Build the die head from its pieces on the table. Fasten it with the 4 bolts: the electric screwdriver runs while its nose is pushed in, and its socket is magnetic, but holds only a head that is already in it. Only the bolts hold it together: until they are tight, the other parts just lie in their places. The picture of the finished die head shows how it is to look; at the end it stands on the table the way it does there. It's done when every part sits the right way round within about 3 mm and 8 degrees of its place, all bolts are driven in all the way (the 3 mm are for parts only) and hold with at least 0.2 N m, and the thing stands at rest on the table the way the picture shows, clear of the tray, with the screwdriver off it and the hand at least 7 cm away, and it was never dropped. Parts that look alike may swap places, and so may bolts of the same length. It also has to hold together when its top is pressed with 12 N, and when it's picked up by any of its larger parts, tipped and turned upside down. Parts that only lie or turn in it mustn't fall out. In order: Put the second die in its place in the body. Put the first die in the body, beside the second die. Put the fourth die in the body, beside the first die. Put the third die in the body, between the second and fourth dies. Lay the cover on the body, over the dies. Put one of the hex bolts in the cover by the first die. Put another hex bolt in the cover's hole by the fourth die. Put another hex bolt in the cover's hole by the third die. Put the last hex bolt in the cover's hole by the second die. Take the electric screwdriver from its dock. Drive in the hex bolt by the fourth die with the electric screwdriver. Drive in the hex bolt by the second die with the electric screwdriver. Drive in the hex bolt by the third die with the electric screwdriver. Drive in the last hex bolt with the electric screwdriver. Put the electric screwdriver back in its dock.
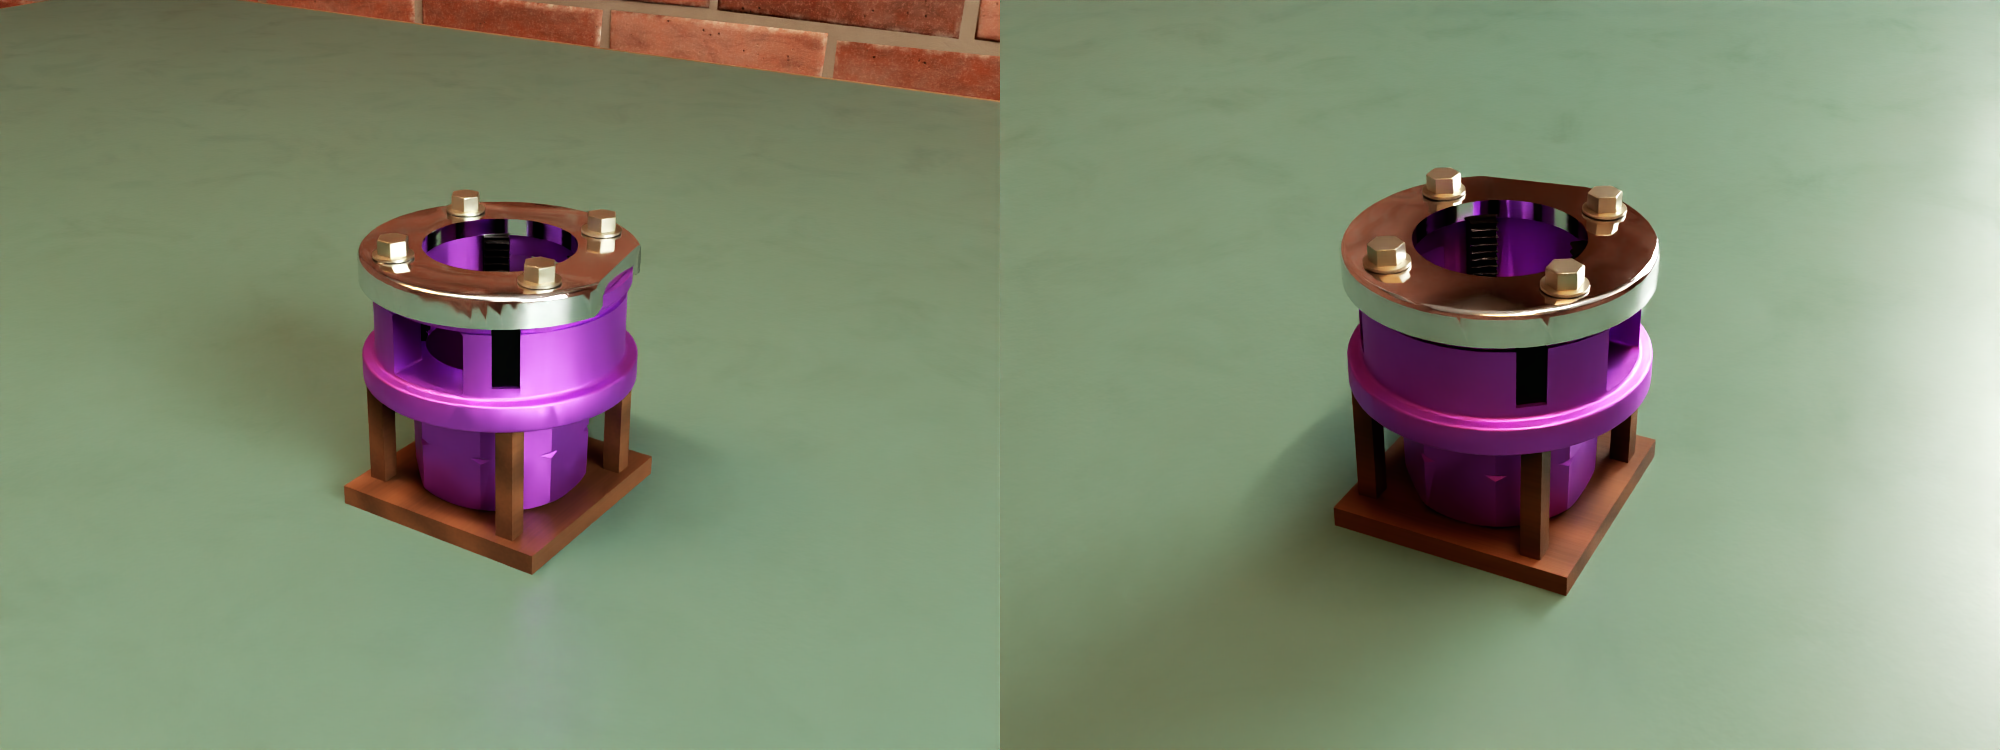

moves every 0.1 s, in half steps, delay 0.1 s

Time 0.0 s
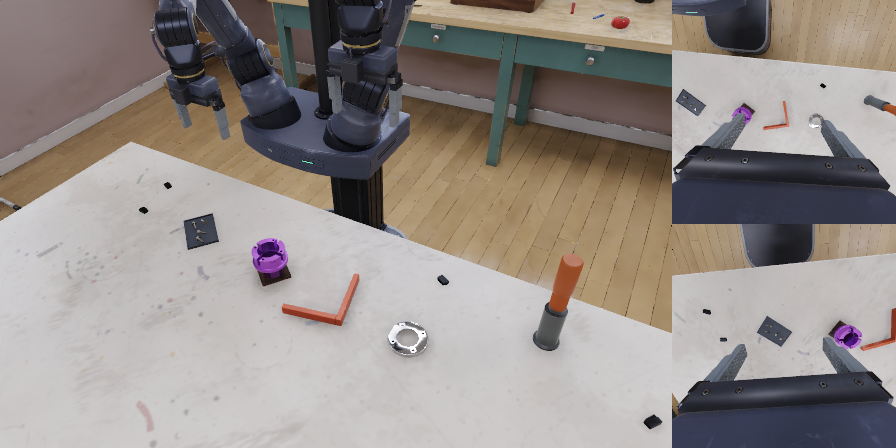C541 R415641495501600500584499446110e403570572 L505616454500600501584500446110e531567527

R499498502 L499498502
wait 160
R499500504500500500460
R492498506501504498460
R478498509499508496460
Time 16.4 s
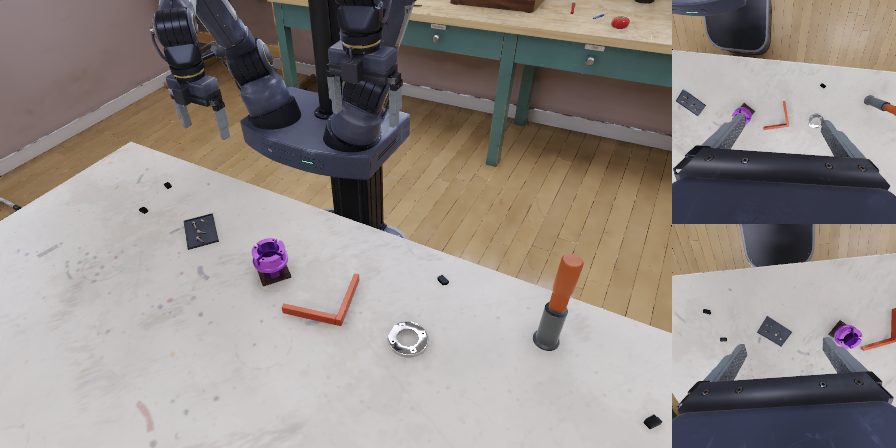C541 R415641495500600500584500446110e403570572 L505616454500600501584500446110e531567527

R450504516500520487500
R425516524504532478500
R411530528506542470460 L499498504
R411542528508546467460
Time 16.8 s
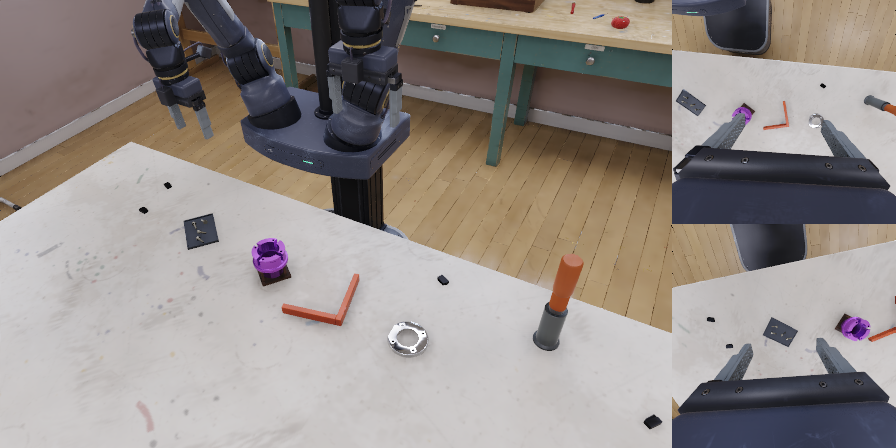C541 R406642497509600500576493435084e398571575 L505616454500600501584500446110e531567527

R411550528506550466461
R410558527506556464500
R415558525506554464500
R417562525506552464500
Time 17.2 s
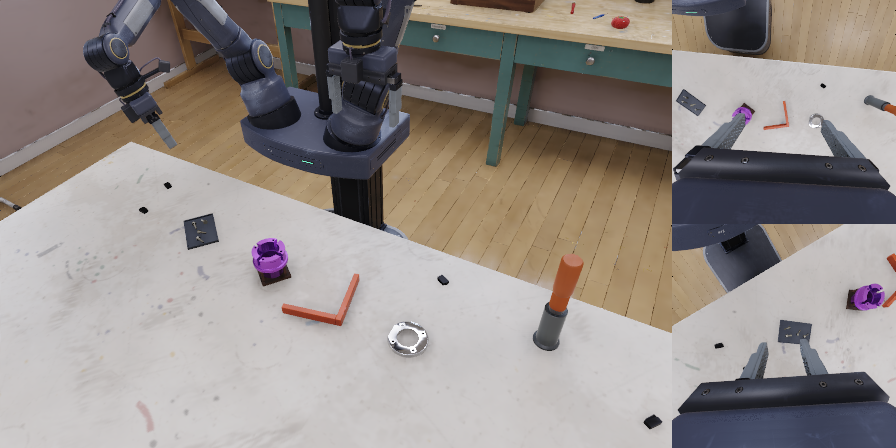C541 R388652503533594497545482413038e388574577 L505616454500600501584500446110e531567527

R419564524506552466500
R417568524506554464500
R420572522506554464500
R429570521506552466500
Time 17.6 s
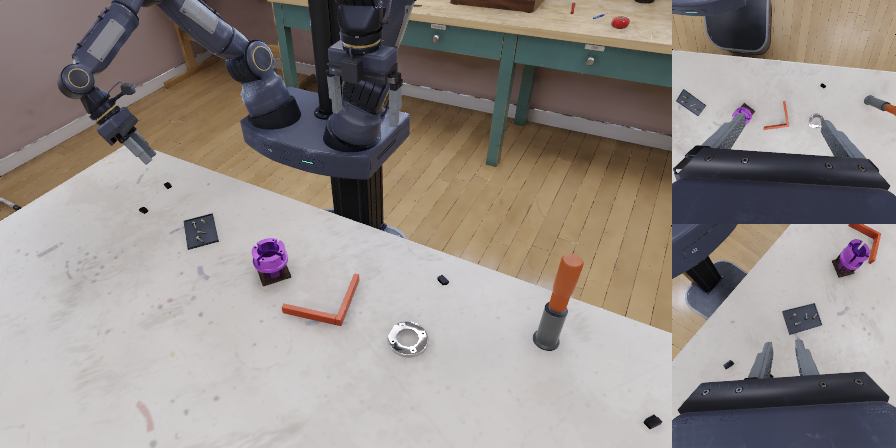C541 R370666507553583485503480402031e376582577 L505616454500600501584500446110e531567527

R433576521506552466500
R436582518506554464500
R444586514508550467500
R458580511506542472500
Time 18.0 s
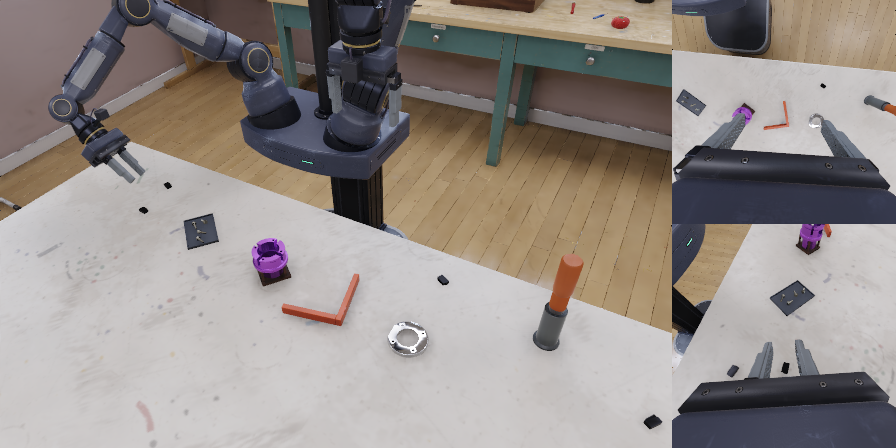C541 R355682511564569466462489408031e363595577 L505616454500600501584500446110e531567527

R472572507503530480500
R484558503501518490500
R494540498501508496500
R498526499
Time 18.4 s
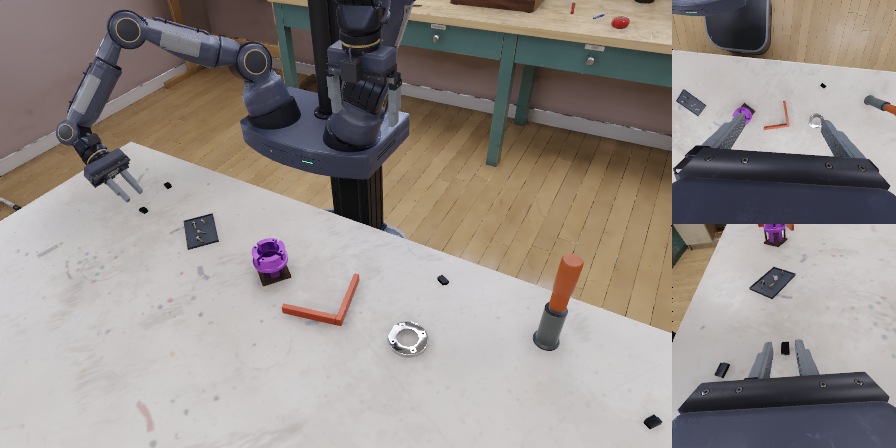C541 R348697513565560453442499419031e354608577 L504616454500600501584500446110e531567527

R500514500
hold
hold
hold
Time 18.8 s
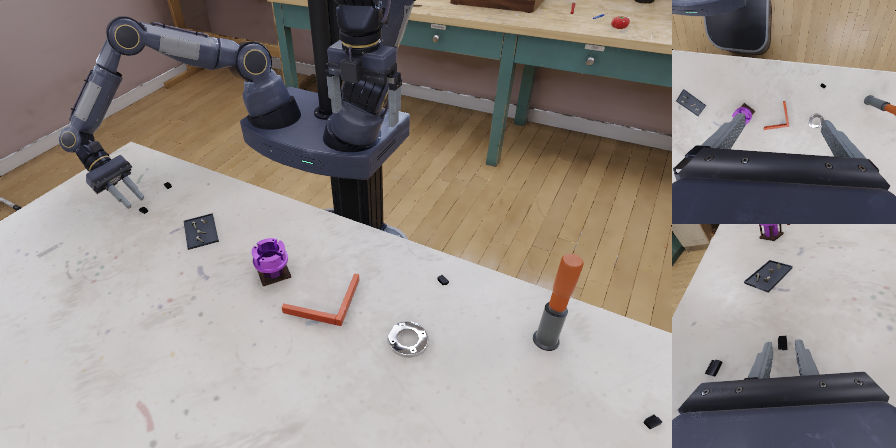C541 R348701512564560453441500419031e353611576 L504616454500600501584500446110e531567527

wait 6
R504502499
R509506499
R514510496
R515512495499502502500
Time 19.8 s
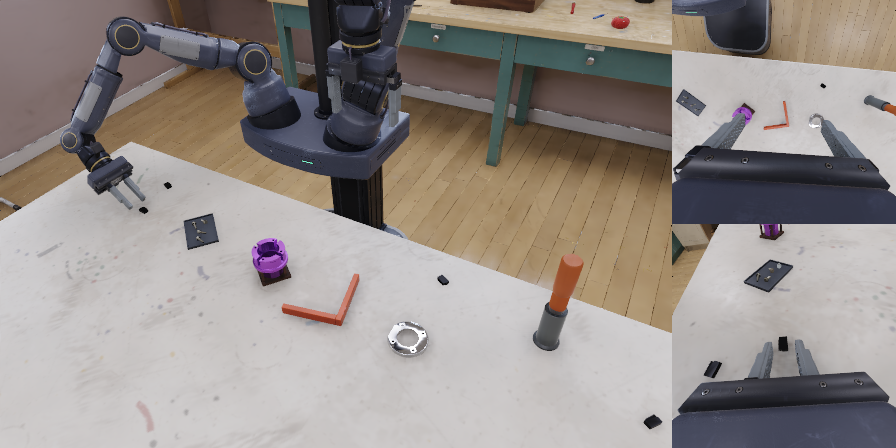C541 R349702512564560453441500419031e353611576 L504616454500600501584500446110e531567527

R515512495
R511510498
hold
hold
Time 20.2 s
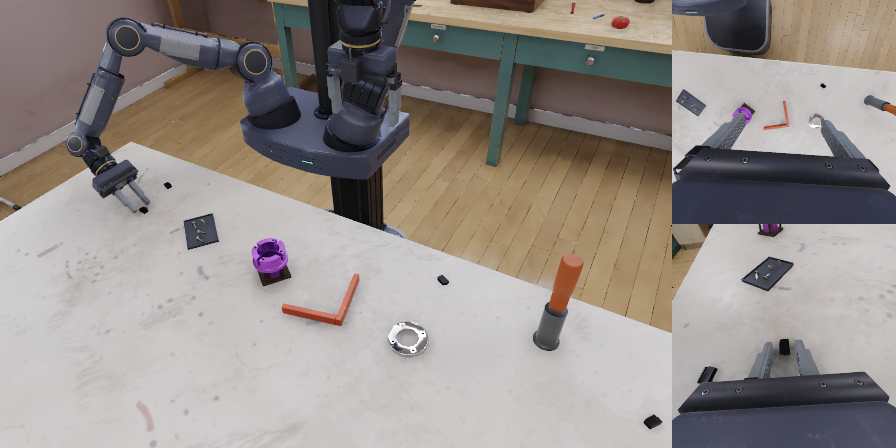C541 R351705511564561452440499420031e353611575 L505616454500600501584500446110e531567527

R500498500500500500469
R502498501
R502500501
hold
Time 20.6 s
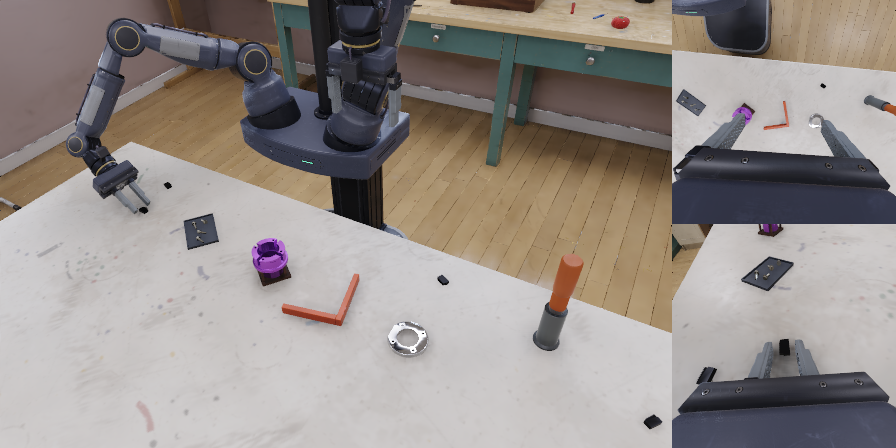C541 R351705511564561452440500420026e353611575 L505616454500600501584500446110e531567527

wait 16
R502498501
R511490498
R524480492499498504500
R545468480500492513500
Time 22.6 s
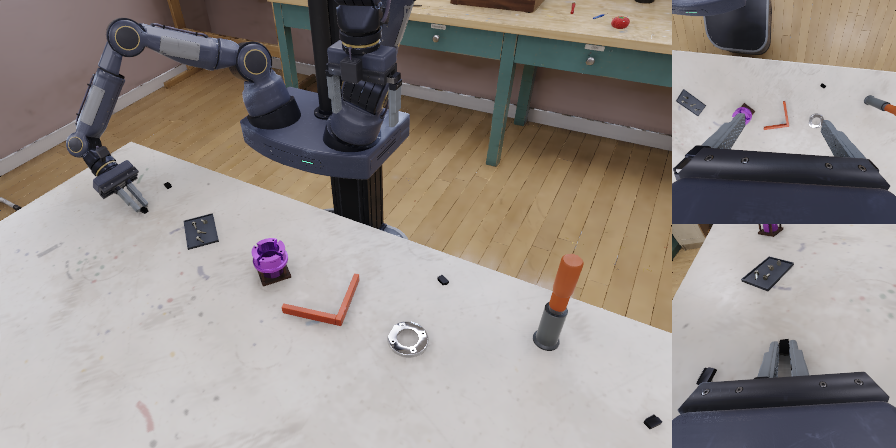C541 R352704511564561452440500420015e353611575 L504616454500600501584500446110e531567527

R566464470503486527500
R580466465504480542500
R586476463506474553500
R588482461506470560500
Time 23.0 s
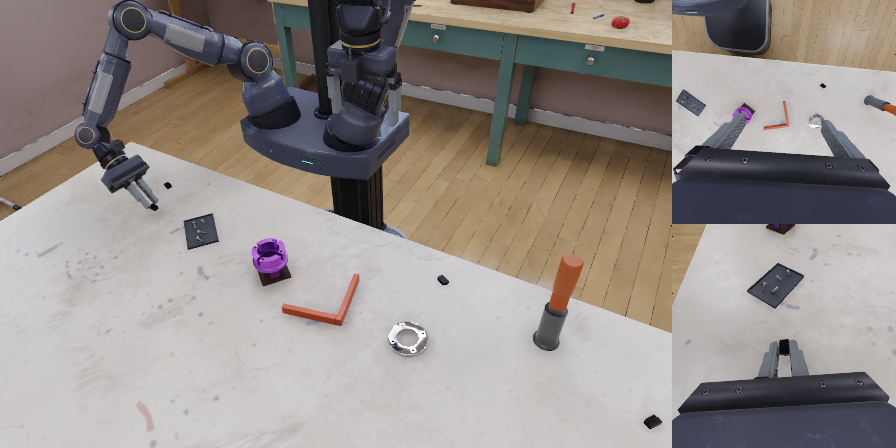C541 R364698505556572458448491415015e362598572 L505616454500600501584500446110e531567527

R586488463506470560500
R580490465507470558500
R580492465507470558500
R583494464506472560500
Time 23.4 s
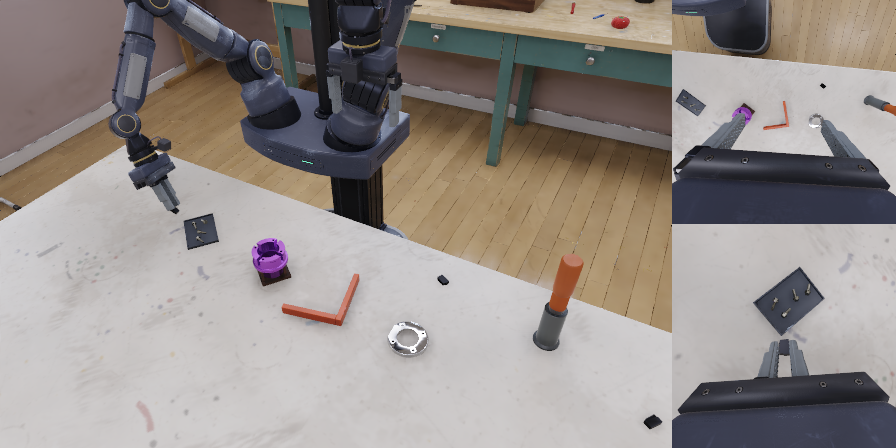C541 R381696497529591472474479406015e383584563 L505616454500600501584500446110e531567527

R580498465505472557500
R581498463505470557500
R583500464506470560500
R583500464506472560500
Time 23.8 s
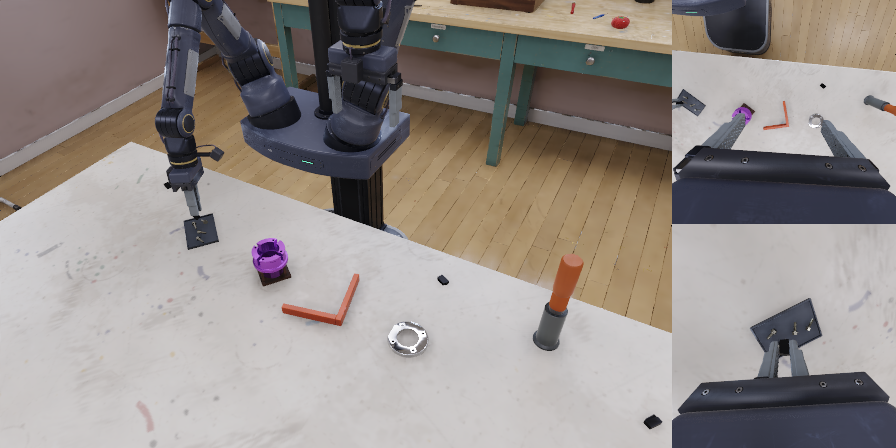C541 R398695489495598479503479402015e414579552 L505616454500600501584500446110e531567527

R583504464504470559500
R580510465506472555500
R582514466505474553500
R575520469503480539500
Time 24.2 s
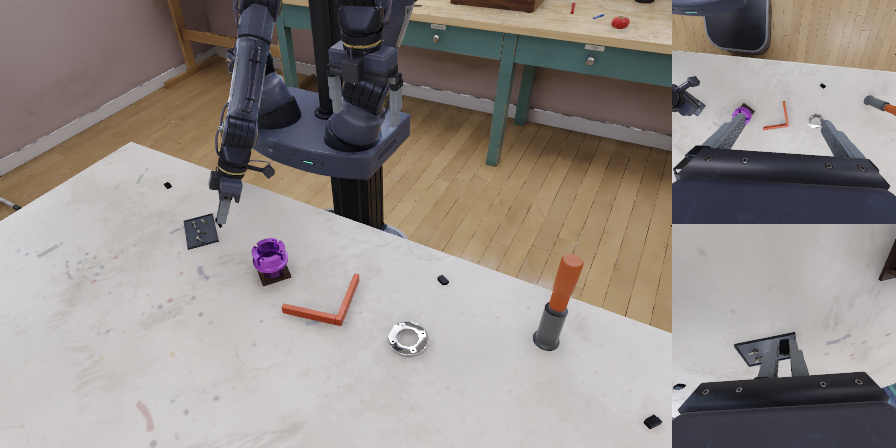C541 R415697481460589479530490405015e454589548 L505616454500600501584500446110e531567527

R559526477502488524500
R540524484500494511500
R524518492
R511508498
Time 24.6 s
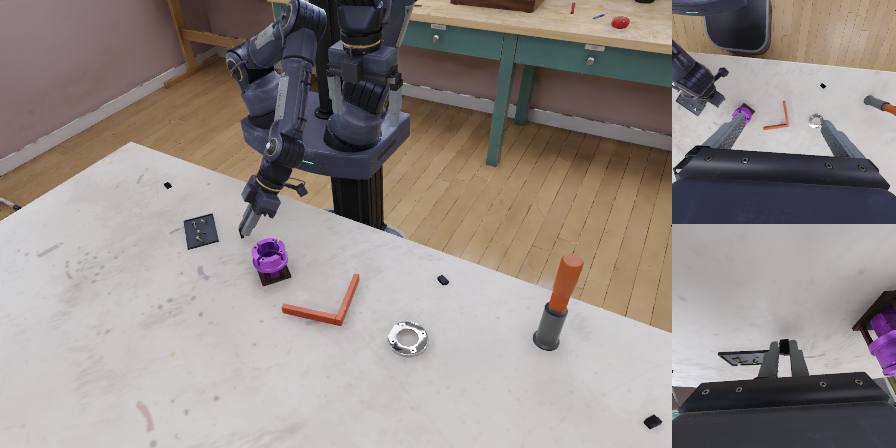C541 R428702476445580476540500408015e473603548 L505616454500600501584500446110e531567527

hold
hold
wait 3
R499500502
R499504502
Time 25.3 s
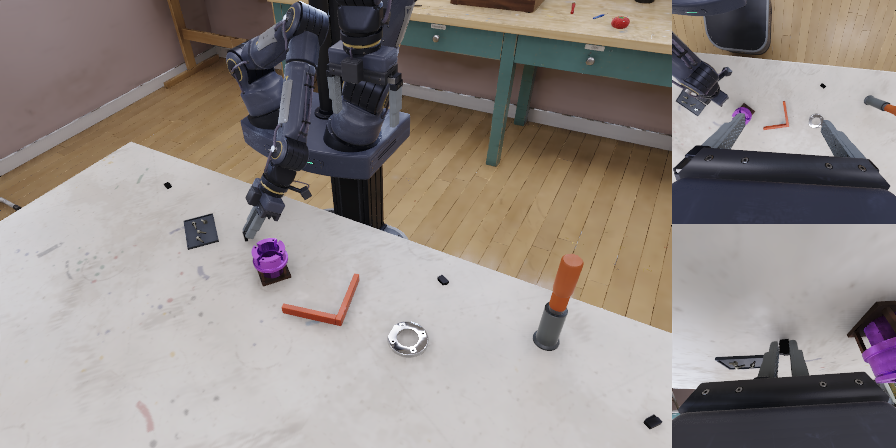C541 R429703475445580475540499409015e474604548 L505616454500600501584500446110e531567527

R499506502
R499506502
R499506502
R499498502
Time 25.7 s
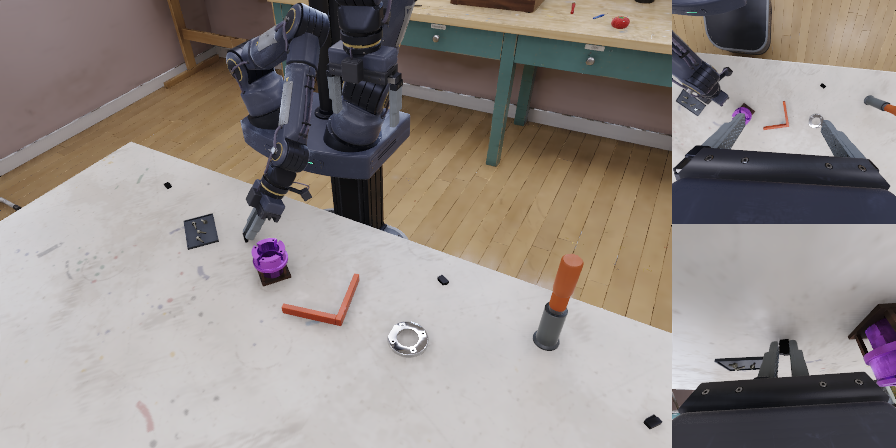C541 R429704475445580475540499409015e474605548 L505616454500600501584500446110e531567527

hold
hold
hold
hold
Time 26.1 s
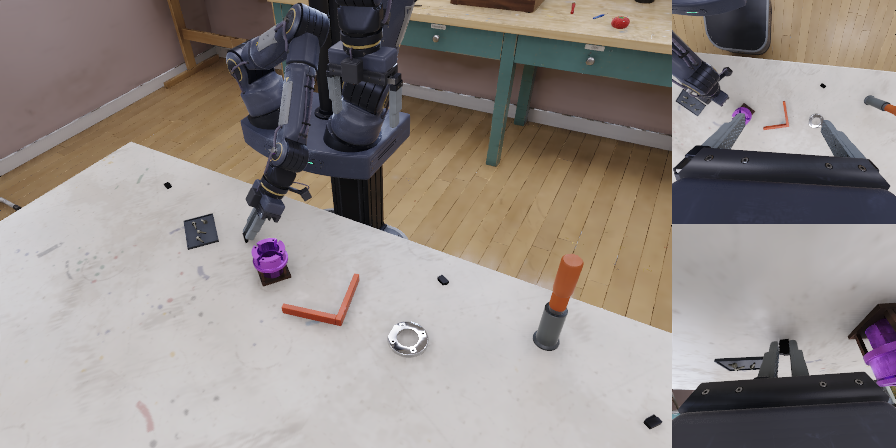C541 R429704475445580475540499409015e474605548 L505616454500600501584500446110e531567527

hold
R499498502500500500516
hold
hold
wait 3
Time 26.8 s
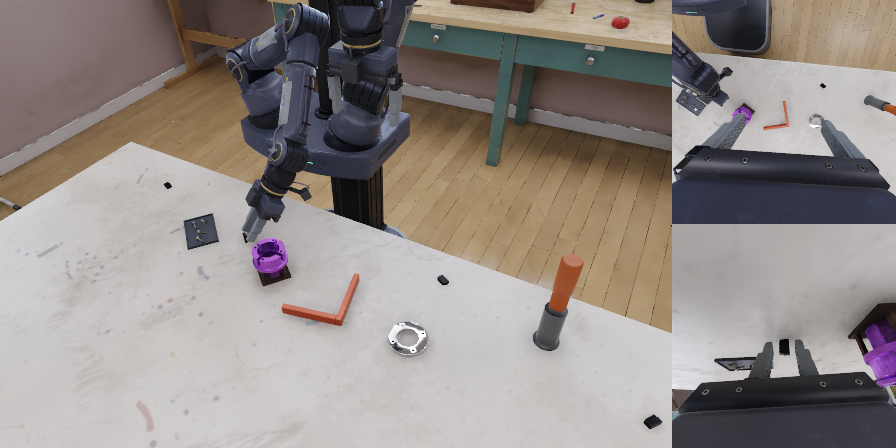C541 R429704475445580475540500409031e474605547 L505616454500600501584500446110e531567527

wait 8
R501498503500498500490
R501496504505488498500
R501492504512474496500
R499492502517460493500
R499490502522448491500
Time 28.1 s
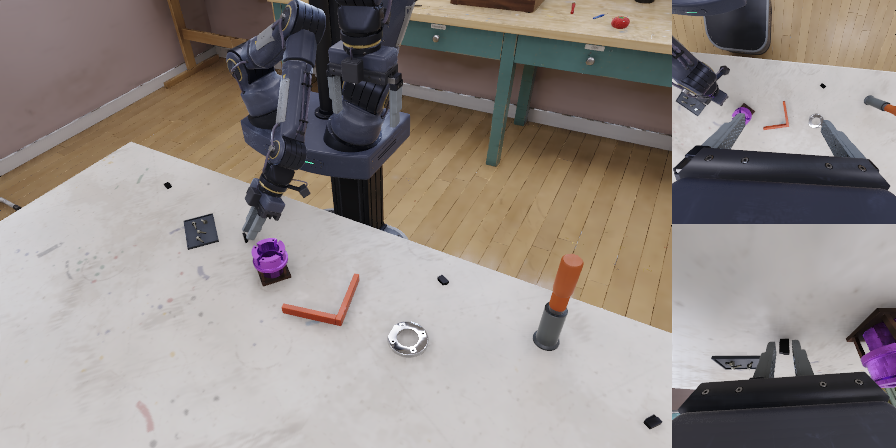C541 R429703475449582474549503413021e471602548 L505616454500600501584500446110e531567527

R499488502527440489500
R499488502529436489500
R497490501527436489500
R499490502527438489500
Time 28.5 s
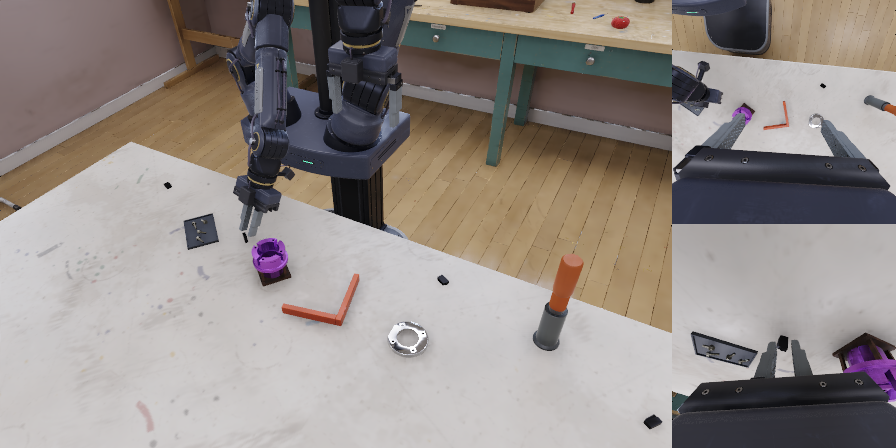C541 R429701475466590472580512441021e453591545 L505616454500600501584500446110e531567527

R497488501527436489500
R498488499529434489500
R496490499530432487500
R496492499530434487500
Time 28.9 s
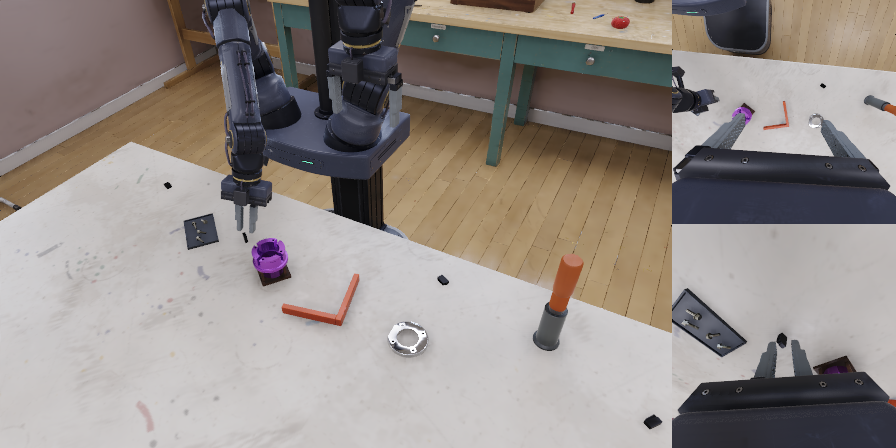C541 R429699475485597479598512485021e429587542 L505616454500600501584500446110e531567527

R496492501527438489500
R497496501522448491500
R497500501517460493500
R497502501510474495500
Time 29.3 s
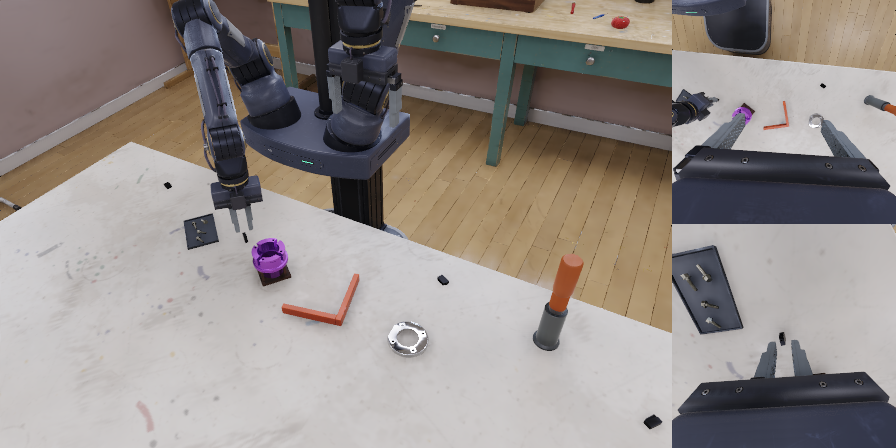C541 R428698474498600495596503529021e413592539 L505616454500600501584500446110e531567527

hold
hold
hold
hold
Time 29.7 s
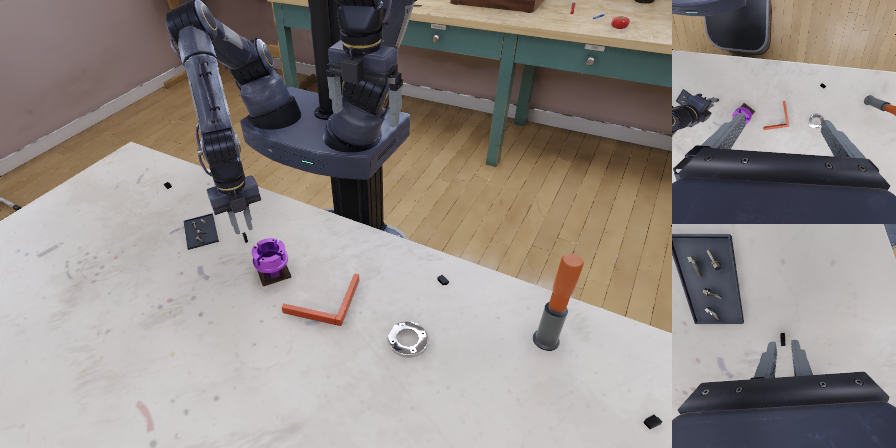C541 R428698474501600499592500540021e410595537 L505616454500600501584500446110e531567527

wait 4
R499500502
R499504502502500501500
R497508501
R497514503500498500500
R497516503500498500500
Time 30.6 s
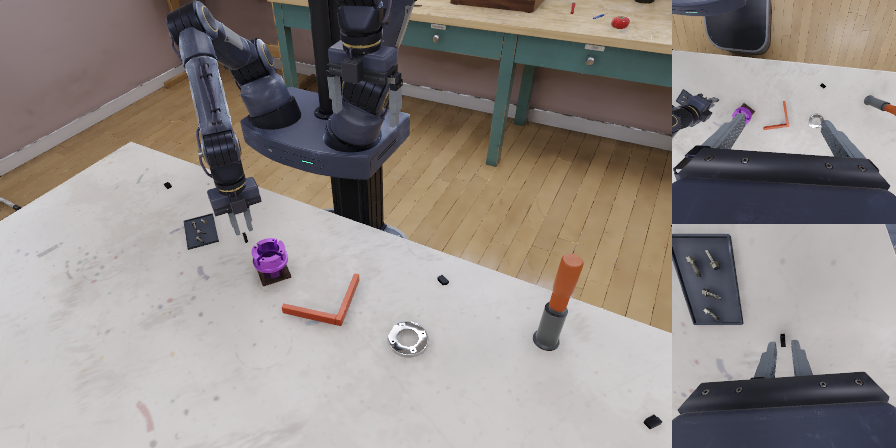C541 R428699474501600500592499540021e411596537 L505616454500600501584500446110e531567527

R497516503
R497512503
hold
hold
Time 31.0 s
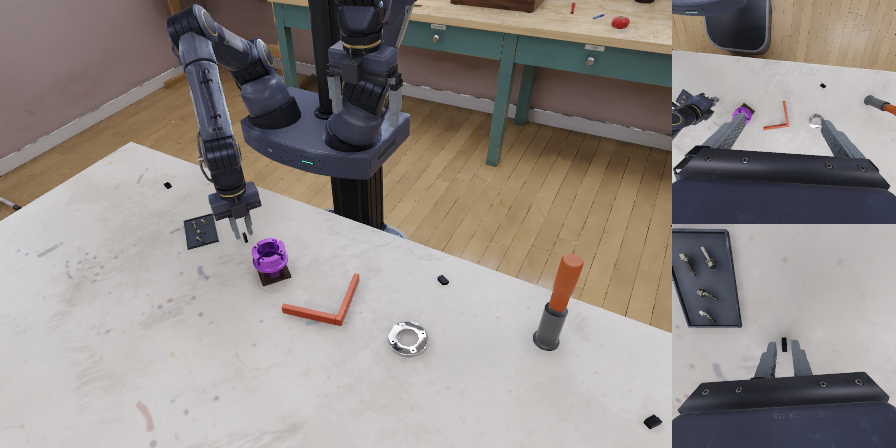C541 R427702474501600500591499541021e410597535 L505616454500600501584500446110e531567527

hold
R501498503500498500479
R499500502
R499500502500500500500
hold
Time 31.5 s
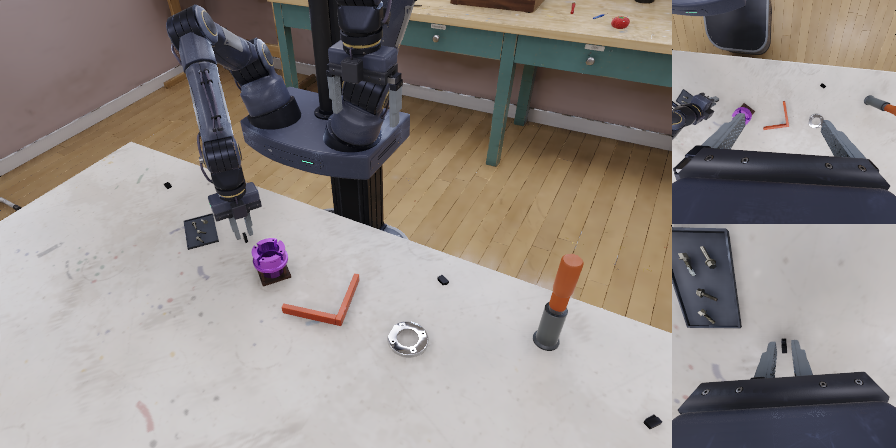C541 R428703475500600500591499541015e410598535 L505616454500600501584500446110e531567527

hold
hold
hold
hold
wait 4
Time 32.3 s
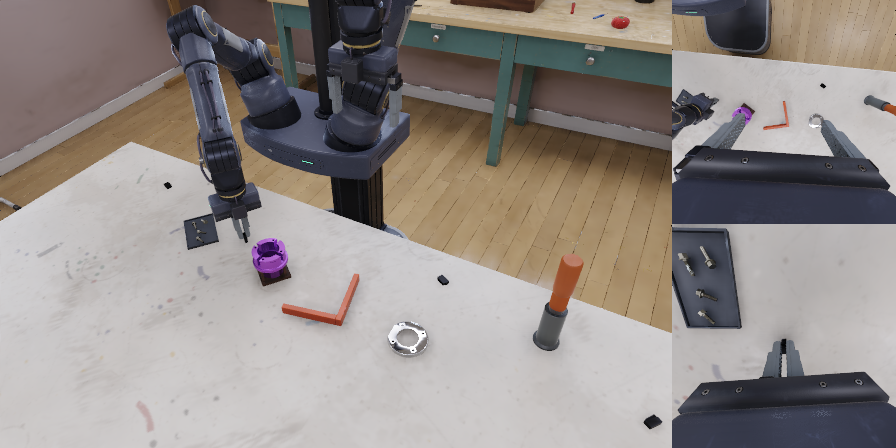C541 R427703474500600500591499541006e410598535 L505616454500600501584500446110e531567527

hold
R502494501500496500500
R503486499500486500500
R505476498498474499500
R508466494498460499500
R512462490500446500500
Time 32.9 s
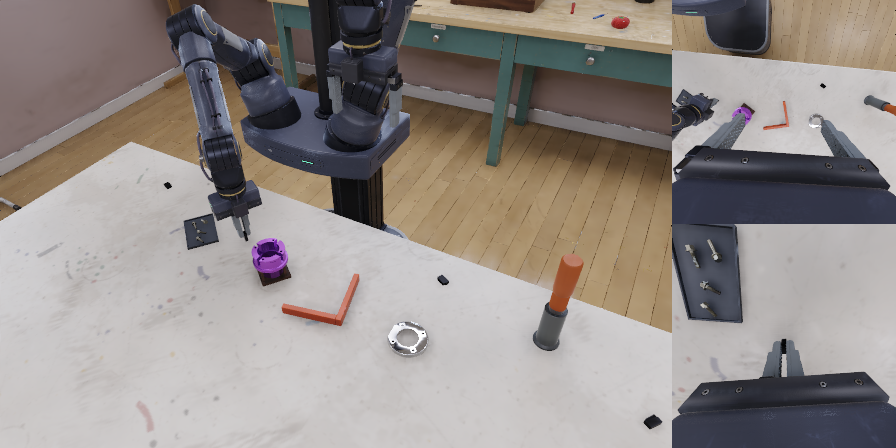C541 R428701474501600500587499549006e410597536 L505616454500600501584500446110e531567527

R518462485500436500500
R521466484500432500500
R521468482500432500500
R522470480500432500500
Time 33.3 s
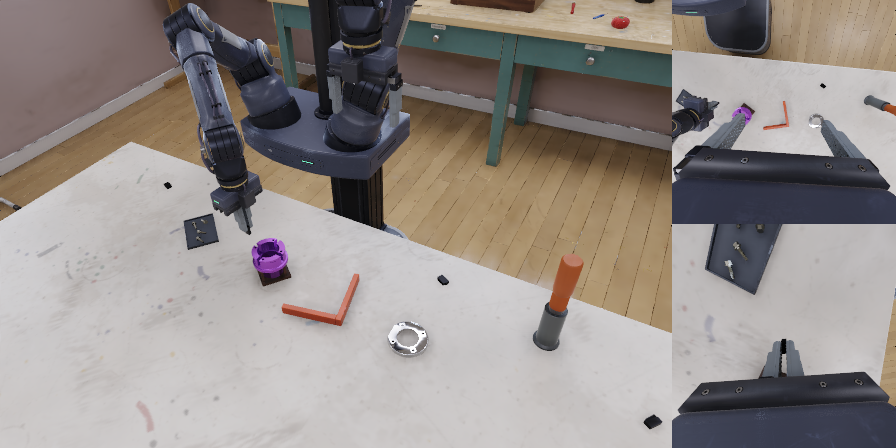C541 R432693471501600500559500581006e408597536 L505616454500600501584500446110e531567527

R524472479498434499500
R524476481498438499500
R524476479500436500500
R526478480500434500500
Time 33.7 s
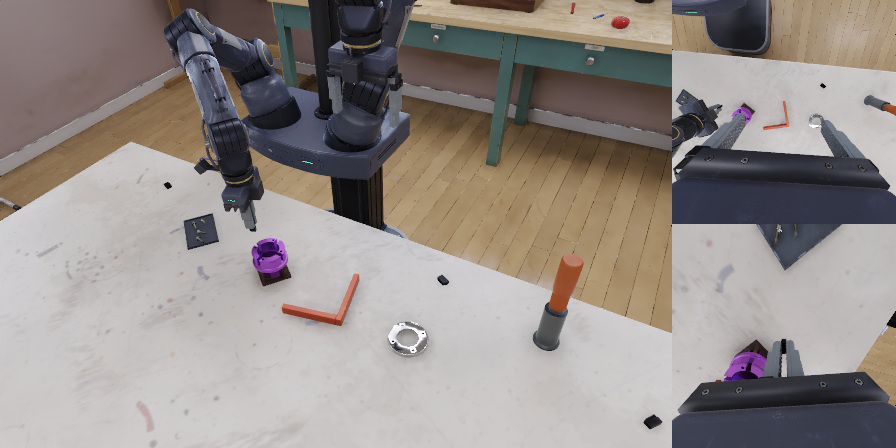C541 R436688466501600500515500599006e409600534 L505616454500600501584500446110e531567527

R529480478500436500500
R527480478498436499500
R527482478498434499500
R529484478500432500500
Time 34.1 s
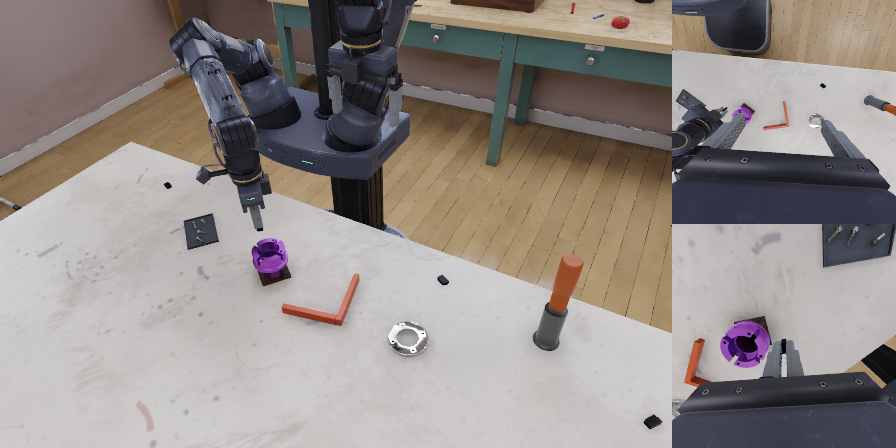C541 R442684461501600500469500595006e412604531 L505616454500600501584500446110e531567527

R530486477500432500500
R530490475500436500500
R528496476498446499500
R524504481499460497500
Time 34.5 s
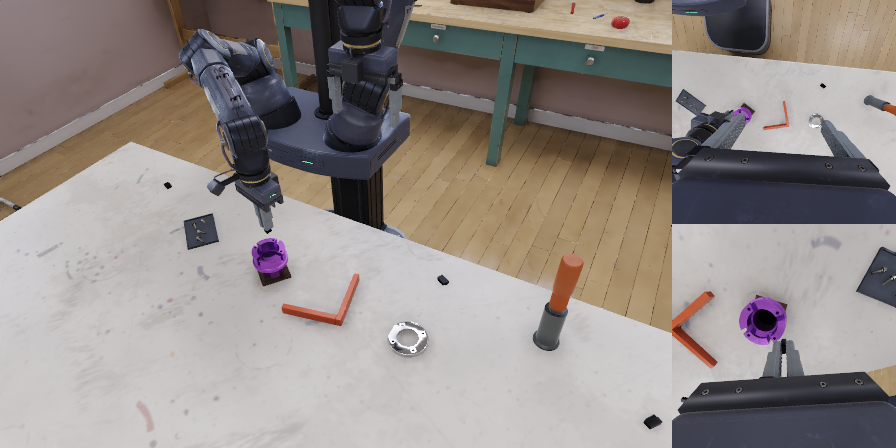C541 R448681456501600500429500570006e417610527 L505616454500600501584500446110e531567527

R518506485500476500500
R512506491500490500500
hold
R499500502498498499500
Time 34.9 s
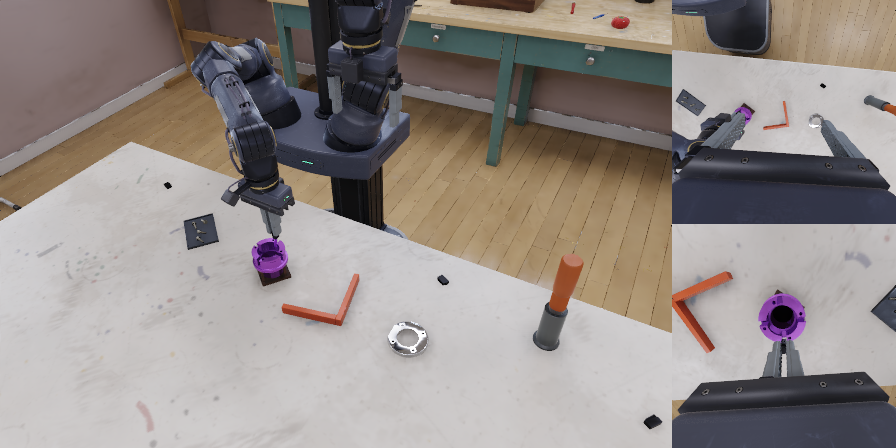C541 R452682452501600501416500554006e422615524 L505616454500600501584500446110e531567527

hold
R499498504500500500500
hold
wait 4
R499502502497500497500
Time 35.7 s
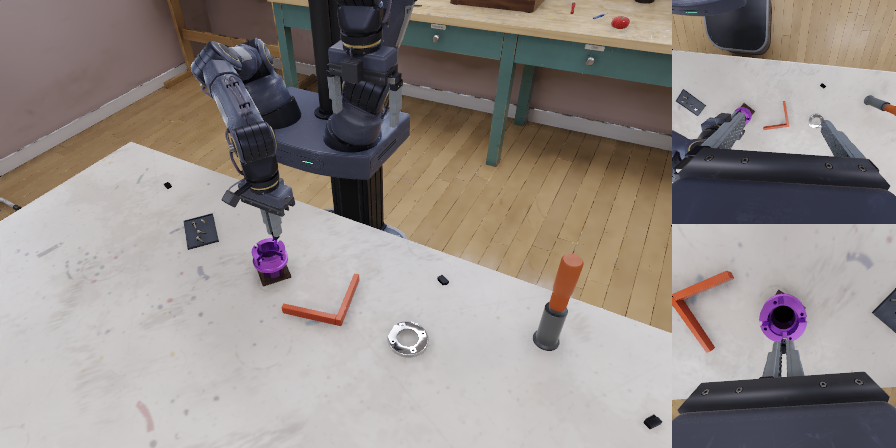C541 R452682452501600500416501554006e422615524 L505616454500600501584500446110e531567527

R499504502494500492500
R497506503493500489500
R497508503491500488500
R499510504493500491500
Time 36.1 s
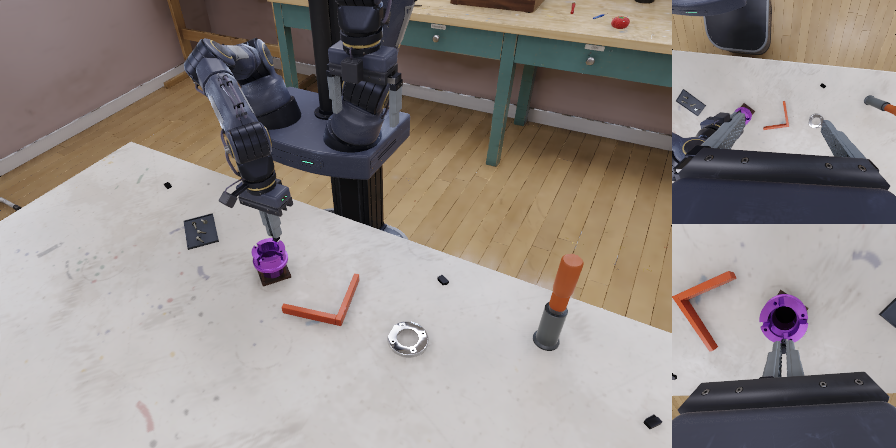C541 R452684452507600497416507554006e418614525 L505616454500600501584500446110e531567527

R499506504
R499506504
R499506504
R496506505
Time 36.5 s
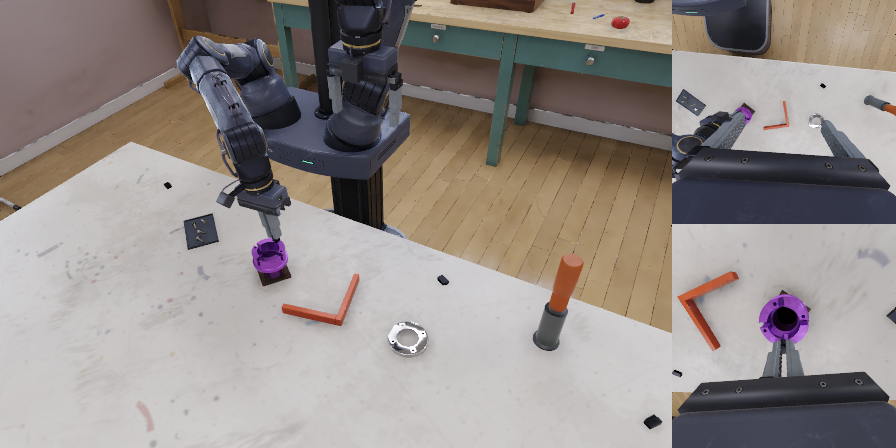C541 R452685452510599494416511554006e414612526 L505616454500600501584500446110e531567527

R496504505
R495504507
hold
R496504505503500503500
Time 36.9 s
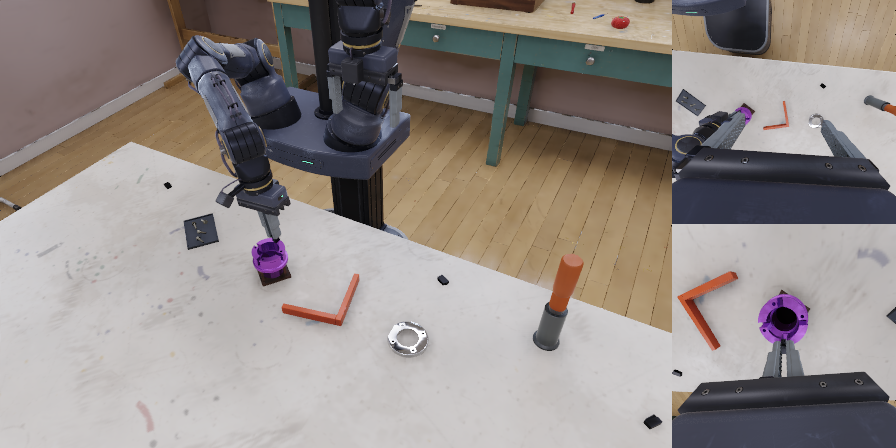C541 R451685453510599494416512554006e414612527 L505616454500600501584500446110e531567527

R499502502506500508500
R499502502508500513500
R502506501508498513500
R502508501505498510500
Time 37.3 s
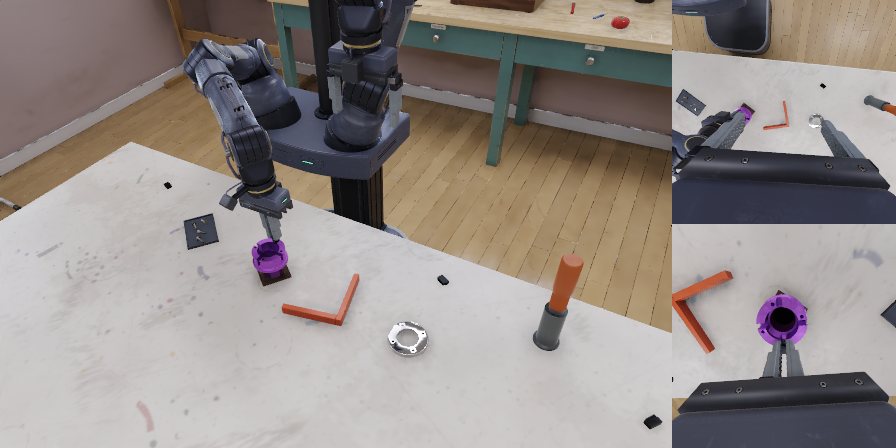C541 R451686453504600498416504554006e418614525 L505616454500600501584500446110e531567527

R502510501502500505500
R501510503
R501512503
R499512502
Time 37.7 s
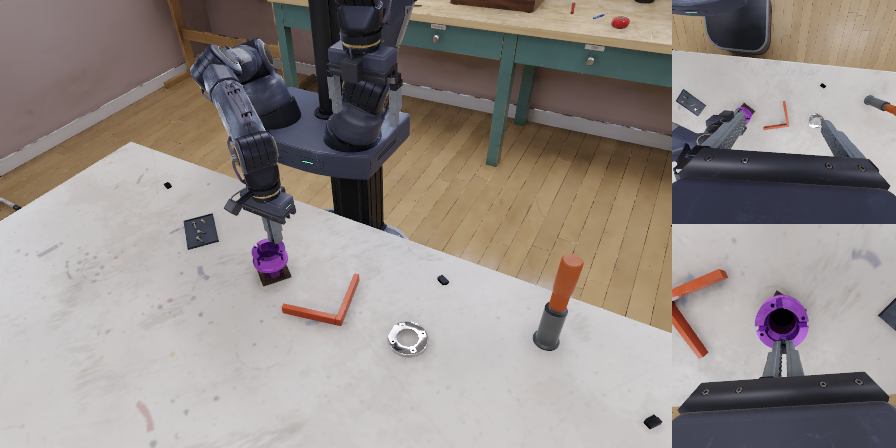C541 R452688452501600500416500554006e422617524 L505616454500600501584500446110e531567527

R499512502
R499512502
R499510502
R501508503
R501506503
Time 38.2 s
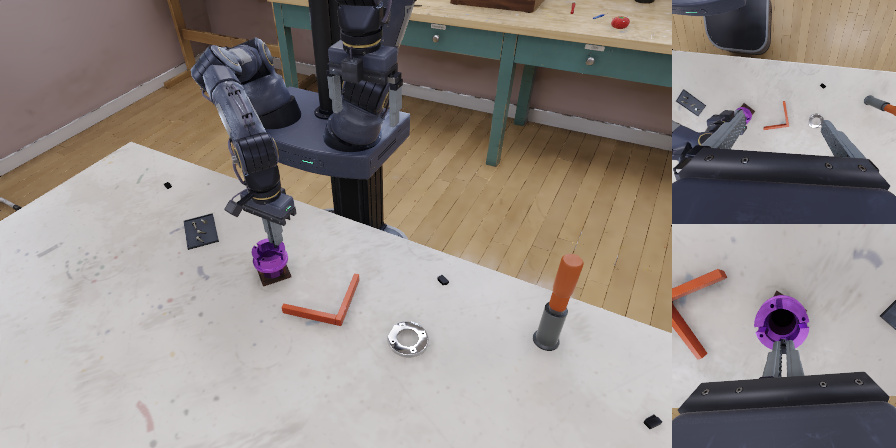C541 R452689452500600500416500554006e422617524 L505616454500600501584500446110e531567527

hold
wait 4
Re516490503
hold
R501504503
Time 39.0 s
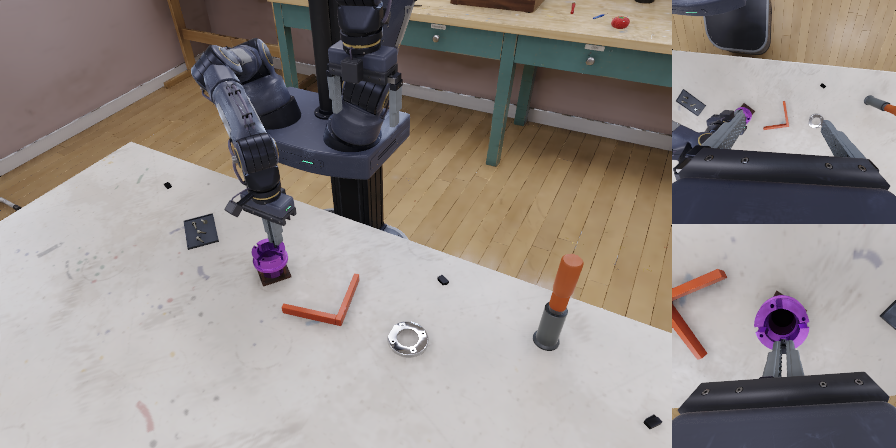C541 R452689452501600500416500554006e423616524 L505616454500600501584500446110e531567527

hold
R501502503
R501500503
R501500503501500498515
R501500503501500498505
hold
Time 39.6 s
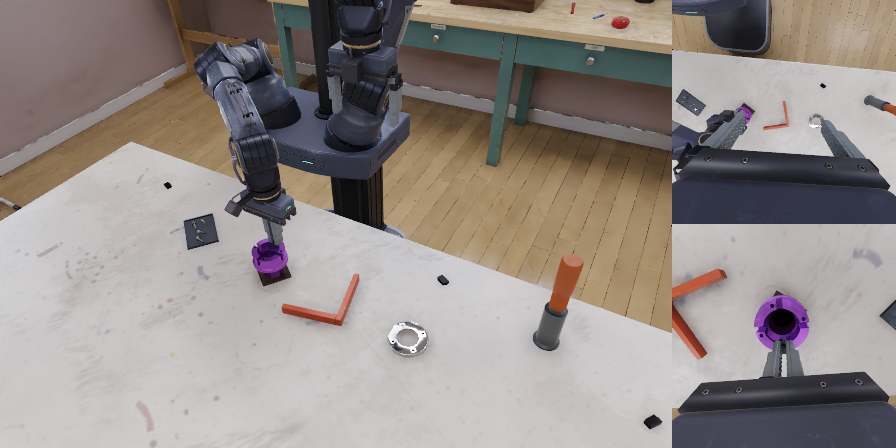C541 R452689452501600500416500554006e424616524 L505616454500600501584500446110e531567527

R501500503498500499500
hold
hold
R497498501
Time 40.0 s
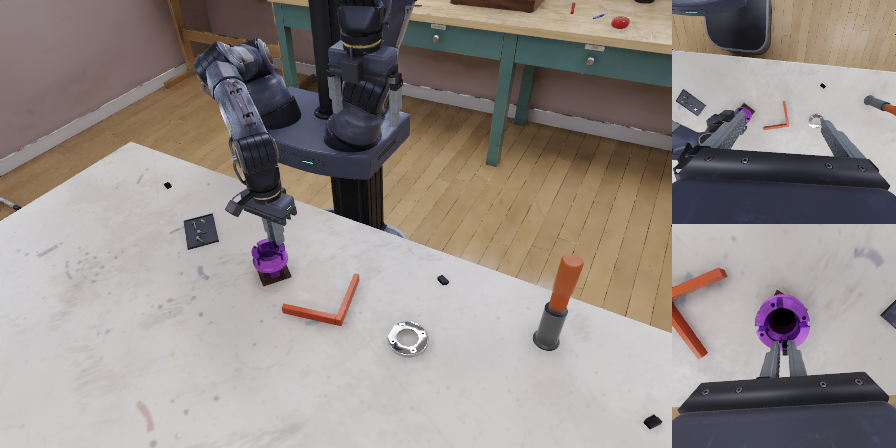C541 R452689453501600500416501554011e424615524 L505616454500600501584500446110e531567527

R497494501
R499488504500502500509
R501482509500510500500
R505482517500522500500
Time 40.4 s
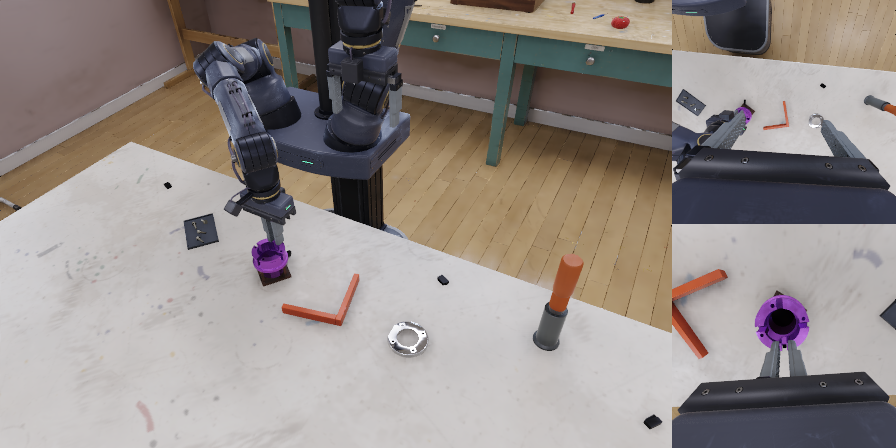C541 R452688452501600500416501554011e424615524 L505616454500600501584500446110e531567527

R504488525498536499500
R506494530498546499500
R505500534500552500500
R508500532500548500500
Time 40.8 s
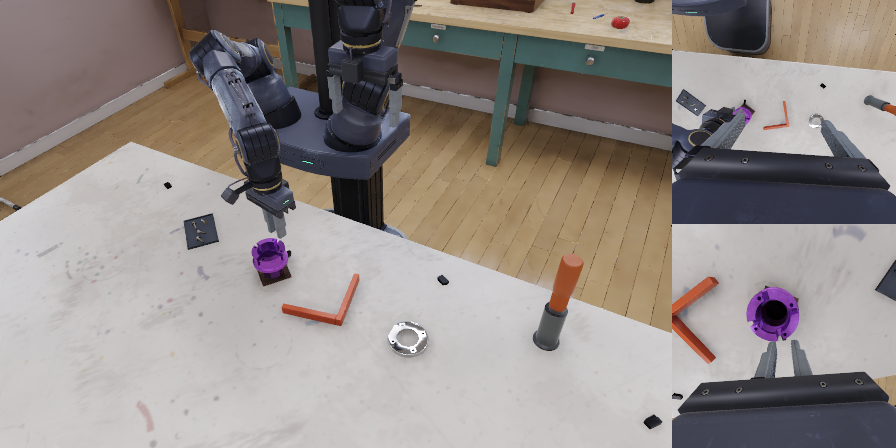C541 R453686457501600499431501572020e422609527 L505616454500600501584500446110e531567527

R504500525501538498500
R503500516501524498500
R501500509500510500500
hold
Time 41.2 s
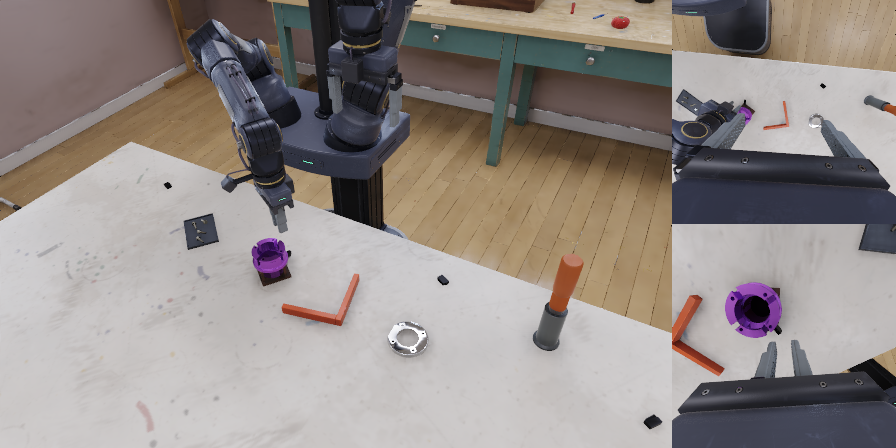C541 R454686461502600500453501588020e421605529 L505616454500600501584500446110e531567527

hold
hold
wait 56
R499498502500502500503
R501498503499510496500
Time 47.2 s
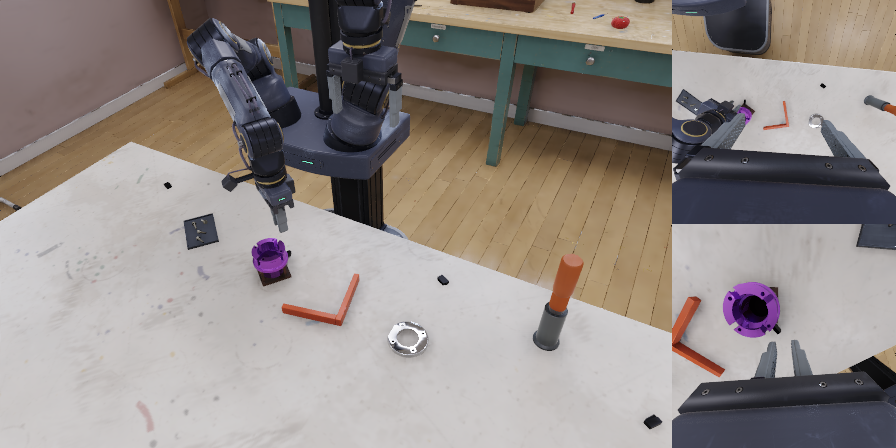C541 R454686461501600499454501589020e422604530 L505616454500600501584500446110e531567527

R503500503499520491500
R505504504496534486500
R509508503496546482500
R509510503497552478500
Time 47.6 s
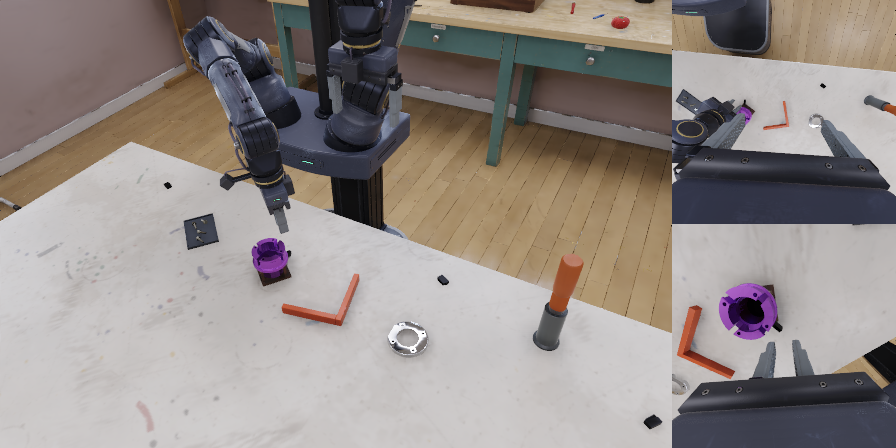C541 R455687462508600497471505595023e420603530 L505616454500600501584500446110e531567527

R507512505497554478500
R505514504497554478500
R507514505495556477500
R507514505495556477500
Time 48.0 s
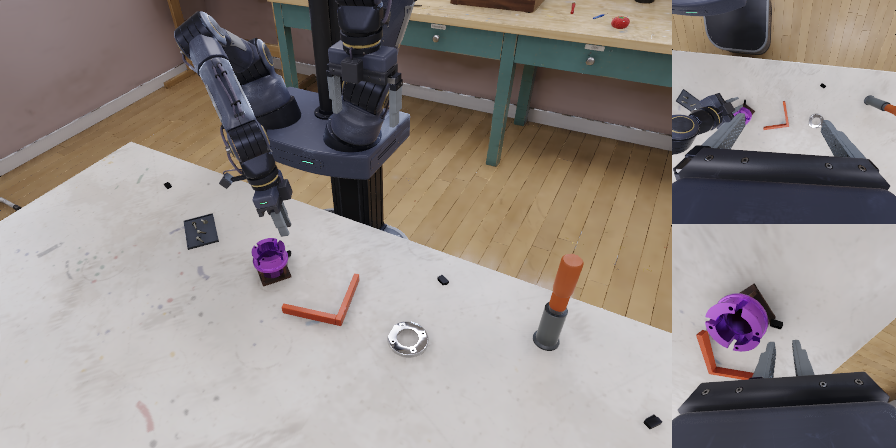C541 R457690462521597490510508599023e415601532 L505616454500600501584500446110e531567527

R505514504495556477500
R503514503497554478500
R503514503497552478500
R503514503497550480500
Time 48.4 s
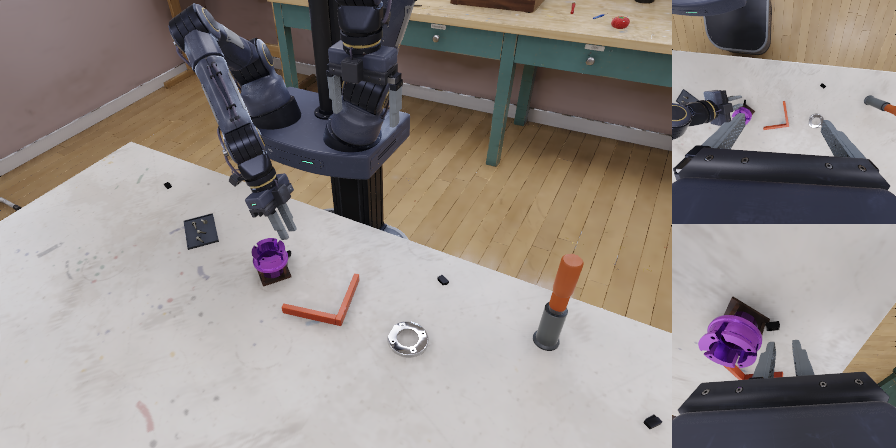C541 R458693462530593477549506587023e412597535 L505616454500600501584500446110e531567527

R503516503496546482500
R503512503496534486500
R501508503498520493500
hold
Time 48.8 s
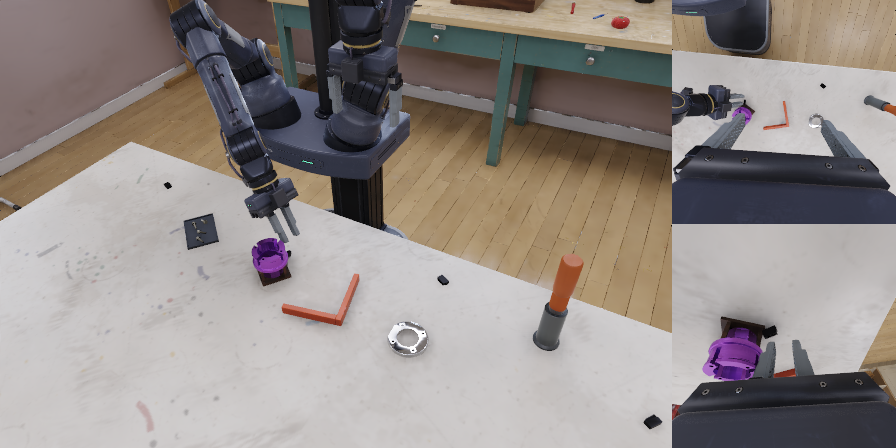C541 R459696462532588466572500569023e413595537 L505616454500600501584500446110e531567527

R499502502501502498500
R499498502
hold
hold
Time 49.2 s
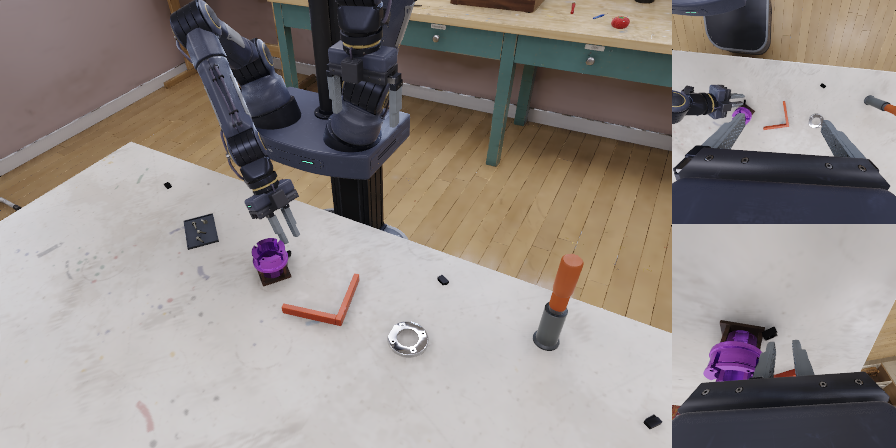C541 R459697462532588465574499567023e413595537 L505616454500600501584500446110e531567527

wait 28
R499498502499500502500
R499496502498496506500
R501492503497490514500
R501488503498478529500
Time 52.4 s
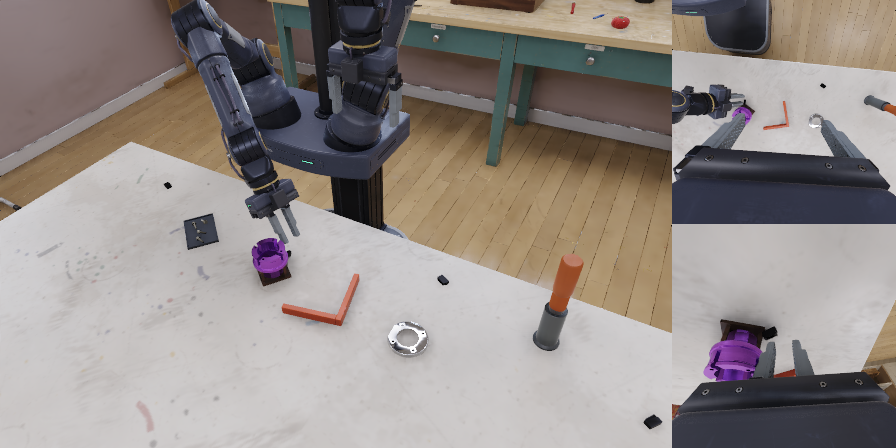C541 R459697462531588465573501568023e414595537 L505616454500600501584500446110e531567527

R501484503498466542500
R499482502497462550500
R497482501496460552500
R497482501496460552500
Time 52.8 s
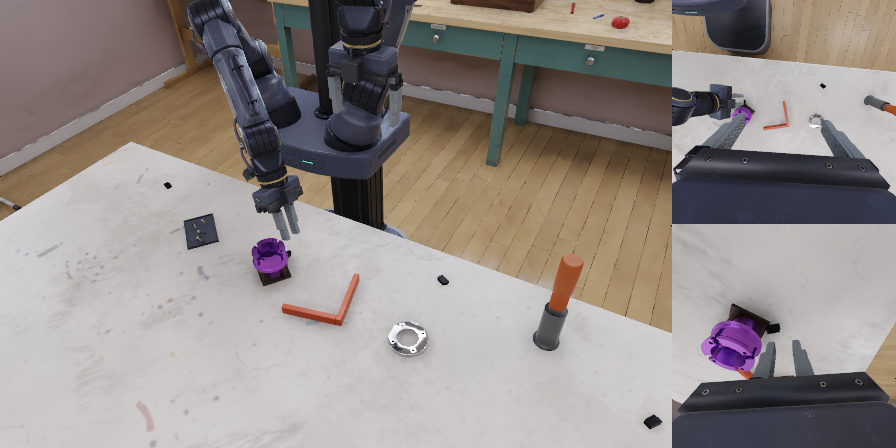C541 R459694462515594469555519581023e425592538 L505616454500600501584500446110e531567527

R497486501497462550500
R497490501496460554500
R496494499495458556500
R496502499496458554500
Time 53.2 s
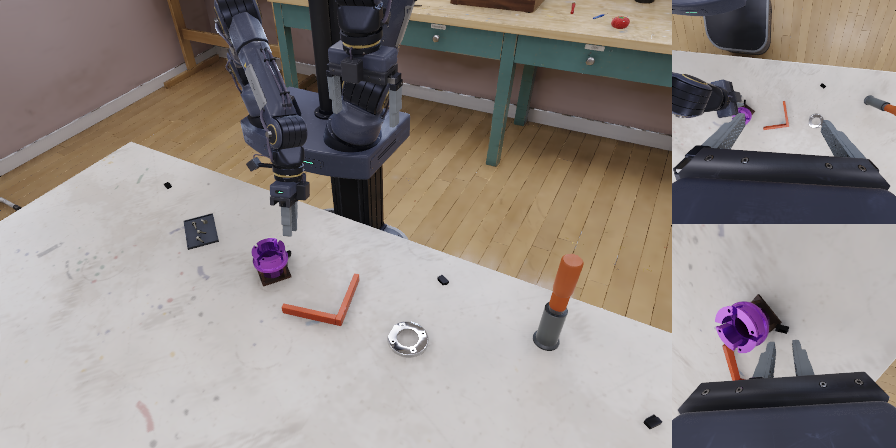C541 R458691462489594467520535592023e439591540 L505616454500600501584500446110e531567527

R496508501496460552500
R496512501496460554500
R496514501496458554500
R497516501496458554500
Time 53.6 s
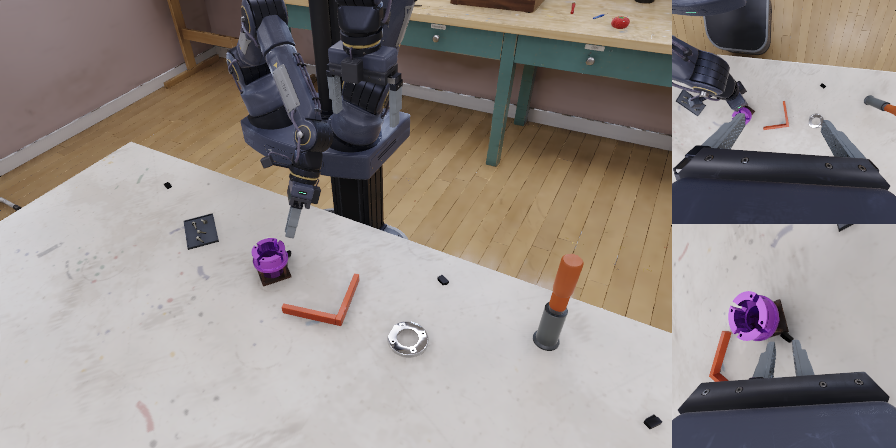C541 R458693461465584458478537590023e454595542 L505616454500600501584500446110e531567527

R497512501495460551500
R499512502495460551500
R500512500497460550500
R498516499497462550500
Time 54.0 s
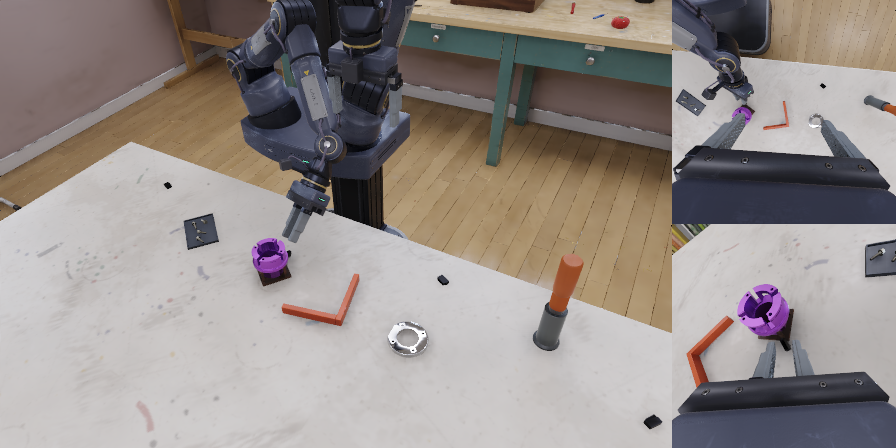C541 R457696461452566443441524577023e469601547 L505616454500600501584500446110e531567527

R498516499497466545500
R499514502497474533500
R499508502497484520500
R497504501
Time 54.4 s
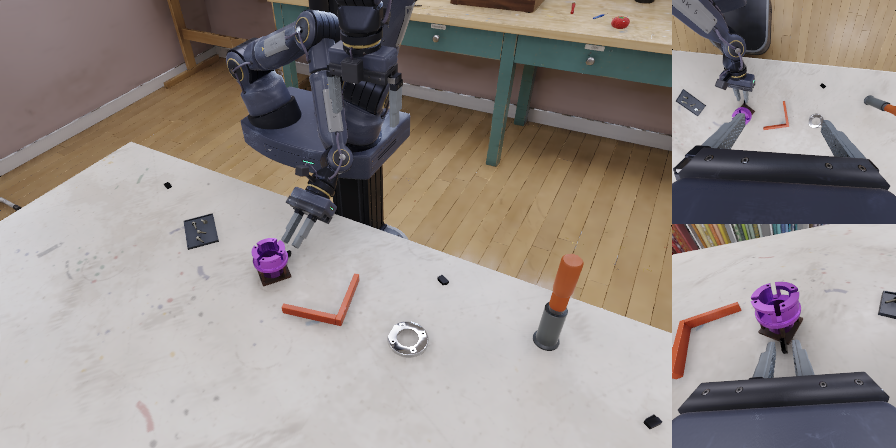C541 R457700461449550430420503560023e481610551 L505616454500600501584500446110e531567527

hold
hold
hold
hold
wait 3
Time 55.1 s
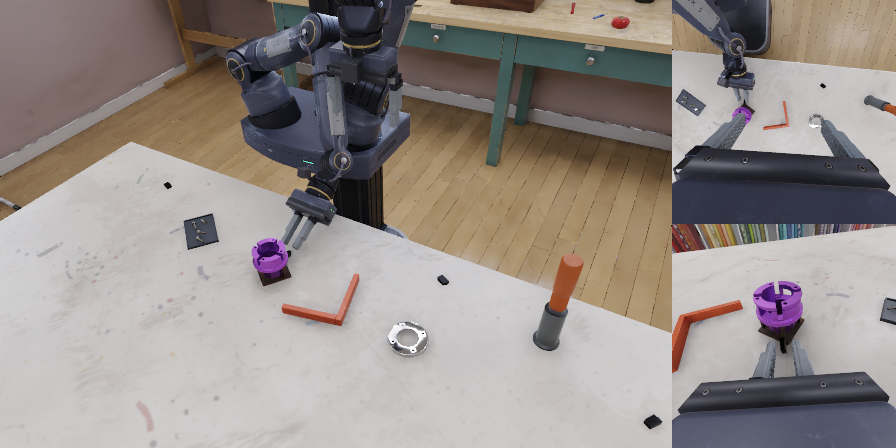C541 R457700460449548428419500558023e483612552 L505616454500600501584500446110e531567527

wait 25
R499500502
R498502499
R495506496
R494510492501500498500
R493512491503502499500
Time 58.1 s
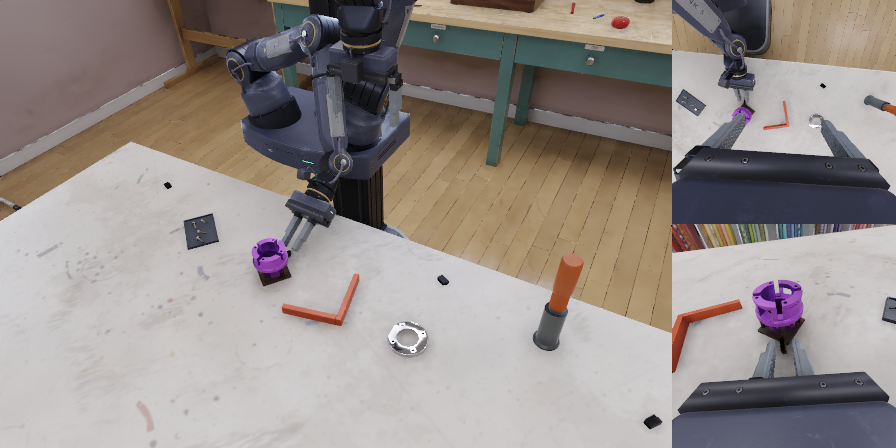C541 R456702460449548428419500558023e483612551 L505616454500600501584500446110e531567527

R494512492
R497508497
hold
R499498502
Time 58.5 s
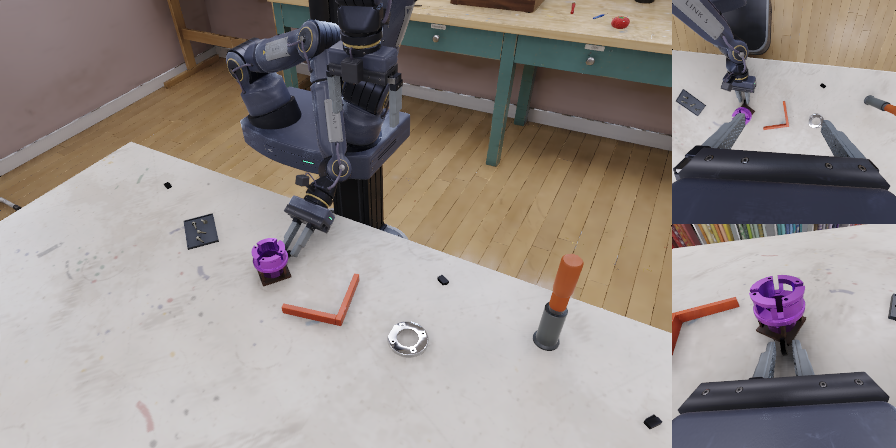C541 R455704458449549429419500559023e482614549 L505616454500600501584500446110e531567527

R499498502501500498477
hold
R499498502500500500500
R499498502
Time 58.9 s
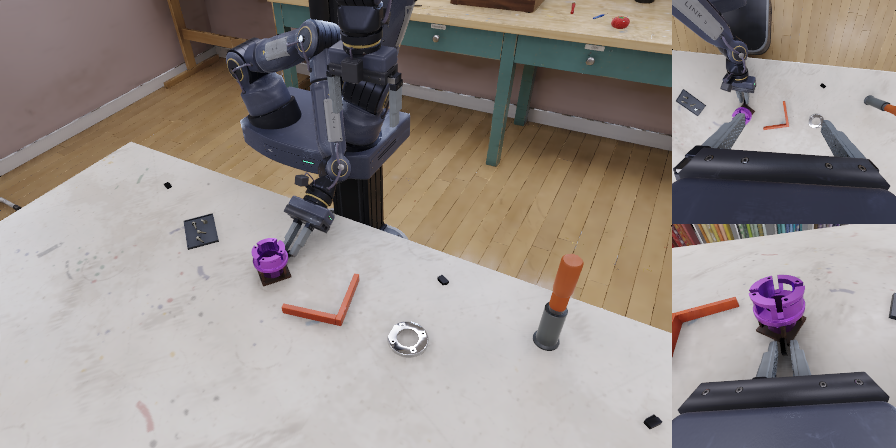C541 R455704458449549430419500559011e481614549 L505616454500600501584500446110e531567527

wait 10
R501496504
R503492510
R505482515501502496500
R505470517504504489500
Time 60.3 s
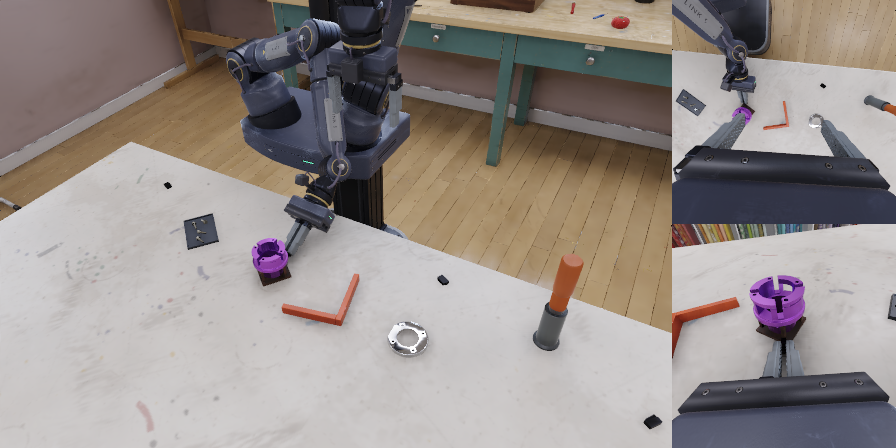C541 R456703458449549430419500559006e481614549 L505616454500600501584500446110e531567527

R501462515510510478500
R496460511517514466500
R493460508521520454500
R489458507524522445500
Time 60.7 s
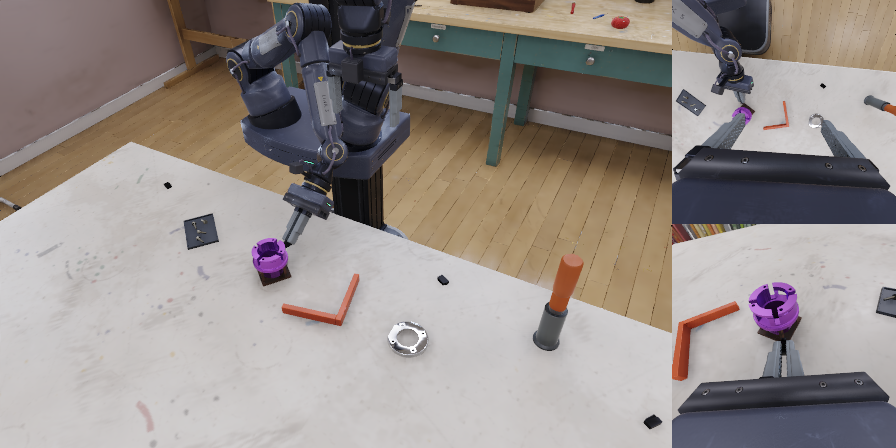C541 R456697461453561436423507564006e473602549 L505616454500600501584500446110e531567527

R485462507525524441500
R478464507526524439500
R475472510526524444500
R471476511524522445500
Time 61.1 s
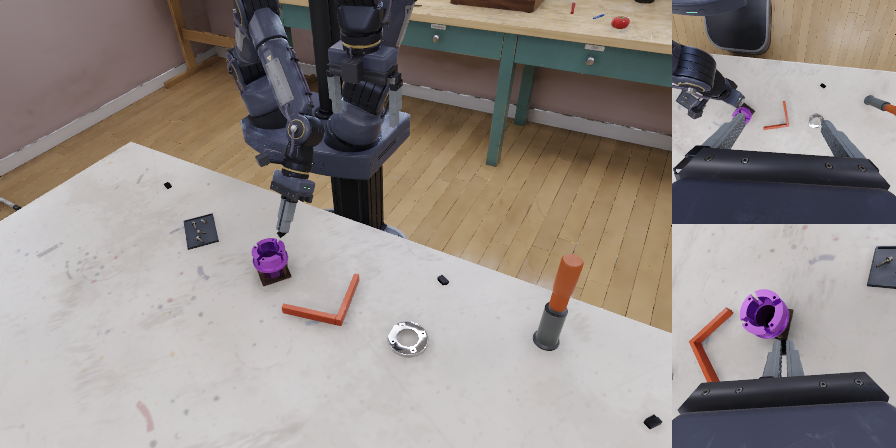C541 R453689462473585455442523578006e444589543 L505616454500600501584500446110e531567527

R470488513524522445500
R468496512524522445500
R468508512526522446500
R470518513525522443500
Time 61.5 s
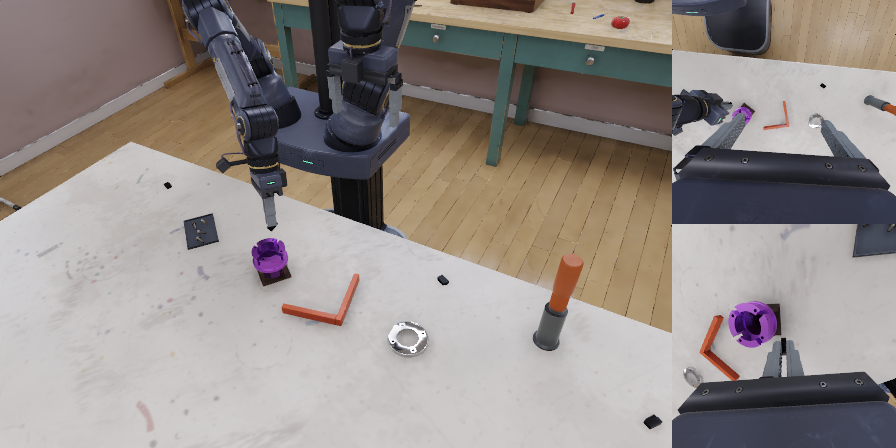C541 R447686464503596473465527590006e417589541 L505616454500600501584500446110e531567527

R474526512525524441500
R476530513526524439500
R482534508525522443500
R485536507524522445500
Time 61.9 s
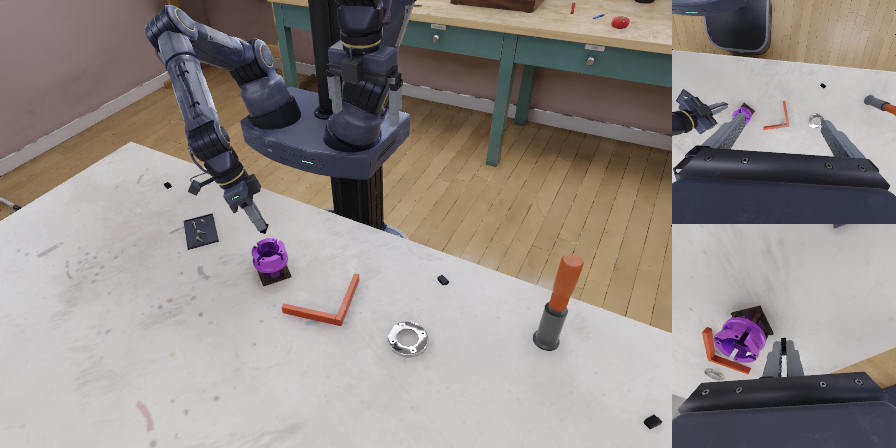C541 R442690466539591486490519598006e394600539 L505616454500600501584500446110e531567527

R490538505521520452500
R492540506519516460500
R496532505511510474500
R499526504505506487500
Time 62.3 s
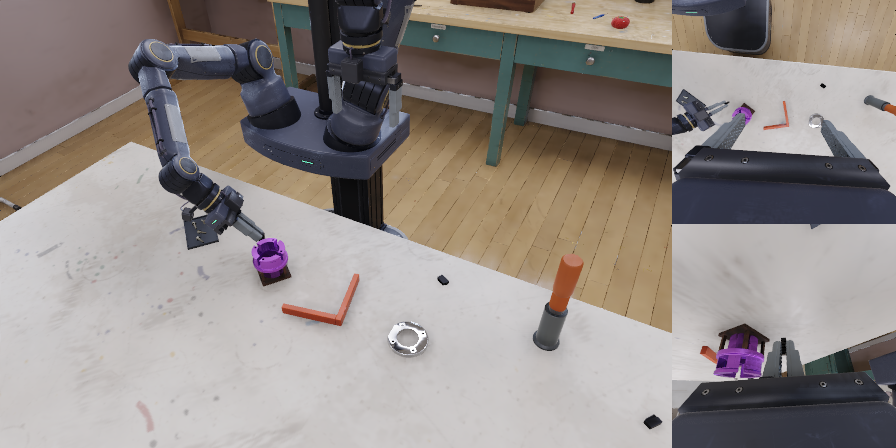C541 R439698467567574492508504600006e380618538 L505616454500600501584500446110e531567527

R501514503
R499506502
hold
R499500504
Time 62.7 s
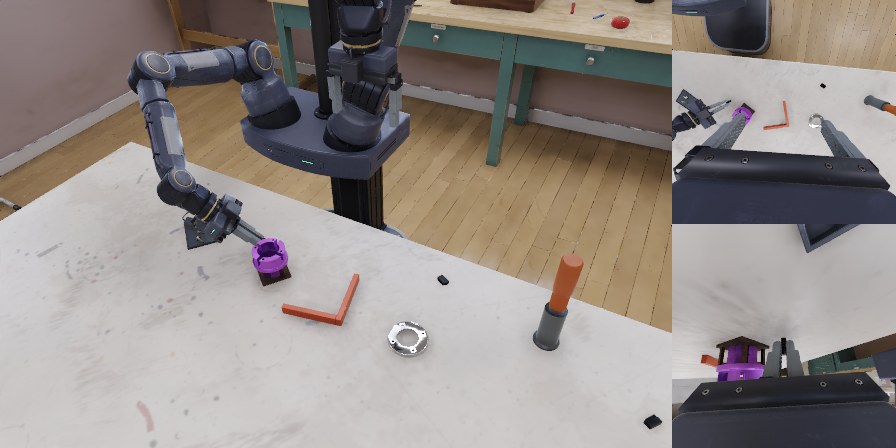C541 R439702467571570491511501599006e377623537 L505616454500600501584500446110e531567527

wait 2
R499500502
R499502502
R499506502
R499508502
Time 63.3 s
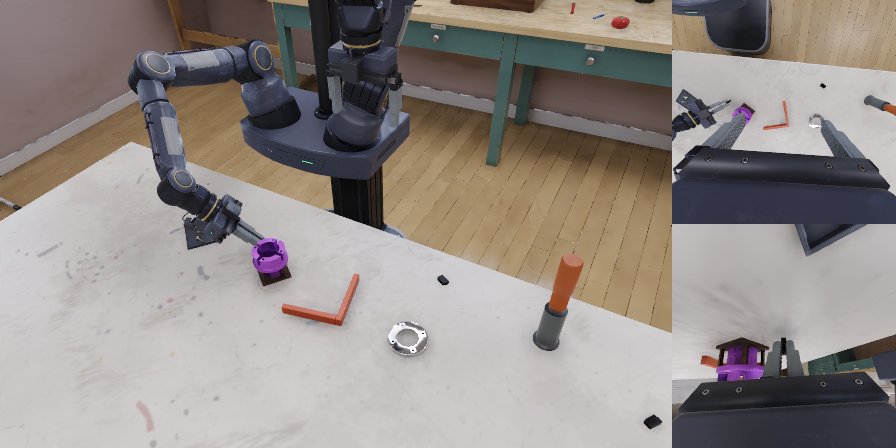C541 R439702467571570491511501599006e377623537 L505616454500600501584500446110e531567527

R499508502
R499508502
R499498502500500500517
hold
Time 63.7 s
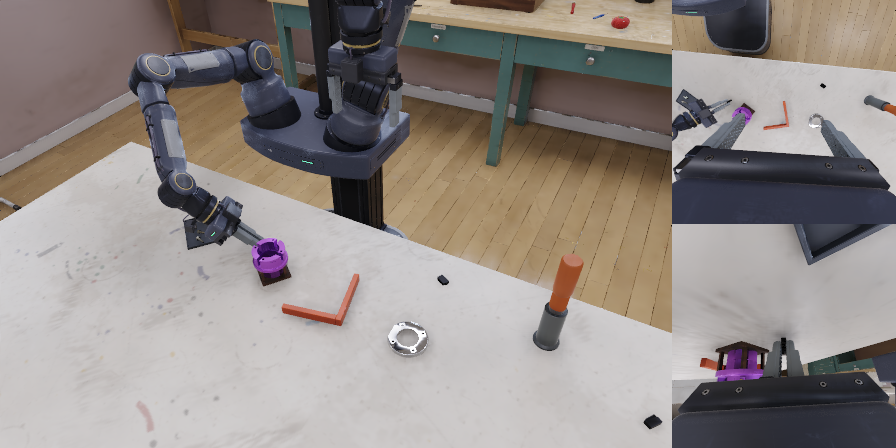C541 R439704467571570492511501599006e377624537 L505616454500600501584500446110e531567527

hold
hold
hold
hold
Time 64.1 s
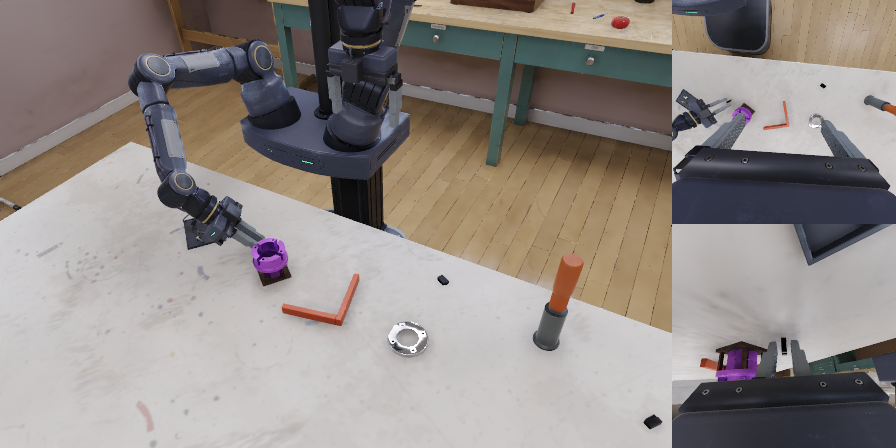C541 R439704467571570492511501599023e377624537 L505616454500600501584500446110e531567527

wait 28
R501498503500502500504
R499492502502508501500
R499486502503516503500
R501478503504530506500
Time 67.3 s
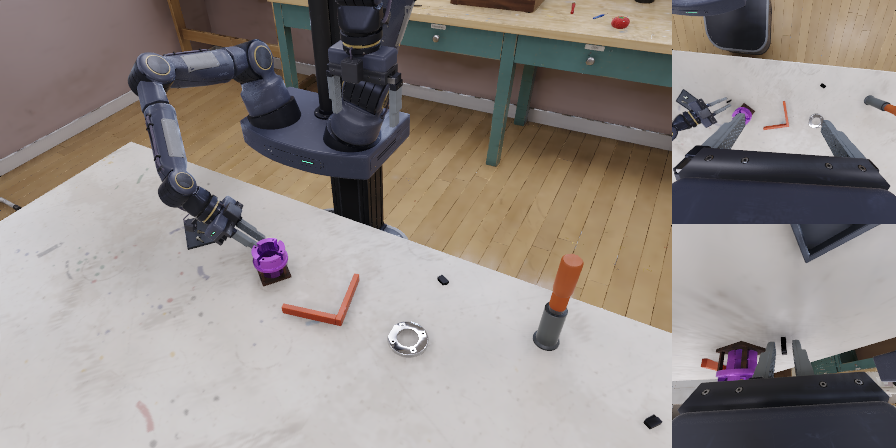C541 R439703467570570490513500599027e377623537 L505616454500600501584500446110e531567527

R502470501506544508500
R502466501506552508500
R499468502507552509500
R499470502507554509500
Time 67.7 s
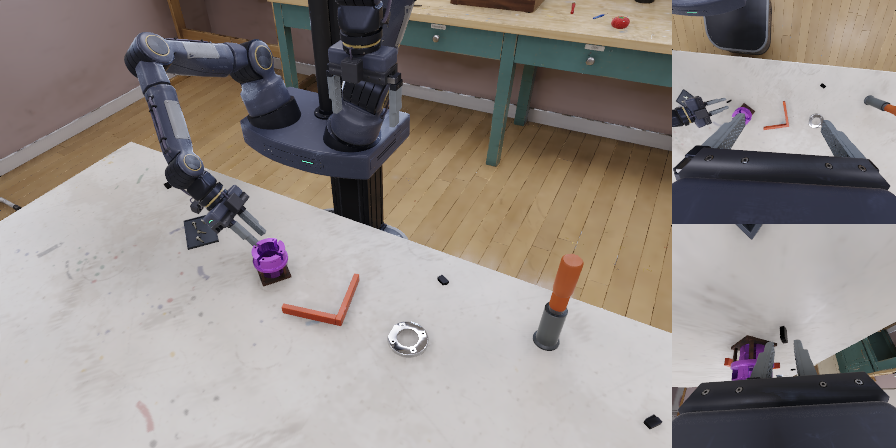C541 R439698467562574475540498592027e379611542 L505616454500600501584500446110e531567527

R502472501507554511500
R504480501507552511500
R504490501507550509500
R501506503507550509500
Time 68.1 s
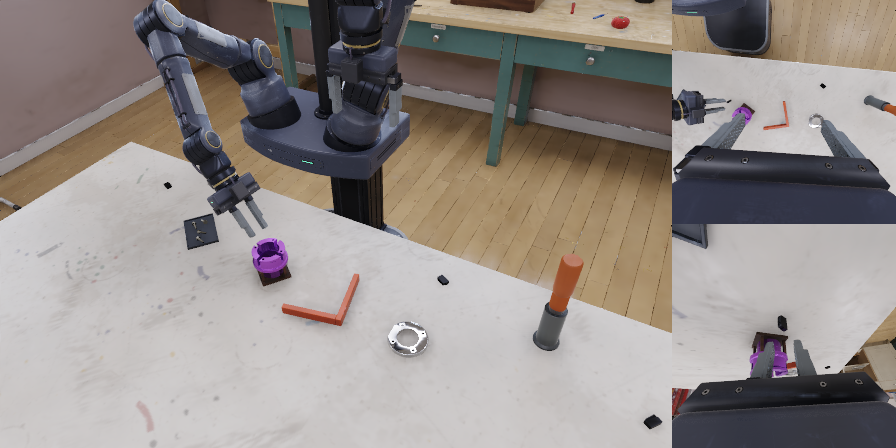C541 R440693466543580459572497570027e391594545 L505616454500600501584500446110e531567527

R499516502507546509500
R499518502504534508500
R499514502502520505500
R499508504501510503500
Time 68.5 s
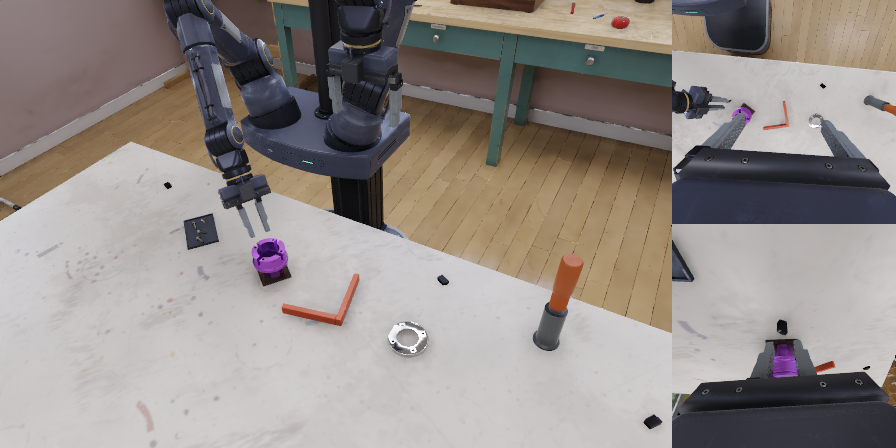C541 R440696466525584452590499544027e411587544 L505616454500600501584500446110e531567527

hold
hold
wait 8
R499498502500500500494
R499492502502496501500
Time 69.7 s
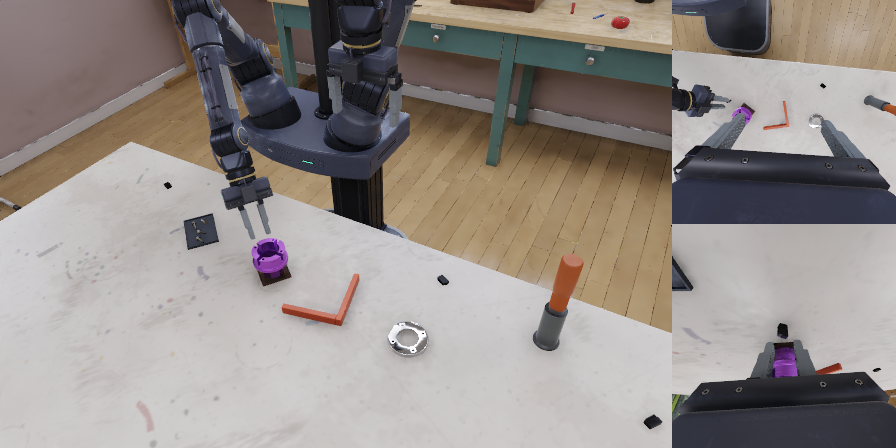C541 R440697467522585451592500540027e414587544 L505616454500600501584500446110e531567527

R501482503503492503500
R499464502506482508504
R499448502508472513500
R501438503513462517500
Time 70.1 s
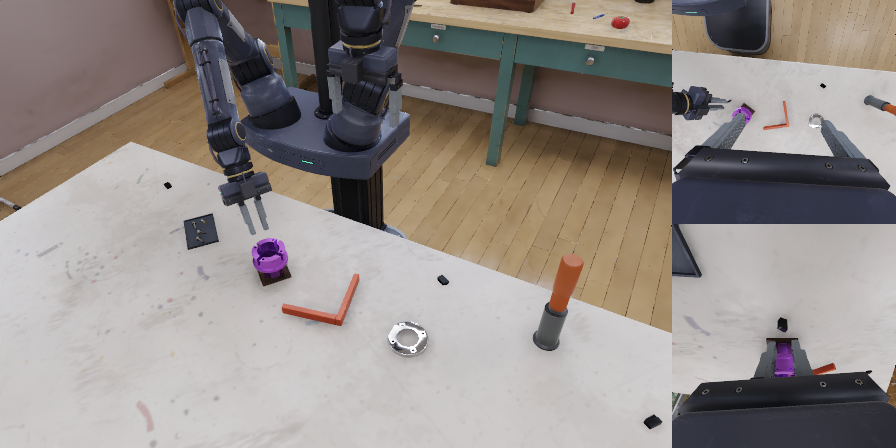C541 R440692467523587456587502549021e415585545 L505616454500600501584500446110e531567527

R501434503515454522500
R499444502518448526500e519498500
R499460504518446526500
R501498504520444526500
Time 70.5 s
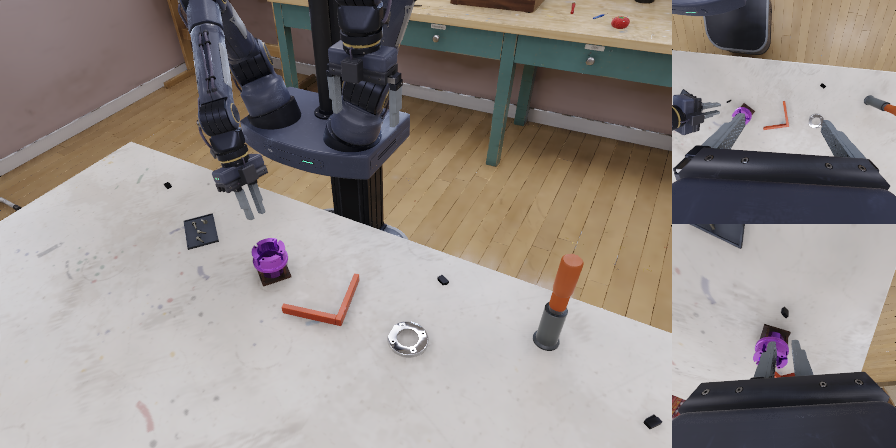C541 R440680467520594474566507575021e417582548 L505616454500600501584500446110e531567527

R501534504520444526500
R501558504518448526500
R499562504515452522500
R501558503513462517500
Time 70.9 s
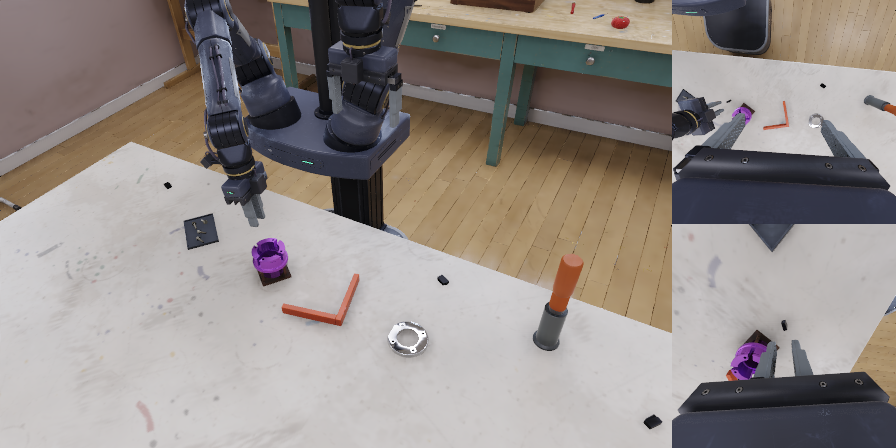C541 R440687467509599493531504595021e421590540 L505616454500600501584500446110e531567527

R501552503510472514500
R499538502506484508500
R499524504501492503500
R497512503500498500500
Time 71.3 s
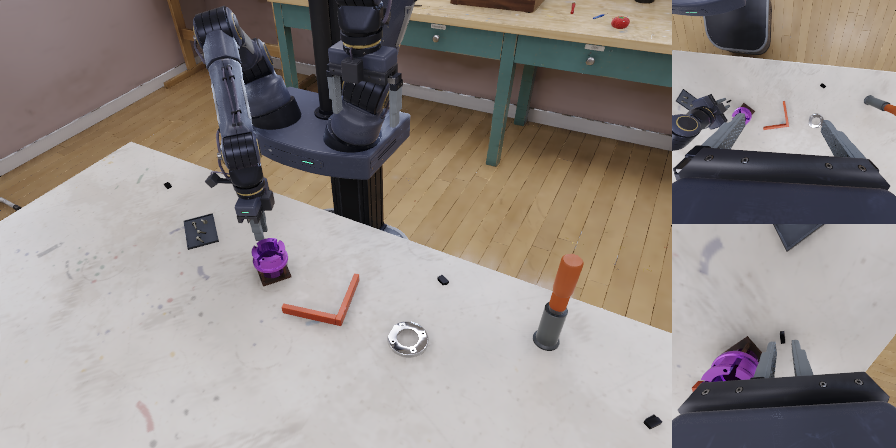C541 R440697467501600500513500599021e425598533 L505616454500600501584500446110e531567527

R499502502
hold
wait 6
R499500504
R499504502
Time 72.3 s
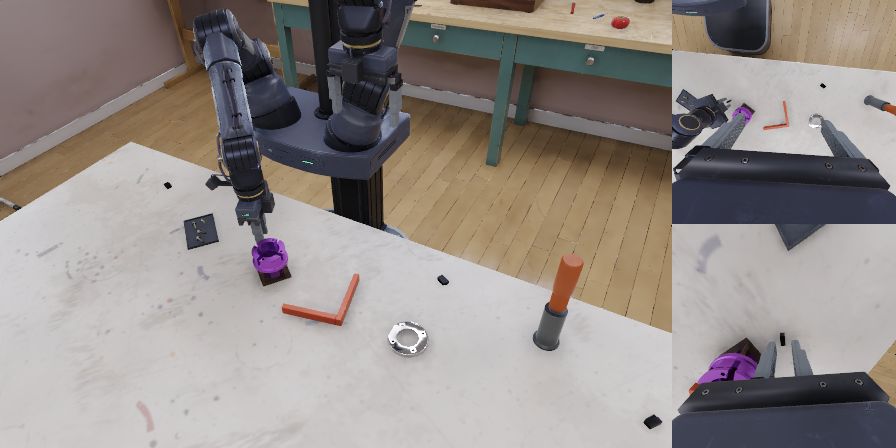C541 R440698467501600500513500599021e425599533 L505616454500600501584500446110e531567527

R497508501500498500500
R497514501
R497516503500498500500
R499514502
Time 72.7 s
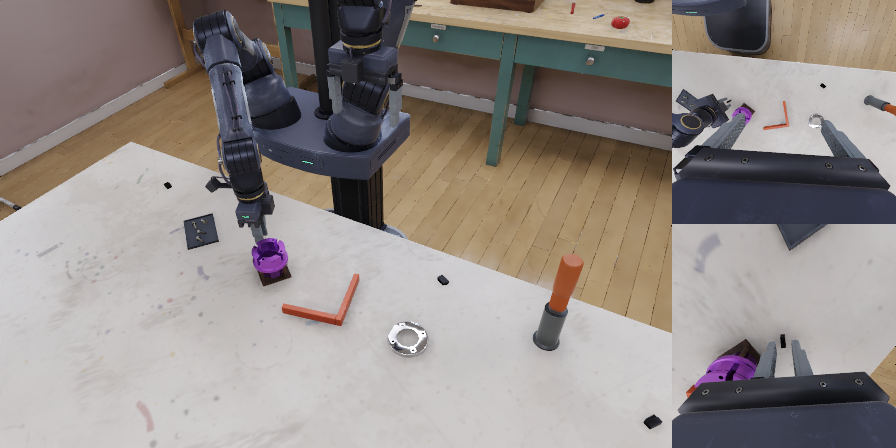C541 R440700467501600500512500599021e425600532 L505616454500600501584500446110e531567527

R499508502498498499500
hold
hold
hold
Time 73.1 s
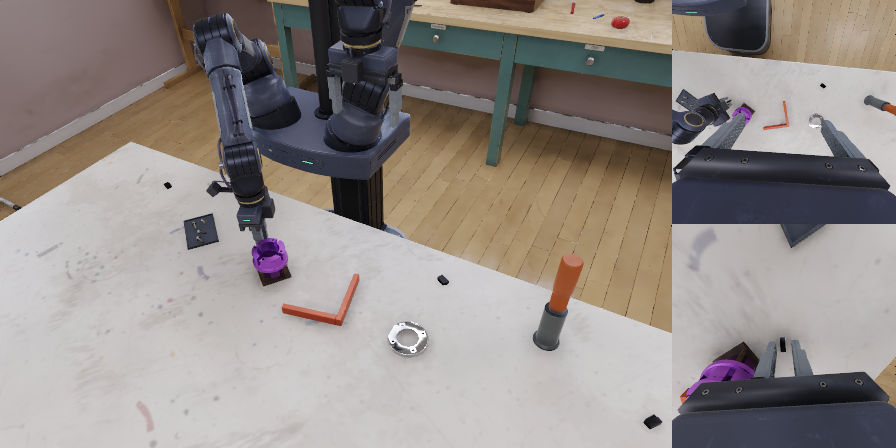C541 R440702467501600500511500599021e425601532 L505616454500600501584500446110e531567527

R499498502500500500479
hold
R499500502
hold
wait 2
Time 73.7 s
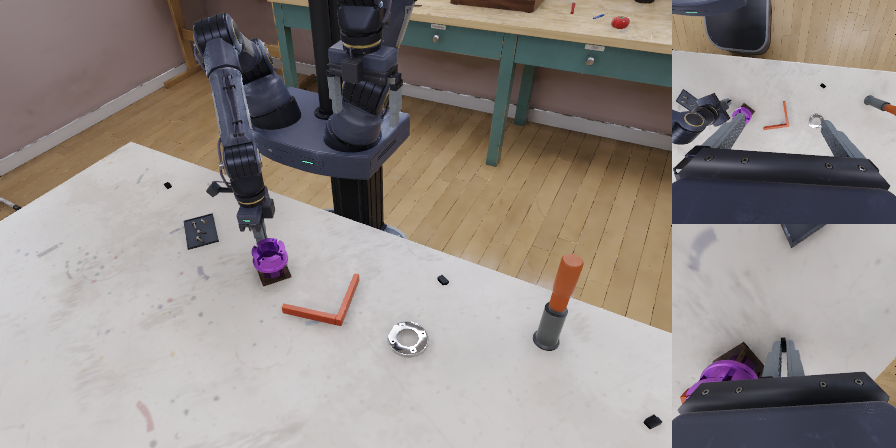C541 R440703467501600500511500599007e425601531 L505616454500600501584500446110e531567527

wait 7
R499494502500498500500
R500482500500490500500
R503466499500478500500
R505450498500462500500
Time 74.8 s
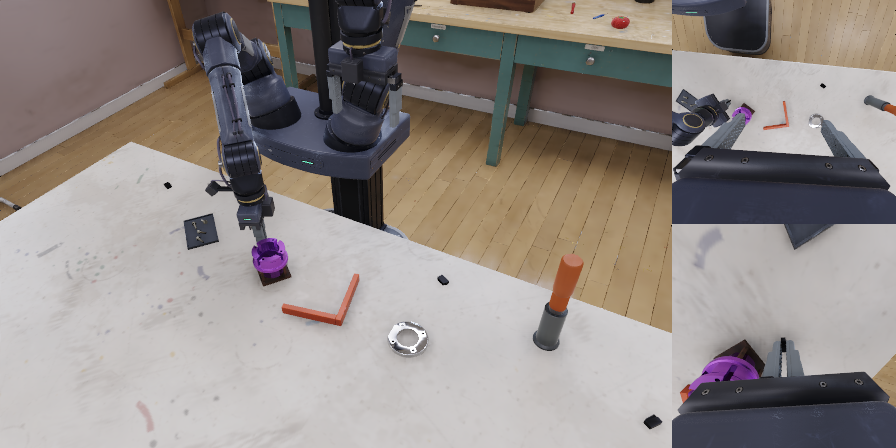C541 R440700467501600500506500600006e425601532 L505616454500600501584500446110e531567527

R508438494500448500500
R511434487500440500500
R515436482500438500500
R522440474500434500500
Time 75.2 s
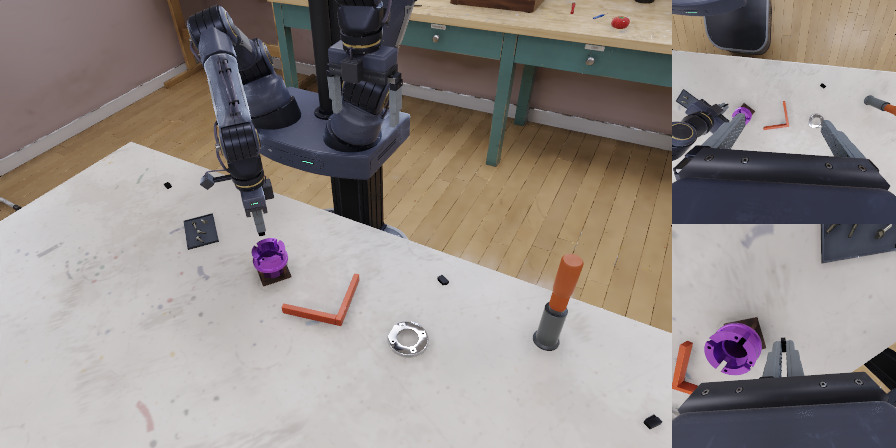C541 R442688464501600500469500595006e422598534 L505616454500600501584500446110e531567527

R529446468498434499500
R534462465500438500500
R534478465500442500500
R530502470500450500500
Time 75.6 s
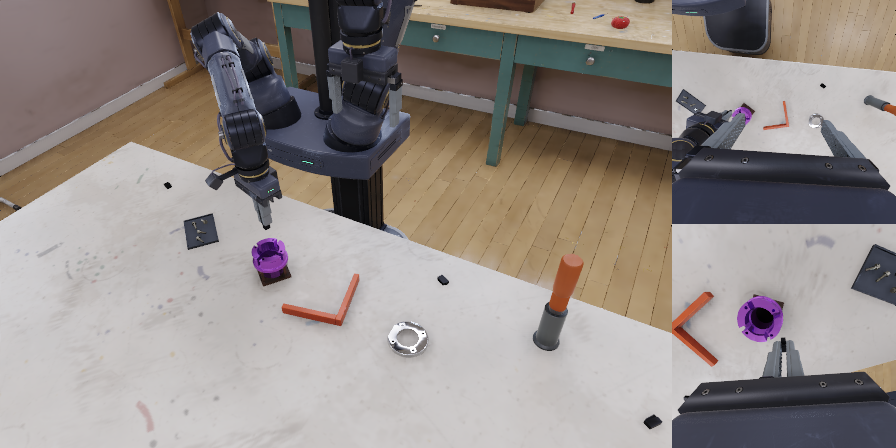C541 R448679457501600501430500572006e424602531 L505616454500600501584500446110e531567527

R521518478498462499500
R511522487498478499500
R504516495
R502508501500498500500
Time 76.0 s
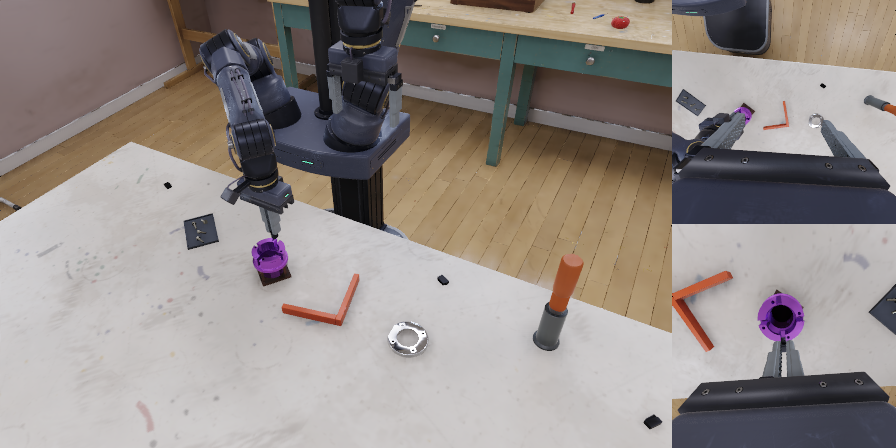C541 R452682453501600500415501553006e428610527 L505616454500600501584500446110e531567527

hold
hold
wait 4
R499500502497500497500
R499504502494500492500
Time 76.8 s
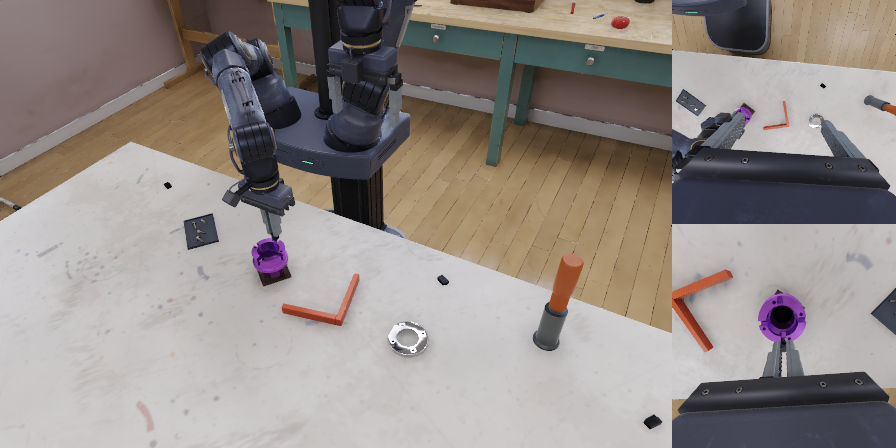C541 R452683453501600500415501553006e428611526 L505616454500600501584500446110e531567527

R499506504491502488500
R499506504491500488500
R499504504493500491500
R499504504
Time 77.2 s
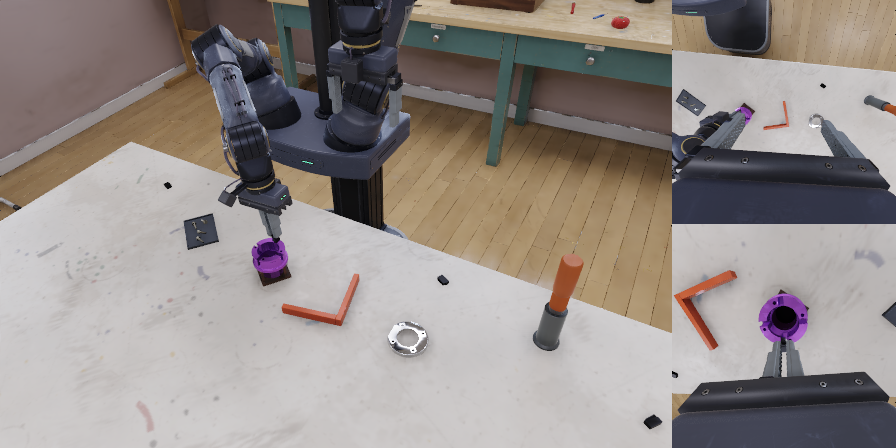C541 R452684453508600495416509553006e424607528 L505616454500600501584500446110e531567527

R499504504499500497500
hold
R498504506
R496504505
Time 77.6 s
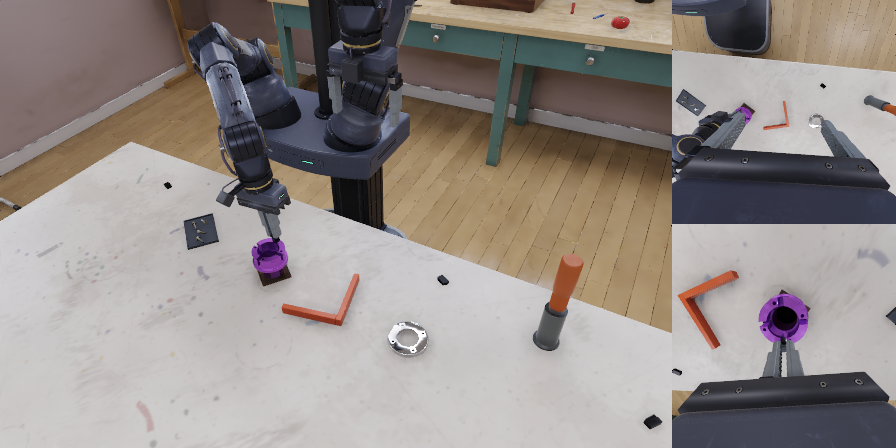C541 R452684453510599494416512553006e422606529 L505616454500600501584500446110e531567527

R495504507
hold
R496504505503500503500
R499504504506500508500
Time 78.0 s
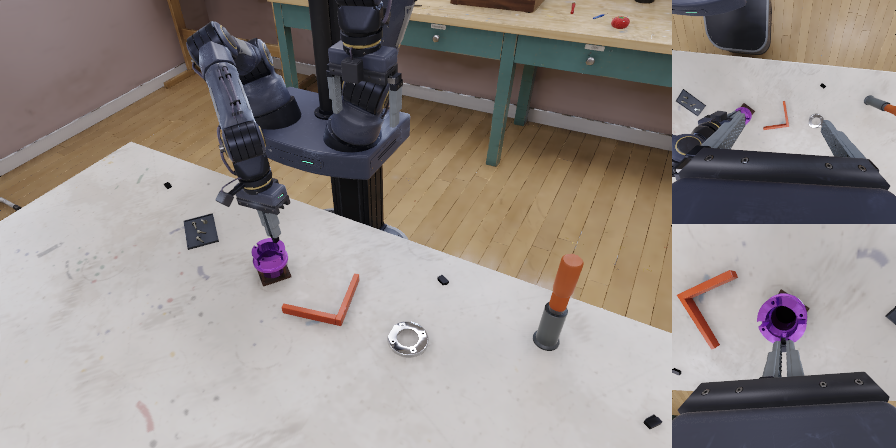C541 R451685453510599494416512553006e421606529 L505616454500600501584500446110e531567527

R499502502508500513500
R502504501508500513500
R502506501507500511500
R502508501
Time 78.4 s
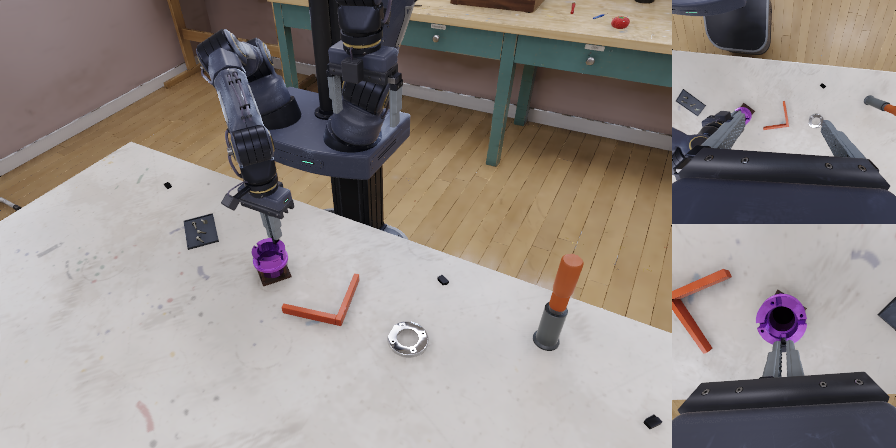C541 R452686453502600499415502553006e426610527 L505616454500600501584500446110e531567527

R501508503
R499510502
R499512502
hold
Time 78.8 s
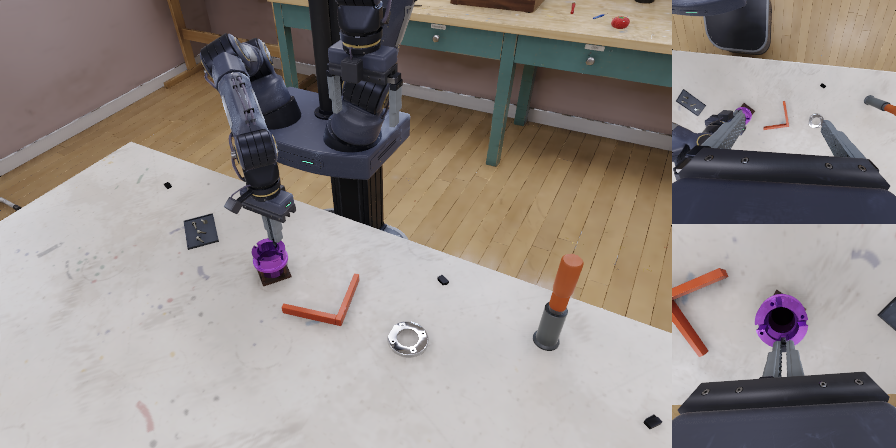C541 R452688453501600500415501553006e428612526 L505616454500600501584500446110e531567527

hold
R499500504
R499502504
R499504502
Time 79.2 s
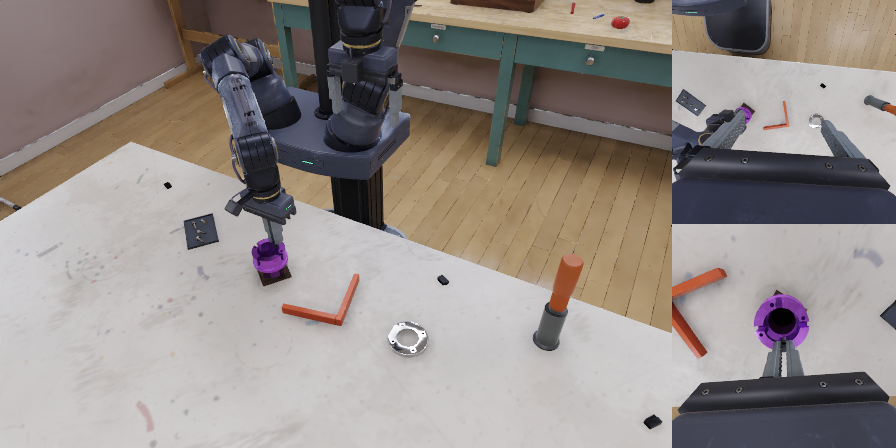C541 R452689453501600500415501553006e428612526 L505616454500600501584500446110e531567527

R499506502
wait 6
R499504502
R499502504
hold
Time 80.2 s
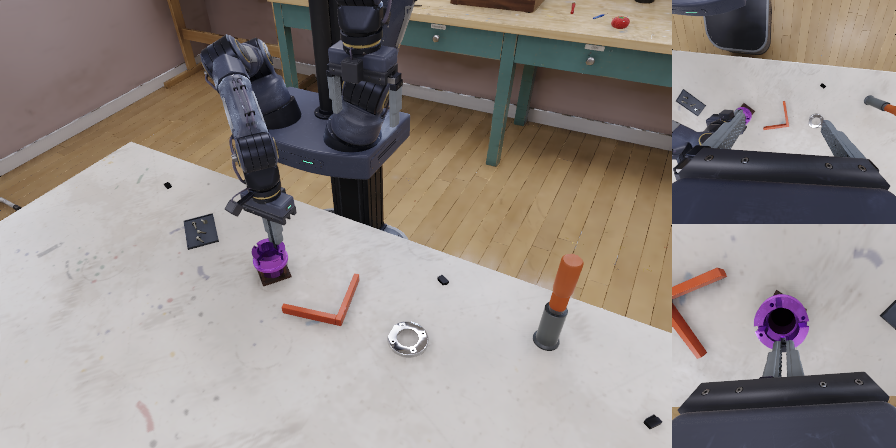C541 R452689453501600500415501553006e428613526 L505616454500600501584500446110e531567527

R499500502500500500514
R499500502500500500506
hold
hold
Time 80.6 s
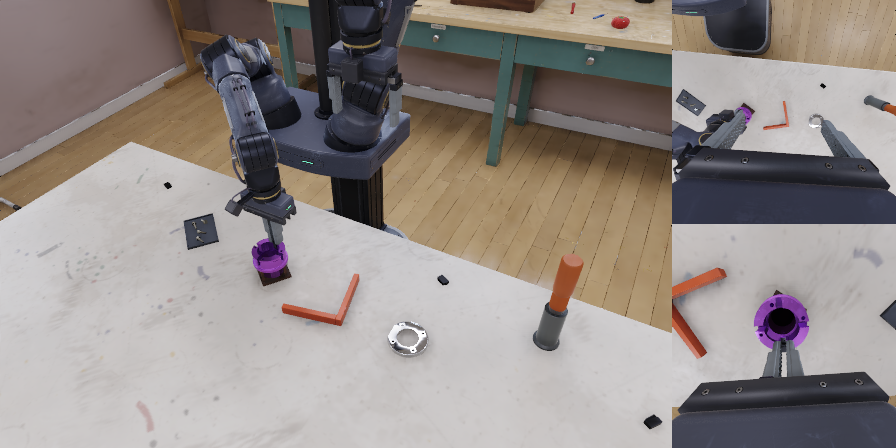C541 R452689453501600500415501553013e428612526 L505616454500600501584500446110e531567527

hold
hold
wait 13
R501496503
R501490504500502500500
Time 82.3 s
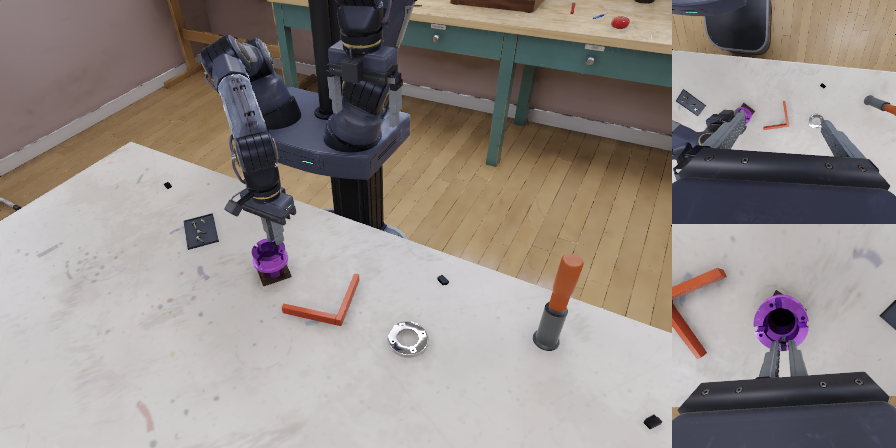C541 R452689453501600500415501553012e428612526 L505616454500600501584500446110e531567527

R502484507500506500500
R502482513498518499508
R505486523498536499500
R506492530500550500500e493472514
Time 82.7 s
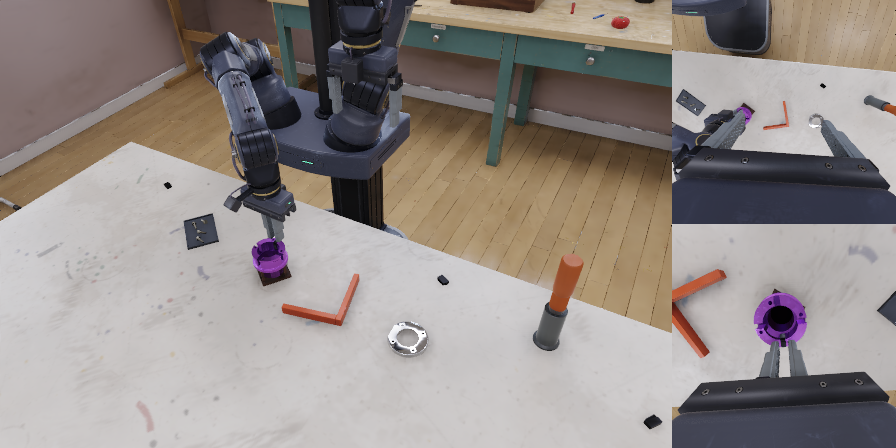C541 R452687454501600500419501558012e428610527 L505616454500600501584500446110e531567527

R507500534500554500500
R506502532500550500500
R504500525500538500500
R503500516500524500500
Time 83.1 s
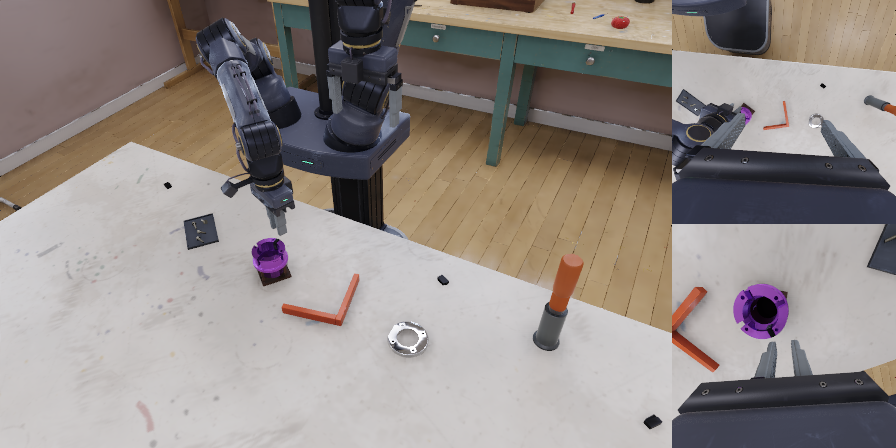C541 R453686460501600499444501583020e427604530 L505616454500600501584500446110e531567527

hold
hold
hold
hold
hold
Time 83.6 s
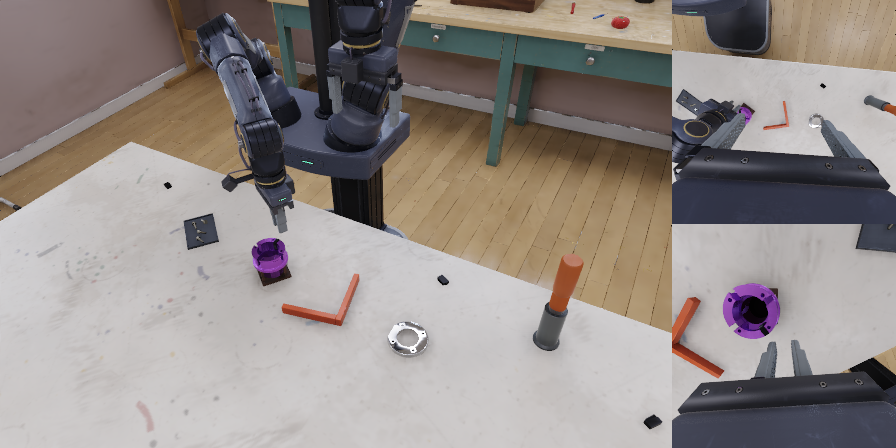C541 R454686461501600500453501588020e427602531 L505616454500600501584500446110e531567527

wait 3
R499508502
R499520504
R499530504501498498500
R498530499
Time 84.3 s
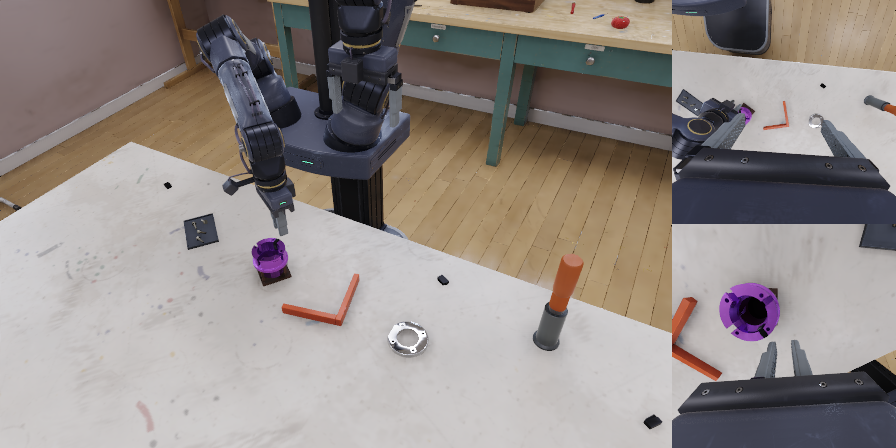C541 R454689461501600500453501588020e427603530 L505616454500600501584500446110e531567527

R497522497
R494508494
R494500494
R494498494
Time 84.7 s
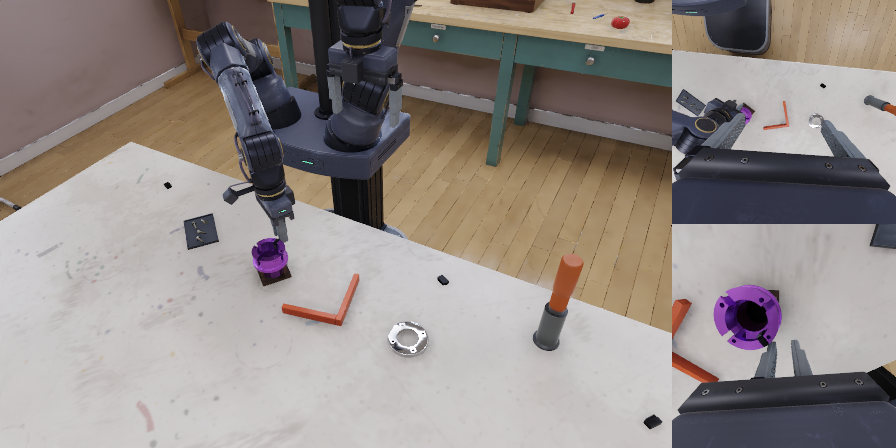C541 R453693460501600500452501588020e427606529 L505616454500600501584500446110e531567527

hold
R496498499
hold
hold
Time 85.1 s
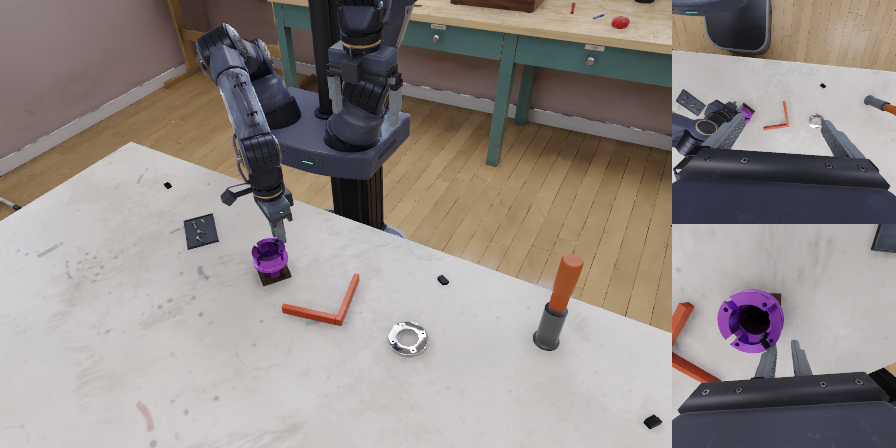C541 R452693459501600500452501588020e426607528 L505616454500600501584500446110e531567527

hold
hold
hold
hold
R498498499
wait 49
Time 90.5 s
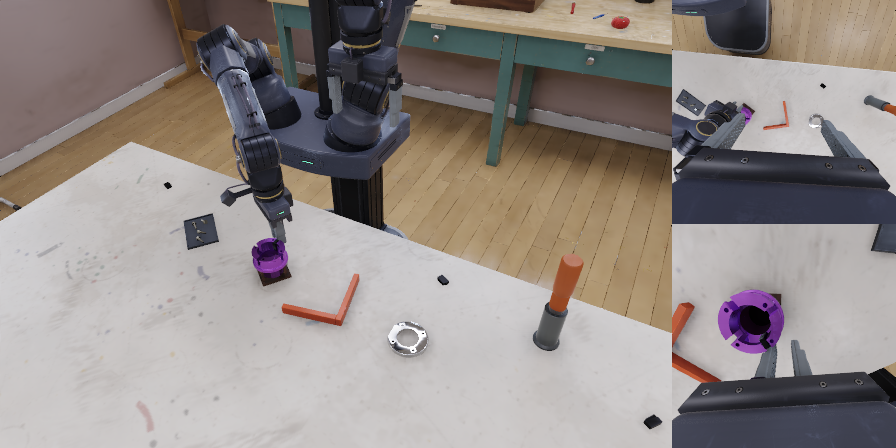C541 R452693459501600500452501588020e426607528 L505616454500600501584500446110e531567527

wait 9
R499498502
R501498504
R502490507
R505480510500500500511
R499464515501502503500
R488452521501504503500
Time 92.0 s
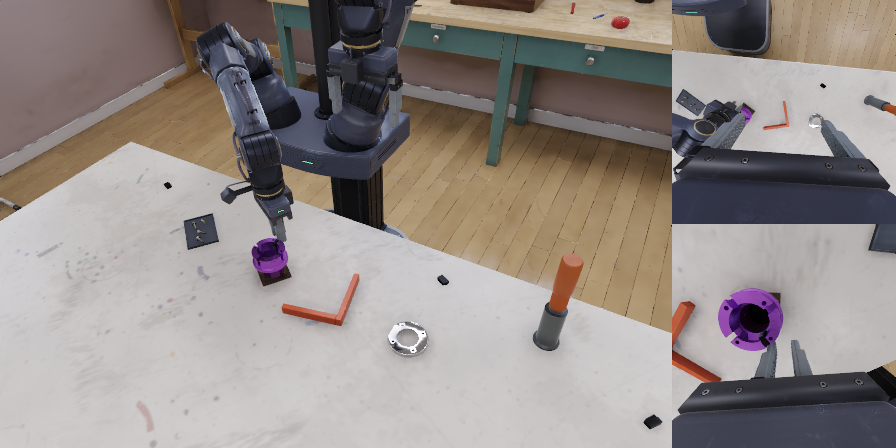C541 R453692460501600500452501588020e426606529 L505616454500600501584500446110e531567527

R470452532502510507500
R450462544502516511500
R436476556504524518500
R424486564505530523500
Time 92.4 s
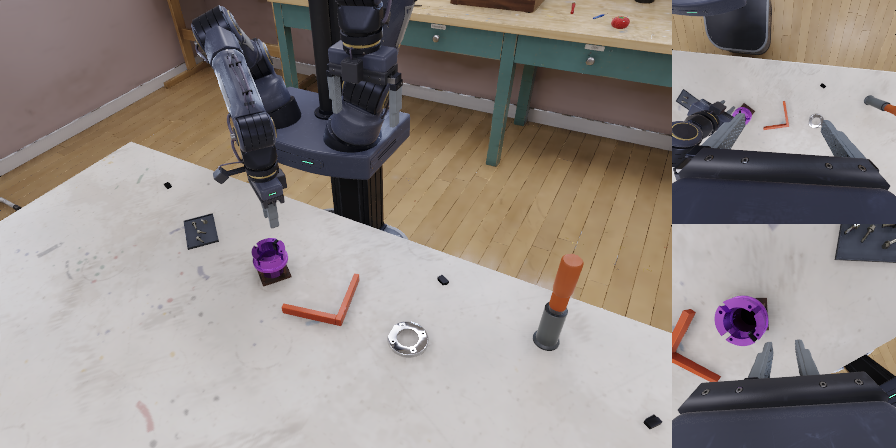C541 R447683466496600501458497591031e424597534 L505616454500600501584500446110e531567527

R421494565506534525500
R420500563506534525500
R420502563507534528500
R420504565507536528500
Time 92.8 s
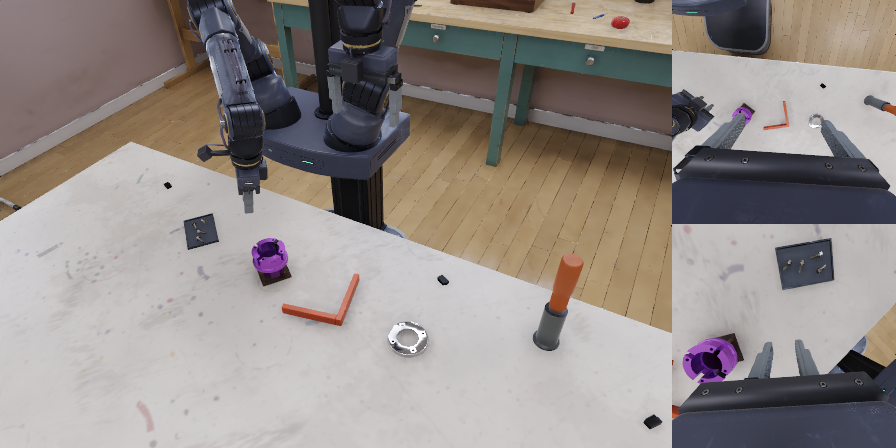C541 R432682478481598507481489598031e423589541 L505616454500600501584500446110e531567527

R422506564505536527500
R422508564506534525500e510490508
R422508564508534526500
R421510565507536528500
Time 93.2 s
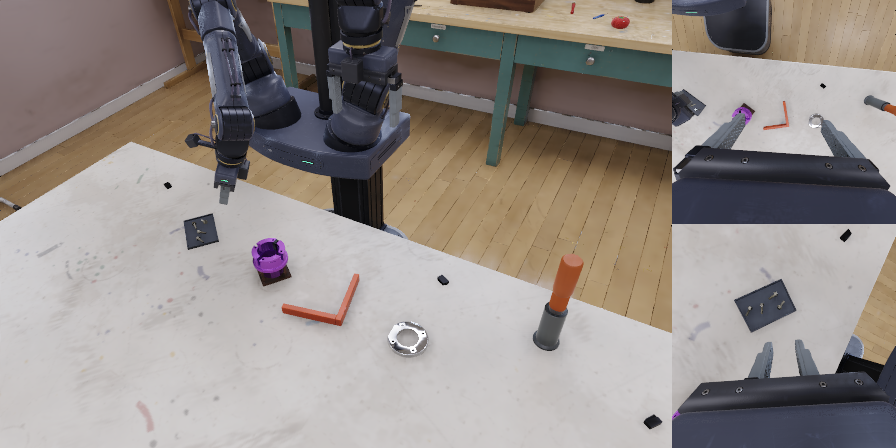C541 R415683491466592518509484598031e424585544 L505616454500600501584500446110e531567527

R420514569507538528500
R421516567505536527500
R421516565505534527500
R427516563506534525500
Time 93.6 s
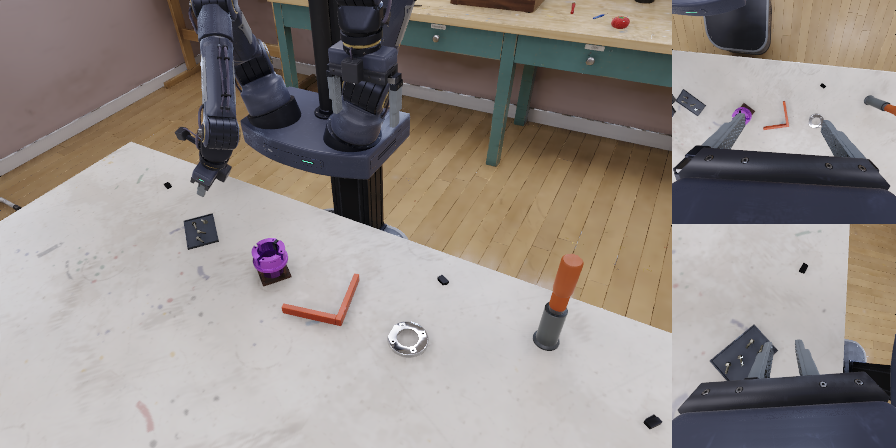C541 R399686505456583533538484591031e424585544 L505616454500600501584500446110e531567527

R426518565506534525500
R423522566506536525500
R425522562506534525500e495532473
R427524561506534525500
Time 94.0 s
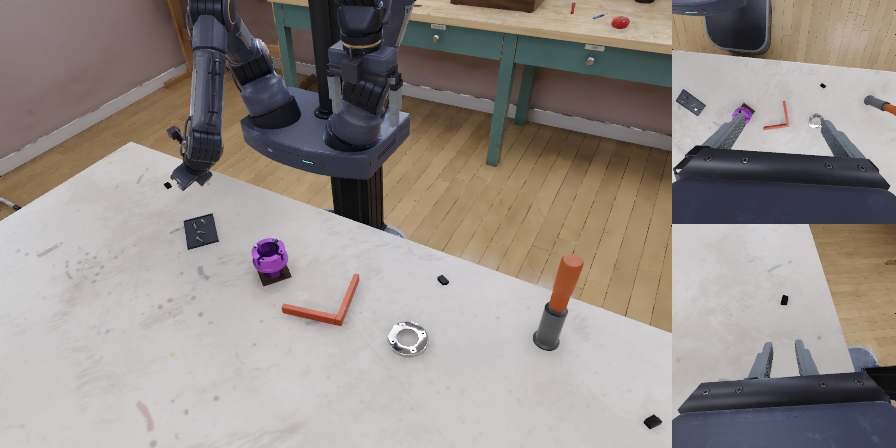C541 R383690517452573548561489578031e423589540 L505616454500600501584500446110e531567527

R432526559505530523500
R438528554503526520500
R450528544504516514500
R464526536502508507500
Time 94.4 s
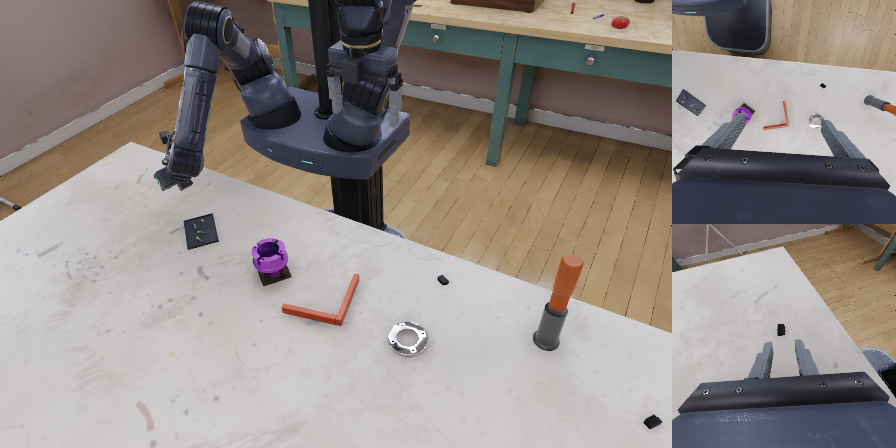C541 R369696529452563561578498563031e420596535 L505616454500600501584500446110e531567527

R476522525
R483514517
R490508511
hold
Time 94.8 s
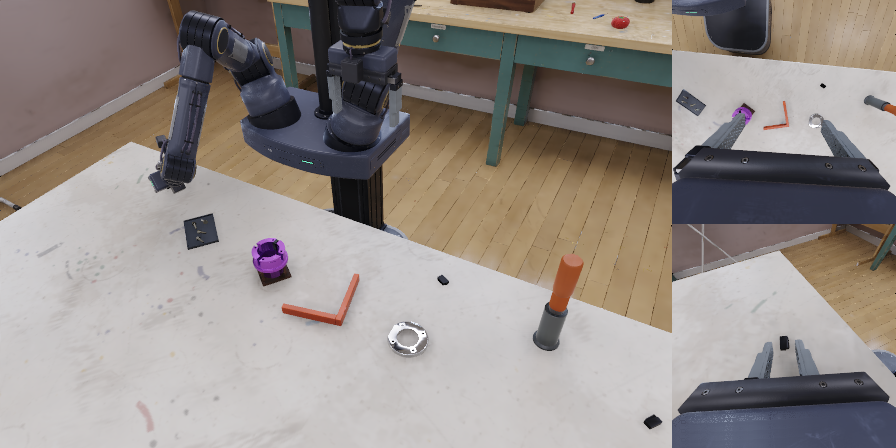C541 R364701535453561564580500560031e417600533 L505616454500600501584500446110e531567527

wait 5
R499500502
hold
hold
R499504504
R497508508
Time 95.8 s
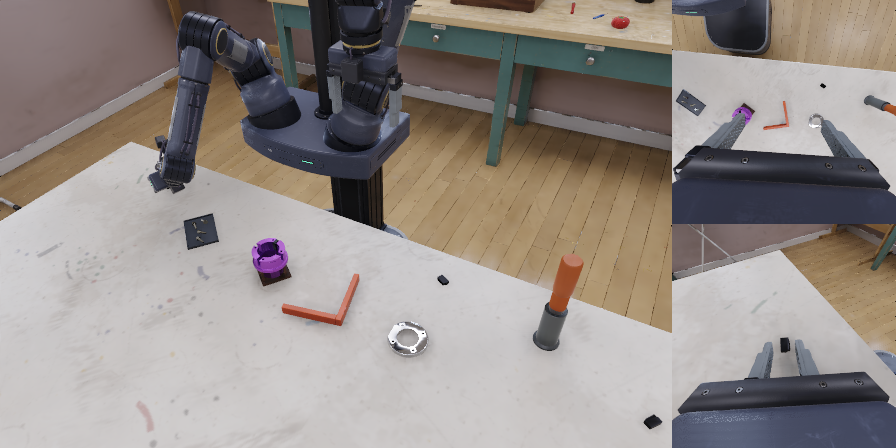C541 R363701535453561564580500560031e417600533 L505616454500600501584500446110e531567527

R494514511
R493518513500498500500
R493514513
R497510509
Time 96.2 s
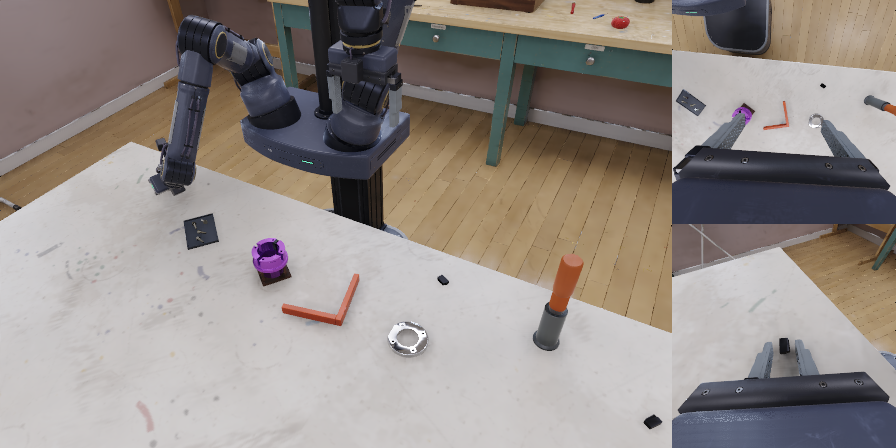C541 R362704537452561563580500560031e416602532 L505616454500600501584500446110e531567527

hold
hold
R499500502500500500469
hold
hold
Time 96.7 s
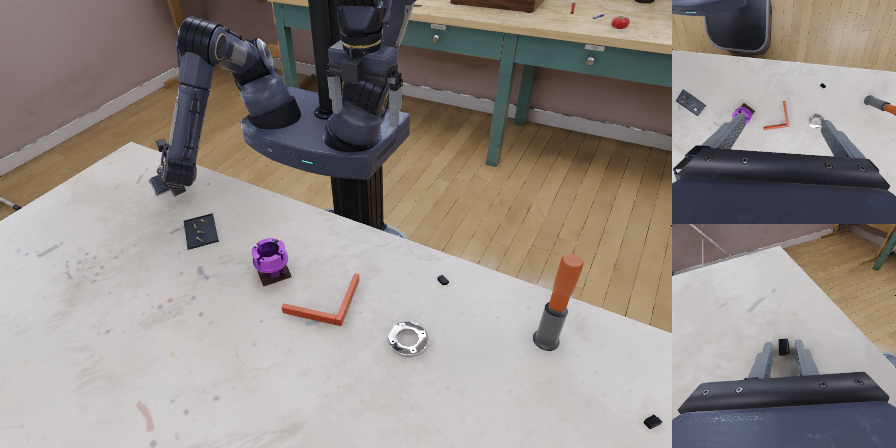C541 R362705537452561563580500560031e416602531 L505616454500600501584500446110e531567527

R501502504
hold
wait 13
R504496501
R510488495
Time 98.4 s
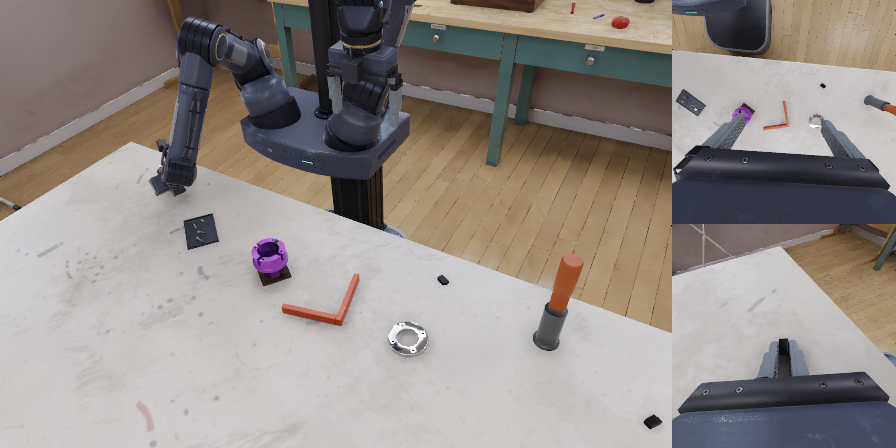C541 R361705537452561563580500561015e416602531 L505616454500600501584500446110e531567527

R526478482496498494500
R547468464488496485500
R564464451481492476500
R571470445474490465500
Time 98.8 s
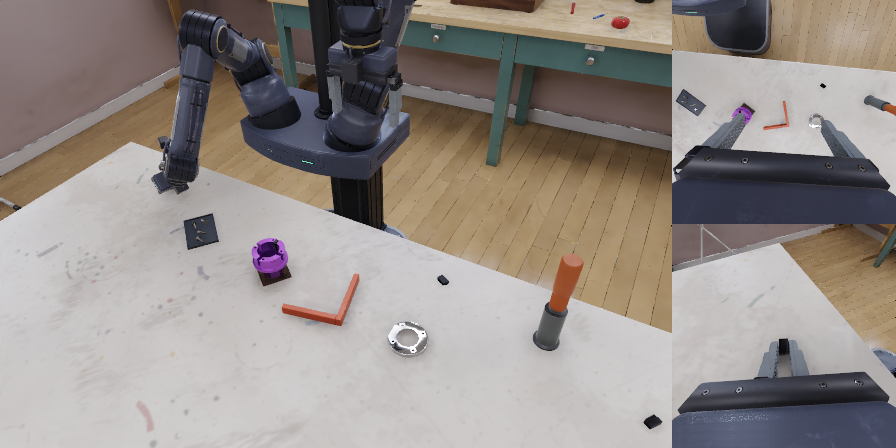C541 R367701533454565560579498562015e417597534 L505616454500600501584500446110e531567527

R574478441467486456500
R577484438462484451500
R579488439462484451500
R578492441462486451500e456472546
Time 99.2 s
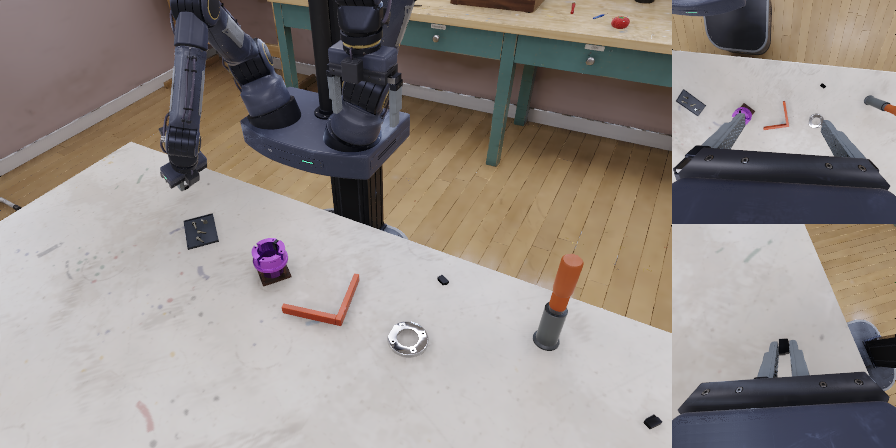C541 R382696521471587540571492570015e412585546 L505616454500600501584500446110e531567527

R579496439461486450500
R582498438461484448500
R580498437461484448500
R579500435461484448500
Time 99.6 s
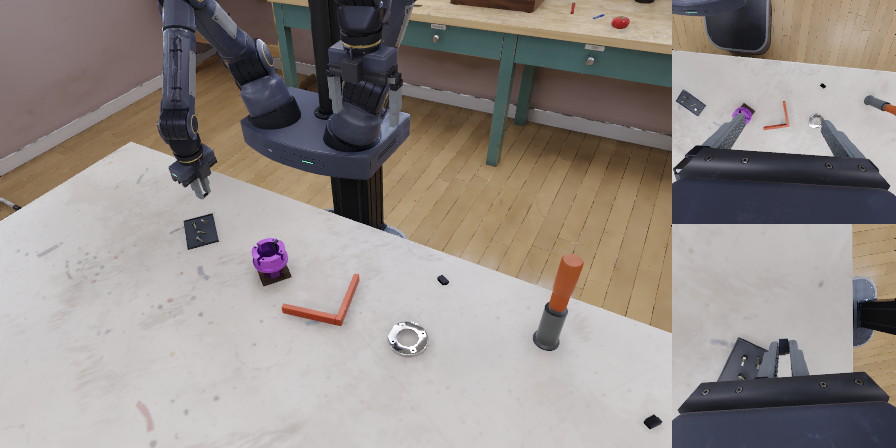C541 R399695508501599513559489580015e402580555 L505616454500600501584500446110e531567527

R578504436462484451500
R580508437461484450500
R577510438464486453500
R569514444470490460500
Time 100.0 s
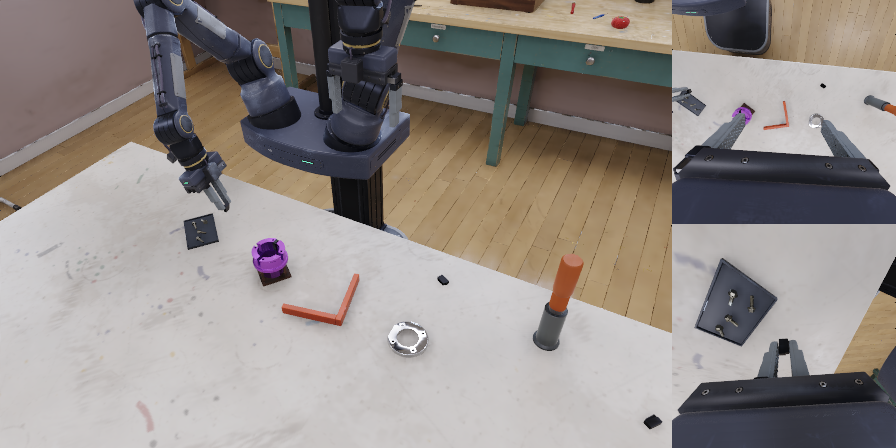C541 R416696494536593489545494589015e387587556 L505616454500600501584500446110e531567527

R561520449477492470500
R548526462485496482500
R535524474
R522518487499500497500
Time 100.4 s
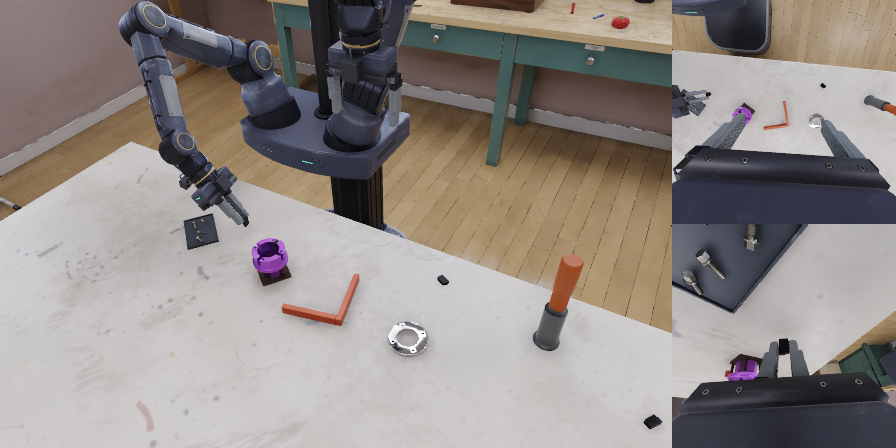C541 R428699483555580477539500592015e377599552 L505616454500600501584500446110e531567527

R510510495
hold
hold
hold
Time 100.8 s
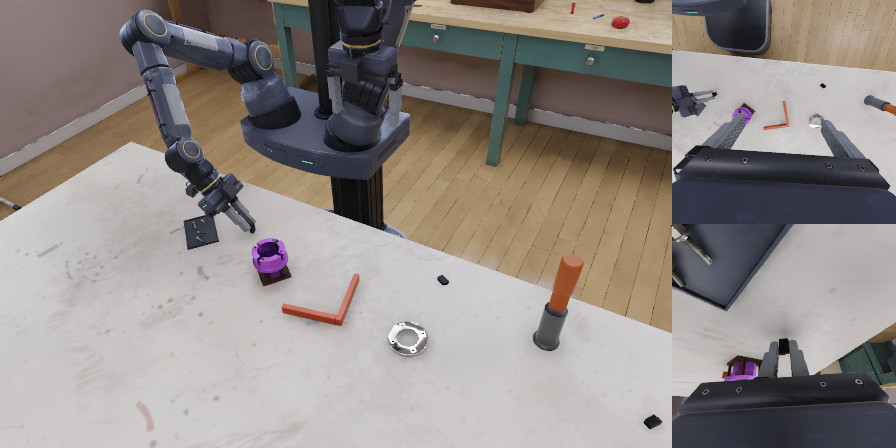C541 R431702481556580477539500592015e377602549 L505616454500600501584500446110e531567527

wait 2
R499500502
R500502500
R500506500
R500508500
R498508499
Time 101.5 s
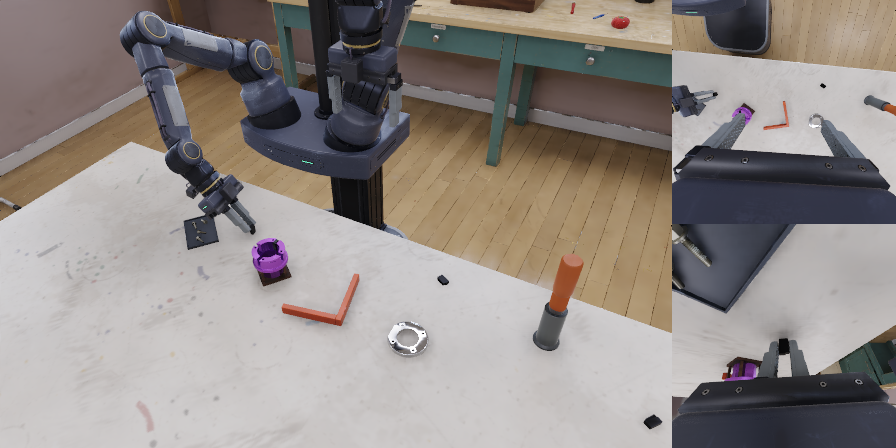C541 R431703481556580477539500592015e377603548 L505616454500600501584500446110e531567527

R498506499
R498506499498500499516
R500498500500500500500
hold
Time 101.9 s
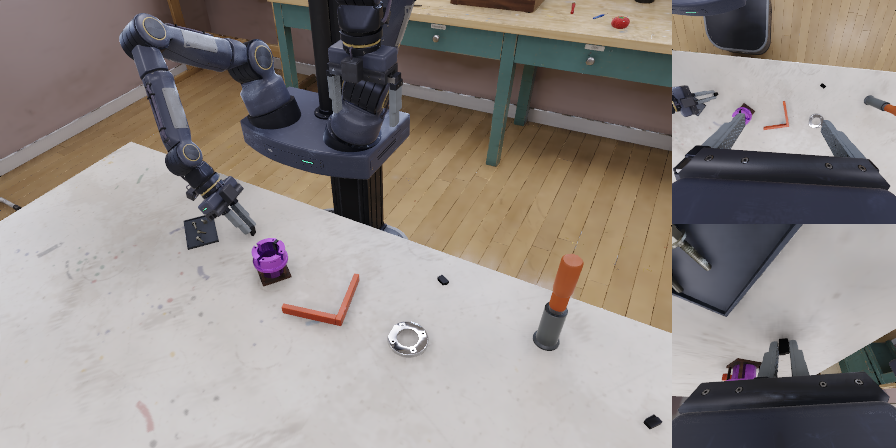C541 R431704481557579477538500592015e376604548 L505616454500600501584500446110e531567527

hold
hold
hold
hold
hold
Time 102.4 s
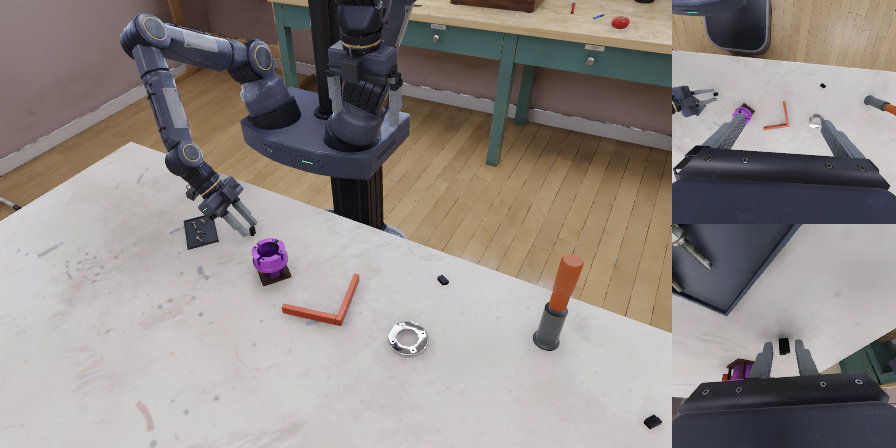C541 R431704481556579477539499592031e377604548 L505616454500600501584500446110e531567527

hold
R499498502500500500490
R499498502502506501500
R497496501505516504500
R499492502513532507500
R499490502520546509500
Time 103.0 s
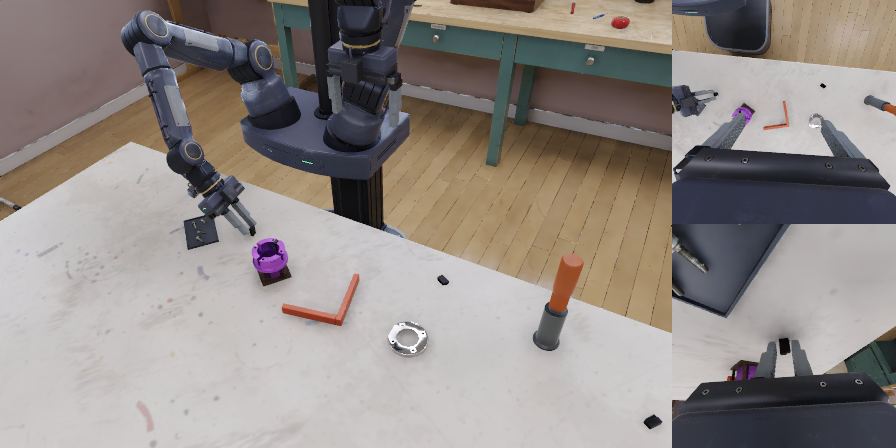C541 R430703480553581475545498589021e378602548 L505616454500600501584500446110e531567527

R501488503524558511500
R501488503528564512500
R500488500529566513500
R500488500528562512500
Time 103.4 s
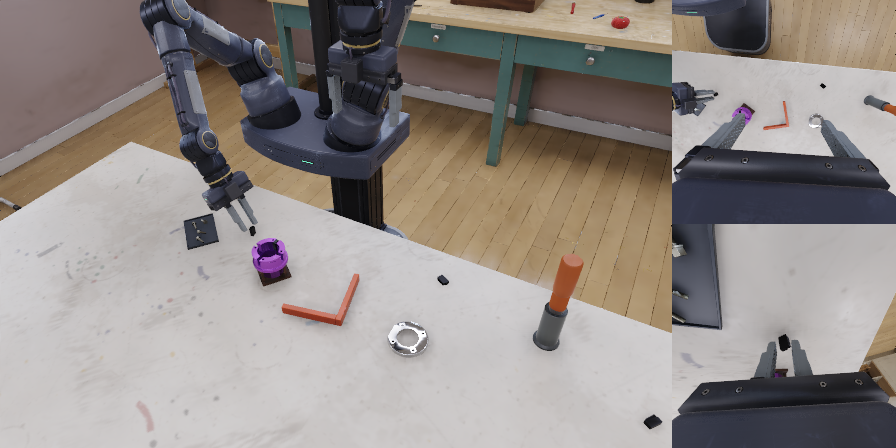C541 R431701481536589472578488562021e394591547 L505616454500600501584500446110e531567527

R500488500528564512500
R502490501528564512500
R502490501529568515500
R502490501531568515500
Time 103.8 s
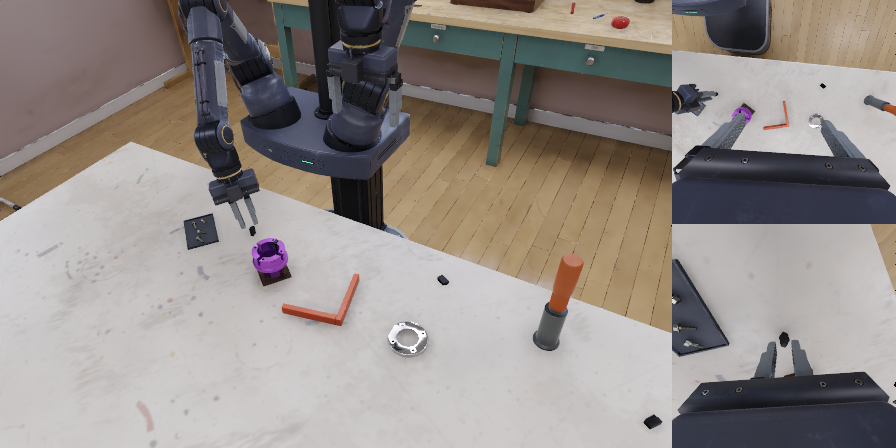C541 R431699480517596479597487519021e418585545 L505616454500600501584500446110e531567527

R504490501529566513500
R504494501526558511500e580530484
R502498501520546509500
R502500501513532507500
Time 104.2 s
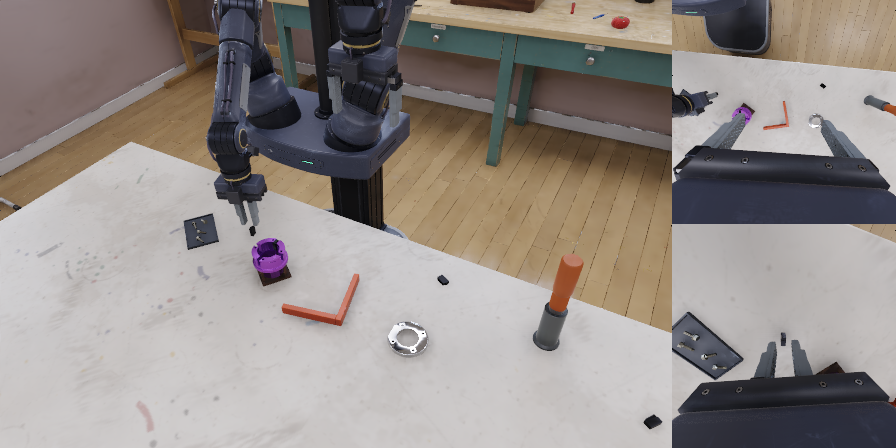C541 R432698480502600495596496473021e439588543 L505616454500600501584500446110e531567527

R501500503508518503500
hold
R499500502500502500500
hold
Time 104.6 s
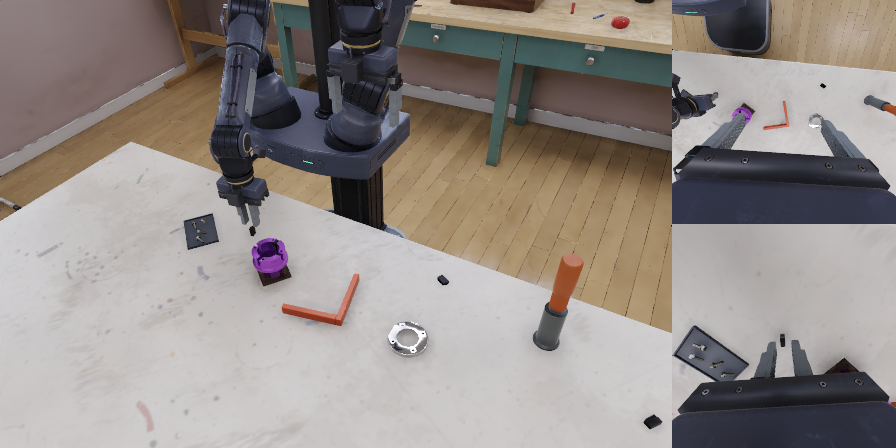C541 R432698480500600500592500462021e443591541 L505616454500600501584500446110e531567527

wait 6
R499502502
R499506504
R499512504500498500500
R499518504
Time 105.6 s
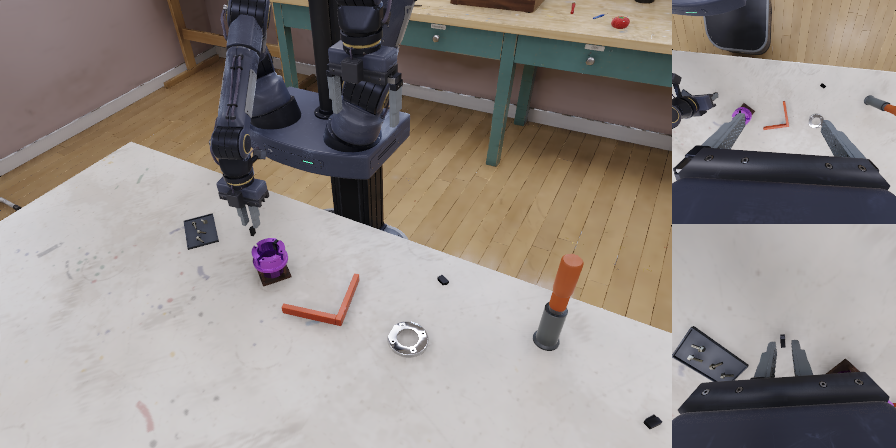C541 R432699480500600500592500462021e443592541 L505616454500600501584500446110e531567527

R497516503498498499500
R497510503
hold
hold
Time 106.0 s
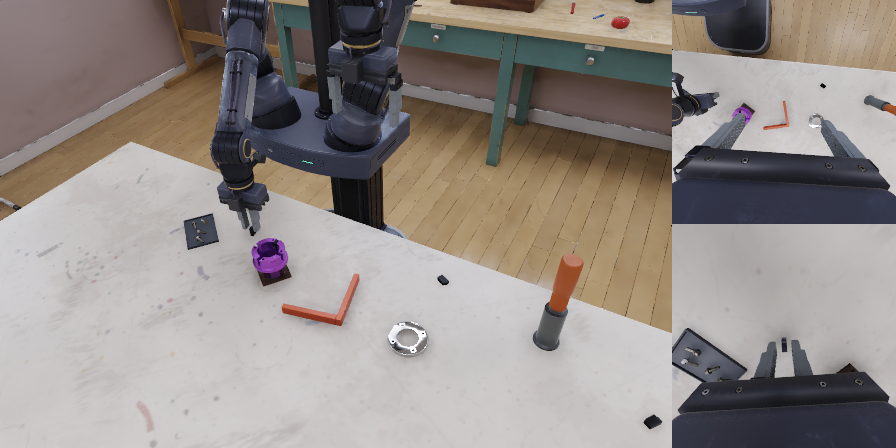C541 R431702480500600499593499463021e443593540 L505616454500600501584500446110e531567527

R499500502500498500479
hold
hold
hold
hold
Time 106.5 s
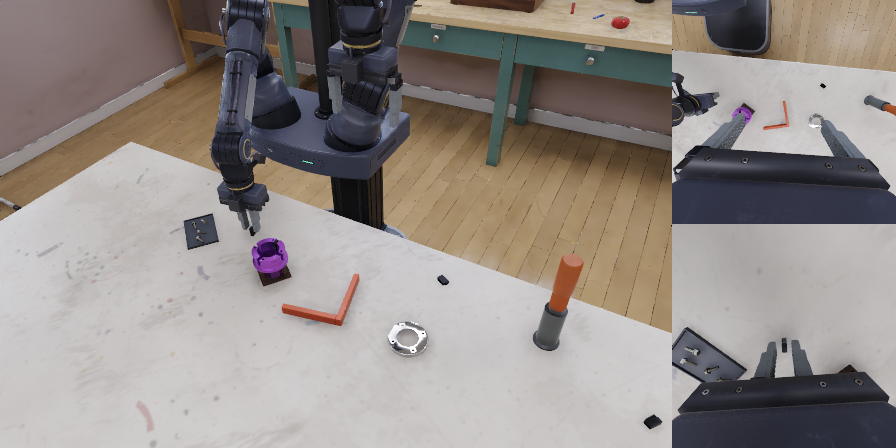C541 R431703480500600499593499464020e442593540 L505616454500600501584500446110e531567527

hold
hold
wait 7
R502494501500506500500
R503484499500512500500
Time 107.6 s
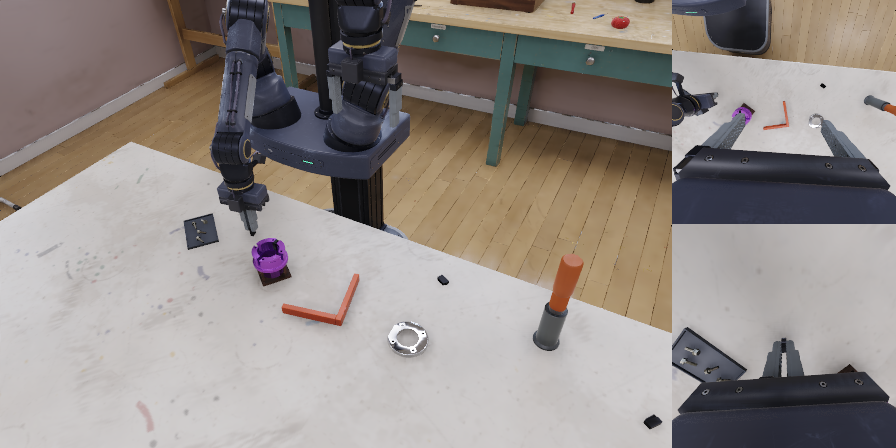C541 R431703480500600499593499464006e442593539 L505616454500600501584500446110e531567527

R505472493500526500500
R505462487500542500500
R507460481500554500500
R508462477500558500500
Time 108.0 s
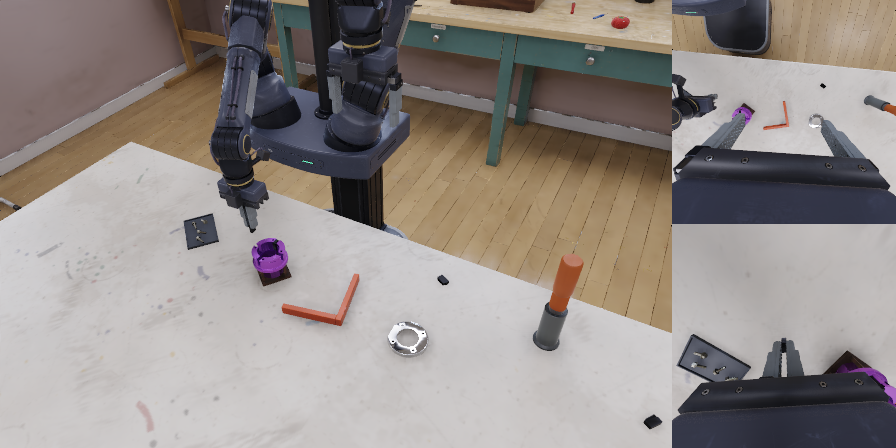C541 R432698478500600499585500447006e445592541 L505616454500600501584500446110e531567527

R509464474500560500500e527516497
R508468471500562500500
R510470467498562499500
R510474467498560499500
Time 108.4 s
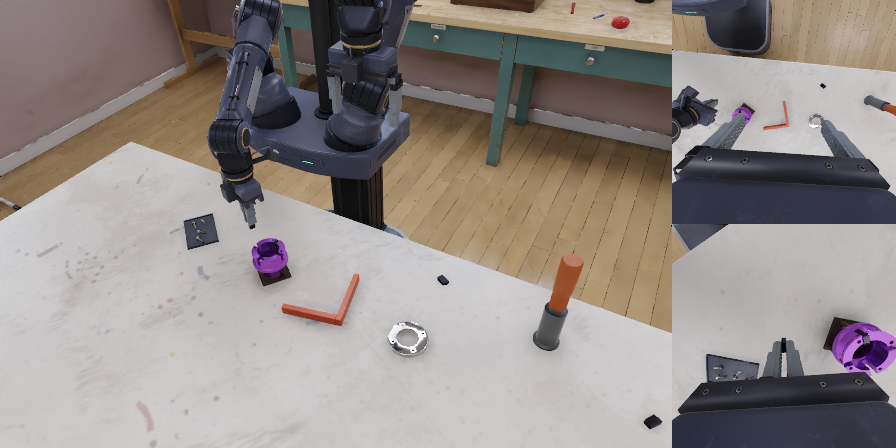C541 R434690473500600500555500416006e450595540 L505616454500600501584500446110e531567527

R511474468500560500500
R511476468500560500500
R510478465498560499500
R512480462498562499500
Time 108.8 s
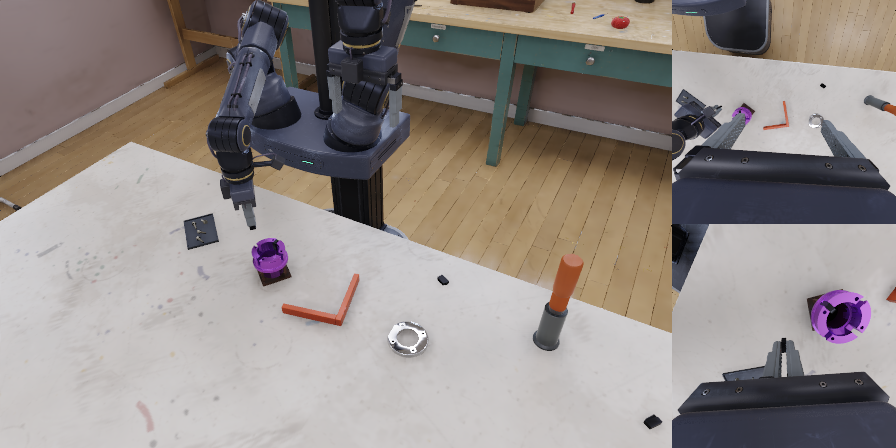C541 R437685465500600500515500401006e452599538 L505616454500600501584500446110e531567527

R512482460500562500500
R514484460500560500500
R511490464498556499500
R513498464498548499500
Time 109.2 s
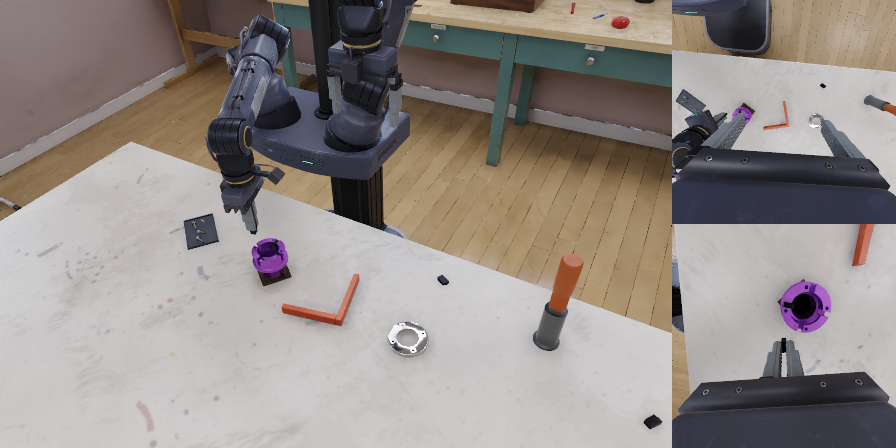C541 R439682457500600500472500404006e451607533 L505616454500600501584500446110e531567527

R510504472500534500500
R507506481500518500500
R503504492
hold
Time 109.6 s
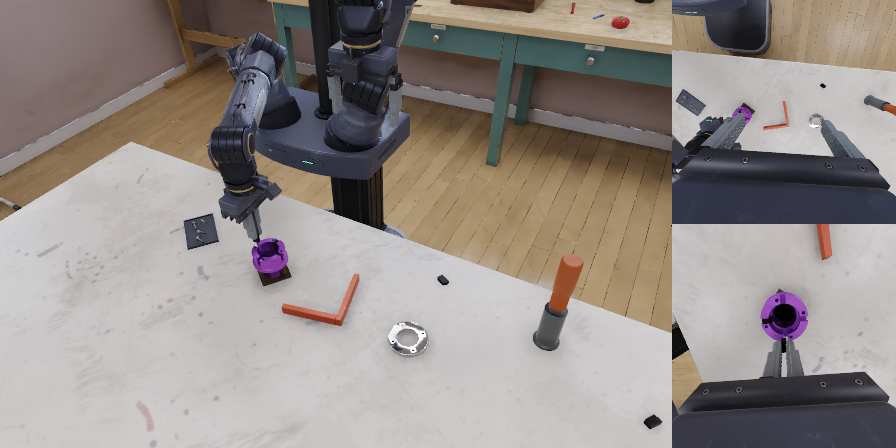C541 R441682451500600500448500414006e448614528 L505616454500600501584500446110e531567527

hold
R499498502
hold
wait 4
R499502502503502497500
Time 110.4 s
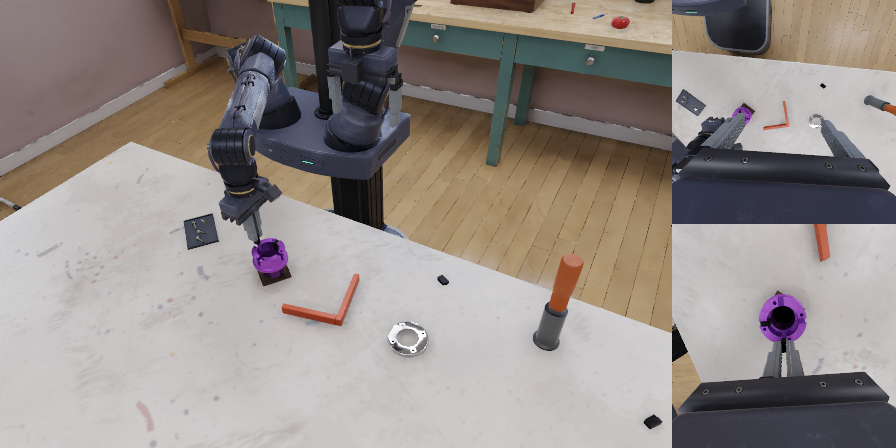C541 R441683450500600500448500414006e448615528 L505616454500600501584500446110e531567527

R499504502508502494500
R497508503512500491500
R497506501512500491500
R497506501508500494500
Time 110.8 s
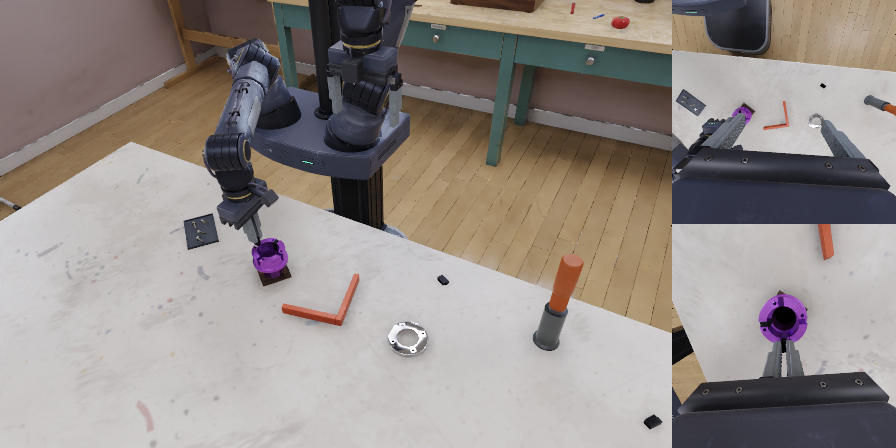C541 R441684450504600506448507415006e444619525 L505616454500600501584500446110e531567527

R499506504
R499504502
hold
R497502501
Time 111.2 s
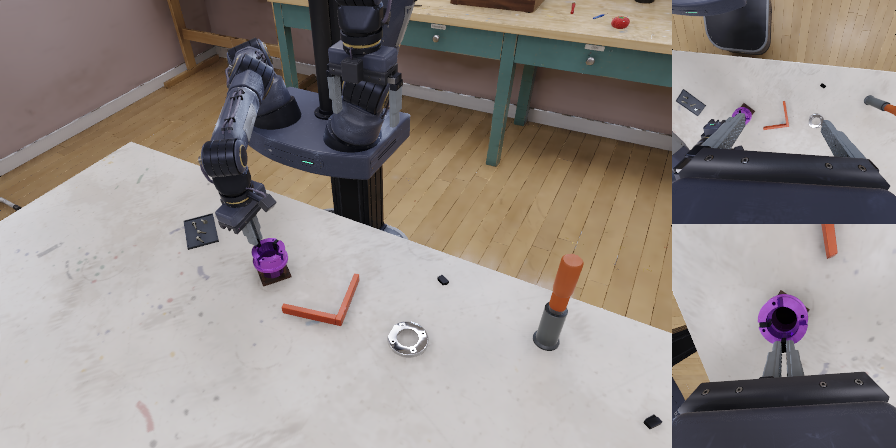C541 R441685450506599509448511415006e440623523 L505616454500600501584500446110e531567527

R496504499
hold
R496502499
R496502499494500504500
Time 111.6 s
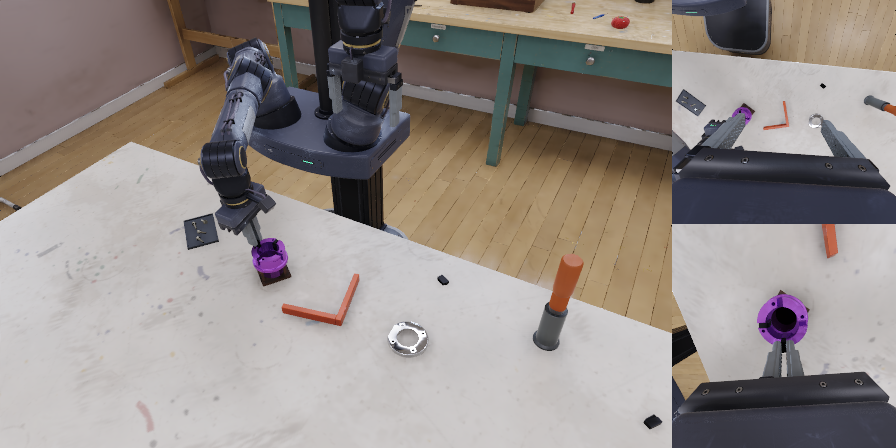C541 R441685450506599509448511415006e439625523 L505616454500600501584500446110e531567527

R497504501489500507500
R501504503485500507500
R501506504485500507500
R501506504
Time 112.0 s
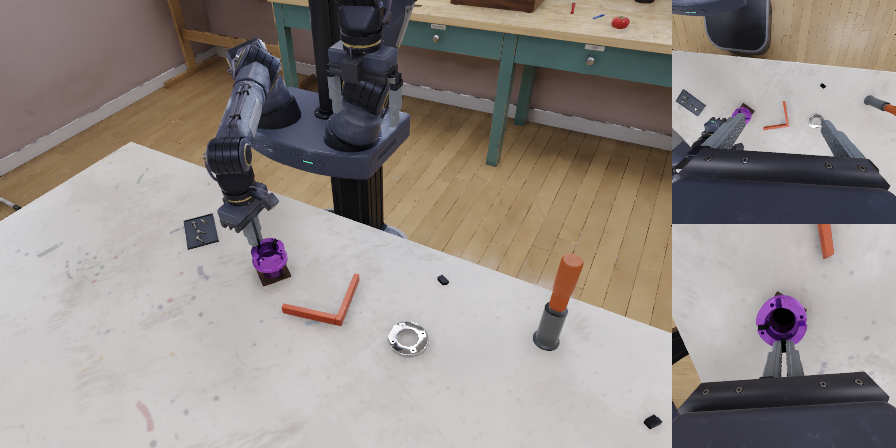C541 R441686450502600502448503415006e445619525 L505616454500600501584500446110e531567527

R501504504497500503500
R501504504
R501506504
R499508504
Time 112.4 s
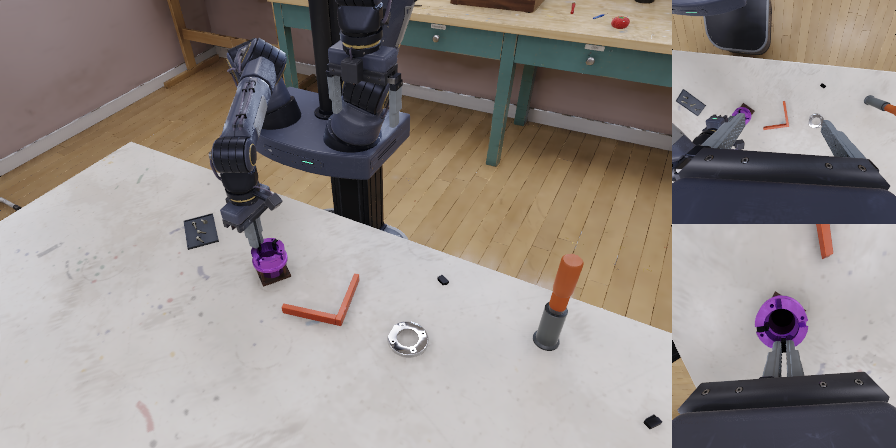C541 R441688450500600499448500415006e448616527 L505616454500600501584500446110e531567527

R499508504
hold
R501502503
R501504503
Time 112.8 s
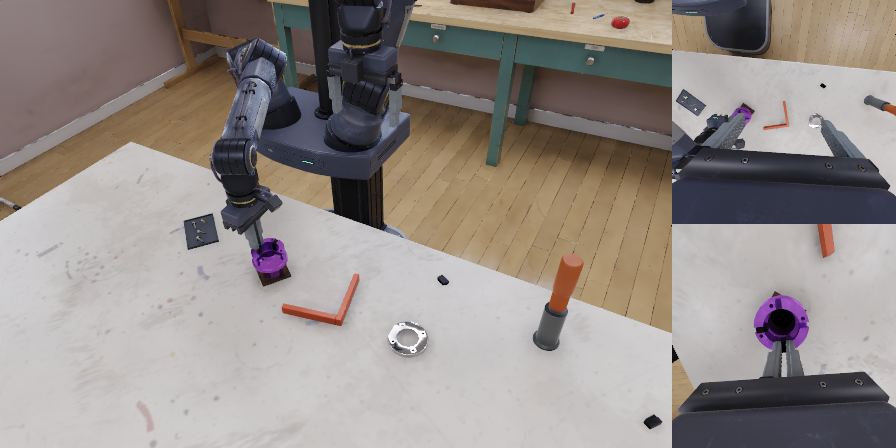C541 R441689450500600500448500415006e449617527 L505616454500600501584500446110e531567527

hold
hold
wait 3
Re453476496
hold
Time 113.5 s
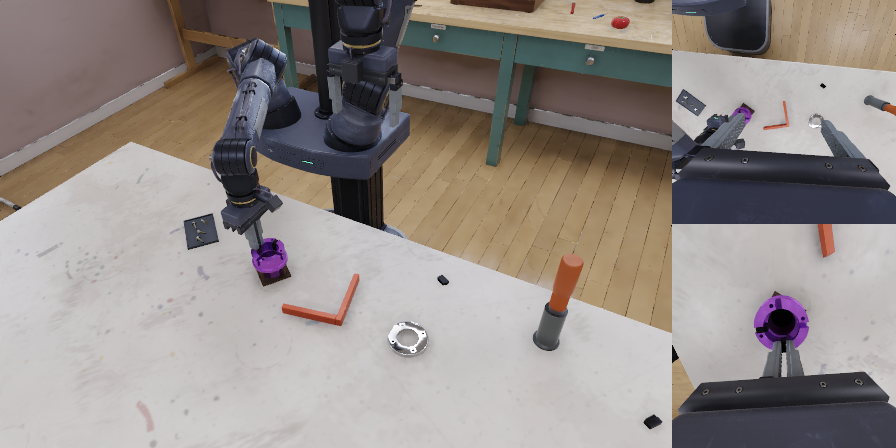C541 R441689450500600500448500415006e448617527 L505616454500600501584500446110e531567527

hold
R501502503
R501500503
R501500503499500497514
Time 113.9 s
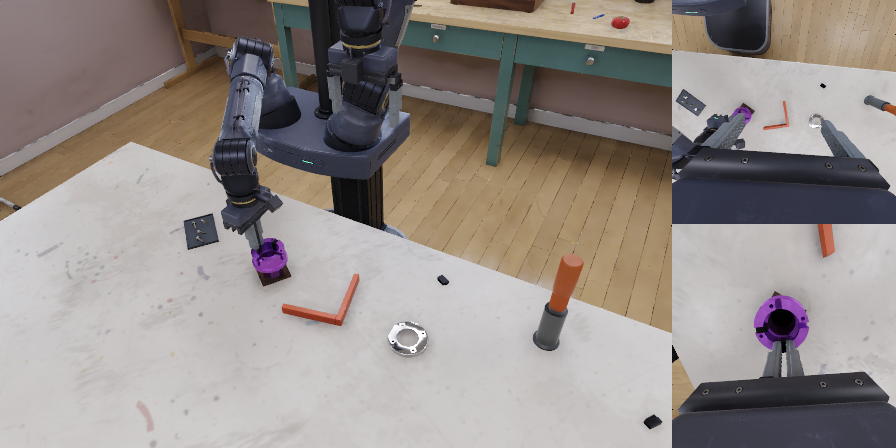C541 R441689450500600500448500415006e443614527 L505616454500600501584500446110e531567527

R501500503499500497506
R499500502500500500500
hold
R499500504
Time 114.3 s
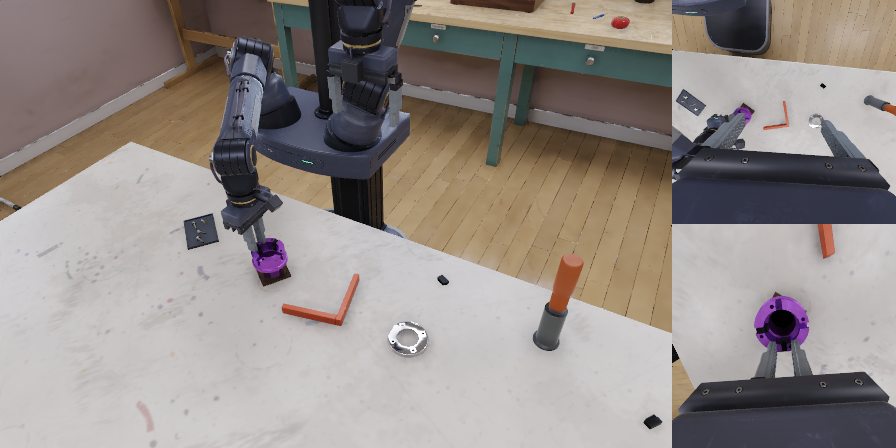C541 R441689450500600500448500415020e442614527 L505616454500600501584500446110e531567527

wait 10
R499498502
R499494502
R497490503
R496484505498496499500
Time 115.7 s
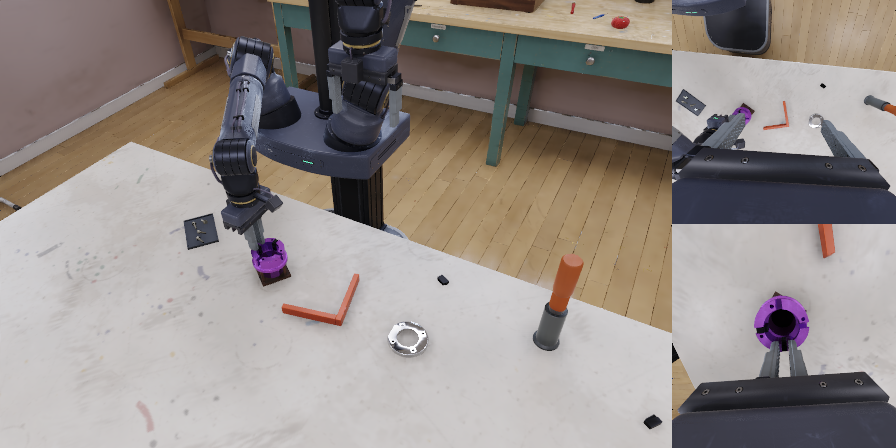C541 R441689450500600500448500415012e442614527 L505616454500600501584500446110e531567527

R494482511500486500508
R490486517500468500500
R482492526500452500500
R477496528500444500500
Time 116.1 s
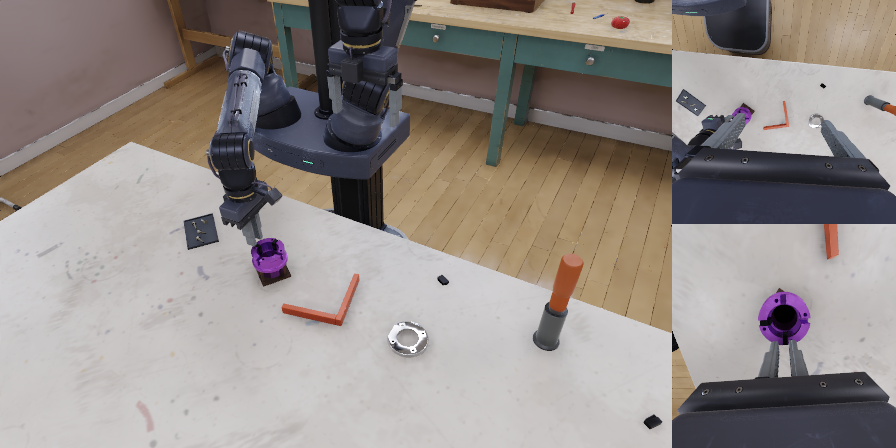C541 R440686451500600500457500410020e442610528 L505616454500600501584500446110e531567527

R480500527500448500500
R484502520500460500500
R490502516501474498500
R495498509500488500500
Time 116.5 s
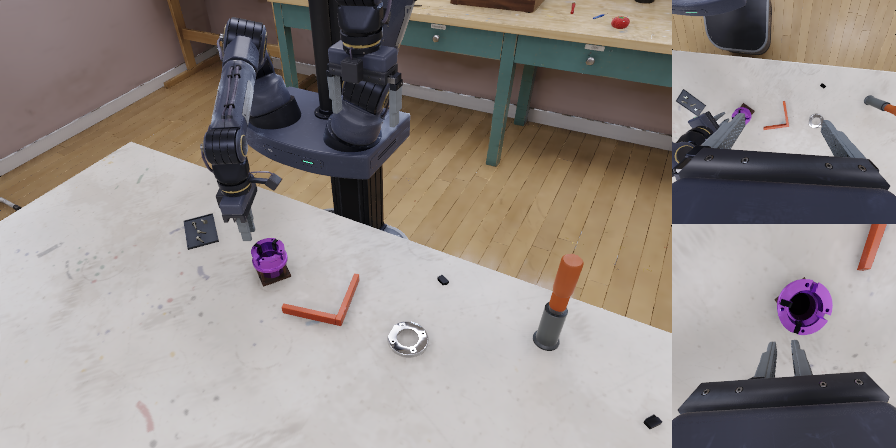C541 R436686456501600500492500400020e440604531 L505616454500600501584500446110e531567527

R496498505500496500500
hold
hold
hold
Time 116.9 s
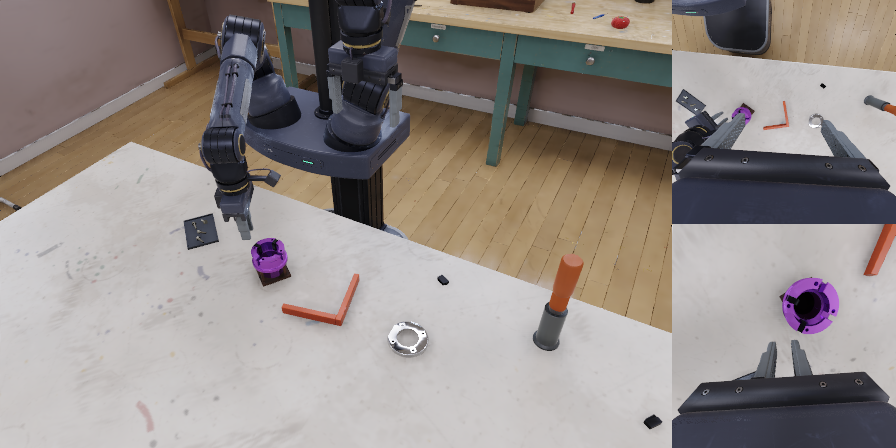C541 R435686457501600500497500400020e439603532 L505616454500600501584500446110e531567527

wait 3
R499504502
R499516502500498500500
R499528502500496500500
R500532500
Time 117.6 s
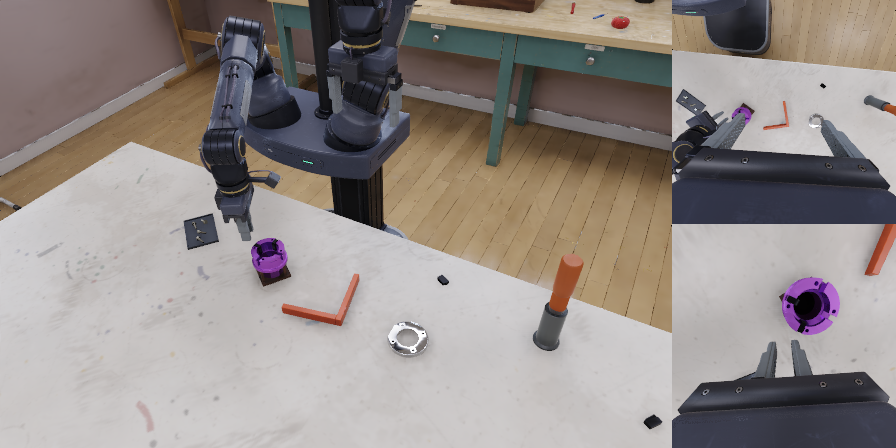C541 R435688457501600500498500400020e439604531 L505616454500600501584500446110e531567527

R503526499
R505514498500498500500
R510504497
R510498497
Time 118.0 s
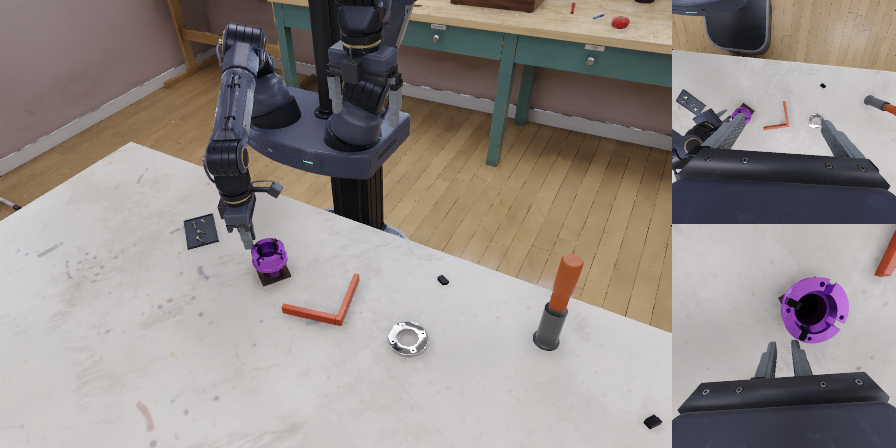C541 R436693456501600500499500400020e439607530 L505616454500600501584500446110e531567527

R507498498
R504498499
R504498499
hold
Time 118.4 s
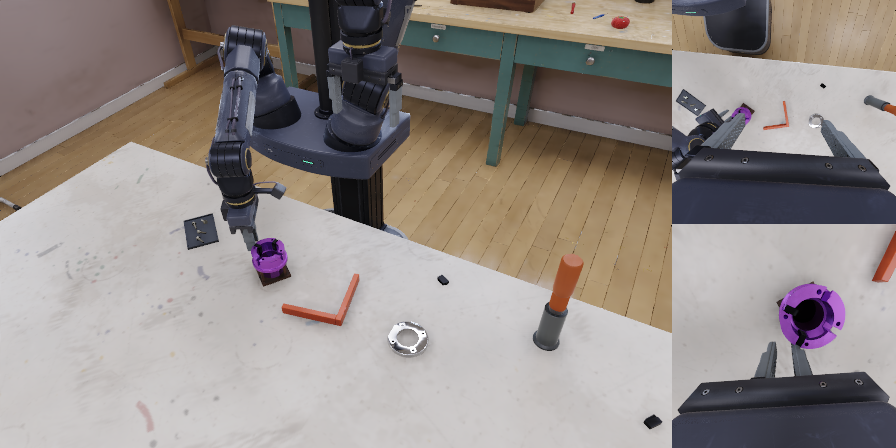C541 R437693455501600500500500400020e440608529 L505616454500600501584500446110e531567527

R502498501498500499500
hold
hold
hold
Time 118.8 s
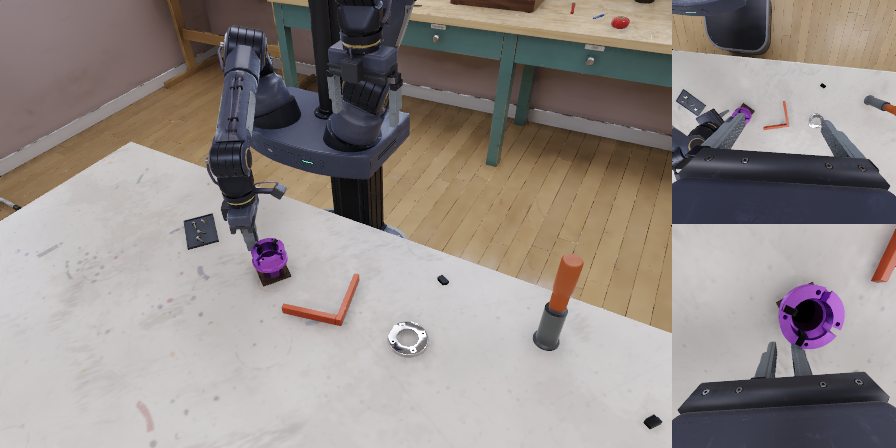C541 R437693455501600500500500400020e440608529 L505616454500600501584500446110e531567527

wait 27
R501498503
R499496504
R495488507
R491476507
R485460512
R481446519500498500500
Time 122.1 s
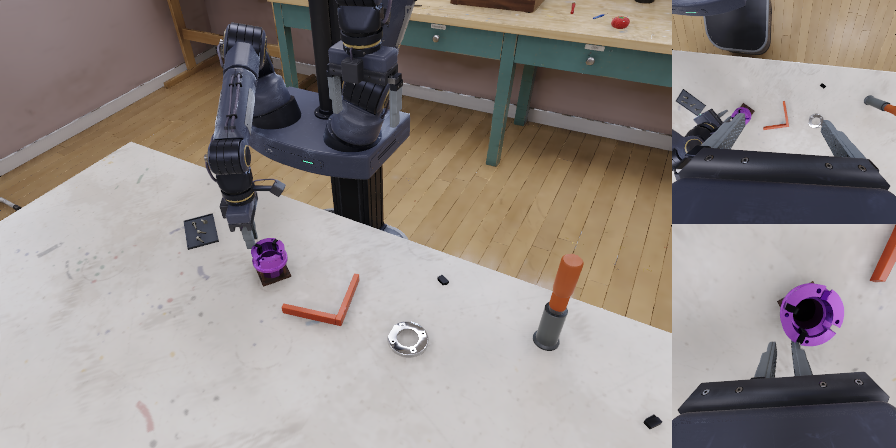C541 R437691456501600500500500400020e439606530 L505616454500600501584500446110e531567527

R468440535500492500500
R451444555500484500500
R439452570500480500500
R435466575500478500500e475436553
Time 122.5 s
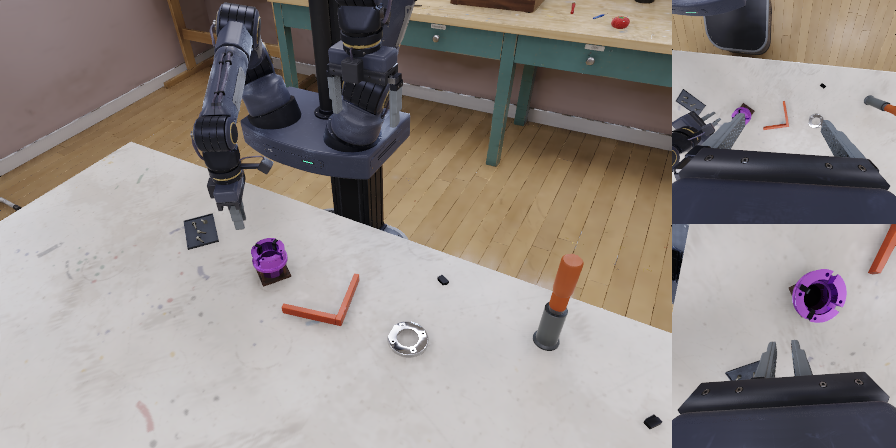C541 R430680462501600499505499400020e436595536 L505616454500600501584500446110e531567527

R431476580499476502500
R423480585501472503500
R422482587502472501500
R420484588502472501500
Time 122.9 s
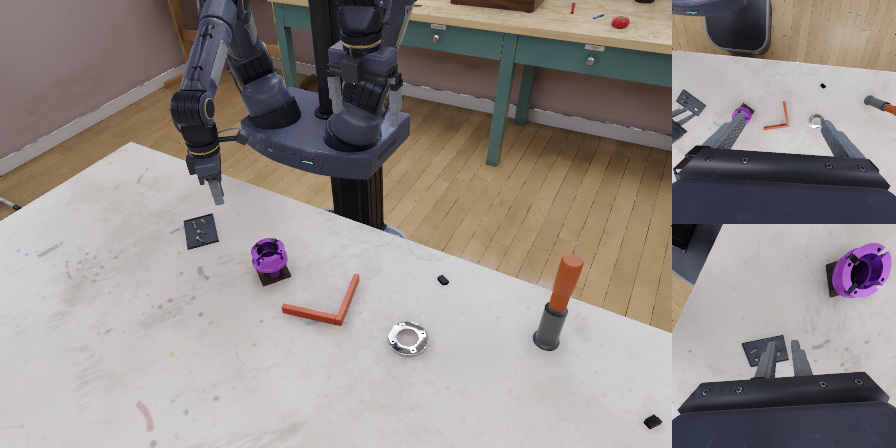C541 R416675478500600499523499403020e430582548 L505616454500600501584500446110e531567527

R427486585500474500500
R431490581500474500500
R428492583500474500500
R424492583502474501500
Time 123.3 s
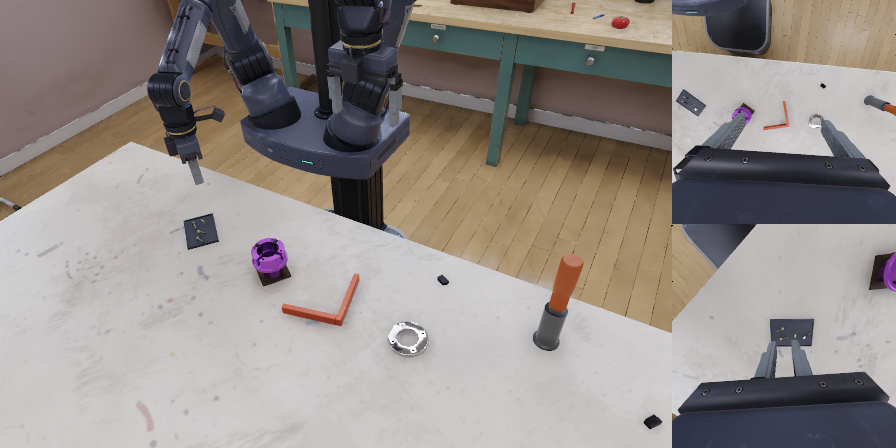C541 R401672495501600499541499409020e419573561 L505616454500600501584500446110e531567527

R424492583502474501500
R423494585502472501500
R426494584500472500500
R427496580500474500500
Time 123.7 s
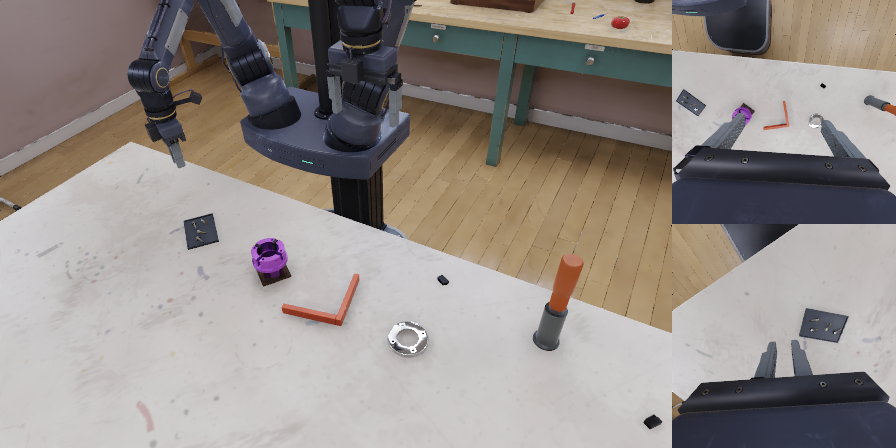C541 R385671512500600499558499419020e409568573 L505616454500600501584500446110e531567527

R429498581500476500500
R426500582502474501500
R420500586502472501500
R421500584500472500500
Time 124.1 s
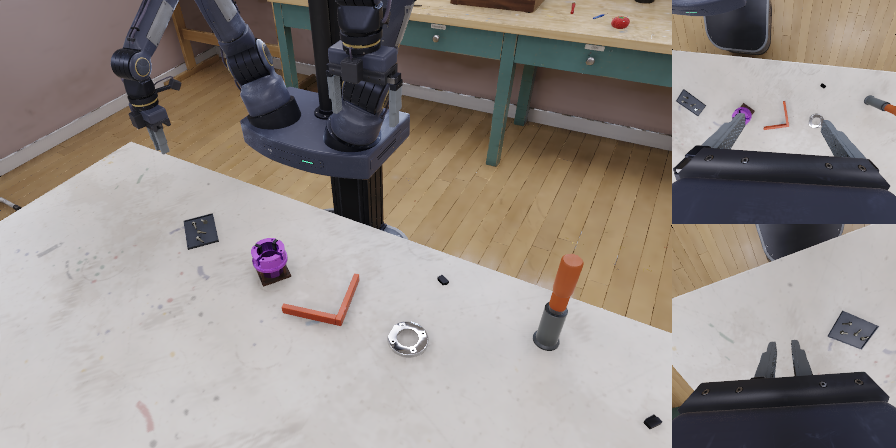C541 R370670529501600499572499431020e401567585 L505616454500600501584500446110e531567527

R422502581500478500500
R430504573499484502500
R438506561501490503500
R457506544
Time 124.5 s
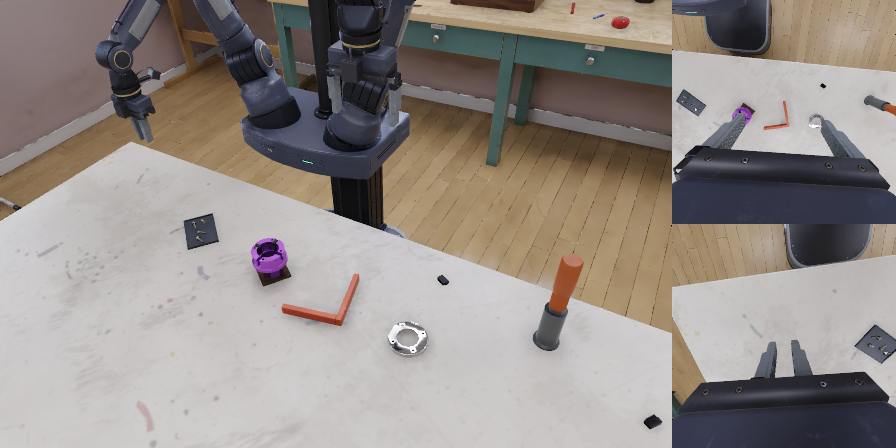C541 R354671545500600499583499444020e396567594 L505616454500600501584500446110e531567527

R474504525500498500500
hold
hold
R501498503
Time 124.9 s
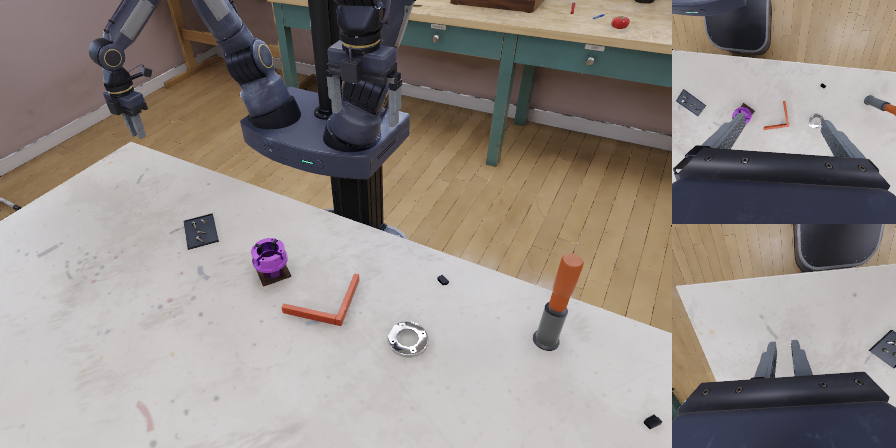C541 R347672551500600499584499446020e394567595 L505616454500600501584500446110e531567527

hold
hold
B500501500
B500507500
B500518500
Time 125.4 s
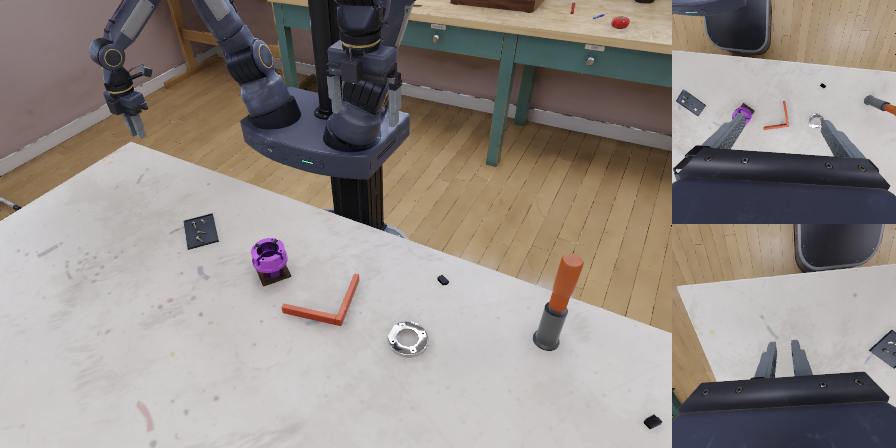C541 R348672551500600499584499446020e394567595 L505616454500600501584500446110e531567527

B500529500
B500540500
B500550500
B500557500
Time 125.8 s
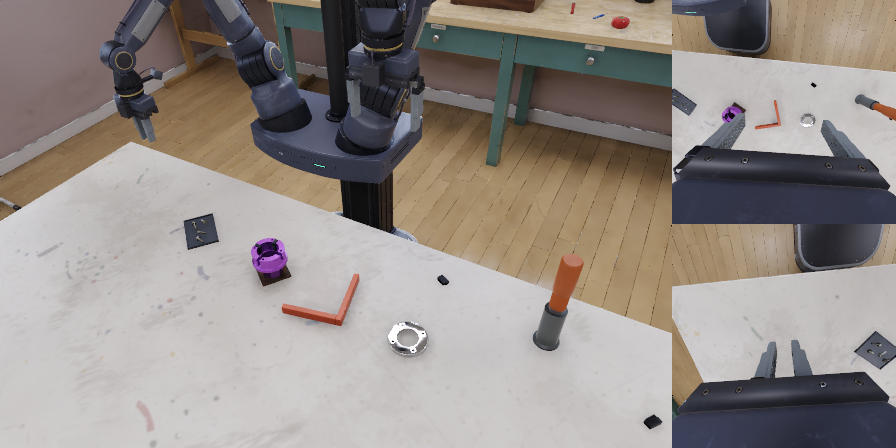C541 R359672544500600499584499446020e403567589 L516616447501600500584500446110e540567521

B500563500
B500566500
B500569500
B500571500
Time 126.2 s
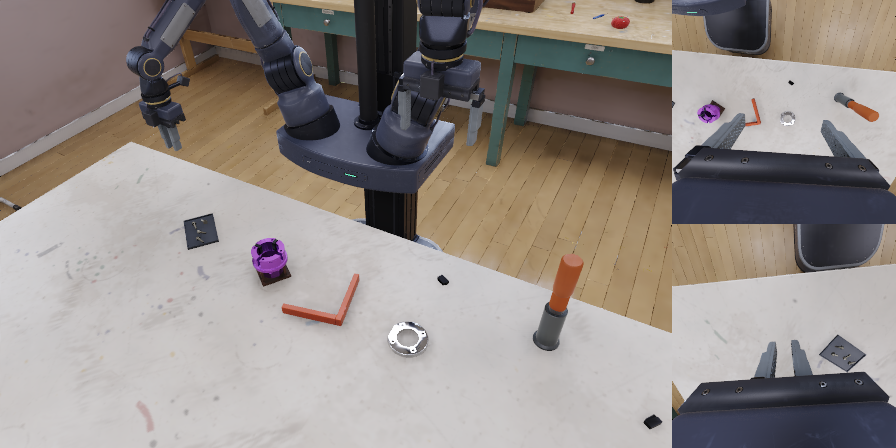C541 R381672530500600499584499446020e425567576 L538616433500600501584500446110e561567507

B500569500
B500564500
B500559500
B500553500
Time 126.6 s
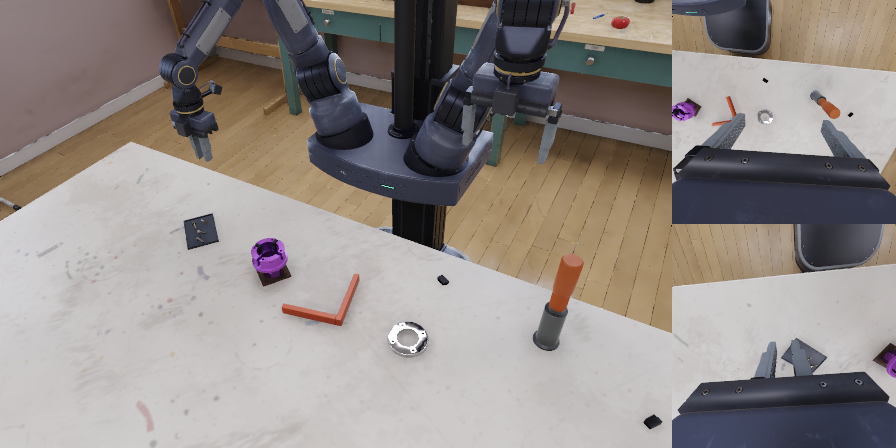C541 R404672515500600499584500446020e448567561 L561616418500600501584500446110e585567492

B500543500
R499500502 B500532500
B500521500
hold
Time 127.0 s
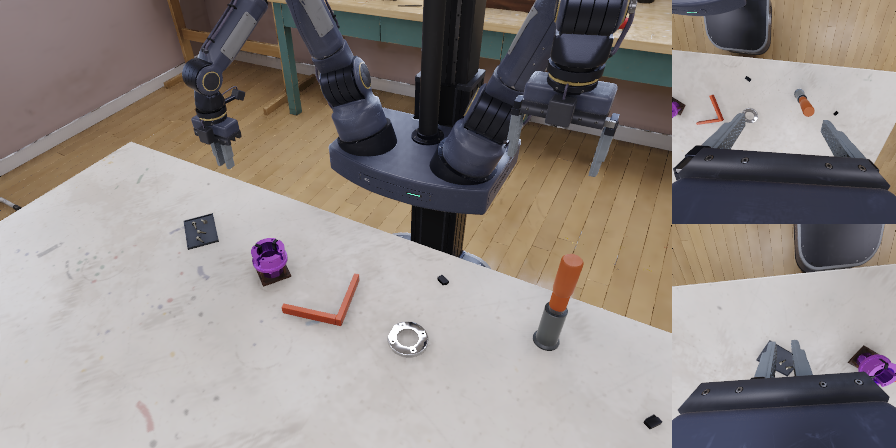C541 R418672506500600499584500446020e464567551 L576616408500600501584500446110e601567482

hold
hold
hold
hold
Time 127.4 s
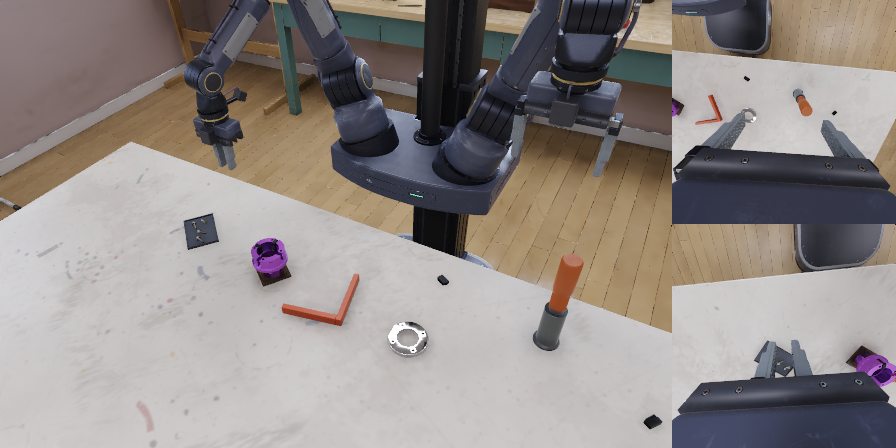C541 R419672506500600499584499446020e466567549 L576616408500600501584500446110e603567481

hold
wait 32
L502500501500500500460
L510502491499502502460
L521508476497504503460
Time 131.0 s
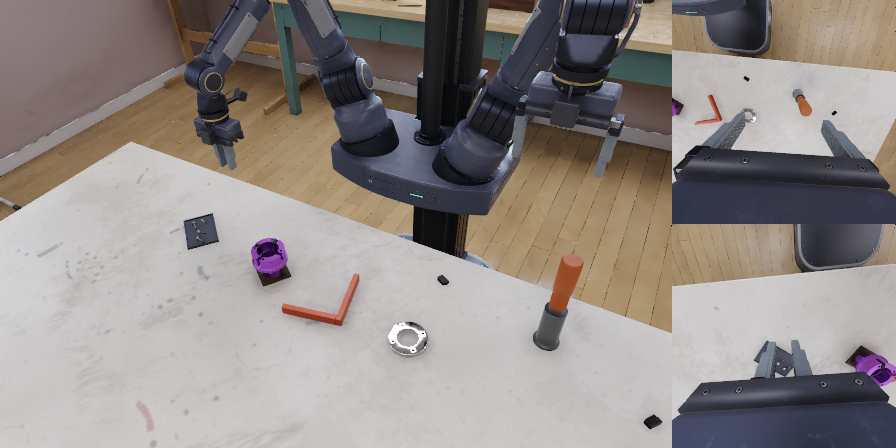C541 R419672505500600499584499446020e466567549 L576616408500600501584500446110e603567481

L535522455494508506500
L549538441490512509460
L556554433489514513460
L556564431486516514465
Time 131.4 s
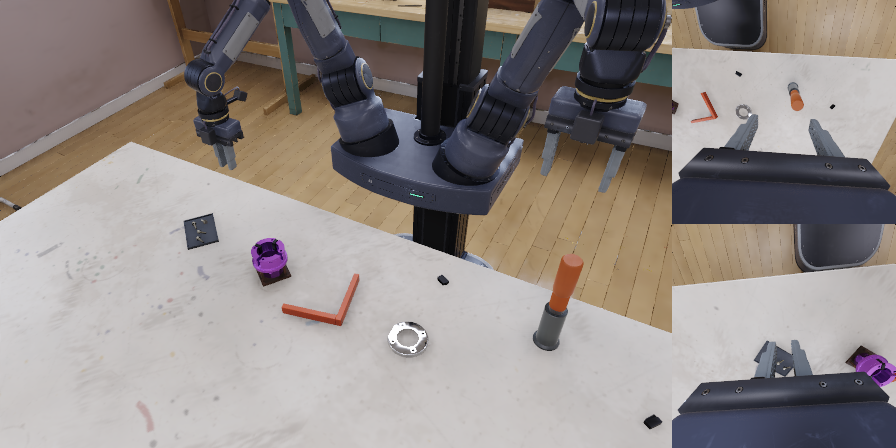C541 R419672505500600499584499446020e466567549 L582620399496600497581502442066e602568477

L551574433486518514500
L551580435486520514500
L548580436486518514500
L550582437486518516500
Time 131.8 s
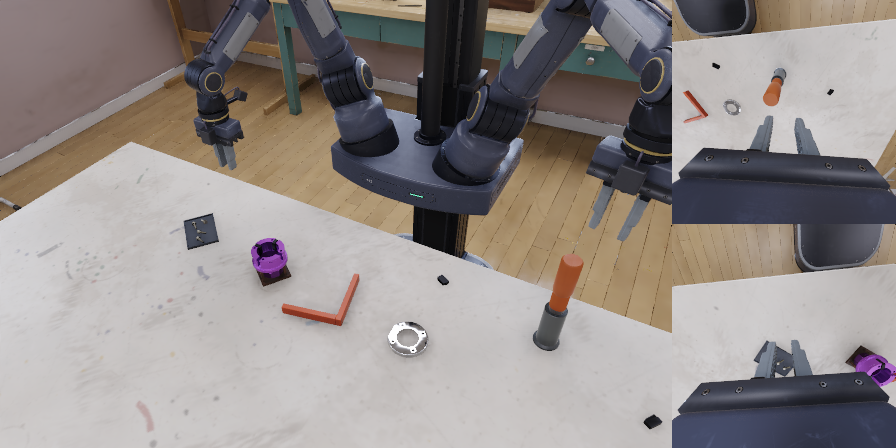C541 R419672505500600499584499446020e466567549 L593635385485598490573505432031e602571469

L547584438486518516500
L543584439484518515500
L540586442485518514500
L537584445486518514500
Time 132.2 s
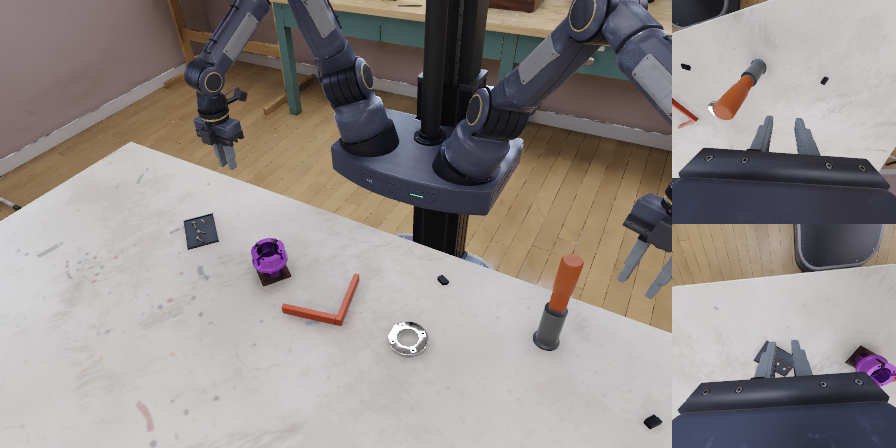C541 R419672505500600499584499446020e466567549 L603653372472595484563505422031e606579457

L534584446486518514500
L536590447486518514500
L533596450486518516500
L529598455486518516500
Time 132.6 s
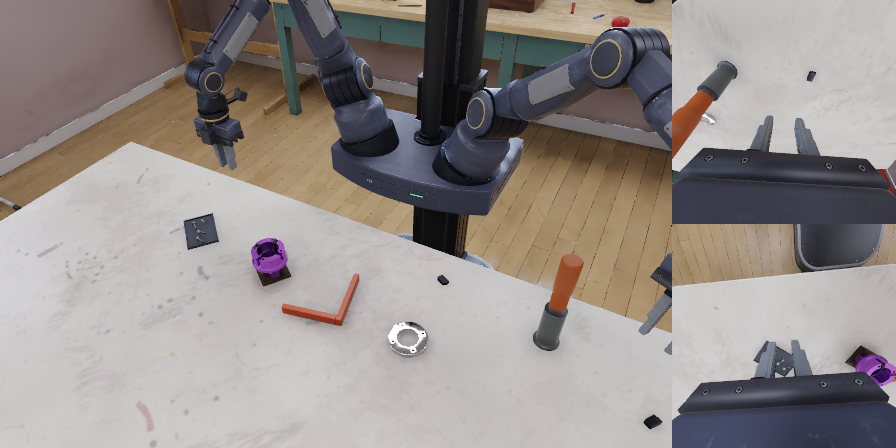C541 R419672505500600499584499446020e466567549 L610671360460590480551504414031e613594444

L522596461486516514500
L515588469490514511500
L507574479493508508500
L500560487
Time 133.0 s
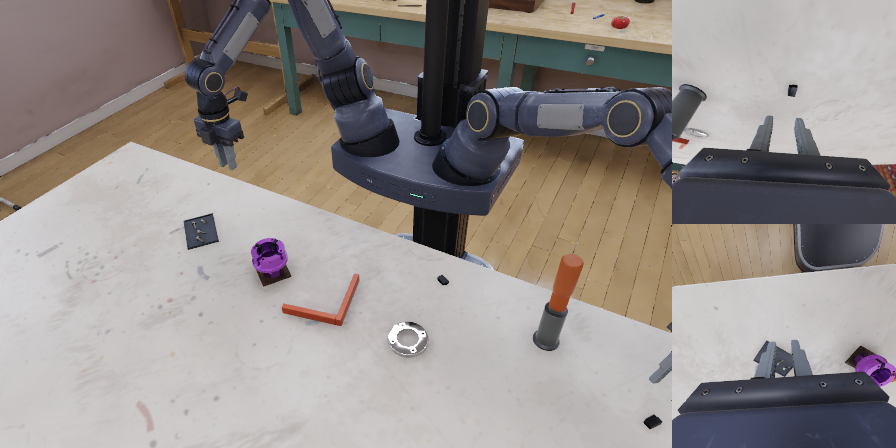C541 R419672505500600499584499446020e466567549 L615691352449583479540501409031e621616434

L498538493497500501500
L498524495
L501510498
L499502502
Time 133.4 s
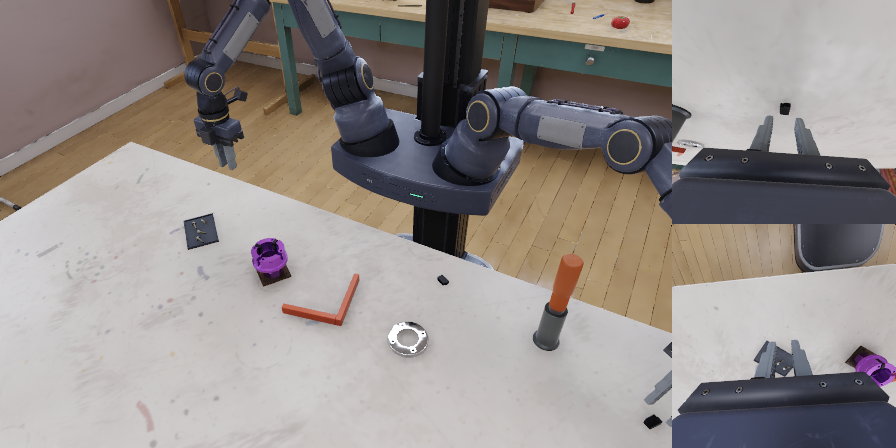C541 R419672505500600499584499446020e466567549 L615700349447582478539501408031e622625431

hold
hold
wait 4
L499498502
hold
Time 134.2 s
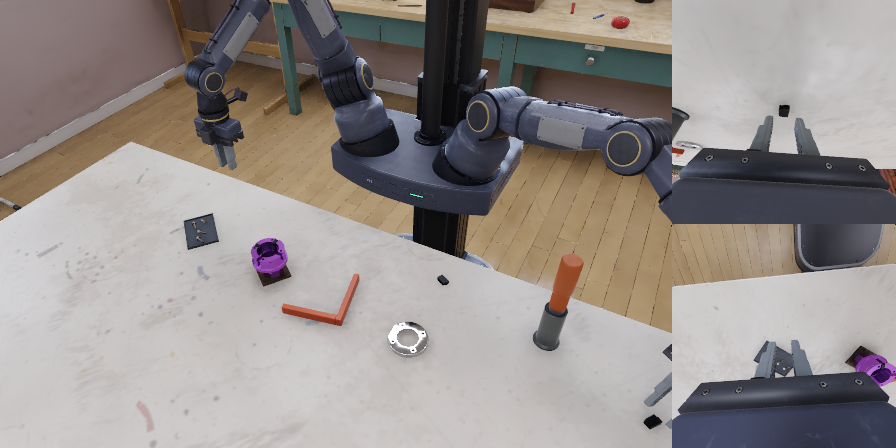C541 R419672505500600499584499446020e466567549 L615701349447582478539501408031e622626431

L499500502
L497504501500502500500
L495510502
L493514502498502499500
L496514501499502497500
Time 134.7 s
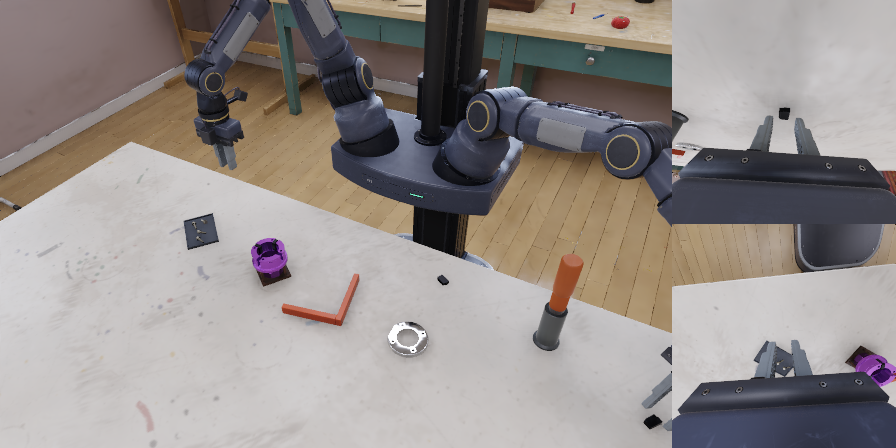C541 R419672505500600499584499446020e466567549 L615703349447582479538501408031e621627431

L495514502501504498500
L496508501
L499502502
hold
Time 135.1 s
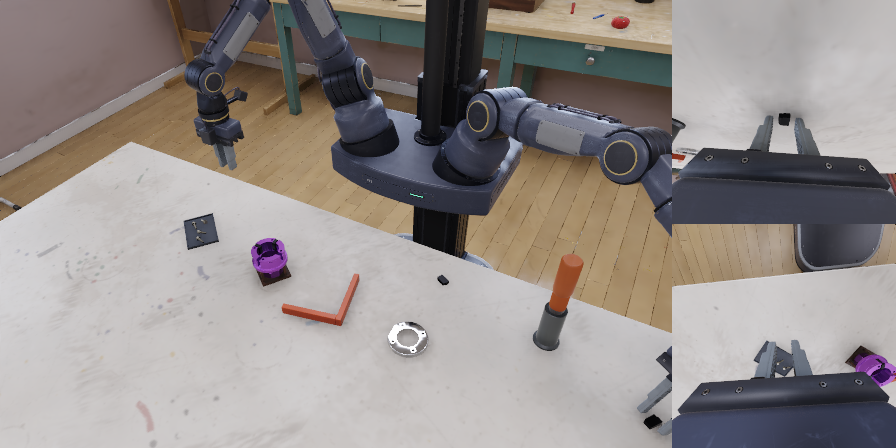C541 R419672505500600499584500446020e466567549 L614706349447582480536500407031e621629430

L501498504500500500469
hold
L497498501
L497498501
hold
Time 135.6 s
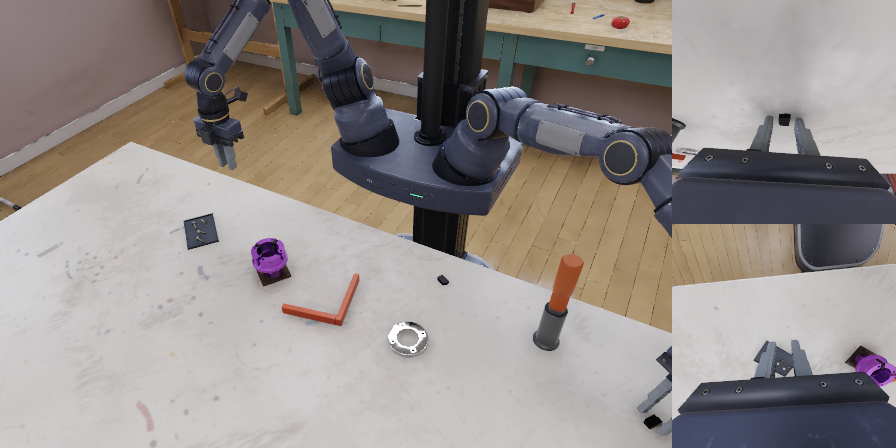C541 R419672505500600499584499446020e466567549 L614706349447582480536501407024e621629430

hold
hold
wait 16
L505486510
L510472520
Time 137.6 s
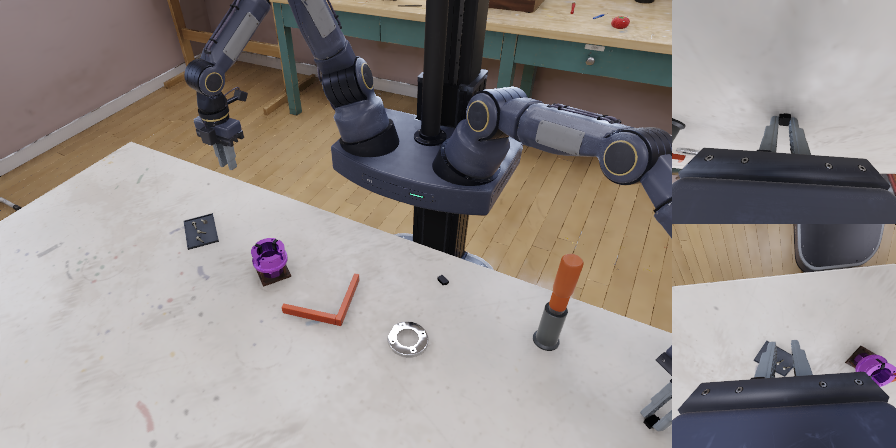C541 R419672505500600499584499446020e466567549 L614706349447582480536501407015e621629430

L514446537498502495500
L515426552497504490500
L513414564497510480500
L510412574497516471500
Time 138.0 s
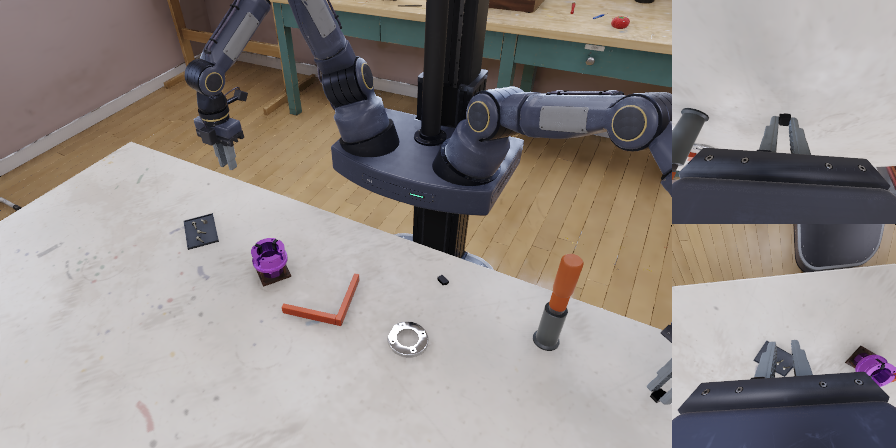C541 R419672505500600499584500446020e466567549 L617694357451585479535497406015e623616435

L500416577496520463500
L493420580496522458500
L481426584495524456500
L471432587495524454500
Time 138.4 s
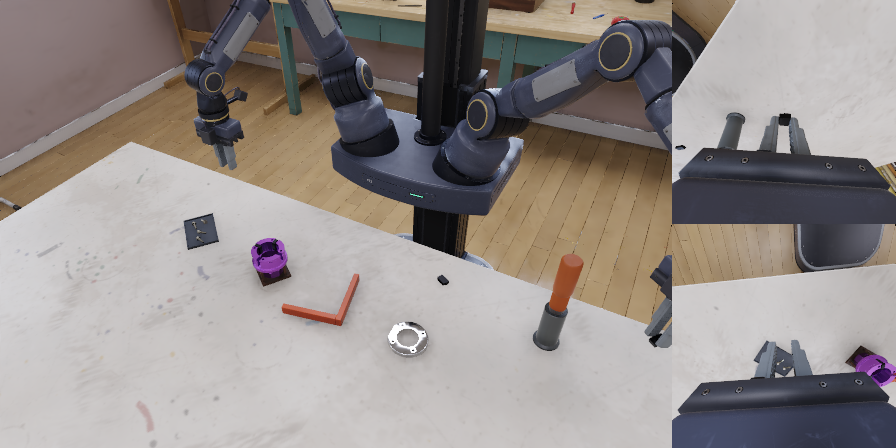C541 R419672505500600499584500446020e466567549 L617678373472594481519487403015e616591449

L458442587495522454500
L448450586495522456500
L436462583495524456500
L429472581495524456500
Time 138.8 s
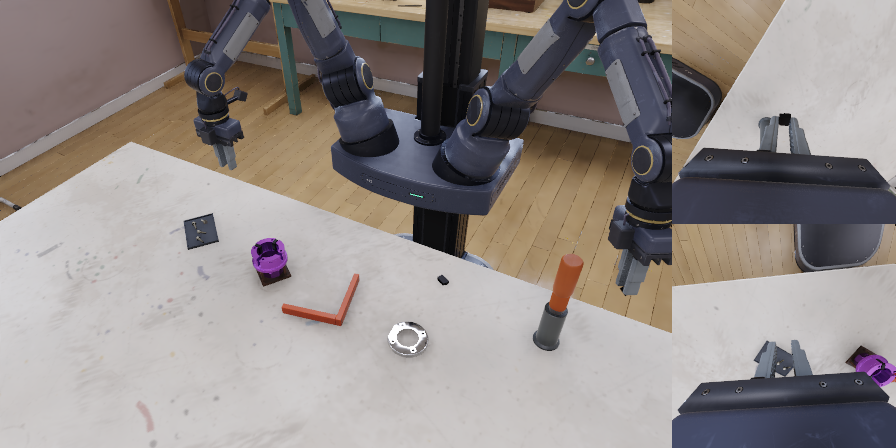C541 R419672505500600499584500446020e466567549 L608667390500598479498479402015e606573468

L421488574495522454500
L413500567495522454500
L410514555495522456500
L409526546495522456500
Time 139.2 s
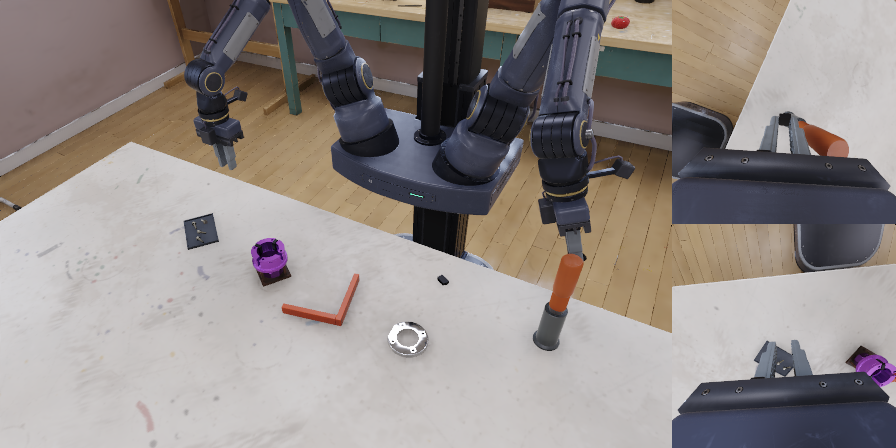C541 R419672505500600499584499446020e466567549 L591665405527592473475480405015e604567480

L409540534493522455500
L409552523493522455500
L414564510493522455500
L418572498494524457500
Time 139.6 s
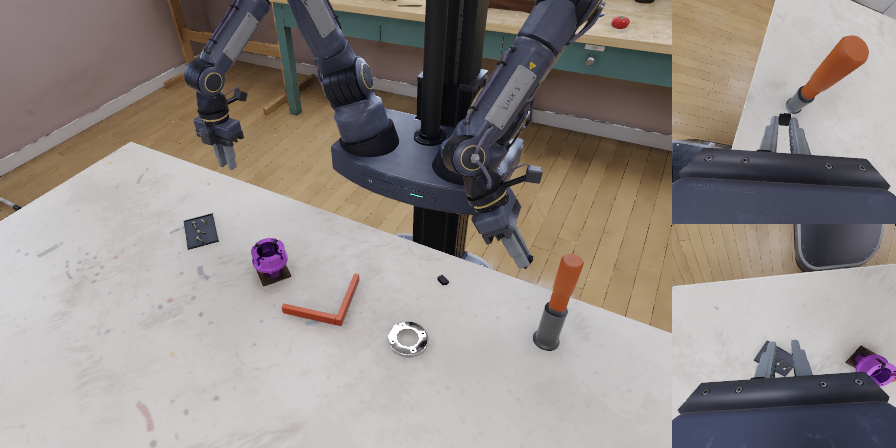C541 R419672505500600499584499446020e466567549 L573674411550578463455487412015e592571466

L429578485494522462500
L439580476495518466500
L449576471495514473500
L461566471496510482500
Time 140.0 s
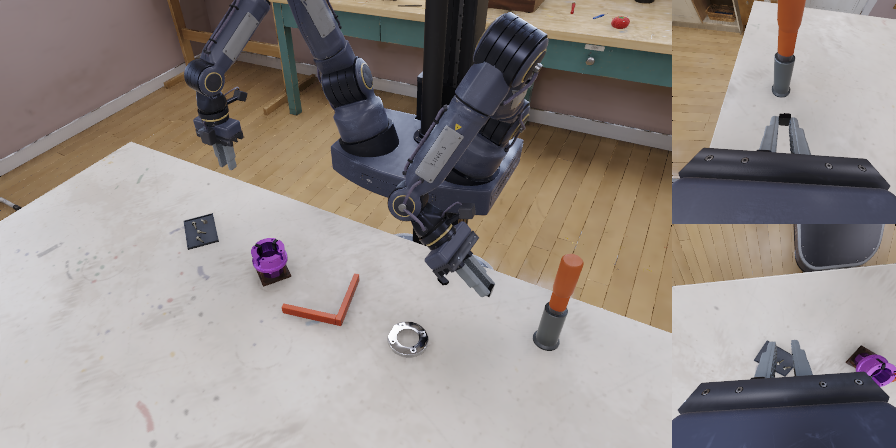C541 R419672505500600499584499446020e466567549 L558690407563561452441498420015e565585446

L473554474e453562466
L479546476
L485532482
L491520488
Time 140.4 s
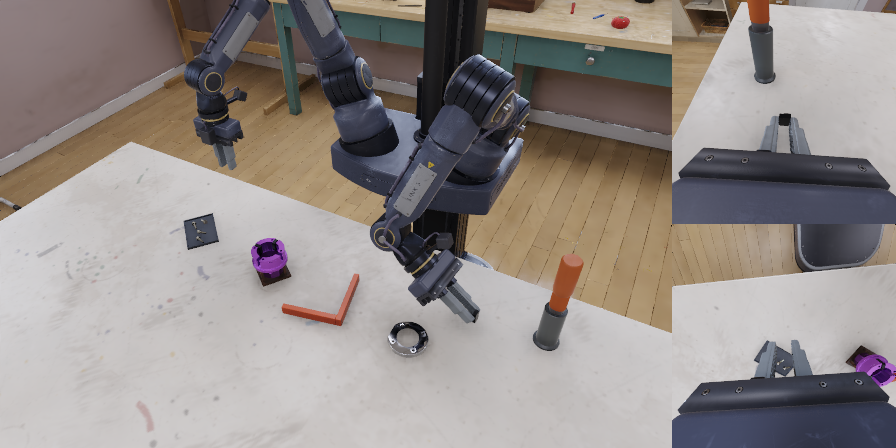C541 R419672505500600499584499446020e466567549 L552701401565557449438500421015e552599439

L498510495
L501504498500500500500
hold
hold
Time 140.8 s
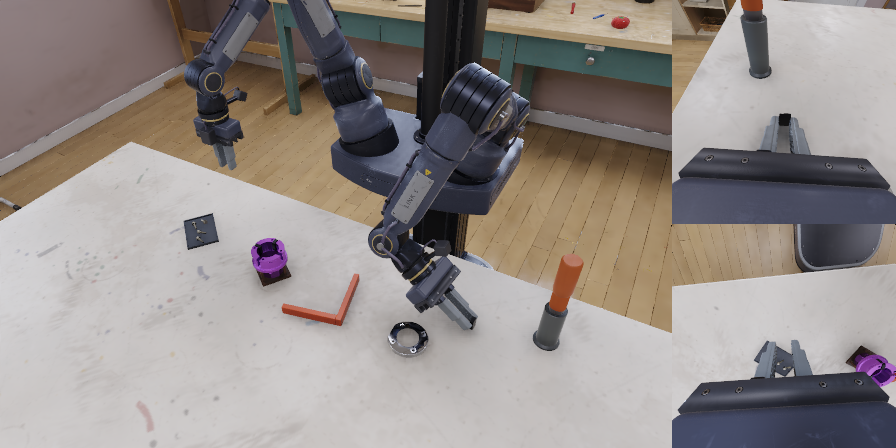C541 R419672506500600499584499446020e466567549 L551703400565557449438500422015e551601438

L501498503
hold
L501502503
L502504501
L502508501
L502508501
L500508500
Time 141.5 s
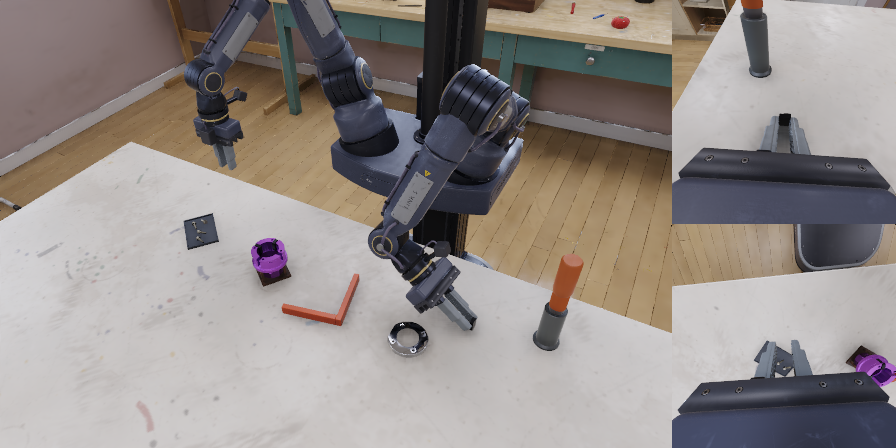C541 R419672505500600499584499446020e466567549 L551704400565557449438500422015e550602438

L500506500500500500516
L502498501
hold
hold
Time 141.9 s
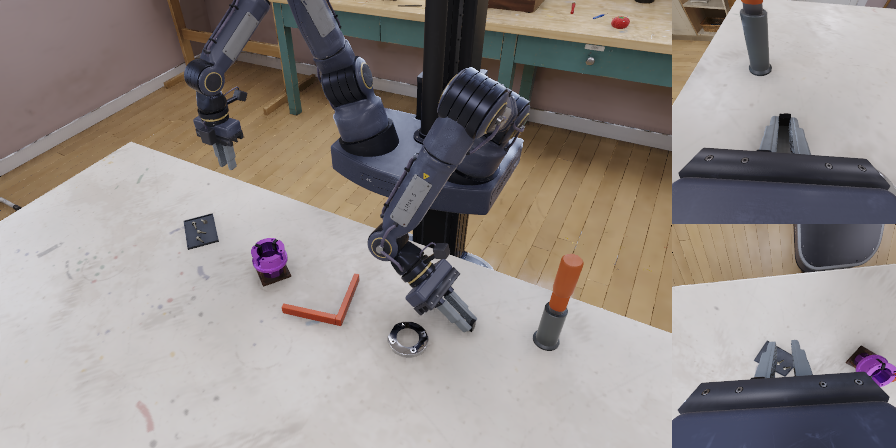C541 R419672506500600499584499446020e466567549 L551705400565556449438500421015e550603437

hold
hold
hold
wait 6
L499498502499498502490
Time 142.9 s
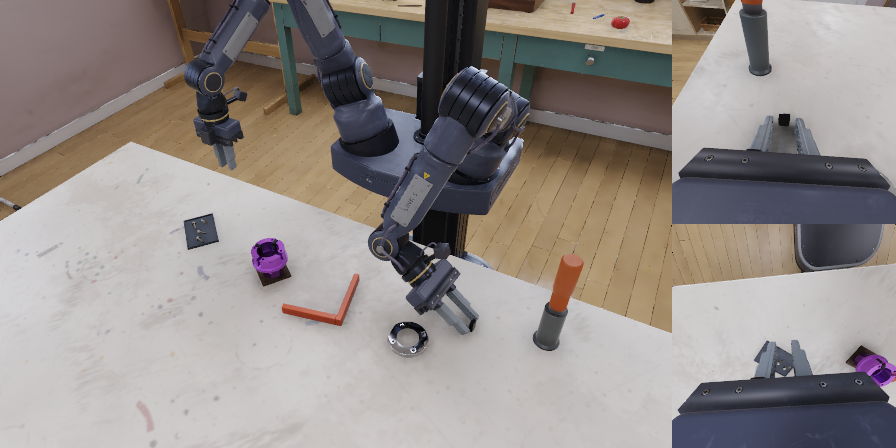C541 R419672505500600499584499446020e466567549 L551705400565557449438501422031e550603437

L499494502500490506500
L502488501499480515500
L502482501497466527500
L501478503494454534500
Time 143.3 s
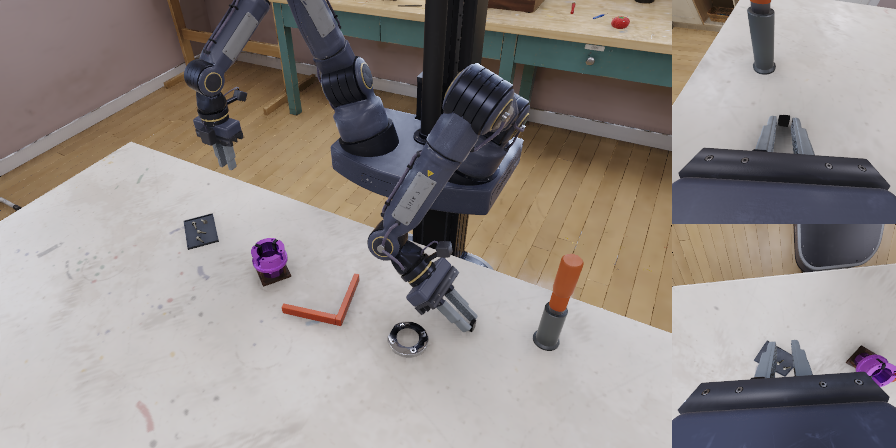C541 R419672505500600499584499446020e466567549 L551704400565561455446496416021e552601437

L499476502495448537500
L499478502495446538500
L502478501495446538500
L502478501494446540500
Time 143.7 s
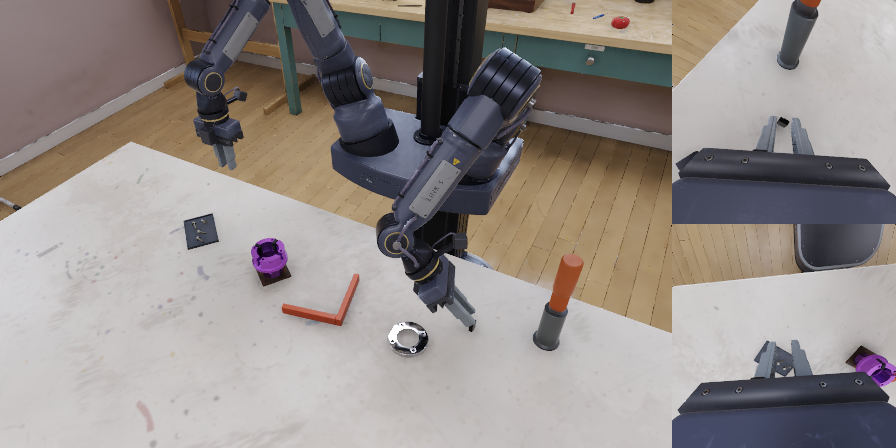C541 R419672505500600499584499446020e466567549 L551699401560576476483483403021e562596438

L502476501495444543500
L502478501496444541500
L504480499496444541500
L504486499494446540500
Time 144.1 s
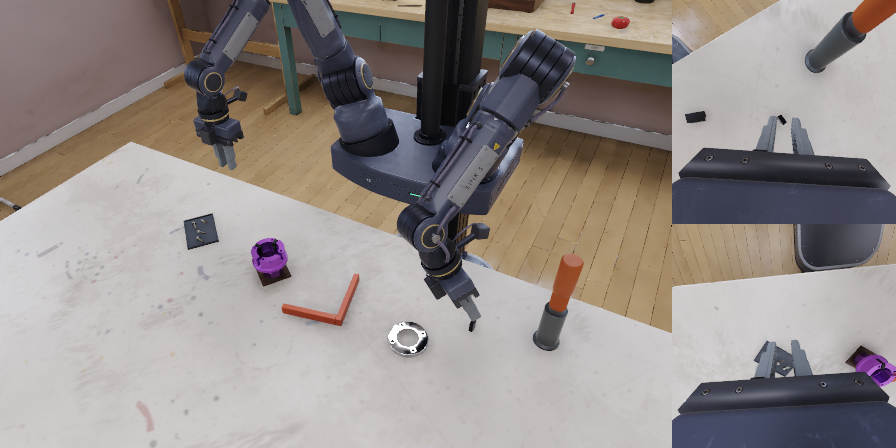C541 R419672505500600499584499446020e466567549 L551695401541591494528481406021e574590439

L504496499495448538500
L503506499495448538500e557494508
L503516499495450537500
L503518499497458531500
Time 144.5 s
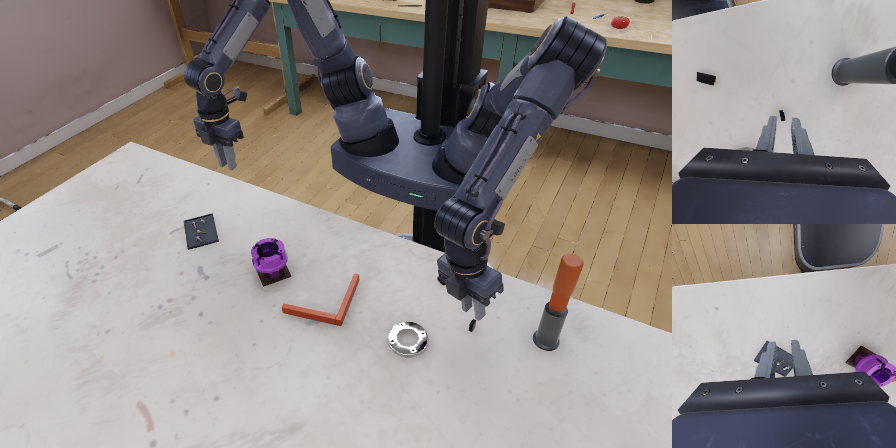C541 R419672505500600499584499446020e466567549 L552695400515599500565491425021e586587442

L502516501498472523500
L501510503497484514500
L501504503
hold
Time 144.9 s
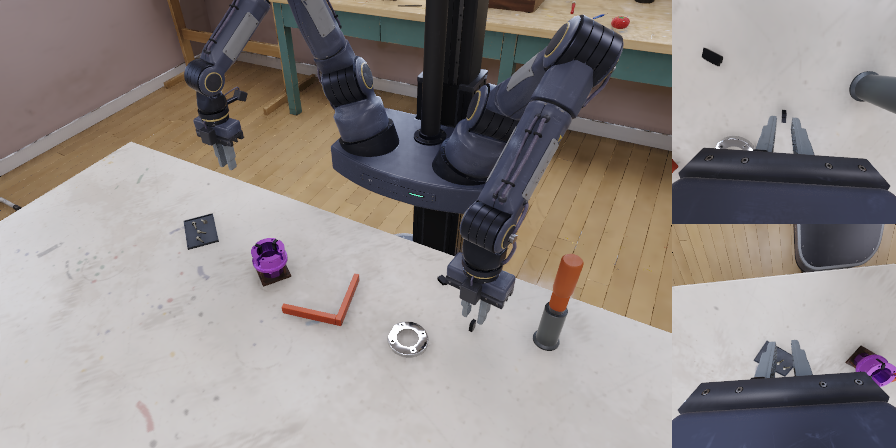C541 R419672505500600499584499446020e466567549 L552698400501600500579500438021e592587443

hold
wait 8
L501502503
L499506502
L500512500
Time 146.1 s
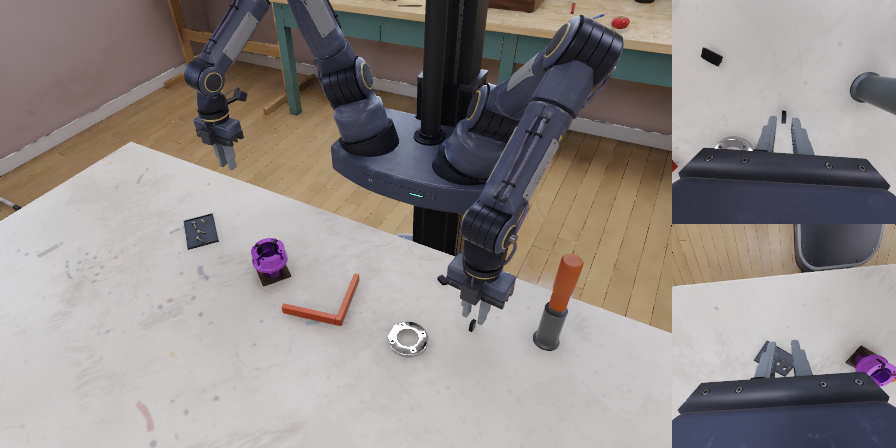C541 R419672505500600499584499446020e466567549 L552699400501600500579500438021e592587443

L500516500
L500516500500502500500
L499512502
L499508502
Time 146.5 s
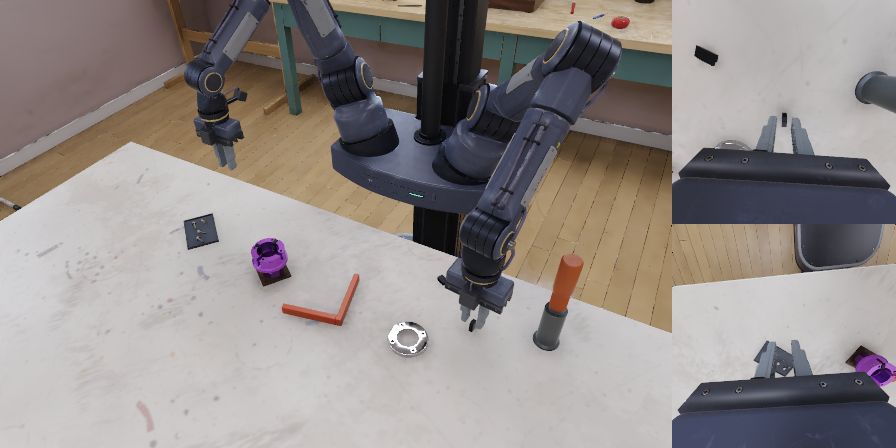C541 R419672505500600499584499446020e466567549 L552702400501600500578500437021e591589441

L501502503
hold
L502498501500500500479
hold
hold
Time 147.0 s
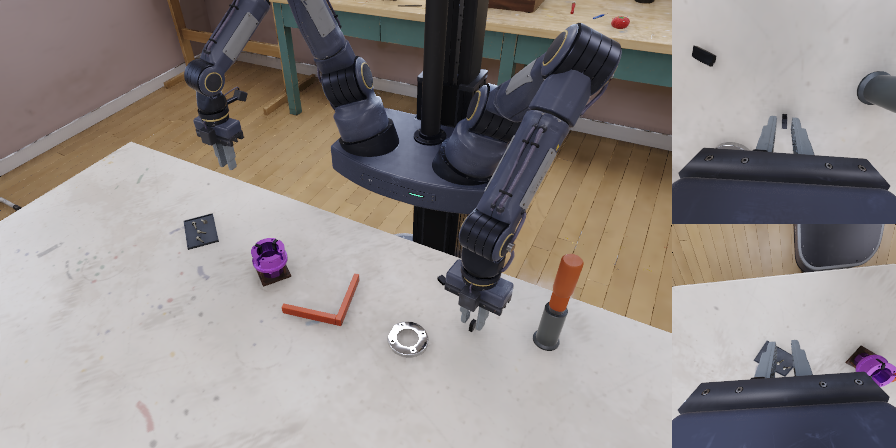C541 R419672505500600499584499446020e466567549 L552703400501600500578500437021e591589440

L499500502
hold
hold
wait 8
L492490504
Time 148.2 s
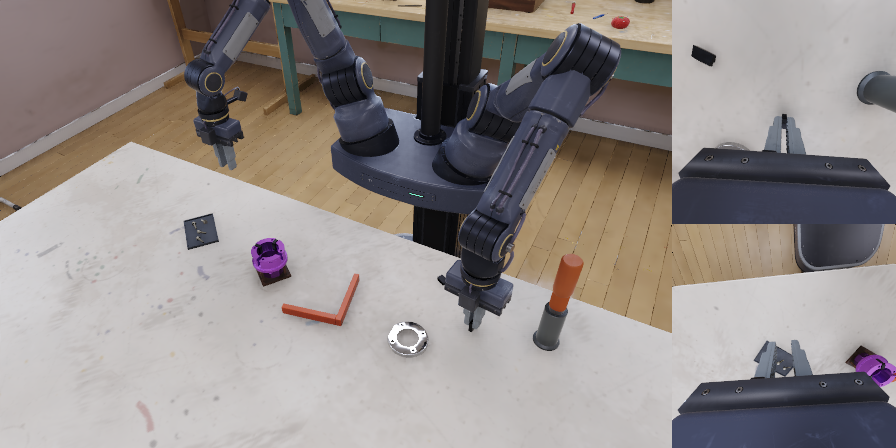C541 R419672505500600499584499446020e466567549 L552703400501600500578499437007e591589440

L482476508
L460460518500498500500
L438450525
L420450529500496500500
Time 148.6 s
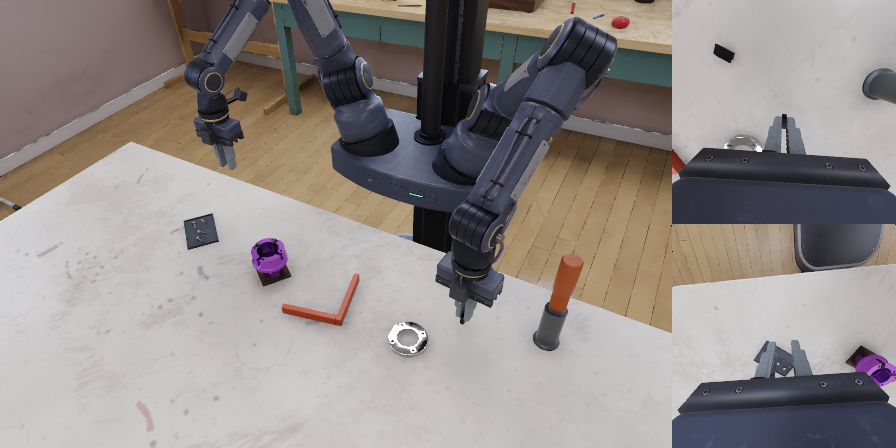C541 R419672505500600499584499446020e466567549 L546697402501600501578500438007e590587442

L410454532
L404462536500496500500
L399466538500496500500
L401472539500494500500
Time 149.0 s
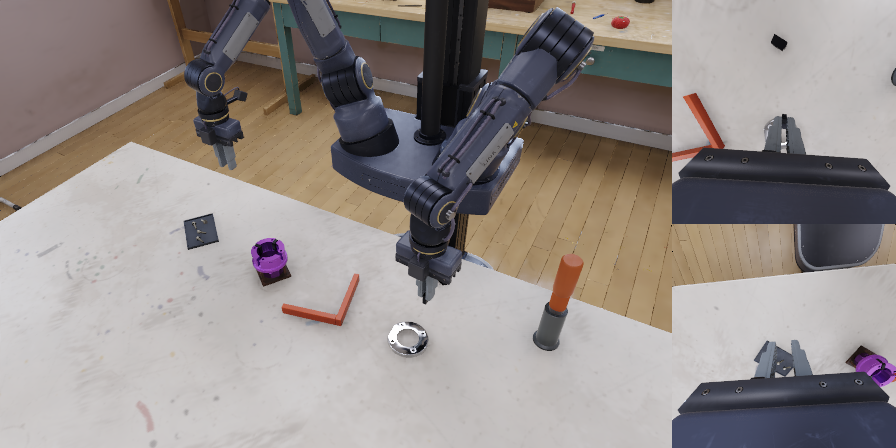C541 R419672505500600499584499446020e466567549 L527689409501600500580499440007e581584445

L399474538
L404478536499496502500e446512498
L402478537501496503500
L404480536
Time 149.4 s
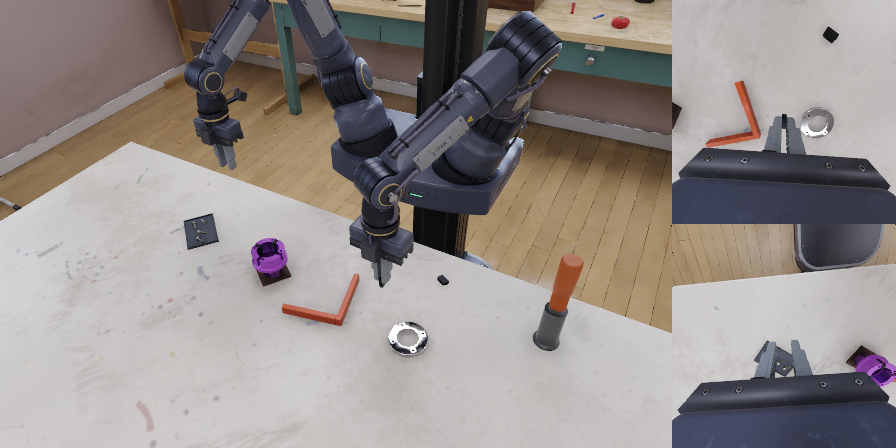C541 R419672506500600499584499446020e466567549 L507684416501600500582499443007e569585445

L402482535500496500500
L404486536
L402488537499496502500
L402488537499496502500
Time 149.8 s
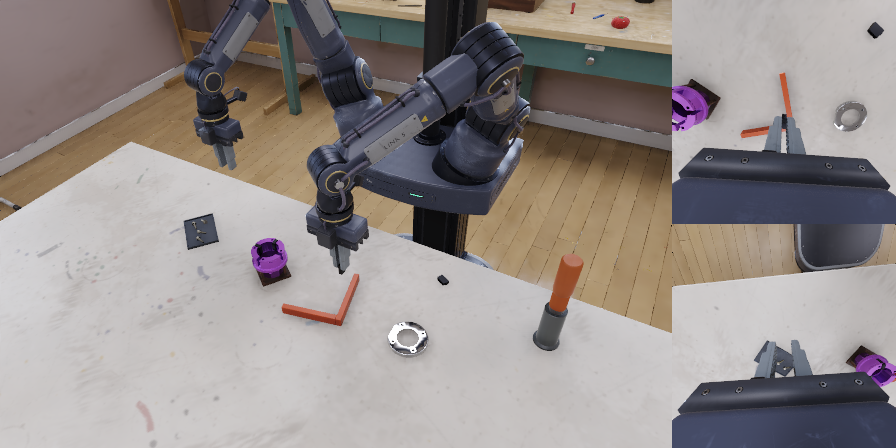C541 R419672505500600499584499446020e466567549 L486680424501600501583499445007e556588446

L404490536499496502500
L399494538499496502500
L395496539500496500500
L404500538500496500500
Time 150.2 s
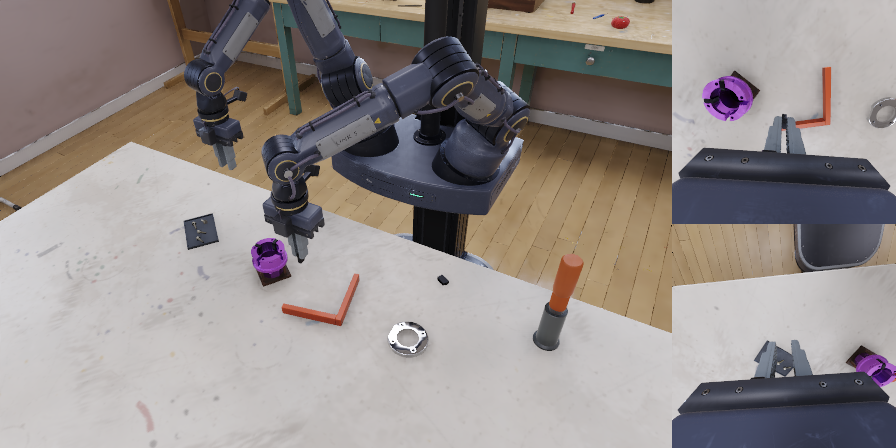C541 R419672506500600499584499446020e466567549 L465679431501600500585500448007e540595450

L415506536499496502500
L430512528
L446514521
L464512513
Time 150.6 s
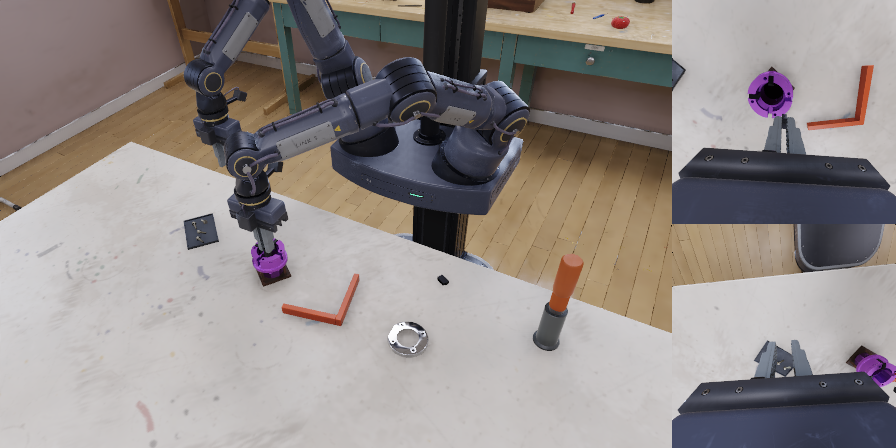C541 R419672506500600499584499446020e466567549 L448681438501600500586500450007e524605456

L478510509
L490504503
hold
hold
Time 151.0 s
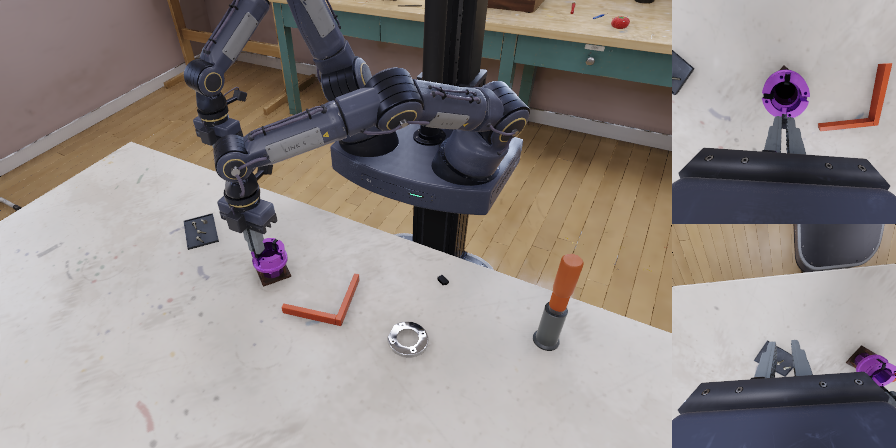C541 R419672506500600499584499446020e466567550 L443683439500600500586500449007e519610459

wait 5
L501502503502498505500
L501504503505498510500
L504506501506500513500
L506504502507500511500
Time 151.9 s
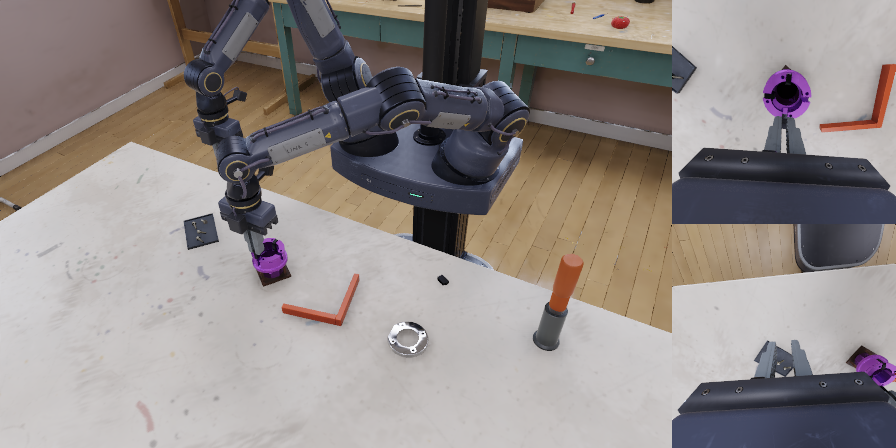C541 R419672506500600499584499446020e466567549 L443683439497600502587504450007e520609458

L504502501506500506500
L504502501503500503500
hold
L504502499
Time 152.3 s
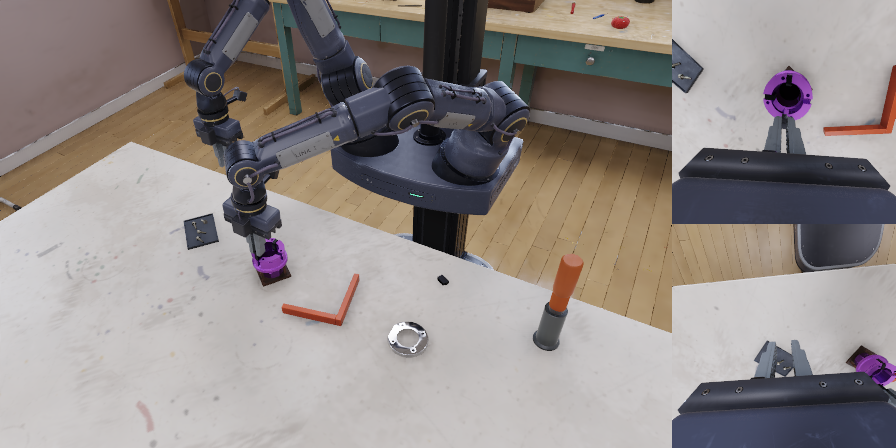C541 R419672506500600499584499446020e466567549 L444684440492600506586510450007e523608455

L505502498
L507502498
L507502498
L507504498
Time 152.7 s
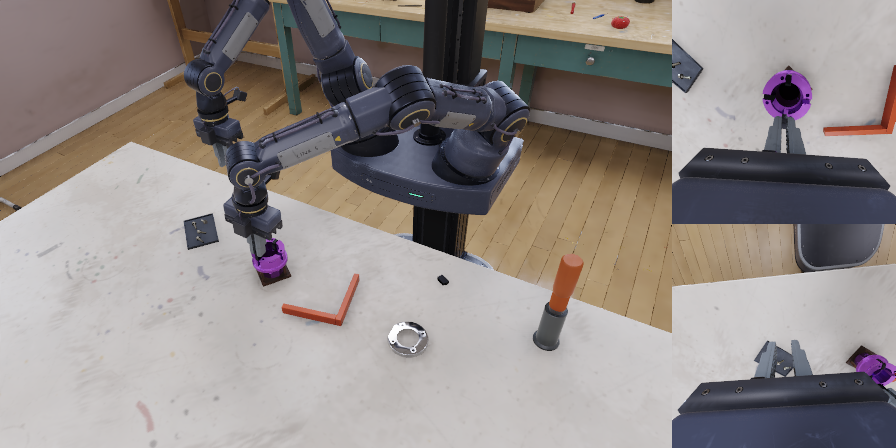C541 R419672506500600499584499446020e466567549 L444684439491599505586510450007e524607455

L504504499496500494500
L502504501493500489500
L501504503492500487500
L499504502494500487500
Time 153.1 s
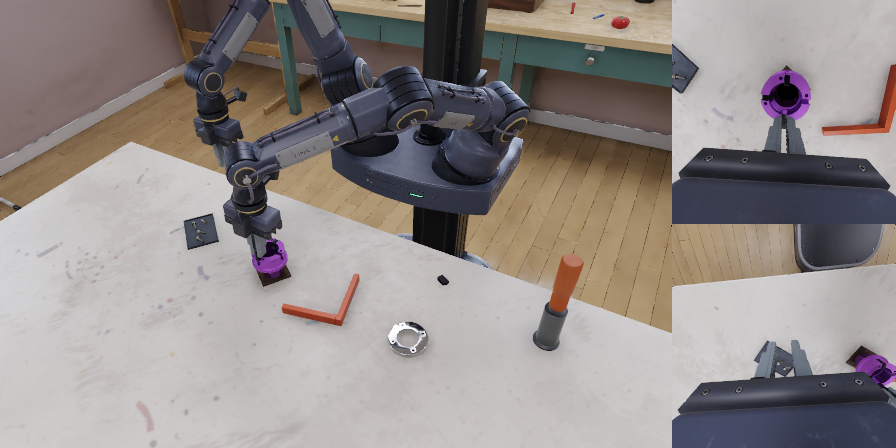C541 R419672506500600499584499446020e466567549 L444685439495600503586506450007e522608456

L499504502496500492500
L501506503
L501508503
L502508501
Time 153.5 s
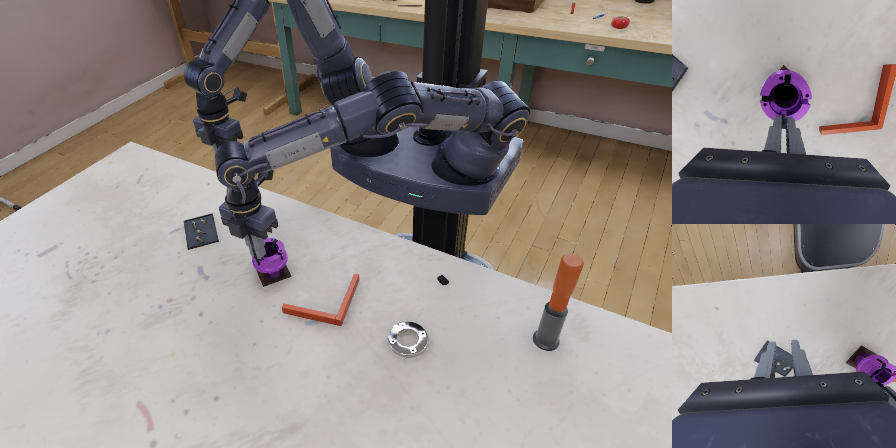C541 R419672506500600499584499446020e466567549 L444686440501600500587499450007e518611459

L502506501
L502504501
hold
L502502501
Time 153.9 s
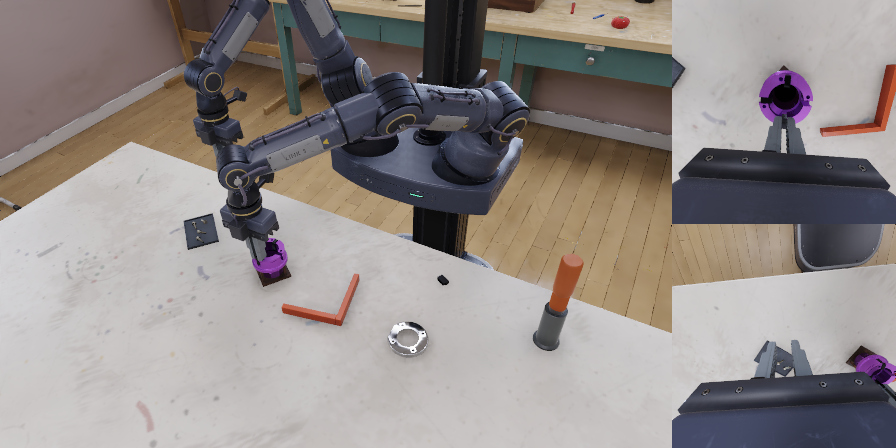C541 R419672506500600499584499446020e466567549 L444688440501600500587500450007e518612459

L502502501
hold
hold
hold
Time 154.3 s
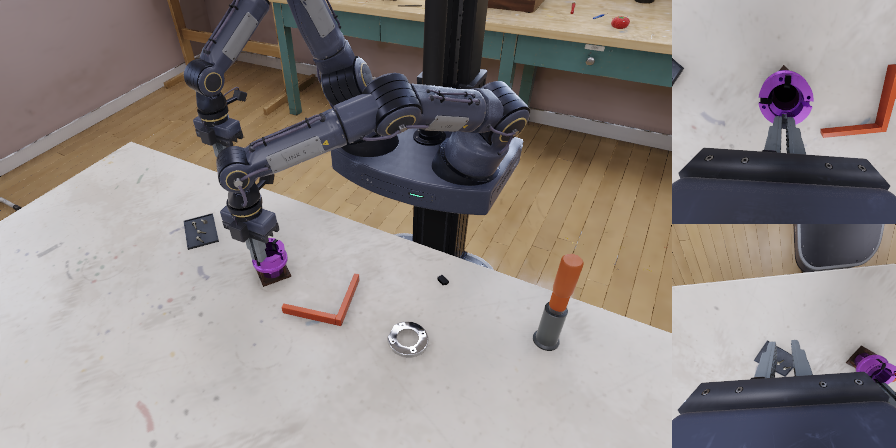C541 R419672506500600499584499446020e466567549 L444689439501600500587500450007e518612459

hold
hold
Le487488529
hold
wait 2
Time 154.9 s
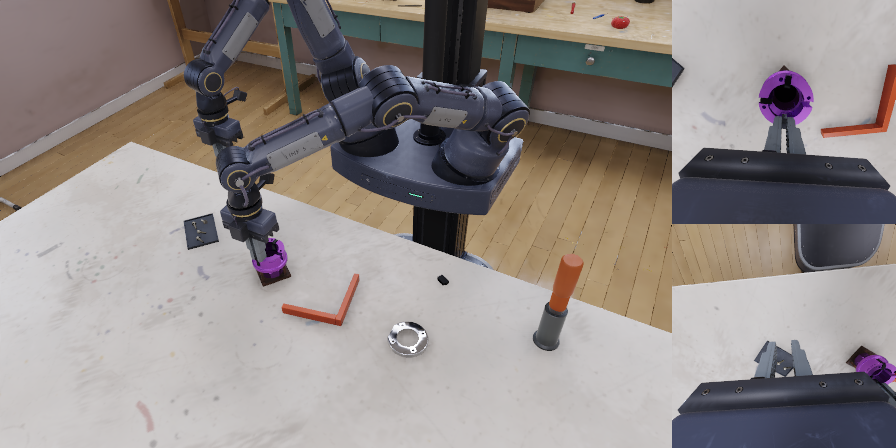C541 R419672506500600499584499446020e466567550 L444689440501600500587500450007e516610462

hold
hold
L502500501500500500514
L502498501500500500506
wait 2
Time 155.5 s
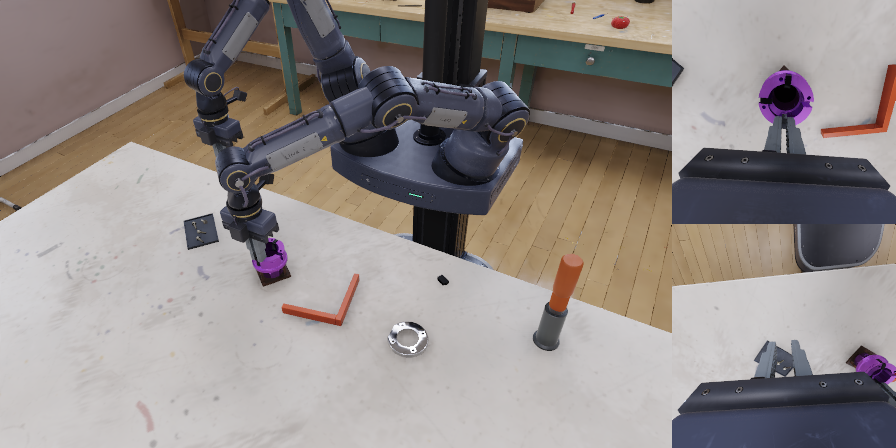C541 R419672506500600499584499446020e466567550 L444689440501600500587500450009e516611462

hold
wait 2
L504500501
hold
hold
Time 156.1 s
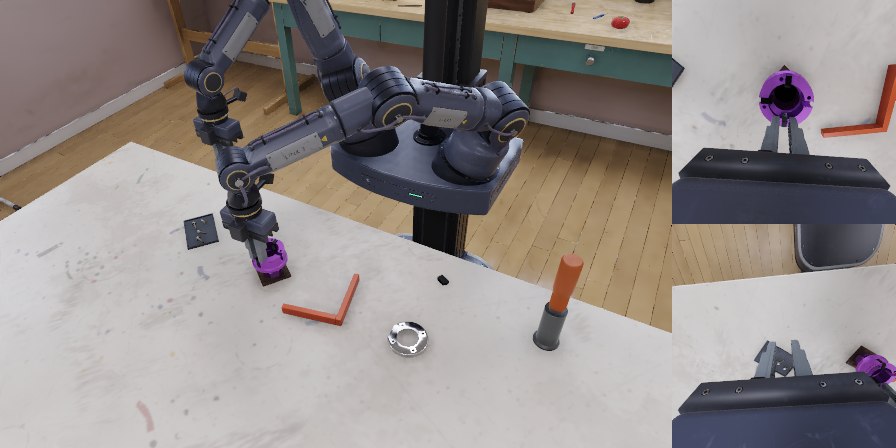C541 R419672506500600499584499446020e466567550 L444689440501600500587500450013e516611462

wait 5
L502496501
L502492501
L503486499500502500500
L501480496500508500508
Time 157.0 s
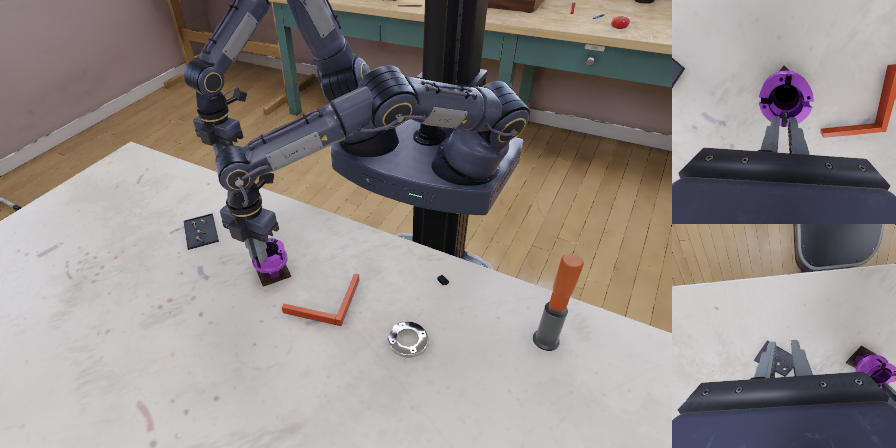C541 R419672506500600499584499446020e466567550 L444688440501600500587500450013e516610462

L500482489499522502500
L499488478497540501500
L496494469498552499500
L496500469500556500500
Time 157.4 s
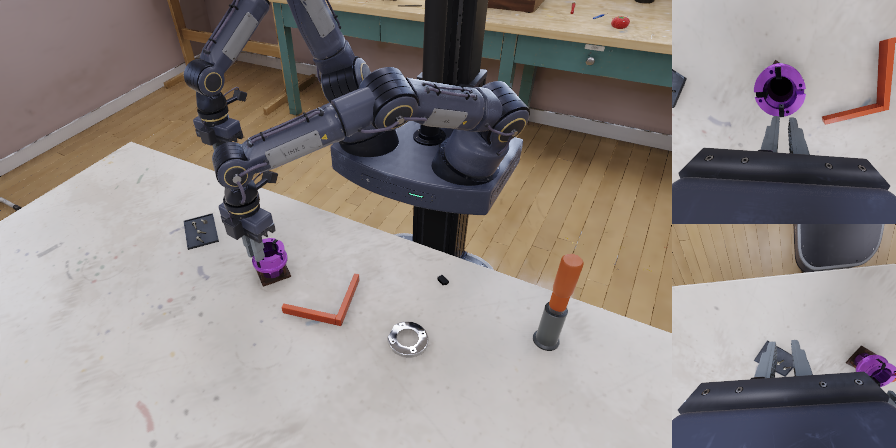C541 R419672506500600499584499446020e466567550 L443685436500600499575499434017e516611462

L497500471500548500500
L500498481500534500500
L501500492500518500500
hold
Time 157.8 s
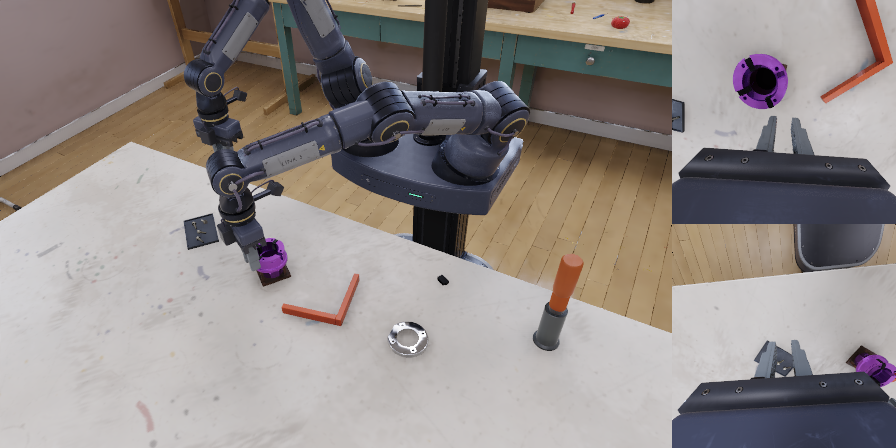C541 R419672506500600499584499446020e466567550 L442685431501600500551500414021e515617460

hold
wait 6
L502504501
L503514499
L503528499
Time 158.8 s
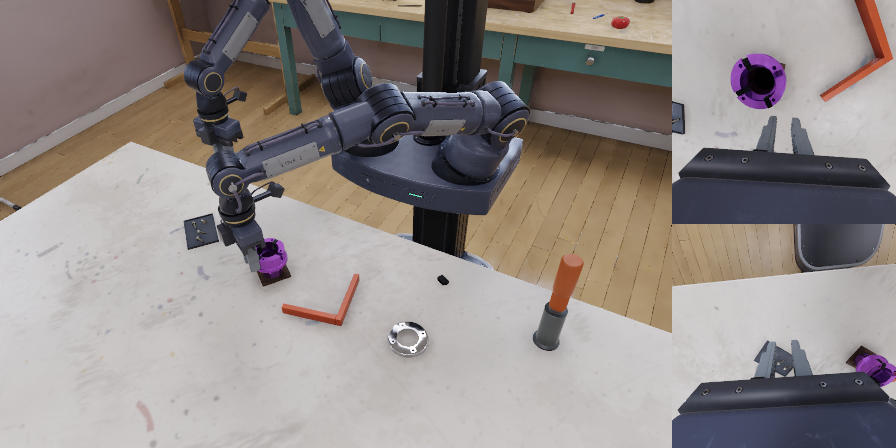C541 R419672506500600499584499446020e466567550 L442686431501600500550500414021e514618460

L504536499
L505532504499502502500
L506516506
L506502506
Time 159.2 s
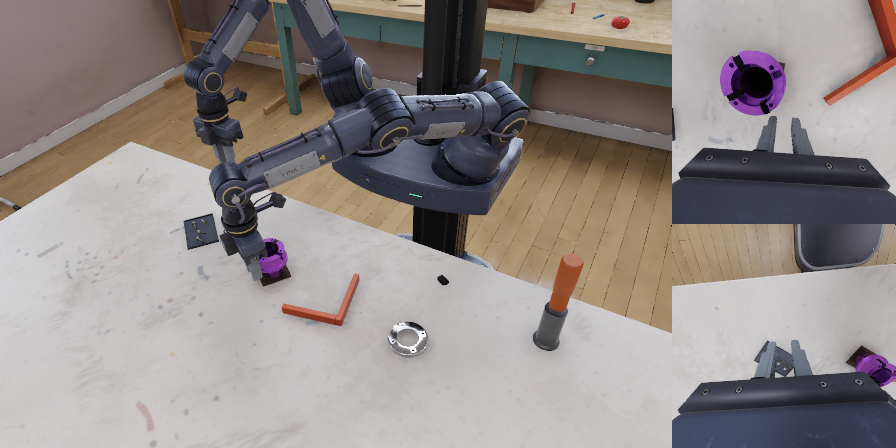C541 R419672506500600499584499446020e466567550 L442693431501600500550500413021e514620459

L506498508
L506500508
L506498508
L506498506
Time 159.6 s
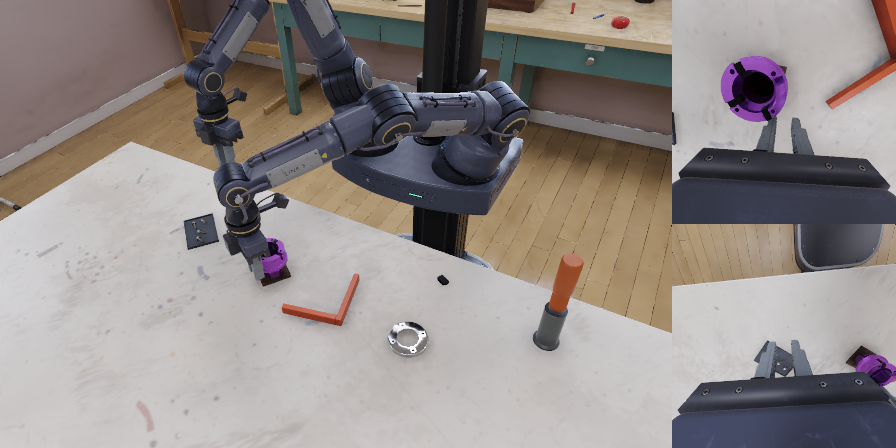C541 R419672506500600499584499446020e466567550 L443693432500600499550500413021e515617459

L507498505
L505498504
hold
hold
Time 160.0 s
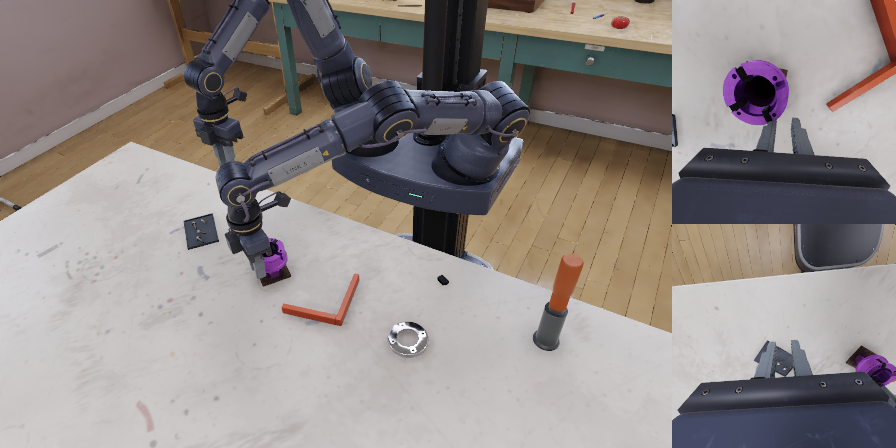C541 R419672506500600499584499446020e466567550 L443693433500600499550500413021e516616459

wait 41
L502498501
L501496498
L499490496
L499478491500500500511
L509464493500502500500
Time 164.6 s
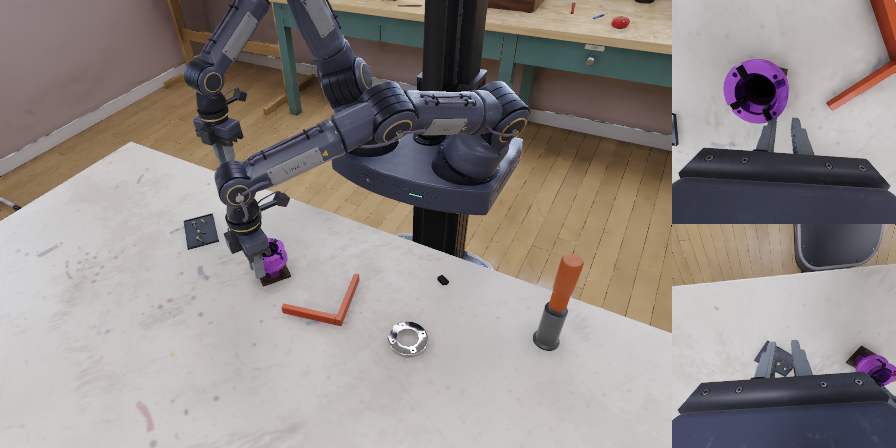C541 R419672506500600499584499446020e466567550 L443692433500600500550500413021e516616459

L525450496501506503500
L551450495502516507500
L577460493504528514500
L598476494505538517500
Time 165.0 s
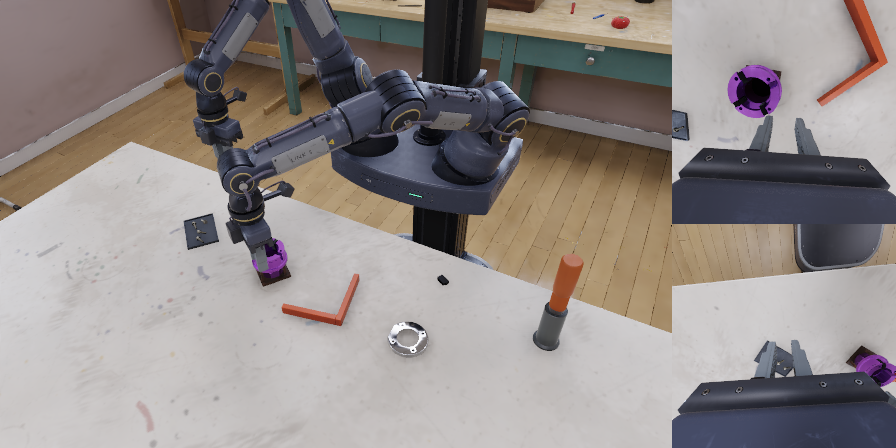C541 R419672506500600499584499446020e466567550 L447684432498600500545501411032e521608457

L607488498506546519500
L606498500506548519500e621452452
L604504499506546519500
L603506498506546519500
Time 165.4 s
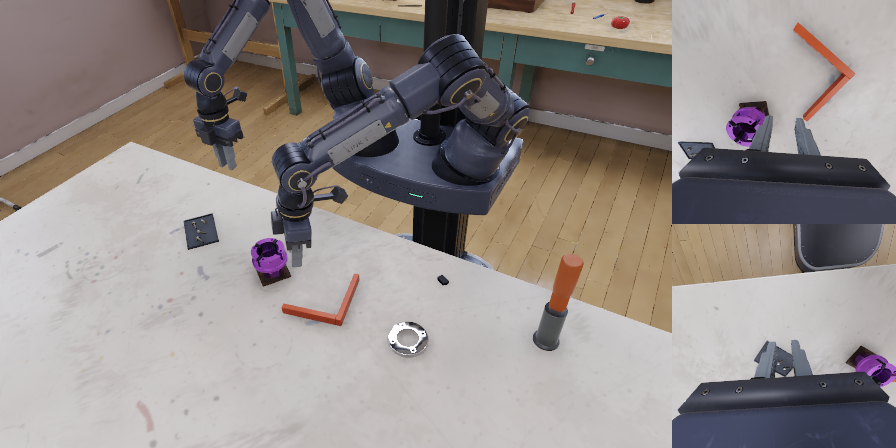C541 R419672506500600499584499446020e466567549 L468681431486599506515508402032e546593448

L604508499506548519500
L603510498506550519500
L605512497508550520500
L603514496508548520500
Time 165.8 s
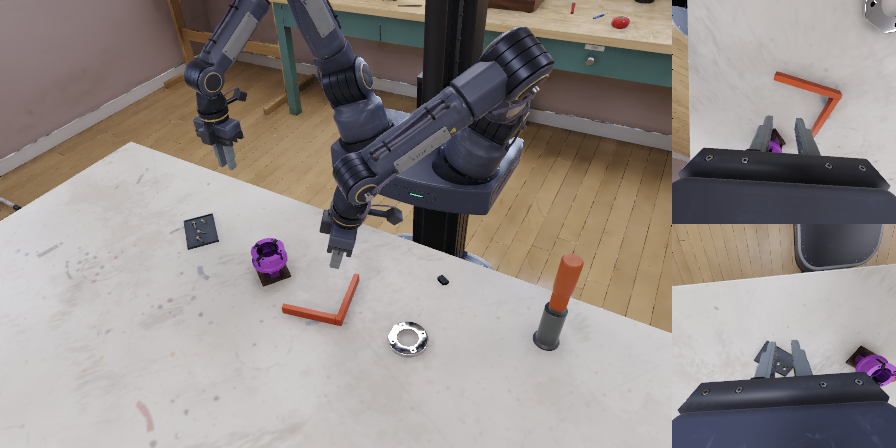C541 R419672506500600499584499446020e466567549 L488683430476596517480512403032e569590441

L601514498506546519500
L600518500506546519500
L601520502505548521500
L601524502505550521500
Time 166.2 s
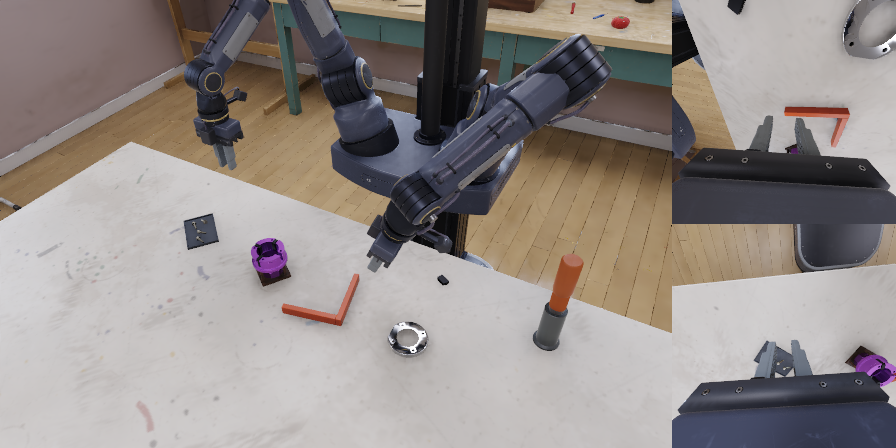C541 R419672505500600499584499446020e466567549 L509686429471591530448511416032e589593437

L606526502505550521500
L599530501506548519500
L590536503507544517500
L573538505504532512500
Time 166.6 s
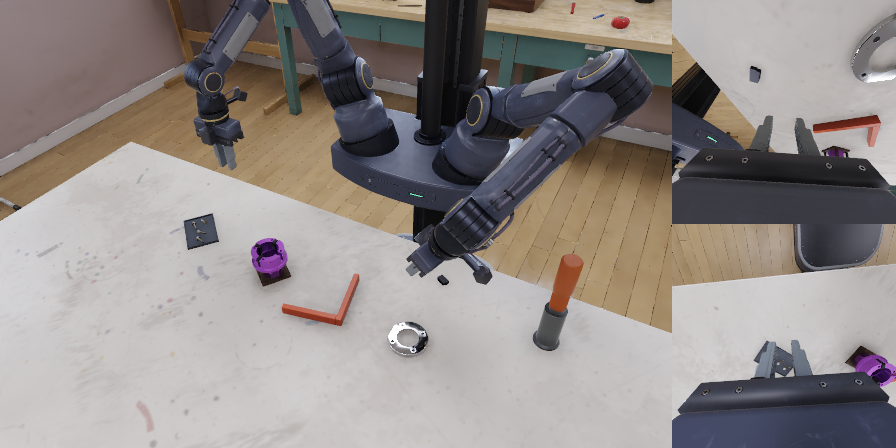C541 R419672505500600499584499446020e466567549 L530692429470585544421505439032e606600436

L555536507502518507500
L535528508501508503500
L521522507
L511512504
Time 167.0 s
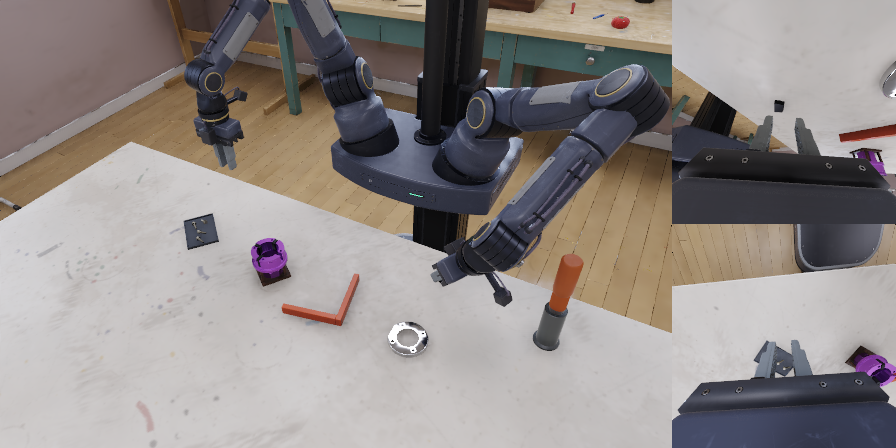C541 R419672505500600499584499446020e466567549 L542699430473582551412500452032e612606435

hold
hold
hold
hold
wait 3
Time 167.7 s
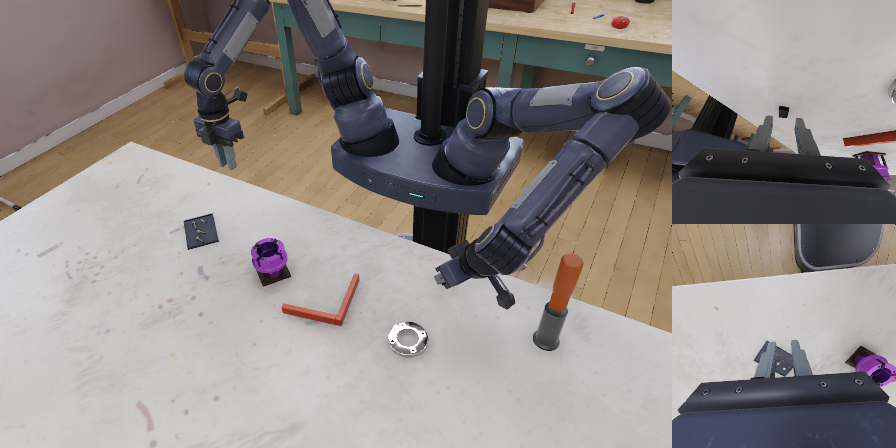C541 R419672505500600499584499446020e466567549 L543701431473582551412501452032e613607435

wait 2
L501502503
L501506504
L497514508497500501500
L496520511
L496518511498502499500
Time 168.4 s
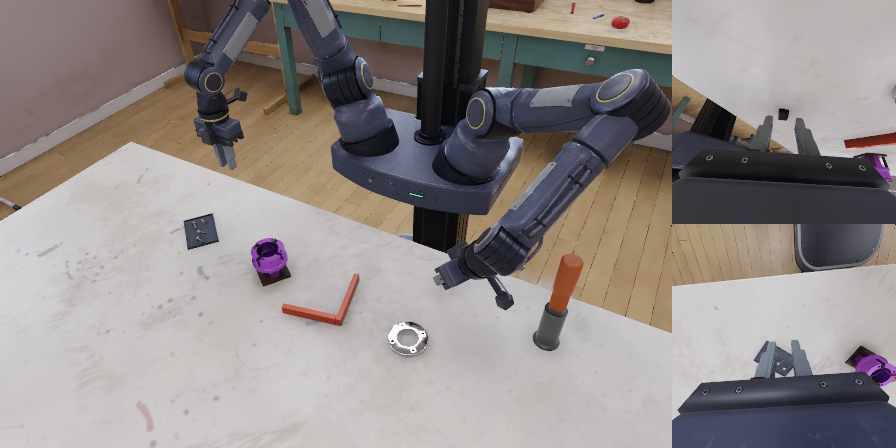C541 R419672505500600499584499446020e466567549 L543703431473582551412500452032e613607434

L497512508
L498506506
hold
hold
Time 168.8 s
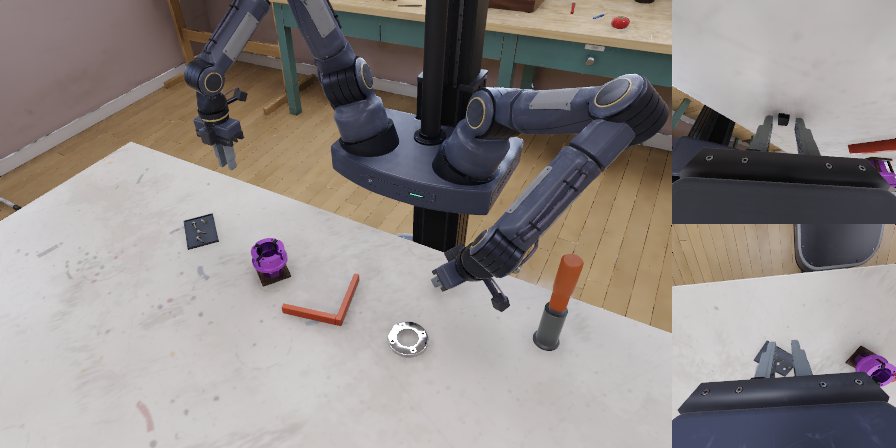C541 R419672505500600499584499446020e466567549 L542705433473582551412500453032e612609433

L502500501500500500469
hold
hold
hold
L499500502
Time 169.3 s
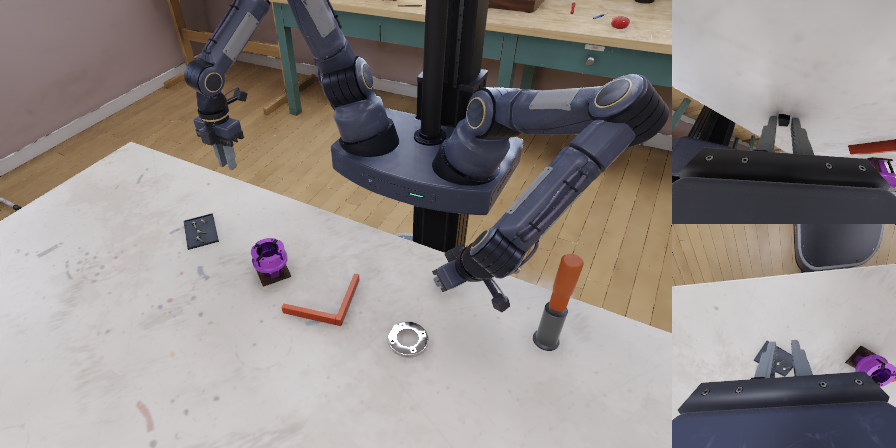C541 R419672505500600499584499446020e466567549 L542706433474582551412500453016e612609433

hold
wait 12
L497496503498500499500
L486486504496500501500
L472474507488502498500
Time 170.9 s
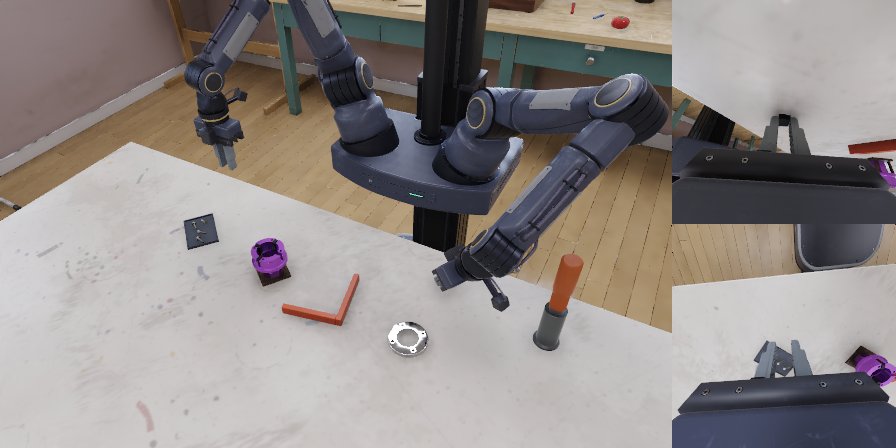C541 R419672505500600499584499446020e466567549 L542705433474582550412500453015e612609433

L452466510477506494500e464458511
L438464512463510491500
L431472514451514489500
L430478513443516486500
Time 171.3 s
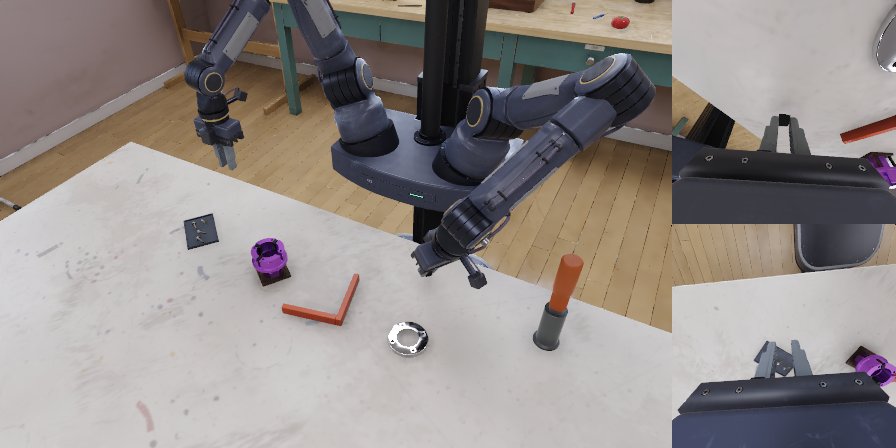C541 R419672505500600499584499446020e466567549 L532699434480592534409495458015e605601435

L428486512441516485500
L423488513438516484500
L423490515435516485500
L423490515437516486500e362474542
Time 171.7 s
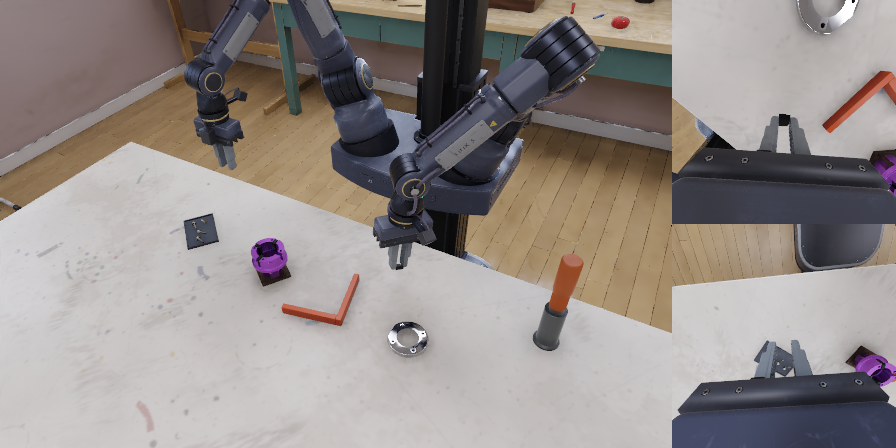C541 R419672505500600499584499446020e466567549 L516697437492599494404491473015e583587442

L426494512440516485500
L426498510439516487500
L429502509439516487500
L428506511439516487500
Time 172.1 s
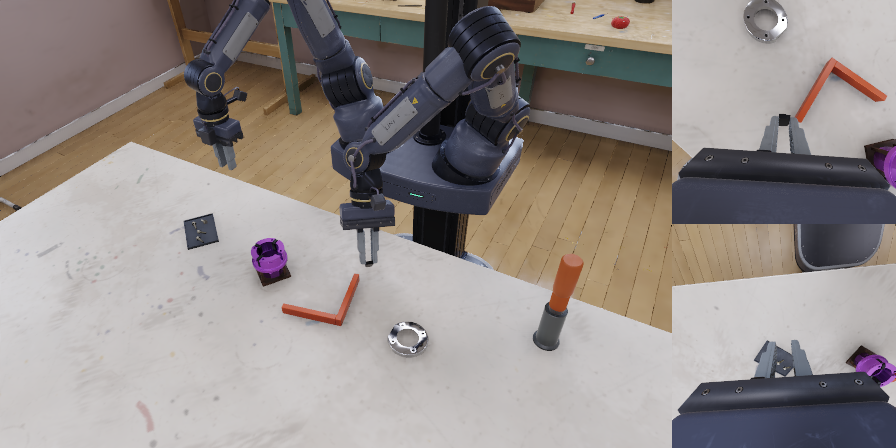C541 R419672505500600499584499446020e466567549 L501696439498588453401492488015e555584451

L428512512441514485500
L430518513447514488500
L437526511459512490500
L452528508472506494500
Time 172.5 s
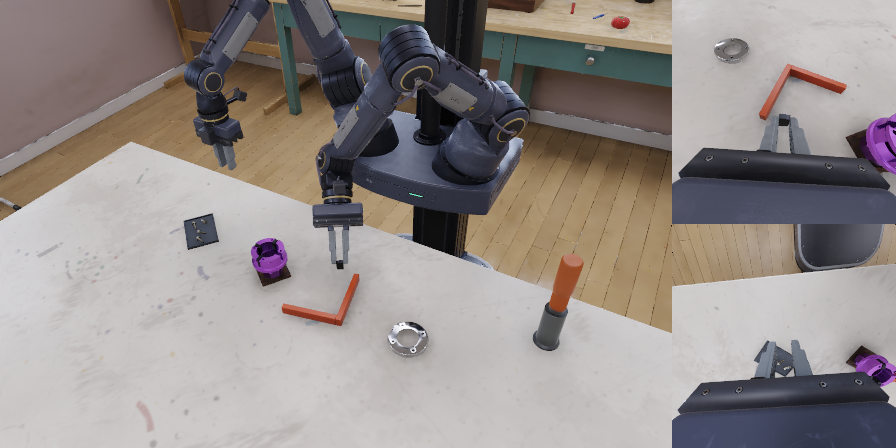C541 R419672506500600499584499446020e466567549 L485699441498563423400499501015e526594465

L471522504
L486514504496502499500
hold
hold
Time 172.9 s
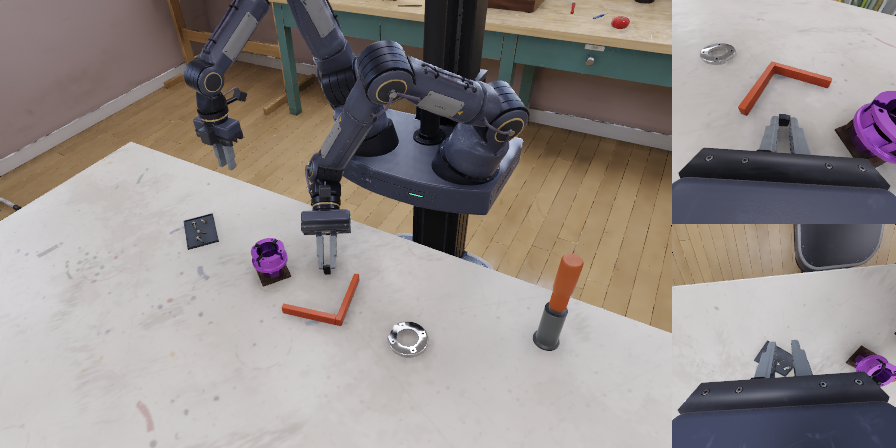C541 R419672506500600499584499446020e466567549 L479703442498556417400501503015e516602471

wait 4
L503502499
L503506499
L504508499e496510492
L504508501
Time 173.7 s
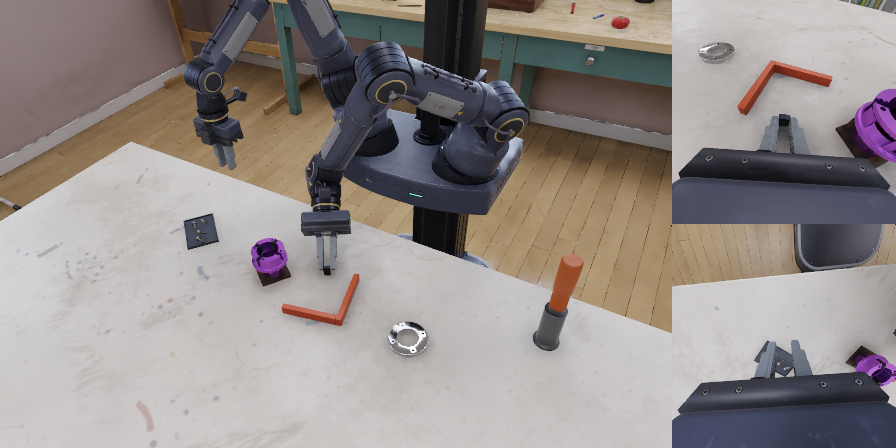C541 R419672506500600499584499446020e466567549 L479703442498556417400501503015e516603471

L503508499
L502498501500500500516
hold
hold
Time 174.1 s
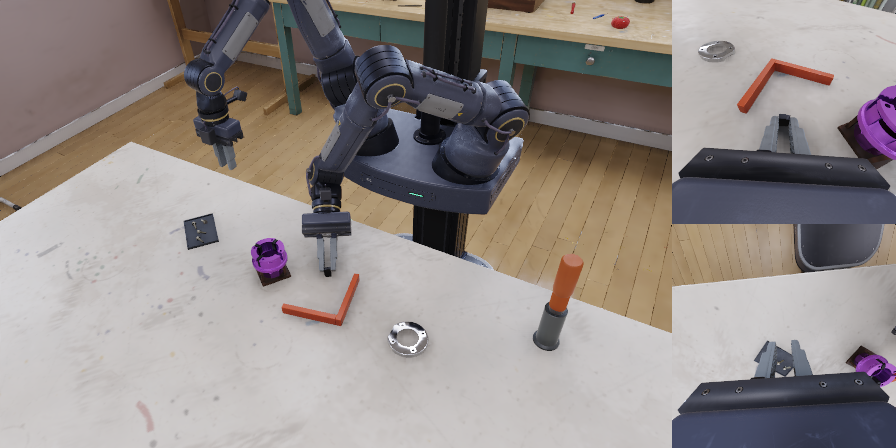C541 R419672506500600499584499446020e466567549 L479704442498556417400501503015e515604470

hold
hold
hold
hold
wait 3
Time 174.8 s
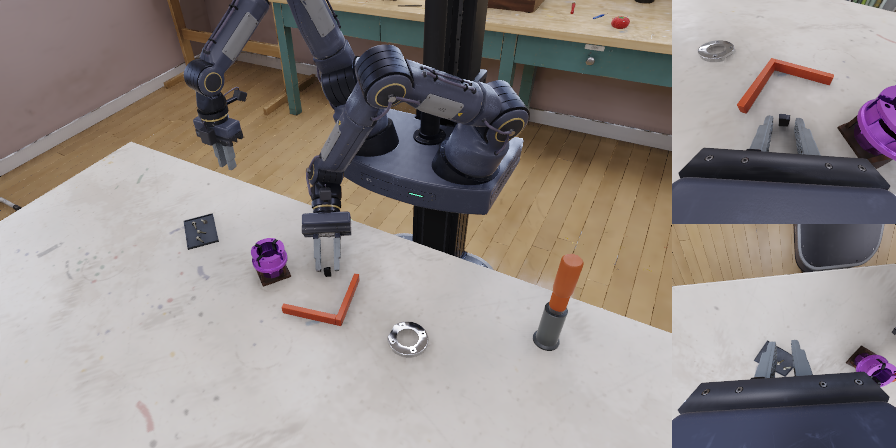C541 R419672506500600499584499446020e466567549 L479704442498556417400501503031e515604470

L503498499501496503490
L502492501506488506500
L502486501512478513500
L504480501519464519500
L504480501524454523500
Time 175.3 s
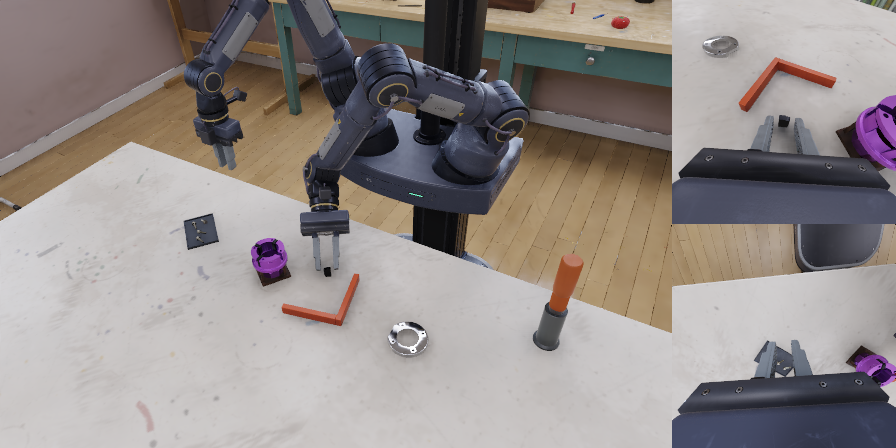C541 R419672506500600499584499446020e466567549 L479703442502560420400497495022e517603469

L502478501527448526500
L502478501529446527500
L502478501530446528500
L502478501530446528500
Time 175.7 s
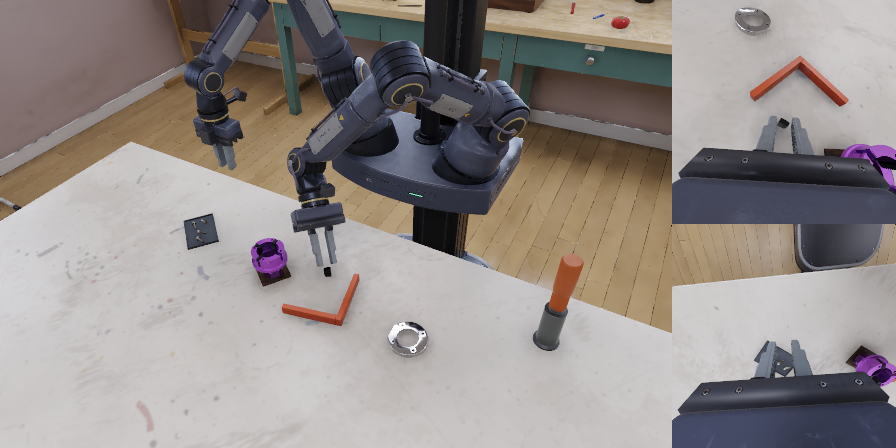C541 R419672506500600499584499446020e466567549 L480699442516575436410484459021e523599462

L503478499530444530500e544494454
L503480499530442530500
L503484497530444530500
L503490497528444529500
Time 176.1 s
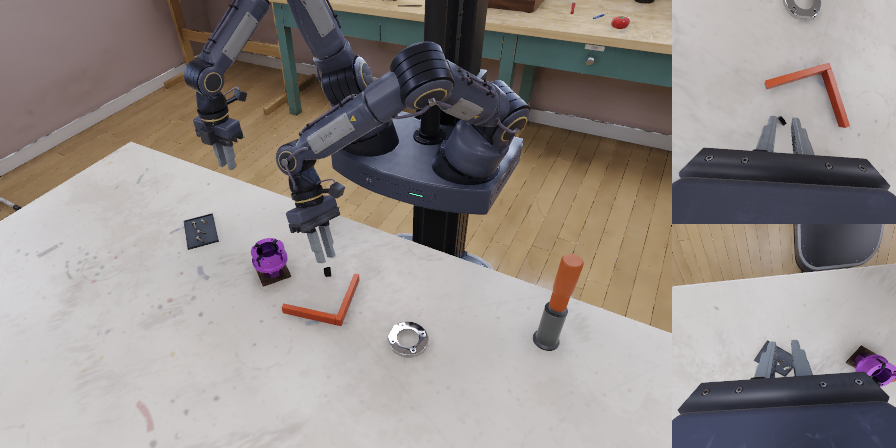C541 R419672506500600499584499446020e466567549 L480695442519590461438480424021e532597454

L504498495529446527500
L503508497529448527500
L503516499527452525500
L502518501522460521500
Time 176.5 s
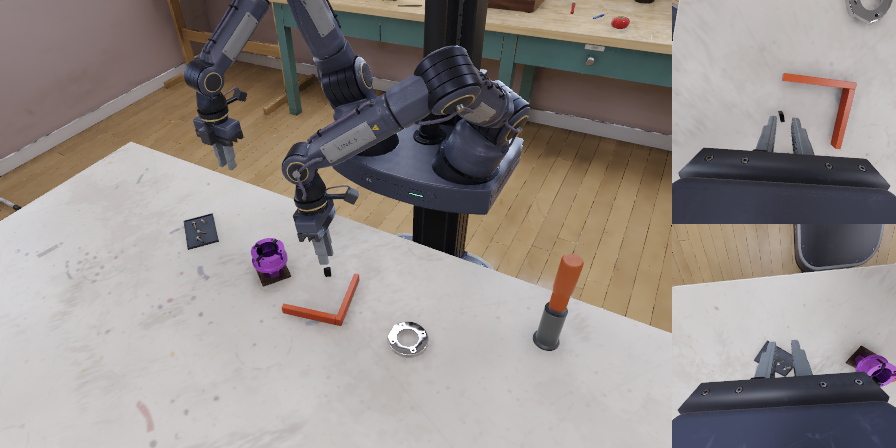C541 R419672506500600499584499446020e466567549 L480695441510599487475490404021e542597446

L502514501514472515500
L502508501507486509500
L502504501503494503500
hold
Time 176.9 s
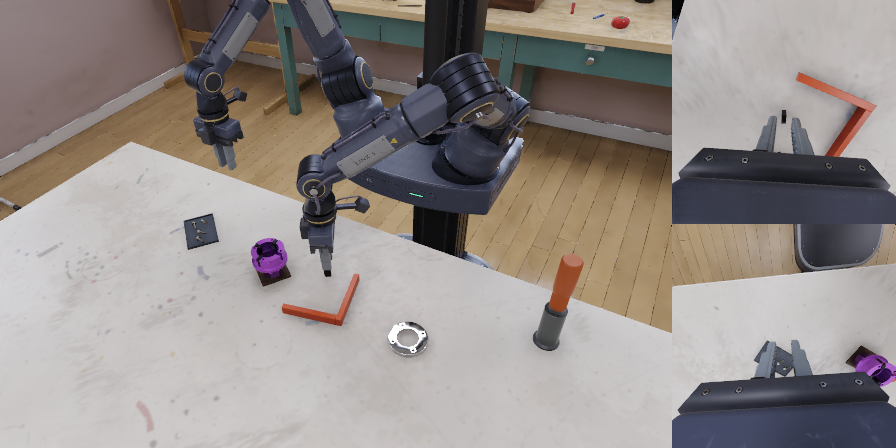C541 R419672506500600499584499446020e466567549 L480698441501600499497499400021e547598442

hold
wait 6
L502502501
L500506500
L500512500
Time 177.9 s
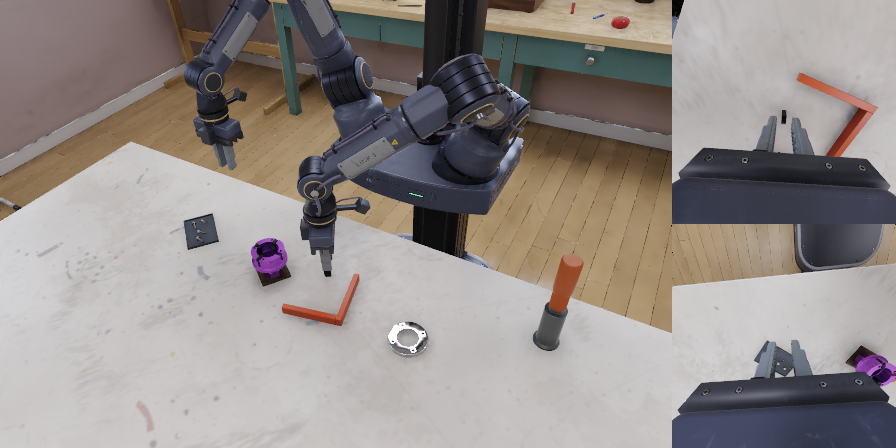C541 R419672506500600499584499446020e466567549 L480698441501600500498500400021e547599441

L499518502
L501518503
L501512503
hold
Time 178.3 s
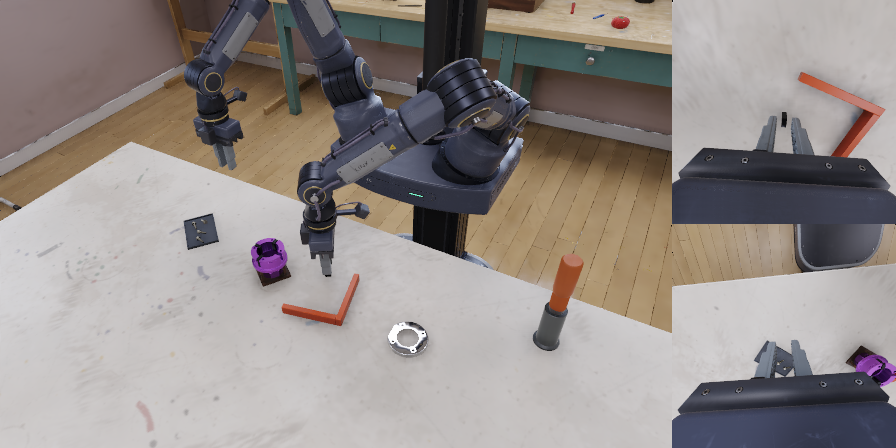C541 R419672506500600499584499446020e466567549 L480702441501600500498500400021e545600441

hold
L502498501500498500479
L502500501
hold
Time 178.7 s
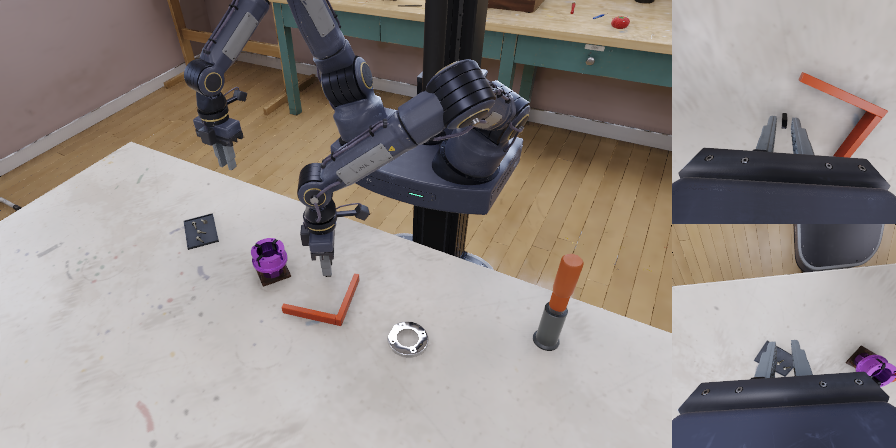C541 R419672506500600499584499446020e466567549 L480702441501600500499500400021e545601441

hold
hold
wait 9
L498490499499504502500
L492474499499510502500
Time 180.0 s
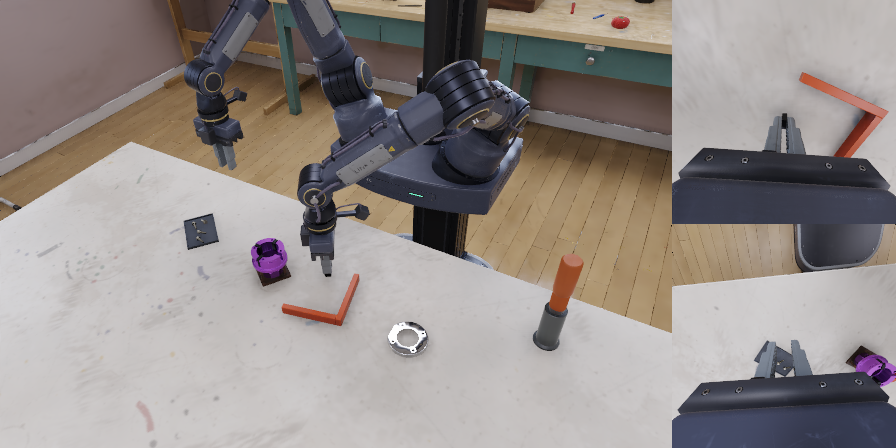C541 R419672506500600499584499446020e466567549 L480703441501600500499500400007e545601441

L474450501500522500500e500500500
L452426504500538500500
L433420504500548500500
L420428505500550500500
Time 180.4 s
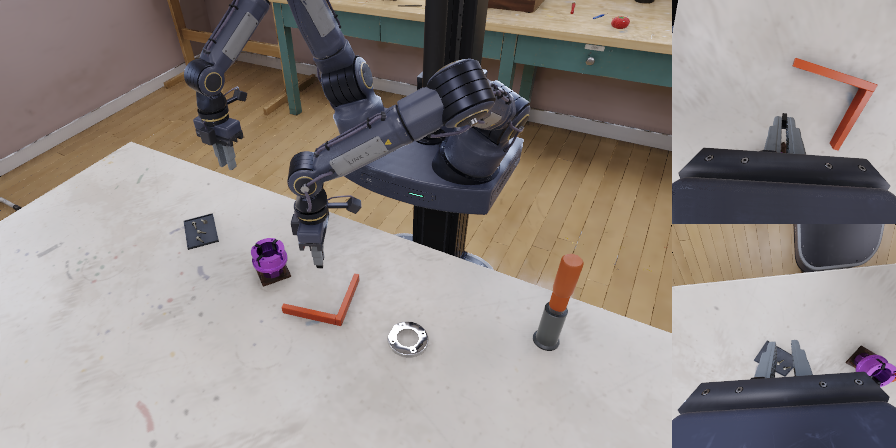C541 R419672506500600499584499446020e466567549 L474693441500600500483500401007e545600442

L423448507500542500500
L434470506500532500500
L454488503499520502500
L471500503499512502500
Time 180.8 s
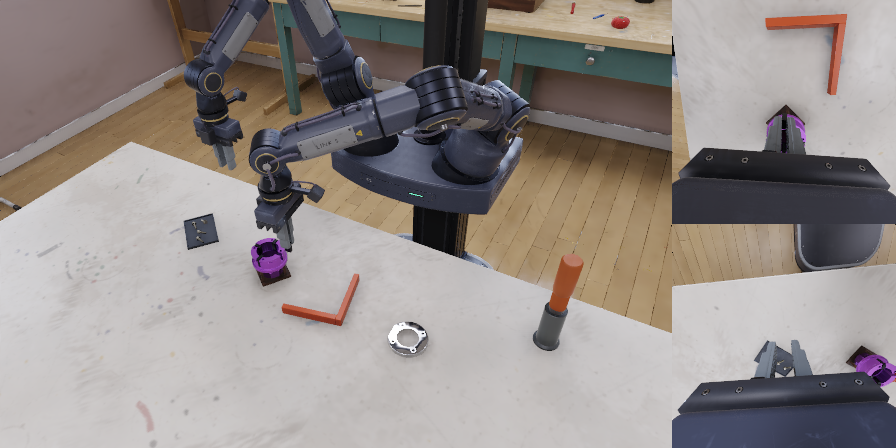C541 R419672506500600499584499446020e466567549 L458682442501600500454501411007e534604446

L485504501
hold
hold
hold
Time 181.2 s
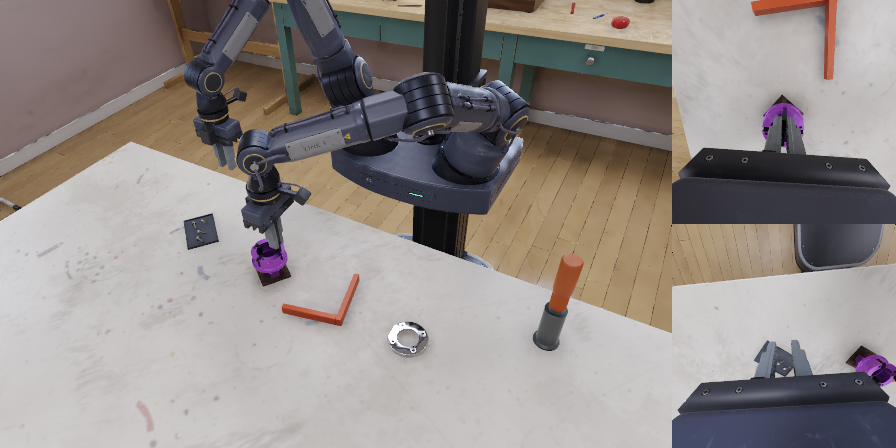C541 R419672506500600499584499446020e466567549 L454683443500600500450500414007e531607447

hold
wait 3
L503500499495500502500
L503504497490500505500
L505506498487498506500
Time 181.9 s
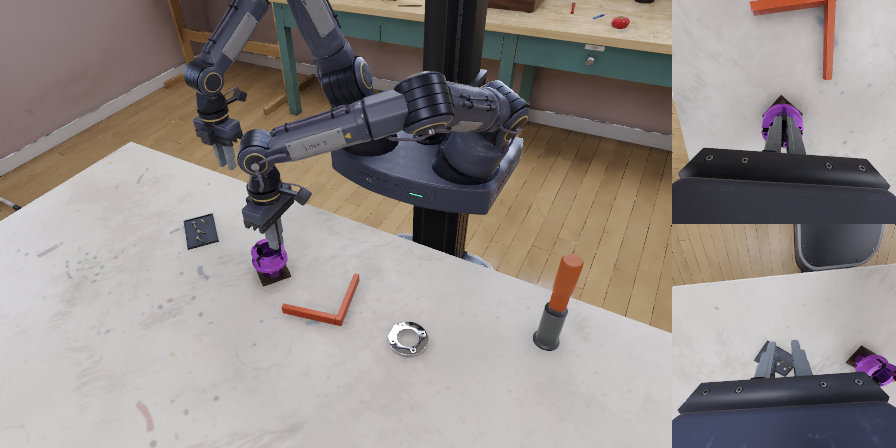C541 R419672506500600499584499446020e466567549 L454683442499600498450498414007e531607447

L504506501487498506500
L502504501492500506500
hold
L504502501
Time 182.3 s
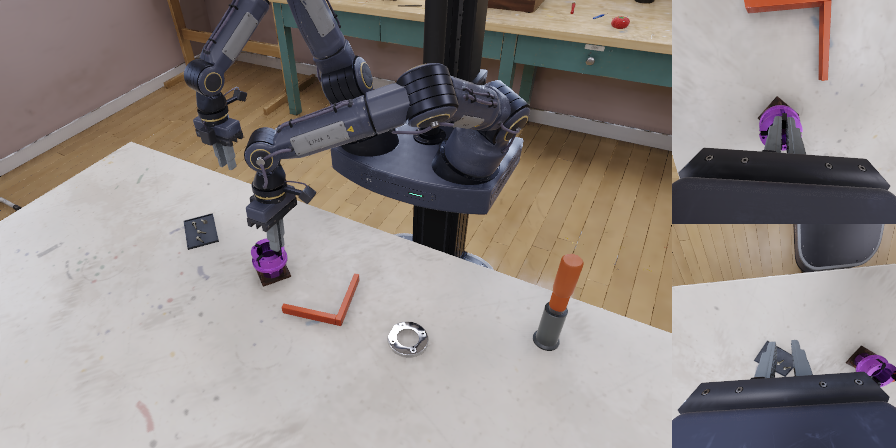C541 R419672506500600499584499446020e466567549 L454684442496599491451490414007e532604448

hold
L505502504
L504502506500500500500
L504504506
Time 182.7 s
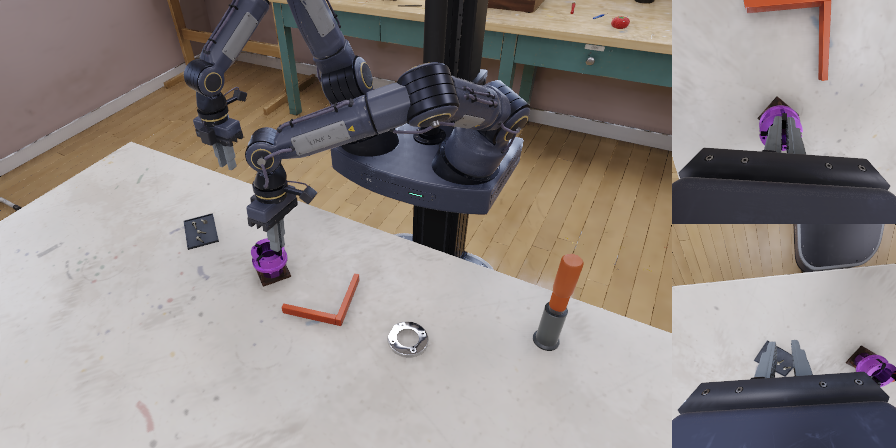C541 R419672506500600499584499446020e466567549 L454684442495599490451489414007e533603448

L504504506
L505502504505500498500
L504504501510500495500
L501504498513500492500
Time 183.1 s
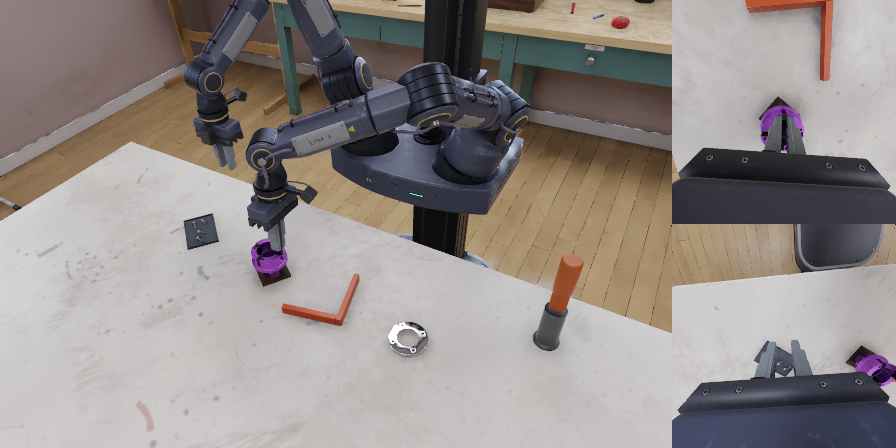C541 R419672506500600499584499446020e466567549 L454685443496600492450491414007e533603448

L501504498513500492500
L501504498508500494500
L501508498
L503510499
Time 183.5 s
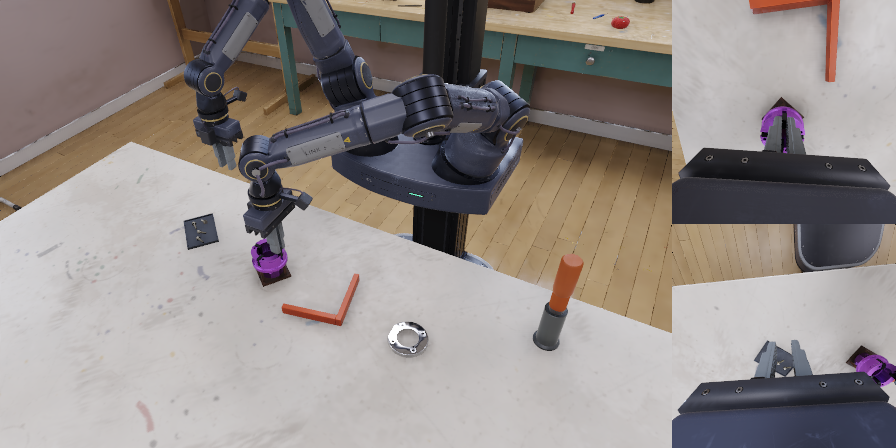C541 R419672506500600499584499446020e466567549 L454686442501600499450500413007e530608447

L503508499
L503510499
L502510501
L502506501
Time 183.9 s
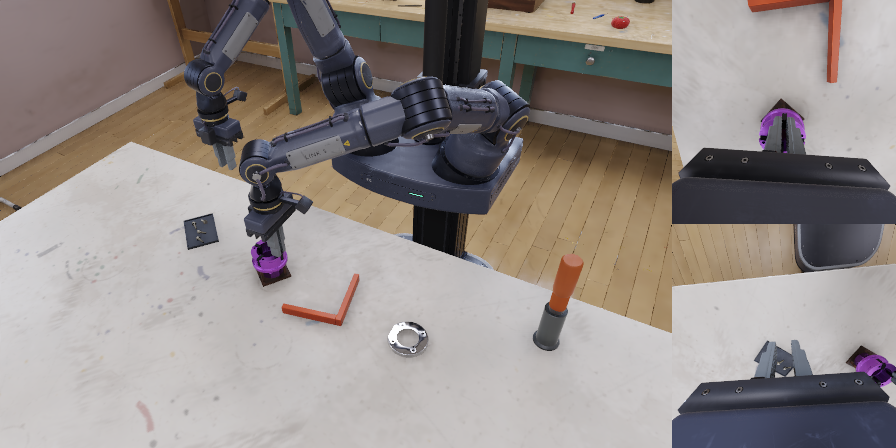C541 R419672506500600499584499446020e466567549 L454688442501600499450500413007e530609447

L502502501
hold
L502502501
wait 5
Le482462545
hold
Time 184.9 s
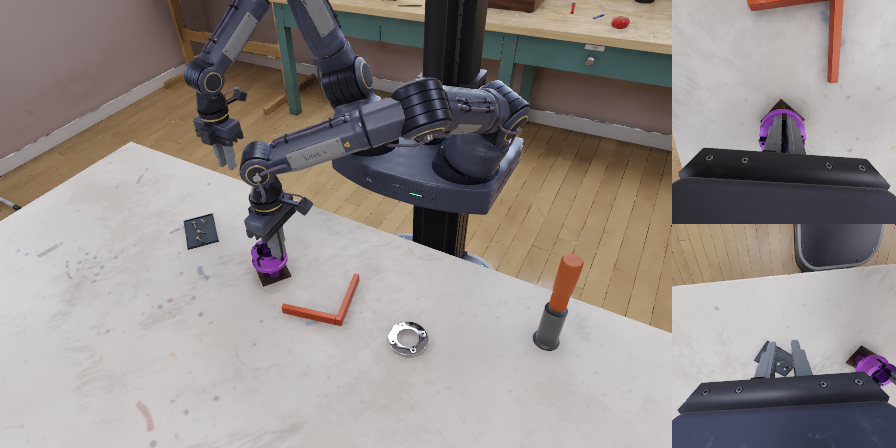C541 R419672506500600499584499446020e466567549 L454689442501600499450500413007e530609447

hold
L502500501500500500500
hold
L502500501500500500515
L502500501500500500506
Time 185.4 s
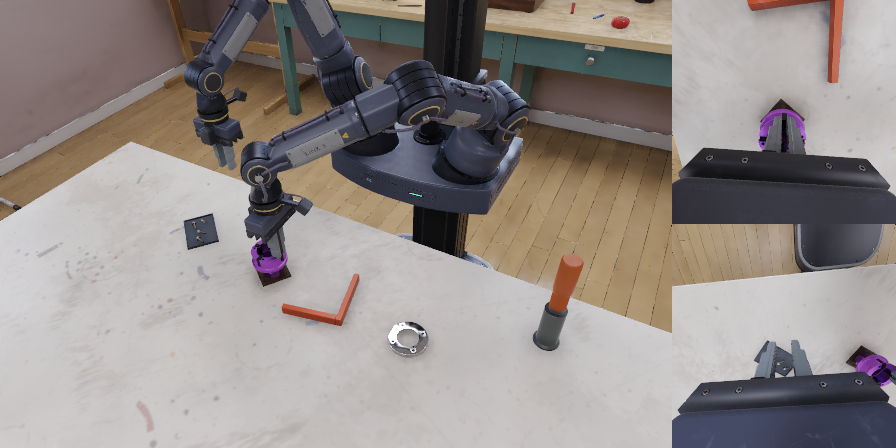C541 R419672506500600499584499446020e466567549 L454689442501600499450500413007e528604452

hold
hold
hold
hold
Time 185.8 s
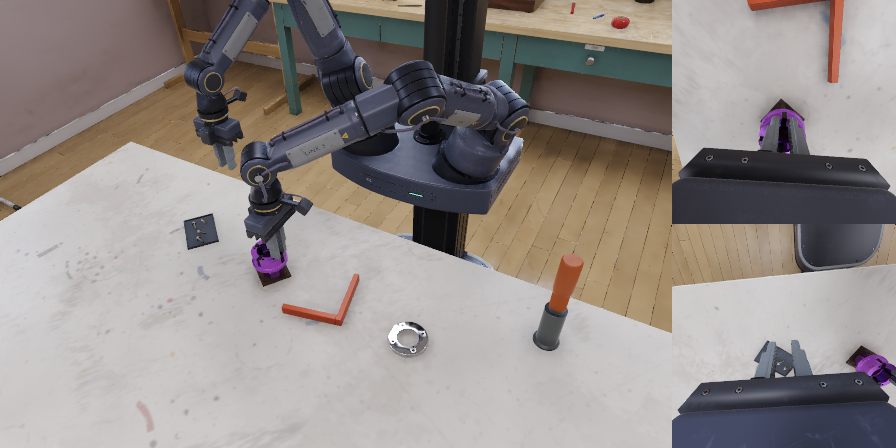C541 R419672506500600499584499446020e466567549 L454689442501600500450500413013e528604452

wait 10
L502496501
L502492501
L502484501500496500500
L502480501499488502508
L503484499499470502500
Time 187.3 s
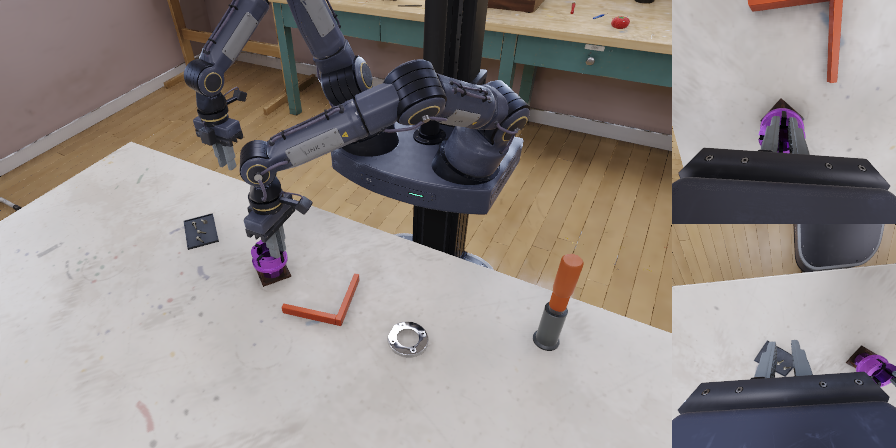C541 R419672506500600499584499446020e466567549 L454688442501600500451500413013e528604453

L504492499500452500500
L502496501502446501500
L502498501500446500500
L502500501500458500500
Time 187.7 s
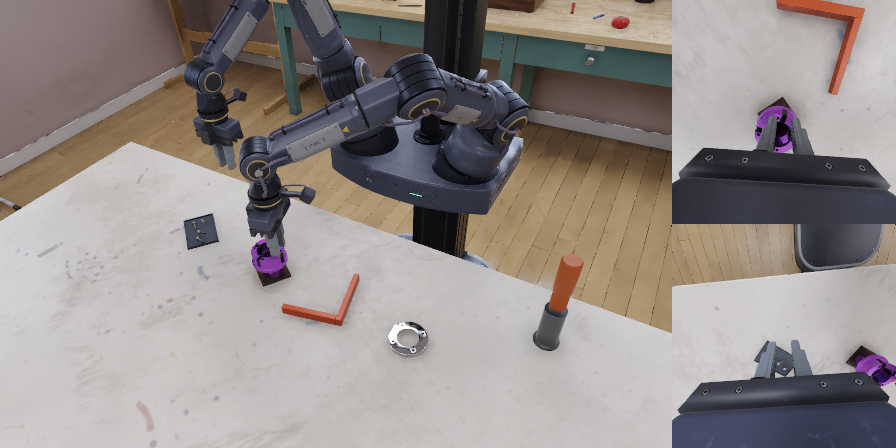C541 R419672506500600499584499446020e466567549 L454686442501600500478500402021e528602454

L504500501500472500500
L504500501501486503500
hold
L503498499500500500500
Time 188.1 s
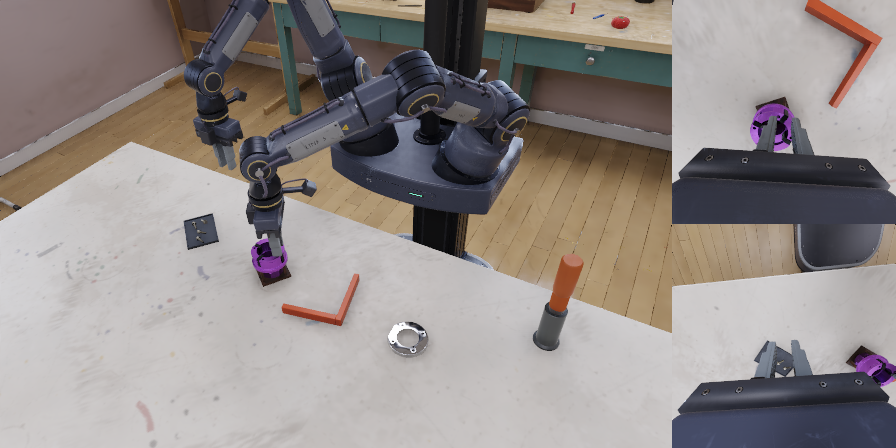C541 R419672506500600499584499446020e466567549 L454686442500600500500500400021e527601455

hold
hold
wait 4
L504500499
L514500490
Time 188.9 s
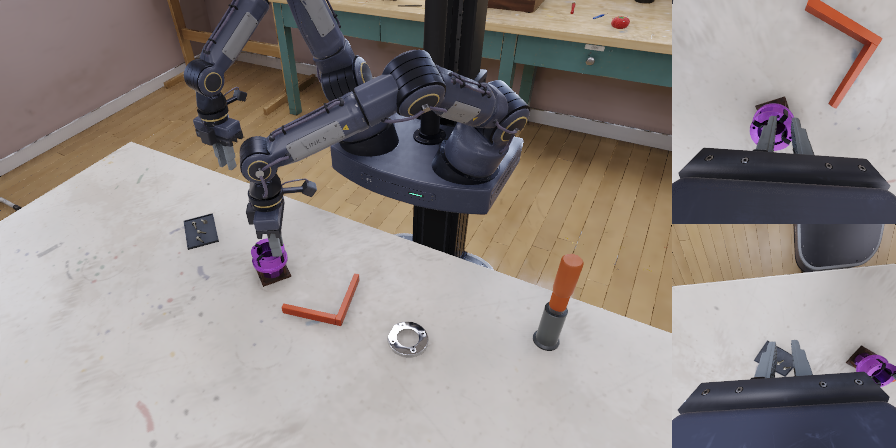C541 R419672506500600499584499446020e466567549 L454686442500600500500500400021e527601455

L524502479
L532506471498500499500
L529512472
L519524481
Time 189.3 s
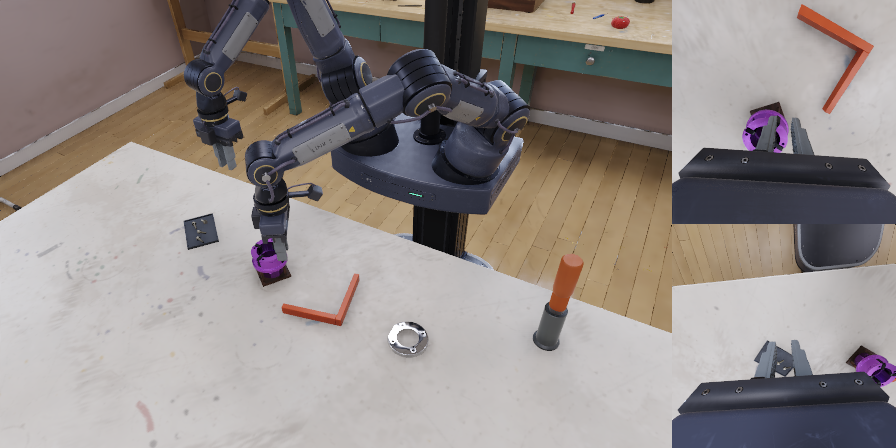C541 R419672506500600499584499446020e466567549 L458687438500600500500500400021e530600453

L508534494
R502498501 L499528504
L496516505
L494504506
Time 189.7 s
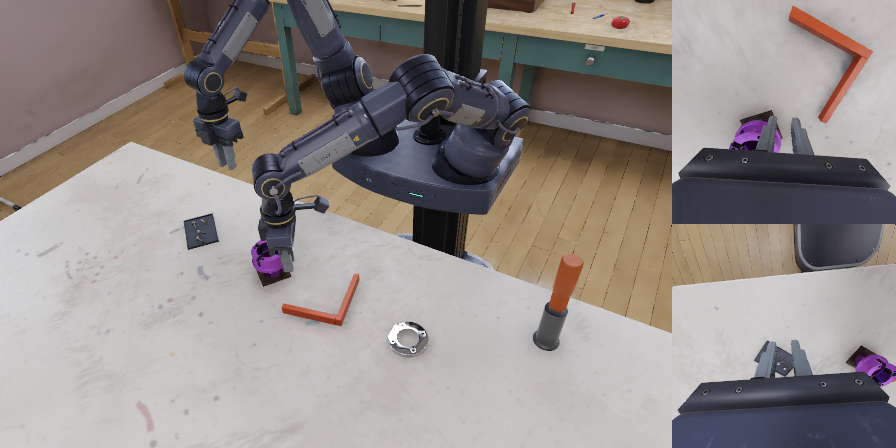C541 R419672506500600499584499446020e466567549 L460693436501600499500499400021e530602452

L494500506
L494498504
L496498505
L499498504
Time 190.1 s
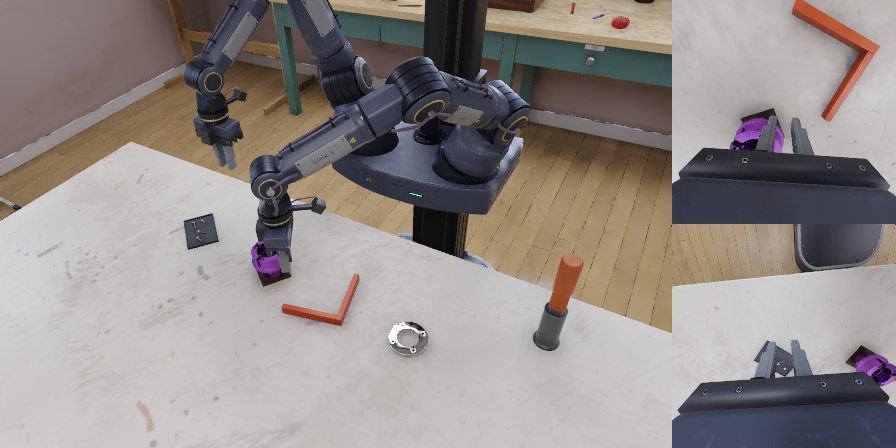C541 R419672506500600499584499446020e466567549 L458693437501600499500499400021e529603452

L499498504
hold
hold
hold
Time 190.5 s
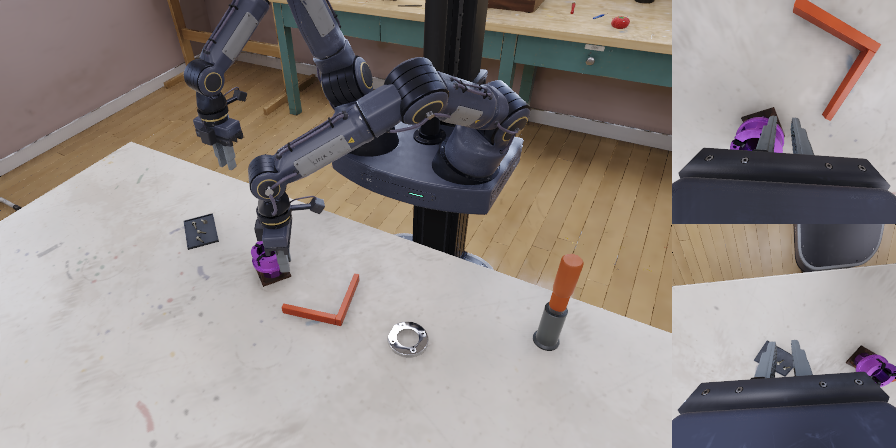C541 R419672505500600499584499446020e466567549 L458693437501600499500499400020e528603452

hold
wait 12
L501498503
L504496501
L507488498
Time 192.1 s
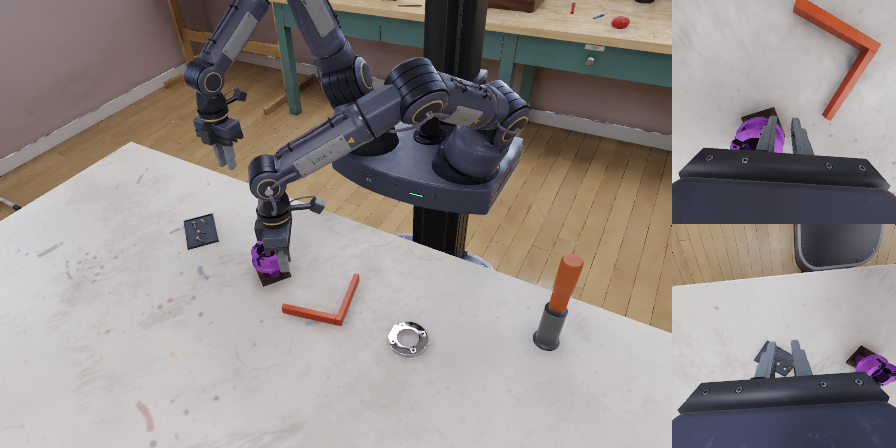C541 R419672506500600499584499446020e466567549 L458693437501600499500499400020e528603452

L510474497
L503456503500506500500
L488444515500518500500
L460444535500538500500
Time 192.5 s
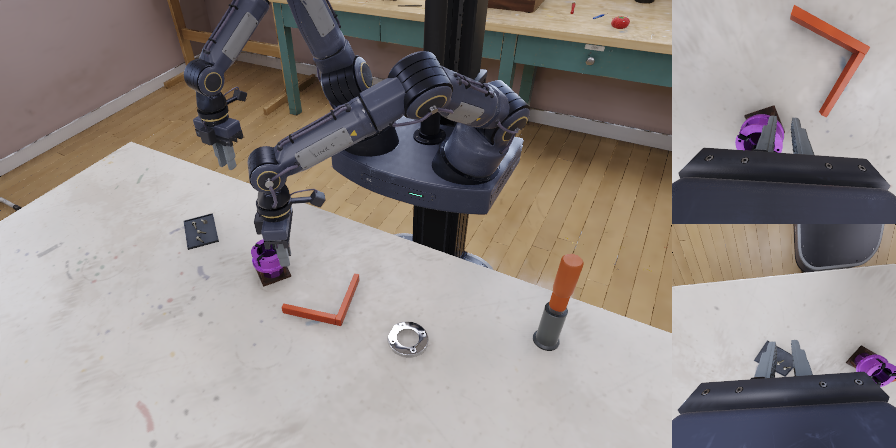C541 R419672506500600499584499446020e466567549 L458687438501600499497499400021e530601453

L433456557500560500500
L419480571500572500500
L418500570500572500500
L433514557500558500500
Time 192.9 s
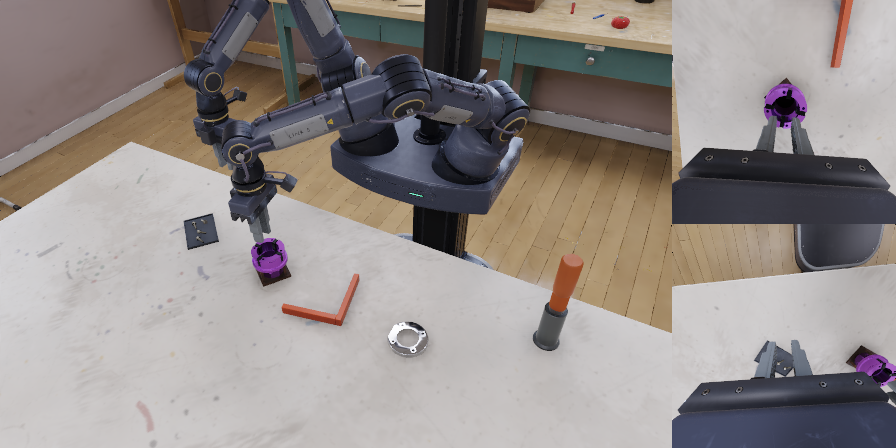C541 R419672506500600499584499446020e466567549 L444680449500600499456500410021e522604459

L456520540500536500500
L480514520499518502500
L495506507
hold
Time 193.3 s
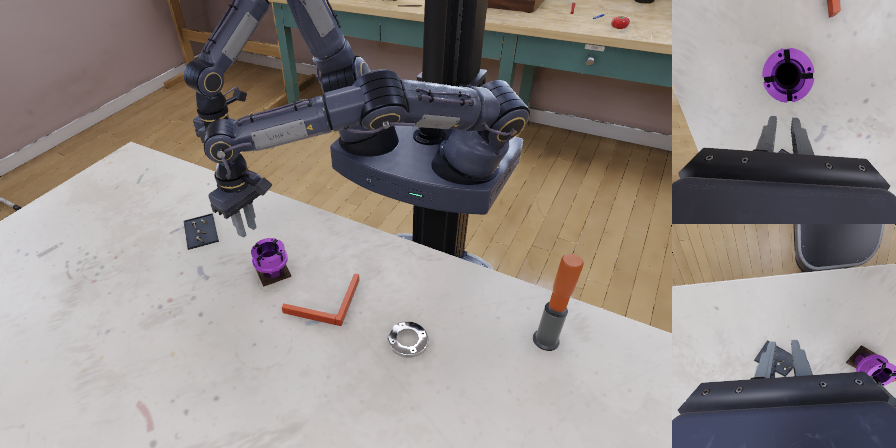C541 R419672506500600499584499446020e466567549 L436683456500600499436500423021e513613465

L502498501500500500500
hold
hold
hold
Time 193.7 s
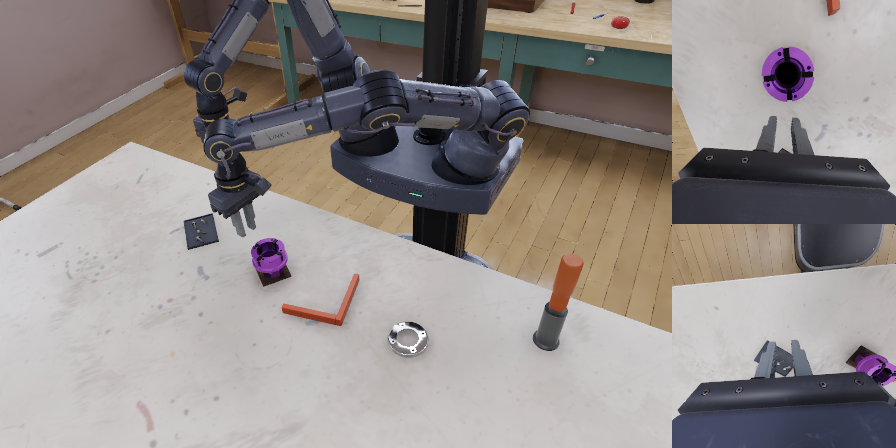C541 R419672506500600499584499446020e466567549 L435684456500600499436500423021e513613466

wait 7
L504498499
L513490492500492500500
L526482482500480500500
L553478457500458500500
L580482435500436500500
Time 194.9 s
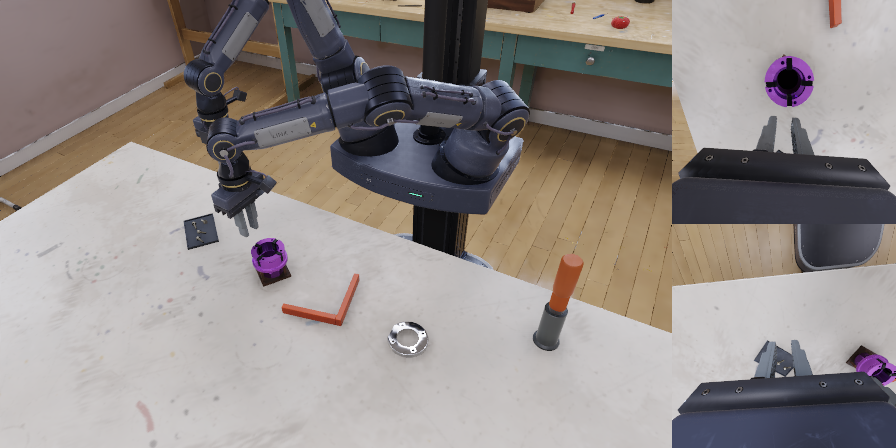C541 R419672506500600499584499446020e466567549 L438681454500600499443500417021e515611464

L598500422500424500500
L596522426502426501500
L573530443502444501500
L542526466500468500500e526498475
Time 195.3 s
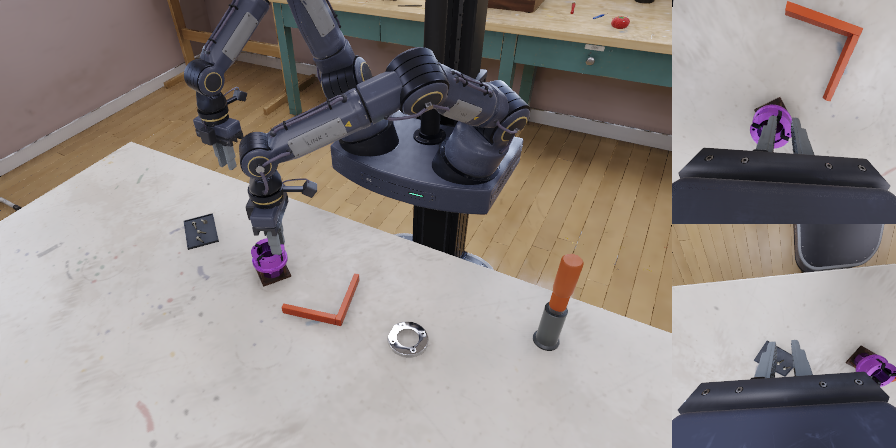C541 R419672505500600499584499446020e466567549 L457683439500600500491500400021e529600455

L520516486500486500500
L508506496500496500500
hold
hold
hold
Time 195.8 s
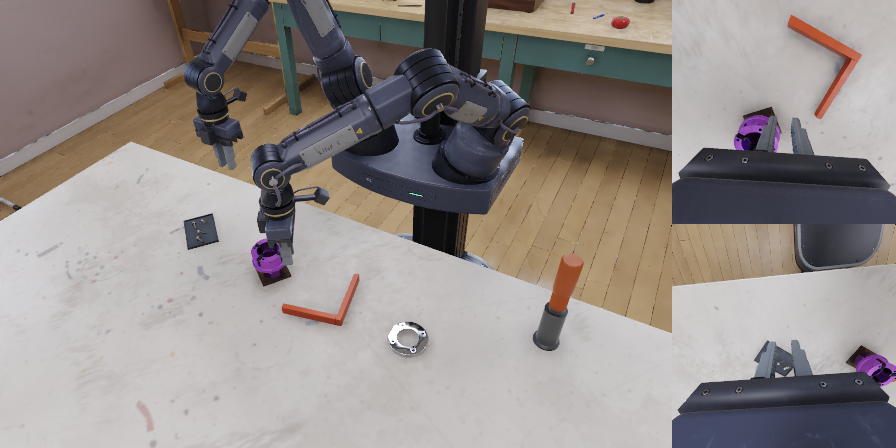C541 R419672506500600499584499446020e466567549 L460686435500600500501500400021e532599451

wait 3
L502502501
L502510501
L501522503
L501530503498502499500
L499528504
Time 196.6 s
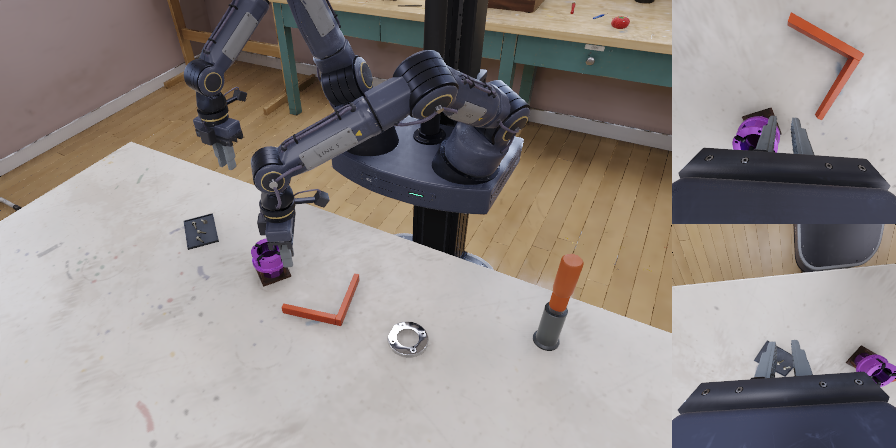C541 R419672506500600499584499446020e466567549 L460689436500600500501500400021e532600451

L494518506
L494506506
L494500506
L494498504
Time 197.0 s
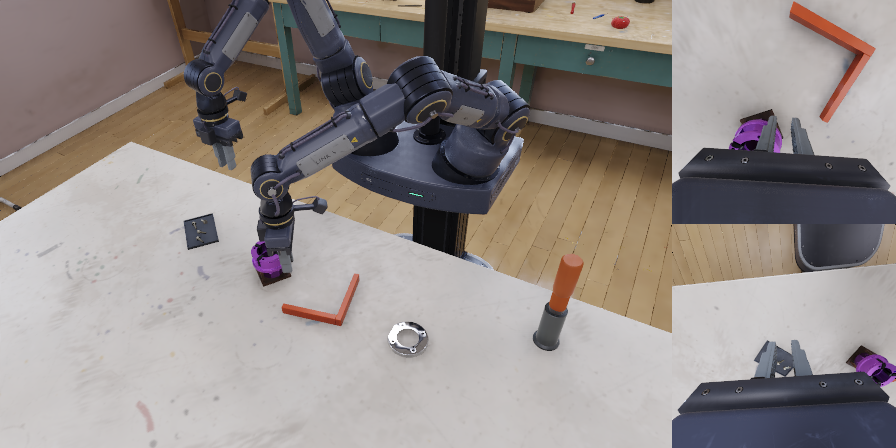C541 R419672506500600499584499446020e466567549 L459693436501600499500499400021e529603452

L496498505
L496498505
L497498503
L497498503
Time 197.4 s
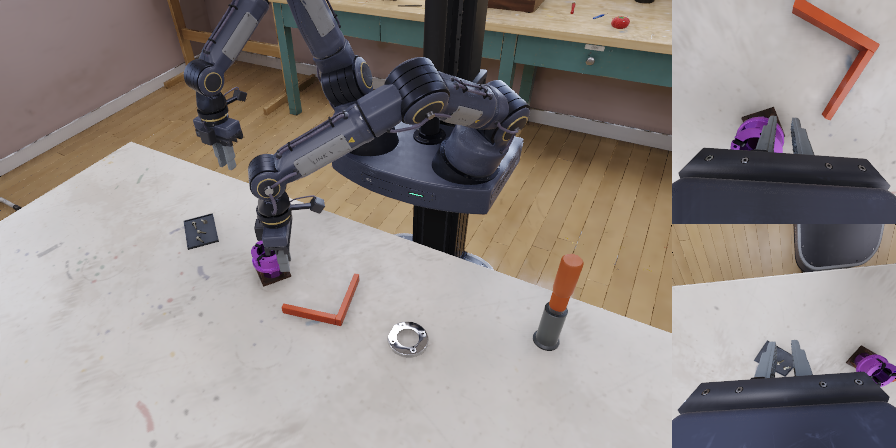C541 R419672506500600499584499446020e466567549 L458693437501600499500499400020e528603452

hold
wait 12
L501498503
L504496501
L507486498
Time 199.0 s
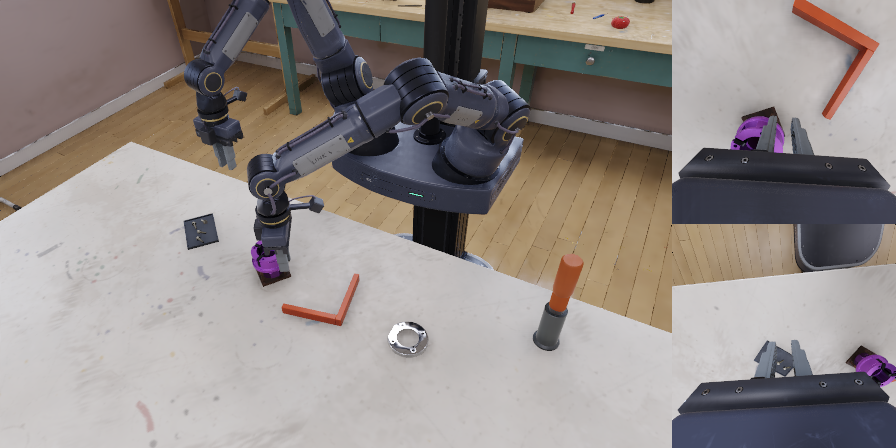C541 R419672505500600499584499446020e466567549 L458693437501600499500499400020e528603452

L510470497
L501454504500508500500
L486444516502520501500
L457446538500542500500
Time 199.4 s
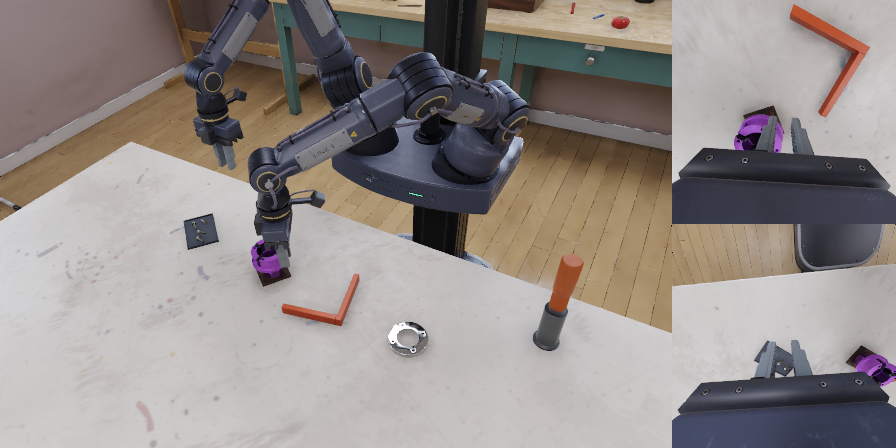C541 R419672506500600499584499446020e466567549 L458688437501600499498499400021e530601453

L432458559500562500500
L419480573500572500500
L419502571500570500500
L437516556500554500500
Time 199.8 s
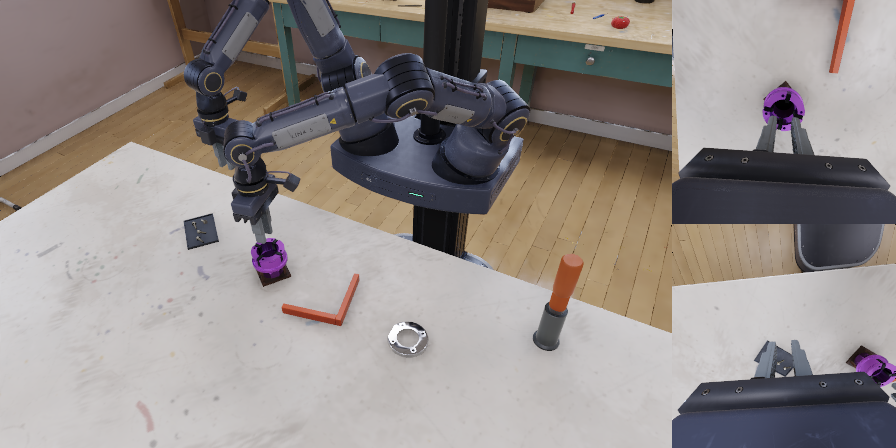C541 R419672506500600499584499446020e466567549 L445679448500600500460500408021e522605459

L460520535500534500500
L481514517499516502500
hold
hold
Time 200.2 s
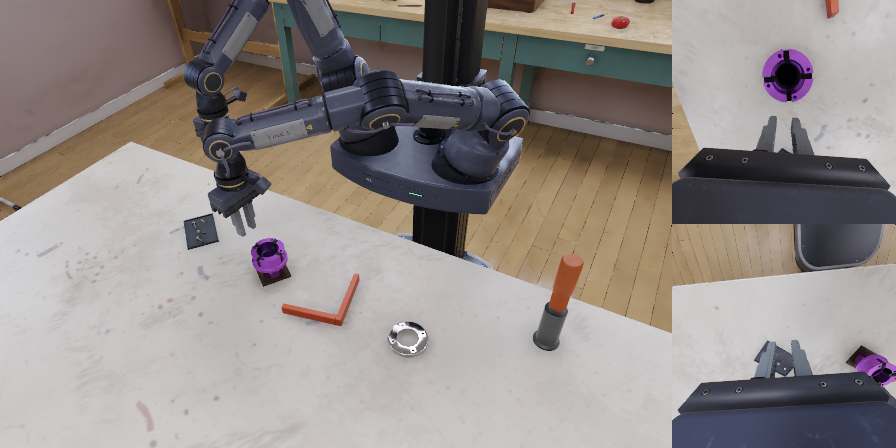C541 R419672506500600499584499446020e466567549 L435683456501600500436500423021e513613466

L502498501
hold
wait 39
L505496498500500500540
L516490491500498500540
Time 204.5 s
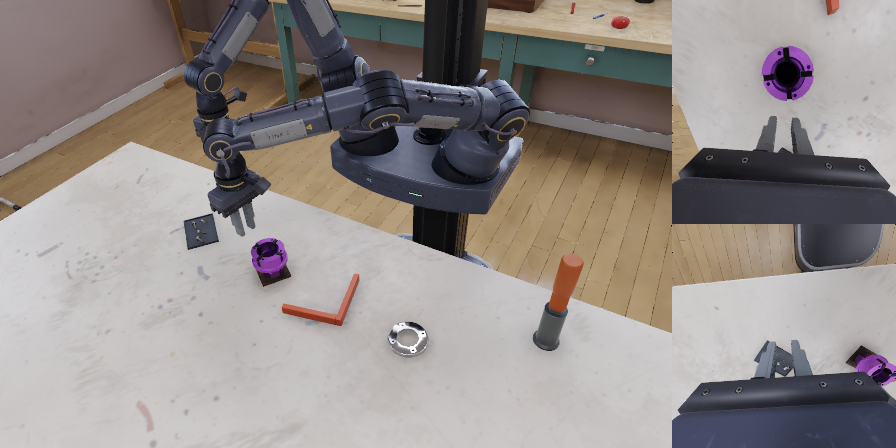C541 R419672506500600499584499446020e466567549 L435683456500600499436500423021e513613466

L533484480500494500540
L554478462500486500540
L572478447500478500540
L584484438500474500540
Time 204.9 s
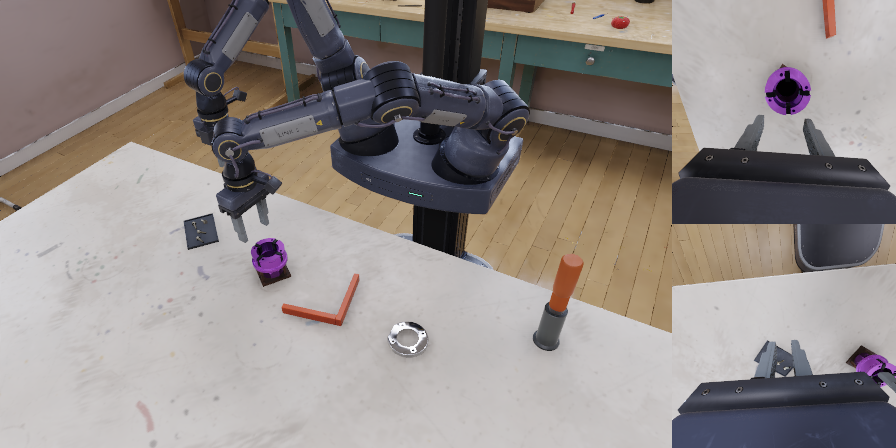C541 R419672506500600499584499446020e466567549 L443680451500600499441500419064e518608462

L587494435500472500526
L584500438500472500500
L584502438500472500500e565476461
L585504439500472500500
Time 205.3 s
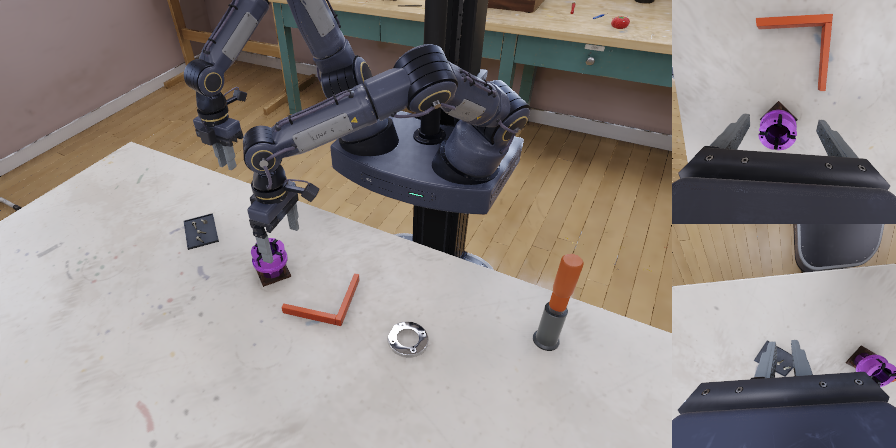C541 R419672506500600499584499446020e466567549 L460679438500600499458499409097e532598453

L584506437500472500500
L587508435500470500500
L584512437503470499500
L586514437501470498500
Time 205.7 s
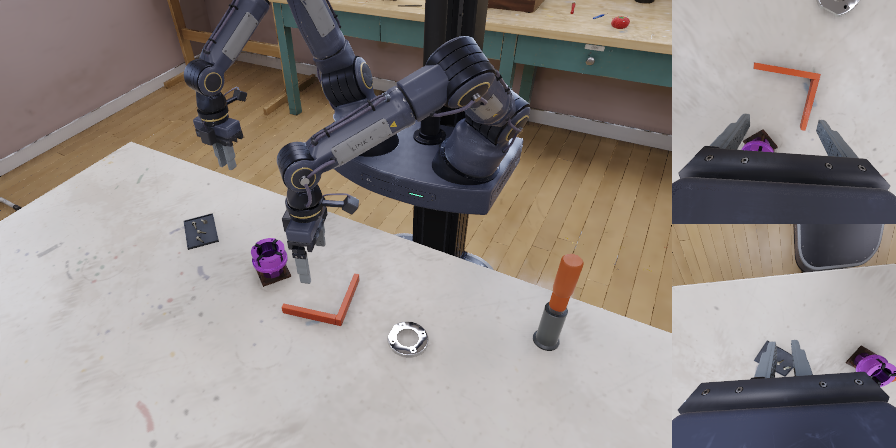C541 R419672506500600499584499446020e466567549 L477681424500600499478499402097e545594447

L584516438500472500500
L585518439500472500500
L584520438500472500500
L580522442500472500500
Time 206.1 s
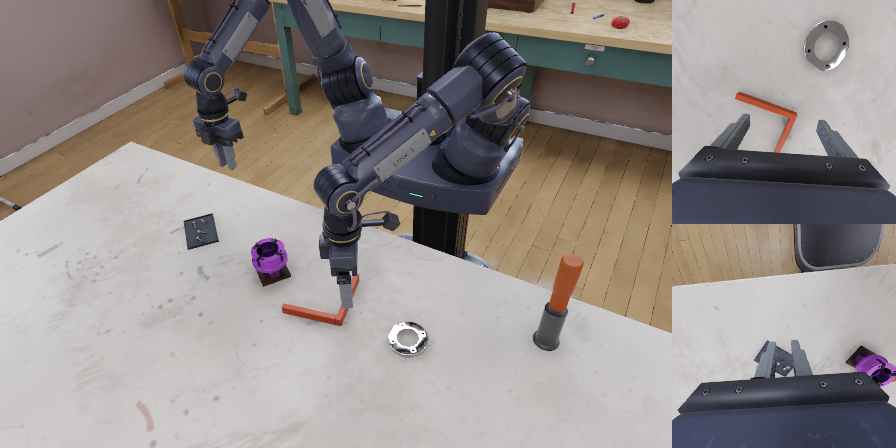C541 R419672505500600499584499446020e466567549 L494685411501600500499500400097e556592443

L576526447500472500500
L571530449500474500500
L569536450500478500500
L555540460500486500500
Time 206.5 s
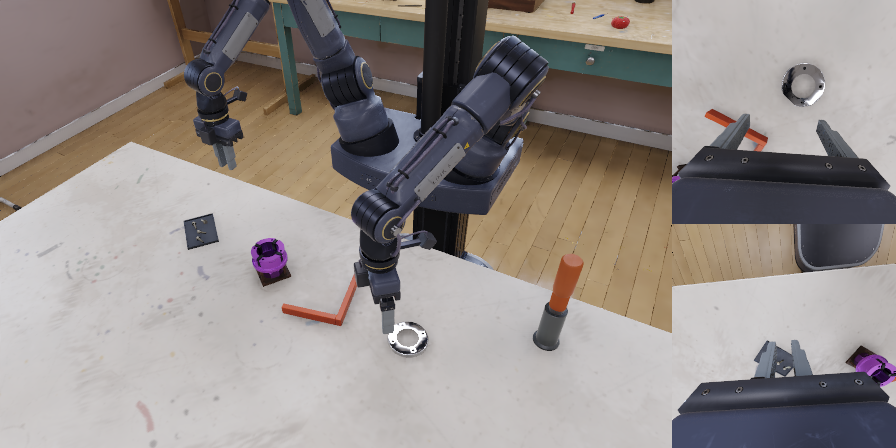C541 R419672505500600499584499446020e466567549 L509691400500600500518500402097e564592440

L537536473498494499500
L522526485498498499500
L513516492
hold
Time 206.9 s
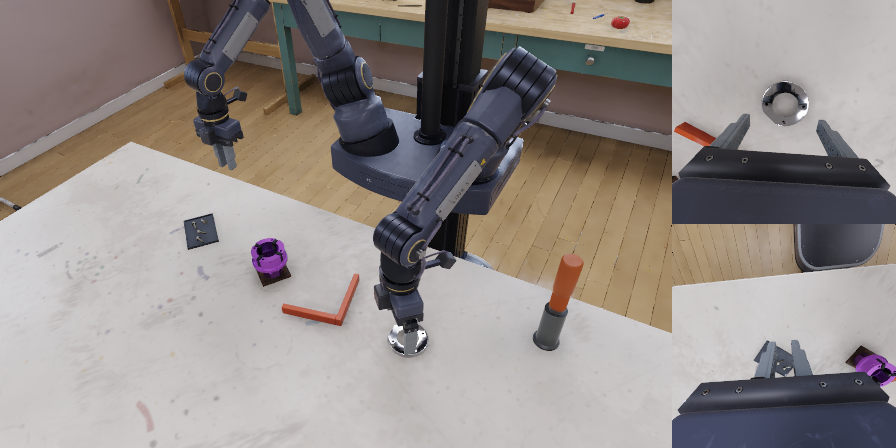C541 R419672505500600499584499446020e466567549 L516698394501600500522500403097e567595436

L504502499
hold
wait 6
L503504503
L509512505
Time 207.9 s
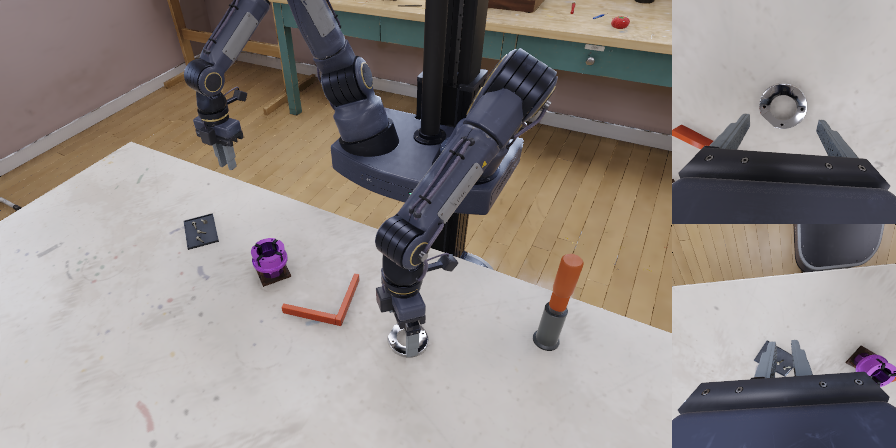C541 R419672505500600499584499446020e466567549 L517698394501600500522500403097e567596436

L514522507500498500500
L514526507
L511526506
L507524505
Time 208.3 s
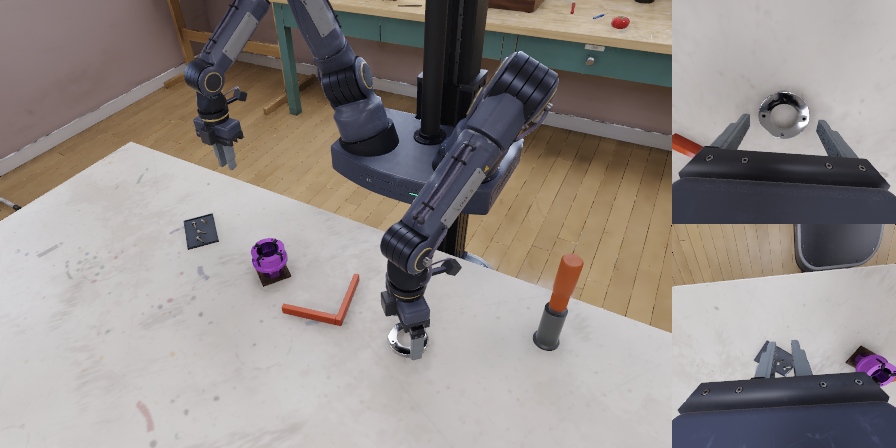C541 R419672505500600499584499446020e466567549 L519703395501600500523500403097e567597435

L504516501
L502510501
hold
hold
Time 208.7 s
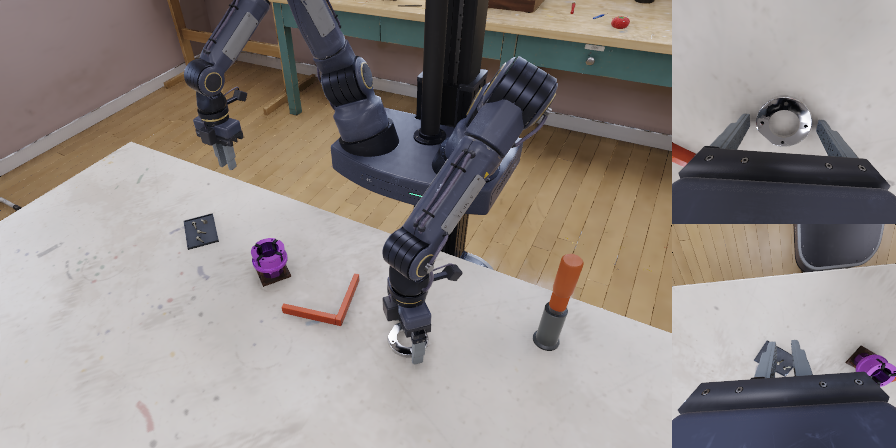C541 R419672505500600499584499446020e466567549 L520707395501600500523500403097e567598434

L501498503500500500460
L501500503500500500460
L500500500500500500460
L500500500
hold
L501498503500500500460
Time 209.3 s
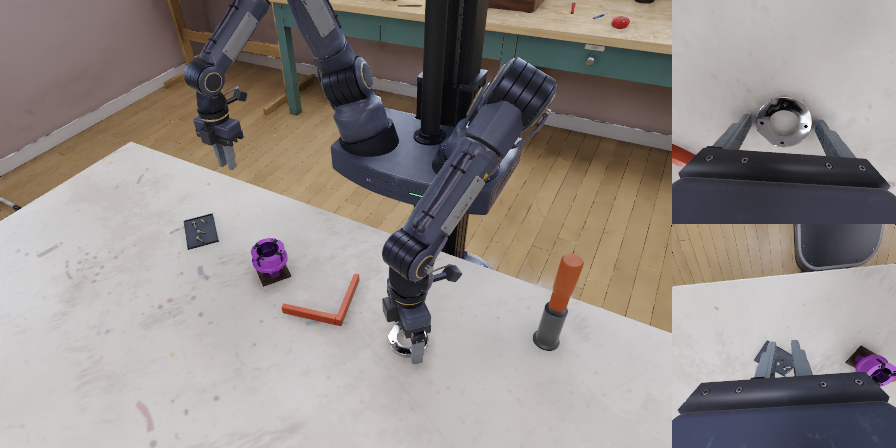C541 R419672505500600499584499446020e466567549 L520707395501600500523500403085e567599434

L501498503500500500490
L502498501500500500490
L502498501500500500490
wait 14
L494490504
L485476512500502500500
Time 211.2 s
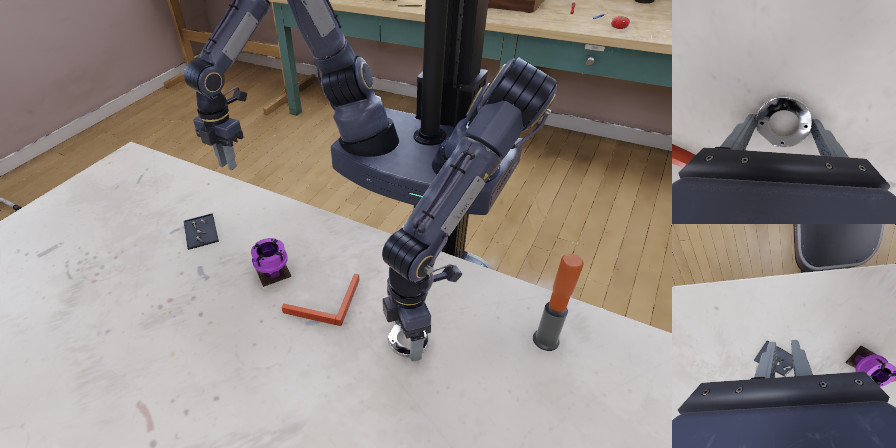C541 R419672505500600499584499446020e466567549 L520707395501600500523500403080e567599434

L469458523499506502500
L451444536500510500500
L438444544500512500500
L430452547500512500500
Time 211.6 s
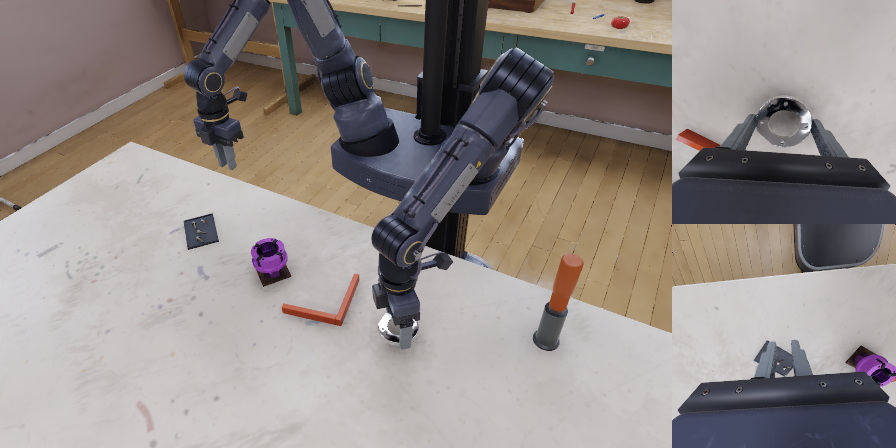C541 R419672505500600499584499446020e466567549 L514700399501600500520500402080e565595437

L427460550500512500500
L420462552500514500500e461500514
L419468556500516500500
L416472557502516501500
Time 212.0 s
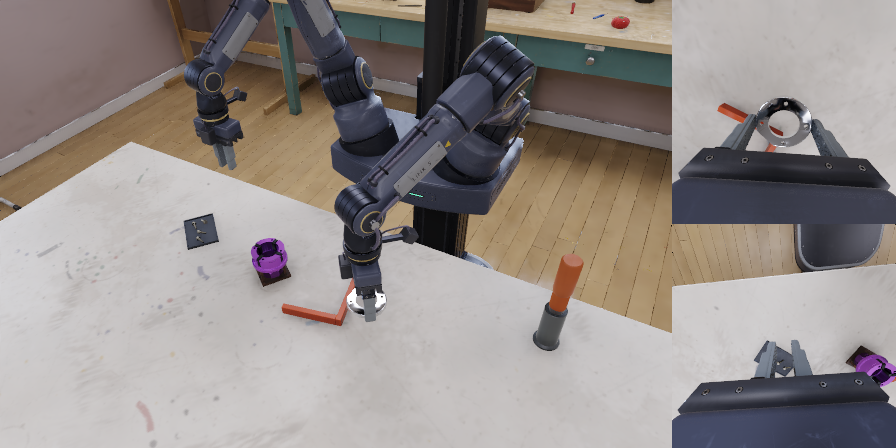C541 R419672505500600499584499446020e466567549 L498691409501600500510500401080e558593441

L419476554500514500500
L420478552499514502500
L420480552499514502500
L417480553500514500500
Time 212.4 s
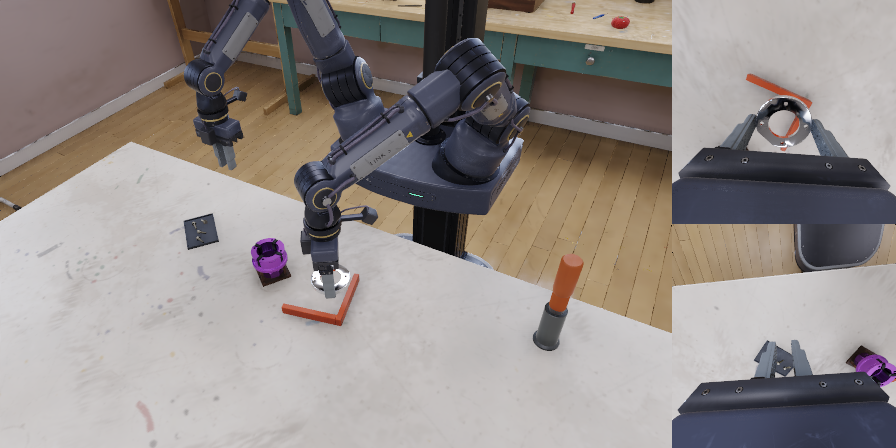C541 R419672505500600499584499446020e466567549 L481686420501600500500500400080e548594445

L417482555500514500500
L413484558499514502500
L413488558499514502500
L414492556500514500500
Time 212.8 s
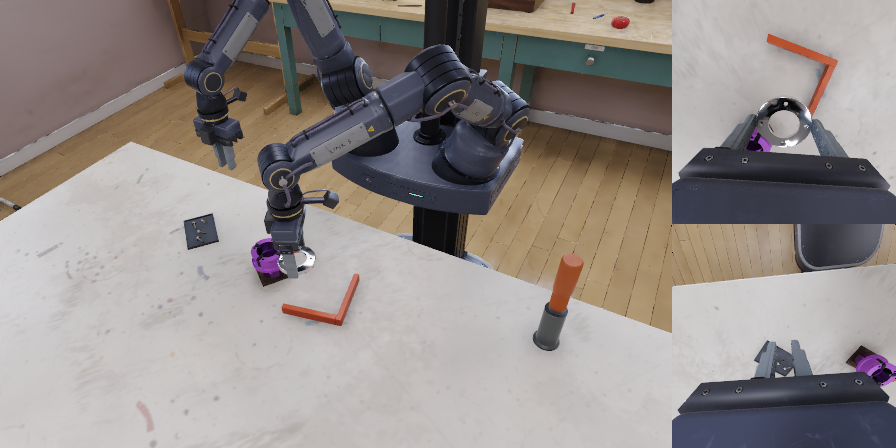C541 R419672505500600499584499446020e466567549 L463683432501600500490500401080e535598451

L417498553500514500500
L420504552499514502500
L434508542499510502500
L452512534
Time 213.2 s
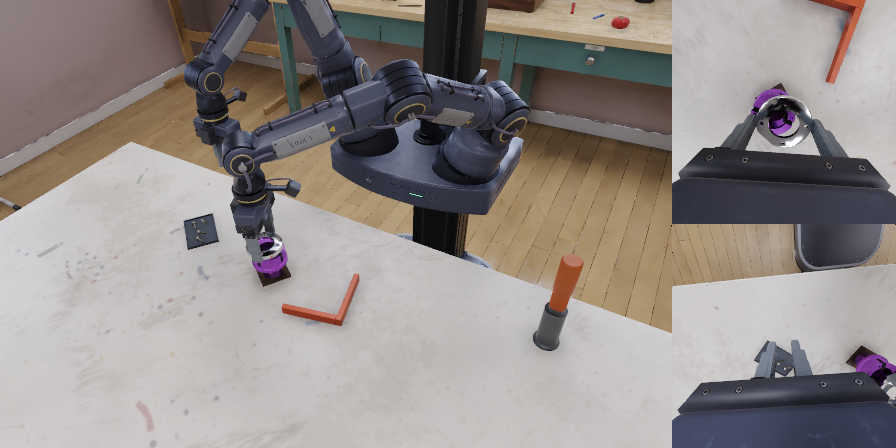C541 R419672506500600499584499446020e466567549 L445682443501600500480500402080e521607459

L469512523
L482508515
L491504507
L499500504
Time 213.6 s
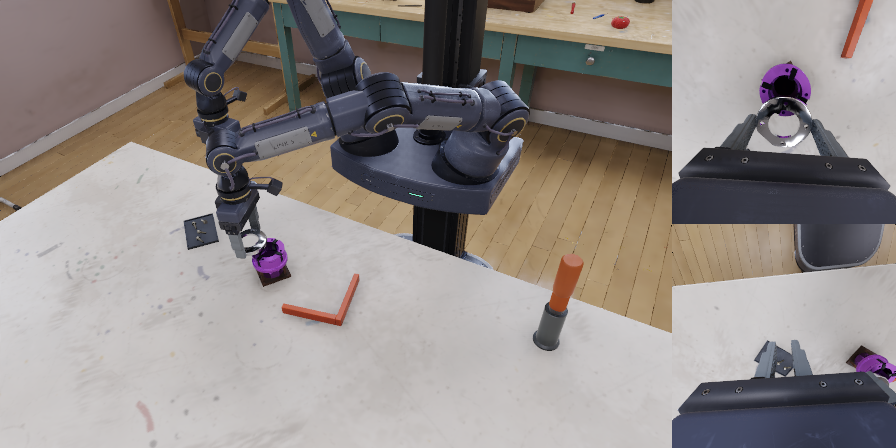C541 R419672506500600499584499446020e466567549 L437685448501600500478500403080e514614464

hold
hold
hold
hold
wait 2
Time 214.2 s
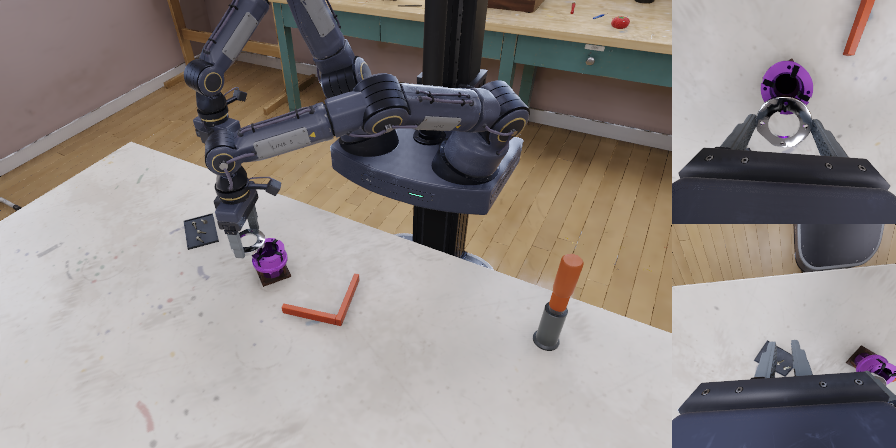C541 R419672506500600499584499446020e466567549 L437685449500600500478500403080e513615464

hold
L509498499
L518500496
L532500494
L541500493
L543500492
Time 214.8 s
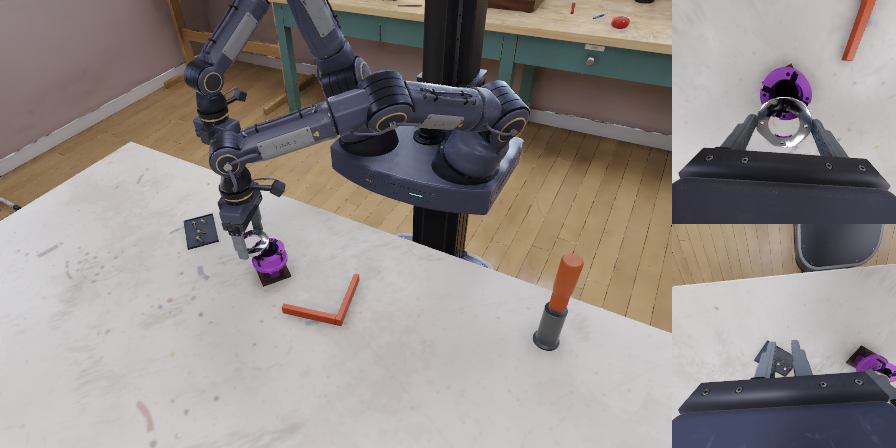C541 R419672506500600499584499446020e466567549 L440686448500600500478500402080e516611462

L541504491
L529504496
L515504499
L506502500
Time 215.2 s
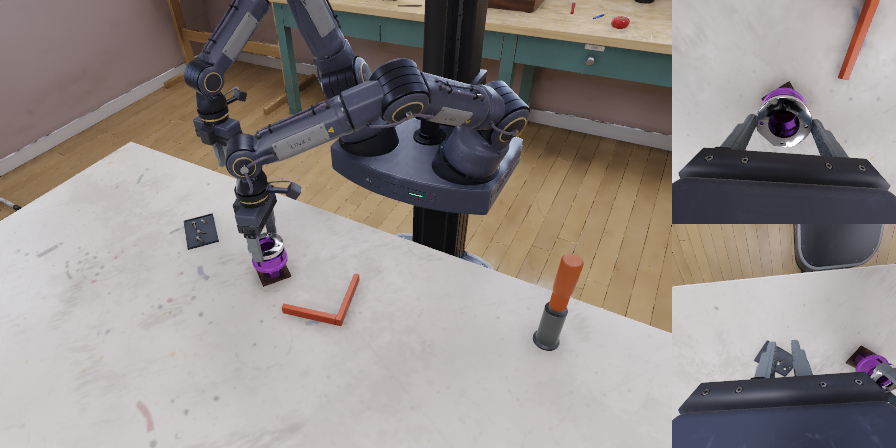C541 R419672506500600499584499446020e466567549 L447687446500600500478500403080e522606458

hold
hold
L502498501502502501500
hold
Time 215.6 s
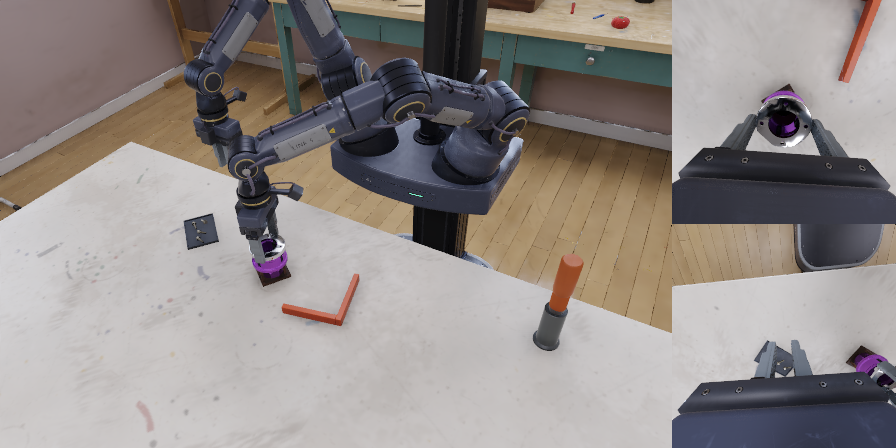C541 R419672506500600499584499446020e466567549 L448687446501600500478500403080e522605458

L502498501500500500500
hold
L502500501
L502504501
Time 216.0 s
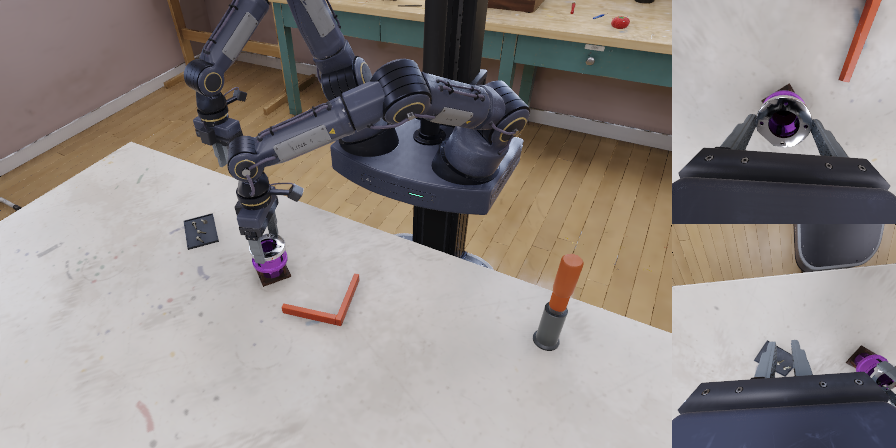C541 R419672506500600499584499446020e466567549 L448687446501600500477500403080e522606458

L500506500
L502508501
L502508501
hold
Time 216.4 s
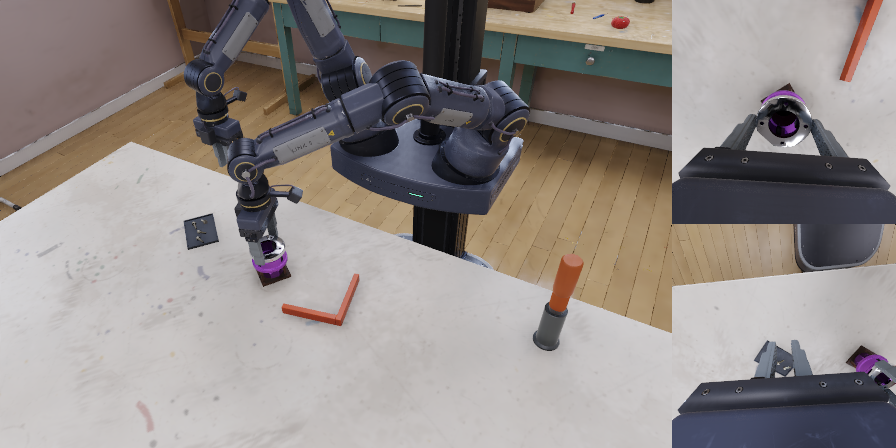C541 R419672506500600499584499446020e466567549 L447689446501600500477500403080e521607458

hold
L502502501
hold
L502502501500500500500
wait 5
Le495500507
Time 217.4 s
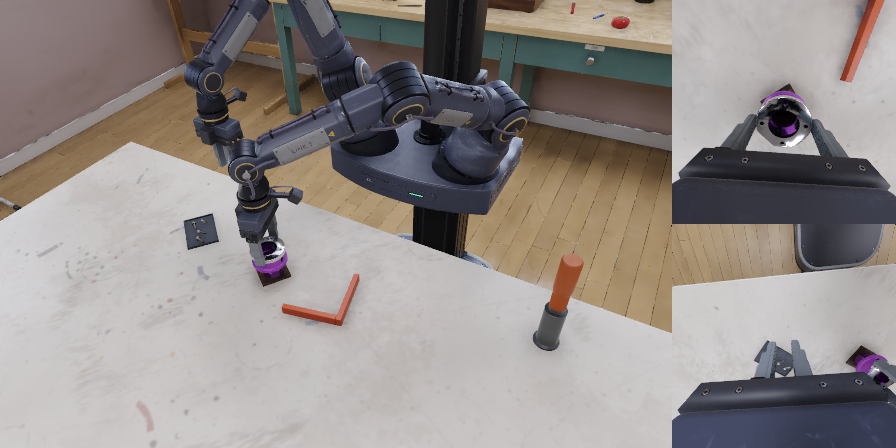C541 R419672506500600499584499446020e466567549 L447689446501600500477500403080e521607458

hold
L502502501500500500518
hold
hold
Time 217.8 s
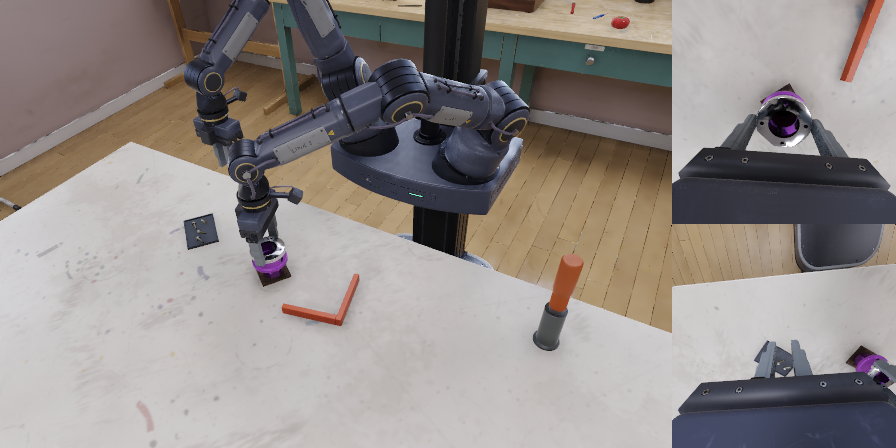C541 R419672506500600499584499446020e466567549 L447689446501600500477500403080e521606459

hold
hold
hold
L504494501
L504488501
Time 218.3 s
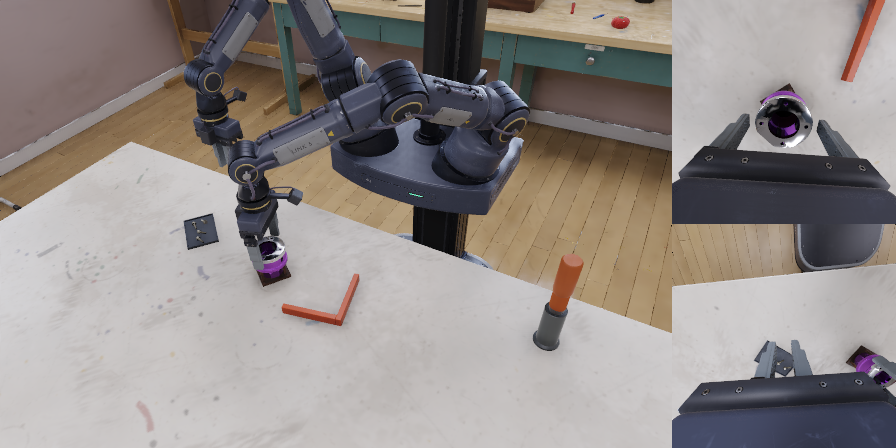C541 R419672506500600499584499446020e466567549 L447690446501600500477500403098e521606459

L499478502
L492468504
L481464506
L467470509
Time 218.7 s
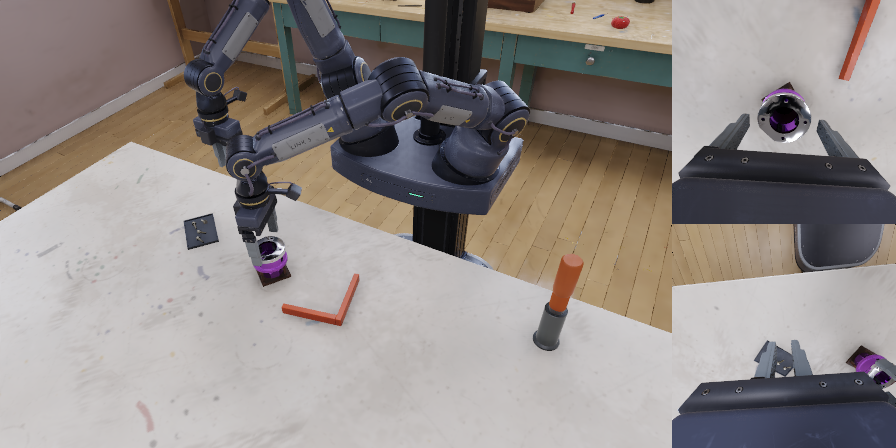C541 R419672506500600499584499446020e466567549 L446686446501600500477500403098e521605460

L460480511
L467488509
L478492507
hold
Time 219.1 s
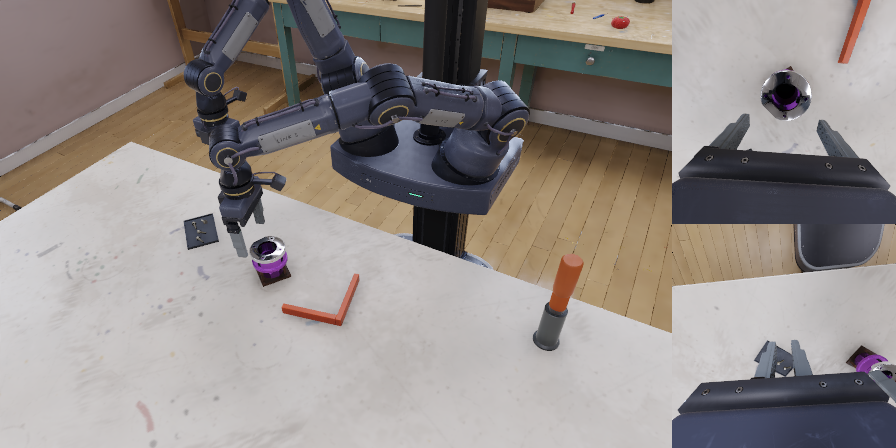C541 R419672506500600499584499446020e466567549 L439682448501600500477500403098e515611464

hold
hold
L502498501
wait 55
R501498498500502500512 L504496499
R494494492500508494500 L511488498
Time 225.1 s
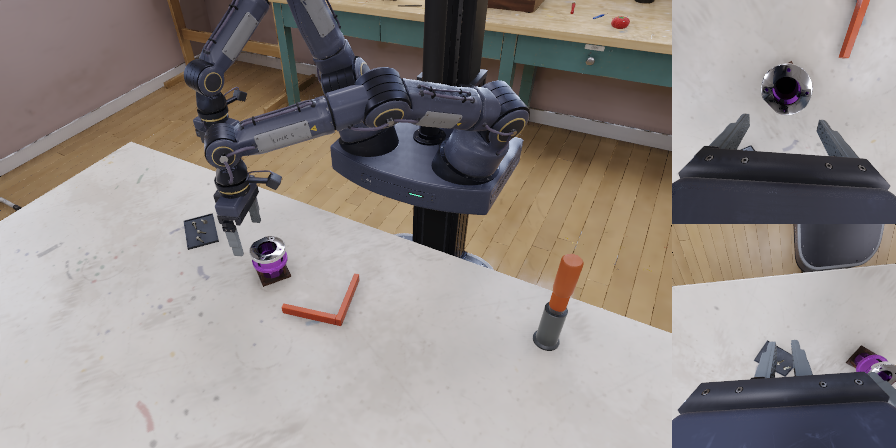C541 R419672506500600499584499446020e466567549 L438681449501600500477500403098e514612465

R488492485502518488500 L524480492500498500500
R479496476503532480500 L547470483500496500500
R473502467505544474500 L567464473500494500500
R470510464505550468500 L582468468500494500500
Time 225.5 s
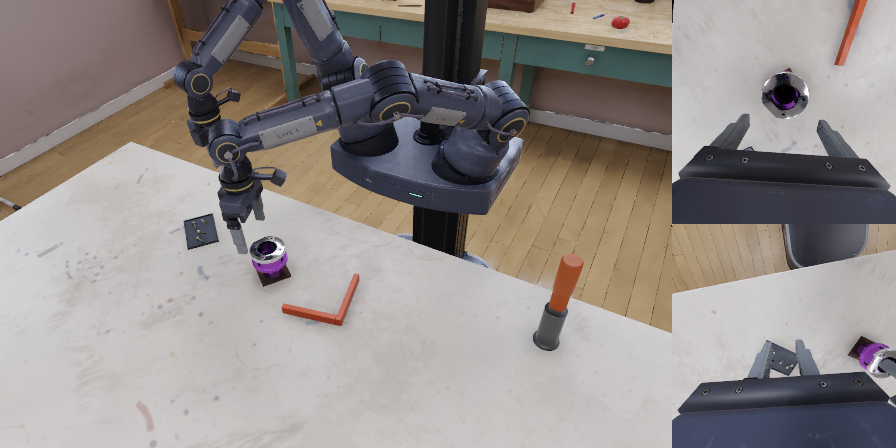C541 R416671503508600500576493436032e463569544 L442678447501600500478500402098e518607463

R470516464506552466500 L589478466500492500500
R468522465504554465500 L591488466500492500500
R468526465505558463500 L594492463500492500500
R470530466505560463500 L596496462500494500500
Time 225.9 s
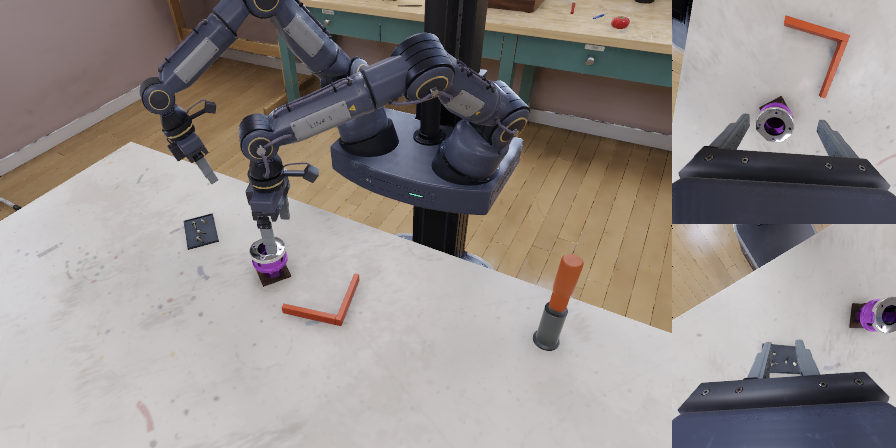C541 R409675495531595496545482413032e451580530 L459673440500600499484500401098e533594457

R472532465505558463500 L599496461501492498500
R473530467504556465500 L598498463501492498500
R475530470506554466500 L596498464500492500500
R478530471505554468500 L594500463500494500500
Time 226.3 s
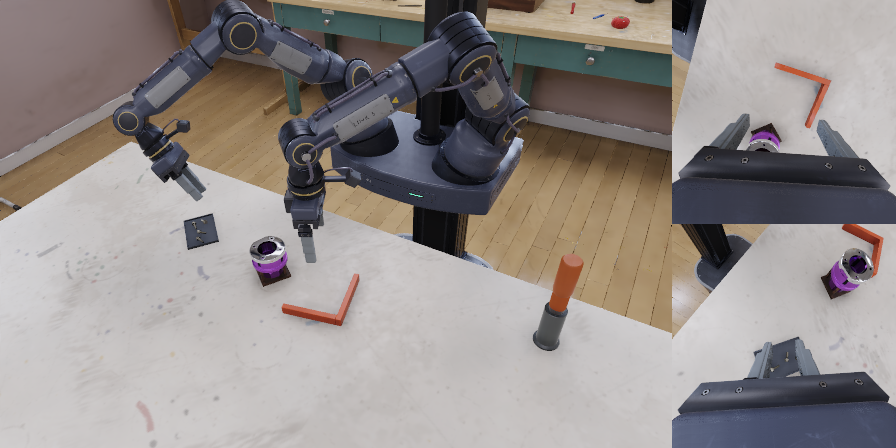C541 R403681488551584482501479402032e438595523 L478673432501600500489500401098e549585453

R481534470505554468500 L592502463500494500500
R481538470504556465500 L594506463500494500500
R485542471504554465500 L586506467500494500500
R489542477504546472500 L564504476
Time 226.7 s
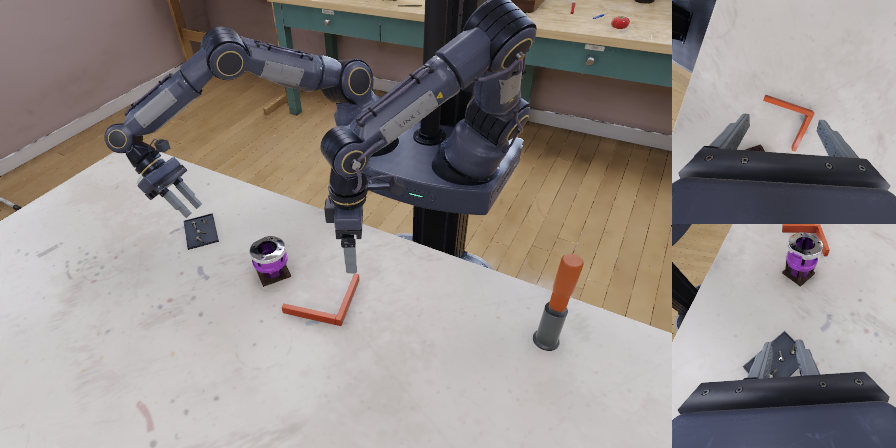C541 R398689481560571464459489410032e429609523 L498674424500600499494499400098e563580452

R492542480504538478500 L544502484
R498530487500522487500 L520502492
R500518494 L507500498
R503508499500502500500
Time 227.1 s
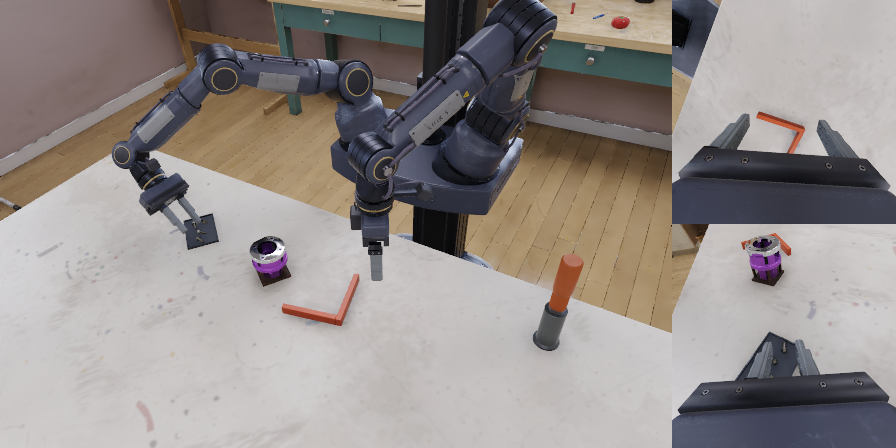C541 R396697477560562449436499423032e424617525 L507675420500600500495500400098e569579452

hold
hold
hold
hold
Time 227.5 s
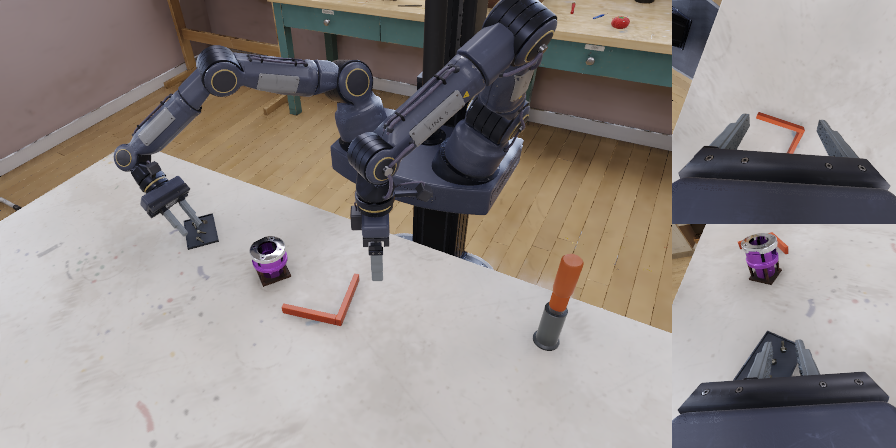C541 R396698477560562449435499424032e424618525 L507675420500600500495500400098e569579452

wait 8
R502498501500500500486
R503500499
R505502498
R510504497
R511506498500498500500
R510506495
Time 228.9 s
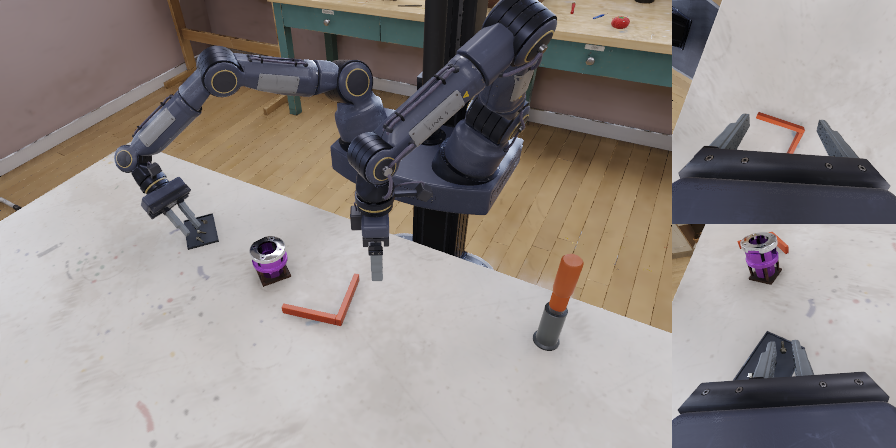C541 R396699477560562449435500424018e424618524 L507675420500600500495500400098e569579452

R510506495500498500500
R510506495
R510508497
R505512498
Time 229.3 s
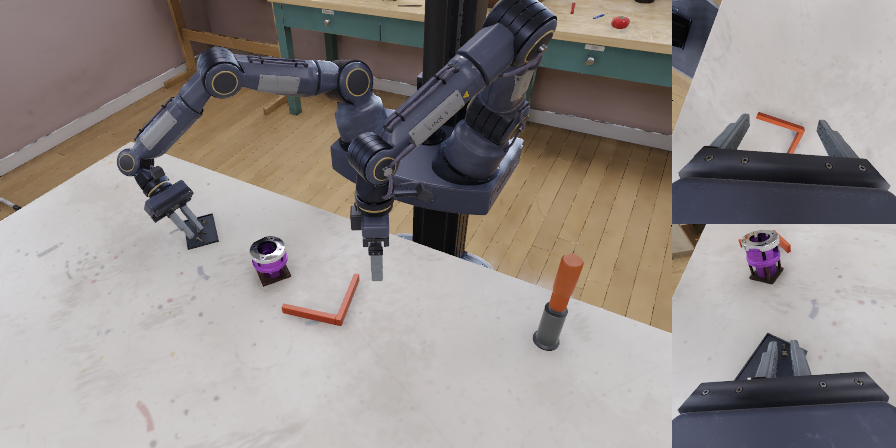C541 R398701476561562450436500423018e424618523 L507675420500600500495500400098e569579452

R504516499
R501514503
R501510503
hold
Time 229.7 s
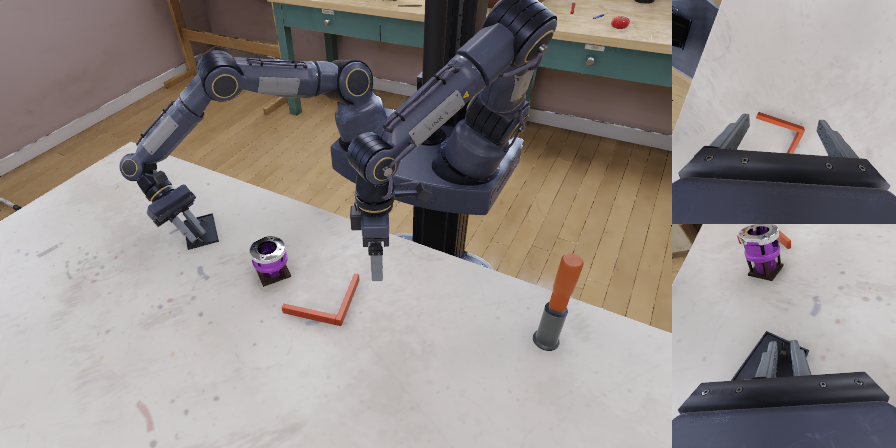C541 R399704475561561450436500423018e424620523 L507675420500600500495500400098e569579452

hold
R502498501500500500482
hold
hold
hold
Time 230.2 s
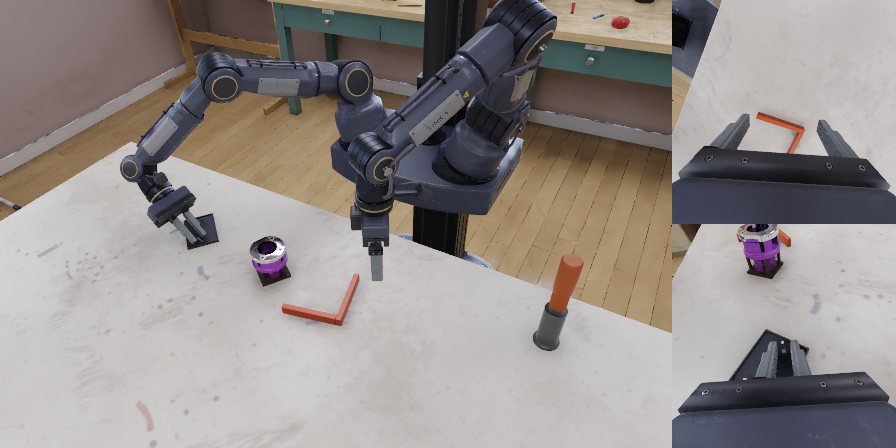C541 R399704475561561450436500423018e423621523 L507675420500600500495500400098e569579452

hold
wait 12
R502492501
R504482499501498503500e508488490
R510462495505496510500
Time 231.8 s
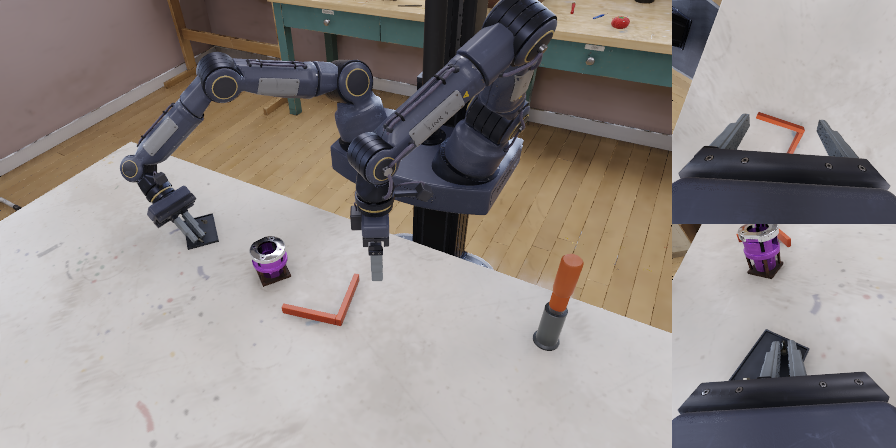C541 R399704475561561450436500423010e424621523 L507675420500600500495500400098e569579452

R519446488510494520500
R530442481518492534500
R540444476523488542500
R551448469527486548500
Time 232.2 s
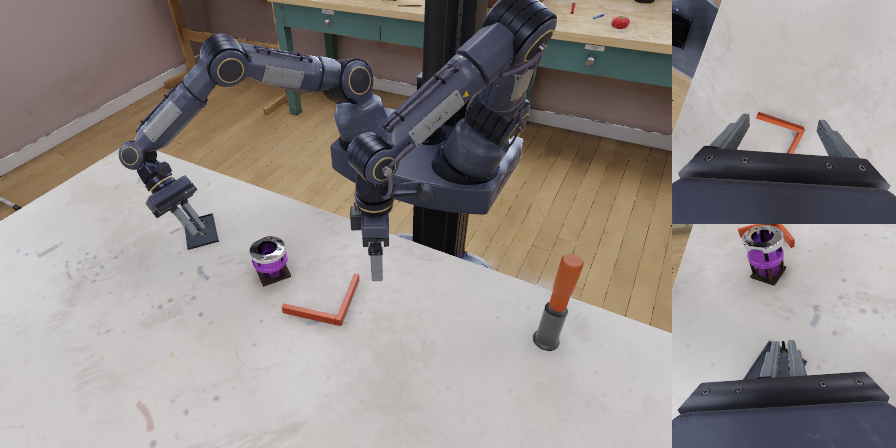C541 R402695473553573456439497421010e432607519 L507675420500600500495500400098e569579452

R557454465528486552500
R560460462528486552500
R558466461529486551500
R558472463527488550500e627466454
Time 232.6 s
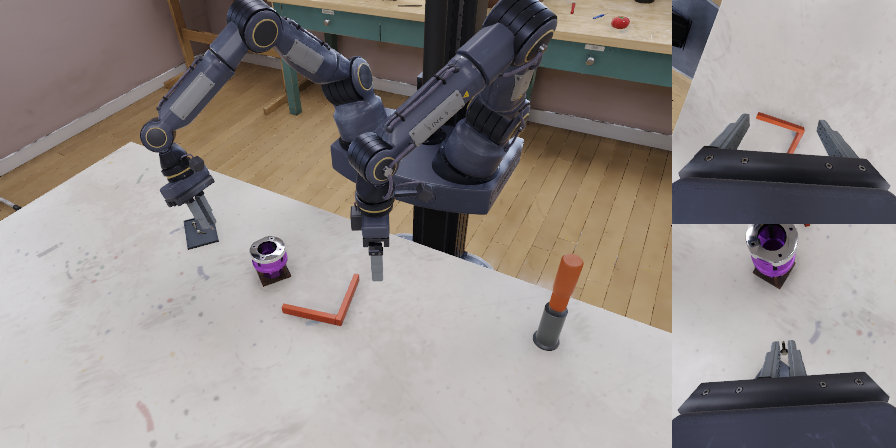C541 R413686466527594477449493414010e454587512 L507675420500600500495500400098e569579452

R560476464527488550500
R565478461527486550500
R568482458529486551500
R563488459527488548500
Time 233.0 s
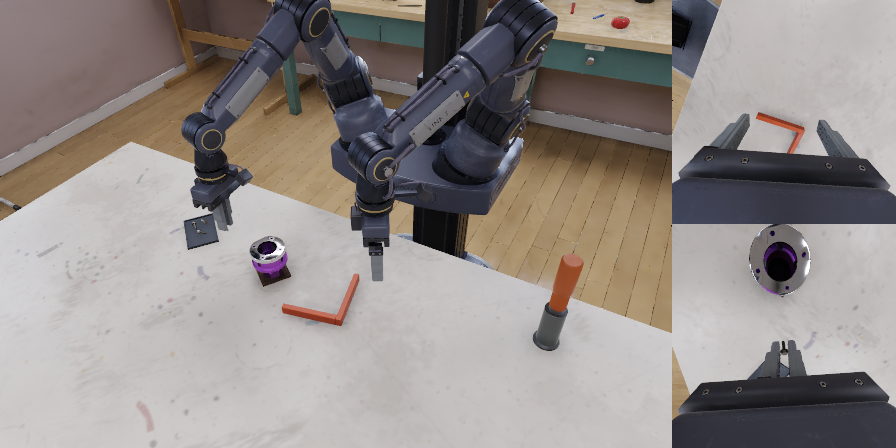C541 R425681458493600497460494409010e481582503 L507675420500600500495500400098e569579452

R556494463522488544500
R547504470516490533500
R536512477512494521500
R524516485507498511500
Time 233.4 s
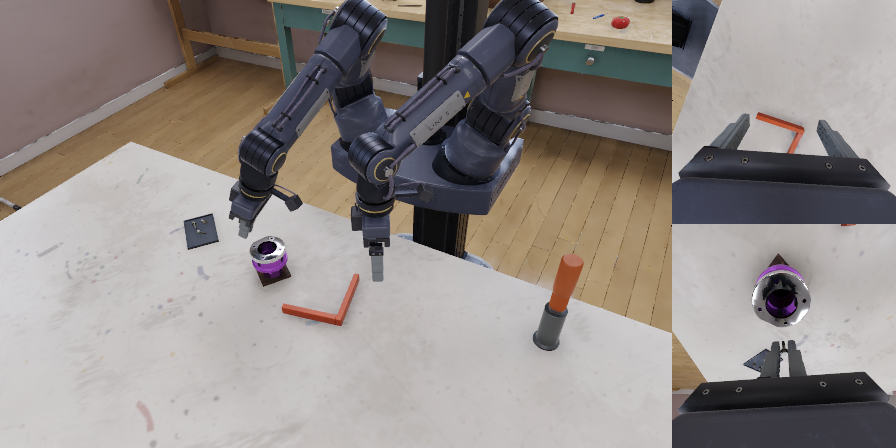C541 R437680450463592511469499405010e507589495 L507675420500600500495500400098e569579452

R516514491
hold
R502500501500500500500
hold
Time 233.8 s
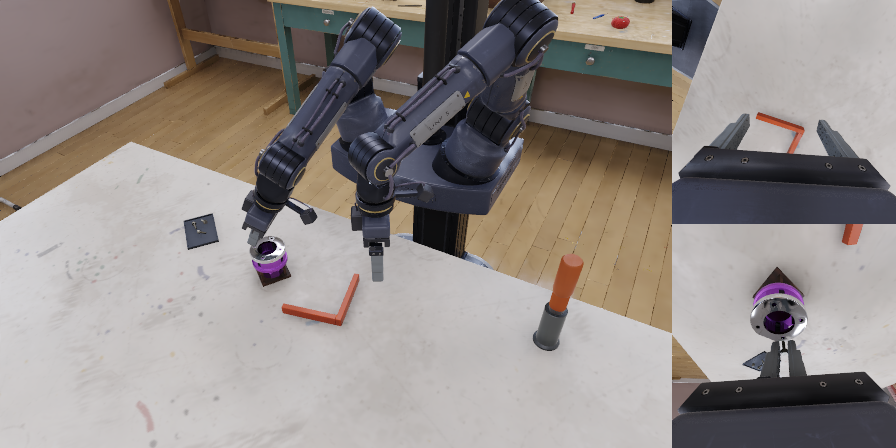C541 R441683447458590513470500405010e511593492 L507675420500600500495500400098e569579452

hold
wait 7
R499502504
hold
R499504504
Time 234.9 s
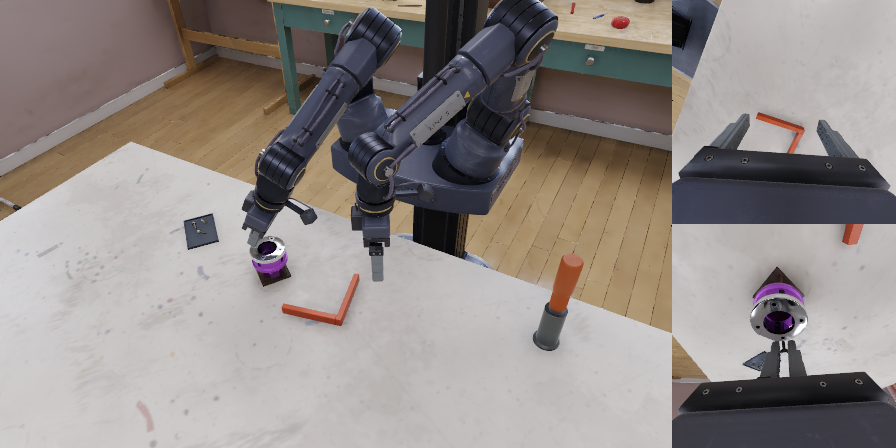C541 R440683447458590514470500405010e511594492 L507675420500600500495500400098e569579452

R501506503
R501506503
R499506502
R499506502
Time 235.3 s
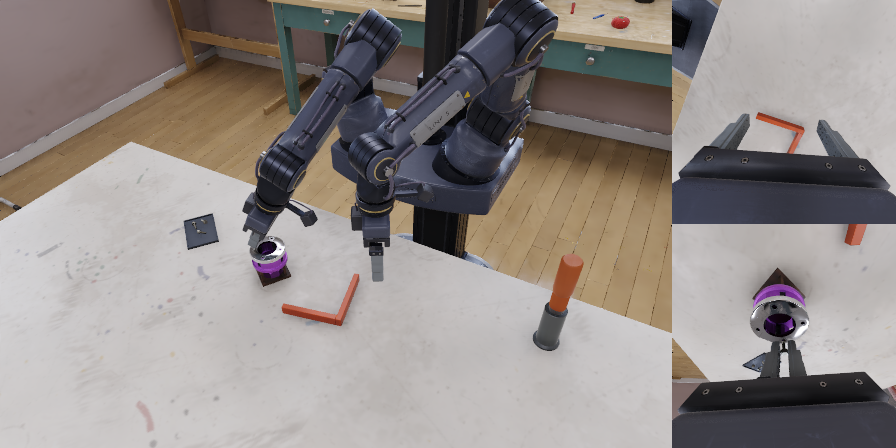C541 R441684448458590514470500405010e511594492 L507675420500600500495500400098e569579452

R499508502
R501506503
R501504503
R501504503
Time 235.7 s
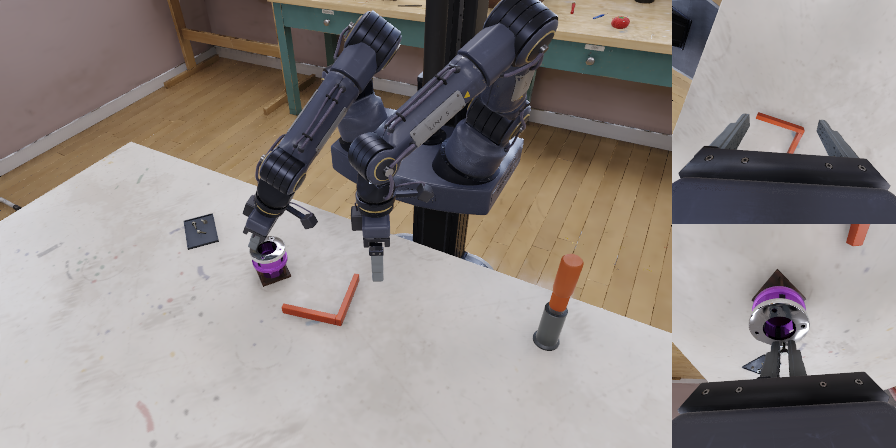C541 R440686448458590514469500405010e511595491 L507675420500600500495500400098e569579452

R499504502
R499504502
R499504502
hold
hold
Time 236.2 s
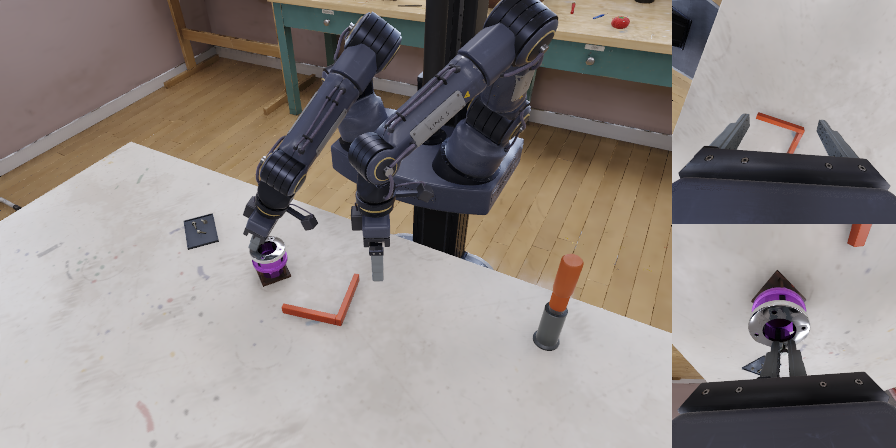C541 R440686447458590513469500405010e511595491 L507675420500600500495500400098e569579452

hold
hold
Re486492504
hold
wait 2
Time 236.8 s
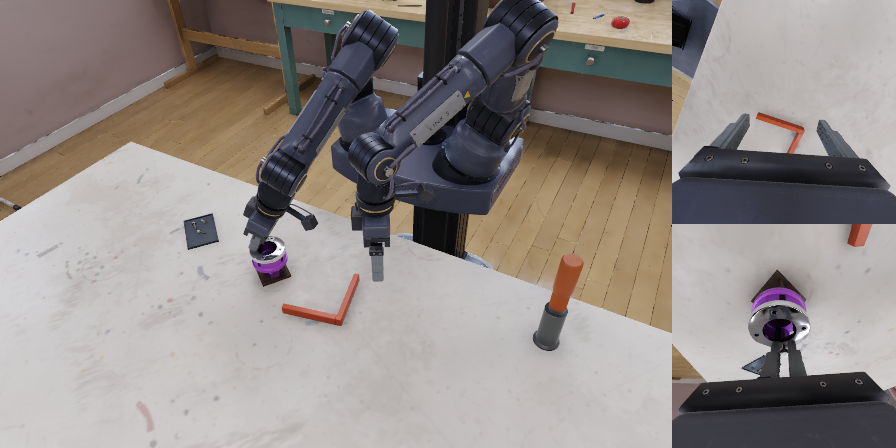C541 R440687447458590513469500405010e510594491 L507675420500600500495500400098e569579452

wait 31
R501500503
hold
R501500503500500500515
hold
hold
hold
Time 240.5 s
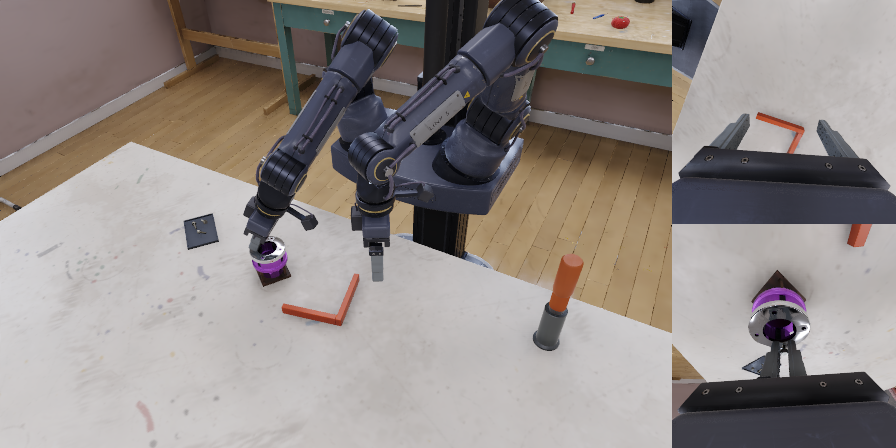C541 R441686448458590513469500405010e510594491 L507675420500600500495500400098e569579452

R499500502500500500492
hold
hold
hold
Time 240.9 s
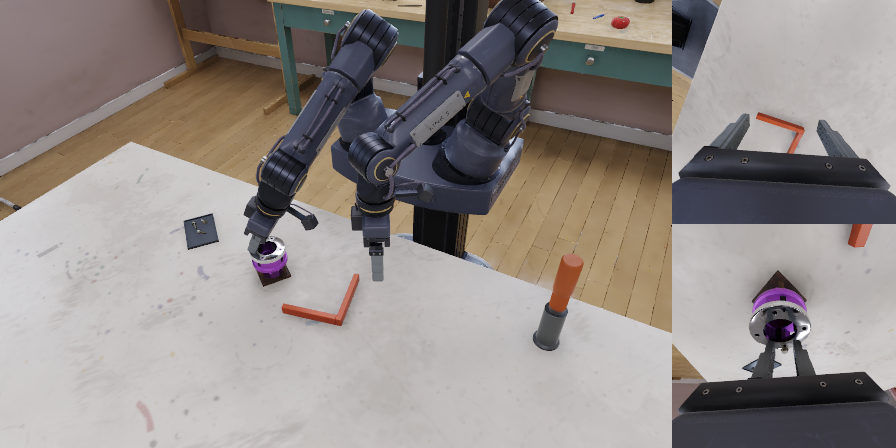C541 R441686448458590514469500405025e510594491 L507675420500600500495500400098e569579452

R499498504
R499494502
R499486502498500499506
R501474504
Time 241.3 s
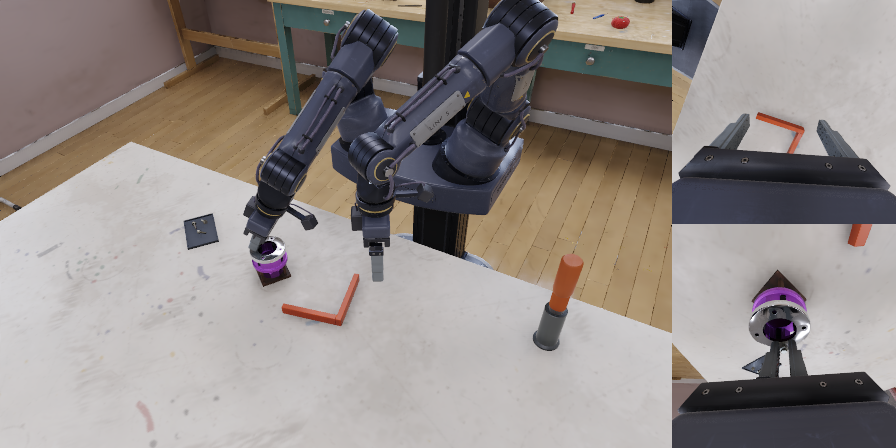C541 R440686448458590514469500405012e510594491 L507675420500600500495500400098e569579452

R497462509497502497520
R481456525488508487500
R460460541477514475500
R441476558469520463500
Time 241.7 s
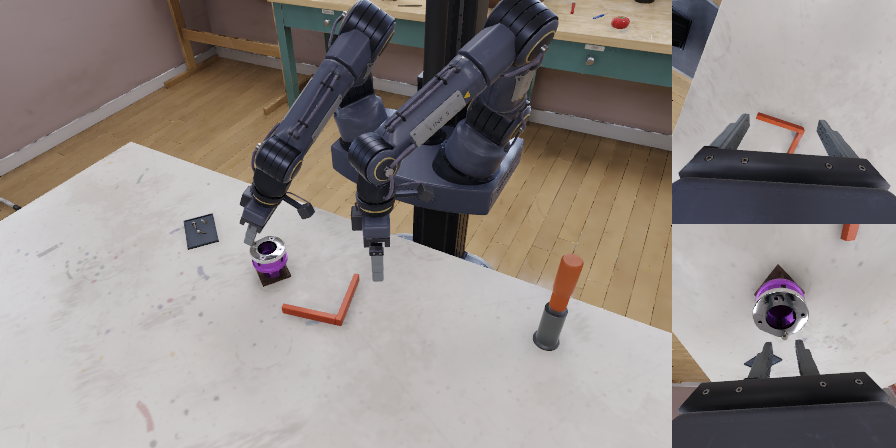C541 R439680449462592511467498406032e507588496 L507675420500600500495500400098e569579452

R432492565464522458500
R426506571460526452500
R422512576455528448500
R420518576453530447500
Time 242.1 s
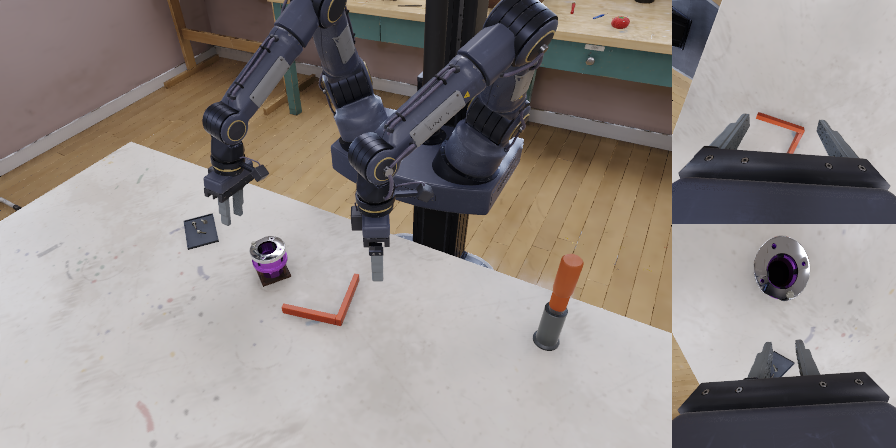C541 R426677462490599491451487414032e482576511 L507675420500600500495500400098e569579452

R423520572455528448500
R425526569455528448500
R425530569455528448500e378566546
R425538569455530448500
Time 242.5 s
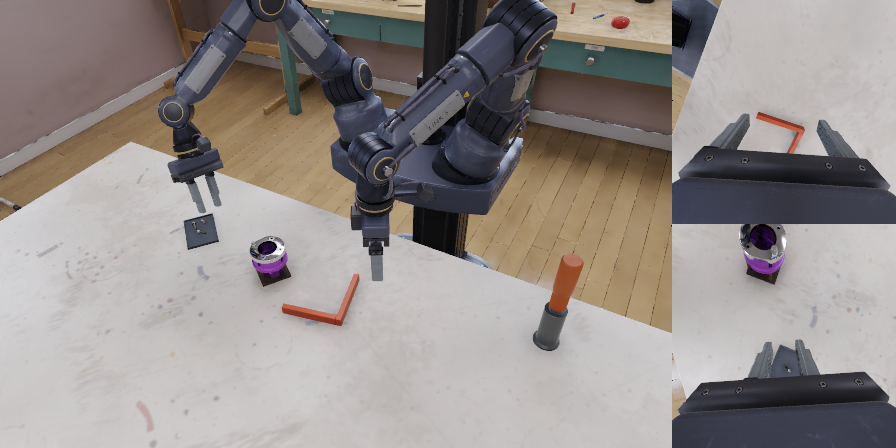C541 R410682476520589459429484431032e453579528 L507675420500600500495500400098e569579452

R434540561458528451500
R444542555464524459500
R457538542471518468500
R472538526480512478500
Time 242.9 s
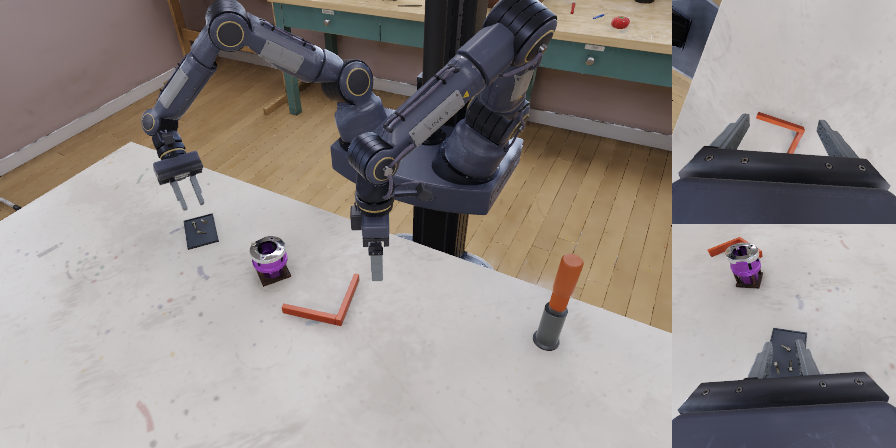C541 R395690489536562430413494450032e430598536 L507675420500600500495500400098e569579452

R480538514488508485500
R490532505
R495522502
hold
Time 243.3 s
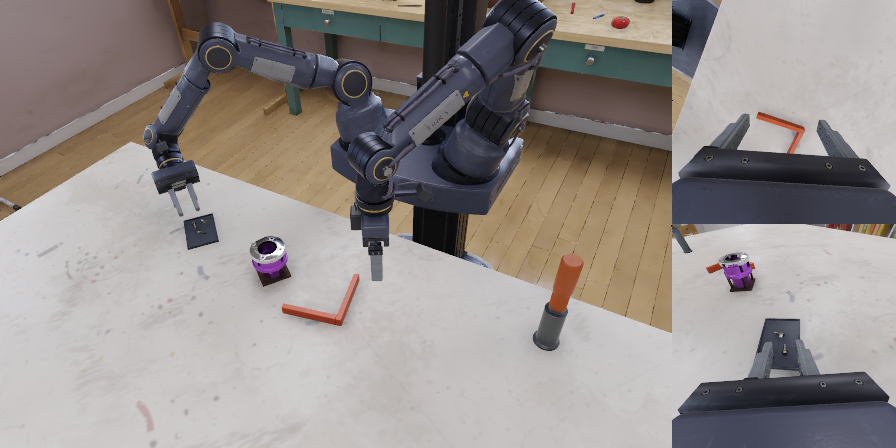C541 R390698493538550422410500456032e422610540 L507675420500600500495500400098e569579452

hold
hold
hold
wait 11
R502498501498500499483
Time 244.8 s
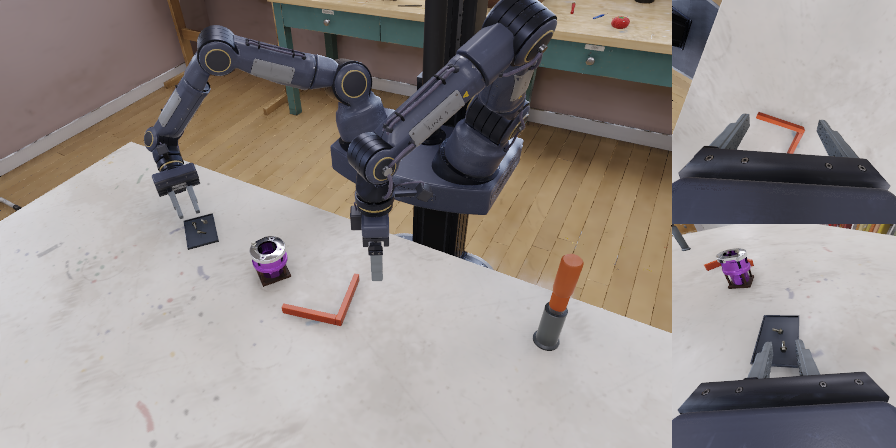C541 R390699493538550422410499456032e421611540 L507675420500600500495500400098e569579452

R504500499
R505500498500500500500
R506500494
R509502493500498500500
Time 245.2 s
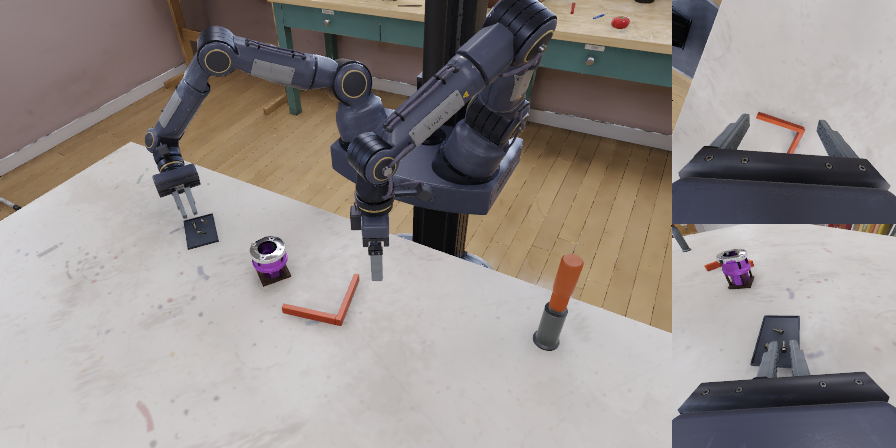C541 R390699493538550422410499456015e421612540 L507675420500600500495500400098e569579452

R510502491
R510502489500498500500
R510502491500498500500
R509506493
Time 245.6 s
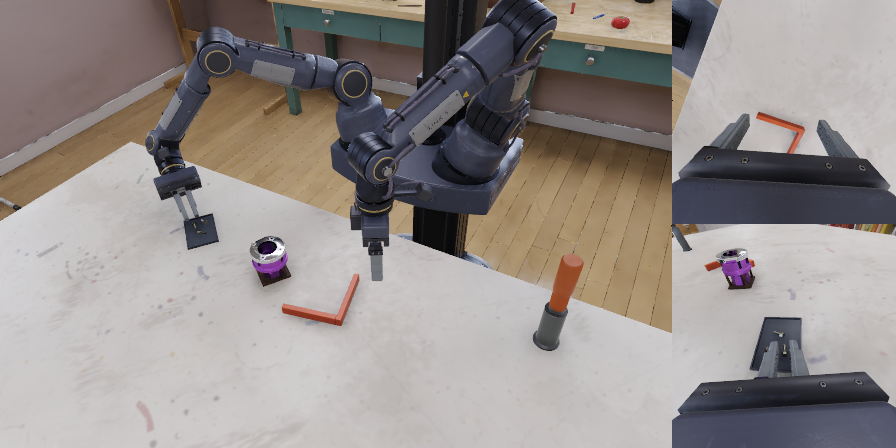C541 R392700491539550423411500455015e421612539 L507675420500600500495500400098e569579452

R506510496
R503514497
R502516501
R502512501
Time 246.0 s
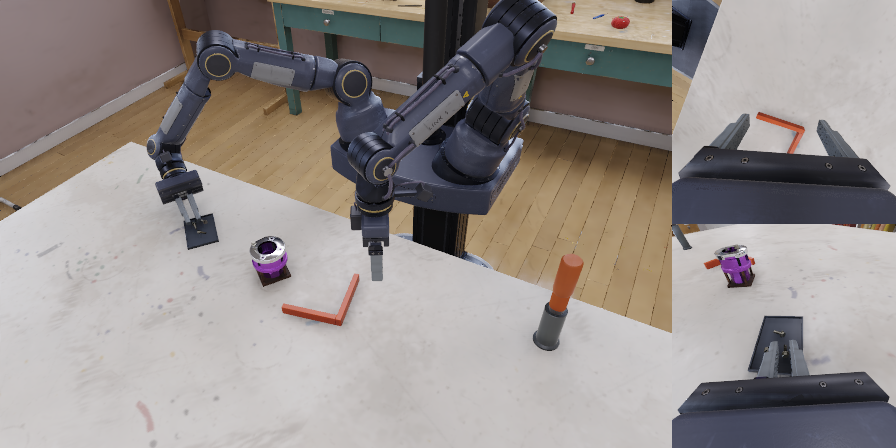C541 R392703490539550423411500454015e421613538 L507675420500600500495500400098e569579452

R501504503
hold
hold
R502498501500500500485
R503498499
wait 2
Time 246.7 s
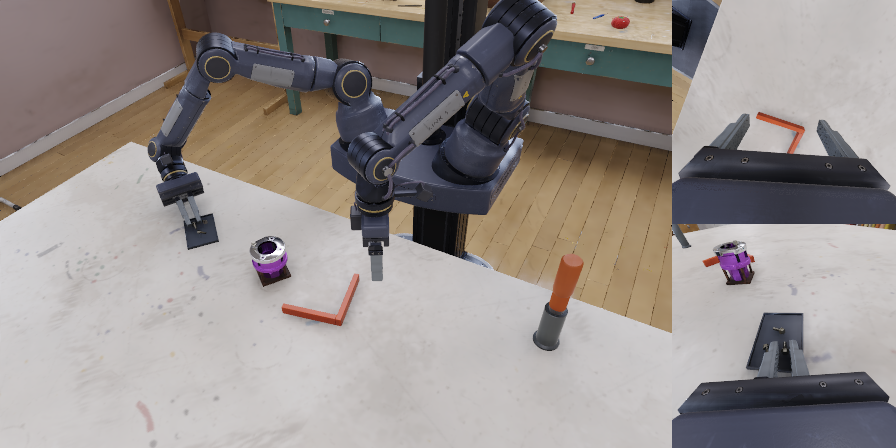C541 R392704490539550423411500454015e420615538 L507675420500600500495500400098e569579452

hold
hold
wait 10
R503490499499498502500
R505478498501496504500
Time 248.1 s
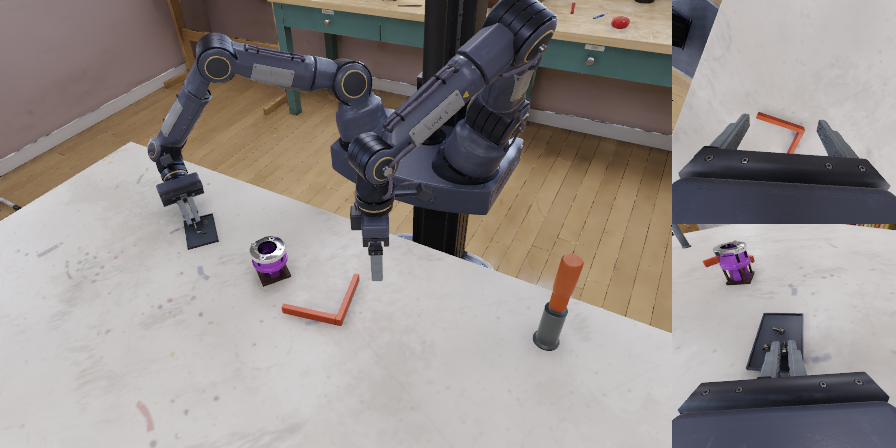C541 R392704490539550423411500454010e420615538 L507675420500600500495500400098e569579452

R512460491500488511500
R521448484500478519500
R531444473497464531500
R540448465497454539500e539448469
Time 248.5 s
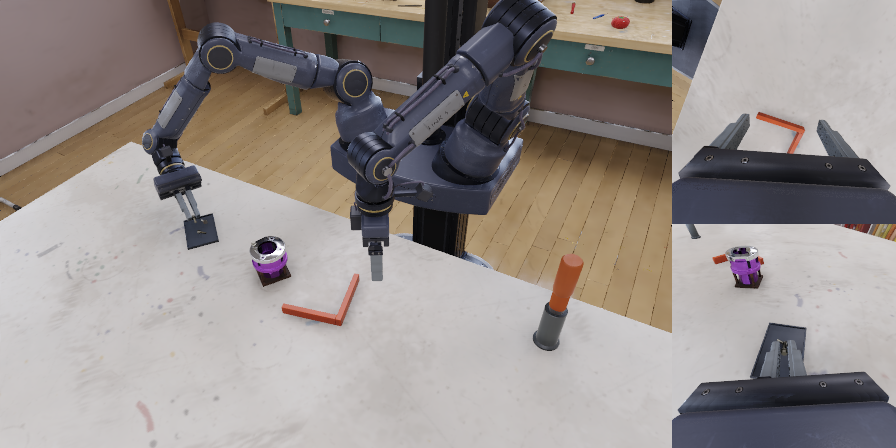C541 R395696487543554427417491445010e423609537 L507675420500600500495500400098e569579452

R544456460497450544500
R544464460497450544500
R544470460497448544500
R548474460497448545500
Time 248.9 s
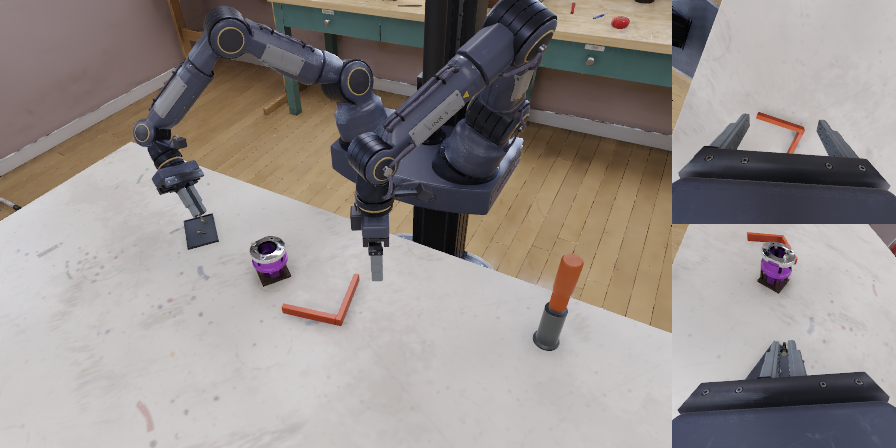C541 R403688479547566442448468421010e432598531 L507675420500600500495500400098e569579452

R549476458497448545500
R549476458497450544500
R549478458497450544500
R552480455497448545500
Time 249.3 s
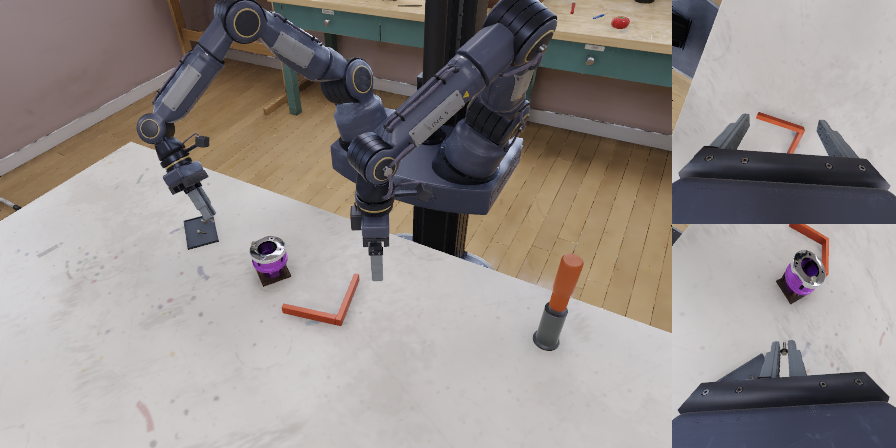C541 R413683470542580458492457410010e441589527 L507675420500600500495500400098e569579452

R550482454497448545500
R550484454497448545500
R549484458497450545500
R549486458497450544500e557474482
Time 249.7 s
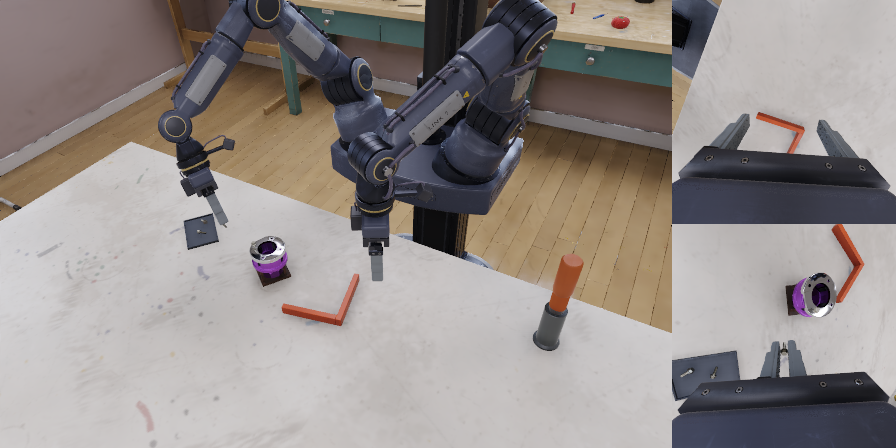C541 R423680460528591469539460417010e452582524 L507675420500600500495500400098e569579452

R552486457497450544500
R552490455497450544500
R550492454497450545500
R546496459496452541500
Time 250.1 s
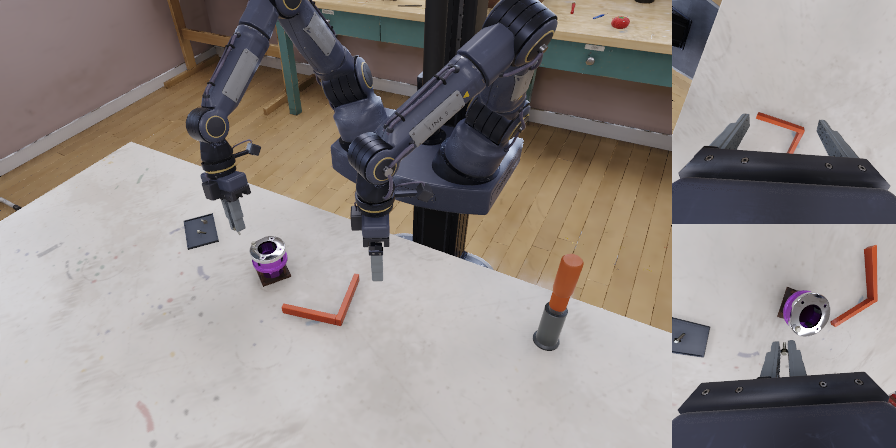C541 R434678451508596473576477439010e464576521 L507675420500600500495500400098e569579452

R543500462497458537500
R541504464497462533500
R534512470498474525500
R528516476499484515500
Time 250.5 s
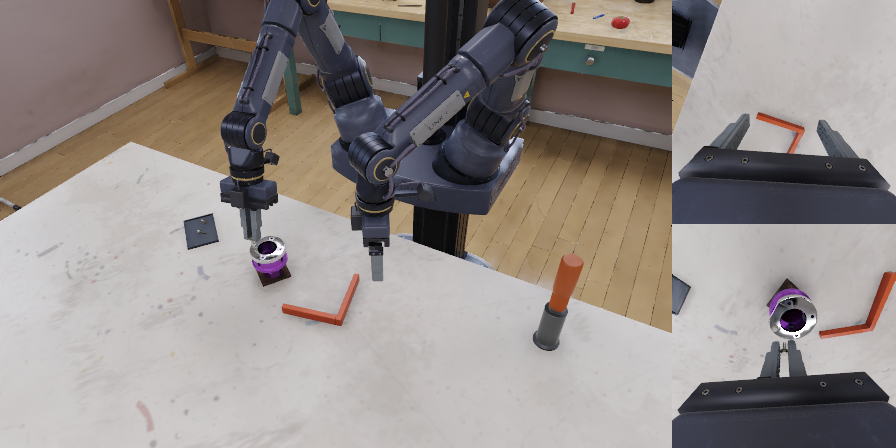C541 R442679443491595471594498465010e474575517 L507675420500600500495500400098e569579452

R521516484500494506500
R515512488
hold
hold
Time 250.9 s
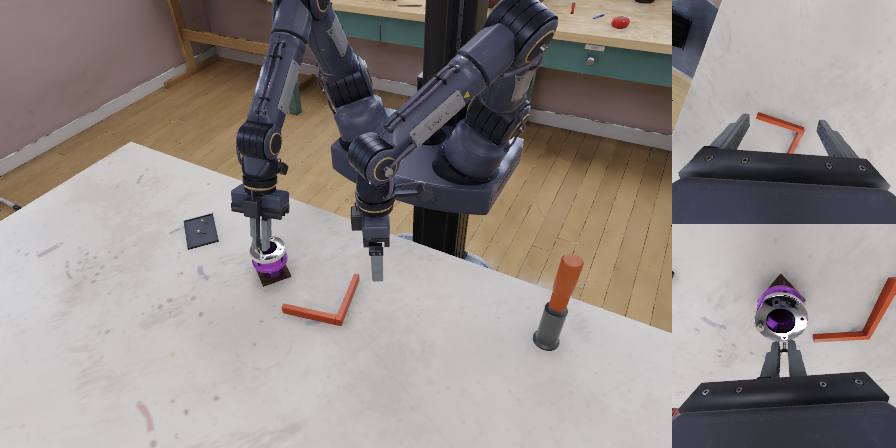C541 R446682439488595471595503469010e478576512 L507675420500600500495500400098e569579452

R501498503
hold
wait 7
R501504503
R501508503500498500500
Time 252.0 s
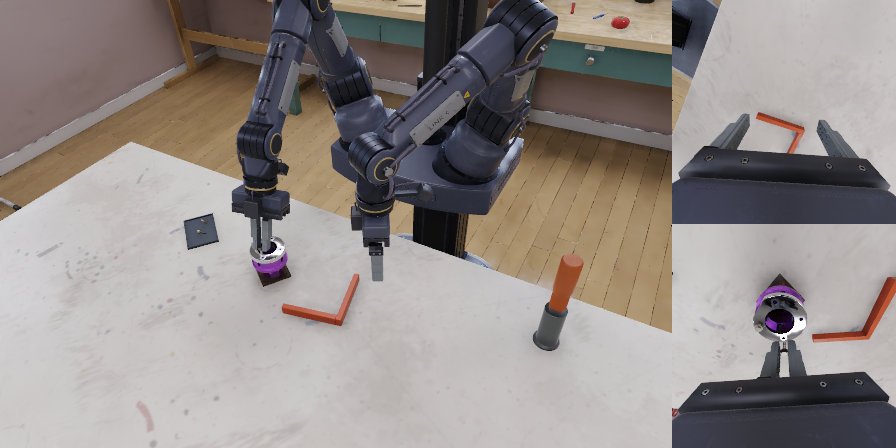C541 R446682439488595471595502469010e478576512 L507675420500600500495500400098e569579452

R501508503
R501506503
R501506503
R501506503
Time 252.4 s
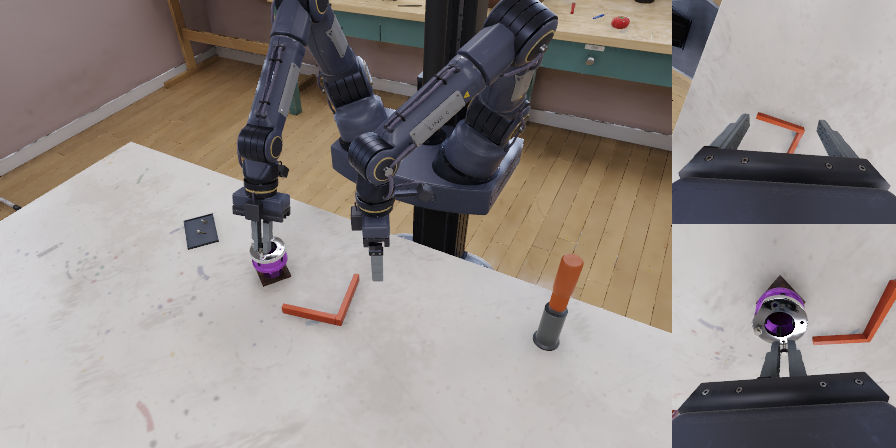C541 R446684440488595471595502470010e478577512 L507675420500600500495500400098e569579452

R500506500
R502508501
hold
R501508503500500500500
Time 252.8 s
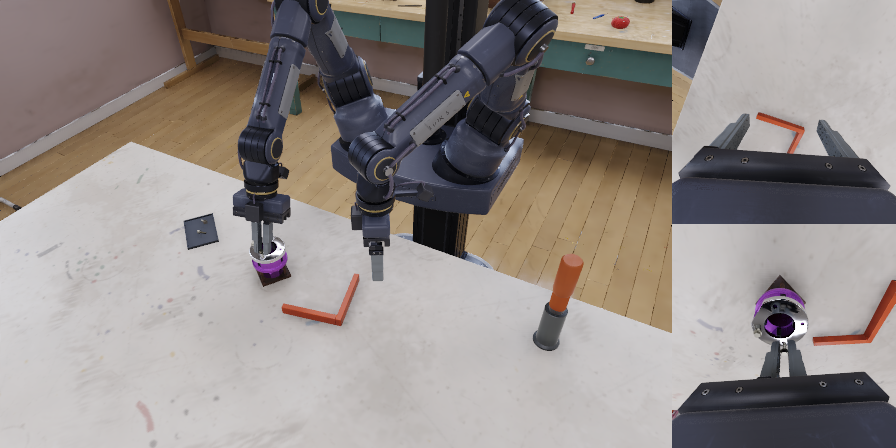C541 R446684439488595470595502470010e477577511 L507675420500600500495500400098e569579452

hold
hold
R501506503
R501504503
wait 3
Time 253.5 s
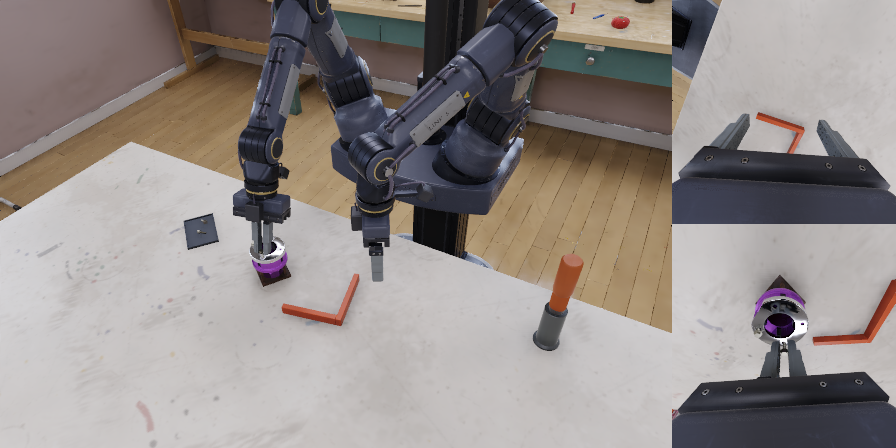C541 R446684439488595470595502470010e477577511 L507675420500600500495500400098e569579452

hold
Re484504503
hold
hold
hold
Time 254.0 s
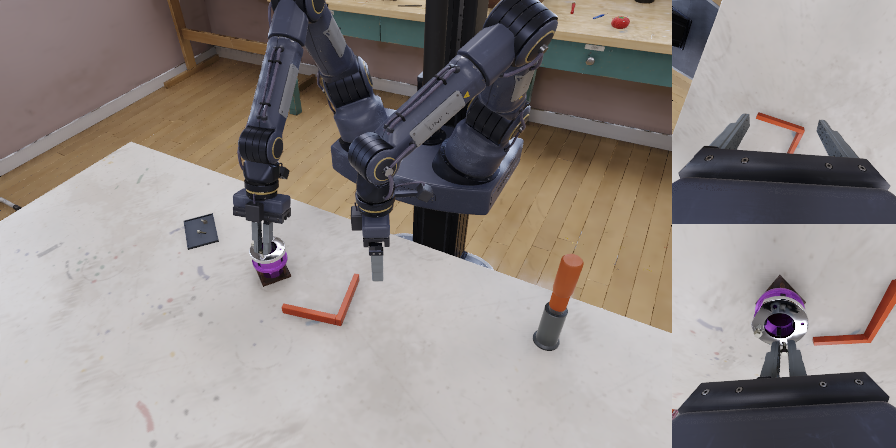C541 R446684439488595470595502470010e476577512 L507675420500600500495500400098e569579452

R501502503
R503502503
R502502501
hold
R499502502
hold
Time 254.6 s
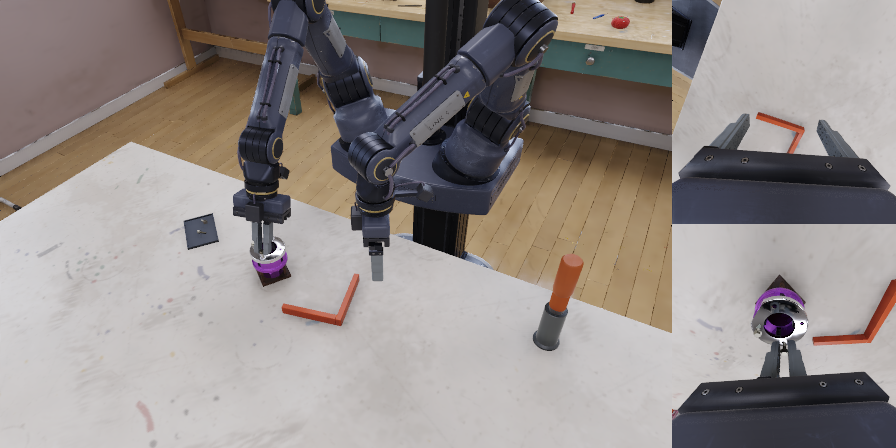C541 R446684439488595470595502470010e476577512 L507675420500600500495500400098e569579452

R497500503
R498500506
R500502506
hold
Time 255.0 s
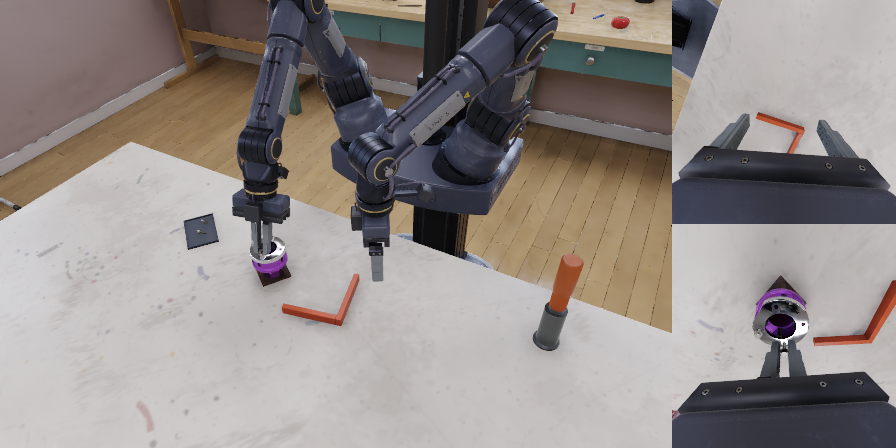C541 R446685440488595470595502470010e475577512 L507675420500600500495500400098e569579452

R501500503
R500500500
R500502500
hold
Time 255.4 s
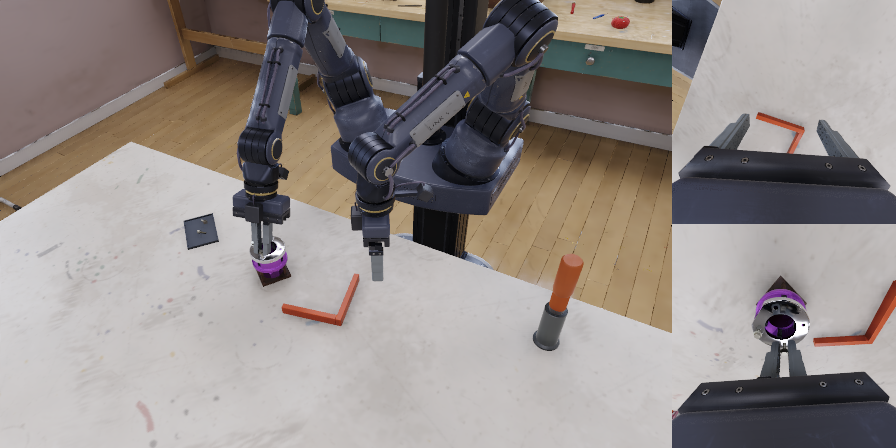C541 R446685440488595471595502470010e475577512 L507675420500600500495500400098e569579452

R501502503
R501502503
R501504503
hold
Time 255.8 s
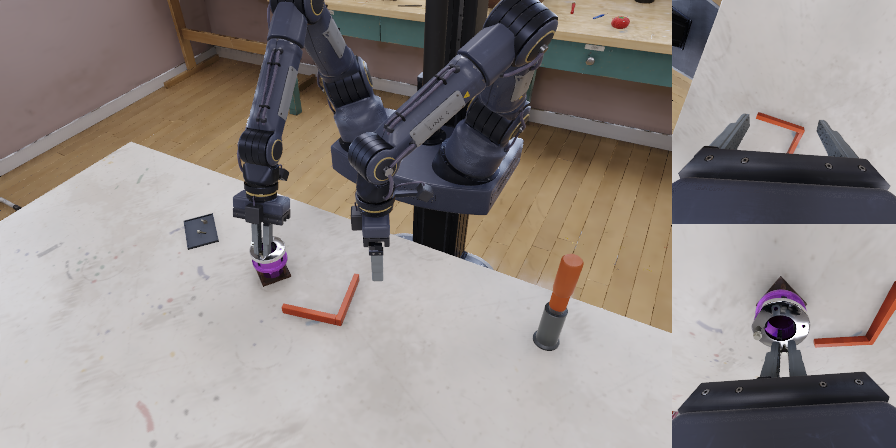C541 R446686440488595471595502470010e475578512 L507675420500600500495500400098e569579452

R501502503
R501502503
R501504503
hold
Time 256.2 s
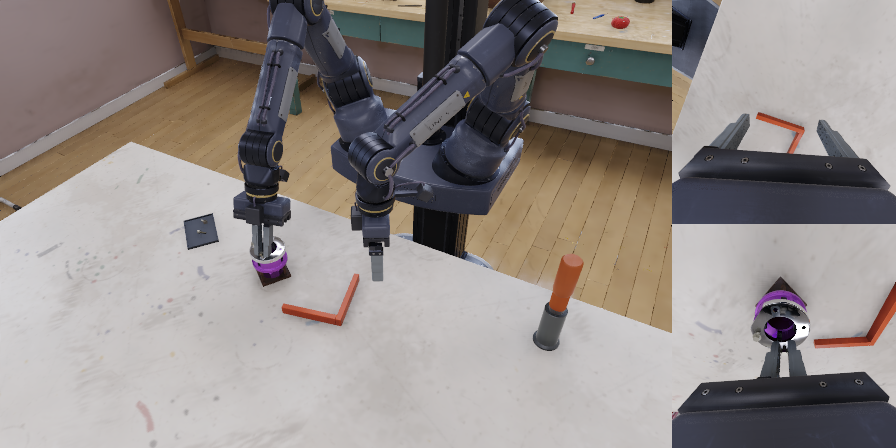C541 R446687440488595470595502470010e475578511 L507675420500600500495500400098e569579452

R499502502
R499504502
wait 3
R501504503503500499500
hold
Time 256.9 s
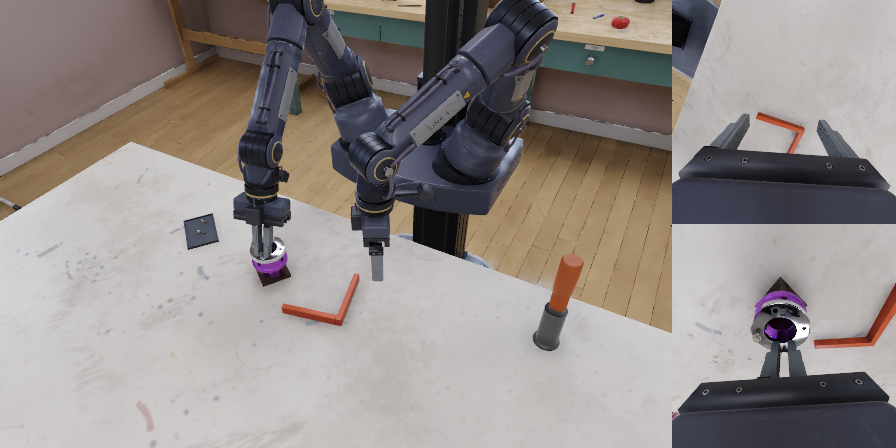C541 R446687440489595470595502470010e475578511 L507675420500600500495500400098e569579452

R501502503
R501498503
hold
hold
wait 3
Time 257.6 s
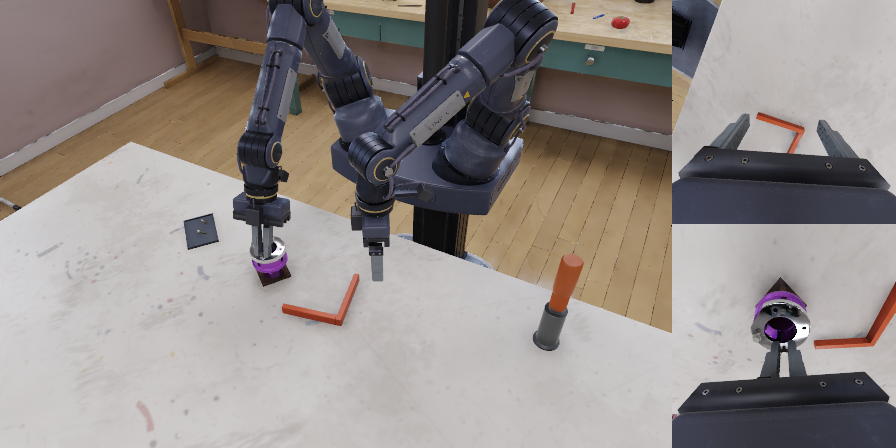C541 R446687440489595471595502470010e475578511 L507675420500600500495500400098e569579452

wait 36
R499498502500500500514
hold
hold
hold
R502498501500500500491
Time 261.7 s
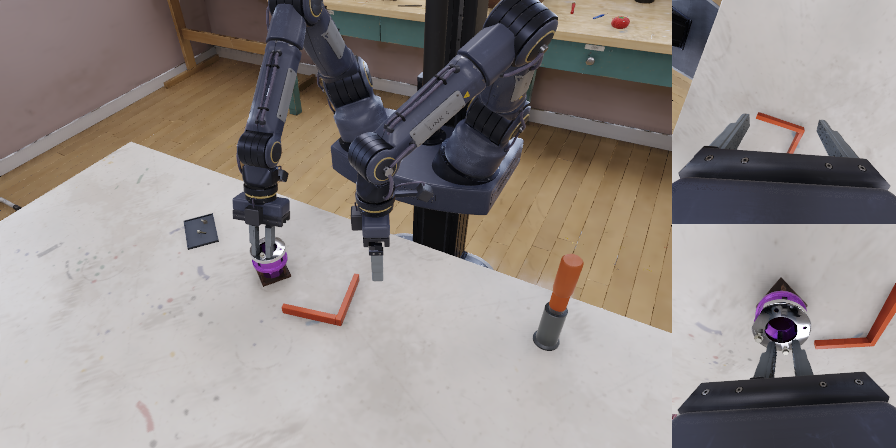C541 R446687440489595471595502470025e474578511 L507675420500600500495500400098e569579452

hold
hold
hold
R501496503
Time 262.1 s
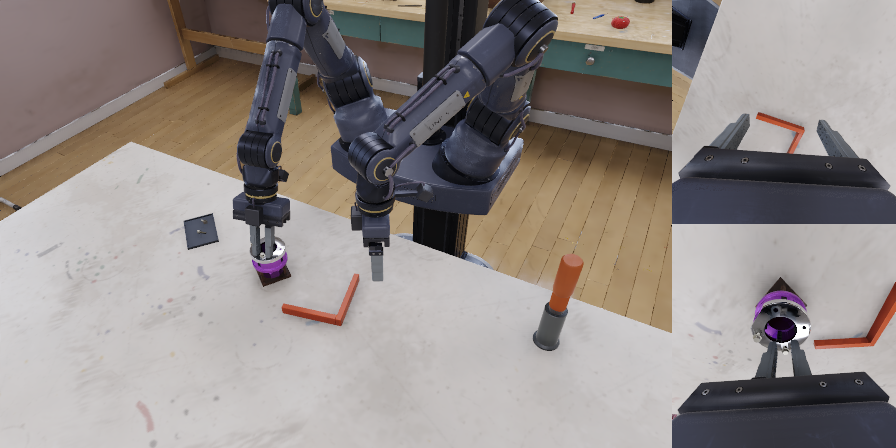C541 R446687440489595471595502470013e475578511 L507675420500600500495500400098e569579452

R501492503
R501482504500500500505
R498468506500498500500
R489458513500490500519
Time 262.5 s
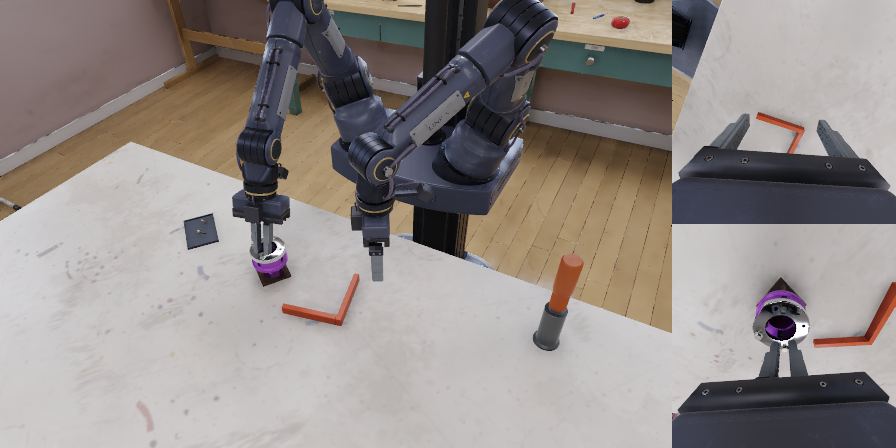C541 R446684440489595472595502470013e475578512 L507675420500600500495500400098e569579452

R474456527503476503500
R458466540507462505500
R444480550509450505500
R438494554511442506500
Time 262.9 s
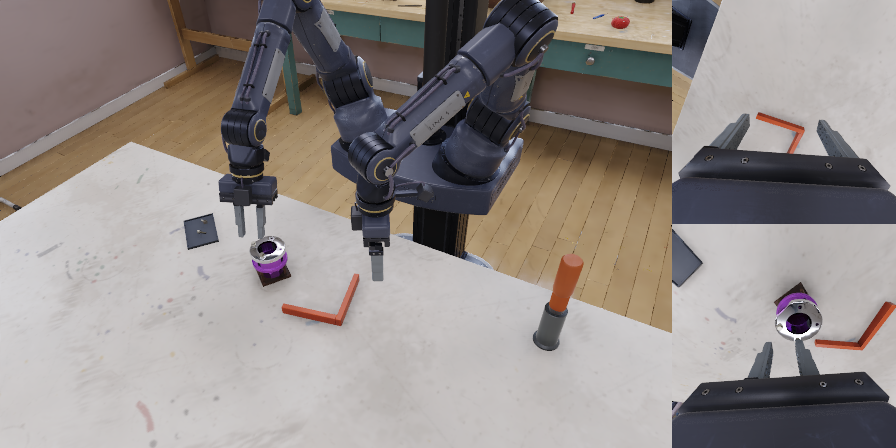C541 R440677446493596473599505490032e470574520 L507675420500600500495500400098e569579452

R435504557511436506500
R437510556511436506500
R437514556511436506500
R436518556513434507500
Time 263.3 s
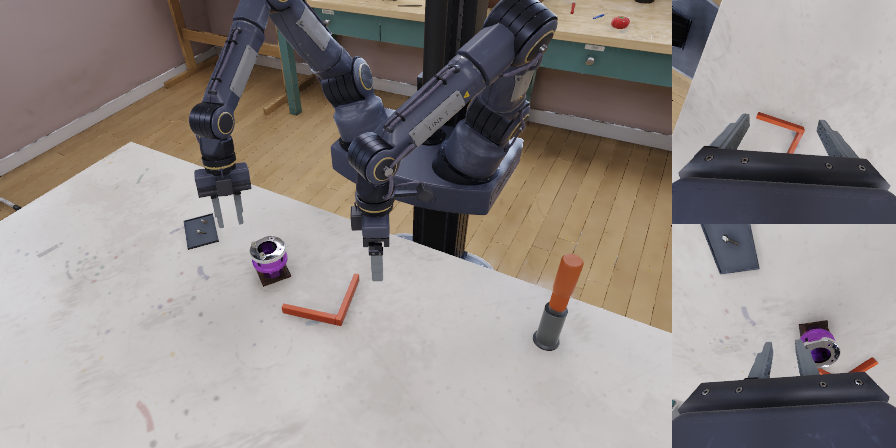C541 R426678457500598478594508534032e458576528 L507675420500600500495500400098e569579452

R436522556513434507500
R437526556513434507500
R440528555511436506500
R441530551511436506500
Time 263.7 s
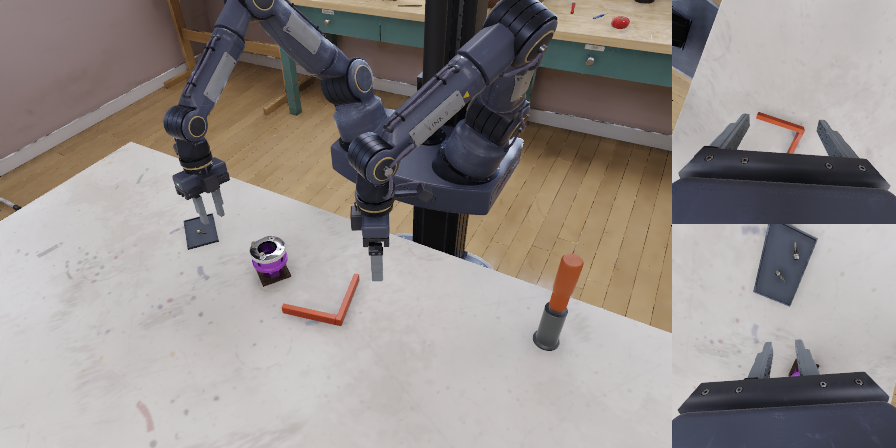C541 R413683469503599488567507574032e448581531 L507675420500600500495500400098e569579452

R445532546510440508500
R453534543508446507500
R459538538509450505500
R463538533507456505500
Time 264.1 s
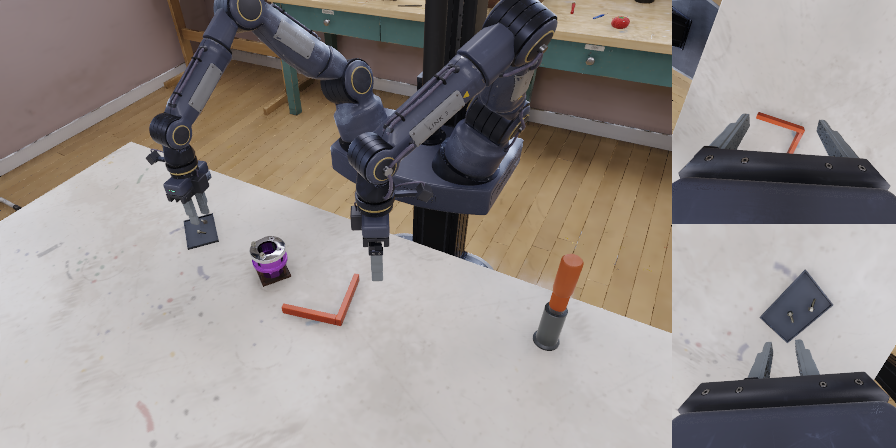C541 R402690479502600496531503595032e441587533 L507675420500600500495500400098e569579452

R472538524505468504500
R481532517503484503500
R490526509502494501500
R495516507
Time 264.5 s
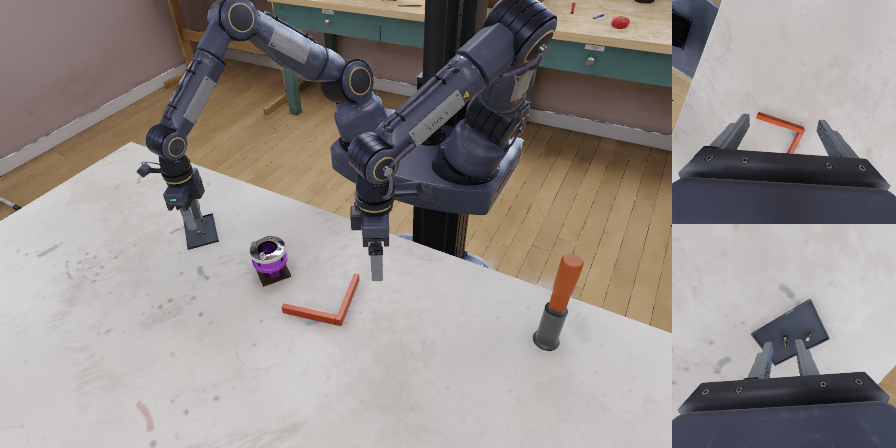C541 R396698483501600500512500599032e436592532 L507675420500600500495500400098e569579452

hold
R502500501499500502500
hold
hold
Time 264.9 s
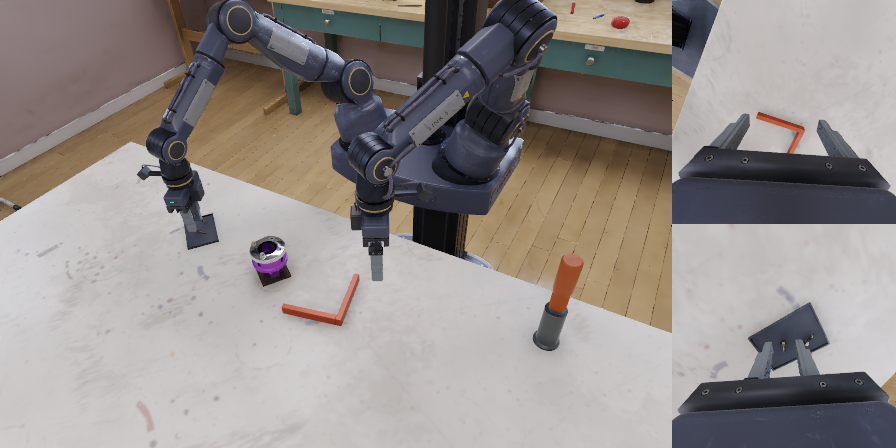C541 R396700483501600500512500599032e435593532 L507675420500600500495500400098e569579452

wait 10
R502498501500500500486
R502500501500498500500
R500504500500496500500
R500510500500496500500
R501512498500494500500
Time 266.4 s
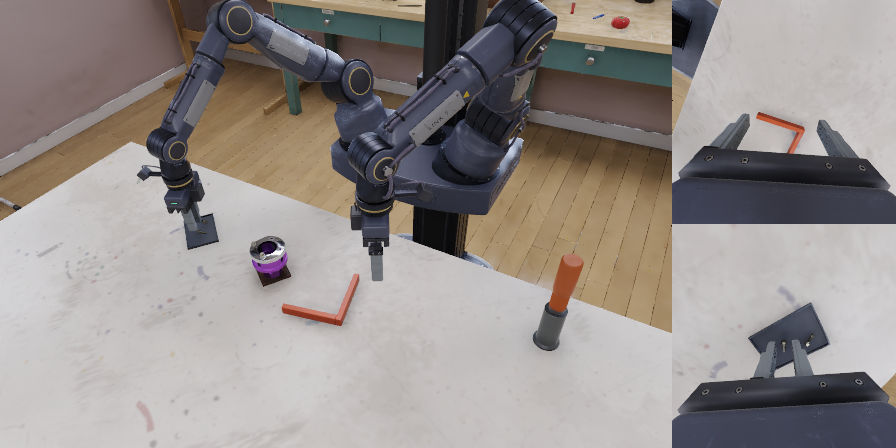C541 R396700483501600500511500599018e435593532 L507675420500600500495500400098e569579452

R503512499e500508489
R502512501499496502500
R502516501
R502516501
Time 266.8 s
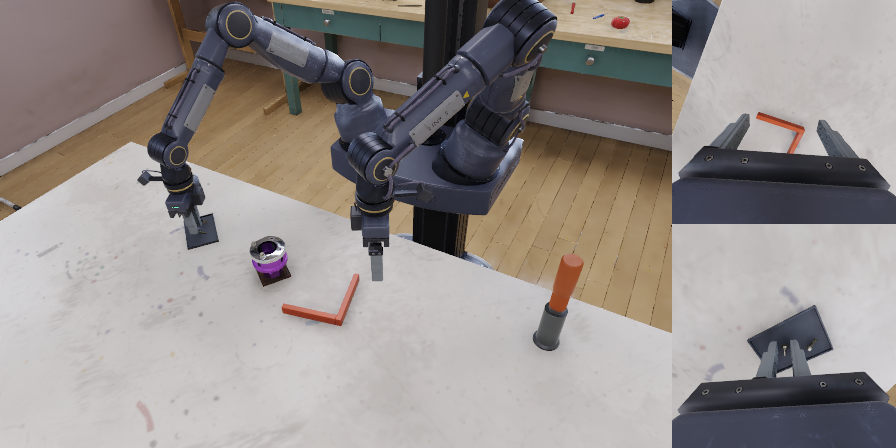C541 R395703483500600500507500600018e435595530 L507675420500600500495500400098e569579452

R502512501
R502506501
hold
hold
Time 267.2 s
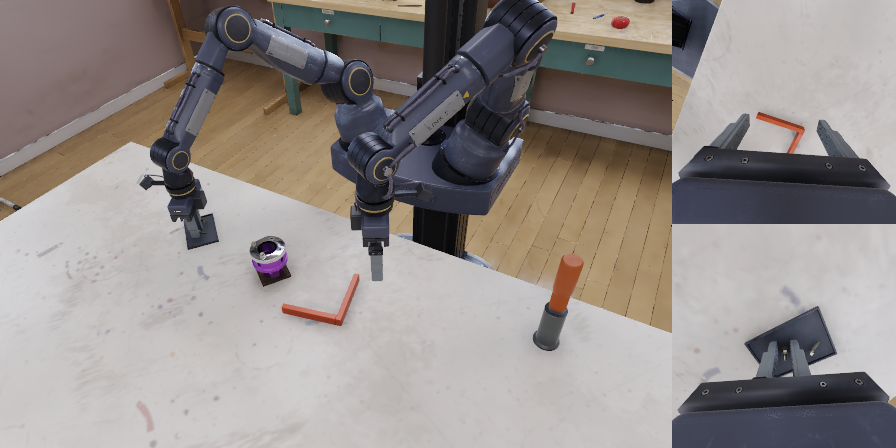C541 R396706483500600500507500600018e434596530 L507675420500600500495500400098e569579452

R502498501500500500482
R502500501
hold
hold
hold
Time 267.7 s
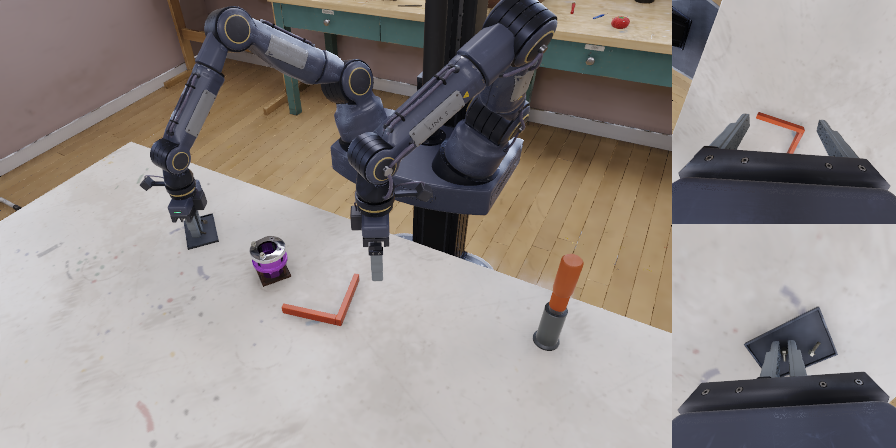C541 R395706483500600500507500600011e434596529 L507675420500600500495500400098e569579452

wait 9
R502496501
R502490501
R504476499499500504500
R514456496500500513500
R527436490501500526500
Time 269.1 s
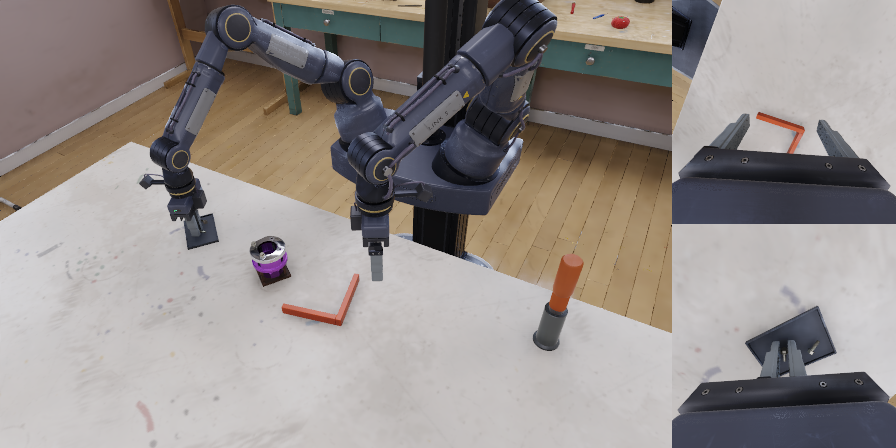C541 R396705483500600499507501600010e435595530 L507675420500600500495500400098e569579452

R547428483505500540500
R563428478505500553500
R577438474505498557500
R584446473504498559500e622452450
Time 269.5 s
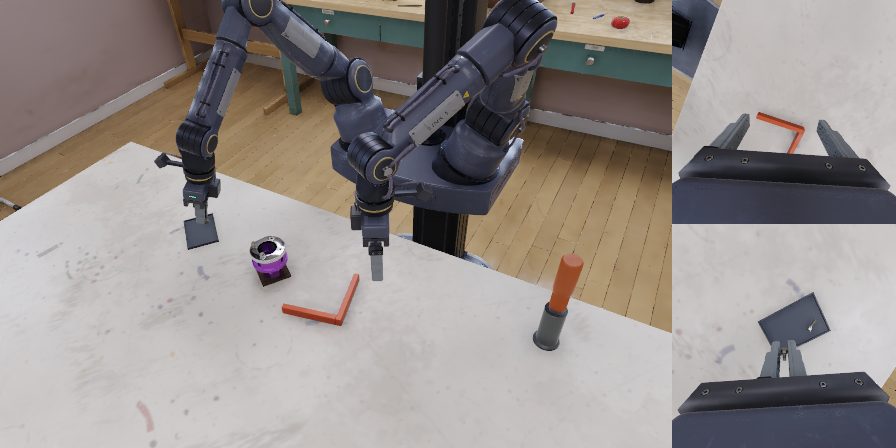C541 R404691480474596502507500600010e451581528 L507675420500600500495500400098e569579452

R584454473504500559500
R587456471504500561500
R585462469502500560500
R586466467502498560500
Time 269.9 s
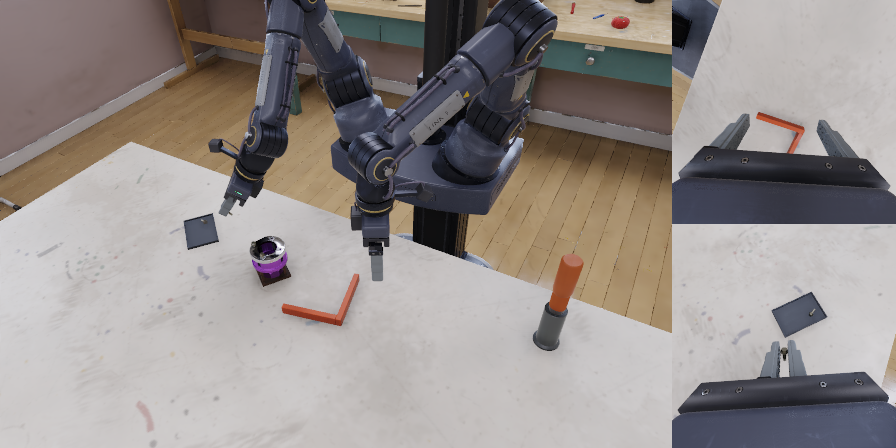C541 R421681474437578504506500600010e476574517 L507675420500600500495500400098e569579452

R588474468503500558500
R590480468503500558500
R585488471502500554500
R573494475503500546500
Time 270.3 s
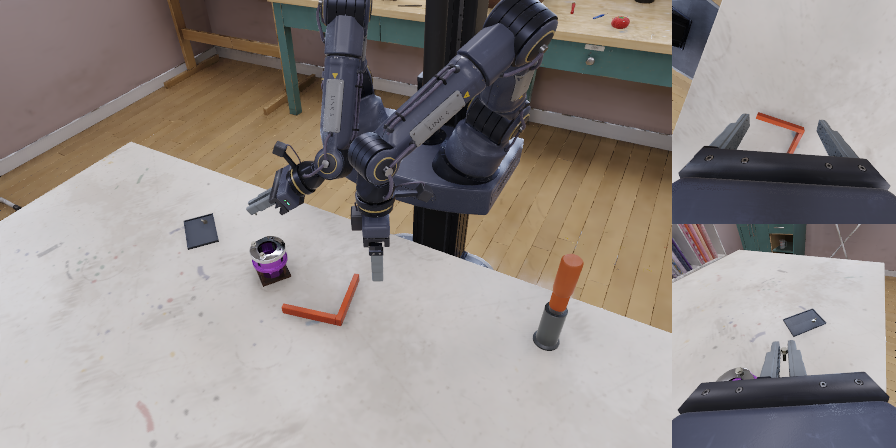C541 R439676467411545505505500600010e504582502 L507675420500600500495500400098e569579452

R558506480504500531500
R545514486501500520500
R531514492
R519512494
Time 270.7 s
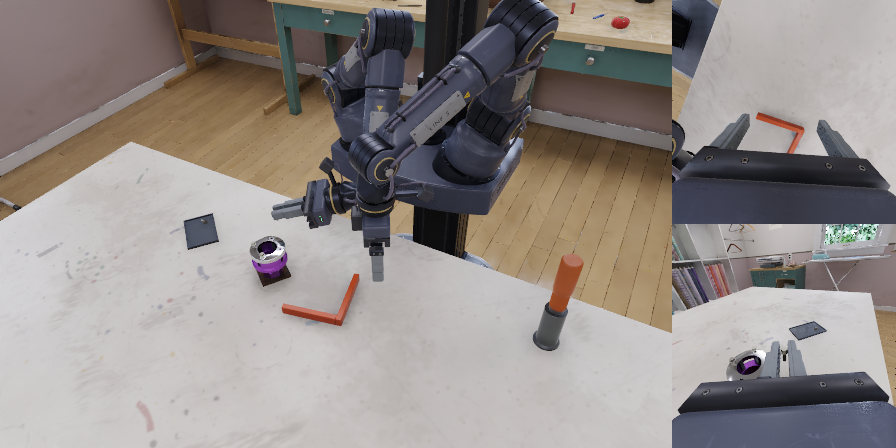C541 R452677462403522505505499600010e520594494 L507675420500600500495500400098e569579452

R507506498500500500500
hold
hold
hold
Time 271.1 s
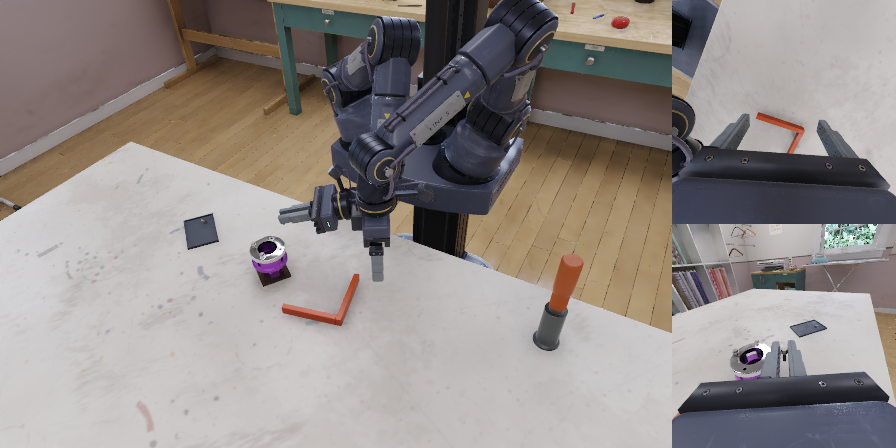C541 R454678461402520505505499600010e522597493 L507675420500600500495500400098e569579452

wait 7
L501496503
R500498494 L504486499
R499498485 L510470495
R497498471 L524448485
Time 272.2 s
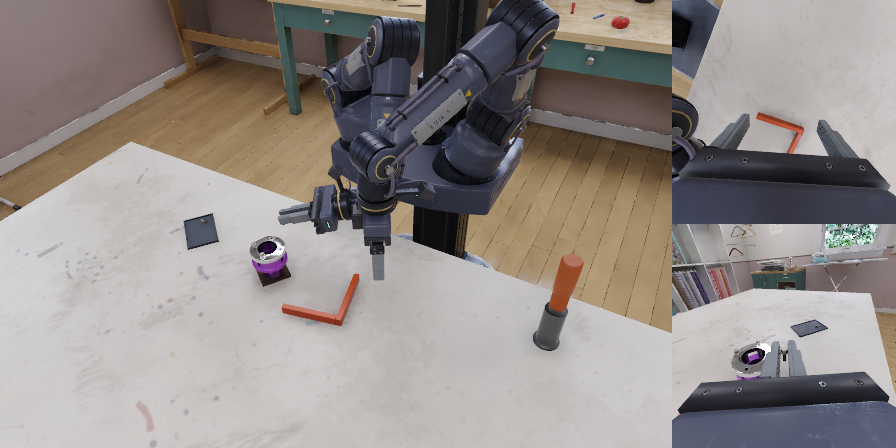C541 R454678460402521505505499600010e522597493 L508673420500600500495500400098e569579452

R497498461 L543432475
R496498452 L561434465
R495500447 L570446459
R495502454 L557466465
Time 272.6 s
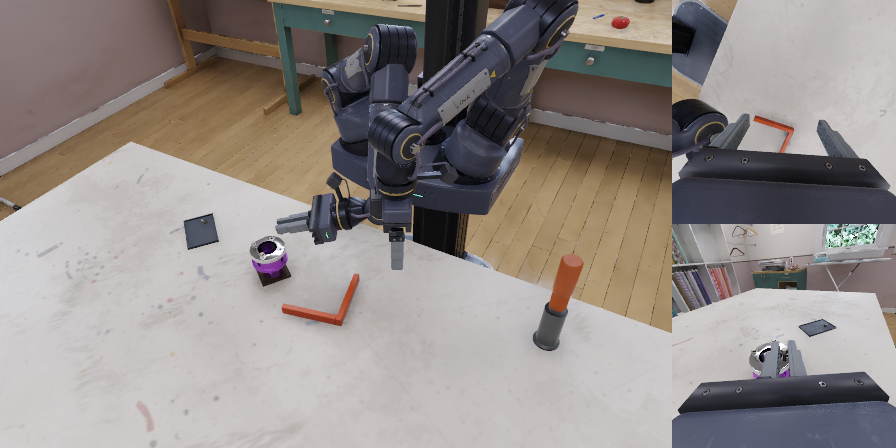C541 R454678451402521506505499600010e520599490 L517661414500600500495500400098e577575456

R495506466 L538480477
R496506482 L518492492
R498506493
hold
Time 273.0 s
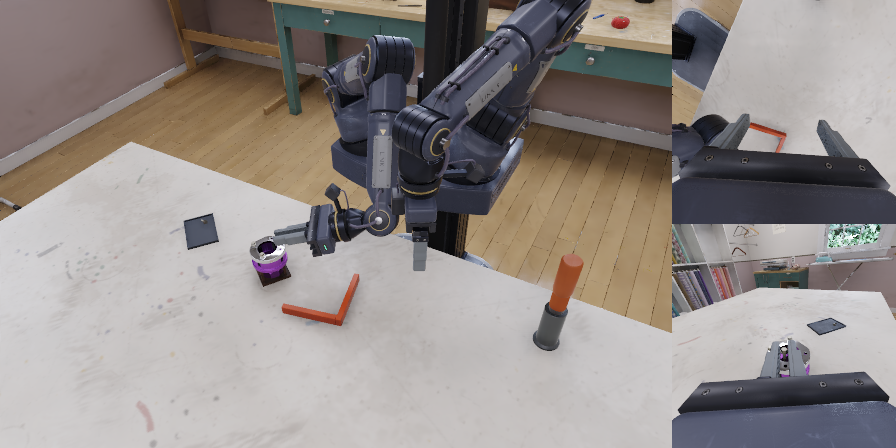C541 R453679445402521505505499600010e518603487 L524657409500600500495500400098e582574457

hold
L499498502
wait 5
R499502504
R499506504
R499508504
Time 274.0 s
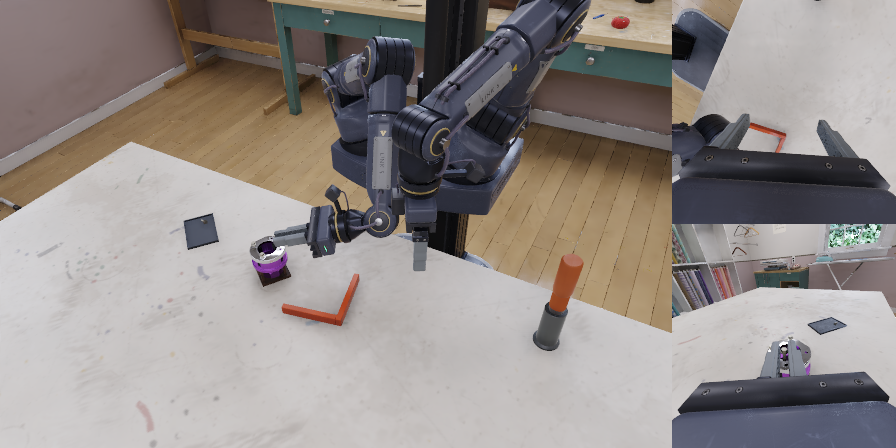C541 R453680444402521505505499600010e518604487 L524657409500600500495500400098e582574457

R501506503
R501504503
R499504502
R499506504
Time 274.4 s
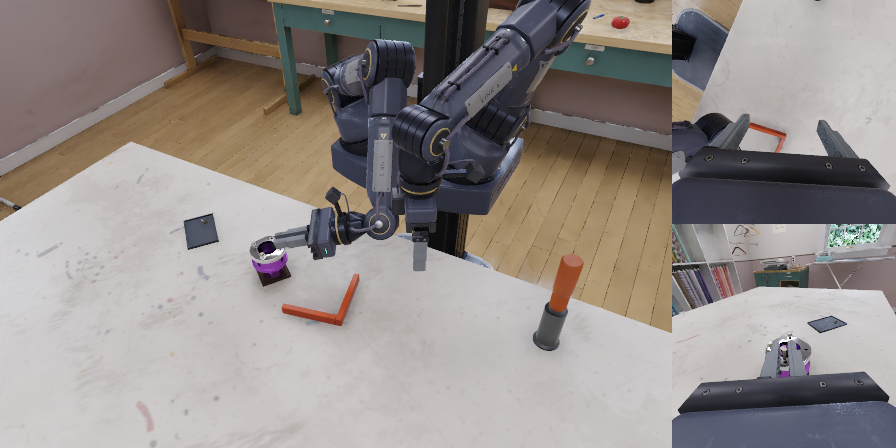C541 R453682445402521505505499600010e519605486 L524657409500600500495500400098e582574457

R499508504
R499508502
R499510502
hold
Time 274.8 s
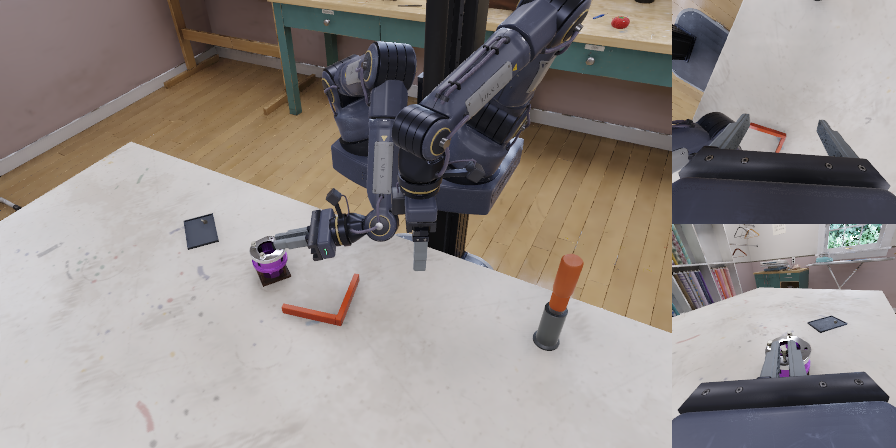C541 R453682445402519505505499600010e519606486 L524657409500600500495500400098e582574457

R499508502
R499506502
hold
hold
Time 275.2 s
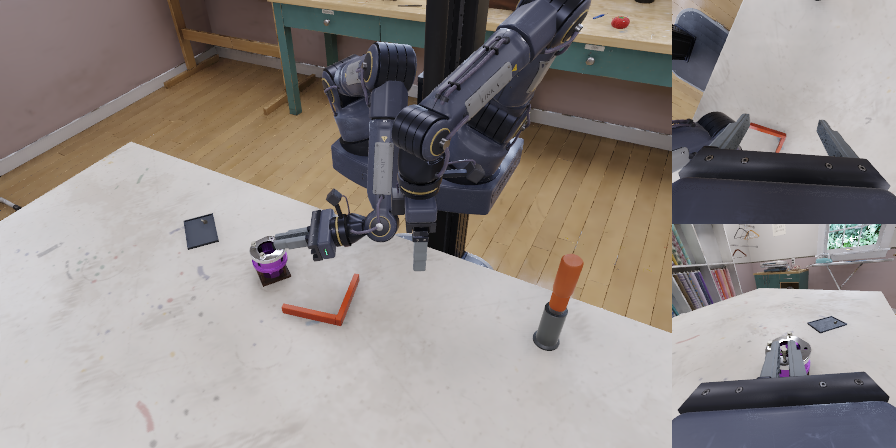C541 R453682445402519505505499600010e519606486 L524658409500600500495500400098e582574457

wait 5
R499504502
hold
R501502503
R499502502
hold
R497500501
R499500504
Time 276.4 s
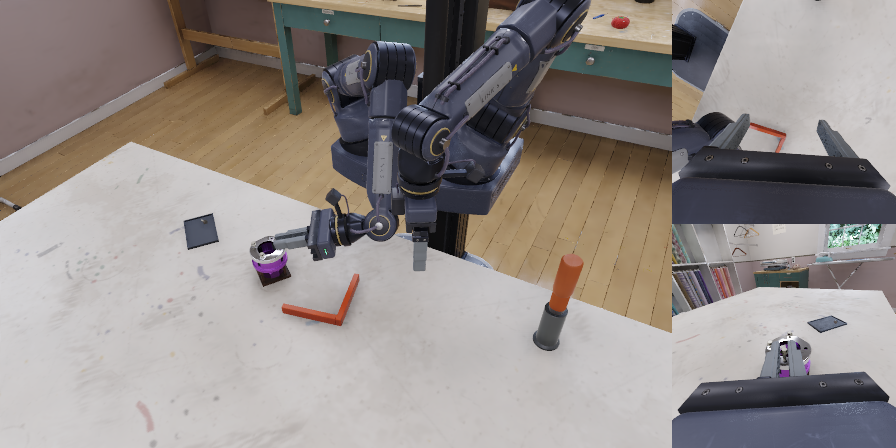C541 R453682445402520505505499600010e519606486 L524657409500600500495500400098e582574457

R500500506
R502502505
R503500503
R504500501
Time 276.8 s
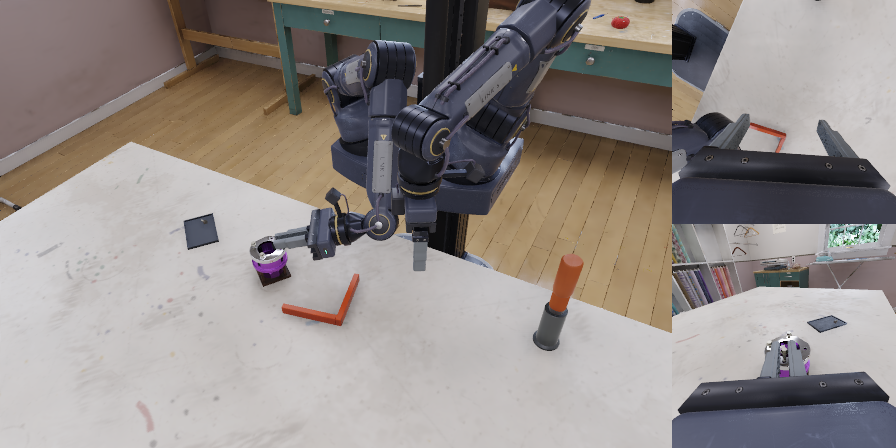C541 R453682445402520505505499600010e519606486 L524657409500600500495500400098e582574457

R503502499
hold
R499500502
hold
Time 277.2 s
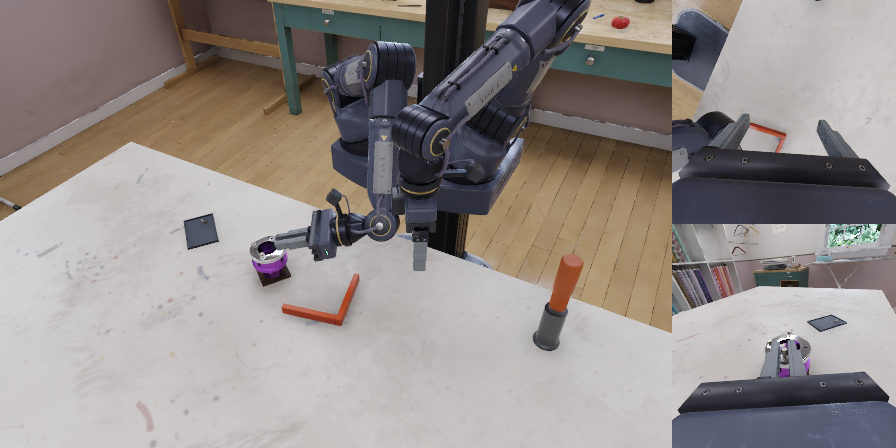C541 R453683445402521505505499600010e519606486 L524657409500600500495500400098e582574457

R501500504
R499502504
R499502502
R499502502498498499500
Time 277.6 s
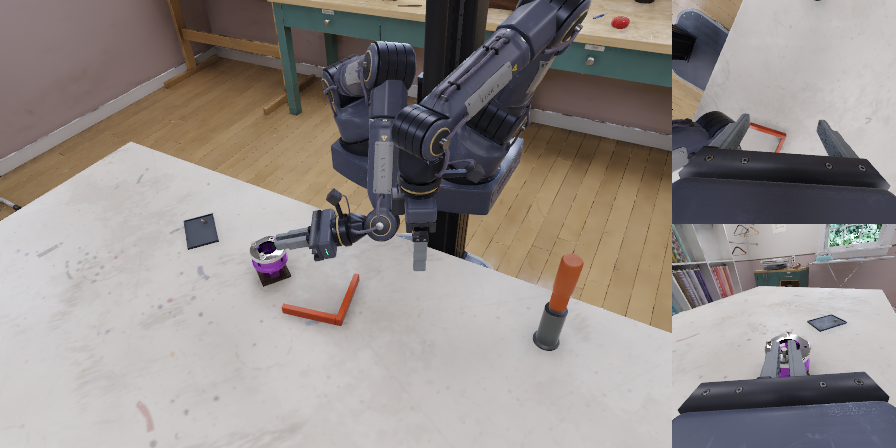C541 R453683445402521505505499600010e519606486 L524657409500600500495500400098e582574457

R501502503499498497500
R499502502
R499502502499500497500
R499504502499500497500
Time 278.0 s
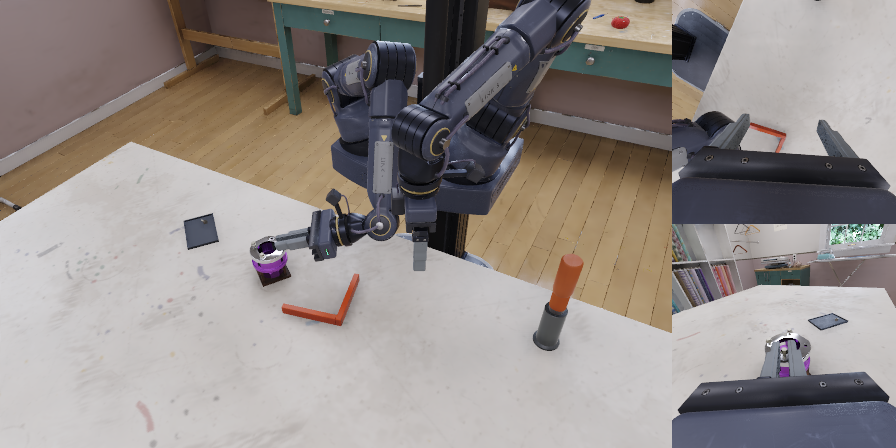C541 R453683445402522504504499600010e519606486 L524657409500600500495500400098e582574457

R501502503499500497500
R501502503499500497500
R501502503499500497500
R501502503499500496500
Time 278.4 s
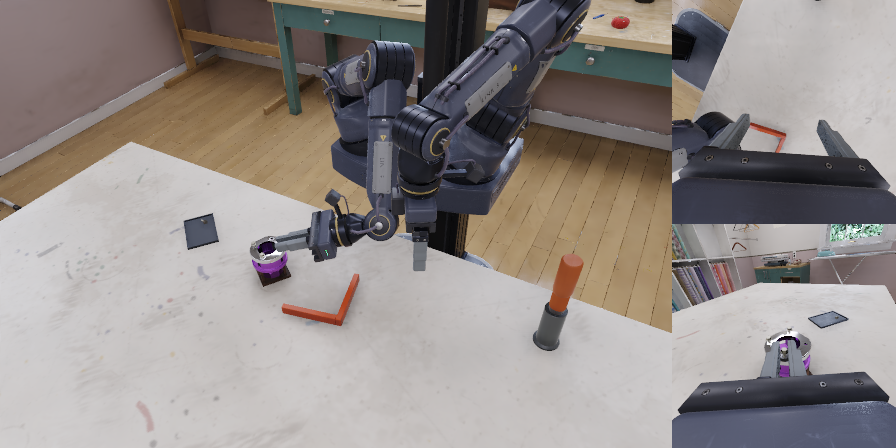C541 R453684445403523504504500600010e518606486 L524657409500600500495500400098e582574457

R499502502
R499502502
R501504503
R501504503499498497500
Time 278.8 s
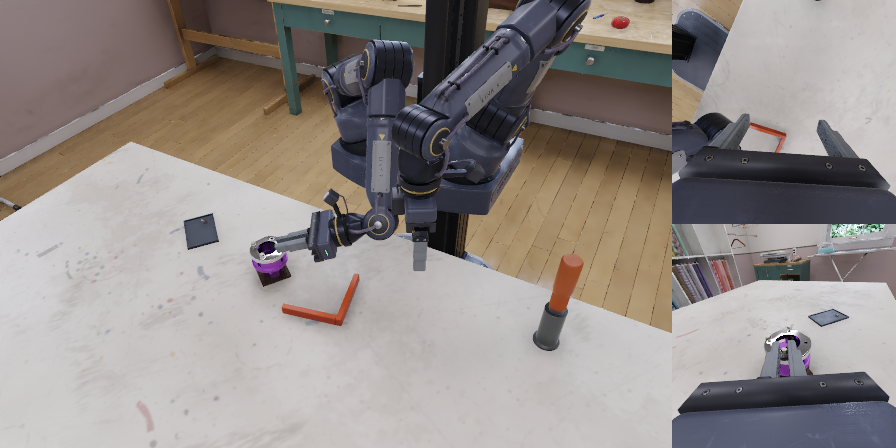C541 R453685445403525504504500600010e518605486 L524657409500600500495500400098e582574457

R499504502499498496500
hold
R499502502
R501502503499500497500
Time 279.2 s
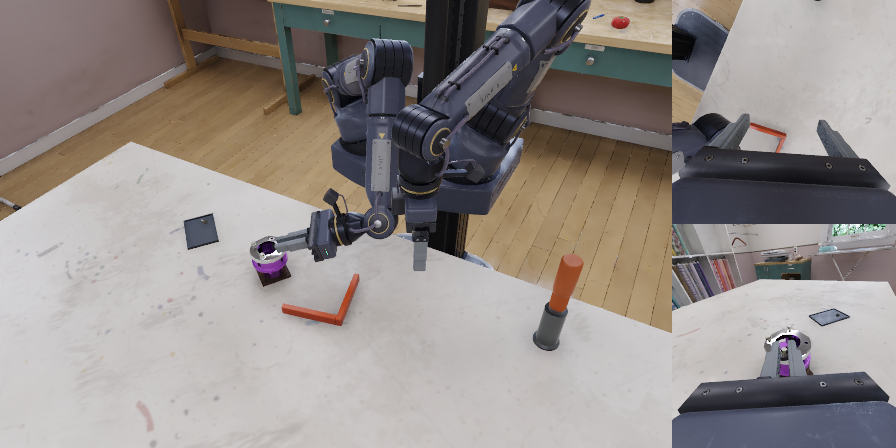C541 R453685445403525503503500600010e517605486 L524657409500600500495500400098e582574457

hold
R501500503
hold
hold
R499498502500500500500
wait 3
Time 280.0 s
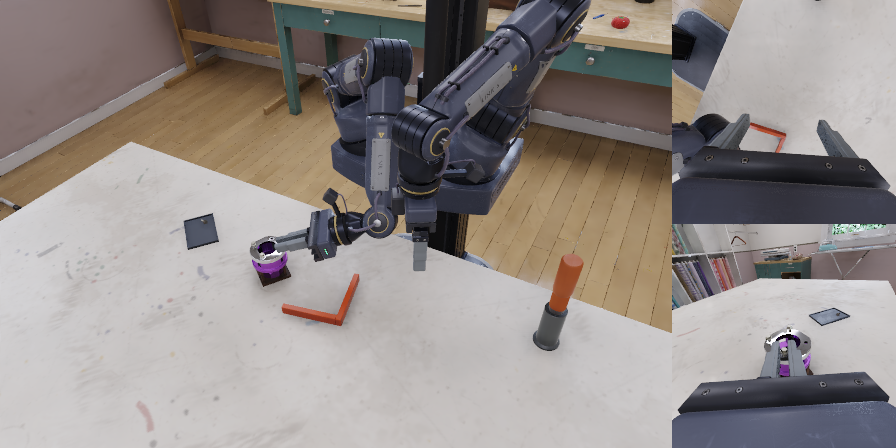C541 R453685445404526503503501600010e517604486 L524657409500600500495500400098e582574457

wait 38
R499498502500500500514
hold
hold
hold
R501498503498500499505
R501500504500500500489
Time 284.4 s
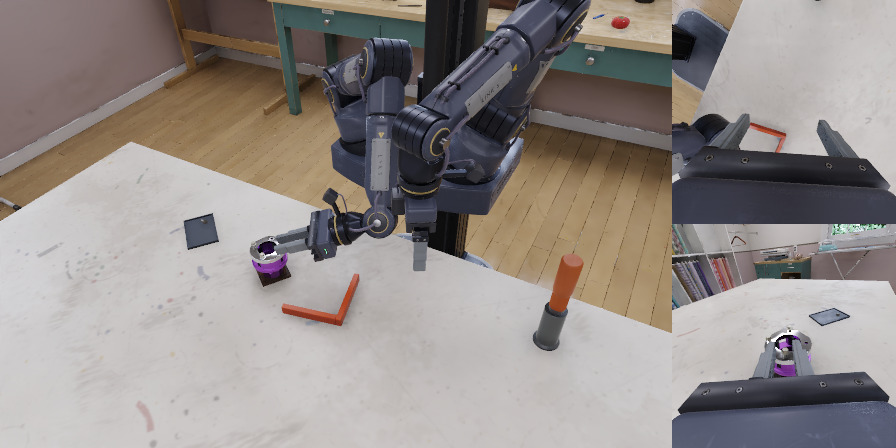C541 R453684445403526503503500600025e517604486 L524657409500600500495500400098e582574457

R499500504500500500500
hold
R499496502
R501492503
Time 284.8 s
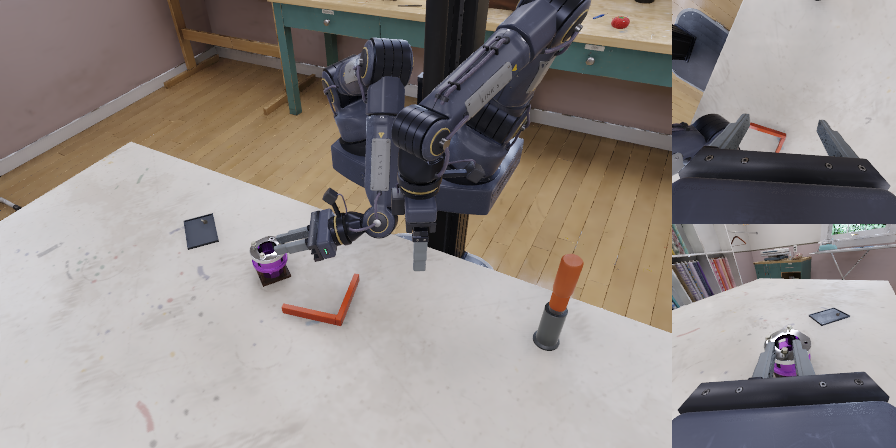C541 R453685445404526503504501600024e517604486 L524657409500600500495500400098e582574457

R503482503
R504468506
R495454513499504497520
R475444527498512495500
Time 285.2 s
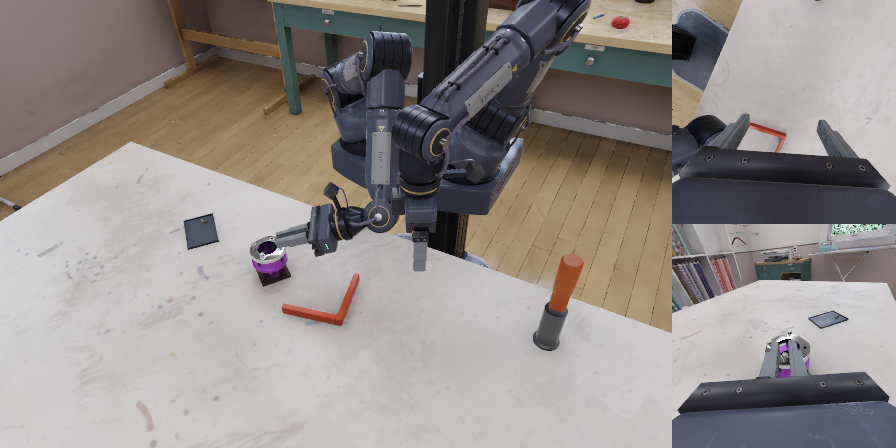C541 R454680445404526503504501600012e517602488 L524657409500600500495500400098e582574457

R455446541495518490500
R438458554496524488500
R430474560494526487500
R427492563494526487500
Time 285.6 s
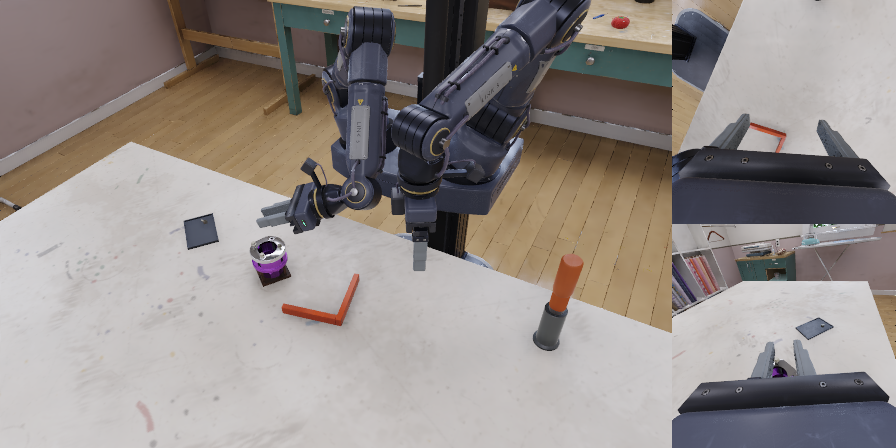C541 R444670454407533515517503598032e510591494 L524657409500600500495500400098e582574457

R426502565494526487500
R427510563494526487500
R429516562495526485500
R428520564495526485500
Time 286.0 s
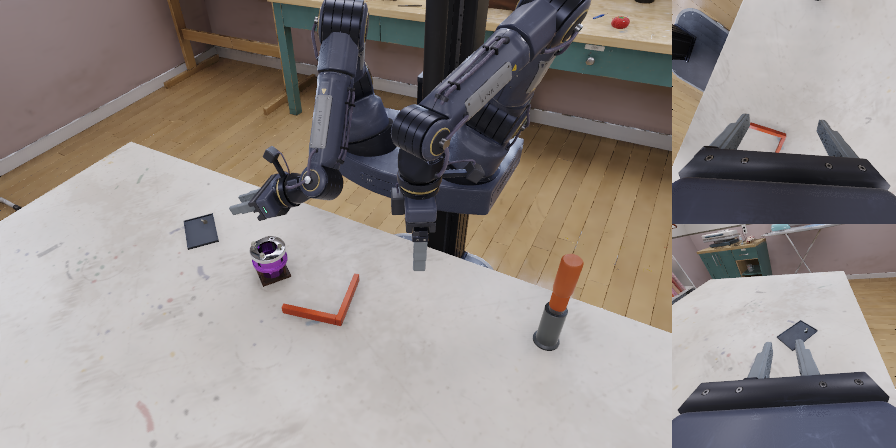C541 R429671466415543530536505593032e497587496 L524657409500600500495500400098e582574457

R428528566495528485500
R430534564494528487500
R434542561494528487500
R437546556494526487500
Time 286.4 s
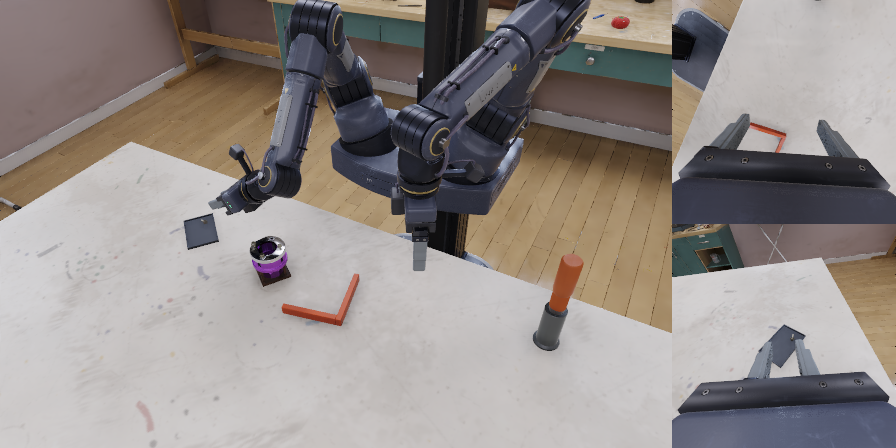C541 R414678479427552544554504584032e484587498 L524657409500600500495500400098e582574457

R444554550494524487500
R450562546494522487500
R459562536495518490500
R470554525496512492500
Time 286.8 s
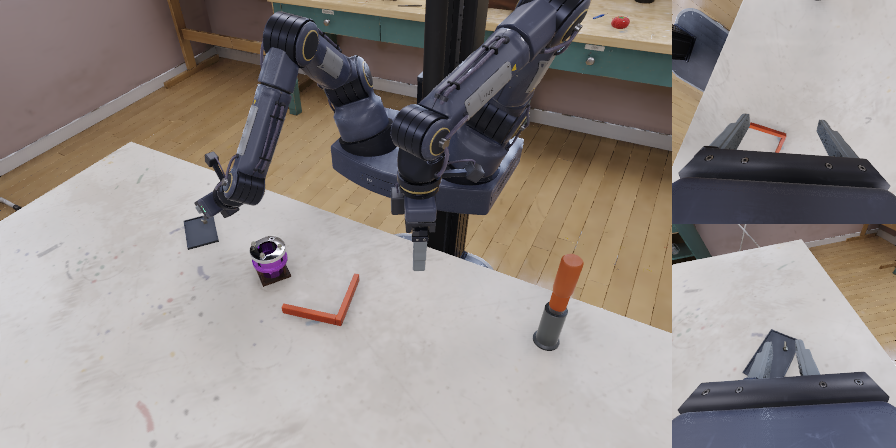C541 R403690489441560554568501574032e471592497 L524657409500600500495500400098e582574457

R482542515497506497500
R492530512
R495516507
R499506504500500500500
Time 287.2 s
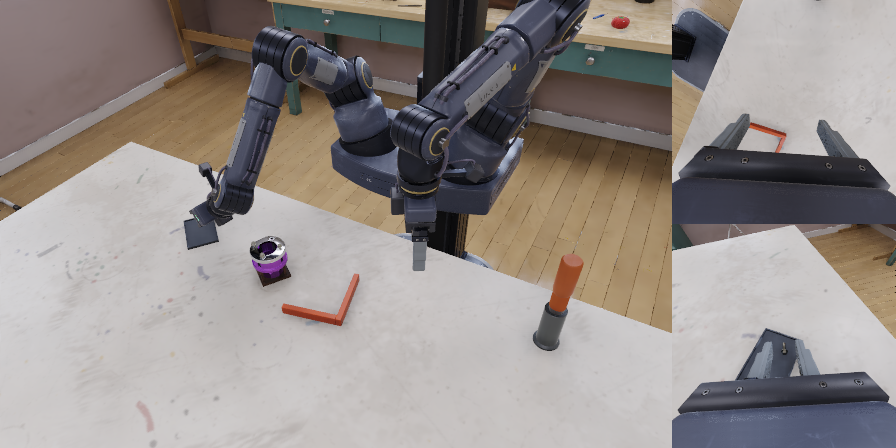C541 R399698492444562555571501571032e465598495 L524657409500600500495500400098e582574457

hold
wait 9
R500498500500500500483
R499500502
R499502504
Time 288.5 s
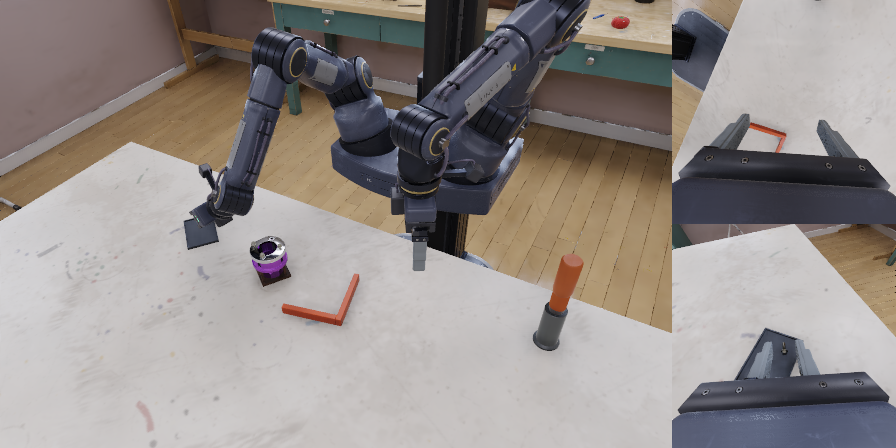C541 R399698492444562555571500571032e465599494 L524657409500600500495500400098e582574457

R498506506
R495506507
R494508506
R494508506
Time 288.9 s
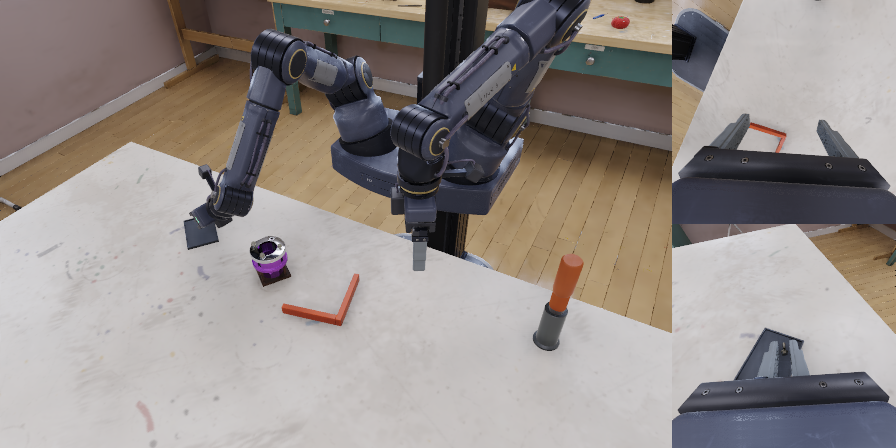C541 R399699493444562555571500571015e464600494 L524657409500600500495500400098e582574457

R496508505
R496510505
R499512504
R499516502
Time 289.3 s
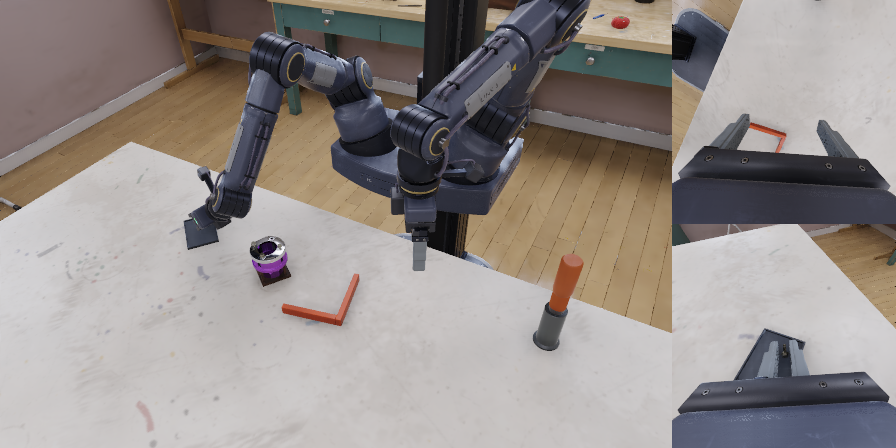C541 R397701493444562555571500571015e463601493 L524657409500600500495500400098e582574457

R502514501
R502510501
R502504501
hold
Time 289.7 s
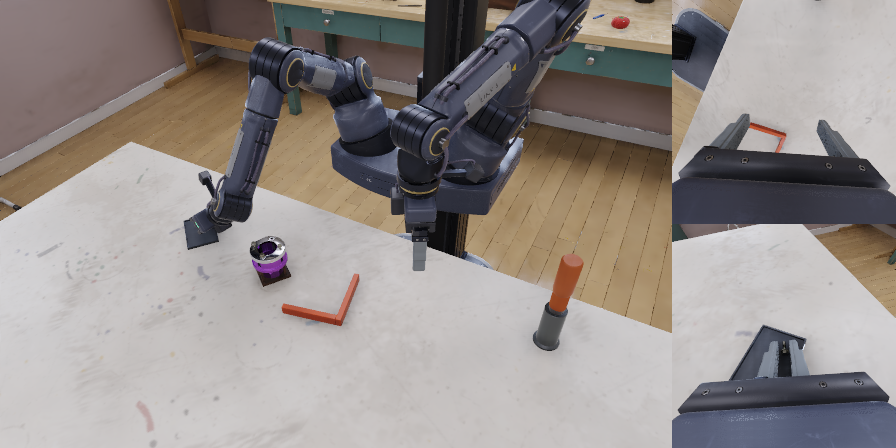C541 R397704494444562555571500571015e463603492 L524657409500600500495500400098e582574457

R501500503501500498485
R501502503
R499502502
hold
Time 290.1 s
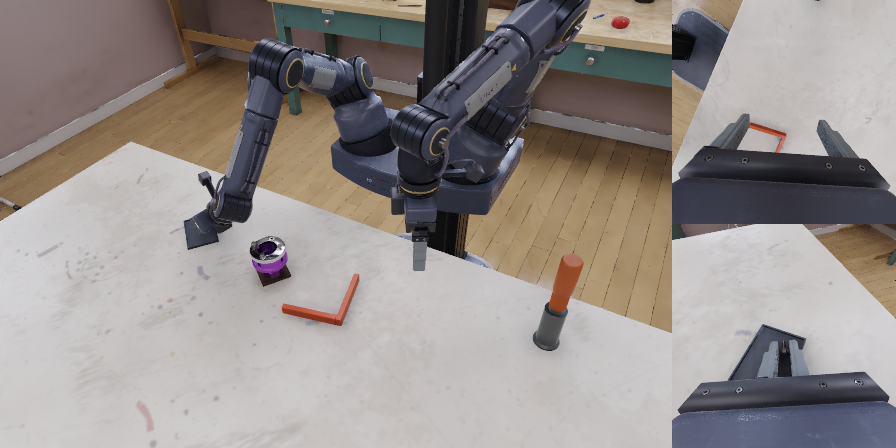C541 R397705494445562556571500571015e462604492 L524657409500600500495500400098e582574457

hold
R501502503498500499500
hold
hold
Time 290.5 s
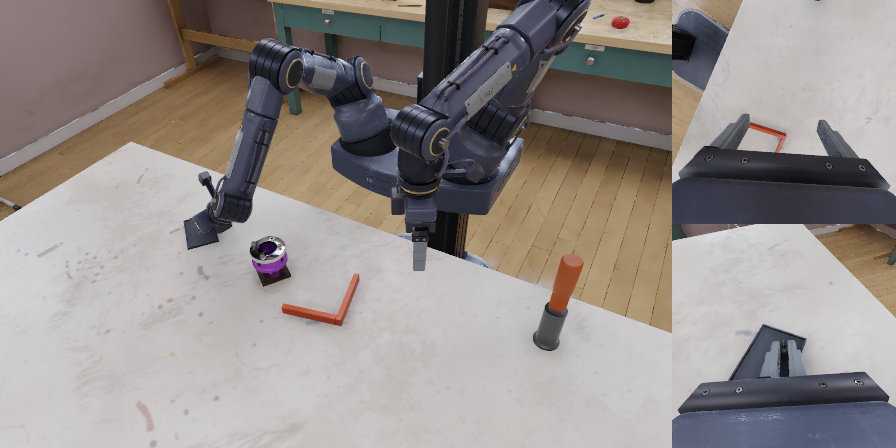C541 R397705493444562555571500571011e462604492 L524657409500600500495500400098e582574457

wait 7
R501498503
R501490503501498498500
R507472498500494494500
R515450488499486485500
R527438478497474471500
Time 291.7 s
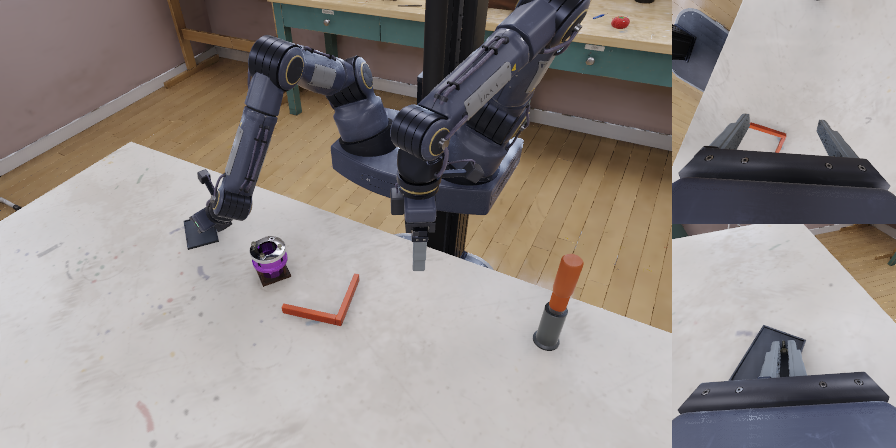C541 R398702493445563554569498572011e463601494 L524657409500600500495500400098e582574457

R540438470498464457500
R551444463499458449500
R555454458499454444500
R558462455499454444500
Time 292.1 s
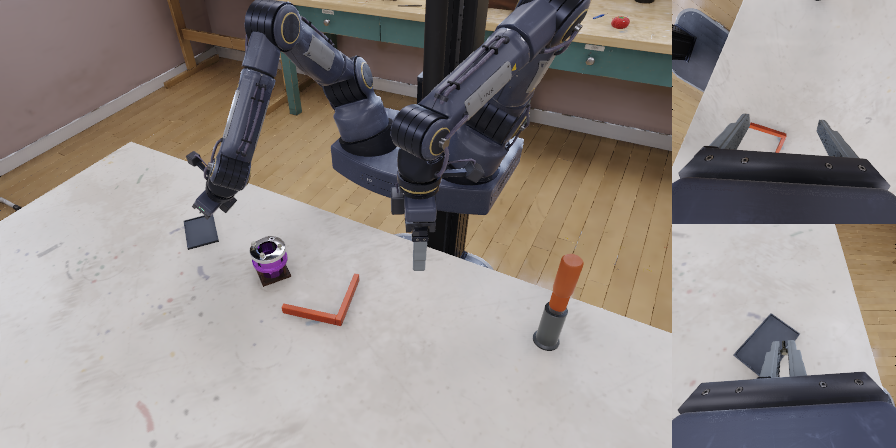C541 R406690487453578541548483586011e461586508 L524657409500600500495500400098e582574457

R562466452497454444500
R564472451497454444500
R564474451497452444500
R564478451499452444500
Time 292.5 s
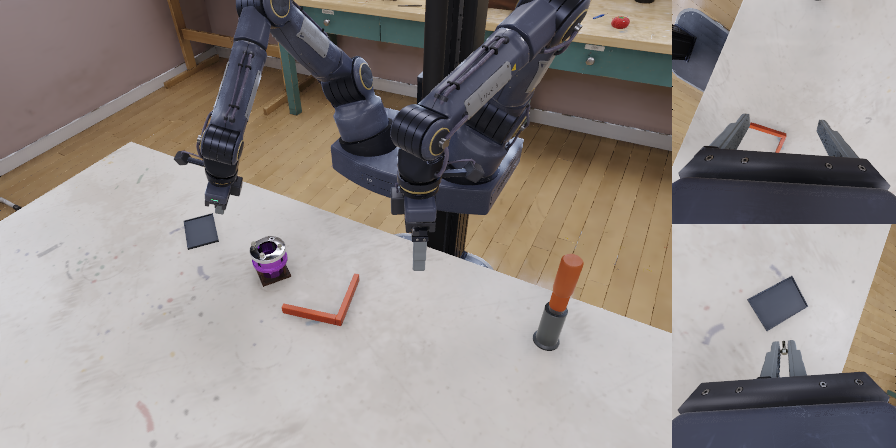C541 R418683477476593527507474596011e456581520 L524657409500600500495500400098e582574457

R565480449499454444500
R568484448499454444500
R567490450499454444500
R564494453497456448500
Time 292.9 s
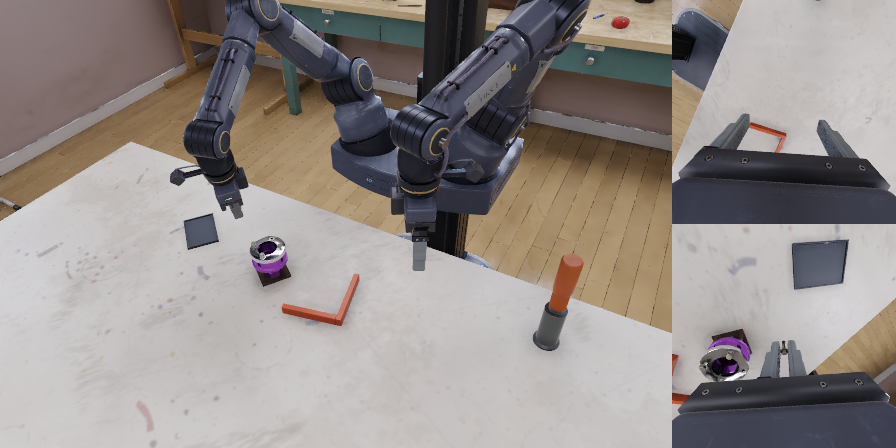C541 R432678466506597523465481592011e450586520 L524657409500600500495500400098e582574457

R560498456497460450500
R549506462499470461500
R540514470499478474500
R531518477499488485500
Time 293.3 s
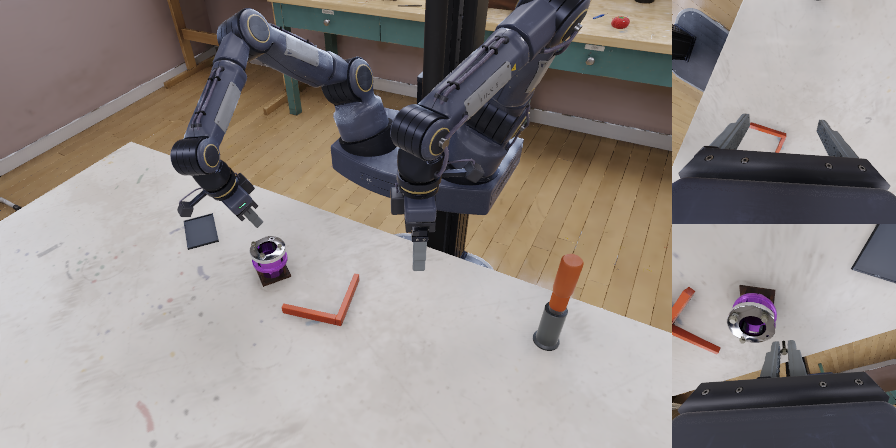C541 R443678457531591526437499578011e444596512 L524657409500600500495500400098e582574457

R522514487
R513510494
hold
hold
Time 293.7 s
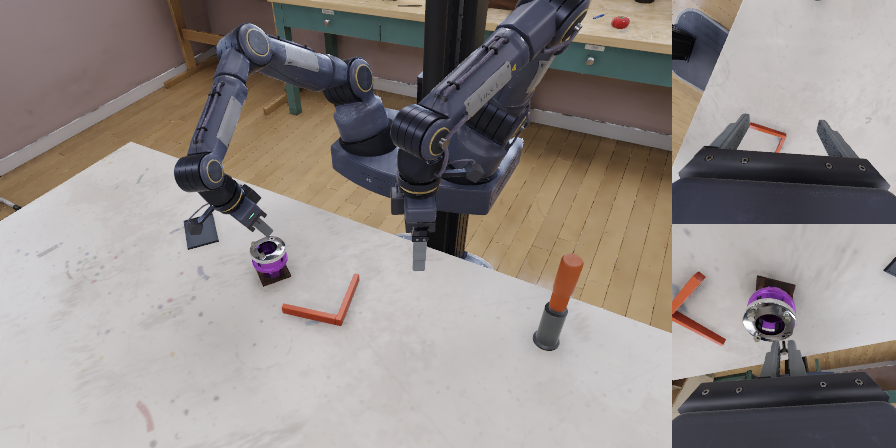C541 R448681453536589528433503575011e444601508 L524657409500600500495500400098e582574457

hold
R499498502500498500500
hold
hold
hold
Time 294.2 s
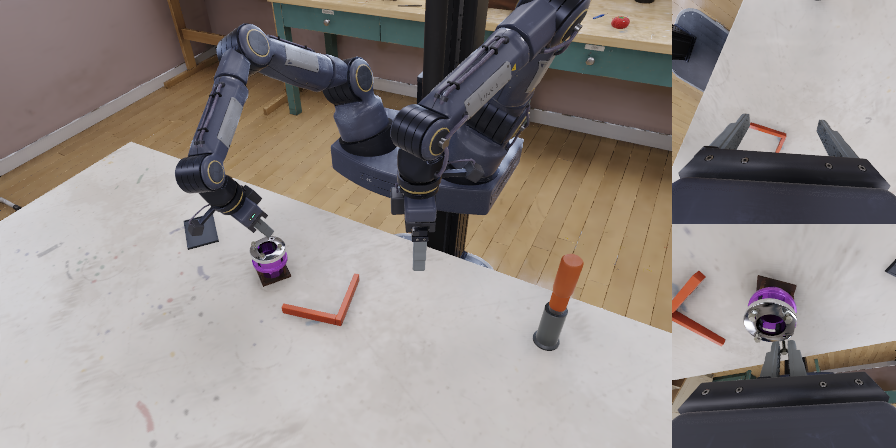C541 R448681453536589528433503574011e444601508 L524657409500600500495500400098e582574457

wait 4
R501500503
R501504503
R501506504
R501508504
R501506503
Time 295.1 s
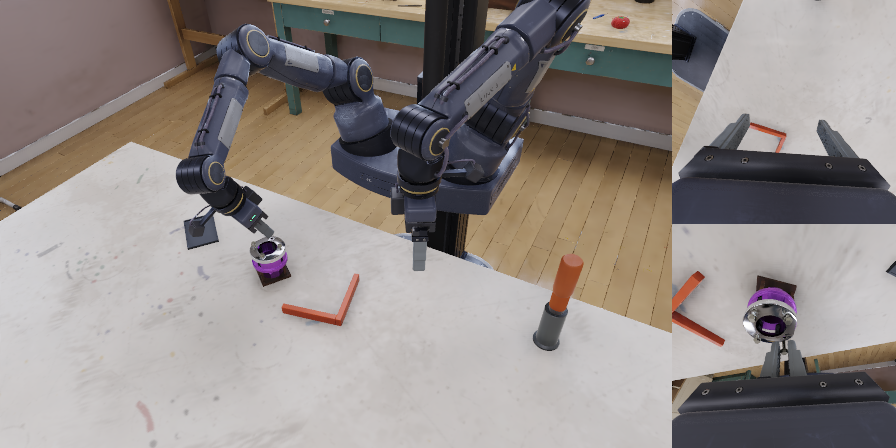C541 R448682453536589528433503574011e444601508 L524657409500600500495500400098e582574457

R502506501
R502506501
R501506503
R501508503
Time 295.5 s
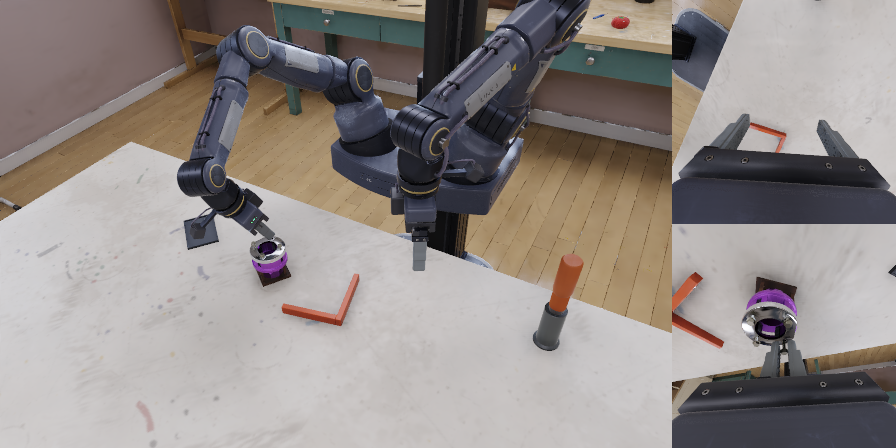C541 R448684453535589528433503574011e444602508 L524657409500600500495500400098e582574457

R499508502
R499510502
hold
R499508502
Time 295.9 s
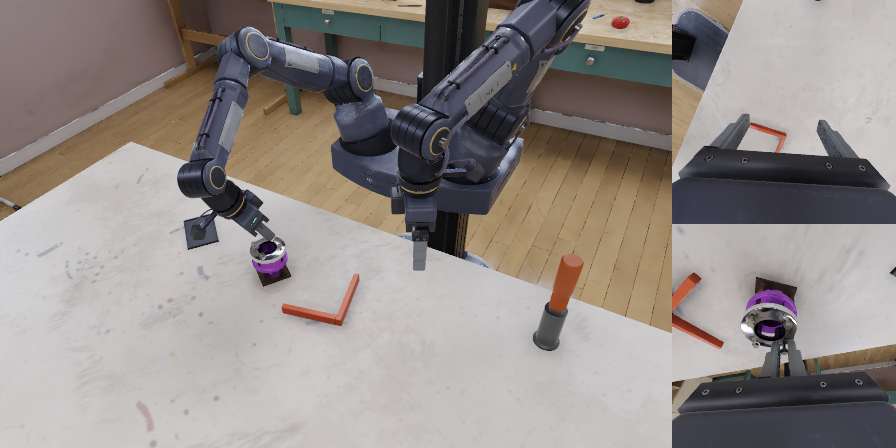C541 R448684453536589528433504574011e444602507 L524657409500600500495500400098e582574457

R499506502
R499504502
hold
hold
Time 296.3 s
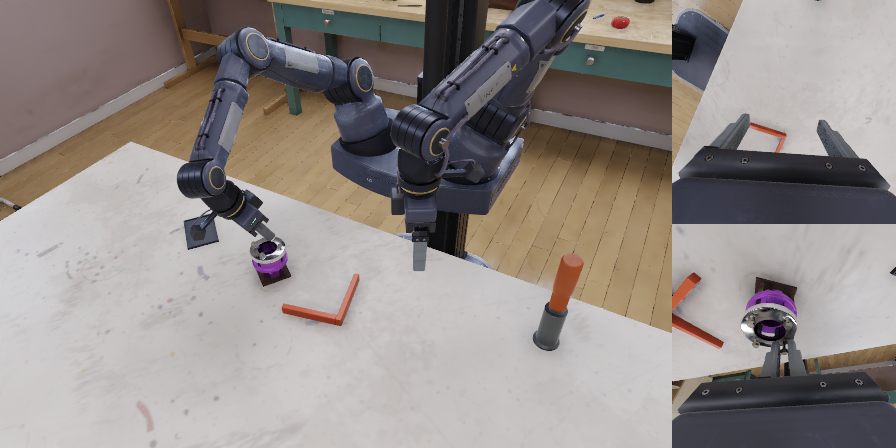C541 R448684453536589528433504574011e444603507 L524657409500600500495500400098e582574457

hold
hold
Re490506505
hold
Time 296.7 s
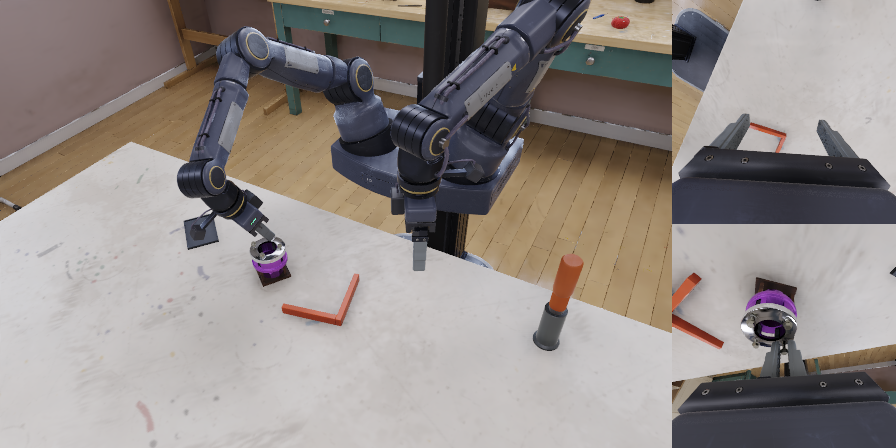C541 R448684453536589528433503574011e444602507 L524657409500600500495500400098e582574457

hold
R501504503499500502500
R502502501
R500502500
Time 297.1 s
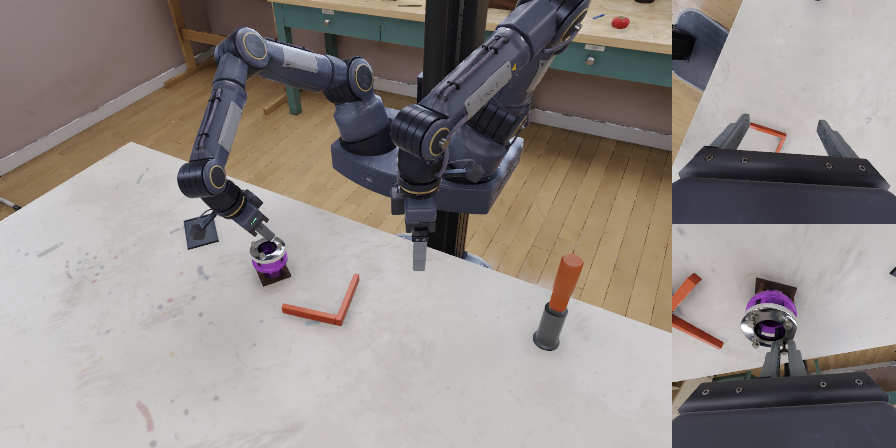C541 R448684453535589528433503574011e442603508 L524657409500600500495500400098e582574457

R499502502
hold
R499500504
R500500506
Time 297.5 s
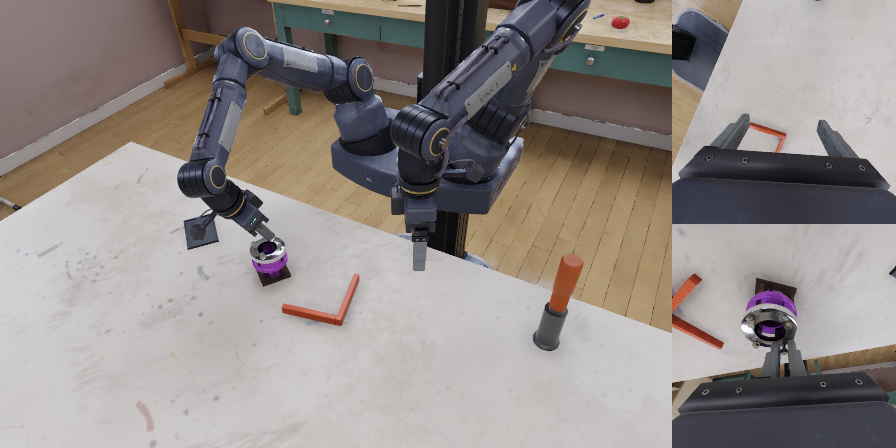C541 R448684453535589528433503574011e442603508 L524657409500600500495500400098e582574457

R502502505
hold
R504502499
R506500500
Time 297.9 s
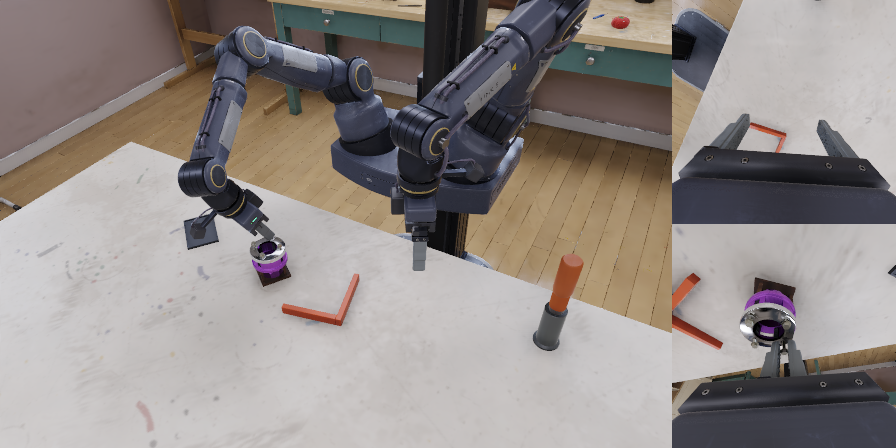C541 R448684453535589528433503574011e442602508 L524657409500600500495500400098e582574457

R505502498
R504502495
R503500499
R501500503
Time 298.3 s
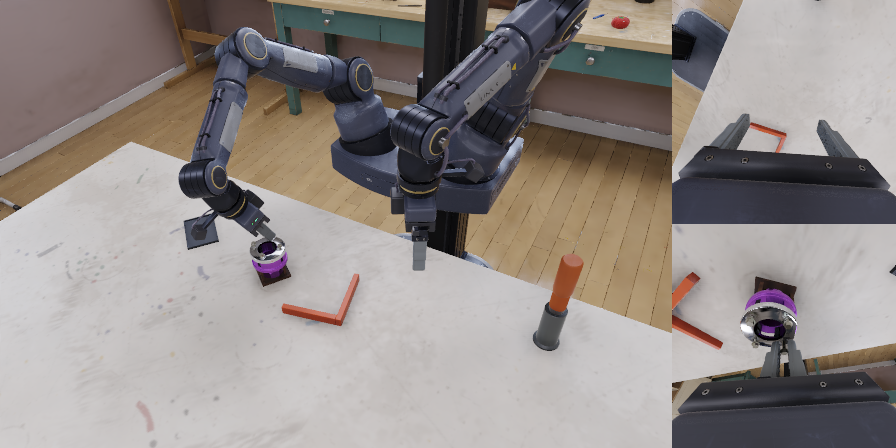C541 R449685453535589529433502574011e443603508 L524657409500600500495500400098e582574457

hold
R501500503498498499500
hold
R502500501
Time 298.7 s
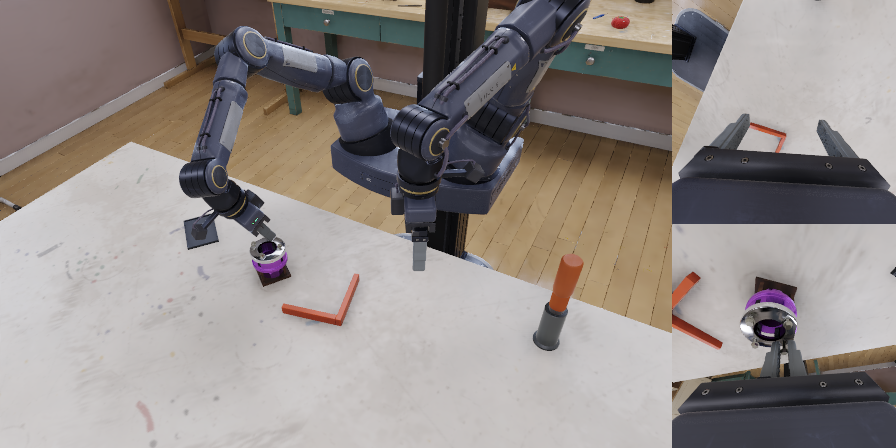C541 R449685453535589528432503573011e442602508 L524657409500600500495500400098e582574457

R502502501499500502500
R500504500
hold
R499502502499500502500
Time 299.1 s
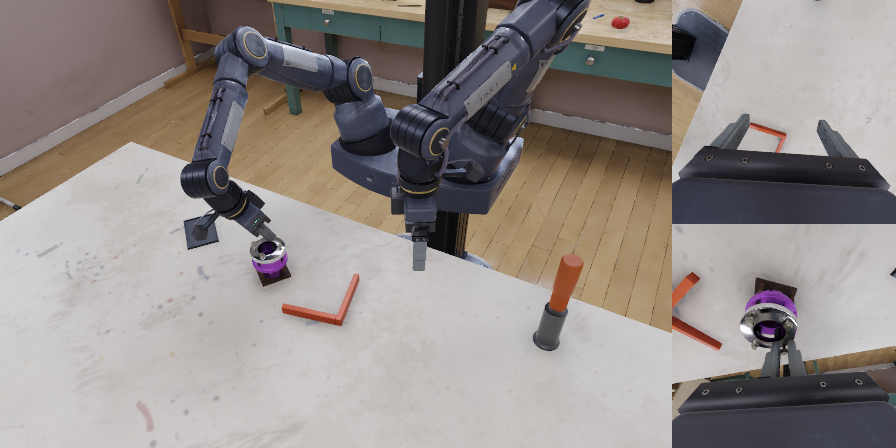C541 R449685453534590528432503573011e443602508 L524657409500600500495500400098e582574457

R499502502
R500502500
R502502501497500501500
hold
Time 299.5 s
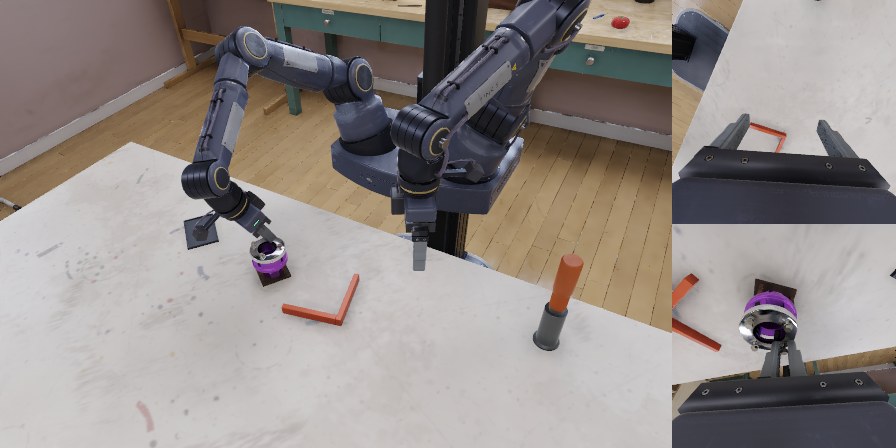C541 R449686453534590528432502573011e443603508 L524657409500600500495500400098e582574457

R499502502
R499502502499500502500
hold
R500504500
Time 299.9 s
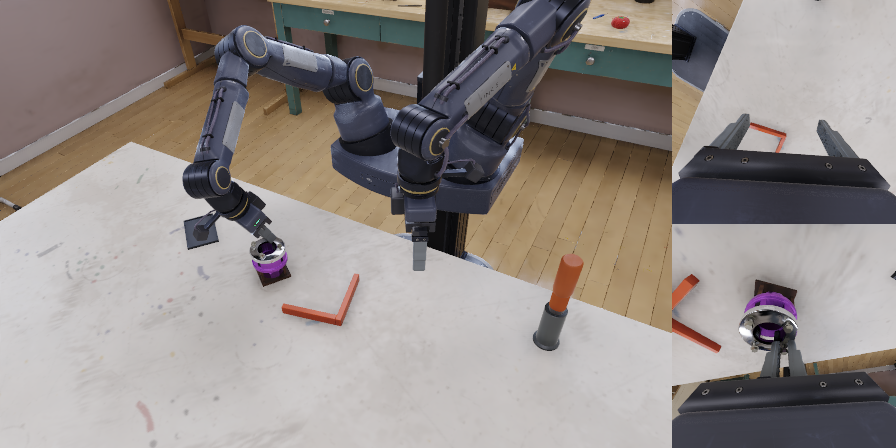C541 R449686453533591527432503573011e443602508 L524657409500600500495500400098e582574457

R499504502499500502500
hold
hold
R501504503499500502500
R501502503
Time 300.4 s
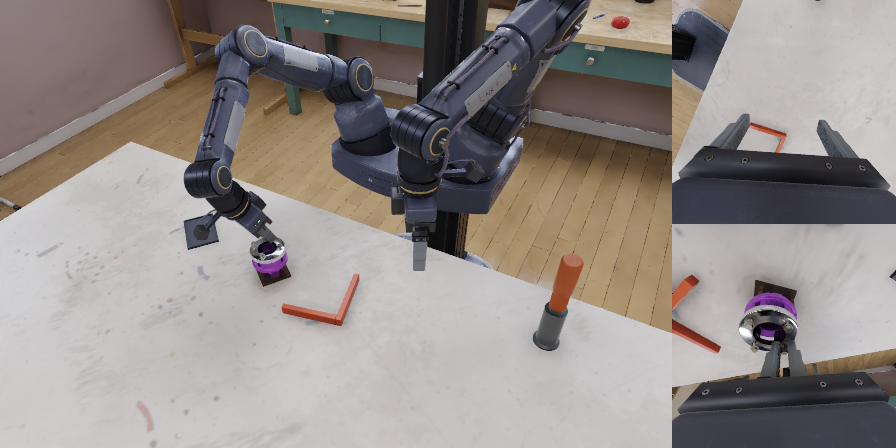C541 R449687453532591527432502573011e443602508 L524657409500600500495500400098e582574457

hold
hold
hold
R501500503
hold
R501498503
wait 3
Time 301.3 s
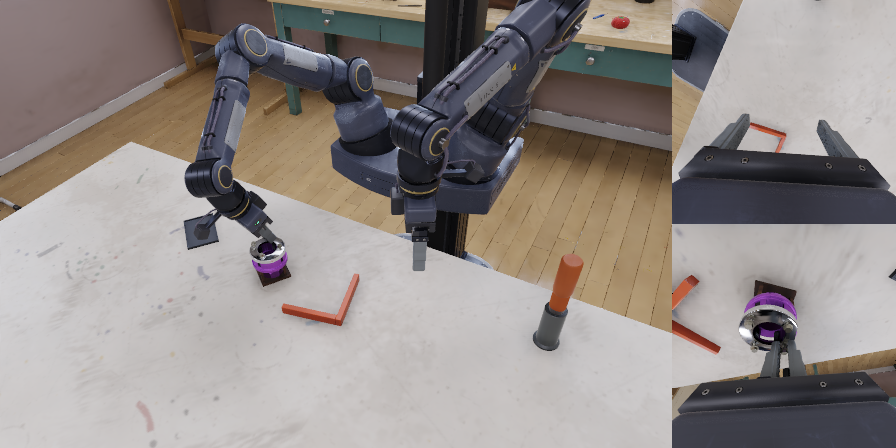C541 R449687453531591527432502573011e443601509 L524657409500600500495500400098e582574457

hold
hold
hold
hold
hold
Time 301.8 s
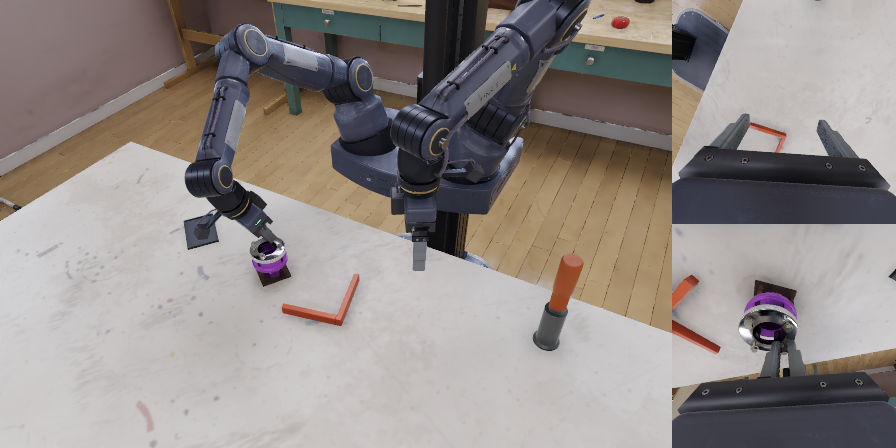C541 R449686453531591527432502573011e443601509 L524657409500600500495500400098e582574457

hold
hold
hold
hold
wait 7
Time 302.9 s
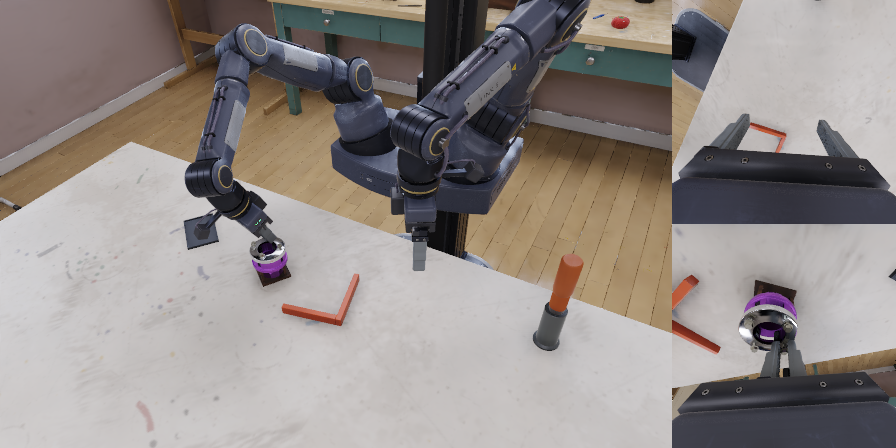C541 R449686453531591527432502573011e443601509 L524657409500600500495500400098e582574457

hold
hold
hold
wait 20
R500498500500500500514
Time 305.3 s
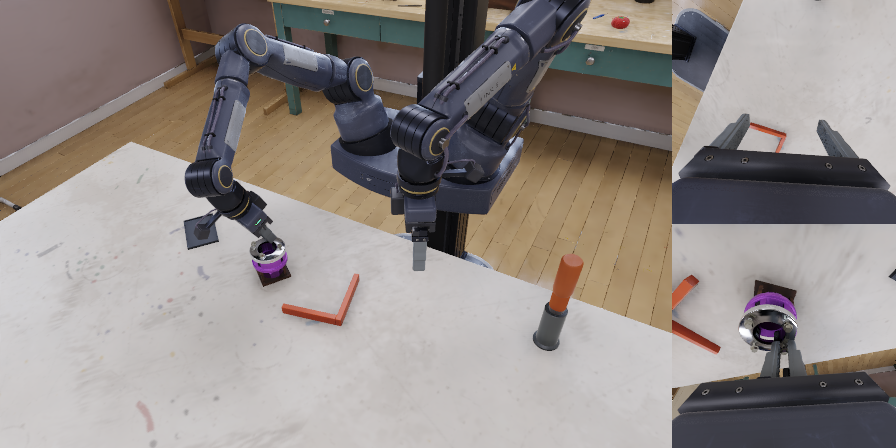C541 R449686453531591527432502573011e443601509 L524657409500600500495500400098e582574457

hold
hold
hold
R501500503500500500488
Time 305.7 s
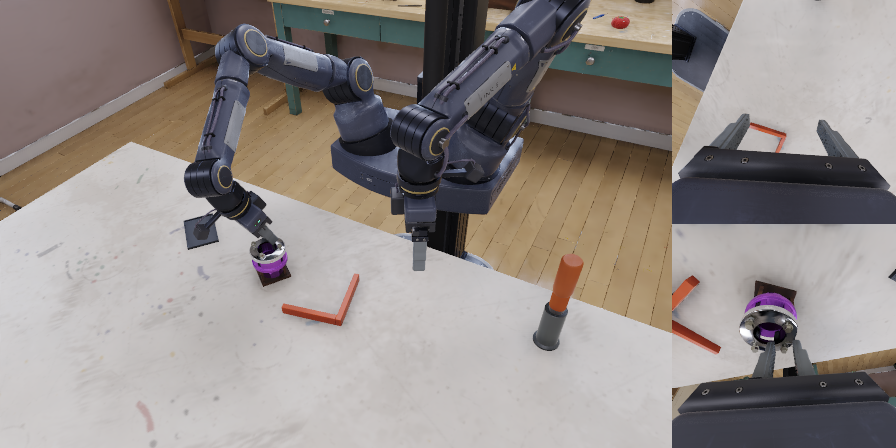C541 R448686453531591527432502573025e443601508 L524657409500600500495500400098e582574457

hold
hold
R501498503
R501494503
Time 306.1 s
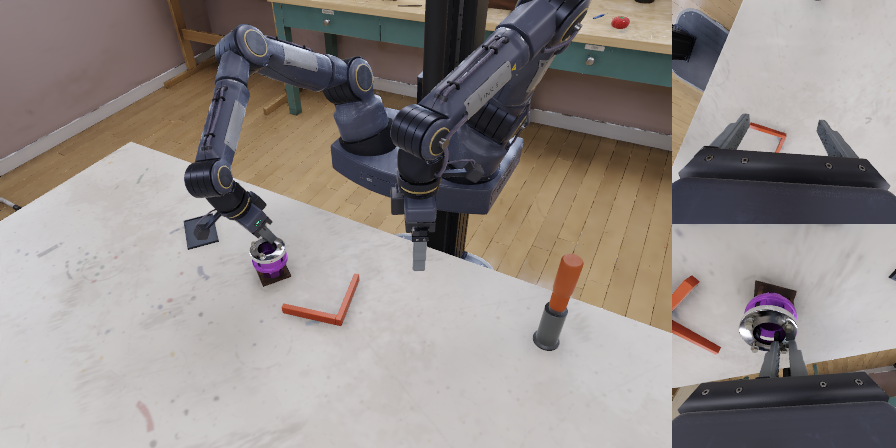C541 R448687453531591527432502573013e443601508 L524657409500600500495500400098e582574457

R499490502
R500482500500500500505
R498474499
R498472499
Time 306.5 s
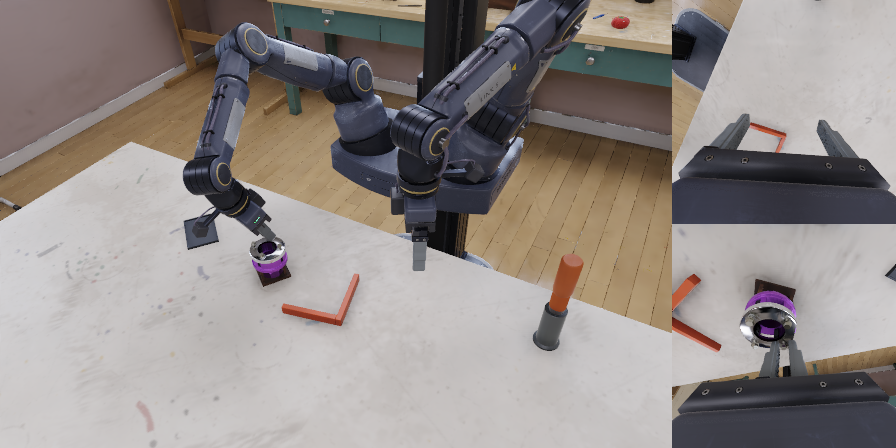C541 R448684453531591527432502573015e443601509 L524657409500600500495500400098e582574457

R498474499
R500482500
hold
hold
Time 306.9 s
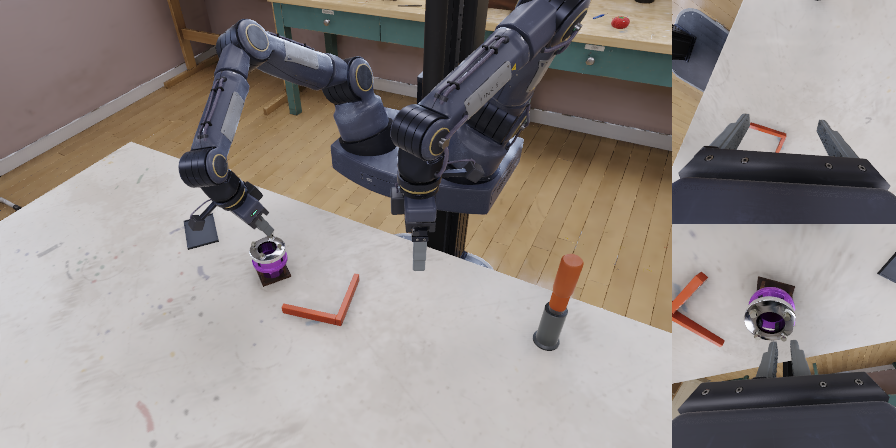C541 R448680453531591527432502573018e444599509 L524657409500600500495500400098e582574457

R501498503
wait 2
R502496501 L501496503
R502486501e501490498 L501486503e499490497
R501472503e501474498 L501472503e497474497
R499458502e499460497 L502458501e497458497
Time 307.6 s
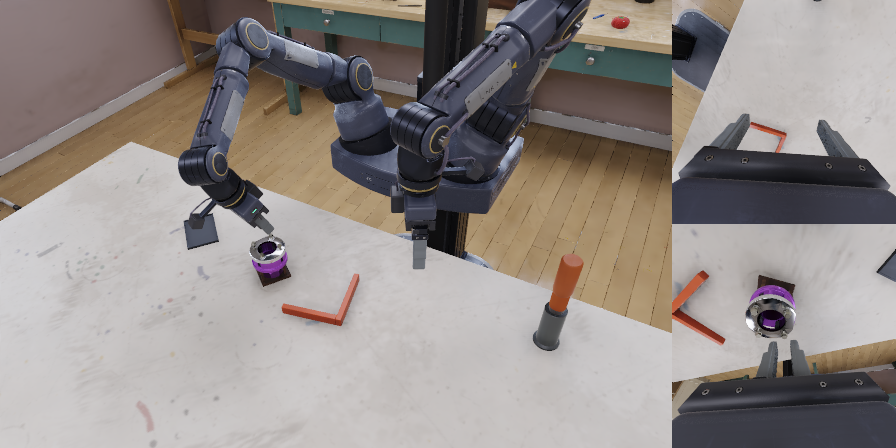C541 R448678453531591527432502573018e444599509 L524656409500600500495500400098e582573457

R499448502e499450497 L501448503e497448497
R501438503e499440497 L499438502e497440497
R501432503e499434497 L499432502e498432495
R502430501e497428497 L501430503e498426493
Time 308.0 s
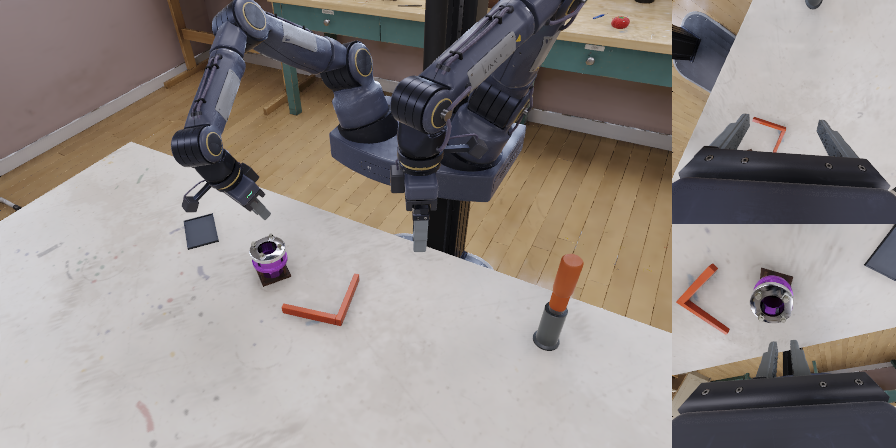C541 R448667453531591527432502573018e444588510 L524644409500600500495500400098e582563458

R500430500e494426494 L502430501e498420489
R500434500e490426492 L502434501e498416487
R499442502e486430493 L499442502e498418482
R501456503e484438492 L499454502e499426480
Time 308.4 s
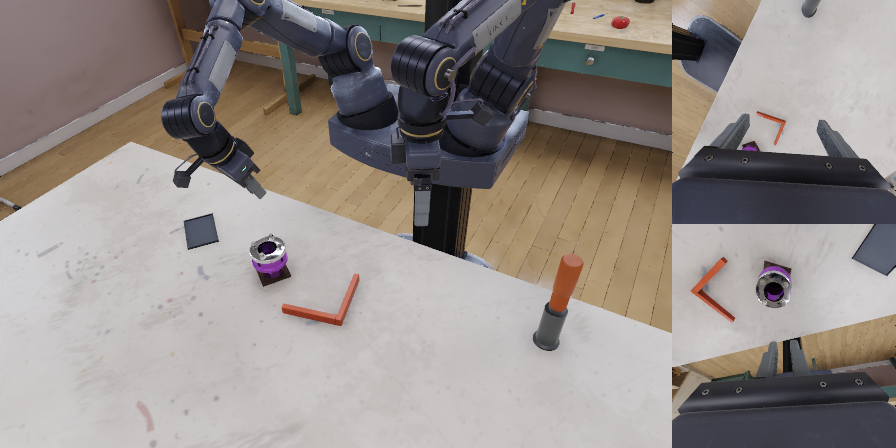C541 R448653453531591527432502573018e446576510 L524631409500600500495500400098e582552459

R502468501e484450492 L499466502e499436478
R502482501e484466490 L501484503e499454480
Le500470483
hold
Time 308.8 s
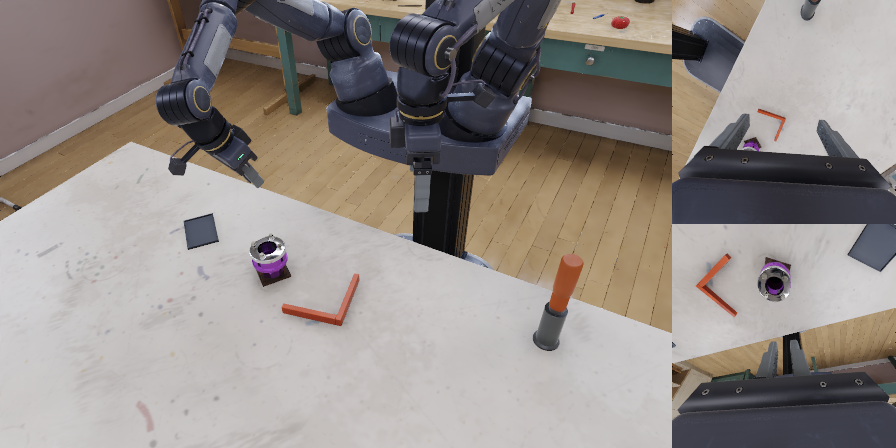C541 R448647453531591527432502573018e445568510 L524625409500600500495500400098e582543458

hold
hold
hold
hold
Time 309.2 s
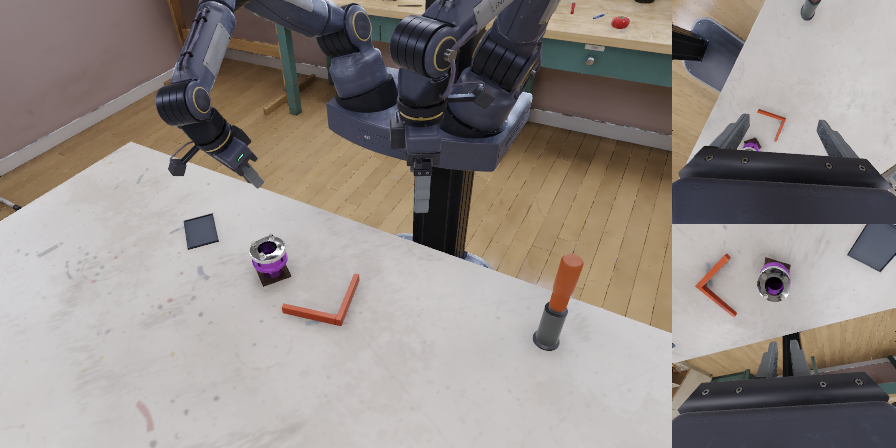C541 R448647453531591527432502573018e444566509 L524625409500600500495500400098e582541457

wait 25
R501500503500500500540 L502498501500500500460
R499502502499506502540 L509494499500496500460
R495504502501516504540 L523486495500492500460
R490508503501532509540 L546482489500482500464
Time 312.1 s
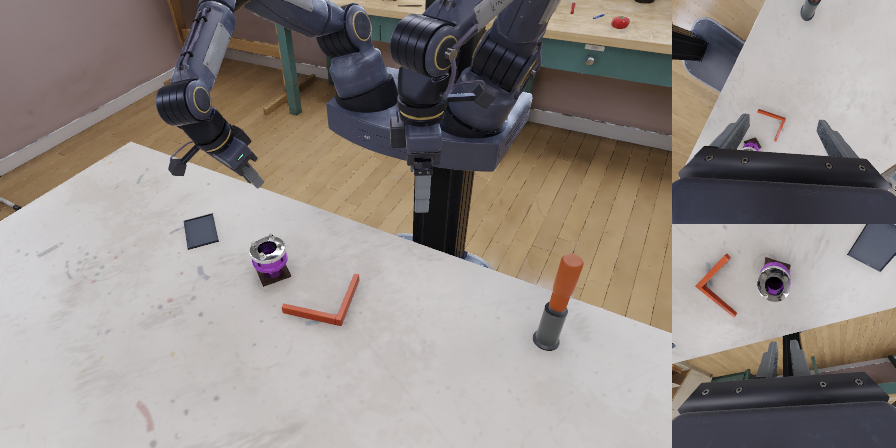C541 R448647453531591527433502574019e444566509 L524625409500600500496500400092e582541457

R490510503502546511540 L570484482500470500500
R491512501503558516540 L591494477500458500500
R493514502503562516540 L601506472500452500500
R495514502503562516527 L601516472500452500500
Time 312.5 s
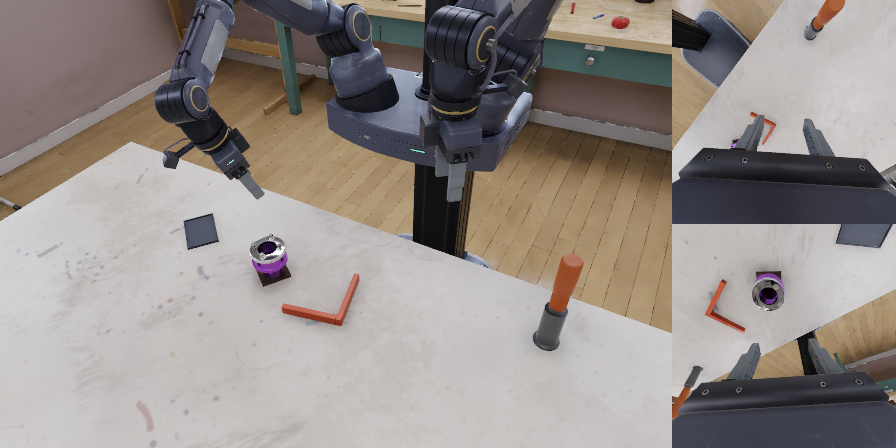C541 R446650453531593519458495591076e444564512 L538622405500600500516500401056e588539461

R493514502503562516500 L599522472500452500500
R493512502505562517500 L596528475500454500500
R495514502505562517500 L592530475500454500500
R495514502503564516500 L593536476501454498500
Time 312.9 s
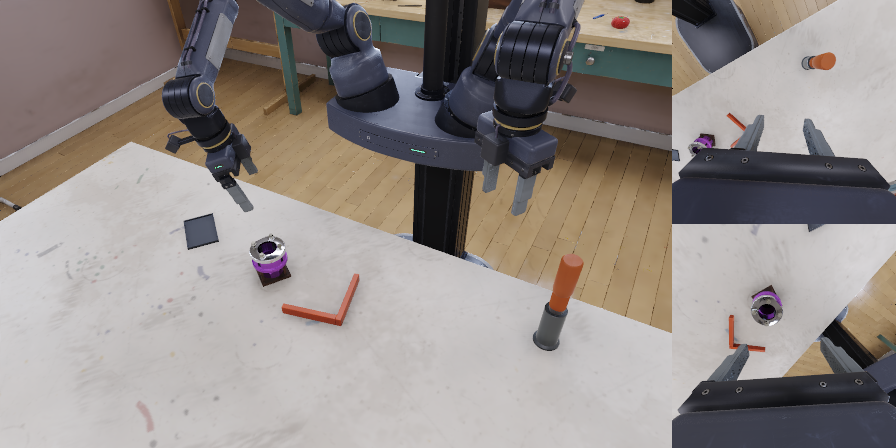C541 R444653453527596509502490600103e446559515 L558627399500600500548500412056e594539463

R495514502503564516500 L589542477501454498500
R495514502503564516500 L579548480500456500500
R495514502505562517500 L568548482498460499500
R492514504505564517500 L554546485498468499500
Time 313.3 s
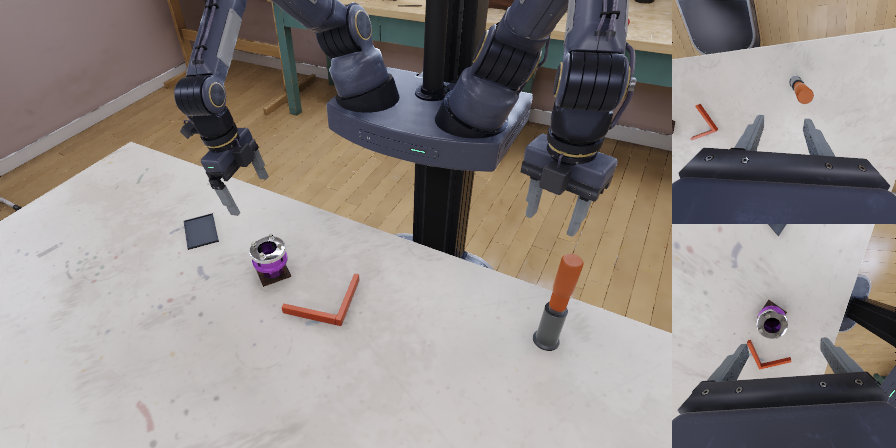C541 R443656453518598501547491588103e451555515 L576635394500600501574500433056e596541460

R493512502505564517500 L537544492500480500500
R493514502505564515500 L523536495500490500500
R495514502507562511500 L513526498
R494516504515562501500 L506514500
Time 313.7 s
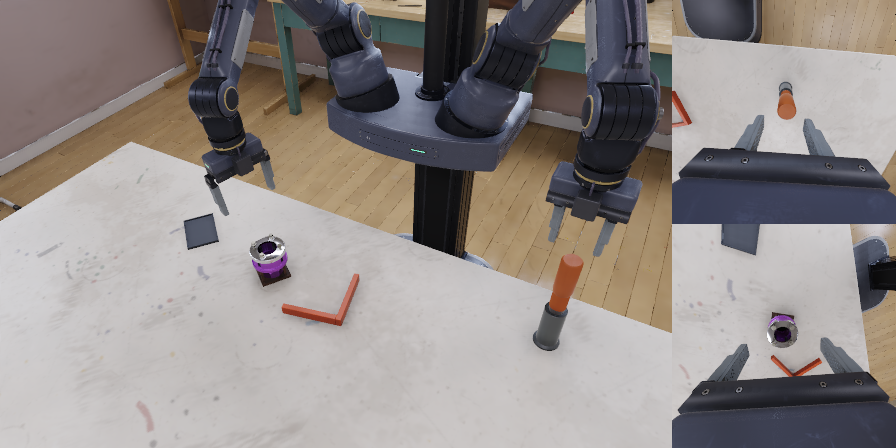C541 R442659453507600499582495557103e457552512 L584645391500600501584500446056e597544456

R493516502519558490500
R493516502524558481500
R492516504525558473500
R494516504526556469500
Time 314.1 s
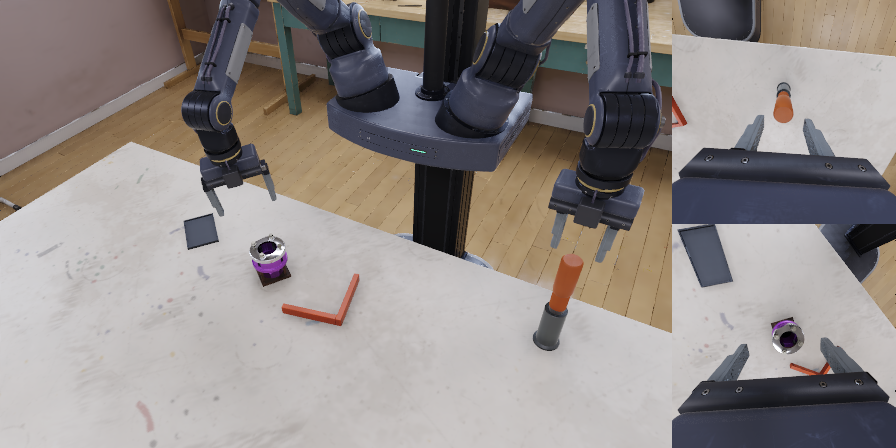C541 R441663453513599509598485516103e458558506 L585647391500600501584500446056e597544455

R495516502525554471500
R497514503523552470500
R497514503523552470500
R495514502523554470500
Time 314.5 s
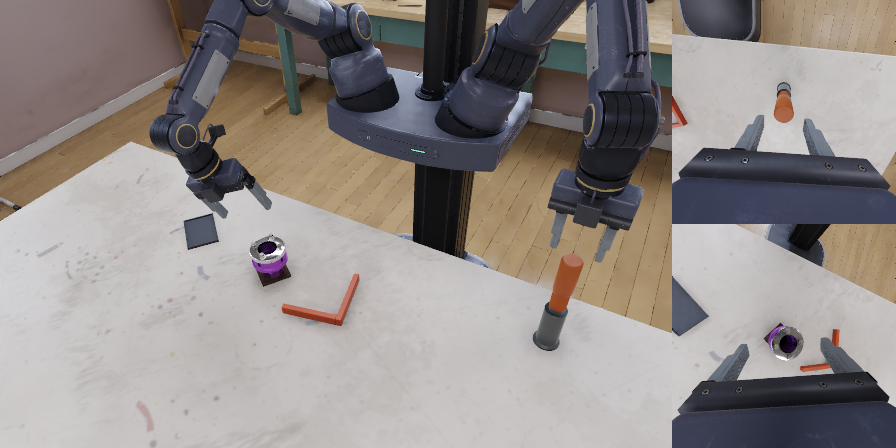C541 R440666453539591516590466474103e450570501 L585647391500600501584500446056e597544455

R495516502525554471500
R497516503523552470500
R497516503523552470500
R497514503523552472500
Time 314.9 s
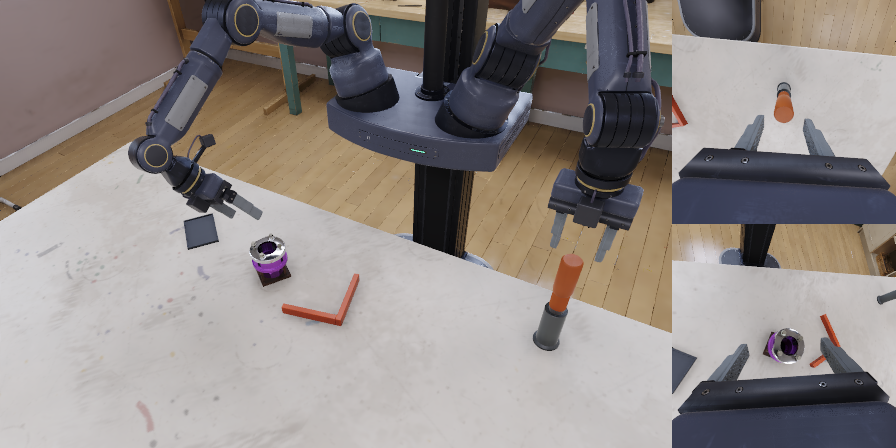C541 R439670453563577511564457436103e442583500 L585647391500600501584500446056e597544455

R497516503523554470500
R499514502523552470500
R497516501523552470500
R497516501525552473500
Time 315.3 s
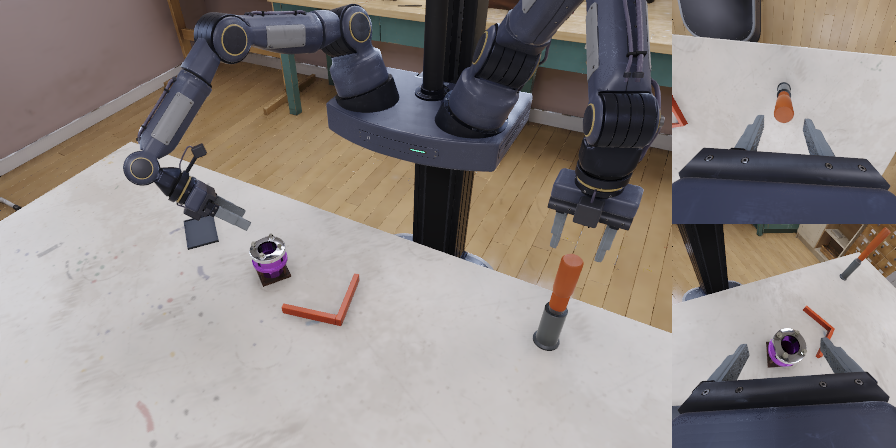C541 R438673453579561496525460412103e435592504 L585647391500600501584500446056e597544455

R497516501525552473500e477520522
R499514502523554472500
R499514502523552470500
R499518502523552472500
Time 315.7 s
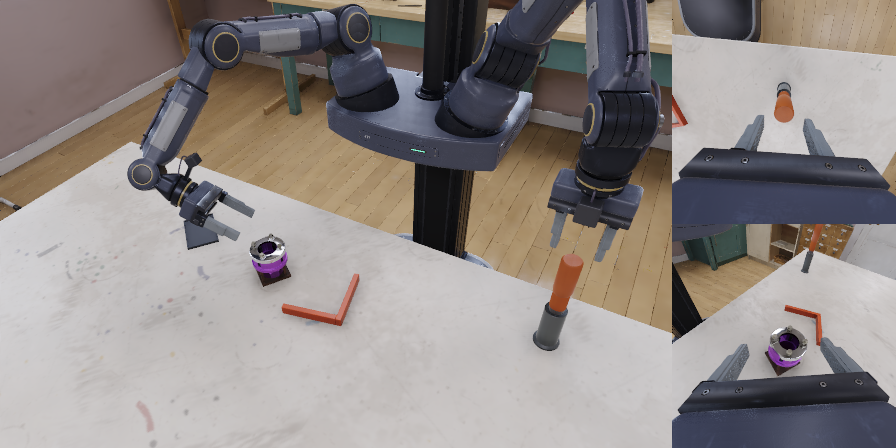C541 R437676453585547474484476404103e430596509 L585647391500600501584500446056e597544455

R500522500522548474500
R500522500517538481500
R500518500510522489500
R500512500504512495500
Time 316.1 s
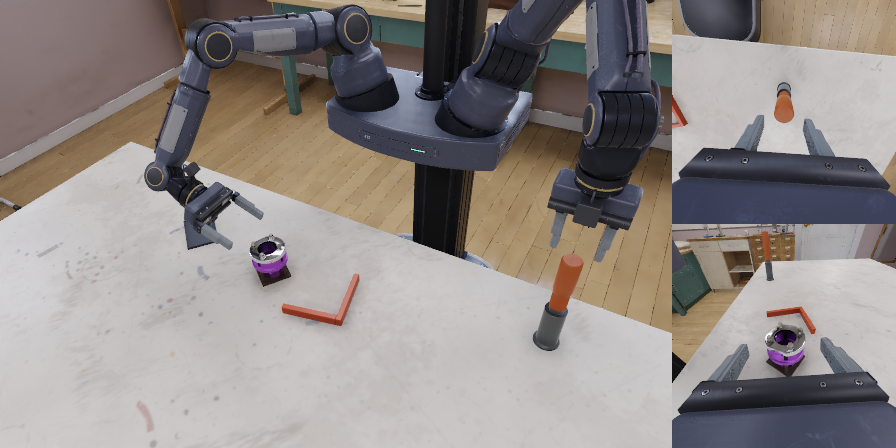C541 R437681453580537452450497413103e426597514 L585647391500600501584500446056e597544455

hold
R501500503
hold
hold
hold
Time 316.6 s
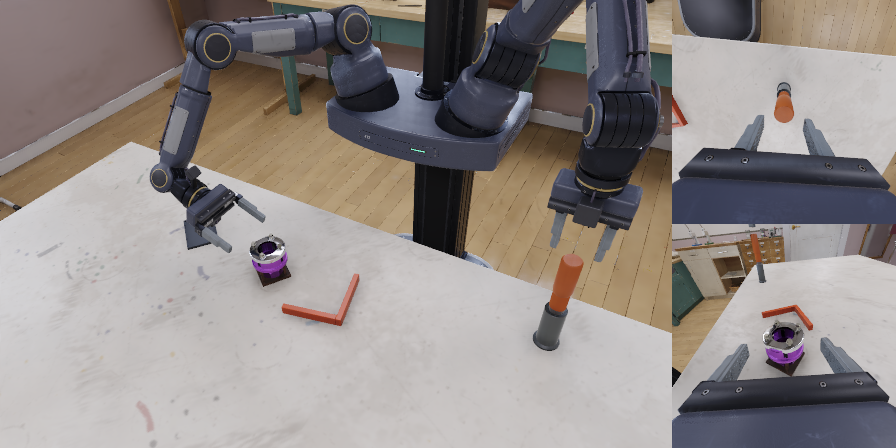C541 R437682453578536449445500416103e425598515 L585647391500600501584500446056e597544455

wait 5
R502500501 L501500503
R507508498 L501506504
R515518495 L502514505
R523532489 L502526505
R529540483 L502538505
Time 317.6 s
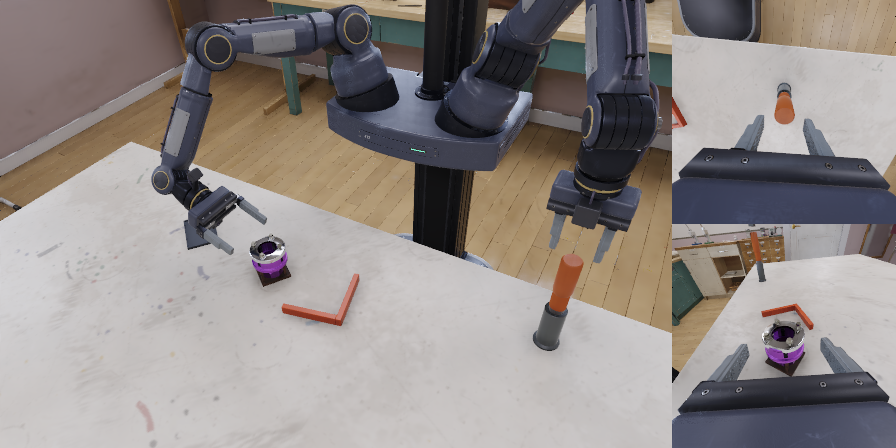C541 R438684452578536449446500416103e425600514 L585648391500600501584500446056e597544455

R534540482 L501554503
R534530482e513524477 L501562503
R536524481 L501566503
R535520480 L501558503
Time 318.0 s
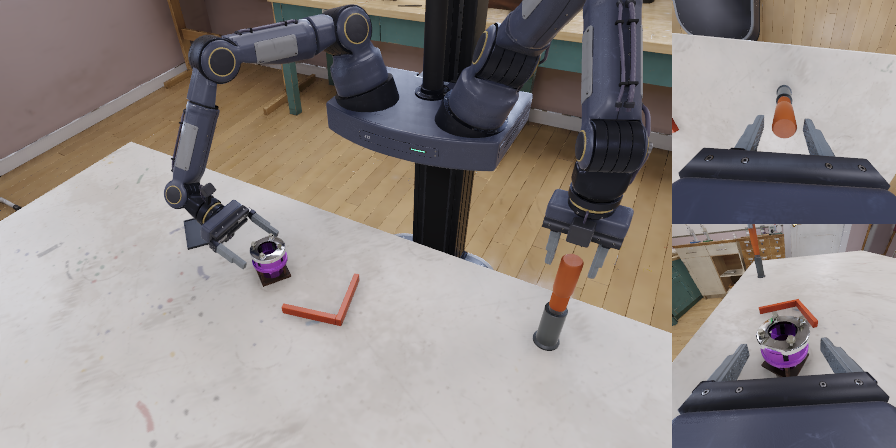C541 R444692448578535449446500416103e427605510 L585659392500600501584500446056e596548450

R529514485 L501544503
R515508493 L501528503
R507504498 L499514502
L499504502
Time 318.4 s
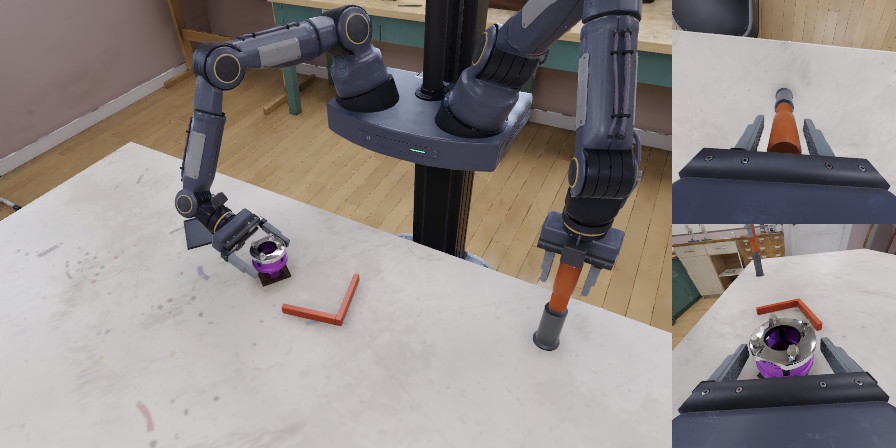C541 R450695445578536449446500416103e429607508 L585668392500600501584500446056e595553445

hold
R501498503500500500460 L501498503500500500460
R501498503500500500460 L501498503500500500460
R502500501500500500460 L499500502500500500460
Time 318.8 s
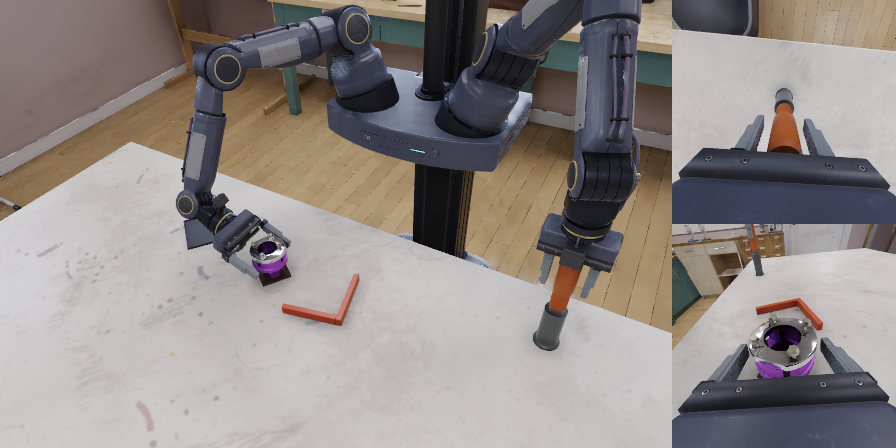C541 R450696444578536449446500416103e429608507 L585669392500600501584500446055e595553444

L499500502500500500460
L499500502500500500466
R501498503500500500460
R501498503500500500460
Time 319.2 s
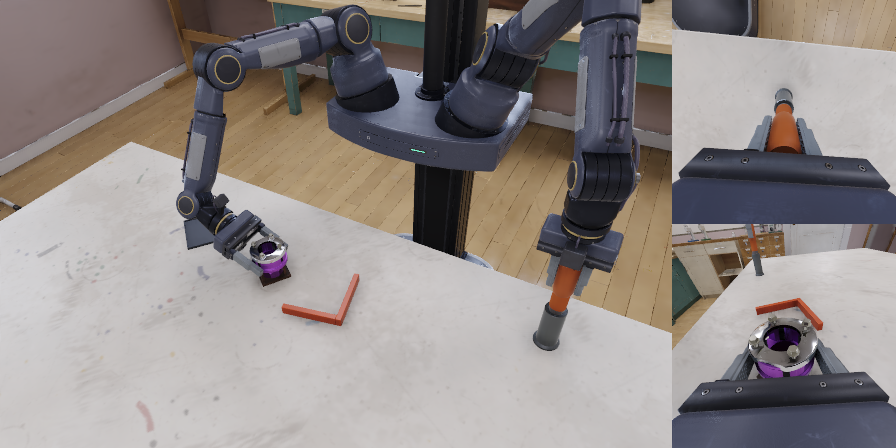C541 R450696444578536449445500416079e429608507 L585669392501600501584500446035e595553444

R501498503500500500490
R501498503500500500490
R501498503500500500490
hold
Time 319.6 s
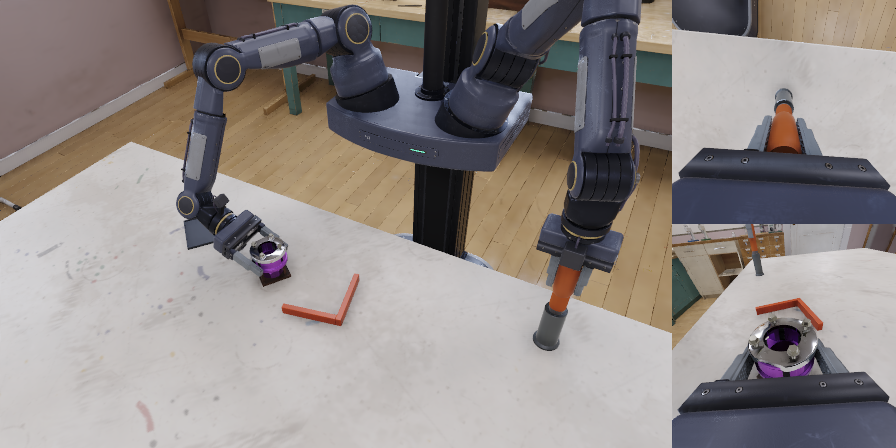C541 R450696444578536449445500416080e429608507 L585669392501600501584500446035e595553444

hold
hold
hold
hold
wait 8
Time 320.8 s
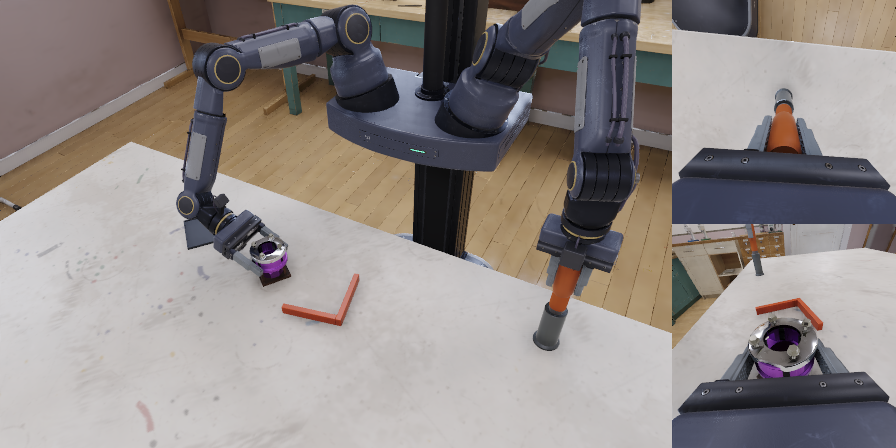C541 R450696444578536449445500416080e429608507 L585669392501600501584500446035e595553444

hold
hold
hold
hold
hold
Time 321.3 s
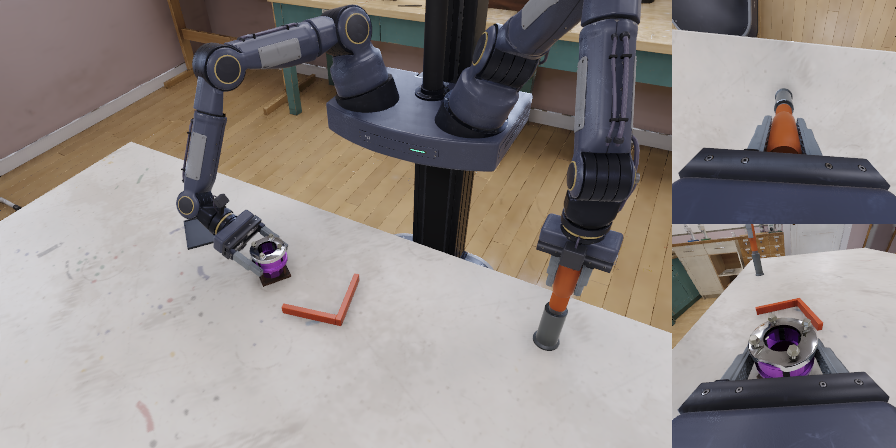C541 R450696444578536449445500416080e429608507 L585669392501600501584500446035e595553444

hold
hold
hold
hold
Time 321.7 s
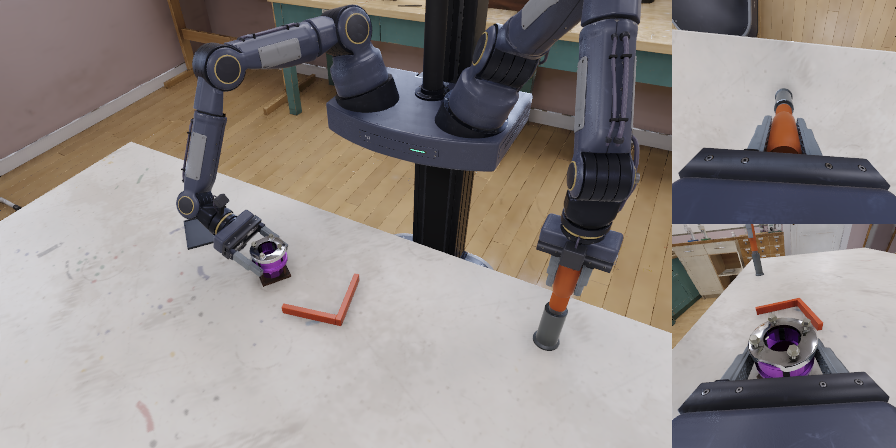C541 R450696444578536449445500416080e429608507 L585669392501600501584500446035e595553444

hold
hold
hold
hold
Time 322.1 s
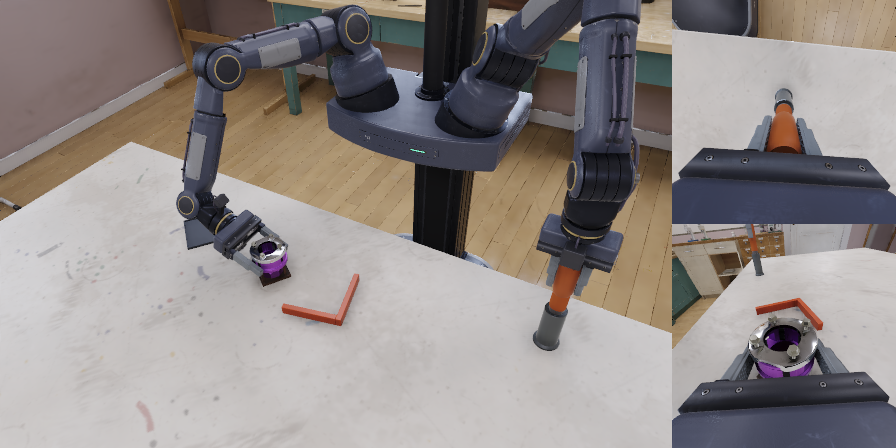C541 R450696444578536449445500416080e429608507 L585669392501600501584500446035e595553444

hold
hold
hold
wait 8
L499496502
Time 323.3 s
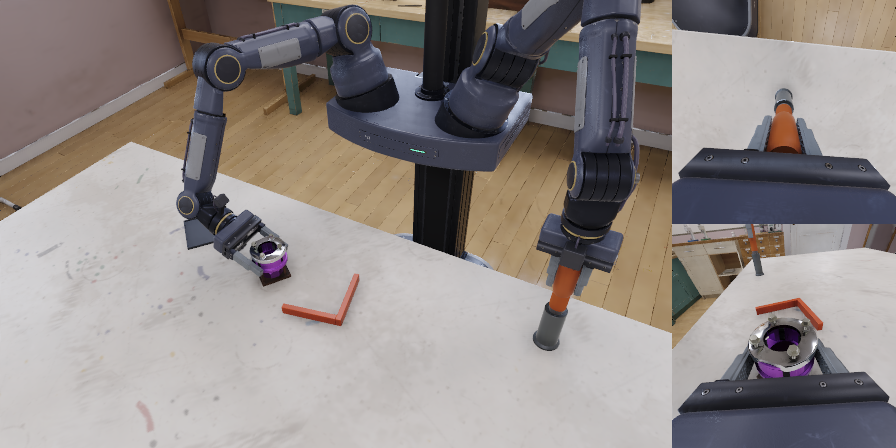C541 R450696444578536449445500416080e429608507 L585669392501600501584500446035e595553444

L499490502
L499478502
L499462502
L502444501
L502428501
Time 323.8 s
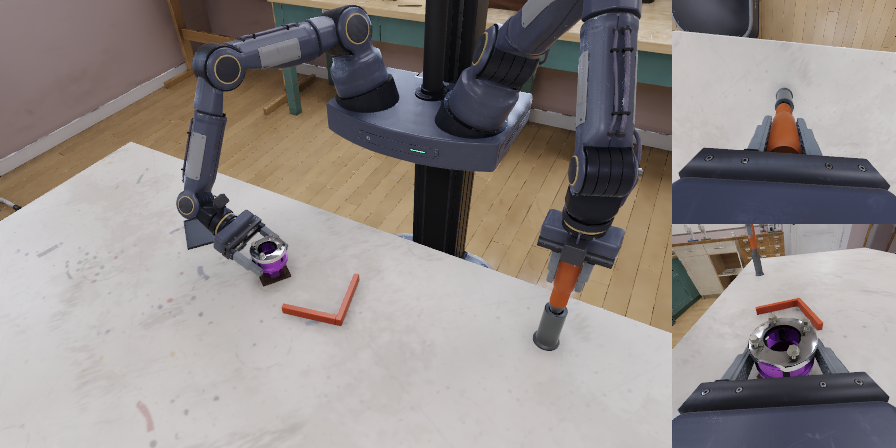C541 R450696444578536449445500416080e429608507 L585666392500600501584500446035e595551446

L499416502
L495414502
L485420505
L464430513
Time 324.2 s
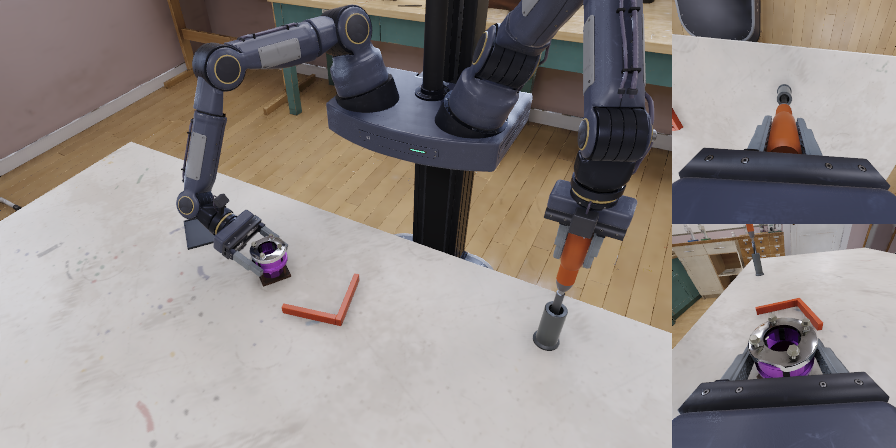C541 R450696444578536449445500416080e429608507 L585650392500600501584500446035e596545454

L437442522
L413462529
L399478534
L390488535
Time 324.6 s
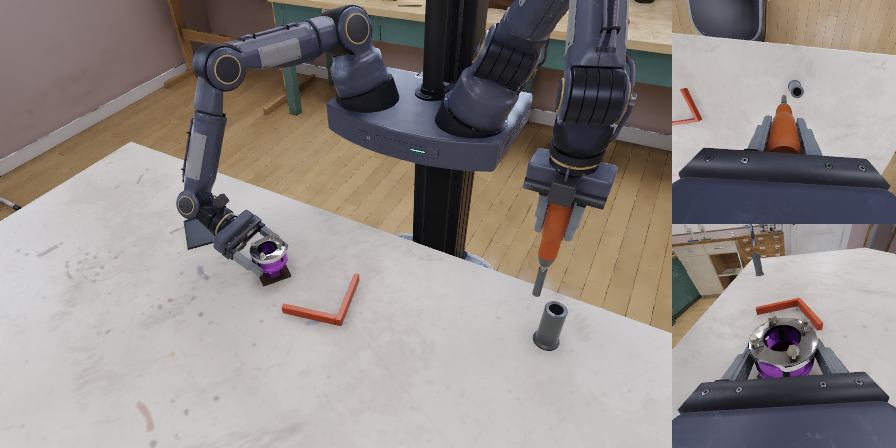C541 R450696444578536449445500416080e429608507 L573639395501600500584500446035e594541460

L385490536
L390492535
L392492536499500502500
L387494536
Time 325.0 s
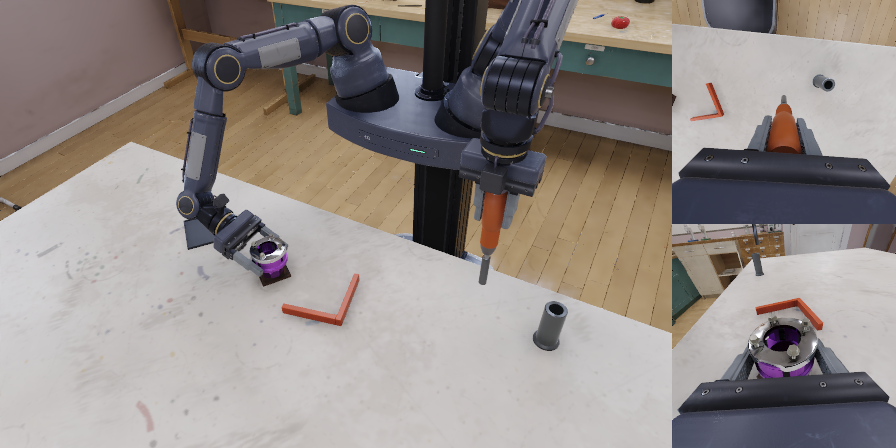C541 R450696444578536449445500416080e429608507 L551637402501600501584499446035e588540460

L391494533
L397496533
L396496535
L397498533
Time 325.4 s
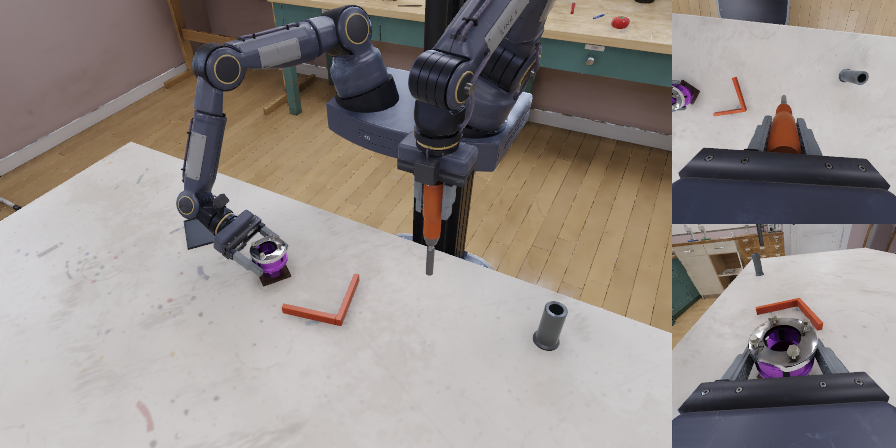C541 R450696444578536449445500416080e429608507 L528637409501600500584500446035e577541458

L390500535
L389502537
L389502537
L392502536
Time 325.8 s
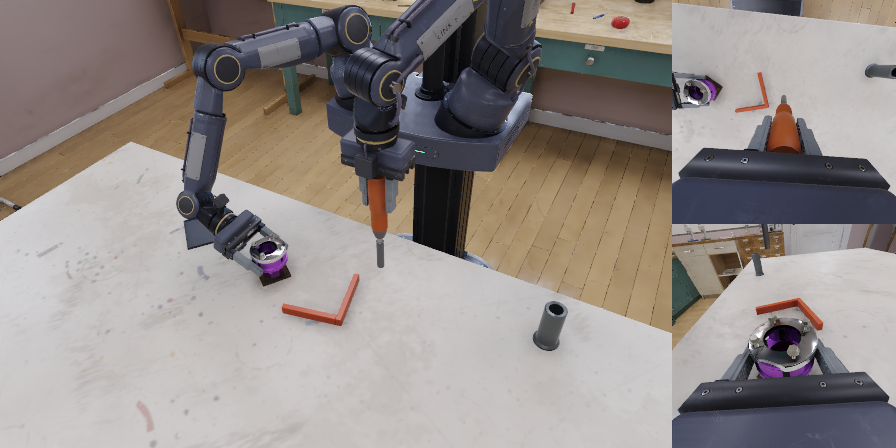C541 R450696444578536449445500416080e429608507 L505637416501600500584499446035e564544456

L390502535
L392504536
L392504536
L389506537
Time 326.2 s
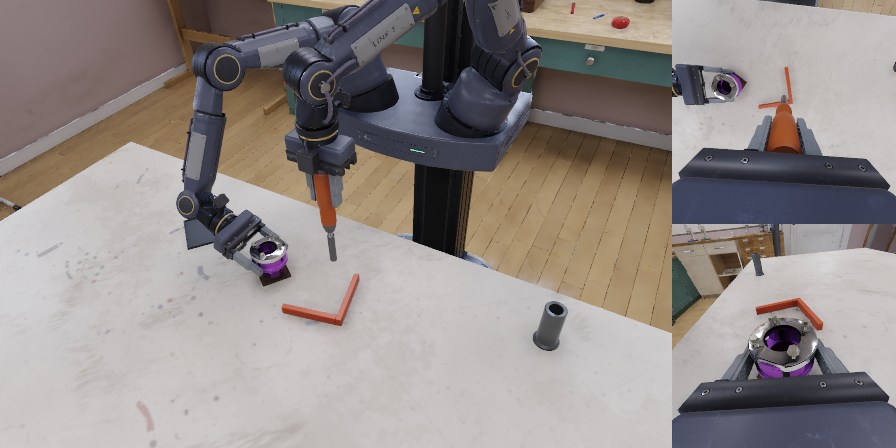C541 R450696444578536449445500416080e429608507 L483638423501600500584499446035e548550456

L392508536
L401508533
L406510530
L419512524
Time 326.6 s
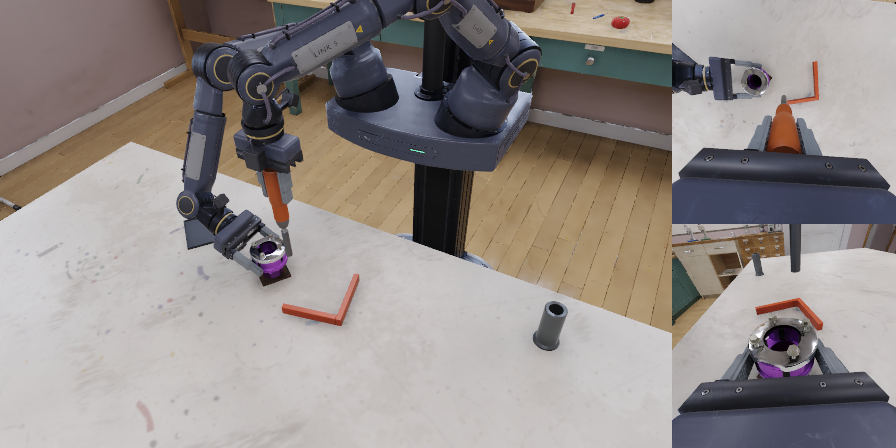C541 R450696444578536449445500416080e429607507 L460640430501600500584499446035e530561459

L436514520
L450512516
L462510512
L473506510
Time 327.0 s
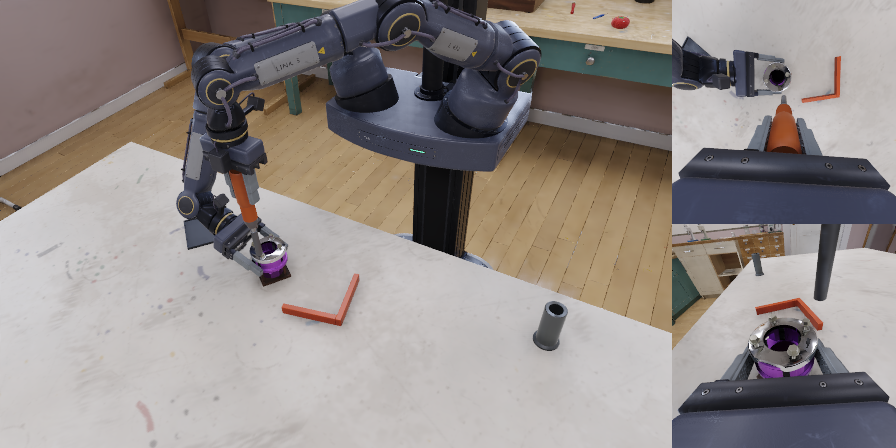C541 R450696444578536449445500416080e429607507 L445644434501600500584499446035e518574463

L487504506
L497500503
hold
hold
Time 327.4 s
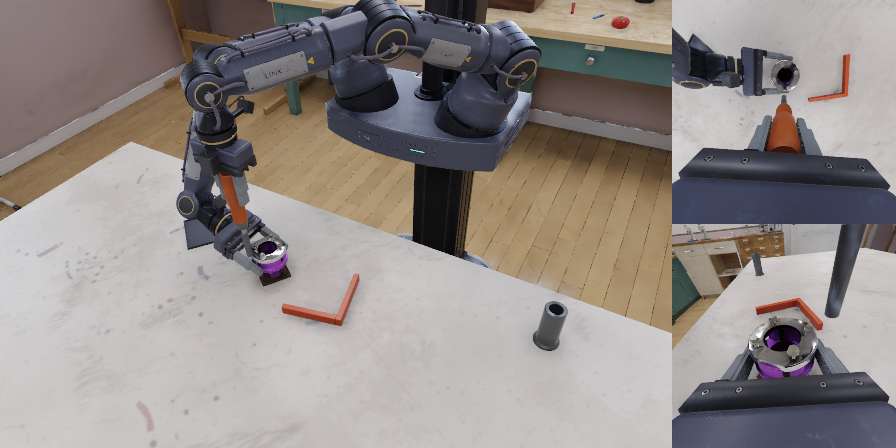C541 R450696444578536449445500416080e429607507 L441645436501600500584499446035e514579464

hold
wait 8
L506496502
L511494506
L517494510
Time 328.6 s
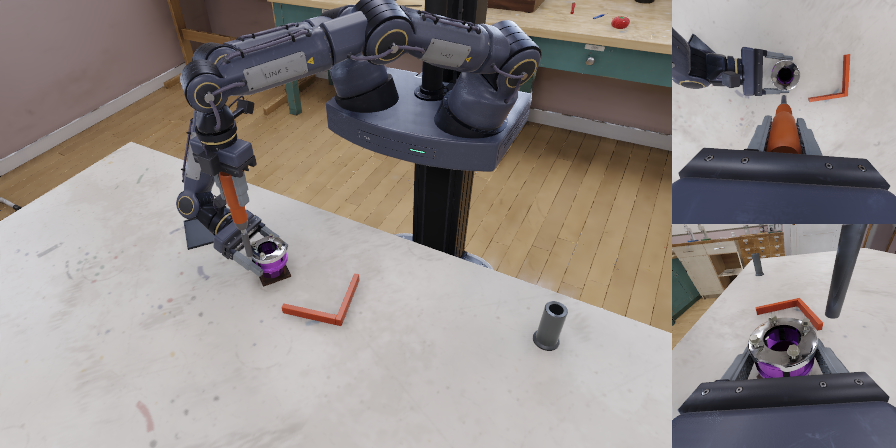C541 R450696444578536449445500416080e429607507 L441645436500600500584500446035e514579464

L526494516
L529496519
L522496514
L512498508
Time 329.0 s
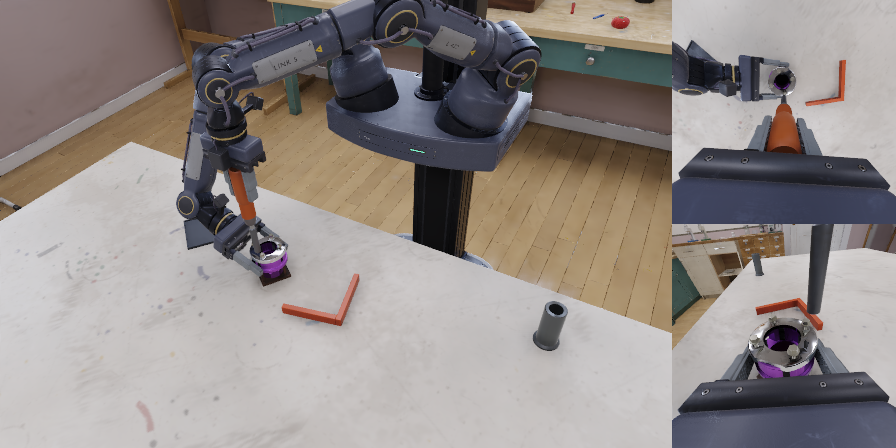C541 R450696444578536449445500416080e429608507 L445645439500600500584500446035e518572464

hold
L504498501
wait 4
L504502501
L504508501
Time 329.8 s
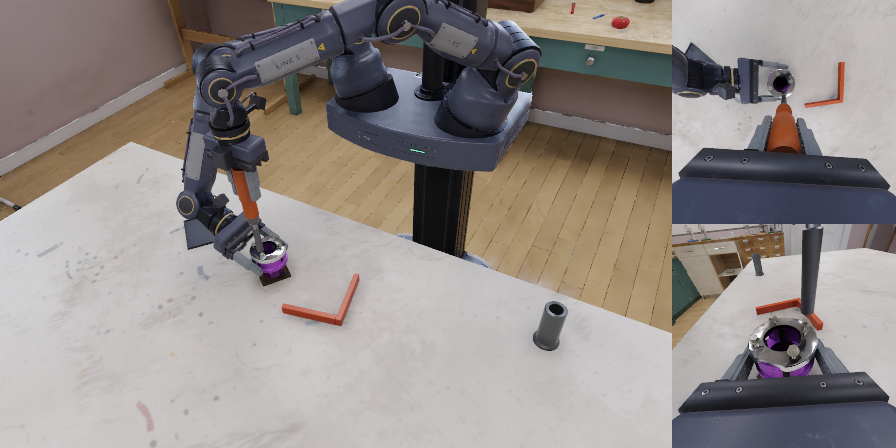C541 R450696444578536449445500416080e429608507 L446645439500600500584499446035e519570464

L504512499
L504510499
L504508501
L502508501
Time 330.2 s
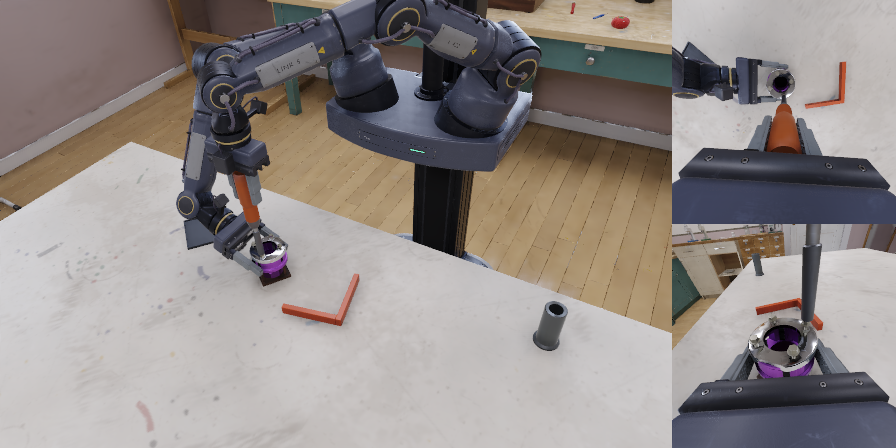C541 R450696444578536449445500416080e429608507 L446648439500600500584500446035e519571464

L502512501
L504514501
hold
L504510499
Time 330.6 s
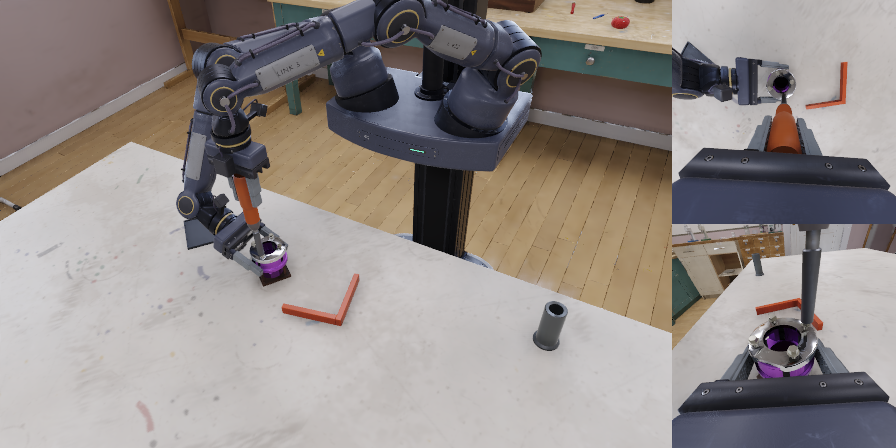C541 R450696444578536449445500416080e429608507 L446649439500600500584500446035e518572464

hold
L500510500
L504508499
L504510501
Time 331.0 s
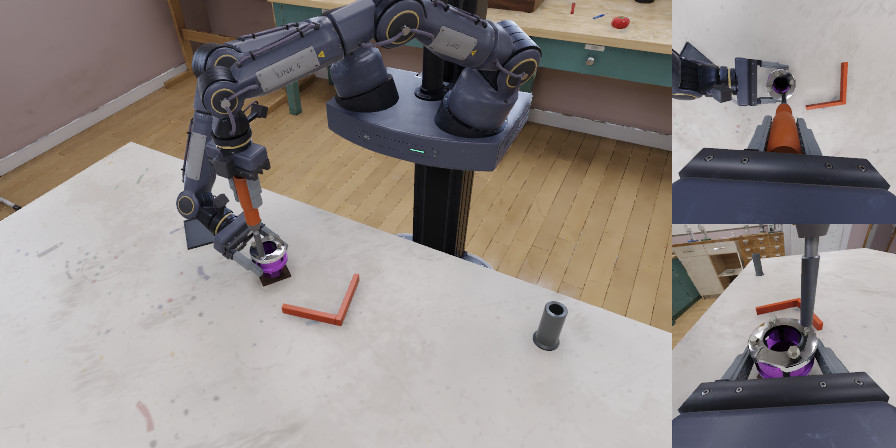C541 R450696444578536449445500416080e429608507 L446650439501600500584500446035e518572464

hold
hold
L503508499
hold
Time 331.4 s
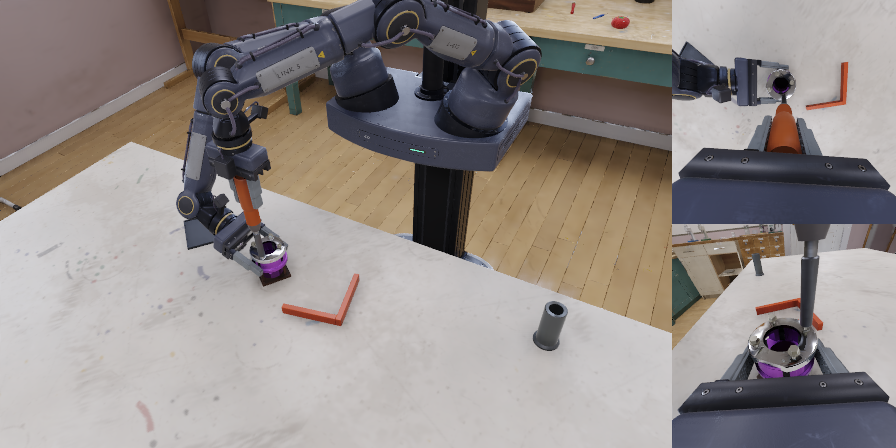C541 R450696444578536449445500416080e429608507 L446650439500600500584500446035e518572464

L504508499
hold
hold
hold
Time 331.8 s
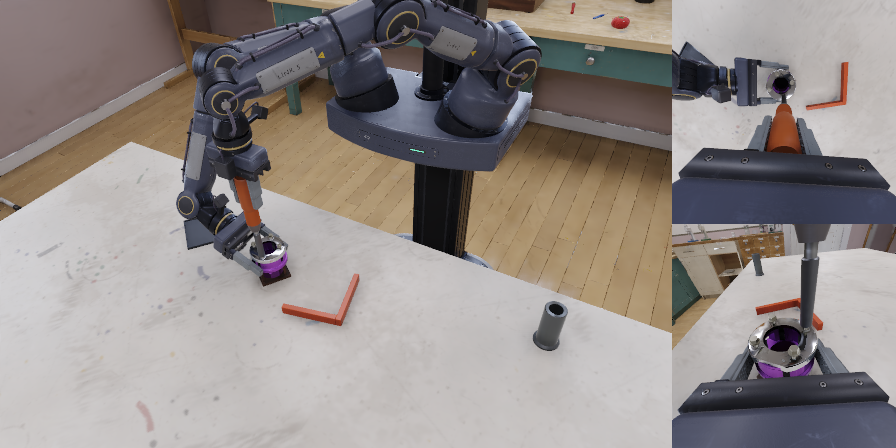C541 R450696444578536449445500416080e429608507 L446650439500600500584500446035e518572464

hold
hold
L504508501
L504510501
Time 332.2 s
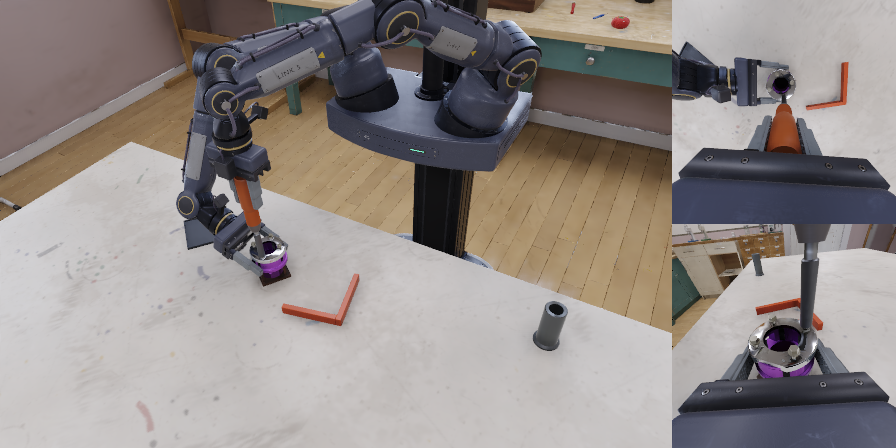C541 R450696444578536449445500416080e429608507 L446650439500600500584500446035e518572464

hold
L503508499
hold
L504508499
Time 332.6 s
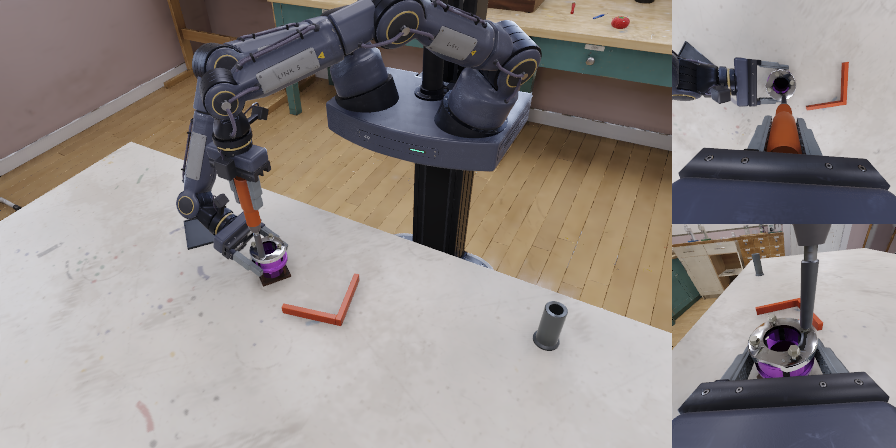C541 R450696444578536449445500416080e429608507 L446651439501600500584500446035e518572464

L504510499
hold
hold
hold
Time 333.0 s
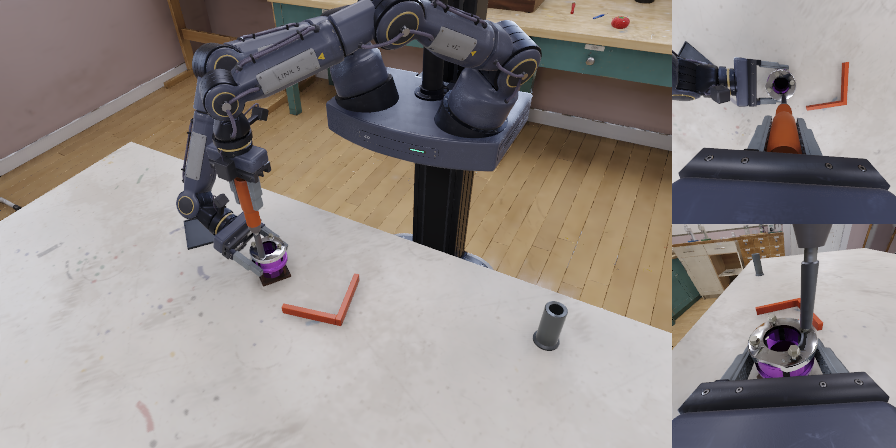C541 R450696444578536449445500416080e429608507 L446651439500600500584500446035e518573464

hold
L504510501
hold
hold
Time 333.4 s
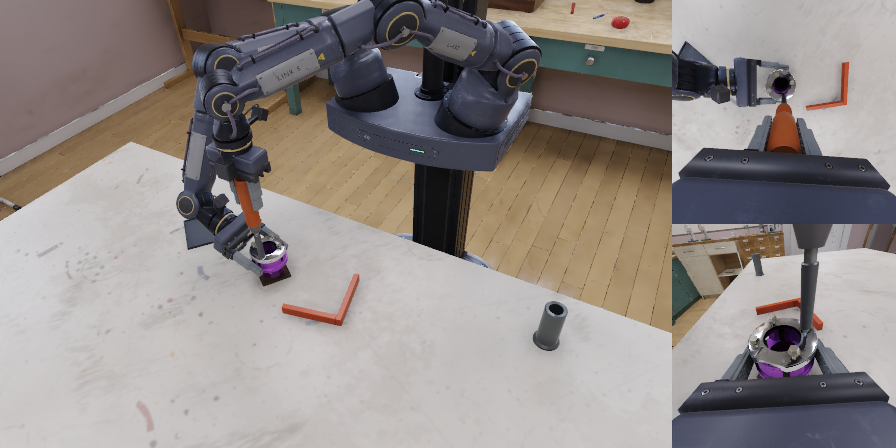C541 R450696444578536449445500416080e429608507 L446651439500600500584500446035e518573464

hold
hold
L503510499
hold
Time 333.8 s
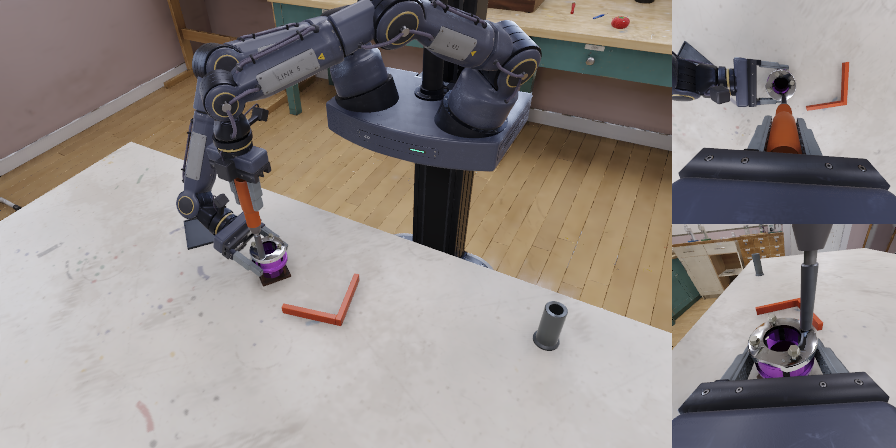C541 R450696444578536449445500416080e429608507 L446651439500600500584500446035e518573464

hold
hold
hold
hold
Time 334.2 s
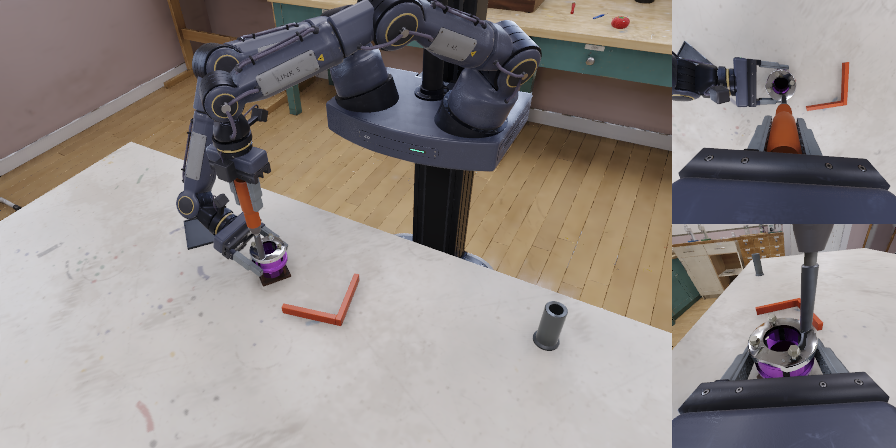C541 R450696444578536449445500416080e429608507 L446652439501600500584500446035e518573464

L504510499
hold
hold
hold
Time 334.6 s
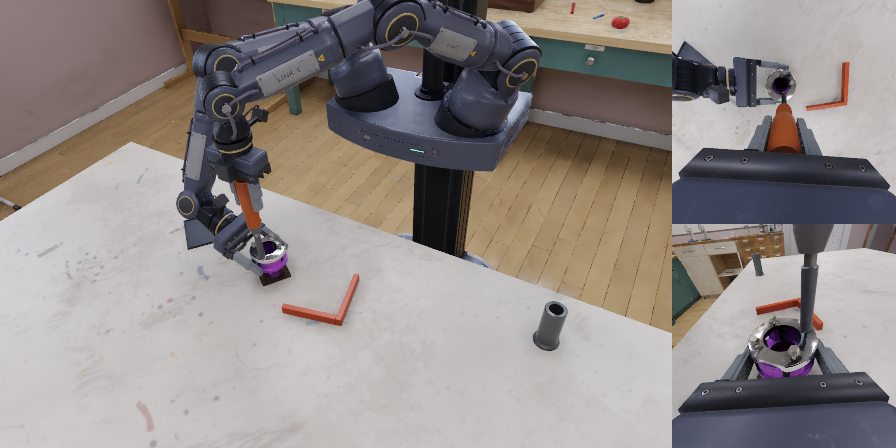C541 R450696444578536449445500416080e429608507 L446652439500600500584500446034e518573463

L504508501
Le490502517
hold
L502506501
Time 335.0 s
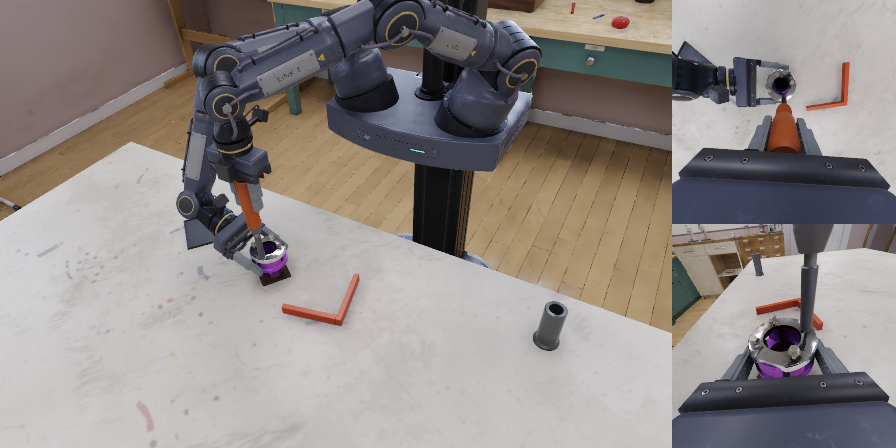C541 R450696444578536449445500416080e429608507 L446652439500600501584500446035e517573465

L504502501
L504492499
L504482501
L506476508
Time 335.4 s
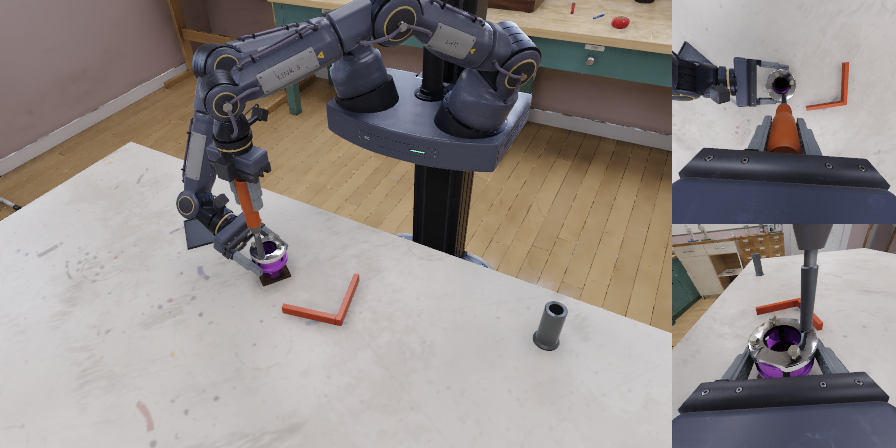C541 R450696444578536449445500416080e429608507 L446651439500600500584500446035e517572466

L508464520
L511468536
L513480547
L515490552
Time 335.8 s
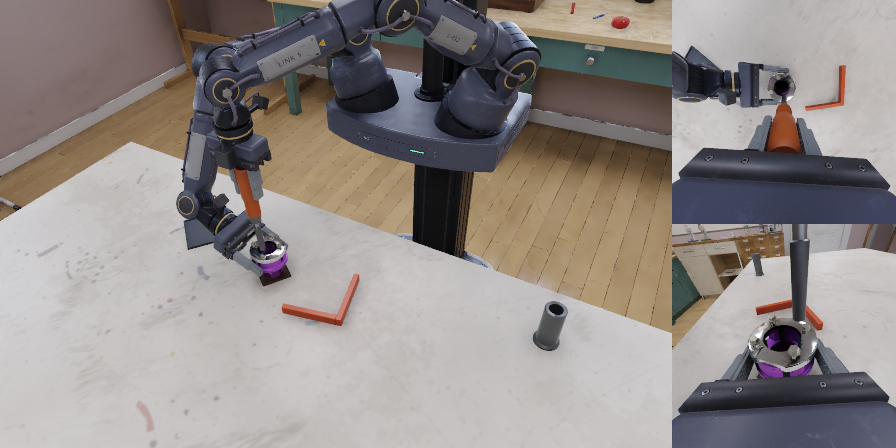C541 R450696444578536449445500416080e429608507 L447646443500600500584500446035e519568468

L517490555
L514494545
L509498529
L504502512
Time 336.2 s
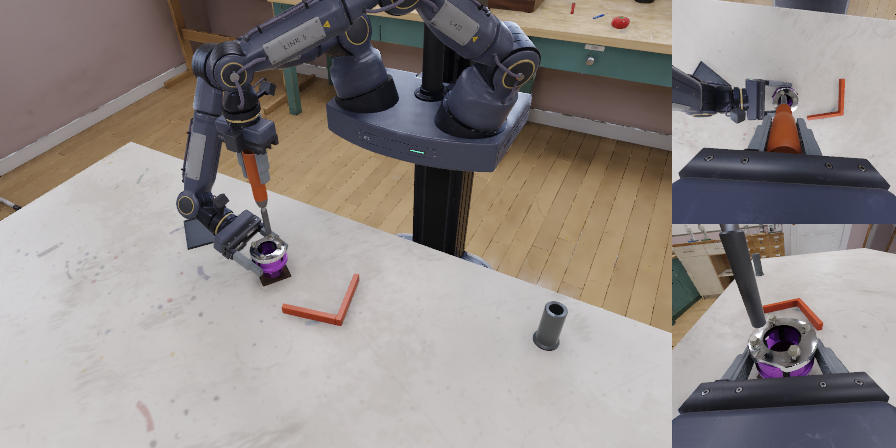C541 R450696444578536449445500416080e429608507 L449645453500600500584500446035e522561473

hold
L504498501
hold
hold
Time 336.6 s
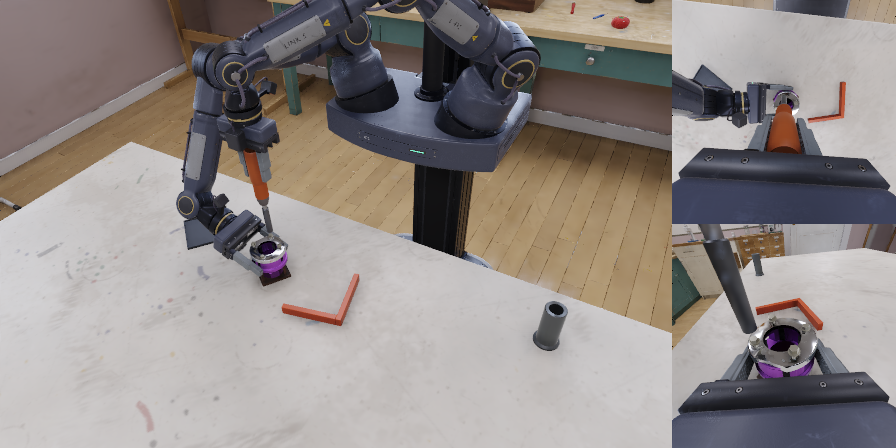C541 R450696444578536449445500416080e429608507 L449645454501600500584500446035e522561473

hold
L502500501
L502506501
L500510500
L502512501
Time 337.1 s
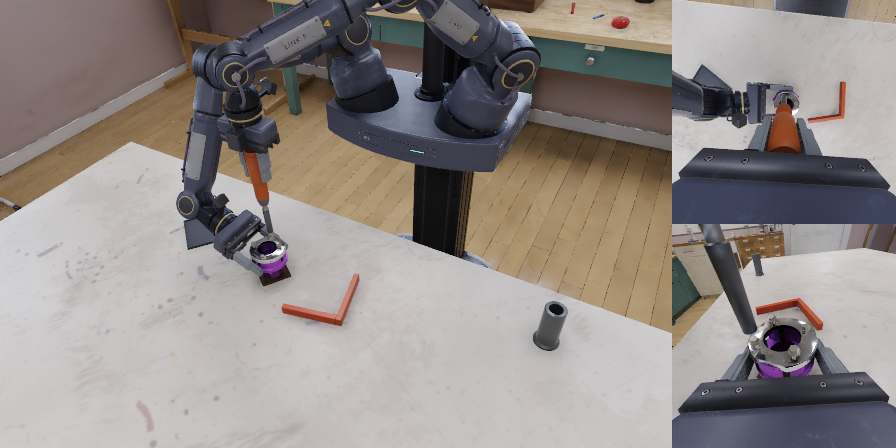C541 R450696444578536449445500416080e429608507 L449646454500600500584500446035e521561473

L502510501
L504510501
L504512501
L504508501
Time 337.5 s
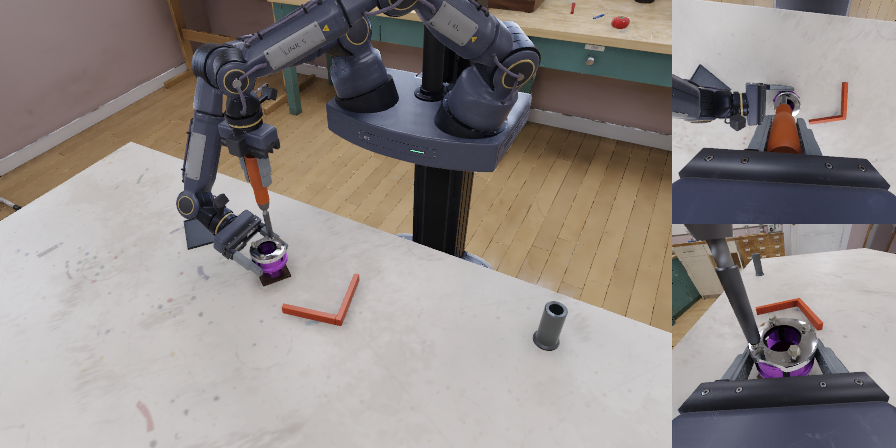C541 R450696444578536449445500416080e429608507 L449649454500600500584500446035e521562473

L504508499
L503510499
L503510499
L502510501
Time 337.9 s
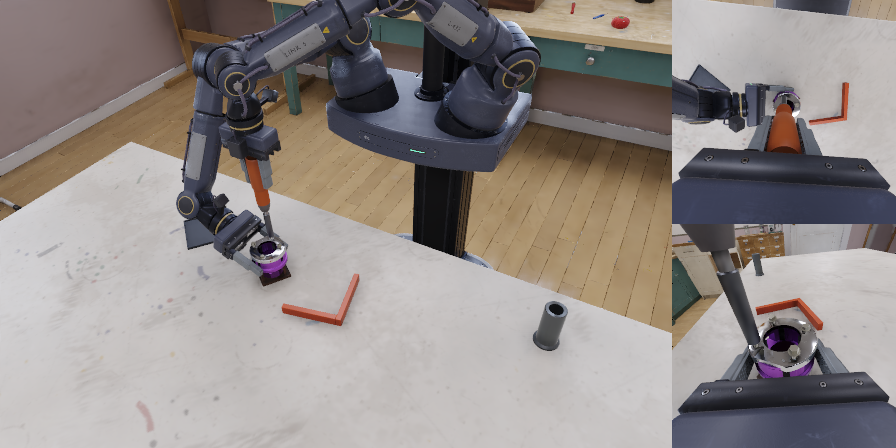C541 R450696444578536449445500416080e429608507 L449650454500600500584500446035e520563473

L504510501
L504510501
L504510499
hold
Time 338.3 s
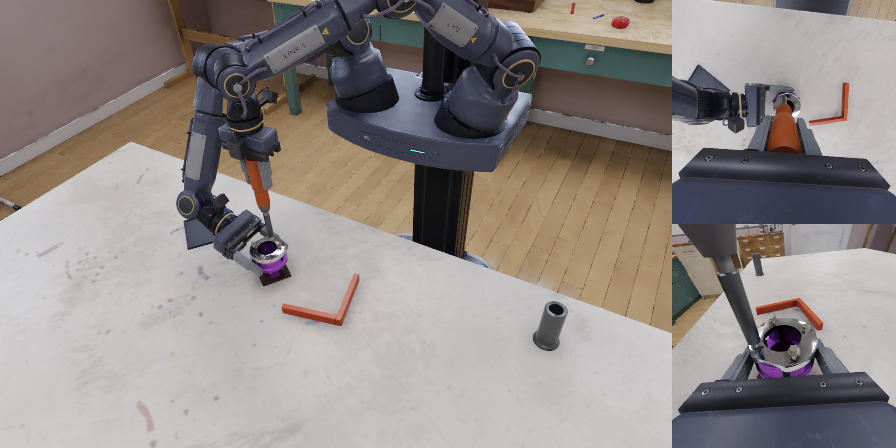C541 R450696444578536449445500416080e429608507 L449650454501600500584499446035e520563473

hold
hold
hold
hold
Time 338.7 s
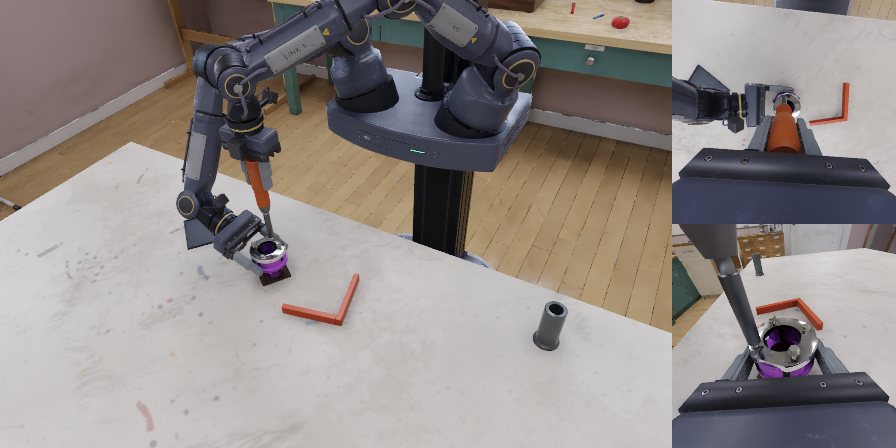C541 R450696444578536449445500416080e429608507 L449650454501600500584500446035e520563473

hold
hold
L504508501
hold
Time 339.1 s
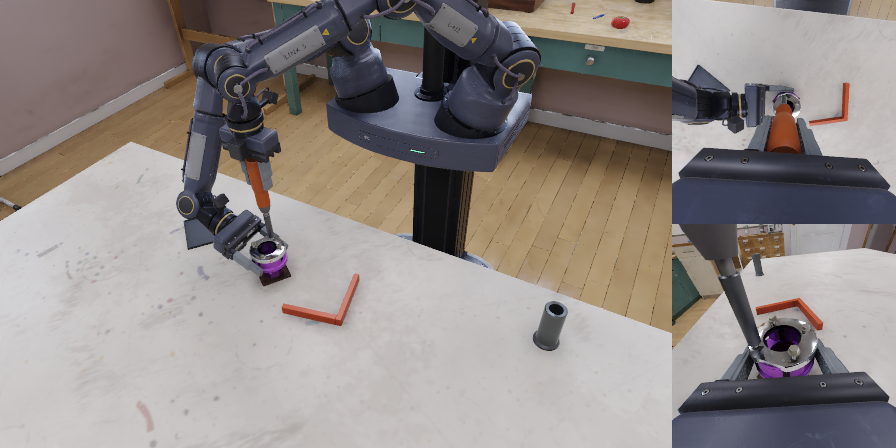C541 R450696444578536449445500416080e429608507 L449651454501600500584500446035e520563472

hold
hold
hold
L503508499
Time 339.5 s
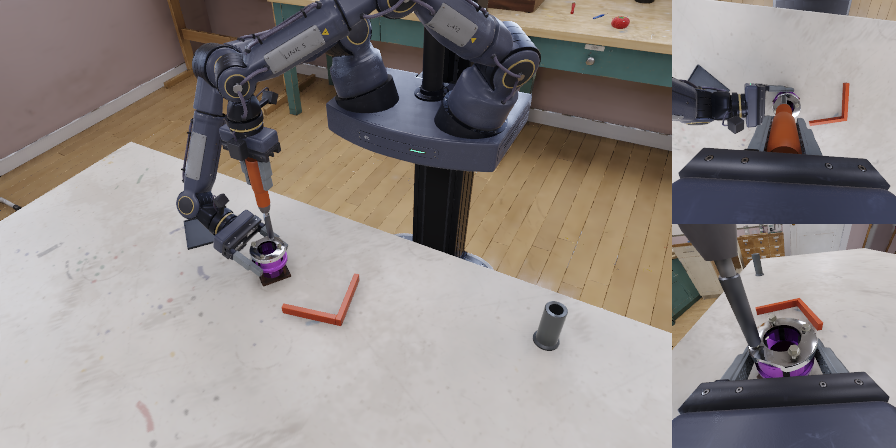C541 R450696444578536449445500416080e429608507 L449651454501600500584499446035e520563473

hold
L504510499
hold
hold
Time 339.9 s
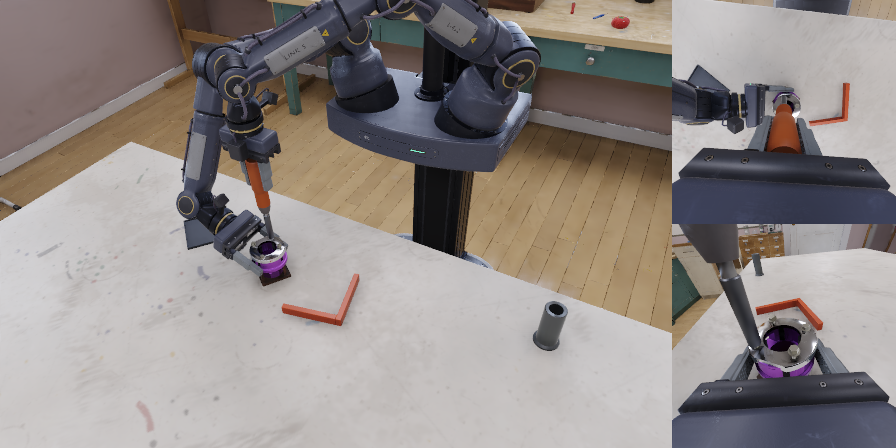C541 R450696444578536449445500416080e429608507 L449651454501600500584500446035e520563472

hold
hold
L502510501
hold
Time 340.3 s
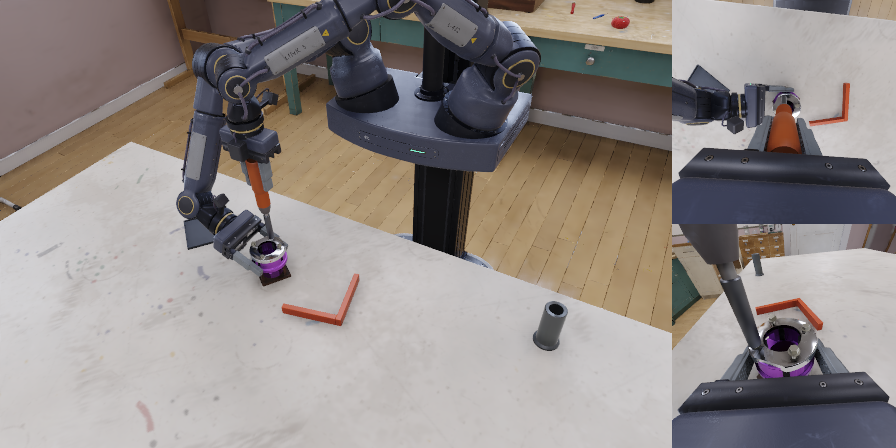C541 R450696444578536449445500416080e429608507 L449651454501600500584500446035e520563472

hold
hold
hold
L504508499
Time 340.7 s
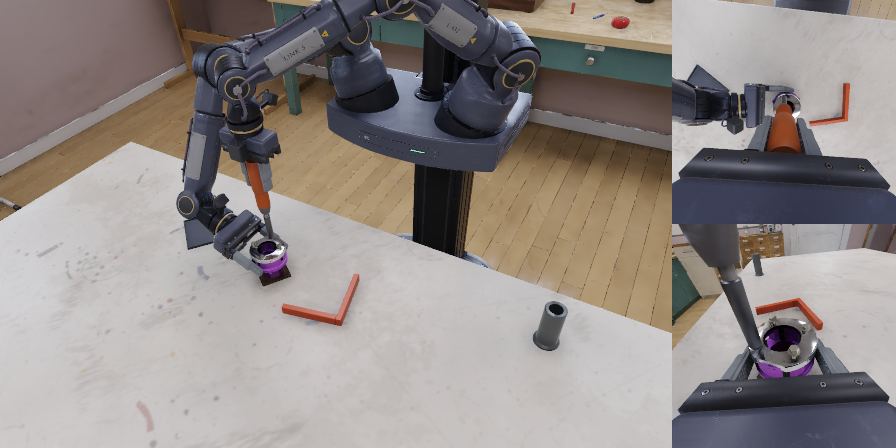C541 R450696444578536449445500416080e429608507 L449652454501600500584499446035e520564473

L504510499
hold
hold
hold
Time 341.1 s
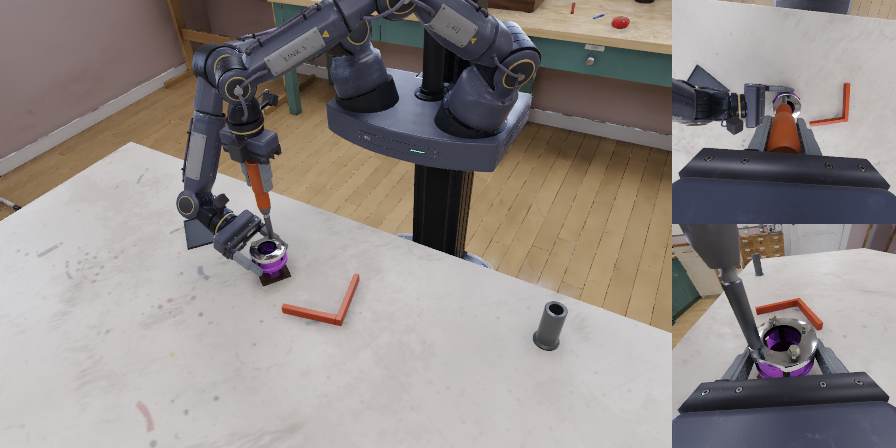C541 R450696444578536449445500416080e429608507 L449652454501600500584500446035e520564472

hold
hold
L504508501
hold
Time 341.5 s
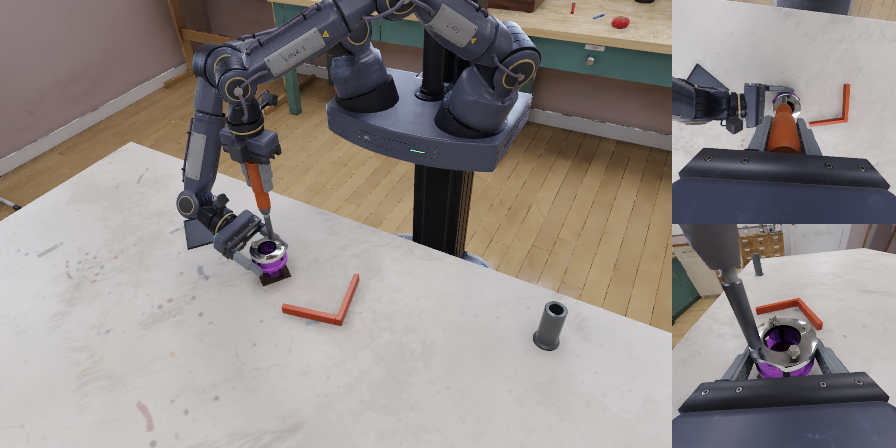C541 R450696444578536449445500416080e429608507 L449652454501600500585500447035e520564472

hold
Le491504507
hold
hold
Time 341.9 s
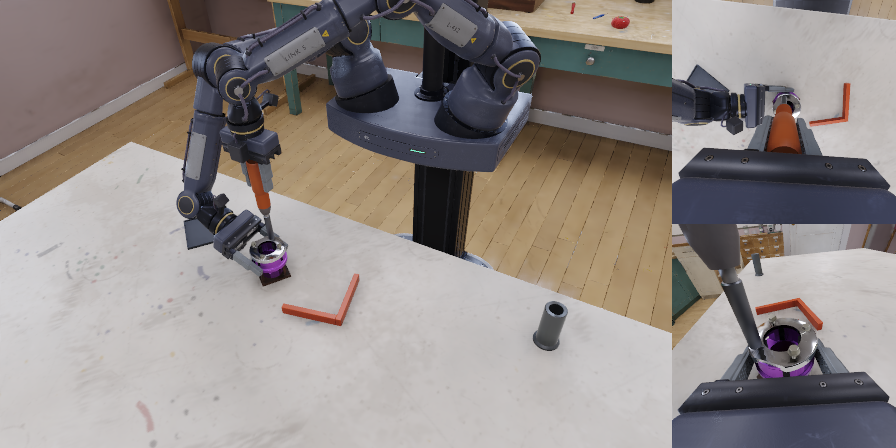C541 R450696444578536449445500416080e429608507 L449652454500600500584500446035e520563473

L502506501
L502500501
L502490501
L504478499
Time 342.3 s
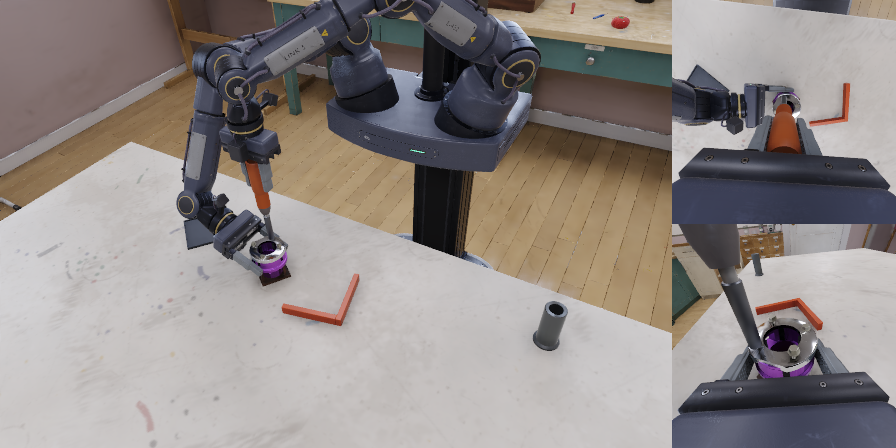C541 R450696444578536449445500416080e429608507 L449651454501600500584499446035e519563474

L510472491
L518464479
L527474465
L533482456
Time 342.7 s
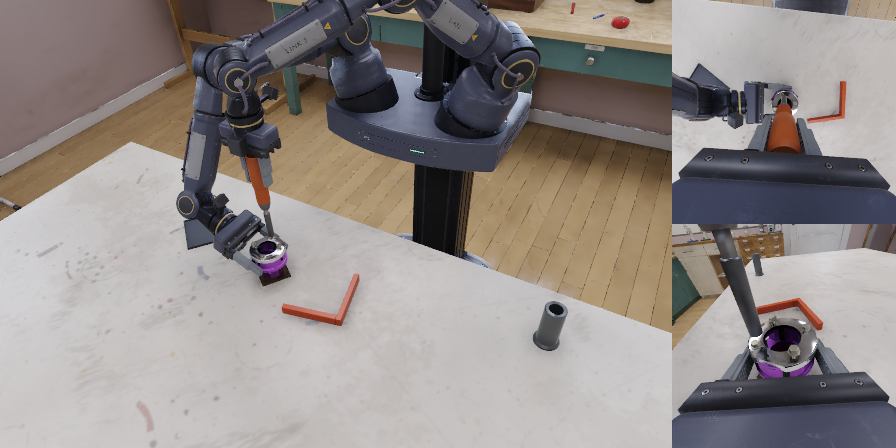C541 R450696444578536449445500416080e429608507 L450647452500600500584500446035e522561473

L525492464
L516498480
hold
hold
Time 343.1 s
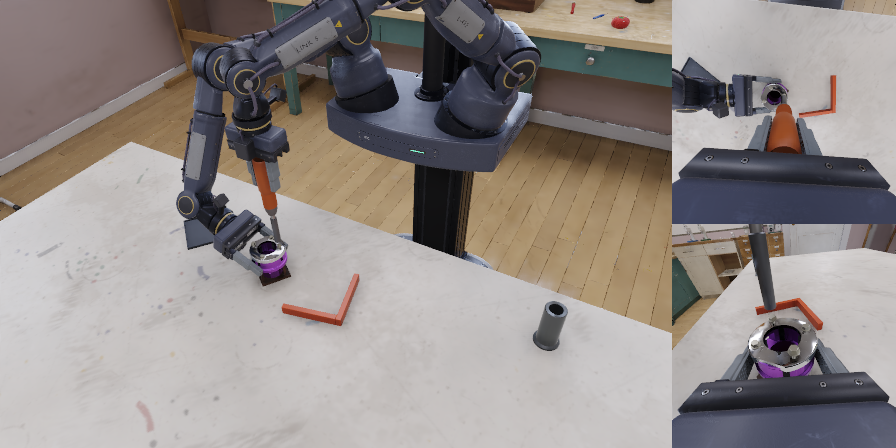C541 R450696444578536449445500416080e429608507 L455645445500600500584500446035e525559470

L504498501
hold
hold
L502496501
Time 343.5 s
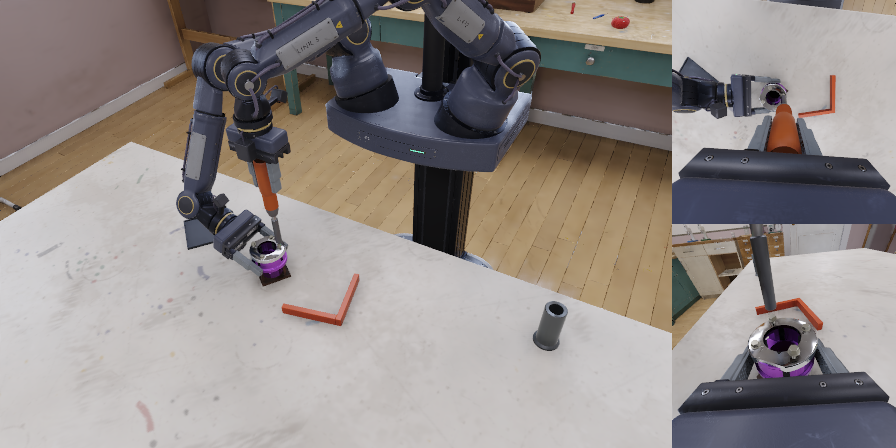C541 R450696444578536449445500416080e429608507 L455646445501600500584499446035e525559470

L502500501
L502506501
L504510501
L504508501
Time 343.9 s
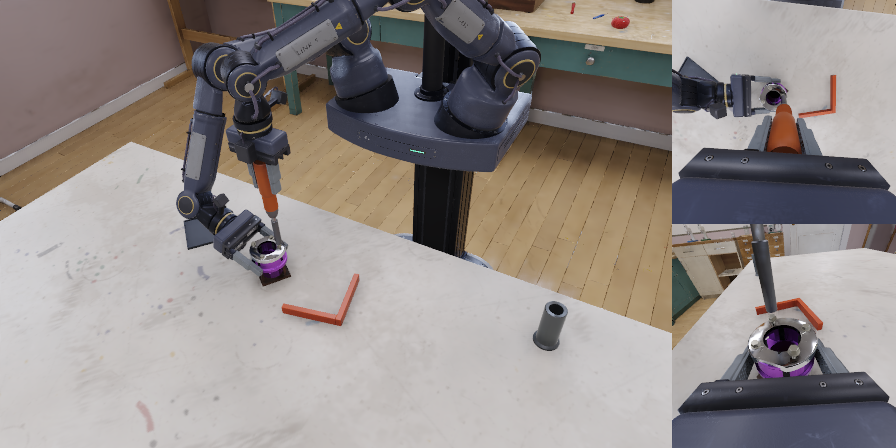C541 R450696444578536449445500416080e429608507 L455647445500600500584500446035e525560470

L504508501
L504510501
L504512501
L504514501
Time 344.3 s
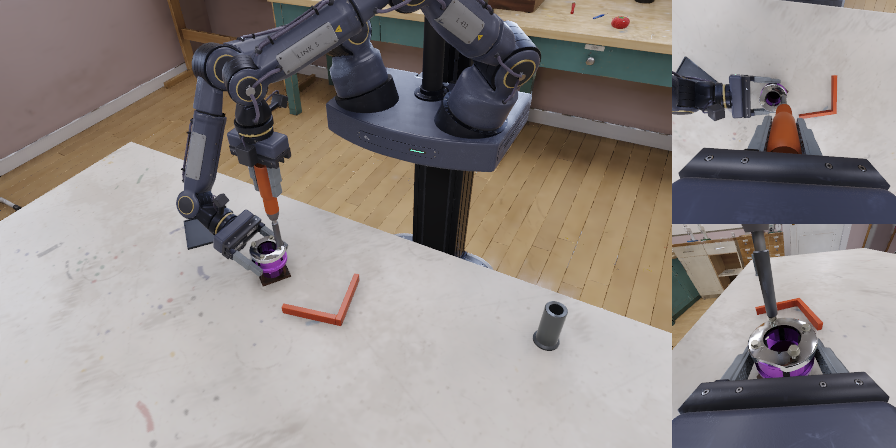C541 R450696444578536449445500416080e429608507 L455648445500600500584500446035e524560469

hold
L502510501
L502512501
hold
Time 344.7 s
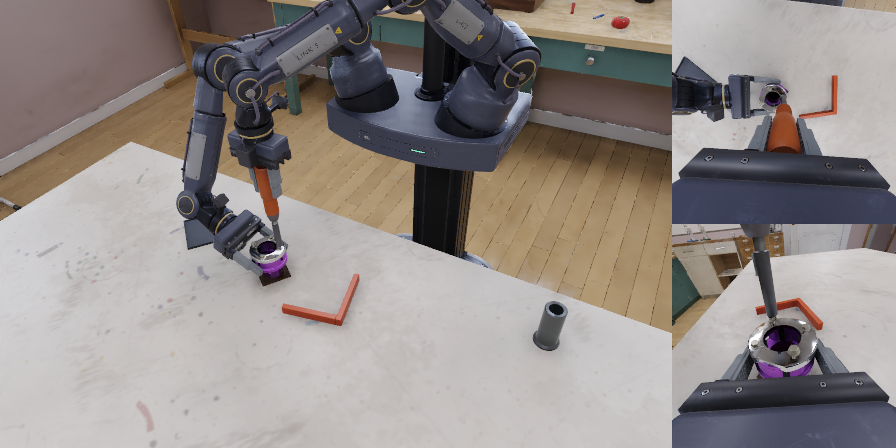C541 R450696444578536449445500416080e429608507 L455649445501600500584499446035e524561469

hold
hold
L504510501
hold
hold
L504508501
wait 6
L504506499
hold
hold
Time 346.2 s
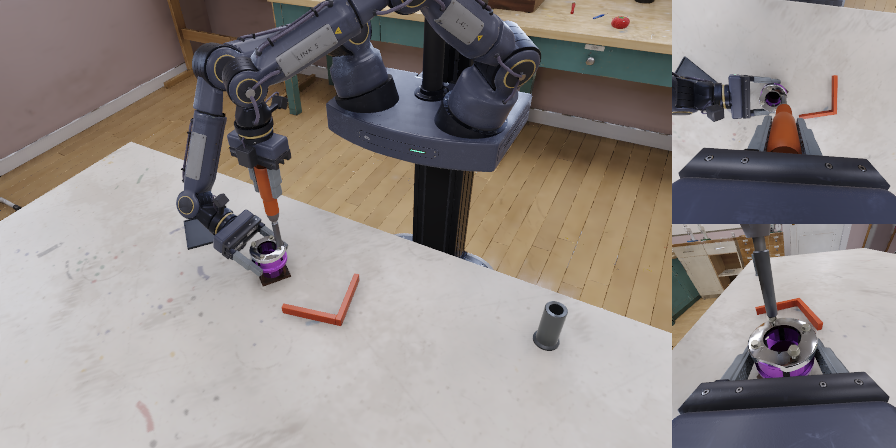C541 R450696444578536449445500416080e429608507 L455649445500600500584500446035e524561469

L506506500
hold
L508506503
hold
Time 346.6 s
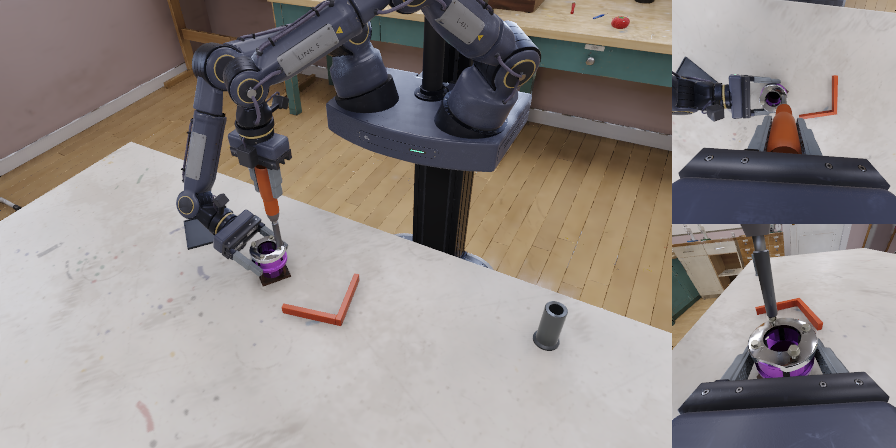C541 R450696444578536449445500416080e429608507 L455649445500600500584500446035e524560469

L506508506
L504508506
L501506504
L499506502
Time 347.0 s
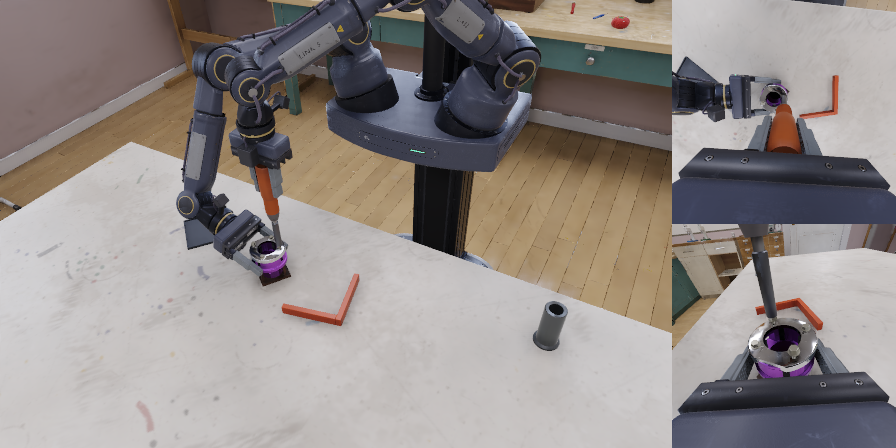C541 R450696444578536449445500416080e429608507 L455649446499600500584500446035e525560470

L499508502
L500504500
L501504498
L501504496
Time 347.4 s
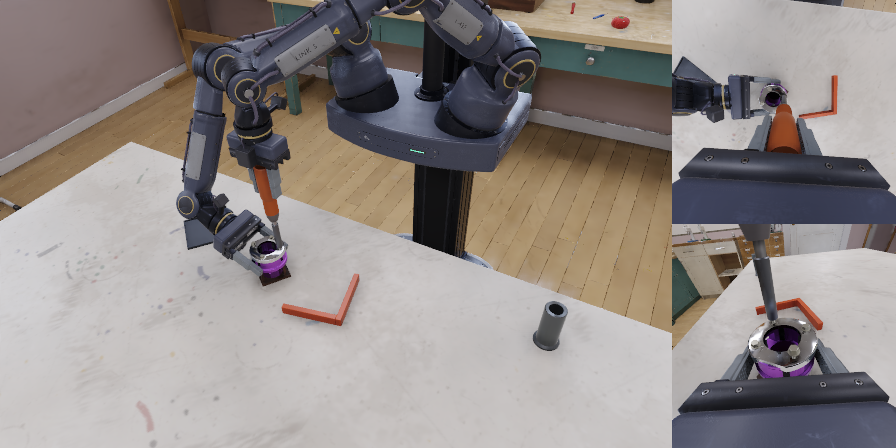C541 R450696444578536449445500416080e429608507 L455649445501600499584499446034e523561470

L503506497
L505506498
hold
L506504500
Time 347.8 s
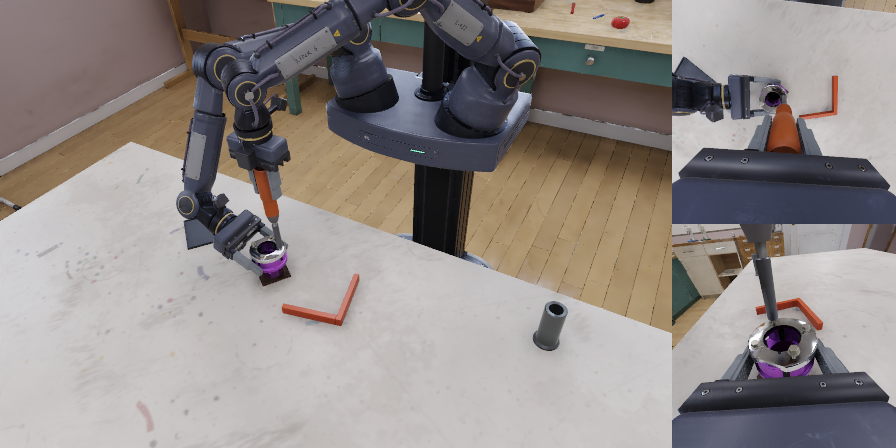C541 R450696444578536449445500416080e429608507 L455650445501600501584500446034e523561469

L506506502
hold
hold
hold
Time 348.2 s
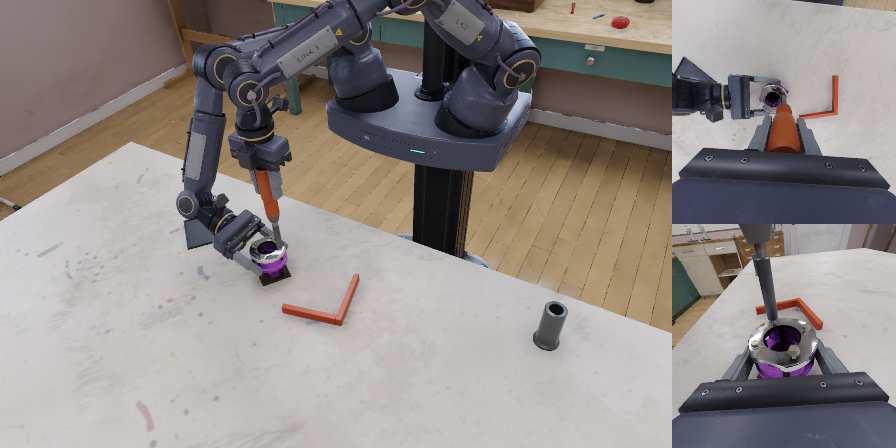C541 R450696444578536449445500416080e429608507 L455650445500600500584500446034e524561469

L504504501
hold
hold
hold
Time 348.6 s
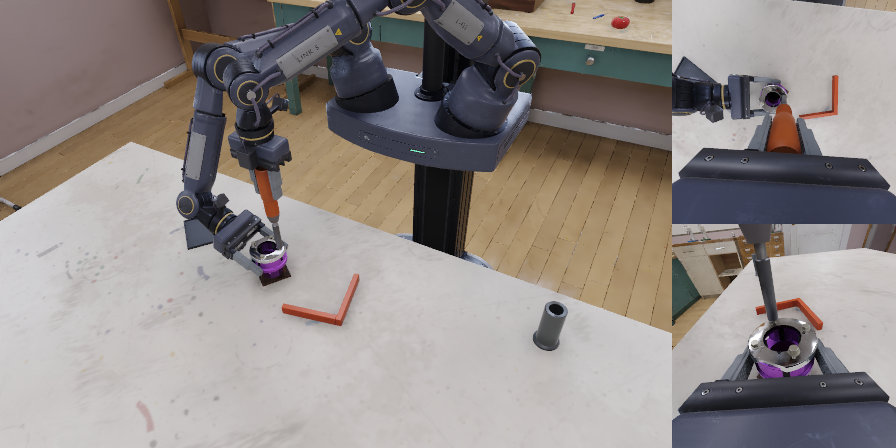C541 R450696444578536449445500416080e429608507 L455650445500600500584500446034e524561469

hold
L504506501
hold
L504506501
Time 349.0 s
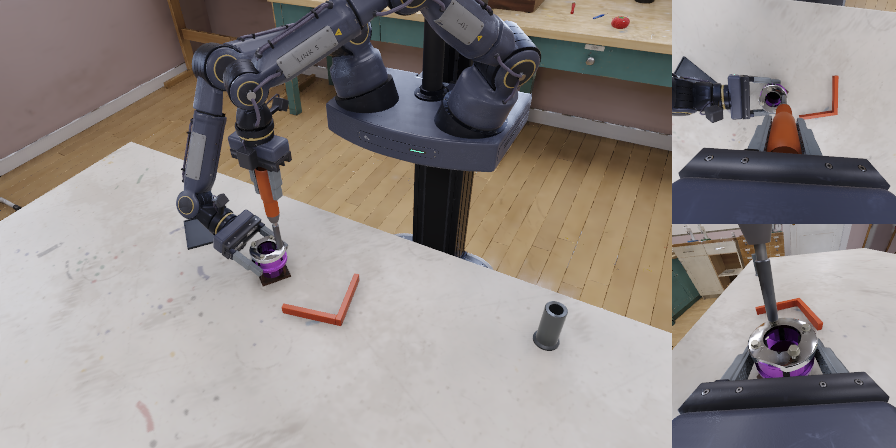C541 R450696444578536449445500416080e429608507 L455650445500600500584500446034e524561469

L504508501
hold
hold
L504508499
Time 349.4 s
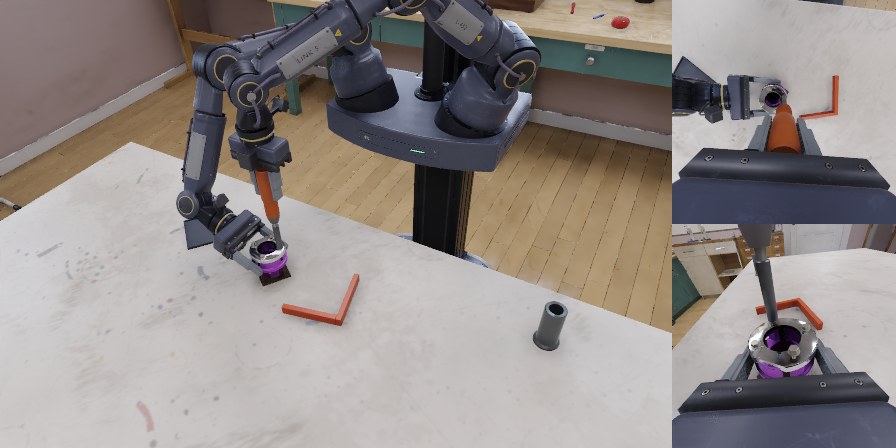C541 R450696444578536449445500416080e429608507 L455651445500600500584500446034e524561469

hold
hold
L504508501
hold
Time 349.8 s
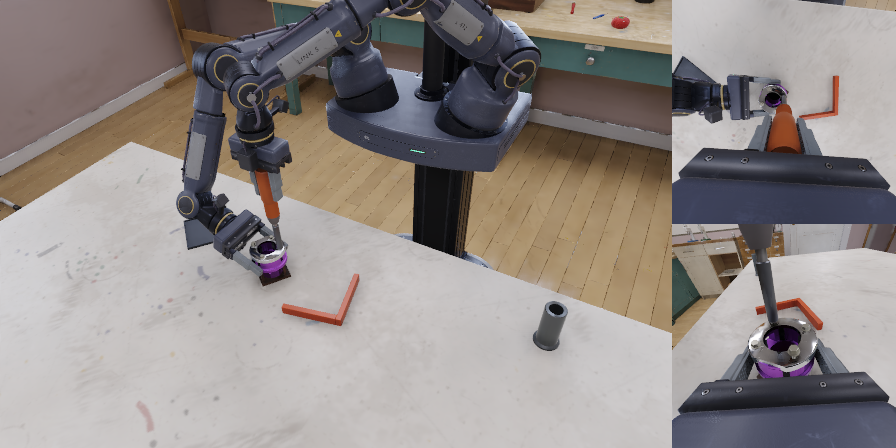C541 R450696444578536449445500416080e429608507 L455651445500600500584500446034e524561469

L504508501
hold
hold
L504508501
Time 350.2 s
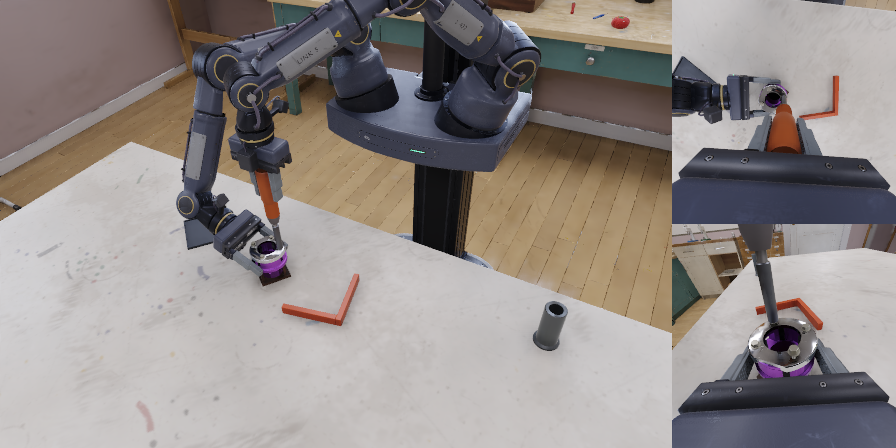C541 R450696444578536449445500416080e429608507 L455651445500600500584500446034e523561469

hold
L504508501
hold
L504508499
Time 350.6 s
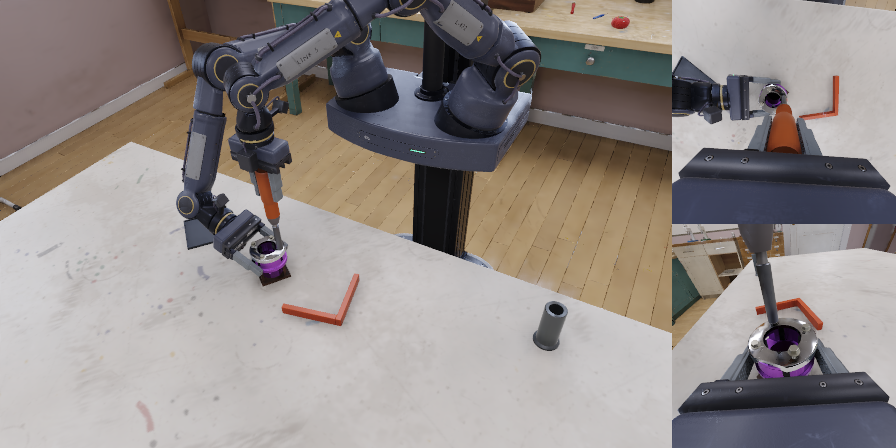C541 R450696444578536449445500416080e429608507 L455651445500600500584500446034e523561469

hold
L504508501
L504508501
L504510501
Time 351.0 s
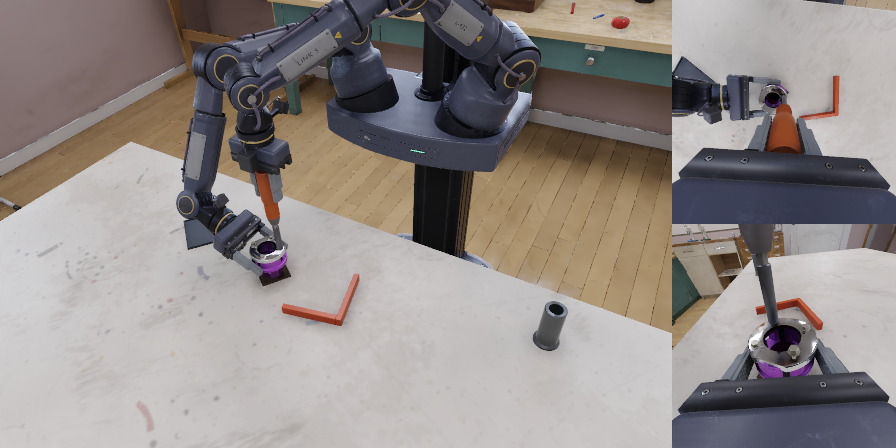C541 R450696444578536449445500416080e429608507 L455651445500600500584500446034e523562469

hold
hold
hold
hold
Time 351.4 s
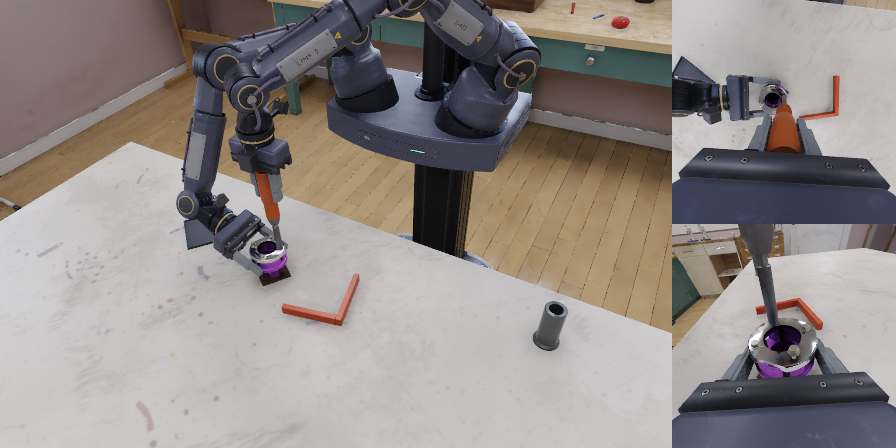C541 R450696444578536449445500416080e429608507 L455652445500600500584500446034e523562469

L504508501
hold
L504510501
hold
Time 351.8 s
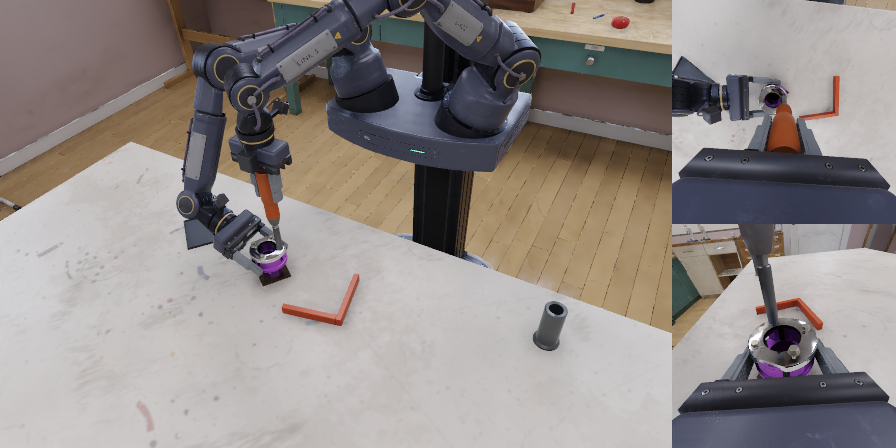C541 R450696444578536449445500416080e429608507 L455652445500600500584500446034e523562469

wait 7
L504508501
hold
L504504501
L504500501
L504490501
L504480501
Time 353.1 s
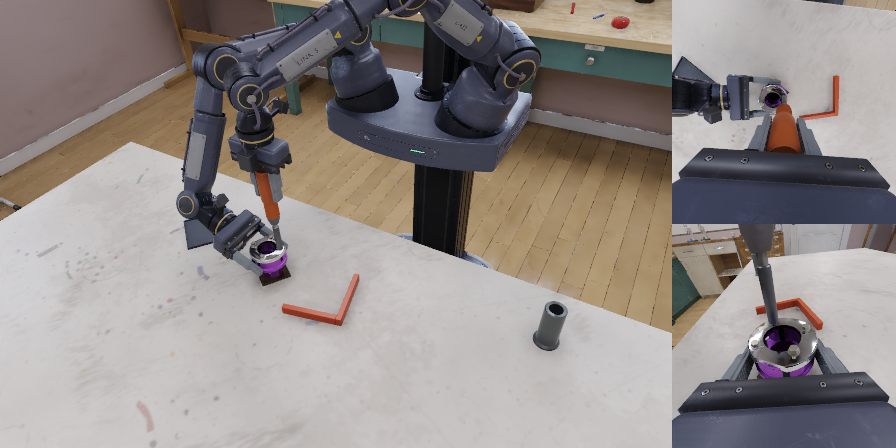C541 R450696444578536449445500416080e429608507 L455651445500600500584500446034e523562469

L494472504
L483462507
L466472511
L455484512
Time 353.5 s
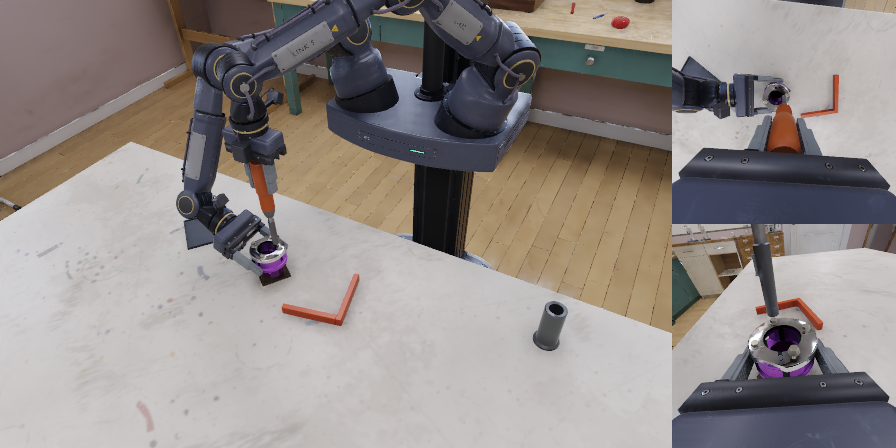C541 R450696444578536449445500416080e429608507 L452646446501600500584499446034e523561470

L449490512
L449492512
L462496510
L481500506
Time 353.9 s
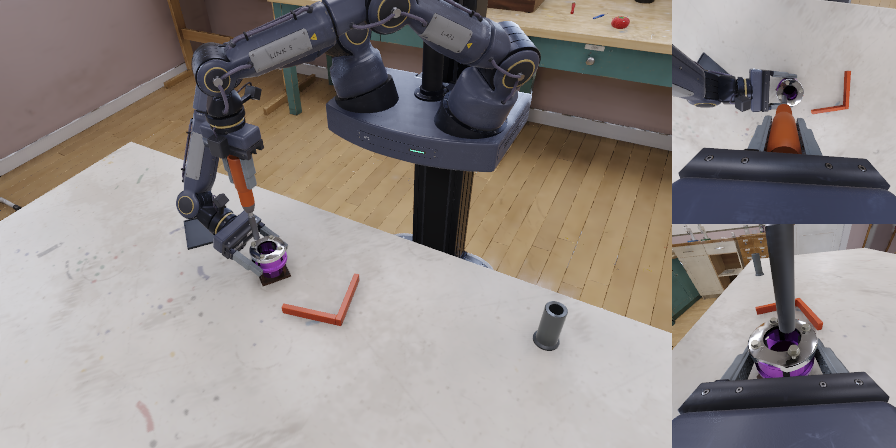C541 R450696444578536449445500416080e429608507 L442645448501600500584499446034e516569472

hold
hold
hold
hold
hold
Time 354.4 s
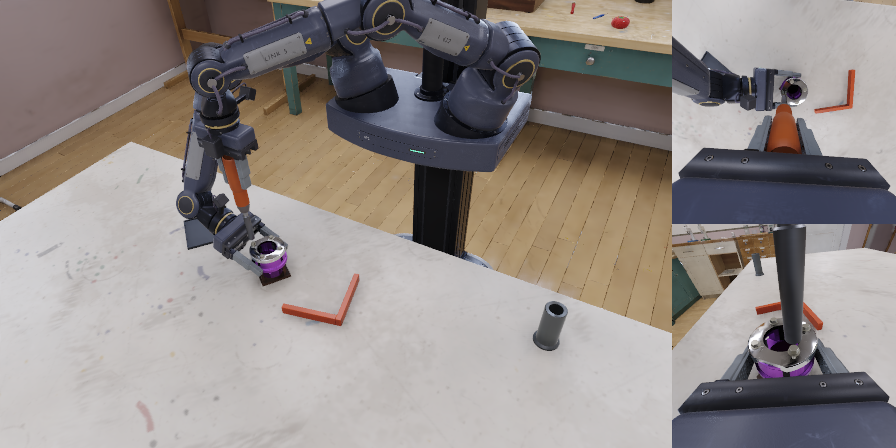C541 R450696444578536449445500416080e429608507 L440645448500600500584500446034e514572473

hold
L502504501
L502512501
L504518499
L504514499
L504512501
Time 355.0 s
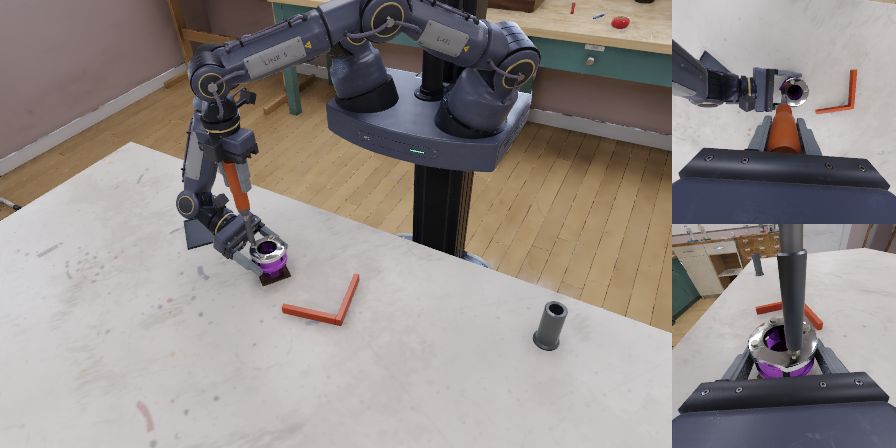C541 R450696444578536449445500416080e429608507 L440647448500600500584500446034e513573472

L504512501
L504514501
L504512499
L504512499
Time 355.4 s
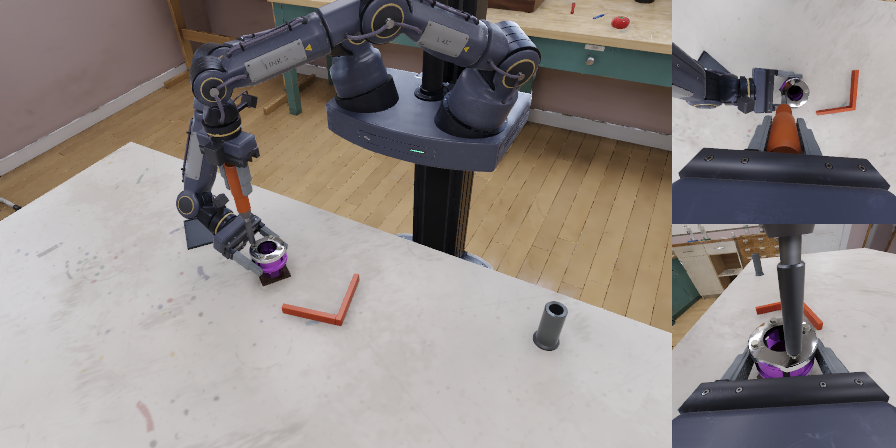C541 R450696444578536449445500416080e429608507 L440649448500600500584500446034e513573472

hold
L502512501
L504512499
hold
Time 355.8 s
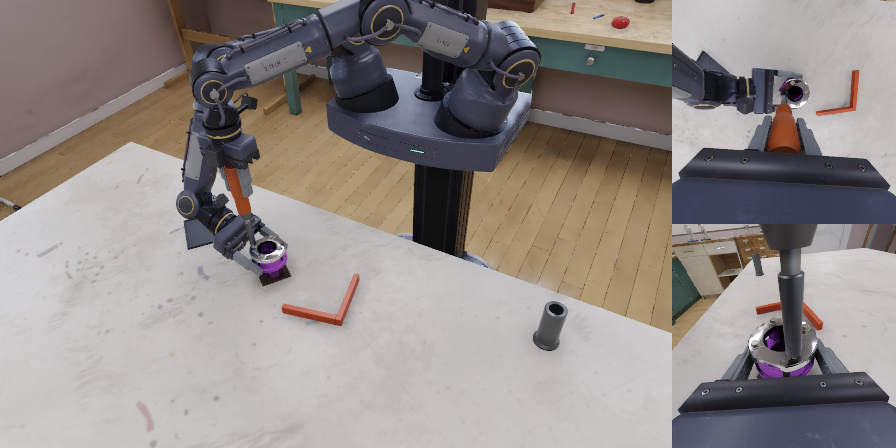C541 R450696444578536449445500416080e429608507 L440650448501600500584500446034e513574472

L504510501
hold
L502510501
hold
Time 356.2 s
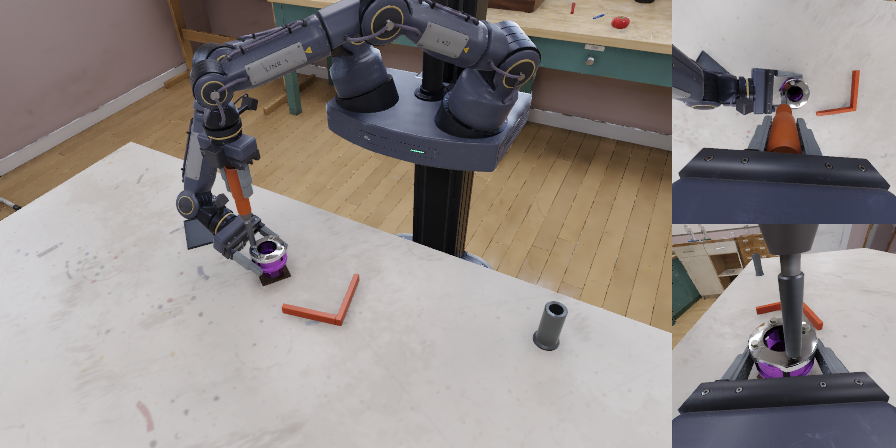C541 R450696444578536449445500416080e429608507 L440650448501600500584500446034e513574472

R502498501
hold
hold
hold
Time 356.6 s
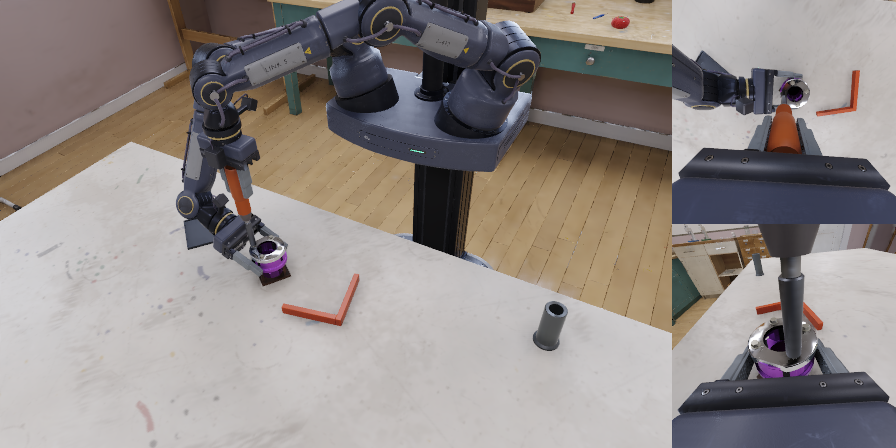C541 R450696444578536449446500416080e429608507 L440650448501600500584500446034e513574472

hold
hold
hold
L504508499
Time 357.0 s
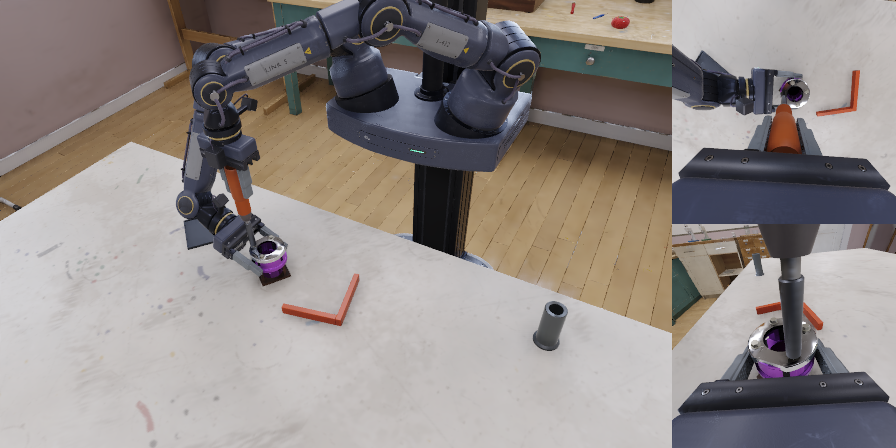C541 R450696444578536449446500416080e429608507 L440651448501600500584500446034e513574472

L504510499
hold
hold
hold
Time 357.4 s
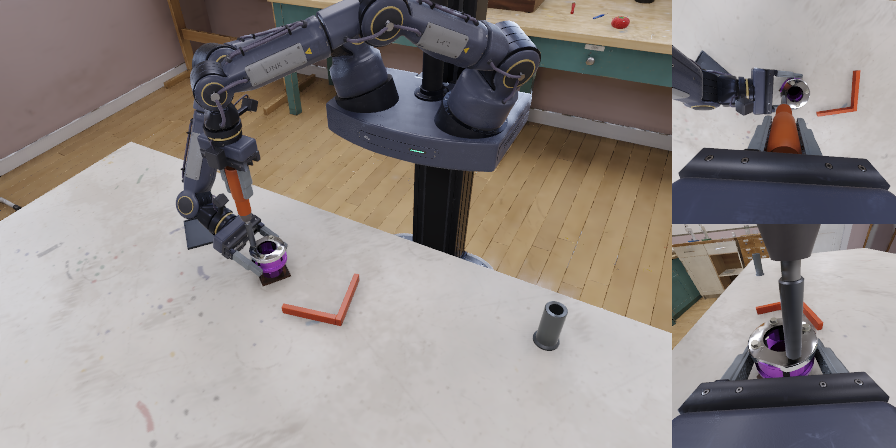C541 R450696444578536449446500416080e429608507 L440651448500600501584500446034e513574472

L504510501
hold
hold
L504510499
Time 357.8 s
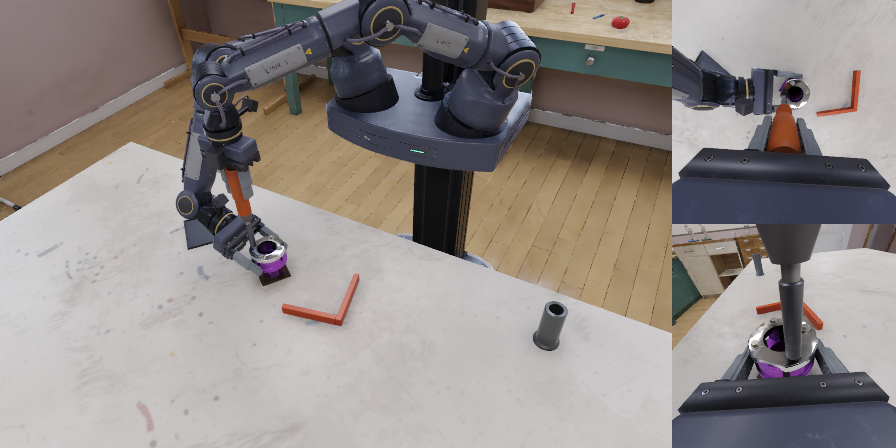C541 R450696444578536449446500416080e429608507 L440651448500600500584500446034e513574472

hold
hold
hold
L502510501
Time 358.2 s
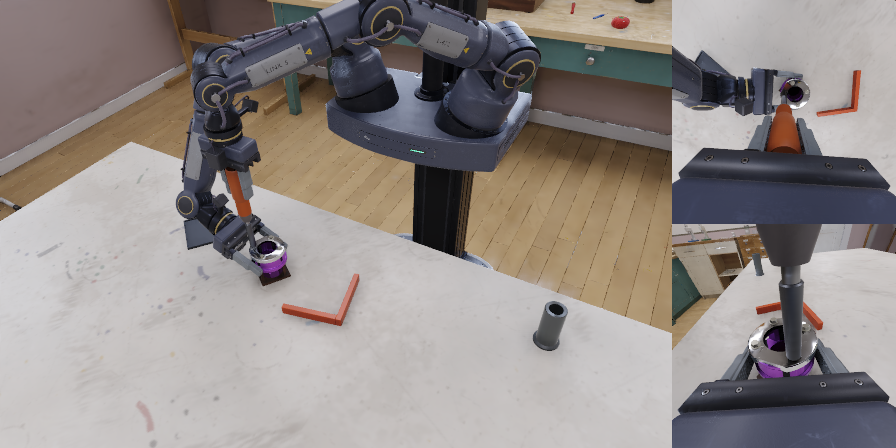C541 R450696444578536449446500416080e429608507 L440651448500600501584500446034e513574472

hold
hold
L504510499
hold
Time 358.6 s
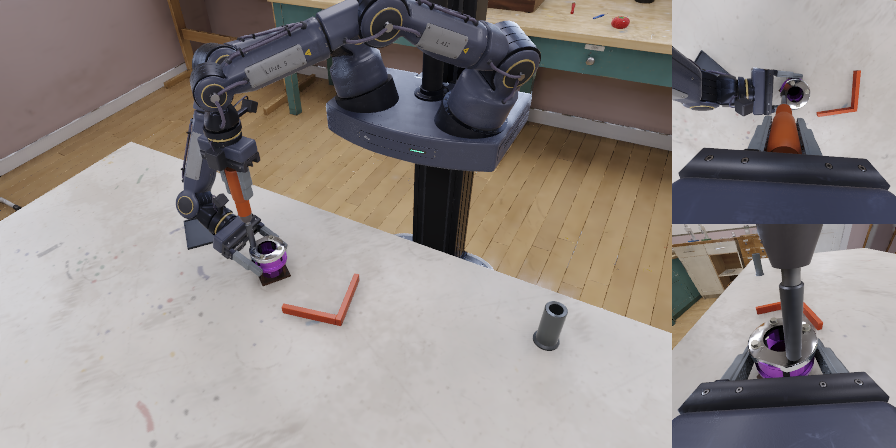C541 R450696444578536449446500416080e429608507 L440652448501600500584500446034e513575472

hold
hold
L504510499
hold
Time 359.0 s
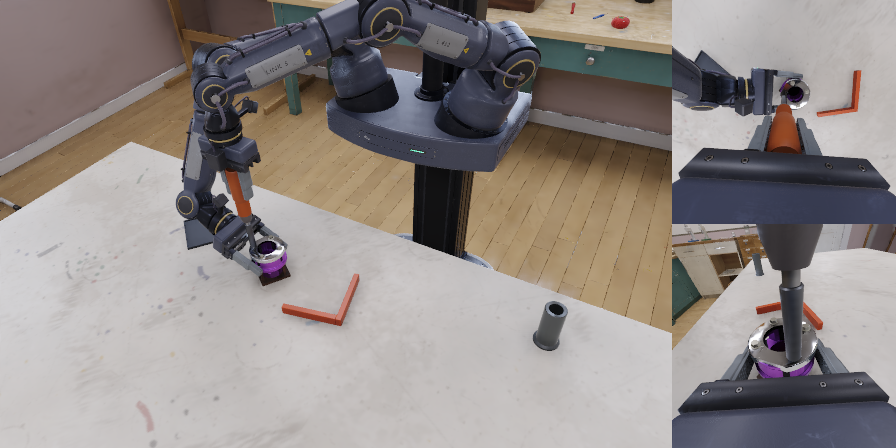C541 R450696444578536449446500416080e429608507 L440652448500600501584500446034e513575472

L504510499
hold
hold
hold
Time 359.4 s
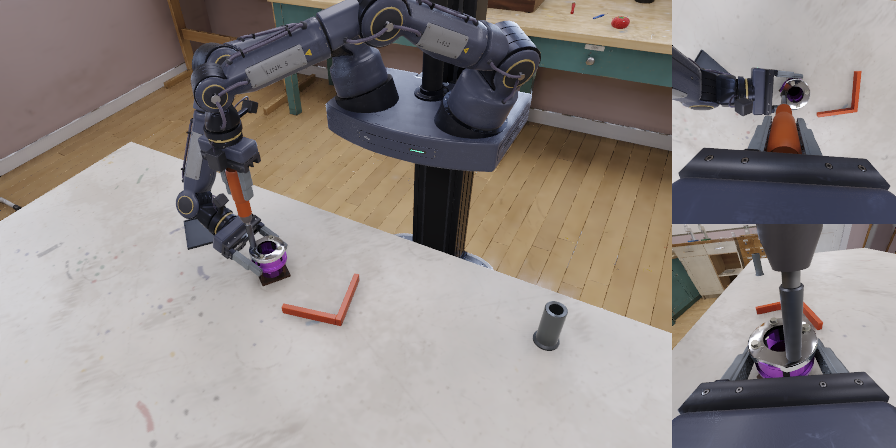C541 R450696444578536449445500416080e429608507 L440652448500600501584500446034e513575472

hold
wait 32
L504506501
L504502501
L504494499
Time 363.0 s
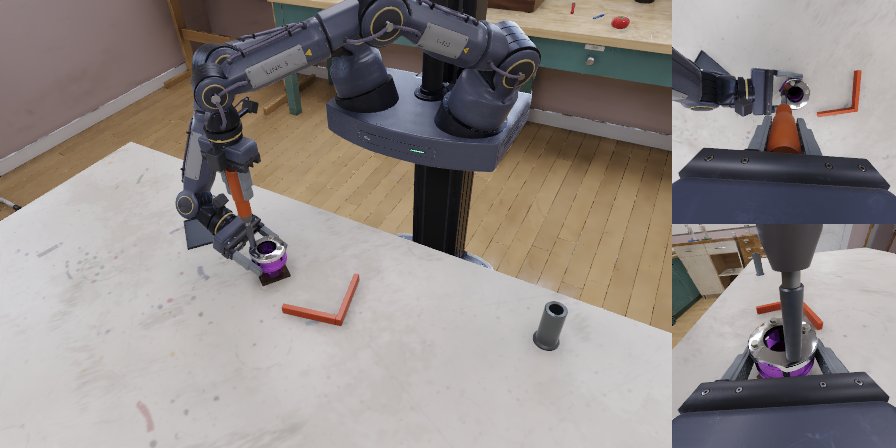C541 R450696445578536449446500416080e429608507 L440652448500600500584500446034e513574472

L507484498
L517474495
L532460488
L559456477
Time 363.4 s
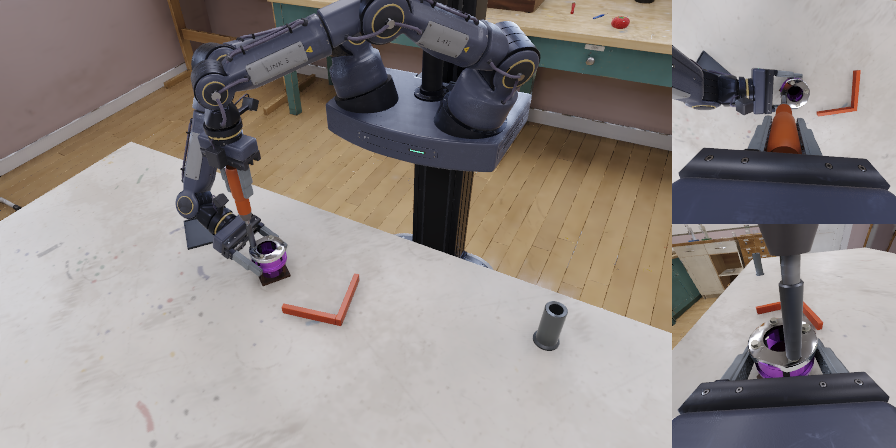C541 R450696444578536449446500416080e429607507 L440649448500600501584501446034e514572472

R502498501500500500524 L577462470
L589472464
L593480461
L594484461
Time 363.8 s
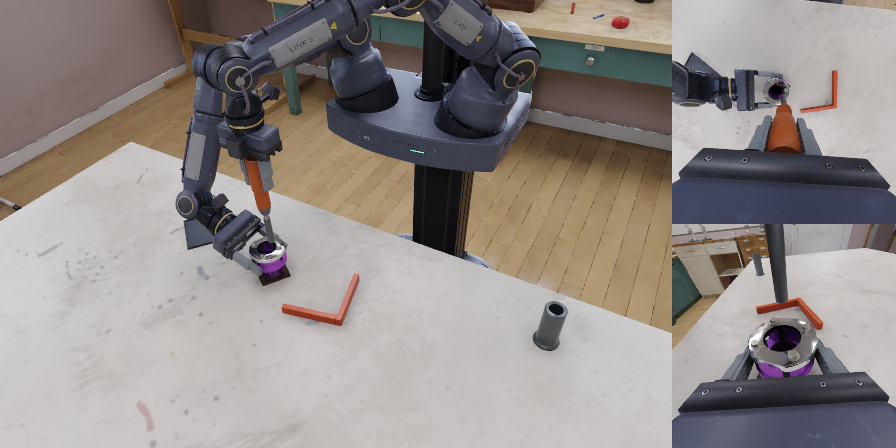C541 R450696445578536449446500416080e429608507 L454642442500600500584500446034e525560469

L598486458
L603488456
L603488456
L597490460
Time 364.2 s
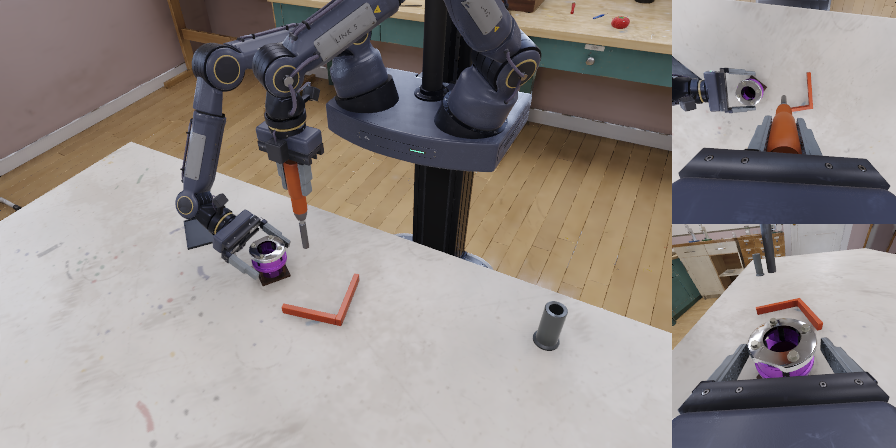C541 R450696444578535449446500416104e429608507 L474640433500600500584500446034e539550465

L592490463
L597492460
L602492458
R501498503 L603492456
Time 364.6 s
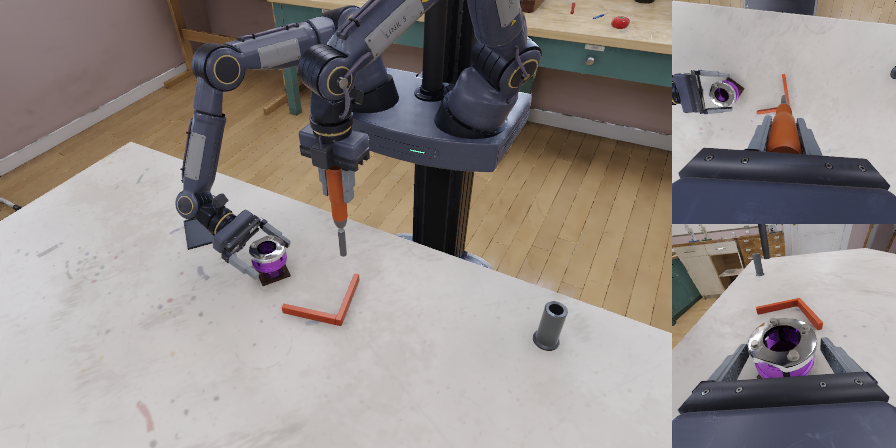C541 R450696444578536449446500416104e429608507 L493639425500600500584500446034e553544462

R496494505 L601492455
R483488513 L598496458
R469484523 L600498459
R456478529 L597498460
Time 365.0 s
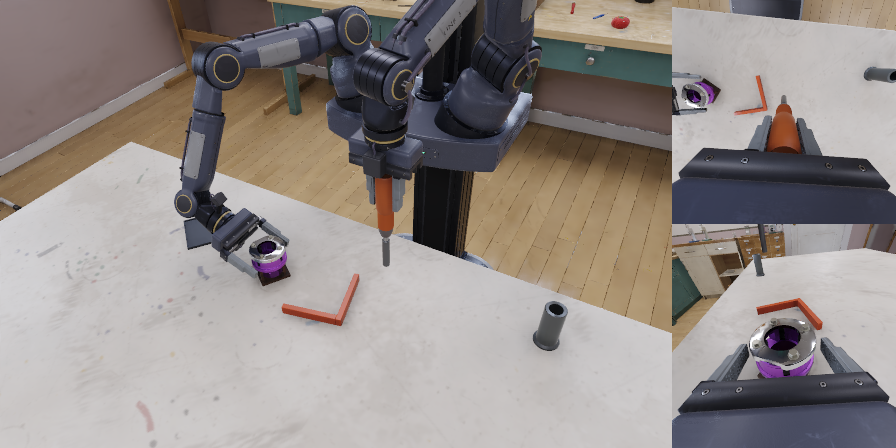C541 R449695445578536449446500416104e428607508 L514638415500600500584500446034e566541461

R451474531 L594496461
R447468536 L594496461
R446462538 L598498458
R446454538 L600500457
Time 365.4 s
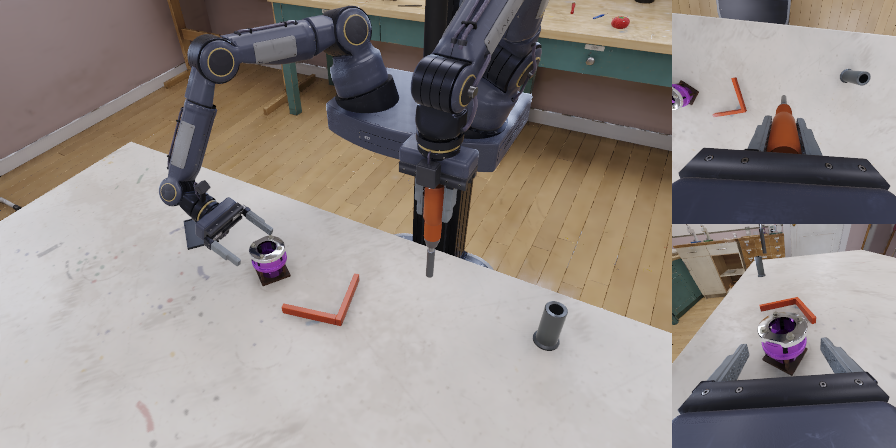C541 R439690452578536449446500416104e425605513 L533638407500600500584500446034e576540460

R446450538 L598500458
R444448537 L595500460
R449452535 L593502461
R461462526 L595504460
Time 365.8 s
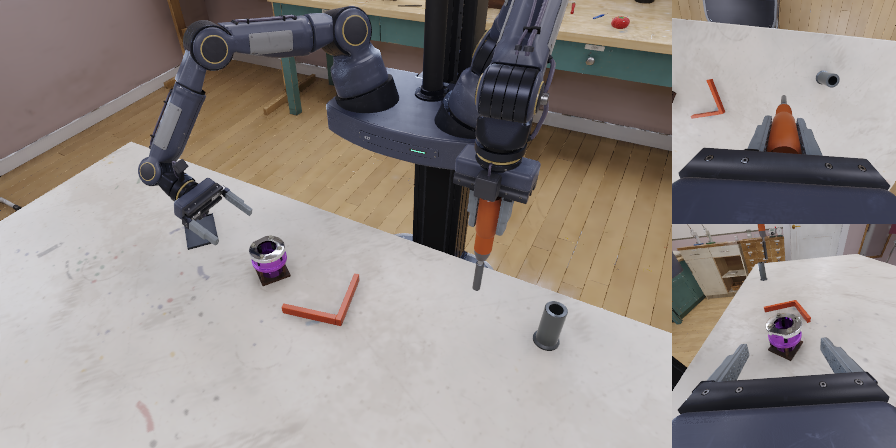C541 R427681459578536449446500416104e423599519 L553639398500600500584500446034e583540459

R477476517 L592504463
R490488509 L582508468
L567508473
R501498503 L554508479
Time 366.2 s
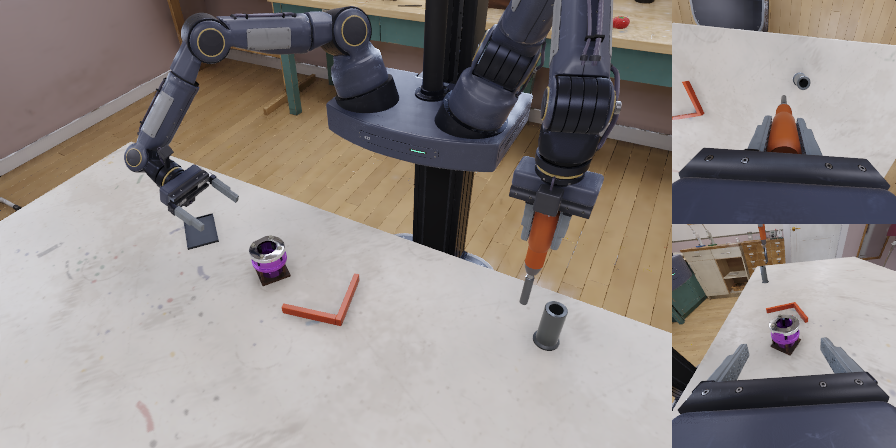C541 R421675463578536449446500416104e421597522 L571640390500600501584500446034e589543456

L541506485
L529504489
L521502495
L511500498
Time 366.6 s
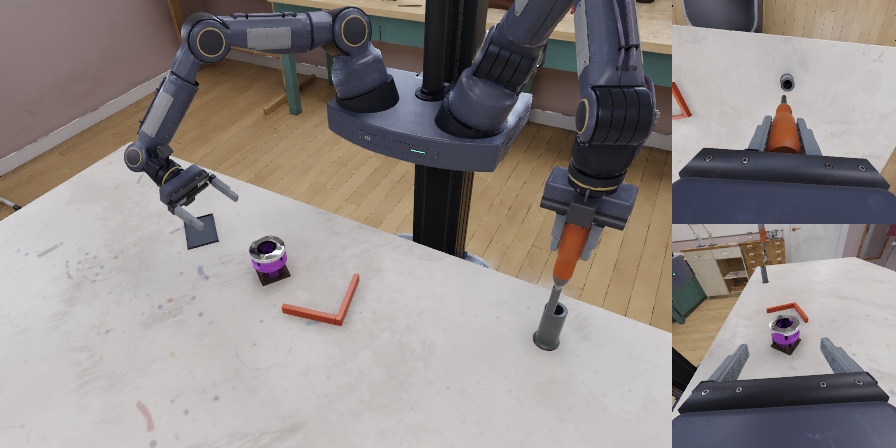C541 R421675464578536449446500416104e421597522 L580642386500600500584500446034e591545454

hold
hold
hold
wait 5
L506498513
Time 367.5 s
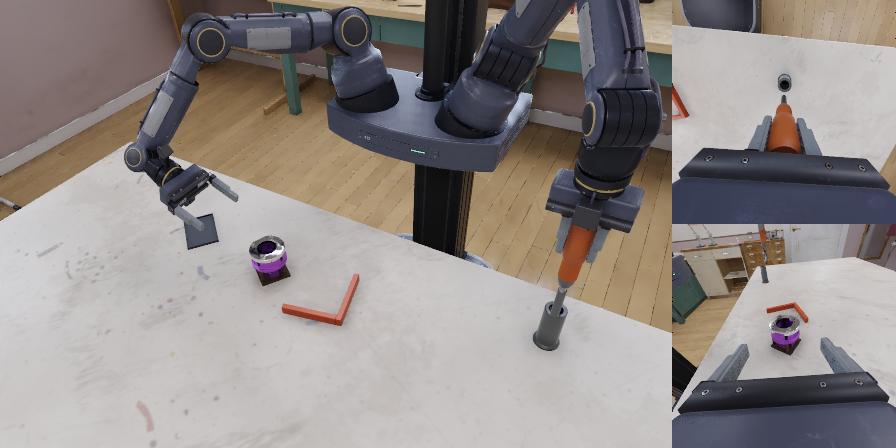C541 R421675463578536449446500416104e421597522 L582643386500600500584500446034e591545453

L511498523
L516502531
L518508532
L513520522
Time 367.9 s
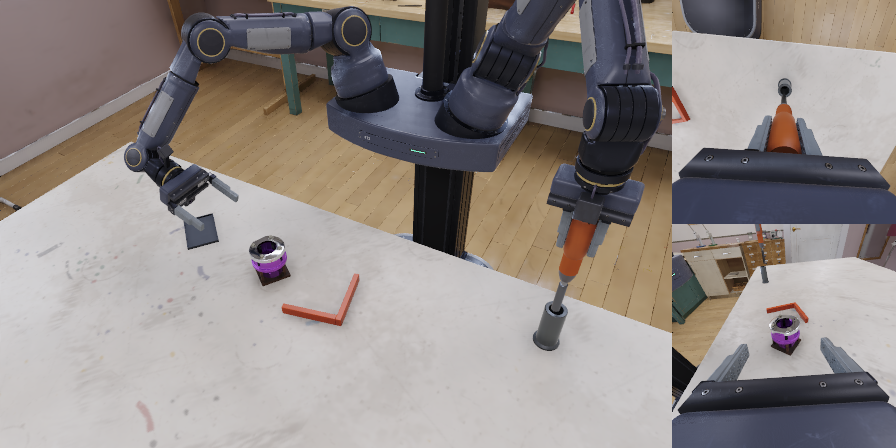C541 R421675464578536449446500416104e421597522 L584644390500600500584500446034e592543456

L507532511
R500500500 L501540503
L501544503e484514473
L502550501
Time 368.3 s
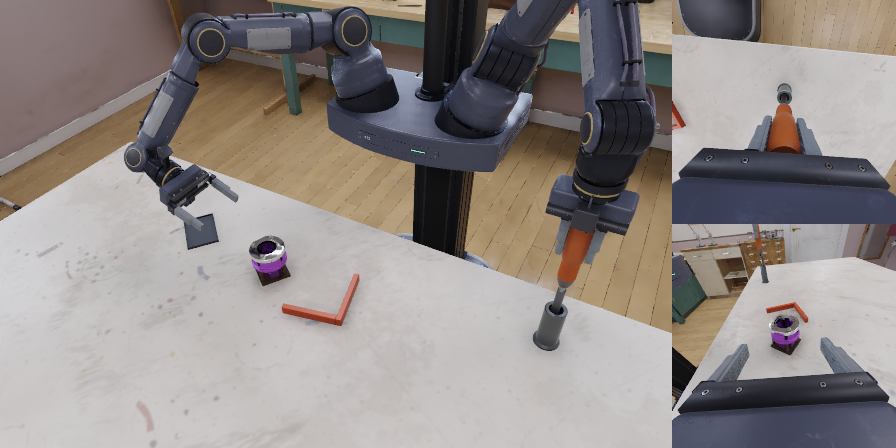C541 R421675463578536449446500416104e421597522 L585651392500600501584500446034e593544454

L499556502
L501550503
L499536502
L501518503
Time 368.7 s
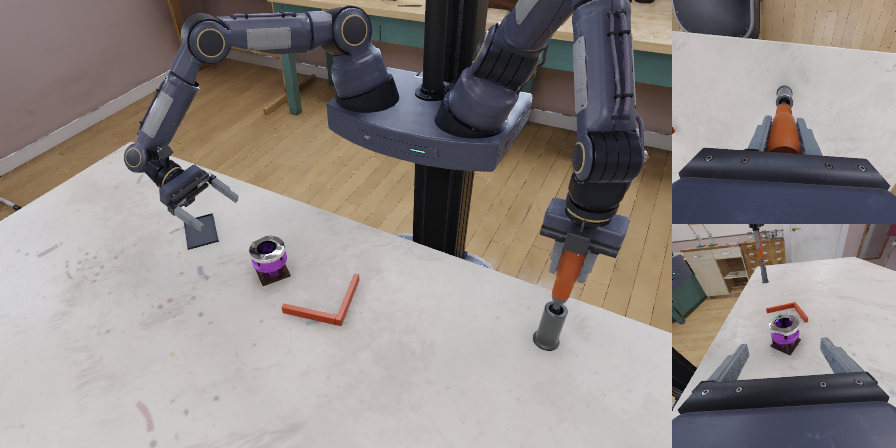C541 R421675463578536449446500416104e421597522 L585662392500600501584500446034e590548448

L501504503
L501498503
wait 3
L501500503
L501504503
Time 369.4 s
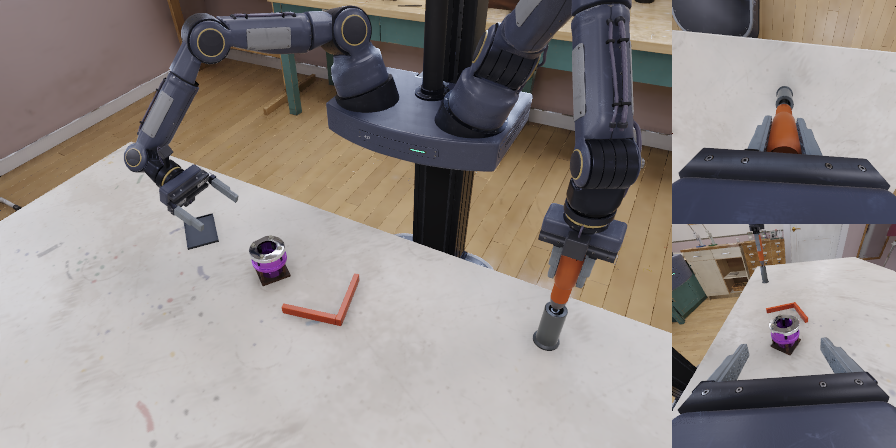C541 R421675463578536449446500416104e421597522 L585664392500600500584500446034e590550447

L501508503
L502506501
L502506501
L502506501
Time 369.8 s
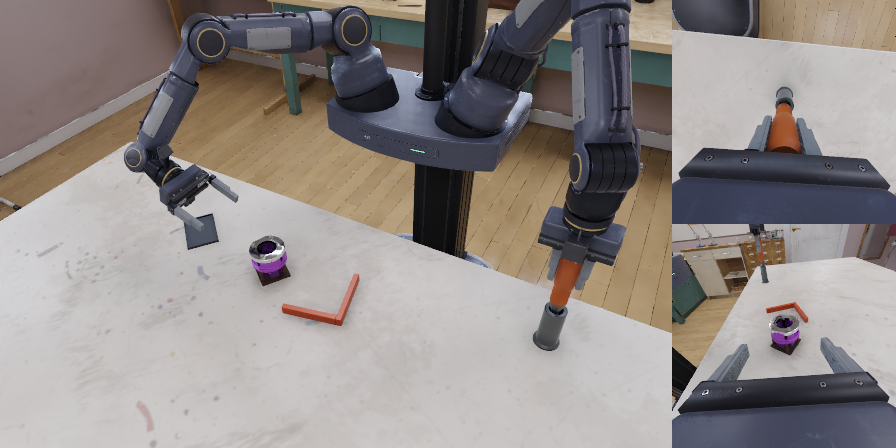C541 R421675463578536449446500416104e421597522 L585666392500600501584500446034e590550446

L499508502
L499508502
L501508503
L502508501
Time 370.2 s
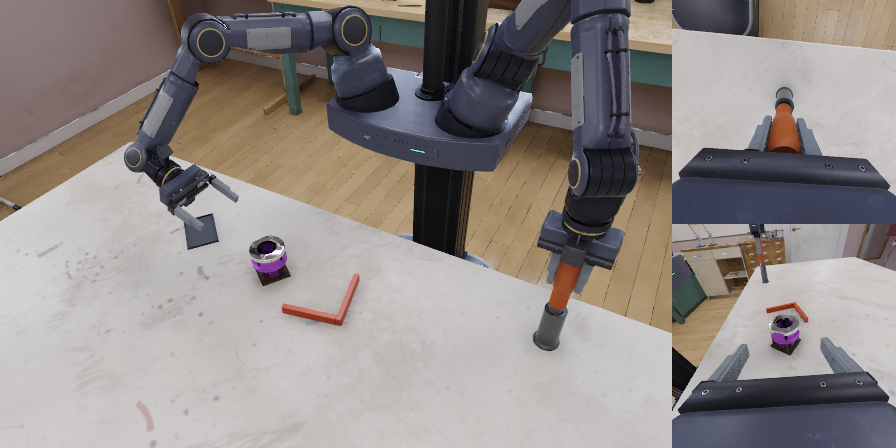C541 R421675463578536449446500416104e421597522 L585668392500600501584500446034e589551445

L502508501
L501496503
L499494502
hold
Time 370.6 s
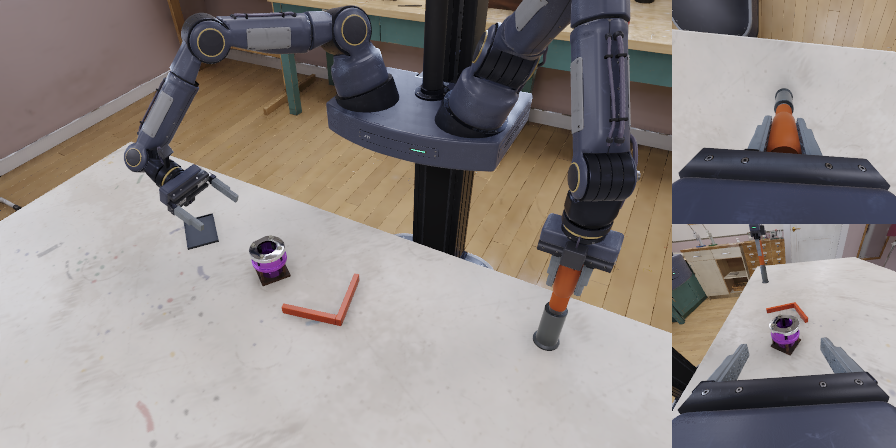C541 R421675463578536449446500416104e421597522 L585669392500600501584500446034e589552444

hold
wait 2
L500498500500500500522
hold
hold
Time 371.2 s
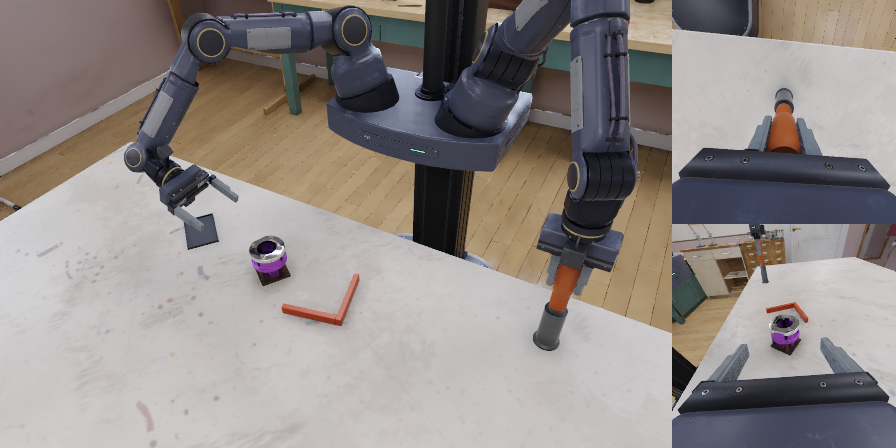C541 R421675463578536449446500416104e421597522 L585669392501600501584500446034e589552444

hold
hold
hold
hold
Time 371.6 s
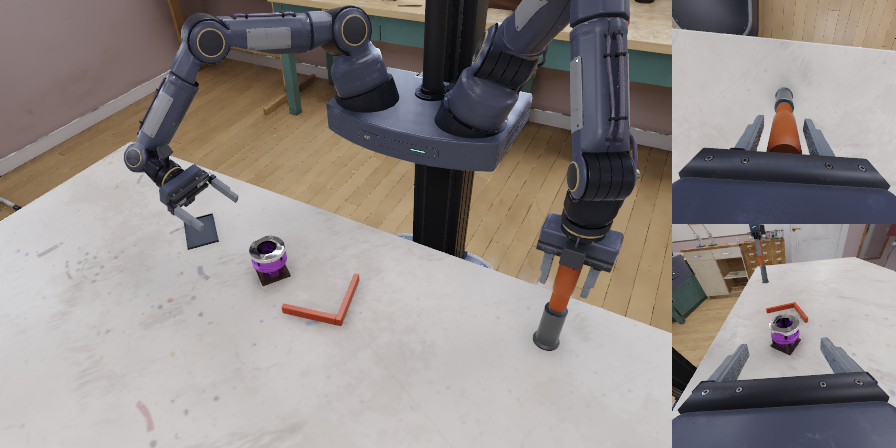C541 R421675463578536449446500416104e421597522 L585669391500600501584500446056e589552444

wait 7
L501490503
L501478503
L499460502
L499442504
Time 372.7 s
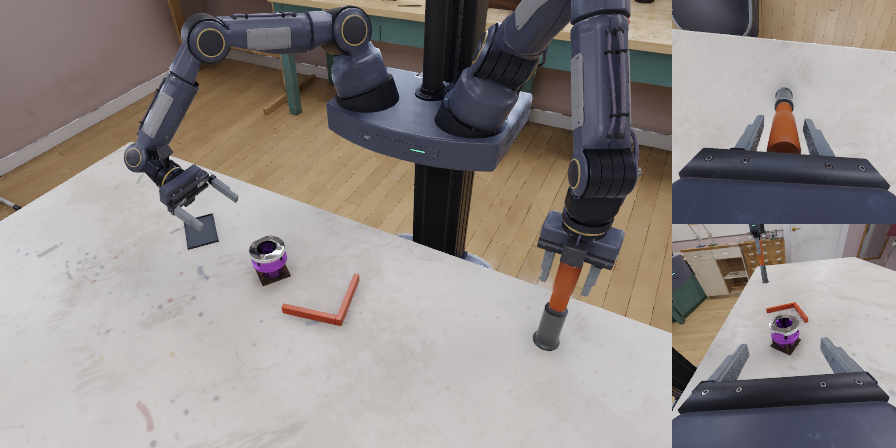C541 R421675463578536449446500416104e421597522 L585667392500600501584500446056e590551445

L501424503
L503418503
L502428501
L499448502
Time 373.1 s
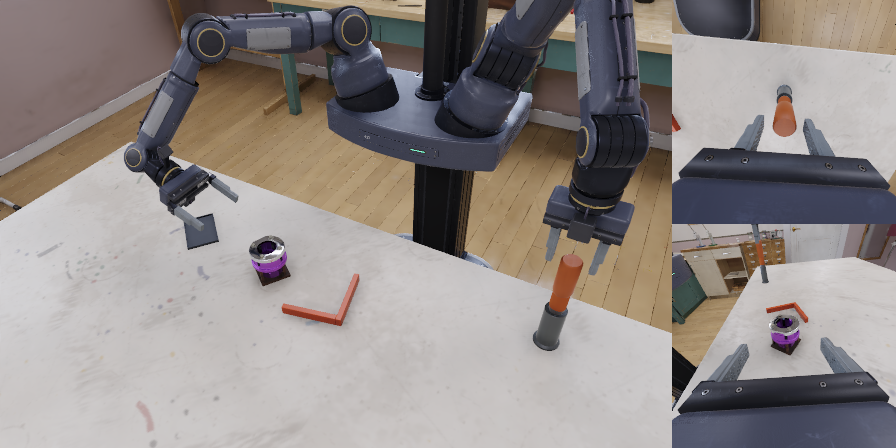C541 R421675463578536449446500416104e421597522 L585653392500600500584500446056e591545453

L499474502500500500500
L502490501
hold
hold
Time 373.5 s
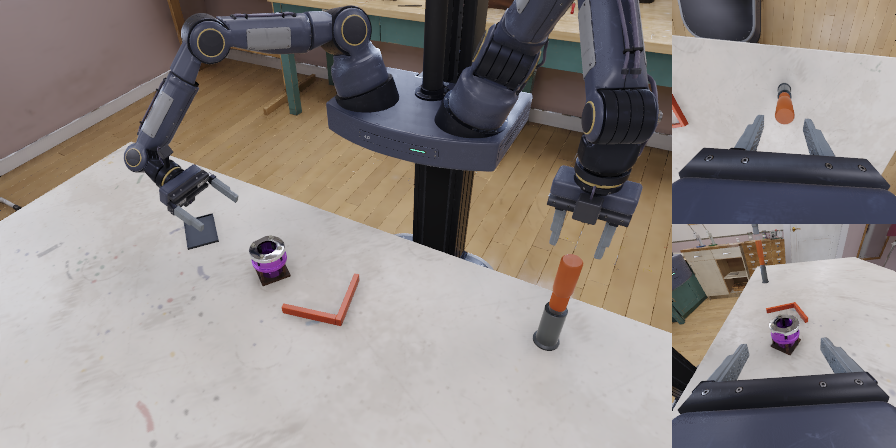C541 R421675463578536449446500416104e421597522 L585646392500600500584500446056e592543456

hold
hold
hold
hold
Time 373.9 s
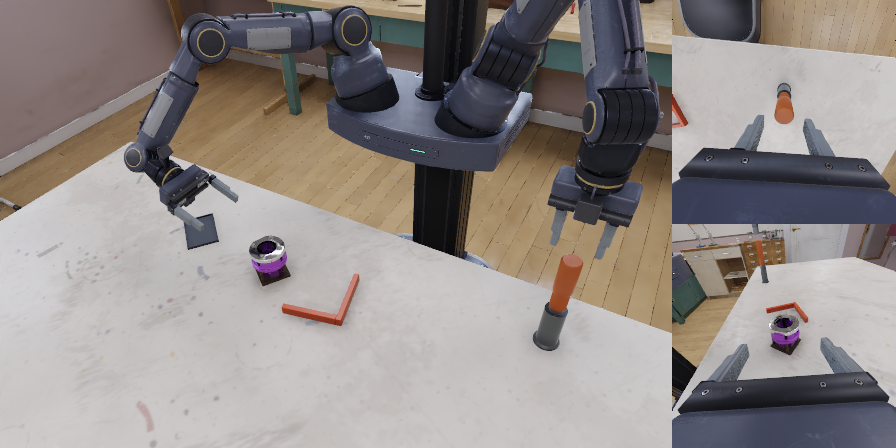C541 R421675463578536449446500416104e421597522 L585646392500600500584500446056e592543456

hold
hold
hold
hold
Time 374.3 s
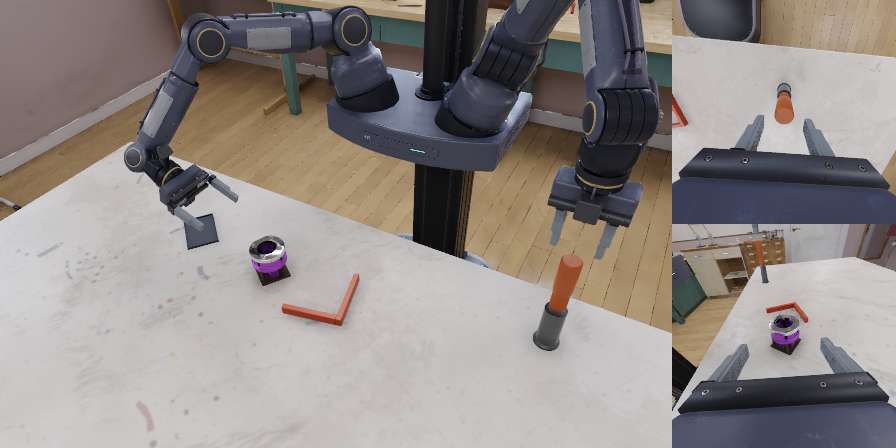C541 R421675463578536449446500416104e421597522 L585646392500600500584500446056e592543456

done
